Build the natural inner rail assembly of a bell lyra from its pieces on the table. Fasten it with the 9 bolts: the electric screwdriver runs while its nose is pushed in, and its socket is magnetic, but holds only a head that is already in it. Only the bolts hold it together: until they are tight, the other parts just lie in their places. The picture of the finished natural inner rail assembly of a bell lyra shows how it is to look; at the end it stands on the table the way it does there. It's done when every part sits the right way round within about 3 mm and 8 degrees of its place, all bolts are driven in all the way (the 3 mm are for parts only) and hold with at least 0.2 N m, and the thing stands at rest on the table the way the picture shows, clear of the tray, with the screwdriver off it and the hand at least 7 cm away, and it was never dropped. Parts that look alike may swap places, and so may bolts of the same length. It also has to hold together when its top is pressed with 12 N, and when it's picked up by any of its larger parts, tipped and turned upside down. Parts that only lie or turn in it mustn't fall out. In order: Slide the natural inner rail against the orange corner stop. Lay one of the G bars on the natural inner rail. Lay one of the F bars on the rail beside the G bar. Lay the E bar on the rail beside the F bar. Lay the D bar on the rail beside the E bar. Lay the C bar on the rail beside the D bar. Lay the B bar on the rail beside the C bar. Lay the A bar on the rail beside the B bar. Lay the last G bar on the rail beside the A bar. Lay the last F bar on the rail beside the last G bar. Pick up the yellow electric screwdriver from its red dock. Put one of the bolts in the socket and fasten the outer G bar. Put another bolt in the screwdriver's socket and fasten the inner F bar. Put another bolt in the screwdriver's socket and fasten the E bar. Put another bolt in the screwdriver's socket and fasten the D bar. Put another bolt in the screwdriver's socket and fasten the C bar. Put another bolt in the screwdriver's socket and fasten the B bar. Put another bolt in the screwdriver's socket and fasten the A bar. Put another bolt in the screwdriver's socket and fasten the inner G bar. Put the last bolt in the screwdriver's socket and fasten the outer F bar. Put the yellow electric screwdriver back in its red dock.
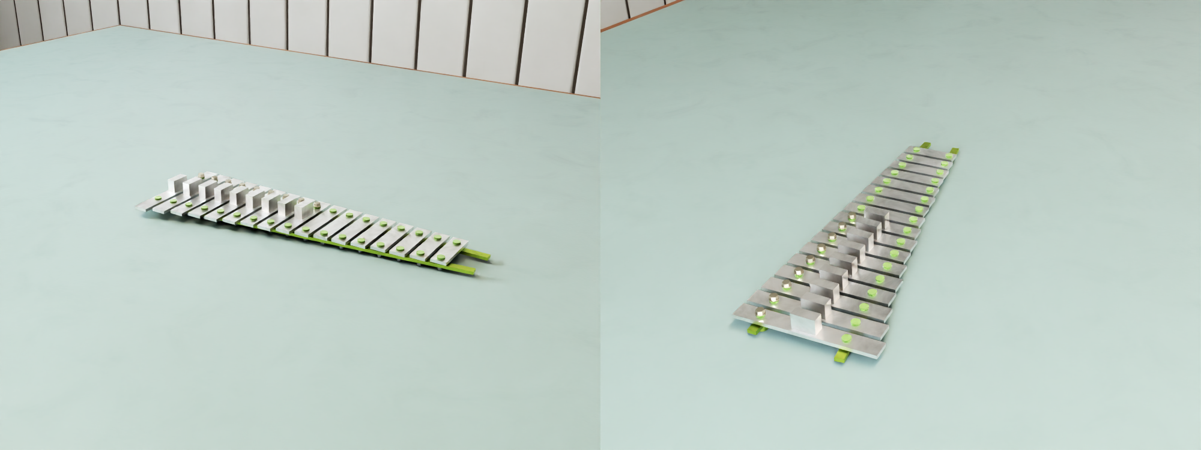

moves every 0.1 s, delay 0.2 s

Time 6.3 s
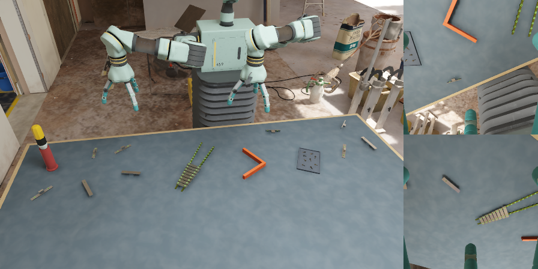C538 R427655504500600500599500516142t500418647i571541647m429541647e494612517 L549651496501600500401501484142t500582647i571459647m429459647e603597541

R501498501 L501499502
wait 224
Lt500498500i498501500m502501500
L499502500t500490500i491505500m509505500
L497508498t500488500i490506500m510506500
L492520494500501500500t500489500i490506500m510506500
L487532491500502500500t500493500i491505500m509505500
L481545487500503500500t500494500i490506500m510506500
L477553484499503500500t500495500i490506500m510506500
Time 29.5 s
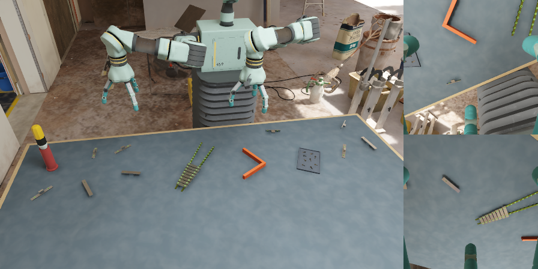C538 R427655504500600500599500516142t500418647i571541647m429541647e494612517 L548653495501600500401501484124t500570647i561465647m439465647e602599540

L474558482499504500500t500494500i490506500m510506500
L473559482499504501500t500493500i490506500m510506500
L473560483500504501500t500492500i490506500m510506500
L474560484500503501500t500492500i490506500m510506500
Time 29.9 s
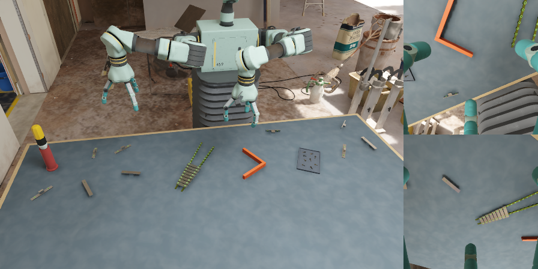C538 R427655504500600500599500516142t500418647i571541647m429541647e494612517 L541669490501600500401501487102t500563647i549472647m451472647e596609535

L474558485499503500500t500492500i490506500m510506500
L476554486499503500500t500491500i489506500m511506500
L480544489499503500500t500491500i489506500m511506500
L486532493t500489500i489506500m511506500
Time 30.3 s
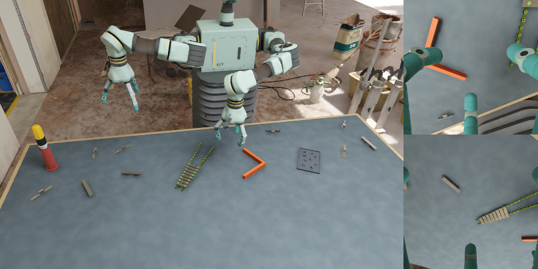C538 R427655504500600500599500516142t500418647i571541647m429541647e494612517 L532689484500600501400501491077t500553647i538479647m462478647e585623531

L492518496t500488500i490505500m510505500
Lt500487500i495503500m505503500
Lt500487500i496502500m504502500
Lt500496499i497502499m503502499
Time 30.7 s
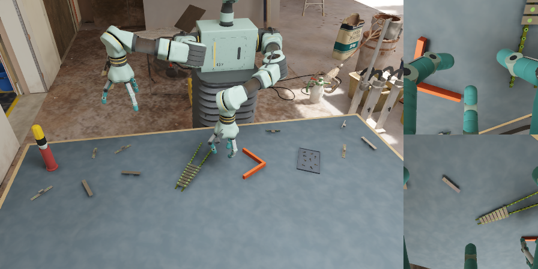C538 R427655504500600500599500516142t500418647i571541647m429541647e494612517 L526702480501600500400501494050t500540647i525485647m475485647e576632530

L501499502t500491497i487508495m513508495
Lt500483493i477513488m523513488
Lt500479491i475514484m525514484 B500499500
R501499502 Lt500487495i486508492m513508492 B500492500
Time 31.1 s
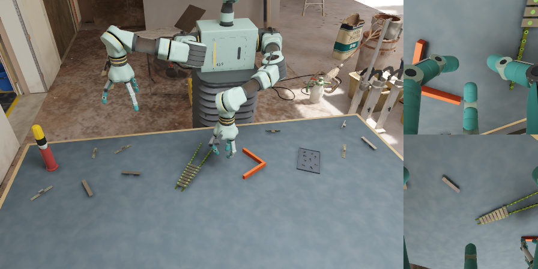C538 R427655504500600500599500516142t500418647i571541647m429541647e494612517 L525702480501600500400501494033t500529646i519489646m481489646e575633530

Lt500510506i516490508m484490508 B500480500
B500465501
B500453501
B500446501
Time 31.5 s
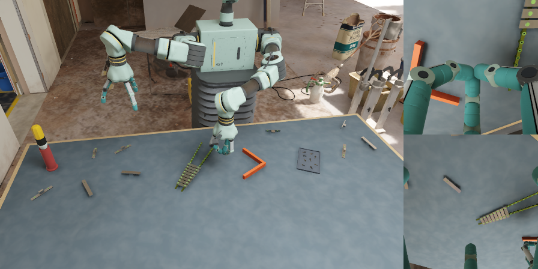C538 R425654504500600500599500516142t500418647i571541647m429541647e490612516 L524702480500600500400500494003t500514641i507498640m493498640e572633530

B500444501
Li501499500 B500448501
B500456501
B500468500
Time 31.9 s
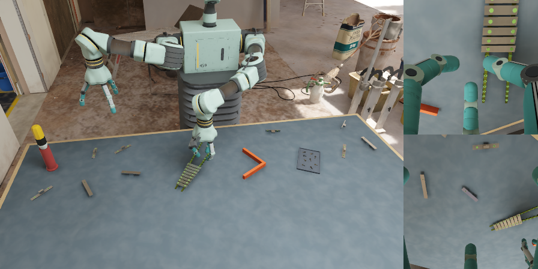C538 R403655500501600500599499516142t500418647i571541647m429541647e471612513 L502703476501600500400501494033t500525647i521488647m479488647e552633527

B500483500
hold
hold
hold
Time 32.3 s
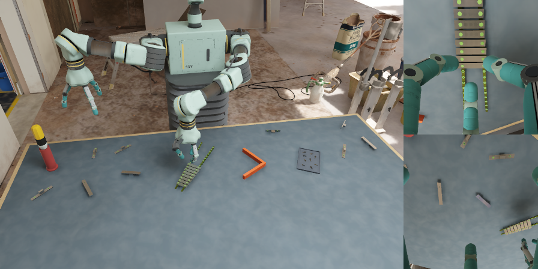C538 R390655497501600500599499517142t500418647i571541647m429541647e458612511 L489703474501600500400501494034t500525647i522488647m479488647e540633524

hold
hold
hold
hold
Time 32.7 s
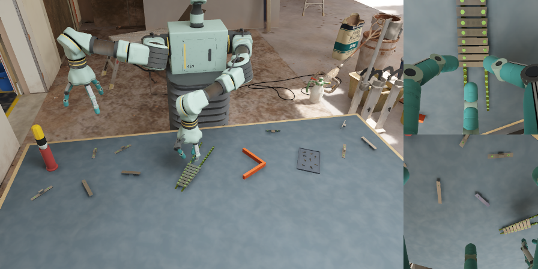C538 R392654498500600500599500517142t500418647i571541647m429541647e458612510 L490702474500600500400500493034t500525647i522488647m479488647e539633524

hold
hold
hold
hold
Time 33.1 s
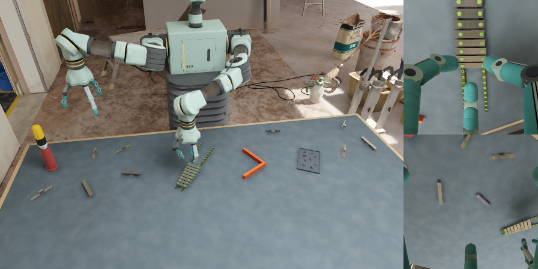C538 R391655497500600500599500517142t500418647i571541647m429541647e458612510 L489703474501600500400501494034t500525647i522488647m479488647e539633524

hold
hold
hold
hold
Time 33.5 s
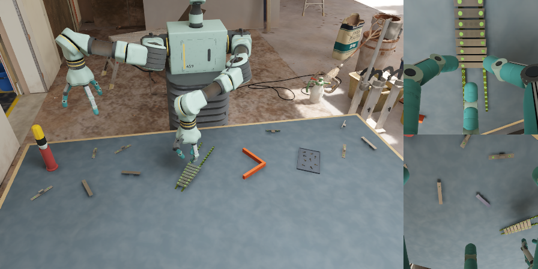C538 R391655497500600500599500517142t500418647i571541647m429541647e458612510 L489702474501600500400501494034t500525647i522488647m479488647e539633524

hold
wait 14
L502501503t500508500i507496500m493495500
L502505505t500516500i514492500m486491500
L503512507t500523500i520488500m479488500
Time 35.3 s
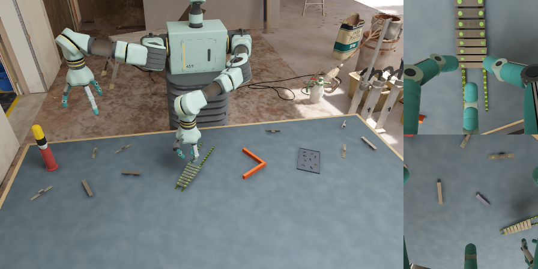C538 R391655497500600500599500517142t500418647i571541647m429541647e458612510 L489702474501600500400501494034t500525647i522488647m478488647e539633524

L505520509i516490500
L506525511
L506528511
L505528510i502499500
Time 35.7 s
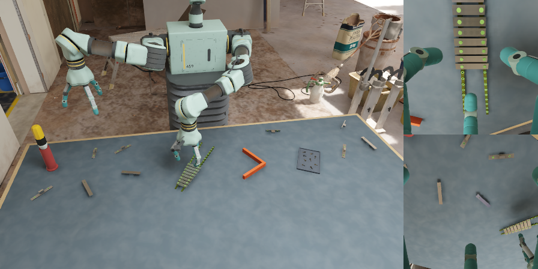C538 R391655498500600500599500517142t500418647i571541647m429541647e458612510 L490707476501600500400501494079t500548647i540476647m459477647e540635524

L504527507
L503525505
L502520503
L501514503
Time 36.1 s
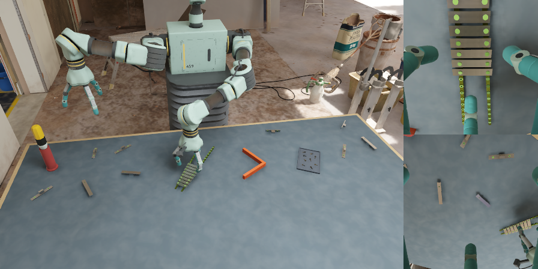C538 R391655497500600500599500517142t500418647i571541647m429541647e458612510 L491716478501600500400501494083t500549647i543475647m457475647e543640524

hold
hold
hold
hold
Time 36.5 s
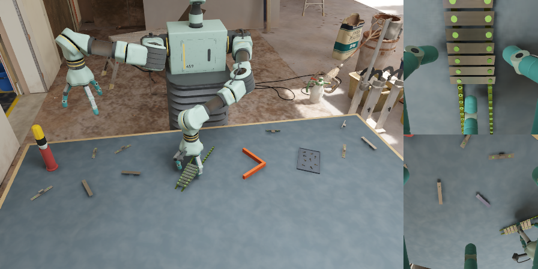C538 R391655497500600500599500517142t500418647i571541647m429541647e458612510 L492721479501600500400501494083t500549647i543475647m457475647e543644524

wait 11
L501499501
L501500501
L501503501
L500506502
L501508502
L501509502499499500500
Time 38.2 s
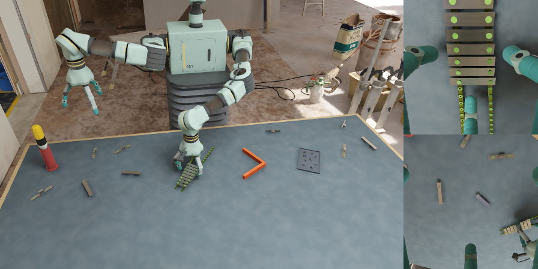C538 R391655497500600500599500517142t500418647i571541647m429541647e458612510 L492722478501600500400501493083t500549647i543475647m457475647e543644524

L501508501
L501506501
L501503501500500500500
hold
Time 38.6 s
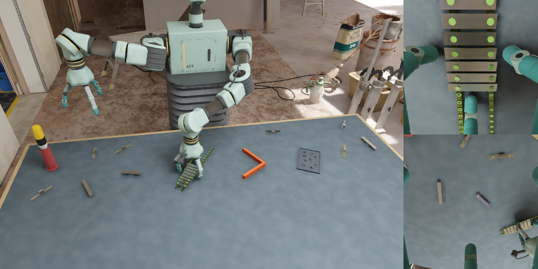C538 R391655497500600500599500517142t500418647i571541647m429541647e458612510 L492725478501600499400501493083t500549647i543475647m457475647e543646524

hold
hold
Lt500497500i497502500m503501500
Lt500495500i496503500m505502500
hold
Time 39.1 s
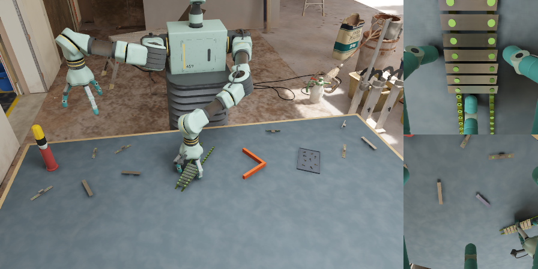C538 R391655498500600500599500517142t500418647i571541647m429541647e458612510 L492726478501600500400501493083t500549647i543475647m457476647e542647525

Lt500497500i496502500
Lt500496499i495503499m505503499
Lt500494499i492504499m508505499
Lm507504499
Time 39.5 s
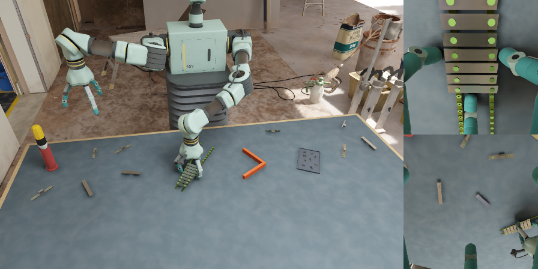C538 R391655498500600500599500517142t500418647i571541647m429541647e458612510 L492726478501600500400501493076t500545647i540477647m459477646e542647525

Lt500494499i494504499m507504499
Lt500494499i493504499m506503500
Lt500494499
Li494505499
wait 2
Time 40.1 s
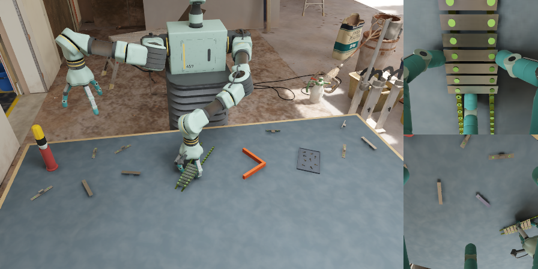C538 R391655498500600500599500517142t500418647i571541647m429541647e458612510 L492726478501600500400501493063t500540646i534480646m466480646e542647525

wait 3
L501499503499497500500
L503499505499493500500
L506499509499485500500
L509499514500476500500m503503499
L511499520500467500500t500494499
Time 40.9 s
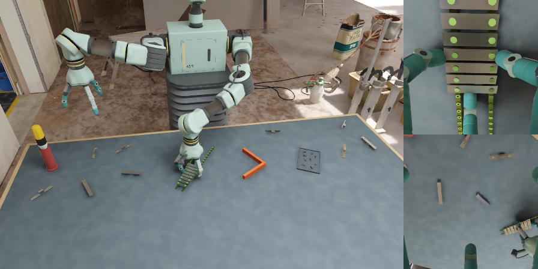C538 R391655497500600500599500517142t500418647i571541647m429541647e458612510 L492726479501600500401501489063t500540646i535480646m467480646e543647525

L513499524500460501500
L515499526500455500500t500494499i493504499m504503499
L516499527500453500500
L517498527500452500500m504502500e529509503
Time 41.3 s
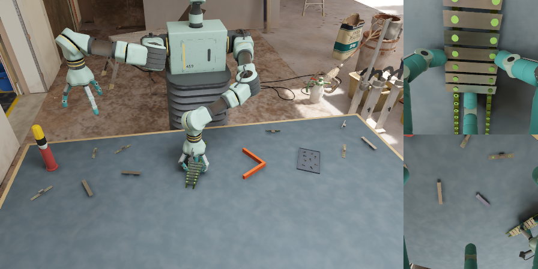C538 R391655497500600500599500517142t500418647i571541647m429541647e458612510 L495726485501600500411500454061t500539646i534481646m468481645e549647524

L517498527500452500500t500494499i493503499m503502500
L517498527500452500500t500494499m503502500
L517499527500452500500
L516499527500452500500i494505498
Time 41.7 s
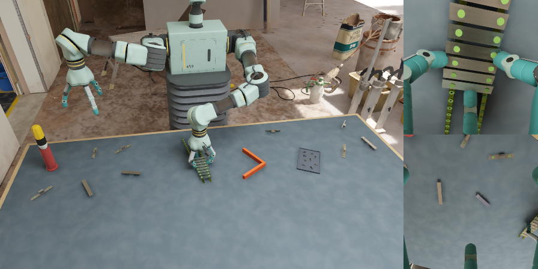C538 R391655498500600500599500517142t500418647i571541647m429541647e457612510 L501726493501600500446500416055t500537646i532481646m471483645e560648525

L516499527500452500500m503502499
L516498527500453500500
L517499526500453500500t500494499i494505499
L517499526500454500500m502501500
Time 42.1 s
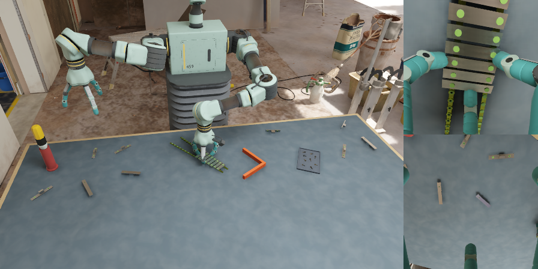C538 R391655498500600500599500517142t500418647i571541647m429541647e457612510 L506726501500600500497500400054t500536646i531481646m472484645e568652527

L517499525500455500500
L519500523500460500500i495505499m501501500
L522500520500466500500t500495499i496504499m500501500
L526500515500475500500t500497499i498504499m499499500
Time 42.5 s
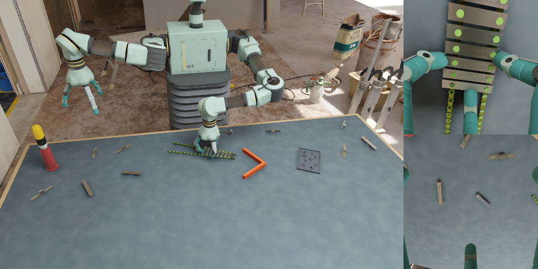C538 R391655498500600500599500517142t500418647i571541647m429541647e457612510 L511726509500600499546499411054t500536646i531481646m472484645e576656530

L529501512501482500500t500498500i499503500m498499501
L530501508500488500500m499499500
L529501506500491500500t500496500i499504500
L524501504500494500500i498504500m501501500
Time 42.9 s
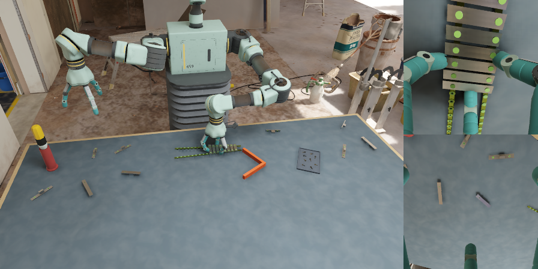C538 R391655498500600500599500517142t500418647i571541647m429541647e457612510 L519726514500600499569500428056t500537646i531480646m470483646e584659534

L518501503500496500500t500496499
L511501502t500498499i500504500m501501500
hold
L503501501500500500500i501504500m501500500
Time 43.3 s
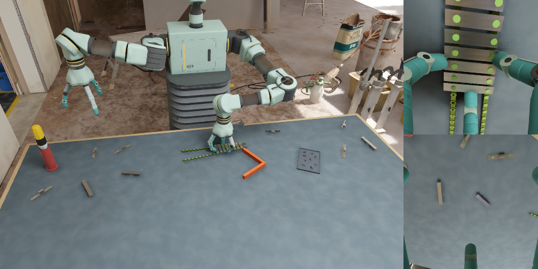C538 R391655498500600500599500517142t500418647i571541647m429541647e457612510 L526726515500600500575500434056t500536647i530479646m469482646e592659537

hold
Lt500496499i499505500m503502499
Lt500495499i498506499m505503499
Li497506499
hold
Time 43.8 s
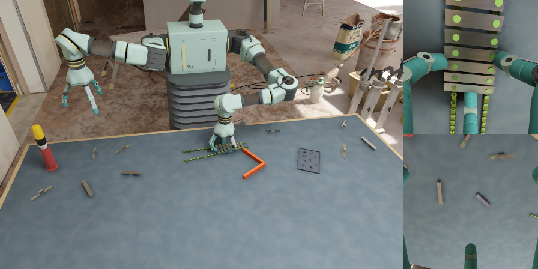C538 R391655498500600500599500517142t500418647i571541647m429541647e457612510 L527726515499600500575500434056t500536646i530479646m469482646e593660538

Li498506500m503502500
Li499506500m502501500
Lt500497500i500505500m501501500
hold
Lt500498500i501504500m499500500
L502501499
L503501498i501503500
L504500497m499500500
L504500496
L504500496
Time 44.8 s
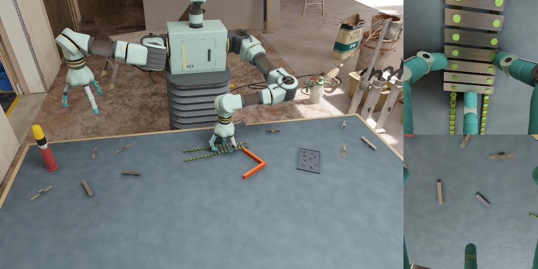C538 R391655498500600500599500517142t500418647i571541647m429541647e457612510 L527726515500600500575500434056t500536647i531480646m469482646e593659538

L503500496i499504500m501501500
L502500496m502501500
hold
hold
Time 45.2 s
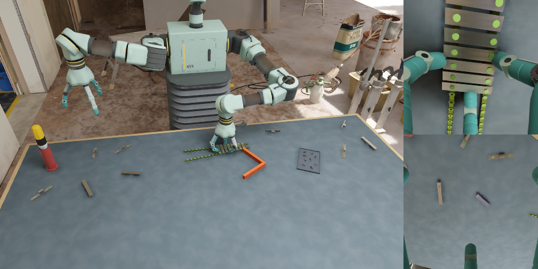C538 R391655498500600500599500517142t500418647i571541647m429541647e457612510 L528726514500600500575500434057t500535647i532479646m469481646e593659538

Lm500501500
Li498504500m499500500
Lt500499500i499503500
hold
Lt500500499
Lt500500499i499501500
Lt500501500i500501500
Lt500501500i501499500m499499500
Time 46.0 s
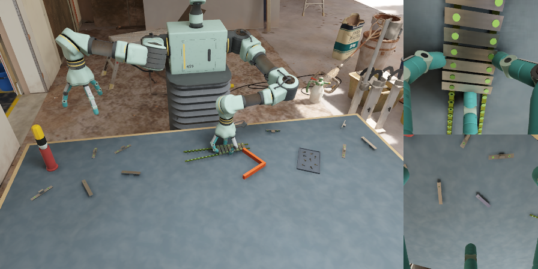C538 R391655498500600500599500517142t500418647i571541647m429541647e457612510 L529726513500600500575500434058t500536646i532479646m469481646e593659538

Lt500503501i503499500m497498500
Lt500504500i504498500m496498500
Lt500510500i509496500m490495500
Lt500514500i514494500m486493500
Lt500510500i515494500m486493500
Lt500504500i514495500m488495500
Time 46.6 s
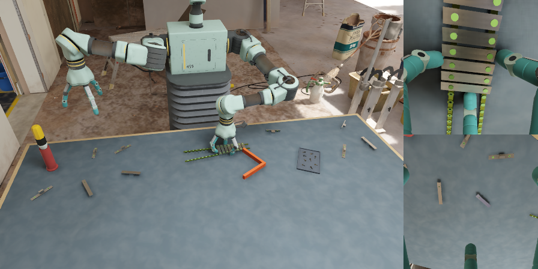C538 R391655497500600500599500517142t500418647i571541647m429541647e457612510 L529726513500600500575500434070t500543647i536476646m464478646e593659538

Li510497500m492497500
L500498501i506499500
L500496501i503500500m498499500
L500490501i500501501m500500501
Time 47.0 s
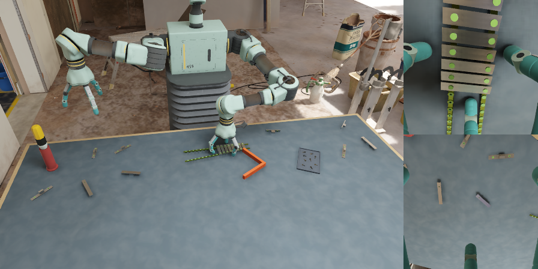C538 R391655498500600500599500517142t500418647i571541647m429541647e457612510 L529726513500600500575500434093t500550647i551471646m452473646e593659538

L500482500500501500500i493503501m505502501
L501471500500502500500i491503500m506503500
L502461499500504500500
L503454499500506500500
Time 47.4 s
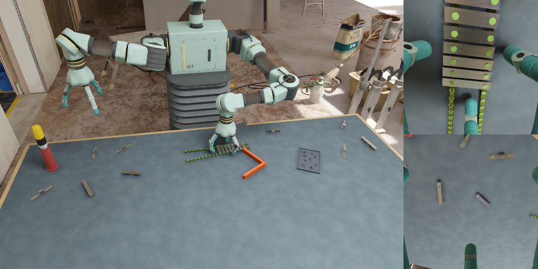C538 R391655497500600500599500517142t500418647i571541647m429541647e457612510 L529723513500600500575500434091t500550647i549473647m452473647e594658538

L503451498500508500500
L502457498500507500500
L500466499500506500500
L500479501
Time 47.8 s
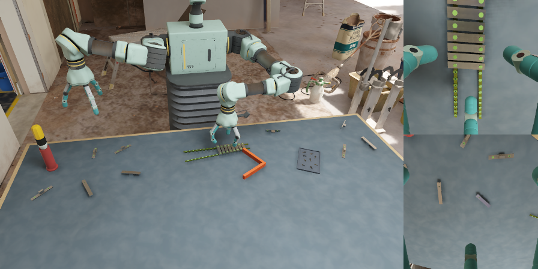C538 R391655498500600500599500517142t500418647i571541647m429541647e457612510 L529709512500600500570500429085t500550647i544474646m456475646e595649537

hold
L500495501
hold
hold
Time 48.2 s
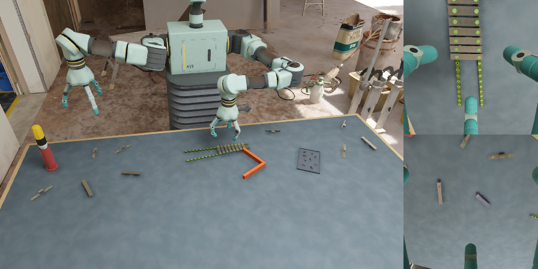C538 R391655498500600500599500517142t500418647i571541647m429541647e457612510 L529702512500600500567500426085t500550647i544475646m456475646e595642536

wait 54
L502499503500502500500t500494500i494504500m506503500
L507500505500506500500t500489500i489506500m511506500
L515500511500514500500t500489500i490506500
L528500519500524500500t500488500i490506500m510506500
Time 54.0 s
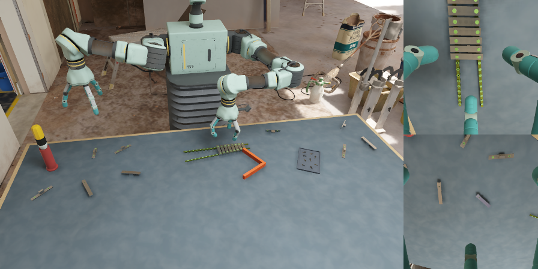C538 R391655498500600500599500517142t500418647i571541647m429541647e457612510 L529702512500600500567500425079t500547647i541476646m458476646e595642536

L540501527500534500500t500488500i490506500m510506500
L549502533500543500500t500488500i490506500m510506500
L553503537500548500500t500495500i491505500m509505500
L554503538500551500500t500495500i496502500m504502500
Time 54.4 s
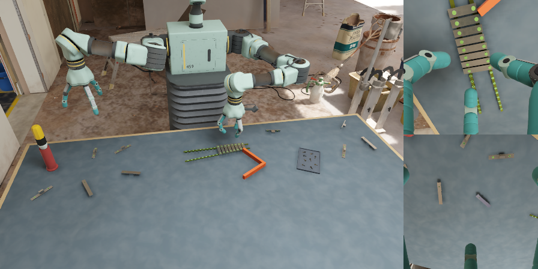C538 R391655497500600500599500517142t500418647i571541647m429541647e457612510 L538703517500600500544500410050t500532647i529483646m471483646e602640541

L554503539500552500500t500499500i499500500
L555503539500553500500t500495499i497502499m504502499
L555502540500553500500t500494498i493504498m507504498
L556503540500553500500t500494498
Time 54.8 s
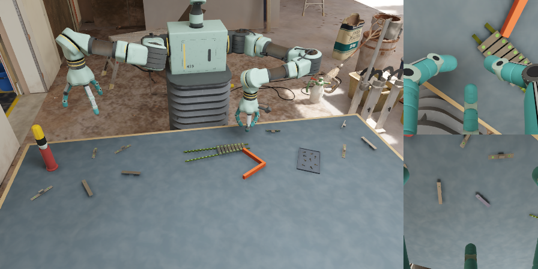C538 R391655498500600500599500517142t500418647i571541647m429541647e457612510 L556704529500600499489499401037t500526647i523486646m477487646e618636555

L554502539500551500500t500502501i501500501m499499501
L552502536500548500500
L545500532500542499500
L534500525501532499500
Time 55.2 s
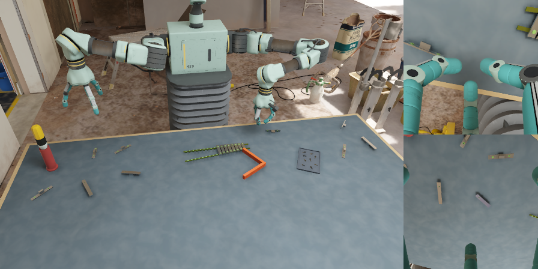C538 R391655498500600500599500517142t500418647i571541647m429541647e457612510 L574705542500600499436499423028t500522646i519489646m481489646e632633576

L522499517501522499500
L511499509
hold
hold
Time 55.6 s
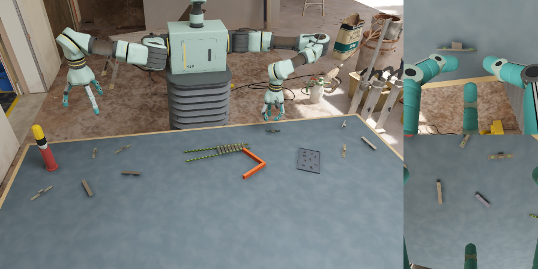C538 R391655498500600500599500517142t500418647i571541647m429541647e457612510 L585706549501600500413500450034t500525647i521488647m479487647e638633594

hold
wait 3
R498499502500501501500
R495499504501501501500
R492500506502502503500
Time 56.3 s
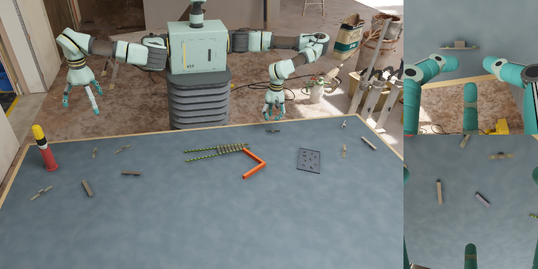C538 R391655498500600500599500517142t500418647i571541647m429541647e457612510 L586706550501600500412501452034t500525647i522488647m478487647e638633595

R488500509503503504500
R485500511504505506500e494516495
R482499514505506507500
R480499516506507508500e490523493
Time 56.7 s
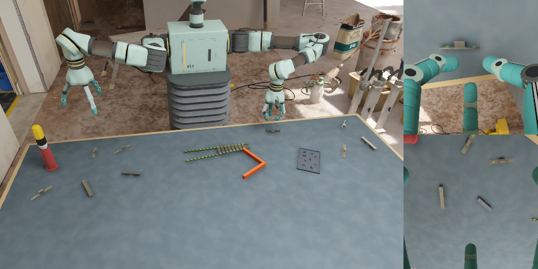C538 R389655499497600503599503514142t500418647i571541647m429541647e457614510 L586706550501600500412501452034t500525647i522488647m478487647e638633595

R477498519506507509500
R475497521507508511500e488529493
R474496523508509513500
R474494524510510515500e486537494
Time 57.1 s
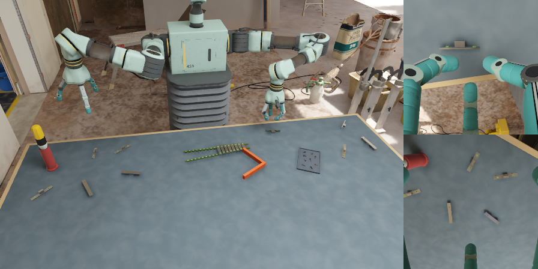C538 R382654504488599509599511507142t500418647i571541647m429541647e454620508 L586706550501600500412501452034t500525647i522488647m478487647e638633595

R474491526510510516500
R475488527511510518500e483542496
R476485527512510520500
R478482527513510522500e480548500
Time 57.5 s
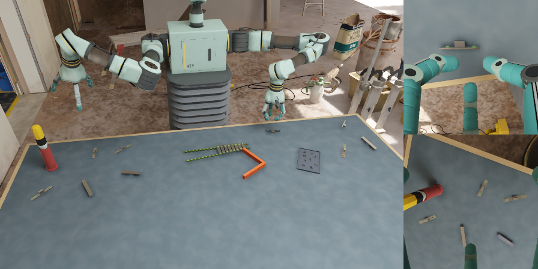C538 R374653512474594522596527498142t500418647i571541647m429541647e450630506 L586706550501600500412501452034t500525647i522488647m478487647e638633595

R481478525514510523500e479548502
R485475524515509525500e477551505
R489474521516509526500e476552508
R494472517516508528500e476553511
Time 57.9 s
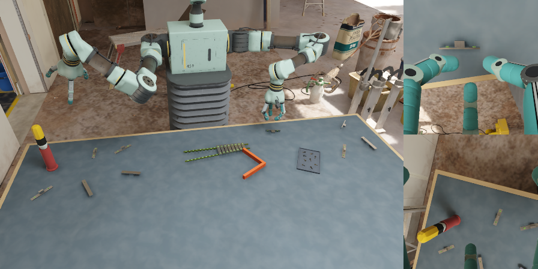C538 R366646521456581538586550494142t500418647i571541647m429541647e444644506 L586706550501600500412501452034t500525647i522488647m478487647e638633595

R500471513517507530500e475554515
R506471508518505531500e474555518
R513472503519503533500e472555523
R519475497520501534500e471555527
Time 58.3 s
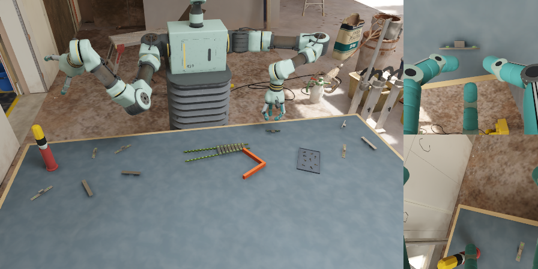C538 R364637527438555556566575498142t500418647i571541647m429541647e436660509 L586706550501600500412501452034t500525647i522488647m478487647e638633595

R526480491520499535500e470554531
R532486486521498535500e469552535
R539493483523496536500e467550540
R546497484526498539500
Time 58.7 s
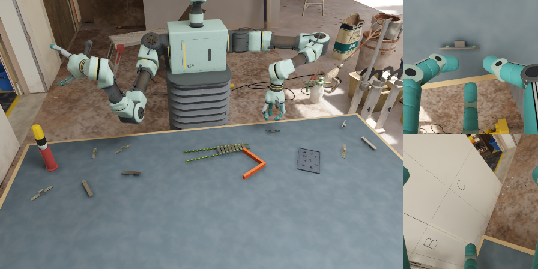C538 R370628526425515564533593517142t500418647i571541647m429541647e426678517 L586706550501600500412501452034t500525647i522488647m478487647e638633595

R555494493530507547500e453541552
R569486505531522558500
R583481509530536568500
R594489502526544574500e428497550
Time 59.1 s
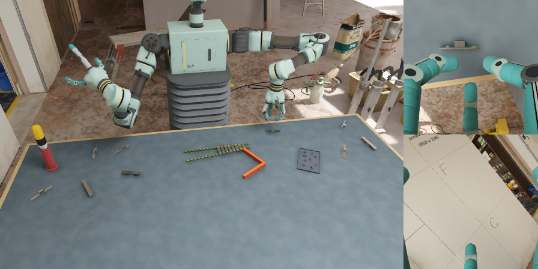C538 R386624521431462561490589545142t500418647i571541647m429541647e415694531 L586706550501600500412501452034t500525647i522488647m478487647e638633595

R599510485524548577500
R595540467522548578500e435477543
R582572451521548579500e438469542
R559602442520547579500e443463540
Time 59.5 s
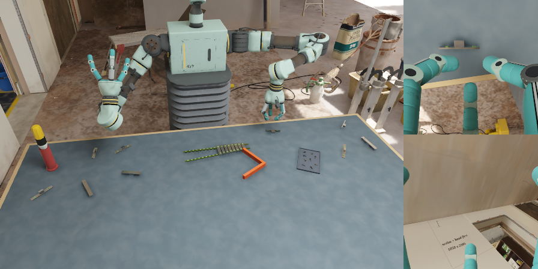C538 R418621521513418555462547579142t500418647i571541647m429541647e392696548 L586706550501600500412501452034t500525647i522488647m478487647e638633595

R529624438517545579500e446455537
R498635443514541578500e452449531
R475628456509532575500
R471601475505518567500
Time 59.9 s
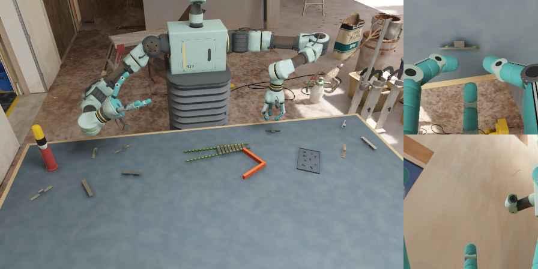C538 R440655501590459512488501599142t500418647i571541647m429541647e373686562 L586706550501600500412501452034t500525647i522488647m478487647e638633595

R481564494504503554500
R493533506504494541500
R497515512505490532500e496468483
R494509514505491529500
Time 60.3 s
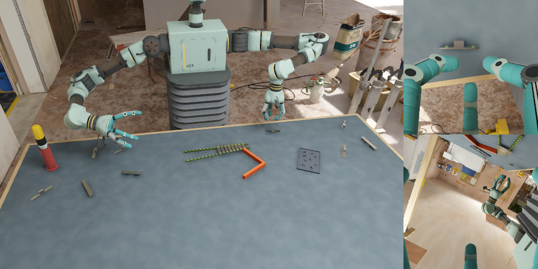C538 R433689493596528493509494599142t500418647i571541647m429541647e362669566 L586706550501600500412501452034t500525647i522488647m478487647e638633595

R489506514505492527500e497470487
R484506513504495527500
R479505511504497526500e497472493
R474505510503499526500
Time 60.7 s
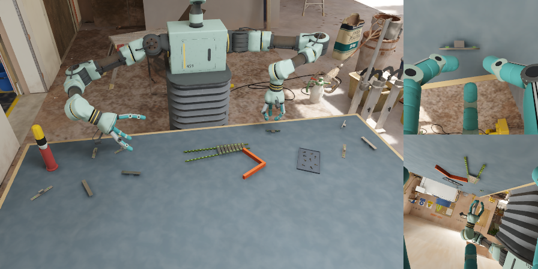C538 R430694497582557504502490599142t500418647i571541647m429541647e360659562 L586706550501600500412501452034t500525647i522488647m478487647e638633595

R471504509503501525500e496475499
R468503509503502524500 L500499501
R467501509503504523500e496479503
R466500508502505522500
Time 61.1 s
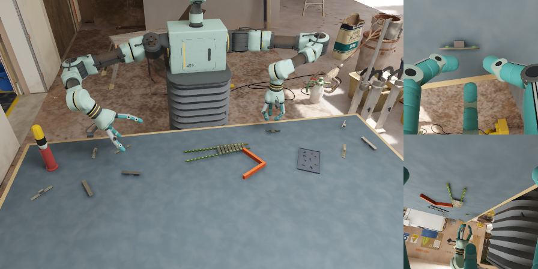C538 R421696500562578508504487599142t500418647i571541647m429541647e359650561 L586706550501600500412501452034t500525647i522488647m478487647e638633595

R466499508501506521500
R466499508501507519500e496485507
R467498508501507518500
R468497508500508517500
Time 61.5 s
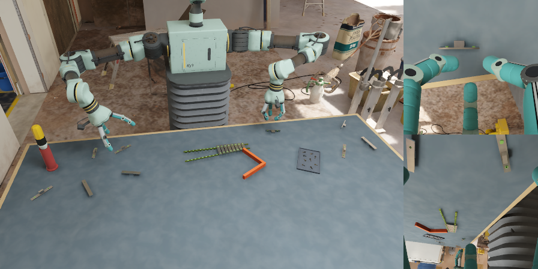C538 R409697502542591507513487598142t500418647i571541647m429541647e357644563 L586706550501600500412501452034t500525647i522488647m478487647e638632595

R470498508500508516500
R472498508500508514500
R474497507500507513500
R476497506499507511500
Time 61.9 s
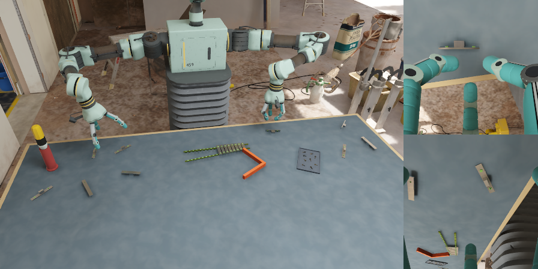C538 R399697504525597504524490597142t500418647i571541647m429541647e356640566 L586706550501600500412501452034t500525647i522488647m478487647e638632595

R478497506499507511500
R480497507499507510500
R482497507499506509500
R485497506499506507500
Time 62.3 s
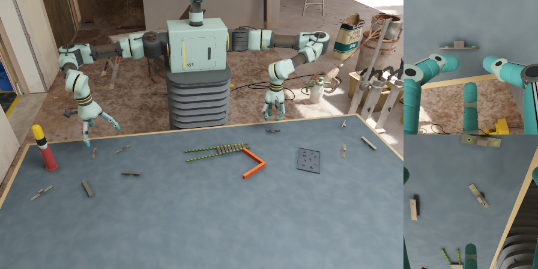C538 R390697506512599502533494594142t500418647i571541647m429541647e355638569 L586706550501600500412501452034t500525647i522488647m478487647e638632595

R487498505499505506500
R489498504500504505500
R491498504500503504500
R492498503500503503500
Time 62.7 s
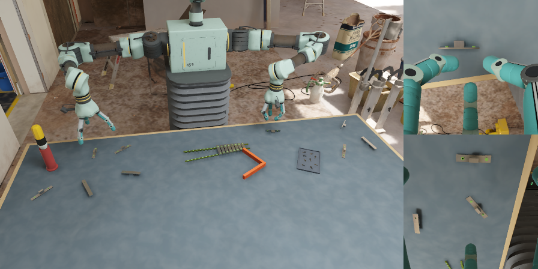C538 R385696508504600500539498592142t500418647i571541647m429541647e354637572 L586706550501600500412501452034t500525647i522488647m478487647e638632595

R495498503499502503500
R496499502499502502500
hold
hold
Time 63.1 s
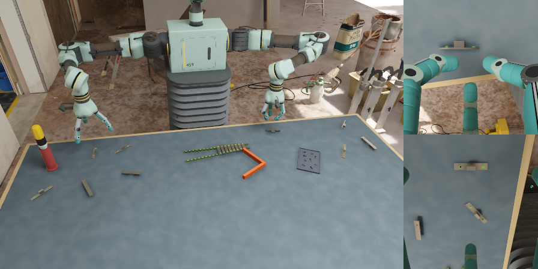C538 R382696508501600500542500591142t500418647i571541647m429541647e354636573 L586706550501600500412501452034t500525647i522488647m478487647e638632595

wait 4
R501500502t500504500i497498500m504498500
R501509502t500512500i490494500m510494500
R501519502i490494500m510494500
R501527502t500510500i491495500m509495500
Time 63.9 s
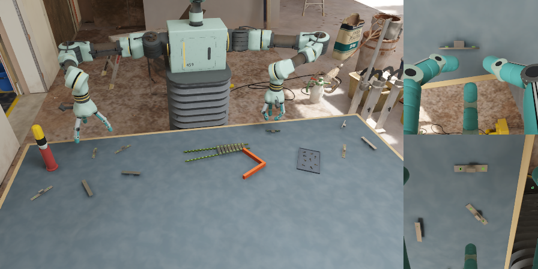C538 R382696508500600500543500590142t500419647i570540647m430540647e354636573 L586706550501600500412501452034t500525647i522488647m478487647e638632595

R501529503500499500500t500507500i491495500m509495500
R501521502t500506500i491495500m509495500
Rt500505500i491495500m509495500
Rt500506500i491495500m509495500
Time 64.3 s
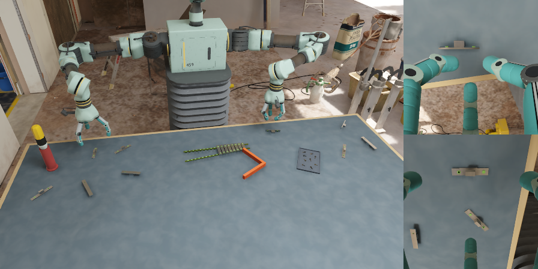C538 R382704509500600500543500590118t500433647i558533647m442533647e354637573 L586706550501600500412501452034t500525647i522488647m478487647e638632595

Rt500507500i491495500m510495500
Rt500508500i490495500m510495500
R500499501t500508500i490494500m510494500
Rt500508500i490494500m510494500
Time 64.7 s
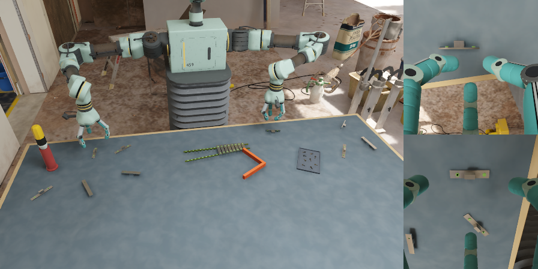C538 R382707509500600500542500591096t500440647i547527647m453527647e354638573 L586706550501600500412501452034t500525647i522488647m478487647e638632595

Rt500508500i490494500m510494500
Rt500508500i489494500m511494500
Rt500511500i489494500m511493500
Rt500512500i489494500m510494500
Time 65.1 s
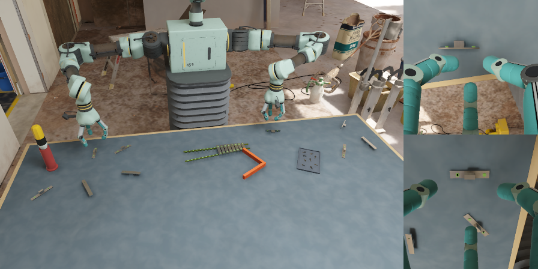C538 R382707509500600500542500591072t500450647i536521647m465521647e354638573 L586706550501600500412501452034t500525647i522488647m478487647e638632595

Rt500513500i495497500m505497500
Rt500513499i496497499m504498499
Rt500503499i496497499m504498499
Rt500507497i487493495m512493495
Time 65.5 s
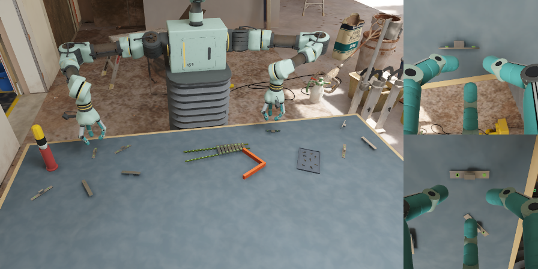C538 R382707509500600500542500591045t500464647i524514647m476514647e354638573 L586706550501600500412501452034t500525647i522488647m478487647e638632595

Rt500513495i479488490m520488490
Rt500520492i475486485m525485485
Ri484490490m517490490
Rt500493505i516510508m485510508
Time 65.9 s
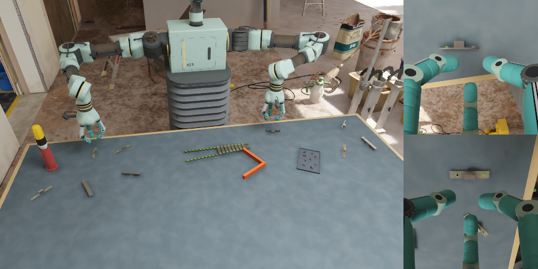C538 R382707509500600500542500591021t500475644i513508643m487508643e354638573 L586706550501600500412501452034t500525647i522488647m478487647e638632595

Rt500489507
Rt500489506
hold
hold
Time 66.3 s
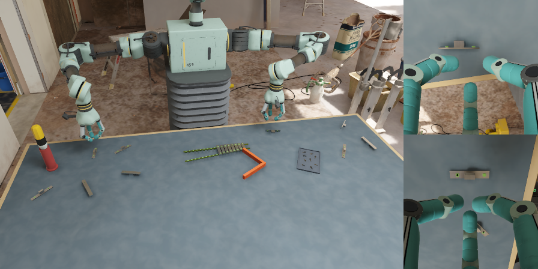C538 R382707509500600500542500591020t500479645i514508644m486508644e354638573 L586706550501600500412501452034t500525647i522488647m478487647e638632595

hold
Rm499500500
hold
hold
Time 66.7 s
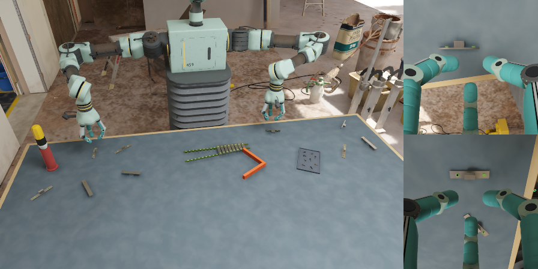C538 R382707509500600500542500591034t500475647i521513647m479513647e354638573 L586706550501600500412501452034t500525647i522488647m478487647e638632595

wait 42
R500500501
R500506501
R499514500
R498526500
R498534499
R498536500
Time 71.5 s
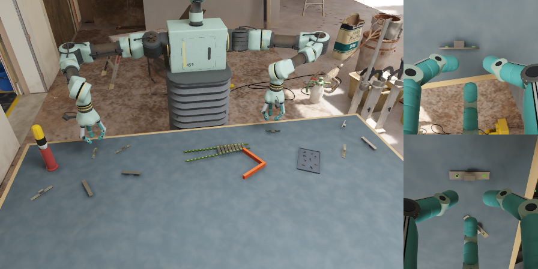C538 R382709509500600500542500591034t500475647i522513647m478513647e354638573 L586706550501600500412501452034t500525647i522488647m478487647e638632595

R499531500
R500522500
R501515501
R501508501
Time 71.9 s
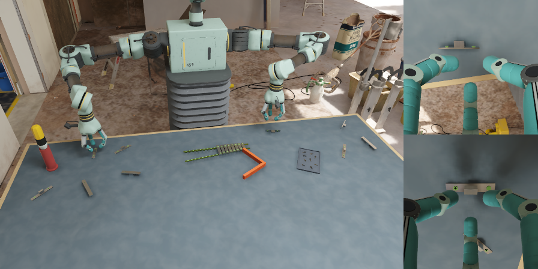C538 R381720508500600500542500591034t500475647i522513647m478513647e355641571 L586706550501600500412501452034t500525647i522488647m478487647e638632595

R500505501
hold
hold
hold
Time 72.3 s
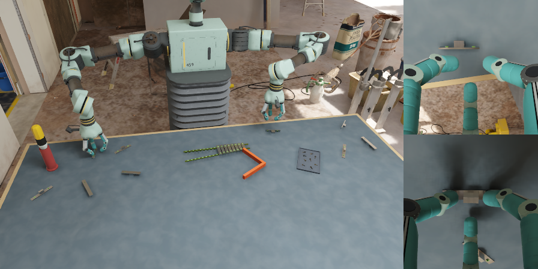C538 R381724508500600500542500591034t500475647i522513647m478513647e355642570 L586706550501600500412501452034t500525647i522488647m478487647e638632595

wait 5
Rt500503500i497498500m503498500
R501499501500501500500t500503499i496497498m504498498
R501500501500502500500t500504499i495497498m505497498
R501500501500503500500t500503499i496497498m504498498
hold
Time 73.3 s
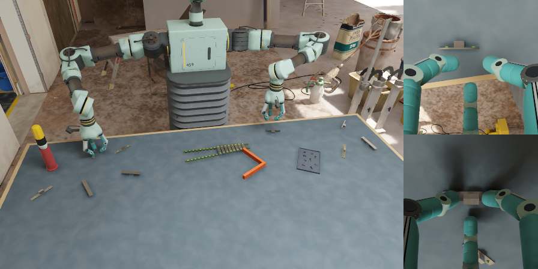C538 R381725508500600500542500591030t500477646i520511647m480511646e355642570 L586706550501600500412501452034t500525647i522488647m478487647e638632595

Ri498499500
Rt500501500m501499500
hold
Rt500501500
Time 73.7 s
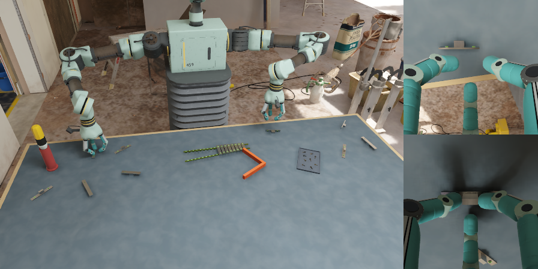C538 R382725508500600500545500589022t500479646i516509645m484510645e355643569 L586706550501600500412501452034t500525647i522488647m478487647e638632595

Ri499499500m501499500
Rt500501500
hold
Ri498499499m501500500
Rt500502499
hold
Ri499499500
R501496501t500501500
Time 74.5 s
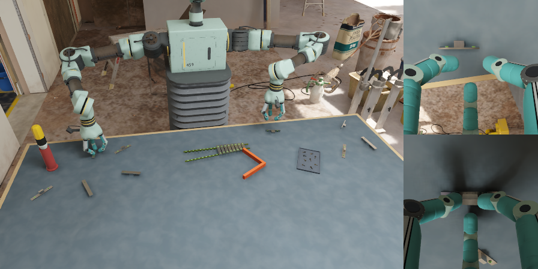C538 R382725508500600500545500589020t500480646i515509645m485508645e355643569 L586706550501600500412501452034t500525647i522488647m478487647e638632595

R501492501
R504486501500497500500
R508481501500494500500i499498499m501499500
R518479501500486500500
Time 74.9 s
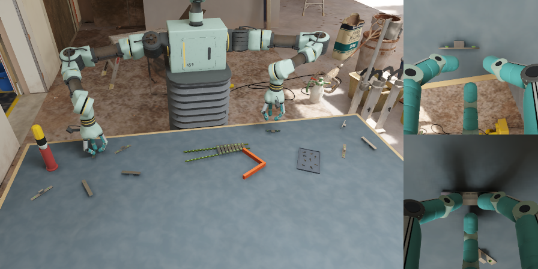C538 R382724508500600500545500589019t500481646i515509645m486508645e355642569 L586706550501600500412501452034t500525647i522488647m478487647e638632595

R530480501500477500500
R544484502500467500500t500502499
R556489502500460500500
R563492502500455500500
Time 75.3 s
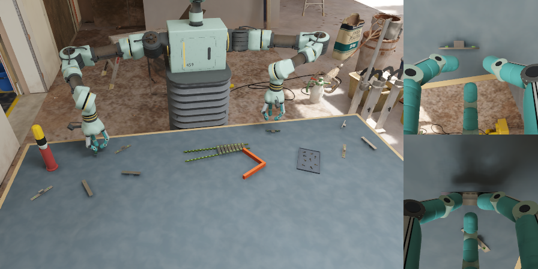C538 R386719508500600500533500594018t500481646i515509645m486508645e355642569 L586706550501600500412501452034t500525647i522488647m478487647e638632595

R565493503500452500500
R566493503500451500500t500501500
R566492503500451500500e524512457
R566492502500452500500
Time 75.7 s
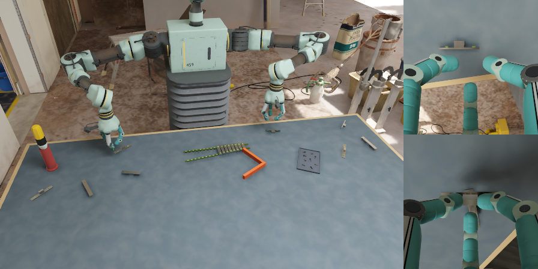C538 R405716509500600500487500599018t500481645i515509645m487508645e359646561 L586706550501600500412501452034t500525647i522488647m478487647e638632595

R566491501500452500500
R566491501500452499500
R565492501500452499500t500502499
R565492501500452499500
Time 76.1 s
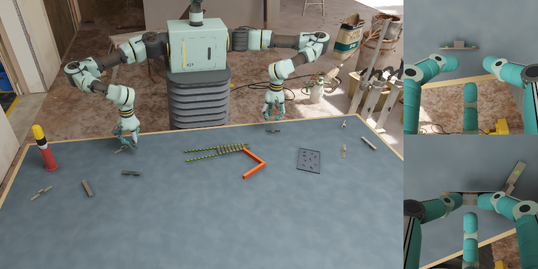C538 R426714509500600500437500578018t500481646i515509645m487508645e367650546 L586706550501600500412501452034t500525647i522488647m478487647e638632595

R565493502500451500500
R566493503500451500500
R566493504500451500500
R566492504500452500500
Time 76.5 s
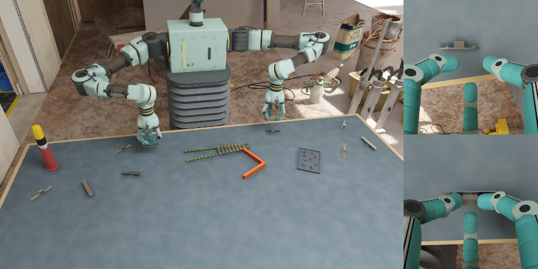C538 R448711509500600500406500533018t500481646i515509645m487508645e381651531 L586706550501600500412501452034t500525647i522488647m478487647e638632595

R565491504500452499500
R565490503500452499500
R565491502500452499500
R565492501500451500500
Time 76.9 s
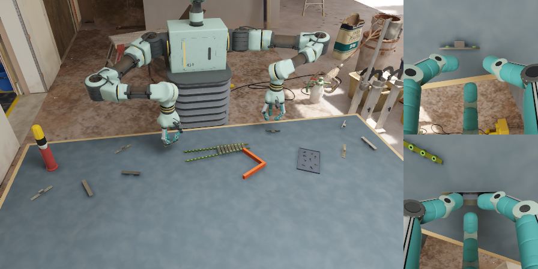C538 R469709510500600500402500479018t500481646i515509645m487508645e400649517 L586706550501600500412501452034t500525647i522488647m478487647e638632595

R565492501500451500500
R562493502500454499500
R557495502499458499500
R545496502499467499500
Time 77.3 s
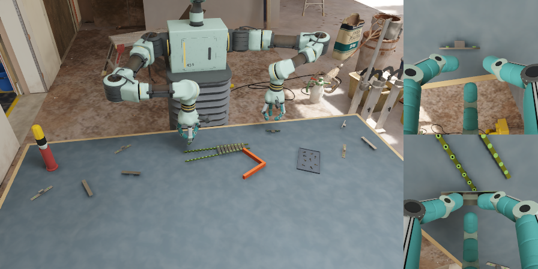C538 R491707510499600500427500431018t500481646i515509645m487508645e421644508 L586706550501600500412501452034t500525647i522488647m478487647e638632595

R532497501500475499500
R519497501500485499500e520499499
hold
hold
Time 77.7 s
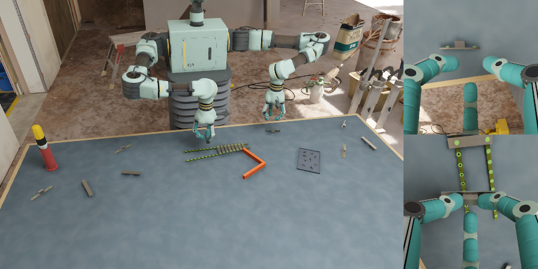C538 R507706510500600500461500408018t500481646i515509645m487508645e437640506 L586706550501600500412501452034t500525647i522488647m478487647e638632595

hold
hold
hold
B500501500
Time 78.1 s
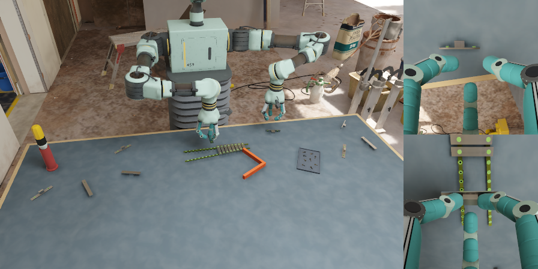C538 R510706510500600500467500405018t500481646i515509645m487508645e440640506 L586706550501600500412501452034t500525647i522488647m478487647e638632595

B500507500
B500515500
Rt500501500 B500518500
B500512500
hold
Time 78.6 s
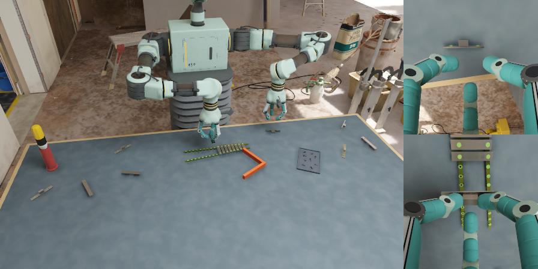C538 R513706511501600500467500406018t500481646i515509645m487508645e442640506 L589705550501600500412501452034t500525647i522488647m478487647e641632595

R495499500500500500500
Rt500502499
hold
hold
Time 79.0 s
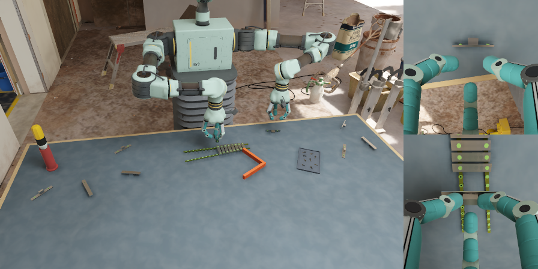C538 R515706511500600500467500406018t500481646i515509645m487508645e445640507 L592706551501600500412501452034t500525647i522488647m478487647e644632595

hold
hold
hold
hold
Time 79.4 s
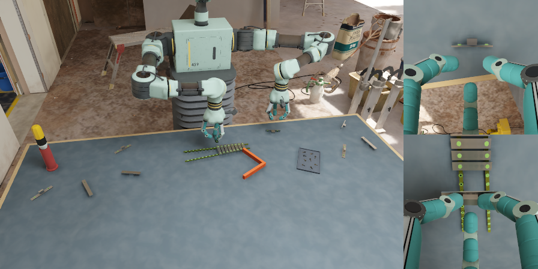C538 R516706511500600500467500405018t500482646i515509645m487508645e446640507 L592706551501600500412501452034t500525647i522488647m478487647e644632596

hold
Ri498498500
hold
hold
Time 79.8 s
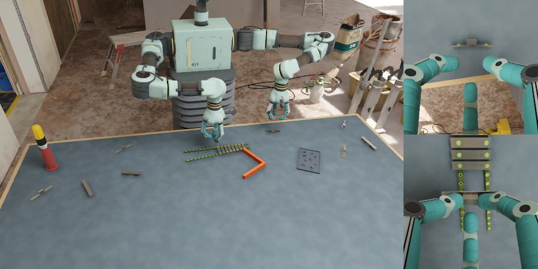C538 R515706511500600500467500406018t500482646i515509645m487508645e445640507 L591706551501600500412501452034t500525647i522488647m478487647e644632596

R499505501
R499513501m501500500
R499522501
R500527501
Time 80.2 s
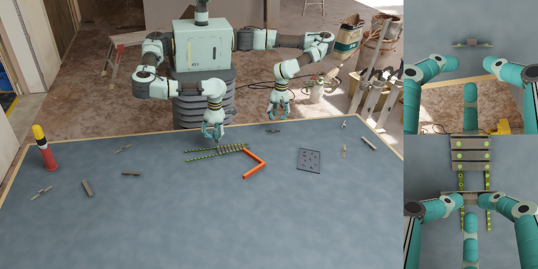C538 R515706511500600500467500405018t500481646i515509646m487508645e445640507 L592706551501600500412501452034t500525647i522488647m478487647e644632596

R500524501
R500518500i498497498
hold
R499504500t500502500
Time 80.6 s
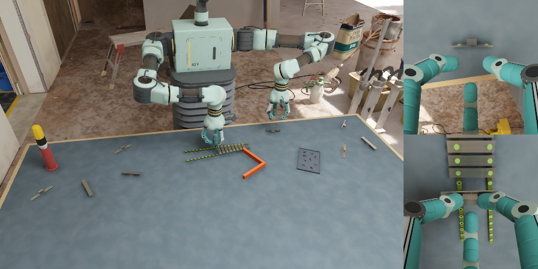C538 R516715511500600500467500406017t500481646i515509646m487508645e446645507 L592706551501600500412501452034t500525647i522488647m478487647e644632596

hold
Ri499498499
hold
Rt500503499
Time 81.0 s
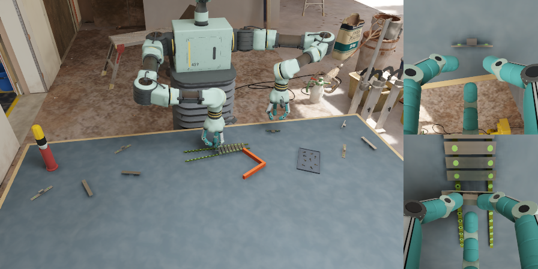C538 R516717511500600500467500405017t500481646i514508645m487508645e446647507 L592706551501600500412501452034t500525647i522488647m478487647e644632596

hold
Ri498497499
hold
hold
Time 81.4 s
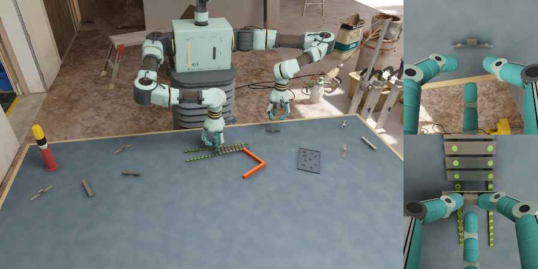C538 R516717511500600500467500406017t500482646i515509645m487508645e446647507 L592706551501600500412501452034t500525647i522488647m478487647e644632596

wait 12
R500499501
R500501501500499501500
R500503500
R500506500500498502500
R501507499499498502500
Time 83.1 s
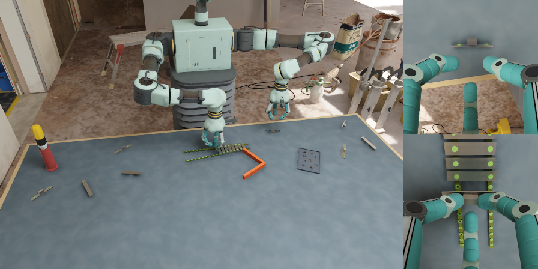C538 R516717511499600500468500405017t500482646i515509645m487508645e446647507 L592706551501600500412501452034t500525647i522488647m478487647e644632596

R501509500
R500510500
R499509501
R499506501
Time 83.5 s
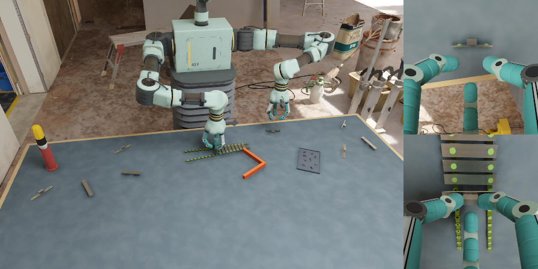C538 R516720511497600499470499405017t500482646i515509645m487508645e449647507 L592706551501600500412501452034t500525647i522488647m478487647e644632596

hold
hold
Ri498497500
hold
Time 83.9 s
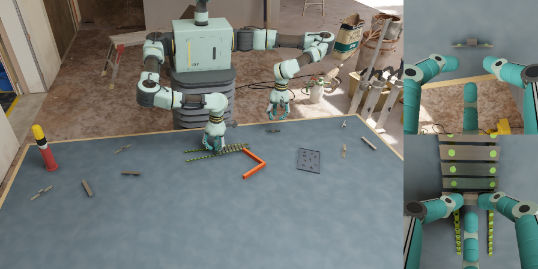C538 R516722511497600499470499405017t500482646i515509645m487508645e449649508 L592706551501600500412501452034t500525647i522488647m478487647e644632596

Rt500503499i498497499
Rm501499500
R499499500i497497498
R499500500
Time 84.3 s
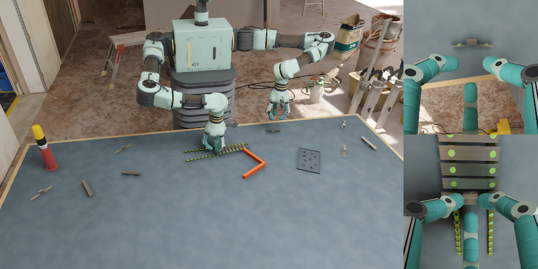C538 R516722511497600499470498405017t500482646i515509646m487508645e449649508 L592706551501600500412501452034t500525647i522488647m478487647e644632596

R498501500
R498502500i498497499
Rt500501499i499499499
R499500501t500499500i501500500
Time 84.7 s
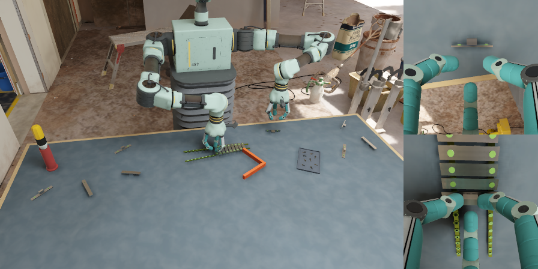C538 R516722511497600499470498405016t500482646i514509646m488507645e449649508 L592706551501600500412501452034t500525647i522488647m478487647e644632596

Rt500498500i502501500m498501500
Rt500498500
R499499501501500500500
hold
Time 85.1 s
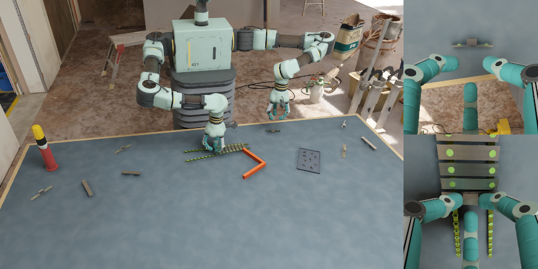C538 R516723511497600499470498405019t500481646i516510646m488507645e449650508 L592706551501600500412501452034t500525647i522488647m478487647e644632596

R499498500
R499496500i501500500m499501500
R499493500t500496500i505502500m494503501
R499488500m493504501
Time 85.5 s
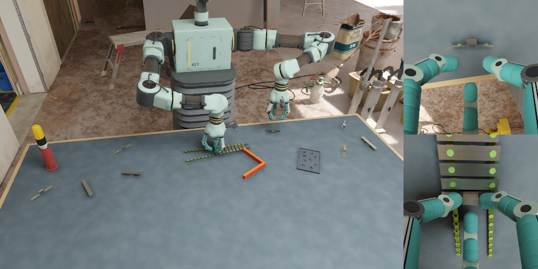C538 R516723511497600500470499405021t500480646i516510646m487508645e449650508 L592706551501600500412501452034t500525647i522488647m478487647e644632596

R499482500m494504502
R499475500m496502501
R499472501m498501501
R499473501
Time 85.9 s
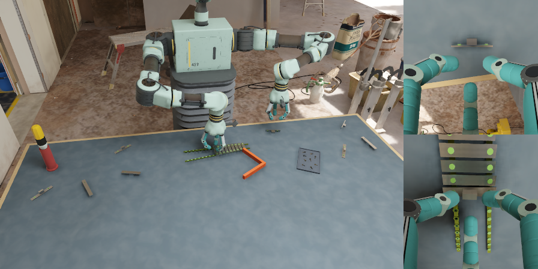C538 R516719510497600500470499405031t500476646i521512646m480512646e449648507 L592706551501600500412501452034t500525647i522488647m478487647e644632596

R499480502
hold
R499495501t500499500
hold
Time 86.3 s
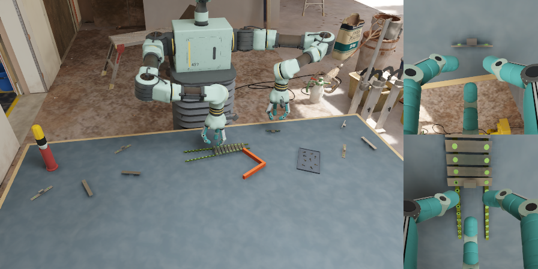C538 R516711510497600500470499405032t500476646i521512646m479512647e448642507 L592706551501600500412501452034t500525647i522488647m478487647e644632596

hold
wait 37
L498506500
L498516500
L498530499
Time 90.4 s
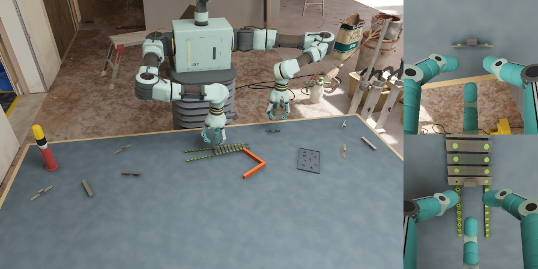C538 R516711510497600500470499405033t500475646i521512646m479512647e448641507 L592706551501600500412501452034t500525647i522488647m478487647e644632596

L498542499500499500500
L499542499
L499535499
L499523501
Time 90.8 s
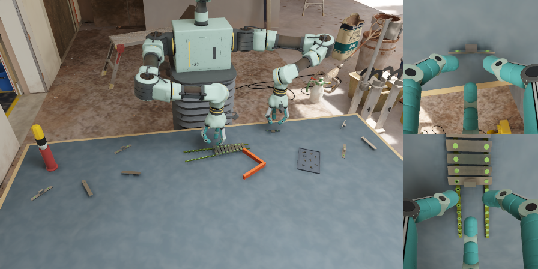C538 R516711510497600500470499405033t500475646i521512646m479512647e448641507 L591714550501600500412501452034t500525647i522488647m478487647e643635593

L499513503
L499507505
L499503507
L499501508
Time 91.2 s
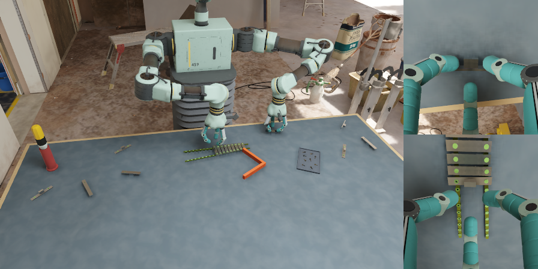C538 R516711510497600500470499405033t500475646i521512646m479512647e448641507 L591724550501600500413501451034t500525647i522488647m478487647e642639591

L499499508
L499498508
L499498509
L499498508
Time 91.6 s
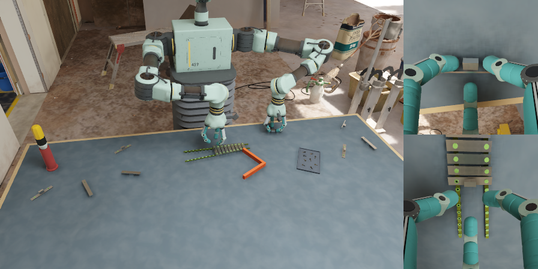C538 R516711510497600500470499405033t500475646i521512646m479512647e448641507 L591725552501600500413501451034t500525647i522488647m478487647e643640593

L499499507
hold
L499499503
hold
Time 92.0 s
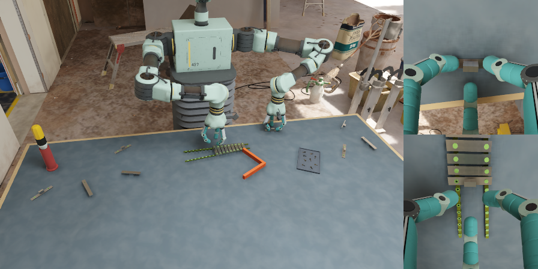C538 R516711510497600500470499405033t500475646i521512646m479512647e448641507 L591725555501600500413500451034t500525647i522488647m478487647e643640595

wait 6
Lt500497500i498501500m502501500
L499499501500501500500t500497499i496502499m503502499
L499499501499503500500t500496498i495502498m504503498
Lt500497499i496502499m504503499
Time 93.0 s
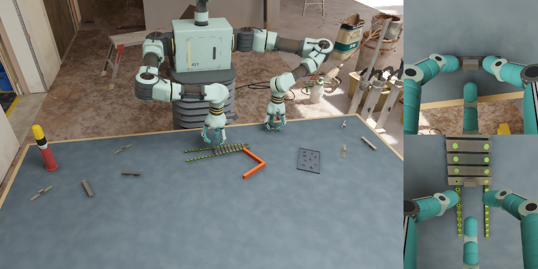C538 R516711510497600500470499405033t500475646i521512646m479512647e448641507 L591725555501600500413500451032t500524647i521488647m479488647e643640595

L499499501m503502499
L499498501500500500500
Lt500499500i498501500
Lt500499500m501501500
Lt500499500
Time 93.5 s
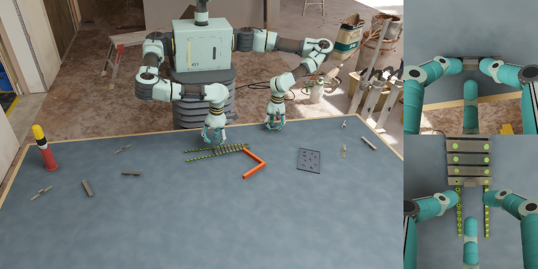C538 R516711510497600500470499405033t500475646i521512646m479512647e448641507 L591725555500600499411500454023t500520646i517490645m483491645e643640595

Lt500498500i499501499m501501500
Lm501500500
Lt500499500i500501500
L499499500t500502501i503499502m499499502
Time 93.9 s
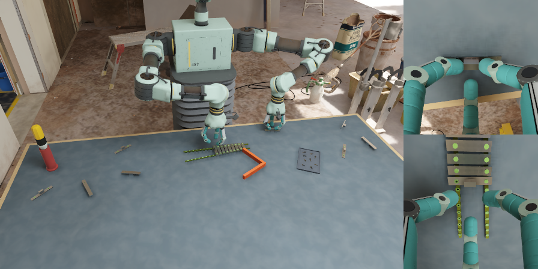C538 R516711510497600500470499405033t500475646i521512646m479512647e448641507 L591725555500600500412500453021t500519646i515491645m484491645e643640595

L499499500500501499500t500500501i500500501m499500500
Lt500498499i498501499m501501499
L499499501t500496499i496502498m503502499
hold
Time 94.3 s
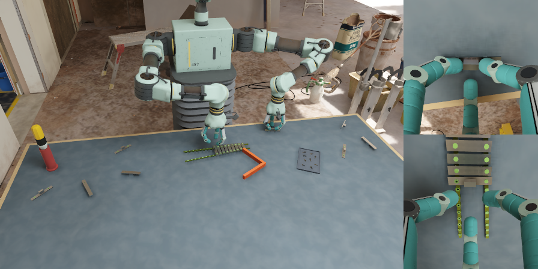C538 R516711510497600500470499405033t500475646i521512646m479512647e448641507 L591725555500600499412500453023t500520646i517490646m484491646e643640595

hold
Li498503499
hold
Lm501500500
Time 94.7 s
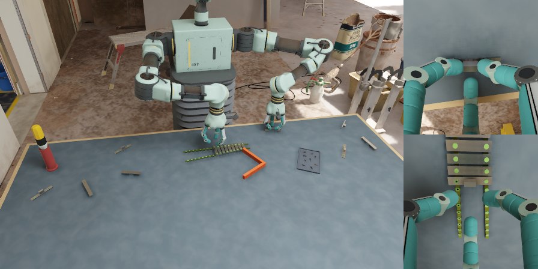C538 R516711510497600500469499405033t500475646i521512646m479512647e448641507 L591725555501600500411501454018t500518646i515490646m487493645e643640595

Lt500498499
R499498501 L499497501
R499496501 L499494501
R498493501 L497490500500499500500
R495488500 L494484498500497500500
R489484499 L488481494500493500500
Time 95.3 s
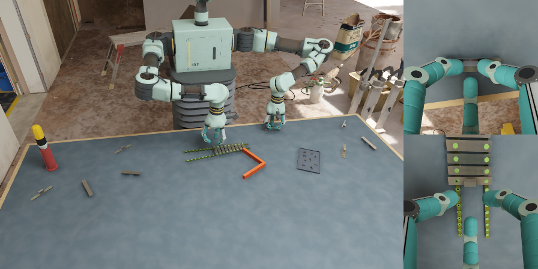C538 R516711510497600500470499405033t500475646i521512646m479512647e448641507 L591724555501600500411501454017t500518646i515491646m487493645e643640595

R481481498500501500500 L478481489500487500500
R471482496 L467484482500479500500
R460485494500502499500 L457488475500472500500
R452487492500503499500 L449492471500467500500
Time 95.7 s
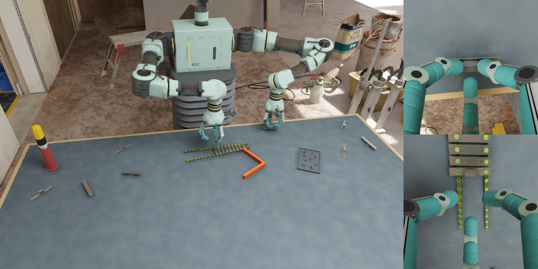C538 R513706510497600500469499405033t500475646i521512646m479512647e446638507 L587719553501600500416500446017t500518646i515491646m487493645e643639592

R447489492500503499500 L445495469500465500500
R446490492500503500500 L444496469500464500500
R444490492500503500500 L444496470500464500500e459514440
R444490492500503500500 L444496470500463500500
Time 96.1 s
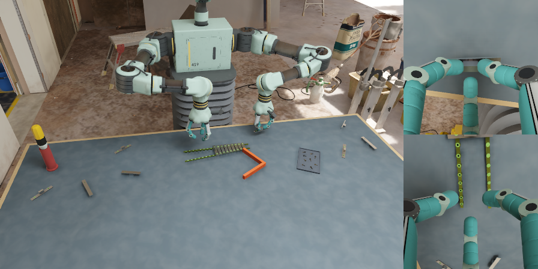C538 R498702507498600500466500406033t500475646i521512646m479512647e431635508 L571717543501600500440500420017t500518646i515491646m487493645e635641574

R444491493500503500500 L443495469500463500500
R445491493500503500500 L442495467499463500500
R445491493500503500500 L443495468499464500500
R445491493500503499500 L444495469499464500500
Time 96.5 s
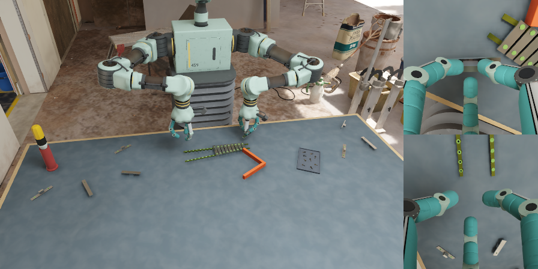C538 R480699504498600500463499407033t500475646i521512646m479512647e414632513 L553716533500600501477501403017t500518646i515491646m487493645e622646555

R446490493500503499500 L445495471500463501500
R447491493500503500500 L445495471500463501500
R446490492500503500500 L444495470500463500500
R446490492500503500500 L446496470500465500500
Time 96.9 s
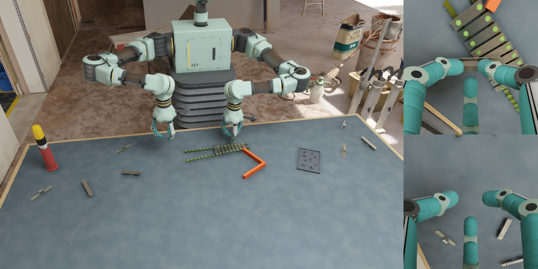C538 R462697502500600500460500408033t500475646i521512646m479512647e398630522 L535714523500600500518500402017t500518646i515491646m487493645e605651541

R447490492500503500500 L451498473499468500500
R451491494 L459501478499473500500i498503499
R457491495500502500500 L471504484499480500500
R464492497500502500500 L482507490500487500500
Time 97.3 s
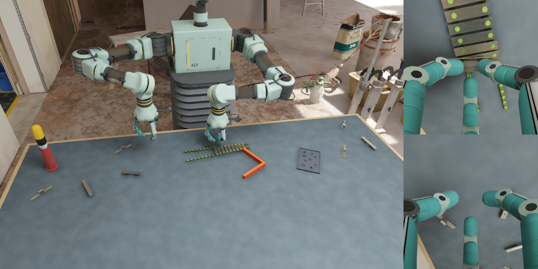C538 R445694498500600500457500410033t500475646i521512646m479512647e385628532 L518714513500600501554501416017t500518646i515491646m487493645e587654533

R474495498 L491506495
R484497499 L497505498
R493498499
L501501501499500501500
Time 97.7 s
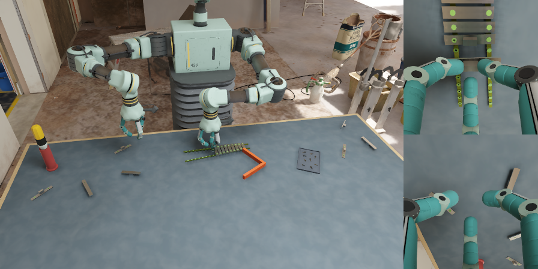C538 R433692497501600500456501410033t500475646i521512646m479512647e377628540 L511716509500600501566501425017t500518646i515491646m487493645e579657530

hold
hold
L501498501500500500500
hold
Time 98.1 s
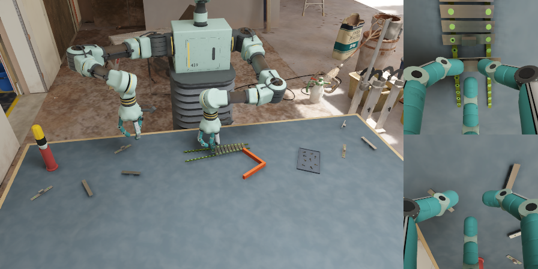C538 R432692497500600500455500410033t500475646i521512646m479512647e377628541 L511717509499600500566501425017t500518646i515491646m487493645e578658531

hold
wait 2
Lt500497499
hold
hold
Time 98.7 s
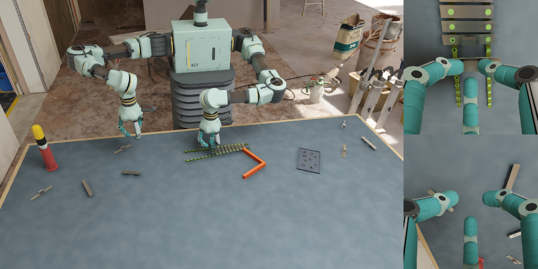C538 R432692497500600500455500410033t500475646i521512646m479512647e377628541 L511717509499600500566501425017t500518646i515491646m487493645e578658531

hold
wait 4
Li498504499
hold
hold
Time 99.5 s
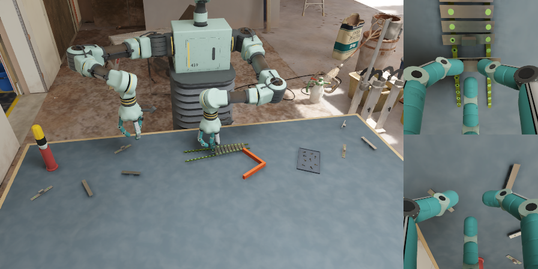C538 R432692497500600500455500410033t500475646i521512646m479512647e377628541 L511716509499600500566501425017t500517646i515491646m487493645e578658531

Lt500498499
hold
L501499502
L503500503500501499500
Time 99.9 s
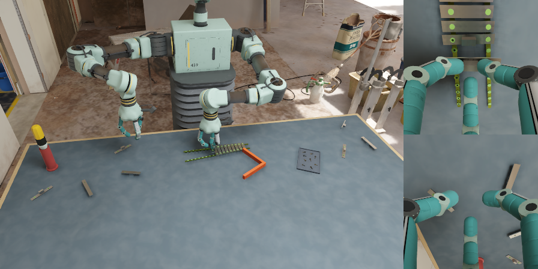C538 R432692497500600500455500410033t500475646i521512646m479512647e377628541 L511716509499600500566501425017t500517646i515491646m487493645e578658531

L504503503i498503499
L503506502
L502509501
L502511501i497503499
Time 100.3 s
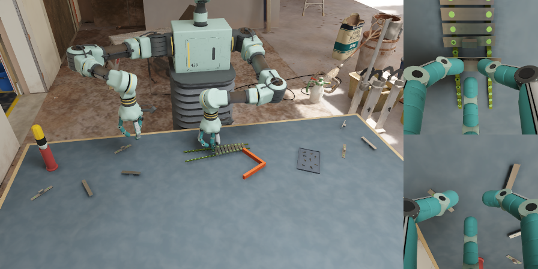C538 R432692497500600500455500410033t500475646i521512646m479512647e377628541 L512717510500600500566500425017t500518646i515491646m487493645e579657531

L501510501
L501509501
hold
L500503501
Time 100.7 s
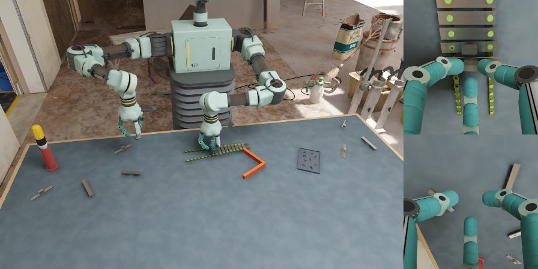C538 R432692497500600500455500410033t500475646i521512646m479512647e377628541 L512721510500600501566500424017t500518646i515491646m487493645e579660531

hold
hold
hold
hold
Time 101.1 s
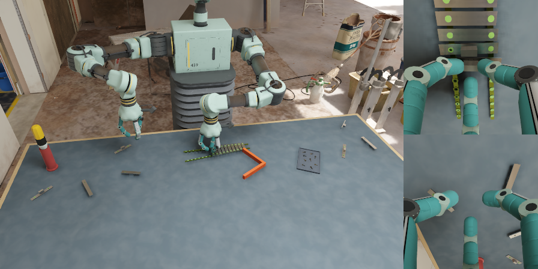C538 R432692497500600500455500410033t500475646i521512646m479512647e377628541 L512722509500600500566500424017t500518646i515491646m487493645e579661532

hold
L501499502499500500500
L502500502
L502501502
Lt500498500i498502499
L501500501t500499500i499501500
Lt500501500i501500500m499500500
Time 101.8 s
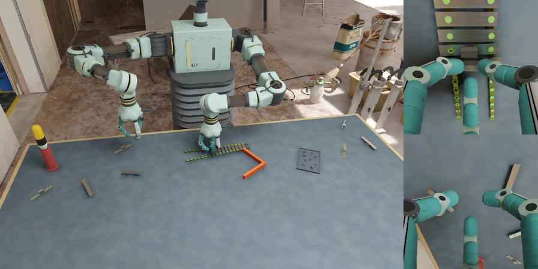C538 R432692497500600500455500410033t500475646i521512646m479512647e377628541 L513723510500600500566499424017t500518646i515491646m487493645e579661532

Lt500502499i502499500m498499500
hold
Lt500501500
Li501500500m498499500
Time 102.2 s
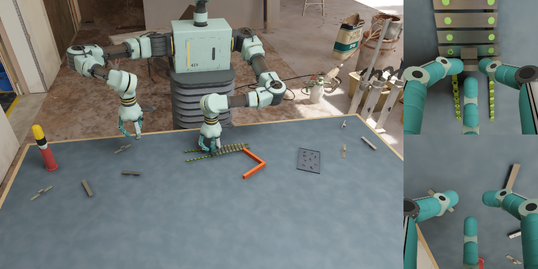C538 R432692497500600500455500410033t500475646i521512646m479512647e377628541 L513723510500600500566499424019t500519646i516490647m487492645e579661532

L500498501i501500500m497498501
L500496501t500505500i505498500m494496501
L501491501m494497501
L501485501t500504500
L501478501
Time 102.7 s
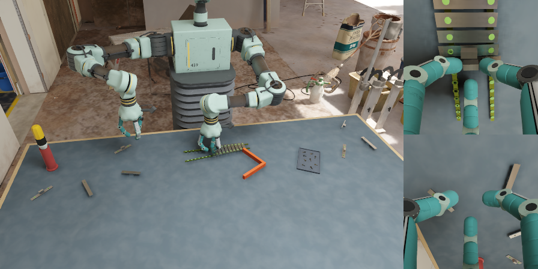C538 R432692497500600500455500410033t500475646i521512646m479512647e377628541 L513723510500600500566500424025t500521646i518490646m483490646e579661532

L501473501
L501472501m499499500
L501476502
L501484502
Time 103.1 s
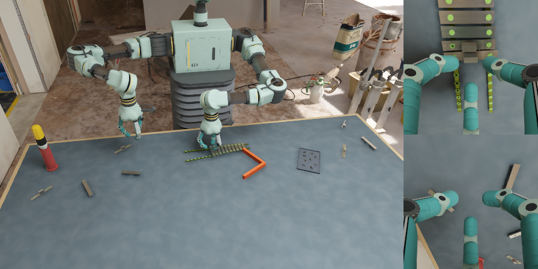C538 R432692497500600500455500410033t500475646i521512646m479512647e377628541 L513717509500600500566499424033t500525646i522488647m479488646e579657531

hold
hold
hold
hold
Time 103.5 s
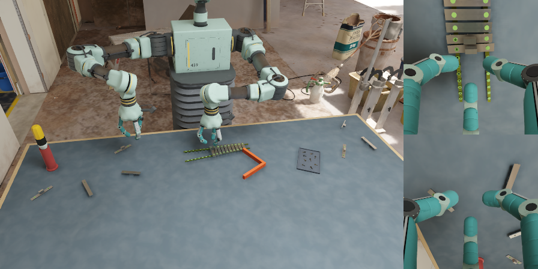C538 R432692497500600500455500410033t500475646i521512646m479512647e377628541 L513711510500600500566499424034t500525646i522488647m478487646e580653530

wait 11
L501496501
R501498500500501500500 L501493501
R501498499 L506489503500499500500
R502499498500502500500 L513486505500497500500
R503500498500502500500 L527486509500494500500
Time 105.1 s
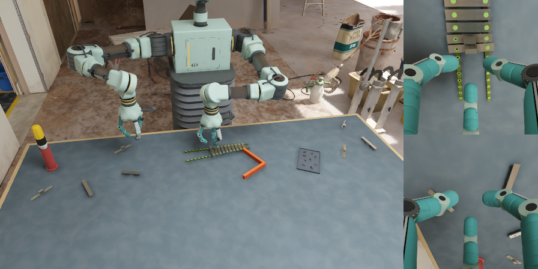C538 R432692497500600500455500411033t500475646i521512646m479512647e377628541 L513711510500600500566500424034t500525646i522488647m478487646e580653530

R504500497499503500500 L541488513500492500500
R505501496499504500500 L554493516500489500500
R507502494499505500500 L561496518500487500500
R507503493500506500500 L565499519500486500500
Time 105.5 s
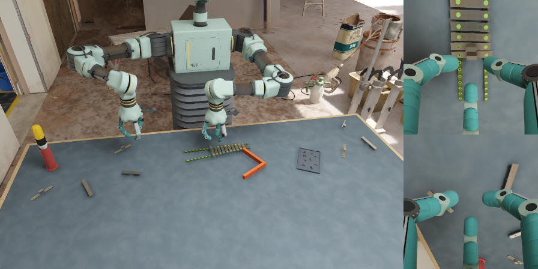C538 R432693496500600501453501412033t500475646i521512646m479512647e377628540 L519707512500600500569499428034t500525646i522488647m478487646e586651532

R507503492500506501500 L566499519500486500500
R507503492500507501500 L566500520500486500500
R508503491500507500500 L566499521500486500500
R509503491500508500500 L566499521500486500500
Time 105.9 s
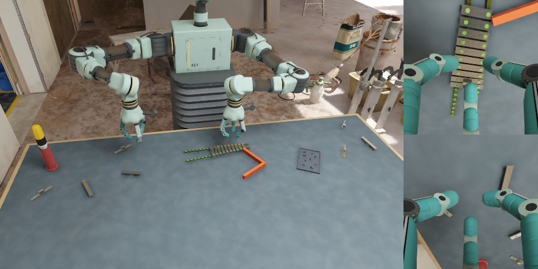C538 R434694493500600500448500415033t500475646i521512646m479512647e379629538 L539706517500600499579499439034t500525646i522488647m478487646e605651541

R510504490500508500500 L566498521500486499500
R510505489500509500500 L566499521500486499500
R510505488500509500500 L565499520500485500500
R510505487499510500500 L565499520500485500500
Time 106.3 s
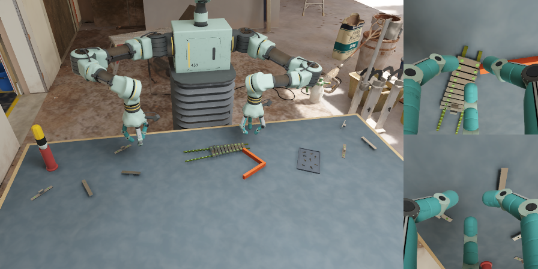C538 R437695490500600500441500419033t500475646i521512646m479512647e382629534 L561706523500600499588499452034t500525646i522488647m478487646e622650557

R510505487499510500500 L564498521500485500500
R511506486499510500500 L565498522501486500500
R512507485500511500500 L565498522500486500500
R512507485500511500500 L565498521500486500500
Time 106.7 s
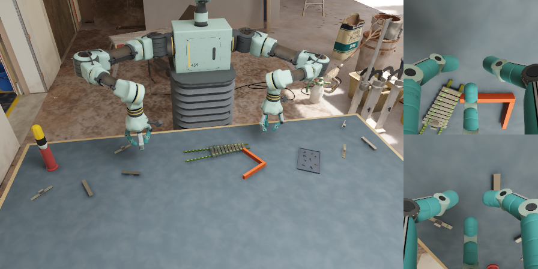C538 R440697485500600500433500426033t500475646i521512646m479512647e386631531 L582706530500600499595499467034t500525646i522488647m478487646e635649576

R512506486500511500500 L565499520500486499500
R511506487500510500500 L565499519500486499500
R510505487499510500500 L565500519500486499500
R509506487499510500500 L565499520500485500500
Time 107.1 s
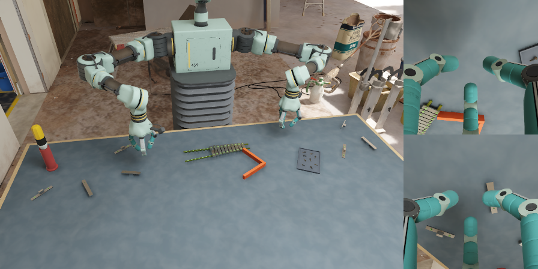C538 R444700480500600500424500435033t500475646i521512646m479512647e391632526 L603706536500600499598500483034t500525646i522488647m478487646e643645595

R509505487499509500500 L564498520500485500500
R509505487500509500500 L564497520500485500500
R508504488500508500500 L565499520500486499500
R508504489500508500500 L566501520500486499500
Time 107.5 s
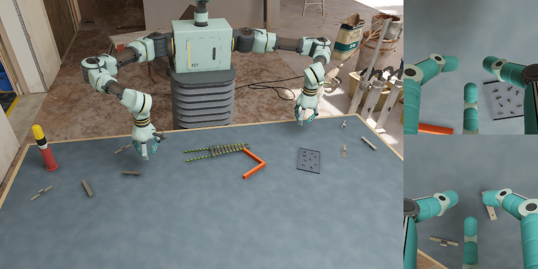C538 R447702476500600500417500444033t500475646i521512646m479512647e395634523 L625706543500600500600500499034t500525646i522488647m478487646e646642610

R506504491500507500500 L565501520500486499500
R506503491500507500500 L564501521500486500500
R506503491499507500500 L563500521500486500500
R505502492499506500500 L563500520499486500500
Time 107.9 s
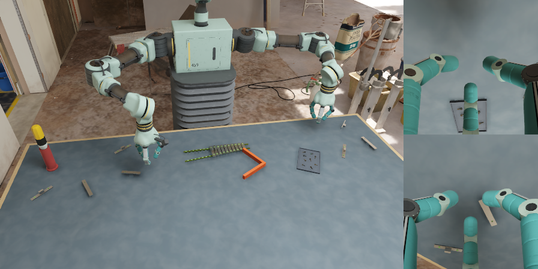C538 R450704472500600500413500451033t500475646i521512646m479512647e399635520 L646707549500600500599500515034t500525646i522488647m478487646e646639619

R505502494499505500500 L564499519499486499500
R503501496 L561499518500486499500
R502500497500503500500 L557498518500487499500
R501500497 L546498515500489499500
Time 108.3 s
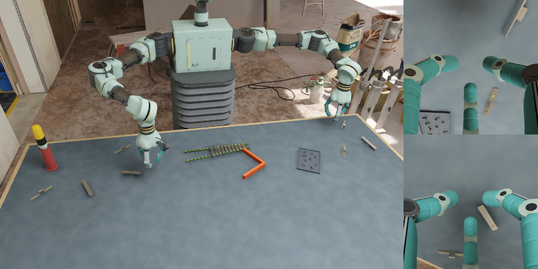C538 R452705469500600500409500458033t500475646i521512646m479512647e402636518 L667707555500600500595500530034t500525646i522488647m478487646e646638622

L534497512500492499500
R500500499500501499500 L520497508
L509497504
hold
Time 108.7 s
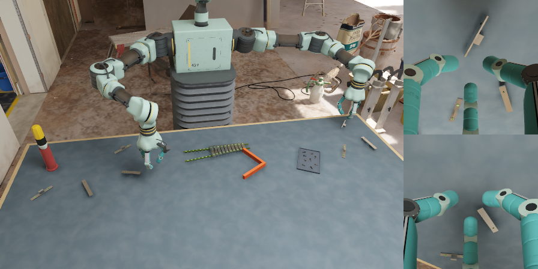C538 R453705468499600500408499460033t500475646i521512646m479512647e404637518 L684707560500600500590500543034t500525646i522488647m478487646e646639620

hold
hold
hold
hold
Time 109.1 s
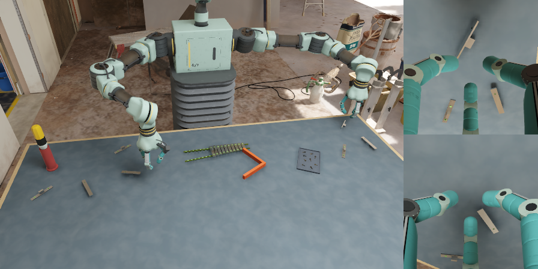C538 R453706467500600500408500461033t500475646i521512646m479512647e404637518 L686707561500600500590500544034t500525646i522488647m478487646e646639619

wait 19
L499499501500501500500
L499501501500510500500
L498503502500523500500
L498507503500539500500
L497509504500551500500
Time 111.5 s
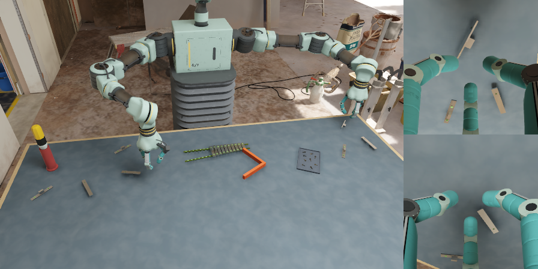C538 R453706467500600500408500461033t500475646i521512646m479512647e404637518 L686707561500600500592500540034t500525646i522488647m478487646e646639619

L497511504500559500500
L497512504500562500500
L498512504500563500500
L498513505500563500500
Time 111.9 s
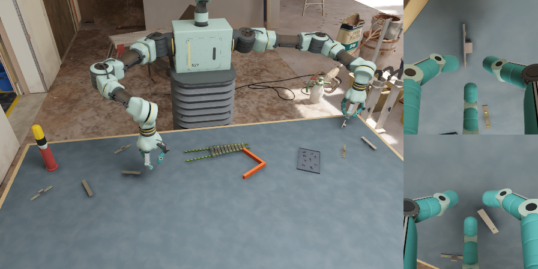C538 R453706467500600500408500461033t500475646i521512646m479512647e404637518 L686711562500600501599500485034t500525646i522488647m478487646e646640619

L498513504499563500500
L497513504499563500500e500499497
Re503502499 L497512504499563500500
L497512503500561500500e500500496
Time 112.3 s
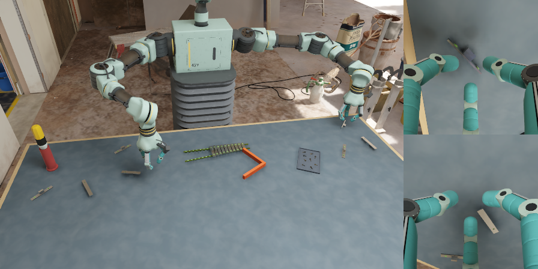C538 R453706467500600500408500461033t500475646i521512646m479512647e404637518 L686716563500600501566500425034t500525646i522488647m478487646e646640620

R499499501 L498513503500550500500
L498515502500536500500
L498512502500521500500
L497510502
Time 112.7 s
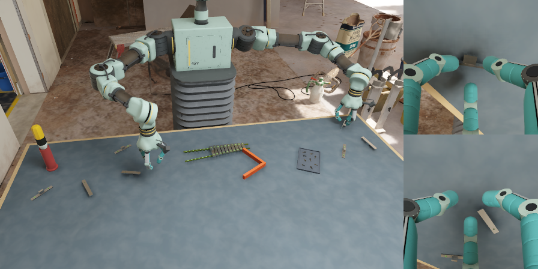C538 R453706468500600500408500461033t500475646i521512646m479512647e404638518 L685721563500600501507501400034t500525646i522488647m478487646e646639619

L495507504
L493504504
L492500505
L492499506
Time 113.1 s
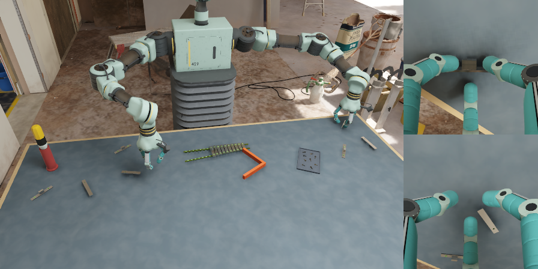C538 R453705467500600500408500461033t500475646i521512646m479512647e404638518 L684724564500600501494501400034t500525646i522488647m478487646e646641619

L492498506
L492498506
L493498505
L494498504
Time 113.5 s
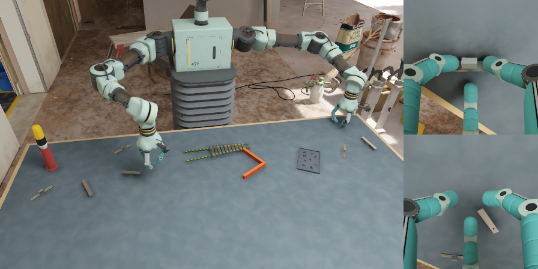C538 R453706467500600500408500461033t500475646i521512646m479512647e404638518 L682725565500600501494501400034t500525646i522488647m478487646e646640621

L496499503
hold
hold
hold
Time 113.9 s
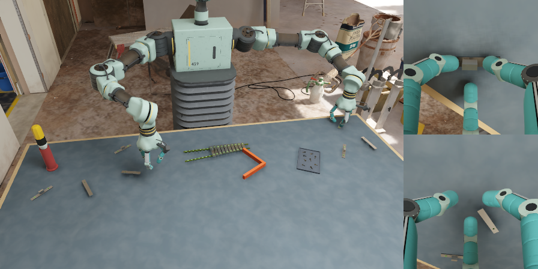C538 R453706467500600500408500461033t500475646i521512646m479512647e404638518 L680725567500600501494501400034t500525646i522488647m478487646e646639623

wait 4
Lt500498500i498501500m501501500
L499498501500501500500t500499500i497501499m502501500
L499498501500503500500t500497499i495502498m504502499
L499498502500504500500i496502499m504502499
L499499501i497502499
Lt500499500
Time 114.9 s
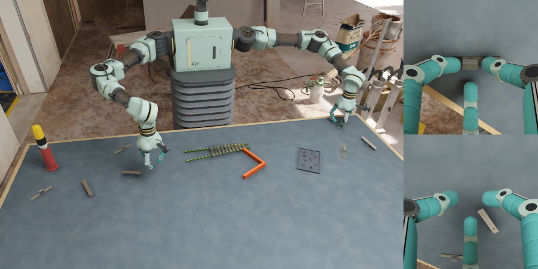C538 R453706467500600500408500461033t500475646i521512646m479512647e404638518 L680725567500600501493501400029t500523646i518489645m480489646e646639623

Lt500499500
Lt500499500i499501500m501501500
Lt500499500
Lt500499500
Lt500499500i499501500m501501500
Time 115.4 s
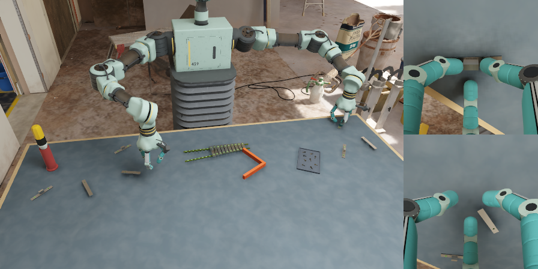C538 R453706467500600500408500461033t500475646i521512646m479512647e404638518 L680725567500600501491501400023t500521645i516491645m483490645e646639623

Lt500499500
Lt500499500i499501500
Lm501500500
Lt500499500i498501500
hold
Lt500498500m501501500
hold
Lm501501500
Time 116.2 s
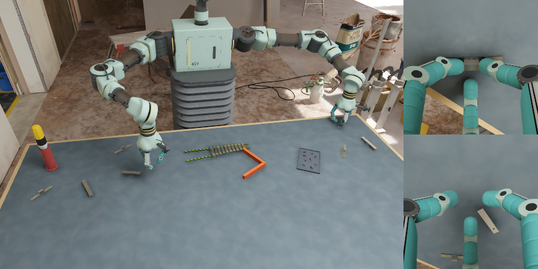C538 R453706467500600500408500461033t500475646i521512646m479512647e404638518 L680725567500600501491501400021t500520646i515491646m484491645e646639623

Lt500498500i498502499m501501500
hold
R499498501 L499497501i497502499m501500499
R499496501 L499494501t500497499m501500499
R500493501 L498489500499499500500
R500489501 L495482498499498500500i498503499
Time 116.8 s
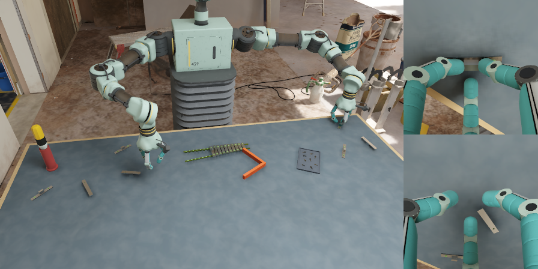C538 R453706467500600500408500461033t500475646i521512646m479512647e404638518 L680725567500600501491501400019t500519646i515491646m486492645e646639623

R500483501 L488478494500496500500
R500477501 L478477488500492500500
R500472501 L467479481500488500500
R500468501 L457482474500484500500
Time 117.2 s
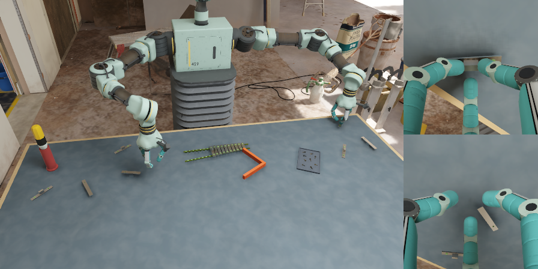C538 R453703467500600500408500461033t500475646i521512646m479512647e404636518 L679721566500600500493500400018t500518646i514491646m487492644e646637624

R500466501 L450485470500482500500
R500464501 L446486467500480500500
R500462501 L445486466500479500500
R500462501 L445485465500479500500
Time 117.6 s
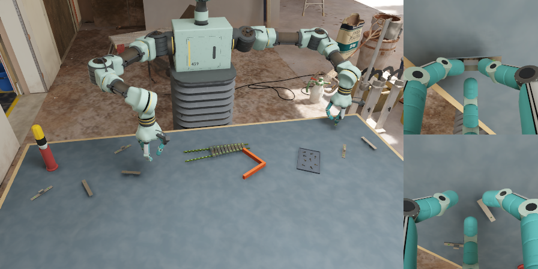C538 R454693467500600500408500461033t500475646i521512646m479512647e404631518 L668715559500600500508500400018t500518646i514491646m487492644e646637624

R500461501 L446486464500479500500
R500462501 L446488464500479500500e499510464
R499463502 L447489464500479500500
R499465502 L446490464500480501500
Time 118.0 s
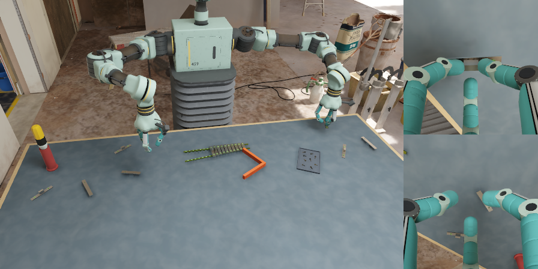C538 R454682467500600500408500461033t500475646i521512646m479512647e404624518 L650711547500600500531500405018t500518646i514491646m487492644e646640617

R499469502 L447490466500480501500
R500473501 L450491468500482501500i498504499
R499478501 L457491472500484500500
R499484501 L468492479500488500500
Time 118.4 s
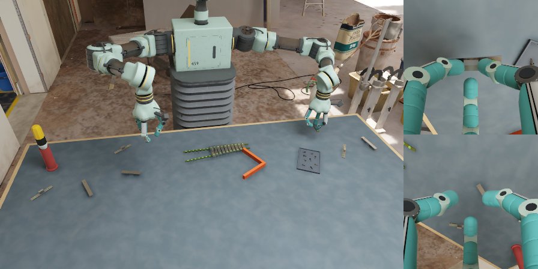C538 R454670468500600500408500461033t500475646i521512646m479512647e405617519 L633708535500600500552500415018t500518646i514491646m487492644e645643605

R499490501 L478494487500492500500
L489496494
hold
L498499500
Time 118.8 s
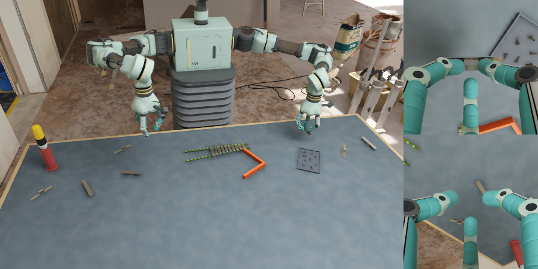C538 R454665467500600500408500461033t500475646i521512646m479512647e406613519 L621706527500600500565500424018t500518646i514491646m487492644e643646595

hold
hold
hold
B500498500
B500491500
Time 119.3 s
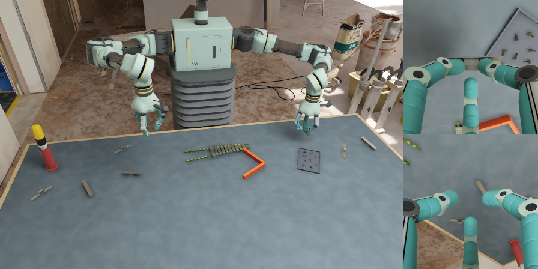C538 R454664468500600500408500461033t500475646i521512646m479512647e406613519 L620706526500600500566500424018t500518646i514491646m487492644e642646594

L499498501 B500481500
R496499501500500500500 B500471500
B500462500
B500454500
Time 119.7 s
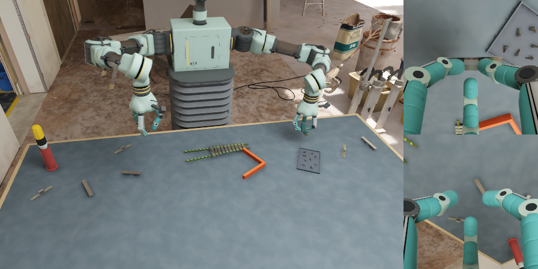C538 R451664467500600500408500461033t500475646i521512646m479512647e403613519 L616706526499600500566501425018t500518646i515491646m487492644e639646593

B500446500
R500499501 B499440499
B499434499
B500430500
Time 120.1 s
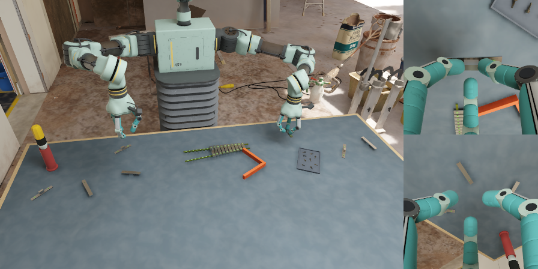C538 R431664464500600500408500461033t500475646i521512646m479512647e385613516 L597706522499600500565500424018t500518646i515491646m487492644e622646590

R498499501 B500426500
B500425500
B499424499
B500425499
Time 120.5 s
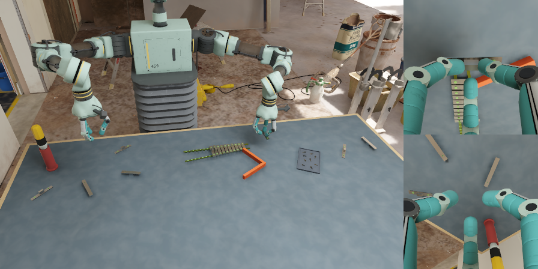C538 R402664459500600500408500461033t500475646i521512646m479512647e358613511 L568706518499600500565500424018t500518646i515491646m487492644e594646586

B500427499
B500432500
B499436500
B499442500
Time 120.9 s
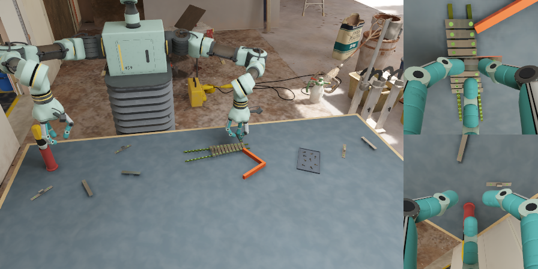C538 R372664454500600500408500461033t500475646i521512646m479512647e328613507 L539705513500600500565500424018t500518646i515491646m487492644e565646581

B500449500
B500458500
B500466500
B500475500
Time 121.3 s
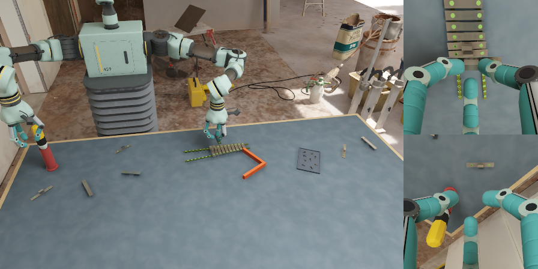C538 R350664451500600500408500461033t500475646i521512646m479512647e305613503 L516705509500600500565500424018t500518646i514491646m487492644e541646577

B500485500
hold
hold
hold
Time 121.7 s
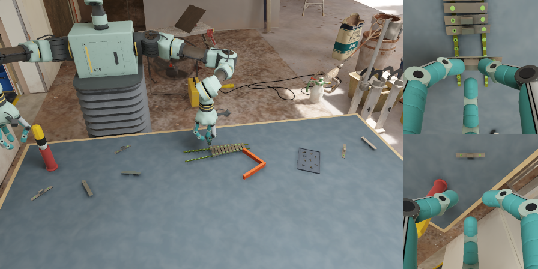C538 R341665449500600500408500461033t500475646i521512646m479512647e294613501 L507705507500600500565500424018t500518646i515491646m487492644e530646575

hold
hold
hold
hold
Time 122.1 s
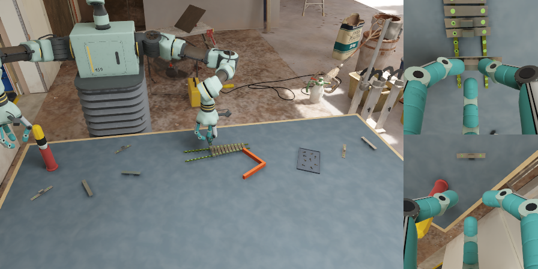C538 R342664449500600500408500461033t500475646i521512646m479512647e294613501 L508706508499600500565500424018t500518646i515491646m487492644e530646575

hold
hold
hold
hold
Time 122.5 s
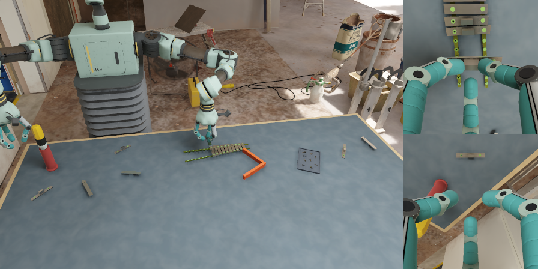C538 R341664449500600500408500461033t500475646i521512646m479512647e294613501 L508706508500600500565500424018t500518646i515491646m487492644e530646575

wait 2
L499500501
L500507502
L500516502
L500524503
L500526503
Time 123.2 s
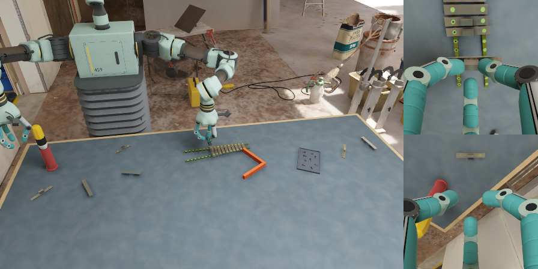C538 R342664449500600500408500461033t500475646i521512646m479512647e294613501 L508706508500600500565500424018t500518646i515491646m487492644e530646575

L500522503
L500515502
hold
L499502501
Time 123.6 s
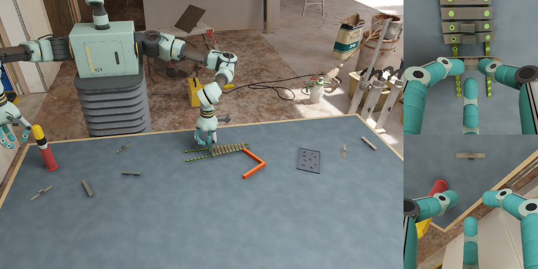C538 R342664449500600500408500461033t500475646i521512646m479512647e294613501 L508714508499600500565500424018t500518646i514491646m487492644e530649576

hold
L499499501
hold
hold
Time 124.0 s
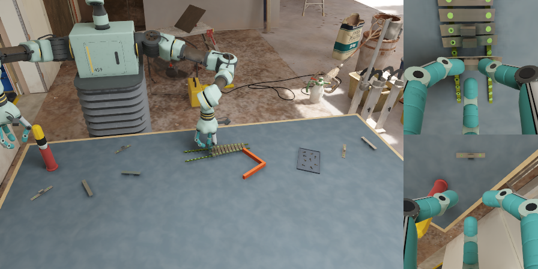C538 R342664449500600500408500461033t500475646i521512646m479512647e294613501 L508717508499600500565500424018t500518646i514491646m487492644e530650576

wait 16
L499499501
L499501501
L499504501
L499507501500501501500
L499509501
L499510501500501502500
L499509501499501502500
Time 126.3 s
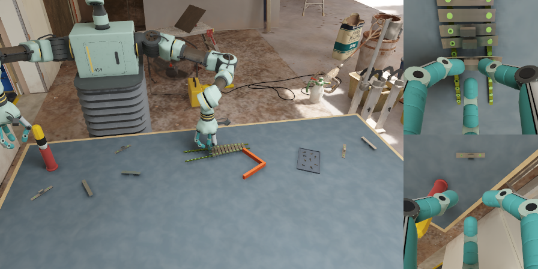C538 R342664449500600500408500461033t500475646i521512646m479512647e294613501 L508718508499600500565500424018t500518646i514491646m487492644e530651576

L499507501
L499505501
L499502501500501500500
hold
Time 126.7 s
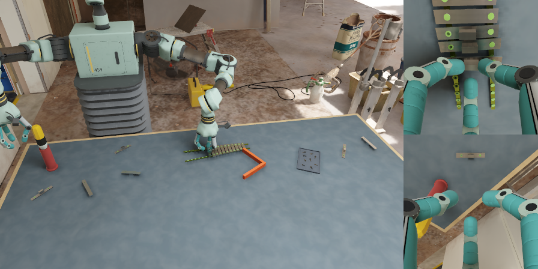C538 R342664449500600500408500461033t500475646i521512646m479512647e294613501 L508721509497600500564501423018t500518646i515491646m487492644e529652576

hold
hold
hold
hold
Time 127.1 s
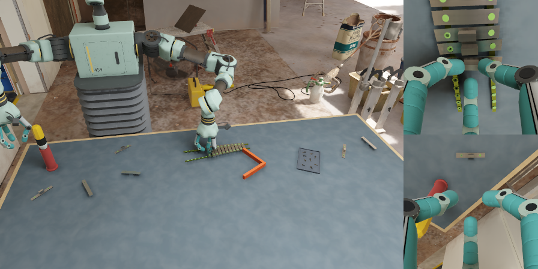C538 R342664449500600500408500461033t500475646i521512646m479512647e294613501 L508722509497600500563502423018t500518646i515491646m487492644e529653576

hold
L499499501
L499500501
L499501501t500498499
Lt500499499i499501499
Lt500501500i501500500
L500498501t500502500i502499500m499499500
L500496501t500501500i501500500m501500500
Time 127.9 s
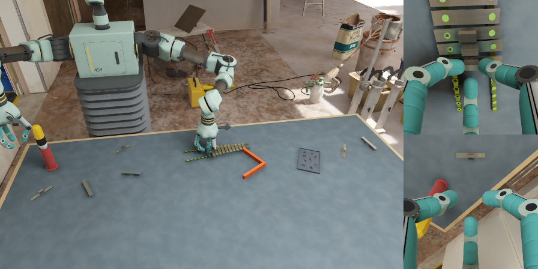C538 R342664449500600500408500461033t500475646i521512646m479512647e294613501 L508723509497600500563502423018t500519646i514491646m487492644e529653576

L500492501t500501500i502499500m499499500
L499486501t500504500i504498500m496498500
L499479501i505497500
L499473501m495497501
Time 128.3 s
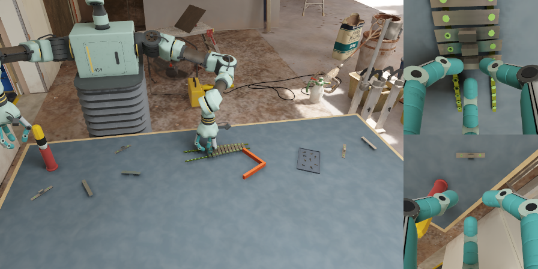C538 R342664449500600500408500461033t500475646i521512646m479512647e294613501 L508722509497600500563502423021t500520646i516490646m486492644e529653576

L499472501m495498502
L499475501t500501501m496498502
L500482502t500501500
Lt500501500i501500500
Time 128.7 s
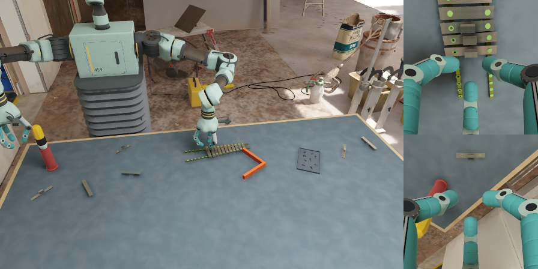C538 R342664449500600500408500461033t500475646i521512646m479512647e294613501 L508714509497600500564501423031t500524646i521488646m481489646e530650577

hold
hold
hold
hold
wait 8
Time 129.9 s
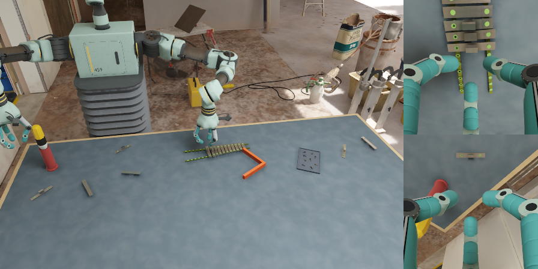C538 R342664449500600500408500461033t500475646i521512646m479512647e294613501 L508711509497600500563502423033t500525646i522488646m479488646e530648577

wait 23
L499497500
L498495500
L496491499
L490487497500502500500
L480486492500505500500
L467488487499509500500
L456491482499512499500
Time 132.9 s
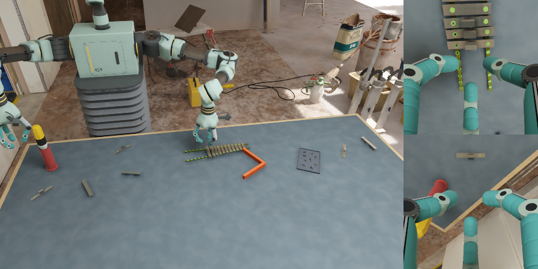C538 R342664449500600500408500461033t500475646i521512646m479512647e294613501 L507709508497600500563502423033t500525646i522488646m479488646e530647576

L447493479499514499500
L442495478500516499500
L439496477500516499500
L437497477500517499500
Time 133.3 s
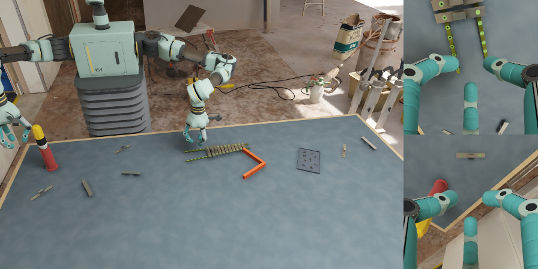C538 R342664449500600500408500461033t500475646i521512646m479512647e294613501 L495706503497600499554501416033t500525646i522488646m479488646e527648567

L437496477500517499500
L438495476499517500500
L439495475500516500500
L440495474499516500500
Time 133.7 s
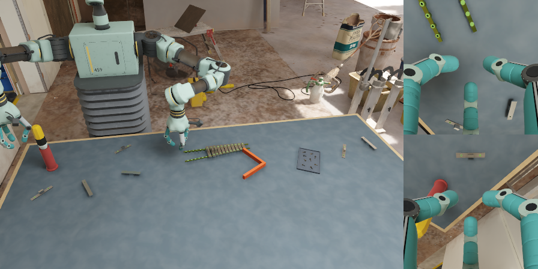C538 R342664449500600500408500461033t500475646i521512646m479512647e294613501 L475705495499600500537500407033t500525646i522488646m479488646e519650551

L439495475500517499500
L439495476499517499500
L438496476500517499500
L440497476500516500500
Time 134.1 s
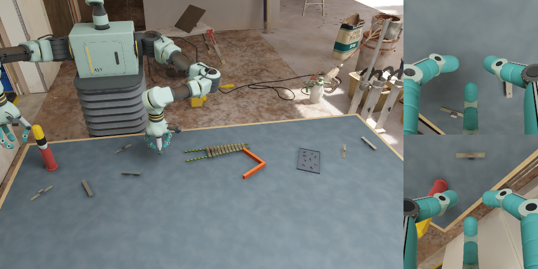C538 R341664449500600500408500461033t500475646i521512646m479512647e294613501 L456704487499600500520500402033t500525646i522488646m479488646e507650535

L445498478500515500500
L454497481499512500500
L466497486499509500500
L478497492499506500500
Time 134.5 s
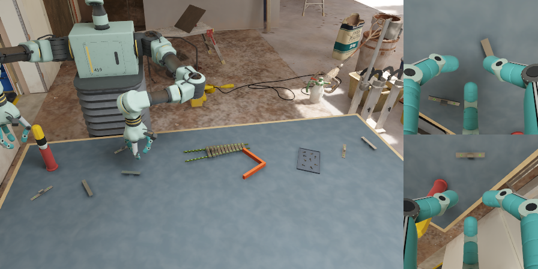C538 R341664449500600500408500461033t500475646i521512646m479512647e294613501 L436703478500600501501501400033t500525646i522488646m479488646e492648522

L489498496
hold
hold
hold
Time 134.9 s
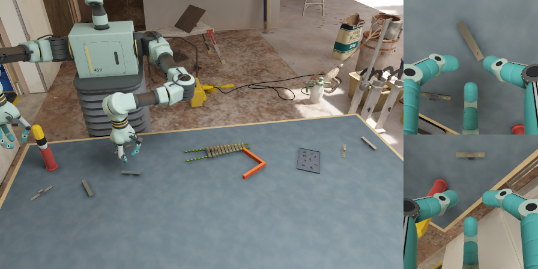C538 R341664449500600500408500461033t500475646i521512646m479512647e294613501 L427703474500600500493500400033t500525646i522488646m479488646e483647517

L500499502
hold
hold
hold
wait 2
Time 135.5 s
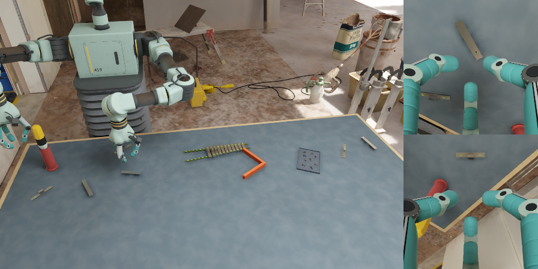C538 R341664449500600500408500461033t500475646i521512646m479512647e294613501 L426703474500600500492500400033t500525646i522488646m479488646e483647517

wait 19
L501503499
L502512495
L503525488
L503539481
L503546478
L502544481
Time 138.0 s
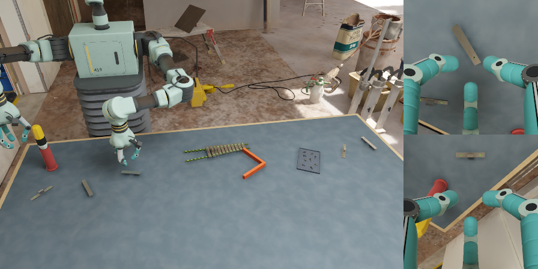C538 R341664449500600500408500461033t500475646i521512646m479512647e294613501 L427708472500600500492500400033t500525646i522488646m479488646e482649517

L502536488
L502526495e491520502
L501517500
L501509503
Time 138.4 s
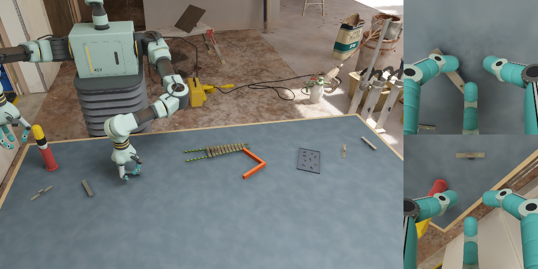C538 R341664449500600500408500461033t500475646i521512646m479512647e294613501 L427722466500600500492500400033t500525646i522488646m479488646e477657516

L501503504
L501500505
L502499505
L502498506
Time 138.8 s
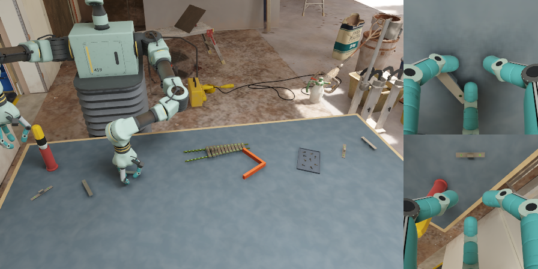C538 R341664449500600500408500461033t500475646i521512646m479512647e294613501 L427725466500600500492500400033t500525646i522488646m479488646e476660517

L501497506
L501496506
L501496505
L501496505
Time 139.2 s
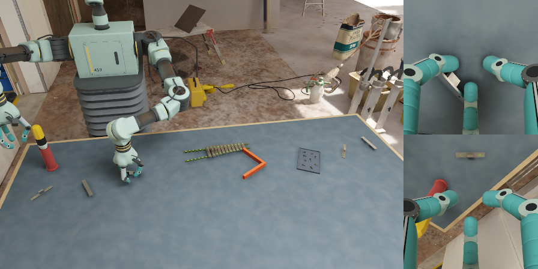C538 R341664449500600500408500461033t500475646i521512646m479512647e294613501 L428725468500600500492500400033t500525646i522488646m479488646e478661518

L501497506
L502498508
L502498509
L501499510
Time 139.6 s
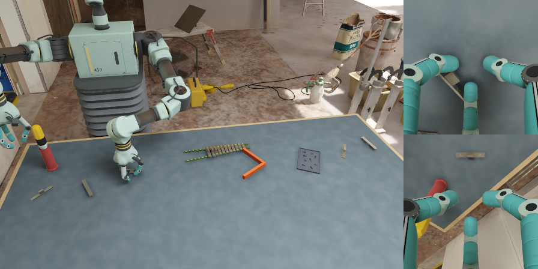C538 R341664449500600500408500461033t500475646i521512646m479512647e294613501 L428725469500600500492500400033t500525646i522488646m479488646e479660518

L500499510
L501499510
L501499510
L501499509
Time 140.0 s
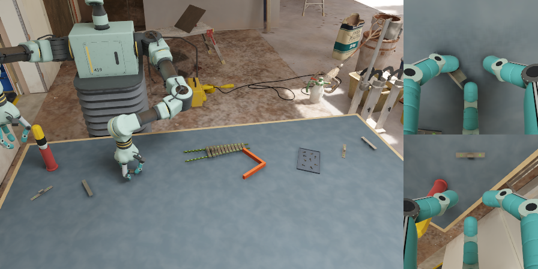C538 R341664449500600500408500461033t500475646i521512646m479512647e294613501 L428725472500600500492500400033t500525646i522488646m479488646e481661519

L500499509
L501499509
L501499509
L501500509
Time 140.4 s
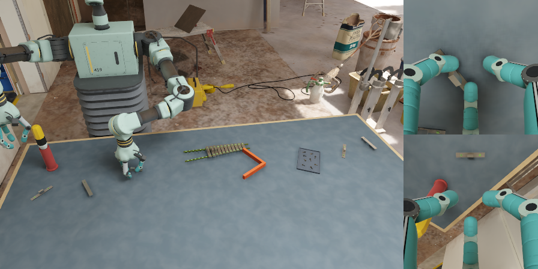C538 R341664449500600500408500461033t500475646i521512646m479512647e294613501 L428725474500600500492500400033t500525646i522488646m479488646e482661520

L501500509
L501499508
L501499506
hold
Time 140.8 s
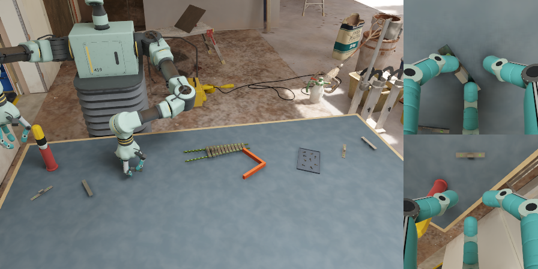C538 R341664449500600500408500461033t500475646i521512646m479512647e294613501 L428725477500600500492500400033t500525646i522488646m479488646e484662521

L500499503
hold
Lm499499500
hold
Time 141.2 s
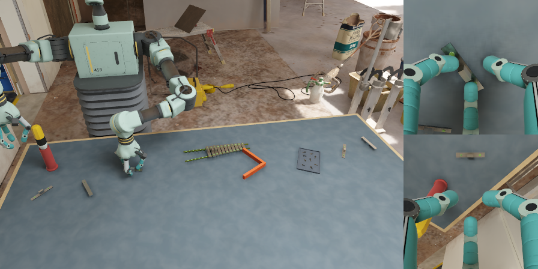C538 R341664449500600500408500461033t500475646i521512646m479512647e294613501 L428725478500600500492500400033t500525646i522488646m479488646e484662521

Lm498498501
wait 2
L501499501
hold
Lt500498500i499500500m501500500
L500499501500499500500i498501499m503501499
L500499500500497500500t500497499i496502499m504502499
Lm504503499
L500500500t500498499m503502499
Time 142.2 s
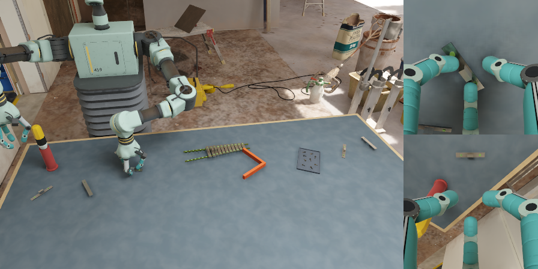C538 R341664449500600500408500461033t500475646i521512646m479512647e294613501 L428725478500600500493500400032t500524646i521488646m479488646e484662521

L500500501500499500500i498501500
Lt500499500
Lt500499500m501501500
Lt500499500
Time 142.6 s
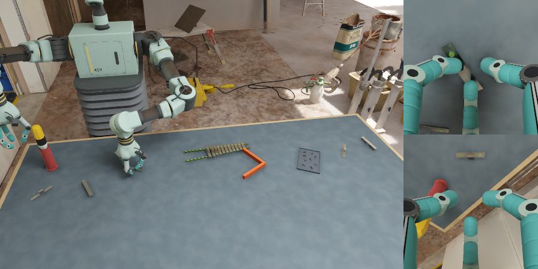C538 R341664449500600500408500461033t500475646i521512646m479512647e294613501 L428725478500600500495500400025t500522645i518490645m483490645e484662521

Lt500499500i499501500m501501500
Lt500499500m501501500
Lt500499500i499501500
Lt500499500i498501500m501500500
Lt500499500m502500500
Lt500499500
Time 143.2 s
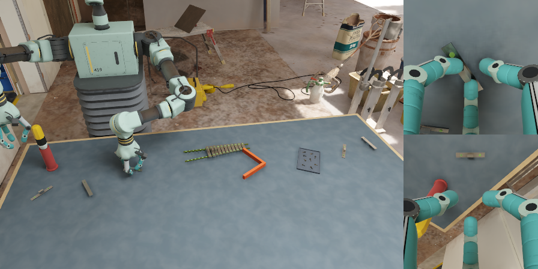C538 R341664449500600500408500461033t500475646i521512646m479512647e294613501 L428725478500600500495500400022t500520645i517491645m484491645e484662521

Lt500499500m502501499
Lt500499500i498501499m502501499
Lt500499500
Lt500499500
hold
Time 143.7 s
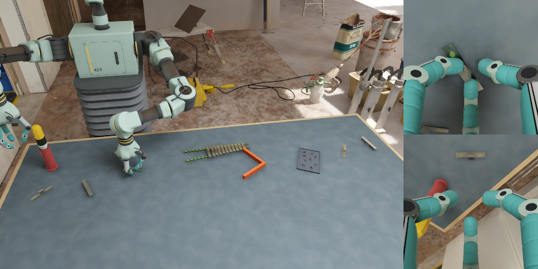C538 R341664449500600500408500461033t500475646i521512646m479512647e294613501 L428725478500600500495500400021t500519645i516491646m485492645e484662521

hold
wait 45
L501497501
L501493501
L503487502500501500500
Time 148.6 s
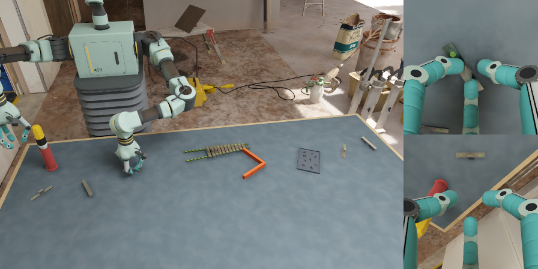C538 R341664449500600500408500461033t500475646i521512646m479512647e294613501 L428725478500600500495500400020t500518645i516492645m484492645e484662521

L506481503500503500500
L515479507500507500500
L525480512500513501500
L538484517500519500500m502501500
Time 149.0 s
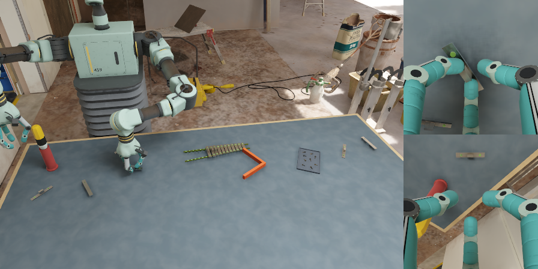C538 R341664449500600500408500461033t500475646i521512646m479512647e294613501 L429721478500600500494500400020t500518645i516492645m484492645e485660521

L548489519500524500500
L555493522500528500500i498501499
L558495524500530500500t500499500i497501499m503500499
L559495525500530500500m503500499e543488538
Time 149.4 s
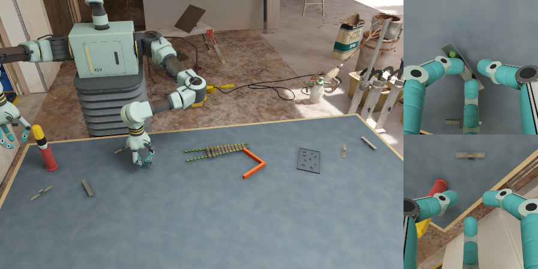C538 R341664449500600500408500461033t500475646i521512646m479512647e294613501 L441717483500600500473500404020t500518645i516492645m484492646e495655526

L559495525500530500500
L559495524500530500500
L559495524500531500500
L559495523500531500500
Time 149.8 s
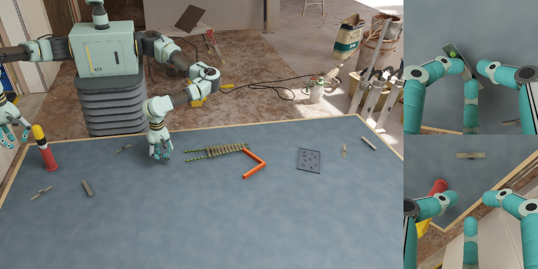C538 R341664449500600500408500461033t500475646i521512646m479512647e294613501 L460716490500600500443500418019t500517645i516492645m485492646e509650538

L560495523501531500500
L560496523501530500500
L560497523500530500500
L555498523500529500500
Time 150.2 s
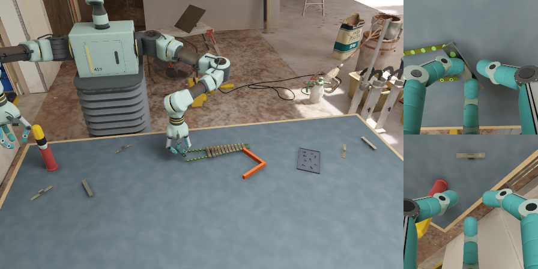C538 R342664449500600500408500461033t500475646i521512646m479512647e294613501 L479715498500600500418500443018t500517645i516492645m485492646e521645552

L550499522500526500500
L540501517500521499500
L529504512500515499500
L517506507500509499500
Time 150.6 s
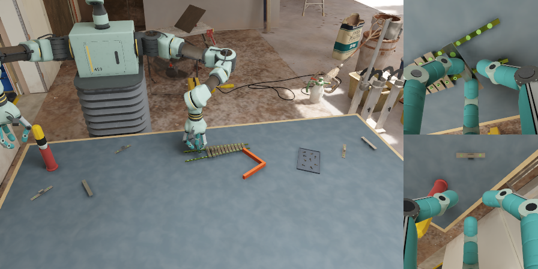C538 R342664449500600500408500461033t500475646i521512646m479512647e294613501 L497714505500600500404500471018t500517645i516492645m485492646e528641566

L508506504
L503504503
hold
hold
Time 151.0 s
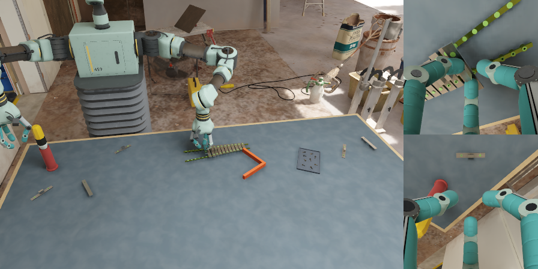C538 R342664449500600500408500461033t500475646i521512646m479512647e294613501 L504717507501600500402501481018t500517645i516492645m485492646e530641571

hold
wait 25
L500500501
L500502501500500501500
L500505501
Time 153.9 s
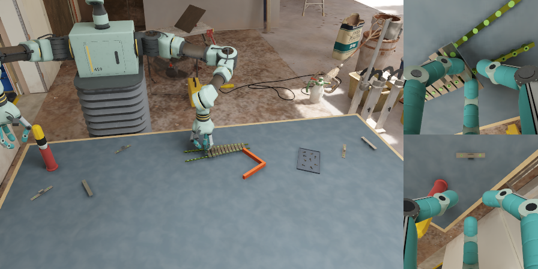C538 R342664449500600500408500461033t500475646i521512646m479512647e294613501 L504717507501600500402501481018t500517645i516492645m485492646e530641571

L500507501501500501500
L500509501501500501500
L500510501502500501500
L500509501
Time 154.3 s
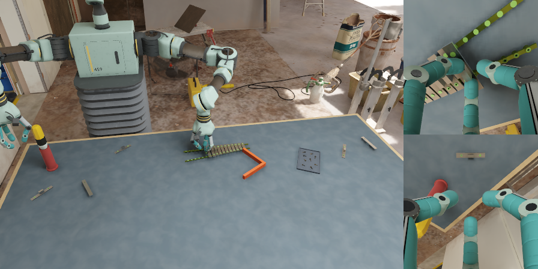C538 R342664449500600500408500461033t500475646i521512646m479512647e294613501 L504719507500600501402500481018t500517645i516492645m485492646e530642571

L499507500501500501500
hold
hold
L499499501
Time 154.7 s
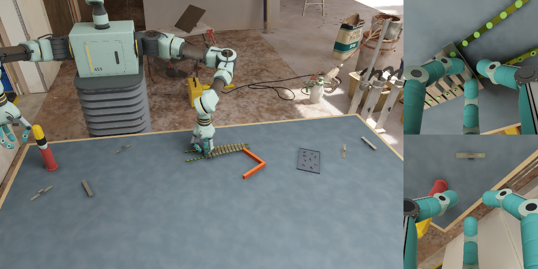C538 R342664449500600500408500461033t500475646i521512646m479512647e294613501 L504722507499600502402499481018t500517645i516492645m485492646e529643570

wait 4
L500499501
L500500501
hold
L499500501
Lt500501500i499499500m501500500
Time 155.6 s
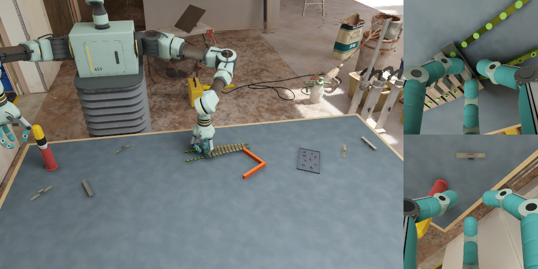C538 R342664449500600500408500461033t500475646i521512646m479512647e294613501 L504723507499600502402499481018t500517645i516492645m485492646e529643570

Lt500503501i501498501m498498501
L499497501t500504501i502498501m497497501
L499494501t500507501i506496501m494495501
L499490501
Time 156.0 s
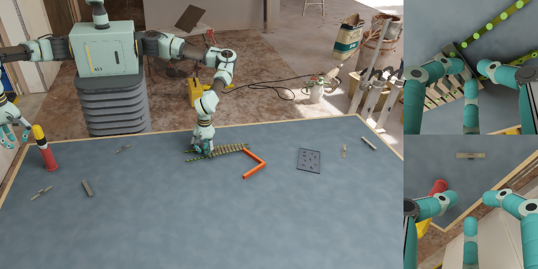C538 R342664449500600500408500461033t500475646i521512646m479512647e294613501 L504723507499600502402499481020t500518646i516491646m484492646e529643570

L499484501m496498500
L499477501i501499500
L499472501
L500473501
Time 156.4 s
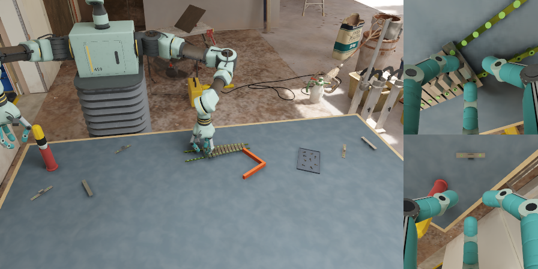C538 R342664449500600500408500461033t500475646i521512646m479512647e294613501 L504721507499600502402499481033t500524647i522488647m479487647e529643570

L500478501
L500486501
hold
hold
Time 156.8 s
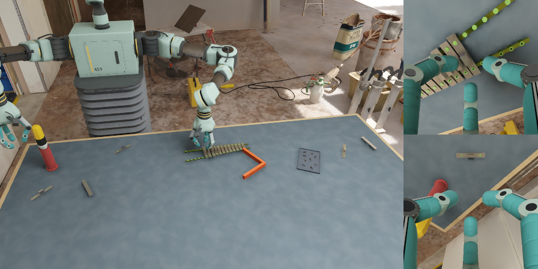C538 R342664449500600500408500461033t500475646i521512646m479512647e294613501 L504713507499600502402499481034t500525647i522487647m478487647e530639571

hold
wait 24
L499496501
L499493501
L493488502500502500500
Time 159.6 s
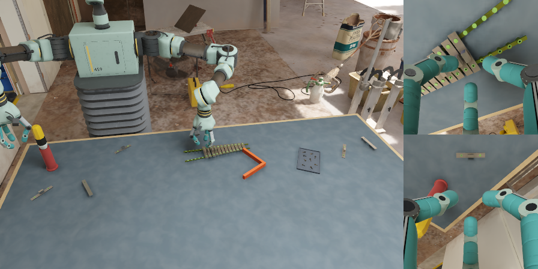C538 R342664449500600500408500461033t500475646i521512646m479512647e294613501 L504711507499600502402499481034t500525647i522487647m478487647e530639572

L484485502500505500500
L470485504499509500500
L457487505499513500500
L445491507499517500500
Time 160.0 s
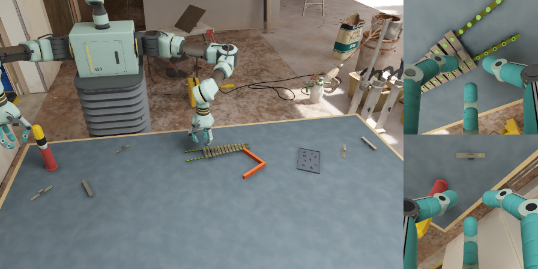C538 R342664449500600500408500461033t500475646i521512646m479512647e294613501 L502708508499600502401499484034t500525647i522487647m478487647e530638571

L438494507500520500500
L433495507499521500500
L431496506499521500500
L431496507499521500500
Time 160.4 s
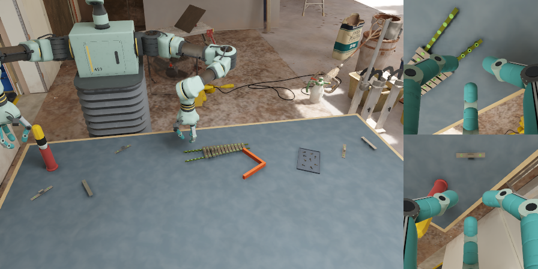C538 R342664449500600500408500461033t500475646i521512646m479512647e294613501 L484706509499600501400499503034t500525647i522487647m478487647e528637566

L431497507500521500500
L432496507500521500500
L432496507500522500500
L433496506499522500500
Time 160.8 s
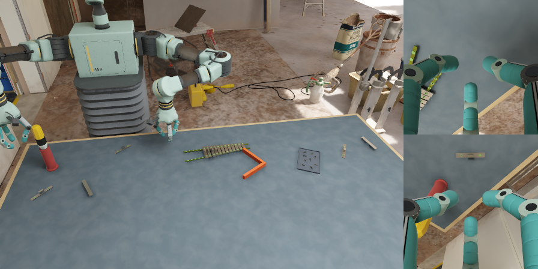C538 R342664449500600500408500461033t500475646i521512646m479512647e294613501 L462705511500600501403500526034t500525647i522487647m478487647e522638552

L433497506499522500500
L432497507499521500500
L431496508500521500500
L434496508500520500500
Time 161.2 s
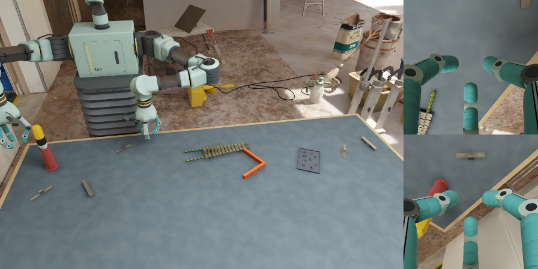C538 R341664449500600500408500461033t500475646i521512646m479512647e294613501 L440704513501600500413501549034t500525647i522487647m478487647e509639535

L439496508500519501500
L452498506500515501500
L465498505499511501500
L480499503
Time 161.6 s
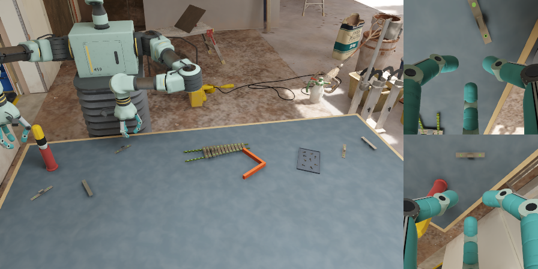C538 R341664449500600500408500461033t500475646i521512646m479512647e294613501 L419703515501600500426501567034t500525647i522487647m478487647e491639520

L491499502500503500500
L497499501500501500500
L500499501
hold
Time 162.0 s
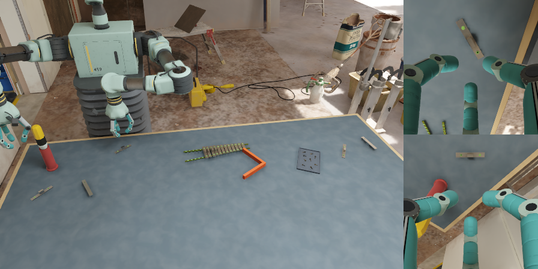C538 R341664449500600500408500461033t500475646i521512646m479512647e294613501 L412703516500600499431501572034t500525647i522487647m478487647e482638515

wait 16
L500505502
L499512502
L497527503
L495540503
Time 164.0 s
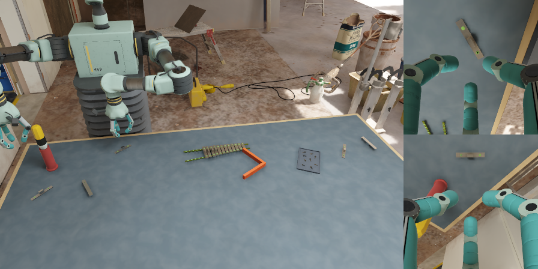C538 R341664449500600500408500461033t500475646i521512646m479512647e294613501 L411703516500600499431501572034t500525647i522487647m478487647e481639515

L494545504
L494542505
L495531504
L497522503
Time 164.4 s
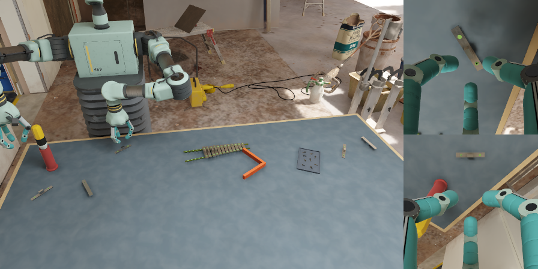C538 R341664449500600500408500461033t500475646i521512646m479512647e294613501 L410714516501600500431501572034t500525647i522487647m478487647e479646515

L499513502
L500508502
hold
hold
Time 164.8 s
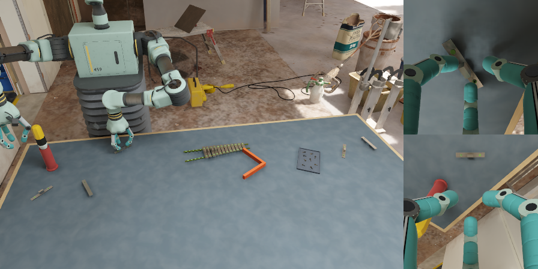C538 R341664449500600500408500461033t500475646i521512646m479512647e294613501 L409724517501600499431501572034t500525647i522487647m478487647e478652515

hold
L501499501
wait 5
Lt500498500i498501500m502501500
L500500501t500498499i497502499m503502499
L500501501t500497499i495503498m505503498
Lt500497499
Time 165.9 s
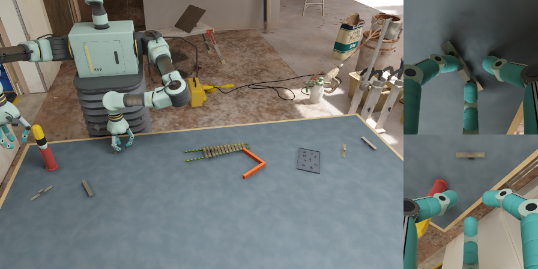C538 R341664449500600500408500461033t500475646i521512646m479512647e294613501 L409725517500600499431501572033t500524647i521488647m478488647e478653516

hold
hold
L501499501t500499500i499501500m501501500
hold
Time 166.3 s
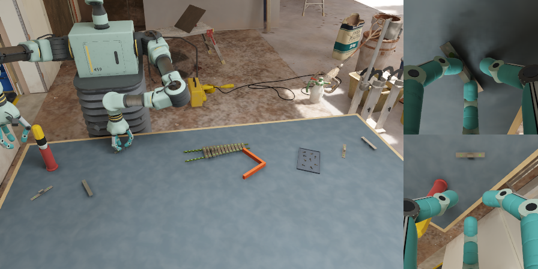C538 R341664449500600500408500461033t500475646i521512646m479512647e294613501 L409725517500600499431501572024t500521645i517490645m483490645e478653516

hold
Lt500499500i499501500m501500500
hold
Lt500499500i498500500m501500500
Lt500499500i498500500m502501500
hold
Lt500499500i498501500
Lt500499500
Lt500499500i498501499
Lt500499500i497501499m502501499
Lt500499500
hold
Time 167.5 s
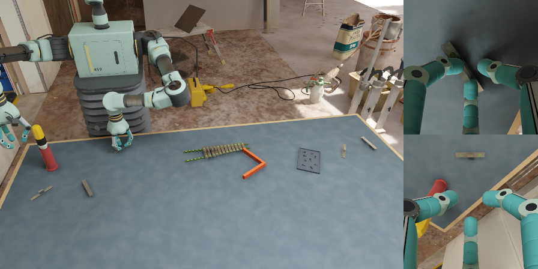C538 R341664449500600500408500461033t500475646i521512646m479512647e294613501 L409725517500600499431501572020t500518645i516491646m484491645e478653516

hold
hold
hold
hold
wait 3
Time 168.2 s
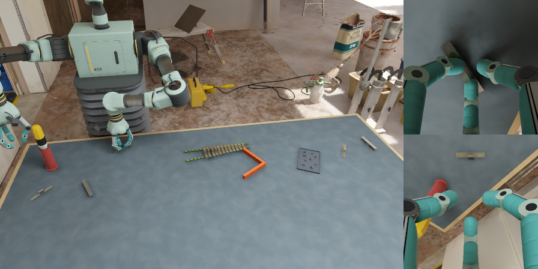C538 R341664449500600500408500461033t500475646i521512646m479512647e294613501 L409725517500600499431501572019t500517645i515492646m484492645e478653516

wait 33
L501497501
L501493501
L504487501500499501500
L508482500500497501500
L518481499500494500500
L529482497500491500500
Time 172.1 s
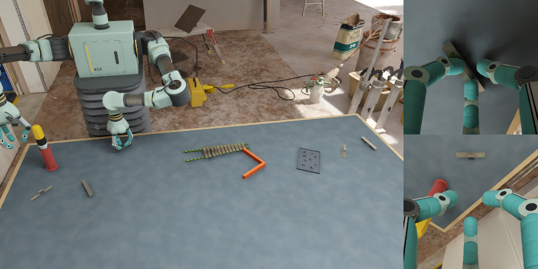C538 R341664449500600500408500461033t500475646i521512646m479512647e294613501 L409724517500600499431501572019t500517645i515492646m484492645e478652516

L543486496500487500500
L553489495500483500500e551494530
L560493496500481500500
L563494495500480500500
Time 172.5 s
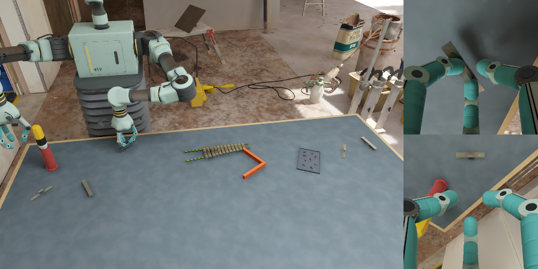C538 R341664449500600500408500461033t500475646i521512646m479512647e294613501 L416718516500600499425501566019t500517645i515492646m484492645e486648519

L564495494500480500500
L564495494500480500500
L564495494500480499500
L564496495500480499500
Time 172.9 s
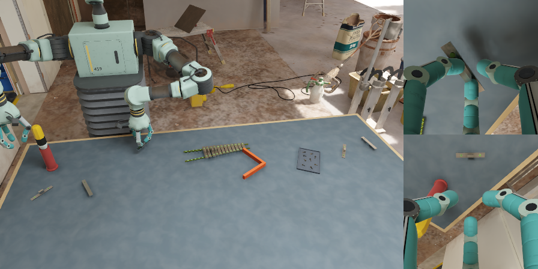C538 R341664449500600500408500461033t500475646i521512646m479512647e294612501 L436716514500600499413500549019t500517645i515492646m484492645e504646531

L564496494500480499500
L563497493500480500500
L563497493500480500500
L564496493500480500500
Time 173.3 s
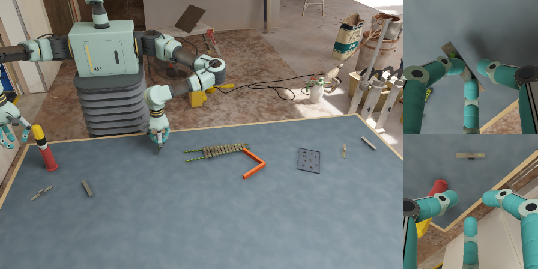C538 R341664449500600500408500461033t500475646i521512646m479512647e294612501 L457715512500600499404500528019t500517645i515492646m484492645e517644546

L564495494500480499500
L563495493500480499500
L558497494500481499500
L551500495499483499500
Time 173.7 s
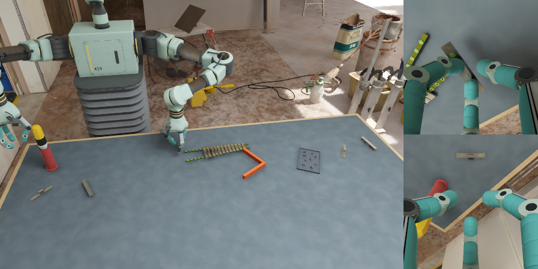C538 R342664449500600500408500461033t500475646i521512646m479512647e294612501 L478715509500600500400500505019t500517645i515492646m484492645e525641560

L539503497499487499500
L527506498499491499500
L515506499500495500500
L506506499
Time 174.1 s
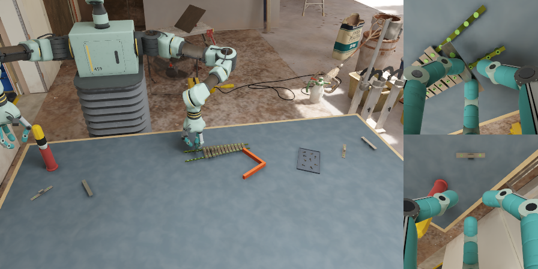C538 R342664449500600500408500461033t500475646i521512646m479512647e294612501 L496715507501600500401501486019t500517645i515492646m484492645e529640568

hold
hold
hold
hold
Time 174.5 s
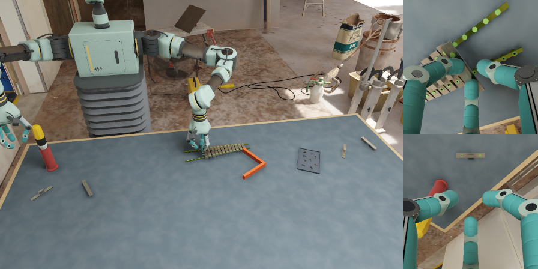C538 R342664449500600500408500461033t500475646i521512646m479512647e294612501 L500717506501600500402501481019t500517645i515492646m484492645e529641569

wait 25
L499499501
L499501501
L500503501
L500506501
L500508501
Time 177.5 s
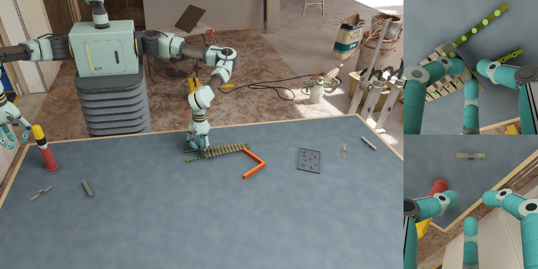C538 R342664449500600500408500461033t500475646i521512646m479512647e294612501 L499717506501600500402501481019t500517645i515492646m484492645e529641569

L500509500
L500509500499500500500
L500507500
L500505501
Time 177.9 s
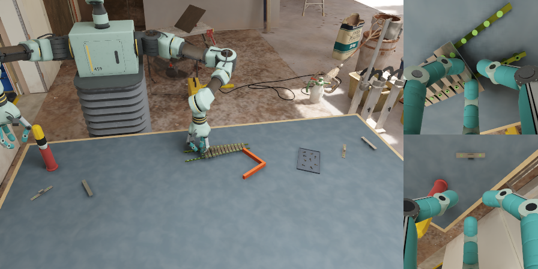C538 R342664449500600500408500461033t500475646i521512646m479512647e294612501 L500720506501600500402501481019t500517645i515492646m484492645e529642569

hold
hold
hold
hold
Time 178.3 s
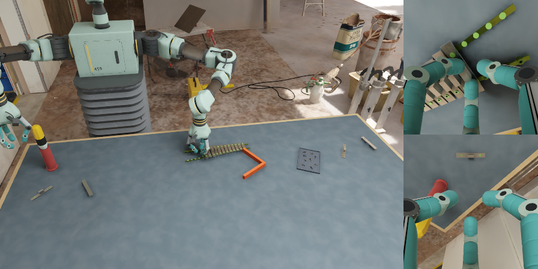C538 R342664449500600500408500461033t500475646i521512646m479512647e294612501 L500722506501600499402500481019t500517645i515492646m484492645e528644569

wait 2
L499499501
L499500501500501500500
hold
L499501501
Li499500500m502500500
Lt500502500i500499500m500499500
L499498501t500504501i502498501m498498501
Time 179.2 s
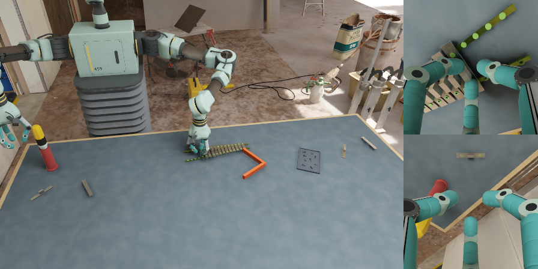C538 R342664449500600500408500461033t500475646i521512646m479512647e294612501 L500723506500600499402500482019t500517645i515492646m484492645e528644569

L499496501i502498501m498498501
L499492501t500506501i507496501m494496501
L500487502i505497500
L500481502m497498500
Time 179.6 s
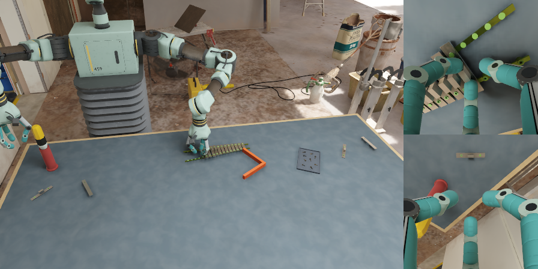C538 R342664449500600500408500461033t500475646i521512646m479512647e294612501 L500723506500600499402500482024t500520646i517490646m482490646e528644569

L499474501m499499500
L499472501
L498473500
L499481500
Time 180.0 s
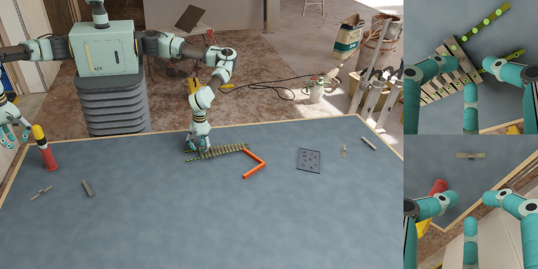C538 R342664449500600500408500461033t500475646i521512646m479512647e294612501 L500717506501600499402500482034t500525647i522488646m478488646e529642570

L499488500
hold
hold
hold
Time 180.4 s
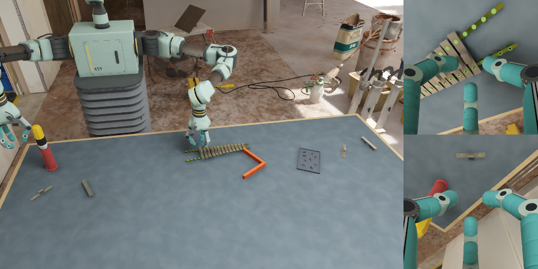C538 R342664449500600500408500461033t500475646i521512646m479512647e294612501 L500711506500600499402500482034t500525647i522488646m478488647e529639570

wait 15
R499500501 L500498501
R499503501 L500495501
R499507501 L501490501500497500500
R499512501 L505485500500492500500
R499517501 L512483499500483500500
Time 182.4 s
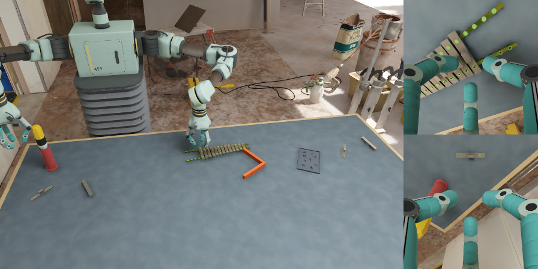C538 R342665449500600500408500461033t500475646i521512646m479512647e294613501 L500711506501600499402500482034t500525647i522488646m478488647e529639570

R499524502 L524485498500470500500
R500531502 L534489497500457500500
R501538502 L541493496500447500500
R501541501 L545496495500441500500
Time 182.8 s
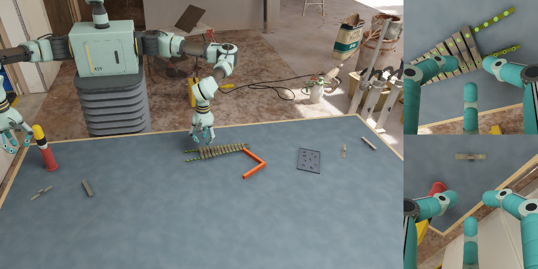C538 R341671449500600500408500461033t500475646i521512646m479512647e293616501 L504706505500600499408500462034t500525647i522488646m478488647e530637571

R500541501 L548497494500439500500
R499540501 L549498494501438500500
R499541502 L548499494500438500500
R499542502 L547500495500438499500
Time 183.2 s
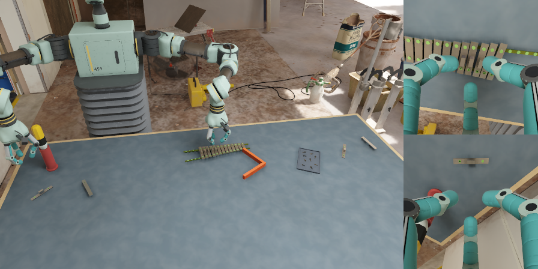C538 R342684449500600500408500461033t500475646i521512646m479512647e292623500 L519705503500600500450500414034t500525647i522488646m478488647e531638574

R499541501 L547500495500438499500
R499537500 L547500495500439499500
R500530500 L544499496500442499500
R500523500 L539499497500449499500
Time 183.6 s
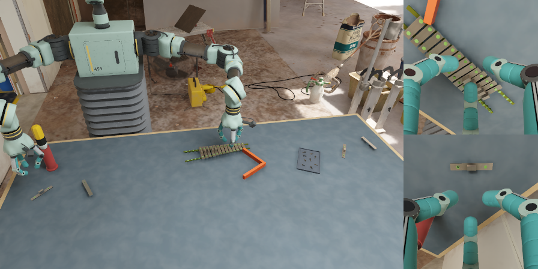C538 R342698449500600500408500461033t500475646i521512646m479512647e292631499 L535705501500600500517500401034t500525647i522488646m478488647e530639573

R500516501 L529498498500461499500
R499510501 L520499499500474500500
L510499499500486500500
R499502501
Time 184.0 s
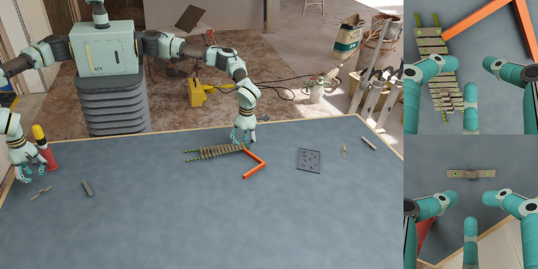C538 R342706449500600500408500461033t500475646i521512646m479512647e293636499 L548706500500600500566500425034t500525647i522488646m478488647e529641569

L500498501
hold
hold
hold
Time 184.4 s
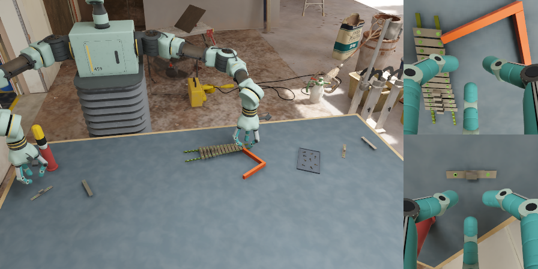C538 R342707449500600500408500461033t500475646i521512646m479512647e293637499 L550706500500600500572500431034t500525647i522488646m478488647e528641568

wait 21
R499501501
R499506500
R499516500
R499528500500499500500
R499535501
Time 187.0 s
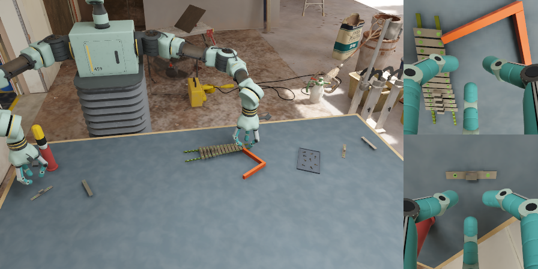C538 R342708449500600500408500461033t500475646i521512646m479512647e293637499 L550706500500600500572500431034t500525647i522488646m478488647e529641568

R500535500
R500529500
R500521500
R499514500
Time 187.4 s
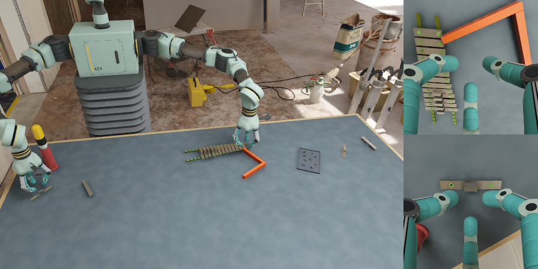C538 R342719449500600500408500460033t500475646i521512646m479512647e294643499 L550706500500600500572500431034t500525647i522488646m478488647e529641568

R499508501
R499504501
R500502501
hold
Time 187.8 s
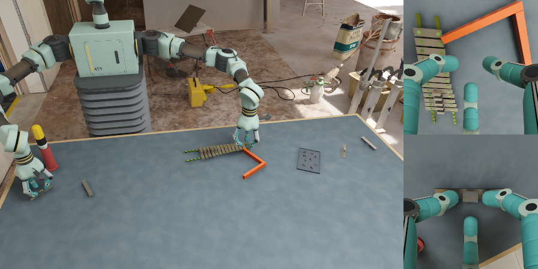C538 R342724449500600500408500460033t500475646i521512646m479512647e295647499 L550706500500600500572500431034t500525647i522488646m478488647e529641568

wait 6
Rm501500500
R499499501499502500500t500502499i497498499m504498498
R499499502
R499500502i497498499
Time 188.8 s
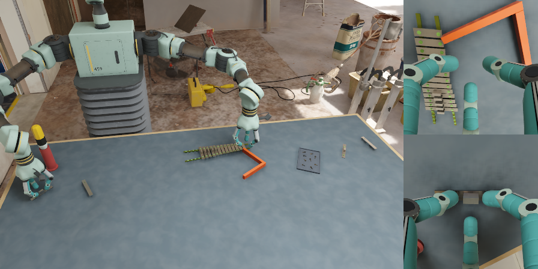C538 R343725449500600500408500460033t500475646i521512646m479512647e296647499 L550706500500600500572500431034t500525647i522488646m478488647e529641568

R499501502500501499500t500501500m502499500
hold
Rt500501500
Rt500501500i499500500m501499500
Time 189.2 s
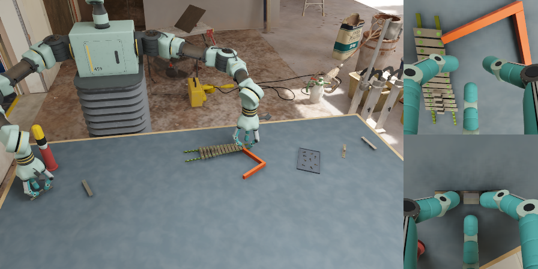C538 R343725449500600499408499462027t500477645i518510645m483510645e295647499 L550706500500600500572500431034t500525647i522487646m478488647e529641568

Rt500501500
Rt500501500i499499500
Rt500501500i499499500
Rt500501500i499499500m501500500
Rt500501500
Rt500501500i499499500m501499500
Rt500501500m501499500
Ri499499500
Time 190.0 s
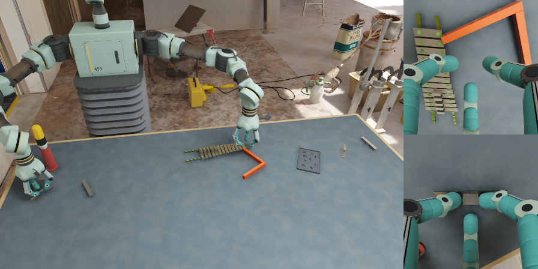C538 R343725449500600500407500462022t500479645i516509645m485509645e295648499 L550706500500600500572500431034t500525647i522488646m478488647e529641568

Rt500501500
Ri499500500m501500500
Rt500501500
Rt500501500i498499500m501499500
hold
Rt500501500m501499500
Rt500502500
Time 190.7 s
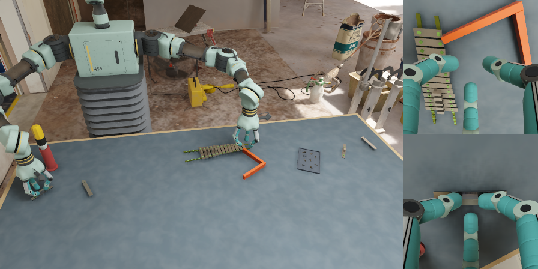C538 R343725449500600500407500462020t500480645i515509645m486508645e295648499 L550706500500600500572500431034t500525647i522488646m478488647e529641568

hold
Ri498499499m501500500
hold
Ri498498499m501499500
R499497501t500502499
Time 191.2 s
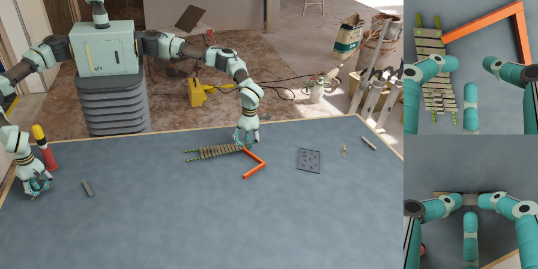C538 R343725449500600500407500462018t500481646i515509646m487507645e295648499 L550706500500600500572500431034t500525647i522488646m478488647e529641568

R499494501
R499487501
R499478502500499500500m501500500
R499468504500498500500
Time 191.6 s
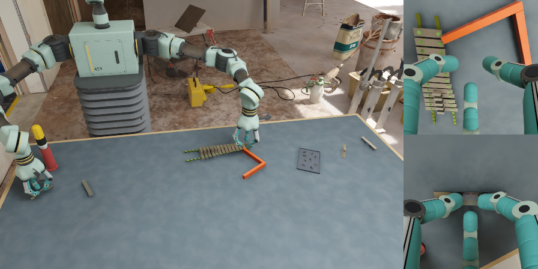C538 R343725449500600500407500462017t500481646i514509645m488507645e295647499 L550706500500600500572500431034t500525647i522488646m478488647e529641568

R500457506500496500500
R501449509500494500500
R501442511500493500500
R500439513500492500500e493469503
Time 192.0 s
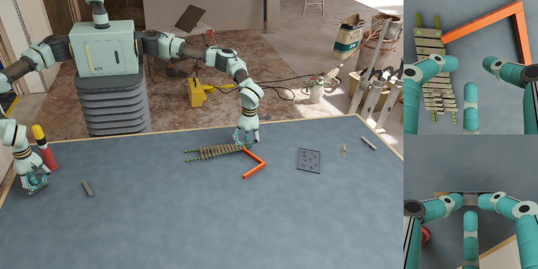C538 R343716450500600500408500461017t500481646i514509645m488507645e293642499 L550706500500600500572500431034t500525647i522488646m478488647e529641568

R500437514500491500500 Le499498496
R501436514501490500500
R501434514501490500500
R501434514501490500500
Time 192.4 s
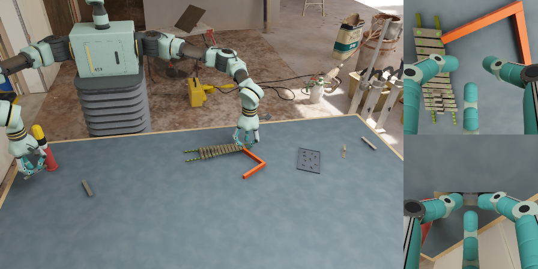C538 R343698453500600499412500453016t500481646i514509645m489507645e290632501 L550706500500600500572500431034t500525647i522488646m478488647e529642568

R501436516500490500500
R502440519500487500500
R502449525500482500500
R503461533500475500500
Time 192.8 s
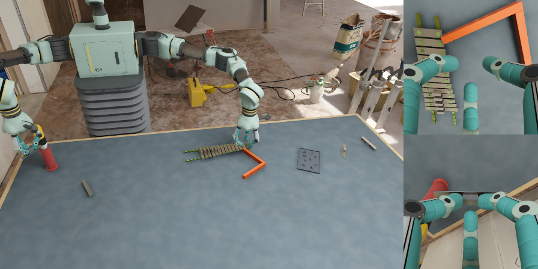C538 R344677457500600500418500443016t500481646i514509645m489507645e289619503 L550706500500600500572500431034t500525647i522488646m478488647e529640568

R504474543500468500500
R505487547500465500500
R505497546501465500500
R505505538501471500500
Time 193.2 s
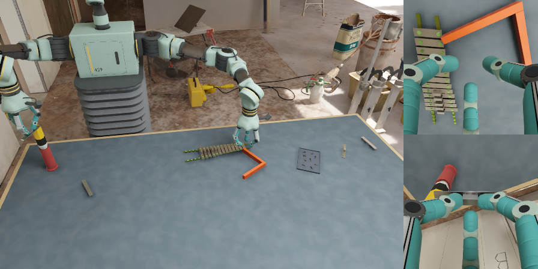C538 R345663467500600499434499425016t500481646i514509645m489507645e286610507 L550706500500600500572500431034t500525647i522487646m478488647e529640568

R503507526501480499500
R502507516501489499500
hold
hold
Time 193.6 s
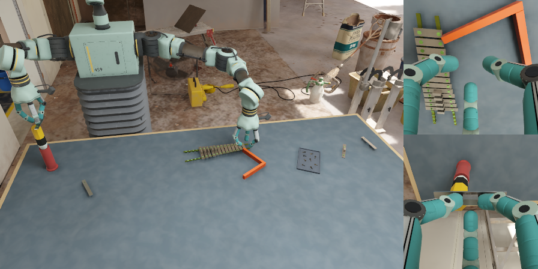C538 R347663480500600499464500407016t500481646i514509645m489507645e283609509 L550706500500600500572500431034t500525647i522488646m478488647e529640568

hold
R498499501500500500500
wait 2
R499499501 B500502500
B500508500
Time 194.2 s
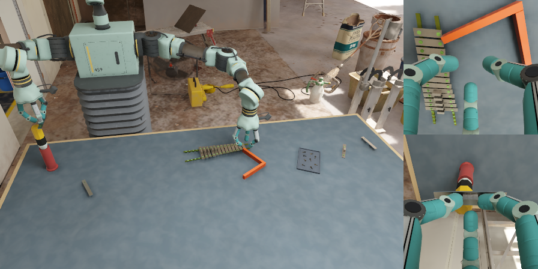C538 R347664481501600500468501405016t500481646i514509645m489507645e282610510 L550706500500600500572500431034t500525647i522488646m478488647e529640568

B500515500
B500522500
B500529501
B500535501
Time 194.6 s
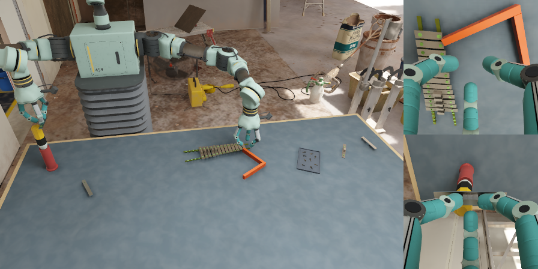C538 R349664482501600500468501405016t500481646i514509645m489507645e285610510 L552705500500600500572500431034t500525647i522487646m478488647e531640568

Ri498497500 B500541500
B500547500
R500499501i498497499 B500553500
Rt500502500 B500557501
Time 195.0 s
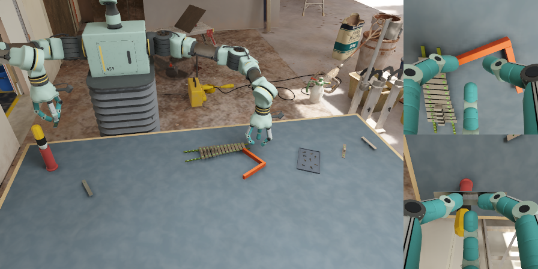C538 R363664484501600500468501405016t500481646i515509646m489507645e298610512 L566706503500600500572500431034t500525647i522488646m478488647e545640571

B500561501
B500565501
Rt500503499i498497499 B500568501
Rm501499500 B500571501
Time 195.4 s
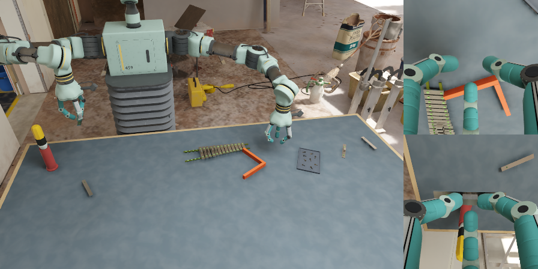C538 R385664488501600500468501405016t500481646i514509646m489507645e320610516 L588706507500600500572500431034t500525647i522488646m478488647e567640575

B500572501
Rt500503499 B500573500
B500573501
B500574501
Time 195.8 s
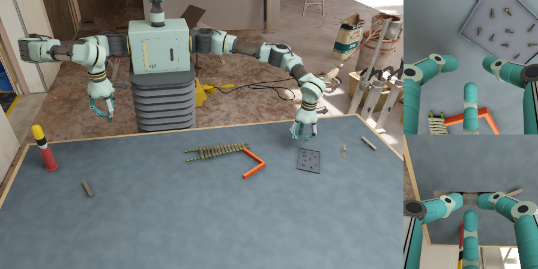C538 R413664492501600500468501405016t500481646i514509646m489506645e348610520 L616706512500600500573500431034t500525647i522488646m478488647e594640580

B500572501
B500571500
B500568501
B500565501
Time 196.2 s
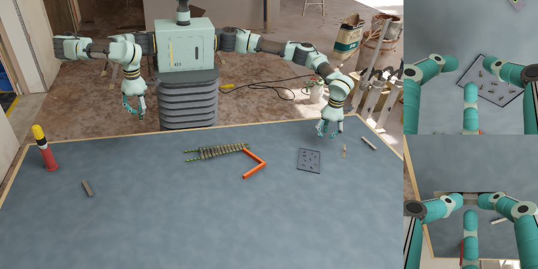C538 R443664497501600500468500405015t500482646i514509646m489506645e377610525 L645706517500600500573500431034t500525647i522488646m478488647e624640585

B500561501
B500557500
B500552500
B500547500
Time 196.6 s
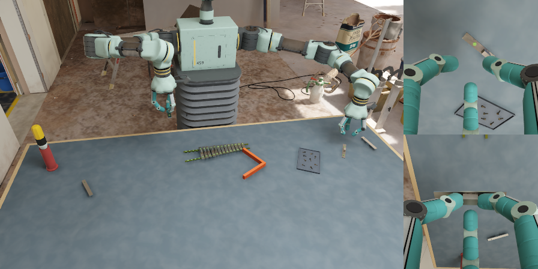C538 R469664502501600500469500405015t500482646i514509646m489506645e403610529 L672706522500600500573500432034t500525647i522488646m478488647e650640590

B500542501
B500535501
B500528500
B500522500
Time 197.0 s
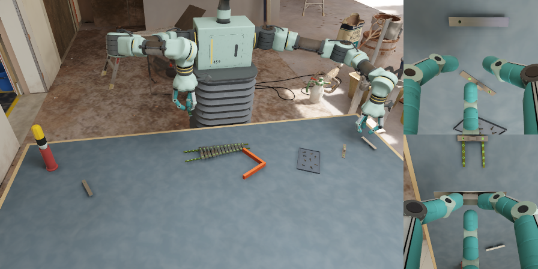C538 R489664505501600500469500405015t500482646i514509646m489506645e423610533 L691706526500600500573500432034t500525647i522488646m478488647e669640593

B500515500
B500508500
hold
hold
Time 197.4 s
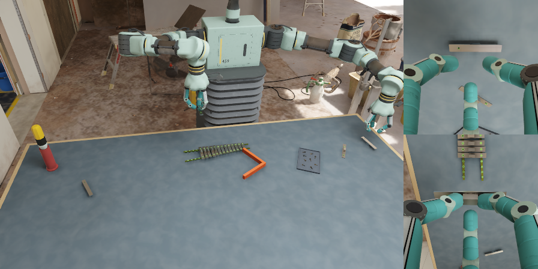C538 R498664507501600500469500405015t500482646i514509646m489506645e432610534 L701706528500600500573500432034t500525647i522488646m478488647e678640595

hold
hold
hold
hold
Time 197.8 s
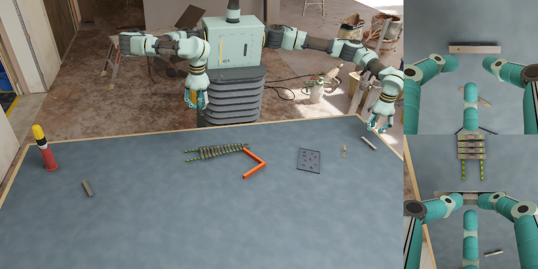C538 R498664507501600500469501405015t500482646i514509646m489506645e433610534 L701706528500600500573500432034t500525647i522488646m478488647e679640595

hold
hold
hold
hold
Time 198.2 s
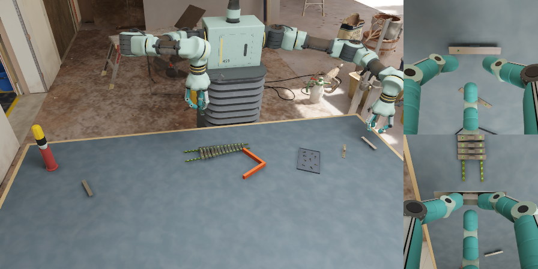C538 R499664507501600500469500405015t500482646i514509646m489506645e433610534 L701706528500600500573500432034t500525647i522488646m478488647e679640595

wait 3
R499500501
R498505501t500503499
R498512501
R497524500
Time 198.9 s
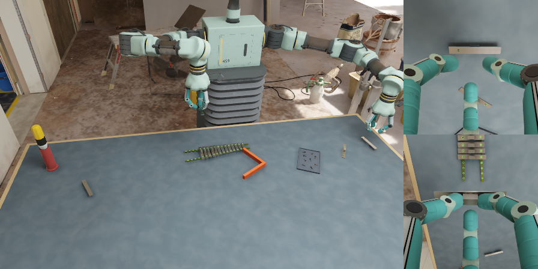C538 R499664507501600500469500405015t500482646i514509646m489506645e433610534 L701706528500600500573500432034t500525647i522488646m478488647e679640595

R496535499
R495547499
R495555499
R495561500
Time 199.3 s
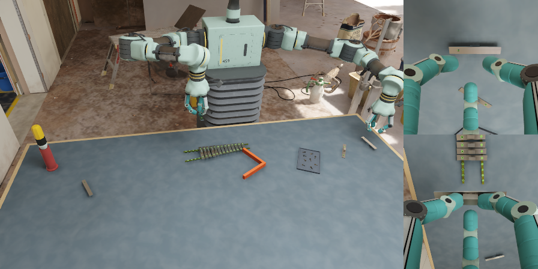C538 R498672506501600500469501405015t500482646i514509646m489506645e432614534 L701706528500600500573500432034t500525647i522488646m478488647e679640595

R495563500
R495563500499501500500
R495560500
R495556500
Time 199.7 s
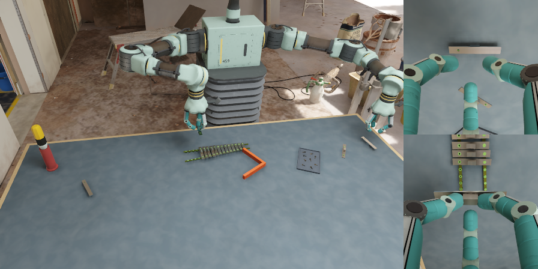C538 R497692506501600501469501405015t500482646i514509646m489506645e431624532 L701706528500600500573500432034t500525647i522488646m478488647e679640595

R495550500
R496540500
R497529501
R499518501
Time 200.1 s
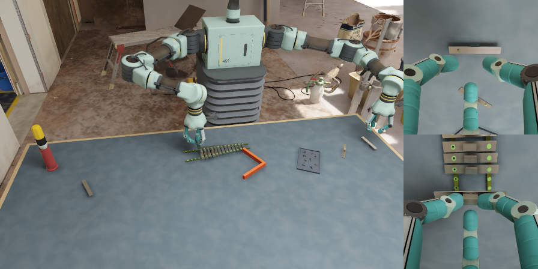C538 R495710505500600500468500405015t500482646i514509646m489506645e431635532 L701706528500600500573500432034t500525647i522488646m478488647e679640595

R499509501
hold
hold
R499500501
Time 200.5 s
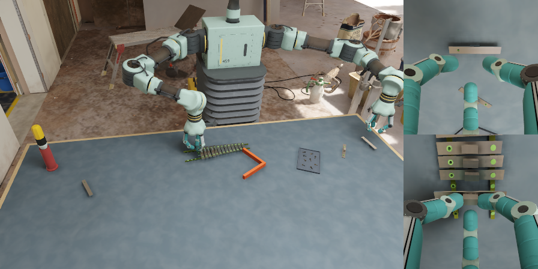C538 R495717505500600500468500405015t500482646i514509646m489506645e431639532 L701706528500600500573500432034t500525647i522488646m478488647e679640595

hold
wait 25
R501499500499500502500
R501500500499500503500i497496498
R502503499499500503500
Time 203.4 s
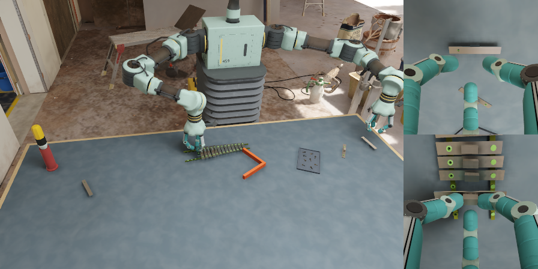C538 R495717506501600500468500405015t500482646i514509646m489506645e431640532 L701706528500600500573500432034t500525647i522487646m478488647e679640595

R501506500499501502500
R500509500
R499510501
R499509501
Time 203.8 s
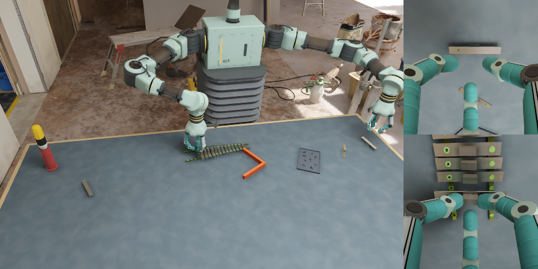C538 R496718505498600499468498405015t500482646i514509646m489506645e433640530 L701706528500600500573500432034t500525647i522488646m478488647e679640595

R499506501
hold
hold
hold
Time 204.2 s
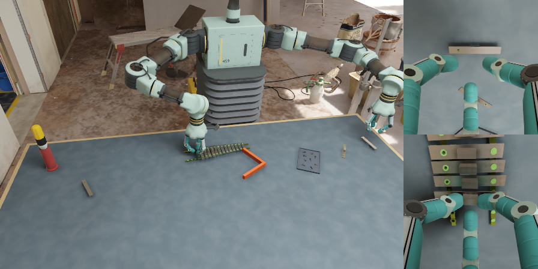C538 R496721505497600498467498406015t500482646i514509646m489506645e434642530 L701706528500600500573500432034t500525647i522488646m478488647e679640595

Ri498496499
hold
hold
R500500501
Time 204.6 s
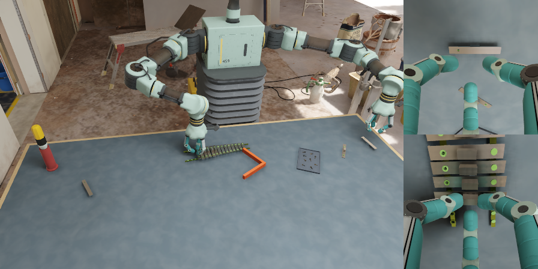C538 R496722505497600498467498406015t500482646i514509646m489506645e434642530 L701706528500600500573500432034t500525647i522488646m478488647e679640595

R500501501
R500502501
R499502501i497497498
Rt500501500i499499499
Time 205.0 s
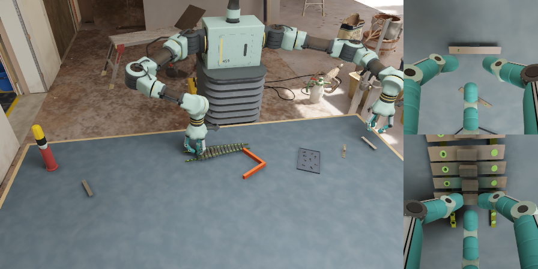C538 R496722505497600498467498406015t500482646i515508646m489506645e434642530 L701706528500600500573500432034t500525647i522488646m478488647e679640595

Rt500499500i501500500
Rt500498500i502501500m498501500
Rt500497500i503501500m497502500
Ri502501500
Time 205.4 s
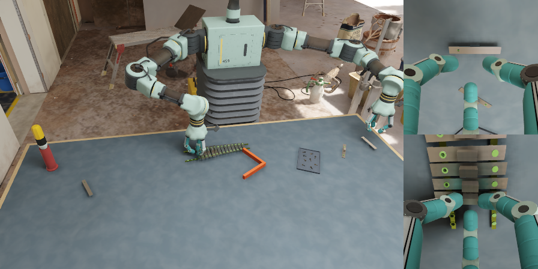C538 R496723505497600498467498406016t500481647i515509646m489506645e434642530 L701706528500600500573500432034t500525647i522488646m478488647e679640595

Rt500499500m496502501
R499498500m496503501
R499497500t500499500i502501500m495503501
R499493500t500496500i504502500m493504501
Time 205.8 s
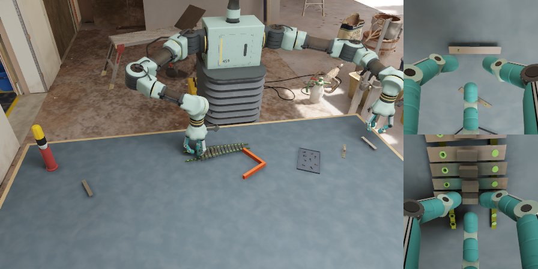C538 R496723505497600498467498406022t500479647i517510646m486508645e434642530 L701706528500600500573500432034t500525647i522488646m478488647e679640595

R500488501i504502500
R500480501
R499473501
R499471500
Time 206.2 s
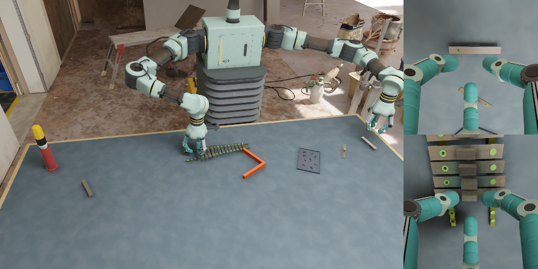C538 R496721505497600498467497406032t500475647i521512646m479512646e434641530 L701706528500600500573500432034t500525647i522488646m478488647e679640595

R498475501
R498482500
hold
hold
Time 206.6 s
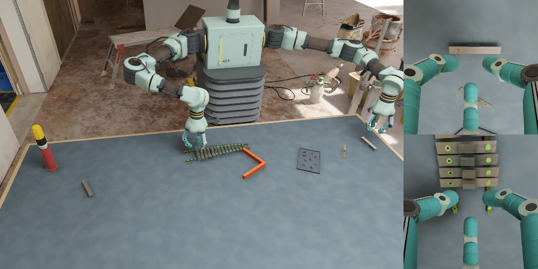C538 R496712505497600498467497406034t500475647i521512646m478512647e433637530 L701706528500600500573500432034t500525647i522488646m478488647e679640595

hold
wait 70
R500496501
R499492500 L498498500
R495486496499505500500 L497499500
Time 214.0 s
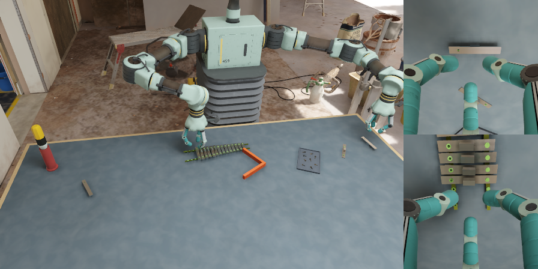C538 R496711505497600498467498406034t500475647i521512646m478512647e433635530 L701706528500600500573500432034t500525647i522488646m478488647e679640595

R489483490499512500500 L497499499
R478484481499525500500 L496500498
R469487472500536499500 L495499498
R460490463500546498500 L495499498
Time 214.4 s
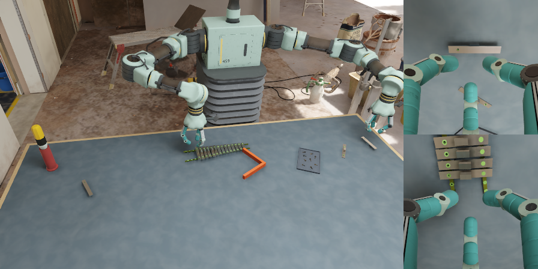C538 R494707503497600498460497408034t500475647i521512646m478512647e432634531 L700706527500600500573500432034t500525647i522487646m478488647e679640595

R455492458499552498500 L495499498
R453495455499556498500 L496499498
R453497454499557499500 L496499498
R453497454500557499500 L496499498
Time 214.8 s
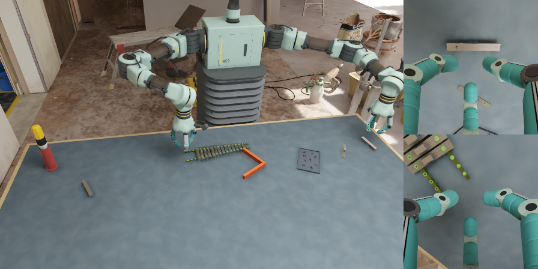C538 R482704491498600499421498439034t500475647i521512646m478512647e428634534 L699706526500600500573500432034t500525647i522488646m478488647e679640594

R454497454500556499500 L495500498500501500500
R456498457500553499500 L495500498
R460499462499547500500 L495500498
R469499471499537500500
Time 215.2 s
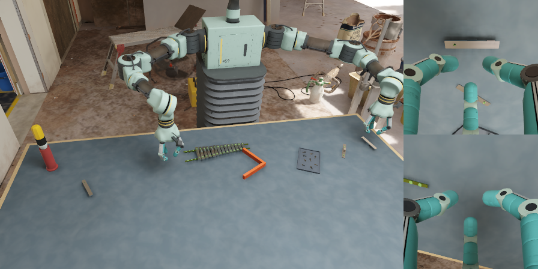C538 R467703476499600501400499498034t500475647i521512646m478512647e427635534 L698707525500600500573500431034t500525647i522488646m478488647e678641594

R478499480499526500500
R488499489499514500500
hold
hold
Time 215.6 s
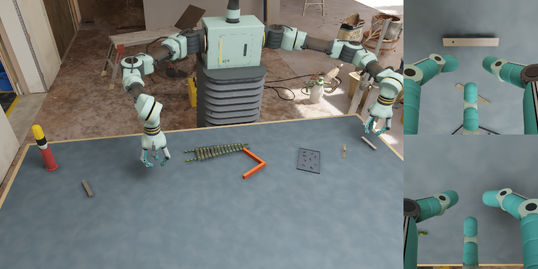C538 R457704466500600501408500539034t500475647i521512646m478512647e431637532 L697707525500600500572500431034t500525647i522488646m478488647e678641593

hold
R500499502500500500500
hold
hold
R499498501
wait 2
R500499501
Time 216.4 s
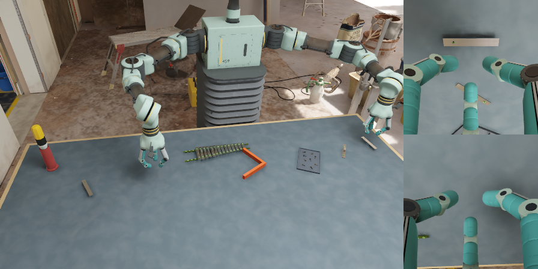C538 R456704465500600500409500541034t500475647i521512646m478512647e431637531 L697707525500600500572500431034t500525647i522488646m478488647e678641593

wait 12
L498504500
L494513499
L490525499
L487537498499500499500
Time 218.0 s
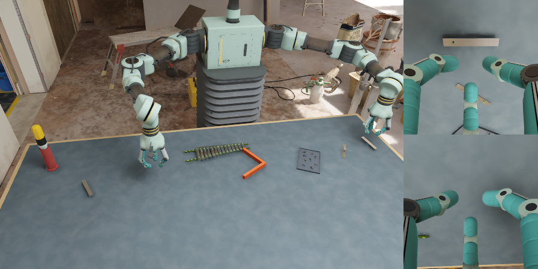C538 R456704465500600500409500541034t500475647i521512646m478512647e431637531 L697708525500600500572500431034t500525647i522488646m478488647e678641593

L487540499
L491535499
L495525500
L498517500
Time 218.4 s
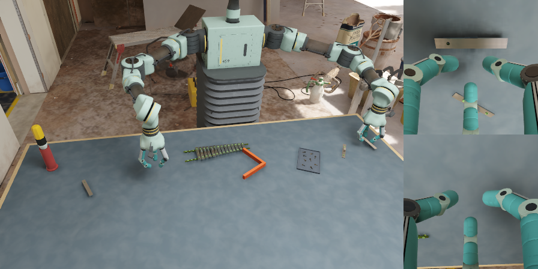C538 R456704465500600500409500541034t500475647i521512646m478512647e431637531 L694719524501600500572500431034t500525647i522487646m478487647e677646592

L499511502
L501505502
L502501503
L503498502
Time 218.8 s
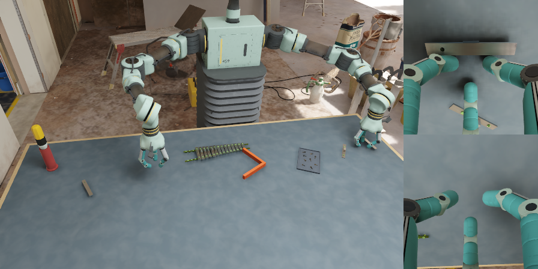C538 R456704465500600500409500541034t500475647i521512646m478512647e431637531 L693725523501600500572499431034t500525647i522487646m478488647e676649591

L504497502
L504497502
L504497502
L503497502
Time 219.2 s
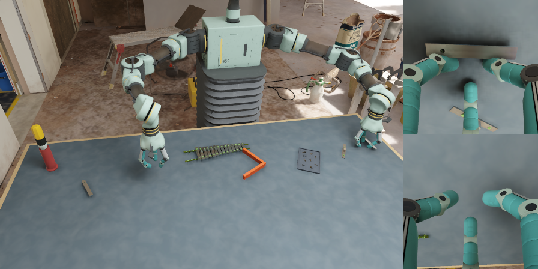C538 R456704465500600500409500541034t500475647i521512646m478512647e431637531 L694725524501600500572499431034t500525647i522487646m478488647e676650591

L504496502
L504496502
L505497502
L505498503
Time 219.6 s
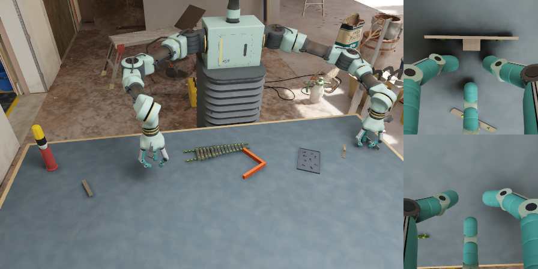C538 R456704465500600500409500541034t500475647i521512646m478512647e431637531 L696725524501600500572499431034t500525647i522487646m478488647e676649591

L506499503
L507498503
L507498504
L507498504
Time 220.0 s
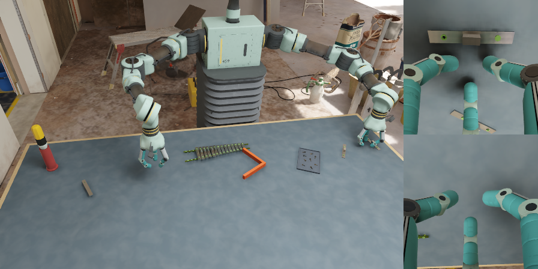C538 R456704465500600500409500541034t500475647i521512646m478512647e431637531 L698725525501600500572499431034t500525647i522487646m478488647e676649591

L507498504
L507498503
L507498503
L507498503
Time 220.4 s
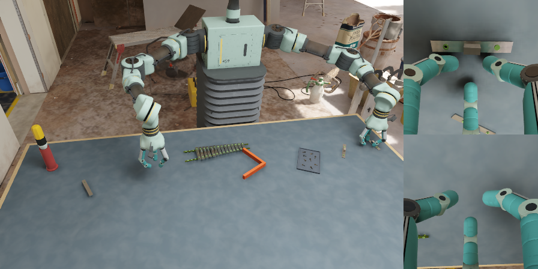C538 R456704465500600500409500541034t500475647i521512646m478512647e431637531 L700725526501600500572499431034t500525647i522487646m478488647e676649592

L507498503
L507498503
L507498503
L506499503
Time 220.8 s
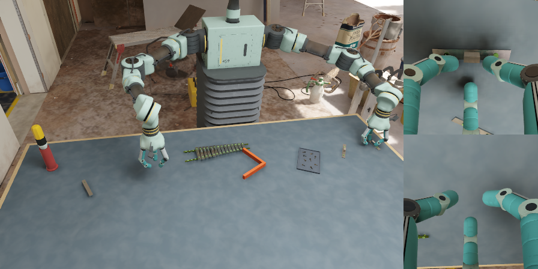C538 R456704465500600500409500541034t500475647i521512646m478512647e431637531 L703724526500600500572499431034t500525647i522487646m478487647e676649591

L504499503
hold
hold
L499498501
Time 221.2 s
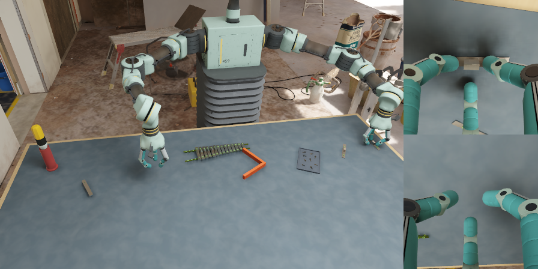C538 R456704465500600500409500541034t500475647i521512646m478512647e431637531 L705725527500600500572499431034t500525647i522487646m478488647e676649591

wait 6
L499499501500501500500t500499500m501500500
L498499500500503500500t500496499i496502499m504503499
L497500500500504500500
Lt500497499i496502499m504502499
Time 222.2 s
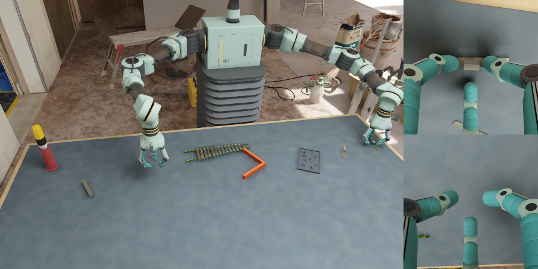C538 R456704465500600500409500541034t500475647i521512646m478512647e431637531 L705725527501600500572499431033t500524647i522488646m479488646e676649591

L498500501500502500500t500498499i497502499m503501499
L499500501m502501499
Lt500501501i501499501m498499501
hold
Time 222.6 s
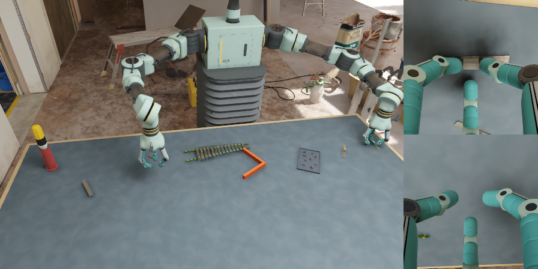C538 R456704465500600500409500541034t500475647i521512646m478512647e431637531 L704725527500600500570500428024t500520645i517490645m483490645e676649591

Lt500498501i498501501m502501501
Lt500496501
Lt500499500i500501500m500501500
Lt500497498i496503498m504502498
Lt500497498
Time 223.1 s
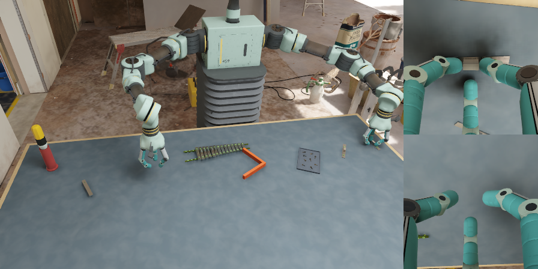C538 R456704465500600500409500541034t500475647i521512646m478512647e431637531 L704725527500600500570500428022t500519647i517490646m484490646e676649590

Lt500496499m504502499
Li497502499
hold
hold
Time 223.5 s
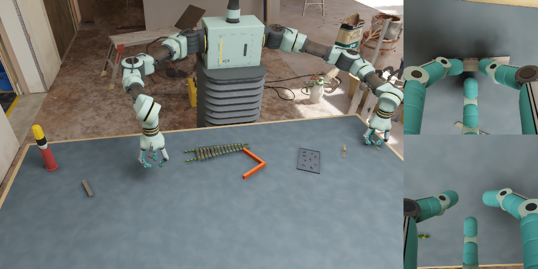C538 R456704465500600500409500541034t500475647i521512646m478512647e431637531 L704725527500600500570500428018t500518646i515491646m487492645e676649590

Li497504499
hold
L499497501
L500494501
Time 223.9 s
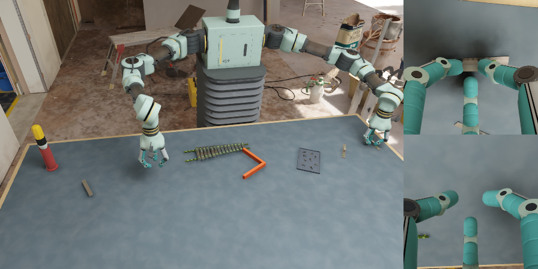C538 R456704465500600500409500541034t500475647i521512646m478512647e431637531 L704725527500600500570500428017t500517646i515490646m488493645e676649590

L499489501
L495484501
L487480500
L475479500
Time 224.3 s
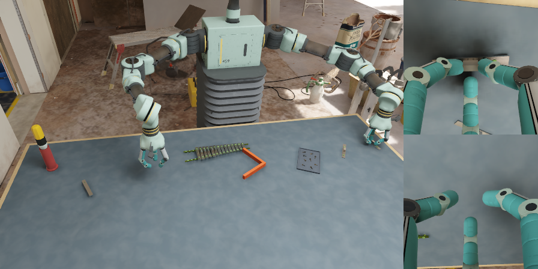C538 R456704465500600500409500541034t500475647i521512646m478512647e431637531 L704724527500600500570500428017t500517646i514491646m488493645e676649591

L463481499i498504499
L450485497
L442489496500501500500
L437493494
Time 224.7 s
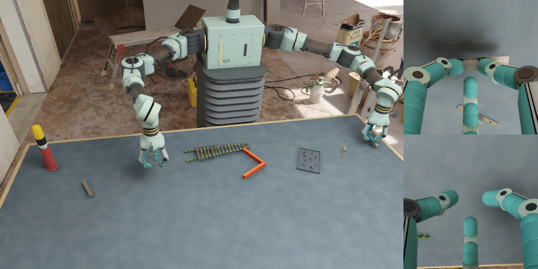C538 R456704465500600500409500541034t500475647i521512646m478512647e431637531 L698718526501600500570499428017t500517646i515491646m488493645e678646594

L436494494i497504498
L436494495
L435494496
L434494495500501501500
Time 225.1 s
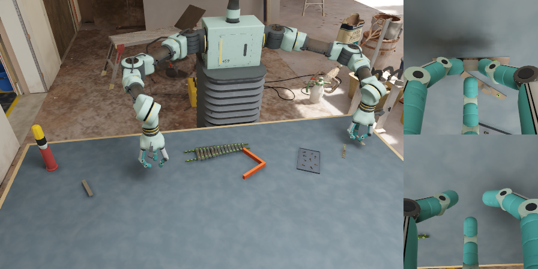C538 R456704465500600500409500541034t500475647i521512646m478512647e431637531 L679716524501600499569499428017t500517646i515491646m488493645e678645595

L433495495i498504498
L434494495
L435493496
L435491496500501500500
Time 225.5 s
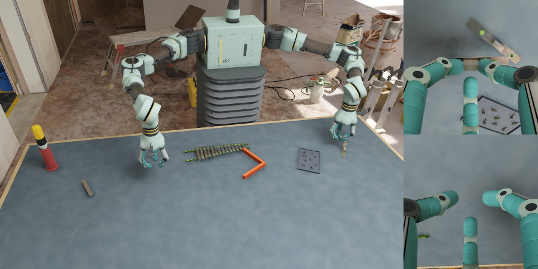C538 R456704465500600500409500541034t500475647i521512646m478512647e431637531 L658714522501600499569499427017t500517646i515491646m488493645e677646591

L435490497
L435491497
L436493497
L436494496
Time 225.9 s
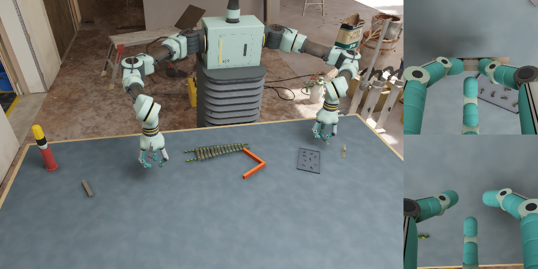C538 R456704465500600500409500541034t500475647i521512646m478512647e431637531 L637712520501600499568499427017t500517646i515491646m488493645e672648582

L436493496500501501500
L436493495
L436493495
L436494496500501500500
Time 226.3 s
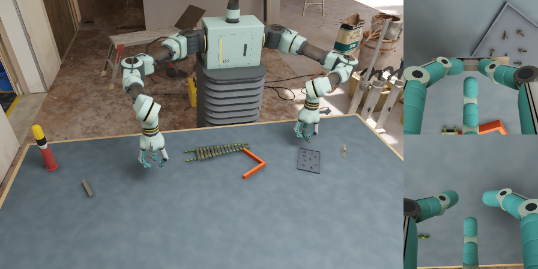C538 R456704465500600500409500541034t500475647i521512646m478512647e431637531 L616710519501600499568499427017t500517646i515491646m488493645e665650570

L436494497
L435494497
L435493497
L436493496
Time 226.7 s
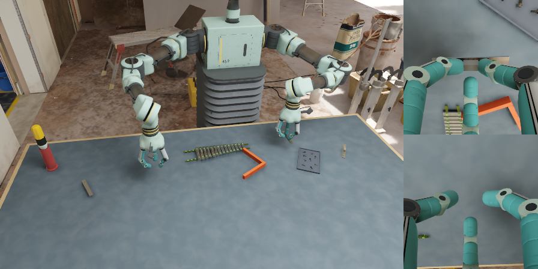C538 R456704465500600500409500541034t500475647i521512646m478512647e431637531 L595709517500600499567499426017t500517646i515491646m488493645e653651558

L438493496500501501500
L443493496
L452494497
L464495498
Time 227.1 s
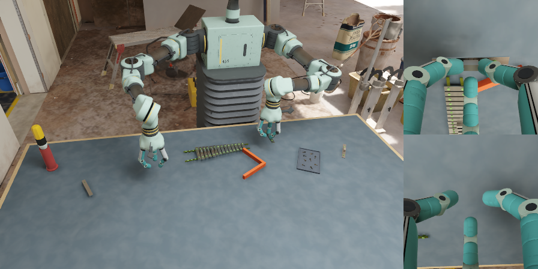C538 R456704465500600500409500541034t500475647i521512646m478512647e431637531 L574707516500600499567499426017t500517646i515491646m488493645e637652546

L476496500
L488497501499500500500
L495498501
hold
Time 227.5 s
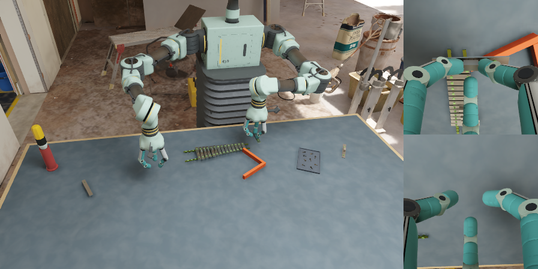C538 R456704465500600500409500541034t500475647i521512646m478512647e431637531 L560705514500600500566500425017t500517646i515491646m488493645e625651541

hold
hold
hold
Lt500497499 B500496500
B500487500
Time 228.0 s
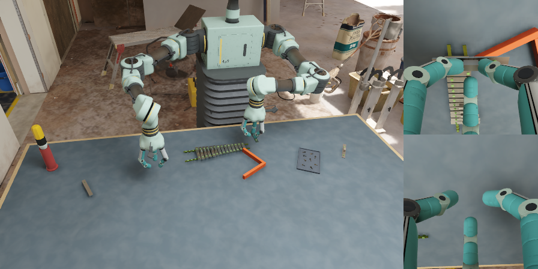C538 R456704465500600500409500541034t500475647i521512646m478512647e431637531 L559705514500600499566499425017t500517646i515491646m488493645e624651540

B500475500
B500464500
B499454500
B499446500
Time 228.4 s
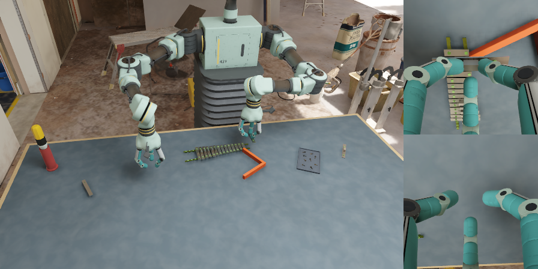C538 R451703464499600500409500541034t500475647i521512646m478512647e427637531 L554705513499600499566500425017t500517646i515491646m488493645e619651539

B499440501
B500437501
B499436500
B499437500
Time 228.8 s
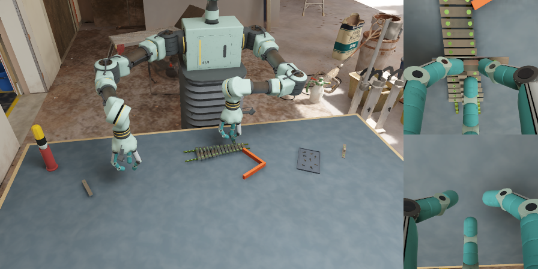C538 R428704461500600500409500541034t500475647i521512646m478512647e406637527 L531705510500600499566499425017t500517646i515491646m488493645e599651536

B499440500
L502498502500500500500 B500445500
B500452500
B500461500
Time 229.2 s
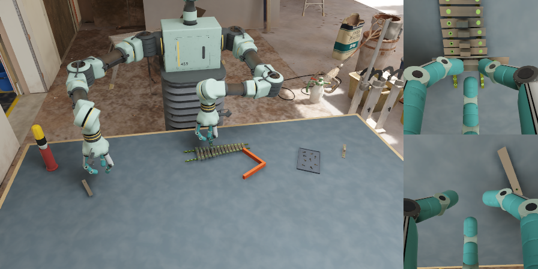C538 R403704456500600500409500541034t500475647i521512646m478512647e382637523 L506705506500600499566499425017t500517646i515491646m488493645e575651532

B499472500
B499484500
hold
Li498503499
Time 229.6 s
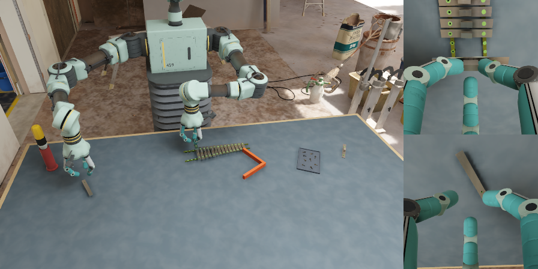C538 R389704454500600500409500541034t500475647i521512646m478512647e366636520 L492705503500600499566499425017t500517646i515491646m488493645e559651529

hold
hold
L497499501
hold
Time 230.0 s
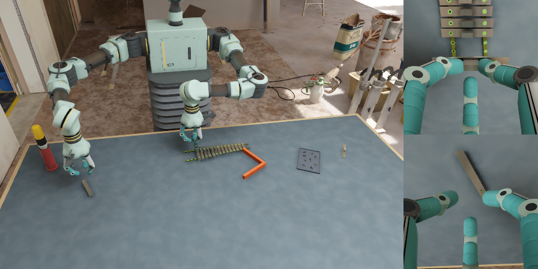C538 R390703454500600500409500541034t500475647i521512646m478512647e364636520 L492705503500600499566499425017t500517646i515491646m488493645e557651529

hold
hold
hold
hold
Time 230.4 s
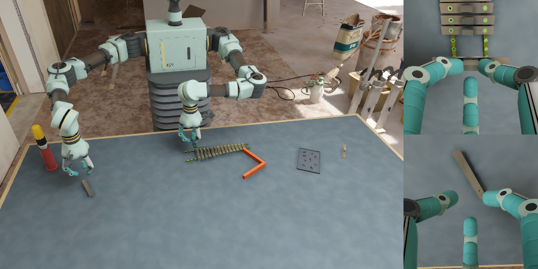C538 R388704454500600500409500541034t500475647i521512646m478512647e364637520 L491705503500600499566499425017t500517646i515491646m488493645e557651529

hold
hold
hold
L501501501
L501509501
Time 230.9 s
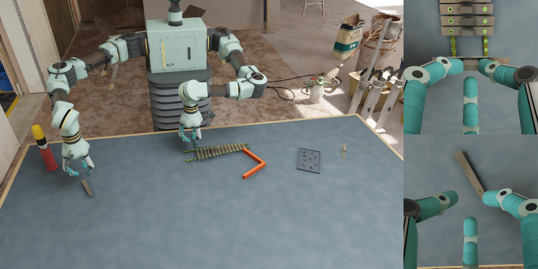C538 R389704454500600500409500541034t500475647i521512646m478512647e364637520 L491705503500600499566499425017t500517646i515491646m488493645e557651529

L501519501
L501527502
L501529502
L500523502
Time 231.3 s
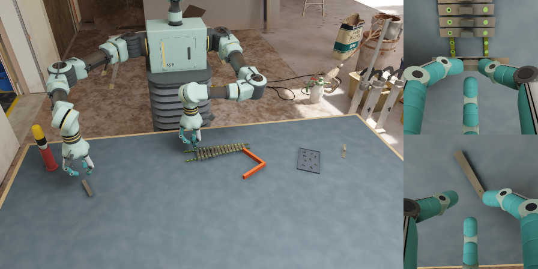C538 R389704454500600500409500541034t500475647i521512646m478512647e364637520 L492709503500600499566499425017t500517646i515491646m488493645e557653529

L500515502
hold
hold
hold
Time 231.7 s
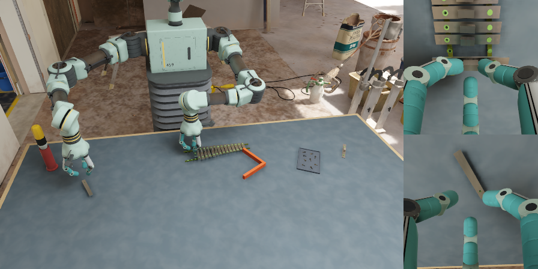C538 R389704454500600500409500541034t500475647i521512646m478512647e364637520 L491716503500600499566499425017t500517646i515491646m488493645e556658531

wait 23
L501500502500501501500
L502501502
L502504502500501502500
L502506502
L502509502
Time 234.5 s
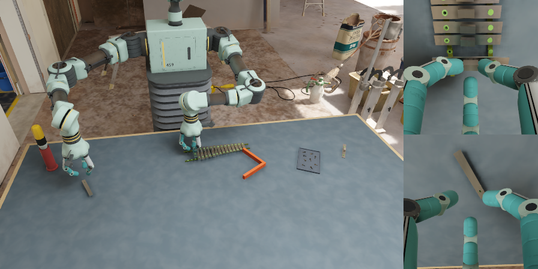C538 R389704454500600500409500541034t500475647i521512646m478512647e364637520 L491717504499600499566500425017t500517646i515491646m488493645e557659531

L502510501499501501500
L501510501
L501508501
L500505501500500500500
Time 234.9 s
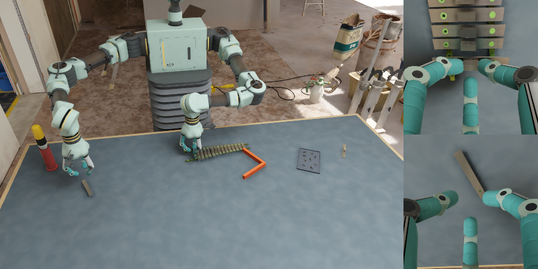C538 R389704454500600500409500541034t500475647i521512646m478512647e364637520 L492720504498600499565500424017t500517646i515491646m488493645e558661532

hold
hold
hold
hold
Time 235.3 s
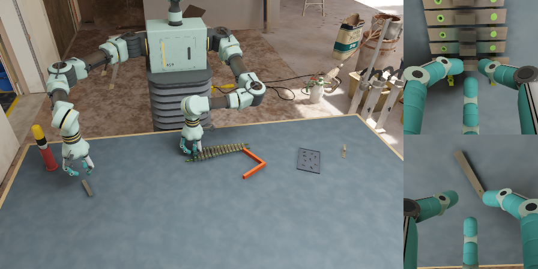C538 R389704454500600500409500541034t500475647i521512646m478512647e364637520 L492722504498600499565500424017t500517646i515491646m488493645e557663532

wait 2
L501499501
L501500501
L501501501
L501502501t500498499i498503499
Lt500499500i499501500
Lt500501500i501500500m499500500
Lt500502500i502499500m498499500
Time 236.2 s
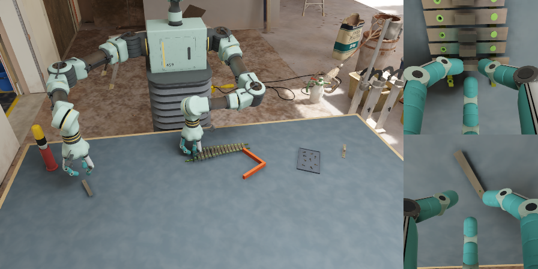C538 R389704454500600500409500541034t500475647i521512646m478512647e364637520 L492723504498600499565500424017t500517646i515491646m488493645e557663533

Lt500503500m497498500
Lt500502500i502499500
hold
L501497501
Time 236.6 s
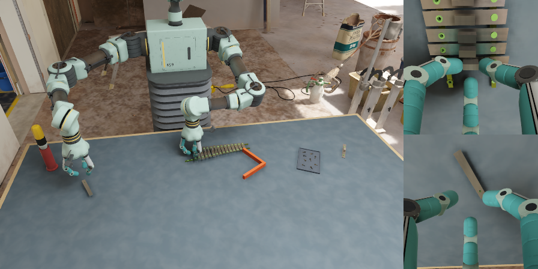C538 R389704454500600500409500541034t500475647i521512646m478512647e364637520 L492723504498600499565500424020t500519647i517490646m486492645e557663533

L501496501t500503500i502499500m497498501
L501491501t500504500i504498500m495497501
L500486501t500504500m495497501
L500478501m496498501
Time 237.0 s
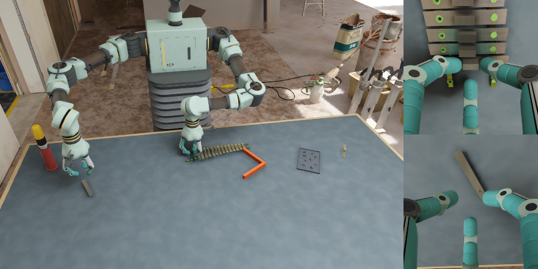C538 R389704454500600500409500541034t500475647i521512646m478512647e364637520 L492723504498600499565500424025t500522647i518489646m484490645e557663533

L501473501
L501472501
L501475501
L501483501
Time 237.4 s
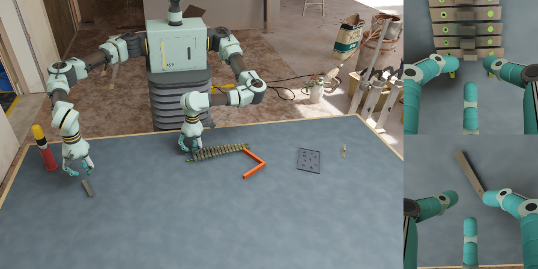C538 R389704454500600500409500541034t500475647i521512646m478512647e364637520 L492716504498600499565500424033t500525647i521488646m479488646e558660532

hold
Lm499500500
hold
hold
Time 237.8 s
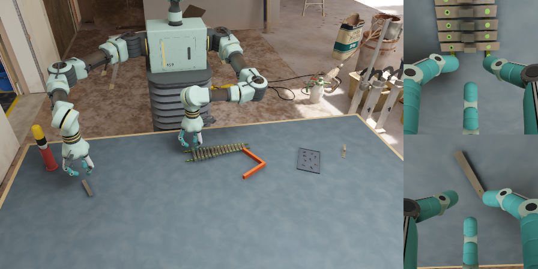C538 R389704454500600500409500541034t500475647i521512646m478512647e364637520 L492711504498600499565500424033t500525647i522488646m479488646e558655531

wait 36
R499503500
R494512498
R489525494
R483538489
R481544488
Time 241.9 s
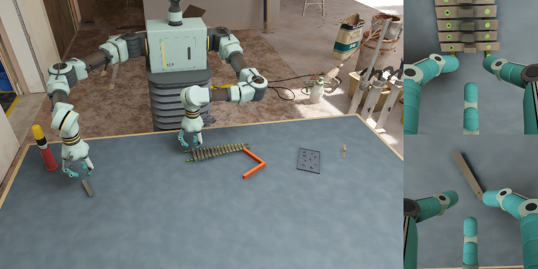C538 R388706453500600500409500541034t500475647i521512646m478512647e364637520 L492711504498600499565500424034t500525647i522488646m478488646e558655531

R484541490
R489532494
R495522498
R499514501
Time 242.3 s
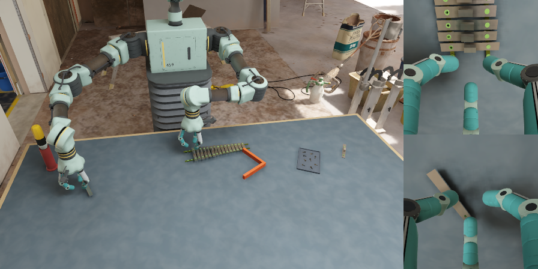C538 R382720449500600501409500541034t500475647i521512646m478512647e369644518 L492711504498600499565500424034t500525647i522488646m478488646e558655531

R502508503
R503504504
R504500504
R504498504
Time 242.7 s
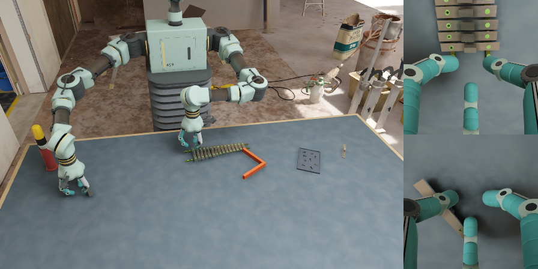C538 R381725449500600500409500541034t500475647i521512646m478512647e371648517 L492711504498600499565500424034t500525647i522488646m478488646e558655531

R504497504
R504496504
R503496504
R504496505
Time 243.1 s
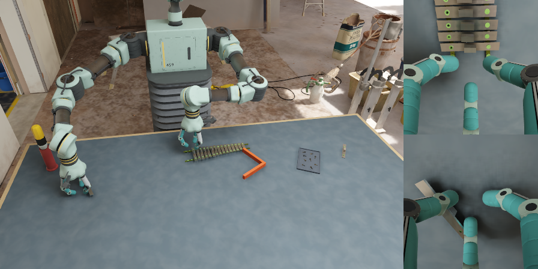C538 R382725450500600500409500541034t500475647i521512646m478512647e370648518 L492711504498600499565500424034t500525647i522488646m478488646e558655531

R505496505
R505496505
R506496506
R506497506
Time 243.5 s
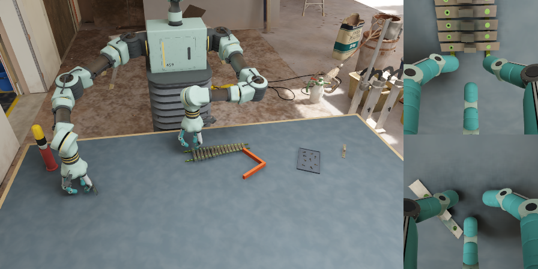C538 R383725451500600500409500541034t500475647i521512646m478512647e369648518 L492711504498600499565500424034t500525647i522488646m478488646e558655531

R507498506
R508499506
R508499506
R508499507
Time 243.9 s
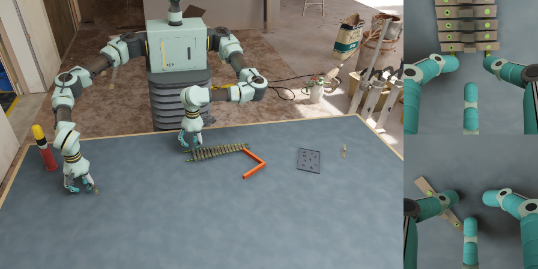C538 R385724452500600500409500541034t500475647i521512646m478512647e368648519 L492711504498600499565500424034t500525647i522488646m478488646e558655531

R508499507
R508499507
R508498506
R508498506
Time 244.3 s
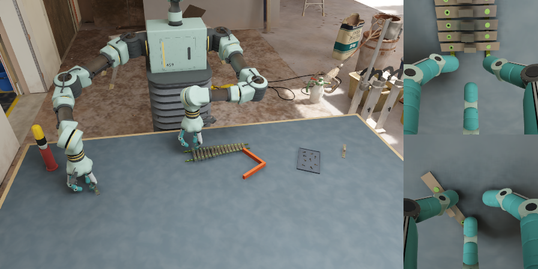C538 R388725454500600500409500541034t500475647i521512646m478512647e367648519 L492711504498600499565500424034t500525647i522488646m478488646e558655531

R508498506
R507498506
R506498506
R505498505
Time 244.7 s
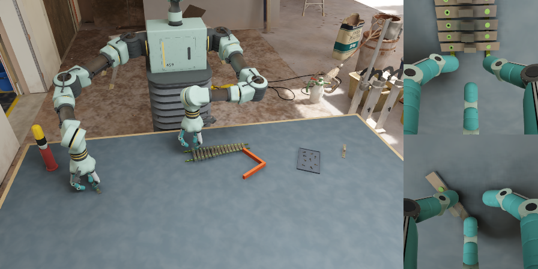C538 R390725455500600500409500541034t500475647i521512646m478512646e366648520 L492711504498600499565500424034t500525647i522488646m478488646e558655531

hold
hold
hold
hold
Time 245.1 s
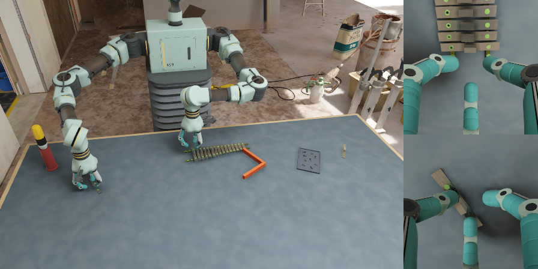C538 R391725456500600500409500541033t500475647i521512646m479512646e366648520 L492711504498600499565500424034t500525647i522488646m478488646e558655531

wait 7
Rt500501500m501500500
Rt500502499i498499499m502499499
R503498501499499500500t500504499i496498499m504498499
R504499500499498500500
R504499500m503498499
R503500500i498499499m502499499
R502500501t500501500i498499500m502499500
Rt500501500m502499500
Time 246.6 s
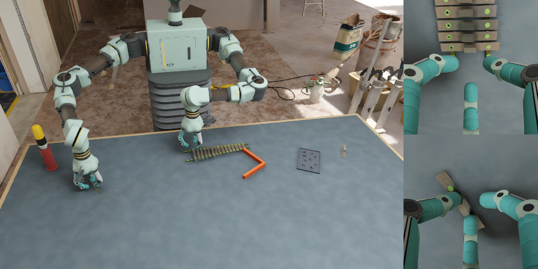C538 R392725456500600499408500540026t500479646i518510645m482510645e366648520 L492711504498600499565500424034t500525647i522488646m478488646e558655531

Rt500501500i499499500
Rt500502500i498499500
Rm501499500
Rm501499500
Rt500502500m502499500
Ri499499500
hold
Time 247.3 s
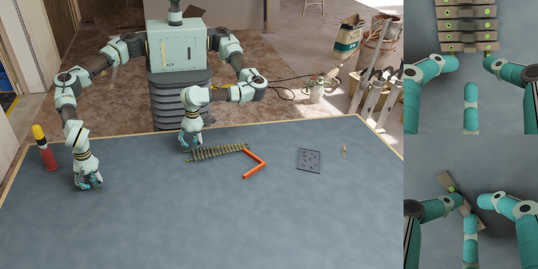C538 R393725456500600499408500540020t500481646i515509645m485509646e366648520 L492711504498600499565500424034t500525647i522488646m478488646e558655531

Rt500502499i498499499m502498499
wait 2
Rm502498499
hold
L500498501
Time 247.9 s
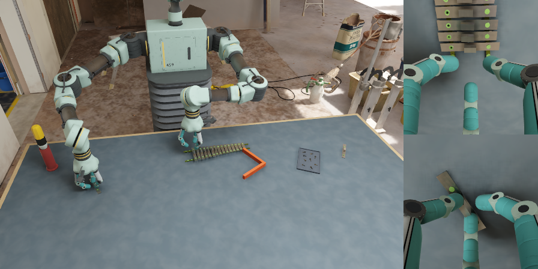C538 R392725456500600499408500540018t500481646i513508644m485509645e366648520 L492711504498600499565500424034t500525647i522488646m478488646e558655531

R501496501 L501495501
R502493501 L502491501
R504486502 L507486502500499500500
R508481504 L515483502
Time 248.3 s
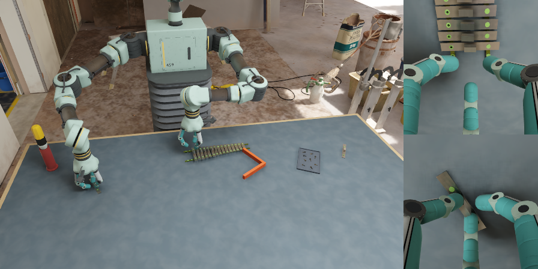C538 R392725456500600500408500540018t500481646i513508644m485509645e366648520 L492711504498600499565500424034t500525647i522488646m478488646e558655530

R515478508500502500500 L528483502500497500500
R524480514500503500500 L541485501500496500500
R535485520500505500500 L552490501500495500500
R545489524500506500500 L560494501500494500500
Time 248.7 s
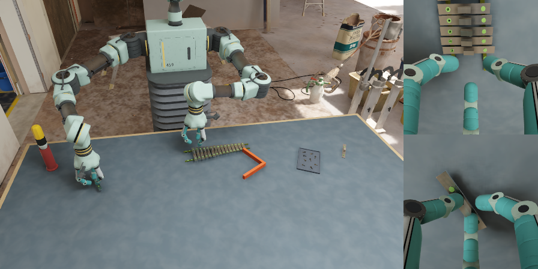C538 R395720457500600499409500540018t500481646i513508644m485509645e365646520 L497706504498600499566500425034t500525647i522488646m478488646e562652531

R551493527500507500500 L564496501500494500500
R556495528500507500500 L567497501500493500500
R556496529500507500500 L568497501500493500500
R556496530501508500500 L568498502500493500500
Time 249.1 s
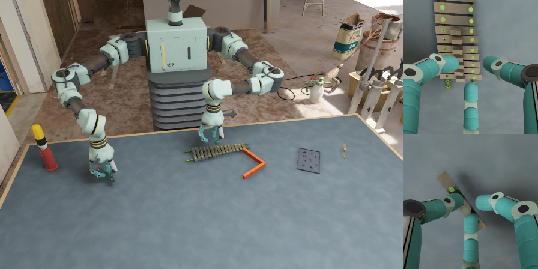C538 R409717464500600499411501546018t500481646i513508644m485509645e366644520 L516704504498600499571500430034t500525647i522488646m478488646e576650539

R555495529501508500500 L567498503500494500500
R554494529500508500500m502497499 L566498503500494499500
R555494529500507500500 L565499503501494499500
R556494529500507500500 L565499502501493499500
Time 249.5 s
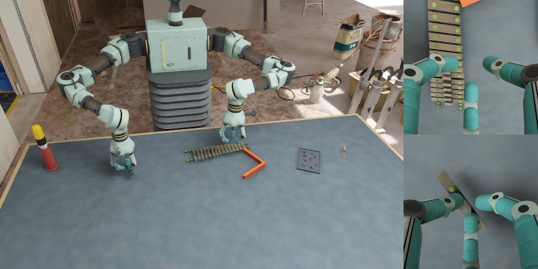C538 R427716473500600500416500554018t500481646i513508644m485509645e371645517 L538704504498600499576501435034t500525647i522488646m478488646e590648550

R556495528500507500500 L566499503500493499500
R555497528500508499500 L566498503500493500500
R554497528500508499500 L565498503500494500500
R553497528500507499500 L565498503500494500500
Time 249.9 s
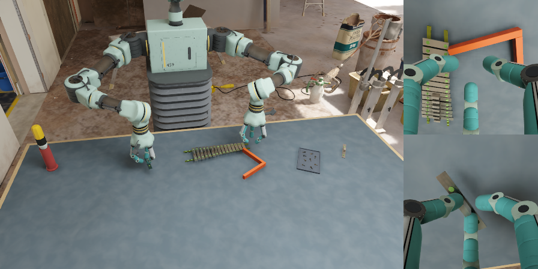C538 R445714482500600499421500561018t500481646i513508644m486509645e380647512 L559704504499600499581501441034t500525647i522488646m478488646e600645561

R554497528500507500500e546511488 L565498502500493499500
R555498529500507500500 L566499502500493499500
R555498528500508500500 L566499502500493499500
R553498527500508500500 L565499503500494499500
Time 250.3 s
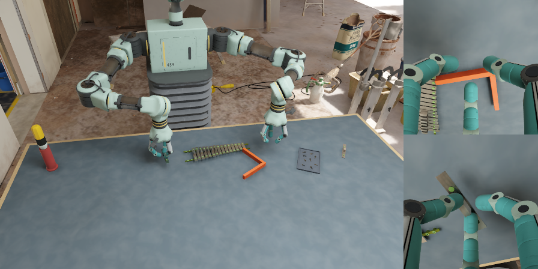C538 R463714491500600499426501567018t500481646i513508644m486509645e392649507 L581704505499600500585501447034t500525647i522488646m478488646e606643571

R547500524500507500500m501497499 L565498502500494499500
R541502521500506499500 L565497501500494499500
R530504516500504499500 L562496501500494499500
R521506511 L556496501500494499500
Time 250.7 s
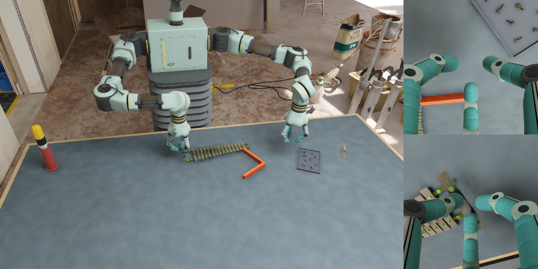C538 R480714499500600499432500573018t500481646i513508644m485508645e409652505 L603704505499600500588501453034t500525647i522488646m478488646e608642576

R511506506 L543496502
R504505503 L529497502500497499500
R500503502 L516498502
hold
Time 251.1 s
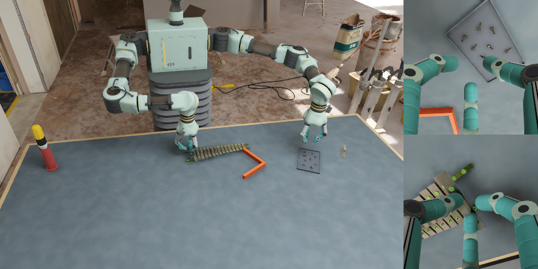C538 R487716503500600499434501575018t500481646i513508644m485508645e417655505 L621704506499600500591501459034t500525647i522488646m478488646e608640576

R499500501500501500500
hold
hold
hold
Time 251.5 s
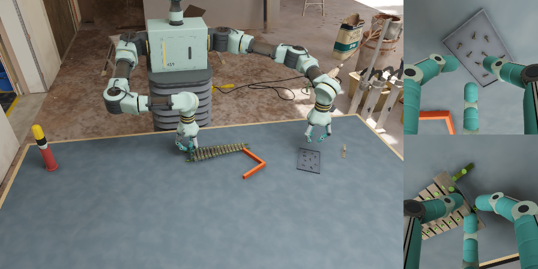C538 R487717503500600499434501575018t500481646i513508644m485508645e417655505 L624704506500600500591501459034t500525647i522488646m478488646e608640575

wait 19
R499501501
R499503500
R499507500
R499509500
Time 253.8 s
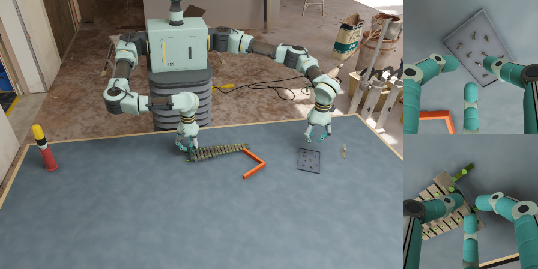C538 R488717503500600499435501576018t500481646i513508644m485508645e417656505 L624704506500600500591500459034t500525647i522488646m478488646e608640575

R499510500
R499509500m502498499
R499507501
R499505501
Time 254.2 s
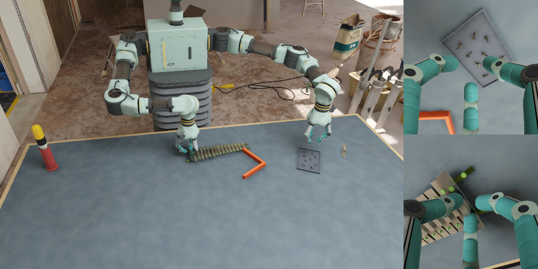C538 R487720502500600500435500576018t500481646i513508644m485508645e417657506 L624704506500600500591500459034t500525647i522488646m478488646e608640575

hold
hold
R499499501
hold
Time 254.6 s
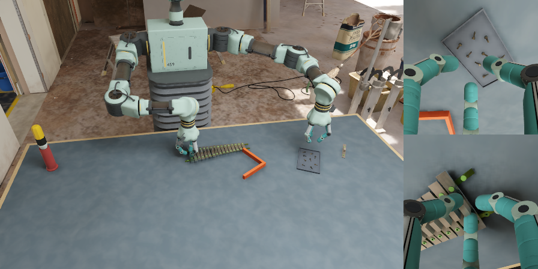C538 R488722502500600500435500576018t500481646i513508644m485508645e417659506 L624704506500600500591500459034t500525647i522488646m478488646e608640575

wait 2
R499499501
R499500501500501501500
hold
R499501501
Rt500501500m501499500
Rt500501500m501500500
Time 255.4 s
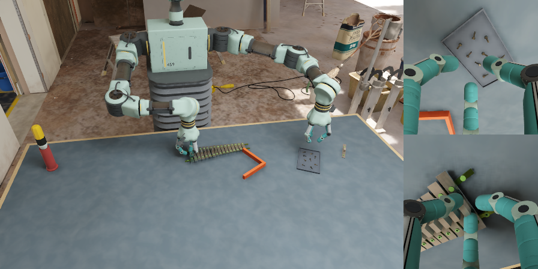C538 R488723503499600500435500576018t500481646i513508644m485508645e418659506 L624704506500600500591500459034t500525647i522488646m478488646e608640575

Rt500499500i501500500m499500500
R499497501
R499493501i501501500
R499488501t500498500i502502500m498501500
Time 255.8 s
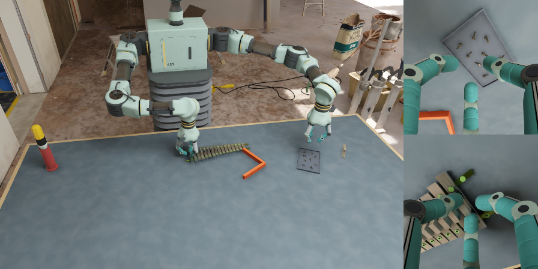C538 R487723503499600500435500576019t500480646i513508644m485509646e418659506 L624704506500600500591500459034t500525647i522488646m478488646e608640575

R499482501t500496500i503502500m497502500
R499475502t500497500i503502500
R499472502t500498500i504502501m496502500
R499474501t500499501i504502502m497502501
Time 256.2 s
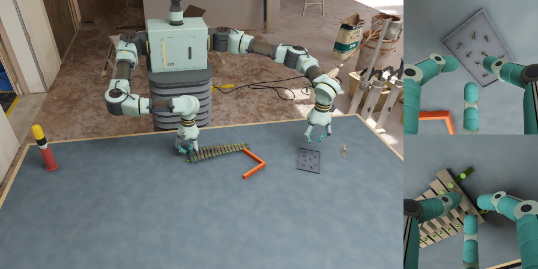C538 R487720503499600500435500576024t500477646i516509644m483510646e418657506 L624704506500600500591500459034t500525647i522488646m478488646e608640575

R499481500i504502502
Rt500499500
Rt500499500i502501501m499501500
hold
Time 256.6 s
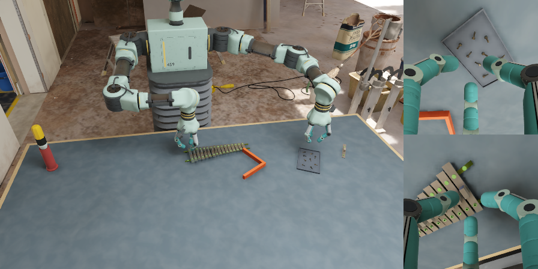C538 R488712503499600499435500576031t500476647i520511646m480512647e418652504 L624704506500600500591500459034t500525647i522488646m478488646e608640575

R499498501
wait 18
R499493500
R499486500e501496499
R499482500
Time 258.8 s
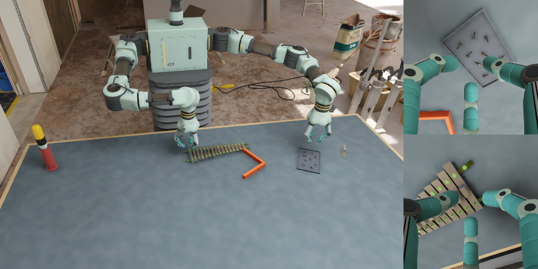C538 R488711503499600500435500576033t500475647i521512647m479513646e418651504 L624704506500600500591500459034t500525647i522488646m478488646e608640575

R499483501500500499500
R499488501
R499493501
hold
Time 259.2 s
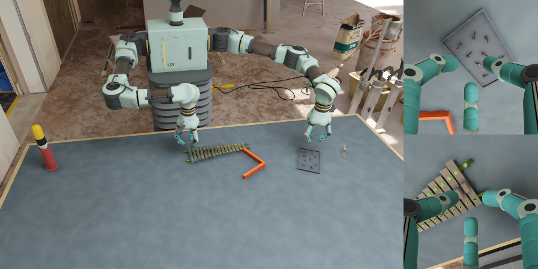C538 R488707503500600500435500576033t500475647i521512647m479513646e418649504 L624704506500600500591500459034t500525647i522488646m478488646e608640575

R499498501
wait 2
B500501500
B500508500
B500520500
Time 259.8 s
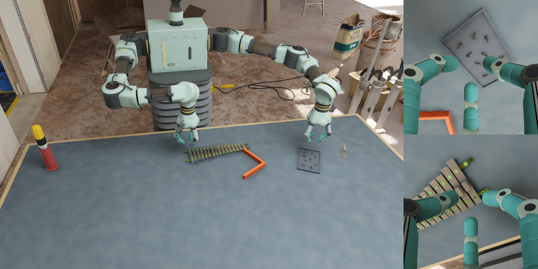C538 R488706503500600500435500576033t500475647i521512647m479513646e417649504 L624704506500600500591500459034t500525647i522488646m478488646e608640575

B501534499
B501545499
B501554499
B500558500
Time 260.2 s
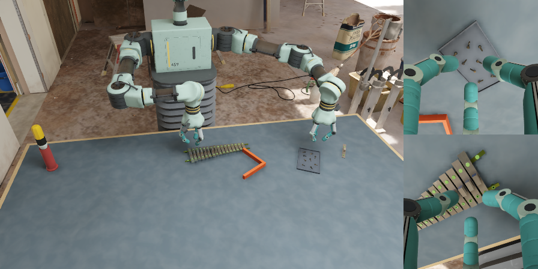C538 R495706504501600500435501576033t500475647i521512647m479513646e424649505 L631703507500600500591500459034t500525647i522488646m478488646e615640576

B501558500
B501553500
B501545499
B500534499
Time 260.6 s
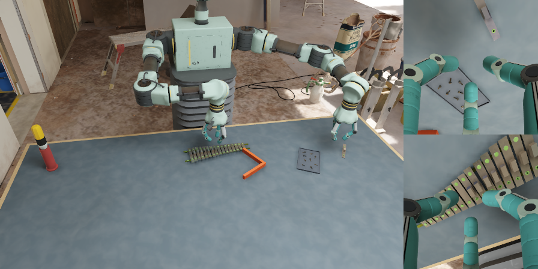C538 R520706508500600500435500576033t500475647i521512647m479513646e446649508 L656704511499600500591501459034t500525647i522488646m478488646e637640580

B500521500
hold
hold
hold
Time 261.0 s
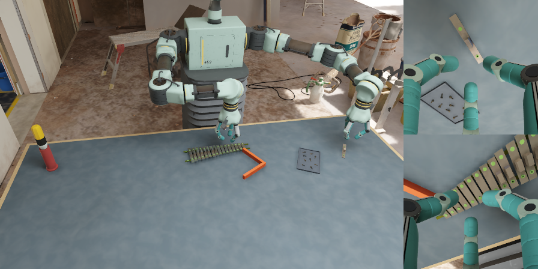C538 R532706510499600500436500576033t500475647i521512647m479513646e460649511 L668704512499600500591501459034t500525647i522488646m478488646e651640582

hold
hold
hold
hold
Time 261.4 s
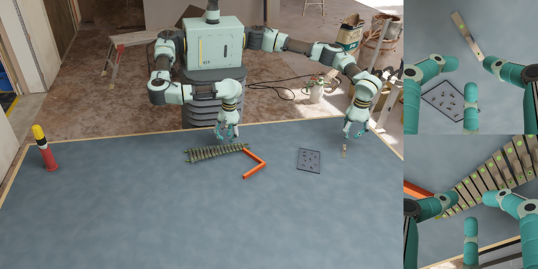C538 R530706510500600500436500576033t500475647i521512647m479513646e460649511 L666703512500600500591500459034t500525647i522488646m478488646e651640582

hold
hold
hold
hold
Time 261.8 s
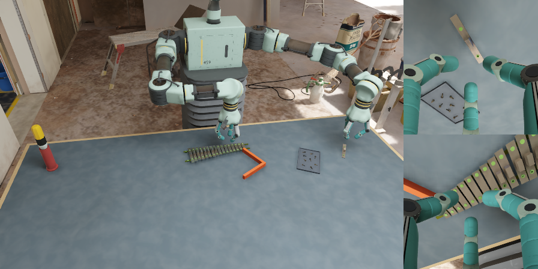C538 R531706510500600500436500576033t500475647i521512647m479513646e461649511 L667704512500600500591500459034t500525647i522488646m478488646e651640582

hold
hold
hold
hold
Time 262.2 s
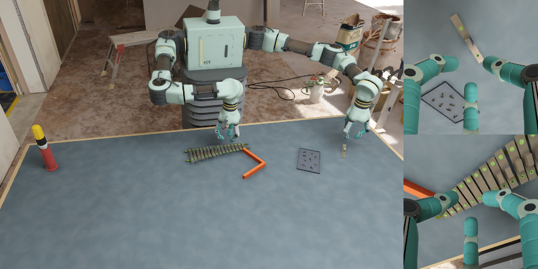C538 R531706510500600500436500576033t500475647i521512647m479513646e461649511 L667704512500600500591500459034t500525647i522488646m478488646e651640582

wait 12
L500504501
L501512502
L503526503
L505538503
L505543503500499500500
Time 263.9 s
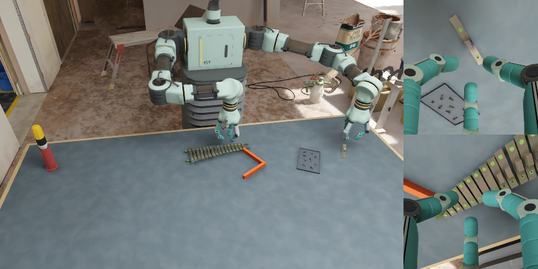C538 R531706510500600500436500576033t500475647i521512647m479513646e461649511 L667706513500600500591500459034t500525647i522488646m478488646e651641582

L505540502
L503530502
L501520501
L499512501
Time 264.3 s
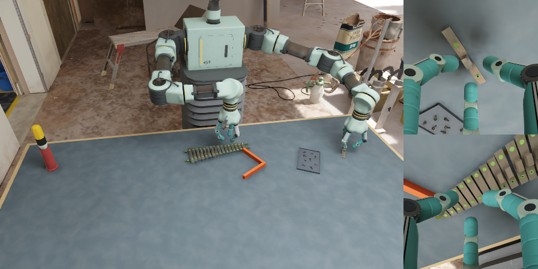C538 R531706510500600500436500576033t500475647i521512647m479513646e461649511 L669720513499600501592501460034t500525647i522488646m478488646e650647580

L499507501499500499500
hold
hold
hold
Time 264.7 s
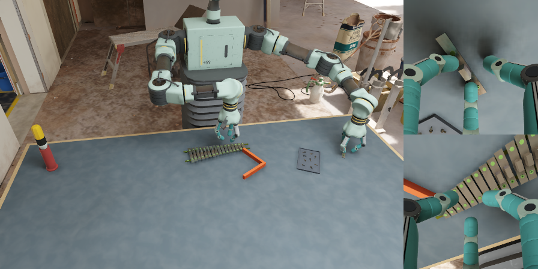C538 R531706510500600500436500576033t500475647i521512647m479513646e461649511 L670724513500600500592500460034t500525647i522488646m478488646e649650580

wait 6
Lt500497500i498501500m502501500
L499499501t500497499i497502499m503502499
L499500501500499500500t500496499i496502499m504502499
Lt500497499i496502499m504502499
L498500501
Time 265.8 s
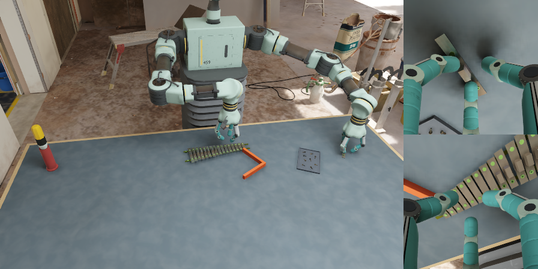C538 R531706510500600500436500576033t500475647i521512647m479513646e461649511 L670725513500600500592500460029t500522646i520489646m480489646e649651580

Lt500498499i498501499m503501499
Lt500498500i498501500
hold
Lt500499500m501501500
Lt500499500m502501500
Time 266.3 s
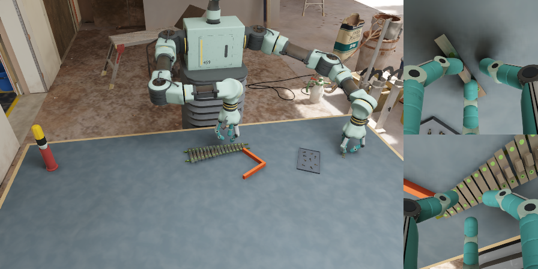C538 R531706510500600500436500576033t500475647i521512647m479513646e461649511 L670725513500600500592500461022t500519645i516490645m484491645e649651580

Li498501499
Lt500499500
Lt500499500
hold
Lt500499500
Li498501500m502501500
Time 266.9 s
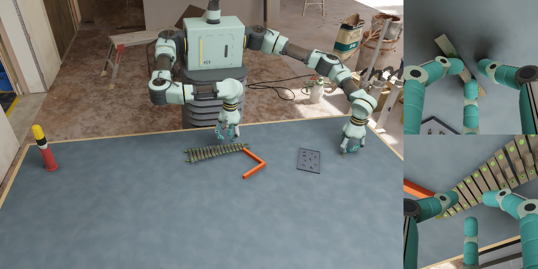C538 R531706510500600500436500576033t500475647i521512647m479513646e461649511 L670725513500600500592500461020t500517645i516491645m484491645e649651580

hold
Li497501499m503501499
Li497501499
hold
hold
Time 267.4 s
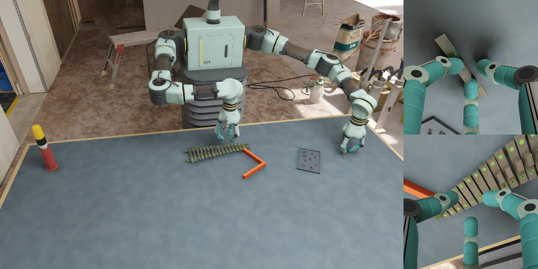C538 R531706510500600500436500576033t500475647i521512647m479513646e461649511 L670725513500600500592500461019t500517645i516491646m485492646e649651580

hold
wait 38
R498499501 L499497501
R496498501 L499493500
R493498500 L497488500500501500500
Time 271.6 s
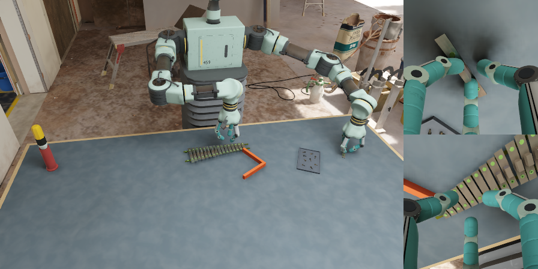C538 R531706510500600500436500576033t500475647i521512647m479513646e461649511 L670725513500600500592500461019t500517645i516491646m485492646e649651580

R488497500 L492482501500503500500
R482496499 L484478501500508500500
R475494498 L471478501500514500500
R468493497 L458481499500521500500
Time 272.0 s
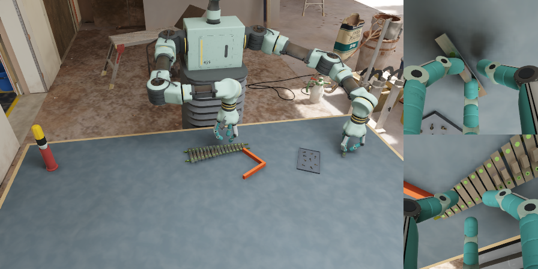C538 R529706509500600500436500577033t500475647i521512647m479513646e459649511 L669722513500600500591500459019t500517645i516492646m485492646e649650580

R464493497 L445484499500527500500
R461492496 L437488499500532500500
R461492496 L432490499500534500500
R460491496 L430492499500535500500
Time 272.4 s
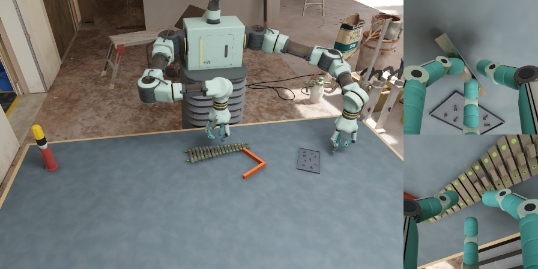C538 R519704508500600499436500576033t500475647i521512647m479513646e450647511 L656716512500600500579500439019t500517645i516492646m485492646e651647583

R458491497 L429494498500535501500
R456491497 L429495498500535501500
R457491496 L429494499500534501500
R458492496 L430493500500534500500
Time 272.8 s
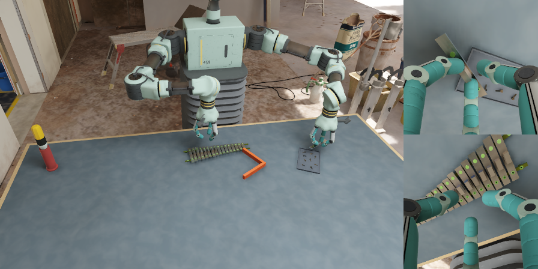C538 R506701507500600499436500576033t500475647i521512647m479513646e438645513 L633714511500600500550500413019t500517645i516492646m485492646e650646581

R460493497 L432493501500534500500
R459494497 L433493500501535500500
R459494497 L433492499501535500500
R459494497 L432493499500535500500
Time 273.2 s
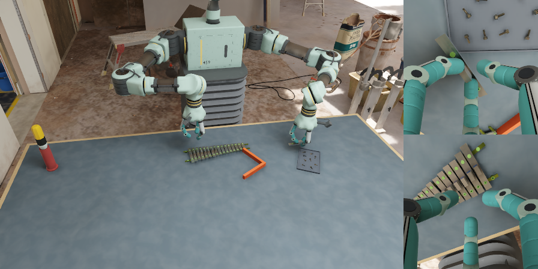C538 R493699505500600499436500576033t500475647i521512647m479513646e425642518 L611713511500600500513500401019t500517645i516492646m485492646e646645573

R460494497 L432492498500534500500
R460493497 L432492498500534501500
R458493496 L433492498500534501500
R456492496 L434492499500535501500
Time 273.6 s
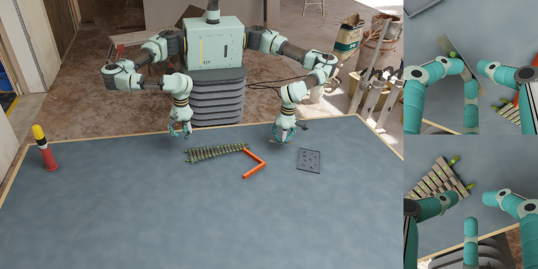C538 R480698504500600499436500576033t500475647i521512647m479513646e414640524 L589711510501600500475500403019t500517645i516492646m485492646e639644562

R457493496 L435492500500535500500
R459493496 L434492499500535500500
R461493496 L433493499500534500500
R463493496 L433494499500534500500
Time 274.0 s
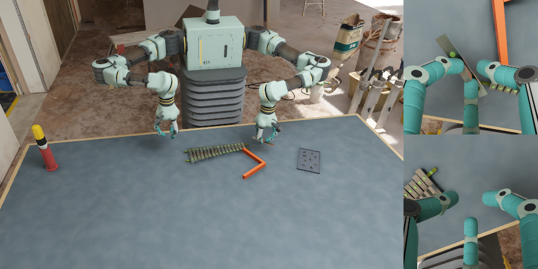C538 R466695502500600500436500576033t500475647i521512647m479513646e403637531 L567709509501600500439500420019t500517645i516492646m485492646e627642550

R464493497 L433493499500534501500
R466493498500500500500 L436493498500534501500
R471493499 L440493498500532501500
R478494499 L449494499500527500500
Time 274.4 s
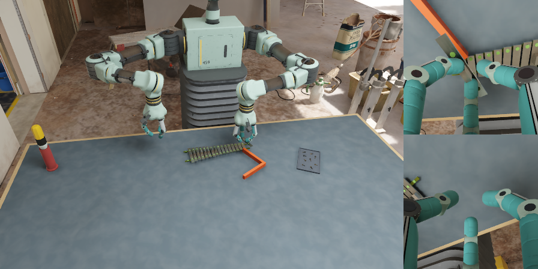C538 R453694501500600500435500576033t500475647i521512647m479513646e395636538 L545707508501600500414501449019t500517645i516492646m485492646e611640539

R486495500 L461495500499520500500
R492496500 L474497501499513500500
R496497501 L487499501500507501500
hold
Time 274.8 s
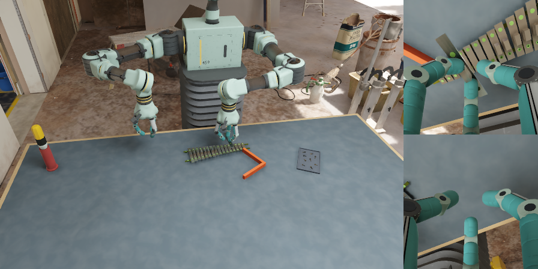C538 R446692500500600500436500576033t500475647i521512647m479513646e391634543 L528705508501600500403501476019t500517645i516492646m485492646e595637532

L500499501500501501500
hold
hold
hold
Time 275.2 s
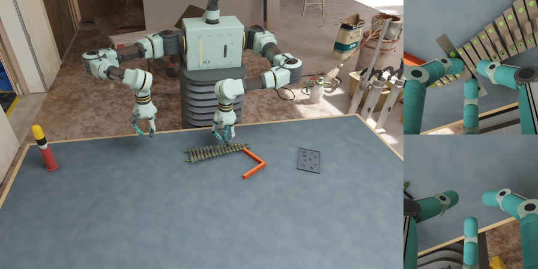C538 R445692500500600500436500577033t500475647i521512647m479513646e390634544 L526705508500600500402500481019t500517645i516492646m485492646e592637532

B500495500
B500485500
B500471500
B500459500
B499449500
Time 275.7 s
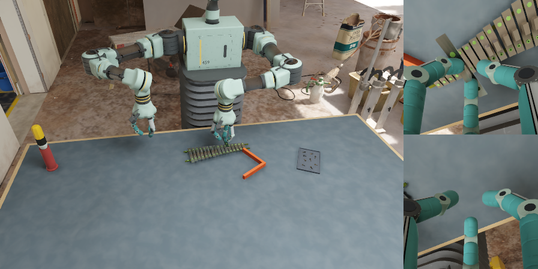C538 R444692500500600500436500576033t500475647i521512647m479513646e388634544 L525705508500600500402500481019t500517645i516492646m485492646e590637531

B499443500
B499442500
B500445500
B500452500
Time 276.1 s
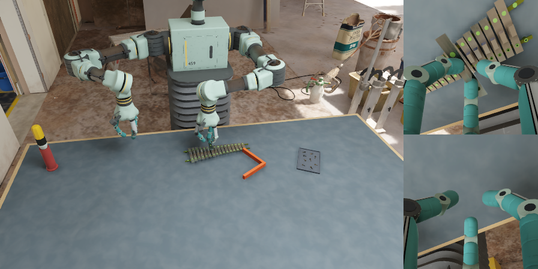C538 R424692497500600500436500577033t500475647i521512647m479513646e369634541 L505706504500600500402500481019t500517645i516492646m485492646e571637528

B500462500
B499474500
L503498502
hold
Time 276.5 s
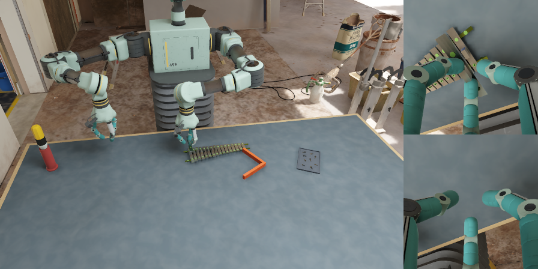C538 R404693493501600500436500576033t500475647i521512647m479513646e350634537 L485706501501600500402501481019t500517645i516492646m485492646e552637525

hold
hold
hold
hold
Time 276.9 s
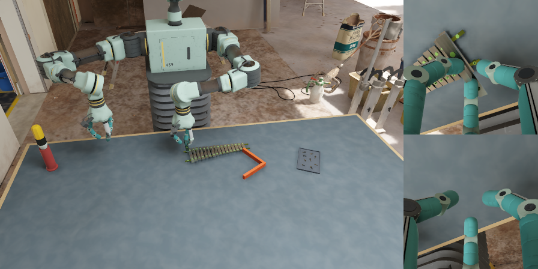C538 R403692493500600500436500576033t500475647i521512647m479513646e347634537 L484705501500600500402500481019t500517645i516492646m485492646e550637525

hold
hold
hold
hold
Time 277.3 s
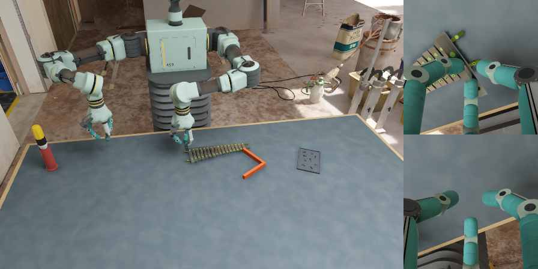C538 R401692493500600500436500577033t500475647i521512647m479513646e347634537 L482705501500600500402500481019t500517645i516492646m485492646e549637525

hold
hold
hold
hold
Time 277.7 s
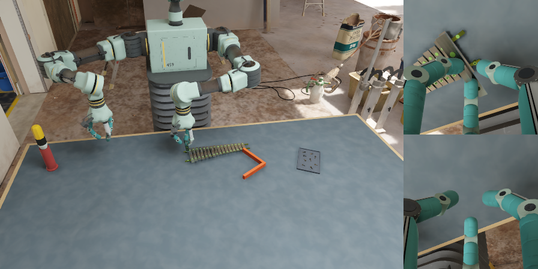C538 R402692493500600500436500576033t500475647i521512647m479513646e347634537 L483705501500600500402500481019t500517645i516492646m485492646e549637525

L501505501
L501514501
L501524501
L501529501
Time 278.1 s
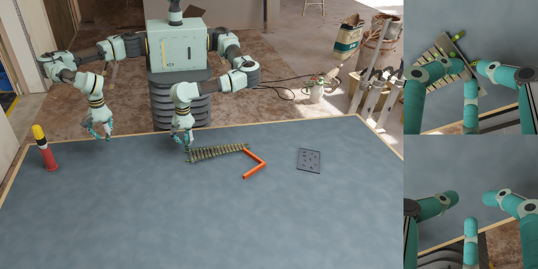C538 R402692493500600500436500577033t500475647i521512647m479513646e347634537 L483706501500600500402500481019t500517645i516492646m485492646e549637525

L501525501
L501519502
hold
L500504501
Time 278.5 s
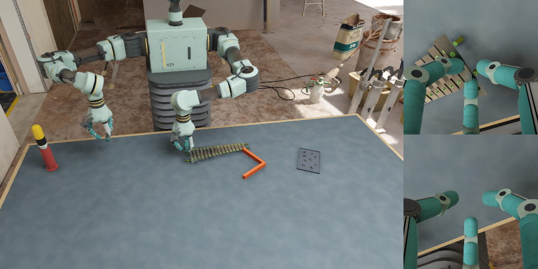C538 R402692493500600500436500577033t500475647i521512647m479513646e347634537 L483715501500600500402500481019t500517645i516492646m485492646e548642525

hold
hold
hold
hold
hold
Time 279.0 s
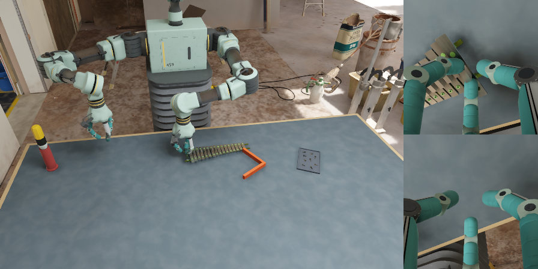C538 R402692493500600500436500577033t500475647i521512647m479513646e347634537 L483717501500600500402500481019t500517645i516492646m485492646e548644525

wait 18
L501499502
L502500502
L503502502499500500500
L503505502
L503507502
L502510502
L502510501
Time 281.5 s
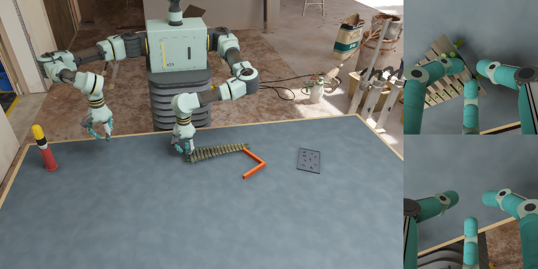C538 R402692493500600500436500577033t500475647i521512647m479513646e347634537 L483718501500600499402500481019t500517645i516492646m485492646e549645525

L502510501
L501507501
hold
hold
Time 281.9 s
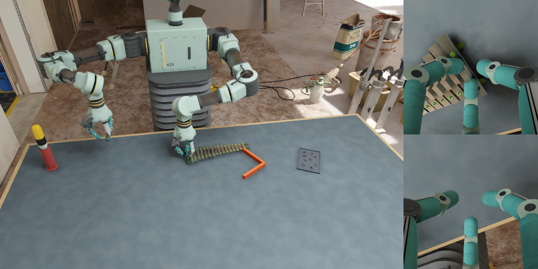C538 R402692493500600500436500576033t500475647i521512647m479513646e347634537 L484722501500600499402500481019t500517645i516492646m485492646e549647525

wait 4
L501499501
L501500501
hold
L501501501
Li498500499m502500499
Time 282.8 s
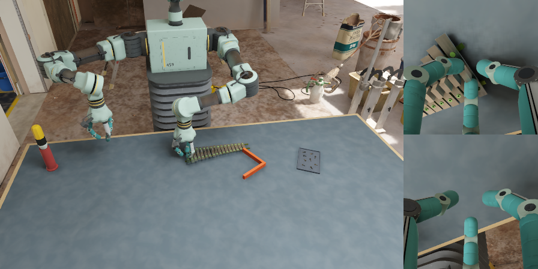C538 R402692493500600500436500577033t500475647i521512647m479513646e347634537 L484723501500600499402500481019t500517645i516492646m485492646e549648526

L500500501t500502500i500499500m500499500
L500499502t500504501i502498501m498498501
L500497502m498498501
L500493502t500507501i506496501m493496501
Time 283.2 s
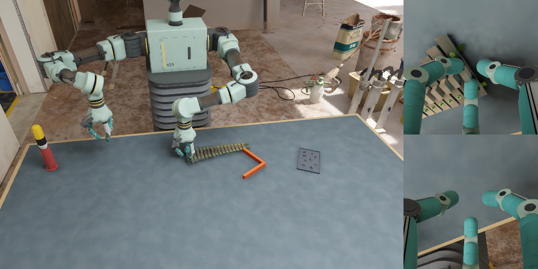C538 R402692493500600500436500577033t500475647i521512647m479513646e347634537 L484723501500600499402500481020t500518646i516491646m484491646e549648526

L500488502i505497500m495497500
L500481502t500504500m496498500
L500474501i501499500
L500472501
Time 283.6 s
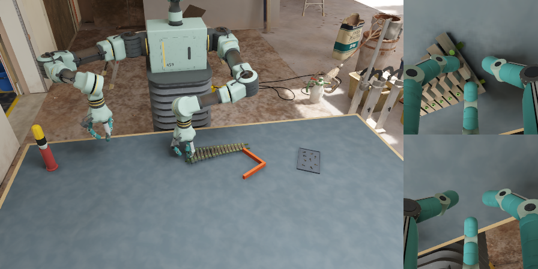C538 R402692493500600500436500577033t500475647i521512647m479513646e347634537 L484721501500600499402500481033t500525647i521488647m479488646e549647525

L500474501
L501481501
L501489501
hold
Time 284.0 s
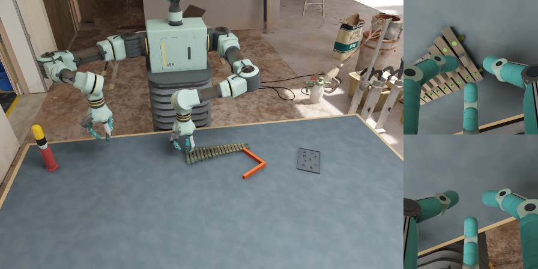C538 R402692493500600500436500577033t500475647i521512647m479513646e347634537 L483713501500600499402500481034t500525646i522487647m478488646e549642525

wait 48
R501496501
R501492501t500498500i502501500m498501500 L501498501
R499486501500499500500t500491500i508505500m492504500 L501497501
R495479500 L501496501
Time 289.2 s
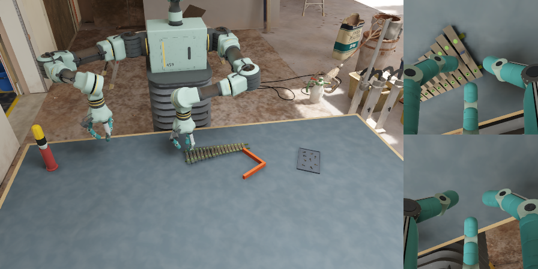C538 R402692493500600500436500577033t500475647i521512647m479513646e347634537 L483712501500600499402500481034t500525646i522487647m478488646e549640525

R486473499500496500500 L501495501
R477468498500494500500 L501495501
R466466497500491500500 L501494501
R457465496500489500500 L501494501
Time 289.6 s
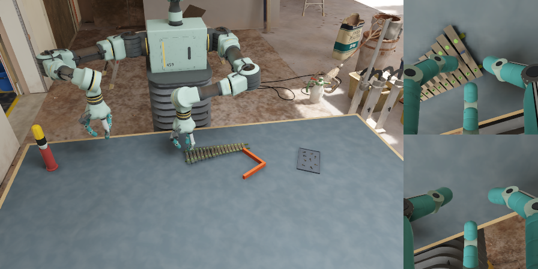C538 R400687493500600500435500576049t500467647i528516647m472516646e346632538 L484711501500600499402500481034t500525646i522487647m478488646e549640525

R451466495500487500500 L501493501
R448466495500486501500 L501492501
R448469494500485501500 L501492501
R447472494500485501500 L501492501
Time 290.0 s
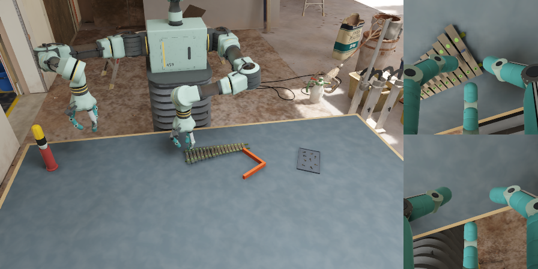C538 R388676491501600500426501568051t500466647i529517647m471517646e342627544 L484709501500600499402500481034t500525646i522487647m478488646e550639525

R445478494500485501500 L501493501
R443484494500486500500 L501493501
R441491494500486500500 L501494502
R441496493499486501500 L500495502
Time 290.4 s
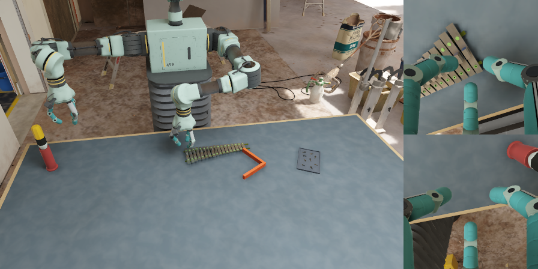C538 R370667489500600500416500555051t500466647i529517647m471517646e339624550 L484707501500600499402500481034t500525646i522487647m478488646e550637525

R445497494499486501500 L500496501
R451497494499488501500
R462497496500490501500 L501497501
R473498497500493501500 L501498501
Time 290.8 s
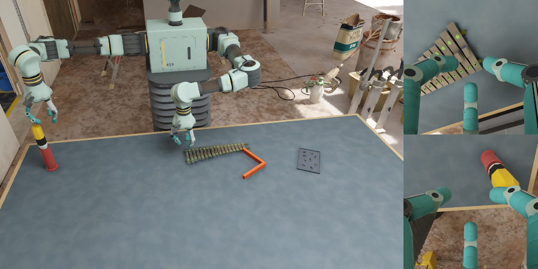C538 R351666486500600500409501541051t500466647i529517647m471517646e337624554 L484706501500600499402500481034t500525646i522487647m478488646e550636525

R485499499
hold
hold
hold
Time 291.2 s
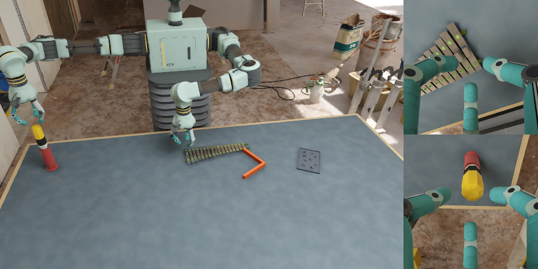C538 R340665485500600500405500533051t500466647i529517647m471517646e337623554 L484706501500600499402500481034t500525646i522487647m478488646e550636525

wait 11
R501500501
R501502499
R502506499
R502509498
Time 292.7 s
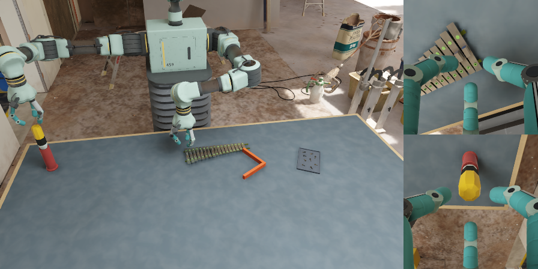C538 R340666484500600500405500532051t500466647i529517647m471517646e337623554 L484706501500600499402500481034t500525646i522487647m478488646e550636525

R502513499
R502516500
R502521502
R502527502
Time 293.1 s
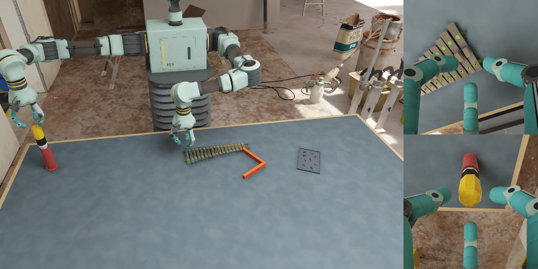C538 R340669483500600500405500532051t500466647i529517647m471517646e337624553 L484706501500600499402500481034t500525646i522487647m478488646e550636525

R501532502
R501536501
R501537501
R500537501
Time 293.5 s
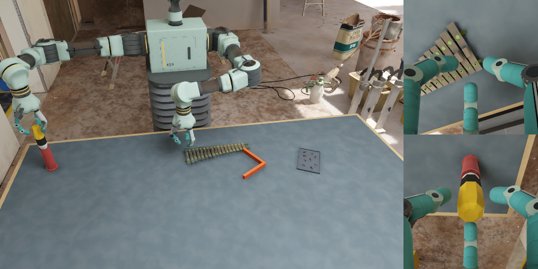C538 R340677483500600500405500532051t500466647i529517647m471517646e337627554 L484706501500600499402500481034t500525646i522487647m478488646e550636525

R500532502
R501524502
R502514502
R502506501
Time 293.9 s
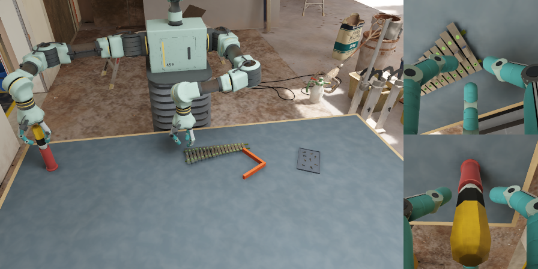C538 R340690483500600500405500532051t500466647i529517647m471517646e336631554 L484706501500600499402500481034t500525646i522487647m478488646e550636525

hold
hold
hold
hold
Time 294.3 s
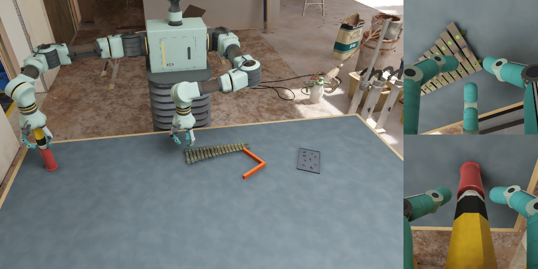C538 R340694483500600500405500532051t500466647i529517647m471517646e336632555 L484706501500600499402500481034t500525646i522487647m478488646e550636525

hold
hold
R501498502
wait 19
R501499501
R500500501
R500501501
R500501501
R500501501
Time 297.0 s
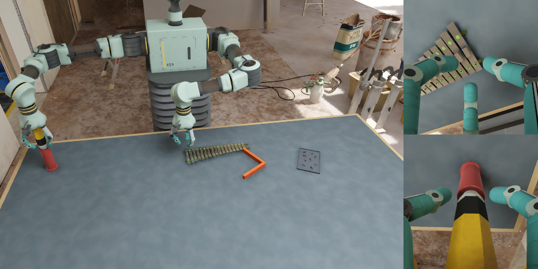C538 R340694483500600500405500532051t500466647i529517647m471517646e336632555 L484706501500600499402500481034t500525646i522487647m478488646e550636525

R501502502
R501502502
R501502502
R501502501
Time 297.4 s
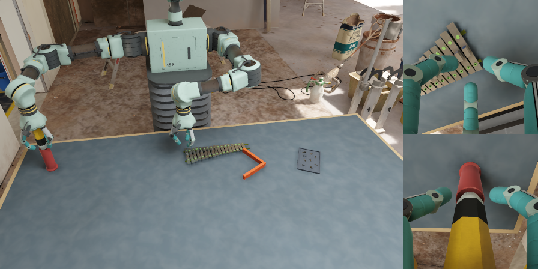C538 R340695483500600500405500532051t500466647i529517647m471517646e336632555 L484706501500600499402500481034t500525646i522487647m478488646e550636525

R501502501
R501502501
R501498501
hold
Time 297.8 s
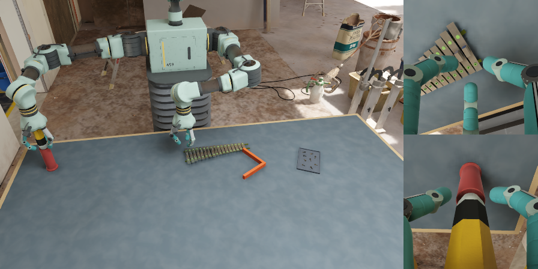C538 R340696483500600500405500532051t500466647i529517647m471517646e336633555 L484706501500600499402500481034t500525646i522487647m478488646e550636525

hold
hold
hold
hold
Rt500501500i498499500m501499500
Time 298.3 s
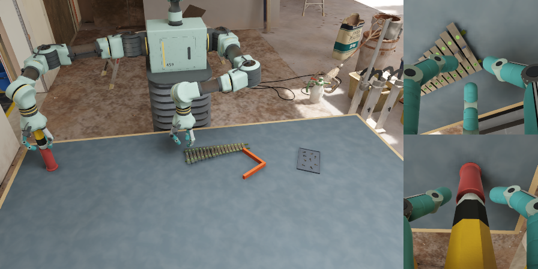C538 R340696483500600500405500532051t500466647i529517647m471517646e336633554 L484706501500600499402500481034t500525646i522487647m478488646e550636525

Rt500506498i492495497m507496498
Rt500512496i485491494m515492495
Rt500520493i476486489m524486489
Rt500519493i478487489m523487489
Rt500493503i508504503m493504503
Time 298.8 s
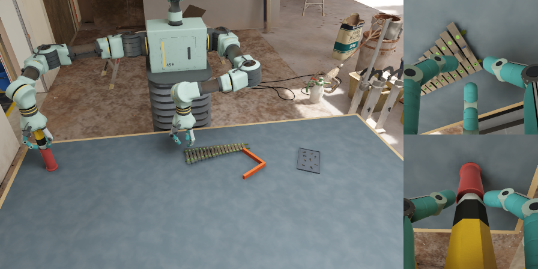C538 R340696483500600500405500532032t500475644i520512644m480512644e336633554 L484706501500600499402500481034t500525646i522487647m478488646e550636525

Rt500499501i497498500m503499500
Rt500511496i483490492m517490492
Rt500524488i470483480m530483480
R501498501t500523488i469482479m531483479
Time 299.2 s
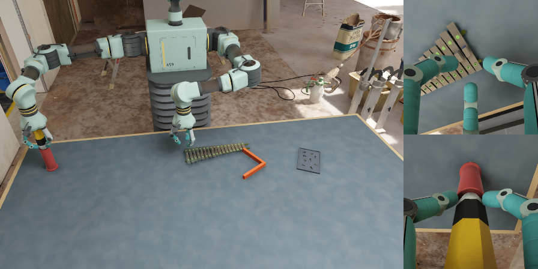C538 R340696483500600500405500532032t500475645i520512645m480512645e336633555 L484706501500600499402500481034t500525646i522487647m478488646e550636525

Ri470483479m530483479
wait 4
Rm530484479
hold
R501497501
R501496501
R501494501
R501489501
R502483501
R501474502
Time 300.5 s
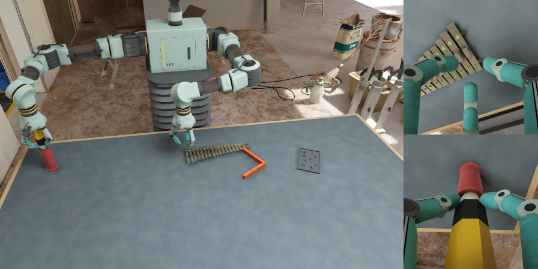C538 R340695483500600500405500532027t500478644i518511644m482510644e336633554 L484706501500600499402500481034t500525646i522487647m478488646e550636525

R501467502
R501459502
R502454502
R502451502
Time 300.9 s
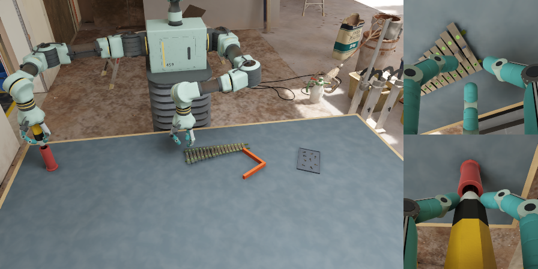C538 R340688483500600500405500532027t500478644i518511644m482510644e336631555 L484706501500600499402500481034t500525646i522487647m478488646e550636525

R501451501
R500453501
R500457501
R501466501
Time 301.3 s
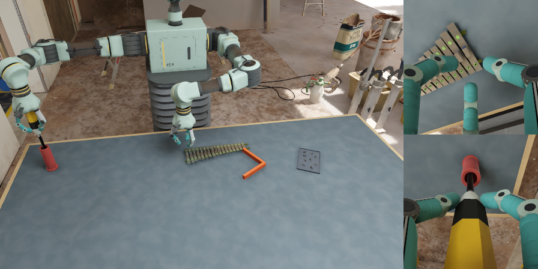C538 R340673484500600500405500532027t500478644i518511644m482510644e336627554 L484706501500600499402500481034t500525646i522487647m478488646e550636525

R502475501
R502485501
hold
hold
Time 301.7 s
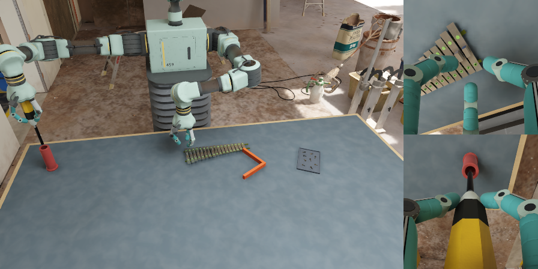C538 R340663483500600500405500532027t500478644i518511644m482510644e338623552 L484706501500600499402500481034t500525646i522487647m478488646e550636525

Rm530485479
hold
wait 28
B500502500
B500509500
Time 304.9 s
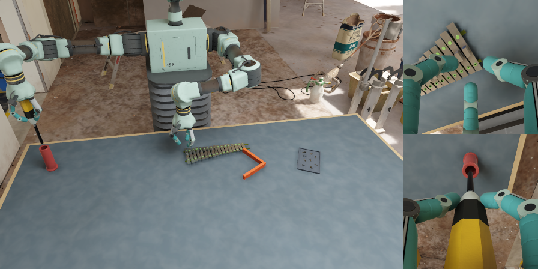C538 R340663483500600500405500532027t500478644i518510644m482510644e338622552 L484706501500600499402500481034t500525646i522487647m478488646e550636525

B500520500
R504495502500499500500 B500534500
B501546500
B501556500
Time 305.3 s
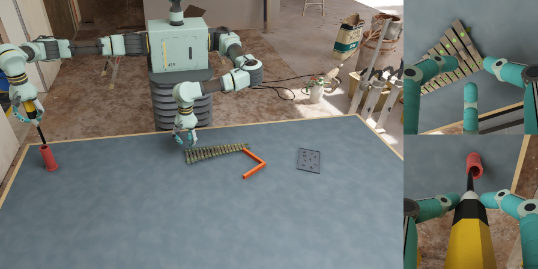C538 R344663484500600500405500532027t500478644i518511644m482511644e341622553 L487706502501600499402501481034t500525646i522487647m478488646e554636525

B501562500
B500567500
B500570500
B501571500
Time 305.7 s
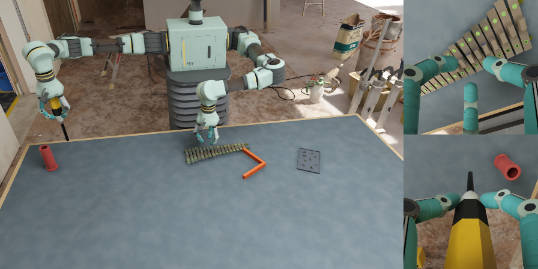C538 R368662488500600500405500531027t500478644i518510644m482511644e362622556 L512706505500600499402500481034t500525646i522487647m478488646e575636529

B501568501
B501562501
B500555500
B500546500
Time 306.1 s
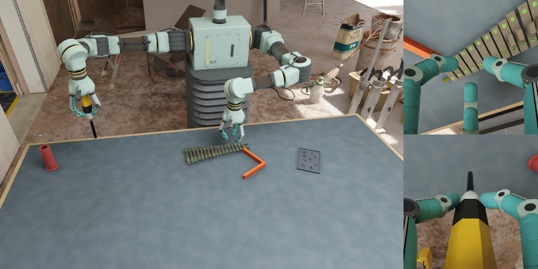C538 R395662492500600500405500531027t500478644i518510644m482511644e390622560 L539706510500600499402500481034t500525646i522487647m478488646e602636533

B500534500
B500521500
hold
hold
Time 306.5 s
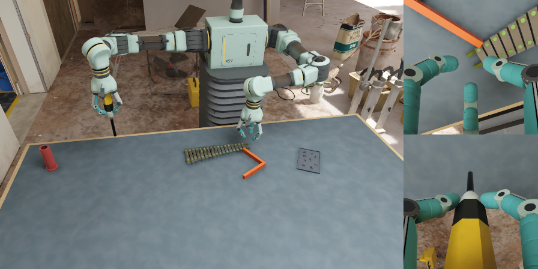C538 R413662495500600500405500531027t500478644i518510644m482511644e409622564 L556706513500600499402500481034t500525646i522487647m478488646e620636537

hold
hold
hold
hold
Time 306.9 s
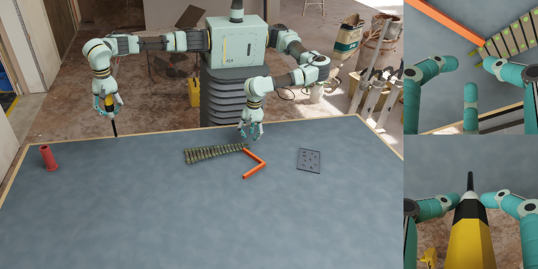C538 R412663495501600500405500531027t500478644i518510644m482511644e411622564 L555706513501600499402500481034t500525646i522487647m478488646e622636537

hold
hold
hold
hold
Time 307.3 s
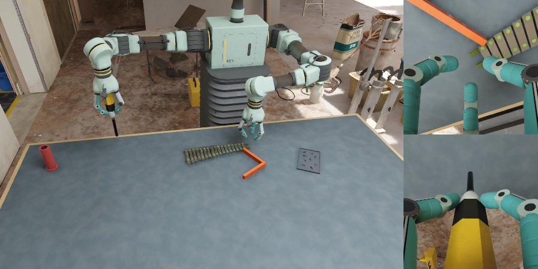C538 R413662495500600500405500531027t500478644i518510644m482511644e411622564 L557706513500600499402500481034t500525646i522487647m478488646e623636537

hold
hold
hold
hold
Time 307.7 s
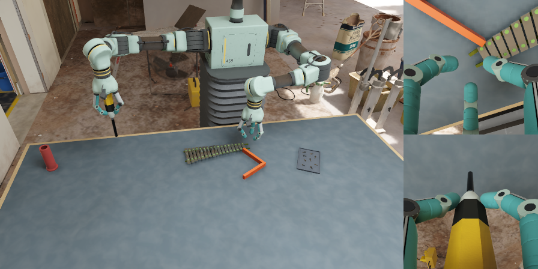C538 R413663495500600500405500531027t500478644i518510644m482511644e411622564 L556706513500600499402500481034t500525646i522487647m478488646e622636537

Lt500507502i506497502m494496502
Lt500523505i521488505m479488505
Lt500542504i538478503m463478503
Lt500548498i541476498m458476498
Lt500533496i531482495m469482495
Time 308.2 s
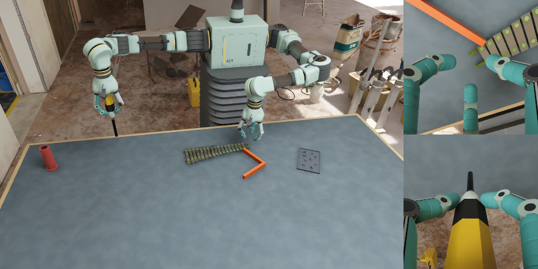C538 R413663495500600500405500531027t500478644i518510644m482511644e411622564 L556706513500600499402500481049t500533649i528484649m472484649e623636537

Lt500519495
hold
hold
Lt500501500
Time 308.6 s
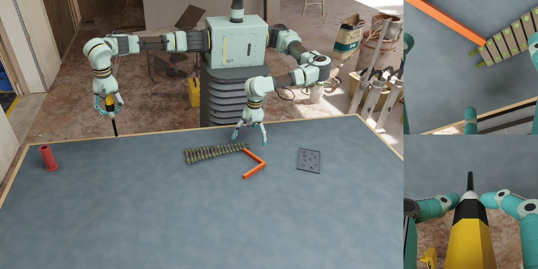C538 R413663495500600500405500531027t500478644i518510644m482511644e411622564 L556706513500600499402500481142t500580648i569460648m431460647e623636537

Lt500496500i498501500m502501500
R506497502500500499500 L502498502500498500500t500486500i491505500m510506500
R512497503501500497500 L504498502500496500500t500488500i490506500m510506500
R525498505502500494500 L506498502499493501500t500490500i491505500m510506500
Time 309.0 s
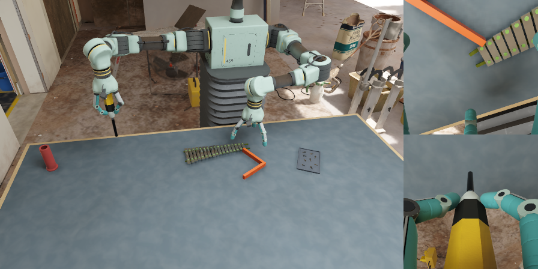C538 R413663495500600500405500531027t500478644i518510644m482511644e411622564 L556706513500600499402500481142t500581647i569460647m431460647e623636537

R538498506502500491500 L509497502499490501500t500493500i491505500m509505500
R551499508503500488500 L512497503499485502500t500494500i491505500m510506500
R560498509503499486500 L515496504499480502500t500495500i491505500m510506500
R564499510504499484500 L518495505499475503500t500494500i491505500m510505500
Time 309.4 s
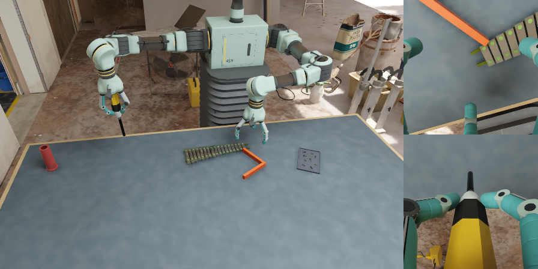C538 R421663496507600502405506531027t500478644i518511644m482511644e411622564 L558705513500600498404499473115t500566647i557467647m444468647e624636538

R566499510504499483500 L519495505499472503500t500493500i491505500m510506500
R565499510505500483500 L521494505500469504500t500492500i491506500m510506500
R565499511505500483500 L522494505500467504500t500492499i491506499m510506496
R564499511504500483500 L523492506500466505500t500492500i490506496m510506492
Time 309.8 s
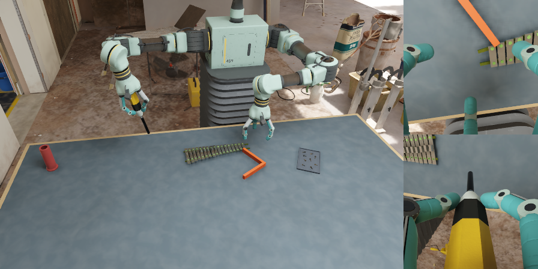C538 R442663499524597506407521531027t500478644i518511644m482511644e411624562 L563704514497600497415496448093t500559647i546473647m456475647e631638540

R565499511504500483500 L524492507500465505500t500492500i490506491m511506488
R565499511504500483500 L523492507501466505500t500491500i489506487m510506489
R566500510504500483500i470483478 L523493507501467505500t500488494i490506489m510505493
R567500511504500483500 L522494506501467505500t500488490i490505494m509505497
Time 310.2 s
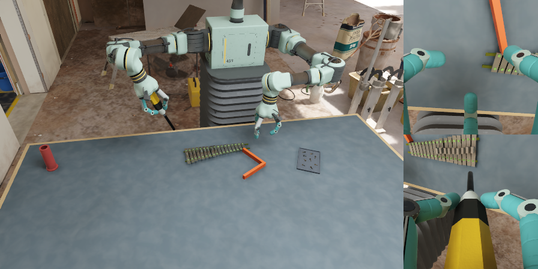C538 R463664502541591511412536532027t500478644i518511644m482511644e413628560 L571702516493600495441492420066t500549647i533481641m470483637e639641544

R567501511504500482500 L524494506502466505500t500488487i491505498m509505499
R568500512504500482500 L524493506502465505500t500489491i489506500m510506500
R567500512504500482500e512513484 L524493506503465505500t500491495i491506500m504503500
R568500512504500483500 L523493506502466505500t500493499i495503500m504503500e520513518
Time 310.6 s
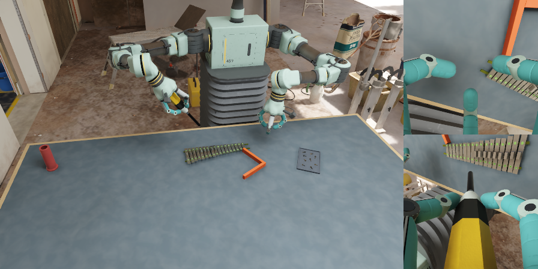C538 R485664505557581516420550534027t500478644i518511644m482511644e415632556 L578700517489599493475491403038t500533635i522487633m480488633e648644549

R568500511504500483500e516515480 L522494506503468506500t500495500i497502500
R568502511504500483500t500521489 L523496506503468506500t500496500
R567501510504500483500 L523494506504467506500t500493500i499501500
R566500509504500483500m530485480 L524493505504466506500t500494500
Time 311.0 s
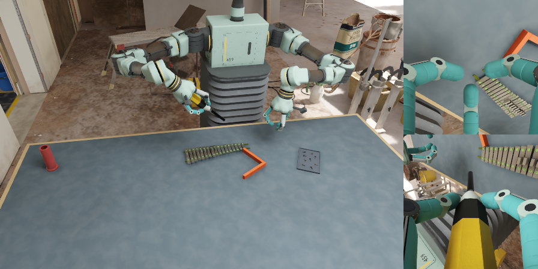C538 R507665509571568519430562536026t500478644i518511644m482511644e419637550 L585699519486599491514493401023t500525633i515491633m485492633e655647555

R566500508503500483500 L525493505504465506500t500494500
R565501508503500483500 L525493505504467507500t500499499i498501499m502501499
R564502509503500484500e530527477 L523493505504469507500t500497498i494503497m505503497
R558505510503500487500 L520494505504471506500t500499500i500500499m500499500
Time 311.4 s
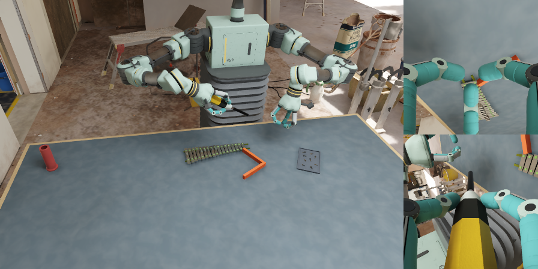C538 R528665512582553523442572539026t500478644i518511644m483511644e425644544 L593697520482598490550500413018t500518633i514492633m486492633e661651562

R551510510502501490500 L518494504504473505500m499499501
R539514509501501493500m529485480 L515495504504477505500i503498501
R529517507 L512495503503482504500
R519515505 L509496503502487503500
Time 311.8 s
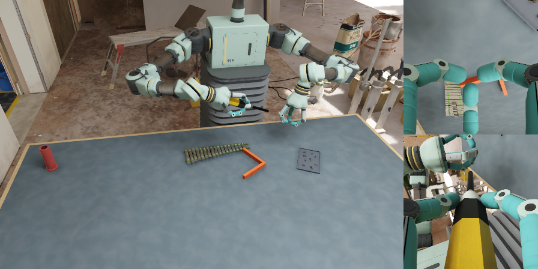C538 R547667515588540524453578542026t500478644i518511644m483511644e434652537 L599695521479597488575508434015t500516632i513493632m487492632e666653568

R512511504 L506497502501491502500
R506506502 L504497502501494501500
hold
R501499501
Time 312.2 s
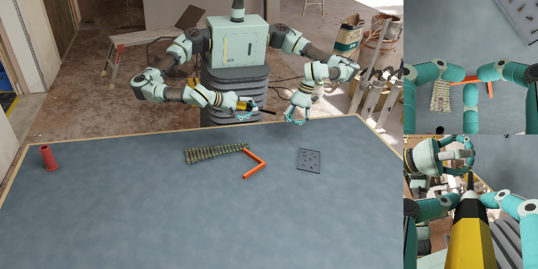C538 R554673516589538524455579542026t500478644i518511644m483511644e439657535 L602694522477597487584512447016t500517633i514492632m487492633e669655571

hold
Ri470482478
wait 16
Rt501521489
Rt501521489
Rt501521489
Rt501521489
Rt501521489
Rt501521489
Rt501521489
Rt501521489
Rt501521489
Rt501521489
Rt501521489
Rt501521489
Rt501521489
Rt501521489
Rt501521489
Rt501521489m528484480
Rt501521489
Rt501521489
Rt501521489
Rt501521489
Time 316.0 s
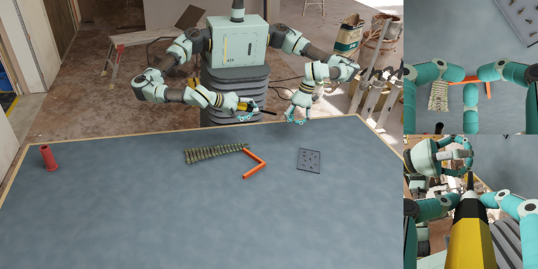C538 R554673516589538524455579542026t500478644i518511644m483510644e440658535 L603694522478597487585513448016t500517633i514492632m487492633e669655572

Rt501521489
Rt501521489
Rt501521489
Rt501521489
Rt501521489i470481477
Rt501521489
Rt501521489
Rt501521489
Rt501521489
Rt501521489
Rt501521489
Rt501521489
Rt501521489
Rt501521489
Rt501521489
Rt501521489
Rt501521489
Rt501521489
Rt501521489
Rt501521489
Rt501521489 L500499501
R500496501500500501500t501521489m528485481 L501499499500502500500
R500494500t501521489 L503500498500503499500
R499492497499499505500t501521489 L506500494499507497500
R498491494499499509500t501521489 L509500490499510496500
R498493488498498515500t501521489 L514501482499516494500
R498496483498497520500t501521489 L519503477499520492500
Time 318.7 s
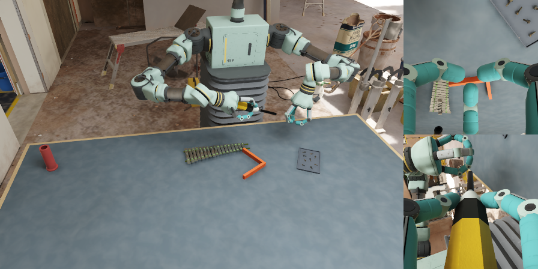C538 R554672515588540524453578542026t500478644i518511644m483510644e440657534 L604695521479597488583511445016t500517633i514492632m487492633e669654572

R498500479498496525500t501521489 L523504472500524491500
R498503477498496528500t501521489 L526504471500526490500
R497504477497496529500t501521489 L526504470500528490500
R498505478497496528500t501521489 L526503470501528490500
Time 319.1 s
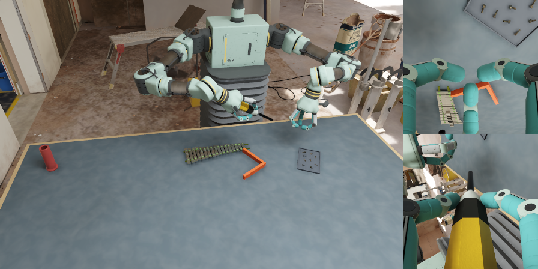C538 R553672510577559526436566538026t500478644i519511644m483510644e445647528 L610696513485598492569505428016t500517633i514492632m487492633e668650569

R499506482497497524500t501521489 L525503470501528491500
R501508487498498519500t501521489i469481477 L525502471502527492500
R503509494499499512500t501521489 L522502476502523493500
R504508499499499507500t501521489m527484481 L518501482502519494500
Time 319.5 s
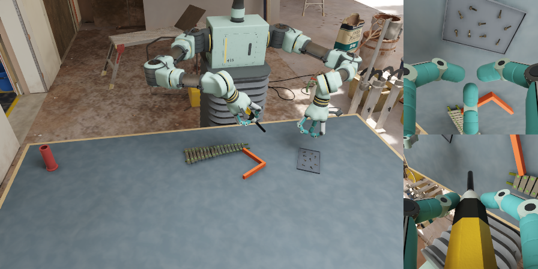C538 R552675502555579527418545534026t500478644i519511644m483510644e457634521 L619698503493600497543500410016t500517633i514492632m487492633e664643563

R504506502t501521489 L511500488501513496500
R503504502t501522489 L507499492500509497500
Rt501522489
Rt501522489
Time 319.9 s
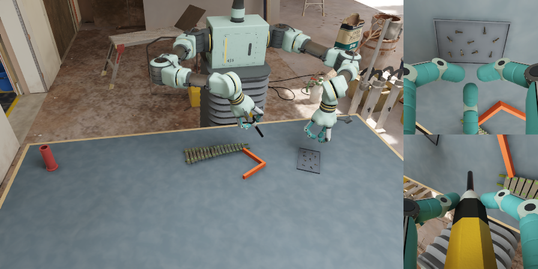C538 R553678501548584527414538533026t500478644i518511644m483510644e463631519 L625699496499600500524500403016t500517633i514492632m487492633e661639559

Rt501522489m527485481
R500498501t501522489 L500498501
Rt501522489i469481476
Rt501522489
Rt501522489
Rt501522489
Rt501522488
Rt501522488
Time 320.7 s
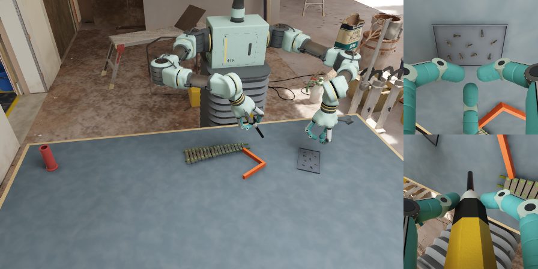C538 R554679501548584527414539533026t500478644i518510644m483510644e464632519 L625698496500600500521500402016t500517633i514492632m487492633e660639558

Rt501522489
Rt501522489
Rt501522489
Rt501522489
Rt501522489
Rt501522489
Rt501522489m527485482
Rt501522489
Rt501522489
Rt501522489
Rt501522489
Rt501522489
Rt501522489
Rt501522489
Rt501522489i469480476
Rt501522489
Rt501522489
Rt501522489
Rt501522489
Rt501522489
Rt501522489
Rt501522489
Rt501522489
Rt501522489m526485482
Rt501522488
Rt501522488
Rt501522488
Rt501522489 L499499501500498500500
Rt501522489 L499501502500493500500
Rt501522489 L499504502500485500500
Rt501522488 L499508502500472500500
Rt501522488 L498512501500460500500
Rt501522489 L497516501500450500500
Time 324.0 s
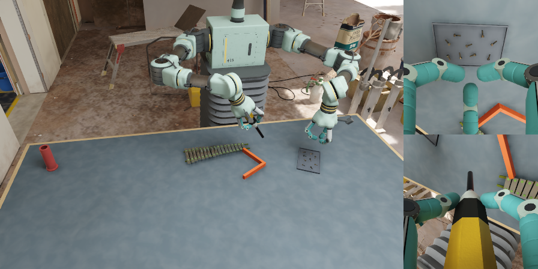C538 R554679501548584527414539533026t500478644i518510644m483510644e464632519 L625699496500600500527500404016t500517633i514492632m487492633e660639558

Rt501522489 L497518501500443500500
Rt501522489 L497519501500440500500
Rt501522488 L497519502500439500500
Rt501522488 L497518502500438500500
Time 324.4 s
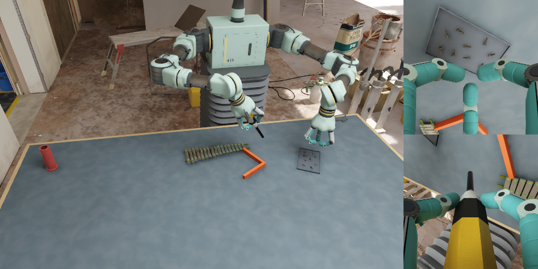C538 R554679501548584527414539533026t500478644i518510644m483510644e464632519 L625704496500600500570500428016t500517633i514492632m487492633e659645558

Rt501522489 L497517502500440500500
Rt501522489 L497516501500444500500
Rt501522489 L497514501500451500500
Rt501522488i469480475 L497510501500463500500
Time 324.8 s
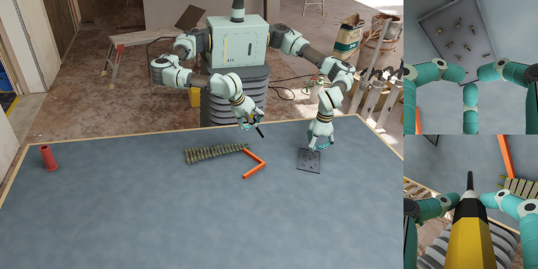C538 R554679501548584527414539533026t500478644i518510644m483510644e464632519 L624710496500600499599500489016t500517633i514492632m487492633e658653559

Rt501522488 L498507501500475500500
Rt501522489m526486483
Rt501522489
Rt501522489
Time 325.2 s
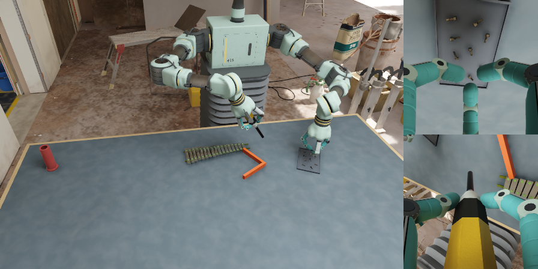C538 R554679501548584527414539533026t500478644i518510644m483510644e464632519 L623715496500600499594501535016t500517633i514492632m487492633e656658559

Rt501522488
Rt501522488
Rt501522488
Rt501522488
Rt501522488
Rt501522488
Rt501522488
Rt501522488
Rt501522488
Rt501522488
Rt501522488
Rt501522488
Rt501522488
Rt501522488m525485483
Rt501522488
Rt501522488
Rt501522488
Rt501522488
Rt501522488
Rt501522488
Rt501522488m525486483
Rt501522489
Rt501522489
Rt501522489
Rt501522489
Rt501522489
Rt501522489
Rt501522489
Rt501522489
Rt501522489
Rt501522489m525486484
Rt501522489
Rt501522488
Rt501522488
Rt501522488 L500505502
Rt501522489 L500514502
Rt501522489 L500524502500501499500
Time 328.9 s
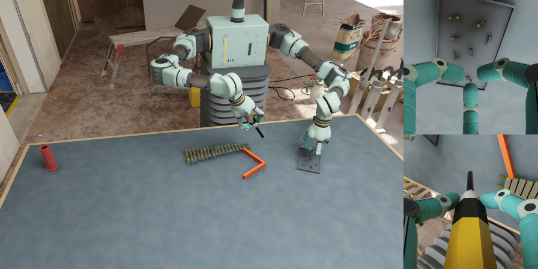C538 R554679501548584527414539533026t500478644i518510644m482510644e464632519 L623715496500600499592501539016t500517633i514492632m487492633e656659559

Rt501522489 L500530502
Rt501522488 L500529501500502499500
Rt501522488 L500523501
Rt501522488 L500515501
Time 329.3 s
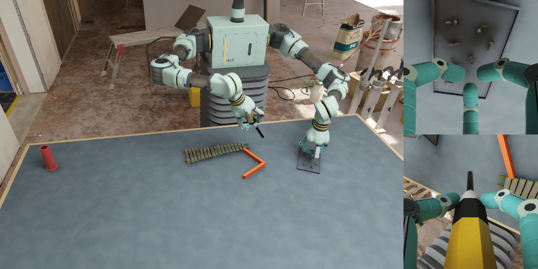C538 R554679501548584527414539533026t500478644i518510644m482510644e464632519 L623722496500600499592500538016t500517633i514492632m487492633e655662560

Rt501522488 L500509501t500498500i499501501m501501500
Rt501522488 Lt500498499i498501499m503502498
Rt501522488 L499502501t500496498i495503497m505503497
Rt501522488i468479474 Lt500499500i499500500m501500500
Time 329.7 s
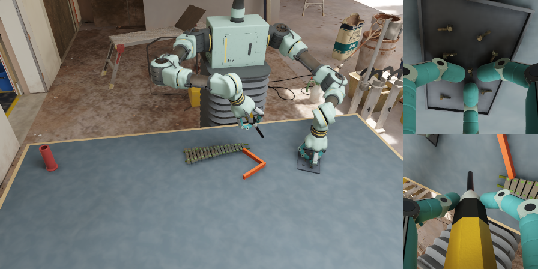C538 R554679501548584527414539533026t500478644i518510644m482510644e464632519 L624728496501600500593500537016t500516633i514492632m487492633e653666560

Rt501522488 L499500501
Rt501522488 Lt500499500i498501500m502501500
Rt501522488 Lt500496498i495503497m505503497
Rt501522488 Li494504496m506504496
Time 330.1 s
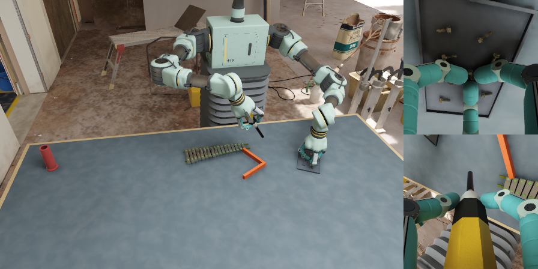C538 R554679501548584527414539533026t500478644i518510644m482510644e464632519 L623729496501600500593500537010t500513632i511494631m490494631e653666560

Rt501522488 Lt500496498i495503497m505503497
Rt501522488 Lt500497499
Rt501522488 L499498500i496502498
Rt501522488 Lt500499501i499501500m501500501
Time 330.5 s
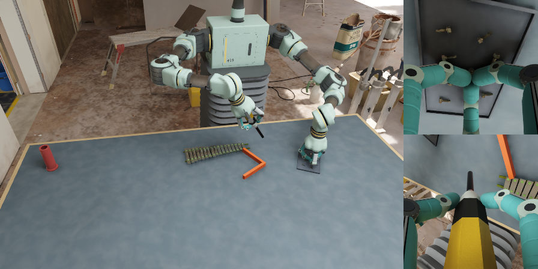C538 R554679501548584527414539533026t500478644i518510644m482510644e464632519 L623730496501600500593500537001t500510630i508496629m493497629e653666560

Rt501522488
Rt501522488 Li498501500
Rt501522488 Lt500499500m502501499
Rt501522488 L500499502m502501499
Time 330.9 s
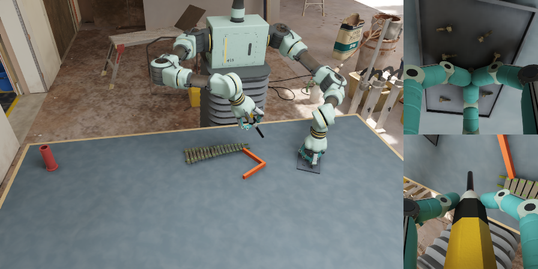C538 R554679501548584527414539533026t500478644i518510644m482510644e464632519 L623729496500600500593500537000t500509631i508496630m494496630e653666560

Rt501522488m524486484 Lt500498500
Rt501522488
Rt501522488
Rt501523488 Li497502498m503502499
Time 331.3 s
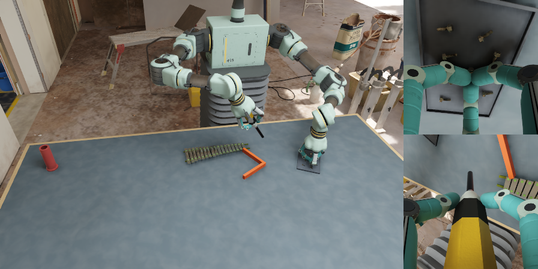C538 R554679501548584527414539533026t500478644i518510644m482510644e464632519 L623729496501600500593500537000t500509631i507496631m494496630e653666560

Rt501523488
Rt501522488
Rt501522488 Lt500498499
Rt501523488
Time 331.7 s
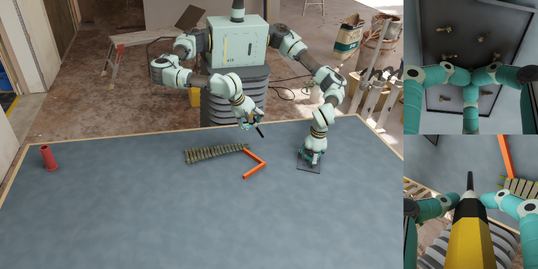C538 R554679501548584527414539533026t500478644i518510644m482510644e464632519 L623729496501600500593500537000t500508631i507496631m494497631e653666560

Rt501523488
Rt501523488 L500498501
Rt501522488 L500495502
Rt501522488 L500491502
R500498502500501500500t501523488 L499485502499501500500
Rt501523488 L498478501499503501500
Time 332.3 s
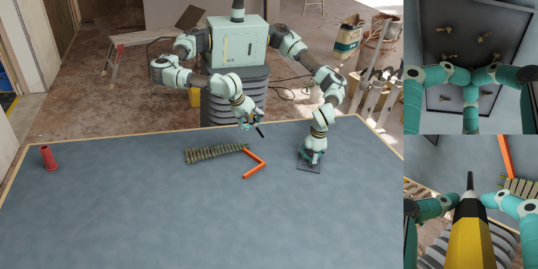C538 R554679501548584527414539533026t500478644i518510644m482510644e464632519 L623729496501600500593500537000t500508631i507496631m494497631e653666560

Rt501523488 L495476502498511502500
Rt501523488i469479475 L490480504497525505500
R499498501501501500500t501523488 L485487506494539506500
Rt501523488i469479474 L481492508492549507500
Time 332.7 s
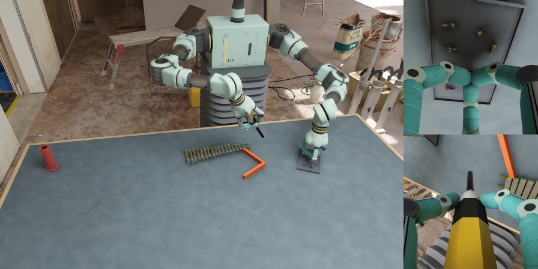C538 R554679501548584527414539533026t500478644i518510644m482510644e463632519 L623723496499600498595501531000t500508631i507496631m494497631e655663560

Rt501523488 L479494509490553507500
R499498501501501501500t501523488m524487485 L479495510488555507500
Rt501523488 L478495510487555506500
R500497501501502501500t501523488i469479475 L479496510485555505500
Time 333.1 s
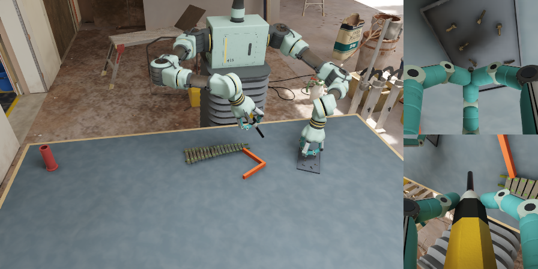C538 R554679501548583527414538534026t500478644i518510644m482510644e463632519 L616720498489599493597509479000t500508631i507496631m494497631e658662563

R500497501t502523488 L478495509483555504500
Rt502523488 L478496509481554504500
R499498501500501500500t502523488 L478495509480554503500
Rt502523488 L478496509478553502500
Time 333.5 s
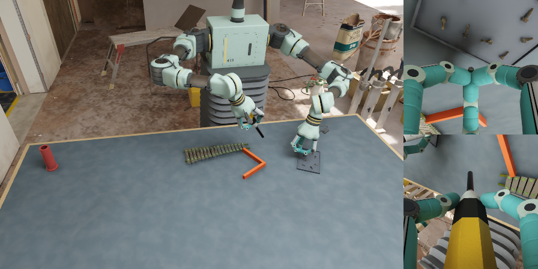C538 R554679501548584527414537536026t500478644i518510644m482510644e464632519 L609719500478597487566505425000t500508631i507496631m494497631e662662566

R499498501500501500500t502523488 L479496509477553500500
R499498501501501500500t502523488 L478497510475552500500
R500497502501502501500t502523488 L478496510474551499500
Rt502523488 L478496510472550498500
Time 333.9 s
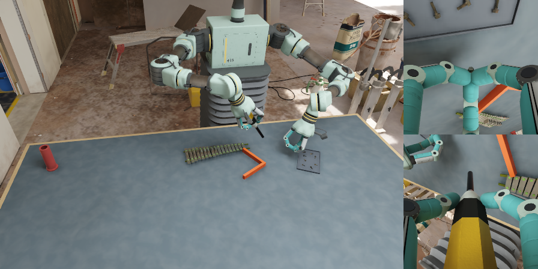C538 R554679501548583527415537537026t500478644i518510644m482510644e463632519 L602718503466592481512484402000t500508631i507496631m494497631e665662570

R500497502t502523488 L478495509470549497500
R499498501500501500500t502523488 L479496509469548496500
R499498500t502523488 L479496509468547496500
R499498500501501500500t502523488 L478496509467546495500
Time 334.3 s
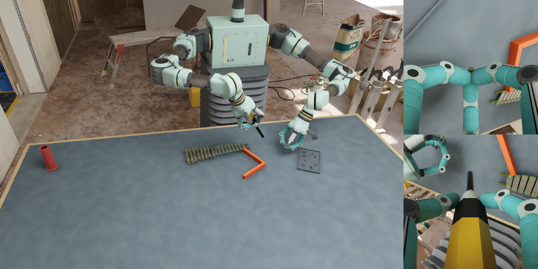C538 R554679501548584527415536539026t500478644i518510644m482510644e464632519 L594717505456586475459456420000t500508631i507496631m494497631e667663573

R499498500501501500500t502523488 L478496508465545494500
R499498501501502501500t502523488 L478496508463544493500
Rt502523488 L478497508462543493500
Rt502523488 L478496509461542492500
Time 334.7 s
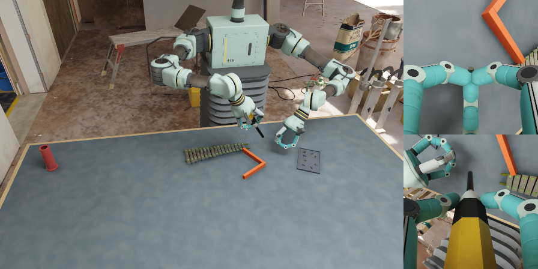C538 R554679501548583527416535540026t500478644i518510644m482510644e464632519 L587716507446579469427439471000t500508631i507496631m494497631e668664576

R499498501500501500500t502523488 L478496509461539492500
Rt502523488 L478495508463535491500
Rt502523488 L479494505469528493500
R499497502t502523488 L481492501480518495500
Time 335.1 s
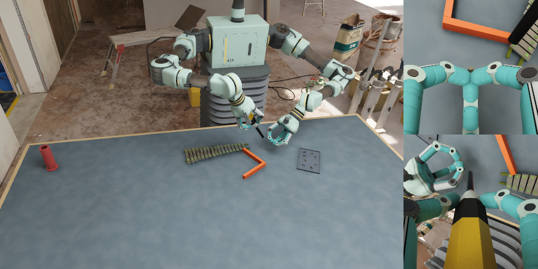C538 R554679501548583527416535542026t500478644i518510644m482510644e464632519 L580715510438569464422447533000t500508631i507496631m494497631e669665578

Rt502523488 L484490498489510498500
Rt502523488 L487490496
Rt502523488 L491491497e495495489
Rt502523488 L494494498
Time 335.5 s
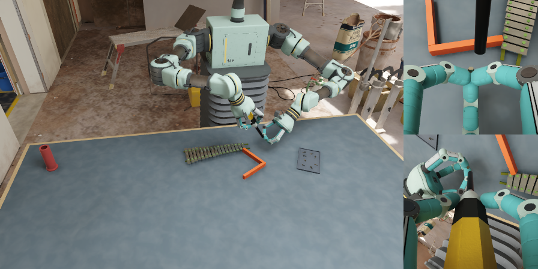C538 R554679501548583527416535542026t500478644i518510644m482510644e463632519 L574713510433564462429462559000t500508631i507496631m494497631e668666576

Rt502523488m523486485
Rt502523488
R500498502500501500500t502523488
Rt502523488i468479474
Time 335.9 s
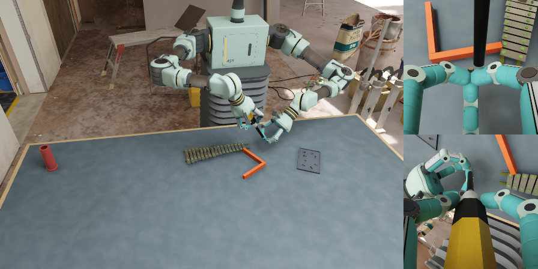C538 R554679501548583527416535542026t500478644i518510644m482510644e463632519 L572711509433564462430462560000t500508631i507496631m494497631e667665574

Rt502523488
R499498501t502523488
Rt502523488
Rt502523488
Rt502523488
Rt502523488
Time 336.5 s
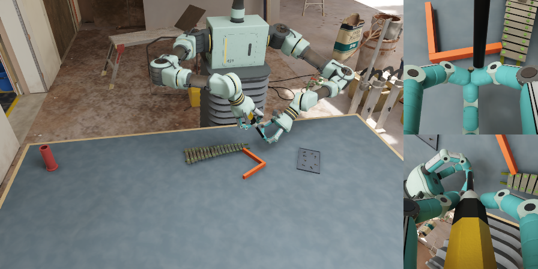C538 R554679501548583527417535543026t500478644i518510644m482510644e463632519 L572711509433564462430462560000t500508631i507496631m494497631e667665574

Rt502523488
Rt502523488
Rt502523488
Rt502523488
Rt502523488
Rt502523488i469479475
Rt502523488m523487486
Rt502523488
Rt502523488i468479474
Rt502523488
Rt502523488
Rt502523488i469479475
Rt502523488
Rt502523488
Rt502523488i469479474
Rt502523488
Rt502523488
Rt502523488 L499498502
Rt502523488 L499497504
Rt502523488 L498496506
Rt502523488 L498496507
Rt502523488 L497496505
Rt502523488 L498495504
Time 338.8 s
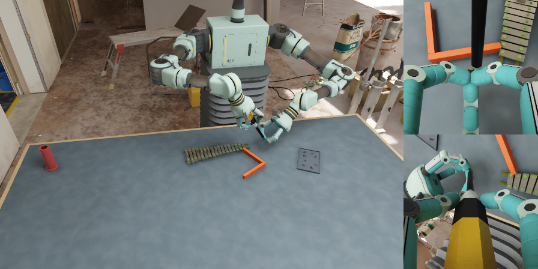C538 R554679501548583527417535543026t500478644i518510644m482510644e463632519 L572711510433564462430462560000t500508631i507496631m494497631e667665574

Rt502523488 L498495502
Rt502523488 L498496501
Rt502523488
Rt502523488
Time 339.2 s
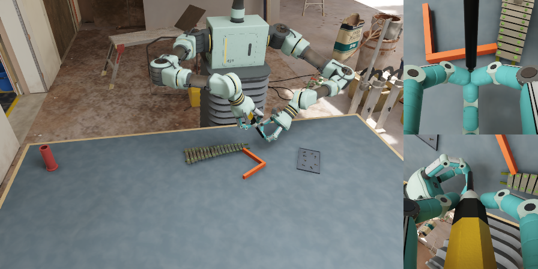C538 R554679501548583527417535543026t500478644i518510644m482510644e463632519 L571710511433564462430462560000t500508631i507496631m494497631e668665574

Rt502523488
Rt502523488
Rt502523488
Rt502523488
Rt502523488
Rt502523488
Rt502523488
Rt502523488
Rt502523488
Rt502523488
Rt502523488
Rt502523488i469479475
Rt502523488
Rt502523488
Rt502523488
Rt502523488
Rt502523488 L499498501
Rt502523488
Rt502523488 L499498500
Rt502523488 L499498500
Rt502523488 L499498501
Rt502523488 L499497502
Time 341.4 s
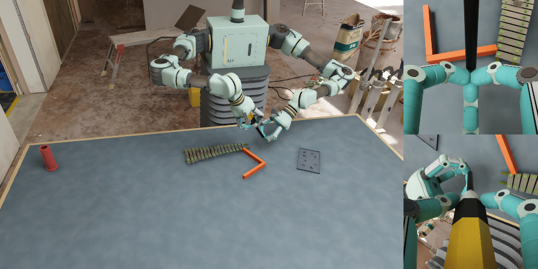C538 R554679501548583527417535543026t500478644i518510644m482510644e463632519 L571709510433564462430462560000t500508631i507496631m494497631e667664574

Rt502523488
Rt502523488
Rt502523488 L499498502
Rt502523488i469479474 L499499501
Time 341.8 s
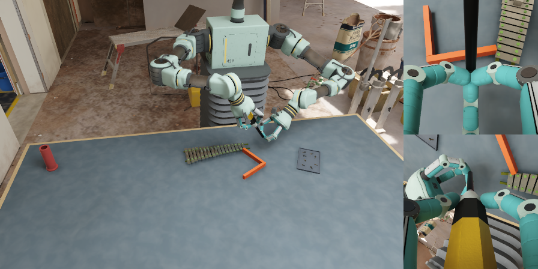C538 R554679501548583527417535543026t500478644i518510644m482510644e463632519 L571709511433564462430462560000t500508631i507496631m494497631e667664574

Rt502523488
Rt502523488 L499499500
Rt502523488i469479475 L500499500
Rt502523488
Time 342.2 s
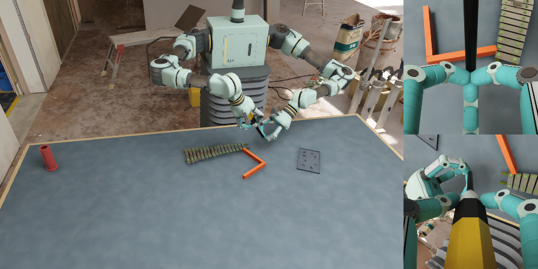C538 R554679501548583527417535543026t500478644i518510644m482510644e463632519 L571709510433564462430462560000t500508631i507496631m494497631e667664574

Rt502523488 L500498502
Rt502523488 L500497503
Rt502523488i469479474 L499497504
Rt502523488 L498498503
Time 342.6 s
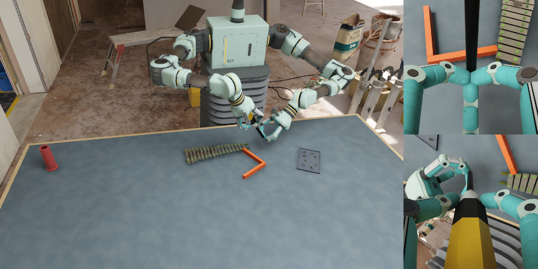C538 R554679501548583527417535543026t500478644i518510644m482510644e463632519 L571709510433564462430462560000t500508631i507496631m494497631e667664574

Rt502523488 L498499502
Rt502523488 L497500500
Rt502523488i469479475 L498500499
Rt502523488 L499500499
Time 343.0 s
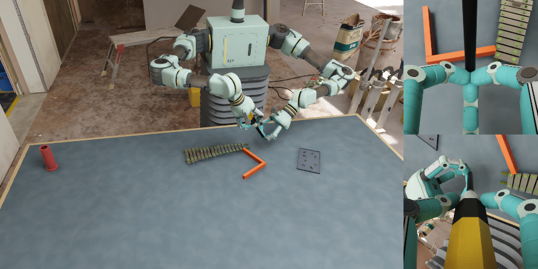C538 R554679501548583527417535543026t500478644i518510644m482510644e463632519 L571709511433564462430462560000t500508631i507496631m494497631e667664574

Rt502523488 L501499500
Rt502523488 L501498501i496502498
Rt502523488 L501497502
Rt502523488
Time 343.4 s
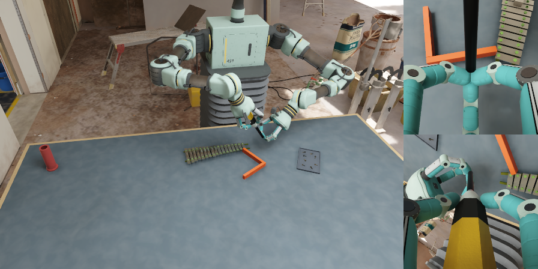C538 R554679501548583527417535543026t500478644i518510644m482510644e463632519 L571709510433564462430462560000t500508631i507496631m494497631e667665574

Rt502523488i469479474 L499498502
Rt502523488 L498498502m503502498
Rt502523488
Rt502523488i469479475
Rt502523488 L500501501
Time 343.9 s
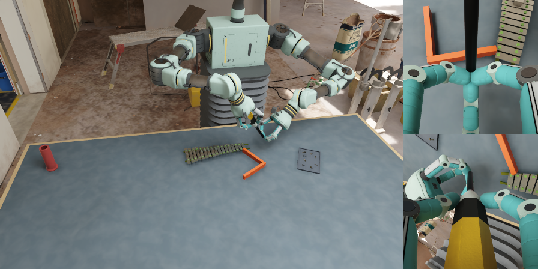C538 R554679501548583527417535543026t500478644i518510644m482510644e463632519 L571709510433564462430462560000t500508632i507496632m494497631e667664574

Rt502523488m523488486 L502503502
Rt502523487 L503504502
Rt502523488
Rt502523488
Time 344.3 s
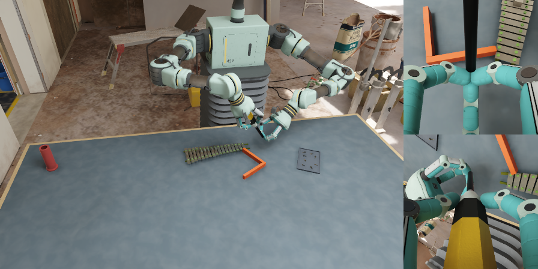C538 R554679501548583527417535543026t500478644i518510644m482510644e463632519 L571709510433564462430462560000t500508632i507496632m494497631e667665574

Rt502523488m522487486
Rt502523488 Lt500497498i496502497m504502497
Rt502523488 Lt500496498i495503497m505502497
Rt502523488 Li494503496m506503497
Rt502523488 Lt500496498m506503496
Rt502523488 Li494503496
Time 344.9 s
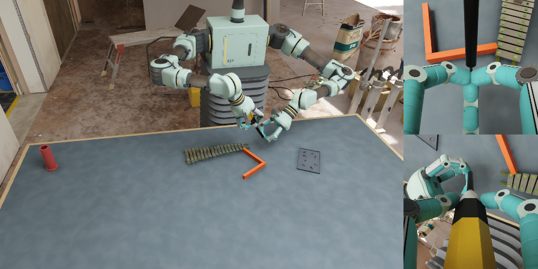C538 R554679501548583527417535543026t500478644i518510644m482510644e463632519 L571710511433564462430462560000t500507631i506497631m494497631e667665575

Rt502523488
Rt502523488 Lt500496498
Rt502523488
Rt502523488 Lm507504496
Rt502523488
Rt502523488
Rt502523488 Lt500496497
Rt502523488 Li494503495
Rt502523488
Rt502523488
Rt502523488
Rt502523488
Rt502523488
Rt502523488 L499499501
Rt502523488 Lt500498498i496502497m505503497
Rt502523488 Lt500503499i501498499m499499499
Rt502523488 Lt500508501i506495501m493496501
Rt502523488 Lt500508501i507495501m492495501
Rt502523487 Li506496501
Rt502523487
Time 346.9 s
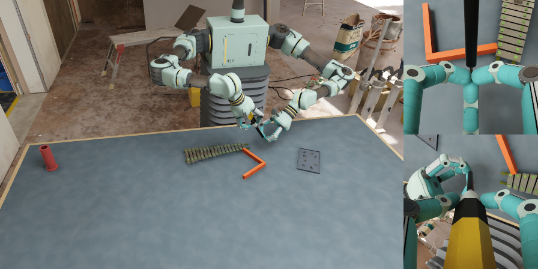C538 R554679501548583527417535543026t500478644i518510644m482510644e463632519 L571710511433564462430462560006t500512632i509495632m491495631e667665575

Rt502523487
Rt502523488
R499497501t502523488 L500499502
R498496500t502523488 L501500502
R497493499t502523488 L505500504501499499500
R495490499t502523488 L509499506
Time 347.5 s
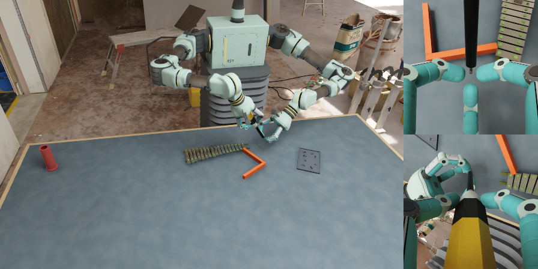C538 R554679501548583527417535543026t500478644i518510644m482510644e463632519 L571710511433564462430462560016t500516633i514492633m486492632e667665575

R491489500499499502500t502523488 L516497506505496499500
R485489503498499504500t502523488 L523495503510493498500
R477492509495499508500t502523488 L528495498518487497500
R469495515493499512500t502523488 L532497493525482495500
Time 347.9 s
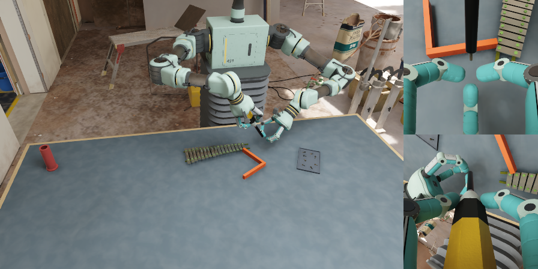C538 R553677501548583527416535543026t500478644i518510644m482510644e463631519 L574711512434565463429462559016t500516633i514492633m486492632e669664576

R460499521490498516500t502523488e480474510 L533499489530476493500
R453502526488498519500t502523488 L534501487533473491500
R450504529487498521500t502523488 L535502486532470490500
R451505530487498522500t502523488m523488486 L536503486531468488500
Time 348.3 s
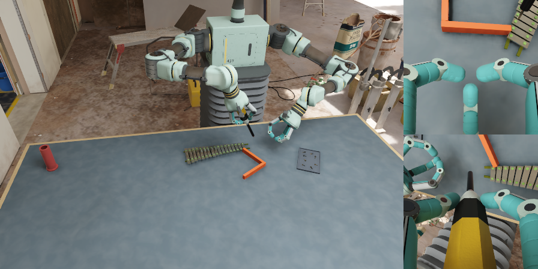C538 R544676504538590521412528539026t500478644i518510644m482510644e457625522 L584710510443576469418454535016t500516633i514492633m486492632e670658575

R455506529488498521500t502523488 L536503486529466487500
R460507526490497519500t502523488 L536502486527465485500
R467510520492498515500t502523488 L536502486525464484500
R475512515494498511500t502523488 L536502486523464483500
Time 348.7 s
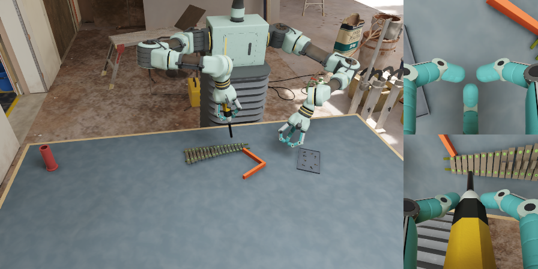C538 R527679513516598508407512535026t500478644i518510644m482510644e450616526 L596712506462591482409460488016t500516633i514492633m486492632e667651568

R484514510496499507500t502523488 L534502486520466482500
R491514506t502523488 L531503487516468483500
R496511503499500502500t502523488 L524502490512475485500
R499508501500500501500t502523488 L518501494508481489500
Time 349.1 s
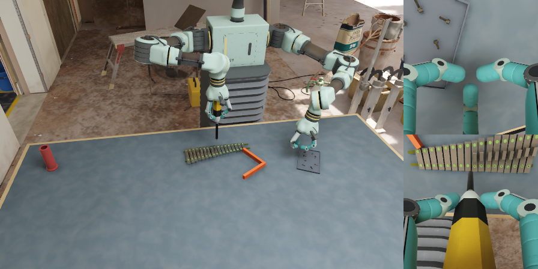C538 R518683518501600500405501532026t500478644i518510644m482510644e448614528 L609714501483599497418484445016t500516633i514492633m486492632e661645560

R500504501t502523488 L510500497505489493500
Rt502523488 L505499500
Rt502523488
Rt502523488
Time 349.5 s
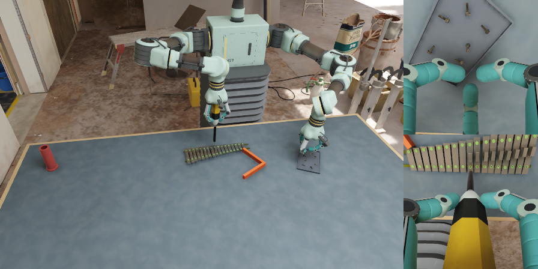C538 R517687518499600500405499532026t500478644i518510644m482510644e448615527 L616715498496600506433502425016t500516633i514492633m486492632e655642554

Rt502523488
Rt502523488
Rt502523488
Rt502523488
Rt502523488
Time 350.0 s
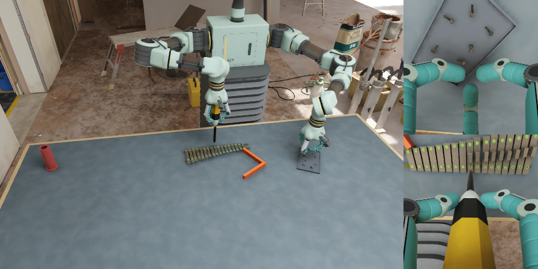C538 R517687518499600500405499532026t500478644i518510644m482510644e449616527 L617715498498600507435504424016t500516633i514492633m486492632e655642554

Rt502523488
Rt502523488
Rt502523488
Rt502523488
Rt502523488
Rt502523488
Rt502523488
Rt502523488
R500499500t502523488
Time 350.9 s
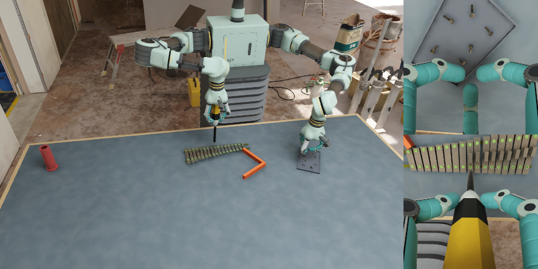C538 R517687518499600500405499532026t500478644i518510644m482510644e449616527 L617715498498600507435504424016t500516633i514492633m486492632e655642554

R499502498500500499500t502523488
R499505497t502523488
R499506497t502523488
R500505499t502523488
R501504500t502523488
R501503501t502523488
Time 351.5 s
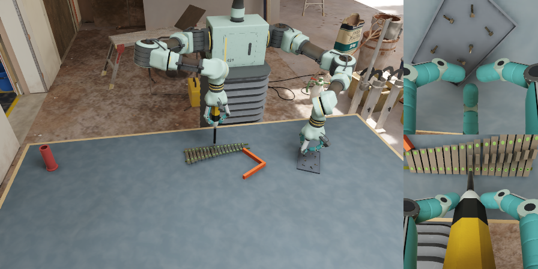C538 R517689517500600500405500532026t500478644i518510644m482510644e448617527 L617715498498600507435504424016t500516633i514492633m486492632e655642554

Rt502523488
R500500501t502523488
R500499501t502523488
R500500501t502523488
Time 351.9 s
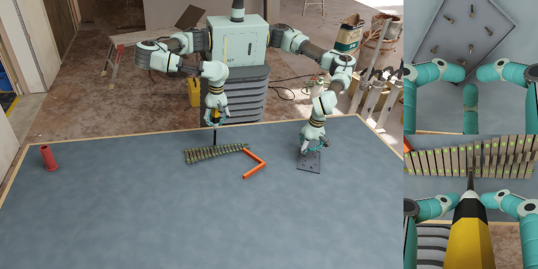C538 R517691517500600500405500532026t500478644i518510644m482510644e448618527 L617715498498600507435504424016t500516633i514492633m486492632e655642554

Rt502523488
Rt502523488
R500499501t502523488
Rt502523487
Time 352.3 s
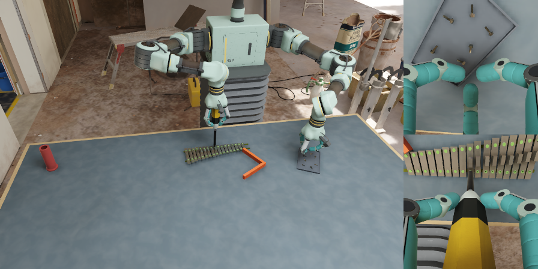C538 R517691517500600500405500532026t500478644i518510644m482510644e448618527 L617715498498600507435504424016t500516633i514492633m486492632e655642554

R500500501t502523487
Rt502523487
Rt502523487
Rt502523488
Rt502523488i470479476
Rt502523488
Rt502523488
Rt502523487
Rt502523487
Rt502523488
Rt502523488
Rt502523488
Rt502523488
Rt502523488
R499499502t502523488
R500497502t502523488
R500496502t502523488
Rt502523488
Rt502523488i469479475
Rt502523488
R500498501t502523487
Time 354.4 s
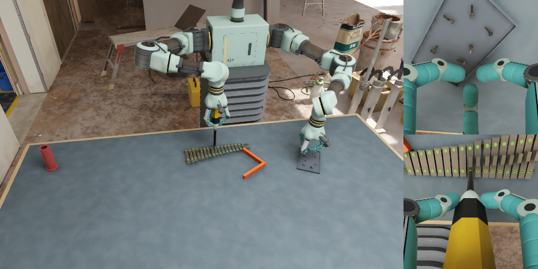C538 R517691517500600500405500532026t500478644i518510644m482510644e448618527 L616715498498600507435504424016t500516633i514492633m486492632e655642554

Rt502523488
Rt502523488
R500499501t502523488
R500499501t502523488
Rt502523488
R500500501t502523488
Rt502523488
R499501501t502523488i470479476
Rt502523488
Rt502523488
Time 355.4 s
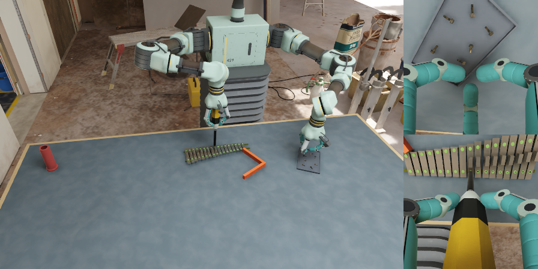C538 R517691517500600500405500532026t500478644i518510644m482510644e448619527 L617715498498600507435504424016t500516633i514492633m486492632e655642554

Rt502523487i469479475
Rt502523487
Rt502523488
Rt502523488i470479476
Rt502523488
Rt502523488
Rt502523488
Rt502523488
Rt502523488m522487486
Rt502523488
R500499502t502523488
R500497502t502523487i469478475
R500496501t502523487
R500496501t502523488i470479476
R500496501t502523487
Rt502523488m523488486
R500498502t502523488
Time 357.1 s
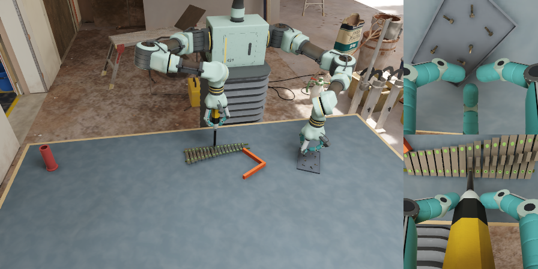C538 R517691517500600500405500532026t500477644i518510644m482510644e448618527 L616715498498600507435504424016t500516633i514492633m486492632e655642554

Rt502523488
Rt502523488
R500499501t502523488
R500499501t502523488
R500500501t502524487
Rt502524487
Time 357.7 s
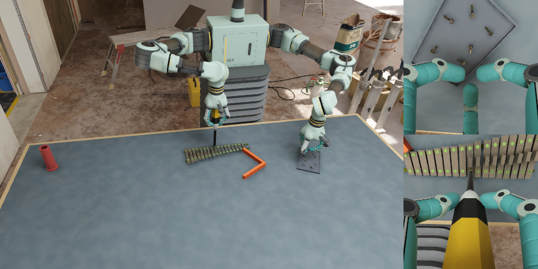C538 R517691517500600500405500532026t500477644i518510644m482510644e448618527 L617715498498600507435504424016t500516633i514492633m486492632e655642554

R500500501t502523487
R500501502t502523488
Rt502523488
Rt502523488
Rt502523488i471479477
Rt502523487
Rt502523488
Rt502523488
Rt502523488
Rt502523488
Rt502523488
Rt502523488
Rt502523488
R499499501t502523488
R499498501t502523488
R499495501t502524488
R500492501t502524487i470479476
R500488501t502524487
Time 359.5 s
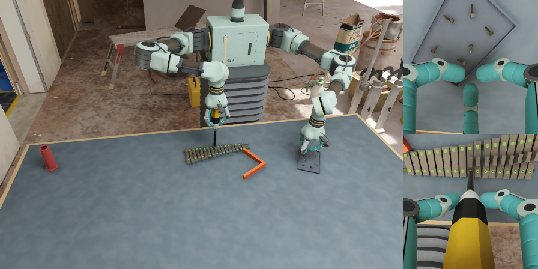C538 R517691517500600500405500532026t500477644i518510644m482510644e448619527 L617715498498600507435504424016t500516633i514492633m486492632e655642554

R501485502500500499500t502524487
R501486503t502524487
Rt502524487
Rt502524487
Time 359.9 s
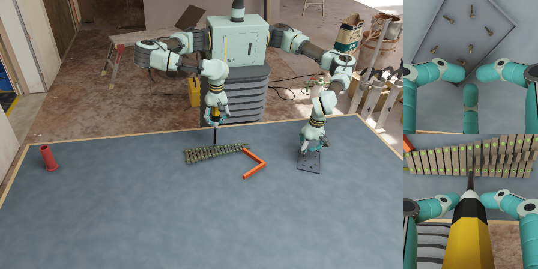C538 R517688517501600500405501532026t500477644i518510644m482510644e448617527 L616715498498600507435504424016t500516633i514492633m486492632e655642554

Rt502524487
Rt502524487
Rt502524487
Rt502524487
Rt502524487
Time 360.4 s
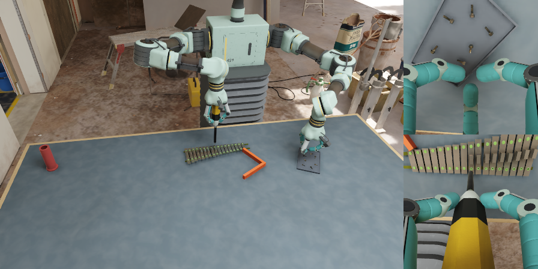C538 R517687517501600500405501532026t500477644i518510644m482510644e448616527 L617715498498600507435504424016t500516633i514492633m486492632e655642554

Rt502524487
Rt502524487
Rt502524487
Rt502524487
Rt502524487
Rt502524487
Rt502524487
Rt502524487
R500500501t502524487
R499503500t502524487
R499505500t502524487
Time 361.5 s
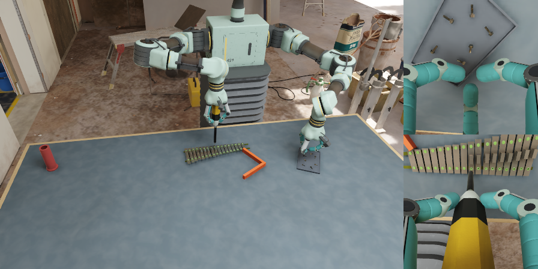C538 R517687517501600500405501532026t500477644i518510644m482510644e448616527 L617715498498600507435504424016t500516633i514492633m486492632e655642554

R499506500t502524487
R500505501t502524487
R500504501t502524487
R500502502t502524487
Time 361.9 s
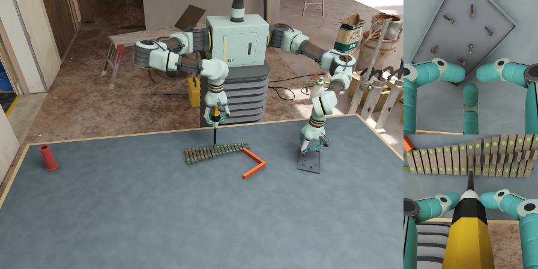C538 R517689517501600500405501532026t500477644i518510644m482510644e448617527 L617715498498600507435504424016t500516633i514492633m486492632e655642554

R500501502t502524487
R500500502t502524487
Rt502524487
R500499501t502524487
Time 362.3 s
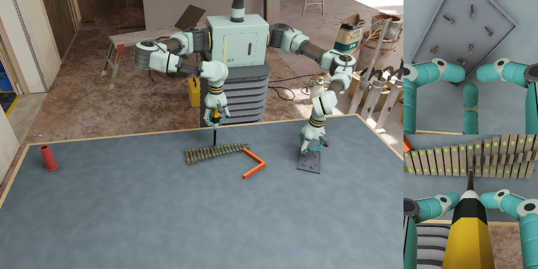C538 R517691517501600500405501532026t500477644i518510644m482510644e448619527 L616715498498600507435504424016t500516633i514492633m486492632e655642554

Rt502524487
R500499501t502524487
Rt502524487
R500499501t502524487
R500500501t502524487
Rt502524487
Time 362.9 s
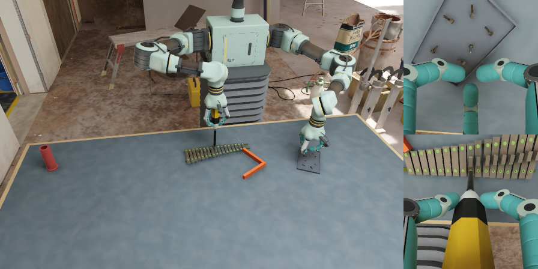C538 R517691517501600500405501532026t500477644i518510644m482510644e448619527 L617715498498600507435504424016t500516633i514492633m486492632e655642554

Rt502524487
Rt502524487
Rt502524487
Rt502524487
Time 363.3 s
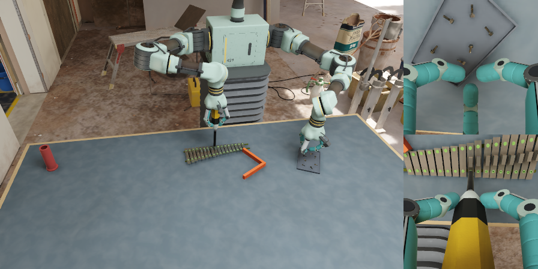C538 R517692517501600500405501532026t500477644i518510644m482510644e448619527 L617715498498600507435504424016t500516633i514492633m486492632e655642554

Rt502524487
Rt502524487
Rt502524487
Rt502524487i471479477
Rt502524487
Rt502524487
Rt502524487
Rt502524487
R501498501t502524487
Rt502524487
R501499501t502524487
Rt502524487
R500499501t502524487
R500499501t502524487
R500499501t502524487i470479477
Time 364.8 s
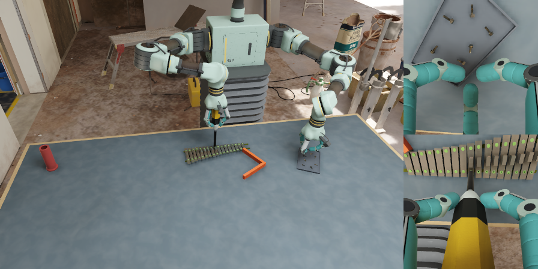C538 R517692517501600500405501532026t500477644i518510644m482510644e448619527 L617715498498600507435504424016t500516633i514492633m486492632e655642554

R500500501t502524487
Rt502524487
Rt502524487
Rt502524487
Rt502524487
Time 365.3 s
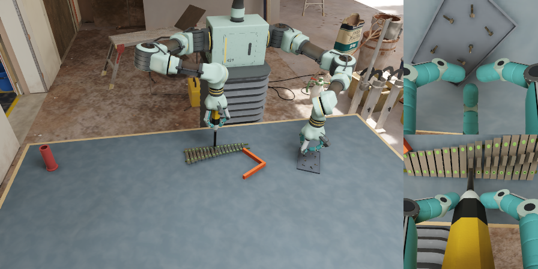C538 R517693517501600500405501532026t500477644i518510644m482510644e448620527 L617715498498600507435504424016t500516633i514492633m486492632e655642554

Rt502524487
Rt502524487
Rt502524487
Rt502524487
Rt502524487
Rt502524487
Rt502524487
Rt502524487
R500497501t502524487
R500496501t502524487
Rt502524487
Rt502524487
Rt502524487
R500498502t502524487
R500499502t502524487
Rt502524487
Rt502524487
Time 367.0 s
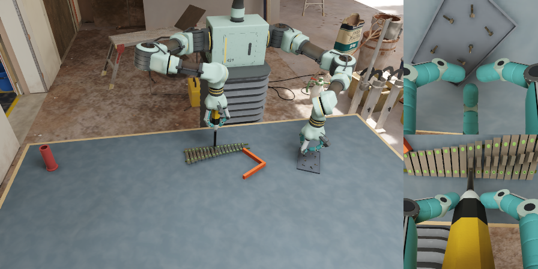C538 R517692517501600500405501532026t500477644i518510644m482510644e448620527 L616715498498600507435504424016t500516633i514492633m486492632e655642554

R499499501t502524487
Rt502524487
Rt502524487
R500499501t502524487
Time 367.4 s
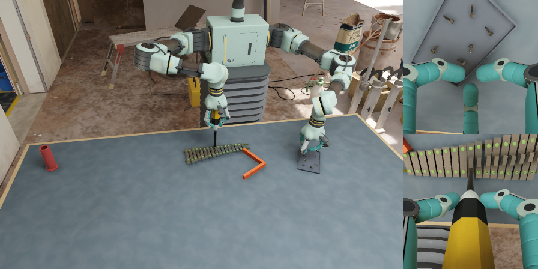C538 R517693517501600500405501532026t500477644i518510644m482510644e448620527 L617715498498600507435504424016t500516633i514492633m486492632e655642554

Rt502524487
Rt502524487
Rt502524487
Rt502524487m523487486
Rt502524487
Rt502524487
Rt502524487
Rt502524487
R500498501t502524487
R500497501t502524487
R500496501t502524487
R499496501t502524486m523487485
R499497501t502524486
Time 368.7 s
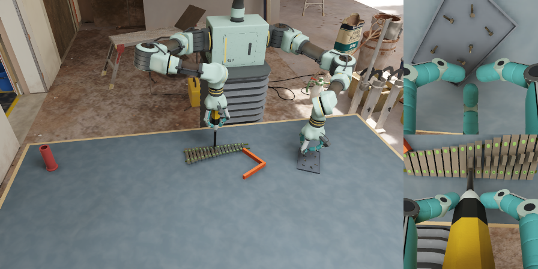C538 R517693517501600500405501532026t500477644i518510644m482510644e448620527 L617715498498600507435504424016t500516633i514492633m486492632e655642554

Rt502524486
R500499501t502524487
Rt502524487i471479477
R500499501t502524487
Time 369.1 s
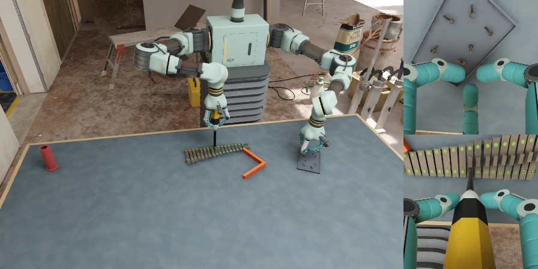C538 R516692517501600500405501532026t500478644i518510644m482510644e448620527 L616715498498600507435504424016t500516633i514492633m486492632e655642554

R500499501t502524487
R500499501t502524487
Rt502524487
Rt502524487
Rt502524487
Rt502524487
Rt502524487
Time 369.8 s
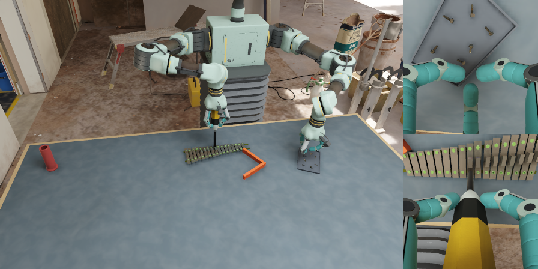C538 R516693517501600500405501532026t500478644i518510644m482510644e448620527 L617715498498600507435504424016t500516633i514492633m486492632e655642554

Rt502524487
Rt502524487
Rt502524487
Rt502524487
Rt502524487
Rt502524487
R500500501t502524487
R500502501t502524487
R499504501t502524487
Rt502524487i471479478
Rt502524487
R499503501t502524487
Rt502524487i471479477
R499504502t502524487
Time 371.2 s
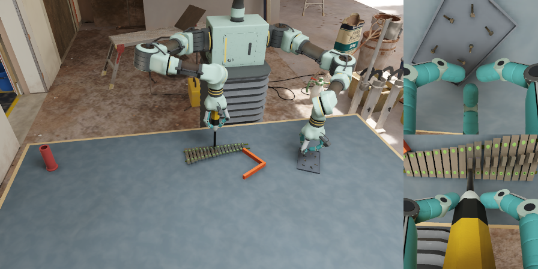C538 R516693517501600500405501532026t500478644i518510644m482510644e448620527 L617715498498600507435504424016t500516633i514492633m486492632e655642554

Rt502524487
Rt502524487
R499503501t502524487i471479478
Rt502524487
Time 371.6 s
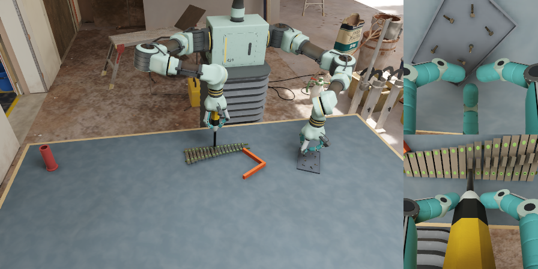C538 R516694517501600500405501532026t500478644i518510644m482510644e448621527 L617715498498600507435504424016t500516633i514492633m486492632e654642554

Rt502524487
Rt502524487
Rt502524487
Rt502524487
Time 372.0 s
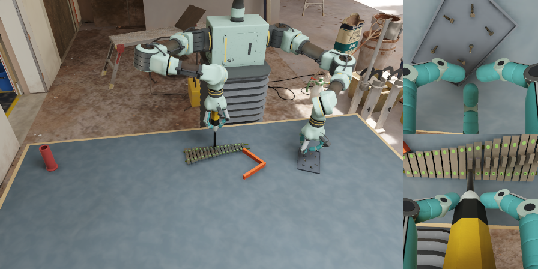C538 R516694517501600500405501532026t500478644i518510644m482510644e448621527 L617715498498600507435504424016t500516633i514492633m486492632e654642554

Rt502524487
R499503502t502524486i471479477
Rt502524486
R499504502t502524487
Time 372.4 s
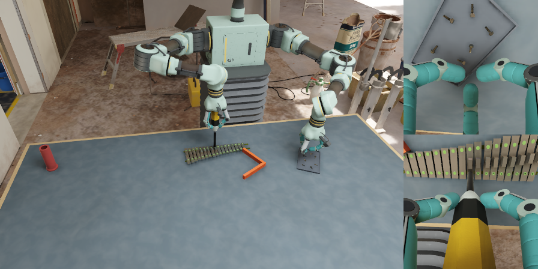C538 R516694517501600500405501532026t500478644i518510644m482510644e448621527 L617715498498600507435504424016t500516633i514492633m486492632e654642554

Rt502524487i471479478
Rt502524487
Rt502524487
Rt502524487
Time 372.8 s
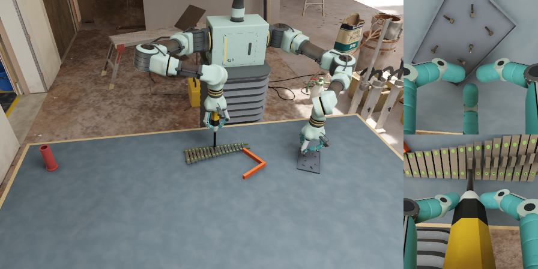C538 R516694517501600500405501532026t500478644i518510644m482510644e448621527 L617715498498600507435504424016t500516633i514492633m486492632e654642554

Rt502524487
Rt502524487
Rt502524487
R499504501t502524487
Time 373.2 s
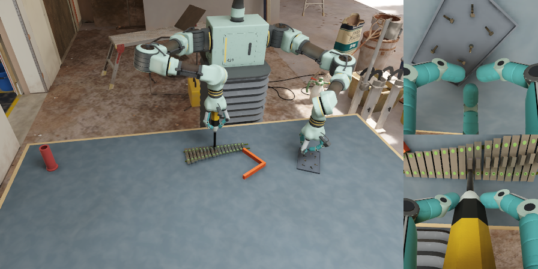C538 R516695517501600500405501532026t500478644i518510644m482510644e448621527 L617715498498600507435504424016t500516633i514492633m486492632e654642554

R499505501t502524487
R499506501t502524487
R499506501t502524487
R499506502t502524487
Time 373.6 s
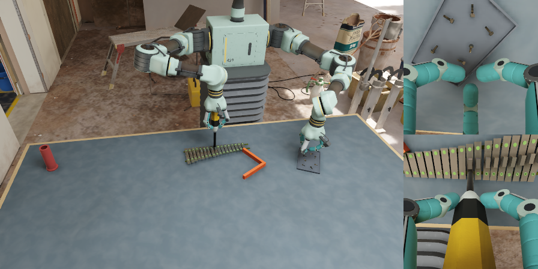C538 R516695517501600500405501532026t500478644i518510644m482510644e447621527 L617715498498600507435504424016t500516633i514492633m486492632e654642554

R499507502t502524487
Rt502524487i471484481m520484486
Rt502522488i467491481m515478486
R498507500t502523488i466491481
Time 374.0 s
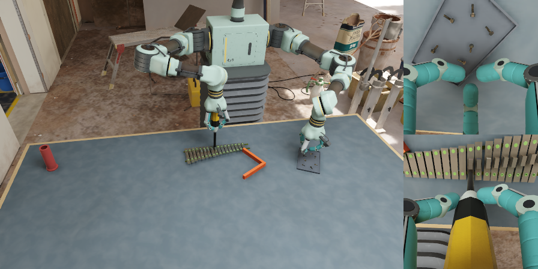C538 R517695517501600500405501531027t500478644i523503644m489515643e448622527 L617715498498600507435504424016t500516633i514492633m486492632e654642554

R498507501t502524487i465490479m516478486
R498507502501501501500t502524487i465488477m517478485
Rt502524487i465488477m518478485
Rt502524487m518478484
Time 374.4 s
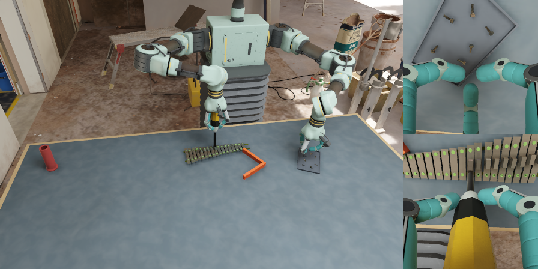C538 R516695516501600499405502532026t500478644i521506644m486514643e448622527 L617715498498600507435504424016t500516633i514492633m486492632e654642554

Rt502524487i466488478m519477484
Rt502524487
Rt502524487
R499506503t502524487e499521499
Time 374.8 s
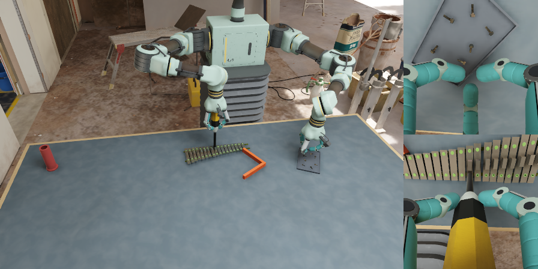C538 R516695516501600499405501532026t500478644i519507644m484512643e448622526 L617715498497600507435504424016t500516633i514492633m486492632e654642554

R500503503t502523488 Le498500498
R500500503t502524487i468487478m521478483
R500498503t500522488i471486480m528482480
R500498503
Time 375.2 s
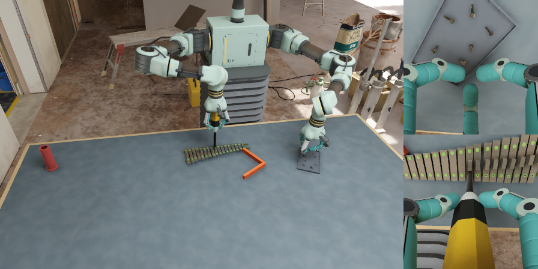C538 R516695516501600499405501532026t500478644i519508644m483512643e447624526 L617715498498600507435504424016t500516633i514492633m486492632e655643554

hold
hold
hold
hold
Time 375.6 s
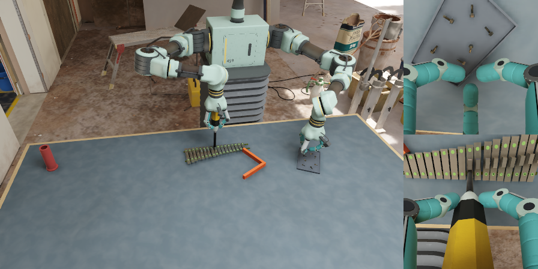C538 R517694516501600500405501532026t500478644i518508644m483512644e448624526 L617715498498600507435504424016t500516633i514492633m486492632e655642554

hold
hold
hold
hold
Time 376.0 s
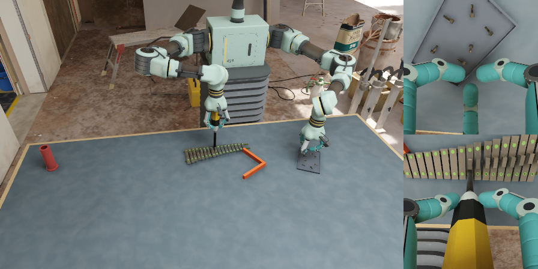C538 R517694516501600500405501532026t500478644i518508644m483512644e448624526 L617715498498600507435504424016t500516633i514492633m486492632e655642554

hold
hold
hold
hold
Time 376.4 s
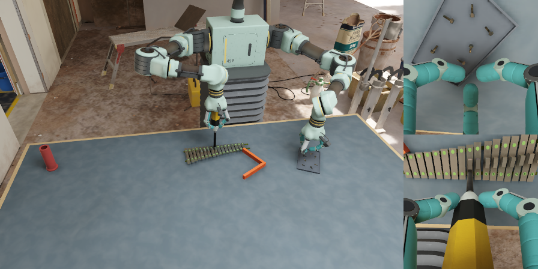C538 R517694516501600500405501532026t500477644i518508644m483512644e448624526 L617715498498600507435504424016t500516633i514492633m486492632e655642554

hold
hold
Rm528481480
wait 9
R499500502m527481480
R498499501501500499500
R496499500501500497500
R493499500502500495500
R490500499502500493500
R488500498503500491500
R488500498503500490500t500523488
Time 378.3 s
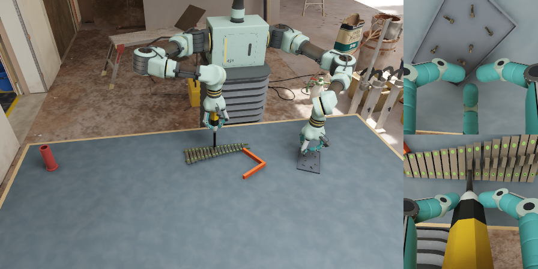C538 R515694516504600501405503532026t500477644i518508644m483512644e445625528 L617715498498600507435504424016t500516633i514492633m486492632e655642554

R487501498504500490500
R488501498504500490500
R488502498504500490500
R488502498503500490500
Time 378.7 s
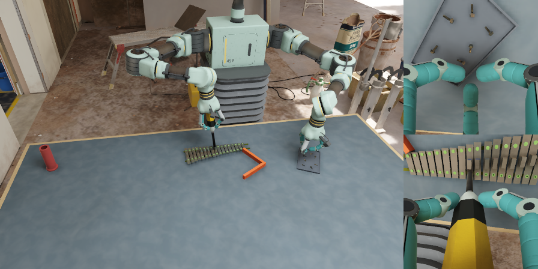C538 R512694515515599504406513532026t500477644i518508644m483512644e437628533 L616715498498600507435504424016t500516633i514492633m486492632e655642554

R488502498503500490500m527481480
R488503498503500490500
R488503498504500490500
R489503498504500490500i471486481
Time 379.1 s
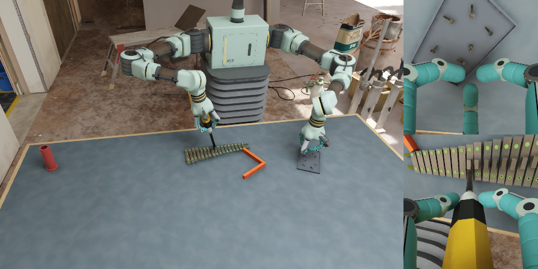C538 R508695514526596507408522533026t500477644i518508644m483512644e430631538 L616715498498600507435504424016t500516633i514492633m486492632e655642554

R489504498504500490500
R489504498503500490500
R489505498503500490500
R491503498502500492500
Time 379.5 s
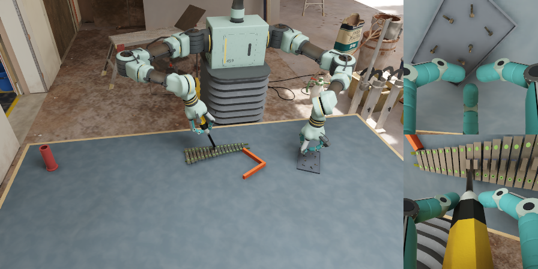C538 R505697513537592511411531534026t500477644i518508644m483512644e424635544 L616715498498600507435504424016t500516633i514492633m486492632e655642554

R494500499m527480480
R497497499
R497493500
R494487501
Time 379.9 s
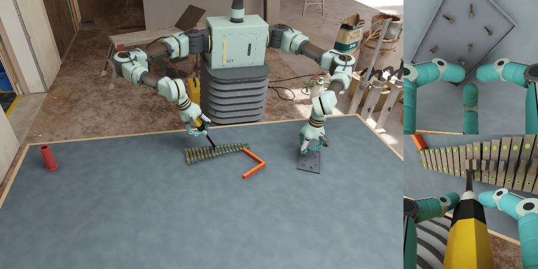C538 R502698512545588513415538535026t500477644i518508644m483512644e420637548 L616715498498600507435504424016t500516633i514492633m486492632e655642554

R490480503i471486480
R491480504
R494486503
hold
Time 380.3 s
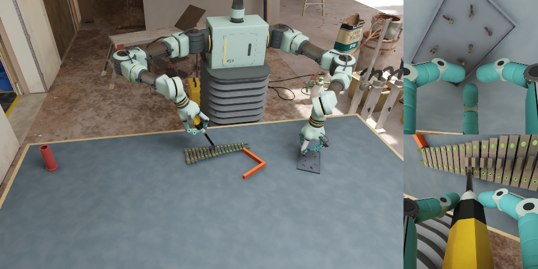C538 R500694512545589513414538535026t500477644i518508644m482512644e419636549 L616715498498600507435504424016t500516633i514492633m486492632e655642554

R500497501
hold
hold
hold
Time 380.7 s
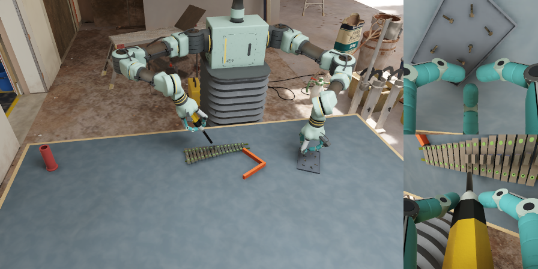C538 R499692513545589513414538535026t500477644i518508644m482512644e418635551 L616715498498600507435504424016t500516633i514492633m486492632e655642554

hold
hold
hold
Rm528480479
hold
hold
hold
hold
hold
hold
hold
hold
hold
hold
hold
hold
hold
hold
hold
hold
hold
hold
hold
hold
Ri472485480
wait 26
Rm527479479
hold
hold
hold
hold
hold
hold
hold
hold
hold
hold
hold
hold
hold
hold
L500503501499498499500
L501509501498496499500
L500519501496493498500
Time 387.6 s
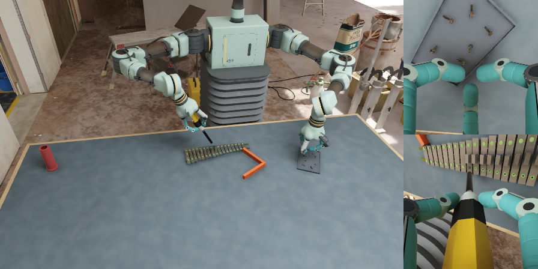C538 R499692513545589513414538535026t500477644i518508644m482512644e418635551 L616715498498600507435504424016t500516633i514492633m486492632e655642554

L501527502494491498500
L500529502494491498500
L500527502496493498500
L500520501
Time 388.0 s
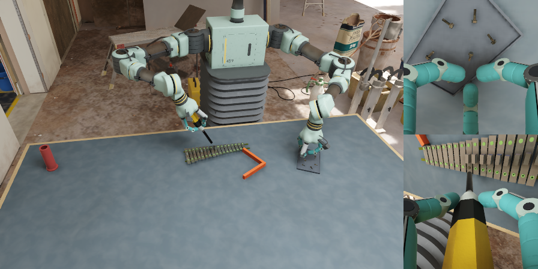C538 R499692513545589513414538535026t500477644i518508644m482512644e418635551 L616721498499600503441502420016t500516633i514492633m486492632e655645554

L500513501t500499500i499500500
L500508501t500498499i498501499m502501499
L500505501t500496498i495503497m504503497
Lt500495497i493504496m507504496
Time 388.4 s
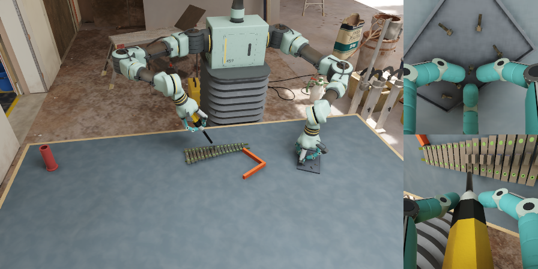C538 R499692513545589513414538535026t500477644i518508644m482512644e418635551 L616728498501600500445501417015t500516633i513492632m486492632e654650555

Lt500495497i494504496
Lt500502502i503499503m498499503
Lt500503502i503498503m497498503
Lt500500501i500500501m500500501
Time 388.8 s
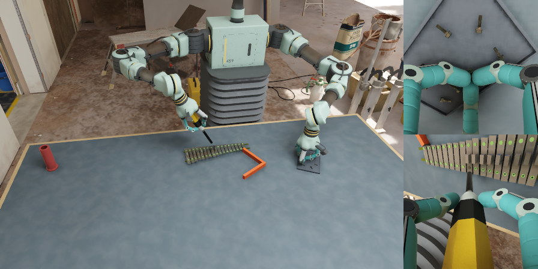C538 R499692513545589513414538535026t500477644i518508644m482512644e418635551 L616729498501600500445501417003t500510630i507496629m492495629e654651555

L501500501t500501501i501500501m499499501
Lt500499500i498501499m502501499
Lt500497498i496503497m505503497
Lt500496498i494503496m506504496
Lt500496498i495503497
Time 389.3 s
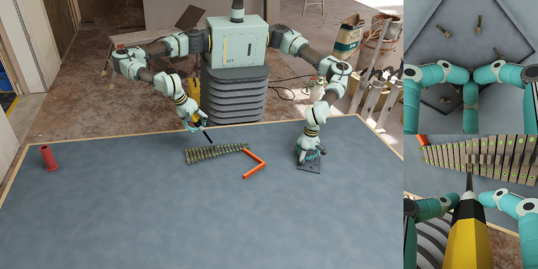C538 R499692513545589513414538535026t500477644i518508644m482512644e418635551 L616729498501600500444501417007t500512631i509495631m490494631e654651555

Li495502498m504502498
Lt500498500i497502499m502501500
L500499502t500499501i498501500m501500501
Li498501499
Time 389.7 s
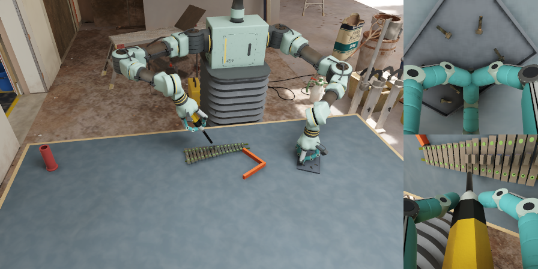C538 R499692513545589513414538535026t500477644i518508644m482512644e418635551 L616729498501600500444501417000t500509630i507496630m494497629e654651555

Lm502501500
L501500502t500498499i497502498m503501498
hold
hold
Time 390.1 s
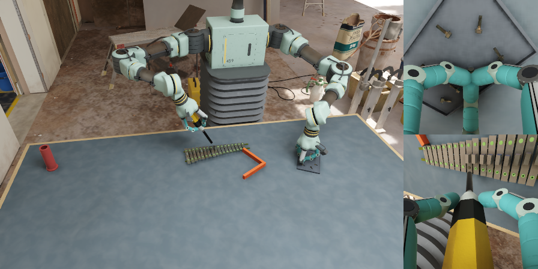C538 R499692513545589513414538535026t500477644i518508644m482512644e418635551 L616729498501600500444501417000t500509631i507496631m494496630e654651555

Ri472486481 Lm502501499
hold
hold
hold
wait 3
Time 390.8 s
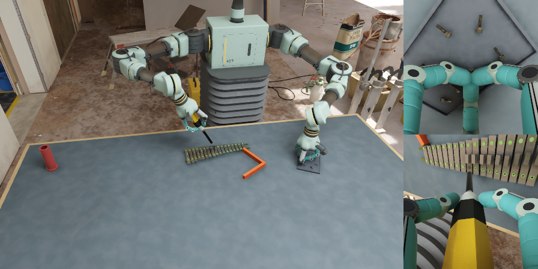C538 R499692513545589513414538535026t500477644i518508644m482512644e418635551 L616729498501600500444501417000t500509631i507496631m494497630e654651555

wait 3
R501496501
R501493501 L501499502
R503489501501500500500 L501496502
R508486500502501500500 L501492502
R516484498503502500500 L500486502
R526484495504503500500 L499479502499502501500
R536486493505505501500 L495476504498506503500
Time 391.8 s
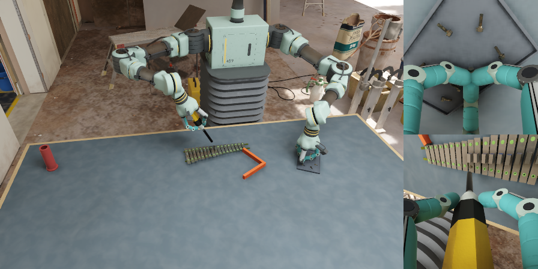C538 R499690513545588514415538536026t500477644i518508644m482512644e419634550 L616729498501600500444501417000t500509631i507496631m494497630e654651555

R542487491506506501500 L487479506495515508500
R545487490506506501500i472485481 L478485509491525512500
R543487490506506500500 L471490511487533515500
R542487490506506500500 L468493513484537516500
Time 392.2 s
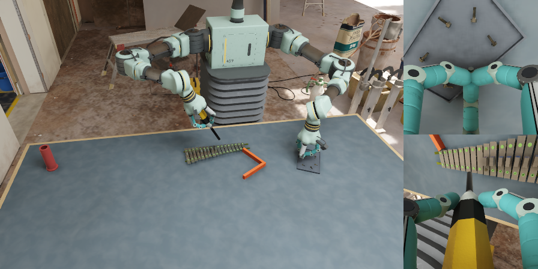C538 R509686510545588516416535541026t500477644i518508644m482512644e425633542 L615722499498600498440497420000t500509631i507496631m494497630e657647556

R542487490507506500500 L467493514481538516500
R543486490507506500500 L466494514479538515500
R544486490507506500500e540494474 L465493514476538514500
R543486490506506500500m528479478 L465493514474537512500
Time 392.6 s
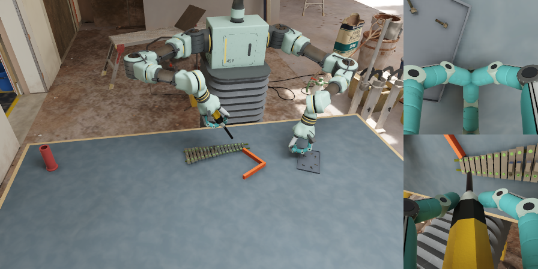C538 R523683507546587520419532549026t500477644i518508644m482512644e436633533 L604720502479597487417475451000t500509631i507496631m494497630e663650563

R542487491506506501500 L465493514472536511500
R540488492506505501500t499523488 L465493514470534510500
R540488492506505501500t499523488 L465493514468532509500
R538489493506505500500t499523488 L465493514468530508500
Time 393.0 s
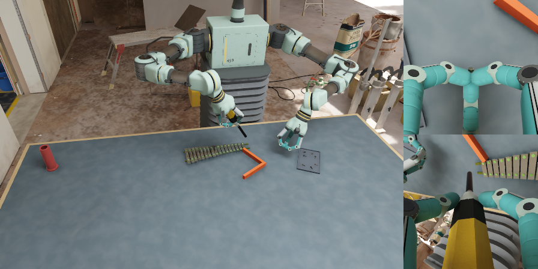C538 R537679503547585524422527557026t500477644i518508644m483512644e448631525 L592718506458587475410456498000t500509631i507496631m494497630e667655570

R531494495504504500500t499523488 L466492512469526506500
R521499499503503500500t499523488 L469492509474521505500
R512504502t499523488 L474490504482513503500
R507506504t499523488 L480490499491507502500
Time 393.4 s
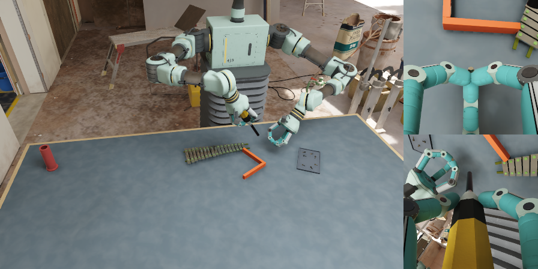C538 R549676501548584527425522563026t500477644i518508644m483512644e460630520 L581715509440572465422456544000t500509631i507496631m494497630e669662575

R504506504t499523488 L485490497
R502504503t499523488i472486481 L490492497
R501502502t499523488
Rt499523488
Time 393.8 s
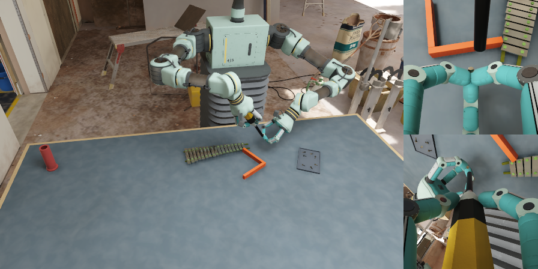C538 R553678501548583528426521564026t500477644i518508644m483512644e463631519 L573712510434564462429462560000t500509631i507496631m494497630e668664575

Rt499523488
Rt499523488 L499498501
Rt499523488
Rt499523488
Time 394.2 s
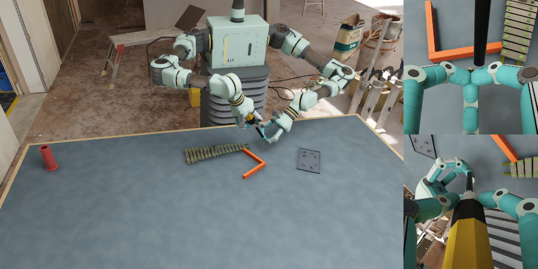C538 R554679501548583527426521564026t500477644i518508644m483512644e463632519 L572711509433564462429462559000t500509631i507496631m494497630e667664574

Rt499523488
Rt499523488
Rt499523488
Rt499523488
Rt499523488
Rt499523488
Rt499523488
Rt499523488
Rt499523488
Rt499523488
Rt499523488
Rt499523488
Rt499523488
Rt499523488
Rt499523488
Rt499523488
Rt499523488
Rt499523488
Rt499523488
Rt499523488
Rt499523488 L499498503
Rt499523488 L498497505
Rt499523488 L497496506
Rt499523488 L497495506
Rt499523488 L497495505
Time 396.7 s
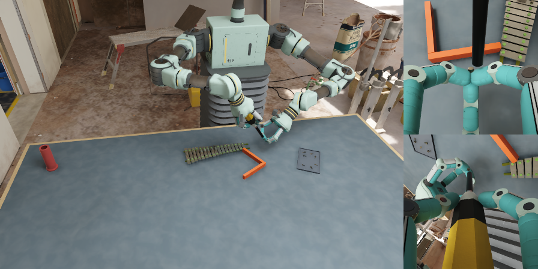C538 R554679501548583527426521564026t500477644i518508644m483512644e463632519 L572711510433564462429462559000t500509631i507496631m494497630e667664574

Rt499523488 L497495504
Rt499523488
Rt499523488
Rt499523488 L499497501
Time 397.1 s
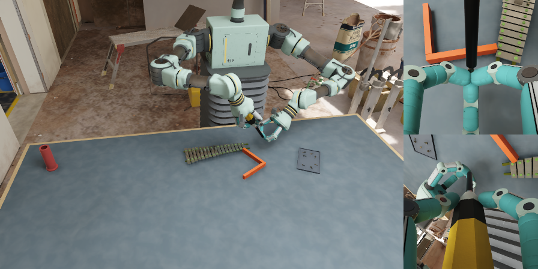C538 R554679501548583527426521564026t500477644i518508644m483512644e463632519 L571710511434564462429462559000t500509631i507496631m494497630e667664574

Rt499523488
hold
hold
hold
hold
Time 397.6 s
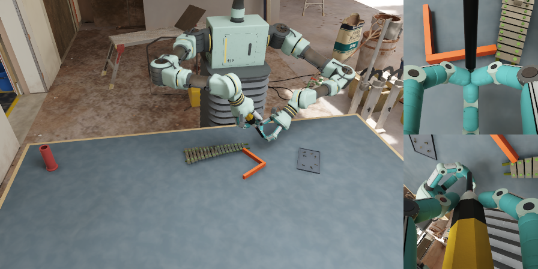C538 R554679501548583527426521564026t500477644i518508644m483512644e463632519 L571709511433564462429462559000t500509631i507496631m494497630e667664574

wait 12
L499499501
Ri473486482 L499499500
L498498500
hold
L499497501
hold
hold
L499498502
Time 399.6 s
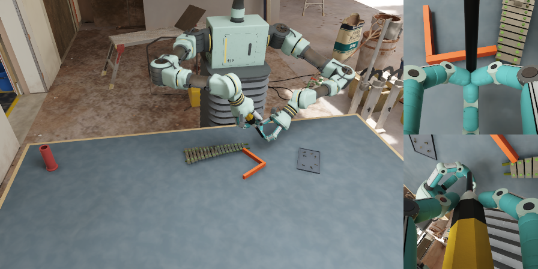C538 R554679501548583527426521564026t500477644i518508644m483512644e463632519 L571709510434564462429462559000t500509631i507496631m494497630e667664573

L498498501
hold
L498499500
L499499499
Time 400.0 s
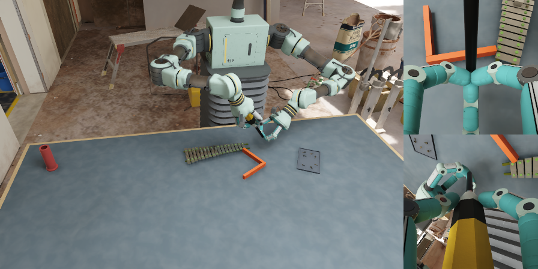C538 R554679501548583527426521564026t500477644i518508644m483512644e463632519 L571709511434564462429462559000t500509631i507496631m494497630e667663573

L500499500
L501498501
L501498502
L501498503
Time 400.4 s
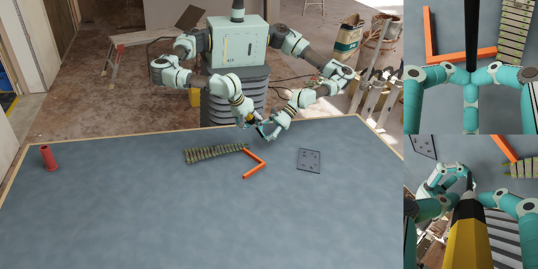C538 R553679501548583527426521564026t500477644i519508644m483512644e463632519 L570709510433564462429462559000t500509631i507496631m494497630e667663573

L500498503
L498498503
L498499502
L497499501
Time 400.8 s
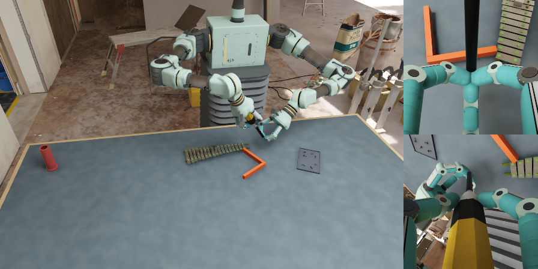C538 R554679501548583527426522564026t500477644i518508644m483511644e463632519 L571709510433564462429462559000t500509631i507496631m494497630e667663573

L498499500
L499499499
L501498500
L502497500
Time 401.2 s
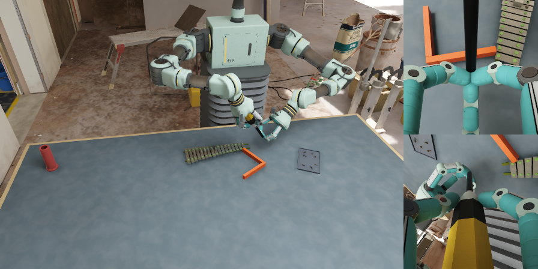C538 R553679501548583528426521564026t500477644i519508644m483512644e463632519 L570709510434564462429462559000t500509631i507496631m494497631e667664573

L501497502
Rt499523488
Rt499523488 L499498502
Rt499523488
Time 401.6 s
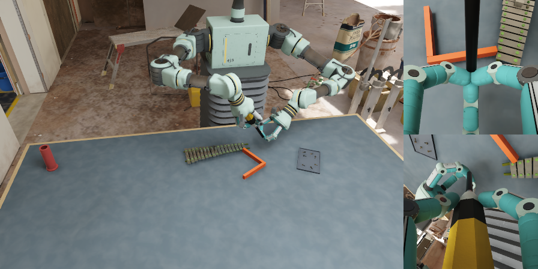C538 R554679501548583527426522564026t500477644i518508644m483511644e463632519 L571709510433564462429462559000t500509631i507496631m494497631e667663573

Rt499523488
Rt499523488 L499499501
Rt499523488 L500501502
Rt499523488 L501503503
Rt499523488 L502503503
Rt499523488m528479477
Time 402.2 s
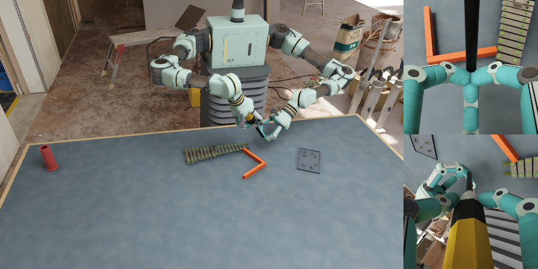C538 R554679501548583527426522564026t500477644i519508644m483511644e463632519 L571709510433564462429462559000t500509631i507496631m494497631e667663573

Rt499523488
Rt499523488
Rt499523488
Rt499523488
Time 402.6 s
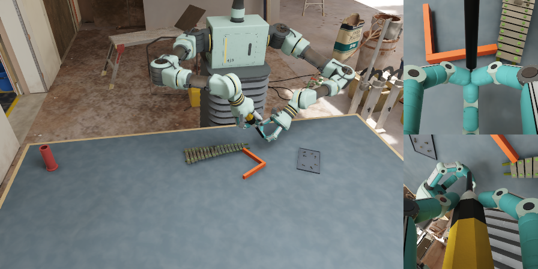C538 R554679501548583528426521564026t500477644i519508644m483511644e463632519 L571710511433564462429462559000t500509631i507496631m494497631e667664574

Rt499523488 L499499501t500498499i496502498m503501499
Rt499523488 L499500501t500497499i496502497m504502498
Rt499523488 Lt500497498i495503496
Rt499523488 Lt500496498i494503496m505503497
Rt499523488 Lt500496498i494503496
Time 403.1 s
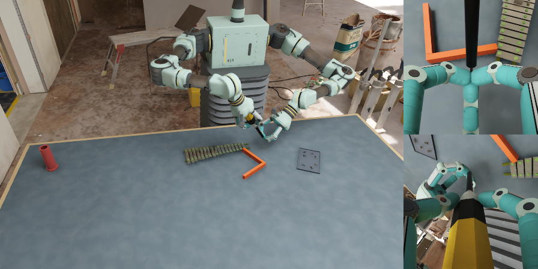C538 R553679501548583527426521564026t500477644i519508644m483512644e463632519 L571710511434564462429462559000t500509631i506496631m494497631e667664574

Rt499523488 L499498501
Rt499523488 Lm506503497
Rt499523488 Li494503496
Rt499523488
Rt499523488 Lt500496498
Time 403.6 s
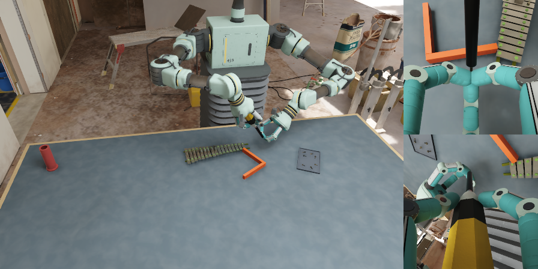C538 R553679501548583527426521564026t500477644i519508644m483512644e463632519 L571710511434564462429462559000t500507631i506497631m494497631e667664574

Rt499523488
Rt499523488
Rt499523488 Lm506503496
Rt499523488 Lt500498498i496502497m504502497
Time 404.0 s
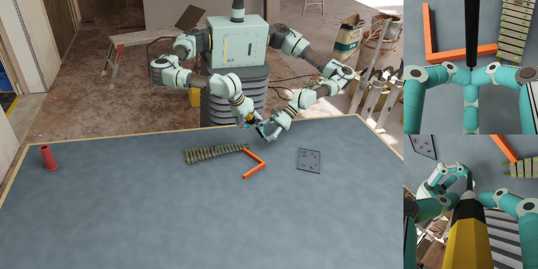C538 R553679501548584527426521564026t500477644i519508644m483512644e463632519 L571710511433564462429462559000t500507632i506497631m494497631e667664574

Rt499523488 Lt500503499i501498499m499499499
Rt499523488 Lt500508501i507495501m494496501
Rt499523488 Lt500508501i508495501m493495502
Rt499523488 Lm494496502
Rt499523488
Rt499523488
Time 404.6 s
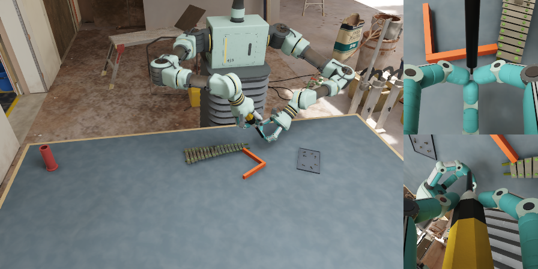C538 R554679501548583527426521564026t500477644i519508644m483512644e463632519 L571710511433564462429462559009t500514632i511494632m490494632e667664574

Rt499523488
R499496501t499523488 L500499502
R498495501t499523488 L501500503
R495491500t499523488 L505500504
R491489500499499501500t499523488 L509499506500500499500
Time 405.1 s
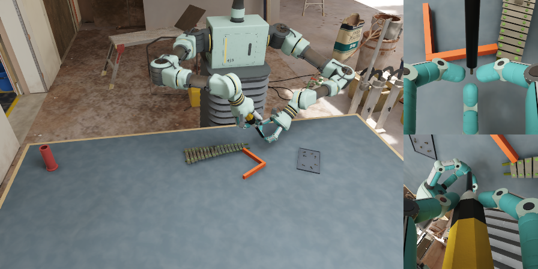C538 R554679501548583528426521564026t500477644i519508644m483512644e463632519 L571710511433564462429462559016t500516632i514492632m486492633e667664574

R483488503496498504500t499523488 L517497506500501496500
R474489508493496507500t499523488 L524495505501502491500
R463494514490493511500t499523488 L532496501503505484500
R454498519487490514500t499523488 L538497496504507478500
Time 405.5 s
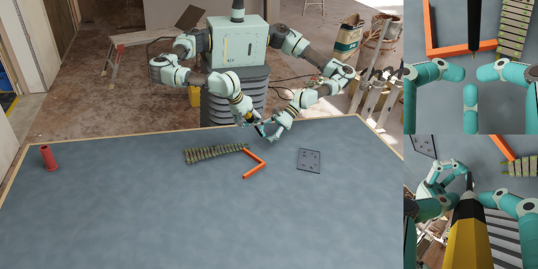C538 R551677501547584527425521563026t500477644i519508644m483512644e462630520 L574710512434565462429462559016t500516632i514492632m486492633e669663576

R446502523485488517500t499523488 L543501493506509474500
R442503526484487519500t499523488 L546502491507510471500
R442505527484487520500t499523488 L548504490509511470500
R444506527485487520500t499523488 L548503489510512469500
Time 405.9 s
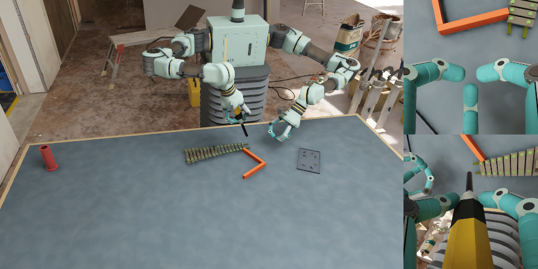C538 R538677506533593519417518553026t500477644i519508644m483512644e454623523 L586711511447579469426475563016t500516632i514492632m486492633e671653574

R452509524487488518500t499523488 L549504489511512470500
R461511519490490516500t499523488 L549503488511512470500
R474514514494493511500t499523488 L546503489511512472500
R486516509497496507500t499523488 L541503490511511475500
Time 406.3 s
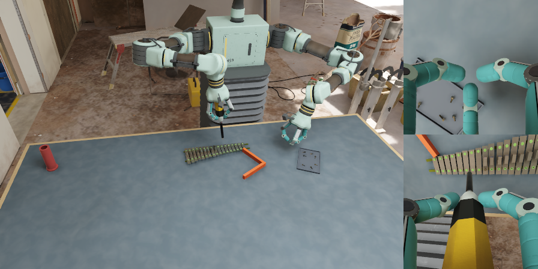C538 R519679513510599505408507538026t500477644i519508644m483512644e445616529 L602713508473595483430493571016t500516632i514492632m486492633e667641566

R494514505t499523488m528478477 L533503493509509480500
R498511502t499523488 L523502495507506486500
Rt499523488 L514500498504504491500
Rt499523488
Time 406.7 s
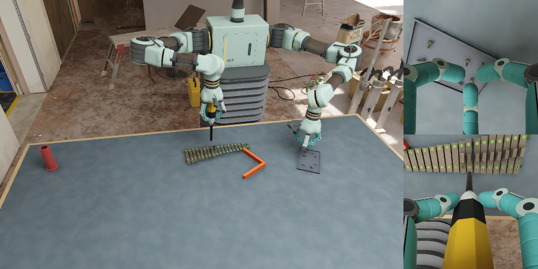C538 R512685516500600500405500532026t500477644i518508644m483511644e444616530 L617715505500600497439502579016t500516632i514492632m486492633e660633558

R501499502t499523488 L502499501
Rt499523488
Rt499523488
Rt499523488
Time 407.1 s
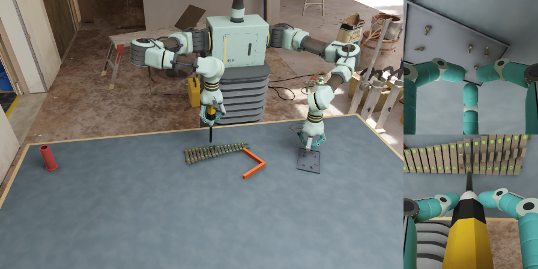C538 R512687516500600500405500532026t500477644i518508644m483511644e444617530 L621715504507600500442504581016t500516632i514492632m486492633e658631556

Rt499523488 L500499501
Rt499523488
R500497501t499523488
Rt499523488
Rt499523488
Rt499523488
Rt499523488
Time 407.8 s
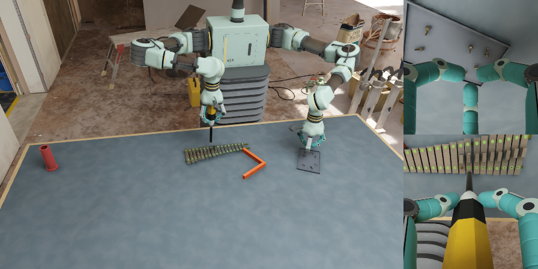C538 R512687517500600500405500532026t500477644i518508644m483511644e444617530 L621715504507600500442504581016t500516632i514492632m486492633e658631556

Rt499523488
Rt499523488
Rt499523488
Rt499523488
Rt499523488
Rt499523488i473487483
R500499501t499523488
R501501500t499523488
R502504499t499523488
R502506499t499523488
R501506499t499523488
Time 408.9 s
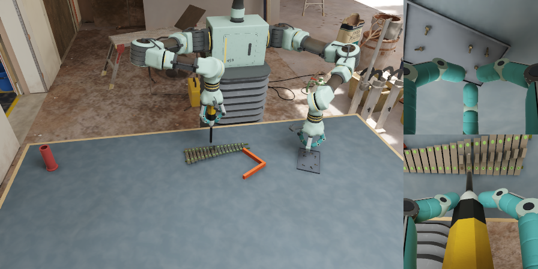C538 R512687516500600500405500532026t500477644i518508644m482511644e444617530 L621715504507600500442504581016t500516632i514492632m486492633e658631556

R500505500t499523488
R500504501499500500500t499523488
R500502501t499523488
R501501501t499523488
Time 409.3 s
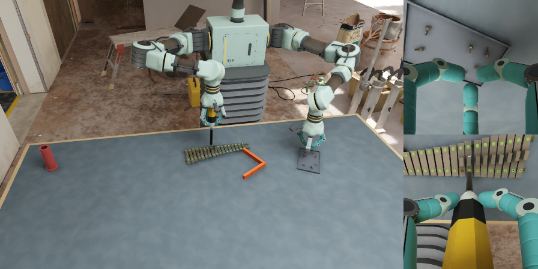C538 R512690516500600500405500532026t500477644i518508644m482511644e445618529 L621715504507600500442504581016t500516632i514492632m486492633e658631556

R501500501t499523488
Rt499523488
R500499502t499523488
R500499502t499523488
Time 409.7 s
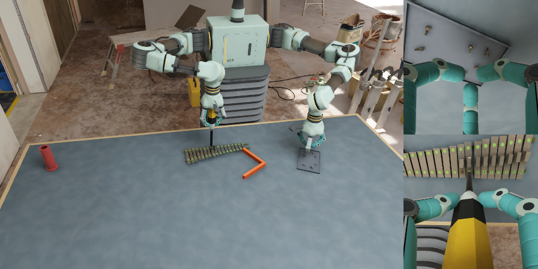C538 R513691516500600499405500532026t500477644i518508644m482511644e445619529 L621715504507600500442504581016t500516632i514492632m486492633e658631556

R500499501t499523488
R500499501t499523488
R500500501t499523488
R500500501t499523488
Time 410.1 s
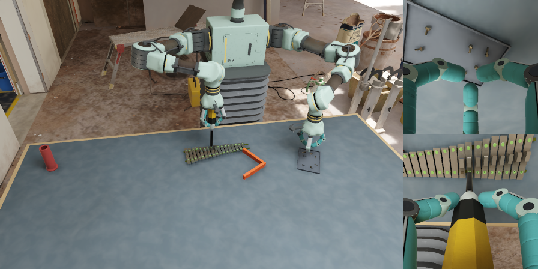C538 R513691516500600499405500532026t500477644i518508644m482511644e445619529 L621715504507600500442504581016t500516632i514492632m486492633e658631556

Rt499523488
Rt499523488
Rt499523488
Rt499523488
Rt499523488
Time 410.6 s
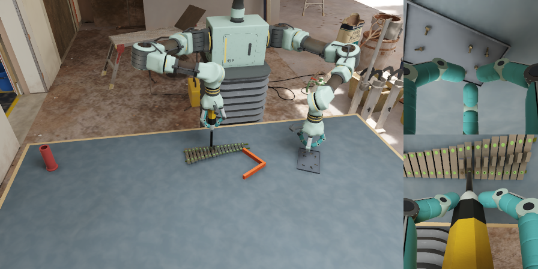C538 R513692516500600499405500532026t500477644i518508644m483511644e445620529 L621715504507600500442504581016t500516632i514492632m486492633e658631556

Rt499523488
Rt499523488
Rt499523488m529479477
Rt499523488
Rt499523488
Rt499523488
Rt499523488
R500499501t499523488
Rt499523488
R500500502t499523488
Rt499523488
R500499502t499523488
R500499501t499523488i474486483
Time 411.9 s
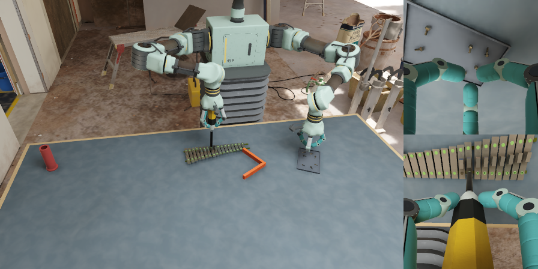C538 R513692516500600499405500532026t500477644i518508644m483511644e445620528 L621715504507600500442504581016t500516632i514492632m486492633e658631556

R500499501t499523488
R500499501t499523488
R500499502t499523488
Rt499523488
Rt499523488
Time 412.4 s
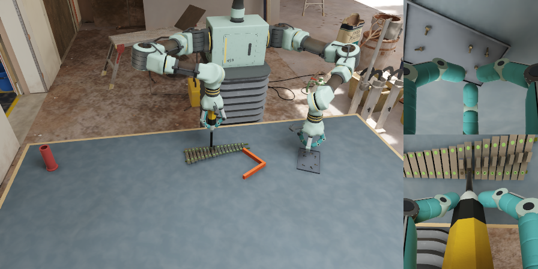C538 R512693516500600499405500532026t500477644i519507644m483511644e445620528 L621715504507600500442504581016t500516632i514492632m486492633e658631556

Rt499523488
Rt499523488
Rt499523488
Rt499523488
Rt499523488
Rt499523488i473487483
Rt499523488
Rt499523488
Rt499523488
Rt499523488
R500500501t499523488
R500501501t499523488
R500503501t499523488
R500504501t499523488
Rt499523488
R499503501t499523488
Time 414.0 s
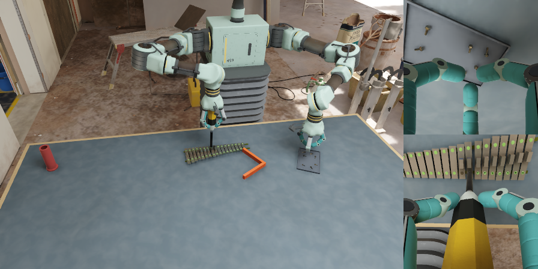C538 R513693516500600499405500532026t500477644i518508644m483511644e445621528 L621715504507600500442504581016t500516632i514492632m486492633e658631556

Rt499523488
R499503501t499523488
Rt499523488
R499503501t499523488
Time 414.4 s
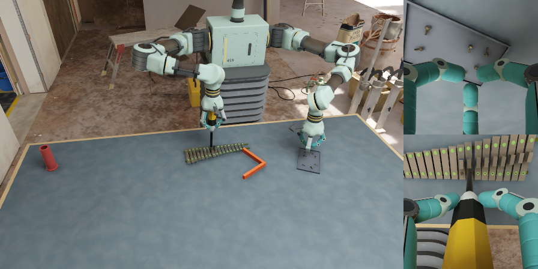C538 R512694516500600499405500532026t500477644i518508644m483512644e445621528 L621715504507600500442504581016t500516632i514492632m486492633e658631556

R499503501t499523488
Rt499523488
Rt499523488
Rt499523488m528478477
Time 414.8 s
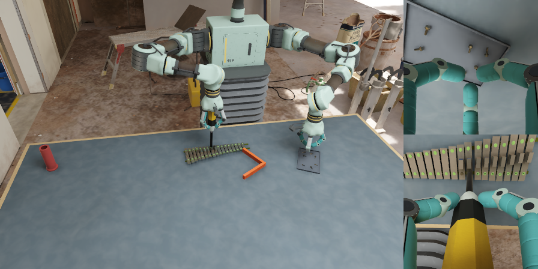C538 R512694516500600499405500532026t500477644i518508644m483512644e445621528 L621715504507600500442504581016t500516632i514492632m486492633e658631556

Rt499523488
Rt499523488
Rt499523488i474487483
R499503502t499523488
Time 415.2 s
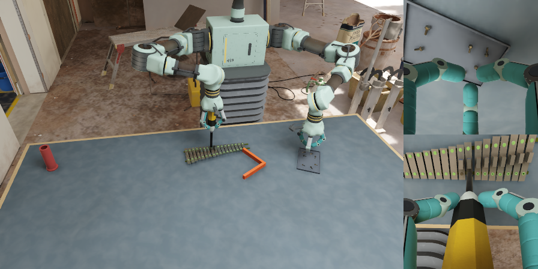C538 R512694516500600499405500532026t500477644i518508644m483511644e445621528 L621715504507600500442504581016t500516632i514492632m486492633e658631556

Rt499523488
Rt499523488
R500503501t499523488
Rt499523488
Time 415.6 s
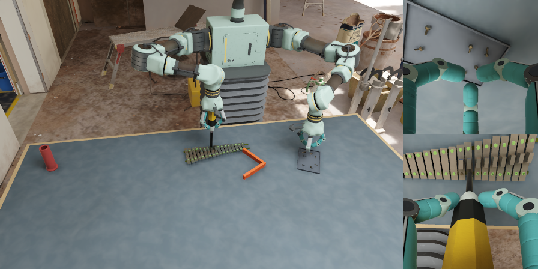C538 R512694516500600499405500532026t500477644i518508644m483511644e445621528 L621715504507600500442504581016t500516632i514492632m486492633e658631556

R500503501t499523488
Rt499523488
Rt499523488
Rt499523488
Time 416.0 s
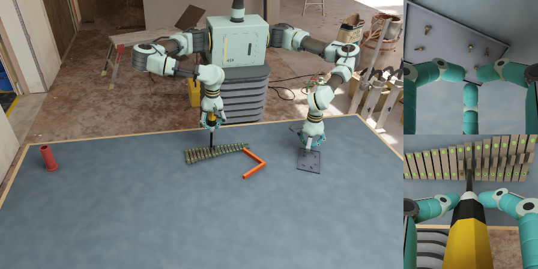C538 R512695516500600499405500532026t500477644i518508644m483511644e445622528 L621715504507600500442504581016t500516632i514492632m486492633e658631556

Rt499523488
R499503502t499523488
R499505502t499523488
R499506502t499523488
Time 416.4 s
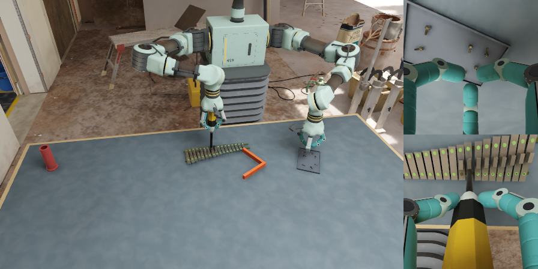C538 R512695516500600499405500532026t500477644i518508644m483511644e445622528 L621715504507600500442504581016t500516632i514492632m486492633e658631556

Rt499523488
R499505501t499523488
R499506501t499523488
R498507501t499523488
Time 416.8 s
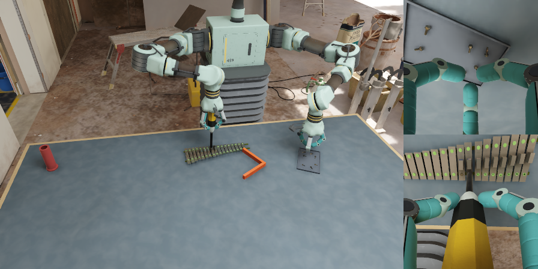C538 R512695516500600499405500532026t500477644i518508644m483511644e445622528 L621715504507600500442504581016t500516632i514492632m486492633e658631556

Rt499523488i470493483m523475478
Rt499523488i469493483m522474478
R498507501t499524488
Rm522475479
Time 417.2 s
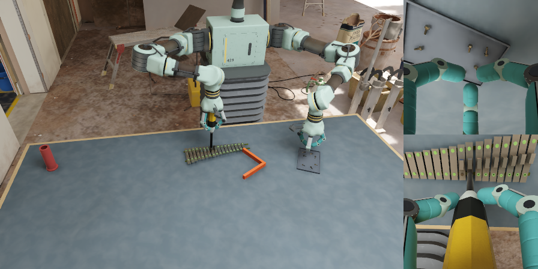C538 R513695516500600499405500532026t500477644i522505644m487514643e445622528 L621715504507600500442504581016t500516632i514492632m486492633e658631556

Ri470492483
R498507502501500501500i470492483
Rm523474479
Ri470492483
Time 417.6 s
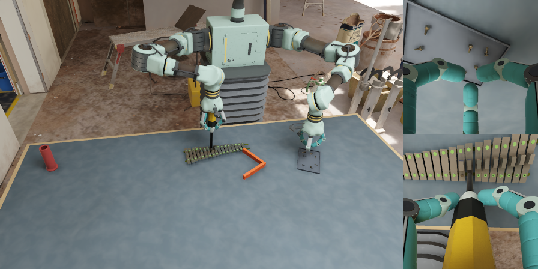C538 R512695516500600498405501532026t500477644i521506644m485513643e445622528 L621715504507600500442504581016t500516632i514492632m486492633e658631556

Rm522475479
Re499520498
R499504502m523475479
R500500502t500523488i469487480m526482481
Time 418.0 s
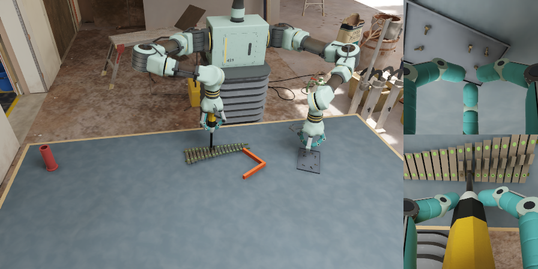C538 R512695516500600498405500532026t500477644i520507644m485512643e445622528 L621715504507600500442504581016t500516632i514492632m486492633e658631556

R500497502
R500495503
R500495503
hold
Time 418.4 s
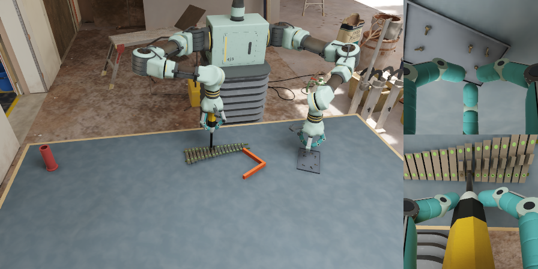C538 R513695515500600499405500532026t500477644i520507644m485513643e444625528 L621715504507600500442504581016t500516632i514492632m486492633e657631556

Rm526481481
hold
Rm526480481
hold
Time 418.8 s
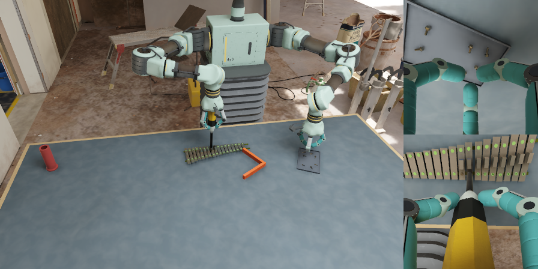C538 R513694516499600499405500532026t500477644i520507644m485513643e444625528 L621715504507600500442504581016t500516632i514492632m486492633e658631556

Rm526480480
hold
hold
hold
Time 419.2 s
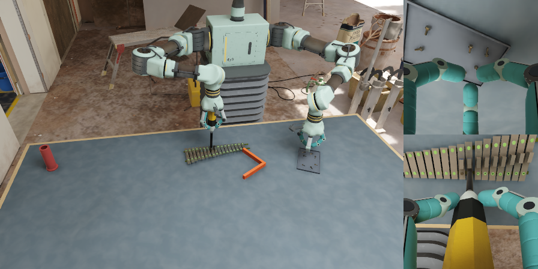C538 R513694516499600499405500532026t500477644i520507644m484513644e444625528 L621715504507600500442504581016t500516632i514492632m486492633e658631556

hold
Ri469488480
R499499501500500499500
R498499501501500498500
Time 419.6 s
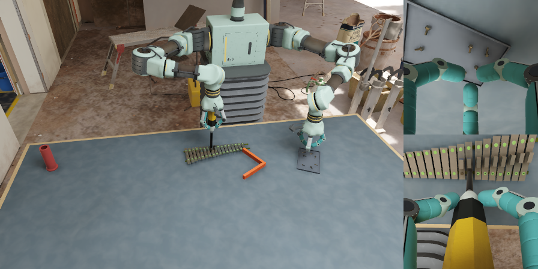C538 R513694516499600499405500532026t500477644i520507644m484513644e444625528 L621715504507600500442504581016t500516632i514492632m486492633e658631556

R496500500501500496500m526479480
R494500499502500494500
R491500498502500492500
R490501498503500491500
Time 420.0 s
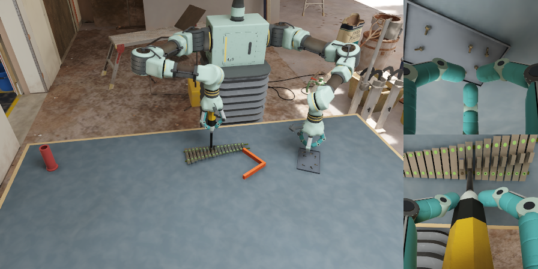C538 R512694516501600500405501532026t500477644i520507644m484513644e443625529 L621715504507600500442504581016t500516632i514492632m486492633e658631556

R489501497503500490500
R488501497504500490500
R488501497504500490500
R488501498503500489500
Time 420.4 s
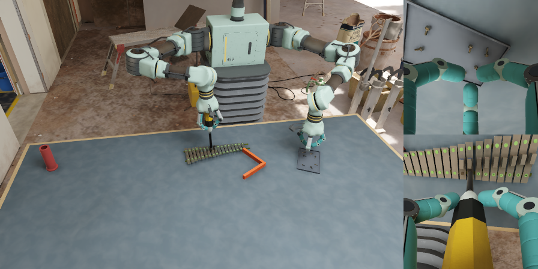C538 R509694515510599502406509532026t500477644i520507644m484513644e436628533 L621715504507600500442504581016t500516632i514492632m486492633e658631556

R488502498503500489500
R488502499503500489500
R488503498503500490500m526479479
R487503498504500490500
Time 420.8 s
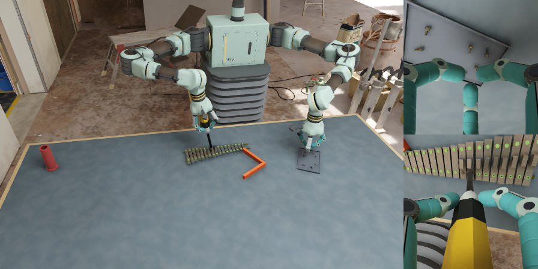C538 R506695514521598506407518533026t500477644i519507644m484513644e429631539 L621715504507600500442504581016t500516632i514492632m486492633e658631556

R488504498504500489500
R488504498504500489500
R488505498503500490500
R489505498503500490500
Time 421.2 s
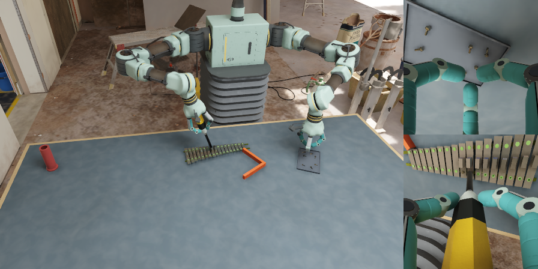C538 R502696513532594510410528533026t500477644i519507644m484512644e423634545 L621715504507600500442504581016t500516632i514492632m486492633e658631556

R491503498503500492500
hold
R497497500
R498494501
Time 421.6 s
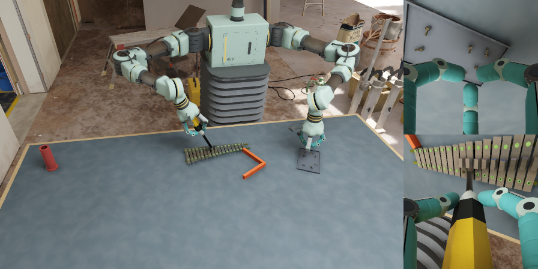C538 R498697512543589513414537535026t500477644i519507644m484512644e419637550 L620715504508600500442504581016t500516632i514492632m486492633e658631556

R496487502m526479479
R492480503
R491479503
R494485503
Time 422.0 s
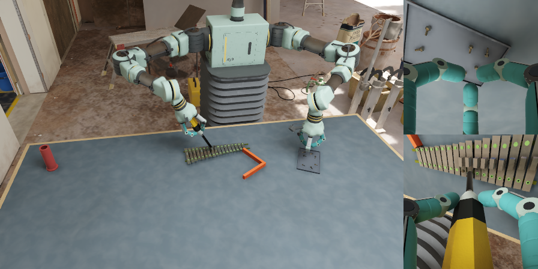C538 R497697512545588514414538535026t500477644i519507644m484512644e419637551 L621715504508600500442504581016t500516632i514492632m486492633e658631556

hold
hold
hold
hold
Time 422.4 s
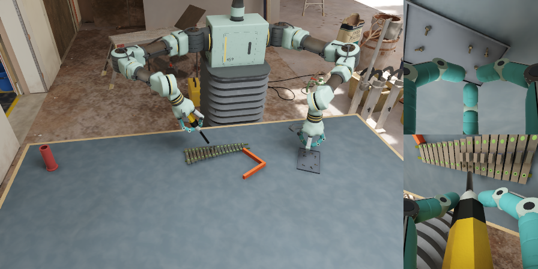C538 R495692512545588514414538535026t500477644i519507644m484512644e417635552 L620715504508600500442504581016t500516632i514492632m486492633e658631556

hold
hold
hold
hold
hold
hold
Rm527478478
hold
hold
Ri470488481
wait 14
Rt500522489
hold
hold
hold
hold
hold
hold
hold
hold
Rm527478477
hold
hold
hold
Ri471487481
hold
hold
L500504501500500501500
L500512501500501503500
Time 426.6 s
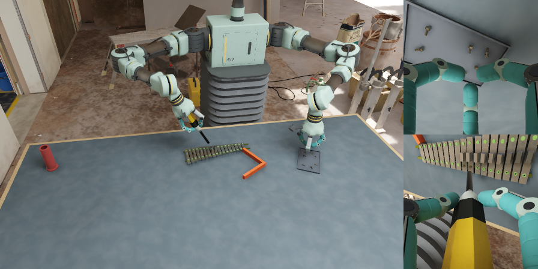C538 R495692512545588514414538535026t500477644i519507644m484512644e417635552 L620715504508600500442504581016t500516632i514492632m486492633e658631556

L500522501500503505500
L501530501499504506500
L501530500499504505500
L501525501
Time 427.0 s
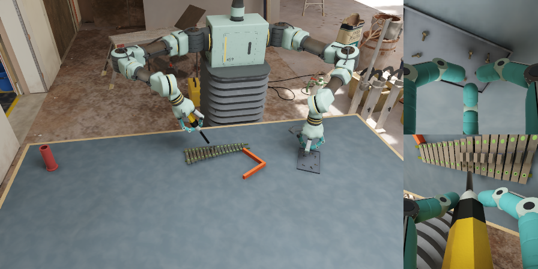C538 R495692512545588514414538535026t500477644i519507644m484512644e417635552 L620720504504600500443502582016t500516632i514492632m486492633e658633556

L500517501
L500510501t500499500m501501500
L500506501i498501499m502501498
L500503501t500497498i495502497m505503497
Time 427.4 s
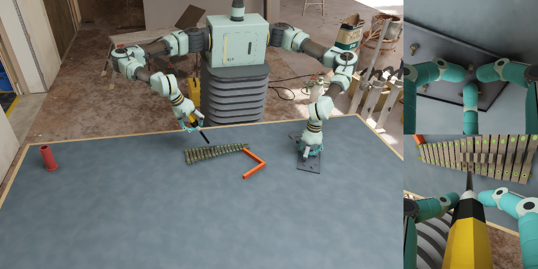C538 R495692512545588514414538535026t500477644i519507644m484512644e417635552 L620728504501600500445501584016t500516632i514492632m486492633e658640557

Lt500495497i493504496m507504495
hold
Lt500501502i502499503m498499503
Lt500502502i502499503m498499503
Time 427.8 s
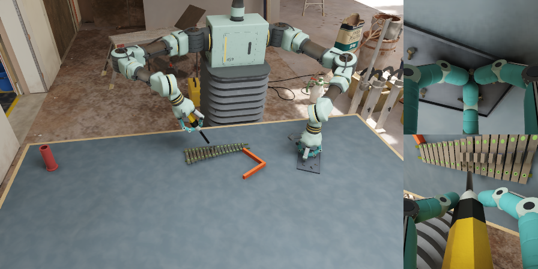C538 R495692512545588514414538535026t500477644i519507644m484512644e417635552 L620729504501600500445501584005t500512630i509495629m492495629e657641556

L500499501t500500501i499500501m501500501
Lt500501502i502499502m498499502
L500499501
hold
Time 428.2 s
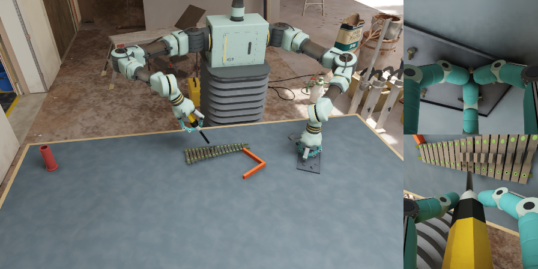C538 R495692512545588514414538535026t500477644i519507644m484512644e417635552 L620729504501600499445501584006t500512631i509495631m492495631e657641556

Ri471488482 Lm498499501
Lt500501502i502499501m498499501
hold
Lt500499501i500500501m500500501
Lt500495500i496502500m504502500
L501500501
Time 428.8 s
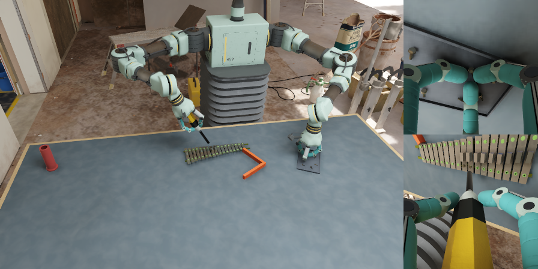C538 R495692512545588514414538535026t500477644i519507644m484512644e417635552 L620729504501600499445501584009t500512633i511494633m489494633e657641556

Lt500495500i495503500m505503500
Lt500496500i496502500m504503500
Lt500500499i499500500m501501500
Lt500498498i497502497m503502497
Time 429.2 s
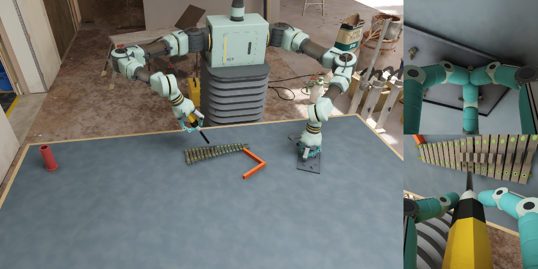C538 R495692512545588514414538535026t500477644i519507644m484512644e417635552 L620729503501600499445501584000t500507633i507496633m493496633e657641556

Lt500497497i496503496m504503496
hold
Rm527477476 Lt500496498m505503497
hold
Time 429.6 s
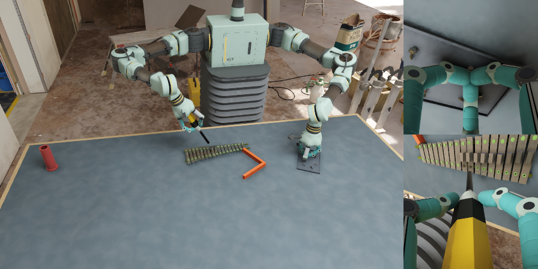C538 R495692512545588514414538535026t500477644i519507644m484512644e417635552 L620729503501600499445501584000t500507632i507496633m493496633e657641556

hold
R501496501
R502492501 L501498502
R506487500 L501495503
R516483498500498500500 L501488503
R528482495501497499500 L499482503499499501500i495504496
R540482493501496499500 L492478503497497505500
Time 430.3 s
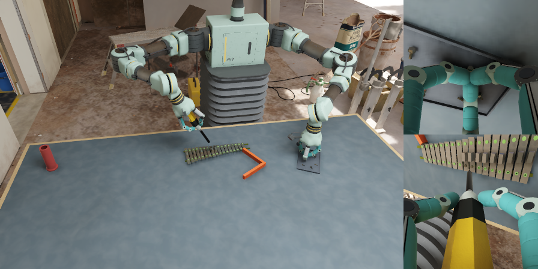C538 R496690512545588514414538535026t500477644i519507644m484512644e417634552 L620728504501600500445501584000t500507633i507495633m493496633e658641556

R549484491502496498500 L482479505495494510500
R553485491502495498500 L469482508492491517500
R554486490502495498500 L459486511490488522500
R554486490501495498500 L452489512489486526500
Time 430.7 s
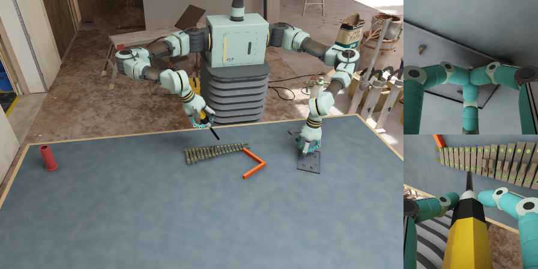C538 R508685509545587517413539532026t500477644i519507644m484512644e424633544 L616722504495600496442500581000t500507633i507496633m493496633e660638558

R554486489501496497500 L450490512489485528500m505503496
R554486489501496497500 L450491511490485529500
R554486489501496497500 L451492511491485530500
R552486488501495498500i472487482 L451493511492486531500
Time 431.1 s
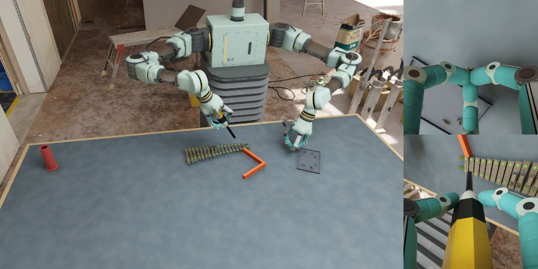C538 R526681506546586522413540528026t500477644i519507644m484512644e437633532 L601719507470593482431492572000t500507633i507496633m493496633e666644566

R549487489501495498500 L453493511493487530500
R545489491501496498500 L456492510494490528500
R538493495501497498500 L460491507495492523500
R527499499 L468489502497495515500i495503496
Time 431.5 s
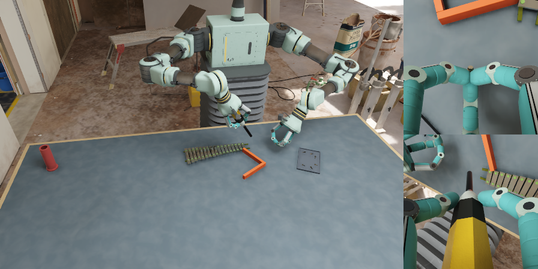C538 R543678502547584526412542524026t500477644i519507644m484512644e452632523 L584716510445577468426473562000t500507633i507496633m493496633e670656573

R517504502 L476489498
R509506503 L484489496
R505505503m528478476 L489492497
L494494498499500500500
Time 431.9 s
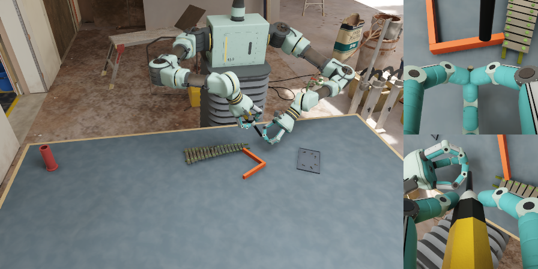C538 R552678501548584528412543522026t500477644i519507644m484512644e462632520 L574713510435566462428463559000t500507633i507496633m493496633e668664576

hold
L499498501
hold
hold
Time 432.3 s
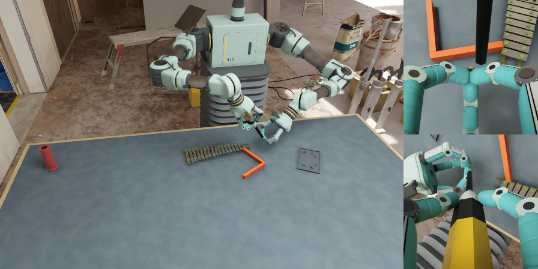C538 R553679501548584527412543522026t500477644i519507644m484512644e463633519 L572711509435565461428463559000t500507633i507496633m493496633e667664574

Ri472488483
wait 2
R500498501
hold
Rm528478475
hold
Rt499523489
Rt499523489
hold
Rt499523488
Rt499523488
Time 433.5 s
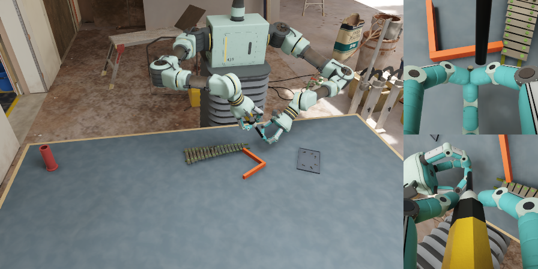C538 R553680501548583527412543522026t500477645i519507644m484512643e463634519 L572712509435565461428463559000t500507633i507496633m493496633e667664574

Rt499523488
Rt499523488
Rt499523488
Rt499523488
Rt499523488
Rt499523488 L499498502
Rt499523488 L498497504
Rt499523488i472487483 L497496506
Rt499523488 L496495507
Rt499523488 L496495506
Rt499523488 L496495504
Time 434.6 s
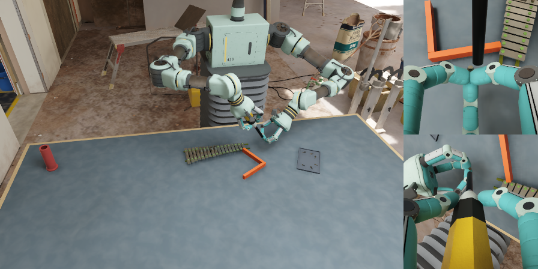C538 R553680501548583527412543522026t500477645i519507644m484512643e463634519 L572711510435565461428463559000t500507633i507496633m493496633e667664574

Rt499523488
Rt499523488 L498496501
Rt499523488
Rt499523488
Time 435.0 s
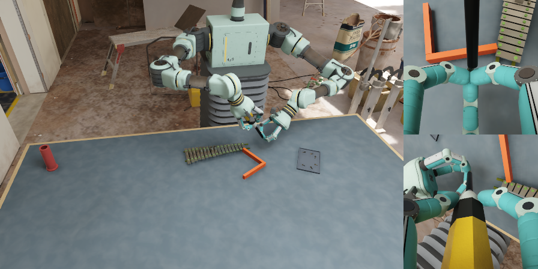C538 R553680501548583527412543522026t500477645i519507644m484512643e463634519 L571710511435565461428463559000t500507633i507496633m493496633e667665574

Rt499523488
Rt499523488
Rt499523488
Rt499523488
Rt499523488
Rt499523488
Rt499523488
Rt499523488
Rt499523488
Rt499523488
Rt499523488
Rt499523488
Rt499523488
Rt499523488
Rt499523488
Rt499523488
Rt499523488 L499499502
Rt499523488i472488483 L499499503
Rt499523488
Rt499523488
Rt499523488
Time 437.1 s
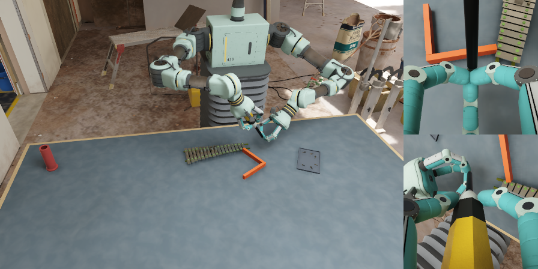C538 R553680501548583527412543522026t500477645i519507644m484512643e463634519 L571710511435565461428463559000t500507633i507496633m493496633e667664574

Rt499523488
Rt499523488
Rt499523488
Rt499523488
Rt499523488
Rt499523488
Rt499523488
Rt499523488
Rt499523488
Rt499523488
Rt499523488
Rt499523488
Rt499523488
Rt499523488
Rt499523488
Rt499523488
Rt499523488
Rt499523488 L499498502
Rt499523488 L499497501
Rt499523488
Rt499523488m528477475
Rt499523488 L499498501
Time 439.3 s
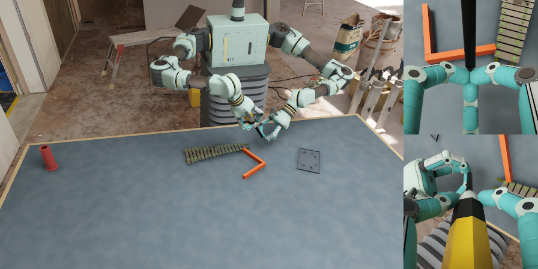C538 R553680501548583527412543522026t500477645i519507644m484512643e463634519 L571709511435565461428463559000t500507633i507496633m493496633e667664574

Rt499523488i473488483 L499498501
Rt499523488 L498498501
Rt499523488
Rt499523488 L498499501
Rt499523488
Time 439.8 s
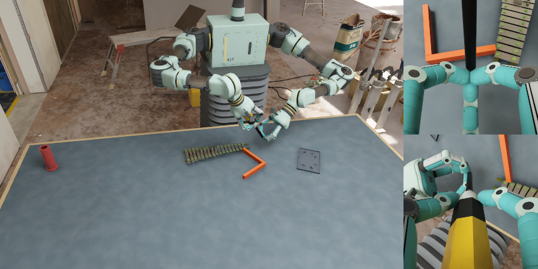C538 R553680501548583527412543522026t500477645i519507644m484512643e463634519 L570709511435565461428463559000t500507633i507496633m493496633e667664574

Rt499523488 L499499500
Rt499523488 L500498500
Rt499523488 L501498500
Rt499523488
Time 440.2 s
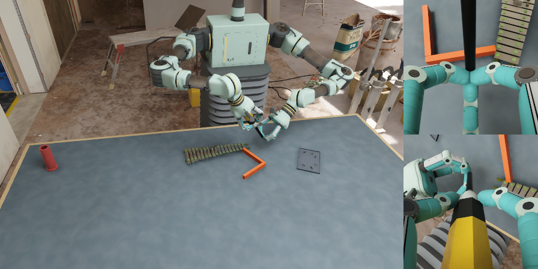C538 R553680501548584527412543522026t500477645i519507644m484512643e463634519 L570709511435565461428463559000t500507633i507496633m493496633e666664574

Rt499523488 L501498502
Rt499523488 L500498503
Rt499523488 L499498504
Rt499523488 L498499503
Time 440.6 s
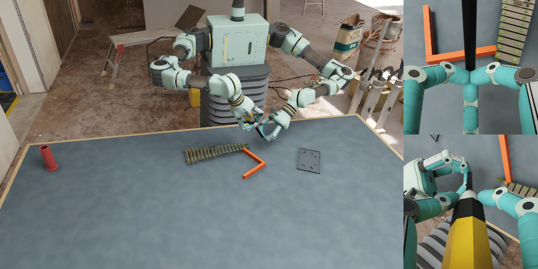C538 R553680501548584527412543522026t500477645i520507644m484512643e463633519 L570709511435565461428463559000t500507633i507496633m493496633e667664574

Rt499523488 L497499502
R499498501t499523488 L497499500
Rt499523488 L498499499
Rt499523488
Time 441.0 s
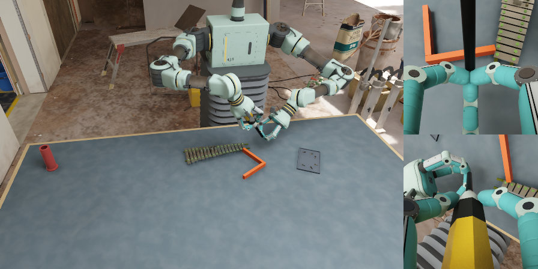C538 R553680501548583527412543522026t500477645i520507644m484512643e463634519 L570709511435565461428463559000t500507633i507496633m493496633e667664574

Rt499523488 L501498500
Rt499523488
Rt499523488 L501497502
Rt499523488
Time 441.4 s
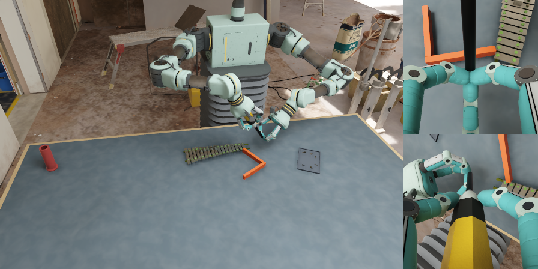C538 R553680501548584527412543522026t500477645i520507644m484512643e463633519 L570709511435565461428463559000t500507633i507496633m493496633e666664574

Rt499523488 L499498502
Rt499523488
Rt499523488 L498498501
Rt499523488 L499499502
Rt499523488 L501502503
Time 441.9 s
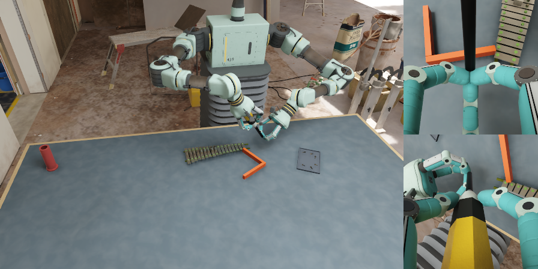C538 R553680501548583527413543522026t500477645i519507644m484512643e463634519 L570709511435565461428463559000t500507633i507496633m493496633e667664574

Rt499523488 L502503503
Rt499523488 L502503503
Rt499523488
Rt499523488
Rt499523488
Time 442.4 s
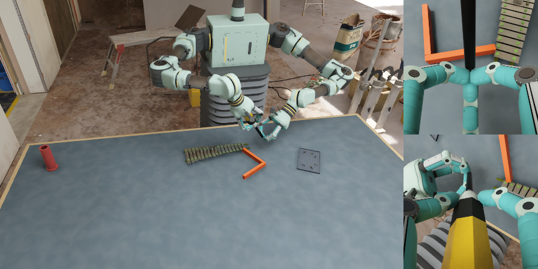C538 R553680501548583527412543522026t500477645i520507644m484512643e463634519 L571710511435565461428463559000t500507633i507496633m493496633e667665575

Rt499523488
Rt499523488 Lt500495497
Rt499523488 Li494504495m506504495
Rt499523488 L499499501t500494496i493504494m507504494
Rt499523488 Li493504495m507505494
Rt499523488
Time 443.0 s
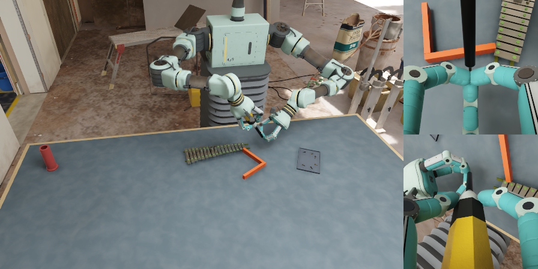C538 R553680501548584527412543522026t500477645i520507644m484512643e463634519 L571710512435565461428463559000t500506632i506496632m494496632e667665575

Rt499523488
Rt499523488
Rt499523488
Rt499523488
Rt499523488
Rt499523488
Rt499523488
Rt499523488 Li494503496m507504495
Rt499523488 Lt500499498i498501497m503502497
Rt499523488 Lt500506500i504498500m497498499
Rt499523488 Lt500510501i508495501m493496500
Rt499523488
Rt499523488 Lm495497501
Rt499524488
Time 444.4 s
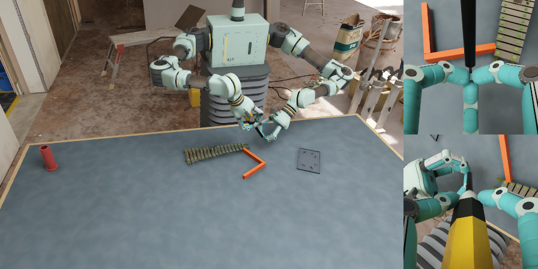C538 R553680501548584527412543522026t500477645i520507644m484512643e463633519 L571710512435565461428463559008t500513632i510494632m490494631e667665575

Rt499524488
Rt499523488 L500499501
R498496501t499523488 L501500502
R496493500t499523488 L502500503
R493489500t499524488 L506499504
R488487501499500502500t499524488 L511497505500501498500
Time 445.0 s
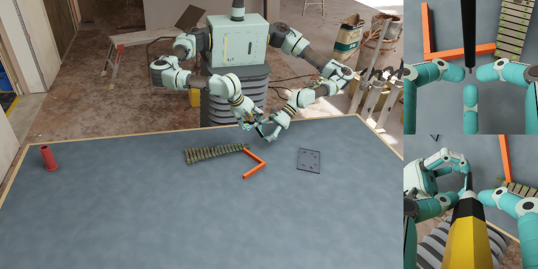C538 R553680501548583527412543522026t500477645i520507644m484512643e463634519 L571710512435565461428463559016t500516633i513492633m486492632e667665575

R479488505497501506500t499524488 L521496505501502495500
R468491509496503511500t499523488 L531495504502503490500
R456496516494504515500t499524488e475475511 L541497502504505484500
R447500520492506519500t499524488 L548499500505507478500
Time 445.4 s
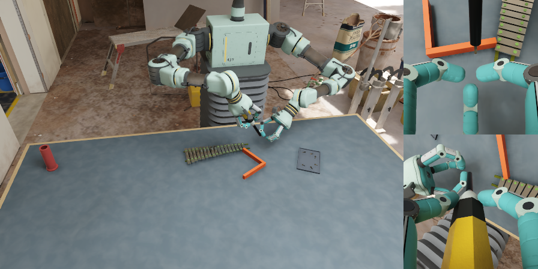C538 R550677501546585526412541522026t500477645i520507644m484512643e461631520 L574710513436566462428465560016t500516633i513492633m486492632e669663576

R442503524491506521500t499524488 L555501497506509474500
R441505525490507523500t499524488 L559503494507511472500
R442506526490507523500t499524488 L560504493509512472500
R445507525490506522500t499524488 L559505492510512472500
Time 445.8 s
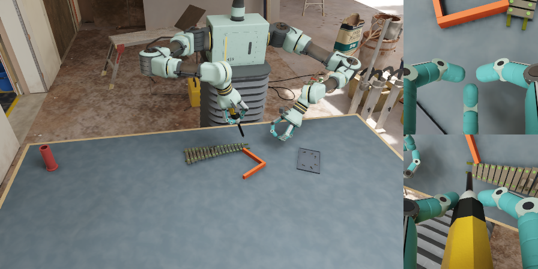C538 R534677506531594517407526525026t500477645i520507644m484512643e451623524 L589711513449580469426477563016t500516633i514492633m486492632e672652576

R453509522491505518500 L558504492511512472500
R462512518492504514500t499524487 L557504491511512473500
R475514511495503510500t499524487 L553503491511512475500
R486515507t499524487 L547503492510511479500
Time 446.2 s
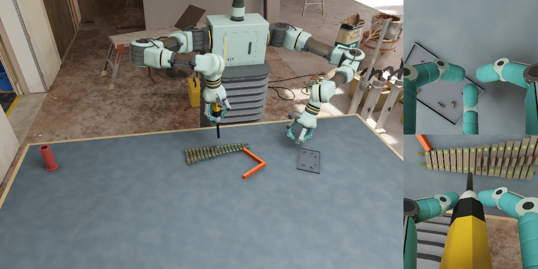C538 R516680514508600505405506530026t500476645i519506644m484511643e443617530 L609713510473595483430493571016t500516633i514492633m486492632e672642572

R494513503t499524487 L535502494507508484500
R498510502500500501500t499524487 L524501496505506489500
Rt499524487 L513500499503503493500
Rt499524487
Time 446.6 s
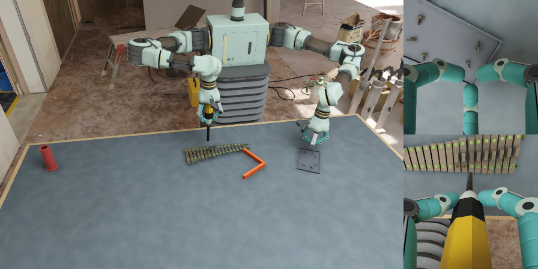C538 R509685516500600500405500532026t500476645i519506644m484511643e441617531 L626715508496600496439500579016t500516633i514492633m486492632e667635566

Rt499524487
Rt499524487
Rt499524487
Rt499524487
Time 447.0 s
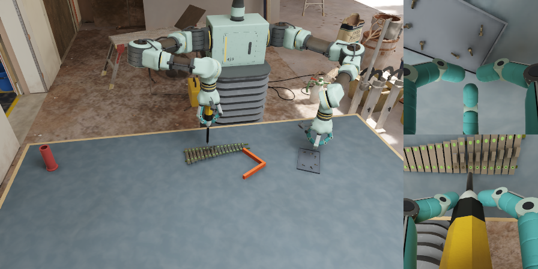C538 R508687516499600500405499532026t500476645i519506644m484511643e441618531 L629715508502600499441502581016t500516633i514492633m486492632e666633564

Rt499524487
Rt499524487
Rt499524487
Rt499524488
Rt499524488
Rt499524487
Rt499524487
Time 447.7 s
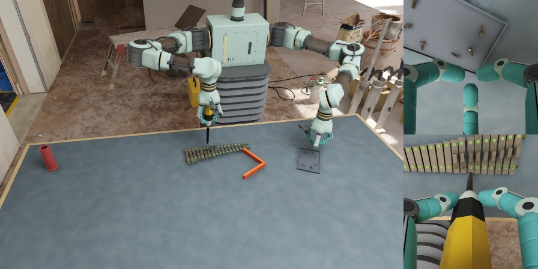C538 R509687516499600500405499532026t500476645i519506644m484511643e441618531 L629715508502600499441502581016t500516633i514492633m486492632e666633564

Rt499524487
Rt499524488m527478476
Rt499524488
Rt499524488
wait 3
Ri474488484
hold
Rt499524487
Rt499524487
Rt499524487
Rt499524487
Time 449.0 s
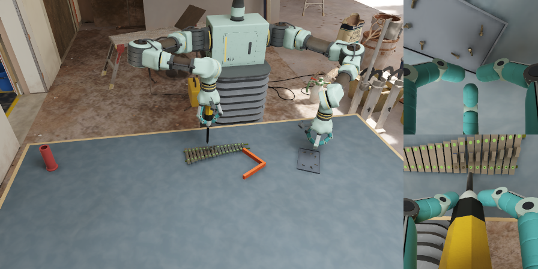C538 R509687516499600500405499532026t500476645i520506644m484511643e441618531 L629715508502600499441502581016t500516633i514492633m486492632e666633564

Rt499524487
Rt499524487
Rt499524487
Rt499524487
Rt499524487
Rt499524487
Rt499524487
Rt499524487
Rt499524487
Rt499524487
Rt499524487
Rt499524487
Rt499524487
Rt499524487
R500499501499500500500t499524487
R498502500498500499500t499525487
R497505499497500498500t499525487
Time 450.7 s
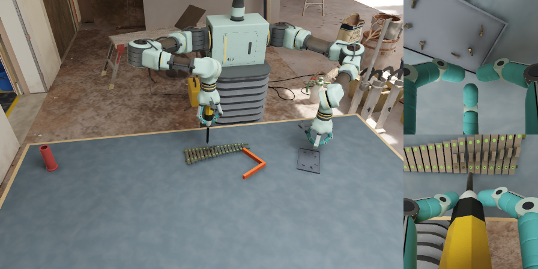C538 R509687516499600500405499532026t500476645i520506644m484511643e441618531 L629715508502600499441502581016t500516633i514492633m486492632e666633564

R497506499t499525487
R498506500t499524487
R499504501t499524487
R500503501t499525487
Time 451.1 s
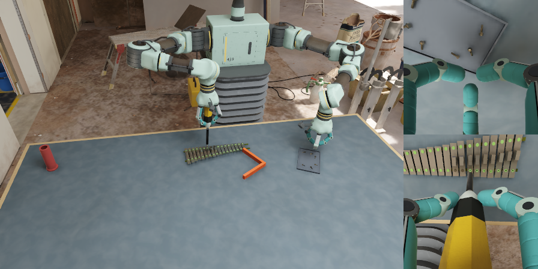C538 R508689516501600498405502532026t500476645i520506644m484511643e439620532 L629715508502600499441502581016t500516633i514492633m486492632e666633564

Rt499525487
R500500501t499525487
R500499501t499525487
R500500501t499525487
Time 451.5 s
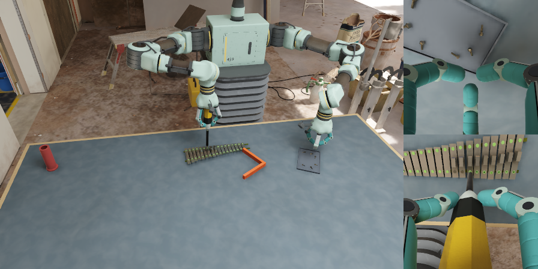C538 R508691515501600498405502532026t500476645i520506644m484511643e439621532 L629715508502600499441502581016t500516633i514492633m486492632e666633564

Rt499525487
Rt499525487
R500499501t499525487
R500500502t499525487
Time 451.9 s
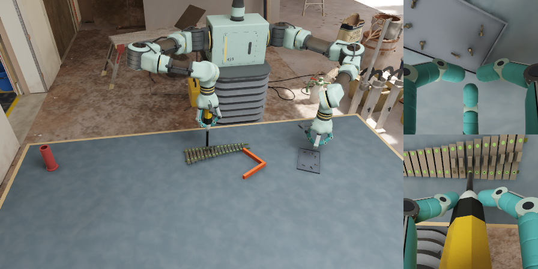C538 R508691515501600498405502532026t500476645i520506644m484511643e439621532 L629715508502600499441502581016t500516633i514492633m486492632e666633564

Rt499525487
R500501501t499525487
Rt499525487
Rt499525487
R500500501t499525487
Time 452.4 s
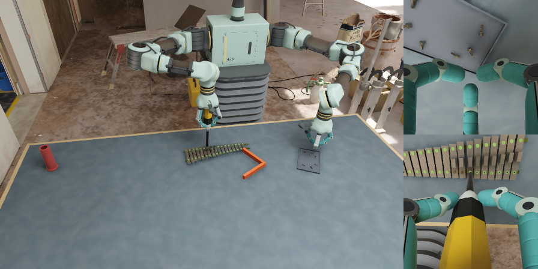C538 R508691516501600497405502532026t500476645i520506644m484511643e439621532 L629715508502600499441502581016t500516633i514492633m486492632e666633564

Rt499525487m527478477
Rt499525487
Rt499525487
Rt499525487
Rt499525487
Rt499525487
Rt499525487
Rt499525487
Rt499525487
Rt499525487
Rt499525487
Rt499525487
Rt499525487
Rt499525487
Rt499525486
R500499501t499525487
R500497501t499525487
R500496501t499525487
R500496501t499525486
Rt499525486
R500497501t499525486
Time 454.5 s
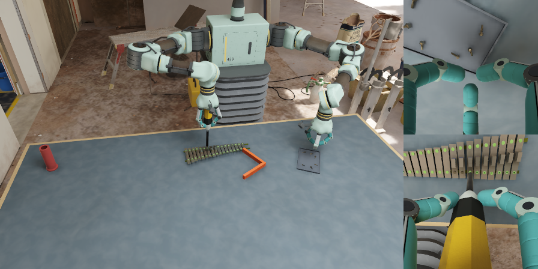C538 R508691515501600498405502532026t500476645i520506644m484511643e439621531 L629715507502600499441502581016t500516633i514492633m486492632e666633564

R500498501t499525486
R500499501t499525487
Rt499525487
R500500501t499525487
Rt499525486m526477477
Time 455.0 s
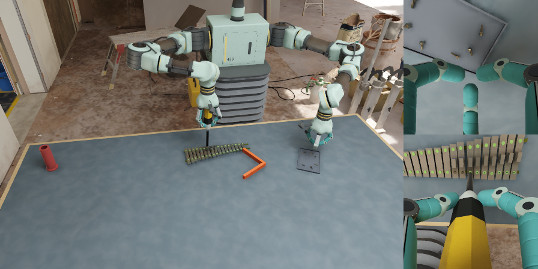C538 R508691515501600498405502532026t500476645i520506644m484511643e439621532 L629715508502600499441502581016t500516633i514492633m486492632e666633564

Rt499525487
R500500501t499525487
R500501501t499525487
Rt499525487
Rt499525487
R500501501t499525487
Rt499525487m526478478
Rt499525487
Rt499525487
hold
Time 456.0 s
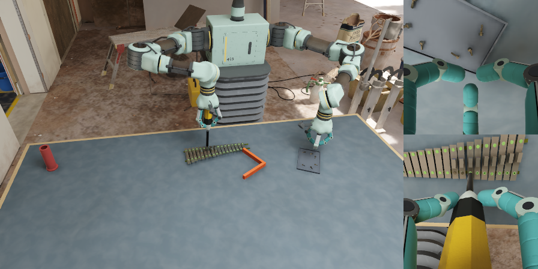C538 R508692515501600498405502532026t500476645i520506644m484511643e440621531 L629715508502600499441502581016t500516633i514492633m486492632e666633564

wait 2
Rt499525486
Rt499525486
Rt499525486
Rt499525487
Rt499525487
Rt499525487
Rt499525486
Rt499525486
Rt499525486
Rt499525486
R500499501t499525486
R500498501t499525486
R500496501t499525486
R500496500t499525486
Rt499525486
R500497501t499525486
R500498501t499525486
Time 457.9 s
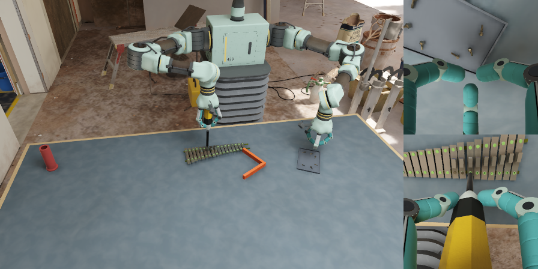C538 R508691515501600498405502532026t500476645i520506644m484511643e440621531 L629715507502600499441502581016t500516633i514492633m486492632e666633564

Rt499525486
R500499501t499525486
Rt499525486
R500499502t499525486
R500499502t499525486
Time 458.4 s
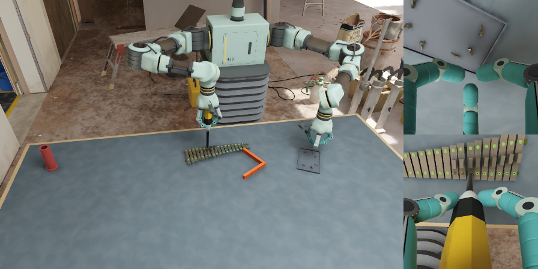C538 R508691515501600498405502532026t500476645i520506644m484511643e440621531 L629715508502600499441502581016t500516633i514492633m486492632e666633564

R500500502t499525486
R500500501t499525486
Rt499525486
Rt499525486
Rt499525486
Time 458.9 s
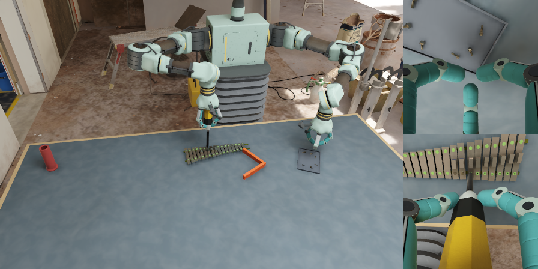C538 R508692515501600498405502532026t500476645i520506644m484511643e440622531 L629715508502600499441502581016t500516633i514492633m486492632e666633564

Rt499525486
Rt499525486
Rt499525486
Rt499525486
Rt499525486
Rt499525486
Rt499525486
Rt499525486
Rt499525486
Rt499525486
Rt499525486
Rt499525486
Rt499525486
Rt499525486
Rt499525486
Rt499525486
Rt499525486
R501499502t499525486
R501500502t499525486
Rt499525486
R500500501t499525486
R500500501t499525486
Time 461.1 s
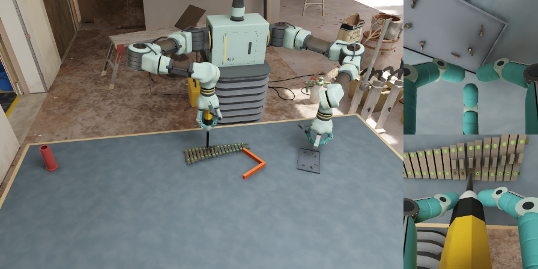C538 R508692515501600498405502532026t500476645i520506644m484511643e440622531 L629715508502600499441502581016t500516633i514492633m486492632e666633564

Rt499525486
R500499501t499525486
R500499501t499525486
R500500501t499525486m526478479
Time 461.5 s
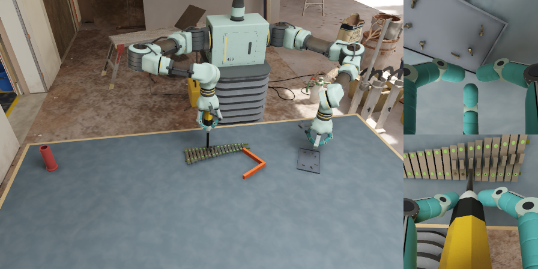C538 R508693515501600498405502532026t500476645i520506644m484511643e440622531 L629715508502600499441502581016t500516633i514492633m486492632e666633564

Rt499525486
Rt499525486
Rt499525486
Rt499525486
Rt499525486
Rt499525486
Rt499525486
Rt499525486
Rt499525486
Rt499525486
Rt499525486
R499501501t499525486
R499502501t499525486
R499503501t499525486
Rt499525486
R499503502t499525486
Rt499525486
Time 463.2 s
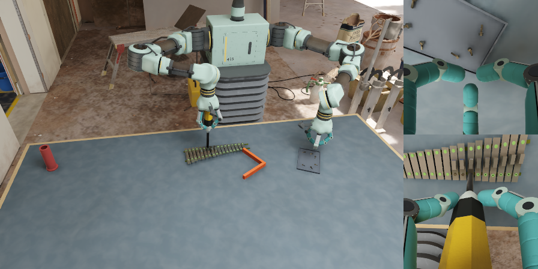C538 R508693515501600498405502532026t500477645i520506644m484511643e440623531 L629715508502600499441502581016t500516633i514492633m486492632e666633564

R499503502t499525486
R499503501t499525486i473488483
R499503501t499525486
R499503501t499525486
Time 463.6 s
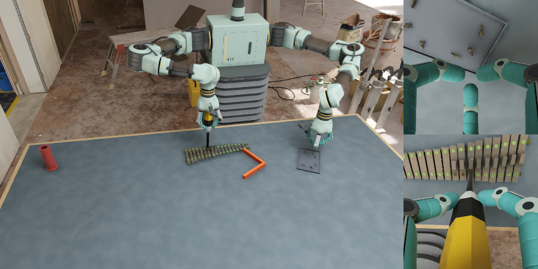C538 R508694515501600497405502532026t500477645i520506644m484511643e440623531 L629715508502600499441502581016t500516633i514492633m486492632e666633564

Rt499525486
Rt499525486
Rt499525486
Rt499525486
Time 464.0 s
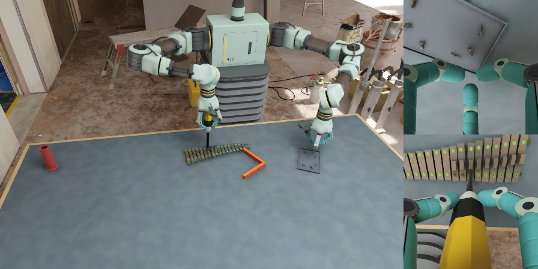C538 R508694515501600497405502532026t500477645i520506644m484511643e440623531 L629715508502600499441502581016t500516633i514492633m486492632e666633564

Rt499525486
Rt499525486
Rt499525486
R499503502t499525486
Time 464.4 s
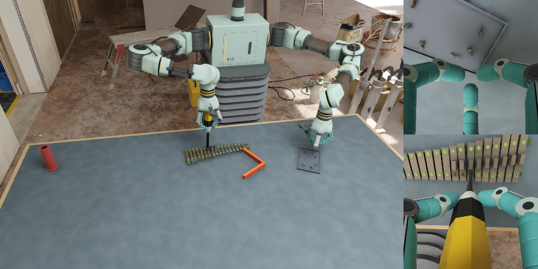C538 R508694515501600498405502532026t500477645i520506644m484511643e440623531 L629715508502600499441502581016t500516633i514492633m486492632e666633564

Rt499525486
R499504501t499525486
Rt499525486
R499503501t499525486
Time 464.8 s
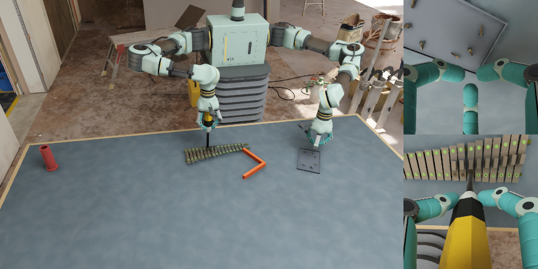C538 R508694515501600497405502532026t500477645i520506644m484511643e440623531 L629715508502600499441502581016t500516633i514492633m486492632e666633564

Rt499525486
Rt499525486
Rt499525486
Rt499525486
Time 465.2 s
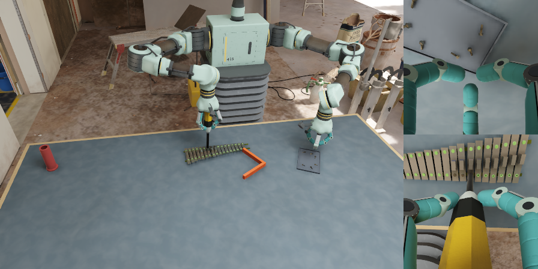C538 R508695515501600498405502532026t500477645i519506644m484511643e440623531 L629715508502600499441502581016t500516633i514492633m486492632e666633564

Rt499525486
R499503502t499525486
R499505502t499525486
Rt499525486
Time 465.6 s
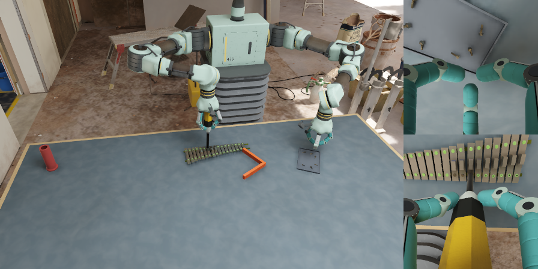C538 R508695515501600498405502532026t500477645i519506644m484511643e440623531 L629715508502600499441502581016t500516633i514492633m486492632e666633564

R498506501t499525486
Rt499525486
R498506501t499525486
Rt499524487i472491484m523476480
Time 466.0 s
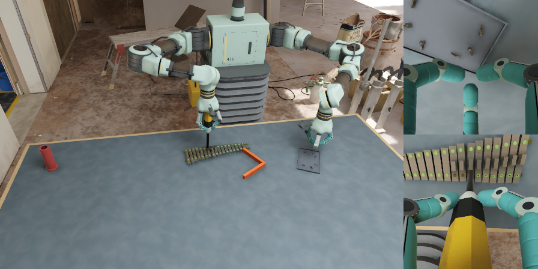C538 R508695515501600497405502532026t500477644i520506644m484511643e440624531 L629715508502600499441502581016t500516633i514492633m486492632e666633564

R498506500i469494484m519473481 L499499500
R498507501t499524487
Rm519474482
Rt499525487m519474482
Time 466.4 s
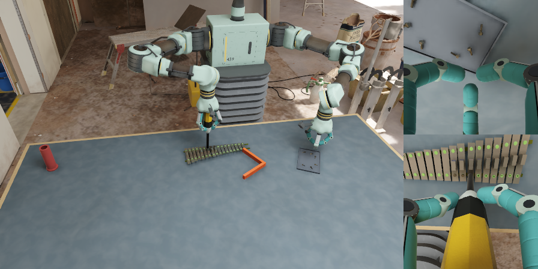C538 R508695515502600497405502532027t500477644i522504644m488513642e440624531 L629715508502600499441502581016t500516633i514492633m486492632e666633564

Rt500523488i467489479m523481482
hold
hold
hold
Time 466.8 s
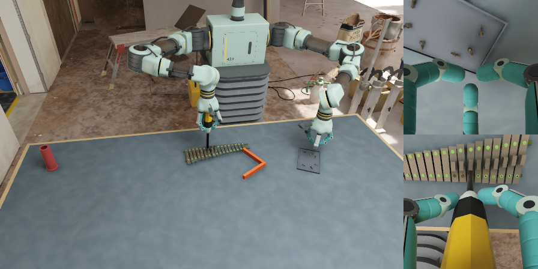C538 R508695515501600497405502532026t500477644i522505644m487513642e440624531 L629715508502600499441502581016t500516633i514492633m486492632e665633564

hold
Re499522499
R499503502
R500500501
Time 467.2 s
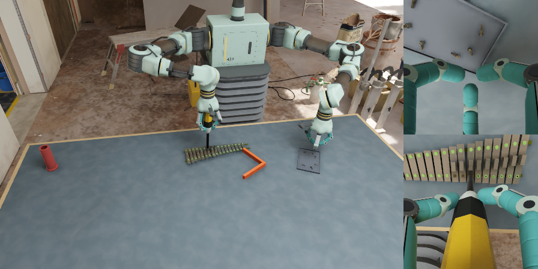C538 R508695515502600497405502532026t500477644i522505644m487514642e440624531 L629715508502600499441502581016t500516633i514492633m486492632e665633564

R500497501
R500495501
hold
R500498502
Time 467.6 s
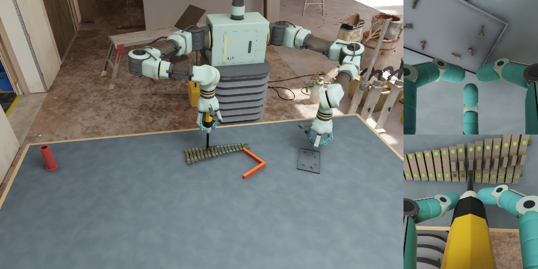C538 R508695515501600497405502532027t500477644i522505644m487514642e439628531 L629715507502600499441502581016t500516633i514492633m486492632e665633564

hold
hold
hold
hold
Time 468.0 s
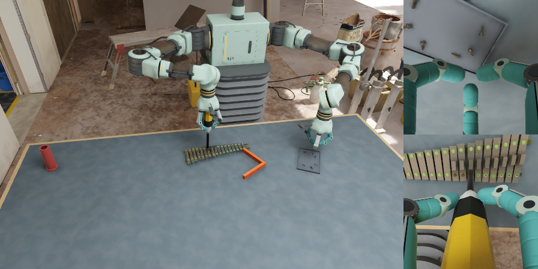C538 R509694515501600497405502532027t500477644i522505644m487514642e439627531 L629715507502600499441502581016t500516633i514492633m486492632e665633564

hold
hold
hold
hold
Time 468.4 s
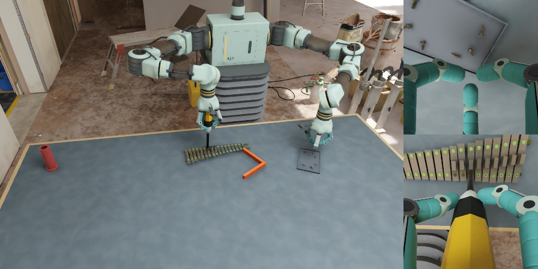C538 R509694515501600497405502532027t500477644i522505644m487514642e439628531 L629715507502600499441502581016t500516633i514492633m486492632e665633564

hold
hold
hold
hold
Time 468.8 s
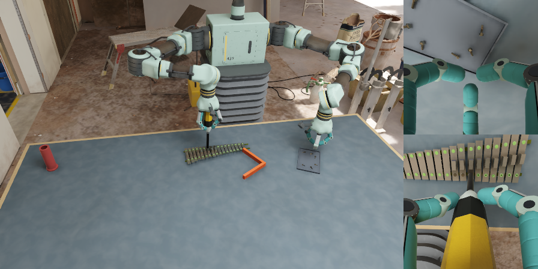C538 R509694515501600497405502532027t500477644i522505644m487514642e439627531 L629715507502600499441502581016t500516633i514492633m486492632e666633564

hold
hold
hold
hold
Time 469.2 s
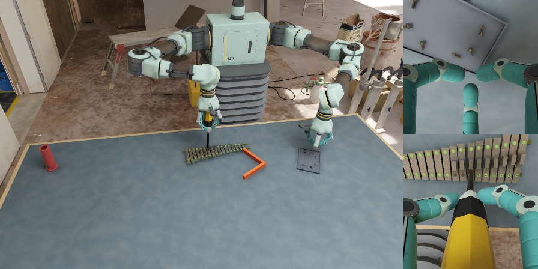C538 R509694515501600497405502532027t500477644i522505644m487514642e439628531 L629715507502600499441502581016t500516633i514492633m486492632e666633564

hold
hold
hold
hold
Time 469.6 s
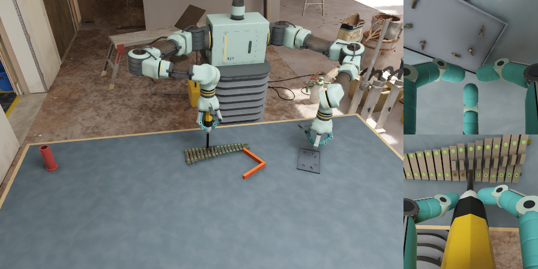C538 R509694515501600497405502532027t500477644i522505644m487514642e439628531 L629715507502600499441502581016t500516633i514492633m486492632e665633564

hold
hold
R500499501502500500500
R499499500503500500500
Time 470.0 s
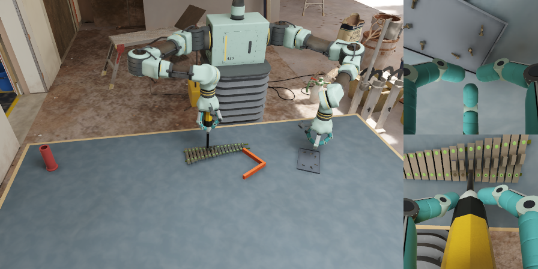C538 R509694515501600497405502532027t500477644i522505644m487514642e439628531 L629715507502600499441502581016t500516633i514492633m486492632e665633564

R497499499503500498500
R493499498503500496500
R490499498503500493500
R487499498503500491500
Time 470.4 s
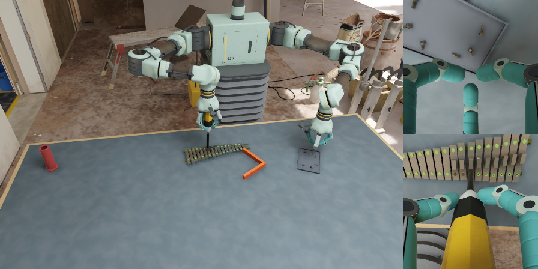C538 R508694515502600500405502532027t500477644i522505644m487514643e439628531 L629715507502600499441502581016t500516633i514492633m486492632e665633564

R487500498503500490500
R487500497503500490500
R488501498504500490500
R488501498504500490500
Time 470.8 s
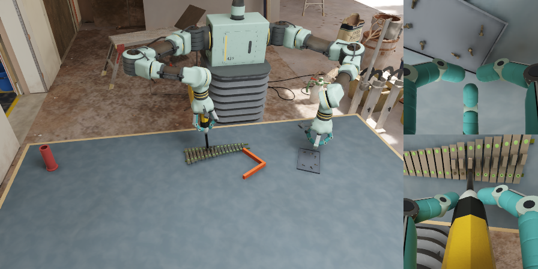C538 R505694514512599503406510532027t500477644i522505644m487514643e433630536 L629715507502600499441502581016t500516633i514492633m486492632e666633564

R488501498504500490500
R487502498503500490500
R487502498503500489500
R487503498503500489500m524480481
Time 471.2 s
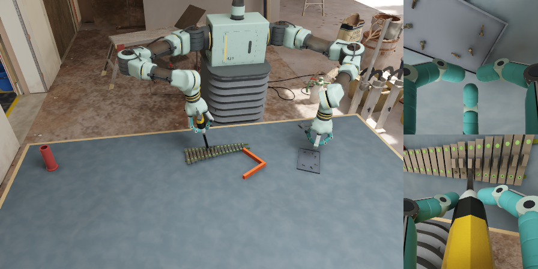C538 R501695513523597507408520533027t500477644i522505644m487514643e426632541 L629715507502600499441502581016t500516633i514492633m486492632e666633564

R487503497504500489500
R488504497504500490500
R489504497504500490500
R489504498503500491500
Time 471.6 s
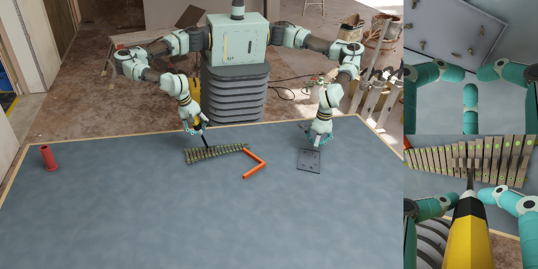C538 R497696512535593510411530534027t500477644i522505644m487514643e421635547 L629715507502600499441502581016t500516633i514492633m486492632e665633564

R492502499502500493500
R495499500
R497496500
R497491500
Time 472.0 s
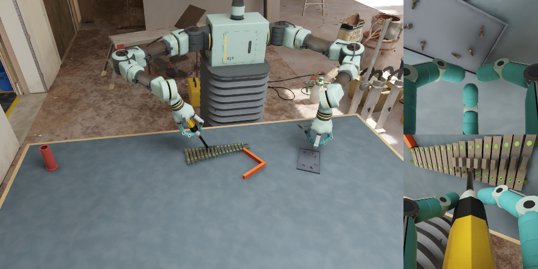C538 R494697511544589513414538535027t500477644i521505644m487514643e418637552 L629715507502600499441502581016t500516633i514492633m486492632e665633564

R494484501
R490479502
R491482503
hold
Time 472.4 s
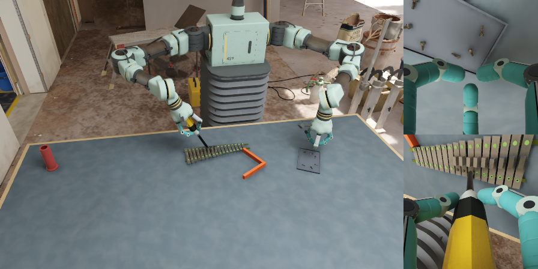C538 R493695510545588514414538535027t500477644i521505644m487514643e417636553 L629715507502600499441502581016t500516633i514492633m486492632e665633564

Ri468488480
Rm525480480
R501497501
hold
hold
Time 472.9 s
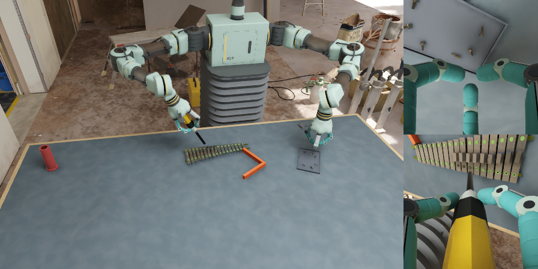C538 R491692511545589514414538535027t500477644i521505644m487514643e416635554 L629715507502600499441502581016t500516633i514492633m486492632e665633564

hold
hold
hold
hold
hold
hold
hold
hold
hold
hold
hold
hold
hold
hold
hold
hold
hold
hold
hold
hold
Ri468487480
hold
hold
Rm525480479
hold
hold
hold
hold
hold
hold
hold
hold
Rt500522489
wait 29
Rm525480478
hold
hold
hold
hold
hold
hold
hold
hold
hold
hold
hold
hold
hold
L500506501
L500514502500499500500
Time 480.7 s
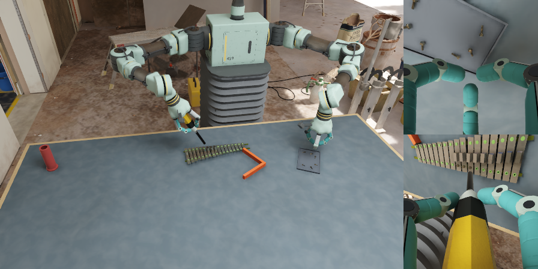C538 R491692511544589514414538535027t500477644i522505644m487514643e416635554 L629715507502600499441502581016t500516633i514492633m486492632e665633564

L500524502
L500530501499498501500
L501529501
L500524501
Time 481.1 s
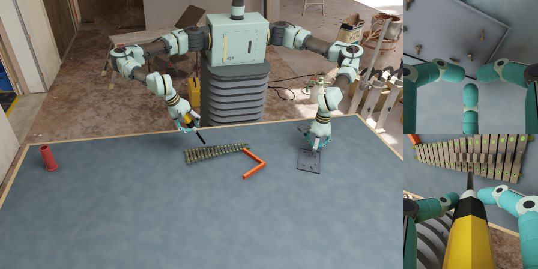C538 R491692511544589514414538535027t500477644i522505644m487514643e416635554 L629720508502600499441501580016t500516633i514492633m486492632e665635563

L500516501
L500509501500500500500t500499500i499501500m501501500
L501505501t500498499i498502499m502501499
L501502501t500496498i495503497m505503497
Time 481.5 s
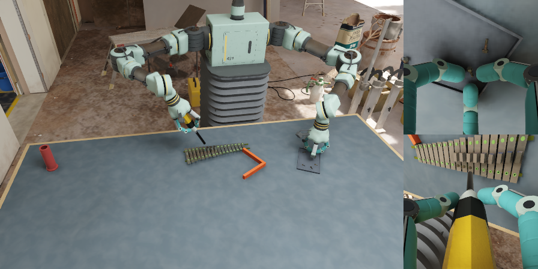C538 R491692511544589514414538535027t500477644i522505644m487514643e416635554 L629728507501600499440501580016t500516633i514492633m486492632e664640563

Lt500499500i499500500m501501500
Li501499501m500500501
L500500501t500500502i501500502m500500502
Lt500499500i499501499m501501499
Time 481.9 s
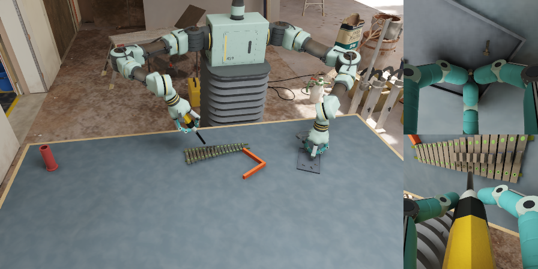C538 R491692511544589514414538535027t500477644i522505644m487514643e416635554 L629729507501600499440501580009t500513631i511494631m489494631e664641563

L500501502t500497498i495503497m504502497
Lt500496498i493504496m506503496
Lt500498499i496502498m504502498
Lt500499500i499501500m501501500
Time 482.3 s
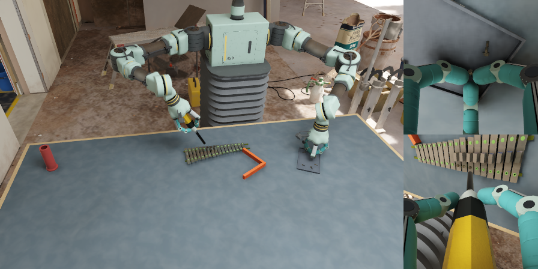C538 R491692511544589514414538535027t500477644i522505644m487514643e416635554 L629729507501600499440501580005t500511631i509495630m491495630e664641562

Li499501500m501500501
Rm525479478
L501500502t500499501
Lm501501500
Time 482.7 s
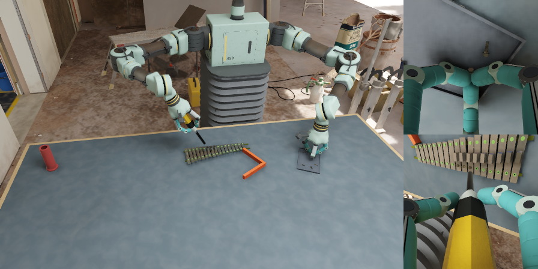C538 R491692511544589514414538535027t500477644i522505644m487514643e416635554 L629730508501600499440501580001t500509630i507496630m493496630e664642563

Li498501499
L501501501t500499500
Lm502501499
hold
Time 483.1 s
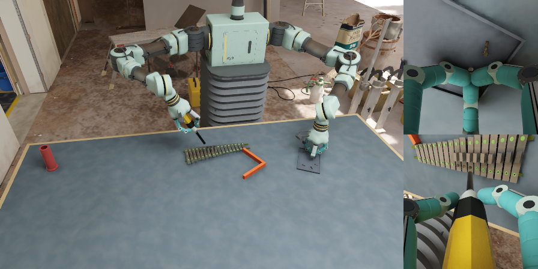C538 R491692511545589514414538535027t500477644i522505644m487514643e416635554 L629729508501600499440501580001t500509630i507496631m493496630e664642563

L500502502
hold
hold
hold
hold
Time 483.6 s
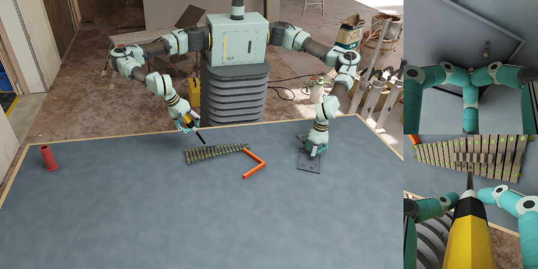C538 R491692511545589514414538535027t500477644i522505644m487514643e416635554 L629730508501600499440501580000t500509630i507496630m493496630e664642563

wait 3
Ri468488480
hold
R501495501 L501500502
R501490501 L501499502
R510485499500499500500 L501495501
R523482497500498499500 L500489501
R537482495500497498500 L498482500499499501500
R547484494501496498500t500522490 L494476500498499503500t500499500i497502499
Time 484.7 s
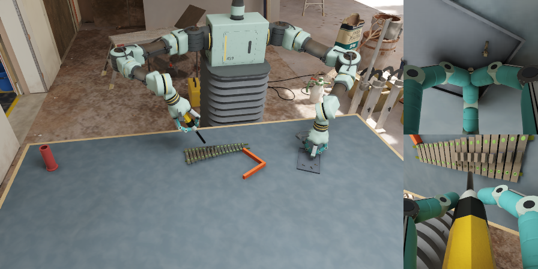C538 R491690511544589514414538535027t500477644i522505644m487514643e416634554 L629729508501600499440501580000t500509630i507496631m493496630e664641563

R553485493501495498500 L482476502496496508500
R556485491501495498500 L466480506492493515500
R557485490501495498500t500522489 L451486508490489522500t500498499
R556486490501495497500e543497463 L443490509488487527500
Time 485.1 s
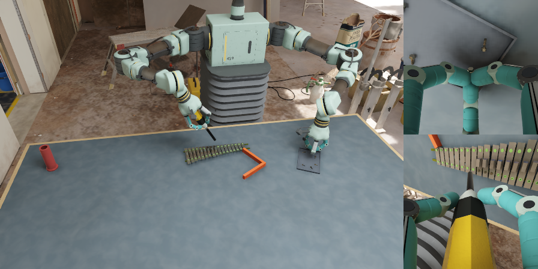C538 R504686509546587516414539531027t500477645i522505644m487514643e424634545 L627723507498600497438501579000t500509631i507496631m493496630e665638564

R557487490501495497500 L438491508488487529500
R557488489501495497500 L437491508489487530500
R557486489500495497500 L436491507490488531500
R556486491500495497500 L435492506490488532500
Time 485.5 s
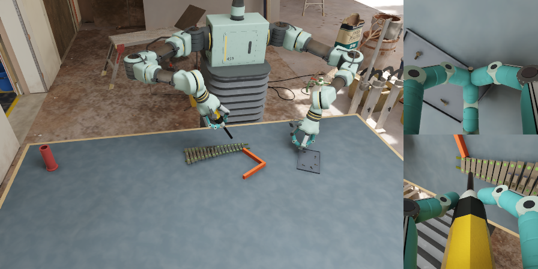C538 R523682505547586521413541527027t500477645i522505644m487514643e437633533 L609720509474595484430493571000t500509631i507496631m493496630e670645570

R553487493500496497500 L437492505491489531500
R549490494501496498500 L440491505492491529500
R539495497501497498500 L451489503495493523500
R527502500 L463488500497496515500
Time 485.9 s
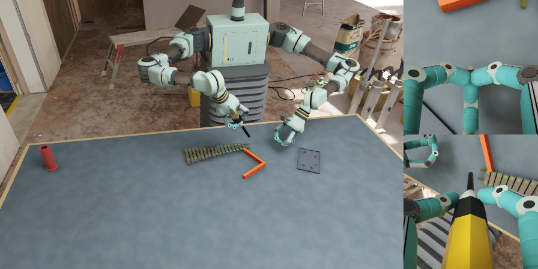C538 R541678502548584524413543522027t500477645i522505644m487514643e452633524 L588717510447579469426475563000t500508631i507496631m493496630e671657576

R515506503 L476488496
R507507504 L483490496
R503505503 L490493497
L495496499499500500500
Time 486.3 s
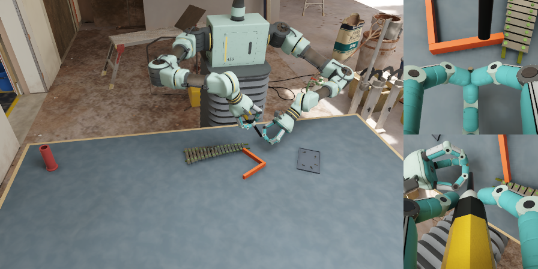C538 R552678501549583526413544520027t500477645i522505644m487514643e462633520 L574713510434565462429463560000t500508631i507496631m493496630e667666576

R500499502499500500500 L498497500
hold
hold
R499498501
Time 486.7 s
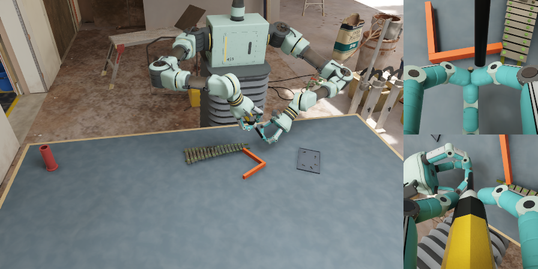C538 R553680501549583526413545520027t500477645i522505644m487514643e462634519 L572712509434564462429463560000t500508631i507496631m493496630e666666575

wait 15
Ri469487480
hold
hold
hold
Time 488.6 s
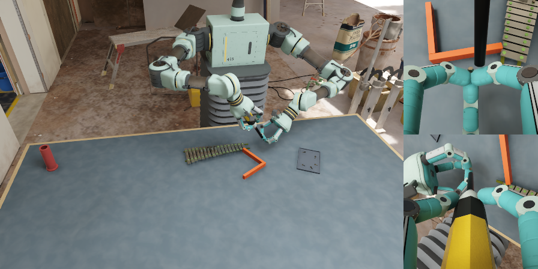C538 R553680501549583526413545520027t500477645i522505644m487514643e462634520 L572712509434564461429463560000t500508631i507496631m493496630e666666575

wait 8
L499499502
L498498504
L497498506
L496496506
L495496506
Ri468488481 L496496504
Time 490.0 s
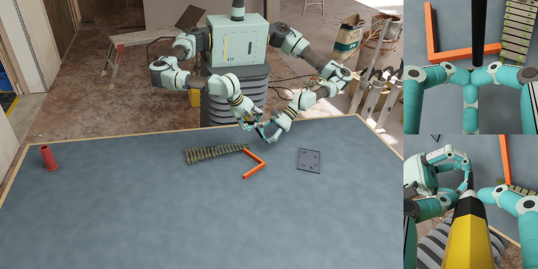C538 R553680501549583526413545520027t500477645i522505644m487514643e462634520 L571711510434564461429463560000t500508631i507496631m493496630e666666575

L497496504
hold
Ri468488480 L499497501
hold
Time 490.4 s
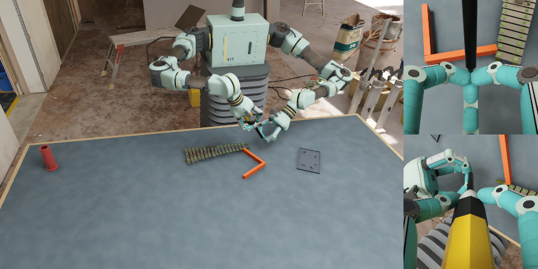C538 R553680501549583526413545520027t500477645i522505644m487514643e462634520 L570711511434564461429463560000t500508631i507496631m493496630e666666575

hold
hold
hold
hold
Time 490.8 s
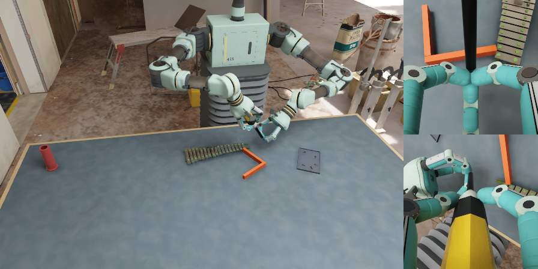C538 R553680501549583526413545520027t500477645i522505644m487514643e462634520 L570710511434564461429463560000t500508631i507496631m493496630e666666575

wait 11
Rt500523488
hold
Rm525478478 L499498501
hold
hold
L499498501
L500498501
L500498502
L499498502
L499499502
L498500501
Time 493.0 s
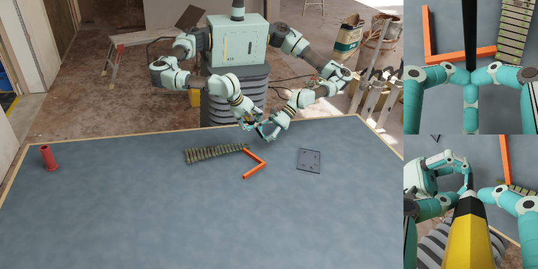C538 R553680501549583526413545520027t500477645i522505644m487514643e462634520 L570710511434564461429463560000t500508631i507496631m493496630e666666575

L499500500
hold
L500498500
L501497501
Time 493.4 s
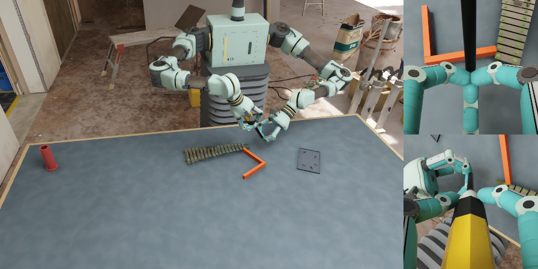C538 R553680501549583526413545520027t500477645i522505644m487514643e462634520 L570710511434564461429463560000t500508631i507496631m493496630e666666575

Rm524478478
L501497502
L499498502
L498498503
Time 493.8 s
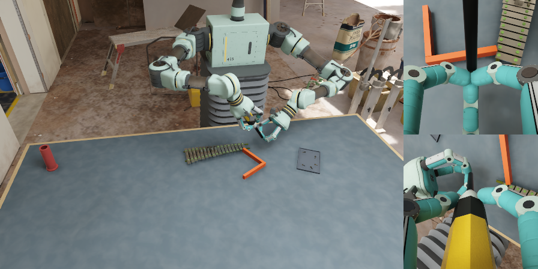C538 R553680501549583526413545520027t500477645i522505644m487514643e462634520 L570710510434564461429463560000t500508631i506496631m493496630e666666575

L497499502
hold
L498500500
L500499499
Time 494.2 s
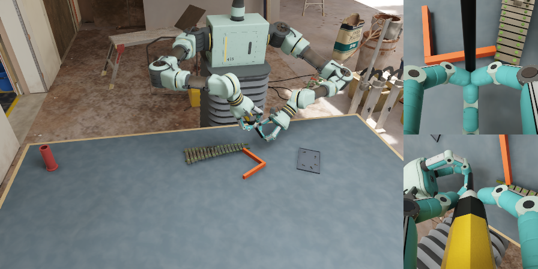C538 R553680501549583526413545520027t500477645i522505644m487514643e462634520 L570710511434564461429463560000t500508631i506496631m493496630e666666575

hold
L502497500
hold
L501497502
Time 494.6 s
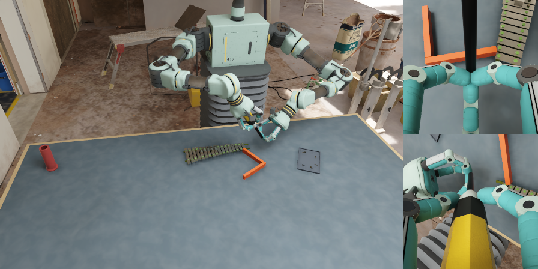C538 R553680501549583526413545520027t500477645i522505644m487514643e462634520 L570710510434564461429463560000t500508631i506496631m493496630e666666574

hold
L498498502m503501499
hold
Li497502498
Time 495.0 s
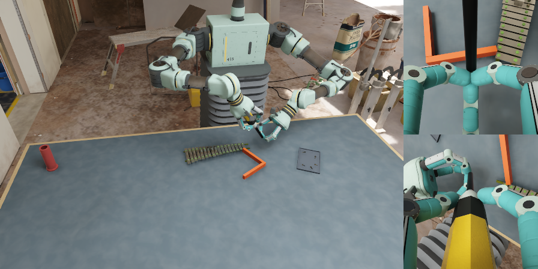C538 R553680501549583526413545520027t500477645i522505644m487514643e462634520 L570710510434564461429463560000t500508631i506496631m493496630e666666575

L500500502t500498499
L502502503
L502503503
hold
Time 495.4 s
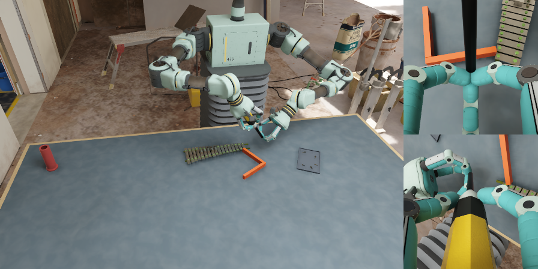C538 R553680501549583526413545520027t500477645i522505644m487514643e462634520 L570710511434564461429463560000t500508631i507496631m493496631e666666575

hold
hold
hold
Lt500497499
hold
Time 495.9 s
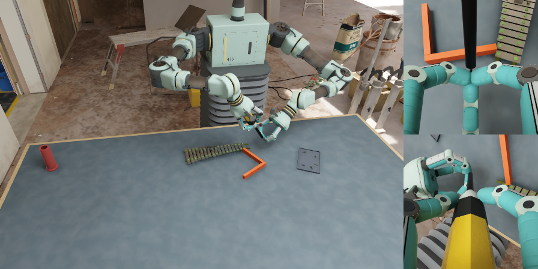C538 R553680501549583526413545520027t500477645i522505644m487514643e462635520 L570711511434564461429463560000t500509631i506496631m493496631e666667575

L500499501i496503497m504502498
Lt500497498i495503496m505503497
Lt500496498i494504496
L499498501t500496498m506503497
hold
Li494503496
Rm524479479 Lt500496497m506503496
hold
L499499501
Lt500498498i497501497m503502497
Lt500504500i503498500m498498500
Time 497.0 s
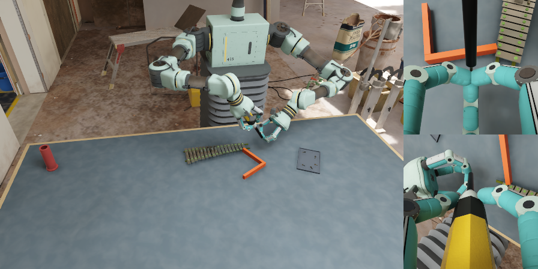C538 R553680501549583526413545520027t500477645i522505644m487514643e462634520 L570711511434564461429463560000t500507632i506497631m494497631e666667575

Lt500508501i507495501m493496501
Lt500508501i508495501m493496502
hold
hold
hold
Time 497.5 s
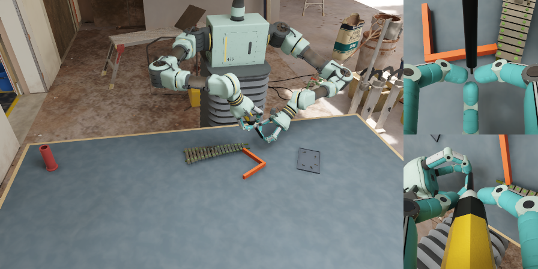C538 R553680501549583526413545520027t500477645i522505644m487514643e462634520 L570711511434564461429463560012t500515632i512493632m488493632e666667575

hold
R498496501 L500499502
R497495500 L501500503
R494491500 L505500505
R491489500500500501500 L509499506500500499500
R483488502499501504500 L516497505500501496500
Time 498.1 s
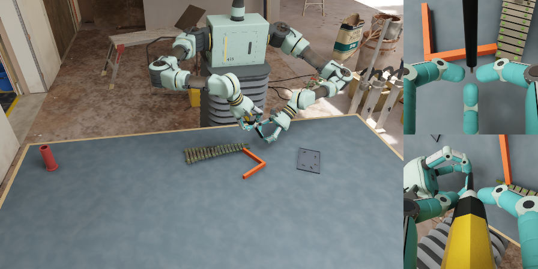C538 R553680501549583526413545520027t500477645i522505644m487514643e462634520 L571711511434564461429463560016t500516632i514492632m487492633e666667575

R475489505497502507500 L523495502500503492500
R464493510495504511500 L532495495500506485500
R454497516494505515500 L539497489500508478500
R448501520493506517500 L545500482501511471500
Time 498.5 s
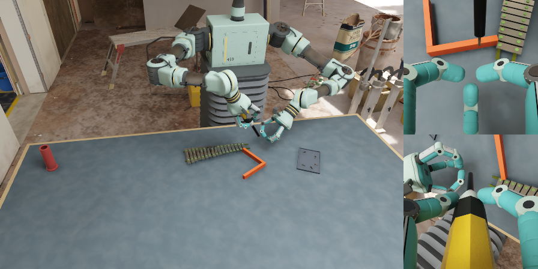C538 R549677501546585525412542520027t500477645i522505644m487514643e459631521 L575711512436567462428465560016t500516632i514492632m487492633e669664577

R444502522492506519500 L550503478502514467500
R443502522491506519500 L550503475503515466500
R442501523491507520500 L550503475504516466500
R444502522491507519500 L549501475505516467500
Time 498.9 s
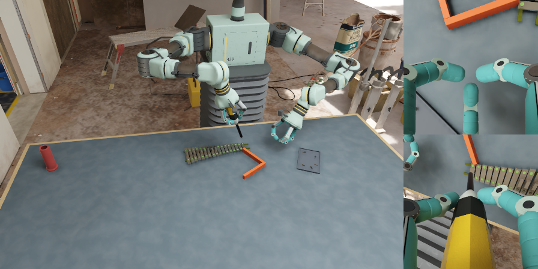C538 R533677506532593515407528523027t500477645i522505644m487514643e449625525 L589712507453582468428485568016t500516632i514492632m487492633e670652572

R448503521491506518500 L549500475507517468500
R456507517492505515500i469488480 L548501475508517469500
R466512513494504512500 L547502476509517470500
R478515508496503508500 L544502478510516472500
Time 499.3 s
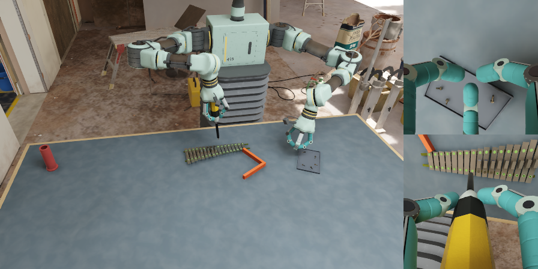C538 R514679513513599503405511529027t500477645i522505644m487514643e439619532 L606714499481596479441506580016t500516632i514492632m487492633e664640562

R488516505 L540501480509514475500
R495513503 L532501485508511481500
R499509502 L523501490505508487500
R500504502 L513500495503504492500
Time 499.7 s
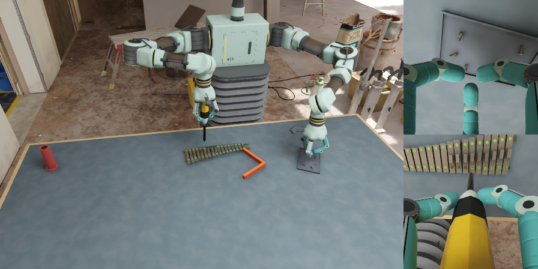C538 R504684516502600498405502532027t500477645i522505644m487514643e435619535 L622715492510599491459512590016t500516632i514492632m487492633e654632553

L506499498501502496500
hold
Rm524478479
R501498501
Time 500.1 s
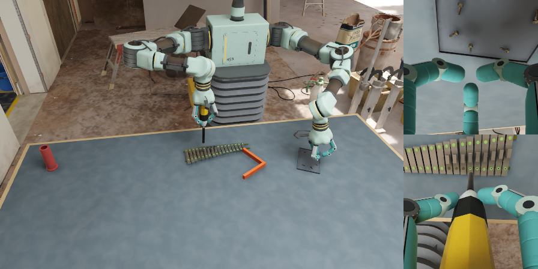C538 R504687516501600498405502532027t500477645i522505644m487514643e435621535 L628715489521598495467512594016t500516632i514492632m487492633e649631549

hold
hold
hold
hold
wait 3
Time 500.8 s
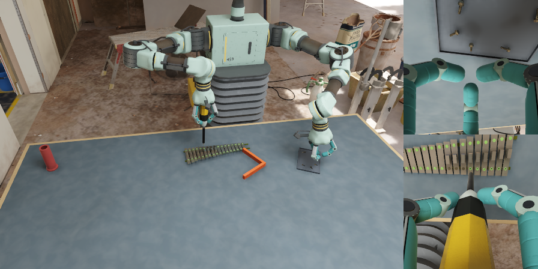C538 R504687516501600498405502532027t500477645i522505644m487514643e435621535 L628715489521598495467512594016t500516632i514492632m487492633e649631549

hold
hold
hold
hold
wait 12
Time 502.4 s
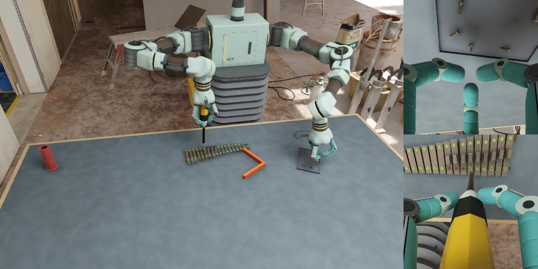C538 R504687516501600498405502532027t500477645i522505644m487514643e435621535 L628715489521598495467512594016t500516632i514492632m487492633e649631549

R500499501
R501502500499500500500
R501506499499500499500
R501507499
R501507499
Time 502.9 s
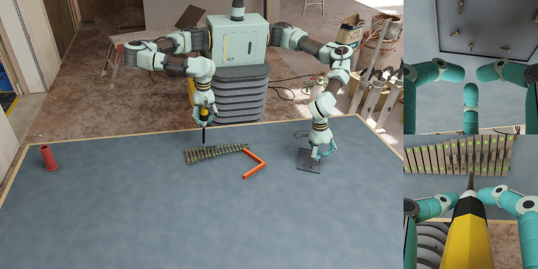C538 R504687516501600497405502532027t500477645i522505644m487514643e435621535 L628715489521598495467512594016t500516632i514492632m487492633e649631549

R501504500
R501503500
R501501501
R501501501i469487480
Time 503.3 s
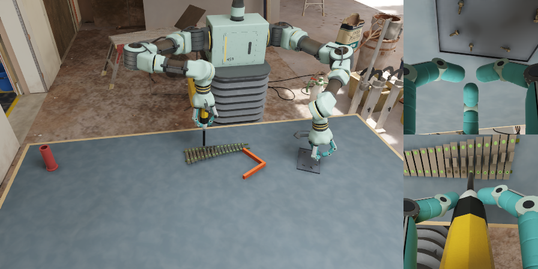C538 R504690515502600497405503532027t500477645i522505644m487514643e435623534 L628715489521598495467512594016t500516632i514492632m487492633e649631549

hold
hold
R500499501
hold
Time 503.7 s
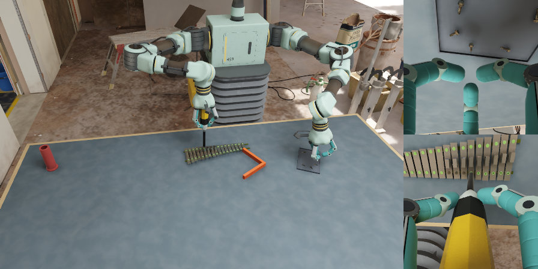C538 R504691515502600497405503532027t500477645i522504644m487514643e436624534 L628715489521598495467512594016t500516632i514492632m487492633e649631549

hold
R500499501
Rt500524487i469488480
R500500501
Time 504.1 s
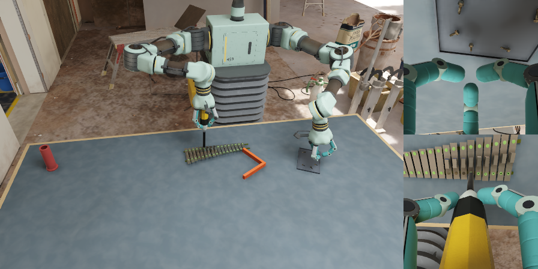C538 R504692515502600497405503532027t500477645i522504644m487514643e435624534 L628715489521598495467512594016t500516632i514492632m487492633e649631549

hold
hold
hold
hold
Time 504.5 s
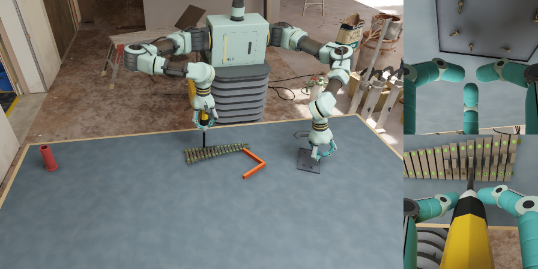C538 R504692515502600497405503532027t500477645i522505644m487514643e435624534 L628715489521598495467512594016t500516632i514492632m487492633e649631549

hold
hold
Rm523478480
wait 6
R501498502
hold
R501499502
hold
hold
R501499502
hold
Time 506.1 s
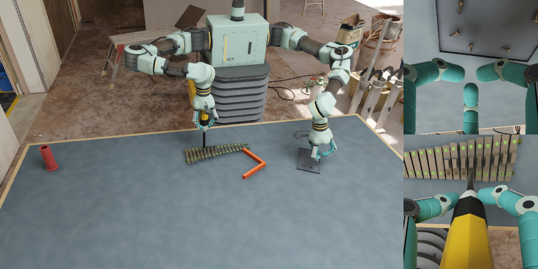C538 R504693515502600497405503532027t500477645i522505644m487514643e435624534 L628715489521598495467512594016t500516632i514492632m487492633e649631549

R501500502
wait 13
R500499501
R500497501
R500496501
hold
R500497500
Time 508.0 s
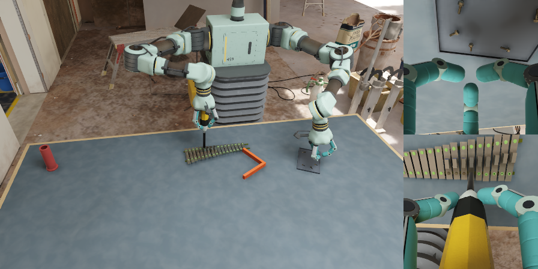C538 R504693515502600497405503532027t500477645i521505644m487514643e436624534 L628715489521598495467512594016t500516632i514492632m487492633e649631549

hold
R501499501
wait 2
R500499501
R500499501
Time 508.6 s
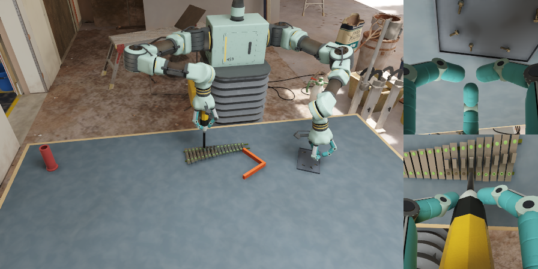C538 R504693515502600497405503532027t500477645i521505644m487514643e436625534 L628715489521598495467512594016t500516632i514492632m487492633e649631549

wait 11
R500500501
R500502501
hold
R500503502
hold
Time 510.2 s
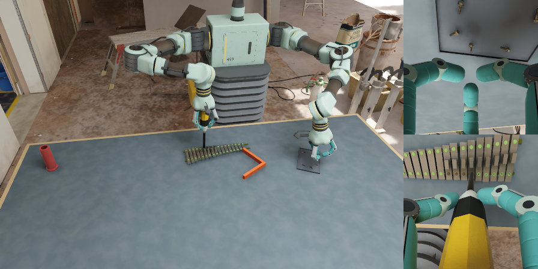C538 R504693515502600497405503532026t500477645i521505644m487514643e436625534 L628715489521598495467512594016t500516632i514492632m487492633e649631549

R499503502
R499503501
hold
R500503501
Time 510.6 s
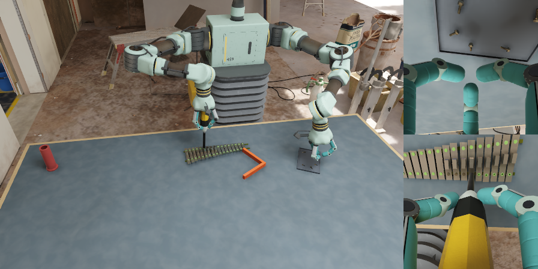C538 R504693515502600497405503532026t500477645i521504644m487514643e436625534 L628715489521598495467512594016t500516632i514492632m487492633e649631549

R500503501i470488481
hold
R500503502
hold
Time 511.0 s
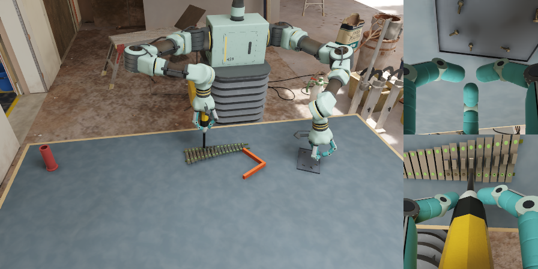C538 R504694515502600497405503532026t500477645i521504644m487514643e435625534 L628715489521598495467512594016t500516632i514492632m487492633e649631549

hold
hold
hold
hold
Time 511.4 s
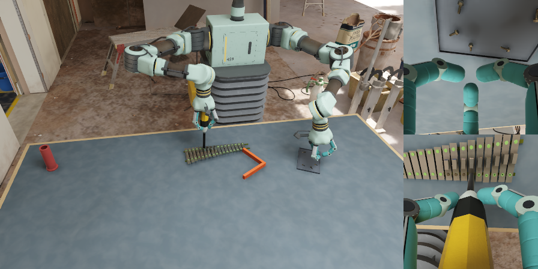C538 R504694515502600496405503532026t500477645i522504644m487514643e436625534 L628715489521598495467512594016t500516632i514492632m487492633e649631549

R499503501
hold
hold
R500503501
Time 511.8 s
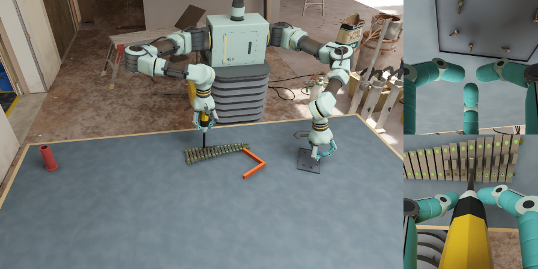C538 R504694515502600496405503532026t500477645i522504644m487514643e436625534 L628715489521598495467512594016t500516632i514492632m487492633e649631549

hold
hold
hold
hold
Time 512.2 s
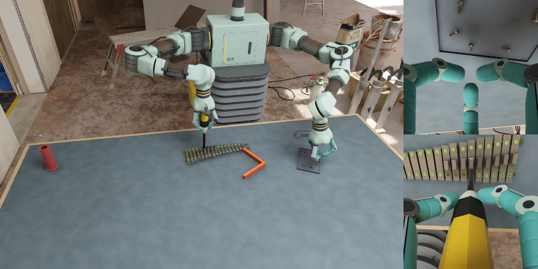C538 R504694515502600497405503532026t500477645i521504644m487514643e435626534 L628715489521598495467512594016t500516632i514492632m487492633e649631549

hold
Re501512499
R499503502
R499505502
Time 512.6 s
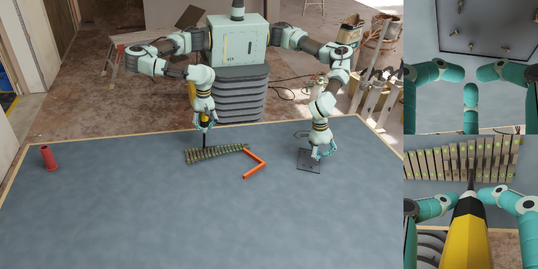C538 R504695515502600497405503532026t500477645i521504644m487514643e436626534 L628715489521598495467512594016t500516632i514492632m487492633e649631549

R499505502t499524486
R499506502
Rm522478481
R499506502
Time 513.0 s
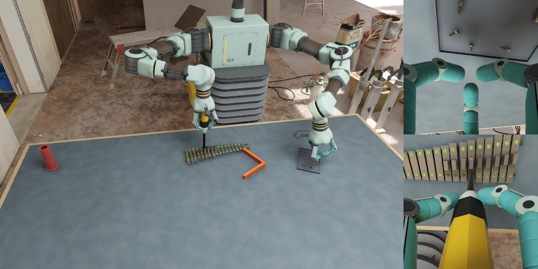C538 R504695515502600496405503532026t500477645i521504644m487514643e435628534 L628715489521598494467512594016t500516632i514492632m487492633e649631549

hold
R499506501t499524487i468491482
R499507501i466494482m516475483 L500499501
R499507501
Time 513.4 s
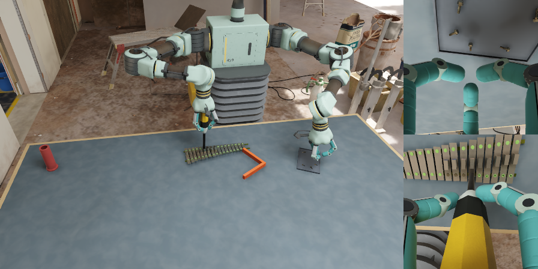C538 R504695515503600497405504531027t500477644i524501644m492516641e435629534 L628715489521598495467512594016t500516632i514492632m487492633e649631549

Rm517475483
hold
Rm518475483
Ri466493482
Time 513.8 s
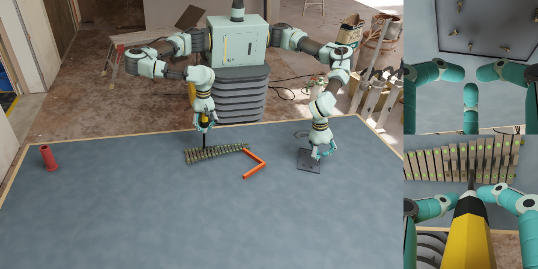C538 R504695515503600496405504532027t500477644i523503644m490515641e435629534 L628715489521598495467512594016t500516632i514492632m487492633e649631549

Rt500523488i466491479m520480483
hold
R499506502e501511499
R500503502i466491480m520479484
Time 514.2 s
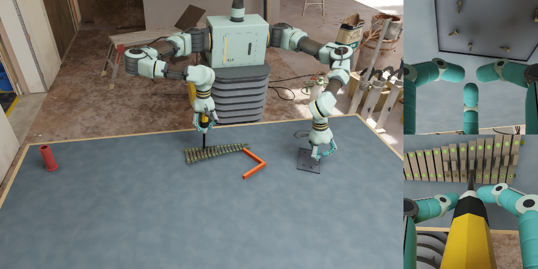C538 R504695515502600496405504532027t500477644i523503644m490515641e435629534 L628715489521598495467512594016t500516632i514492632m487492633e649631549

R500499502
R500497502
R500495502m520479483
R500496502
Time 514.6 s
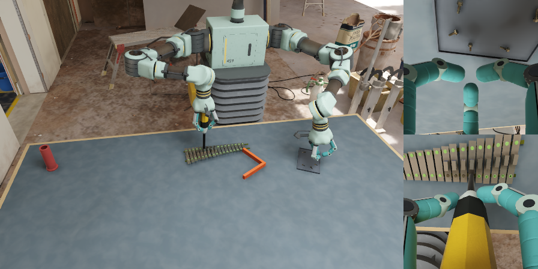C538 R504695515502600496405504532027t500477644i523503644m490515642e435630534 L628715489521598495467512594016t500516632i514492632m487492633e649632549

hold
hold
hold
hold
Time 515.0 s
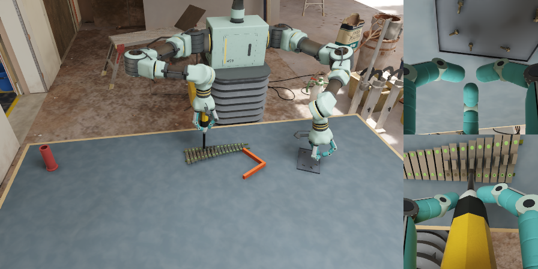C538 R504694515502600496405503532027t500477644i523503644m490515642e435630534 L628715489521598495467512594016t500516632i514492632m487492633e649631549

hold
hold
hold
hold
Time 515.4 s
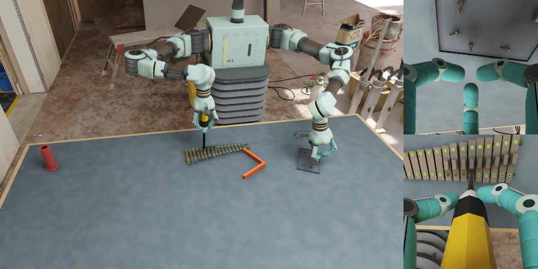C538 R504694515502600496405503532027t500477644i523503644m490515642e435630534 L628715489521598495467512594016t500516632i514492632m487492633e649631549

hold
hold
hold
hold
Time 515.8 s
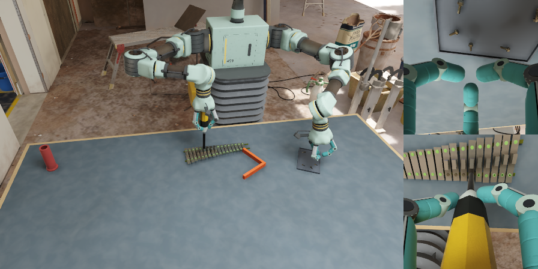C538 R504694515502600496405503532027t500477644i523503644m490515642e435630534 L628715489521598495467512594016t500516632i514492632m487492633e649631549

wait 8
Ri466490479
R500499501501500501500
R501499500502500502500m521480483
R500499499503500502500
R499499498503500500500
R496500498503500498500
R492500498503500495500
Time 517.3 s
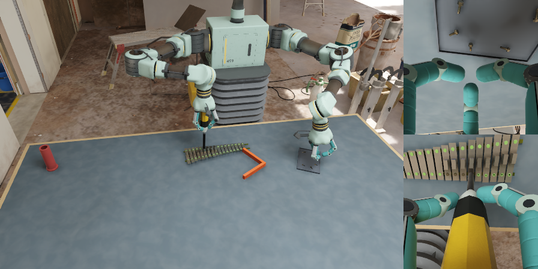C538 R505694514501600498405502532027t500477644i523503644m490515642e436629533 L628715489521598495467512594016t500516632i514492632m487492633e649631549

R489500498503500493500
R488500498503500491500
R488501498503500491500
R488501498503500490500
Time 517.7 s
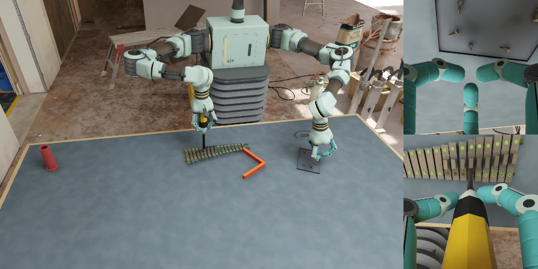C538 R503694513505600501405505532027t500477644i523503644m490515642e433630536 L628715489521598495467512594016t500516632i514492632m487492633e649631549

R488502498504500490500
R488502498504500490500
R488502498504500491500m521479482
R489502498503500491500
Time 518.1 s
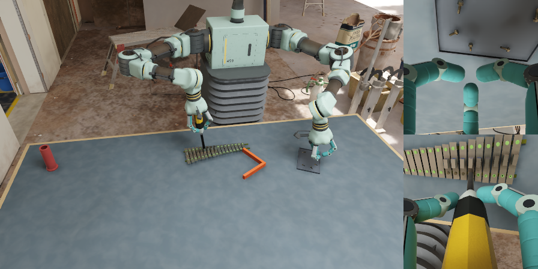C538 R499695513517599504406514532027t500477644i523503644m490515642e427633541 L628715489521598495467512594016t500516632i514492632m487492633e649631549

R489503498503500491500
R489503498503500490500
R488503498504500490500
R488504497504500490500i467490480m522480482
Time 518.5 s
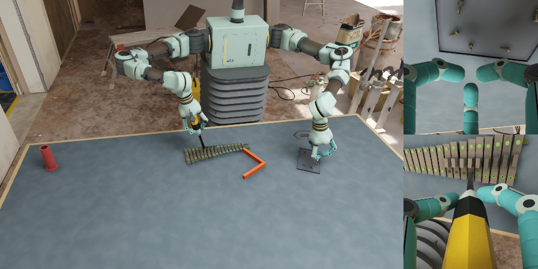C538 R496695511527596508408523533027t500477644i523503644m489515642e422635547 L628715489521598495467512594016t500516632i514492632m487492633e649631549

R488504497503500490500
R490504498503500491500
R491502499502500492500
hold
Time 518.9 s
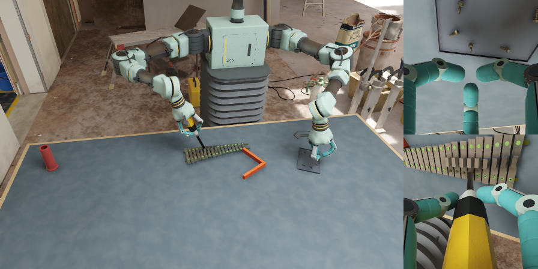C538 R492697510538592511412533534027t500477644i523503644m490515642e418638552 L628715489521598495467512594016t500516632i514492632m487492633e649632549

R497498500501500498500
R497494501
R496490501
R493483503
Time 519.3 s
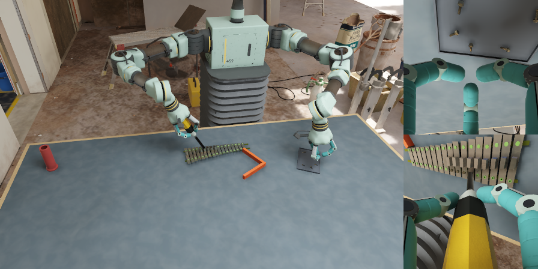C538 R490698510545588513415539535027t500477644i523503644m489515642e416639554 L628715489521598495467512594016t500516632i514492632m487492633e649632549

R492481504
R494484504
hold
hold
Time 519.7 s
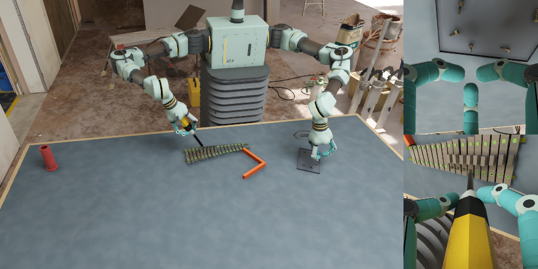C538 R488694510545588514414538535027t500477644i523503644m489515642e415638556 L628715489521598495467512594016t500516632i514492632m487492633e649631549

hold
hold
R500498501
Rm522480481
hold
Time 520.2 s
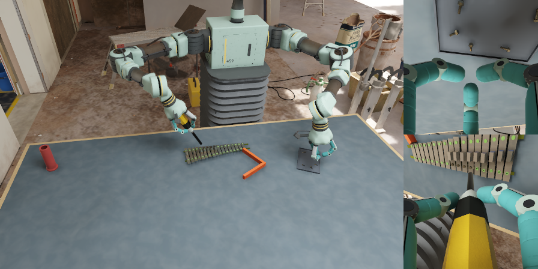C538 R487692510545588514414538535027t500477644i523503644m490515642e414637556 L628715489521598495467512594016t500516632i514492632m487492633e649631549

hold
hold
hold
Rt500522489
hold
hold
Ri467489480
R501497501
hold
hold
hold
hold
hold
hold
hold
hold
hold
hold
hold
Rm523480481
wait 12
Ri467488479
hold
Rm523480480
hold
hold
hold
hold
hold
hold
hold
hold
hold
hold
Rm523479480
hold
hold
hold
hold
L501503501
L503510501
L504520501500501500500
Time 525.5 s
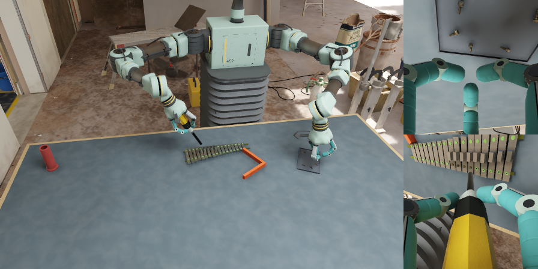C538 R487692510545588514414538535027t500477644i523503644m490515642e415637556 L628715489521598495467512594016t500516632i514492632m487492633e649631549

L505528501501501500500
L505530500
L504526501
L502518501
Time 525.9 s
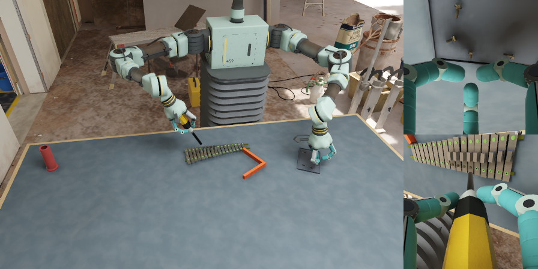C538 R487692510545588514414538535027t500477644i523503644m490515642e415637556 L629722489521598495468512594016t500516632i514492632m487492633e648635549

L501510501
L500506502t500499500i499501500m502501499
L500504502t500496498i496502497m505502497
Lt500495497i493504496m507504495
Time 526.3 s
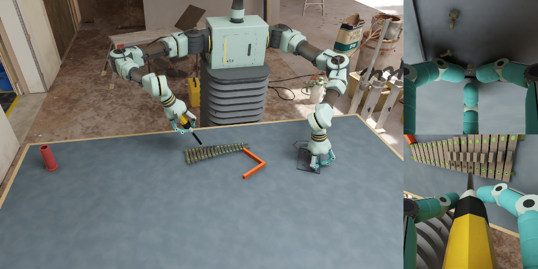C538 R487692510545588514414538535027t500477644i523503644m490515642e415637556 L630728489521598496468511594016t500516632i514492632m487492633e647640548

Lt500495498m506504496
hold
L501500501t500504504i504498504m495497504
Lt500504503i503498504m496497504
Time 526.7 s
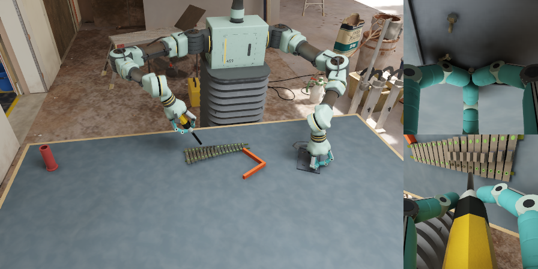C538 R487692510545588514414538535027t500477644i523503644m490515642e415637556 L630729489521598495468511594002t500510629i508495629m493496628e647641548

Lt500504504
Lt500501501i501499501m499500501
Lt500498500i498501499m502501499
Lt500496498i495503497m505503497
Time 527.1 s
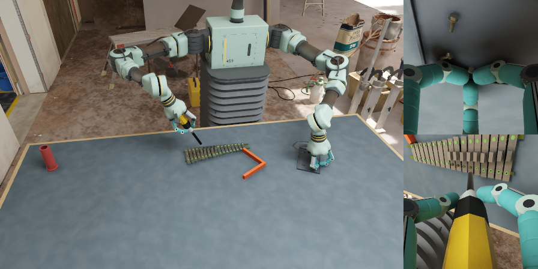C538 R487692510545588513414538535027t500477644i523503644m490515642e415637556 L630729489521598495468512594006t500512631i510494631m491494631e647641548

hold
Lt500497499i496503497m504503498
Lt500500501i499501500m501501501
Lm501500501
hold
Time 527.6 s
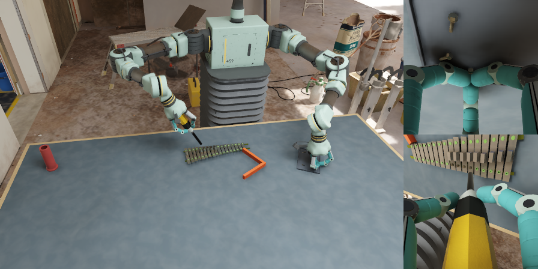C538 R487692510545588514414538535027t500477644i523503644m490515642e415637556 L630729489521598495468511594000t500509630i507496630m493496629e647641548

Lt500499500i498501499m501501500
hold
hold
Lm502501500
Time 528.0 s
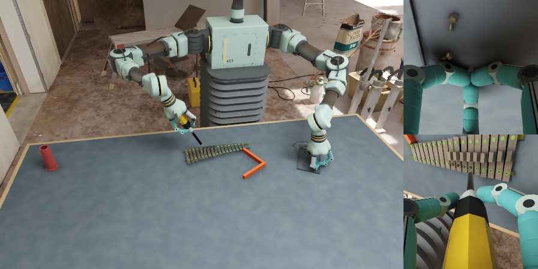C538 R487692510545588514414538535027t500477644i523503644m490515642e415637556 L630729489521598495468512594000t500509630i507496630m493496630e647641548

hold
Rm523479479
hold
hold
hold
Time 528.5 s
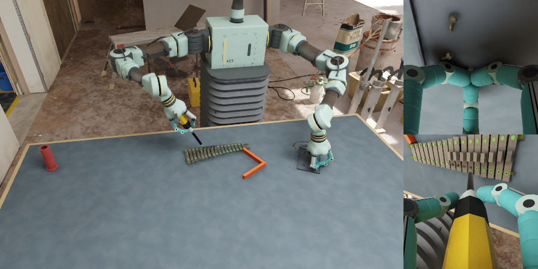C538 R487692510545588514414538535027t500477644i523503644m490515642e415637556 L630729489521598495468512594000t500509630i507496630m494496630e647641548

Rt500522490
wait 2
R501495501 L500500502
R502491501 L499499502
R510486499501502500500 L498495502
R520482497502503501500 L498490501
R535482495505506501500 L497483501499500501500
R547483494506508501500t500522489 L496477502498499503500
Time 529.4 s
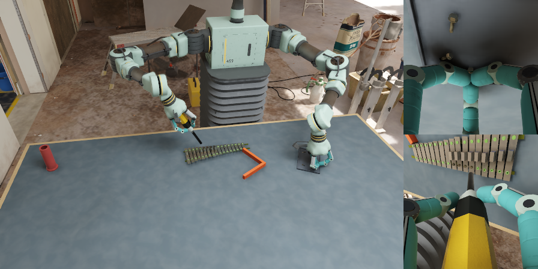C538 R487691510545588514414538535027t500477645i523503644m490515642e415636556 L629729489521598495468511594000t500509631i507496631m494496630e647641548

R554485493508509501500e532496461 L486478508496495509500t500498500
R556486492507509501500 L473481514492490517500
R554486493507509501500 L460487521490485524500
R553487494507509501500 L453490525489482529500i497502498
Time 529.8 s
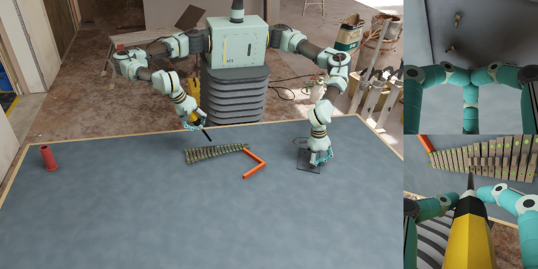C538 R500686508545588516417535544027t500477645i523503644m490515642e422636547 L627723489519598494467512593000t500509631i507496631m494496630e649637549

R553487495507510500500 L449490527490481532500m502502499
R554486494508509500500 L447491527491481533500
R554486493508509501500 L447491526492482534500
R553487492508509501500 L447492526493482535500t500498499
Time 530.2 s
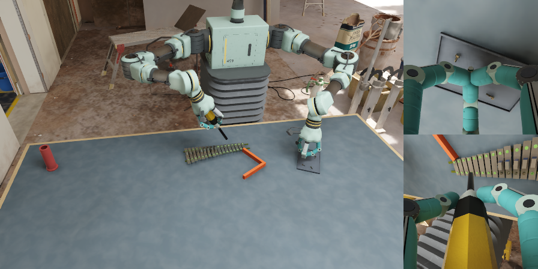C538 R518682506546587519422529555027t500477645i523503644m490515642e433635536 L613720496492598484447510584000t500508631i507496631m494496631e660640558

R552487492507509501500i468488480 L447494526495483536500
R551487493507509501500 L446495526497484536500
R549488494506508501500 L448495525498486535500
R546491496506508501500 L452493522499488532500
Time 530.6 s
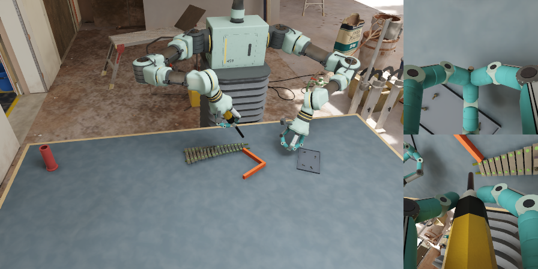C538 R535679503547585522428523565027t500477645i523503644m490515642e447634526 L594717503461587471431493572000t500508631i507496631m494496631e668652569

R536497498504506501500 L461491515500491525500
R524503502 L470489506500495515500
R512507503 L479489499500498507500
R505507504 L485490497
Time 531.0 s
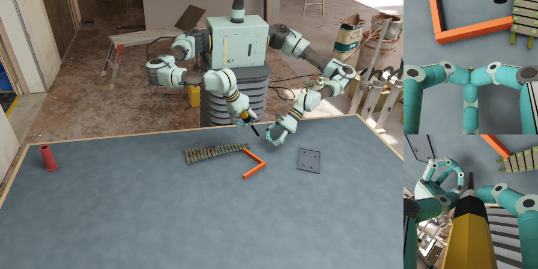C538 R550676501548584524433517573027t500477645i523503644m490515642e460633520 L578715510437568463428468561000t500508631i507496631m494496631e669665577

R502504503 L490493498
hold
hold
Ri467489480
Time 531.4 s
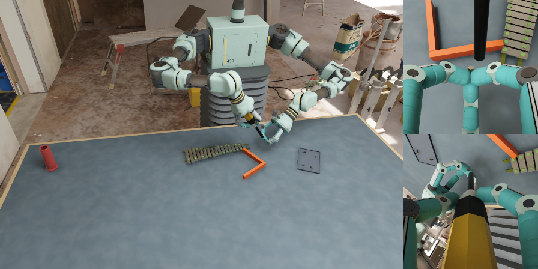C538 R554679502548584524434516574027t500477645i523503644m490515642e463635519 L572712509434565461429463560000t500508631i507496631m494496631e667667575

R499498501
hold
hold
hold
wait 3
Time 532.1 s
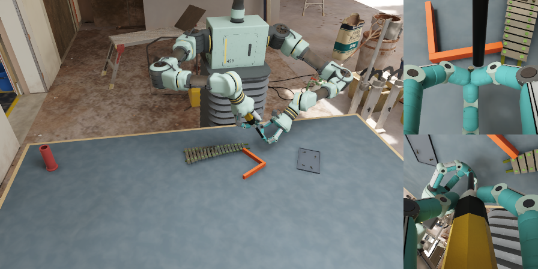C538 R554679502548584524434517574027t500477645i523503644m490515642e463635519 L572712509434565462429463560000t500508631i507496631m494496631e667667575

Rm522478480
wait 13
R500498501500499500500
R499498502496493498500
R498498502492485495500
R497498502488478493500
R497498501486475491500t500522488
R497499500485474491500
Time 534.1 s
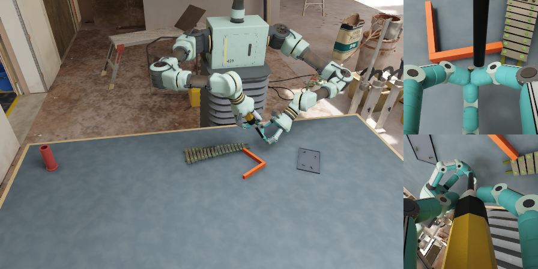C538 R554679502548584524430520569027t500477645i523503644m490515642e463635519 L572712509434565462429463560000t500508631i507496631m494496631e667667575

R498499500484474491500
R498499501484474491500
R498499501484474491500
R497499501485474491500
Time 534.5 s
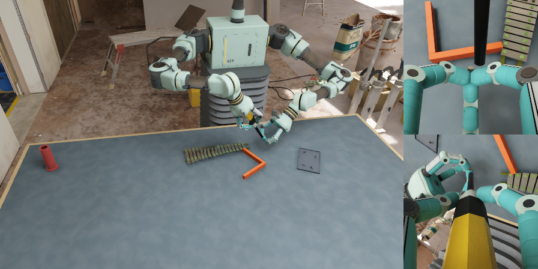C538 R553680502549583524417537542027t500477644i523503644m490515642e462636520 L572712509434565462429463560000t500508631i507496631m494496631e667667575

R497499501485475491500
R498498501488481493500
hold
R500498501497495499500
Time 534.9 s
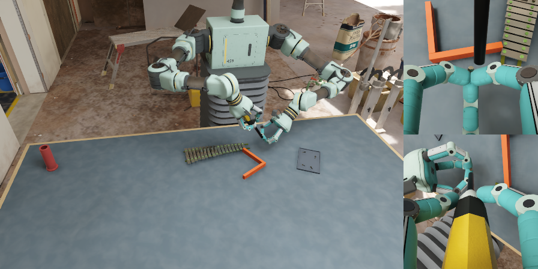C538 R553680501551583525414550510027t500477644i523503644m490515642e461637520 L572712509434565462429463560000t500508631i507496631m494496631e667667575

hold
hold
hold
hold
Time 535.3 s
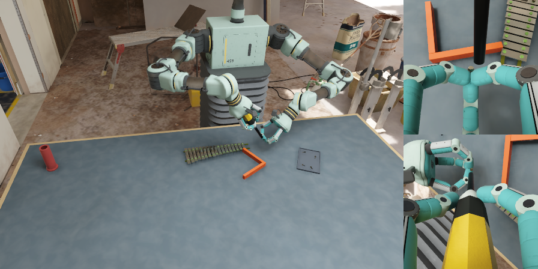C538 R553680501551582525415553498027t500477644i523503644m490515642e460637520 L572712509434565462429463560000t500508631i507496631m494496631e667667575

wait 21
L498498503
L496497504
L495496506
L495496505
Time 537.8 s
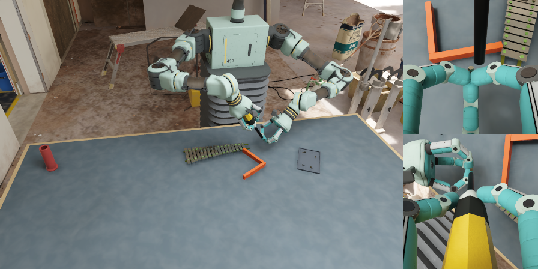C538 R553680501551583525415553498027t500477644i523503644m490515642e461637520 L572712509434565462429463560000t500508631i507496631m494496631e667667575

L496496504
L497496503
hold
hold
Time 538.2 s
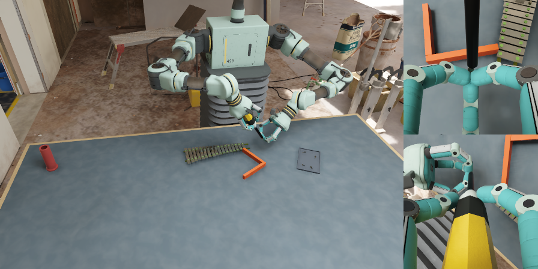C538 R553680501551583525415553498027t500477644i523503644m490515642e461637520 L570711510434565461429463560000t500508631i507496631m494496631e666668575

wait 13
Ri468489480
hold
hold
hold
hold
L499498501
L499497500
hold
L499497500
hold
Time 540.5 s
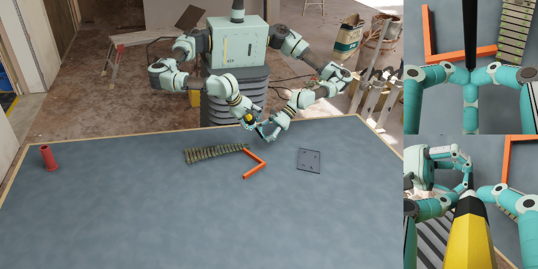C538 R553680501551583525415553498027t500477644i523503644m490515642e461637520 L570710510434565462429463560000t500508631i507496631m494496631e666667574

Lm503502499
L499498502
Li496502498
L499499502
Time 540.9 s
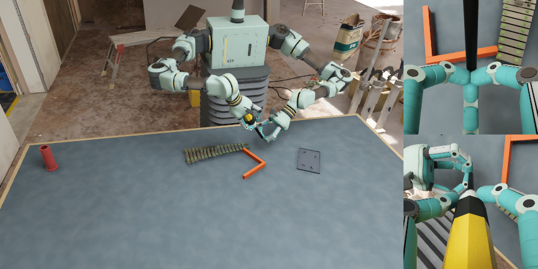C538 R553680501551583525415553498027t500477644i523503644m490515642e461637520 L570710510434565462429463560000t500508631i507496631m494496631e666667574

L499500501
L499500500
Lt500497499
Rm522477479 L500498500
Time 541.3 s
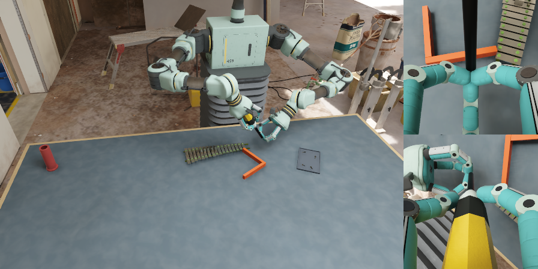C538 R553680501551583525415553498027t500477644i523503644m490515642e461637520 L570710510434565462429463560000t500508632i507496632m494497631e666667574

R499497502 L501498501
L501497502m503502498
hold
L499498503
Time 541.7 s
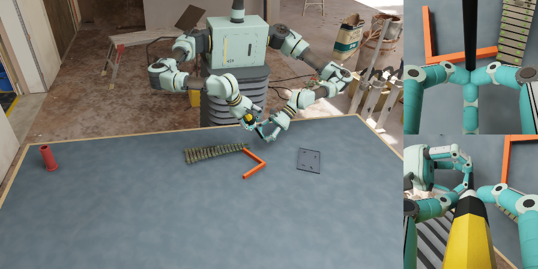C538 R553680501551583525415553498027t500477644i523503644m490515642e461637520 L570710510434565462429463560000t500508632i507496632m494496632e666667574

hold
L497499502
L497500501
L498500500
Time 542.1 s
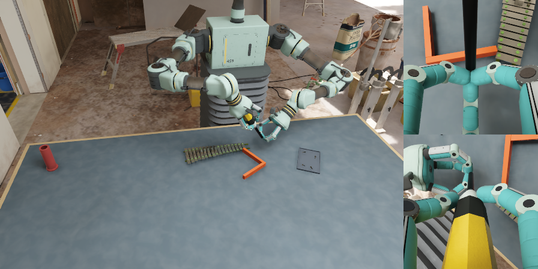C538 R553680502551583525415553498027t500477644i523503644m490515642e460637520 L570710510434565461429463560000t500508632i507496632m494496632e666667574

L500499499
L501498499
hold
L501497501
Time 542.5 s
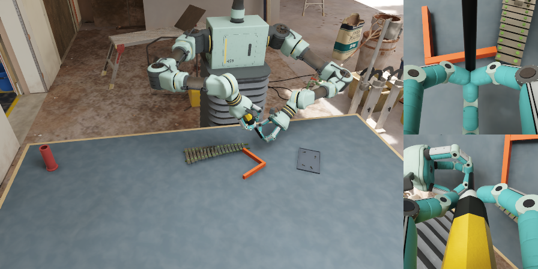C538 R552680501551583525415553498027t500477644i523503644m490515642e460637520 L569710510434565462429463560000t500508632i507496632m494496632e666668574

L500497502
hold
L498498501
hold
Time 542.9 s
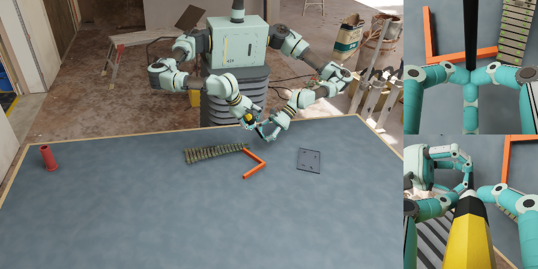C538 R553680501551583524415553498027t500477644i523503644m490515642e460637520 L570710510434565462429463560000t500508632i507496632m494496632e666667574

Rm522477480 L499499501
L501501502
L502503503
Rt500523488 L502503503i495502497
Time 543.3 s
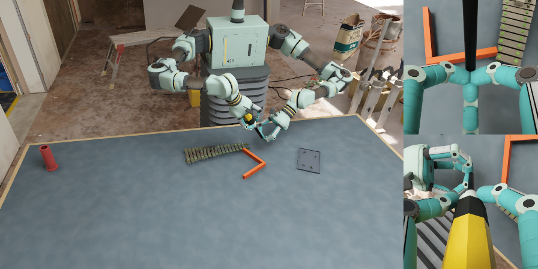C538 R553680501551583525415553498027t500477644i523503644m490515642e460637520 L570710510434565462429463560000t500508632i507496632m494496632e666667574

hold
hold
Lt500497498m504502498
L499500501t500496498i495503497m504503497
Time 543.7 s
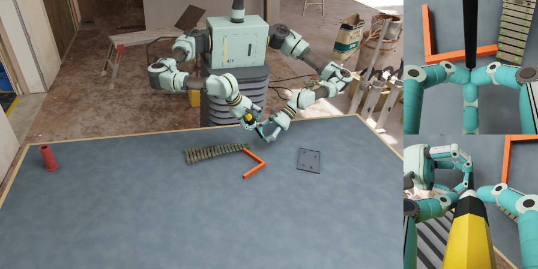C538 R553680502551583525415553498027t500477644i523503644m490515642e460637520 L570711510434564461429463560000t500508632i507496632m494496632e666668575

L499499501t500496497i494503496m505503496
Lt500495497i493504495m506504496
hold
Lm506504496
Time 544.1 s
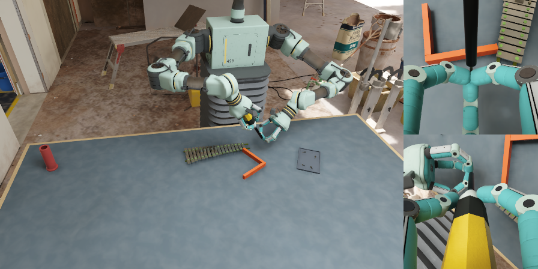C538 R553680501551583525415553498027t500477644i523503644m490515642e460637520 L570711510434565461429463560000t500508632i507496632m494496632e666668575

hold
L500498501
hold
hold
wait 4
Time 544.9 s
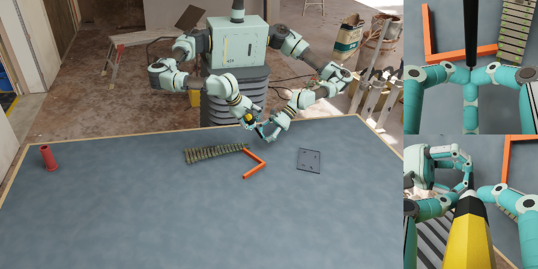C538 R553680501551583525415553498027t500477644i523503644m490515642e460637520 L570711510434565462429463560000t500507632i507496632m495497632e666668575

hold
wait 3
Ri468489481
hold
Lt500497498i494503496m504503497
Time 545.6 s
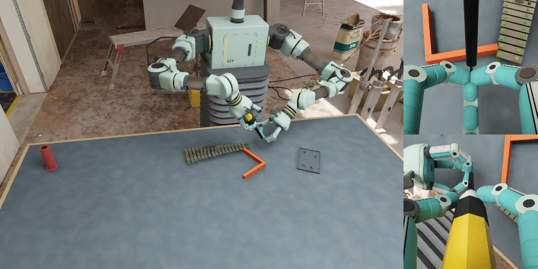C538 R553680501551583525415553498027t500477644i523503644m490515642e460637520 L570711510434565461429463560000t500507632i507496632m495497632e666668575

Lt500502499i500500498m498499499
Lt500507500i505497500m493496501
Lt500508501i507496501m492495501
Lt500506501i506496501
hold
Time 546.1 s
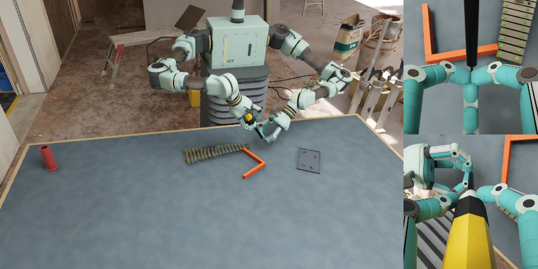C538 R553680502551583525415553498027t500477645i523503644m490515642e460637520 L570711510434565461429463560002t500510632i508496631m493496631e666668575

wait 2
L500499502
L501500503
R499497501 L505500505
L509498506501499500500
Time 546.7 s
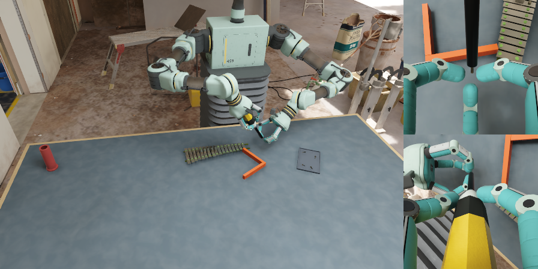C538 R553680502551583525415553498027t500477645i523503644m490515642e460637520 L570711510434565462429463560016t500516633i514492632m486492633e666668575

R498495501 L513496506506495502500
R497493500 L516494504511489503500
R495491500 L519495500520481506500
R493491499 L519496496527473507500
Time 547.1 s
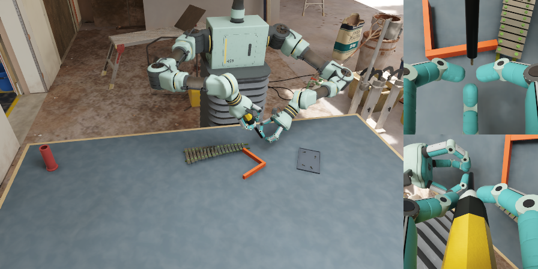C538 R552680501551583525415553498027t500477645i523503644m490515642e460637520 L573711512434565462428462559016t500516633i514492632m486492633e668667577

R490491500499501502500 L519498492533467509500
R486492501499502504500 L519498490535462510500
R482493503499503506500 L519499489536459510500
R478494506499504507500 L519500489535457510500
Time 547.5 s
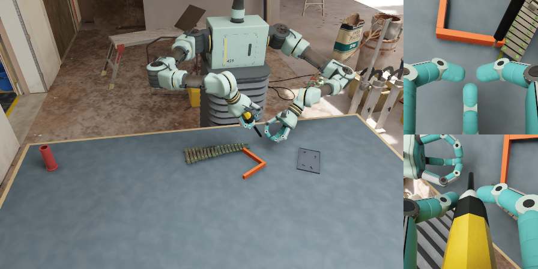C538 R551678501550583525415553498027t500477645i523503644m490515642e459635521 L579710511439570463421445527016t500516633i514492632m486492633e669666578

R475496508498505508500 L519500488534456509500
R472498509498506509500 L518499487533455509500
R469499509498507511500 L518500487532454508500
R467500510498507512500 L518500487531454508500
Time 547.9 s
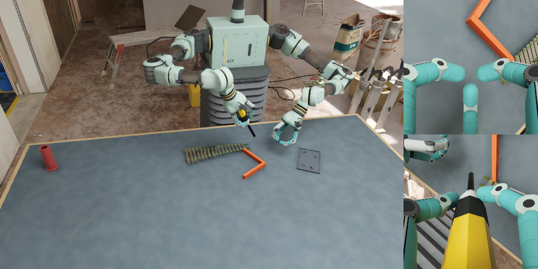C538 R544676502545586522411546501027t500477645i523503644m490515642e455632522 L586711507447578466430437466016t500516633i514492632m486492633e668666576

R465501511497508512500 L518500487529453507500
R464501512496508512500 L519500487527452507500
R464501513496508512500 L519500487526450506500
R464500513496508513500 L519501488525449506500
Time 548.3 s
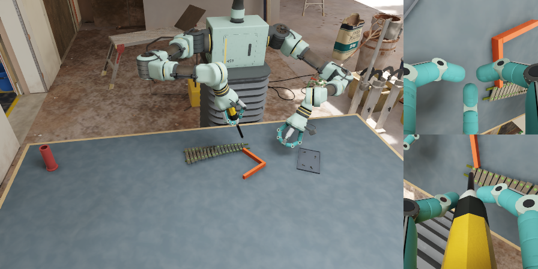C538 R534677505536592516407535507027t500477645i523503644m490515642e449628525 L592711502456585470466453418016t500516633i514492632m486492633e666666573

R465501512496508512500 L519501488524449506500
R467501512496508511500 L519501488522449505500
R467501512496508511500 L519501488520448505500
R466501513496509511500m521477480 L518501488519447504500
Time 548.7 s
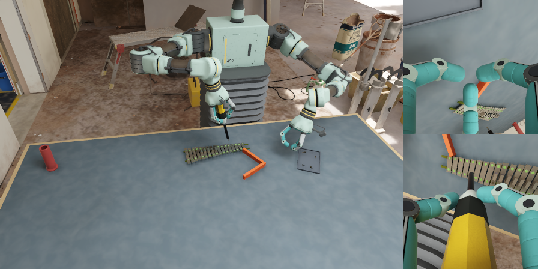C538 R522678508524597509404523515027t500477645i523503644m490515642e442624529 L599712498466590473520479404016t500516633i514492632m486492633e663666569

R467502512495508511500 L517501488518446503500
R468502511495508510500 L518500487516446503500
R472504510496507509500 L518500487515446502500
R476505508496506508500 L520500488513445502500
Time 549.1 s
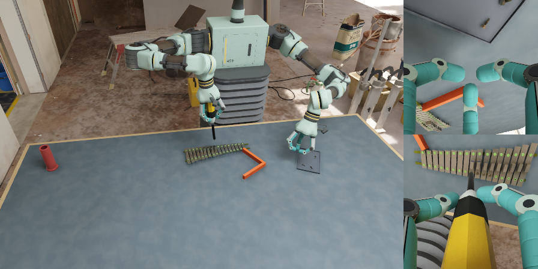C538 R510679511513599502403512523027t500477645i523503644m490515642e436622534 L606713494476594476571501430016t500516633i514492632m486492633e659667566

R481508507497505506500 L519500488512445501500e488493486
R487509505498503505500 L520501488510444501500e491487485
R492509504499502503500 L519501488508444500500e491482484
R496509503 L520501488507444500500e491481485
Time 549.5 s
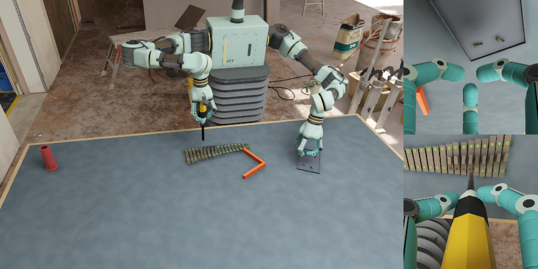C538 R502682514504600497405505530027t500477645i523503644m490515642e433621537 L612714490486597480598511485016t500516633i514492632m486492633e655666562

R499507502 L518501489505447499500e490482485
R500507502 L516500490503452499500
R500505502 L512500492502461499500
R501502502 L510499494501472499500e491495492
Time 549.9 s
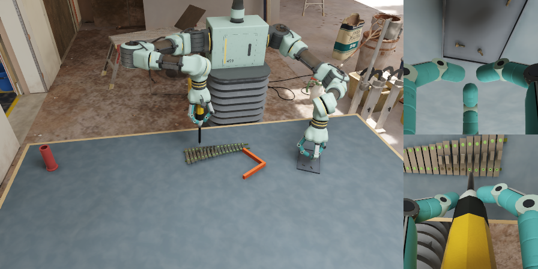C538 R499685514501600496405502531027t500477645i523503644m490515642e432623538 L618715485498599484588510546016t500516633i514492632m486492633e653660557

R501500502 L506499497500483499500
hold
hold
L500498501500499500500
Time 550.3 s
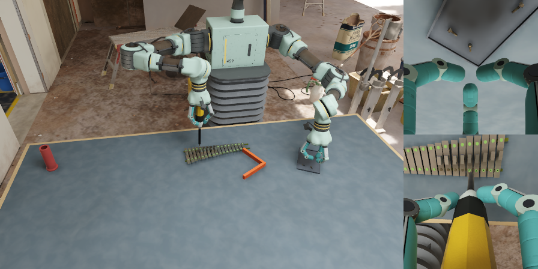C538 R499687515501600496405502531027t500477645i523503644m490515642e432624537 L622715483504599486566508575016t500516633i514492632m486492633e651658554

hold
hold
hold
hold
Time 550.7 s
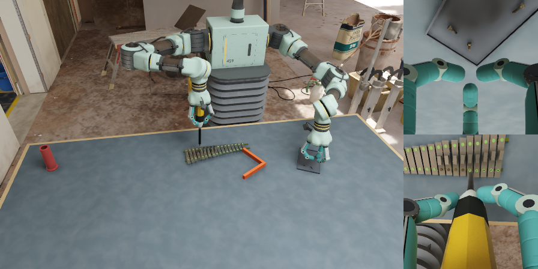C538 R500687515501600496405502531027t500477645i523503644m490515642e432624537 L622715483505599486564508577016t500516633i514492632m486492633e651658554

hold
hold
hold
hold
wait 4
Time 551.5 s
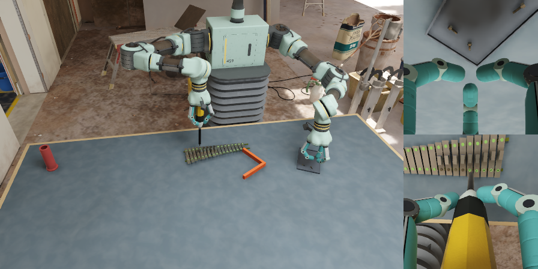C538 R500687515501600496405502531027t500477645i523503644m490515642e432624537 L622715483505599486564508577016t500516633i514492632m486492633e650658554

hold
hold
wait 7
R501498501
R502501500
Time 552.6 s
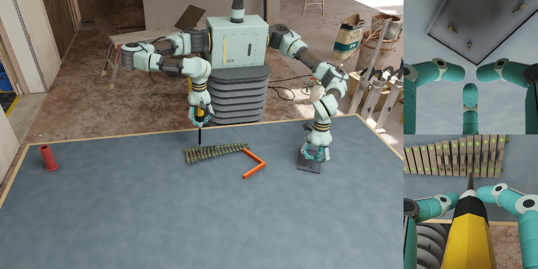C538 R500687515501600496405502531027t500477645i523503644m490515642e432624537 L622715483505599486563508577016t500516633i514492632m486492633e651658554

R503504499500501499500
R503506499
R502506500
R501504501
R501503502
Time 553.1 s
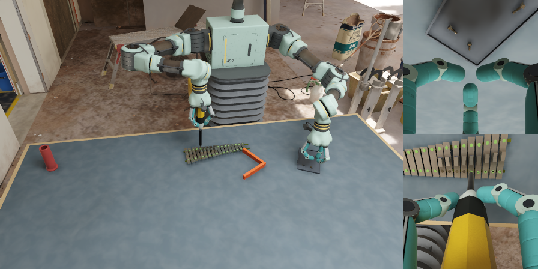C538 R500689514502600497405503532027t500477645i523503644m490515642e432625537 L622715483505599486563508577016t500516633i514492632m486492633e650658554

R501502502
Rm521476480
hold
R500499501
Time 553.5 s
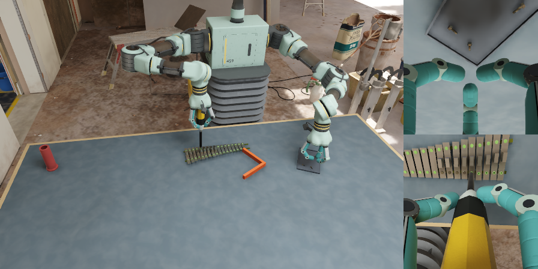C538 R501691514502600496405503532027t500477645i523503644m490515642e432626537 L622715483505599486564508577016t500516633i514492632m486492633e650658554

hold
hold
R500499501t499523488
R500500501
R500501501
hold
Rt499523488
R499501501t499523488
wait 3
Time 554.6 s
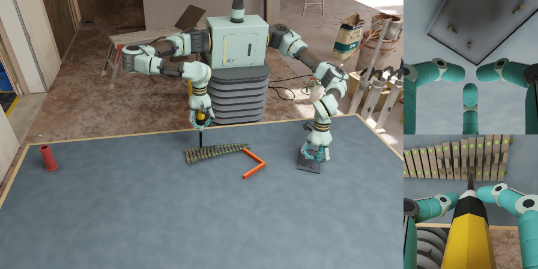C538 R500692514502600496405503532027t500477645i523503644m490515642e432626537 L622715483505599486564508577016t500516633i514492632m486492633e650658554

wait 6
Ri469489482
hold
R500500501
R500498501
R500496501
R500496501
hold
R500497501
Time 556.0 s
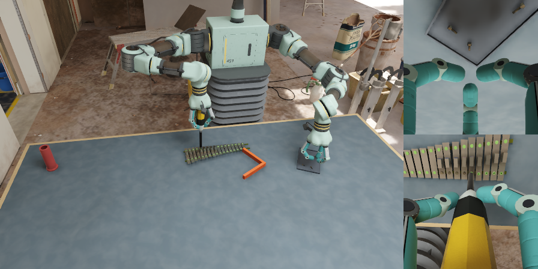C538 R500691514502600496405503532027t500477645i523503644m490515642e432626537 L622715483505599486564508577016t500516633i514492632m486492633e650658554

Rm522477480
R500498502
R500499502
hold
R500499501
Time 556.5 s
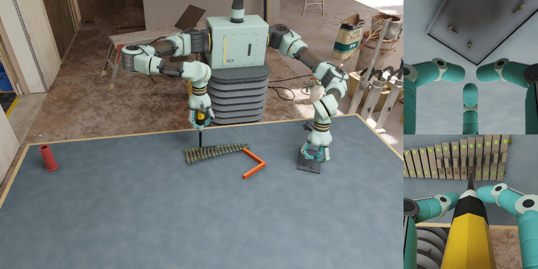C538 R500691514502600496405503532027t500477645i523503644m490515642e432626537 L622715483505599486563508577016t500516633i514492632m486492633e651658554

R500499501
hold
R501500501
hold
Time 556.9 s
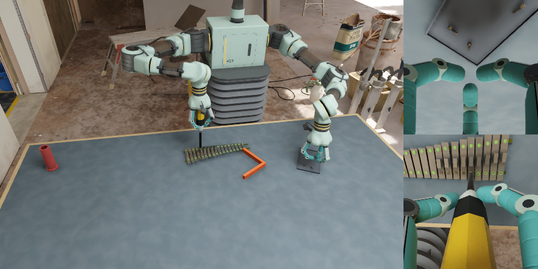C538 R500692514502600496405503532027t500477645i523503644m490515642e432626537 L622715483505599486563508577016t500516633i514492632m486492633e651658554

hold
hold
R500498501
hold
hold
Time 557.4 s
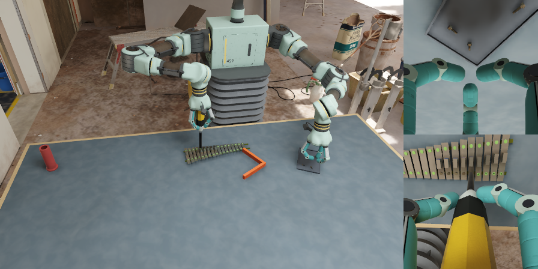C538 R500692514502600496405503532027t500477645i523503644m490515642e432627537 L622715483505599486563508577016t500516633i514492632m486492633e651658554

hold
hold
hold
Rt499524487
Rt499524487
Rt499524487
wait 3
Rt499524487
Rt499524487
Rt499524487
Rt499524487
R500498501t499524487
R500499501t499524487
Rt499524487
Rt499524487
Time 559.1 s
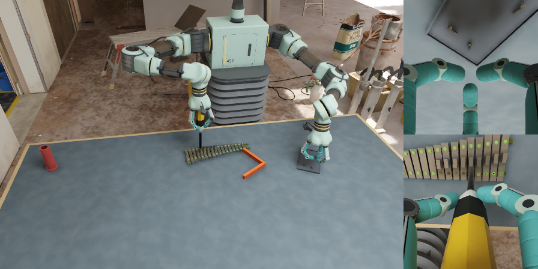C538 R500692514502600496405503532027t500477645i523503644m490515642e432627537 L622715483505599486563508577016t500516633i514492632m486492633e650658554

R501499502t499524487
R501499502t499524487
Rt499524487
Rt499524487
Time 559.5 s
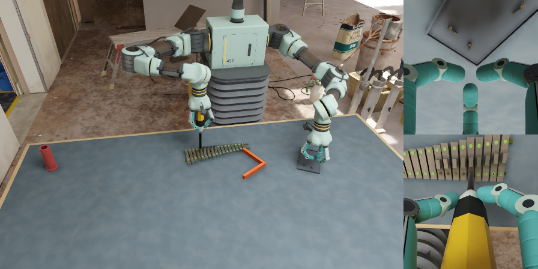C538 R500693514502600496405503532027t500477645i523503644m490515642e432627537 L622715483505599486563508577016t500516633i514492632m486492633e650658554

Rt499524487
R500498501t499524487
Rt499524487
Rt499524487
Rt499524487
Rt499524487
Rt499524487
Rt499524487
Rt499524487
Rt499524487
Rt499524487
Rt499524487
Rt499524487
R500501501t499524487
R500502501t499524487
R500504501t499524487
Rt499524487
Rt499524487
R499503501t499524487 L500499501
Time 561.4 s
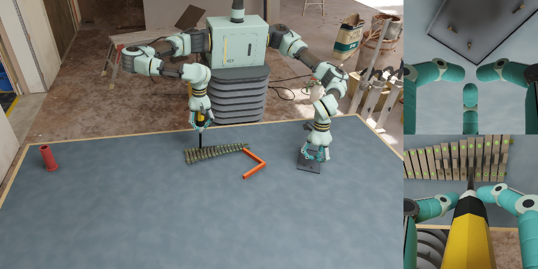C538 R500693514502600496405503532027t500477644i523503644m490515642e432627537 L622715483505599486563508577016t500516633i514492632m486492633e650658554

R499503502t499524487
R499503502t499524487
R500503502t499524487
R500504501t499524487
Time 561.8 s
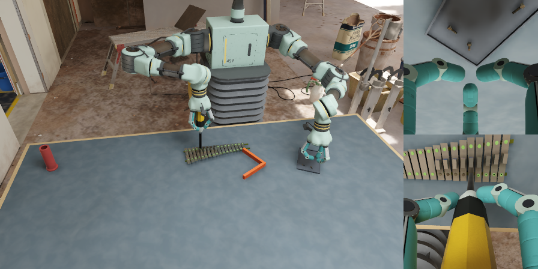C538 R500694514502600496405503532027t500477644i523503644m490515642e432628537 L622715483505599486564508577016t500516633i514492632m486492633e650658554

Rt499524487
Rt499524487
Rt499524487
Rt499524487
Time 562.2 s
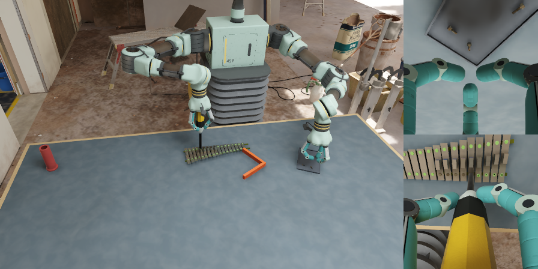C538 R500694514502600496405504532027t500477644i523503644m490515642e432628537 L622715483505599486564508577016t500516633i514492632m486492633e650658554

Rt499524487
Rt499524487
Rt499524487
R499503502t499524487
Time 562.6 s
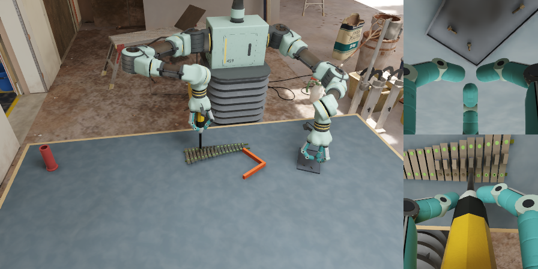C538 R500694514502600496405503532027t500477644i523503644m490515642e432628537 L622715483505599486563508577016t500516633i514492632m486492633e650658554

Rt499524487
R499504502t499524487
Rt499524487
Rt499524487
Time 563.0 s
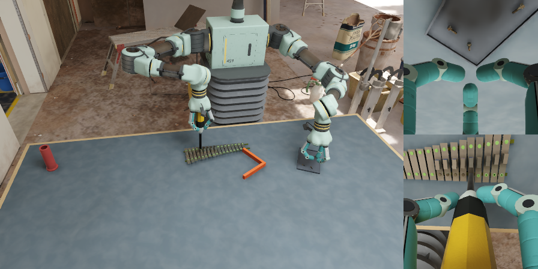C538 R500694514502600496405504532027t500477644i523503644m490515642e432628537 L622715483505599486563508577016t500516633i514492632m486492633e650658554

Rt499524487
Rt499524487
Rt499524487
Rt499524487
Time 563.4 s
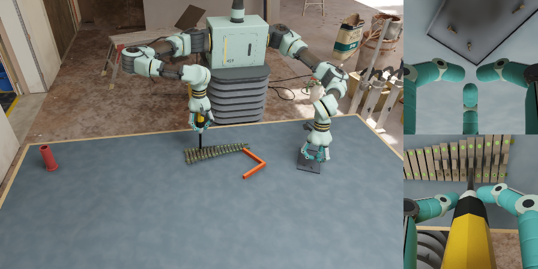C538 R500695514503600496405504532027t500477644i523503644m490515642e432628537 L622715483505599486563508577016t500516633i514492632m486492633e650658554

Rt499524487
R500504501t499524487
R500505501t499524487
R499506501t499524487
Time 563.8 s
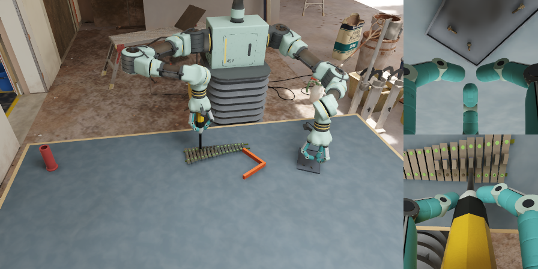C538 R500695514503600496405504532027t500477644i523503644m490515642e432628537 L622715483505599486563508577016t500516633i514492632m486492633e650658554

R499506502t499524487
Rt499524487
R499506502t499524487
Rt499523488i467493483m517475482
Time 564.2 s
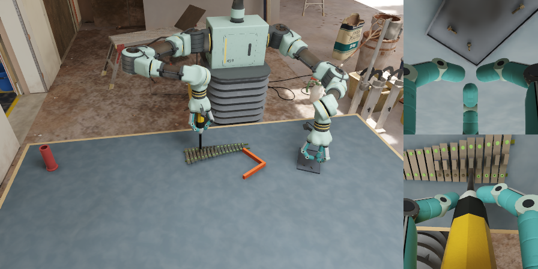C538 R500695514502600496405504532027t500477644i523503644m490515642e432629537 L622715483505599486563508577016t500516633i514492632m486492633e650658554

R498506501500501501500t499524487i466498484m513473483
Ri465500484m512472484
R498507502m513472483
R498507502m513471483
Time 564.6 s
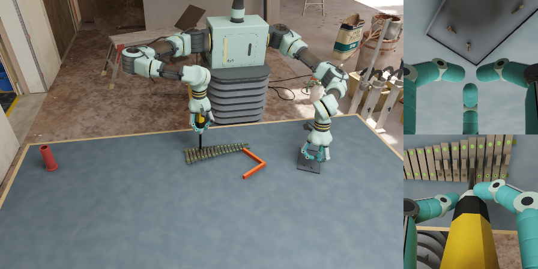C538 R500696514503600496405504531028t500477644i525498643m496518640e432629537 L622715483505599486563508577016t500516633i514492632m486492633e650658554

hold
Ri466498484
Rt500523488i465494480m516477485
hold
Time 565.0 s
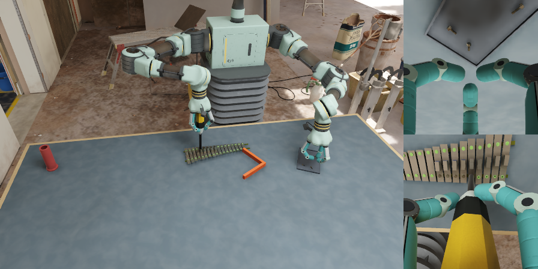C538 R500696514503600495405504532027t500477644i524499644m494518640e432629537 L622715483505599486563508577016t500516633i514492632m486492633e650658554

hold
R499506502e501519498
R499502502m515476485
R499499502
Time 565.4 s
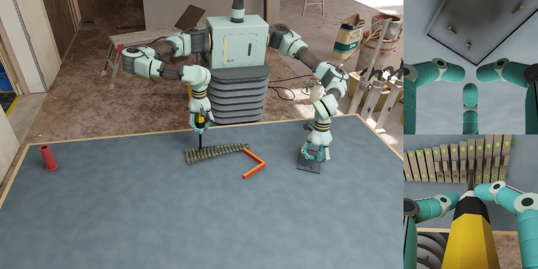C538 R500696514503600495405504532027t500478644i524499644m494518640e432629537 L622715483505599486563508577016t500516633i514492632m486492633e650658554

R499497502
R500496502
hold
hold
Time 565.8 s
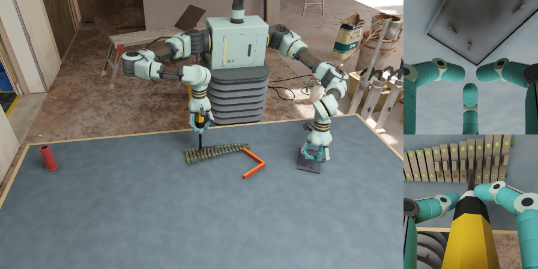C538 R500695514503600495405504532027t500477644i524499644m494518641e431632537 L622715483505599486564508577016t500516633i514492632m486492633e650658554

hold
hold
hold
hold
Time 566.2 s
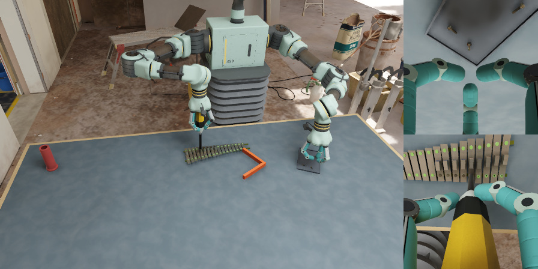C538 R500694514502600495405504532028t500477644i524499644m494518641e432632537 L622715483505599486563508577016t500516633i514492632m486492633e651658554

hold
Ri465495480
hold
hold
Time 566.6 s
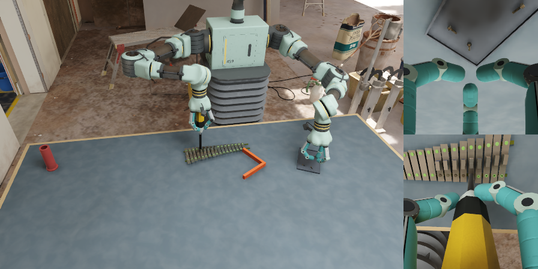C538 R500694514502600495405504532028t500477644i524499644m494518641e432632537 L622715483505599486563508577016t500516633i514492632m486492633e651658554

hold
hold
hold
hold
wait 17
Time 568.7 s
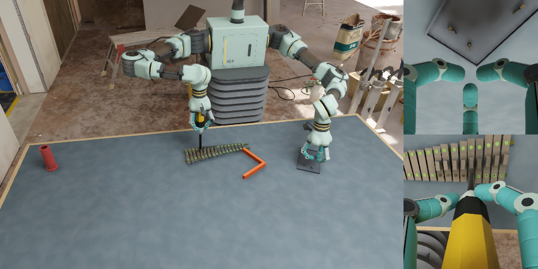C538 R500694514502600495405504532027t500477644i524499644m494518641e432632537 L622715483505599486563508577016t500516633i514492632m486492633e651658554

R500500501501500501500
R500499500503500502500
R500499499
R498499499504500500500
R496499499504500498500m516475484
R493499499503500495500
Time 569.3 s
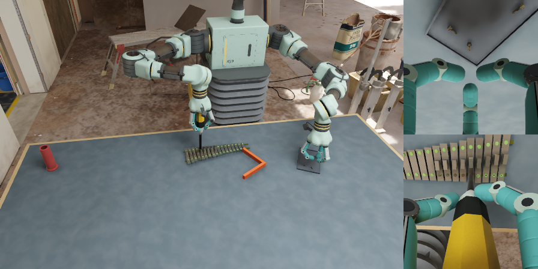C538 R500694513501600497405502532027t500477644i524499644m494518641e432632536 L622715483505599486563508577016t500516633i514492632m486492633e651658554

R490500498503500493500
R489500498503500492500
R488500498504500491500m516475483
R488501498504500491500
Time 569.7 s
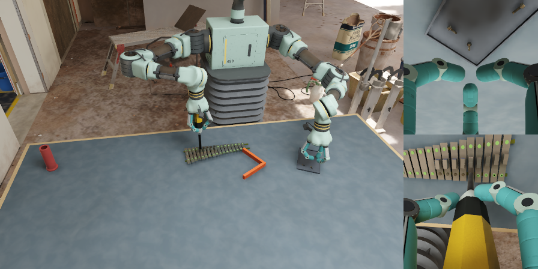C538 R498694513507600500405507532027t500477644i524500644m494518641e430633538 L622715483505599486563508577016t500516633i514492632m486492633e651658554

R487501498504500491500
R487501498503500491500
R487502498503500490500m517476483
R488502497503500490500
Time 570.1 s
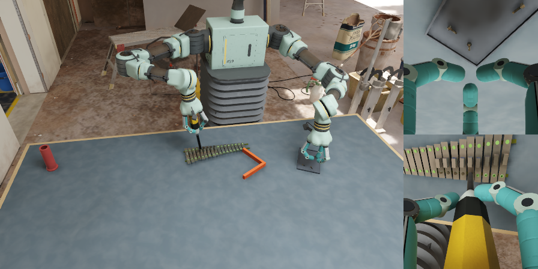C538 R495695512518598504407515532027t500477644i524500644m493518641e424635544 L622715483505599486563508577016t500516633i514492632m486492633e651658554

R488502497504500490500
R488503498504500491500
R488503498504500491500
R489503499503500491500
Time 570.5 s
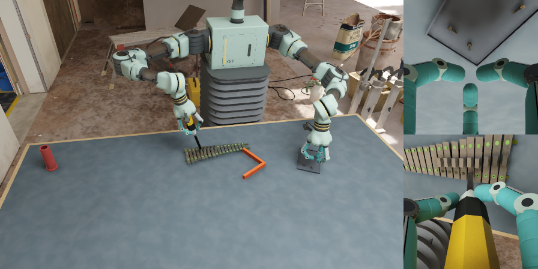C538 R491696511529595508409525533027t500477644i523500644m493518641e419637550 L622715483505599486564508577016t500516633i514492632m486492633e651658554

R489504499503500491500m518476482
R489504499503500491500
R491503499503500492500
R494501500
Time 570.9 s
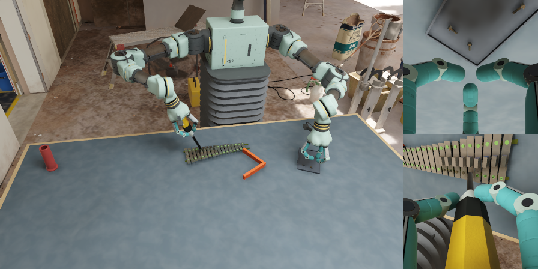C538 R487697510540591511412534534027t500477644i523500644m493518641e416639554 L622715483505599486564508577016t500516633i514492632m486492633e651658554

R497497500
R498494501
R496488501
R493481502t500522488i466493480
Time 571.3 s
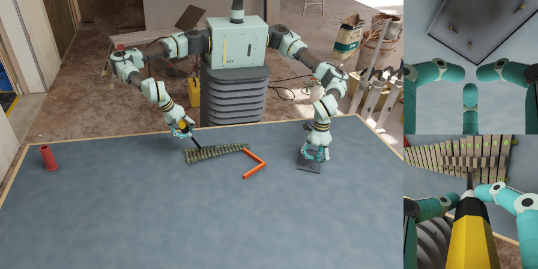C538 R485698509545588513415539535027t500477644i523500644m493518641e414640557 L622715483505599486564507577016t500516633i514492632m486492633e651658554

R492480502
R494485502
Rm519475481
R500496501
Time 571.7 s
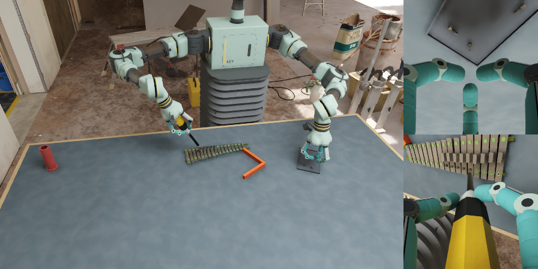C538 R483693509545588513414538535027t500478644i523500644m493518641e414638558 L622715483505599486564507577016t500516633i514492632m486492633e651658554

hold
Ri467493481
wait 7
Rm519476481
hold
Rt500522489
hold
hold
hold
Rm519476480
hold
hold
Ri467492481
hold
hold
hold
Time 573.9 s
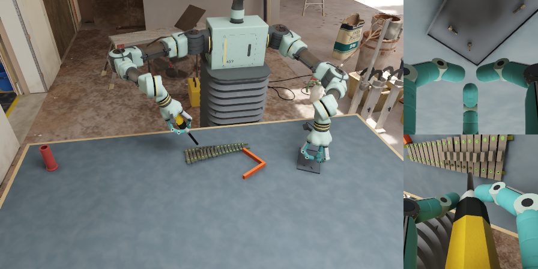C538 R483692510545589513414538535027t500478644i523500644m493518641e413638558 L622715483505599486564507577016t500516633i514492632m486492633e651658554

Rm520476480
Ri468492481
Rt499522489
Rt499522489
Rt499522489
Rt499522489
Rt499522489
Rt499522489
Rt499522489
Rt499522489
Rt499522489
Rt499522489
Rt499521489
Rt499521489
Rt499522489
Rt499522489
Rt499521489m520475479
Rt499521489
Rt499521489
Rt499522489
Rt499522489i468492482
Rt499521489
Rt499521489
Rt499521489
Rt499521489
Rt499521489
Rt499521489
Rt499521489
Rt499521489
Rt499521489
Rt499521489
Rt499521489
Rt499521489
Rt499521489
Rt499521489
Rt499521489
Rt499521489m520475478
Rt499521489
Rt499521489
Rt499521489
Rt499521489
Rt499521489
Rt499521489
Rt499521489
Rt499521489
Rt499521489
Rt499521489
Rt499521489
Rt499521489
Rt499521489
Rt499521489i469492482
Rt499521489
Rt499521489
Rt499521489
Rt499521489i469493483m521475478
Rt499521489
Rt499521489
Rt499521489
Rt499521489
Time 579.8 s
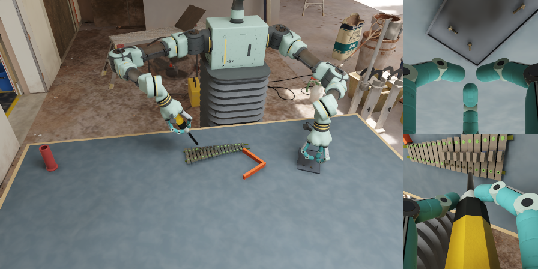C538 R483692510545589513414538535027t500478644i524500644m494518641e413638558 L622715483505599486564507577016t500516633i514492632m486492633e651658554

Rt499521489
Rt499521489
Rt499521489
Rt499521489
Rt499521489
Rt499521489
Rt499521489m521475477
Rt499521489 L501501502
Rt499521489 L501508502498501500500
Rt499521489 L500517501496501499500
Rt499521489 L500525501495501498500
Rt499521489 L499529501494500498500
Rt499521489 L499526501
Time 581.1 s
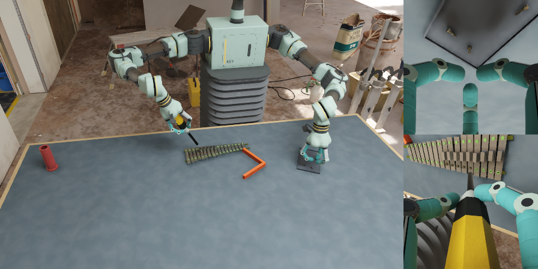C538 R483692510545589513414538535027t500478644i524500644m494518641e413638558 L622718483505599484564509576016t500516633i514492632m486492633e651660555

Rt499521489 L499520501
Rt499521489 L500512501
Rt499521489 L501508502t500499500i499500500m501501500
Rt499521489 Lt500497498i497502498m504502498
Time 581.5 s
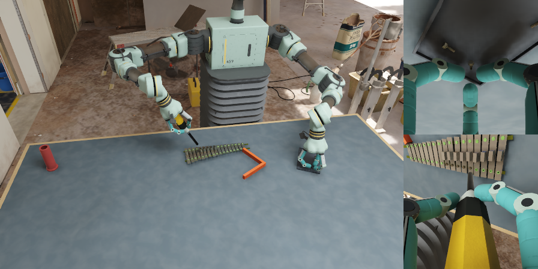C538 R483692510545589513414538535027t500478644i524500644m494518641e413638558 L622727483507598480564511576016t500516633i514492632m486492633e650666557

Rt499521489 L501503501t500495497i494504496m506504496
Rt499521489 L501501501t500495497i493504496m507504495
Rt499521490 Lt500497499i497502498m503502498
Rt499521490 Lt500497500i497502499m503502499
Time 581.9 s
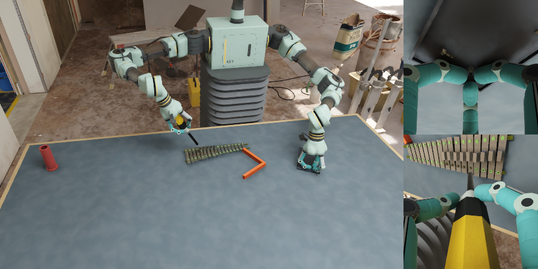C538 R483692510545589513414538535027t500478644i524500644m494518641e413638558 L622729483507598480564511576008t500512631i510494630m490494630e650667557

Rt499521490i469493484 L501499502t500497499i497501499m502502499
Rt499521489 Li497502499m503502499
Rt499521489 Lt500497499i497502499m504502499
Rt499521489
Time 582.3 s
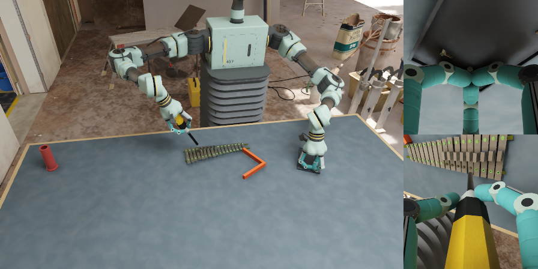C538 R483692510545589513414538535027t500478644i524500644m494518641e413638558 L622729483507598480564511576001t500509630i507496629m492496629e650667557

Rt499521489 L500500501i497501499
Rt499521489 Lt500497499
Rt499521489 Li496502499m504502498
Rt499521489 L500501502
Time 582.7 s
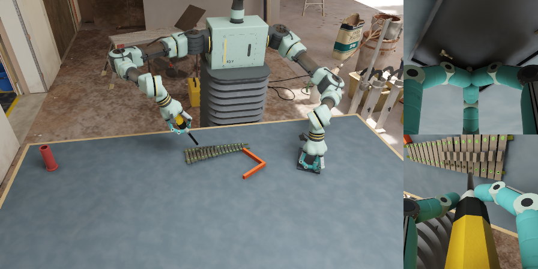C538 R483692510545589513414538535027t500478644i524500644m494518641e413638558 L622729483507598480564511576000t500508630i507496629m494497630e650667557

Rt499521489
Rt499521489 Lt500496498
Rt499521489
Rt499521489m521475476
Rt499521489i470493484
Rt499521489 Li496503498
Rt499521489
Rt499522489
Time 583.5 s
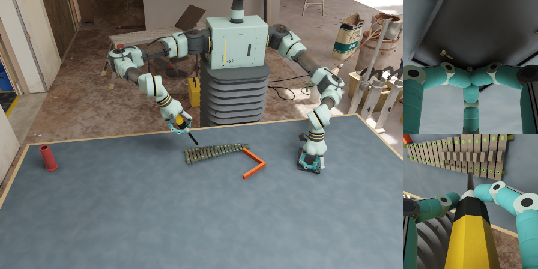C538 R483692510545589513414538535027t500478644i524499644m494518641e413638558 L622729483507598480564511576000t500508631i506496630m494497630e650667557

Rt499522489
Rt499521489
Rt499521489
Rt499521489
Rt499522489
Rt499522489
Rt499521489
R500496501t499521489m521474476 L500500502
R500494501t499521489 L500498502
R502491501t499522489 L500494501
R505488500t499522489 L499490501m505502497
R511486500t499522489 L499482501500503500500
R517486499501501500500t499522489 L498476502500506500500
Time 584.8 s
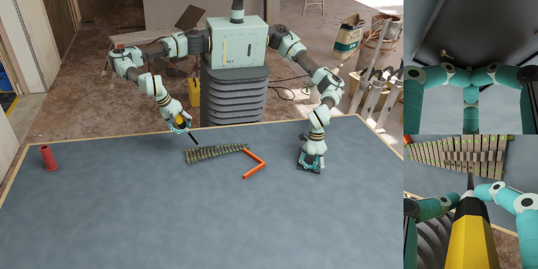C538 R483692509545589513414538535027t500478644i524499644m494518641e413638558 L622728483507598480564511576000t500508631i506496630m493497630e650667557

R523488499502501500500t499522489 L495477505500519499500t500496498m505503497
R496501502500500500500t499522489 L501506502500498500500
Rt499522489
Rt499522489i470494484 Li495503497
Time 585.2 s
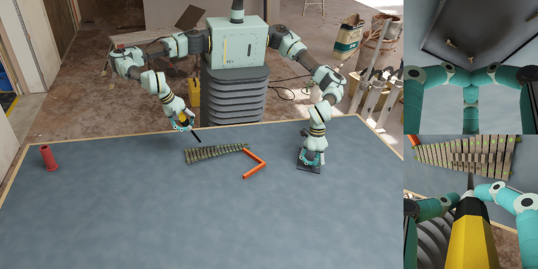C538 R487688509545588514415538536027t500478644i524499644m494518641e415637555 L621722483506598479569511572000t500508631i506496630m494497631e651664557

Rt499522489
Rt499522489
Rt499522489 L501499501i496503497
Rt499522489 Lt500500499i500500499m501500499
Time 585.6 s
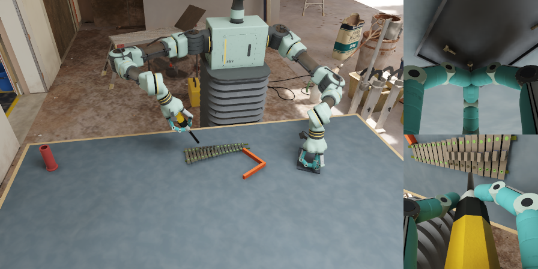C538 R484690509545588513415538535027t500478644i524500644m494518641e414637557 L621726483507598480565511575000t500507631i506496630m494497631e650666557

Rt499522489 Lt500506501i505497501m495497501
Rt499522489 Lt500508501i508496502m493495502
Rt499522489
Rt499522489
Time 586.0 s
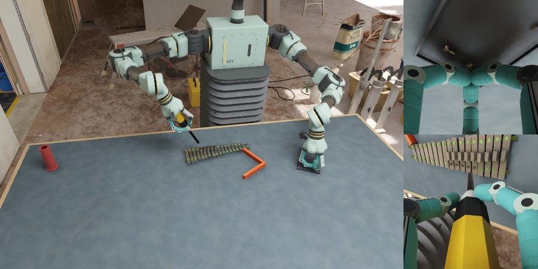C538 R484690509545588513414538535027t500478644i524500644m494518641e414637557 L621726483507598480565511575001t500509632i507496630m493496631e650666557

Rt499522489 Lm498499500
Rt499522489
Rt499522489 L501497501
Rt499522489 L501491501
Rt499522489 L501484501
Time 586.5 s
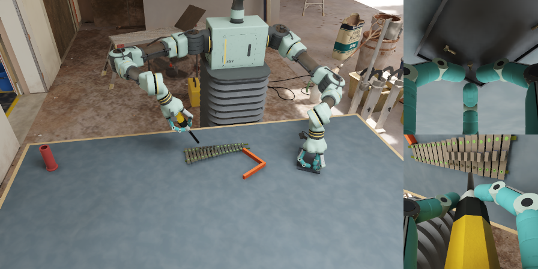C538 R484690509545588513415538535027t500478644i524500644m494518641e414637557 L621726483507598480565511575016t500516632i514492632m487492633e650666557

Rt499522489i470494485 L501476501
Rt499522489 L501473501
Rt499522489 L501473500
Rt499522489 L501479500
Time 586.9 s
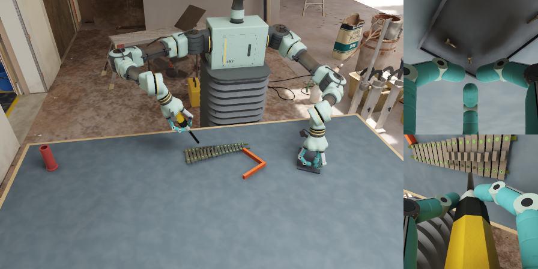C538 R484690509545588513415538535027t500478644i524500644m494518641e414637557 L621723483507598480565511575016t500516632i514492632m486492632e651664557

Rt499522489 L501487501
Rt499522489
Rt499522489
Rt499522489
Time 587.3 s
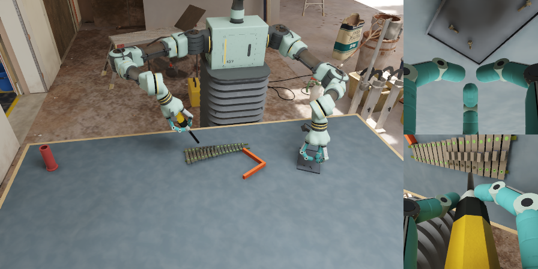C538 R484690509545588513415538535027t500478644i524500644m494518641e414637557 L621715482507598480565511575016t500516632i514492632m486492632e652660556

Rt499522489 L501498501
Rt499522489
Rt499522489
Rt499522489
Rt499522489
Rt499522489i471494485m521473476
Rt499522489
Rt499522489
Rt499522489
Rt499522489
Rt499522489
Rt499522489
Rt499522489
Rt499522489
Rt499522489
Rt499522489
Rt499522489
Rt499522489
Rt499522489m521473475
Rt499522489
Rt499522489
Rt499522489
Rt499522489
Rt499522489
Rt499522489
Rt499522489
Rt499522489
Rt499522489
Rt499522488
Rt499522488
Rt499522489
Rt499522489
Rt499522489
Rt499522489 L500505502501497501500
Rt499522489 L499513502502492502500
Rt499522489 L499523502504488502500
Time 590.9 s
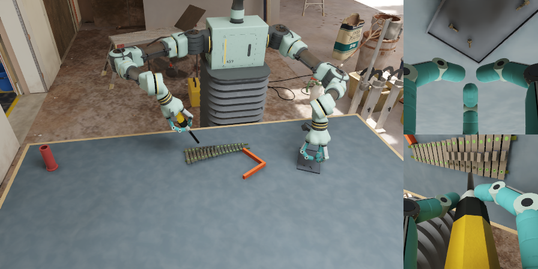C538 R484690509545588513415538535027t500478644i524500644m494518641e414637557 L622715482507598480565511575016t500516632i514492632m486492632e652659556

Rt499522489 L499530502505485502500
Rt499522489 L500530501504487502500
Rt499522489 L500525502
Rt499522489i471495486 L500516501501496501500
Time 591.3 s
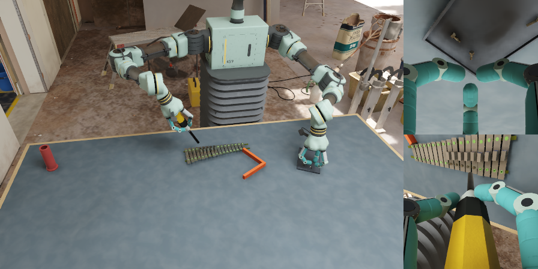C538 R484690509545588513415538535027t500478644i524500644m494518641e414637557 L621723483507599485554509584016t500516632i514492632m486492632e649662555

Rt499522489 L501509502t500499500i498500500m501501500
Rt499522489 L501505501t500498499i497501498m502502498
Rt499522489 Lt500496498i495503497m505503497
Rt499522489 L500501501t500495497i493504495m507504495
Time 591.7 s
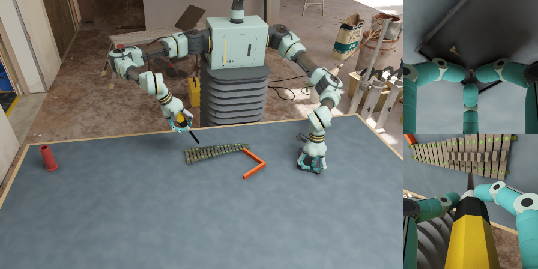C538 R484690509545588513415538535027t500478644i524500644m494518641e414637557 L621729483507599487549508587015t500515632i513492632m487492632e647666554

Rt499522489 Li495503497m506503497
Rt499522489 L500500501t500503502i503498503m497498503
Rt499522489 Lt500504503
Rt499522489 L501498502t500505504
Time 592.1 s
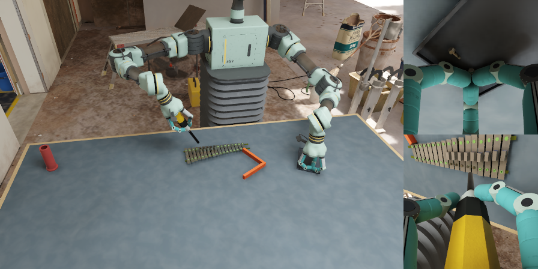C538 R484690509545588513415538535027t500478644i524500644m494518641e414637557 L621729483507599487549508587003t500511630i508496629m492496629e646667555

Rt499522489 L501499502
Rt499522489 Lt500504503i503498502
Rt499522489
Rt499522489 Lt500501502i501500501m501501500
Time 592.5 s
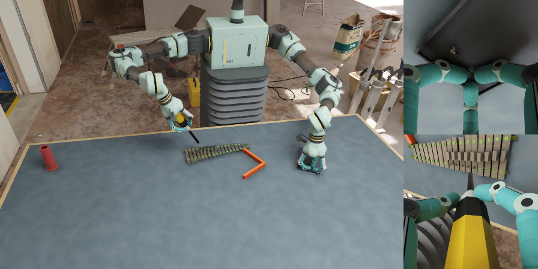C538 R484690509545588513415538535027t500478644i524500644m494518641e414637557 L621729483507599487549508587011t500514632i512493632m488493632e646667554

Rt499522489 Lt500496501i497502501m504502500
Rt499522489
Rt499522489 Lt500495500i496502500m504502500
Rt499522489 Lt500495500i496503500m504502500
Rt499522489 Lt500496500i496502500m504502500
Rt498522489 Lt500496501i496502501m504503500
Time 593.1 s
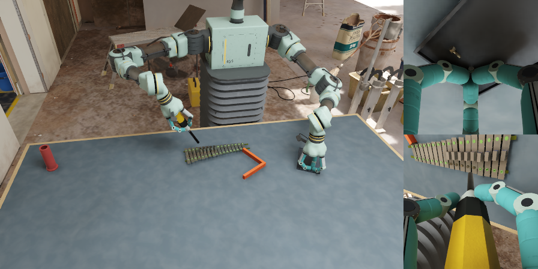C538 R484690509545588513415538535027t500478644i524500644m494518641e414637557 L621729483507599487549508587004t500510632i509495632m491495633e646667554

Rt498522489 Lt500499499i498501498m502502498
Rt498522489 Lt500497497i496503496m505503495
Rt498522489 Lt500496495i493504493m507504493
Rt498522489i472495486
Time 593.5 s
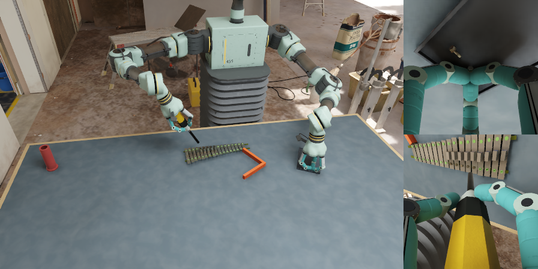C538 R484690509545588513415538535027t500478644i524500644m494518641e414637557 L621729483507599487549508587000t500507633i507495634m493496634e646667554

Rt498522489 Lt500495497i493505495
Rt498522489
Rt498522489
Rt498522489
R501495501t498522489 L501498501
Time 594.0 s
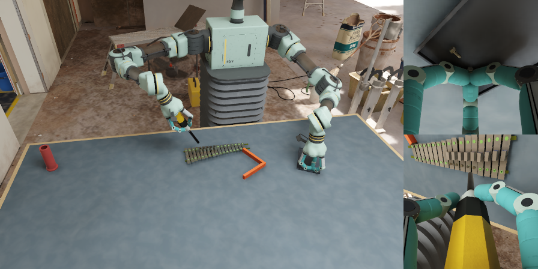C538 R484690509545588513415538535027t500478644i524500644m494518641e414637557 L621729483507599487549508587000t500507632i507495632m494496632e646667554

R501493501t498522489 L501495501
R502490501t498522489 L501488502
R505489501t498522489 L500481502500502500500
R511488500500498500500t498522489 L498477504500510501500t500497498i496503497m504503497
R518488499499497499500t498522489 L495479507500521501500
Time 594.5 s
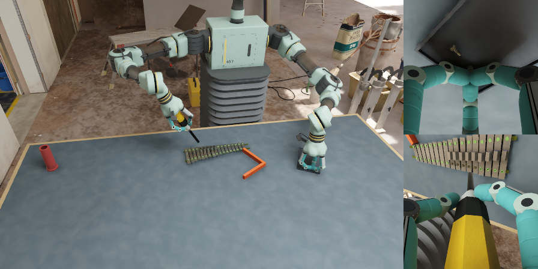C538 R484688509545588513415538535027t500478644i524500644m494518641e414637557 L621727483507599487550508587000t500507632i507495632m494496632e647666554

R526489498499496499500t498522488m521472474 L491485510499536502500
R530490497499496499500t498522488 L487491512498548502500
R533491497499496499500t498522488 L484495513496556501500
R533492497499496499500t498522488 L482496513494558501500
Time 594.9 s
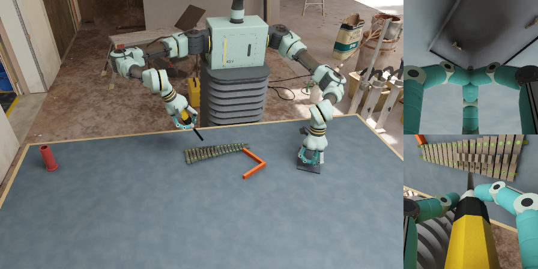C538 R490685508545588514414539532027t500478644i524500644m494518641e416636554 L619721485502599486570509571000t500507632i507495632m494496632e650662555

R531492497499496498500t498522488 L481496513492559500500
R530493498499496498500t498522489 L481496514491558500500
R530493497499496498500t498522489 L482496514490558499500
R531493498499496498500t498522489 L482496515488558499500
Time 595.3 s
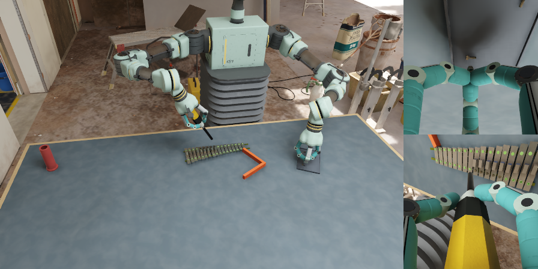C538 R500683507546588516413540528027t500478644i524500644m494518641e421637547 L613720488491598482598511514000t500507632i507495632m494496632e655661558

R533493497499496498500t498522489 L482496514486558498500
R534492497499495498500t498522489 L482496514484557498500
R535492497499495499500t498522489m521472475 L482497514483556497500
R534492497499495499500t498522489 L482497514481556496500
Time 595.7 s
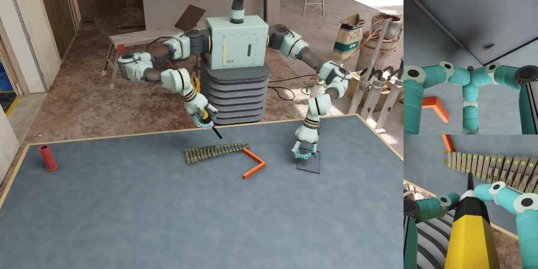C538 R510682506547587517413543524027t500478644i524500644m494518641e427637541 L606719492480595478587507450000t500507632i507496632m494496632e659660562

R532492497499496499500t498522488 L482496514479555495500
R530493497499496498500t498522488 L483495514478555495500
R530493497499496498500t498522488 L482495514476554494500
R531494496499496498500t498522489 L482495514475553494500
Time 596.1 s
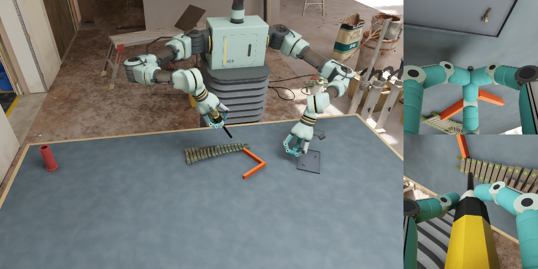C538 R521680504547586519412544519027t500478644i524500644m494518641e435637534 L600719496469592474541488410000t500507632i507496632m494496632e662660566

R533494496499496498500t498522489 L481496513473552494500
R534493496499496498500t498522489 L481497513472551493500
R535493497499496498500t498522489 L482497513470550492500
R534492497499496498500t498522489 L481497514469550492500
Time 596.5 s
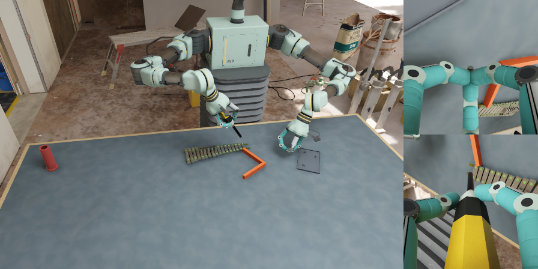C538 R531679503548585521412546514027t500478644i524500644m494518641e442637529 L594717500459586470483461410000t500507632i507496632m494496632e665660569

R531493497499496498500t498522489 L482497514467549491500
R529493497499496498500t498522489 L481497514466548491500
R527494497499496498500t498522489 L481496514464546490500
R526496498499497499500t498522489 L481496514463545490500e504497504
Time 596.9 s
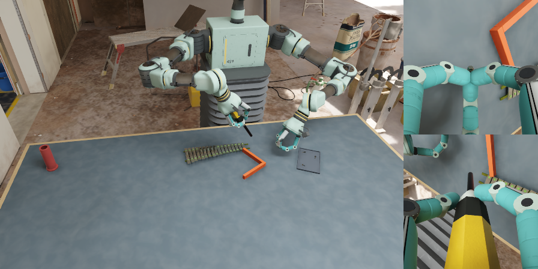C538 R542677501549584522413548510027t500478644i524500644m494518641e452637524 L587717504450580467437440451000t500507632i507496632m494496632e668660572

R521499500499498499500t498522489 L482496514462544490500
R516502501t498522489 L482496514462542490500
R510504503t498522489 L481496513463539490500
R506505503t498522489 L481495510467532491500
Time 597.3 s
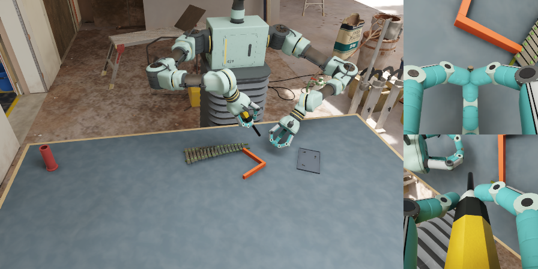C538 R550676501549584524413549506027t500478644i524499644m494518641e459637520 L581716508440572464421441514000t500507632i507496632m494496632e669660574

R503505504t498522489 L482492505477522494500
R501504503t498522489 L483489500487512497500
R501502503t498522489 L486489497
R500501502t498522489 L489491497
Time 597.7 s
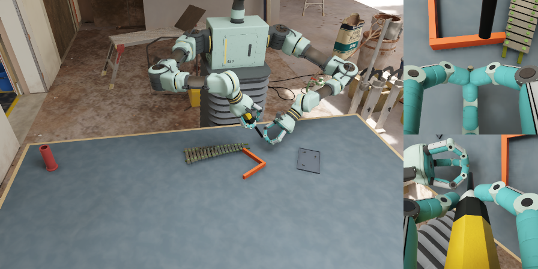C538 R553679501549584523413549506027t500478644i524499644m494518641e461638520 L575714510434565462428460557000t500507632i507496632m494496632e670659574

Rt498522489i473495487 L494494498
Rt498522489
Rt498522489
Rt498522489
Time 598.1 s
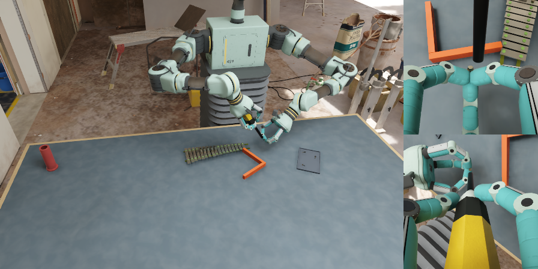C538 R553680502549584523413549506027t500478644i524499644m494518641e462639520 L572712509433564462429462560000t500507632i507496632m494496632e668659572

Rt498522489
Rt498522489
Rt498522489
R500498502500499500500t498522489
Rt498522489
Rt498522489
Rt498523489
Rt498523489
Rt498523488
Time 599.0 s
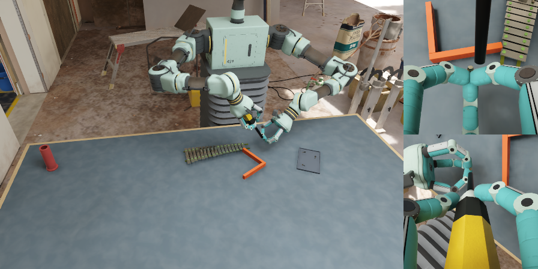C538 R553680502549584524413549506027t500478645i524500644m494518641e462639520 L572711509433564462429462560000t500507632i507496632m494496632e668659572

Rt498523488
Rt498523488m520472475 L499498501499500499500
Rt498523488
Rt498523488
Rt498523488 L499499501500500500500
Rt498523488
Rt498523488i473496487
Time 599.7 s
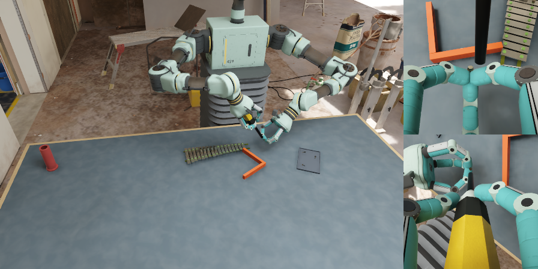C538 R553680502549584524413549506027t500478645i524500644m494518641e462639520 L572711509434564461429463560000t500507632i507496632m494496632e668659571

Rt498523488
Rt498523488m520472476
Rt498523488
Rt498523488
Rt498523488
Rt498523488
Rt498523488
Rt498523488
Rt498523488 L499498503
Rt498523488 L498497505
Rt498523488 L496496507
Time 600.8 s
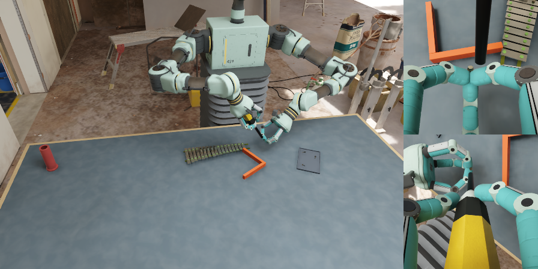C538 R553680502549584524413549506027t500478645i524500644m494518641e462639520 L572712509434564462429463560000t500507632i507496632m494496632e668659571

Rt498523488 L495496507
Rt498523488 L495496506
Rt498523488 L497496504
Rt498523488 L498496502
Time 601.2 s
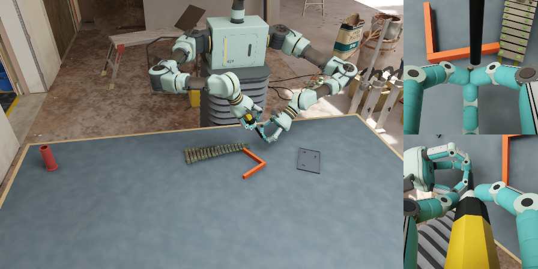C538 R553680502549584524413549506027t500478645i524500644m494518641e462639520 L571711510434564462429463560000t500507632i507496632m494496632e668659572

Rt498523488
Rt498523488
Rt498523488
Rt498523488
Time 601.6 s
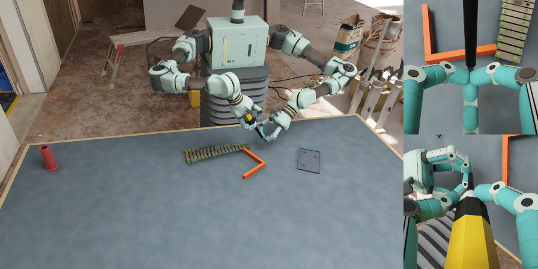C538 R553680502549584524413549506027t500478645i524500644m494518641e462639520 L571710511434564462429463560000t500507632i507496632m494496632e668659572

Rt498523488
Rt498523488
Rt498523488
Rt498523488
Rt498523488
Rt498523488
Rt498523488
Rt498523488
Rt498523488
Rt498523488
Rt498523488
Rt498523488
Rt498523488
Rt498523488
Rt498523488m520471476
Rt498523488i474496488 L499498501
Rt498523487 L498498501
Rt498523487 L497497501
Rt498523487
Rt498523488m519472477
Rt498523488 L500498501
R499498501t498523488 L500498501
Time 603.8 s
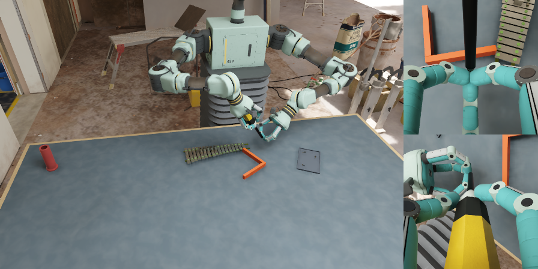C538 R553680502549584524413549506027t500478644i524500644m494518641e462639520 L570710511434564462429463560000t500507632i507496632m494496632e668659571

Rt498523488m519471476
Rt498523488 L499499501
Rt498523488 L498499501
Rt498523488m519472477
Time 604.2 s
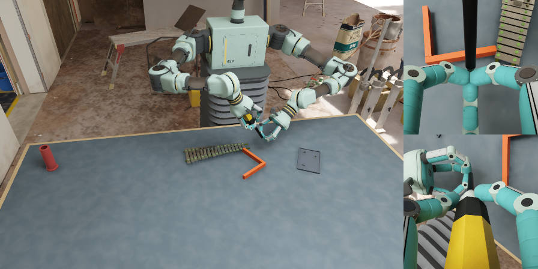C538 R553680502549584524413549506027t500478644i524500644m494518641e462639520 L570710511434564462429463560000t500507632i507496632m494496632e668659571

Rt498523488 L499499500
Rt498523488
Rt498523488 L500498500
Rt498523488m520471476 L500498501
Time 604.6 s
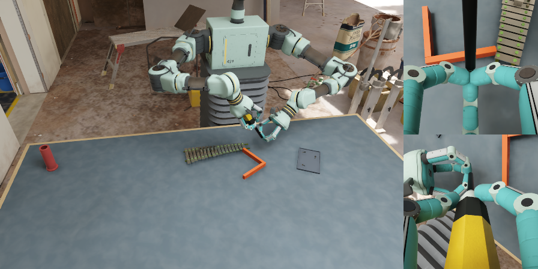C538 R553680502549584524413549506027t500478644i524500644m494518641e462639520 L570710511434564462429463560000t500507632i507496632m494496632e667659571

Rt498523488 L501497502
Rt498523488 L500498503
Rt498523488m519472477 L499498503
Rt498523488
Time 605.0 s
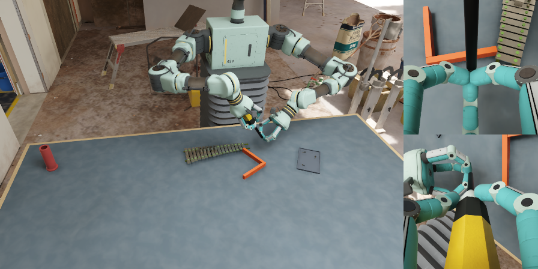C538 R553680502549584524413549506027t500478644i524500644m494518641e462639520 L570710510434564462429463560000t500507632i507496632m494496632e667659571

Rt498523488 L497499501
Rt498523487m519471476
Rt498523487 L498499499
Rt498523488m519471477 L500499499
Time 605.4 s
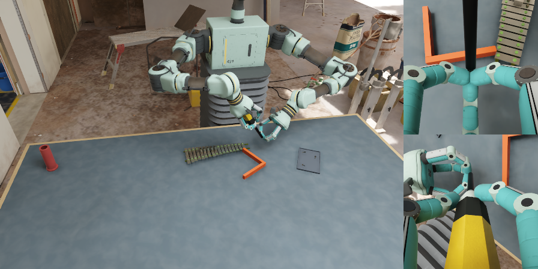C538 R553680502549584524413550506027t500478644i524500644m494518641e462639520 L570709511434564462429463560000t500507632i507496632m494496632e668659571

Rt498523488 L501498500
Rt498523488 L501497501
Rt498523487m519471476 L501497502
Rt498523488m520471476
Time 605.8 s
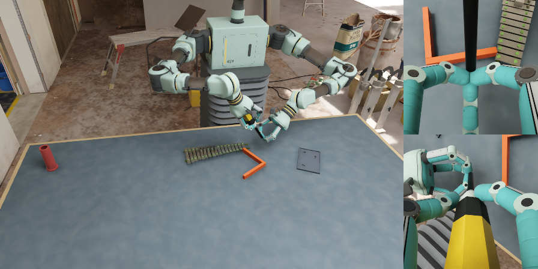C538 R553680502549584524413549506027t500478644i524500644m494518641e462639520 L570710510434564462429463560000t500507632i507496632m494496632e667659571

Rt498523487 L499498502
Rt498523487
Rt498523487
Rt498523488 L500500502
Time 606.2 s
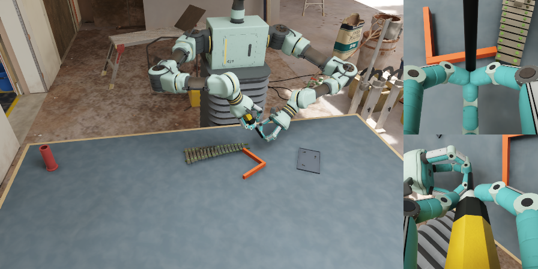C538 R553680502550584524413550506027t500478644i524500644m494518641e461639520 L570709510434564462429463560000t500507632i507496632m494496632e667659571

Rt498523488 L502502503
Rt498523487 L502504503
Rt498523487
Rt498523487 L501501502
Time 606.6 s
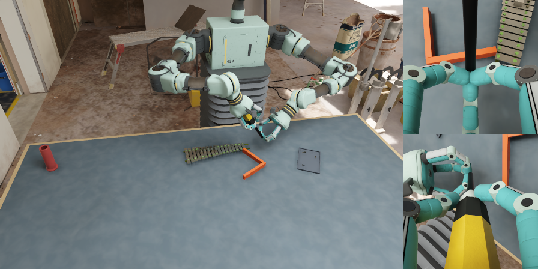C538 R553680502550584524413550506027t500478644i524500644m494518641e461639520 L570709510434564462429463560000t500507632i507496632m494496632e667659571

Rt498523487m519471476
Rt498523488m519471477 L500499501i495503497
Rt498523488 Lt500496498i494504496m505503496
Rt498523488 Lt500495497m506504495
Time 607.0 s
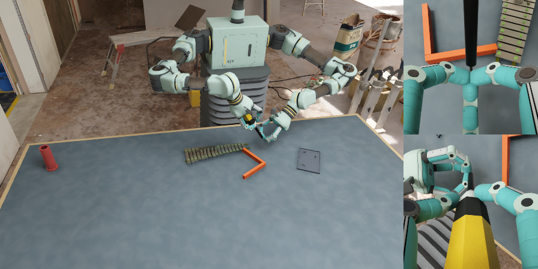C538 R553680502549584524413549506027t500478644i524500644m494518641e462639520 L571711511434564462429463560000t500507632i507496632m494496632e668659572

Rt498523488 Li493504495
Rt498523488
Rt498523487 Lm507504495
Rt498523487
Rt498523487
Rt498523488
Rt498523488 Lt500495497
Rt498523488
Rt498523488
Rt498523488 Li493505495
Rt498523488 Lt500496497i494504495m505504495
Rt498523488 Lt500501499i499501498m500501498
Rt498523488 Lt500507500i505498500m494497499
Rt498523488 Lt500509501i507496501m492496500
Rt498523488
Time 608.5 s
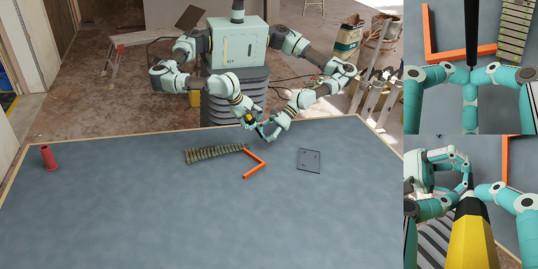C538 R553680502549584524413549506027t500478644i524500644m494518641e462639520 L571711511434564462429463560000t500508632i507496632m494496632e668660572

Rt498523488
Rt498523488
Rt498523488
R499496501t498523488 L499499502
R498495501t498523488 L500500502
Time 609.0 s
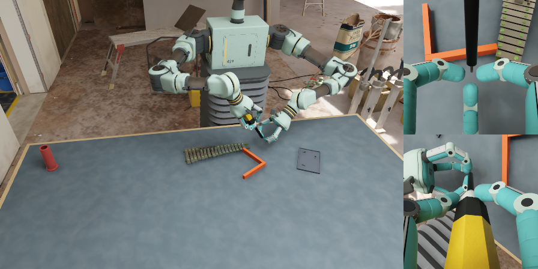C538 R553680502549584524413549506027t500478644i524500644m494518641e462639520 L571711511434564462429463560016t500516633i514492633m487492632e668660572

R495492500t498523488 L502500503
R492489499499501501500t498523488 L505499504
R484488500499502503500t498523488 L510498505500501498500
R474488503498504507500t498523488 L515497504499502495500
R461492508497505511500t498523488 L522497499499505490500
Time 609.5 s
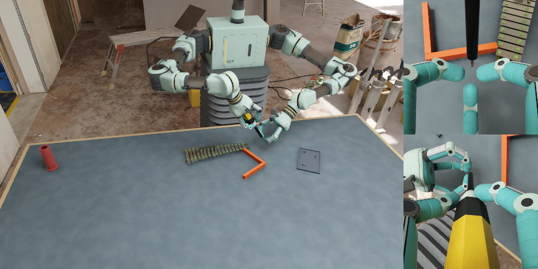C538 R552678501549584524413549506027t500478644i524500644m494518641e461638520 L571711511434564462429463560016t500516633i514492633m487492632e668660572

R449496512496507515500t498523488 L527497493498508485500e502468491
R441501515495509518500t498523488 L532499486499512479500
R438503517495510519500t498523488 L536500479499516474500
R438503517494511519500t498523488 L538502474500519471500
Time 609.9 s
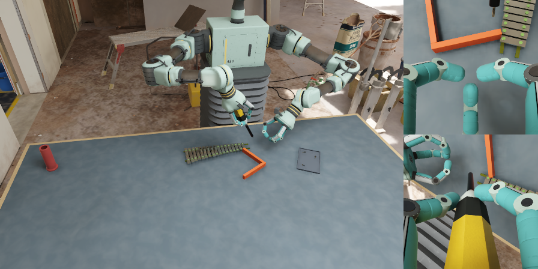C538 R541676503542589519409541509027t500478644i524500644m494518641e454633523 L578711511438569464429470564016t500516633i514492633m487492632e670654573

R439503518493511519500t498523487 L538503472501521470500
R440503518492511519500t498523488i475497489 L538504473503522471500
R441504519492511519500t498523488 L538503474504522472500
R446506518493510517500t498523488 L538503474505523473500
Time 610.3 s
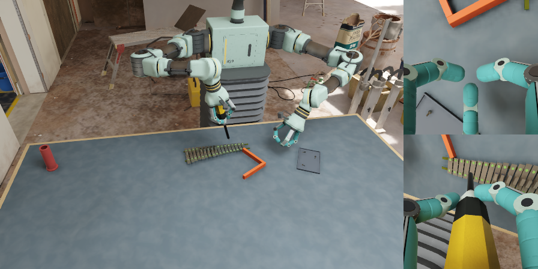C538 R521678507524597509404522518027t500478644i524500644m494518641e442627529 L590712504455585473436490577016t500516633i514492633m487492632e667641565

R454510516494509514500t498523488 L539503474506523474500
R466514511495507510500t498523488 L536503476507522476500
R479517507497504506500t498523488 L533503478507520479500
R489515504t498523488 L525502483507516483500
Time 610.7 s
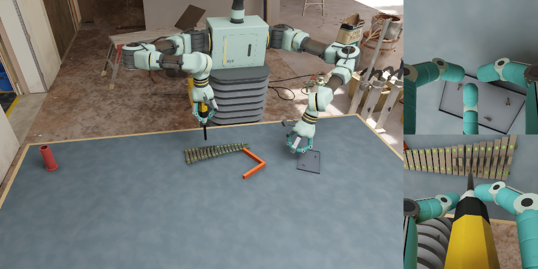C538 R502681513506600499404506528027t500478644i524500644m494518641e433624537 L603715495478597487457503590016t500516633i514492633m487492632e657633555

R496512502t498523488 L518500488505512488500
R499506501t498524488 L511499493503508492500
Rt498524488
R501499502t498524488
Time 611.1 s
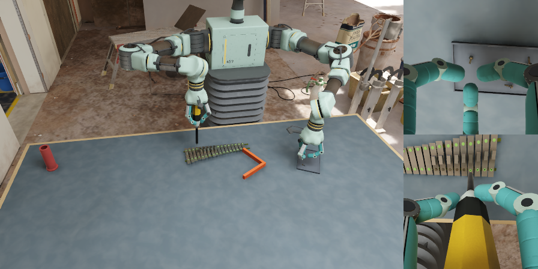C538 R496686514500600496405502532027t500478644i524500644m494518641e430626539 L613716489497600497476502597016t500516633i514492633m487492632e647629548

Rt498524487
Rt498524487
Rt498524487
Rt498524487
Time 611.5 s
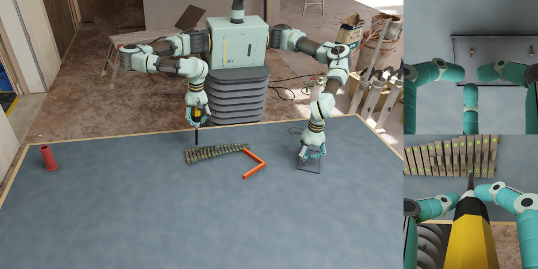C538 R496687514500600496405502532027t500478645i524500644m494518641e430626539 L615716488500600498480502598016t500516633i514492633m487492632e645629547

Rt498524487
Rt498524487
Rt498524487
Rt498524487
Rt498524487
Rt498524487
Rt498524487
Rt498524487
Rt498524487
Rt498524487
Rt498524487
Rt498524487
Rt498524487
Rt498524487
Rt498524487
Rt498524487
Rt498524487
Rt498524487
Rt498524487
Rt498524487
Rt498524487
Rt498524487
Rt498524487
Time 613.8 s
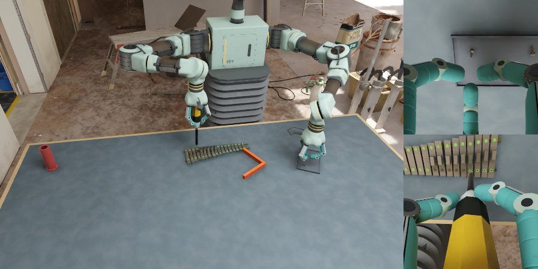C538 R496688514500600496405502532027t500478644i524500644m494518641e430626539 L615716488500600498480502598016t500516633i514492633m487492632e645629547

Rt498524487
Rt498524487
Rt498524487
Rt498524487
Rt498524487
Rt498524487i476497489
Rt498524487
Rt498524487
Rt498524487
Rt498524486
Rt498524486
Rt498524486
Rt498524486m518471477
Rt498524487
Rt498524487m518471478
Rt498524487
Rt498524487
Rt498524487
R500498501t498524487
R501501501t498524487
R501503500499500500500t498524487
R502505500t498524487
R501505500t498524487
R501505501t498524487
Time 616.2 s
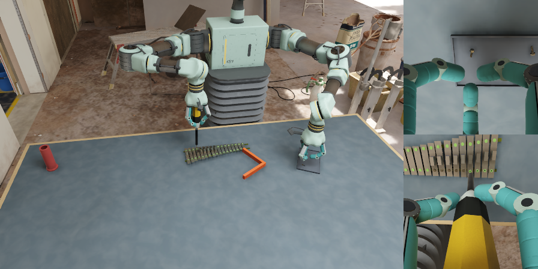C538 R496688514500600496405502532027t500478644i524500644m494518641e430627539 L615716488500600498480502598016t500516633i514492633m487492632e645629547

Rt498524487
R500502502t498524487
Rt498524487
R500500501t498524487
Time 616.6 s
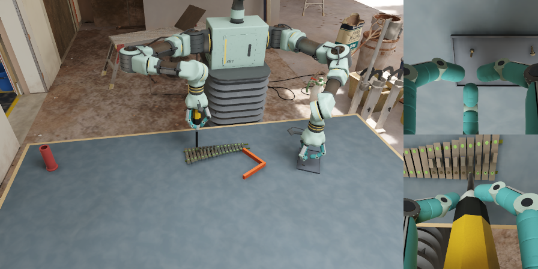C538 R496691513500600495405502531027t500478644i524500644m494518641e430628539 L615716488500600498480502598016t500516633i514492633m487492632e645629547

R501499501t498524487
R501499501t498524486
Rt498524486
Rt498524486
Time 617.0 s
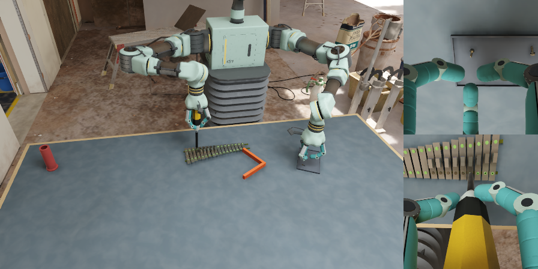C538 R496691513500600495405502532027t500478644i524500644m494518641e430628539 L615716488500600498480502598016t500516633i514492633m487492632e645629547

R500499501t498524486
R500500501t498524486
Rt498524486
Rt498524487m517471479
Rt498524487
Rt498524487
Rt498524487
Rt498524487
Rt498524487
Rt498524487
Rt498524487
Rt498524487
Rt498524487
Rt498524487
Rt498524487
Rt498524487
Rt498524487
Rt498524487
Rt498524487
Rt498524487
Rt498524487
Rt498524487
Rt498524487
Rt498524487m517470479
Rt498524487
Rt498524487
Rt498524487
Rt498524487
Rt498524487
R500498501t498524487
R500497501t498524487
R501496501t498524487
Rt498524487
Rt498524486
R501497502t498524486m517470478
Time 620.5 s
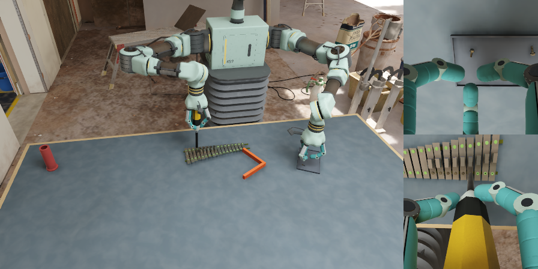C538 R496691513500600495405502531027t500478644i524500644m494518641e430628539 L615716488500600498480502598016t500516633i514492633m487492632e645629547

R501498502t498524487
Rt498524486
R501499502t498524486
Rt498524486
R501499502t498525486
Rt498524486
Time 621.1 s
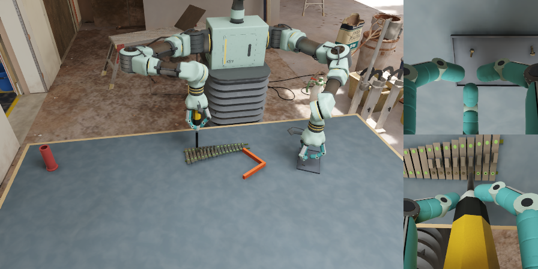C538 R497691514500600495405502532027t500478644i524500644m494518641e430628539 L615716488500600498480502598016t500516633i514492633m487492632e645629547

R501500502t498524487
Rt498524487m517470479
R501501501t498525487
Rt498524487
Rt498524486
R500500501t498524486
Rt498524486
Rt498524486
Rt498524487
Rt498524487
Rt498524487
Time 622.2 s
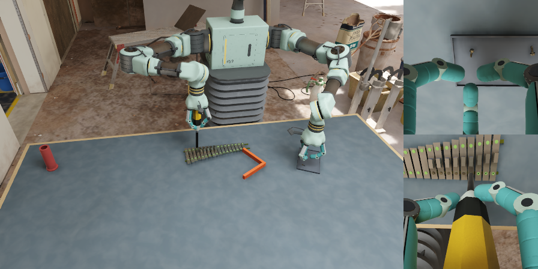C538 R497692514500600495405502532027t500478644i524500644m494518641e430629538 L615716488500600498480502598016t500516633i514492633m487492632e645629547

Rt498524487
Rt498524487
Rt498524487
Rt498524487
Rt498524487
R500498502t498524487
R500496502t498524487
R500495502t498524487
Rt498524487m517470478e501496499
R501496501t498524486
R501498501t498524487
Rt498524487m517470479
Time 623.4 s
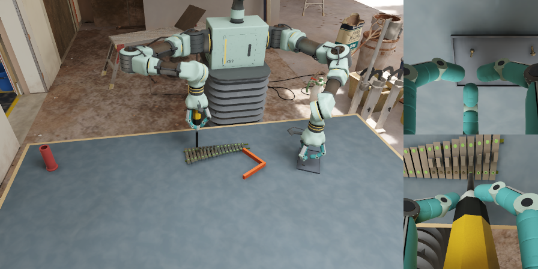C538 R497691514500600495405502532027t500478644i524500644m494518641e430628539 L615716488500600498480502598016t500516633i514492633m487492632e645629547

Rt498524487
R500498501t498524487
Rt498524486
R500499502t498524486
Rt498524486
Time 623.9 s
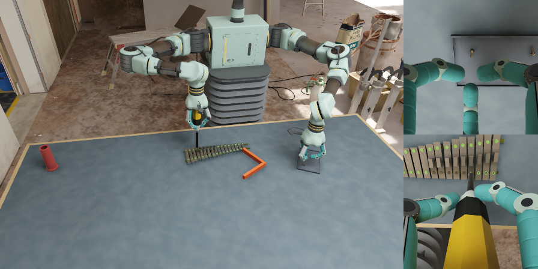C538 R497691514500600495405502532027t500478644i524500644m494518641e430628538 L615716488500600498480502598016t500516633i514492633m487492632e645629547

R500500501t498524486m517470478
R500500501t498524486
Rt498525486
Rt498525486
Rt498524487
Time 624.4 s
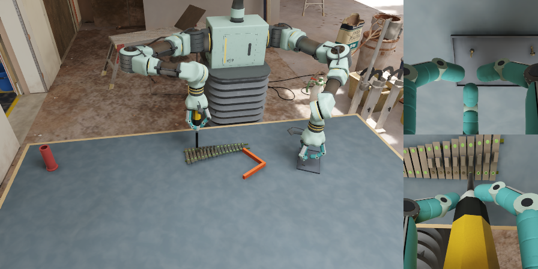C538 R496692514500600495405502532027t500478644i524500644m494518641e430628539 L615716488500600498480502598016t500516633i514492633m487492632e645629547

Rt498524487m517470479
Rt498524486
Rt498525486m517470478
Rt498525486
Rt498524486
Rt498524487m517470479
Rt498524487
Rt498525486m517470478
Rt498525486
Rt498524486
Rt498524487m517470479
Rt498524487
R500498500t498525486m517470478
Rt498525486
Rt498524486
R500498501t498524487m517470479
R500498501t498524487
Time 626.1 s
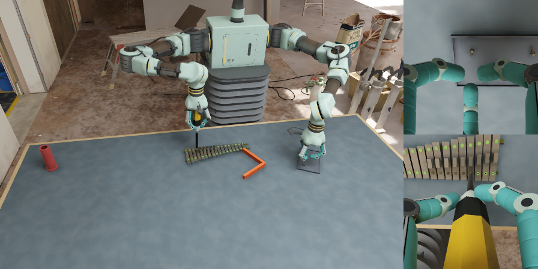C538 R496692514500600495405502532027t500478644i524500644m494518641e430628539 L615716488500600498480502598016t500516633i514492633m487492632e645629547

Rt498525486m517470478
R501499501t498525486
Rt498524486
R501500501t498524487m517470479
Rt498524487
R500499502t498525486
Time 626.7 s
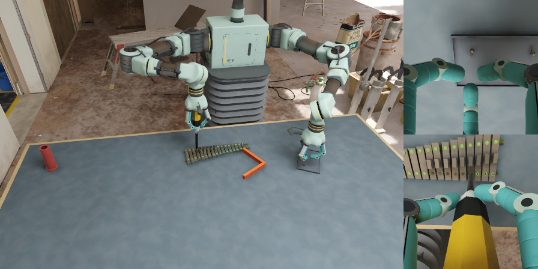C538 R496693513500600495405502532027t500478644i524500644m494518641e430628539 L615716488500600498480502598016t500516633i514492633m487492632e645629547

Rt498525486
Rt498524486
Rt498524487m517470478
Rt498524487
Rt498524487
Rt498524487
Rt498524487
Rt498524487
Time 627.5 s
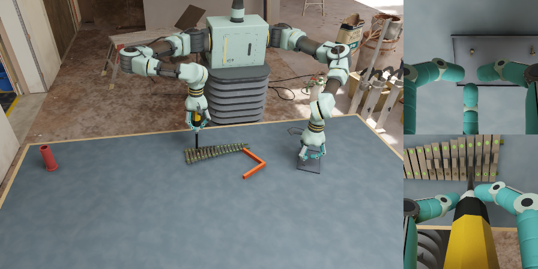C538 R496693514501600495405502532027t500478644i524499644m494518641e429629539 L615716488500600498480502598016t500516633i514492633m487492632e645629547

Rt498524487
Rt498524487
Rt498524487
Rt498524487
R500499501t498524487
R500500501t498524487
R500502501t498524487
R500503501t498524487
Rt498524487m517470479
R500503501t498524487m516470479
Rt498524487
R499503502t498524487
Rt498524487
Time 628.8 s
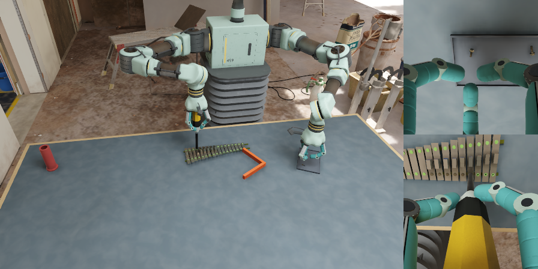C538 R496694514501600495405502532027t500478644i523499644m494518640e429629539 L615716488500600498480502598016t500516633i514492633m487492632e645629547

R499503502t498524487
Rt498523487
Rt498523488
Rt498524487
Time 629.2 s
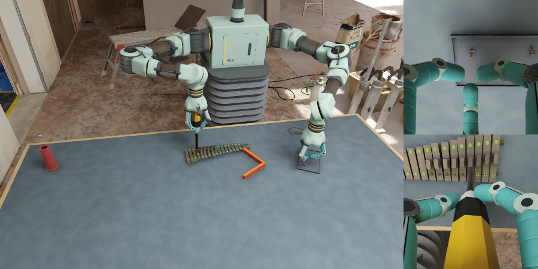C538 R496694514501600495405502531027t500478644i523499644m494518640e429629539 L615716488500600498480502598016t500516633i514492633m487492632e645629547

Rt498524487
Rt498524487
Rt498524487
Rt498524487
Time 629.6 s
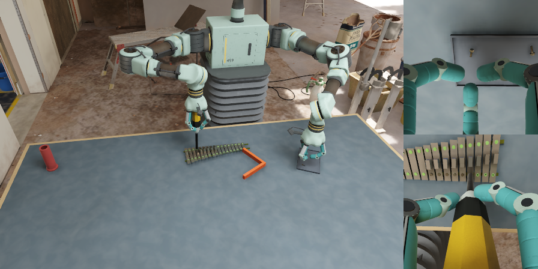C538 R496694514501600495405502531027t500478644i523499644m494518640e429629539 L615716488500600498480502598016t500516633i514492633m487492632e645629547

R500503501t498524487
Rt498524487
Rt498524487
R500503502t498524487
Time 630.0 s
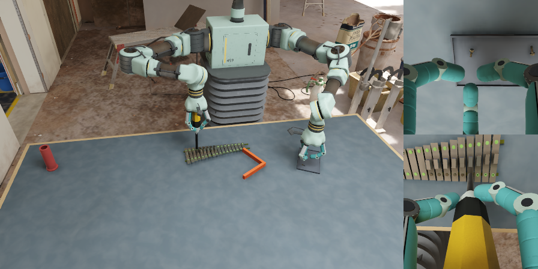C538 R496694514501600495405502531027t500478644i523499644m494518640e429629539 L615716488500600498480502598016t500516633i514492633m487492632e645629547

Rt498524487
Rt498524487
Rt498524487
Rt498524487
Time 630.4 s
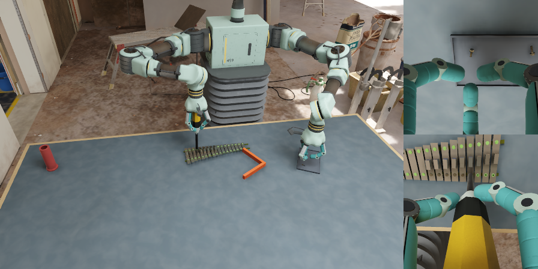C538 R496695514501600495405502531027t500478644i523499644m494518640e429630539 L615716488500600498480502598016t500516633i514492633m487492632e645629547

Rt498524487
Rt498524487
Rt498524487
R500504501t498524487
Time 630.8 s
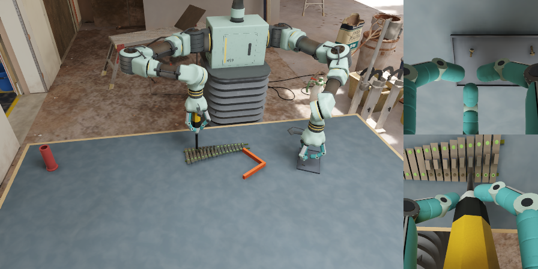C538 R496695514501600495405502531027t500478644i523499644m494518640e429630539 L615716488500600498480502598016t500516633i514492633m487492632e645629547

R500505501t498524487
R500506501t498524487
Rt498524487i477496490m516470480
R499505502t498524487
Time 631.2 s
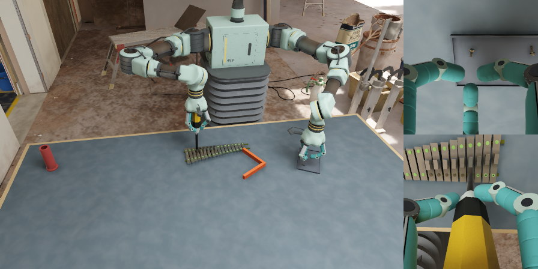C538 R496695514501600495405502531027t500478644i523499644m494518640e429630539 L615716488500600498480502598016t500516633i514492633m487492632e645629547

R499506502t498524487
Rt498524487i477497490 L500499501
Rt498523488
R499506501t498523488
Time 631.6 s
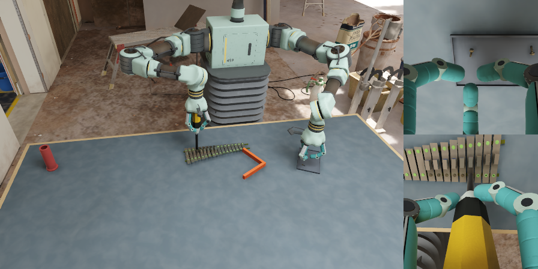C538 R496695514501600495405502531027t500478644i524499644m494518640e429630539 L615716488500600498480502598016t500516633i514492633m487492632e644629547

R499506501t498522488m515469479
Rt498523488m514469480
Rt498523488m513469481
Rt498524488i476499491
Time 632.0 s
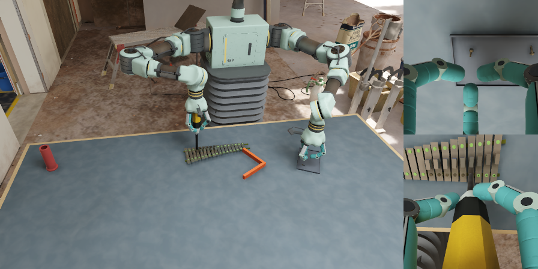C538 R496695514501600495405503531028t500478644i524498643m496518640e429630539 L615716488500600498480502598016t500516633i514492633m487492632e644629547

Rt498523488
Rt498523488
Rt498523488
R499505501t498524488i476500491e501518499
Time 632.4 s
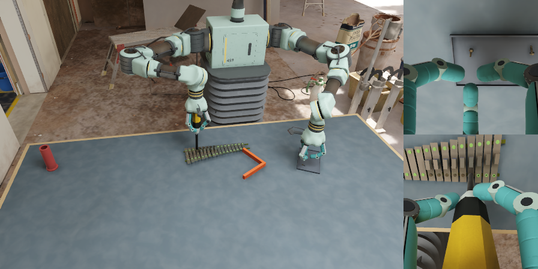C538 R496695514501600495405502531027t500478644i524498643m495518640e429630539 L615716488500600498480502598016t500516633i514492633m487492632e644629547

R500501501t498523488
R500498501t498524487i476500490m513468481
R500496501t500523488i465495480m514476486
R501496501
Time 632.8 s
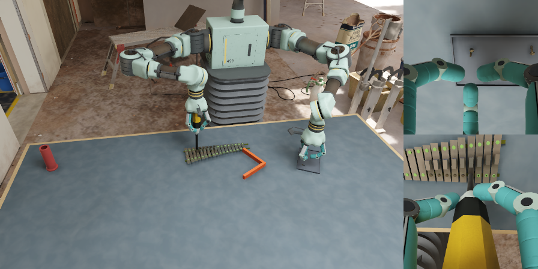C538 R496695514501600495405502531027t500478644i524498644m495518640e429633539 L615716488500600498480502598016t500516633i514492633m487492632e645630547

Rm515476485
hold
hold
hold
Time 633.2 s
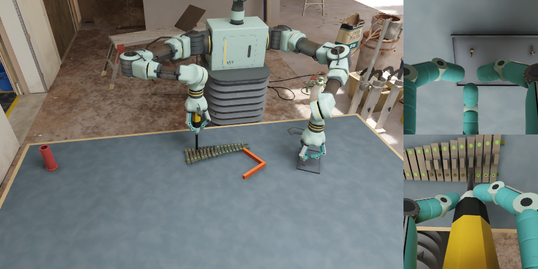C538 R496694513501600495405502532027t500478644i523498643m495519640e429633539 L615716488500600498480502598016t500516633i514492633m487492632e645629547

hold
hold
hold
hold
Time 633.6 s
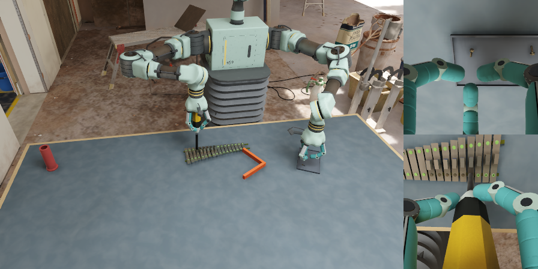C538 R496694513500600495405502532027t500478644i523498643m495519640e429633539 L615716488500600498480502598016t500516633i514492633m487492632e645629547

hold
hold
hold
hold
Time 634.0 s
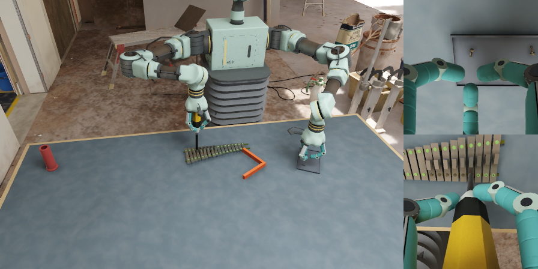C538 R496694514500600495405502531027t500478644i523498643m495519640e429633539 L615716488500600498480502598016t500516633i514492633m487492632e645629547

hold
R500499501502501500500m515475484
R500499500503501500500t500522488
R498499499504500499500
R496499498504500498500
R493499498504500495500
R491499499503500493500
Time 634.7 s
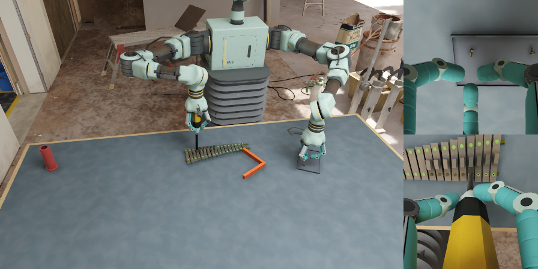C538 R496694513501600497405502532027t500478644i523498643m495518640e430633539 L615716488500600498480502598016t500516633i514492633m487492632e645629547

R489499499504500492500
R488500499504500491500
R488500498504500490500i466495481
R488500498504500490500
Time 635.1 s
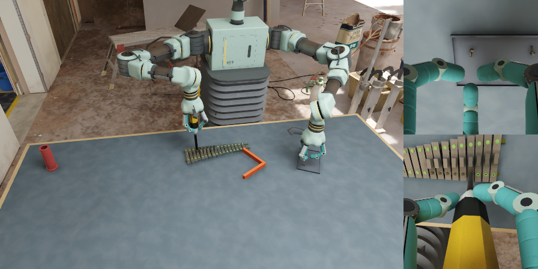C538 R493694512509600501406508532027t500477644i523498643m495518640e426634542 L615716488500600498480502598016t500516633i514492633m487492632e645629547

R488501498504500490500m516475484
R488501497504500491500
R489502497504500490500
R489502498504500490500m516475483
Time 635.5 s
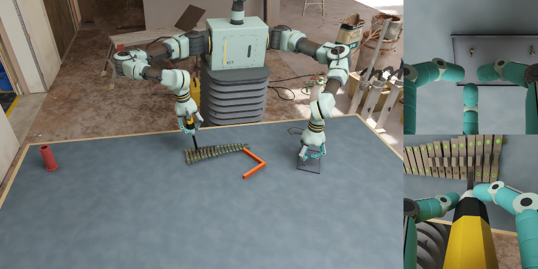C538 R490695511520598505407517532027t500477644i523498643m495518641e421637548 L615716488500600498480502598016t500516633i514492633m487492632e645629547

R489503498503500490500
R488503499503500491500
R489503498503500491500
R489503498504500491500
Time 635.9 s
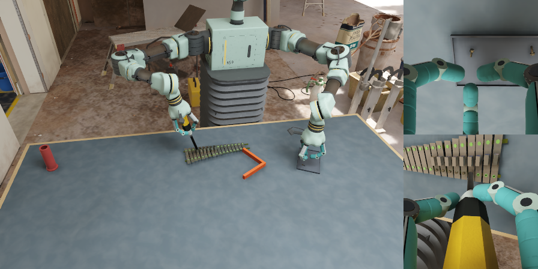C538 R486696510531595508410527533027t500478644i523498643m495518641e417638553 L615716488500600498480502598016t500516633i514492633m487492632e645629547

R490504498504500491500
R491503498503500491500
R493501499
R496498500i467495481
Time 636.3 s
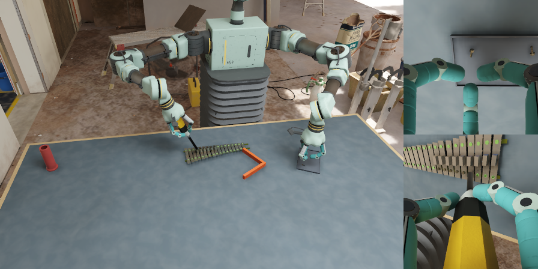C538 R483697509541590511413535534027t500477644i523498643m495518641e414640557 L615716488500600498480502598016t500516633i514492633m487492632e645629547

R498495501
R497491502
R494485502m517475482
R491481503
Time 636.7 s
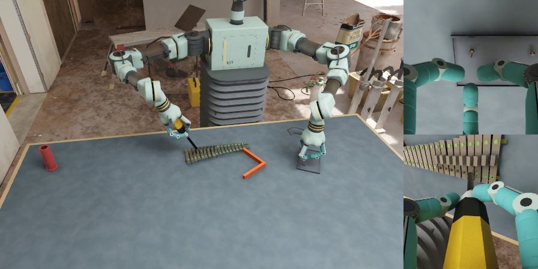C538 R481697509545589512415539535027t500478644i523498643m495519641e413641559 L615716488501600498480502598016t500516633i514492633m487492632e645629547

R492483502
hold
hold
hold
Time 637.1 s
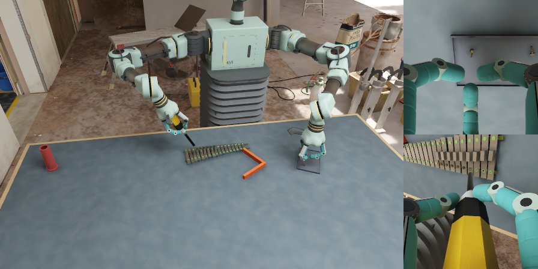C538 R479693509545589512414538535027t500478644i523498643m495519641e412639560 L615716488501600498480502598016t500516633i514492633m487492632e645629547

Ri467495482
hold
hold
Rm517474482
hold
hold
hold
hold
Ri468495482
hold
hold
Rm517474481
hold
hold
hold
hold
Rt499522489
Rt499522489
Rt499522489
Rt499522489
Rt499522489
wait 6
Rm517474480
hold
hold
Rt499522488
Rt499522488
Rt499522489
Rt499522489
Rt499522489i469495483m518474480
Rt499522489
Rt499522489
Rt499522489
Rt499522489
Rt499522489
Rt499522489
Rt499522489
Rt499522488
Rt499522488
Rt499522488
Rt499522489
Rt499522489
Rt499522488m518474479
Rt499522488
Rt499522488
Rt499522489i469495484
Rt499522489
Rt499522489
Rt499522489
Rt499522489
Rt499522489i470495484
Rt499522489
Rt499522489
Rt499522489
Rt499522489
Rt499522489 L501501502
Rt499522489 L501507502
Rt499522488 L502515502
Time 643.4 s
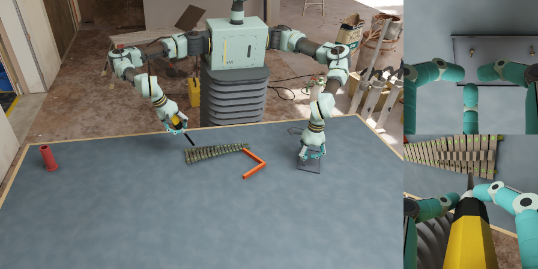C538 R479692509545589512414538535027t500477644i523498644m495518640e412639560 L615716488501600498480502598016t500516633i514492633m487492632e645629547

Rt499522488 L502523502501501500500
Rt499522488 L502527501
Rt499522488 L502526501
Rt499522488 L501520501
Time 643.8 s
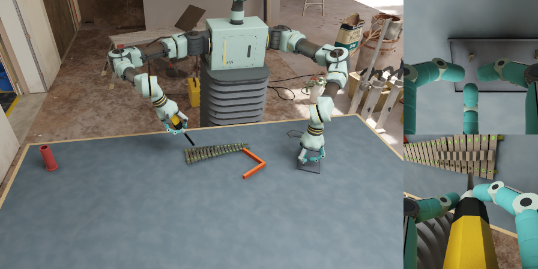C538 R478692509544589512414538535027t500477644i523498644m495518640e412639560 L615721488500600499480501598016t500516633i514492633m487492632e645632547

Rt499522488m519473478 L501514502
Rt499522488 L501508502t500499499i498501499m501501499
Rt499522488 L501505502t500496498i496503497m504502498
Rt499522488 Lt500495497i493504495m506504496
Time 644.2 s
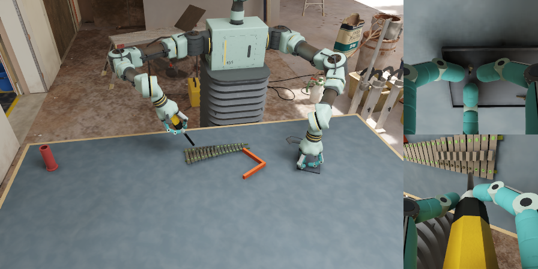C538 R479693509544589512414538535027t500477644i523498644m495518640e412639560 L615728488500600499480501598016t500516633i514492633m487492632e643637546

Rt499522488 Lt500495497i493504495m506504496
Rt499522489i470495485 Lt500501502i502499502m498499502
Rt499522489 Lt500503502i503498503m497498503
Rt499522489 L500500501t500500501i501500502m500500501
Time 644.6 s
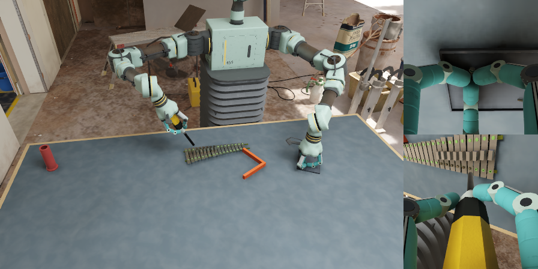C538 R479692509544589512414538535027t500477644i523498644m495518640e412639560 L615729488501600499480501598003t500511630i508496628m492496629e643638546

Rt499522489 Lt500497498i496502498m504502498
Rt499522489 Lt500495497i494503496m506503496
Rt499522489i471495485 Lt500496498i495503497m506503497
Rt499522489 Li496502498
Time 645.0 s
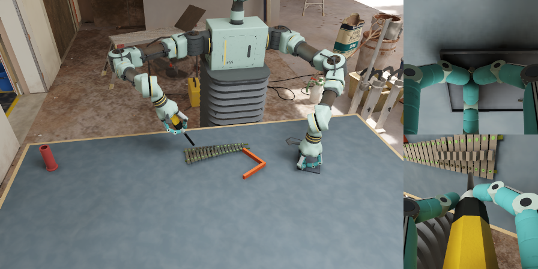C538 R478692509545589512414538535027t500477644i523498644m495518640e412639560 L615729488501600499480501598004t500511631i508495630m492495630e643639546

Rt499522489 Lt500499501i498501500m502501500
Rt499522489 L501500502t500500501
Rt499522489 Lt500499500
Rt499522489 Lt500499500
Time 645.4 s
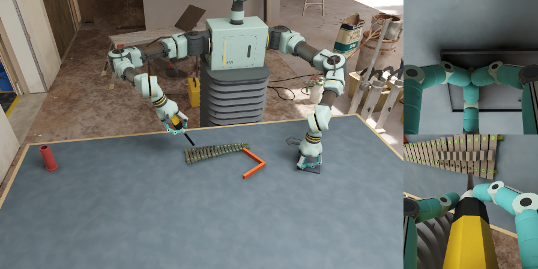C538 R478692509544589512414538535027t500477644i523498644m495518640e412639560 L615729488500600499480501598001t500509630i507496630m493497630e643639545

Rt499522489
Rt499522488
Rt499522488 Li497501499m503501499
Rt499522488
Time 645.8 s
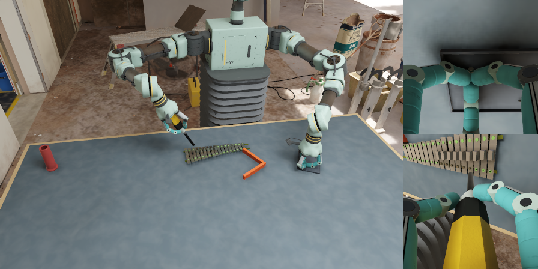C538 R478692509545589512414538535027t500477644i523498644m495518640e412639560 L615729488500600499480501598001t500509631i507496631m493497631e643639546

Rt499522488m519473477
Rt499522488 Lt500498500
Rt499522488
Rt499522488
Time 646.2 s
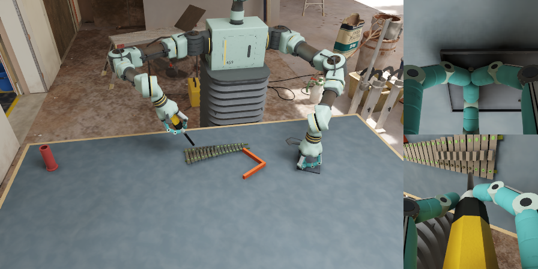C538 R478692509545589512414538535027t500477644i523498644m495518640e412639560 L615729488500600499480501598001t500509631i507496631m493497631e643639546

Rt499522488 Li497502498
Rt499522488 Lm503502498
Rt499522488
Rt499522488 Lt500498499
Rt499522488
Rt499522488
Rt499522488
R501496501t499522489
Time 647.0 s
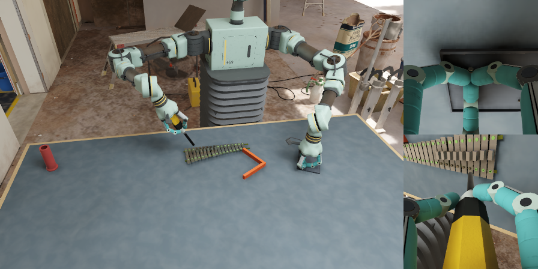C538 R478692509545589512414538535027t500477644i523498644m495518640e412639560 L615729488500600499480501598000t500509631i507496631m493496631e643639546

R503491501t499522489i472495486 L500499501
R509485501500499500500t499522489 L500496501
R524481499500496499500t499522489 L499490501
R540480498499494498500t499522489 L498484502499499500500
R553482496499492497500t499522489 L494478504498497503500i496502498
R560484494498491497500t499523489 L489477509496492507500
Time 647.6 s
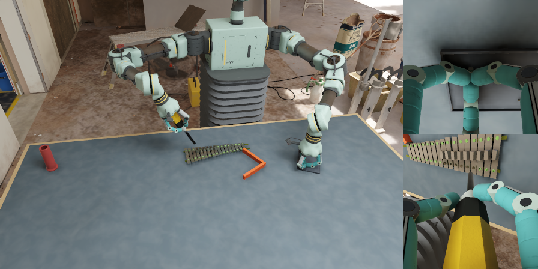C538 R481689509545589513414538534027t500477644i523498644m495518640e413638559 L615729488500600499480501598000t500509631i507496631m493496631e643638546

R563485493498490497500t499523489 L477481518494485515500
R565485493498490497500t499523488e539498457 L467485526491479521500m504502498
R566486494498490497500t499522488 L460489530491475527500
R566487494498491496500t499522488 L457489531492473530500
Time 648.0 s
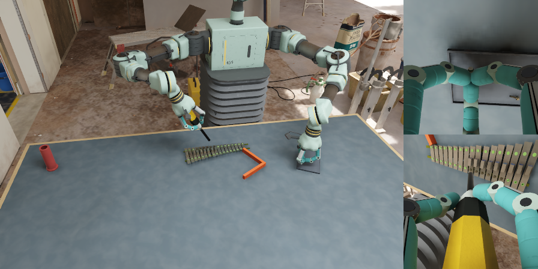C538 R499685507546587516413541525027t500478645i523498644m495518640e421638547 L611722490495600495473503596000t500509631i507496632m493496631e648634548

R565487493498491496500t499522488 L456490530494473532500
R564487493498491496500t499522488 L456491530496473533500
R564487493498491496500t499522488i472496486 L456493530497475534500
R563488494498491496500t499522488 L456494530499476534500
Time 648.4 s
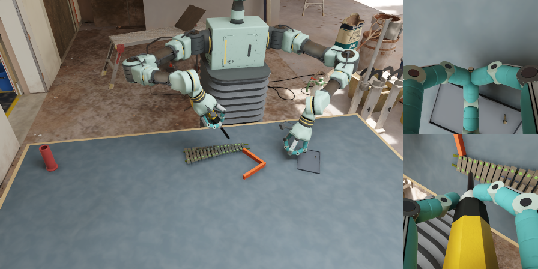C538 R520681504547586520412545515027t500478644i523498644m495519640e435638534 L597719498468593481447499585000t500509632i507496632m493497632e661639559

R560489495498491496500t499522488 L458493529500479533500
R554492496498492496500t499522488 L462491524502483529500
R541498498t499522488m519472476 L470489514501489521500
R527504501499497498500t499522488 L477487505501494512500
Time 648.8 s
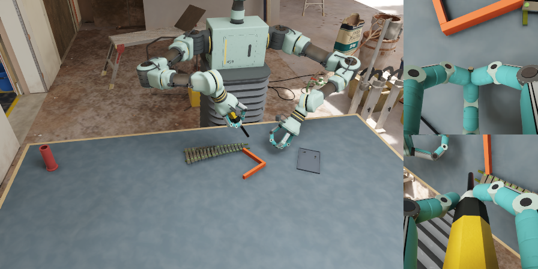C538 R540678502549584523413549505027t500478644i523498644m495519640e451637524 L582717507444576467430478568000t500509632i507496632m493497632e668652569

R515507503t499522488 L483488498t500497498i495503497m505502497
R508506503t499523488 L488490497t500496498m506503496
Rt499523488 L493494498t500497498m505502497
R501500502t499522488 Lt500497499i496502498m504502498
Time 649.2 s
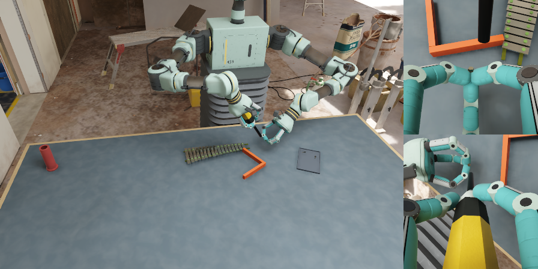C538 R552678501549583525414551500027t500478644i523498644m495519640e461638520 L574713510434565461429464560000t500509632i507496632m493497632e669659572

Rt499522488 Li496502497m504502497
Rt499523488
Rt499523488 Lt500497498
Rt499523488
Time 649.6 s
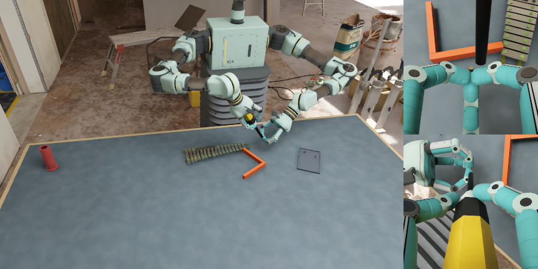C538 R553680502550583525414551500027t500478644i523498644m495519640e462639520 L572712509434564461429463560000t500508632i507496632m493497632e668659571

Rt499523488i473496487m519472477
Rt499523488
Rt499523488
Rt499523488m519472476
Rt499523488
Rt499523488
Rt499523488
Rt499523488
Rt499523488
Rt499523488
Rt499523488
Rt499523488
Rt499523488
Rt499523488
Rt499523488
Rt499523488
Rt499523488
Rt499523488
Rt499523488
Rt499523488 L498498503
Rt499523488 L496497505
Rt499523487 L495496507
Rt499523487 L495495507
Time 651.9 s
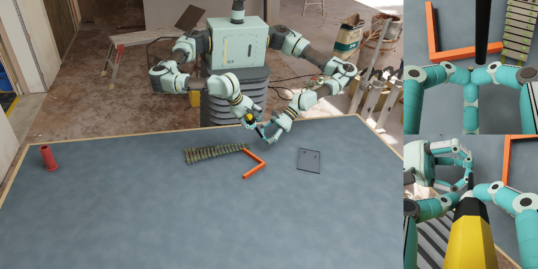C538 R553680502550583525414551500027t500478644i523498644m495519640e462639520 L572712509434564461429463560000t500508632i507496632m493496632e668659571

Rt499523487 L495495505
Rt499523488 L497494503
Rt499523488
Rt499523488
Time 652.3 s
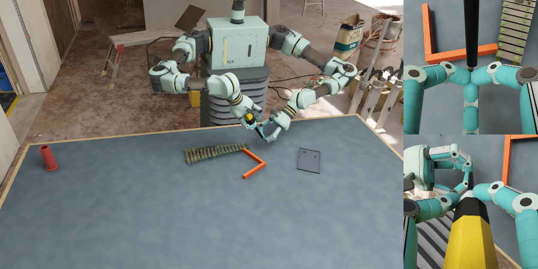C538 R553680502550583525414551500027t500478644i523498644m495519640e462639520 L570711511434565461429463560000t500508632i507496632m493496632e668659571

Rt499523488
Rt499523488
Rt499523488
Rt499523488i474497488
Rt499523488
Rt499523488
Rt499523488
Rt499523488
Rt499523488
Rt499523488m519471476
Rt499523488
Rt499523488
Rt499523488m518471477
Rt499523488
Rt499523488
Rt499523488
Rt499523488
Rt499523488 L499498501
Rt499523487 L499497501
Rt499523487 L498497501
Rt499523487 L498497501
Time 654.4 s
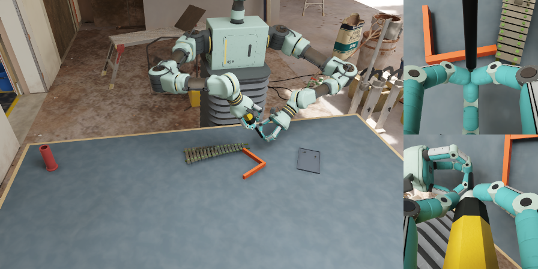C538 R553680502550583525414551500027t500478644i523498644m495519640e462639520 L570710511434564461429463560000t500508632i507496632m493496632e668659571

Rt499523487
Rt499523487 L499497501
Rt499523487
Rt499523487m518471476
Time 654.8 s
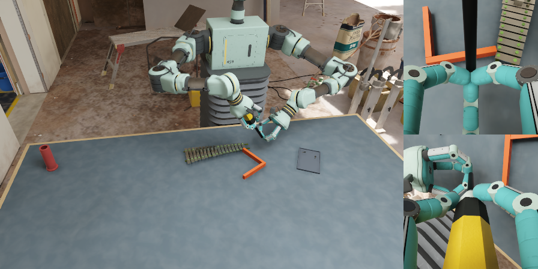C538 R553680502550583525414551500027t500478644i523498644m495519640e462639520 L570709511434564461429463560000t500508632i507496632m493496632e667659571

Rt499523487 L499498502
Rt499523487 L498499502
Rt499523488
Rt499523488m518471477 L499499501
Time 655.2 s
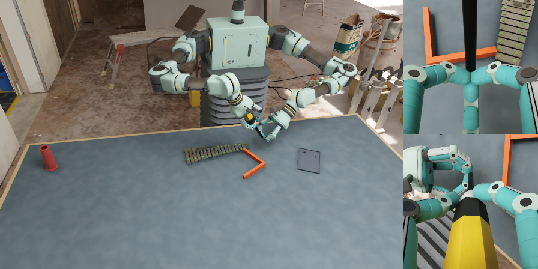C538 R553680502550583525414551500027t500478644i523498644m495519640e462639520 L570709511434564461429463560000t500508632i507496632m493496632e667659571

Rt499523487 L500499500
Rt499523488 L501498500
Rt499523488 L501498501
Rt499523487m518471476 L501497502
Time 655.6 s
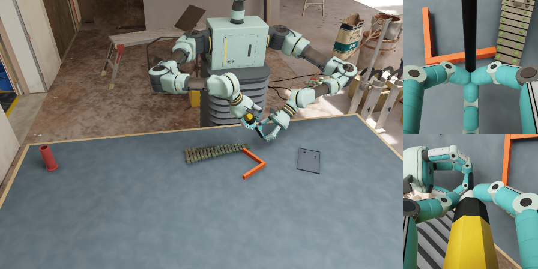C538 R553680502550583525414551500027t500478644i523498644m495519640e462639520 L570709511434564461429463560000t500508632i507496632m493496632e667659571

Rt499523488
Rt499523488 L499498503
Rt499523488 L498499503
Rt499523487 L497500502
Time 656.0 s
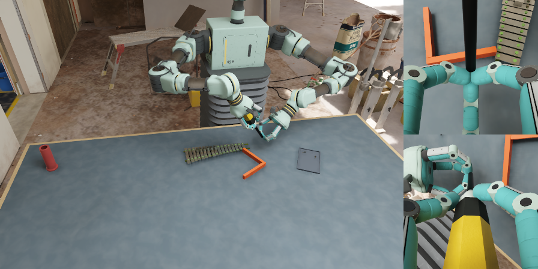C538 R553680502550583525414552500027t500478644i523498644m495518640e462639520 L570709511434564461429463560000t500508632i507496632m493496632e668659571

Rt499523488i475497489 L497500501
Rt499523488m518471477 L498499500
Rt498523487 L500498499
Rt498523488 L501497500
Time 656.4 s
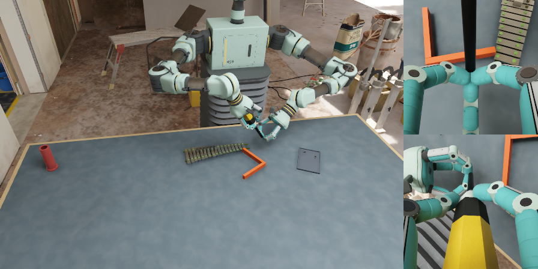C538 R553680502550583525414551500027t500478644i523498644m495519640e462639520 L570709511434564461429463560000t500508632i507496632m493496632e667659571

Rt498523488
Rt498523487m518471476 L500497502
Rt498523488
Rt498523488
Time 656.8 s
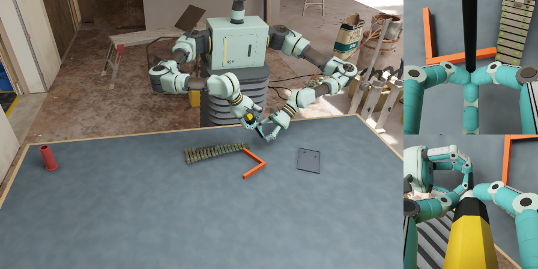C538 R553680502550583525414551500027t500478644i523498644m495519640e462639520 L570709510434564461429463560000t500508632i507496632m493496632e667659571

Rt498523488
Rt498523487
Rt498524487 L499499502
Rt498524487i475498489 L501502503
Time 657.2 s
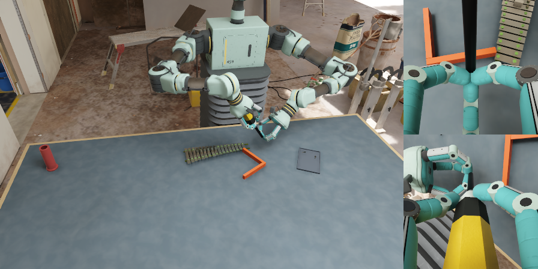C538 R553680502550583525414552500027t500478644i523498644m495519640e462639520 L570709510434564461429463560000t500508632i507496632m493496632e667659571

Rt498523488 L502503504
Rt498523488m518471477 L502503503
Rt498524488
Rt498524487
Rt498524487m518471476
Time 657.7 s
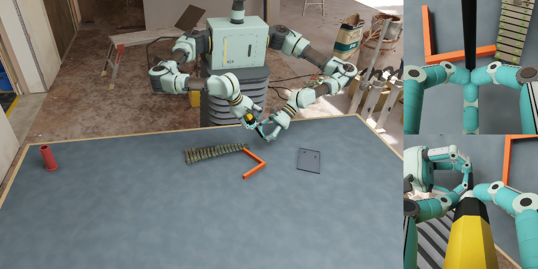C538 R553680502550583525414552500027t500478644i523498644m495519640e462640520 L570710511434564461429463560000t500508632i507496632m493496632e668659571

Rt498524487
Rt498524487
Rt498524487
Rt498524487
Rt498524487
Rt498524487
Rt498524487
Rt498524487
Rt498524487
Rt498524487
Rt498524487
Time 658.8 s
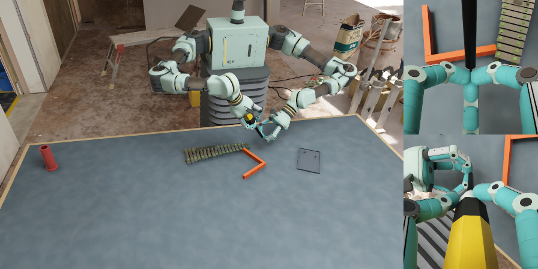C538 R553680502550583525414552500027t500478644i523498644m495519640e462639520 L570710511434564461429463560000t500508632i507496632m493496632e668659571

Rt498524487
Rt498524487
Rt498524487
Rt498524487
Rt498524487
Rt498524487 L499499502t500498499i498501498m502501498
Rt498524487 Lt500500501i499500500m500499500
Rt498524487 Lt500507500i506496500m494496500
Rt498524487 Lt500508500i507496500m493496500
Rt498524487 Li506497500
Rt498524487i476498490m517470477
Rt498524487 L500499501
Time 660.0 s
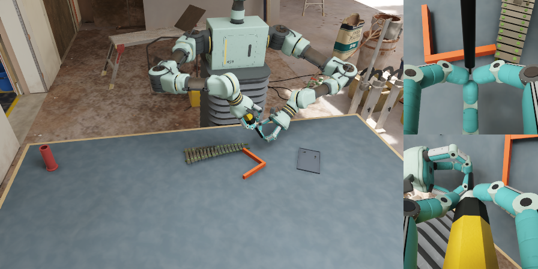C538 R553680502550583525414551500027t500478644i523498644m495519640e462639520 L570710511434564461429463560009t500513632i511494632m489494632e668659571

Rt498524487 L501500502
R499496500t498524487 L503501503
R497494500t498524487 L507500505501499500500
R495491499t498524487 L512498506504497501500
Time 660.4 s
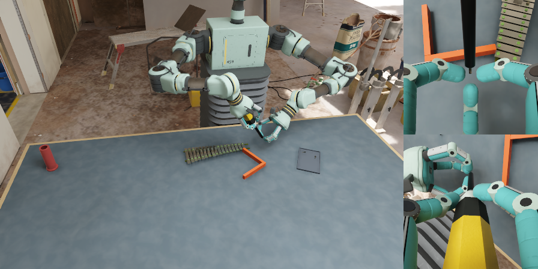C538 R553680502550583525414551500027t500478644i523498644m495519640e462639520 L570710511434564461429463560016t500516632i514492632m486492632e668659571

R491490499499501501500t498524487 L518496507510492502500
R486489500499501503500t498524487 L521495506517485503500
R479490502499503505500t498524487 L522496504526476505500
R472492505499504507500t498524487 L523498501532469506500e504492501
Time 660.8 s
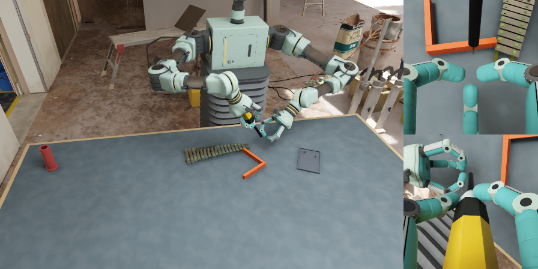C538 R551678501549583524414551500027t500478644i523498644m495519640e461638520 L575710513435566462427459554016t500516632i514492632m486492632e670659574

R464495507498506510500t498524487e478485509 L523499499536464506500
R458498510497507512500t498524487 L524500498537461505500
R454499512497508513500t498524487 L523500498537459505500
R453502513497508514500t498524487 L523502499536457504500
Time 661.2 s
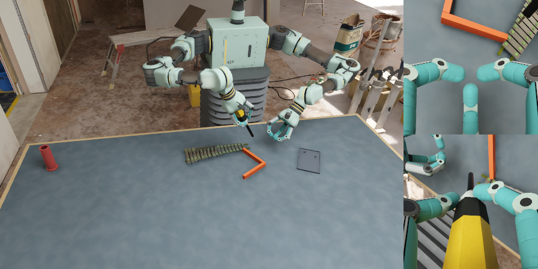C538 R542676502543588521410544503027t500478644i523498644m495519640e456635522 L583710513443575466419442510016t500516632i514492632m486492632e672656576

R453502513496509514500t498524487 L523502498534456504500
R454501512496509514500t498524487 L523501497532455503500
R454501513495509514500t498524487 L523501497531454502500
R454501513495509514500t498524487 L523501498530453501500
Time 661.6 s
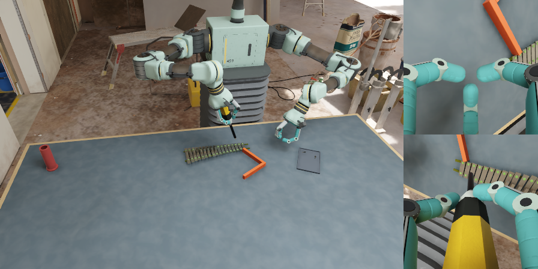C538 R527677505531594514405530511027t500478644i523498644m495518640e446630527 L591711512453584473432446450016t500516632i514492632m486492632e671654574

R452501513495509514500t498524487 L524502498528451500500
R452501512495510514500t498524487 L525501497526450499500
R452502511495510513500t498524487 L525501497524449498500
R456503511494509512500t498524487 L525501497523449497500
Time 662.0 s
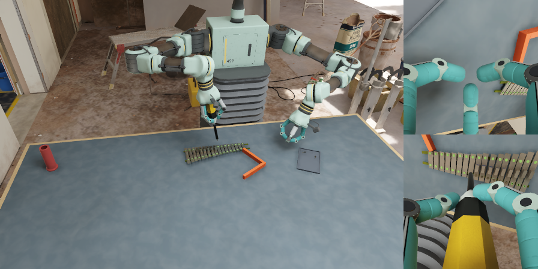C538 R511679509518598506403516520027t500478644i523498644m495518640e437626533 L599713511464591481472470409016t500516632i514492632m486492632e670653573

R461504510495507510500t498524487 L525502498521449496500
R469506509496506508500t498524487 L525502498520448495500
R478509507497504506500t498524487 L524502498518447494500
R487512506498503504500t498524487 L523501498516448494500
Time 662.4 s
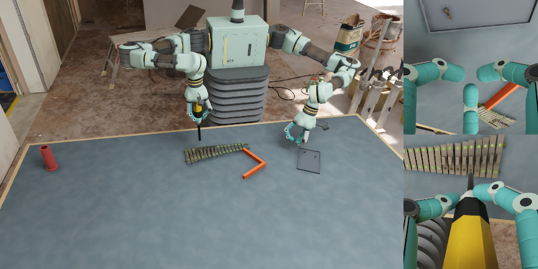C538 R497680512505600498404505528027t500478644i523498644m495518640e430624539 L608714510476596488527494404016t500516632i514492632m486492632e669652570

R493512504t498524487 L521501498513452493500
R498511502t498524487i477498490 L518501498510458494500
R500508502500500501500t498524487 L514500499506468494500
Rt498524487 L509500500504479496500
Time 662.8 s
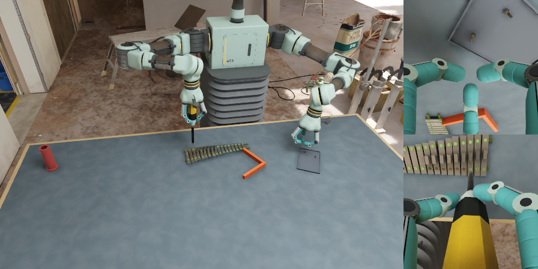C538 R492685513501600496405502532027t500478644i523498644m495518640e426625542 L615715509487599494575506434016t500516632i514492632m486492632e667651568

R500501502t498524487 L505499501
R500499501t498524486 L502499501501496499500
Rt498524486
Rt498524486
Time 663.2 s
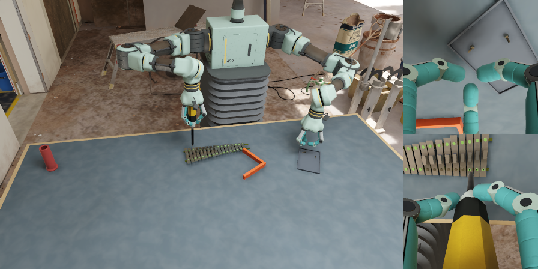C538 R492687513500600496405501532027t500478644i523498644m495518640e426626542 L618715509493600497589505454016t500516632i514492632m486492632e666651567

Rt498524487
Rt498524487
Rt498524487
Rt498524487
Rt498524487
Rt498524487
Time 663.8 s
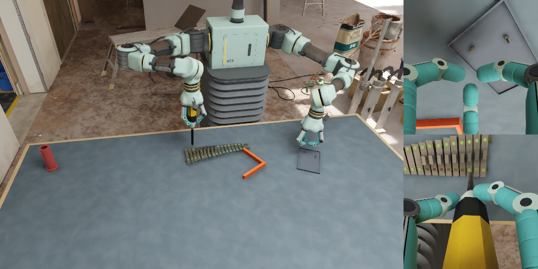C538 R492687513500600496405501532027t500478644i523498644m495519640e426627542 L619715509493600497589505454016t500516632i514492632m486492632e666651566

Rt498524487
Rt498524487
Rt498524487
Rt498524487
Rt498524487
Rt498524487
Rt498524487
Rt498524487
Rt498524487
Rt498524487
Rt498524487
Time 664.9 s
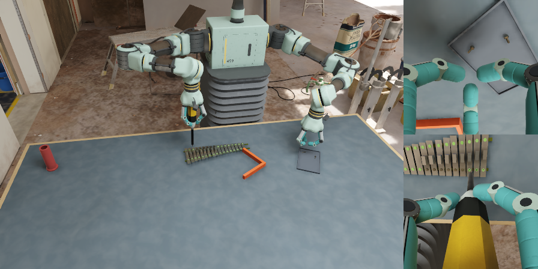C538 R492687513500600496405501532027t500478644i523498644m495519640e426626542 L619715509493600497589505454016t500516632i514492632m486492632e666651566

Rt498524487
Rt498524487
Rt498524487
Rt498524487
Rt498524487
Rt498524487
Rt498524487i478498491
Rt498524487
Rt498524487
Rt498524487m517469477
Rt498524487
Rt498524487
Rt498524487
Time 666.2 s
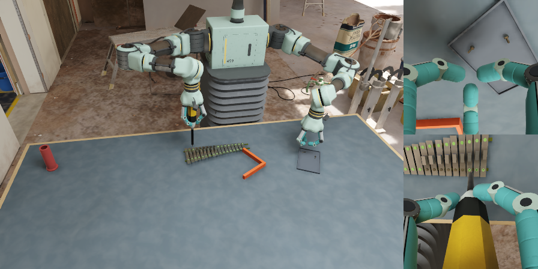C538 R492687513500600496405501532027t500478644i523498644m495518640e426626542 L619715509493600497589505454016t500516632i514492632m486492632e666651566

Rt498524487
R501500501t498524487
R502503500t498524487
R503506500t498524487
R503506500t498524487
R502505501t498524487
R500503501t498524487
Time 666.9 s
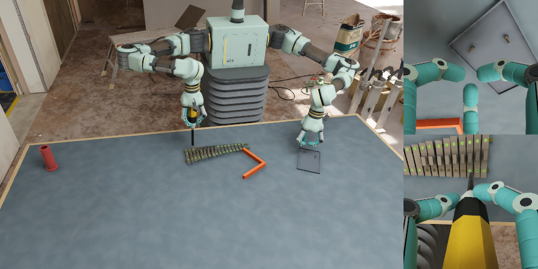C538 R492688513500600496405501532027t500478644i523498644m495518640e427627542 L619715509493600497589505454016t500516632i514492632m486492632e666651566

R500502502500501499500t498524487
R499501501t498524487
R500500501t498524487
R500500501t498524487
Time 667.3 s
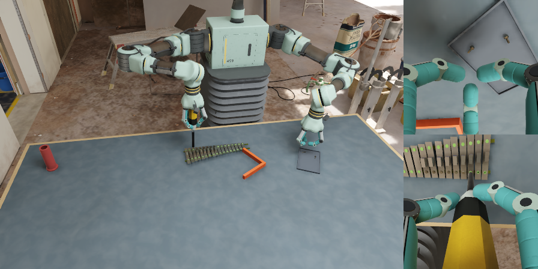C538 R492690513500600496405501532027t500478644i523498644m495518640e427628541 L619715509493600497589505454016t500516632i514492632m486492632e666651566

R501499501t498524487
Rt498524487
R501499501t498524487
Rt498524487
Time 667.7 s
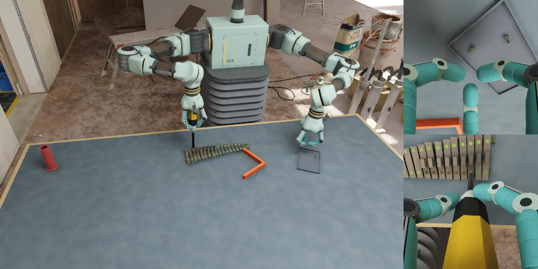C538 R492691513501600496405502532027t500478644i523498644m495518640e427629541 L618715509493600497589505454016t500516632i514492632m486492632e666651566

Rt498524487
R500499502t498524487
R500499502t498524487
Rt498524487
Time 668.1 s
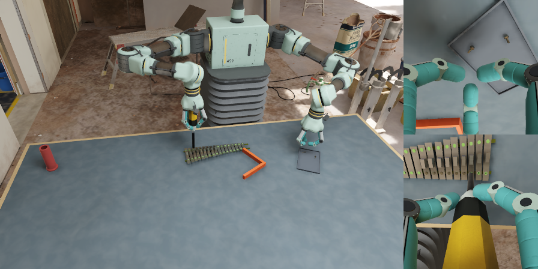C538 R492691513501600496405502532027t500478644i523498644m495518640e427629541 L619715509493600497589505454016t500516632i514492632m486492632e666651566

R500499501t498524487
Rt498524487i478499491
Rt498524487
Rt498523487
Rt498524487
Rt498524487
Rt498524487
Rt498524487
Rt498524487
Rt498524487
Rt498524487m516469477
Rt498524487
R500497501t498524487
R500496501t498523488
R500494502t498523488
Rt498524487
R501496502t498525487
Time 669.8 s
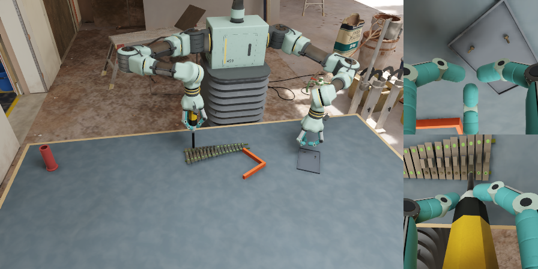C538 R492691513501600496405502532027t500478644i523498644m495518640e427629541 L619715509493600497589505454016t500516632i514492632m486492632e666651566

R501499501t498524487
R500500501t498524487
R500500501t498524487
Rt498524487
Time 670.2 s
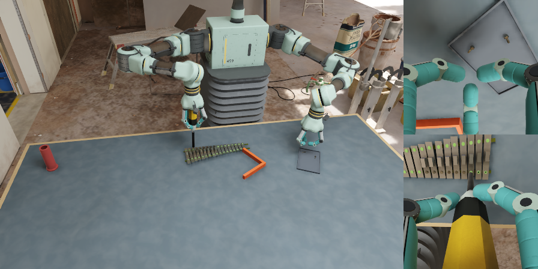C538 R492691513501600496405502532027t500478644i523498644m495518640e427629541 L619715509493600497589505454016t500516632i514492632m486492632e666651566

R500499501t498524487
Rt498524487
R501499501t498524487
R501500501t498524487
Rt498524487
Rt498525486
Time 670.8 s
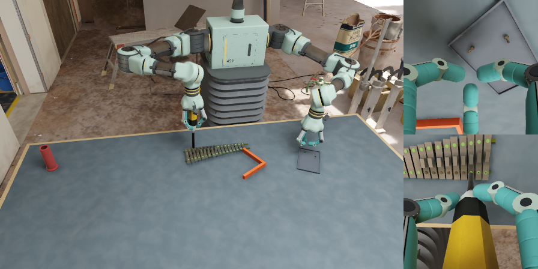C538 R492691513501600496405502532027t500478644i523498644m495518640e427629541 L619715509493600497589505454016t500516632i514492632m486492632e666651566

Rt498525486
R500500501t498524487
Rt498524487
Rt498524487
Rt498524486
Rt498524486
Rt498524487i479498491
Rt498524487
Rt498523487
Rt498523487
Rt498524487
Rt498524487
R500499501t498524487
R500497501t498524487
R499496501t498524487
R499495501t498524487
Rt498524487
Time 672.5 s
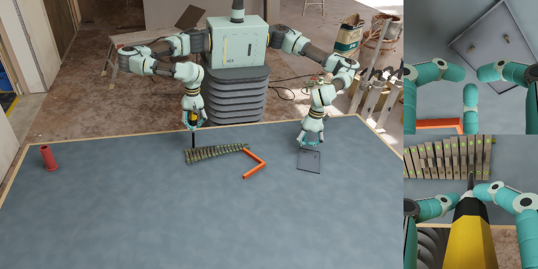C538 R492692513501600496405502532027t500478644i523498644m495518640e427629541 L619715509493600497589505454016t500516632i514492632m486492632e666651566

R500496501t498524487
R500498501t498524487
Rt498524487
Rt498524487
R500499501t498524487
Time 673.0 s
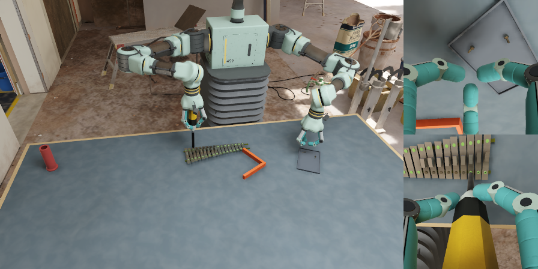C538 R492691513501600496405502532027t500478644i523498644m495518640e427629542 L619715509493600497589505454016t500516632i514492632m486492632e666651566

Rt498524487
R501499501t498524487
R501499501t498524487
R501499501t498524487
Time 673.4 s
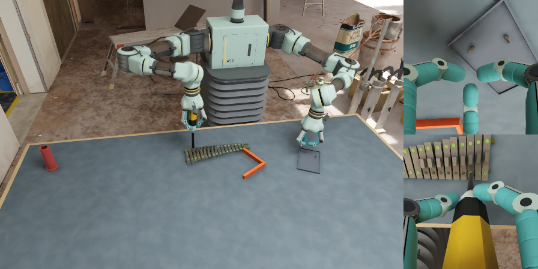C538 R492691513501600496405502532027t500478644i523498644m495518640e427629542 L619715509493600497589505454016t500516632i514492632m486492632e666651566

R500499502t498524487
R500499502t498524487
Rt498524487
Rt498524487
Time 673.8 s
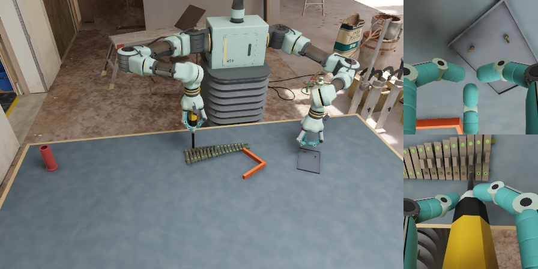C538 R492692513501600496405502532027t500478644i523498644m495518640e427629541 L619715509493600497589505454016t500516632i514492632m486492632e666651566

Rt498524487
Rt498524487
Rt498524487
Rt498524487
Rt498524487
Rt498524487
Rt498524487
Rt498524487
Rt498524487
Rt498524487
R500499501t498524487
Rt498524487
R500500501t498524487
R500500501t498524487
R501500501t498524487
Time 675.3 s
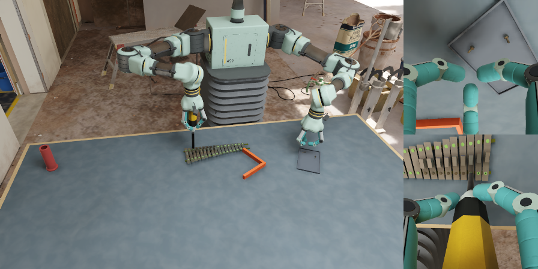C538 R492692513501600496405502532027t500478644i523498644m495518640e427630542 L619715509493600497589505454016t500516632i514492632m486492632e666651566

Rt498524487
Rt498524487
R500498501t498524487
Rt498524487
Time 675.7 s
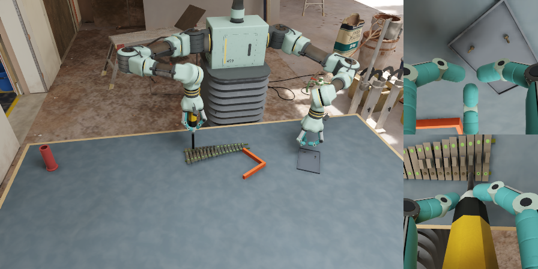C538 R492693513501600496405502532027t500478644i523498644m495518640e427630541 L619715509493600497589505454016t500516632i514492632m486492632e666651566

R500499501t498524487
Rt498524487
Rt498524487
Rt498524487
Rt498524487
Rt498524487
Rt498524487
Rt498524487
Rt498524487
Rt498524487m516468478
Rt498524487
Rt498524487
Rt498524487
R500500501t498524487
R500502501t498524487
R500503502t498524487
Rt498524487
Rt498524487
R499502501t498524487 L500499501
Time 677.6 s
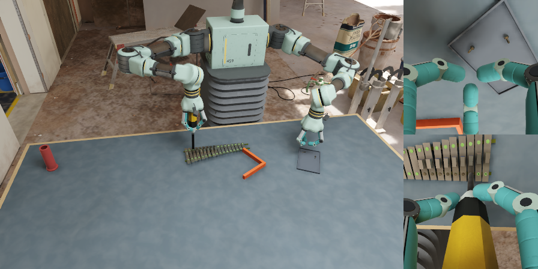C538 R492693513501600496405502532027t500478644i523498644m495518640e427630541 L619715509493600497589505454016t500516632i514492632m486492632e666651566

R499503501t498524487
Rt498523487
Rt498523488
Rt498523487
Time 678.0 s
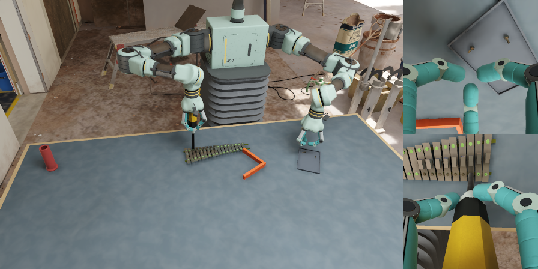C538 R492694513501600496405502532027t500478644i523498644m495518640e427630541 L619715509493600497589505454016t500516632i514492632m486492632e666651566

R500502501t498524487
Rt498524487
Rt498524487
Rt498524487m515468478
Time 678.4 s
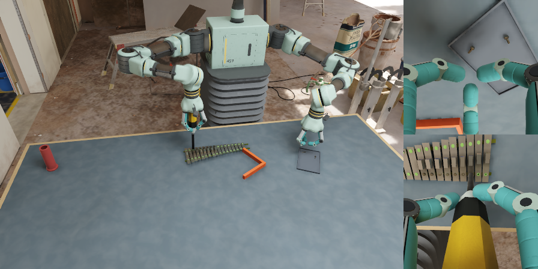C538 R492694513501600496405502532027t500478644i523498644m495518640e427631541 L619715509493600497589505454016t500516632i514492632m486492632e666651566

Rt498524487
Rt498524487
R500502502t498524487
R500503502t498524487
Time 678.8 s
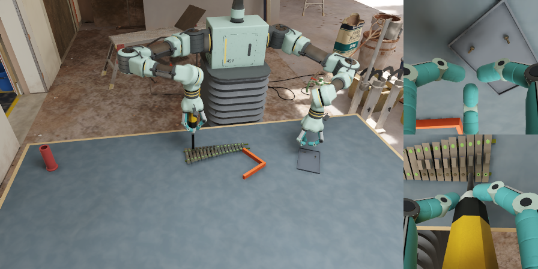C538 R492694513501600496405502532027t500478644i523498644m495518640e427631541 L619715509493600497589505454016t500516632i514492632m486492632e666651566

Rt498524487
Rt498524487
Rt498524487
R499502501t498524487
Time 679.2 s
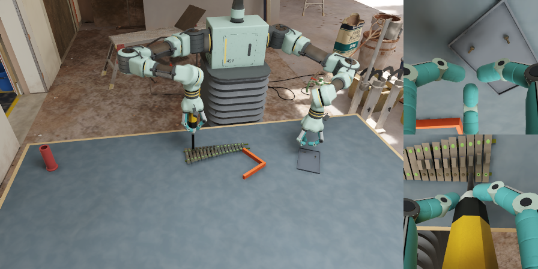C538 R492694513501600496405502532027t500478644i523498644m495518640e427631541 L619715509493600497589505454016t500516632i514492632m486492632e666651566

Rt498524487
Rt498524487
Rt498523487
Rt498523487
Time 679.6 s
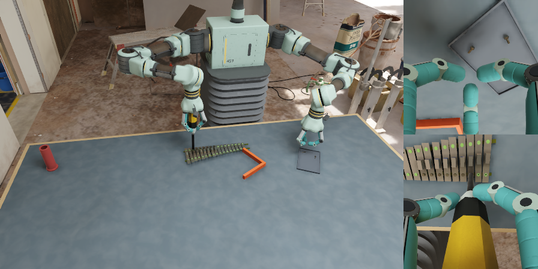C538 R492695513501600496405502532027t500478644i523498644m495518640e427631541 L619715509493600497589505454016t500516632i514492632m486492632e666651566

R500502502t498524487
R500504502t498524487
R500505502t498524487
R499506501t498524487
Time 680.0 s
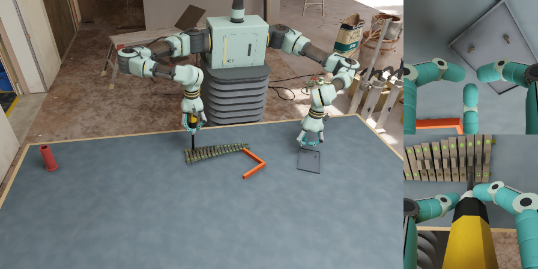C538 R492695513501600496405502532027t500478644i523498644m495518640e427631542 L619715509493600497589505454016t500516632i514492632m486492632e666651566

Rt498524487
R499505501t498524487
R499505502t498524487
R499506502t498521489i479500492
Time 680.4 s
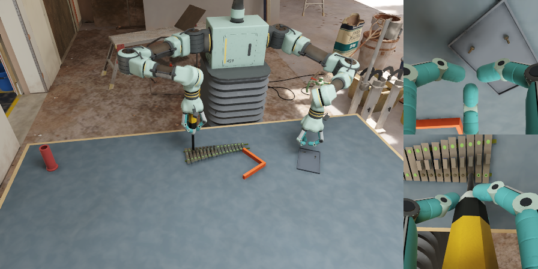C538 R492695513501600496405502532027t500478644i523498644m495518640e427631541 L619715509493600497589505454016t500516632i514492632m486492632e666651566

Rt498521489
R499507501t498523488
Rt498525487m514468479
Rt498524487
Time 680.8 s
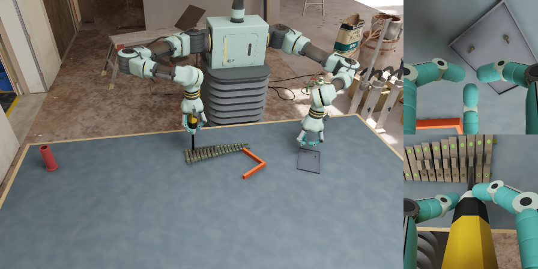C538 R492695513501600496405502532027t500478644i524497643m496519639e426631542 L619715509493600497589505454016t500516632i514492632m486492632e666651566

Rt498523487
Rt498523488
Rt498523488m513468480
Rt500522488i465497480m513476487
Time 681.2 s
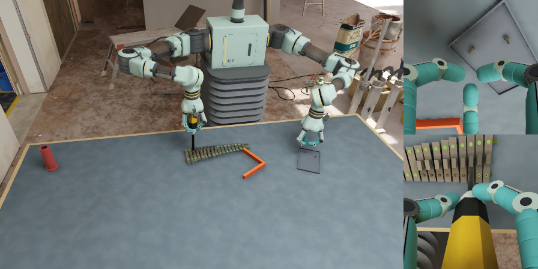C538 R492696513501600496405502532027t500478644i524497643m496519639e427631541 L619715509493600497589505454016t500516632i514492632m486492632e666651566

Re500518499
R499504502
R499500502i467496481m514475486
R500496502i466496481
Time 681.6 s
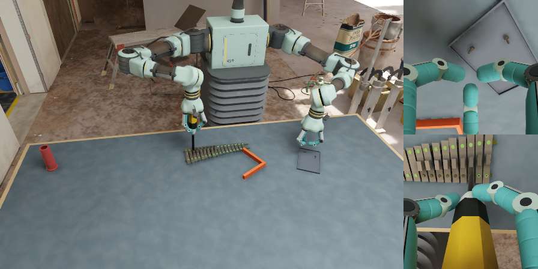C538 R492696512501600496405502532027t500478644i523497643m496519639e427632541 L619715509493600497589505454016t500516632i514492632m486492632e666651566

R500494502
R500495502
hold
hold
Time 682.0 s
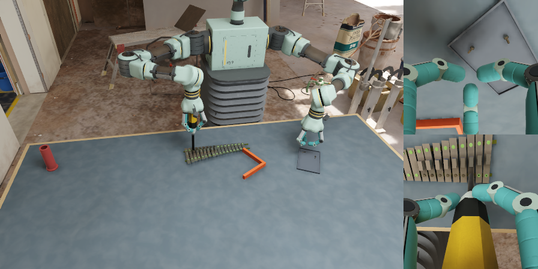C538 R492694512501600496405502532027t500478644i523497643m496519640e427634541 L619715509493600497589505454016t500516632i514492632m486492632e666652566

hold
hold
hold
hold
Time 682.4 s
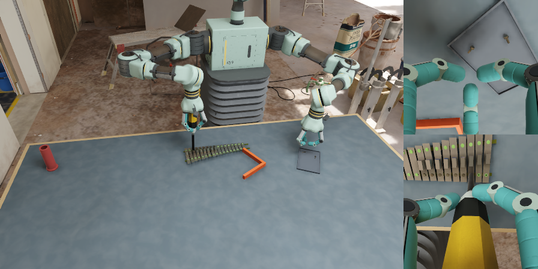C538 R492694512501600496405502532027t500478644i523498643m496519640e426634541 L619715509493600497589505454016t500516632i514492632m486492632e666652566

hold
hold
hold
hold
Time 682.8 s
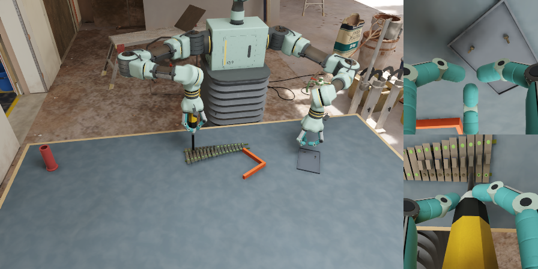C538 R492694512501600496405502532027t500478644i523498643m496519640e426634542 L619715509493600497589505454016t500516632i514492632m486492632e666652566

hold
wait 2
R500499500502500501500
R500499498504500502500
R500499496505500501500
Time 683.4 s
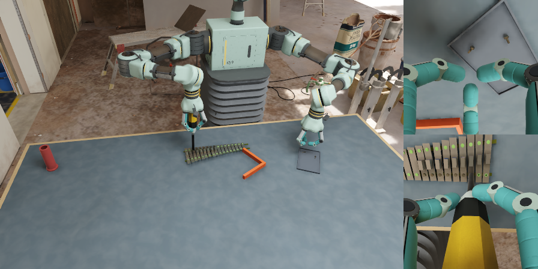C538 R492694512501600496405502532027t500478644i523498643m496519640e426634542 L619715509493600497589505454016t500516632i514492632m486492632e666652566

R499499494507500500500
R497499493508500499500
R497500491509500499500
R497500490510500498500
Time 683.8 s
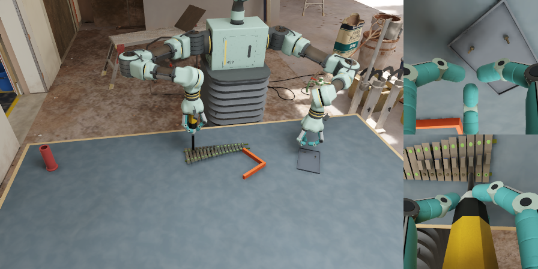C538 R492694511501600501405500532027t500478644i523497643m496519640e428634540 L619715509493600497589505454016t500516632i514492632m486492632e666652566

R497500489510500498500m514476485
R497501489510500498500
R497501490510500498500
R497502490510500499500
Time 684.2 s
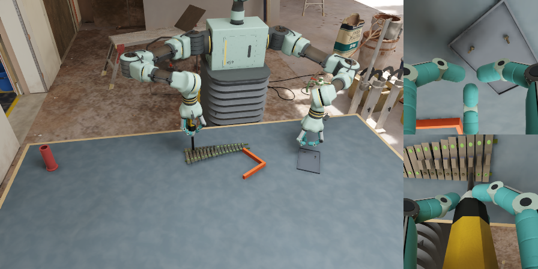C538 R491695507503599512405499532027t500478644i523497643m496519640e429634539 L619715509493600497589505454016t500516632i514492632m486492632e666652566

R497502490510500499500
R497502490510500499500
R497502490510500498500
R497503490510500498500
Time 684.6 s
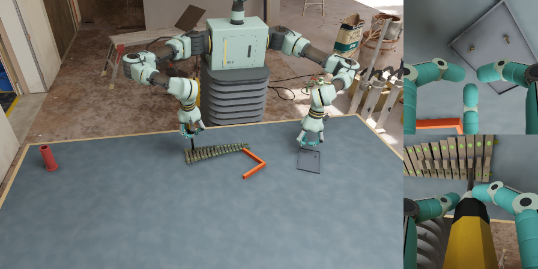C538 R490695504506597523405498532027t500478644i523497643m496519640e432634536 L619715509493600497589505454016t500516632i514492632m486492632e666652566

R497503490511499498500
R497503490511499498500
R497503490510499499500
R497503491509500499500
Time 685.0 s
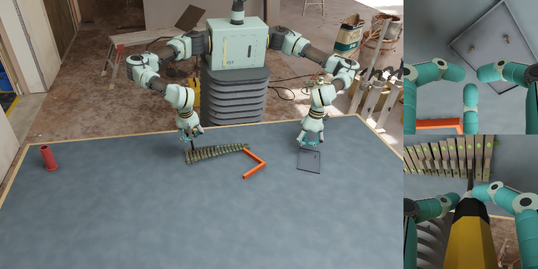C538 R490696500508594534405497531027t500478644i523497643m496519640e436634533 L619715509493600497589505454016t500516632i514492632m486492632e666652566

R498502493508500499500
R499500496i467496481m515476485
R499497498
R499494499
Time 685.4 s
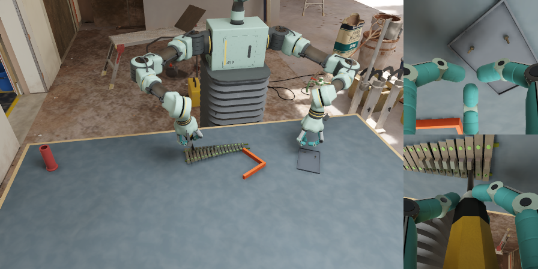C538 R489698497511589544405496531027t500478644i523497643m496519640e441635530 L619715509493600497589505454016t500516632i514492632m486492632e666652566

R498489498
R498482496
R497478495
R498482497
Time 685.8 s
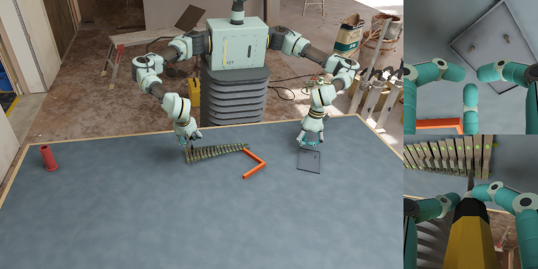C538 R488696497510589545405495531027t500478644i523498643m496519640e443634529 L619715509493600497589505454016t500516632i514492632m486492632e666652566

Rt500522489
hold
hold
hold
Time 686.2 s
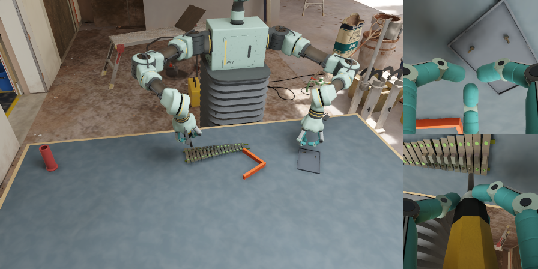C538 R488692495510589545405495531027t500478644i523498643m496519640e443631528 L619715509493600497589505454016t500516632i514492632m486492632e666652566

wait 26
Rm515476484
hold
hold
hold
hold
hold
hold
hold
hold
hold
hold
hold
hold
hold
hold
hold
Ri467495481
hold
hold
hold
hold
hold
hold
hold
hold
hold
hold
hold
hold
hold
Rm516476484
hold
hold
hold
hold
hold
hold
hold
hold
hold
hold
hold
hold
hold
hold
hold
hold
hold
hold
hold
hold
hold
L500504501
L500511502
L500521502499499500500
L500528502
L500529502
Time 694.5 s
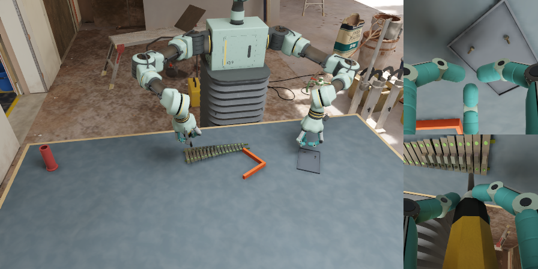C538 R488692495510589545405495531027t500478644i523497643m496519640e443631528 L618716509493600497589505454016t500516632i514492632m486492632e666653566

L499525502499500499500
L500517501
L500511501t500498500i499501500m501501500
L500506501i498501499m502501499
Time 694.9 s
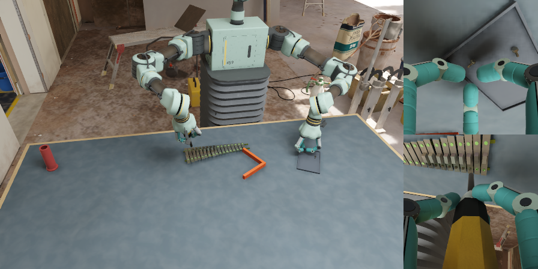C538 R488692495510589545405495531027t500478644i523497643m496519640e443631528 L618725509493600496589504455016t500516632i514492632m486492632e665658567

L500505501t500496498i495503497m505503497
Lt500495497i493504495m507504496
Lt500500501i501499501m500500501
Lt500502502i503498503
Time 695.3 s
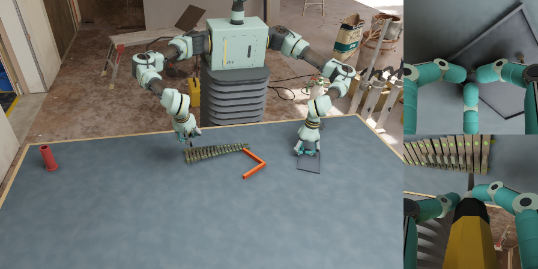C538 R488692495510589545405495531027t500478644i523497643m496519640e443631528 L618729509494600496589503455012t500514632i512493632m488493631e665660567

Lt500502502i503498503m498499503
L500500502t500499499i498501500m502501499
L500501502t500496497i495503497m506503496
Li494503497m506503496
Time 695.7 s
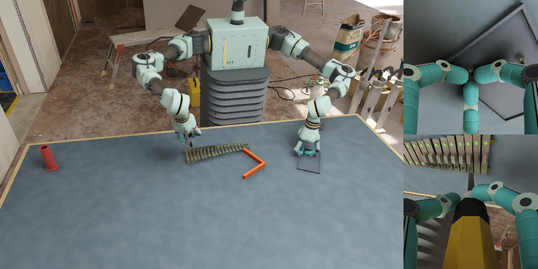C538 R487692495510589545405495531027t500478644i523497643m496519640e443631528 L618729509494600496589503455010t500513632i511494631m489494632e664660567

Lt500496498i495503497m505503497
hold
L500501501t500499501i499501500m501500500
Lt500500501m500500501
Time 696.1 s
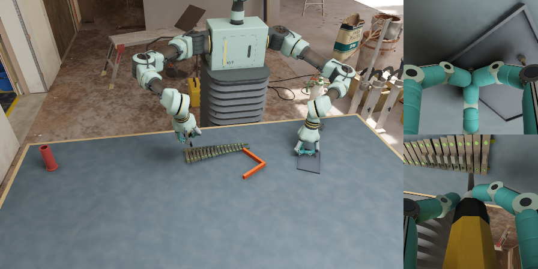C538 R488692495510589545405495531027t500478644i523497643m496519640e443631528 L618729509494600496589504455001t500510629i507496629m493496629e664660567

Lm501500501
Ri468495482 Lt500499500i498501499
hold
L501502502i498501499
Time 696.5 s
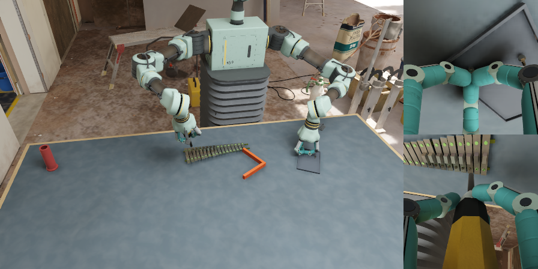C538 R487692495510589545405495531027t500478644i523497643m496519640e443631528 L618729509494600496589504455001t500509630i507496630m493496630e664660567

hold
Lm502501499
hold
hold
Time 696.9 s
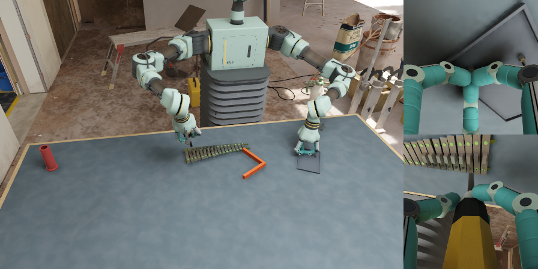C538 R487692495510589545405495531027t500478644i523497643m496519640e443631528 L618729509494600496589504455000t500509631i507496630m494496630e664660567

hold
Li498501499
hold
Lt500499500
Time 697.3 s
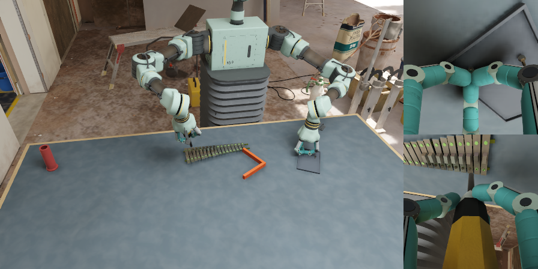C538 R487692495510589545405495531027t500478644i523497643m496519640e443631528 L618729509494600496589504455000t500509631i507496630m494496630e664660567

hold
hold
hold
hold
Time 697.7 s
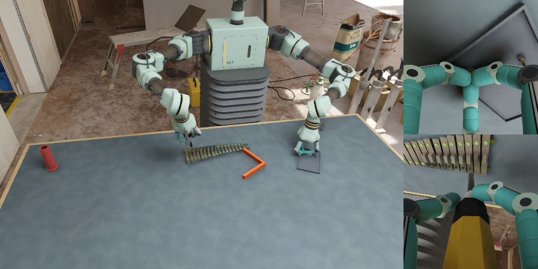C538 R487692495510589545405495531027t500478644i523497643m496519640e443631528 L618729509494600496589504455000t500509631i507496630m494496630e664660567

hold
R501496501 L500501501
R501494501 L500500501
R503491502 L500497501
R505488502 L500493501
R511487503499500498500 L499487501
R519486503498501496500 L499479501499502501500i497501499
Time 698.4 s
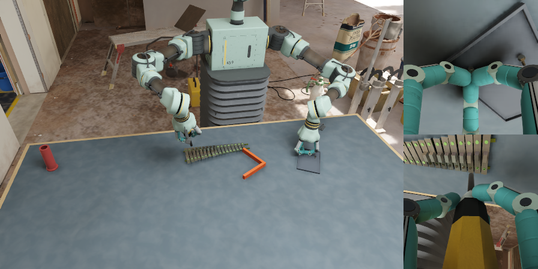C538 R488691495510589545405495531027t500478644i523497643m496519640e443631528 L618729509494600496589504455000t500509631i507496631m494496630e664660567

R526487504497501495500 L496477501498509502500
R530488504497501494500 L491479501496522504500t500498500
R533489504497501494500 L485485502493535505500
R535490504496502493500 L481491502490545506500i497502498
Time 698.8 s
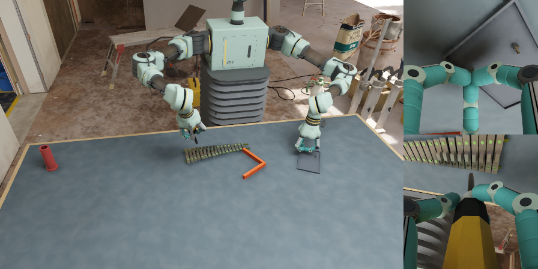C538 R494687496514589543405500531027t500478644i523497643m496520640e444630528 L617723509493600495587504450000t500509631i507496631m494496630e665657567

R537490504496502493500 L478494503487550506500t500498499m503502499
R538490505496502493500 L477495503485552506500
R538490505496502493500 L476495504483552505500
R536491505496501493500 L477495503481552504500
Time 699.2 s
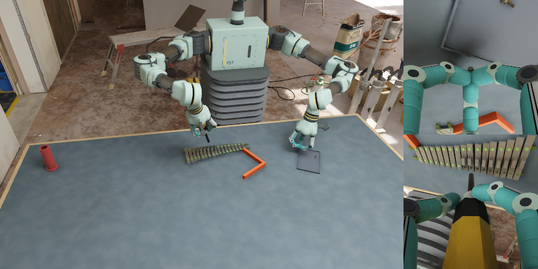C538 R505684497521590539406508533027t500478644i523498643m496520640e446631527 L611720509483598490553501415000t500508631i507496631m494496631e667656568

R535492505496501493500 L477495503480551503500
R536492505496501493500 L476495503478551503500
R537492505496502493500 L476495503477550502500
R537491505496502492500 L476496504475549501500
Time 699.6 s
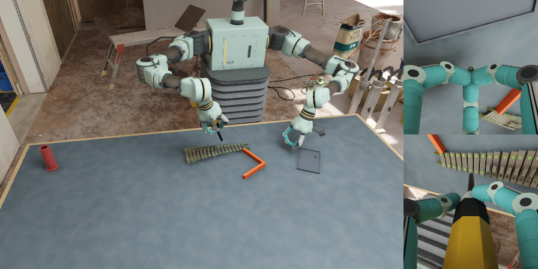C538 R518682498528589535407516534027t500478644i523498643m496520640e449633525 L603719510471594484498483402000t500508631i507496631m494496631e668656570

R536491505496502492500 L477496503473548499500
R534492505497502493500 L477497503471547499500
R534491504497501493500 L477497502470546498500
R535491503497501493500m515475484 L477497503468545497500
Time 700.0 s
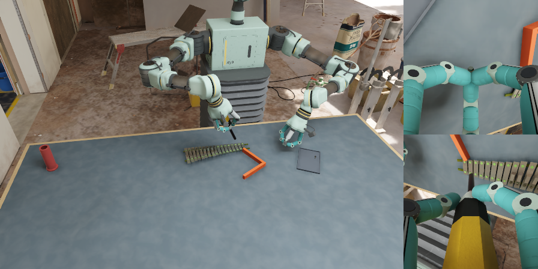C538 R530680499536588531410525535027t500478644i523498643m496520640e452636524 L595718510460589477449458425000t500508631i507496631m494496631e669657572

R536491503496501493500m515475483 L477496503467544496500
R536491504496502493500 L477495503465543496500e501502502
R534492504496502493500 L477495503464541495500
R528494504497501494500 L477495502462540494500
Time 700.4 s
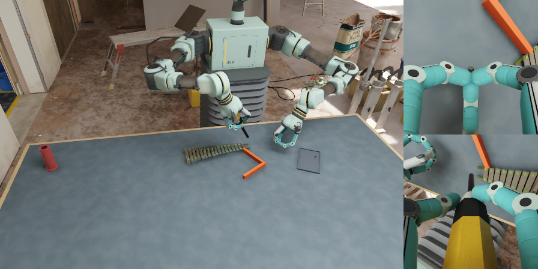C538 R541678499543586527412533535027t500478644i522498643m496520640e457638521 L587717510450581470421443478000t500508631i507496631m494496631e670659574

R521498504498501496500 L477495502463537494500
R514502505m515474483 L477495502465533494500
R509505504 L478493501472526495500
R506505504 L481491499482516497500
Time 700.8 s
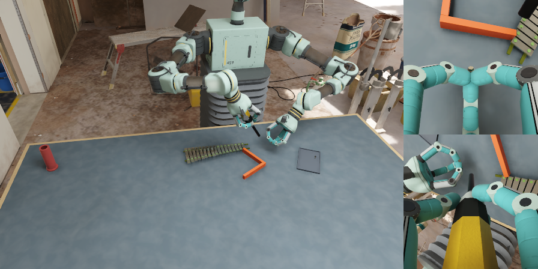C538 R551677500548584524415539535027t500478644i522498643m496520640e461640520 L579715511440571463421451536000t500508631i507496631m494496631e670659574

R504504503 L484489497491508498500
R503503503 L488490496
R502501502 L491492497
R501500502
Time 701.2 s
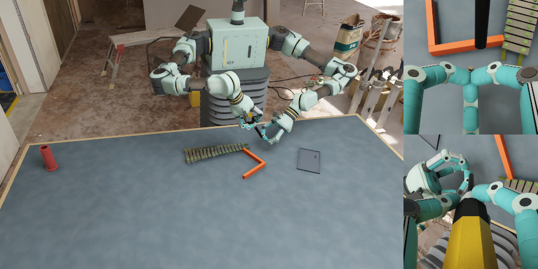C538 R553679501549584524415539535027t500478644i522498643m496520640e463642519 L573713510435565461428464560000t500508631i507496631m494496631e669660573

L497497500
hold
hold
hold
hold
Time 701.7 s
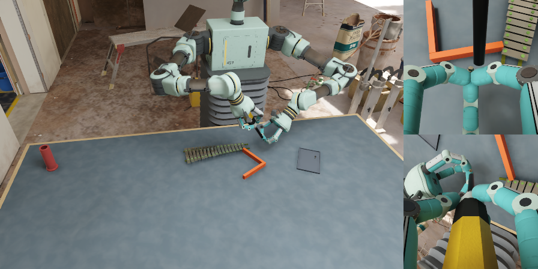C538 R554680501549584524415540535027t500478644i522498643m496520640e463643519 L572712509435565461428465560000t500508631i507496631m494496631e668660571

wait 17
Rm515473483
L499498502
L498497504
L496497505
L495496506
L495496505
L496496504
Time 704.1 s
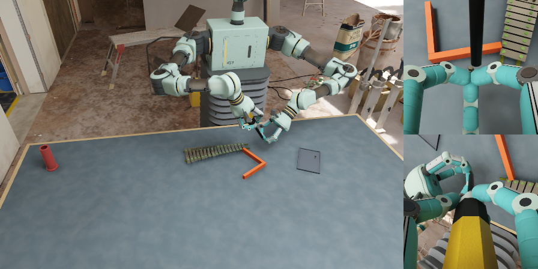C538 R554680501549584524415540535027t500478644i522498643m496520640e463643519 L571711510435565461428465560000t500508631i507496631m494496631e668660571

L497496503
hold
L499497501
hold
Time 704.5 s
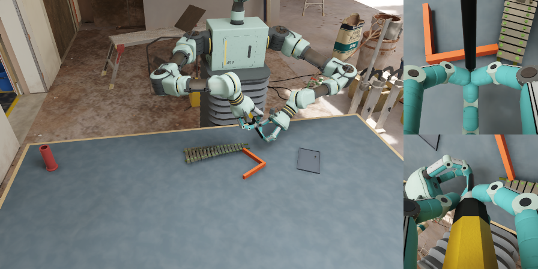C538 R554680501549584524415540535027t500478644i522498643m496520640e463643519 L570710511435565461428465560000t500508631i507496631m494496631e667660571

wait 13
Rt499521489
Rt499521489
Rt499521489
Rt499521489
Rt499521489
Rt499521489 L499498502
Rt499521489 L499497501
Rt499521489
Rt499521489 L499497501
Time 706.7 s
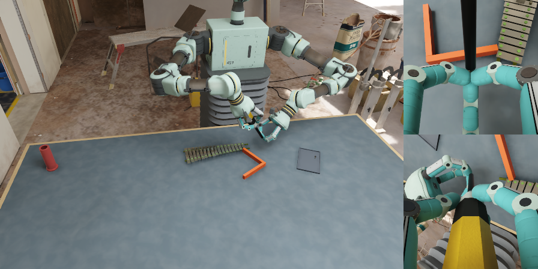C538 R554680501549584524415540535027t500478644i522497643m496520640e463643519 L570710511435565461428465560000t500508631i507496631m494496631e667660571

Rt499521489
Rt499521489 L499498502
L499498502
Rm515472482
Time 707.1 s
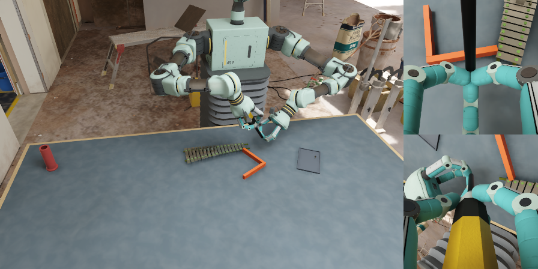C538 R554680501549584524415540535027t500478644i522497643m496520640e463643519 L570710510435565461428465560000t500508631i507496631m494496631e667660570

L499499501
L499499500i496502498
L500499500
L501498500
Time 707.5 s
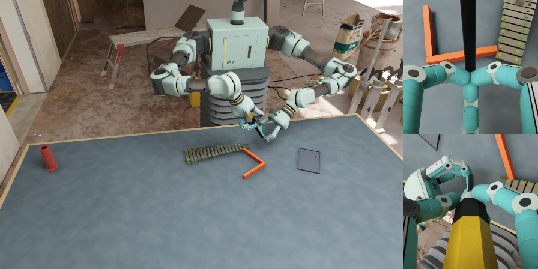C538 R554680501549584524415540535027t500478644i522497643m496520640e463643519 L570710510435565461428465560000t500508631i507496632m494496631e667660570

Lm503502498
L501497502
hold
L499498503
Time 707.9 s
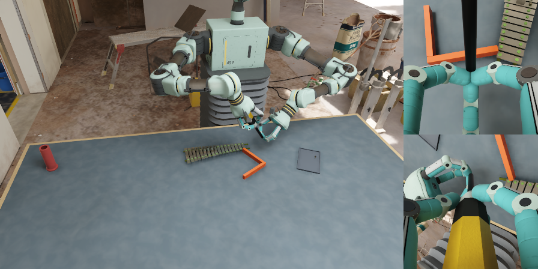C538 R554680501549584524415540535027t500478644i522497643m496520640e463643519 L570710510435565461428464560000t500508632i507496632m494497631e667660570

Lt500497499
L498499502
L498500501
L499500500i496503497m504502498
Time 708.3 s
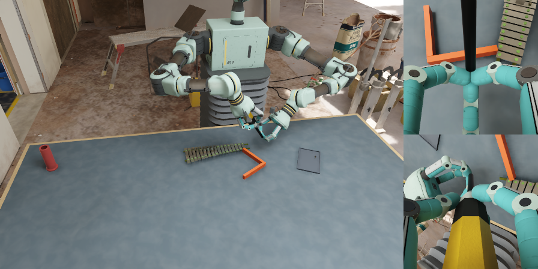C538 R554680501549584524415540535027t500478644i522497643m496520640e463643519 L570709511435565461428465560000t500508632i507496632m494497631e668660571

Rt499521489 L500499499
Rt499521489
Rt499522489i469496483 L501497500
Rt499522489 L500497502t500497498
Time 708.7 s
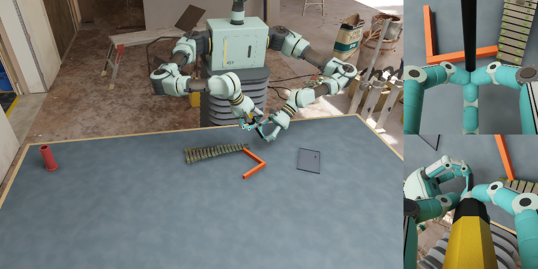C538 R554680501549584524415540535027t500478644i522497643m496520640e463643519 L570710510435565461428464560000t500508632i507496632m494496632e667660570

hold
Rt499522488 L498498502
Rt499522488
Rt499522488
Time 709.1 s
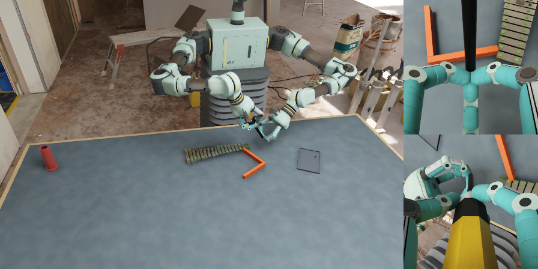C538 R554680501549584523415540535027t500478644i522497643m496519640e463643519 L570709510435565461428465560000t500508632i507496632m494496632e667659570

Rt499522488 L499499501
Rt499522488 L501502502
Rt499522488 L502503503
Rt499522488 L502503503
Rt499522488 L501502503
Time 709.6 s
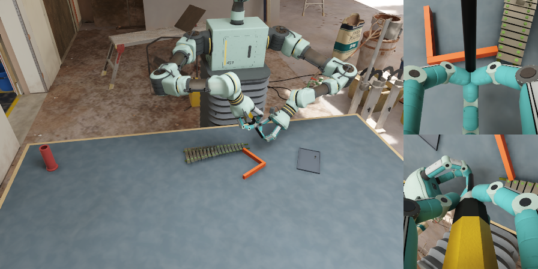C538 R554680501549584524415540535027t500478644i522497643m496520640e463643519 L570709510435565461428465560000t500508632i507496632m494496632e667660570

Rt499522488
Rt499522488
Rt499522488
Rt499522488 Li495503497m505503497
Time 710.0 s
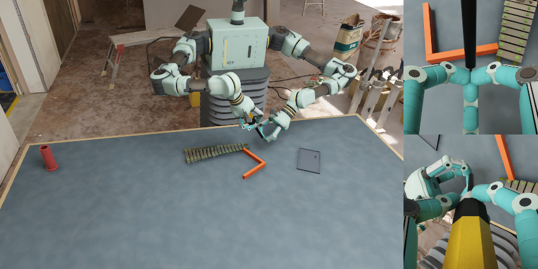C538 R554680501549584524415540535027t500478644i522497643m496520640e463643519 L571711511435565461428465560000t500508632i507496632m494496632e668660571

Rt499522488 Lt500496498i494504496
Rt499522488 Lt500495497i494504495m506503496
Rt499522488 Li493504494m507504495
Rt499522488
Rt499522488
Rt499522488 Li493504495
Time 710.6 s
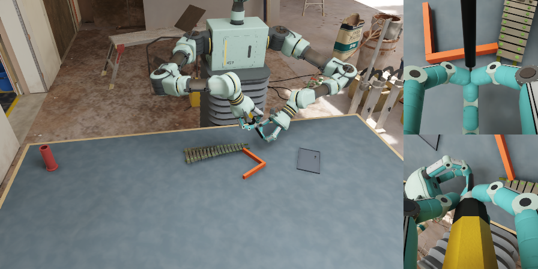C538 R554680501549584524415539535027t500478644i522497643m496520640e463643519 L571711511435565461428465560000t500508632i506496632m494497632e668660571

Rt499522488
Rt499522488
Rt499522488 Lt500495497
Rt499522488
Rt499522488
Rt499522488i470495483
Rt499522488 L499499501t500496497
Rt499522488 Lt500499498i497501497m503501497
Rt499522488 Lt500505500i504497500m496498500
Rt499522488 Lt500509501i508495501m492495501
hold
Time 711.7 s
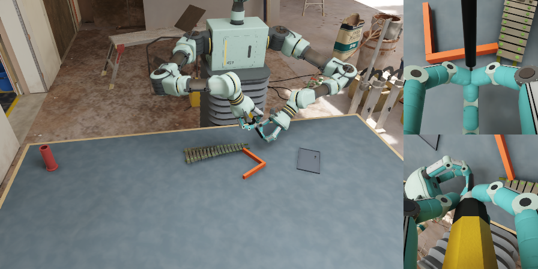C538 R554680501549584524415539535027t500478644i522497643m496520640e463643519 L571711511435565461428465560000t500507632i506497632m494497631e668660571

hold
hold
Li501499500
hold
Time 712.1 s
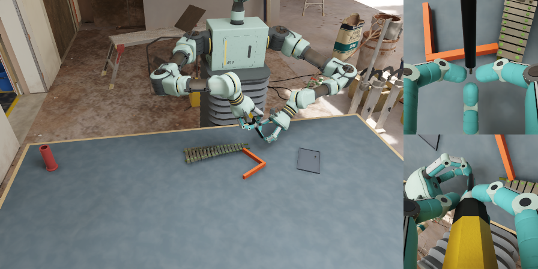C538 R554680501549584524415539535027t500478644i522497643m496520640e463643519 L571711511435565461428465560014t500516633i513493633m487492632e668660571

Ri470496484 L501500502
R499497501t499522488 L502500503
R498496501 L507500505501499500500
R497495500t499522488 L511498507503497501500
R495493500t499522488 L517496506509492502500
R494491499t499522488 L521495505516486504500
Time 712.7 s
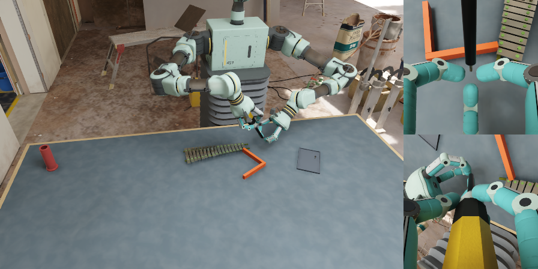C538 R554680501549584524415540535027t500478644i522497643m496520640e463643519 L571711511435565461428464560016t500516633i514492633m486492632e668660572

R491490500499500501500t499522488 L523495501525477506500e506489504
R487491500498500502500t499522488 L523497498532470508500
R480492503497500504500t499522488 L523498496537464508500
R473494504497500505500t499522488 L523499496539461508500
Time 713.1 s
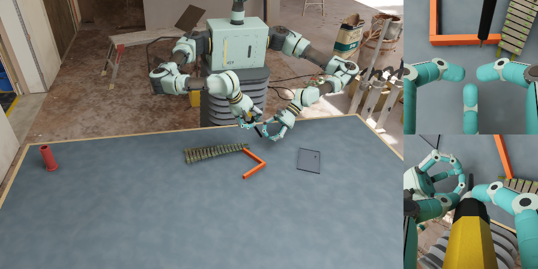C538 R552678501549584524415539535027t500478644i522497643m496520640e462641520 L578710513438569463423454544016t500516633i514492633m486492632e671658575

R467495507496500507500t499522488 L523499496539458508500
R462498508496501509500t499522488 L523500495538457507500
R461499510495501510500t499522488 L523500495537455506500
R460500510495501510500t499522488 L523500494535455506500
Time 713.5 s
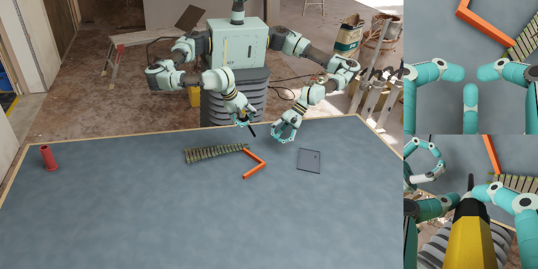C538 R545676501545587521413536534027t500478644i522497643m496520640e457638521 L586711511445578469421440487016t500516633i514492633m486492632e672656575

R459501510495500510500t499522488 L524500494534453505500
R457500510494500510500t499522488 L524500494532452504500
R456501511494500510500t499522488 L524500494531451503500
R456501511494501510500t499522488 L523500494530450503500
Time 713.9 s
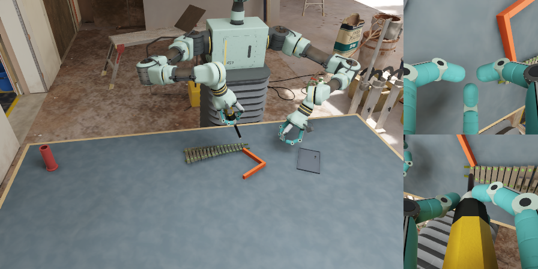C538 R532677504535592515410529533027t500478644i522497643m496520640e448634525 L594711509453585477448452430016t500516633i514492633m486492632e671655573

R458501510495501510500t499522488 L523500494528449502500e495494492
R461501510495501510500t499522488i471496484 L523500494527449501500
R461501510495500510500t499522488 L523500494525448500500
R460501511494500511500t499522488 L524501495524447500500
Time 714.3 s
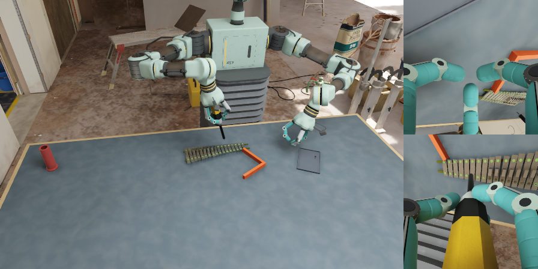C538 R517678507525596509408521532027t500478644i522497643m496520640e439631531 L602712507461590483498481402016t500516633i514492633m486492632e670654572

R458501511494500511500t499522488 L524501495522446499500
R458501510494501510500t499522488 L524501495521446498500
R462502508495501509500t499522488m515472481 L524501494519445497500
R468504506496501508500t499522488 L524501494517445496500
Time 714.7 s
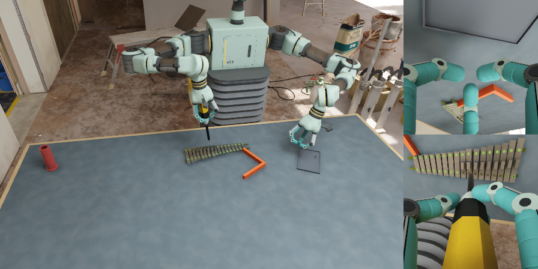C538 R504679509514599502406512531027t500478644i522497643m496520640e432628537 L610713505469594488554507416016t500516633i514492633m486492632e669653570

R474506505497500507500t499522488 L524501494516444495500
R480508505497500505500t499522488 L525502495514444495500
R486510505498500504500t499522488 L524502495513444494500
R491510504t499522488 L524501496511444493500
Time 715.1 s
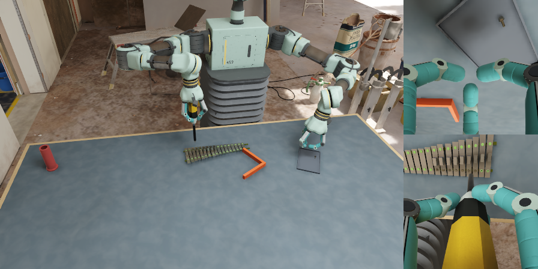C538 R492681511504600497405505532027t500478644i522497643m496520640e426627543 L618714503479597492592517465016t500516633i514492633m486492632e667652568

R496510503t499522488 L522501496509448493500
R498508501t499522488 L519500497507454493500
R500506501t499522488i471496485 L515501498504465494500
R500503501t499522488 L510501499503475496500
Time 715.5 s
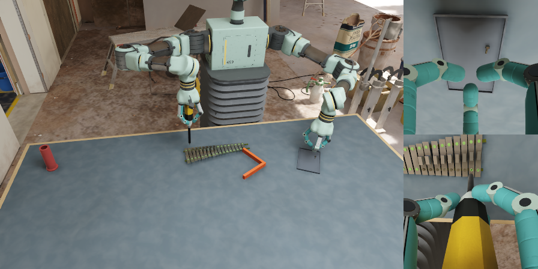C538 R488685512501600496405502532027t500478644i522497643m496520640e424629545 L626715501490599495595511528016t500516633i514492633m486492632e666652566

Rt499523488 L506500500501486497500
Rt499523488
Rt499523488
Rt499523488 L500499501500500500500
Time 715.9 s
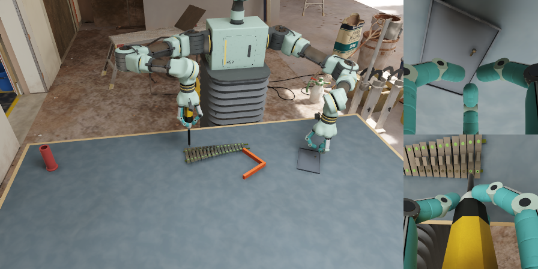C538 R488687512501600496405502532027t500478644i522497643m496520640e424630545 L630715500496600497581505559016t500516633i514492633m486492632e665653565

Rt499523488i472496485
Rt499523488
Rt499523488m515471481
Rt499523488
Rt499523488
Rt499523488
Rt499523488
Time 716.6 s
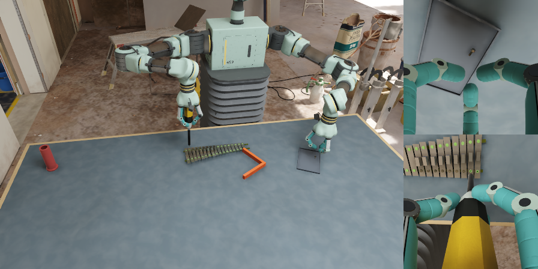C538 R488687512501600496405502532027t500478644i522497643m496520640e424630545 L630715500497600497580504560016t500516633i514492633m486492632e664653565

Rt499523488
Rt499523488
Rt499523488
Rt499523488
Rt499523488
Rt499523488
Rt499523487
Rt499523487
Rt499523487
Rt499523488
Rt499523487
Rt499523487
Rt499523487
Rt499523487
Rt499523487
Rt499523488
Rt499523488
Rt499523488
Rt499523488
Rt499523488
R501501500499500500500t499523488i473496486
R501504499t499523488
R501506499t499523488
R501506500t499523488
R501505500t499523488
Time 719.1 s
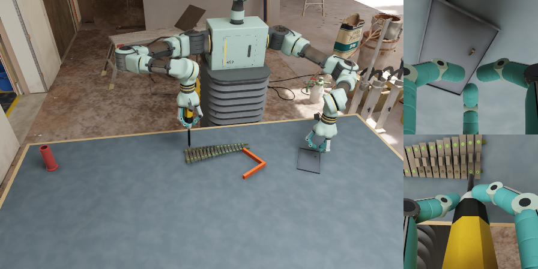C538 R488688512501600495405502532027t500478644i522497643m496520640e424630545 L630715500497600497580504560016t500516633i514492633m486492632e664653565

R501503501t499523488
R500502502t499523488
Rt499523488
R500500502t499523487
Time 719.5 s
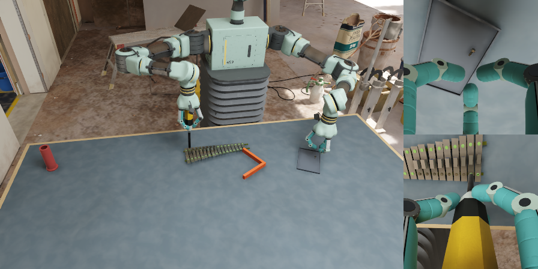C538 R488691511501600495405503532027t500478644i522497643m496520640e424631544 L630715500497600497580504560016t500516633i514492633m486492632e664653565

Rt499523487
Rt499523487
Rt499523487
R500499501t499523487
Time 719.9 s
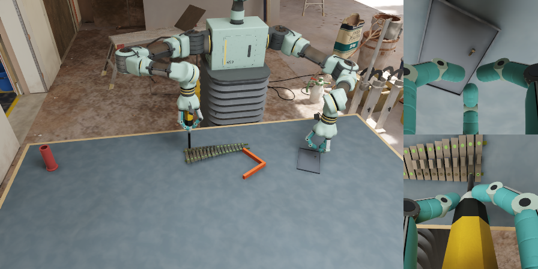C538 R488691512501600495405503532027t500478644i522497643m496520640e424632544 L630715500497600497580504560016t500516633i514492633m486492632e664653565

Rt499523487
R500500501t499523487
Rt499523487
Rt499523487
Rt499523487
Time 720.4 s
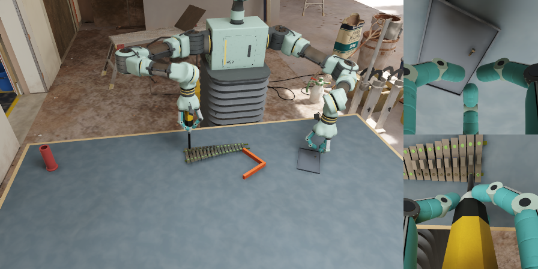C538 R488692512501600495405503532027t500478644i522497643m496520640e424632544 L630715500497600497580504560016t500516633i514492633m486492632e664653565

R500498502t499523487
Rt499523487
Rt499523487
Rt499523487
Rt499523487
Rt499523487
Rt499523487
Rt499523487i474496486
Rt499523487
Rt499523487
Rt499523487
Rt499523487
Rt499523487
Rt499523487
Rt499523487
Rt499523487
Rt499523487
Rt499524487m516471480
R500498501t499524487
R500499502t499524487
Rt499523487
R500500502t499524487
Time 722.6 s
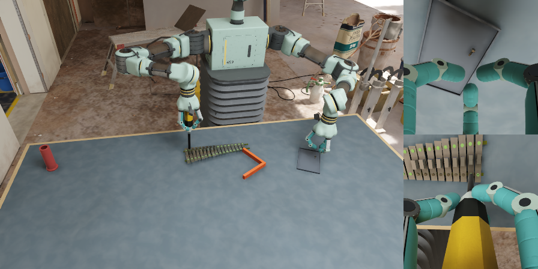C538 R488692512501600495405503532027t500478644i522497643m496520640e424632545 L630715500497600497580504560016t500516633i514492633m486492632e664653565

Rt499524487i474496487
R500499501t499524487
R500499501t499524487
Rt499524487
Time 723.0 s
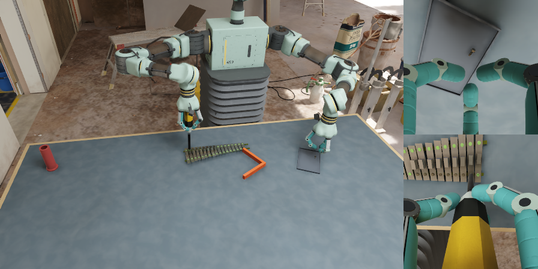C538 R488693512501600495405503532027t500478644i522497643m496520640e423633545 L630715500497600497580504560016t500516633i514492633m486492632e664653565

R500499501t499524487
Rt499524487
Rt499524487
Rt499524487
Rt499524487
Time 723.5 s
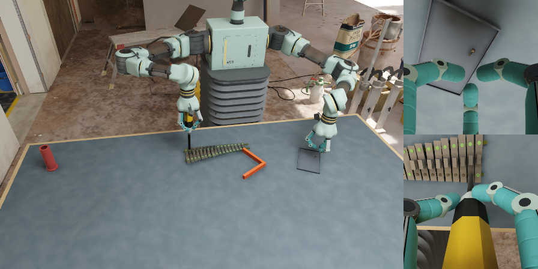C538 R488693512501600495405503532027t500478644i522497643m496520640e423633545 L630715500497600497580504560016t500516633i514492633m486492632e664653565

Rt499524487
Rt499524487 L500498501
Rt499524487m516470480
Rt499524487
Rt499524487
Rt499524487
Rt499524487
R500500501t499524487
R500501501t499524487
R500503501t499524487i475496487
Rt499524487
R499503501t499524487
Rt499524487
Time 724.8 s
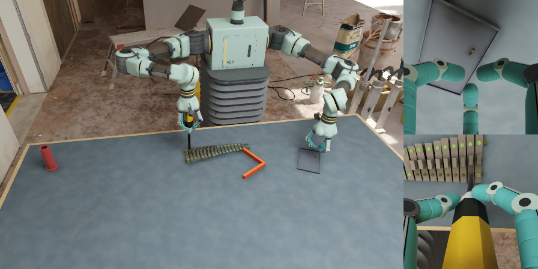C538 R488694512501600495405503532027t500478644i522497643m496520640e423633545 L631715500497600497580504560016t500516633i514492633m486492632e664653565

R499503502t499524487
R499503502t499524487
Rt499524487
R499503501t499524486
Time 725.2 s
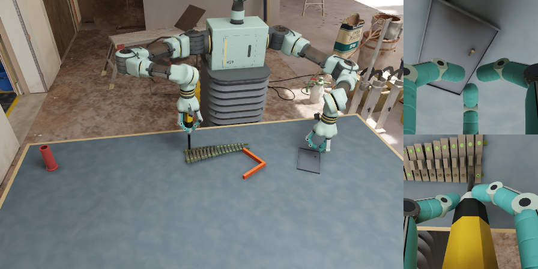C538 R488694512501600495405503532027t500478644i522497643m496519640e423633545 L631715500497600497580504560016t500516633i514492633m486492632e664653565

Rt499524486
Rt499524486
Rt499523487
Rt499523487
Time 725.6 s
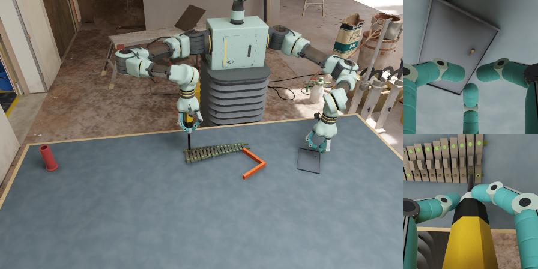C538 R488694512501600495405503532027t500478644i522497643m496519640e423633545 L631715500497600497580504560016t500516633i514492633m486492632e664653565

Rt499523487
Rt499524487
Rt499524487
R500503501t499524487
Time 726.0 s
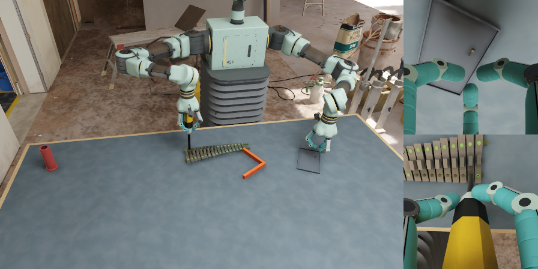C538 R488694512501600495405503532027t500478644i522497643m496519640e423633545 L631715500497600497580504560016t500516633i514492633m486492632e664653565

Rt499523487
R500504501t499523487
Rt499524487m515470480
Rt499524487
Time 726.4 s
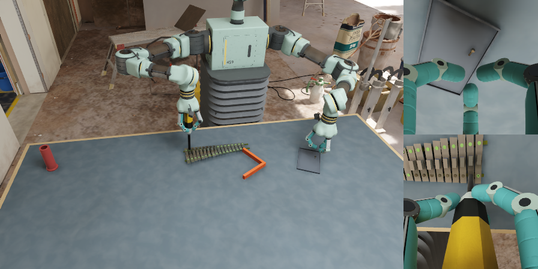C538 R488695512501600495405503532027t500478644i522497643m496519640e423634545 L631715500497600497580504560016t500516633i514492633m486492632e664653565

Rt499524487
R499502502t499523487m515470481
Rt499523487
Rt499524487
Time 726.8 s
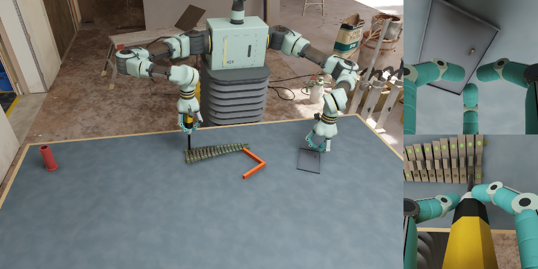C538 R488695512501600495405503532027t500478644i522497643m496519640e423634545 L631715500497600497580504560016t500516633i514492633m486492632e664653565

Rt499524487i475497488m515470480
R499503501t499523487
R499505501t499523487
R499506501t499524487
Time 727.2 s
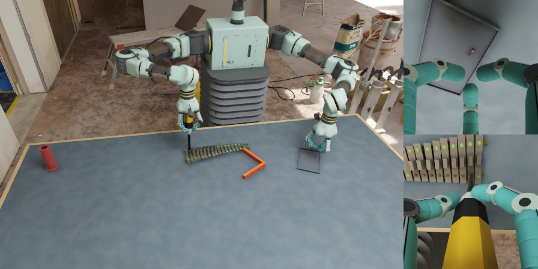C538 R488695512501600495405503532027t500478644i522497643m496519640e423634545 L631715500497600497580504560016t500516633i514492633m486492632e664653565

Rt499524487
R499505502t499523487m515470481
R499506502t499523487
Rt499523487
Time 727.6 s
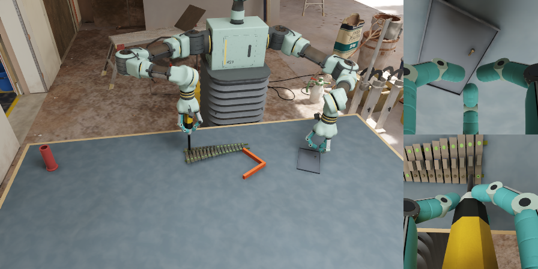C538 R488695512501600495405503532027t500478644i522497643m496519640e423634545 L631715500497600497580504560016t500516633i514492633m486492632e664653565

R498506501t499521489
R498507500t499522489i475499489m512469482
Rt499523488
Rt499523488
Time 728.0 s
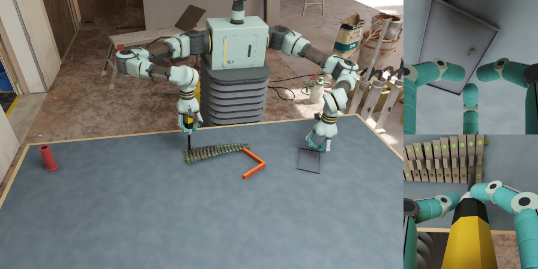C538 R488696512502600495405503531027t500478644i523496643m498520639e423634545 L631715500497600497580505560016t500516633i514492633m486492632e664653565

Rt499523488i475499489m512469482
Rt500522488i467498481m511475487
hold
Ri467498481m512475487
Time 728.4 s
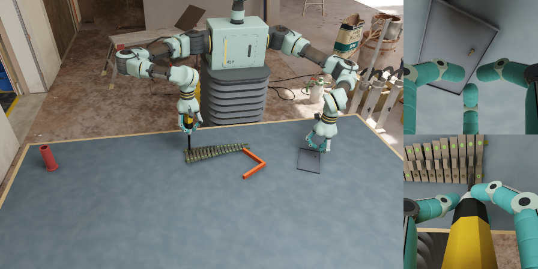C538 R488696512502600495405503532027t500478644i523496643m498520639e423634545 L631715501497600497580505560016t500516633i514492633m486492632e664653565

hold
R498506502e501518499
R499503502 Le499499498
R499499501
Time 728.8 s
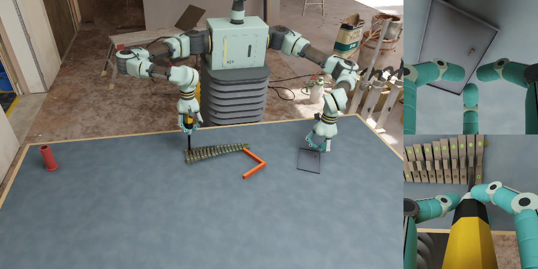C538 R488696512502600495405503532027t500478644i522496643m497520639e423634545 L631715500497600497580505560016t500516633i514492633m486492632e664653565

R500497501
R500496501
hold
hold
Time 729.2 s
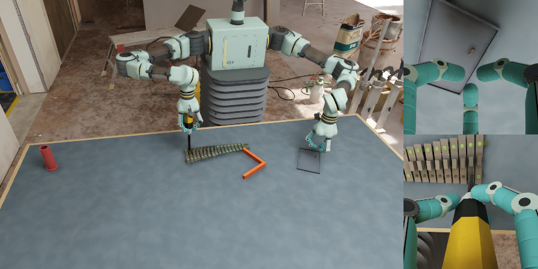C538 R488695512502600495405503532027t500478644i522496643m497520639e423636545 L631715500497600497580504560016t500516633i514492633m486492632e665652565

hold
hold
hold
hold
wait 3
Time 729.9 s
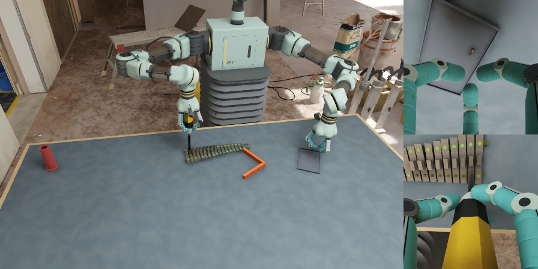C538 R488694512501600495405503532027t500478644i522496643m497520639e423636545 L631715500497600497580504560016t500516633i514492633m486492632e665652565

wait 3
R499499501502500501500
R499499500503500501500
R499499498505500501500
R499499497506500501500m513475486
R498499495508500500500
R497500493509500499500
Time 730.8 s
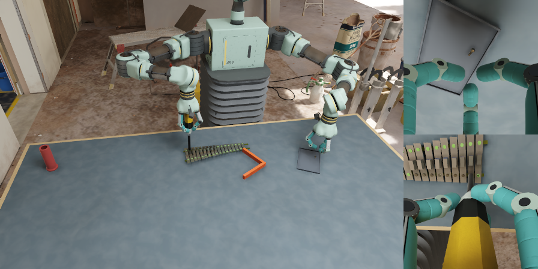C538 R488694511501600498405502532027t500478644i522496643m497520640e424636544 L631715500497600497580504560016t500516633i514492633m486492632e665652565

R497500491510500499500
R497500491510500499500
R497501491511500499500
R496501490511500499500
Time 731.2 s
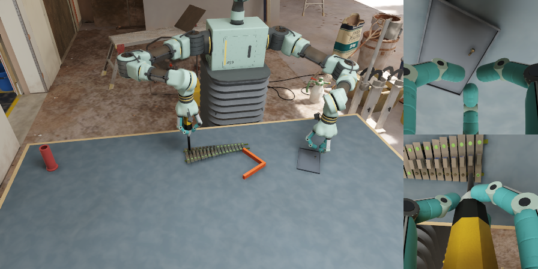C538 R487694509503600507405500532027t500478644i522496643m497520640e425636543 L631715500497600497580504560016t500516633i514492633m486492632e665652565

R496501489511500499500
R496501489511500499500
R496501489511500498500
R497502489511500498500m514475485
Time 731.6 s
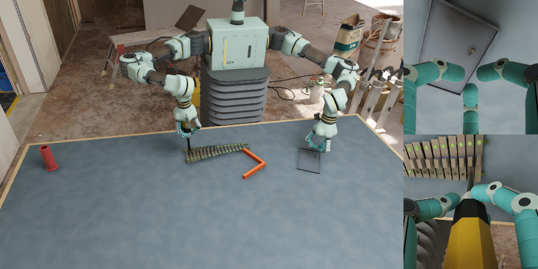C538 R486695505505598518405499532027t500478644i522496643m497520640e428636540 L631715500497600497580504560016t500516633i514492633m486492632e665652565

R497502490511500498500i468497482
R497503490511500499500
R497503491511500499500t500522489
R497503491511500499500
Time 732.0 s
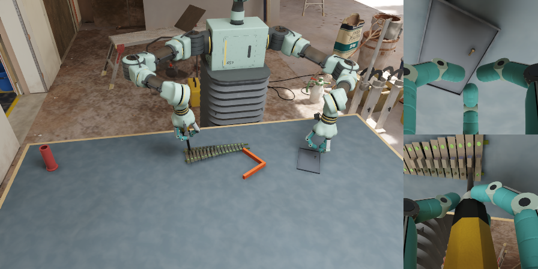C538 R485696501508595529405498532027t500478644i522496643m497520640e432636537 L630715500497600497580504560016t500516633i514492633m486492632e665652565

R497504491511500499500
R498503492510499499500
R498501494
R499498497
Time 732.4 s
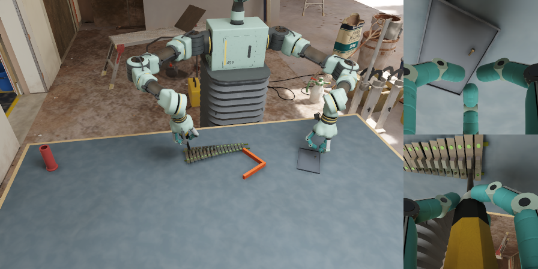C538 R484697498510591540405496532027t500478644i522496643m497520640e437636533 L631715500497600497580504560016t500516633i514492633m486492632e665652565

R499495499501500500500
R500490498m514476485
R499483497
R498478496
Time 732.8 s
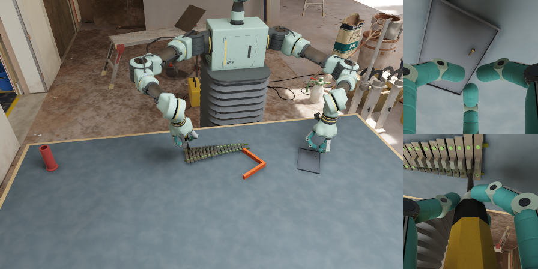C538 R484697497511589544405496531027t500478644i522497643m497520640e440636530 L630715500497600497580504560016t500516633i514492633m486492632e665652565

R498482498
hold
R500495501
hold
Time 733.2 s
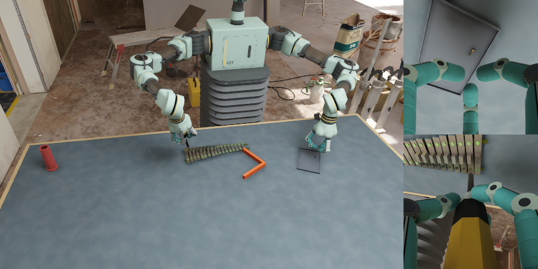C538 R483692495511589545405496531027t500478644i522497643m497520640e441633530 L630715500497600497580504560016t500516633i514492633m486492632e665652565

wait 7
Rm515475484
hold
hold
hold
hold
hold
hold
Rm515476484
Ri469496482
hold
hold
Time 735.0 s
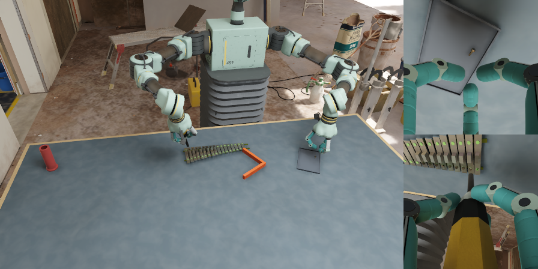C538 R483692495511589545405496531027t500478644i522497643m497520640e441632530 L630715500497600497580504560016t500516633i514492633m486492632e665652565

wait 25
Rt500521489
hold
hold
hold
hold
hold
hold
hold
hold
hold
hold
Rm515475483
hold
hold
hold
hold
hold
hold
hold
hold
hold
hold
hold
hold
Rm516476483
hold
hold
hold
hold
hold
hold
hold
hold
hold
hold
hold
hold
hold
hold
hold
hold
hold
hold
hold
hold
Rm516475483
hold
hold
hold
hold
hold
hold
hold
hold
hold
hold
L500500501
L500506501
L500514501501500499500
L499523501
L499529501502500498500
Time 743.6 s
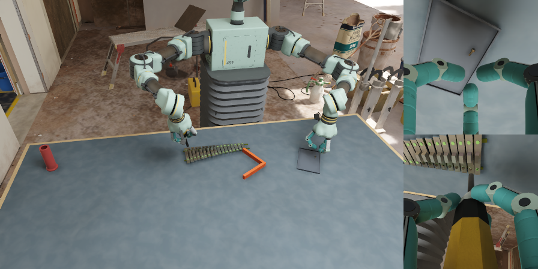C538 R483692495511589545405496531027t500478644i522497643m497521640e441632530 L630716500497600497580504560016t500516633i514492633m486492632e665652565

L499527501
Ri469496483 L499522501
L500515501
L500509502t500499500i499500500
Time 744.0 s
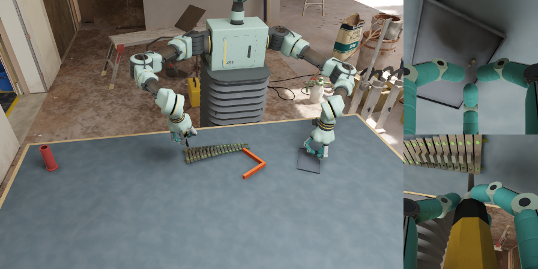C538 R483692495511589545405496531027t500478644i522497643m497521640e441632530 L630724500499600499580502560016t500516633i514492633m486492632e662657564

Rm516475482 L501506502t500497498i497502498m503502498
L501504501t500496498i495503497m505503497
Lt500495497i493504496m507504496
L500501500t500496498
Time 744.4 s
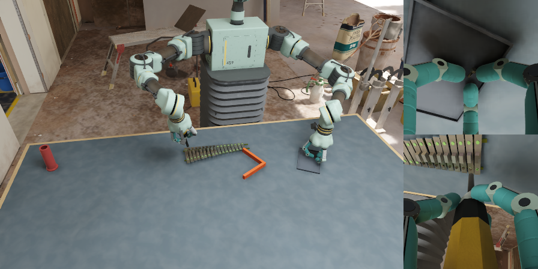C538 R483692495511589545405496531027t500478644i522497643m497521640e441632530 L630729500499600499580502560015t500515633i513492632m486492632e662659564

L500501501t500497499i496502498m504502498
Lt500497499i497502498
hold
Lt500497499i496503498m503502499
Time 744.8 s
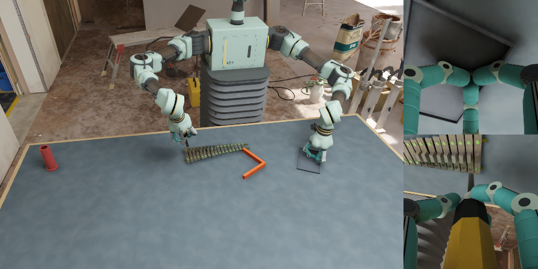C538 R483692495511589545405496531027t500478644i522497643m497520640e441632530 L630729500499600499580502560004t500511630i508495630m492495629e661660564

hold
Lt500496499
Lm504501498
hold
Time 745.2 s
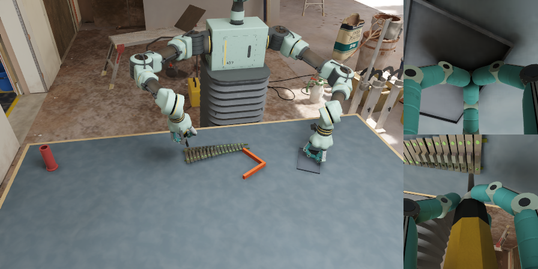C538 R483692495511589545405496531027t500478644i522497643m497520640e441632530 L630729500499600499580501560003t500511631i508495630m492496630e661660563

Lt500497498
hold
L500502501
Li497504498
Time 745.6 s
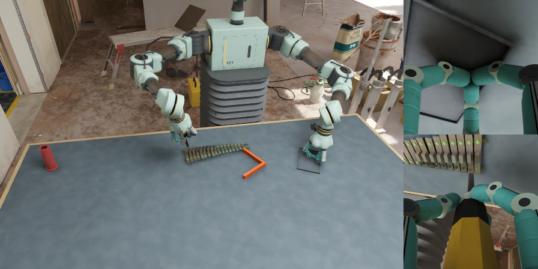C538 R483692495511589545405496531027t500478644i522497643m497520640e441632530 L630729500499600499580501560003t500510631i508495630m492496630e661660563

L501501501
hold
hold
hold
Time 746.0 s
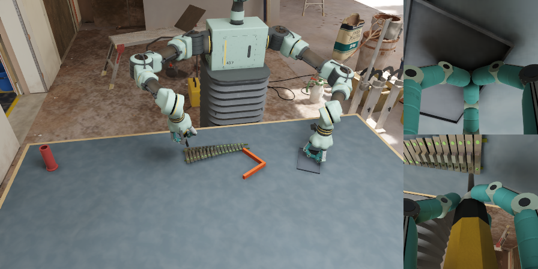C538 R483692495511589545405496531027t500478644i522497643m497520640e441632530 L630729500499600499580501560003t500510631i508495630m492496630e661660563

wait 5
Lm504500498
Lt500498499i498503499m503500499
Lt500499500i499501500m501500500
Lt500501500i501500500m499500500
Lt500503500i502499500m498499500
Lt500504500i503498500m497498500
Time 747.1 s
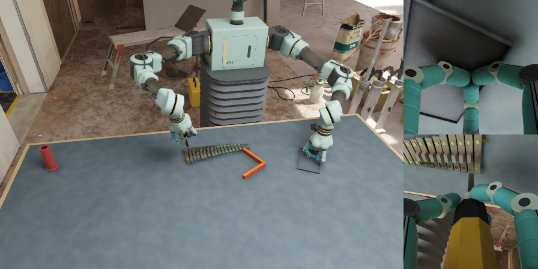C538 R483692495511589545405496531027t500478644i522497643m497520640e441632530 L630729500499600499580501560003t500510631i508495630m492496631e661660563

L501501502m497498500
hold
Rt499520490 Lt500503502i501500500
L501499502t500503502
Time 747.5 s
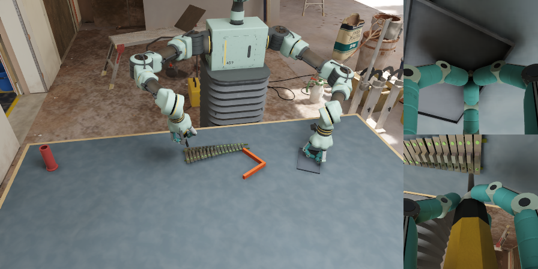C538 R483692495511589545405496531027t500478644i522497643m497520640e441632530 L630729500499600499580501560008t500512630i510493630m490495630e661660563

L501495502t500504502
L501489502
L501480502t500503502
L500473502t500500501i501500501m499499501
L500469502i502499501m498499501
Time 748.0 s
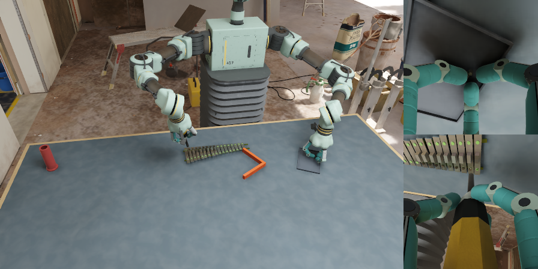C538 R483692495511589545405496531027t500478644i522497643m497520640e441632530 L630728500499600499580501560012t500516631i511493630m489494631e661659563

L500471502i502499502m498498502
L501475501
L501481501i501499501
L501488501
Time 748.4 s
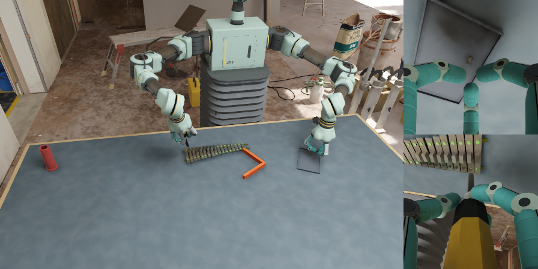C538 R483692495511589545405496531027t500478644i522497643m497520640e441632530 L630719500499600499580502560014t500516632i513492632m487493632e663654564

hold
hold
hold
hold
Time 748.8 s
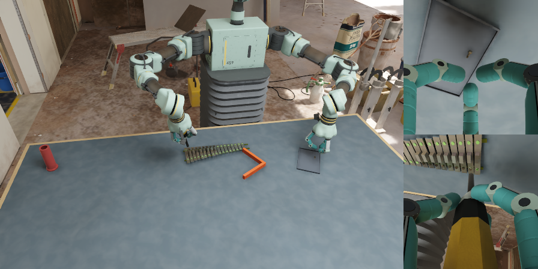C538 R483692495511589545405496531027t500478644i522497643m497520640e441632530 L631715500499600499580502560015t500516632i513492632m487492632e664652563

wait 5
Rt499520490
Rt499520490
Rt499520490
Rt499520490
Rt499520490
Rt499520490
Rt499520490
Rt499520490
Rt499520490
Rt499520490
Rt499520490
Rt499520490
Rt499520490
Rt499520490
Rt499520490
Rt499520490
Rt499520490
Rt499520490
Rt499520490
Rt499520490
Rt499520490
Rt499520490
Rt499520490
Rt499520490
Rt499520490
Rt499520490
Rt499520490
Rt499520490 L500500501
Rt499520490 L499506501500501500500
Rt499520490 L499514500500502500500
Rt499520490 L498524499500503500500
Rt499520490 L498529499500504500500
Rt499520490 L498528499
Rt499520490 L499522500
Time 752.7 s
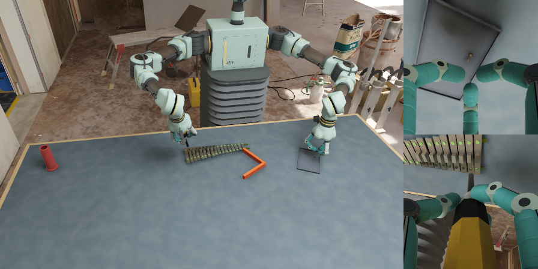C538 R483692495511589545405496531027t500478644i522497643m497520640e441632530 L630719500499600499581502559015t500516632i513492632m487492632e663654563

Rt499520490 L500515501
Rt499520490i470495483 L500509501i500501500m501500500
Rt499520490 L500505501t500497499i497502498m503502498
Rt499520490 L500503501t500496498i495503497m505503497
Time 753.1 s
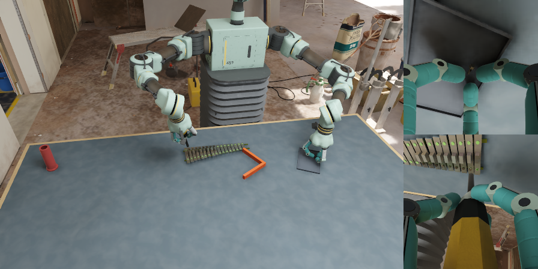C538 R483692495511589545405496531027t500478644i522497643m497520640e441632530 L630728499499600499583501556015t500516632i513492632m487492632e661658563

Rt499520490 L500502502t500495498i494504496m506504496
Rt499520490 Lt500496498i495503497m506503497
Rt499520490 Lt500497499i496502498
Rt499520490 Lt500497499i497502499m503502499
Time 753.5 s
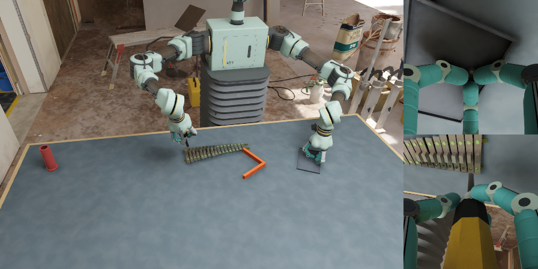C538 R483692495511589545405496531027t500478644i522496643m497520640e441632530 L630729499499600499583501556006t500512630i509494630m491495630e661659563

Rt499520490
Rt499520490 Li496502499m503501499
Rt499520490 L499500501t500498500i497502499
Rt499520490 Lt500499501i499501500m501500500
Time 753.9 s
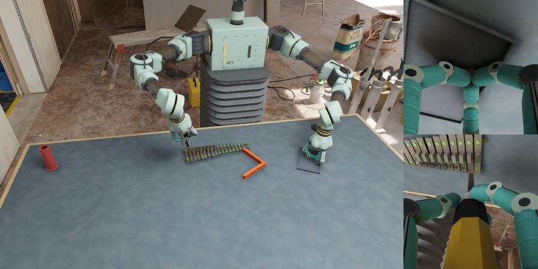C538 R483692495511589545405496531027t500478644i522496643m497520640e441632530 L630729499499600499583501556001t500509630i508496629m493497629e661660563

Rt499520490 L500501501
Rt499520490 Li498501499m501500500
Rt499520490 Li498501499
Rt499520490 Lt500498500m502501500
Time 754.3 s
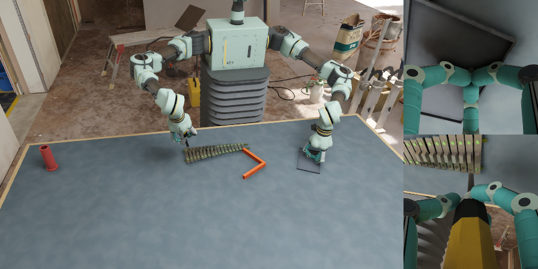C538 R483692495511589545405496531027t500478644i522496643m497520640e441632530 L630729499499600499583501556001t500509630i507496630m493497630e660660563

Rt499520490 L500502501
Rt499520490
Rt499520490 Lm502501499
Rt499520490 Li497501499
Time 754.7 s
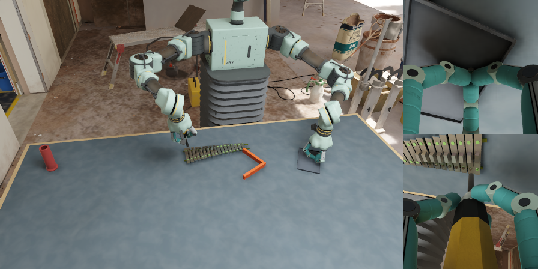C538 R483692495511589545405496531027t500478644i522496643m497520640e441632530 L630729499499600499583501556000t500509631i507496631m494496630e660660563

Rt499520490
Rt499520490
Rt499520490
Rt499520490
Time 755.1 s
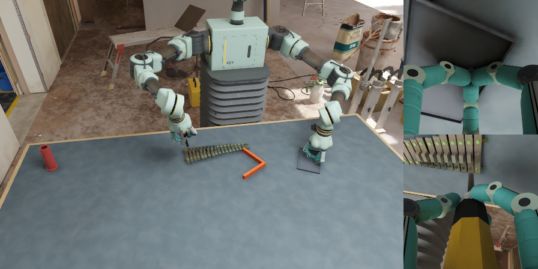C538 R483692495511589545405496531027t500478644i522496643m497520640e441632530 L630729499499600499583501556000t500509631i507496631m494497630e660660563

Rt499520490
Rt499520490
Rt499520490 Lt500498499
Rt499520490 Li498501499
R501497501t499520490 L500501501
R501495501t499520490 L500500501
R502492501t499520490 L500497501
R504488501t499520490 L499493501
R508486501499501499500t499520490 L499486501499501500500
R513486502499503499500t499520490 L498478502499502500500t500498500
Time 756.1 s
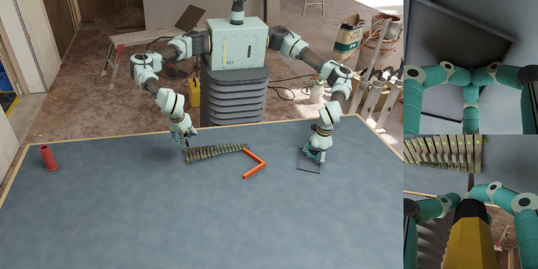C538 R483691495511589545405496531027t500478644i522496643m497520640e441632530 L630729499499600499583501556000t500509631i507496631m494497630e660659563

R519488503498504498500t499520490 L495476503499510502500
R524490504498505498500t499520490m516474482 L490480504498523504500i497502498
R528491504498505497500t499520490 L485486505497536507500t500498499m503502499
R530492504498506497500t499520490 L481492506495547508500
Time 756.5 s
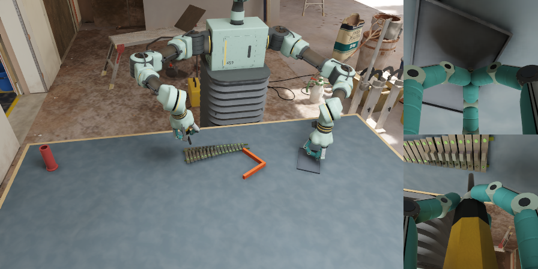C538 R487688495512589543406497533027t500478644i522496643m497520640e441631530 L629724499499600498584502554000t500508631i507496631m494496631e661657563

R532492504498506497500t499520490 L479495506494553508500
R535492505498507497500t499520490e510512493 L478495506492555507500
R535491506498507497500t499520490 L478495506490556506500i496502498
R533491505498507496500t499520490 L478495507488555506500
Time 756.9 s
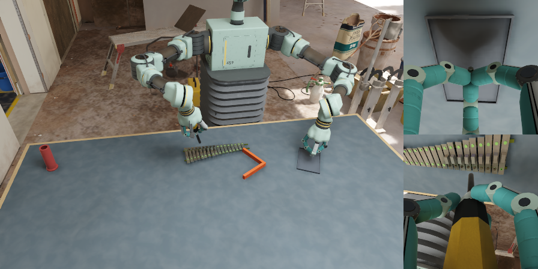C538 R496686496518590541408501539027t500478644i522496643m497520640e443632529 L623721501490599497599510511000t500508632i507496632m494496631e663655564

R531491505498506496500t499520490 L478496508486555505500
R530492505499506496500t499520490 L478496508485555504500t500497499
R530491504499506497500t499520490m516474481 L477496508483555503500m503502498
R530492504499506497500t499520490 L477496507482554502500
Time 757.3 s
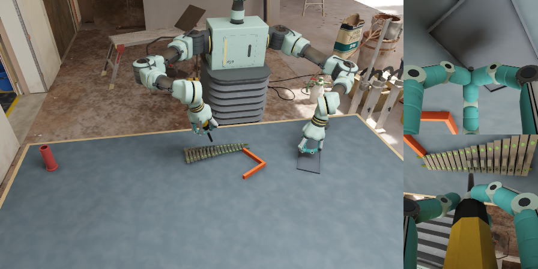C538 R507684497524590537411505546027t500478644i522496643m497520640e445636527 L616720502481598494586514450000t500508632i507496632m494497631e664654565

R531491503499506497500t499520490 L477496507480554502500
R534491504498507496500t499520490 L476495507479553501500m504502498
R534491504498507496500t499520490 L476495507477552500500
R533492504499507496500t499520490 L476495507475552499500
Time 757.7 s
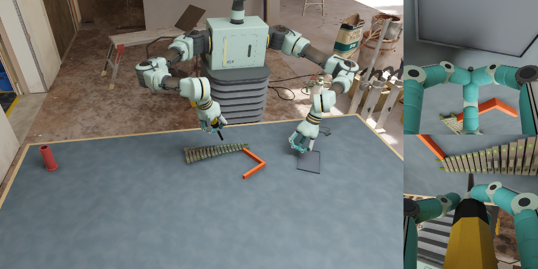C538 R517681498529589535415508552027t500478644i522496643m497520639e448638525 L608719504474596489540501409000t500508632i507496632m494496632e666653567

R532492504499506496500t499520490 L477495507474551498500t500497498i496503497
R531492504499506496500t499520490 L477496507472550497500
R531492504499506496500t499520490 L477496507471549497500
R530493504500506496500t499520490 L476497508469548496500
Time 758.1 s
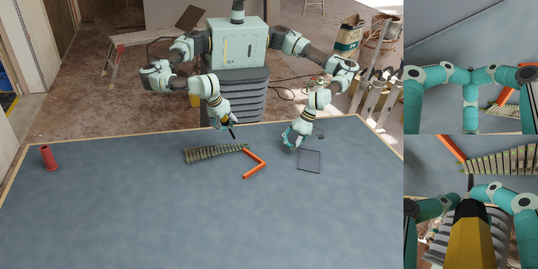C538 R528679499536588531419512558027t500478644i522496643m497520639e453640523 L600718505466592482483475405000t500508632i507496632m494496632e667654568

R531492503500506496500t499520490 L476496508468547495500
R532492503500506496500t499520490 L476496508466546494500
R531493503499506496500t499520490 L476496507465545494500
R528494503499506497500t499520490 L476497508464544493500e503503504
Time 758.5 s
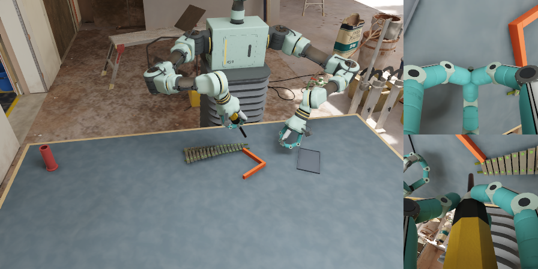C538 R539678499541587528424516563027t500478644i522496643m497520639e457642521 L592717507458587473437451440000t500508632i507496632m494496632e669655571

R523496503499505497500t499520490 L476497508463542493500
R518498503t499520490 L477497508461541492500
R513501504t499520490 L478496507462538492500
R509503504500501499500t499520490 L478495507464534492500
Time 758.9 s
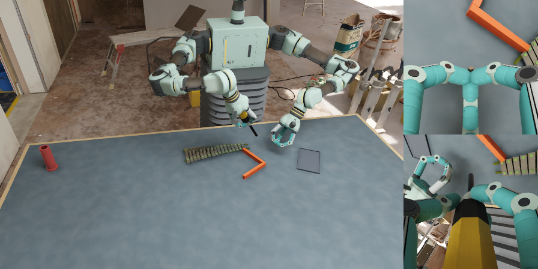C538 R549676500546585525429519568027t500478644i522496643m498520639e463644520 L584716509448577464417444500000t500508632i507496632m494496632e670656573

R506505504t499520490 L480493504472526493500
R505505504t499520490 L481491500482516496500
R504505504t499520490 L484489497491508498500
Rt499520490 L487490496
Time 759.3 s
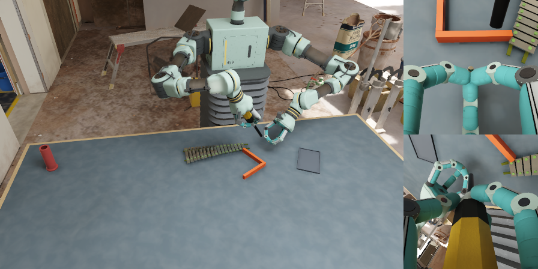C538 R552677501548585524430520569027t500478644i522496643m498520639e465646519 L577714511439566457423462552000t500508632i507496632m494496632e670658574

R501501503t499520490 L491492497
R500499502t499520490
Rt499520490
Rt499520490 L499498501
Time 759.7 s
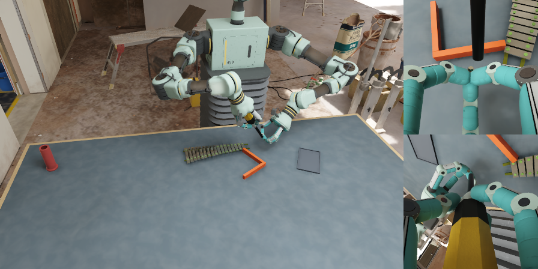C538 R554679501548584524430520569027t500478644i522496643m498520639e465647519 L572711509437564456426468560000t500508632i507496632m494496632e668658571

Rt499520490
Rt499520490
Rt499521490
Rt499521490
Rt499521490
Rt499520490m515473482
hold
hold
Rt499521489
Rt499521489
Rt499520489
hold
Rt499520489
hold
Rt499520490
Rt499520490
hold
Rt499520489
Rt499520489
Rt499520489
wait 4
Rt499520489
Rt499521489
Rt499521489
Rt499520489
Rt499520489
Rt499520489
Rt499521489
Rt499521489
Rt499521489
Rt499521489
Rt499521489
Rt499521489
Rt499521489
Rt499521489m515472482
Rt499521489
Rt499521489
Rt499521489
Rt499521489
Rt499521489
Rt499521489
Rt499521489
Rt499521489
Rt499521489
Rt499521489
Rt499521489
Rt499521489
Rt499521489
Rt499521489
Rt499521489
Rt499521489
Rt499521489
Rt499521489
Rt499521489
Rt499521489
Rt499521489
Rt499521489i471496484
Rt499521489
Rt499521489
Rt499521489
Rt499521489
Rt499521489
Rt499521489
Rt499521489
Rt499521489
Rt499521489
Rt499521489
Rt499521489
Rt499521489
Rt499521489
Rt499521489m514472482
Rt499521489
Rt499521489
Rt499521489
Rt499521489
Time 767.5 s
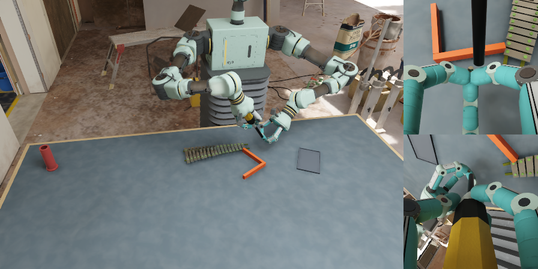C538 R554679501548584524430520569027t500478644i522496643m497520639e465648519 L572711509437564456426468559000t500508632i507496632m494496632e668658571

Rt499521489
Rt499521489
Rt499521489
Rt499521489
Rt499521489
Rt499521489
Rt499521489
Rt499521489
Rt499521489
Rt499521489
Rt499521489
Rt499521489
Rt499521488
Rt499521488
Rt499521488
Rt499521489
Rt499521489
Rt499521489
Rt499521489
Rt499521489
Rt499521489
Rt499522489
Rt499522489
Rt499522489
Rt499522488i472496484
Rt499522488
Rt499522488 L500499501502501500500
Rt499522488 L500500500503502501500
Rt499522488 L500500500504503502500
Rt499522488 L499500500504503502500
Rt499522488 L499499500503502502500e497490493
Rt499522488
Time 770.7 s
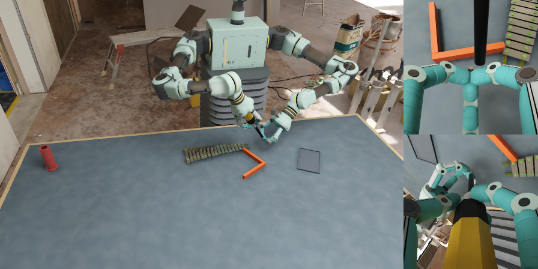C538 R554679501548584524430520569027t500478644i522496643m497520639e465648519 L572711509436565459428466560000t500508632i507496632m494496632e668656570

Rt499522488
Rt499522488
Rt499522488
Rt499522488
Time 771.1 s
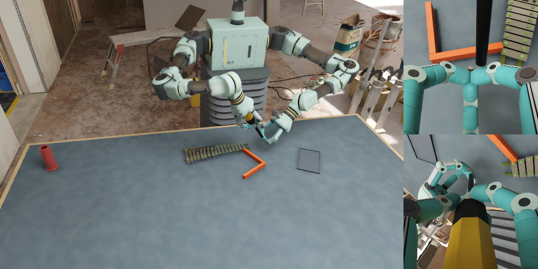C538 R554679501548584524430520569027t500478644i522496643m497520639e465648519 L572712509434565462429463560000t500508632i507496632m494496632e668654569

Rt499522488
Rt499522488i472496485
Rt499522488
Rt499522488
Rt499522488
Rt499522488
Rt499522488
Rt499522488
Rt499522488
Rt499522488
Rt499522488
Rt499522488
Rt499522488
Rt499522488
Rt499522488
Rt499522488
Rt499522488 L499498502
Rt499522488 L498498504
Rt499522488 L497497506
Rt499522488 L496496508
Rt499522488 L495495507
Rt499522488m514471482 L496495506
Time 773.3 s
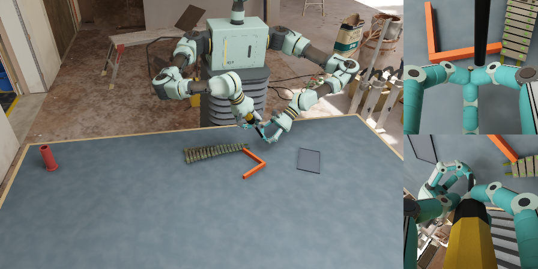C538 R554679501548584524430520569027t500478644i522496643m497520639e465648519 L572711509434565462429463560000t500508632i507496632m494496632e668654569

Rt499522488 L497495503
Rt499522488
Rt499522488
Rt499522488
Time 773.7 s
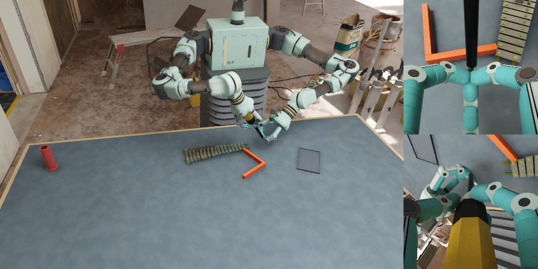C538 R554679501548584524430520569027t500478644i522496643m497520639e465648519 L571710511434565462429463560000t500508632i507496632m494496632e668654569

Rt499522488
Rt499522488
Rt499522488
Rt499522488
Rt499522488
Rt499522488
Rt499522488
Rt499522488
Rt499522488
Rt499522488
Rt499522488
Rt499522488
Rt499522488
Rt499522488
Rt499522488
Rt499522488
Rt499522488
Rt499522488 L498498501
Rt499522488
Rt499522488i473496485 L498497501
Rt499522488 L499497501
Rt499522488
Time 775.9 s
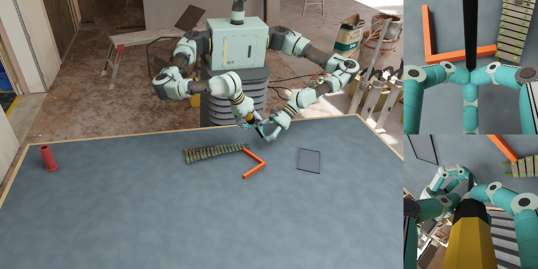C538 R554679501548584524430520569027t500478644i522496643m497520639e465648519 L570710511434565462429463560000t500508632i507496632m494496632e668654569

Rt499522487 L499497502
Rt499522487
Rt499522488 L498498502
Rt499522488
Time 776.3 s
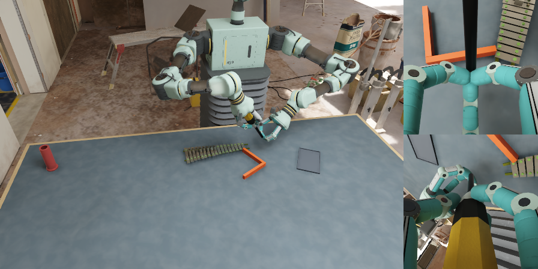C538 R554679501548584524430520569027t500478644i522496643m497520639e465648519 L570709511434565462429463560000t500508632i507496632m494496632e668654569

Rt499522488 L498500501
Rt499522488
Rt499522488 L499499500
Rt499522488 L500498500
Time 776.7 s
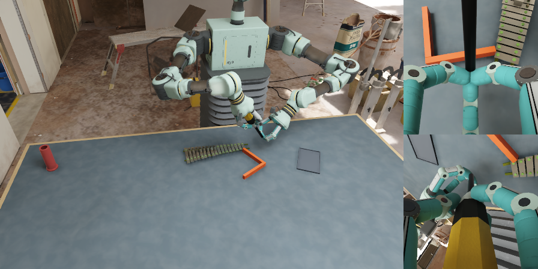C538 R554679501548584524430520569027t500478644i522496643m497520639e465648519 L570709511434565462429463560000t500508632i507496632m494496632e668654569

Rt499522488
Rt499522488 L501498502
Rt499522488 L500498503
Rt499522488
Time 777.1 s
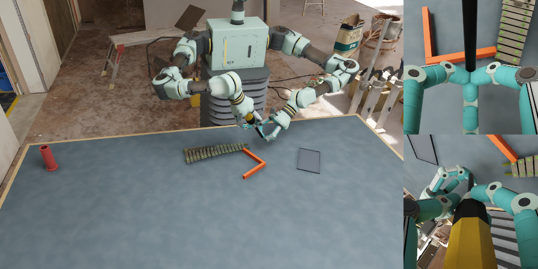C538 R554679501548584524430520569027t500478644i522496643m497520639e465648519 L570709510434565462429463560000t500508632i507496632m494496632e667654568

Rt499522488 L498498503
Rt499522488 L498499502
Rt499522488 L498499501
Rt499522488 L498499500
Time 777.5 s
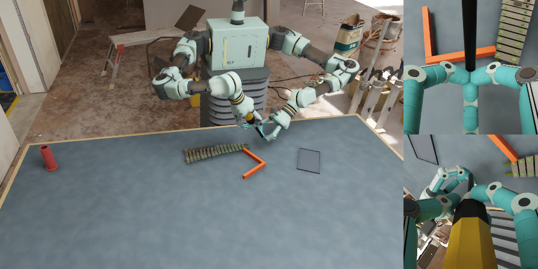C538 R554679502548584524430520569027t500478644i522496643m497520639e465648519 L570709511434565462429463560000t500508632i507496632m494496632e668654569

Rt499522488 L500499499
Rt499522488 L501498499
Rt499522488 L502497500
Rt499522488 L501497501
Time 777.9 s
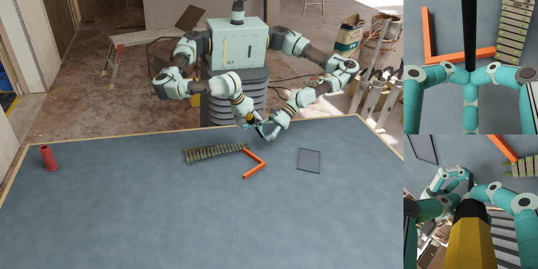C538 R554679501548584524430520569027t500478644i522496643m497520639e465648519 L570709511434565462429463560000t500508632i507496632m494496632e667654568

Rt499522488 L499497502
Rt499522488
Rt499522488
Rt499522488
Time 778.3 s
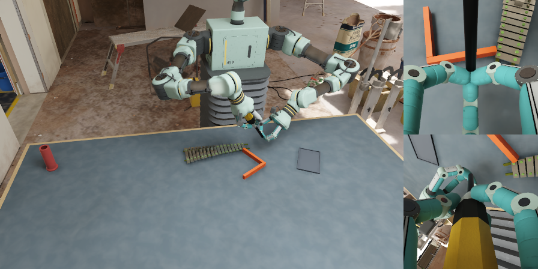C538 R554679501548584524430521569027t500478644i522496643m497520639e465648519 L570709510434565462429463560000t500508632i507496632m494496632e668653569

Rt499522488
Rt499522488 L500501503
Rt499522488 L502503503
Rt499522488 L502503504
Rt499522488 Li495502497
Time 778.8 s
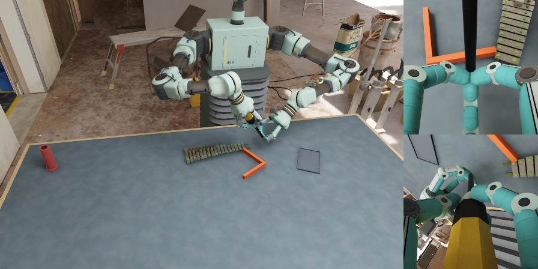C538 R554679501548584524430520569027t500478644i522496643m497520639e465648519 L570709511434565462429463560000t500508632i507496632m494496632e668653569

Rt499522488 L500501502
Rt499522488
Rt499522488
Rt499522488
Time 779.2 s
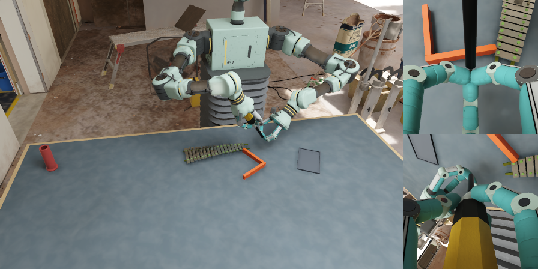C538 R554680502548584524430520569027t500478644i522496643m497520639e465648519 L571710511434565462429463560000t500508632i507496632m494496632e668654569

Rt499522488i473496486
Rt499522488
Rt499522488 Lm504503497
Rt499522488 Lt500496497i494503496
Rt499522488 Lm505503496
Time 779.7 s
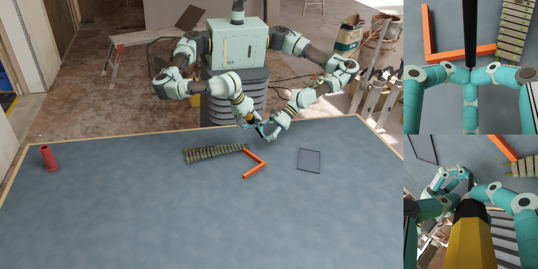C538 R554679501548584524430520569027t500478644i522496643m497520639e465648519 L571710511434565462429463560000t500508632i507496632m494497632e668654569

Rt499522488 Lt500495497i493504495m506504496
Rt499522488
Rt499522488
Rt499522488
Rt499522488 Lt500496497m505503496
Rt499522488 Lt500500498i498501497m500500498
Rt499522488 Lt500506500i504497500m494497500
Rt499522488 Lt500508501i507496501m492496501
Rt499522488 Lt500507501i506496501
Rt499522488 L499499502
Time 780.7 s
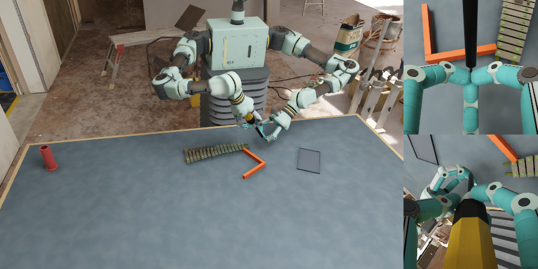C538 R554679501548584524430520569027t500478644i522496643m497520639e465648519 L571710511434565462429463560004t500511632i508495632m492495631e668654569

Rt499522488 Lm498499500
Rt499522488
R499497501t499522488
R498495501t499522488 L500500502
R495492500t499522488 L503501503
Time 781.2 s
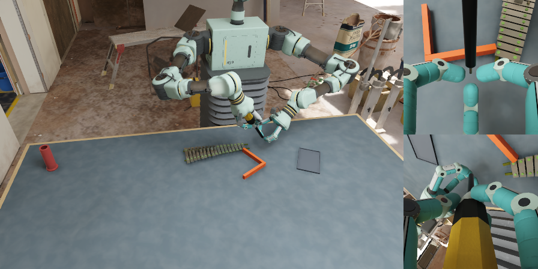C538 R554679501548584524430520569027t500478644i522496643m497520639e465648519 L571710511434565462429463560015t500516633i513492633m486492632e668654569

R491489499499499501500t499523488 L508500505
R483487500498498502500t499523488 L515497508501500498500
R473488501495497504500t499522488 L524492511502500496500
R460492505493495506500t499523488 L533488513504500492500
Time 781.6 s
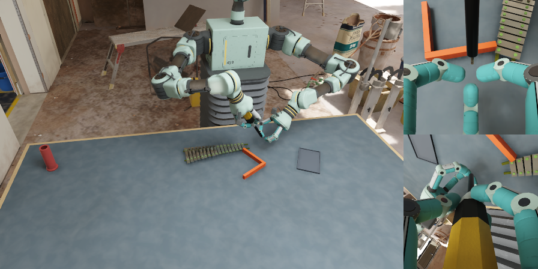C538 R552678501548585524430520568027t500479644i522496643m497520639e465647519 L572711512434565462429463560016t500516633i513492633m486492632e669654570

R449496508490493509500t499523488 L542485515506500488500
R440500511489492510500t499523488 L547483516508500485500e515459515
R436501513488491512500t499523488 L552483518509500482500
R435501513488490512500t499523488 L554483518510500481500
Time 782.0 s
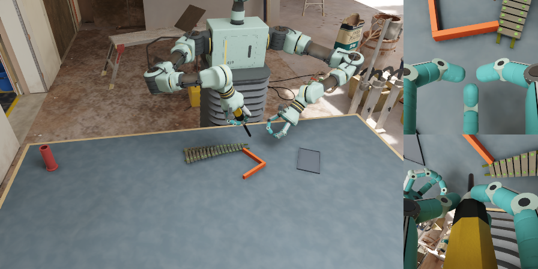C538 R539676502540590519425520563027t500478644i522496643m497520639e457642522 L583708515440572465426467558016t500516633i513492633m486492632e673647575

R435501513489489513500t499523488 L555483518510500480500
R436501512489489513500t499523488 L556484517511500480500
R436503513490489514500t499523488 L556484517511500480500
R437503513490489514500t499523488 L556483516511500480500e503469511
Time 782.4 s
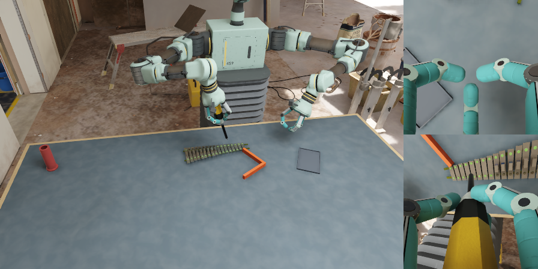C538 R518677506526596510416518551027t500478644i522496643m497520639e443637529 L601703521457586473420477555016t500516633i513492633m486492632e678635581

R436504514491489514500t499523488 L557483516511499480500
R441505514491490513500t499523488 L558482515510499479500
R449509512493492511500t499523488 L561483515511499478500
R462512509495494509500t499523487 L559483514511500478500
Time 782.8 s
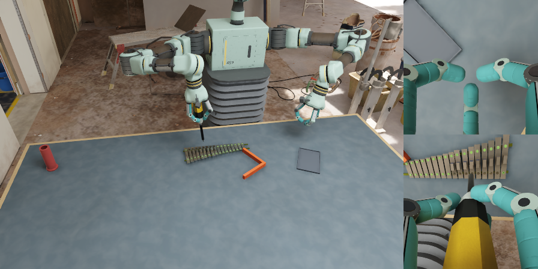C538 R497679509511599501408509539027t500478644i521496643m497520639e430631538 L620698526476596484416488553016t500516633i513492633m486492632e680625587

R475515506497496506500t499523487 L554485514510500481500
R487515503t499523487i474496486 L544488511508500484500
R494513502t499523488 L532492509506500488500
R498508501t499523487 L520495506504500492500
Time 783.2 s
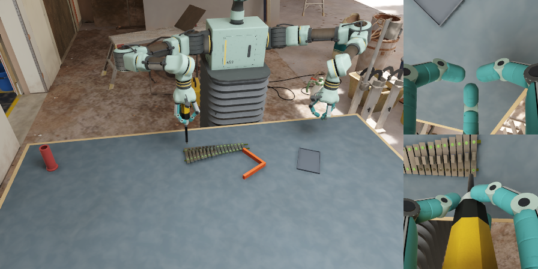C538 R484684512502600496405503532026t500478644i521496643m497520639e422631546 L639694531498600494415501552016t500516633i513492633m486492632e680618590

Rt499523487 L510497504
R500500501t499523487
Rt499523487
Rt499523487
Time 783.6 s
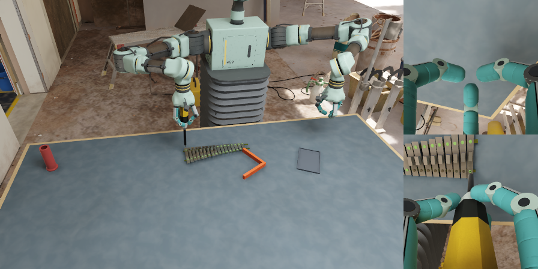C538 R483687512501600496405502532027t500478644i521496643m497520639e421632548 L646692533507600499415506552016t500516633i513492633m486492632e680615591

Rt499523487
Rt499523487
Rt499523487
Rt499523487
Rt499523487
Rt499523487
Rt499523487
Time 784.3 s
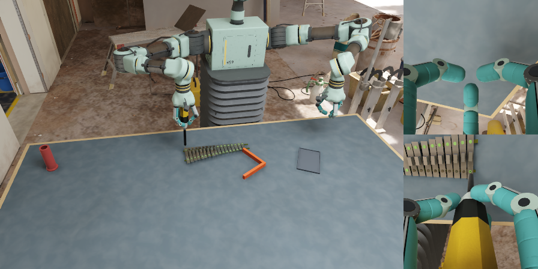C538 R483687512501600496405502532027t500478644i521496643m497520639e421633547 L646692533507600499415507552016t500516633i513492633m486492632e680615591

Rt499523487
Rt499523487
Rt499523487
Rt499523487
Rt499523487
Rt499523487
Rt499523487
Rt499523487
Rt499523487
Rt499523487
R500500501t499523487
R500503501t499523487
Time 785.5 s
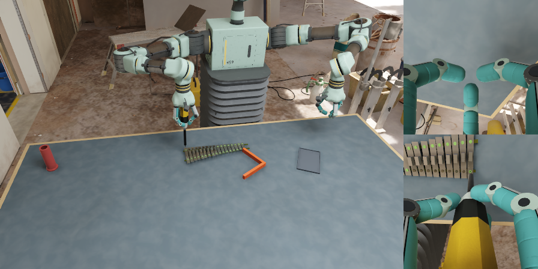C538 R483687512501600496405502532027t500478644i521496643m497520639e421633547 L646692533507600499415507552016t500516633i513492633m486492632e680615591

R501506501t499523487
R501506501t499523487
R501505501t499523487m514470482
R501503501t499523487
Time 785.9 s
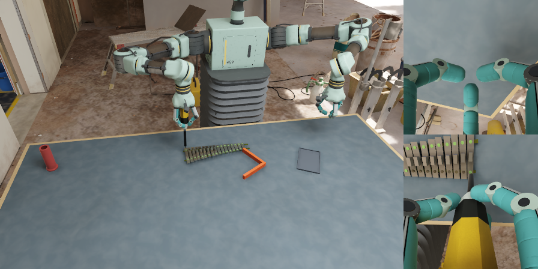C538 R483689512501600496405502532027t500478644i521496643m497520639e421633547 L646692533507600499415507552016t500516633i513492633m486492632e680615591

R501502501t499523487
R501501501t499523487
R500500501t499523487
R500500501t499523487
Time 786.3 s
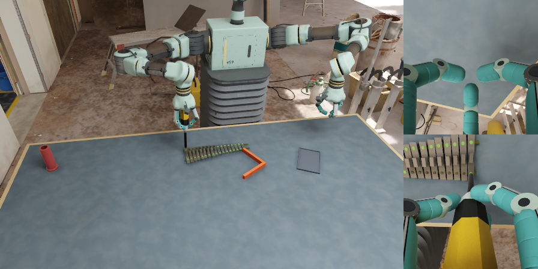C538 R484691511501600496405502532026t500478644i521496643m497520639e421634547 L646692533507600499415507552016t500516633i513492633m486492632e680615591

Rt499523487
Rt499523487
R500499501t499523487i475496487
Rt499523487
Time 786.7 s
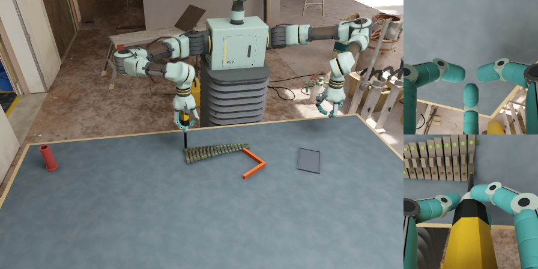C538 R484691511501600496405502532026t500478644i521496643m497520639e421635547 L646692533507600499415507552016t500516633i513492633m486492632e680615591

R500500501t499523487
Rt499523487
R499500501t499523487
Rt499523487
Rt499523487
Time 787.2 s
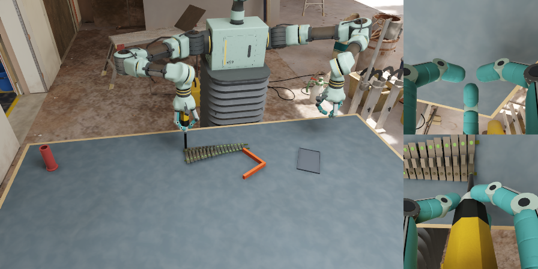C538 R484692511501600496405502532027t500478644i521496643m497520639e421635547 L646692533507600499415507552016t500516633i513492633m486492632e680615591

Rt499523487
Rt499523487
Rt499523487
Rt499523487
Rt499523487
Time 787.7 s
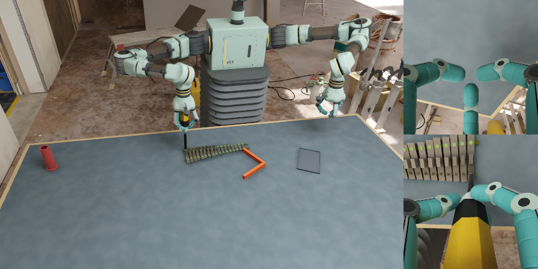C538 R484692511501600496405502532027t500478644i521496643m497520639e421635547 L646692533507600499415507552016t500516633i513492633m486492632e680615591

Rt499523487
Rt499523487
Rt499523487
Rt499523487
R500498502t499523487
R500499502t499523487
Rt499523487
Rt499524487
R500499501t499524487
R500499501t499524487
R500500501t499523487
Rt499523487
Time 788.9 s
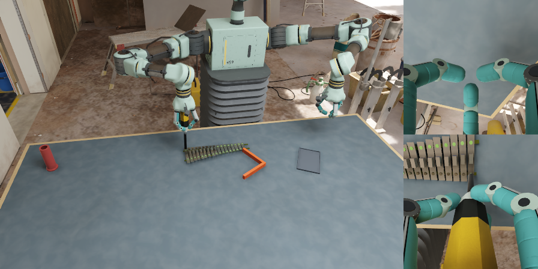C538 R484693512501600496405502532026t500478644i521496643m497520639e421635547 L646692533507600499415507552016t500516633i513492633m486492632e680615591

Rt499524487
R500499501t499524487
Rt499524487
Rt499524487
Rt499524486
Rt499524486
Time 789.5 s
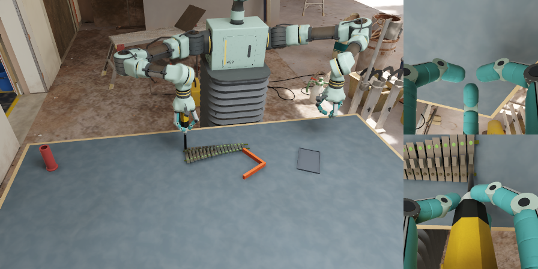C538 R484693511501600496405502532026t500478644i521496643m497520639e421635547 L646692533507600499415507552016t500516633i513492633m486492632e680615591

Rt499524486
Rt499524487
Rt499523487
Rt499524487
Rt499524487
Rt499524487
Rt499524487
R500499502t499524487
R500501502t499524487
R500503502t499524487
Rt499524487
Rt499524487
R499503501t499524487
Rt499524487i475497488
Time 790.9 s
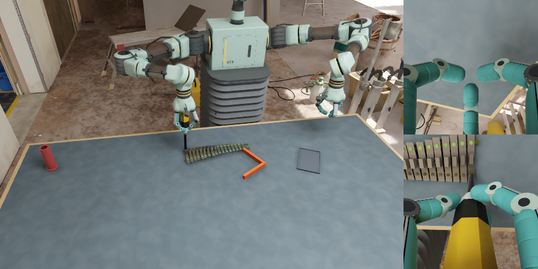C538 R484694512501600495405502532026t500479644i521496643m498520639e421636547 L647692533507600499415507552016t500516633i513492633m486492632e680615591

R499503501t499524487
R499503502t499524487
Rt499524487
R499503502t499524487
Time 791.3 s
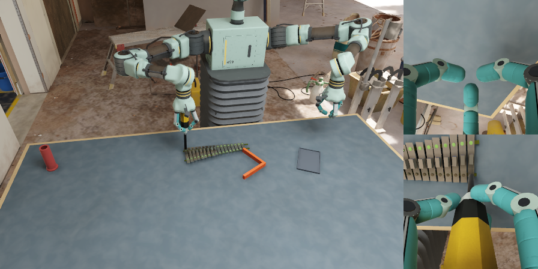C538 R484694512501600495405502532026t500478644i521496643m498520639e421636547 L647692533507600499415507552016t500516633i513492633m486492632e680615591

Rt499524487
Rt499524487
Rt499524487
Rt499524487
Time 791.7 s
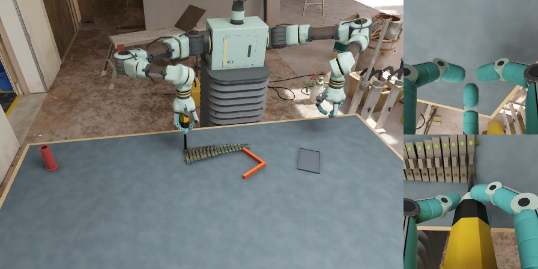C538 R484694512501600495405502532026t500478644i521496643m498520639e421636548 L647692533507600499415507552016t500516633i513492633m486492632e680615591

Rt499524487
Rt499524487
R500503501t499524487
Rt499524487
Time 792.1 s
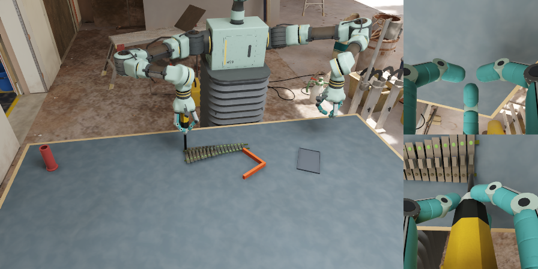C538 R484694512501600495405502532026t500478644i521496643m498520639e421636548 L647692533507600499415507552016t500516633i513492633m486492632e680615591

Rt499524487
R499503501t499524487
Rt499524487
Rt499524487
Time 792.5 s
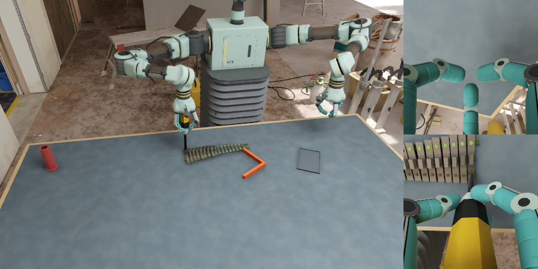C538 R484695512501600495405502532026t500479644i521496643m498520639e421636547 L647692533507600499415507552016t500516633i513492633m486492632e680615591

Rt499524487
Rt499524487
Rt499524487
Rt499524487
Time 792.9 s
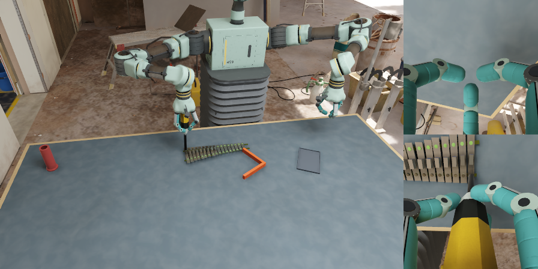C538 R484695512501600495405502532026t500479644i521496643m498520639e421636547 L647692533507600499415507552016t500516633i513492633m486492632e680615591

R499503502t499524487
R499505502t499524487m513469482
Rt499524487
R499506502t499524487
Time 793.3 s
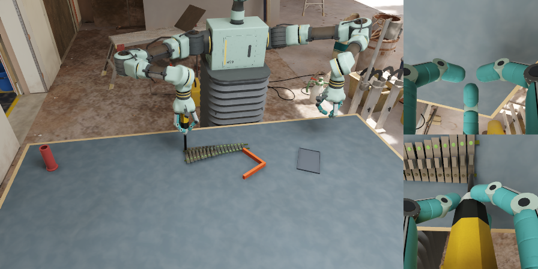C538 R484695512501600495405502532026t500478644i521496643m498520639e421636547 L647692533507600499415507552016t500516633i513492633m486492632e680615591

Rt499524487
R499506502t499524487
Rt499524487
R499506501t499524487i476497488
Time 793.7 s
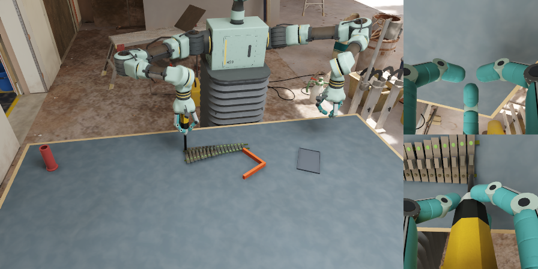C538 R484695512501600495405503532026t500479644i521496643m498520639e421637548 L647692533507600499415507552016t500516633i513492633m486492632e680615591

Rt499524486i477500489
R498507501t499524486i477502490m508469484
Rt499524486m509468483
Rt499524486
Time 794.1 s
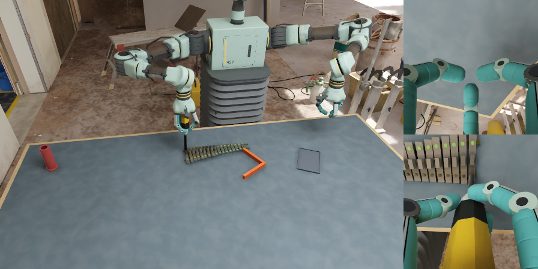C538 R484696512501600495405503531026t500479644i521493642m501521638e421637548 L647692533507600499415507552016t500516633i513492633m486492632e680615591

Rt499524486i477502490
Rt499524486m509468484
Rt499524486m508467484
Rt499524486
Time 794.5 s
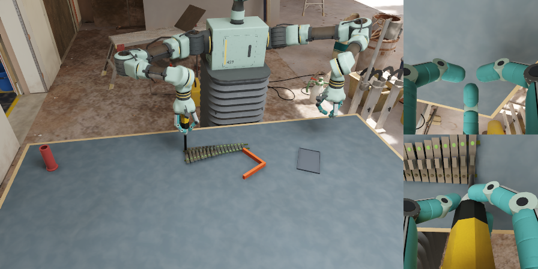C538 R484696512501600495405503532026t500479644i521494642m500521638e421637548 L647692533507600499415507552016t500516633i513492633m486492632e680615591

Rt499524486i476503490e501515499
R499503501t499524486
R499500501t499524486
R499497501t500521489i469500482m509474488
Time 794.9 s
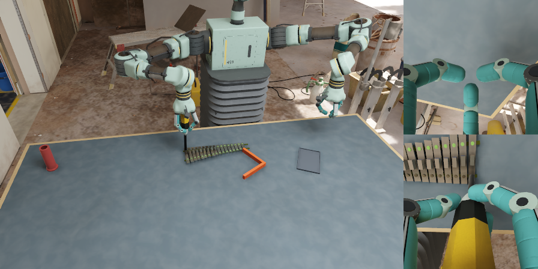C538 R484696512501600495405503532026t500479644i521494642m500521638e421637548 L647692533507600499415507552016t500516633i513492633m486492632e680615591

R499495501
hold
Rm510473487
R500499502
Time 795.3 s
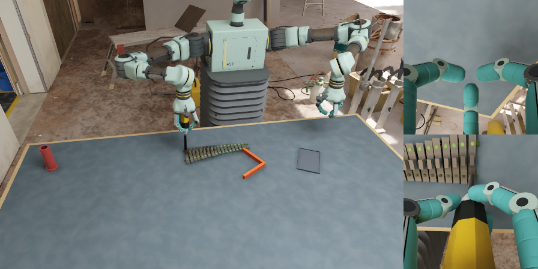C538 R484695511501600495405503532026t500479644i520494642m500521639e421639547 L647692533507600499415507552016t500516633i513492633m486492632e680616591

hold
Ri469500483
hold
hold
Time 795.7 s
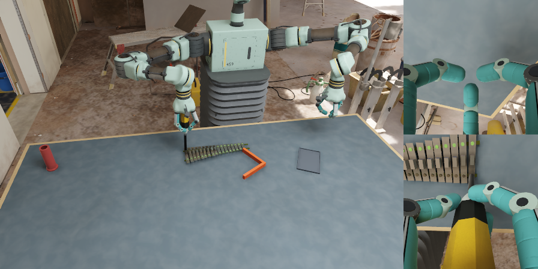C538 R484694511501600495405503532026t500479644i520494642m500521639e421639547 L647692533507600499415507552016t500516633i513492633m486492632e680616591

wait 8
Ri470500483
hold
hold
hold
hold
hold
Rm510473486
hold
hold
R500499501502500501500
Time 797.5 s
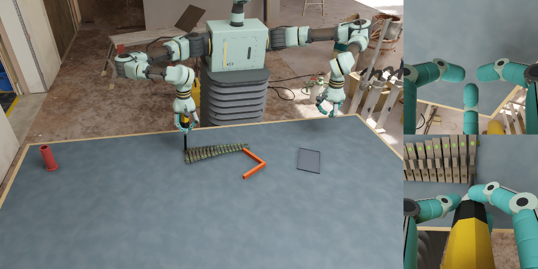C538 R484694511501600495405503532026t500479644i520494642m500521639e421639547 L647692533507600499415507552016t500516633i513492633m486492632e680616591

R500499500504500501500
R499499498506500501500
R498499496507500500500
R497500494508500499500
R497500493510500498500
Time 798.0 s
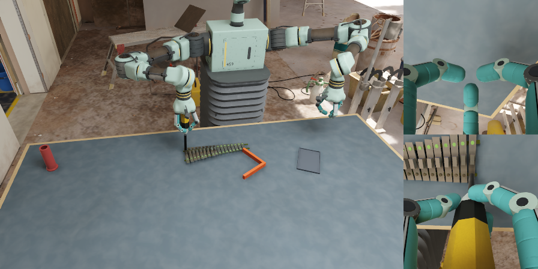C538 R484694511501600498405501532026t500479644i520494642m500521639e422639546 L647692533507600499415507552016t500516633i513492633m486492632e680616591

R497500492511500498500 L500498501
R497500491511500498500
R497500490511500498500
R497501490511500498500
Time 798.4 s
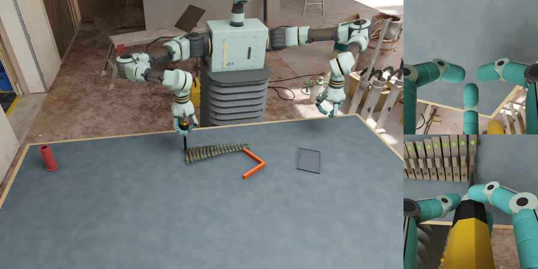C538 R483695508503600508405501532026t500479644i521494642m500521639e423639545 L647692533507600499415507552016t500516633i513492633m486492632e680616591

R497501490512500498500
R496502490512500498500
R496502490512500498500
R496503490512500498500
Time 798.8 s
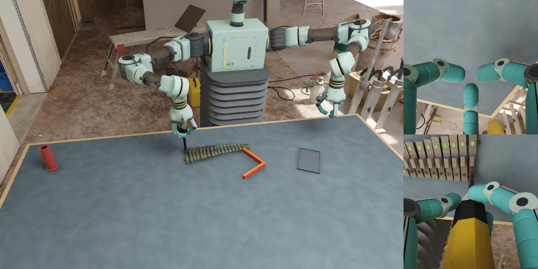C538 R482695504506598519405500532026t500479644i520494642m500521639e426639542 L647692533507600499415507552016t500516633i513492633m486492632e680616591

R496503491512500498500
R496503491511500498500
R496503491511500498500
R497504491511500498500
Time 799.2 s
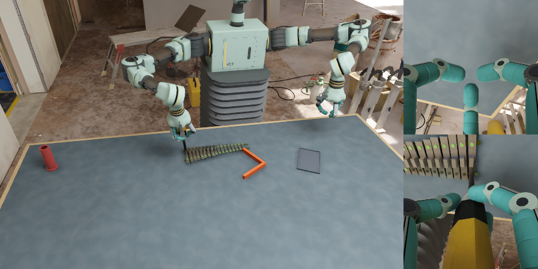C538 R481696501509595530405499532026t500479644i520494642m500521639e430639538 L647692533507600499415507552016t500516633i513492633m486492632e680616591

R497503491510499498500i470500484m510472486
R498502493509499499500
R498500496
R499497498
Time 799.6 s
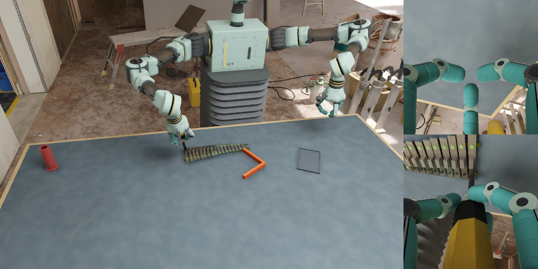C538 R480697498511591541405498531026t500479644i520494642m500521639e435639534 L647692533507600499415507552016t500516633i513492633m486492632e680616591

R499494498
R498489498
R497482496
R497478496
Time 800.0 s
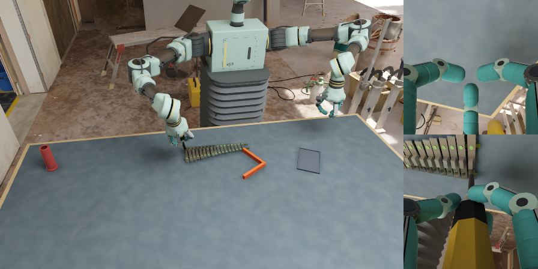C538 R480697497511589544405497531026t500479644i520494642m500521639e438638532 L647692533507600499415507552016t500516633i513492633m486492632e680616592

R498483497
hold
hold
Ri471499484m511472485
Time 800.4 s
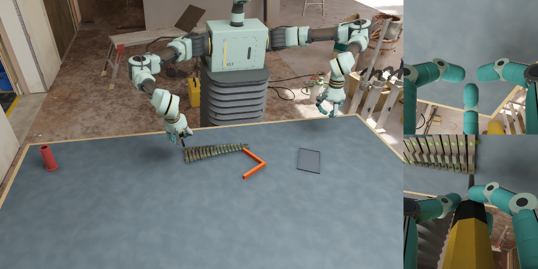C538 R479692495511589544405496531026t500479644i520494642m500521639e439635531 L647692533507600499415507552016t500516633i513492633m486492632e680616591

hold
R500497501
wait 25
Ri472499485
hold
hold
hold
hold
hold
hold
hold
hold
hold
hold
Rt499521489
Rt499521489m511471484
Rt499521489
Rt499521489
Rt499521489
Rt499521489
Rt499521489
Rt499521489
Rt499521489
Rt499521489
Rt499521489
Rt499521489
Rt499521489
Rt499521489
Rt499521489
Rt499521489
Rt499521489
Rt499521489
Rt499521489
Rt499521489
Rt499521489
Rt499521489
Rt499521489
Rt499521489i473499486
Rt499521489
Rt499521489
Rt499521489
Rt499521489
Rt499521489
Rt499521489
Rt499521489
Rt499521489
Rt499521489
Rt499521489
Rt499521489
Rt499521489
Rt499521489
Rt499521488m512471483
Rt499521488
Rt499521488
Rt499521488
Rt499521488
Rt499521488
Rt499521488
Rt499521488
Rt499521488
Rt499521488
Rt499521488i474499486
Rt499521488
Rt499521488
Rt499521488
Rt499521488
Rt499521488
Rt499521488
Rt499521489
Rt499521489
Rt499521489
Rt499521489
Rt499521489
Rt499521489i474499487
Rt499521489
Rt499521489
Rt499521489
Rt499521489
Rt499522489
Rt499522489
Rt499522488
Rt499521488
Rt499521488
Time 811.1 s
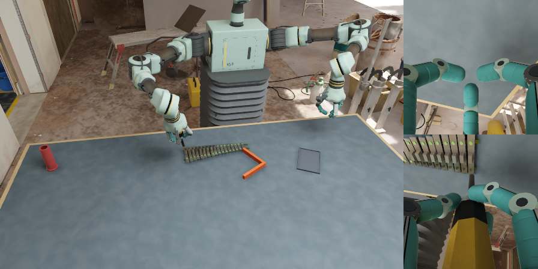C538 R479692495511589544405496531026t500479644i520494642m500521639e439634531 L647692533507600499415507552016t500516633i513492633m486492632e680616591

Rt499521488
Rt499521488
Rt499521488
Rt499521488
Rt499521488
Rt499521488
Rt499521488
Rt499521488
Rt499521488
Rt499522488
Rt499522488m512471482
Rt499522488
Rt499521488
Rt499521488i475499487
Rt499522488
Rt499522488
Rt499522488
Rt499522488
Rt499522488
Rt499522487
Rt499522487
Rt499522488
Rt499522488
Rt499522488
Rt499522488
Rt499522488
Rt499522488
Rt499522488
Rt499522488
Rt499522488
Rt499522488
Rt499522488
Rt499522488
Rt499522488
Rt499522488
Rt499522488
Rt499522488i475499488
Rt499522488
Rt499522488
Rt499522487
Rt499522487
Rt499522487
Rt499522488
Rt499522488
Rt499522488
Rt499522487m512470482
Rt499522487
Rt499522487
Rt499522488
Rt499522488
Rt499522488
Rt499522488
Rt499522488
Rt499522488
Rt499522488
Rt499522488
Rt499522488
Rt499522488
Rt499522488
Rt499522488i476499488
Rt499522488
Rt499522487
Rt499522487
Rt499522488
Rt499522488
Rt499522488
Rt499522487
Rt499522487
Rt499522487
Rt499522487
Rt499522487
Rt499522487
Rt499522487
Rt499522487
Rt499522487
Rt499522487
R500495501t499522487
R499490501t499522487
R496483501499501500500t499522487
R490477501498501500500t499522487
R478474502496500501500t499522487
R465474503494500501500t499522487
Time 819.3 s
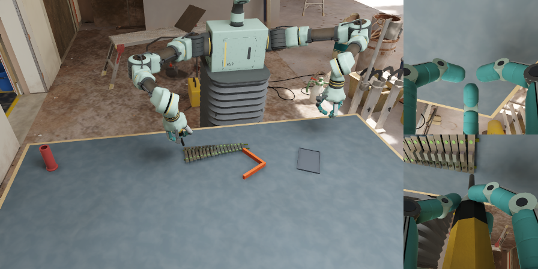C538 R479690495511589544405496531026t500479644i520494642m500521639e439633532 L647692533507600499415507552016t500516633i513492633m486492632e680616591

R453476503492500502500t499522487
R445478502490500502500t499522487
R439480501489500502500t499522488
R437480500489500502500t499522488
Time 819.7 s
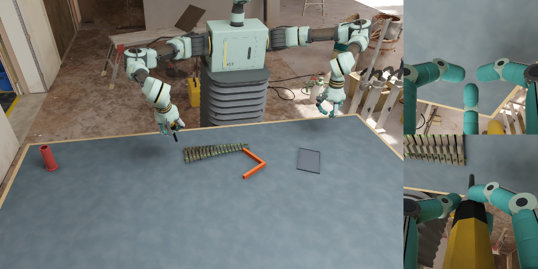C538 R469682495510591539405497532026t500479644i520494642m500521639e433628536 L647692533507600499415507552016t500516633i513492633m486492632e680616591

R436481500489500502500t499522488
R437481499489500503500t499522488
R438482499489500503500t499522488
R438482499489500503500t499522488
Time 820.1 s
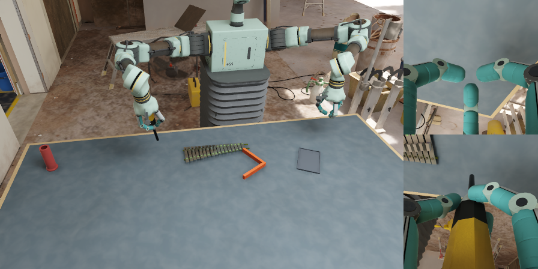C538 R449677495509596528405499532026t500479644i520494642m500521639e423624546 L646692533507600499415507552016t500516633i513492633m486492632e680616591

R437481499489500503500t499522488
R436480500489500503500t499522488
R436479499489500503500t499522488
R438479499489500503500t499522488i477500489
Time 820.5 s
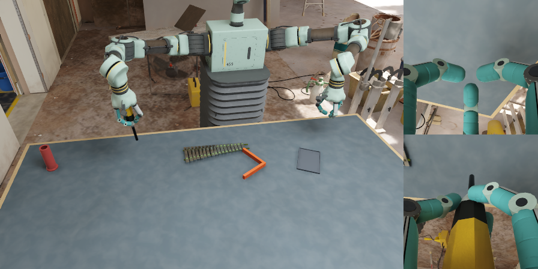C538 R429672493506599516405501532026t500479644i520494642m500521639e417623554 L646692533507600499415507552016t500516633i513492633m486492632e680616591

R442480500489500502500t499522488
R447482501490500502500t499522488
R459485502492500502500t499522488
R471489502495500502500t499522488
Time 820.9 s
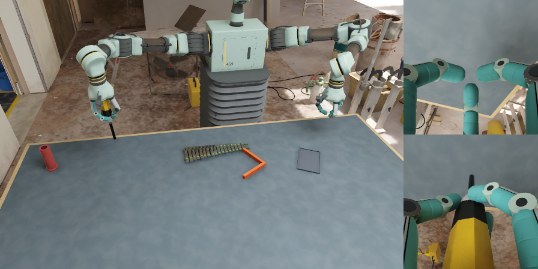C538 R408666492504600504405502532026t500479644i520494642m500521639e414621559 L646692533507600499415507552016t500516633i513492633m486492632e680616591

R485492502497500502500t499522488
Rt499522487
R499496501t499522487
Rt499522487
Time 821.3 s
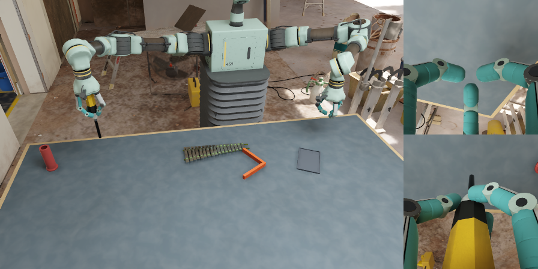C538 R396663492503600496405504532026t500479644i520494642m500521639e414620561 L646692533507600499415507552016t500516633i513492633m486492632e680616591

Rt499522488
Rt499522488
Rt499522487 B500499500
Rt499522487 B500492500
Rt499522487 B500480500
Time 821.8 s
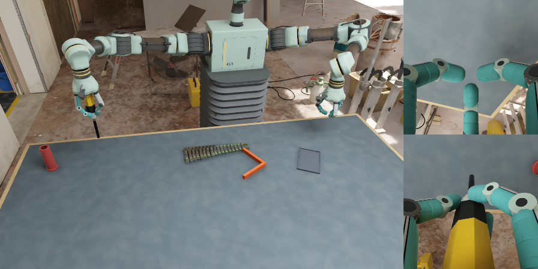C538 R395662492502600496405503532026t500479644i520494642m500521639e414620561 L646692533507600499415507552016t500516633i513492633m486492632e680616591

Rt499522487 B501466501
Rt499522487 B501454501
Rt499522487 B501445500
Rt499522487 B501439500
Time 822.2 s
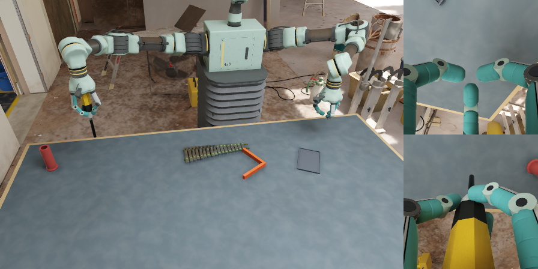C538 R391661491501600496405502532026t500479644i520494642m500521639e407620559 L641693532506600499415506552016t500516633i513492633m486492632e673616590

Rt499522487 B501437501
Rt499522487 B501438501
Rt499522487i478500489 B501442500
Rt499522487 B501448500
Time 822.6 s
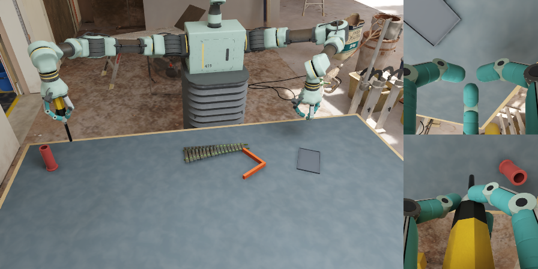C538 R366663486502600496405503532026t500479644i520494642m500521639e384620555 L616692527507600499415507552016t500516633i513492633m486492632e650616586

Rt499522487 B501457501
Rt499522487 B501469501
Rt499522487 B500483500
Rt499522487
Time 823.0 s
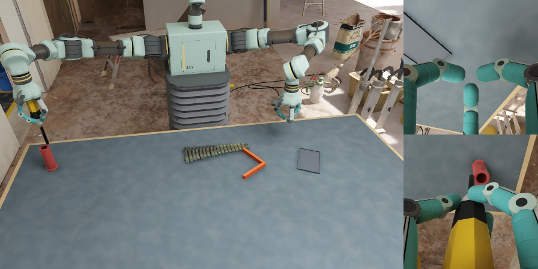C538 R345663481502600496405503532026t500479644i520494642m500521639e363620550 L595692523508600499415507552016t500516633i513492633m486492632e629616582

Rt499522487
Rt499522487
Rt499522487m512470481
Rt499522487
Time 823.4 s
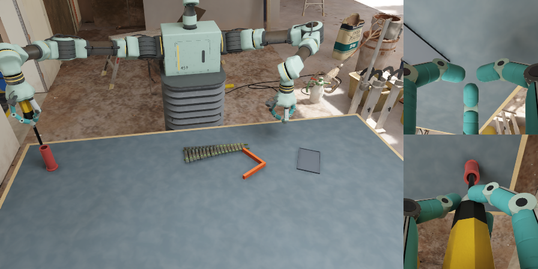C538 R342662481502600496405503532026t500479644i520494642m500521639e359620550 L592692523507600499415507552016t500516633i513492633m486492632e625617582

Rt499522487
Rt499522487m512470482
Rt499523487
Rt499523487
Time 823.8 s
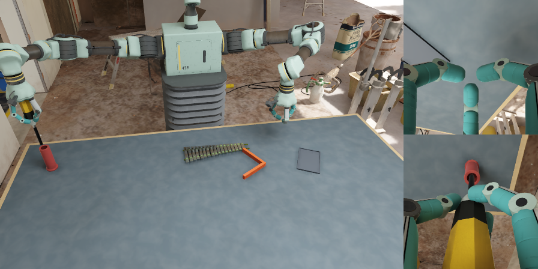C538 R341663481502600496405503532026t500479644i520494642m500521638e359620550 L592692522507600499415507552016t500516633i513492633m486492632e625616581

Rt499523487
Rt499522487
Rt499523487
Rt499523487
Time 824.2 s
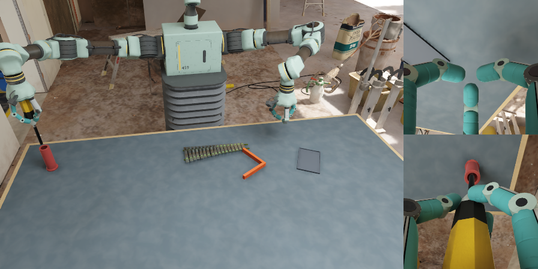C538 R341662481502600496405503532026t500479644i520494642m500521639e359620550 L592692523507600499415507552016t500516633i513492633m486492632e625616581

Rt499523487
Rt499523487
Rt499523487
Rt498523487
Rt498523487i479500490
Rt498523487
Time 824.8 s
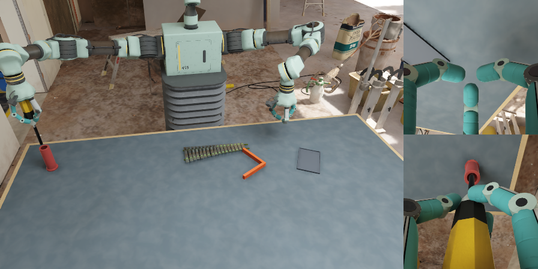C538 R341662481502600496405503532026t500479644i520494642m500521639e359620550 L592692523507600499415507552016t500516633i513492633m486492632e625616581

Rt498523487
Rt498523487
Rt498523487
Rt498523487
Rt498523487
Rt498523487
Rt498523487
Rt498523487
Rt498523487
Rt498523487
Rt498523487
R501498502t498523487
R500499504t498523487
R499502506t498523487
R498506508t498523487
R498509508t498523487
R498512508500501499500t498523487
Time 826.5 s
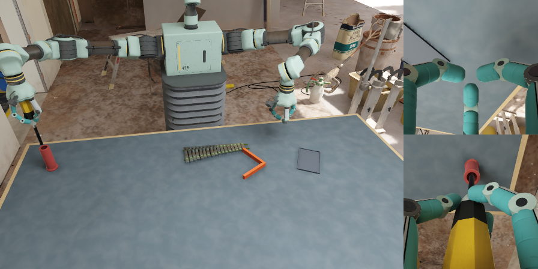C538 R341663482502600496405503532026t500479644i520494642m500521639e359621550 L592692523507600499415507552016t500516633i513492633m486492632e625616581

R499514506t498523487
R500517504t498523487
R501521503t498523487
R501527503t498523487m512469482
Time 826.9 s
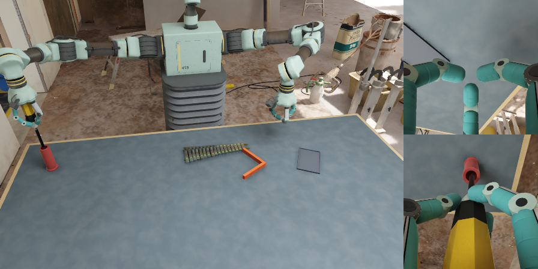C538 R340668483503600496405504532026t500479644i520494642m500521638e357624553 L592692523507600499415507552016t500516633i513492633m486492632e625616581

R502531502t498523487
R502536502t498523487
R501537502t498523486m511470482
R501537502t498523486
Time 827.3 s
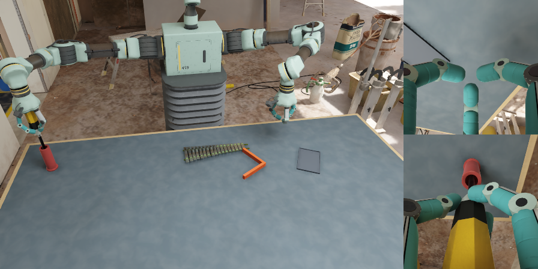C538 R340678484503600496405504532026t500479644i520494642m500521639e355628554 L592692523507600499415507552016t500516633i513492633m486492632e625616581

R501532502t498523486
R501524502t498523487m512469482
R501514502t498523487
R501506501t498523487i480499490
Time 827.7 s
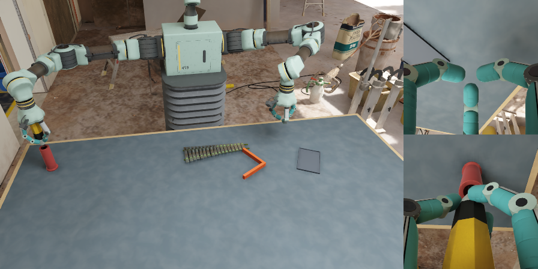C538 R340690484503600496405504532026t500479644i520494642m500521639e354632555 L592692523507600499415507552016t500516633i513492633m486492632e625616581

Rt498523486
R501498501t498523486
Rt498523486
Rt498523486
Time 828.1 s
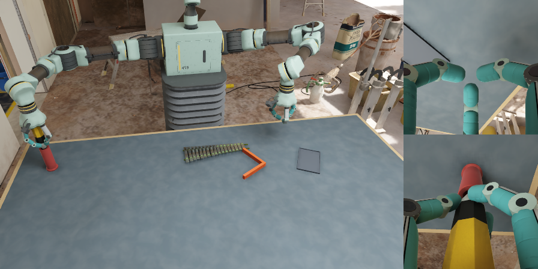C538 R340694484503600496405504532026t500479644i520494642m500521639e354634556 L592692523507600499415507552016t500516633i513492633m486492632e625616581

Rt498523486
Rt498523487
R500498501t498523487
R500500501t498523487
R501502501t498523486
R501503500t498523486
R501503500t498523487
R501502500t498523487
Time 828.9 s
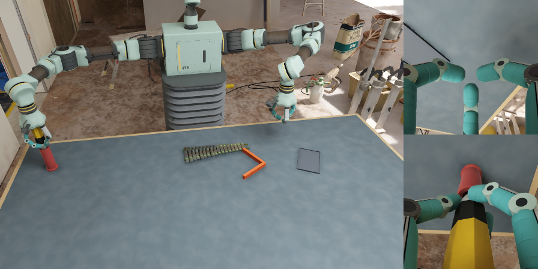C538 R340695484503600496405504532026t500479644i520494642m500521639e354634555 L592692523507600499415507552016t500516633i513492633m486492632e625616581

R501501501t498523487i480500491
R500500501t498523487
R501497501t498523487
Rt498523487
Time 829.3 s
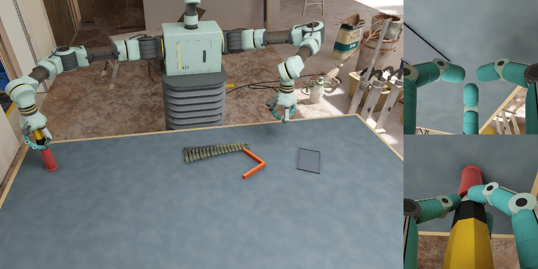C538 R340696483503600496405504532026t500479644i520494642m500521639e354635555 L592692523507600499415507552016t500516633i513492633m486492632e625616581

Rt498523487
Rt498523487
Rt498523487
Rt498523487
R500498501t499520489i484499492m514475483
Rt499509496i493500497m507490494
Rt500499500i501500500m499500500
Rt500498500i501501500m498500500
R500498501t500497500i502502500m497500500
Rt500497500i503502500m497501500
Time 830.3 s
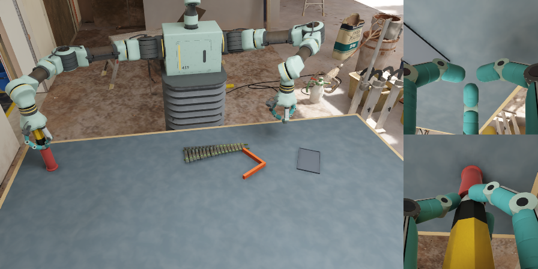C538 R340696483503600496406504532029t500478644i521494643m499523639e354635555 L592692523507600499415507552016t500516633i513492633m486492632e625616581

Rt500487501i513512502m481501505
Rt500484502i514519503m469501507
Rt500488502i510519503m469502506
Ri505513502m482499503
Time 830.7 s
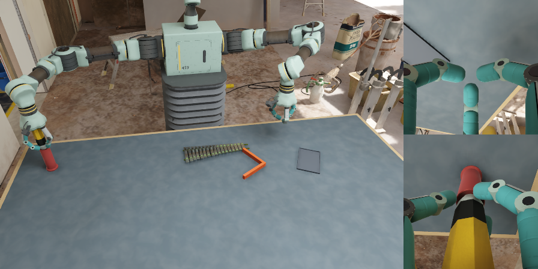C538 R340696483503600496405504532041t500469645i528500644m489524641e354635555 L592692523507600499415507552016t500516633i513492633m486492632e625616581

Ri501508501m493497501
hold
Ri500503500
R501497502m500499500
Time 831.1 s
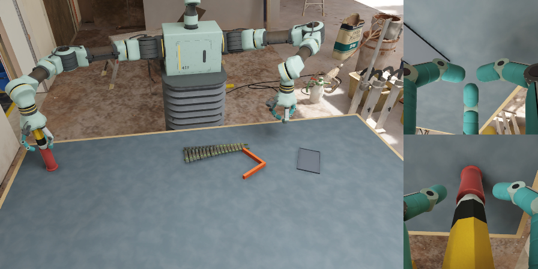C538 R340696483503600496405504532064t500461646i535518646m465522646e354635555 L592692523507600499415507552016t500516633i513492633m486492632e625616581

R500494502
R500488502m500499500
R500480502
R501470501
R501460501
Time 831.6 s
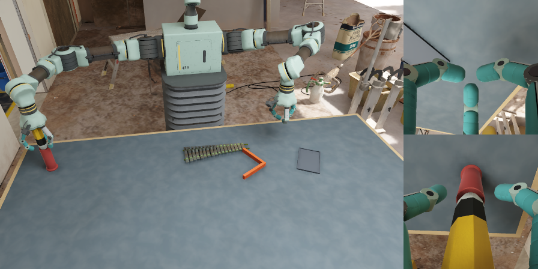C538 R340695483503600496405504532064t500461646i535519646m465521646e354634555 L592692523507600499415507552016t500516633i513492633m486492632e625616581

R502452500
R503447501
R502447501
R501451502
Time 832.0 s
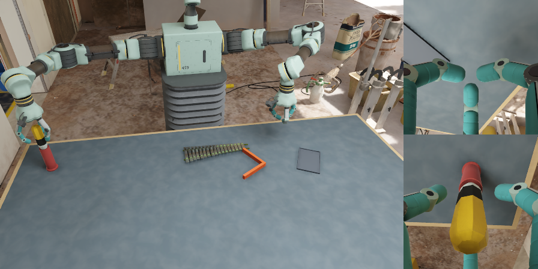C538 R340684483503600496405504532064t500461646i535520646m465520646e355631555 L592692523507600499415507552016t500516633i513492633m486492632e625616581

R500461502
R500472502
R501483502
hold
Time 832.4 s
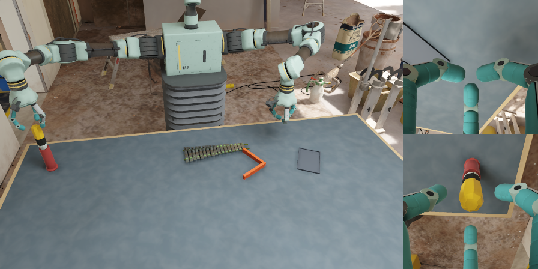C538 R340669483503600496405504532064t500461646i535520646m465520646e356625553 L592692523507600499415507552016t500516633i513492633m486492632e625616581

R501496501
hold
hold
hold
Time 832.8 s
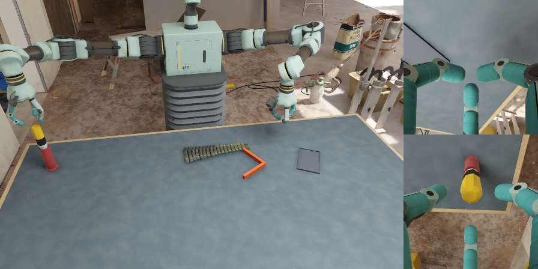C538 R340665484503600496406504533064t500461646i535520646m465520646e357623552 L592692523507600499415507552016t500516633i513492633m486492632e625616581

R501498502
hold
hold
hold
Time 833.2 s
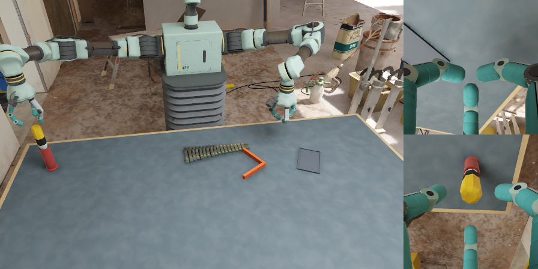C538 R340665483503600496405504532064t500461646i535520646m465520646e357623552 L592692523507600499415507552016t500516633i513492633m486492632e625616581

hold
hold
hold
hold
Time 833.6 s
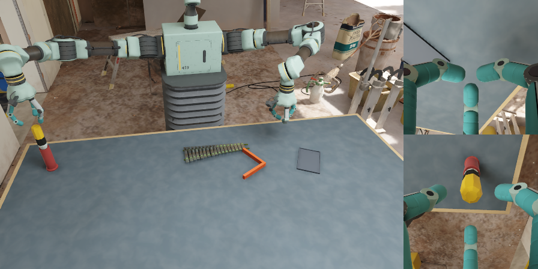C538 R340665484503600496405504532064t500461646i535520646m465520646e357623552 L592692523507600499415507552016t500516633i513492633m486492632e625616581

done
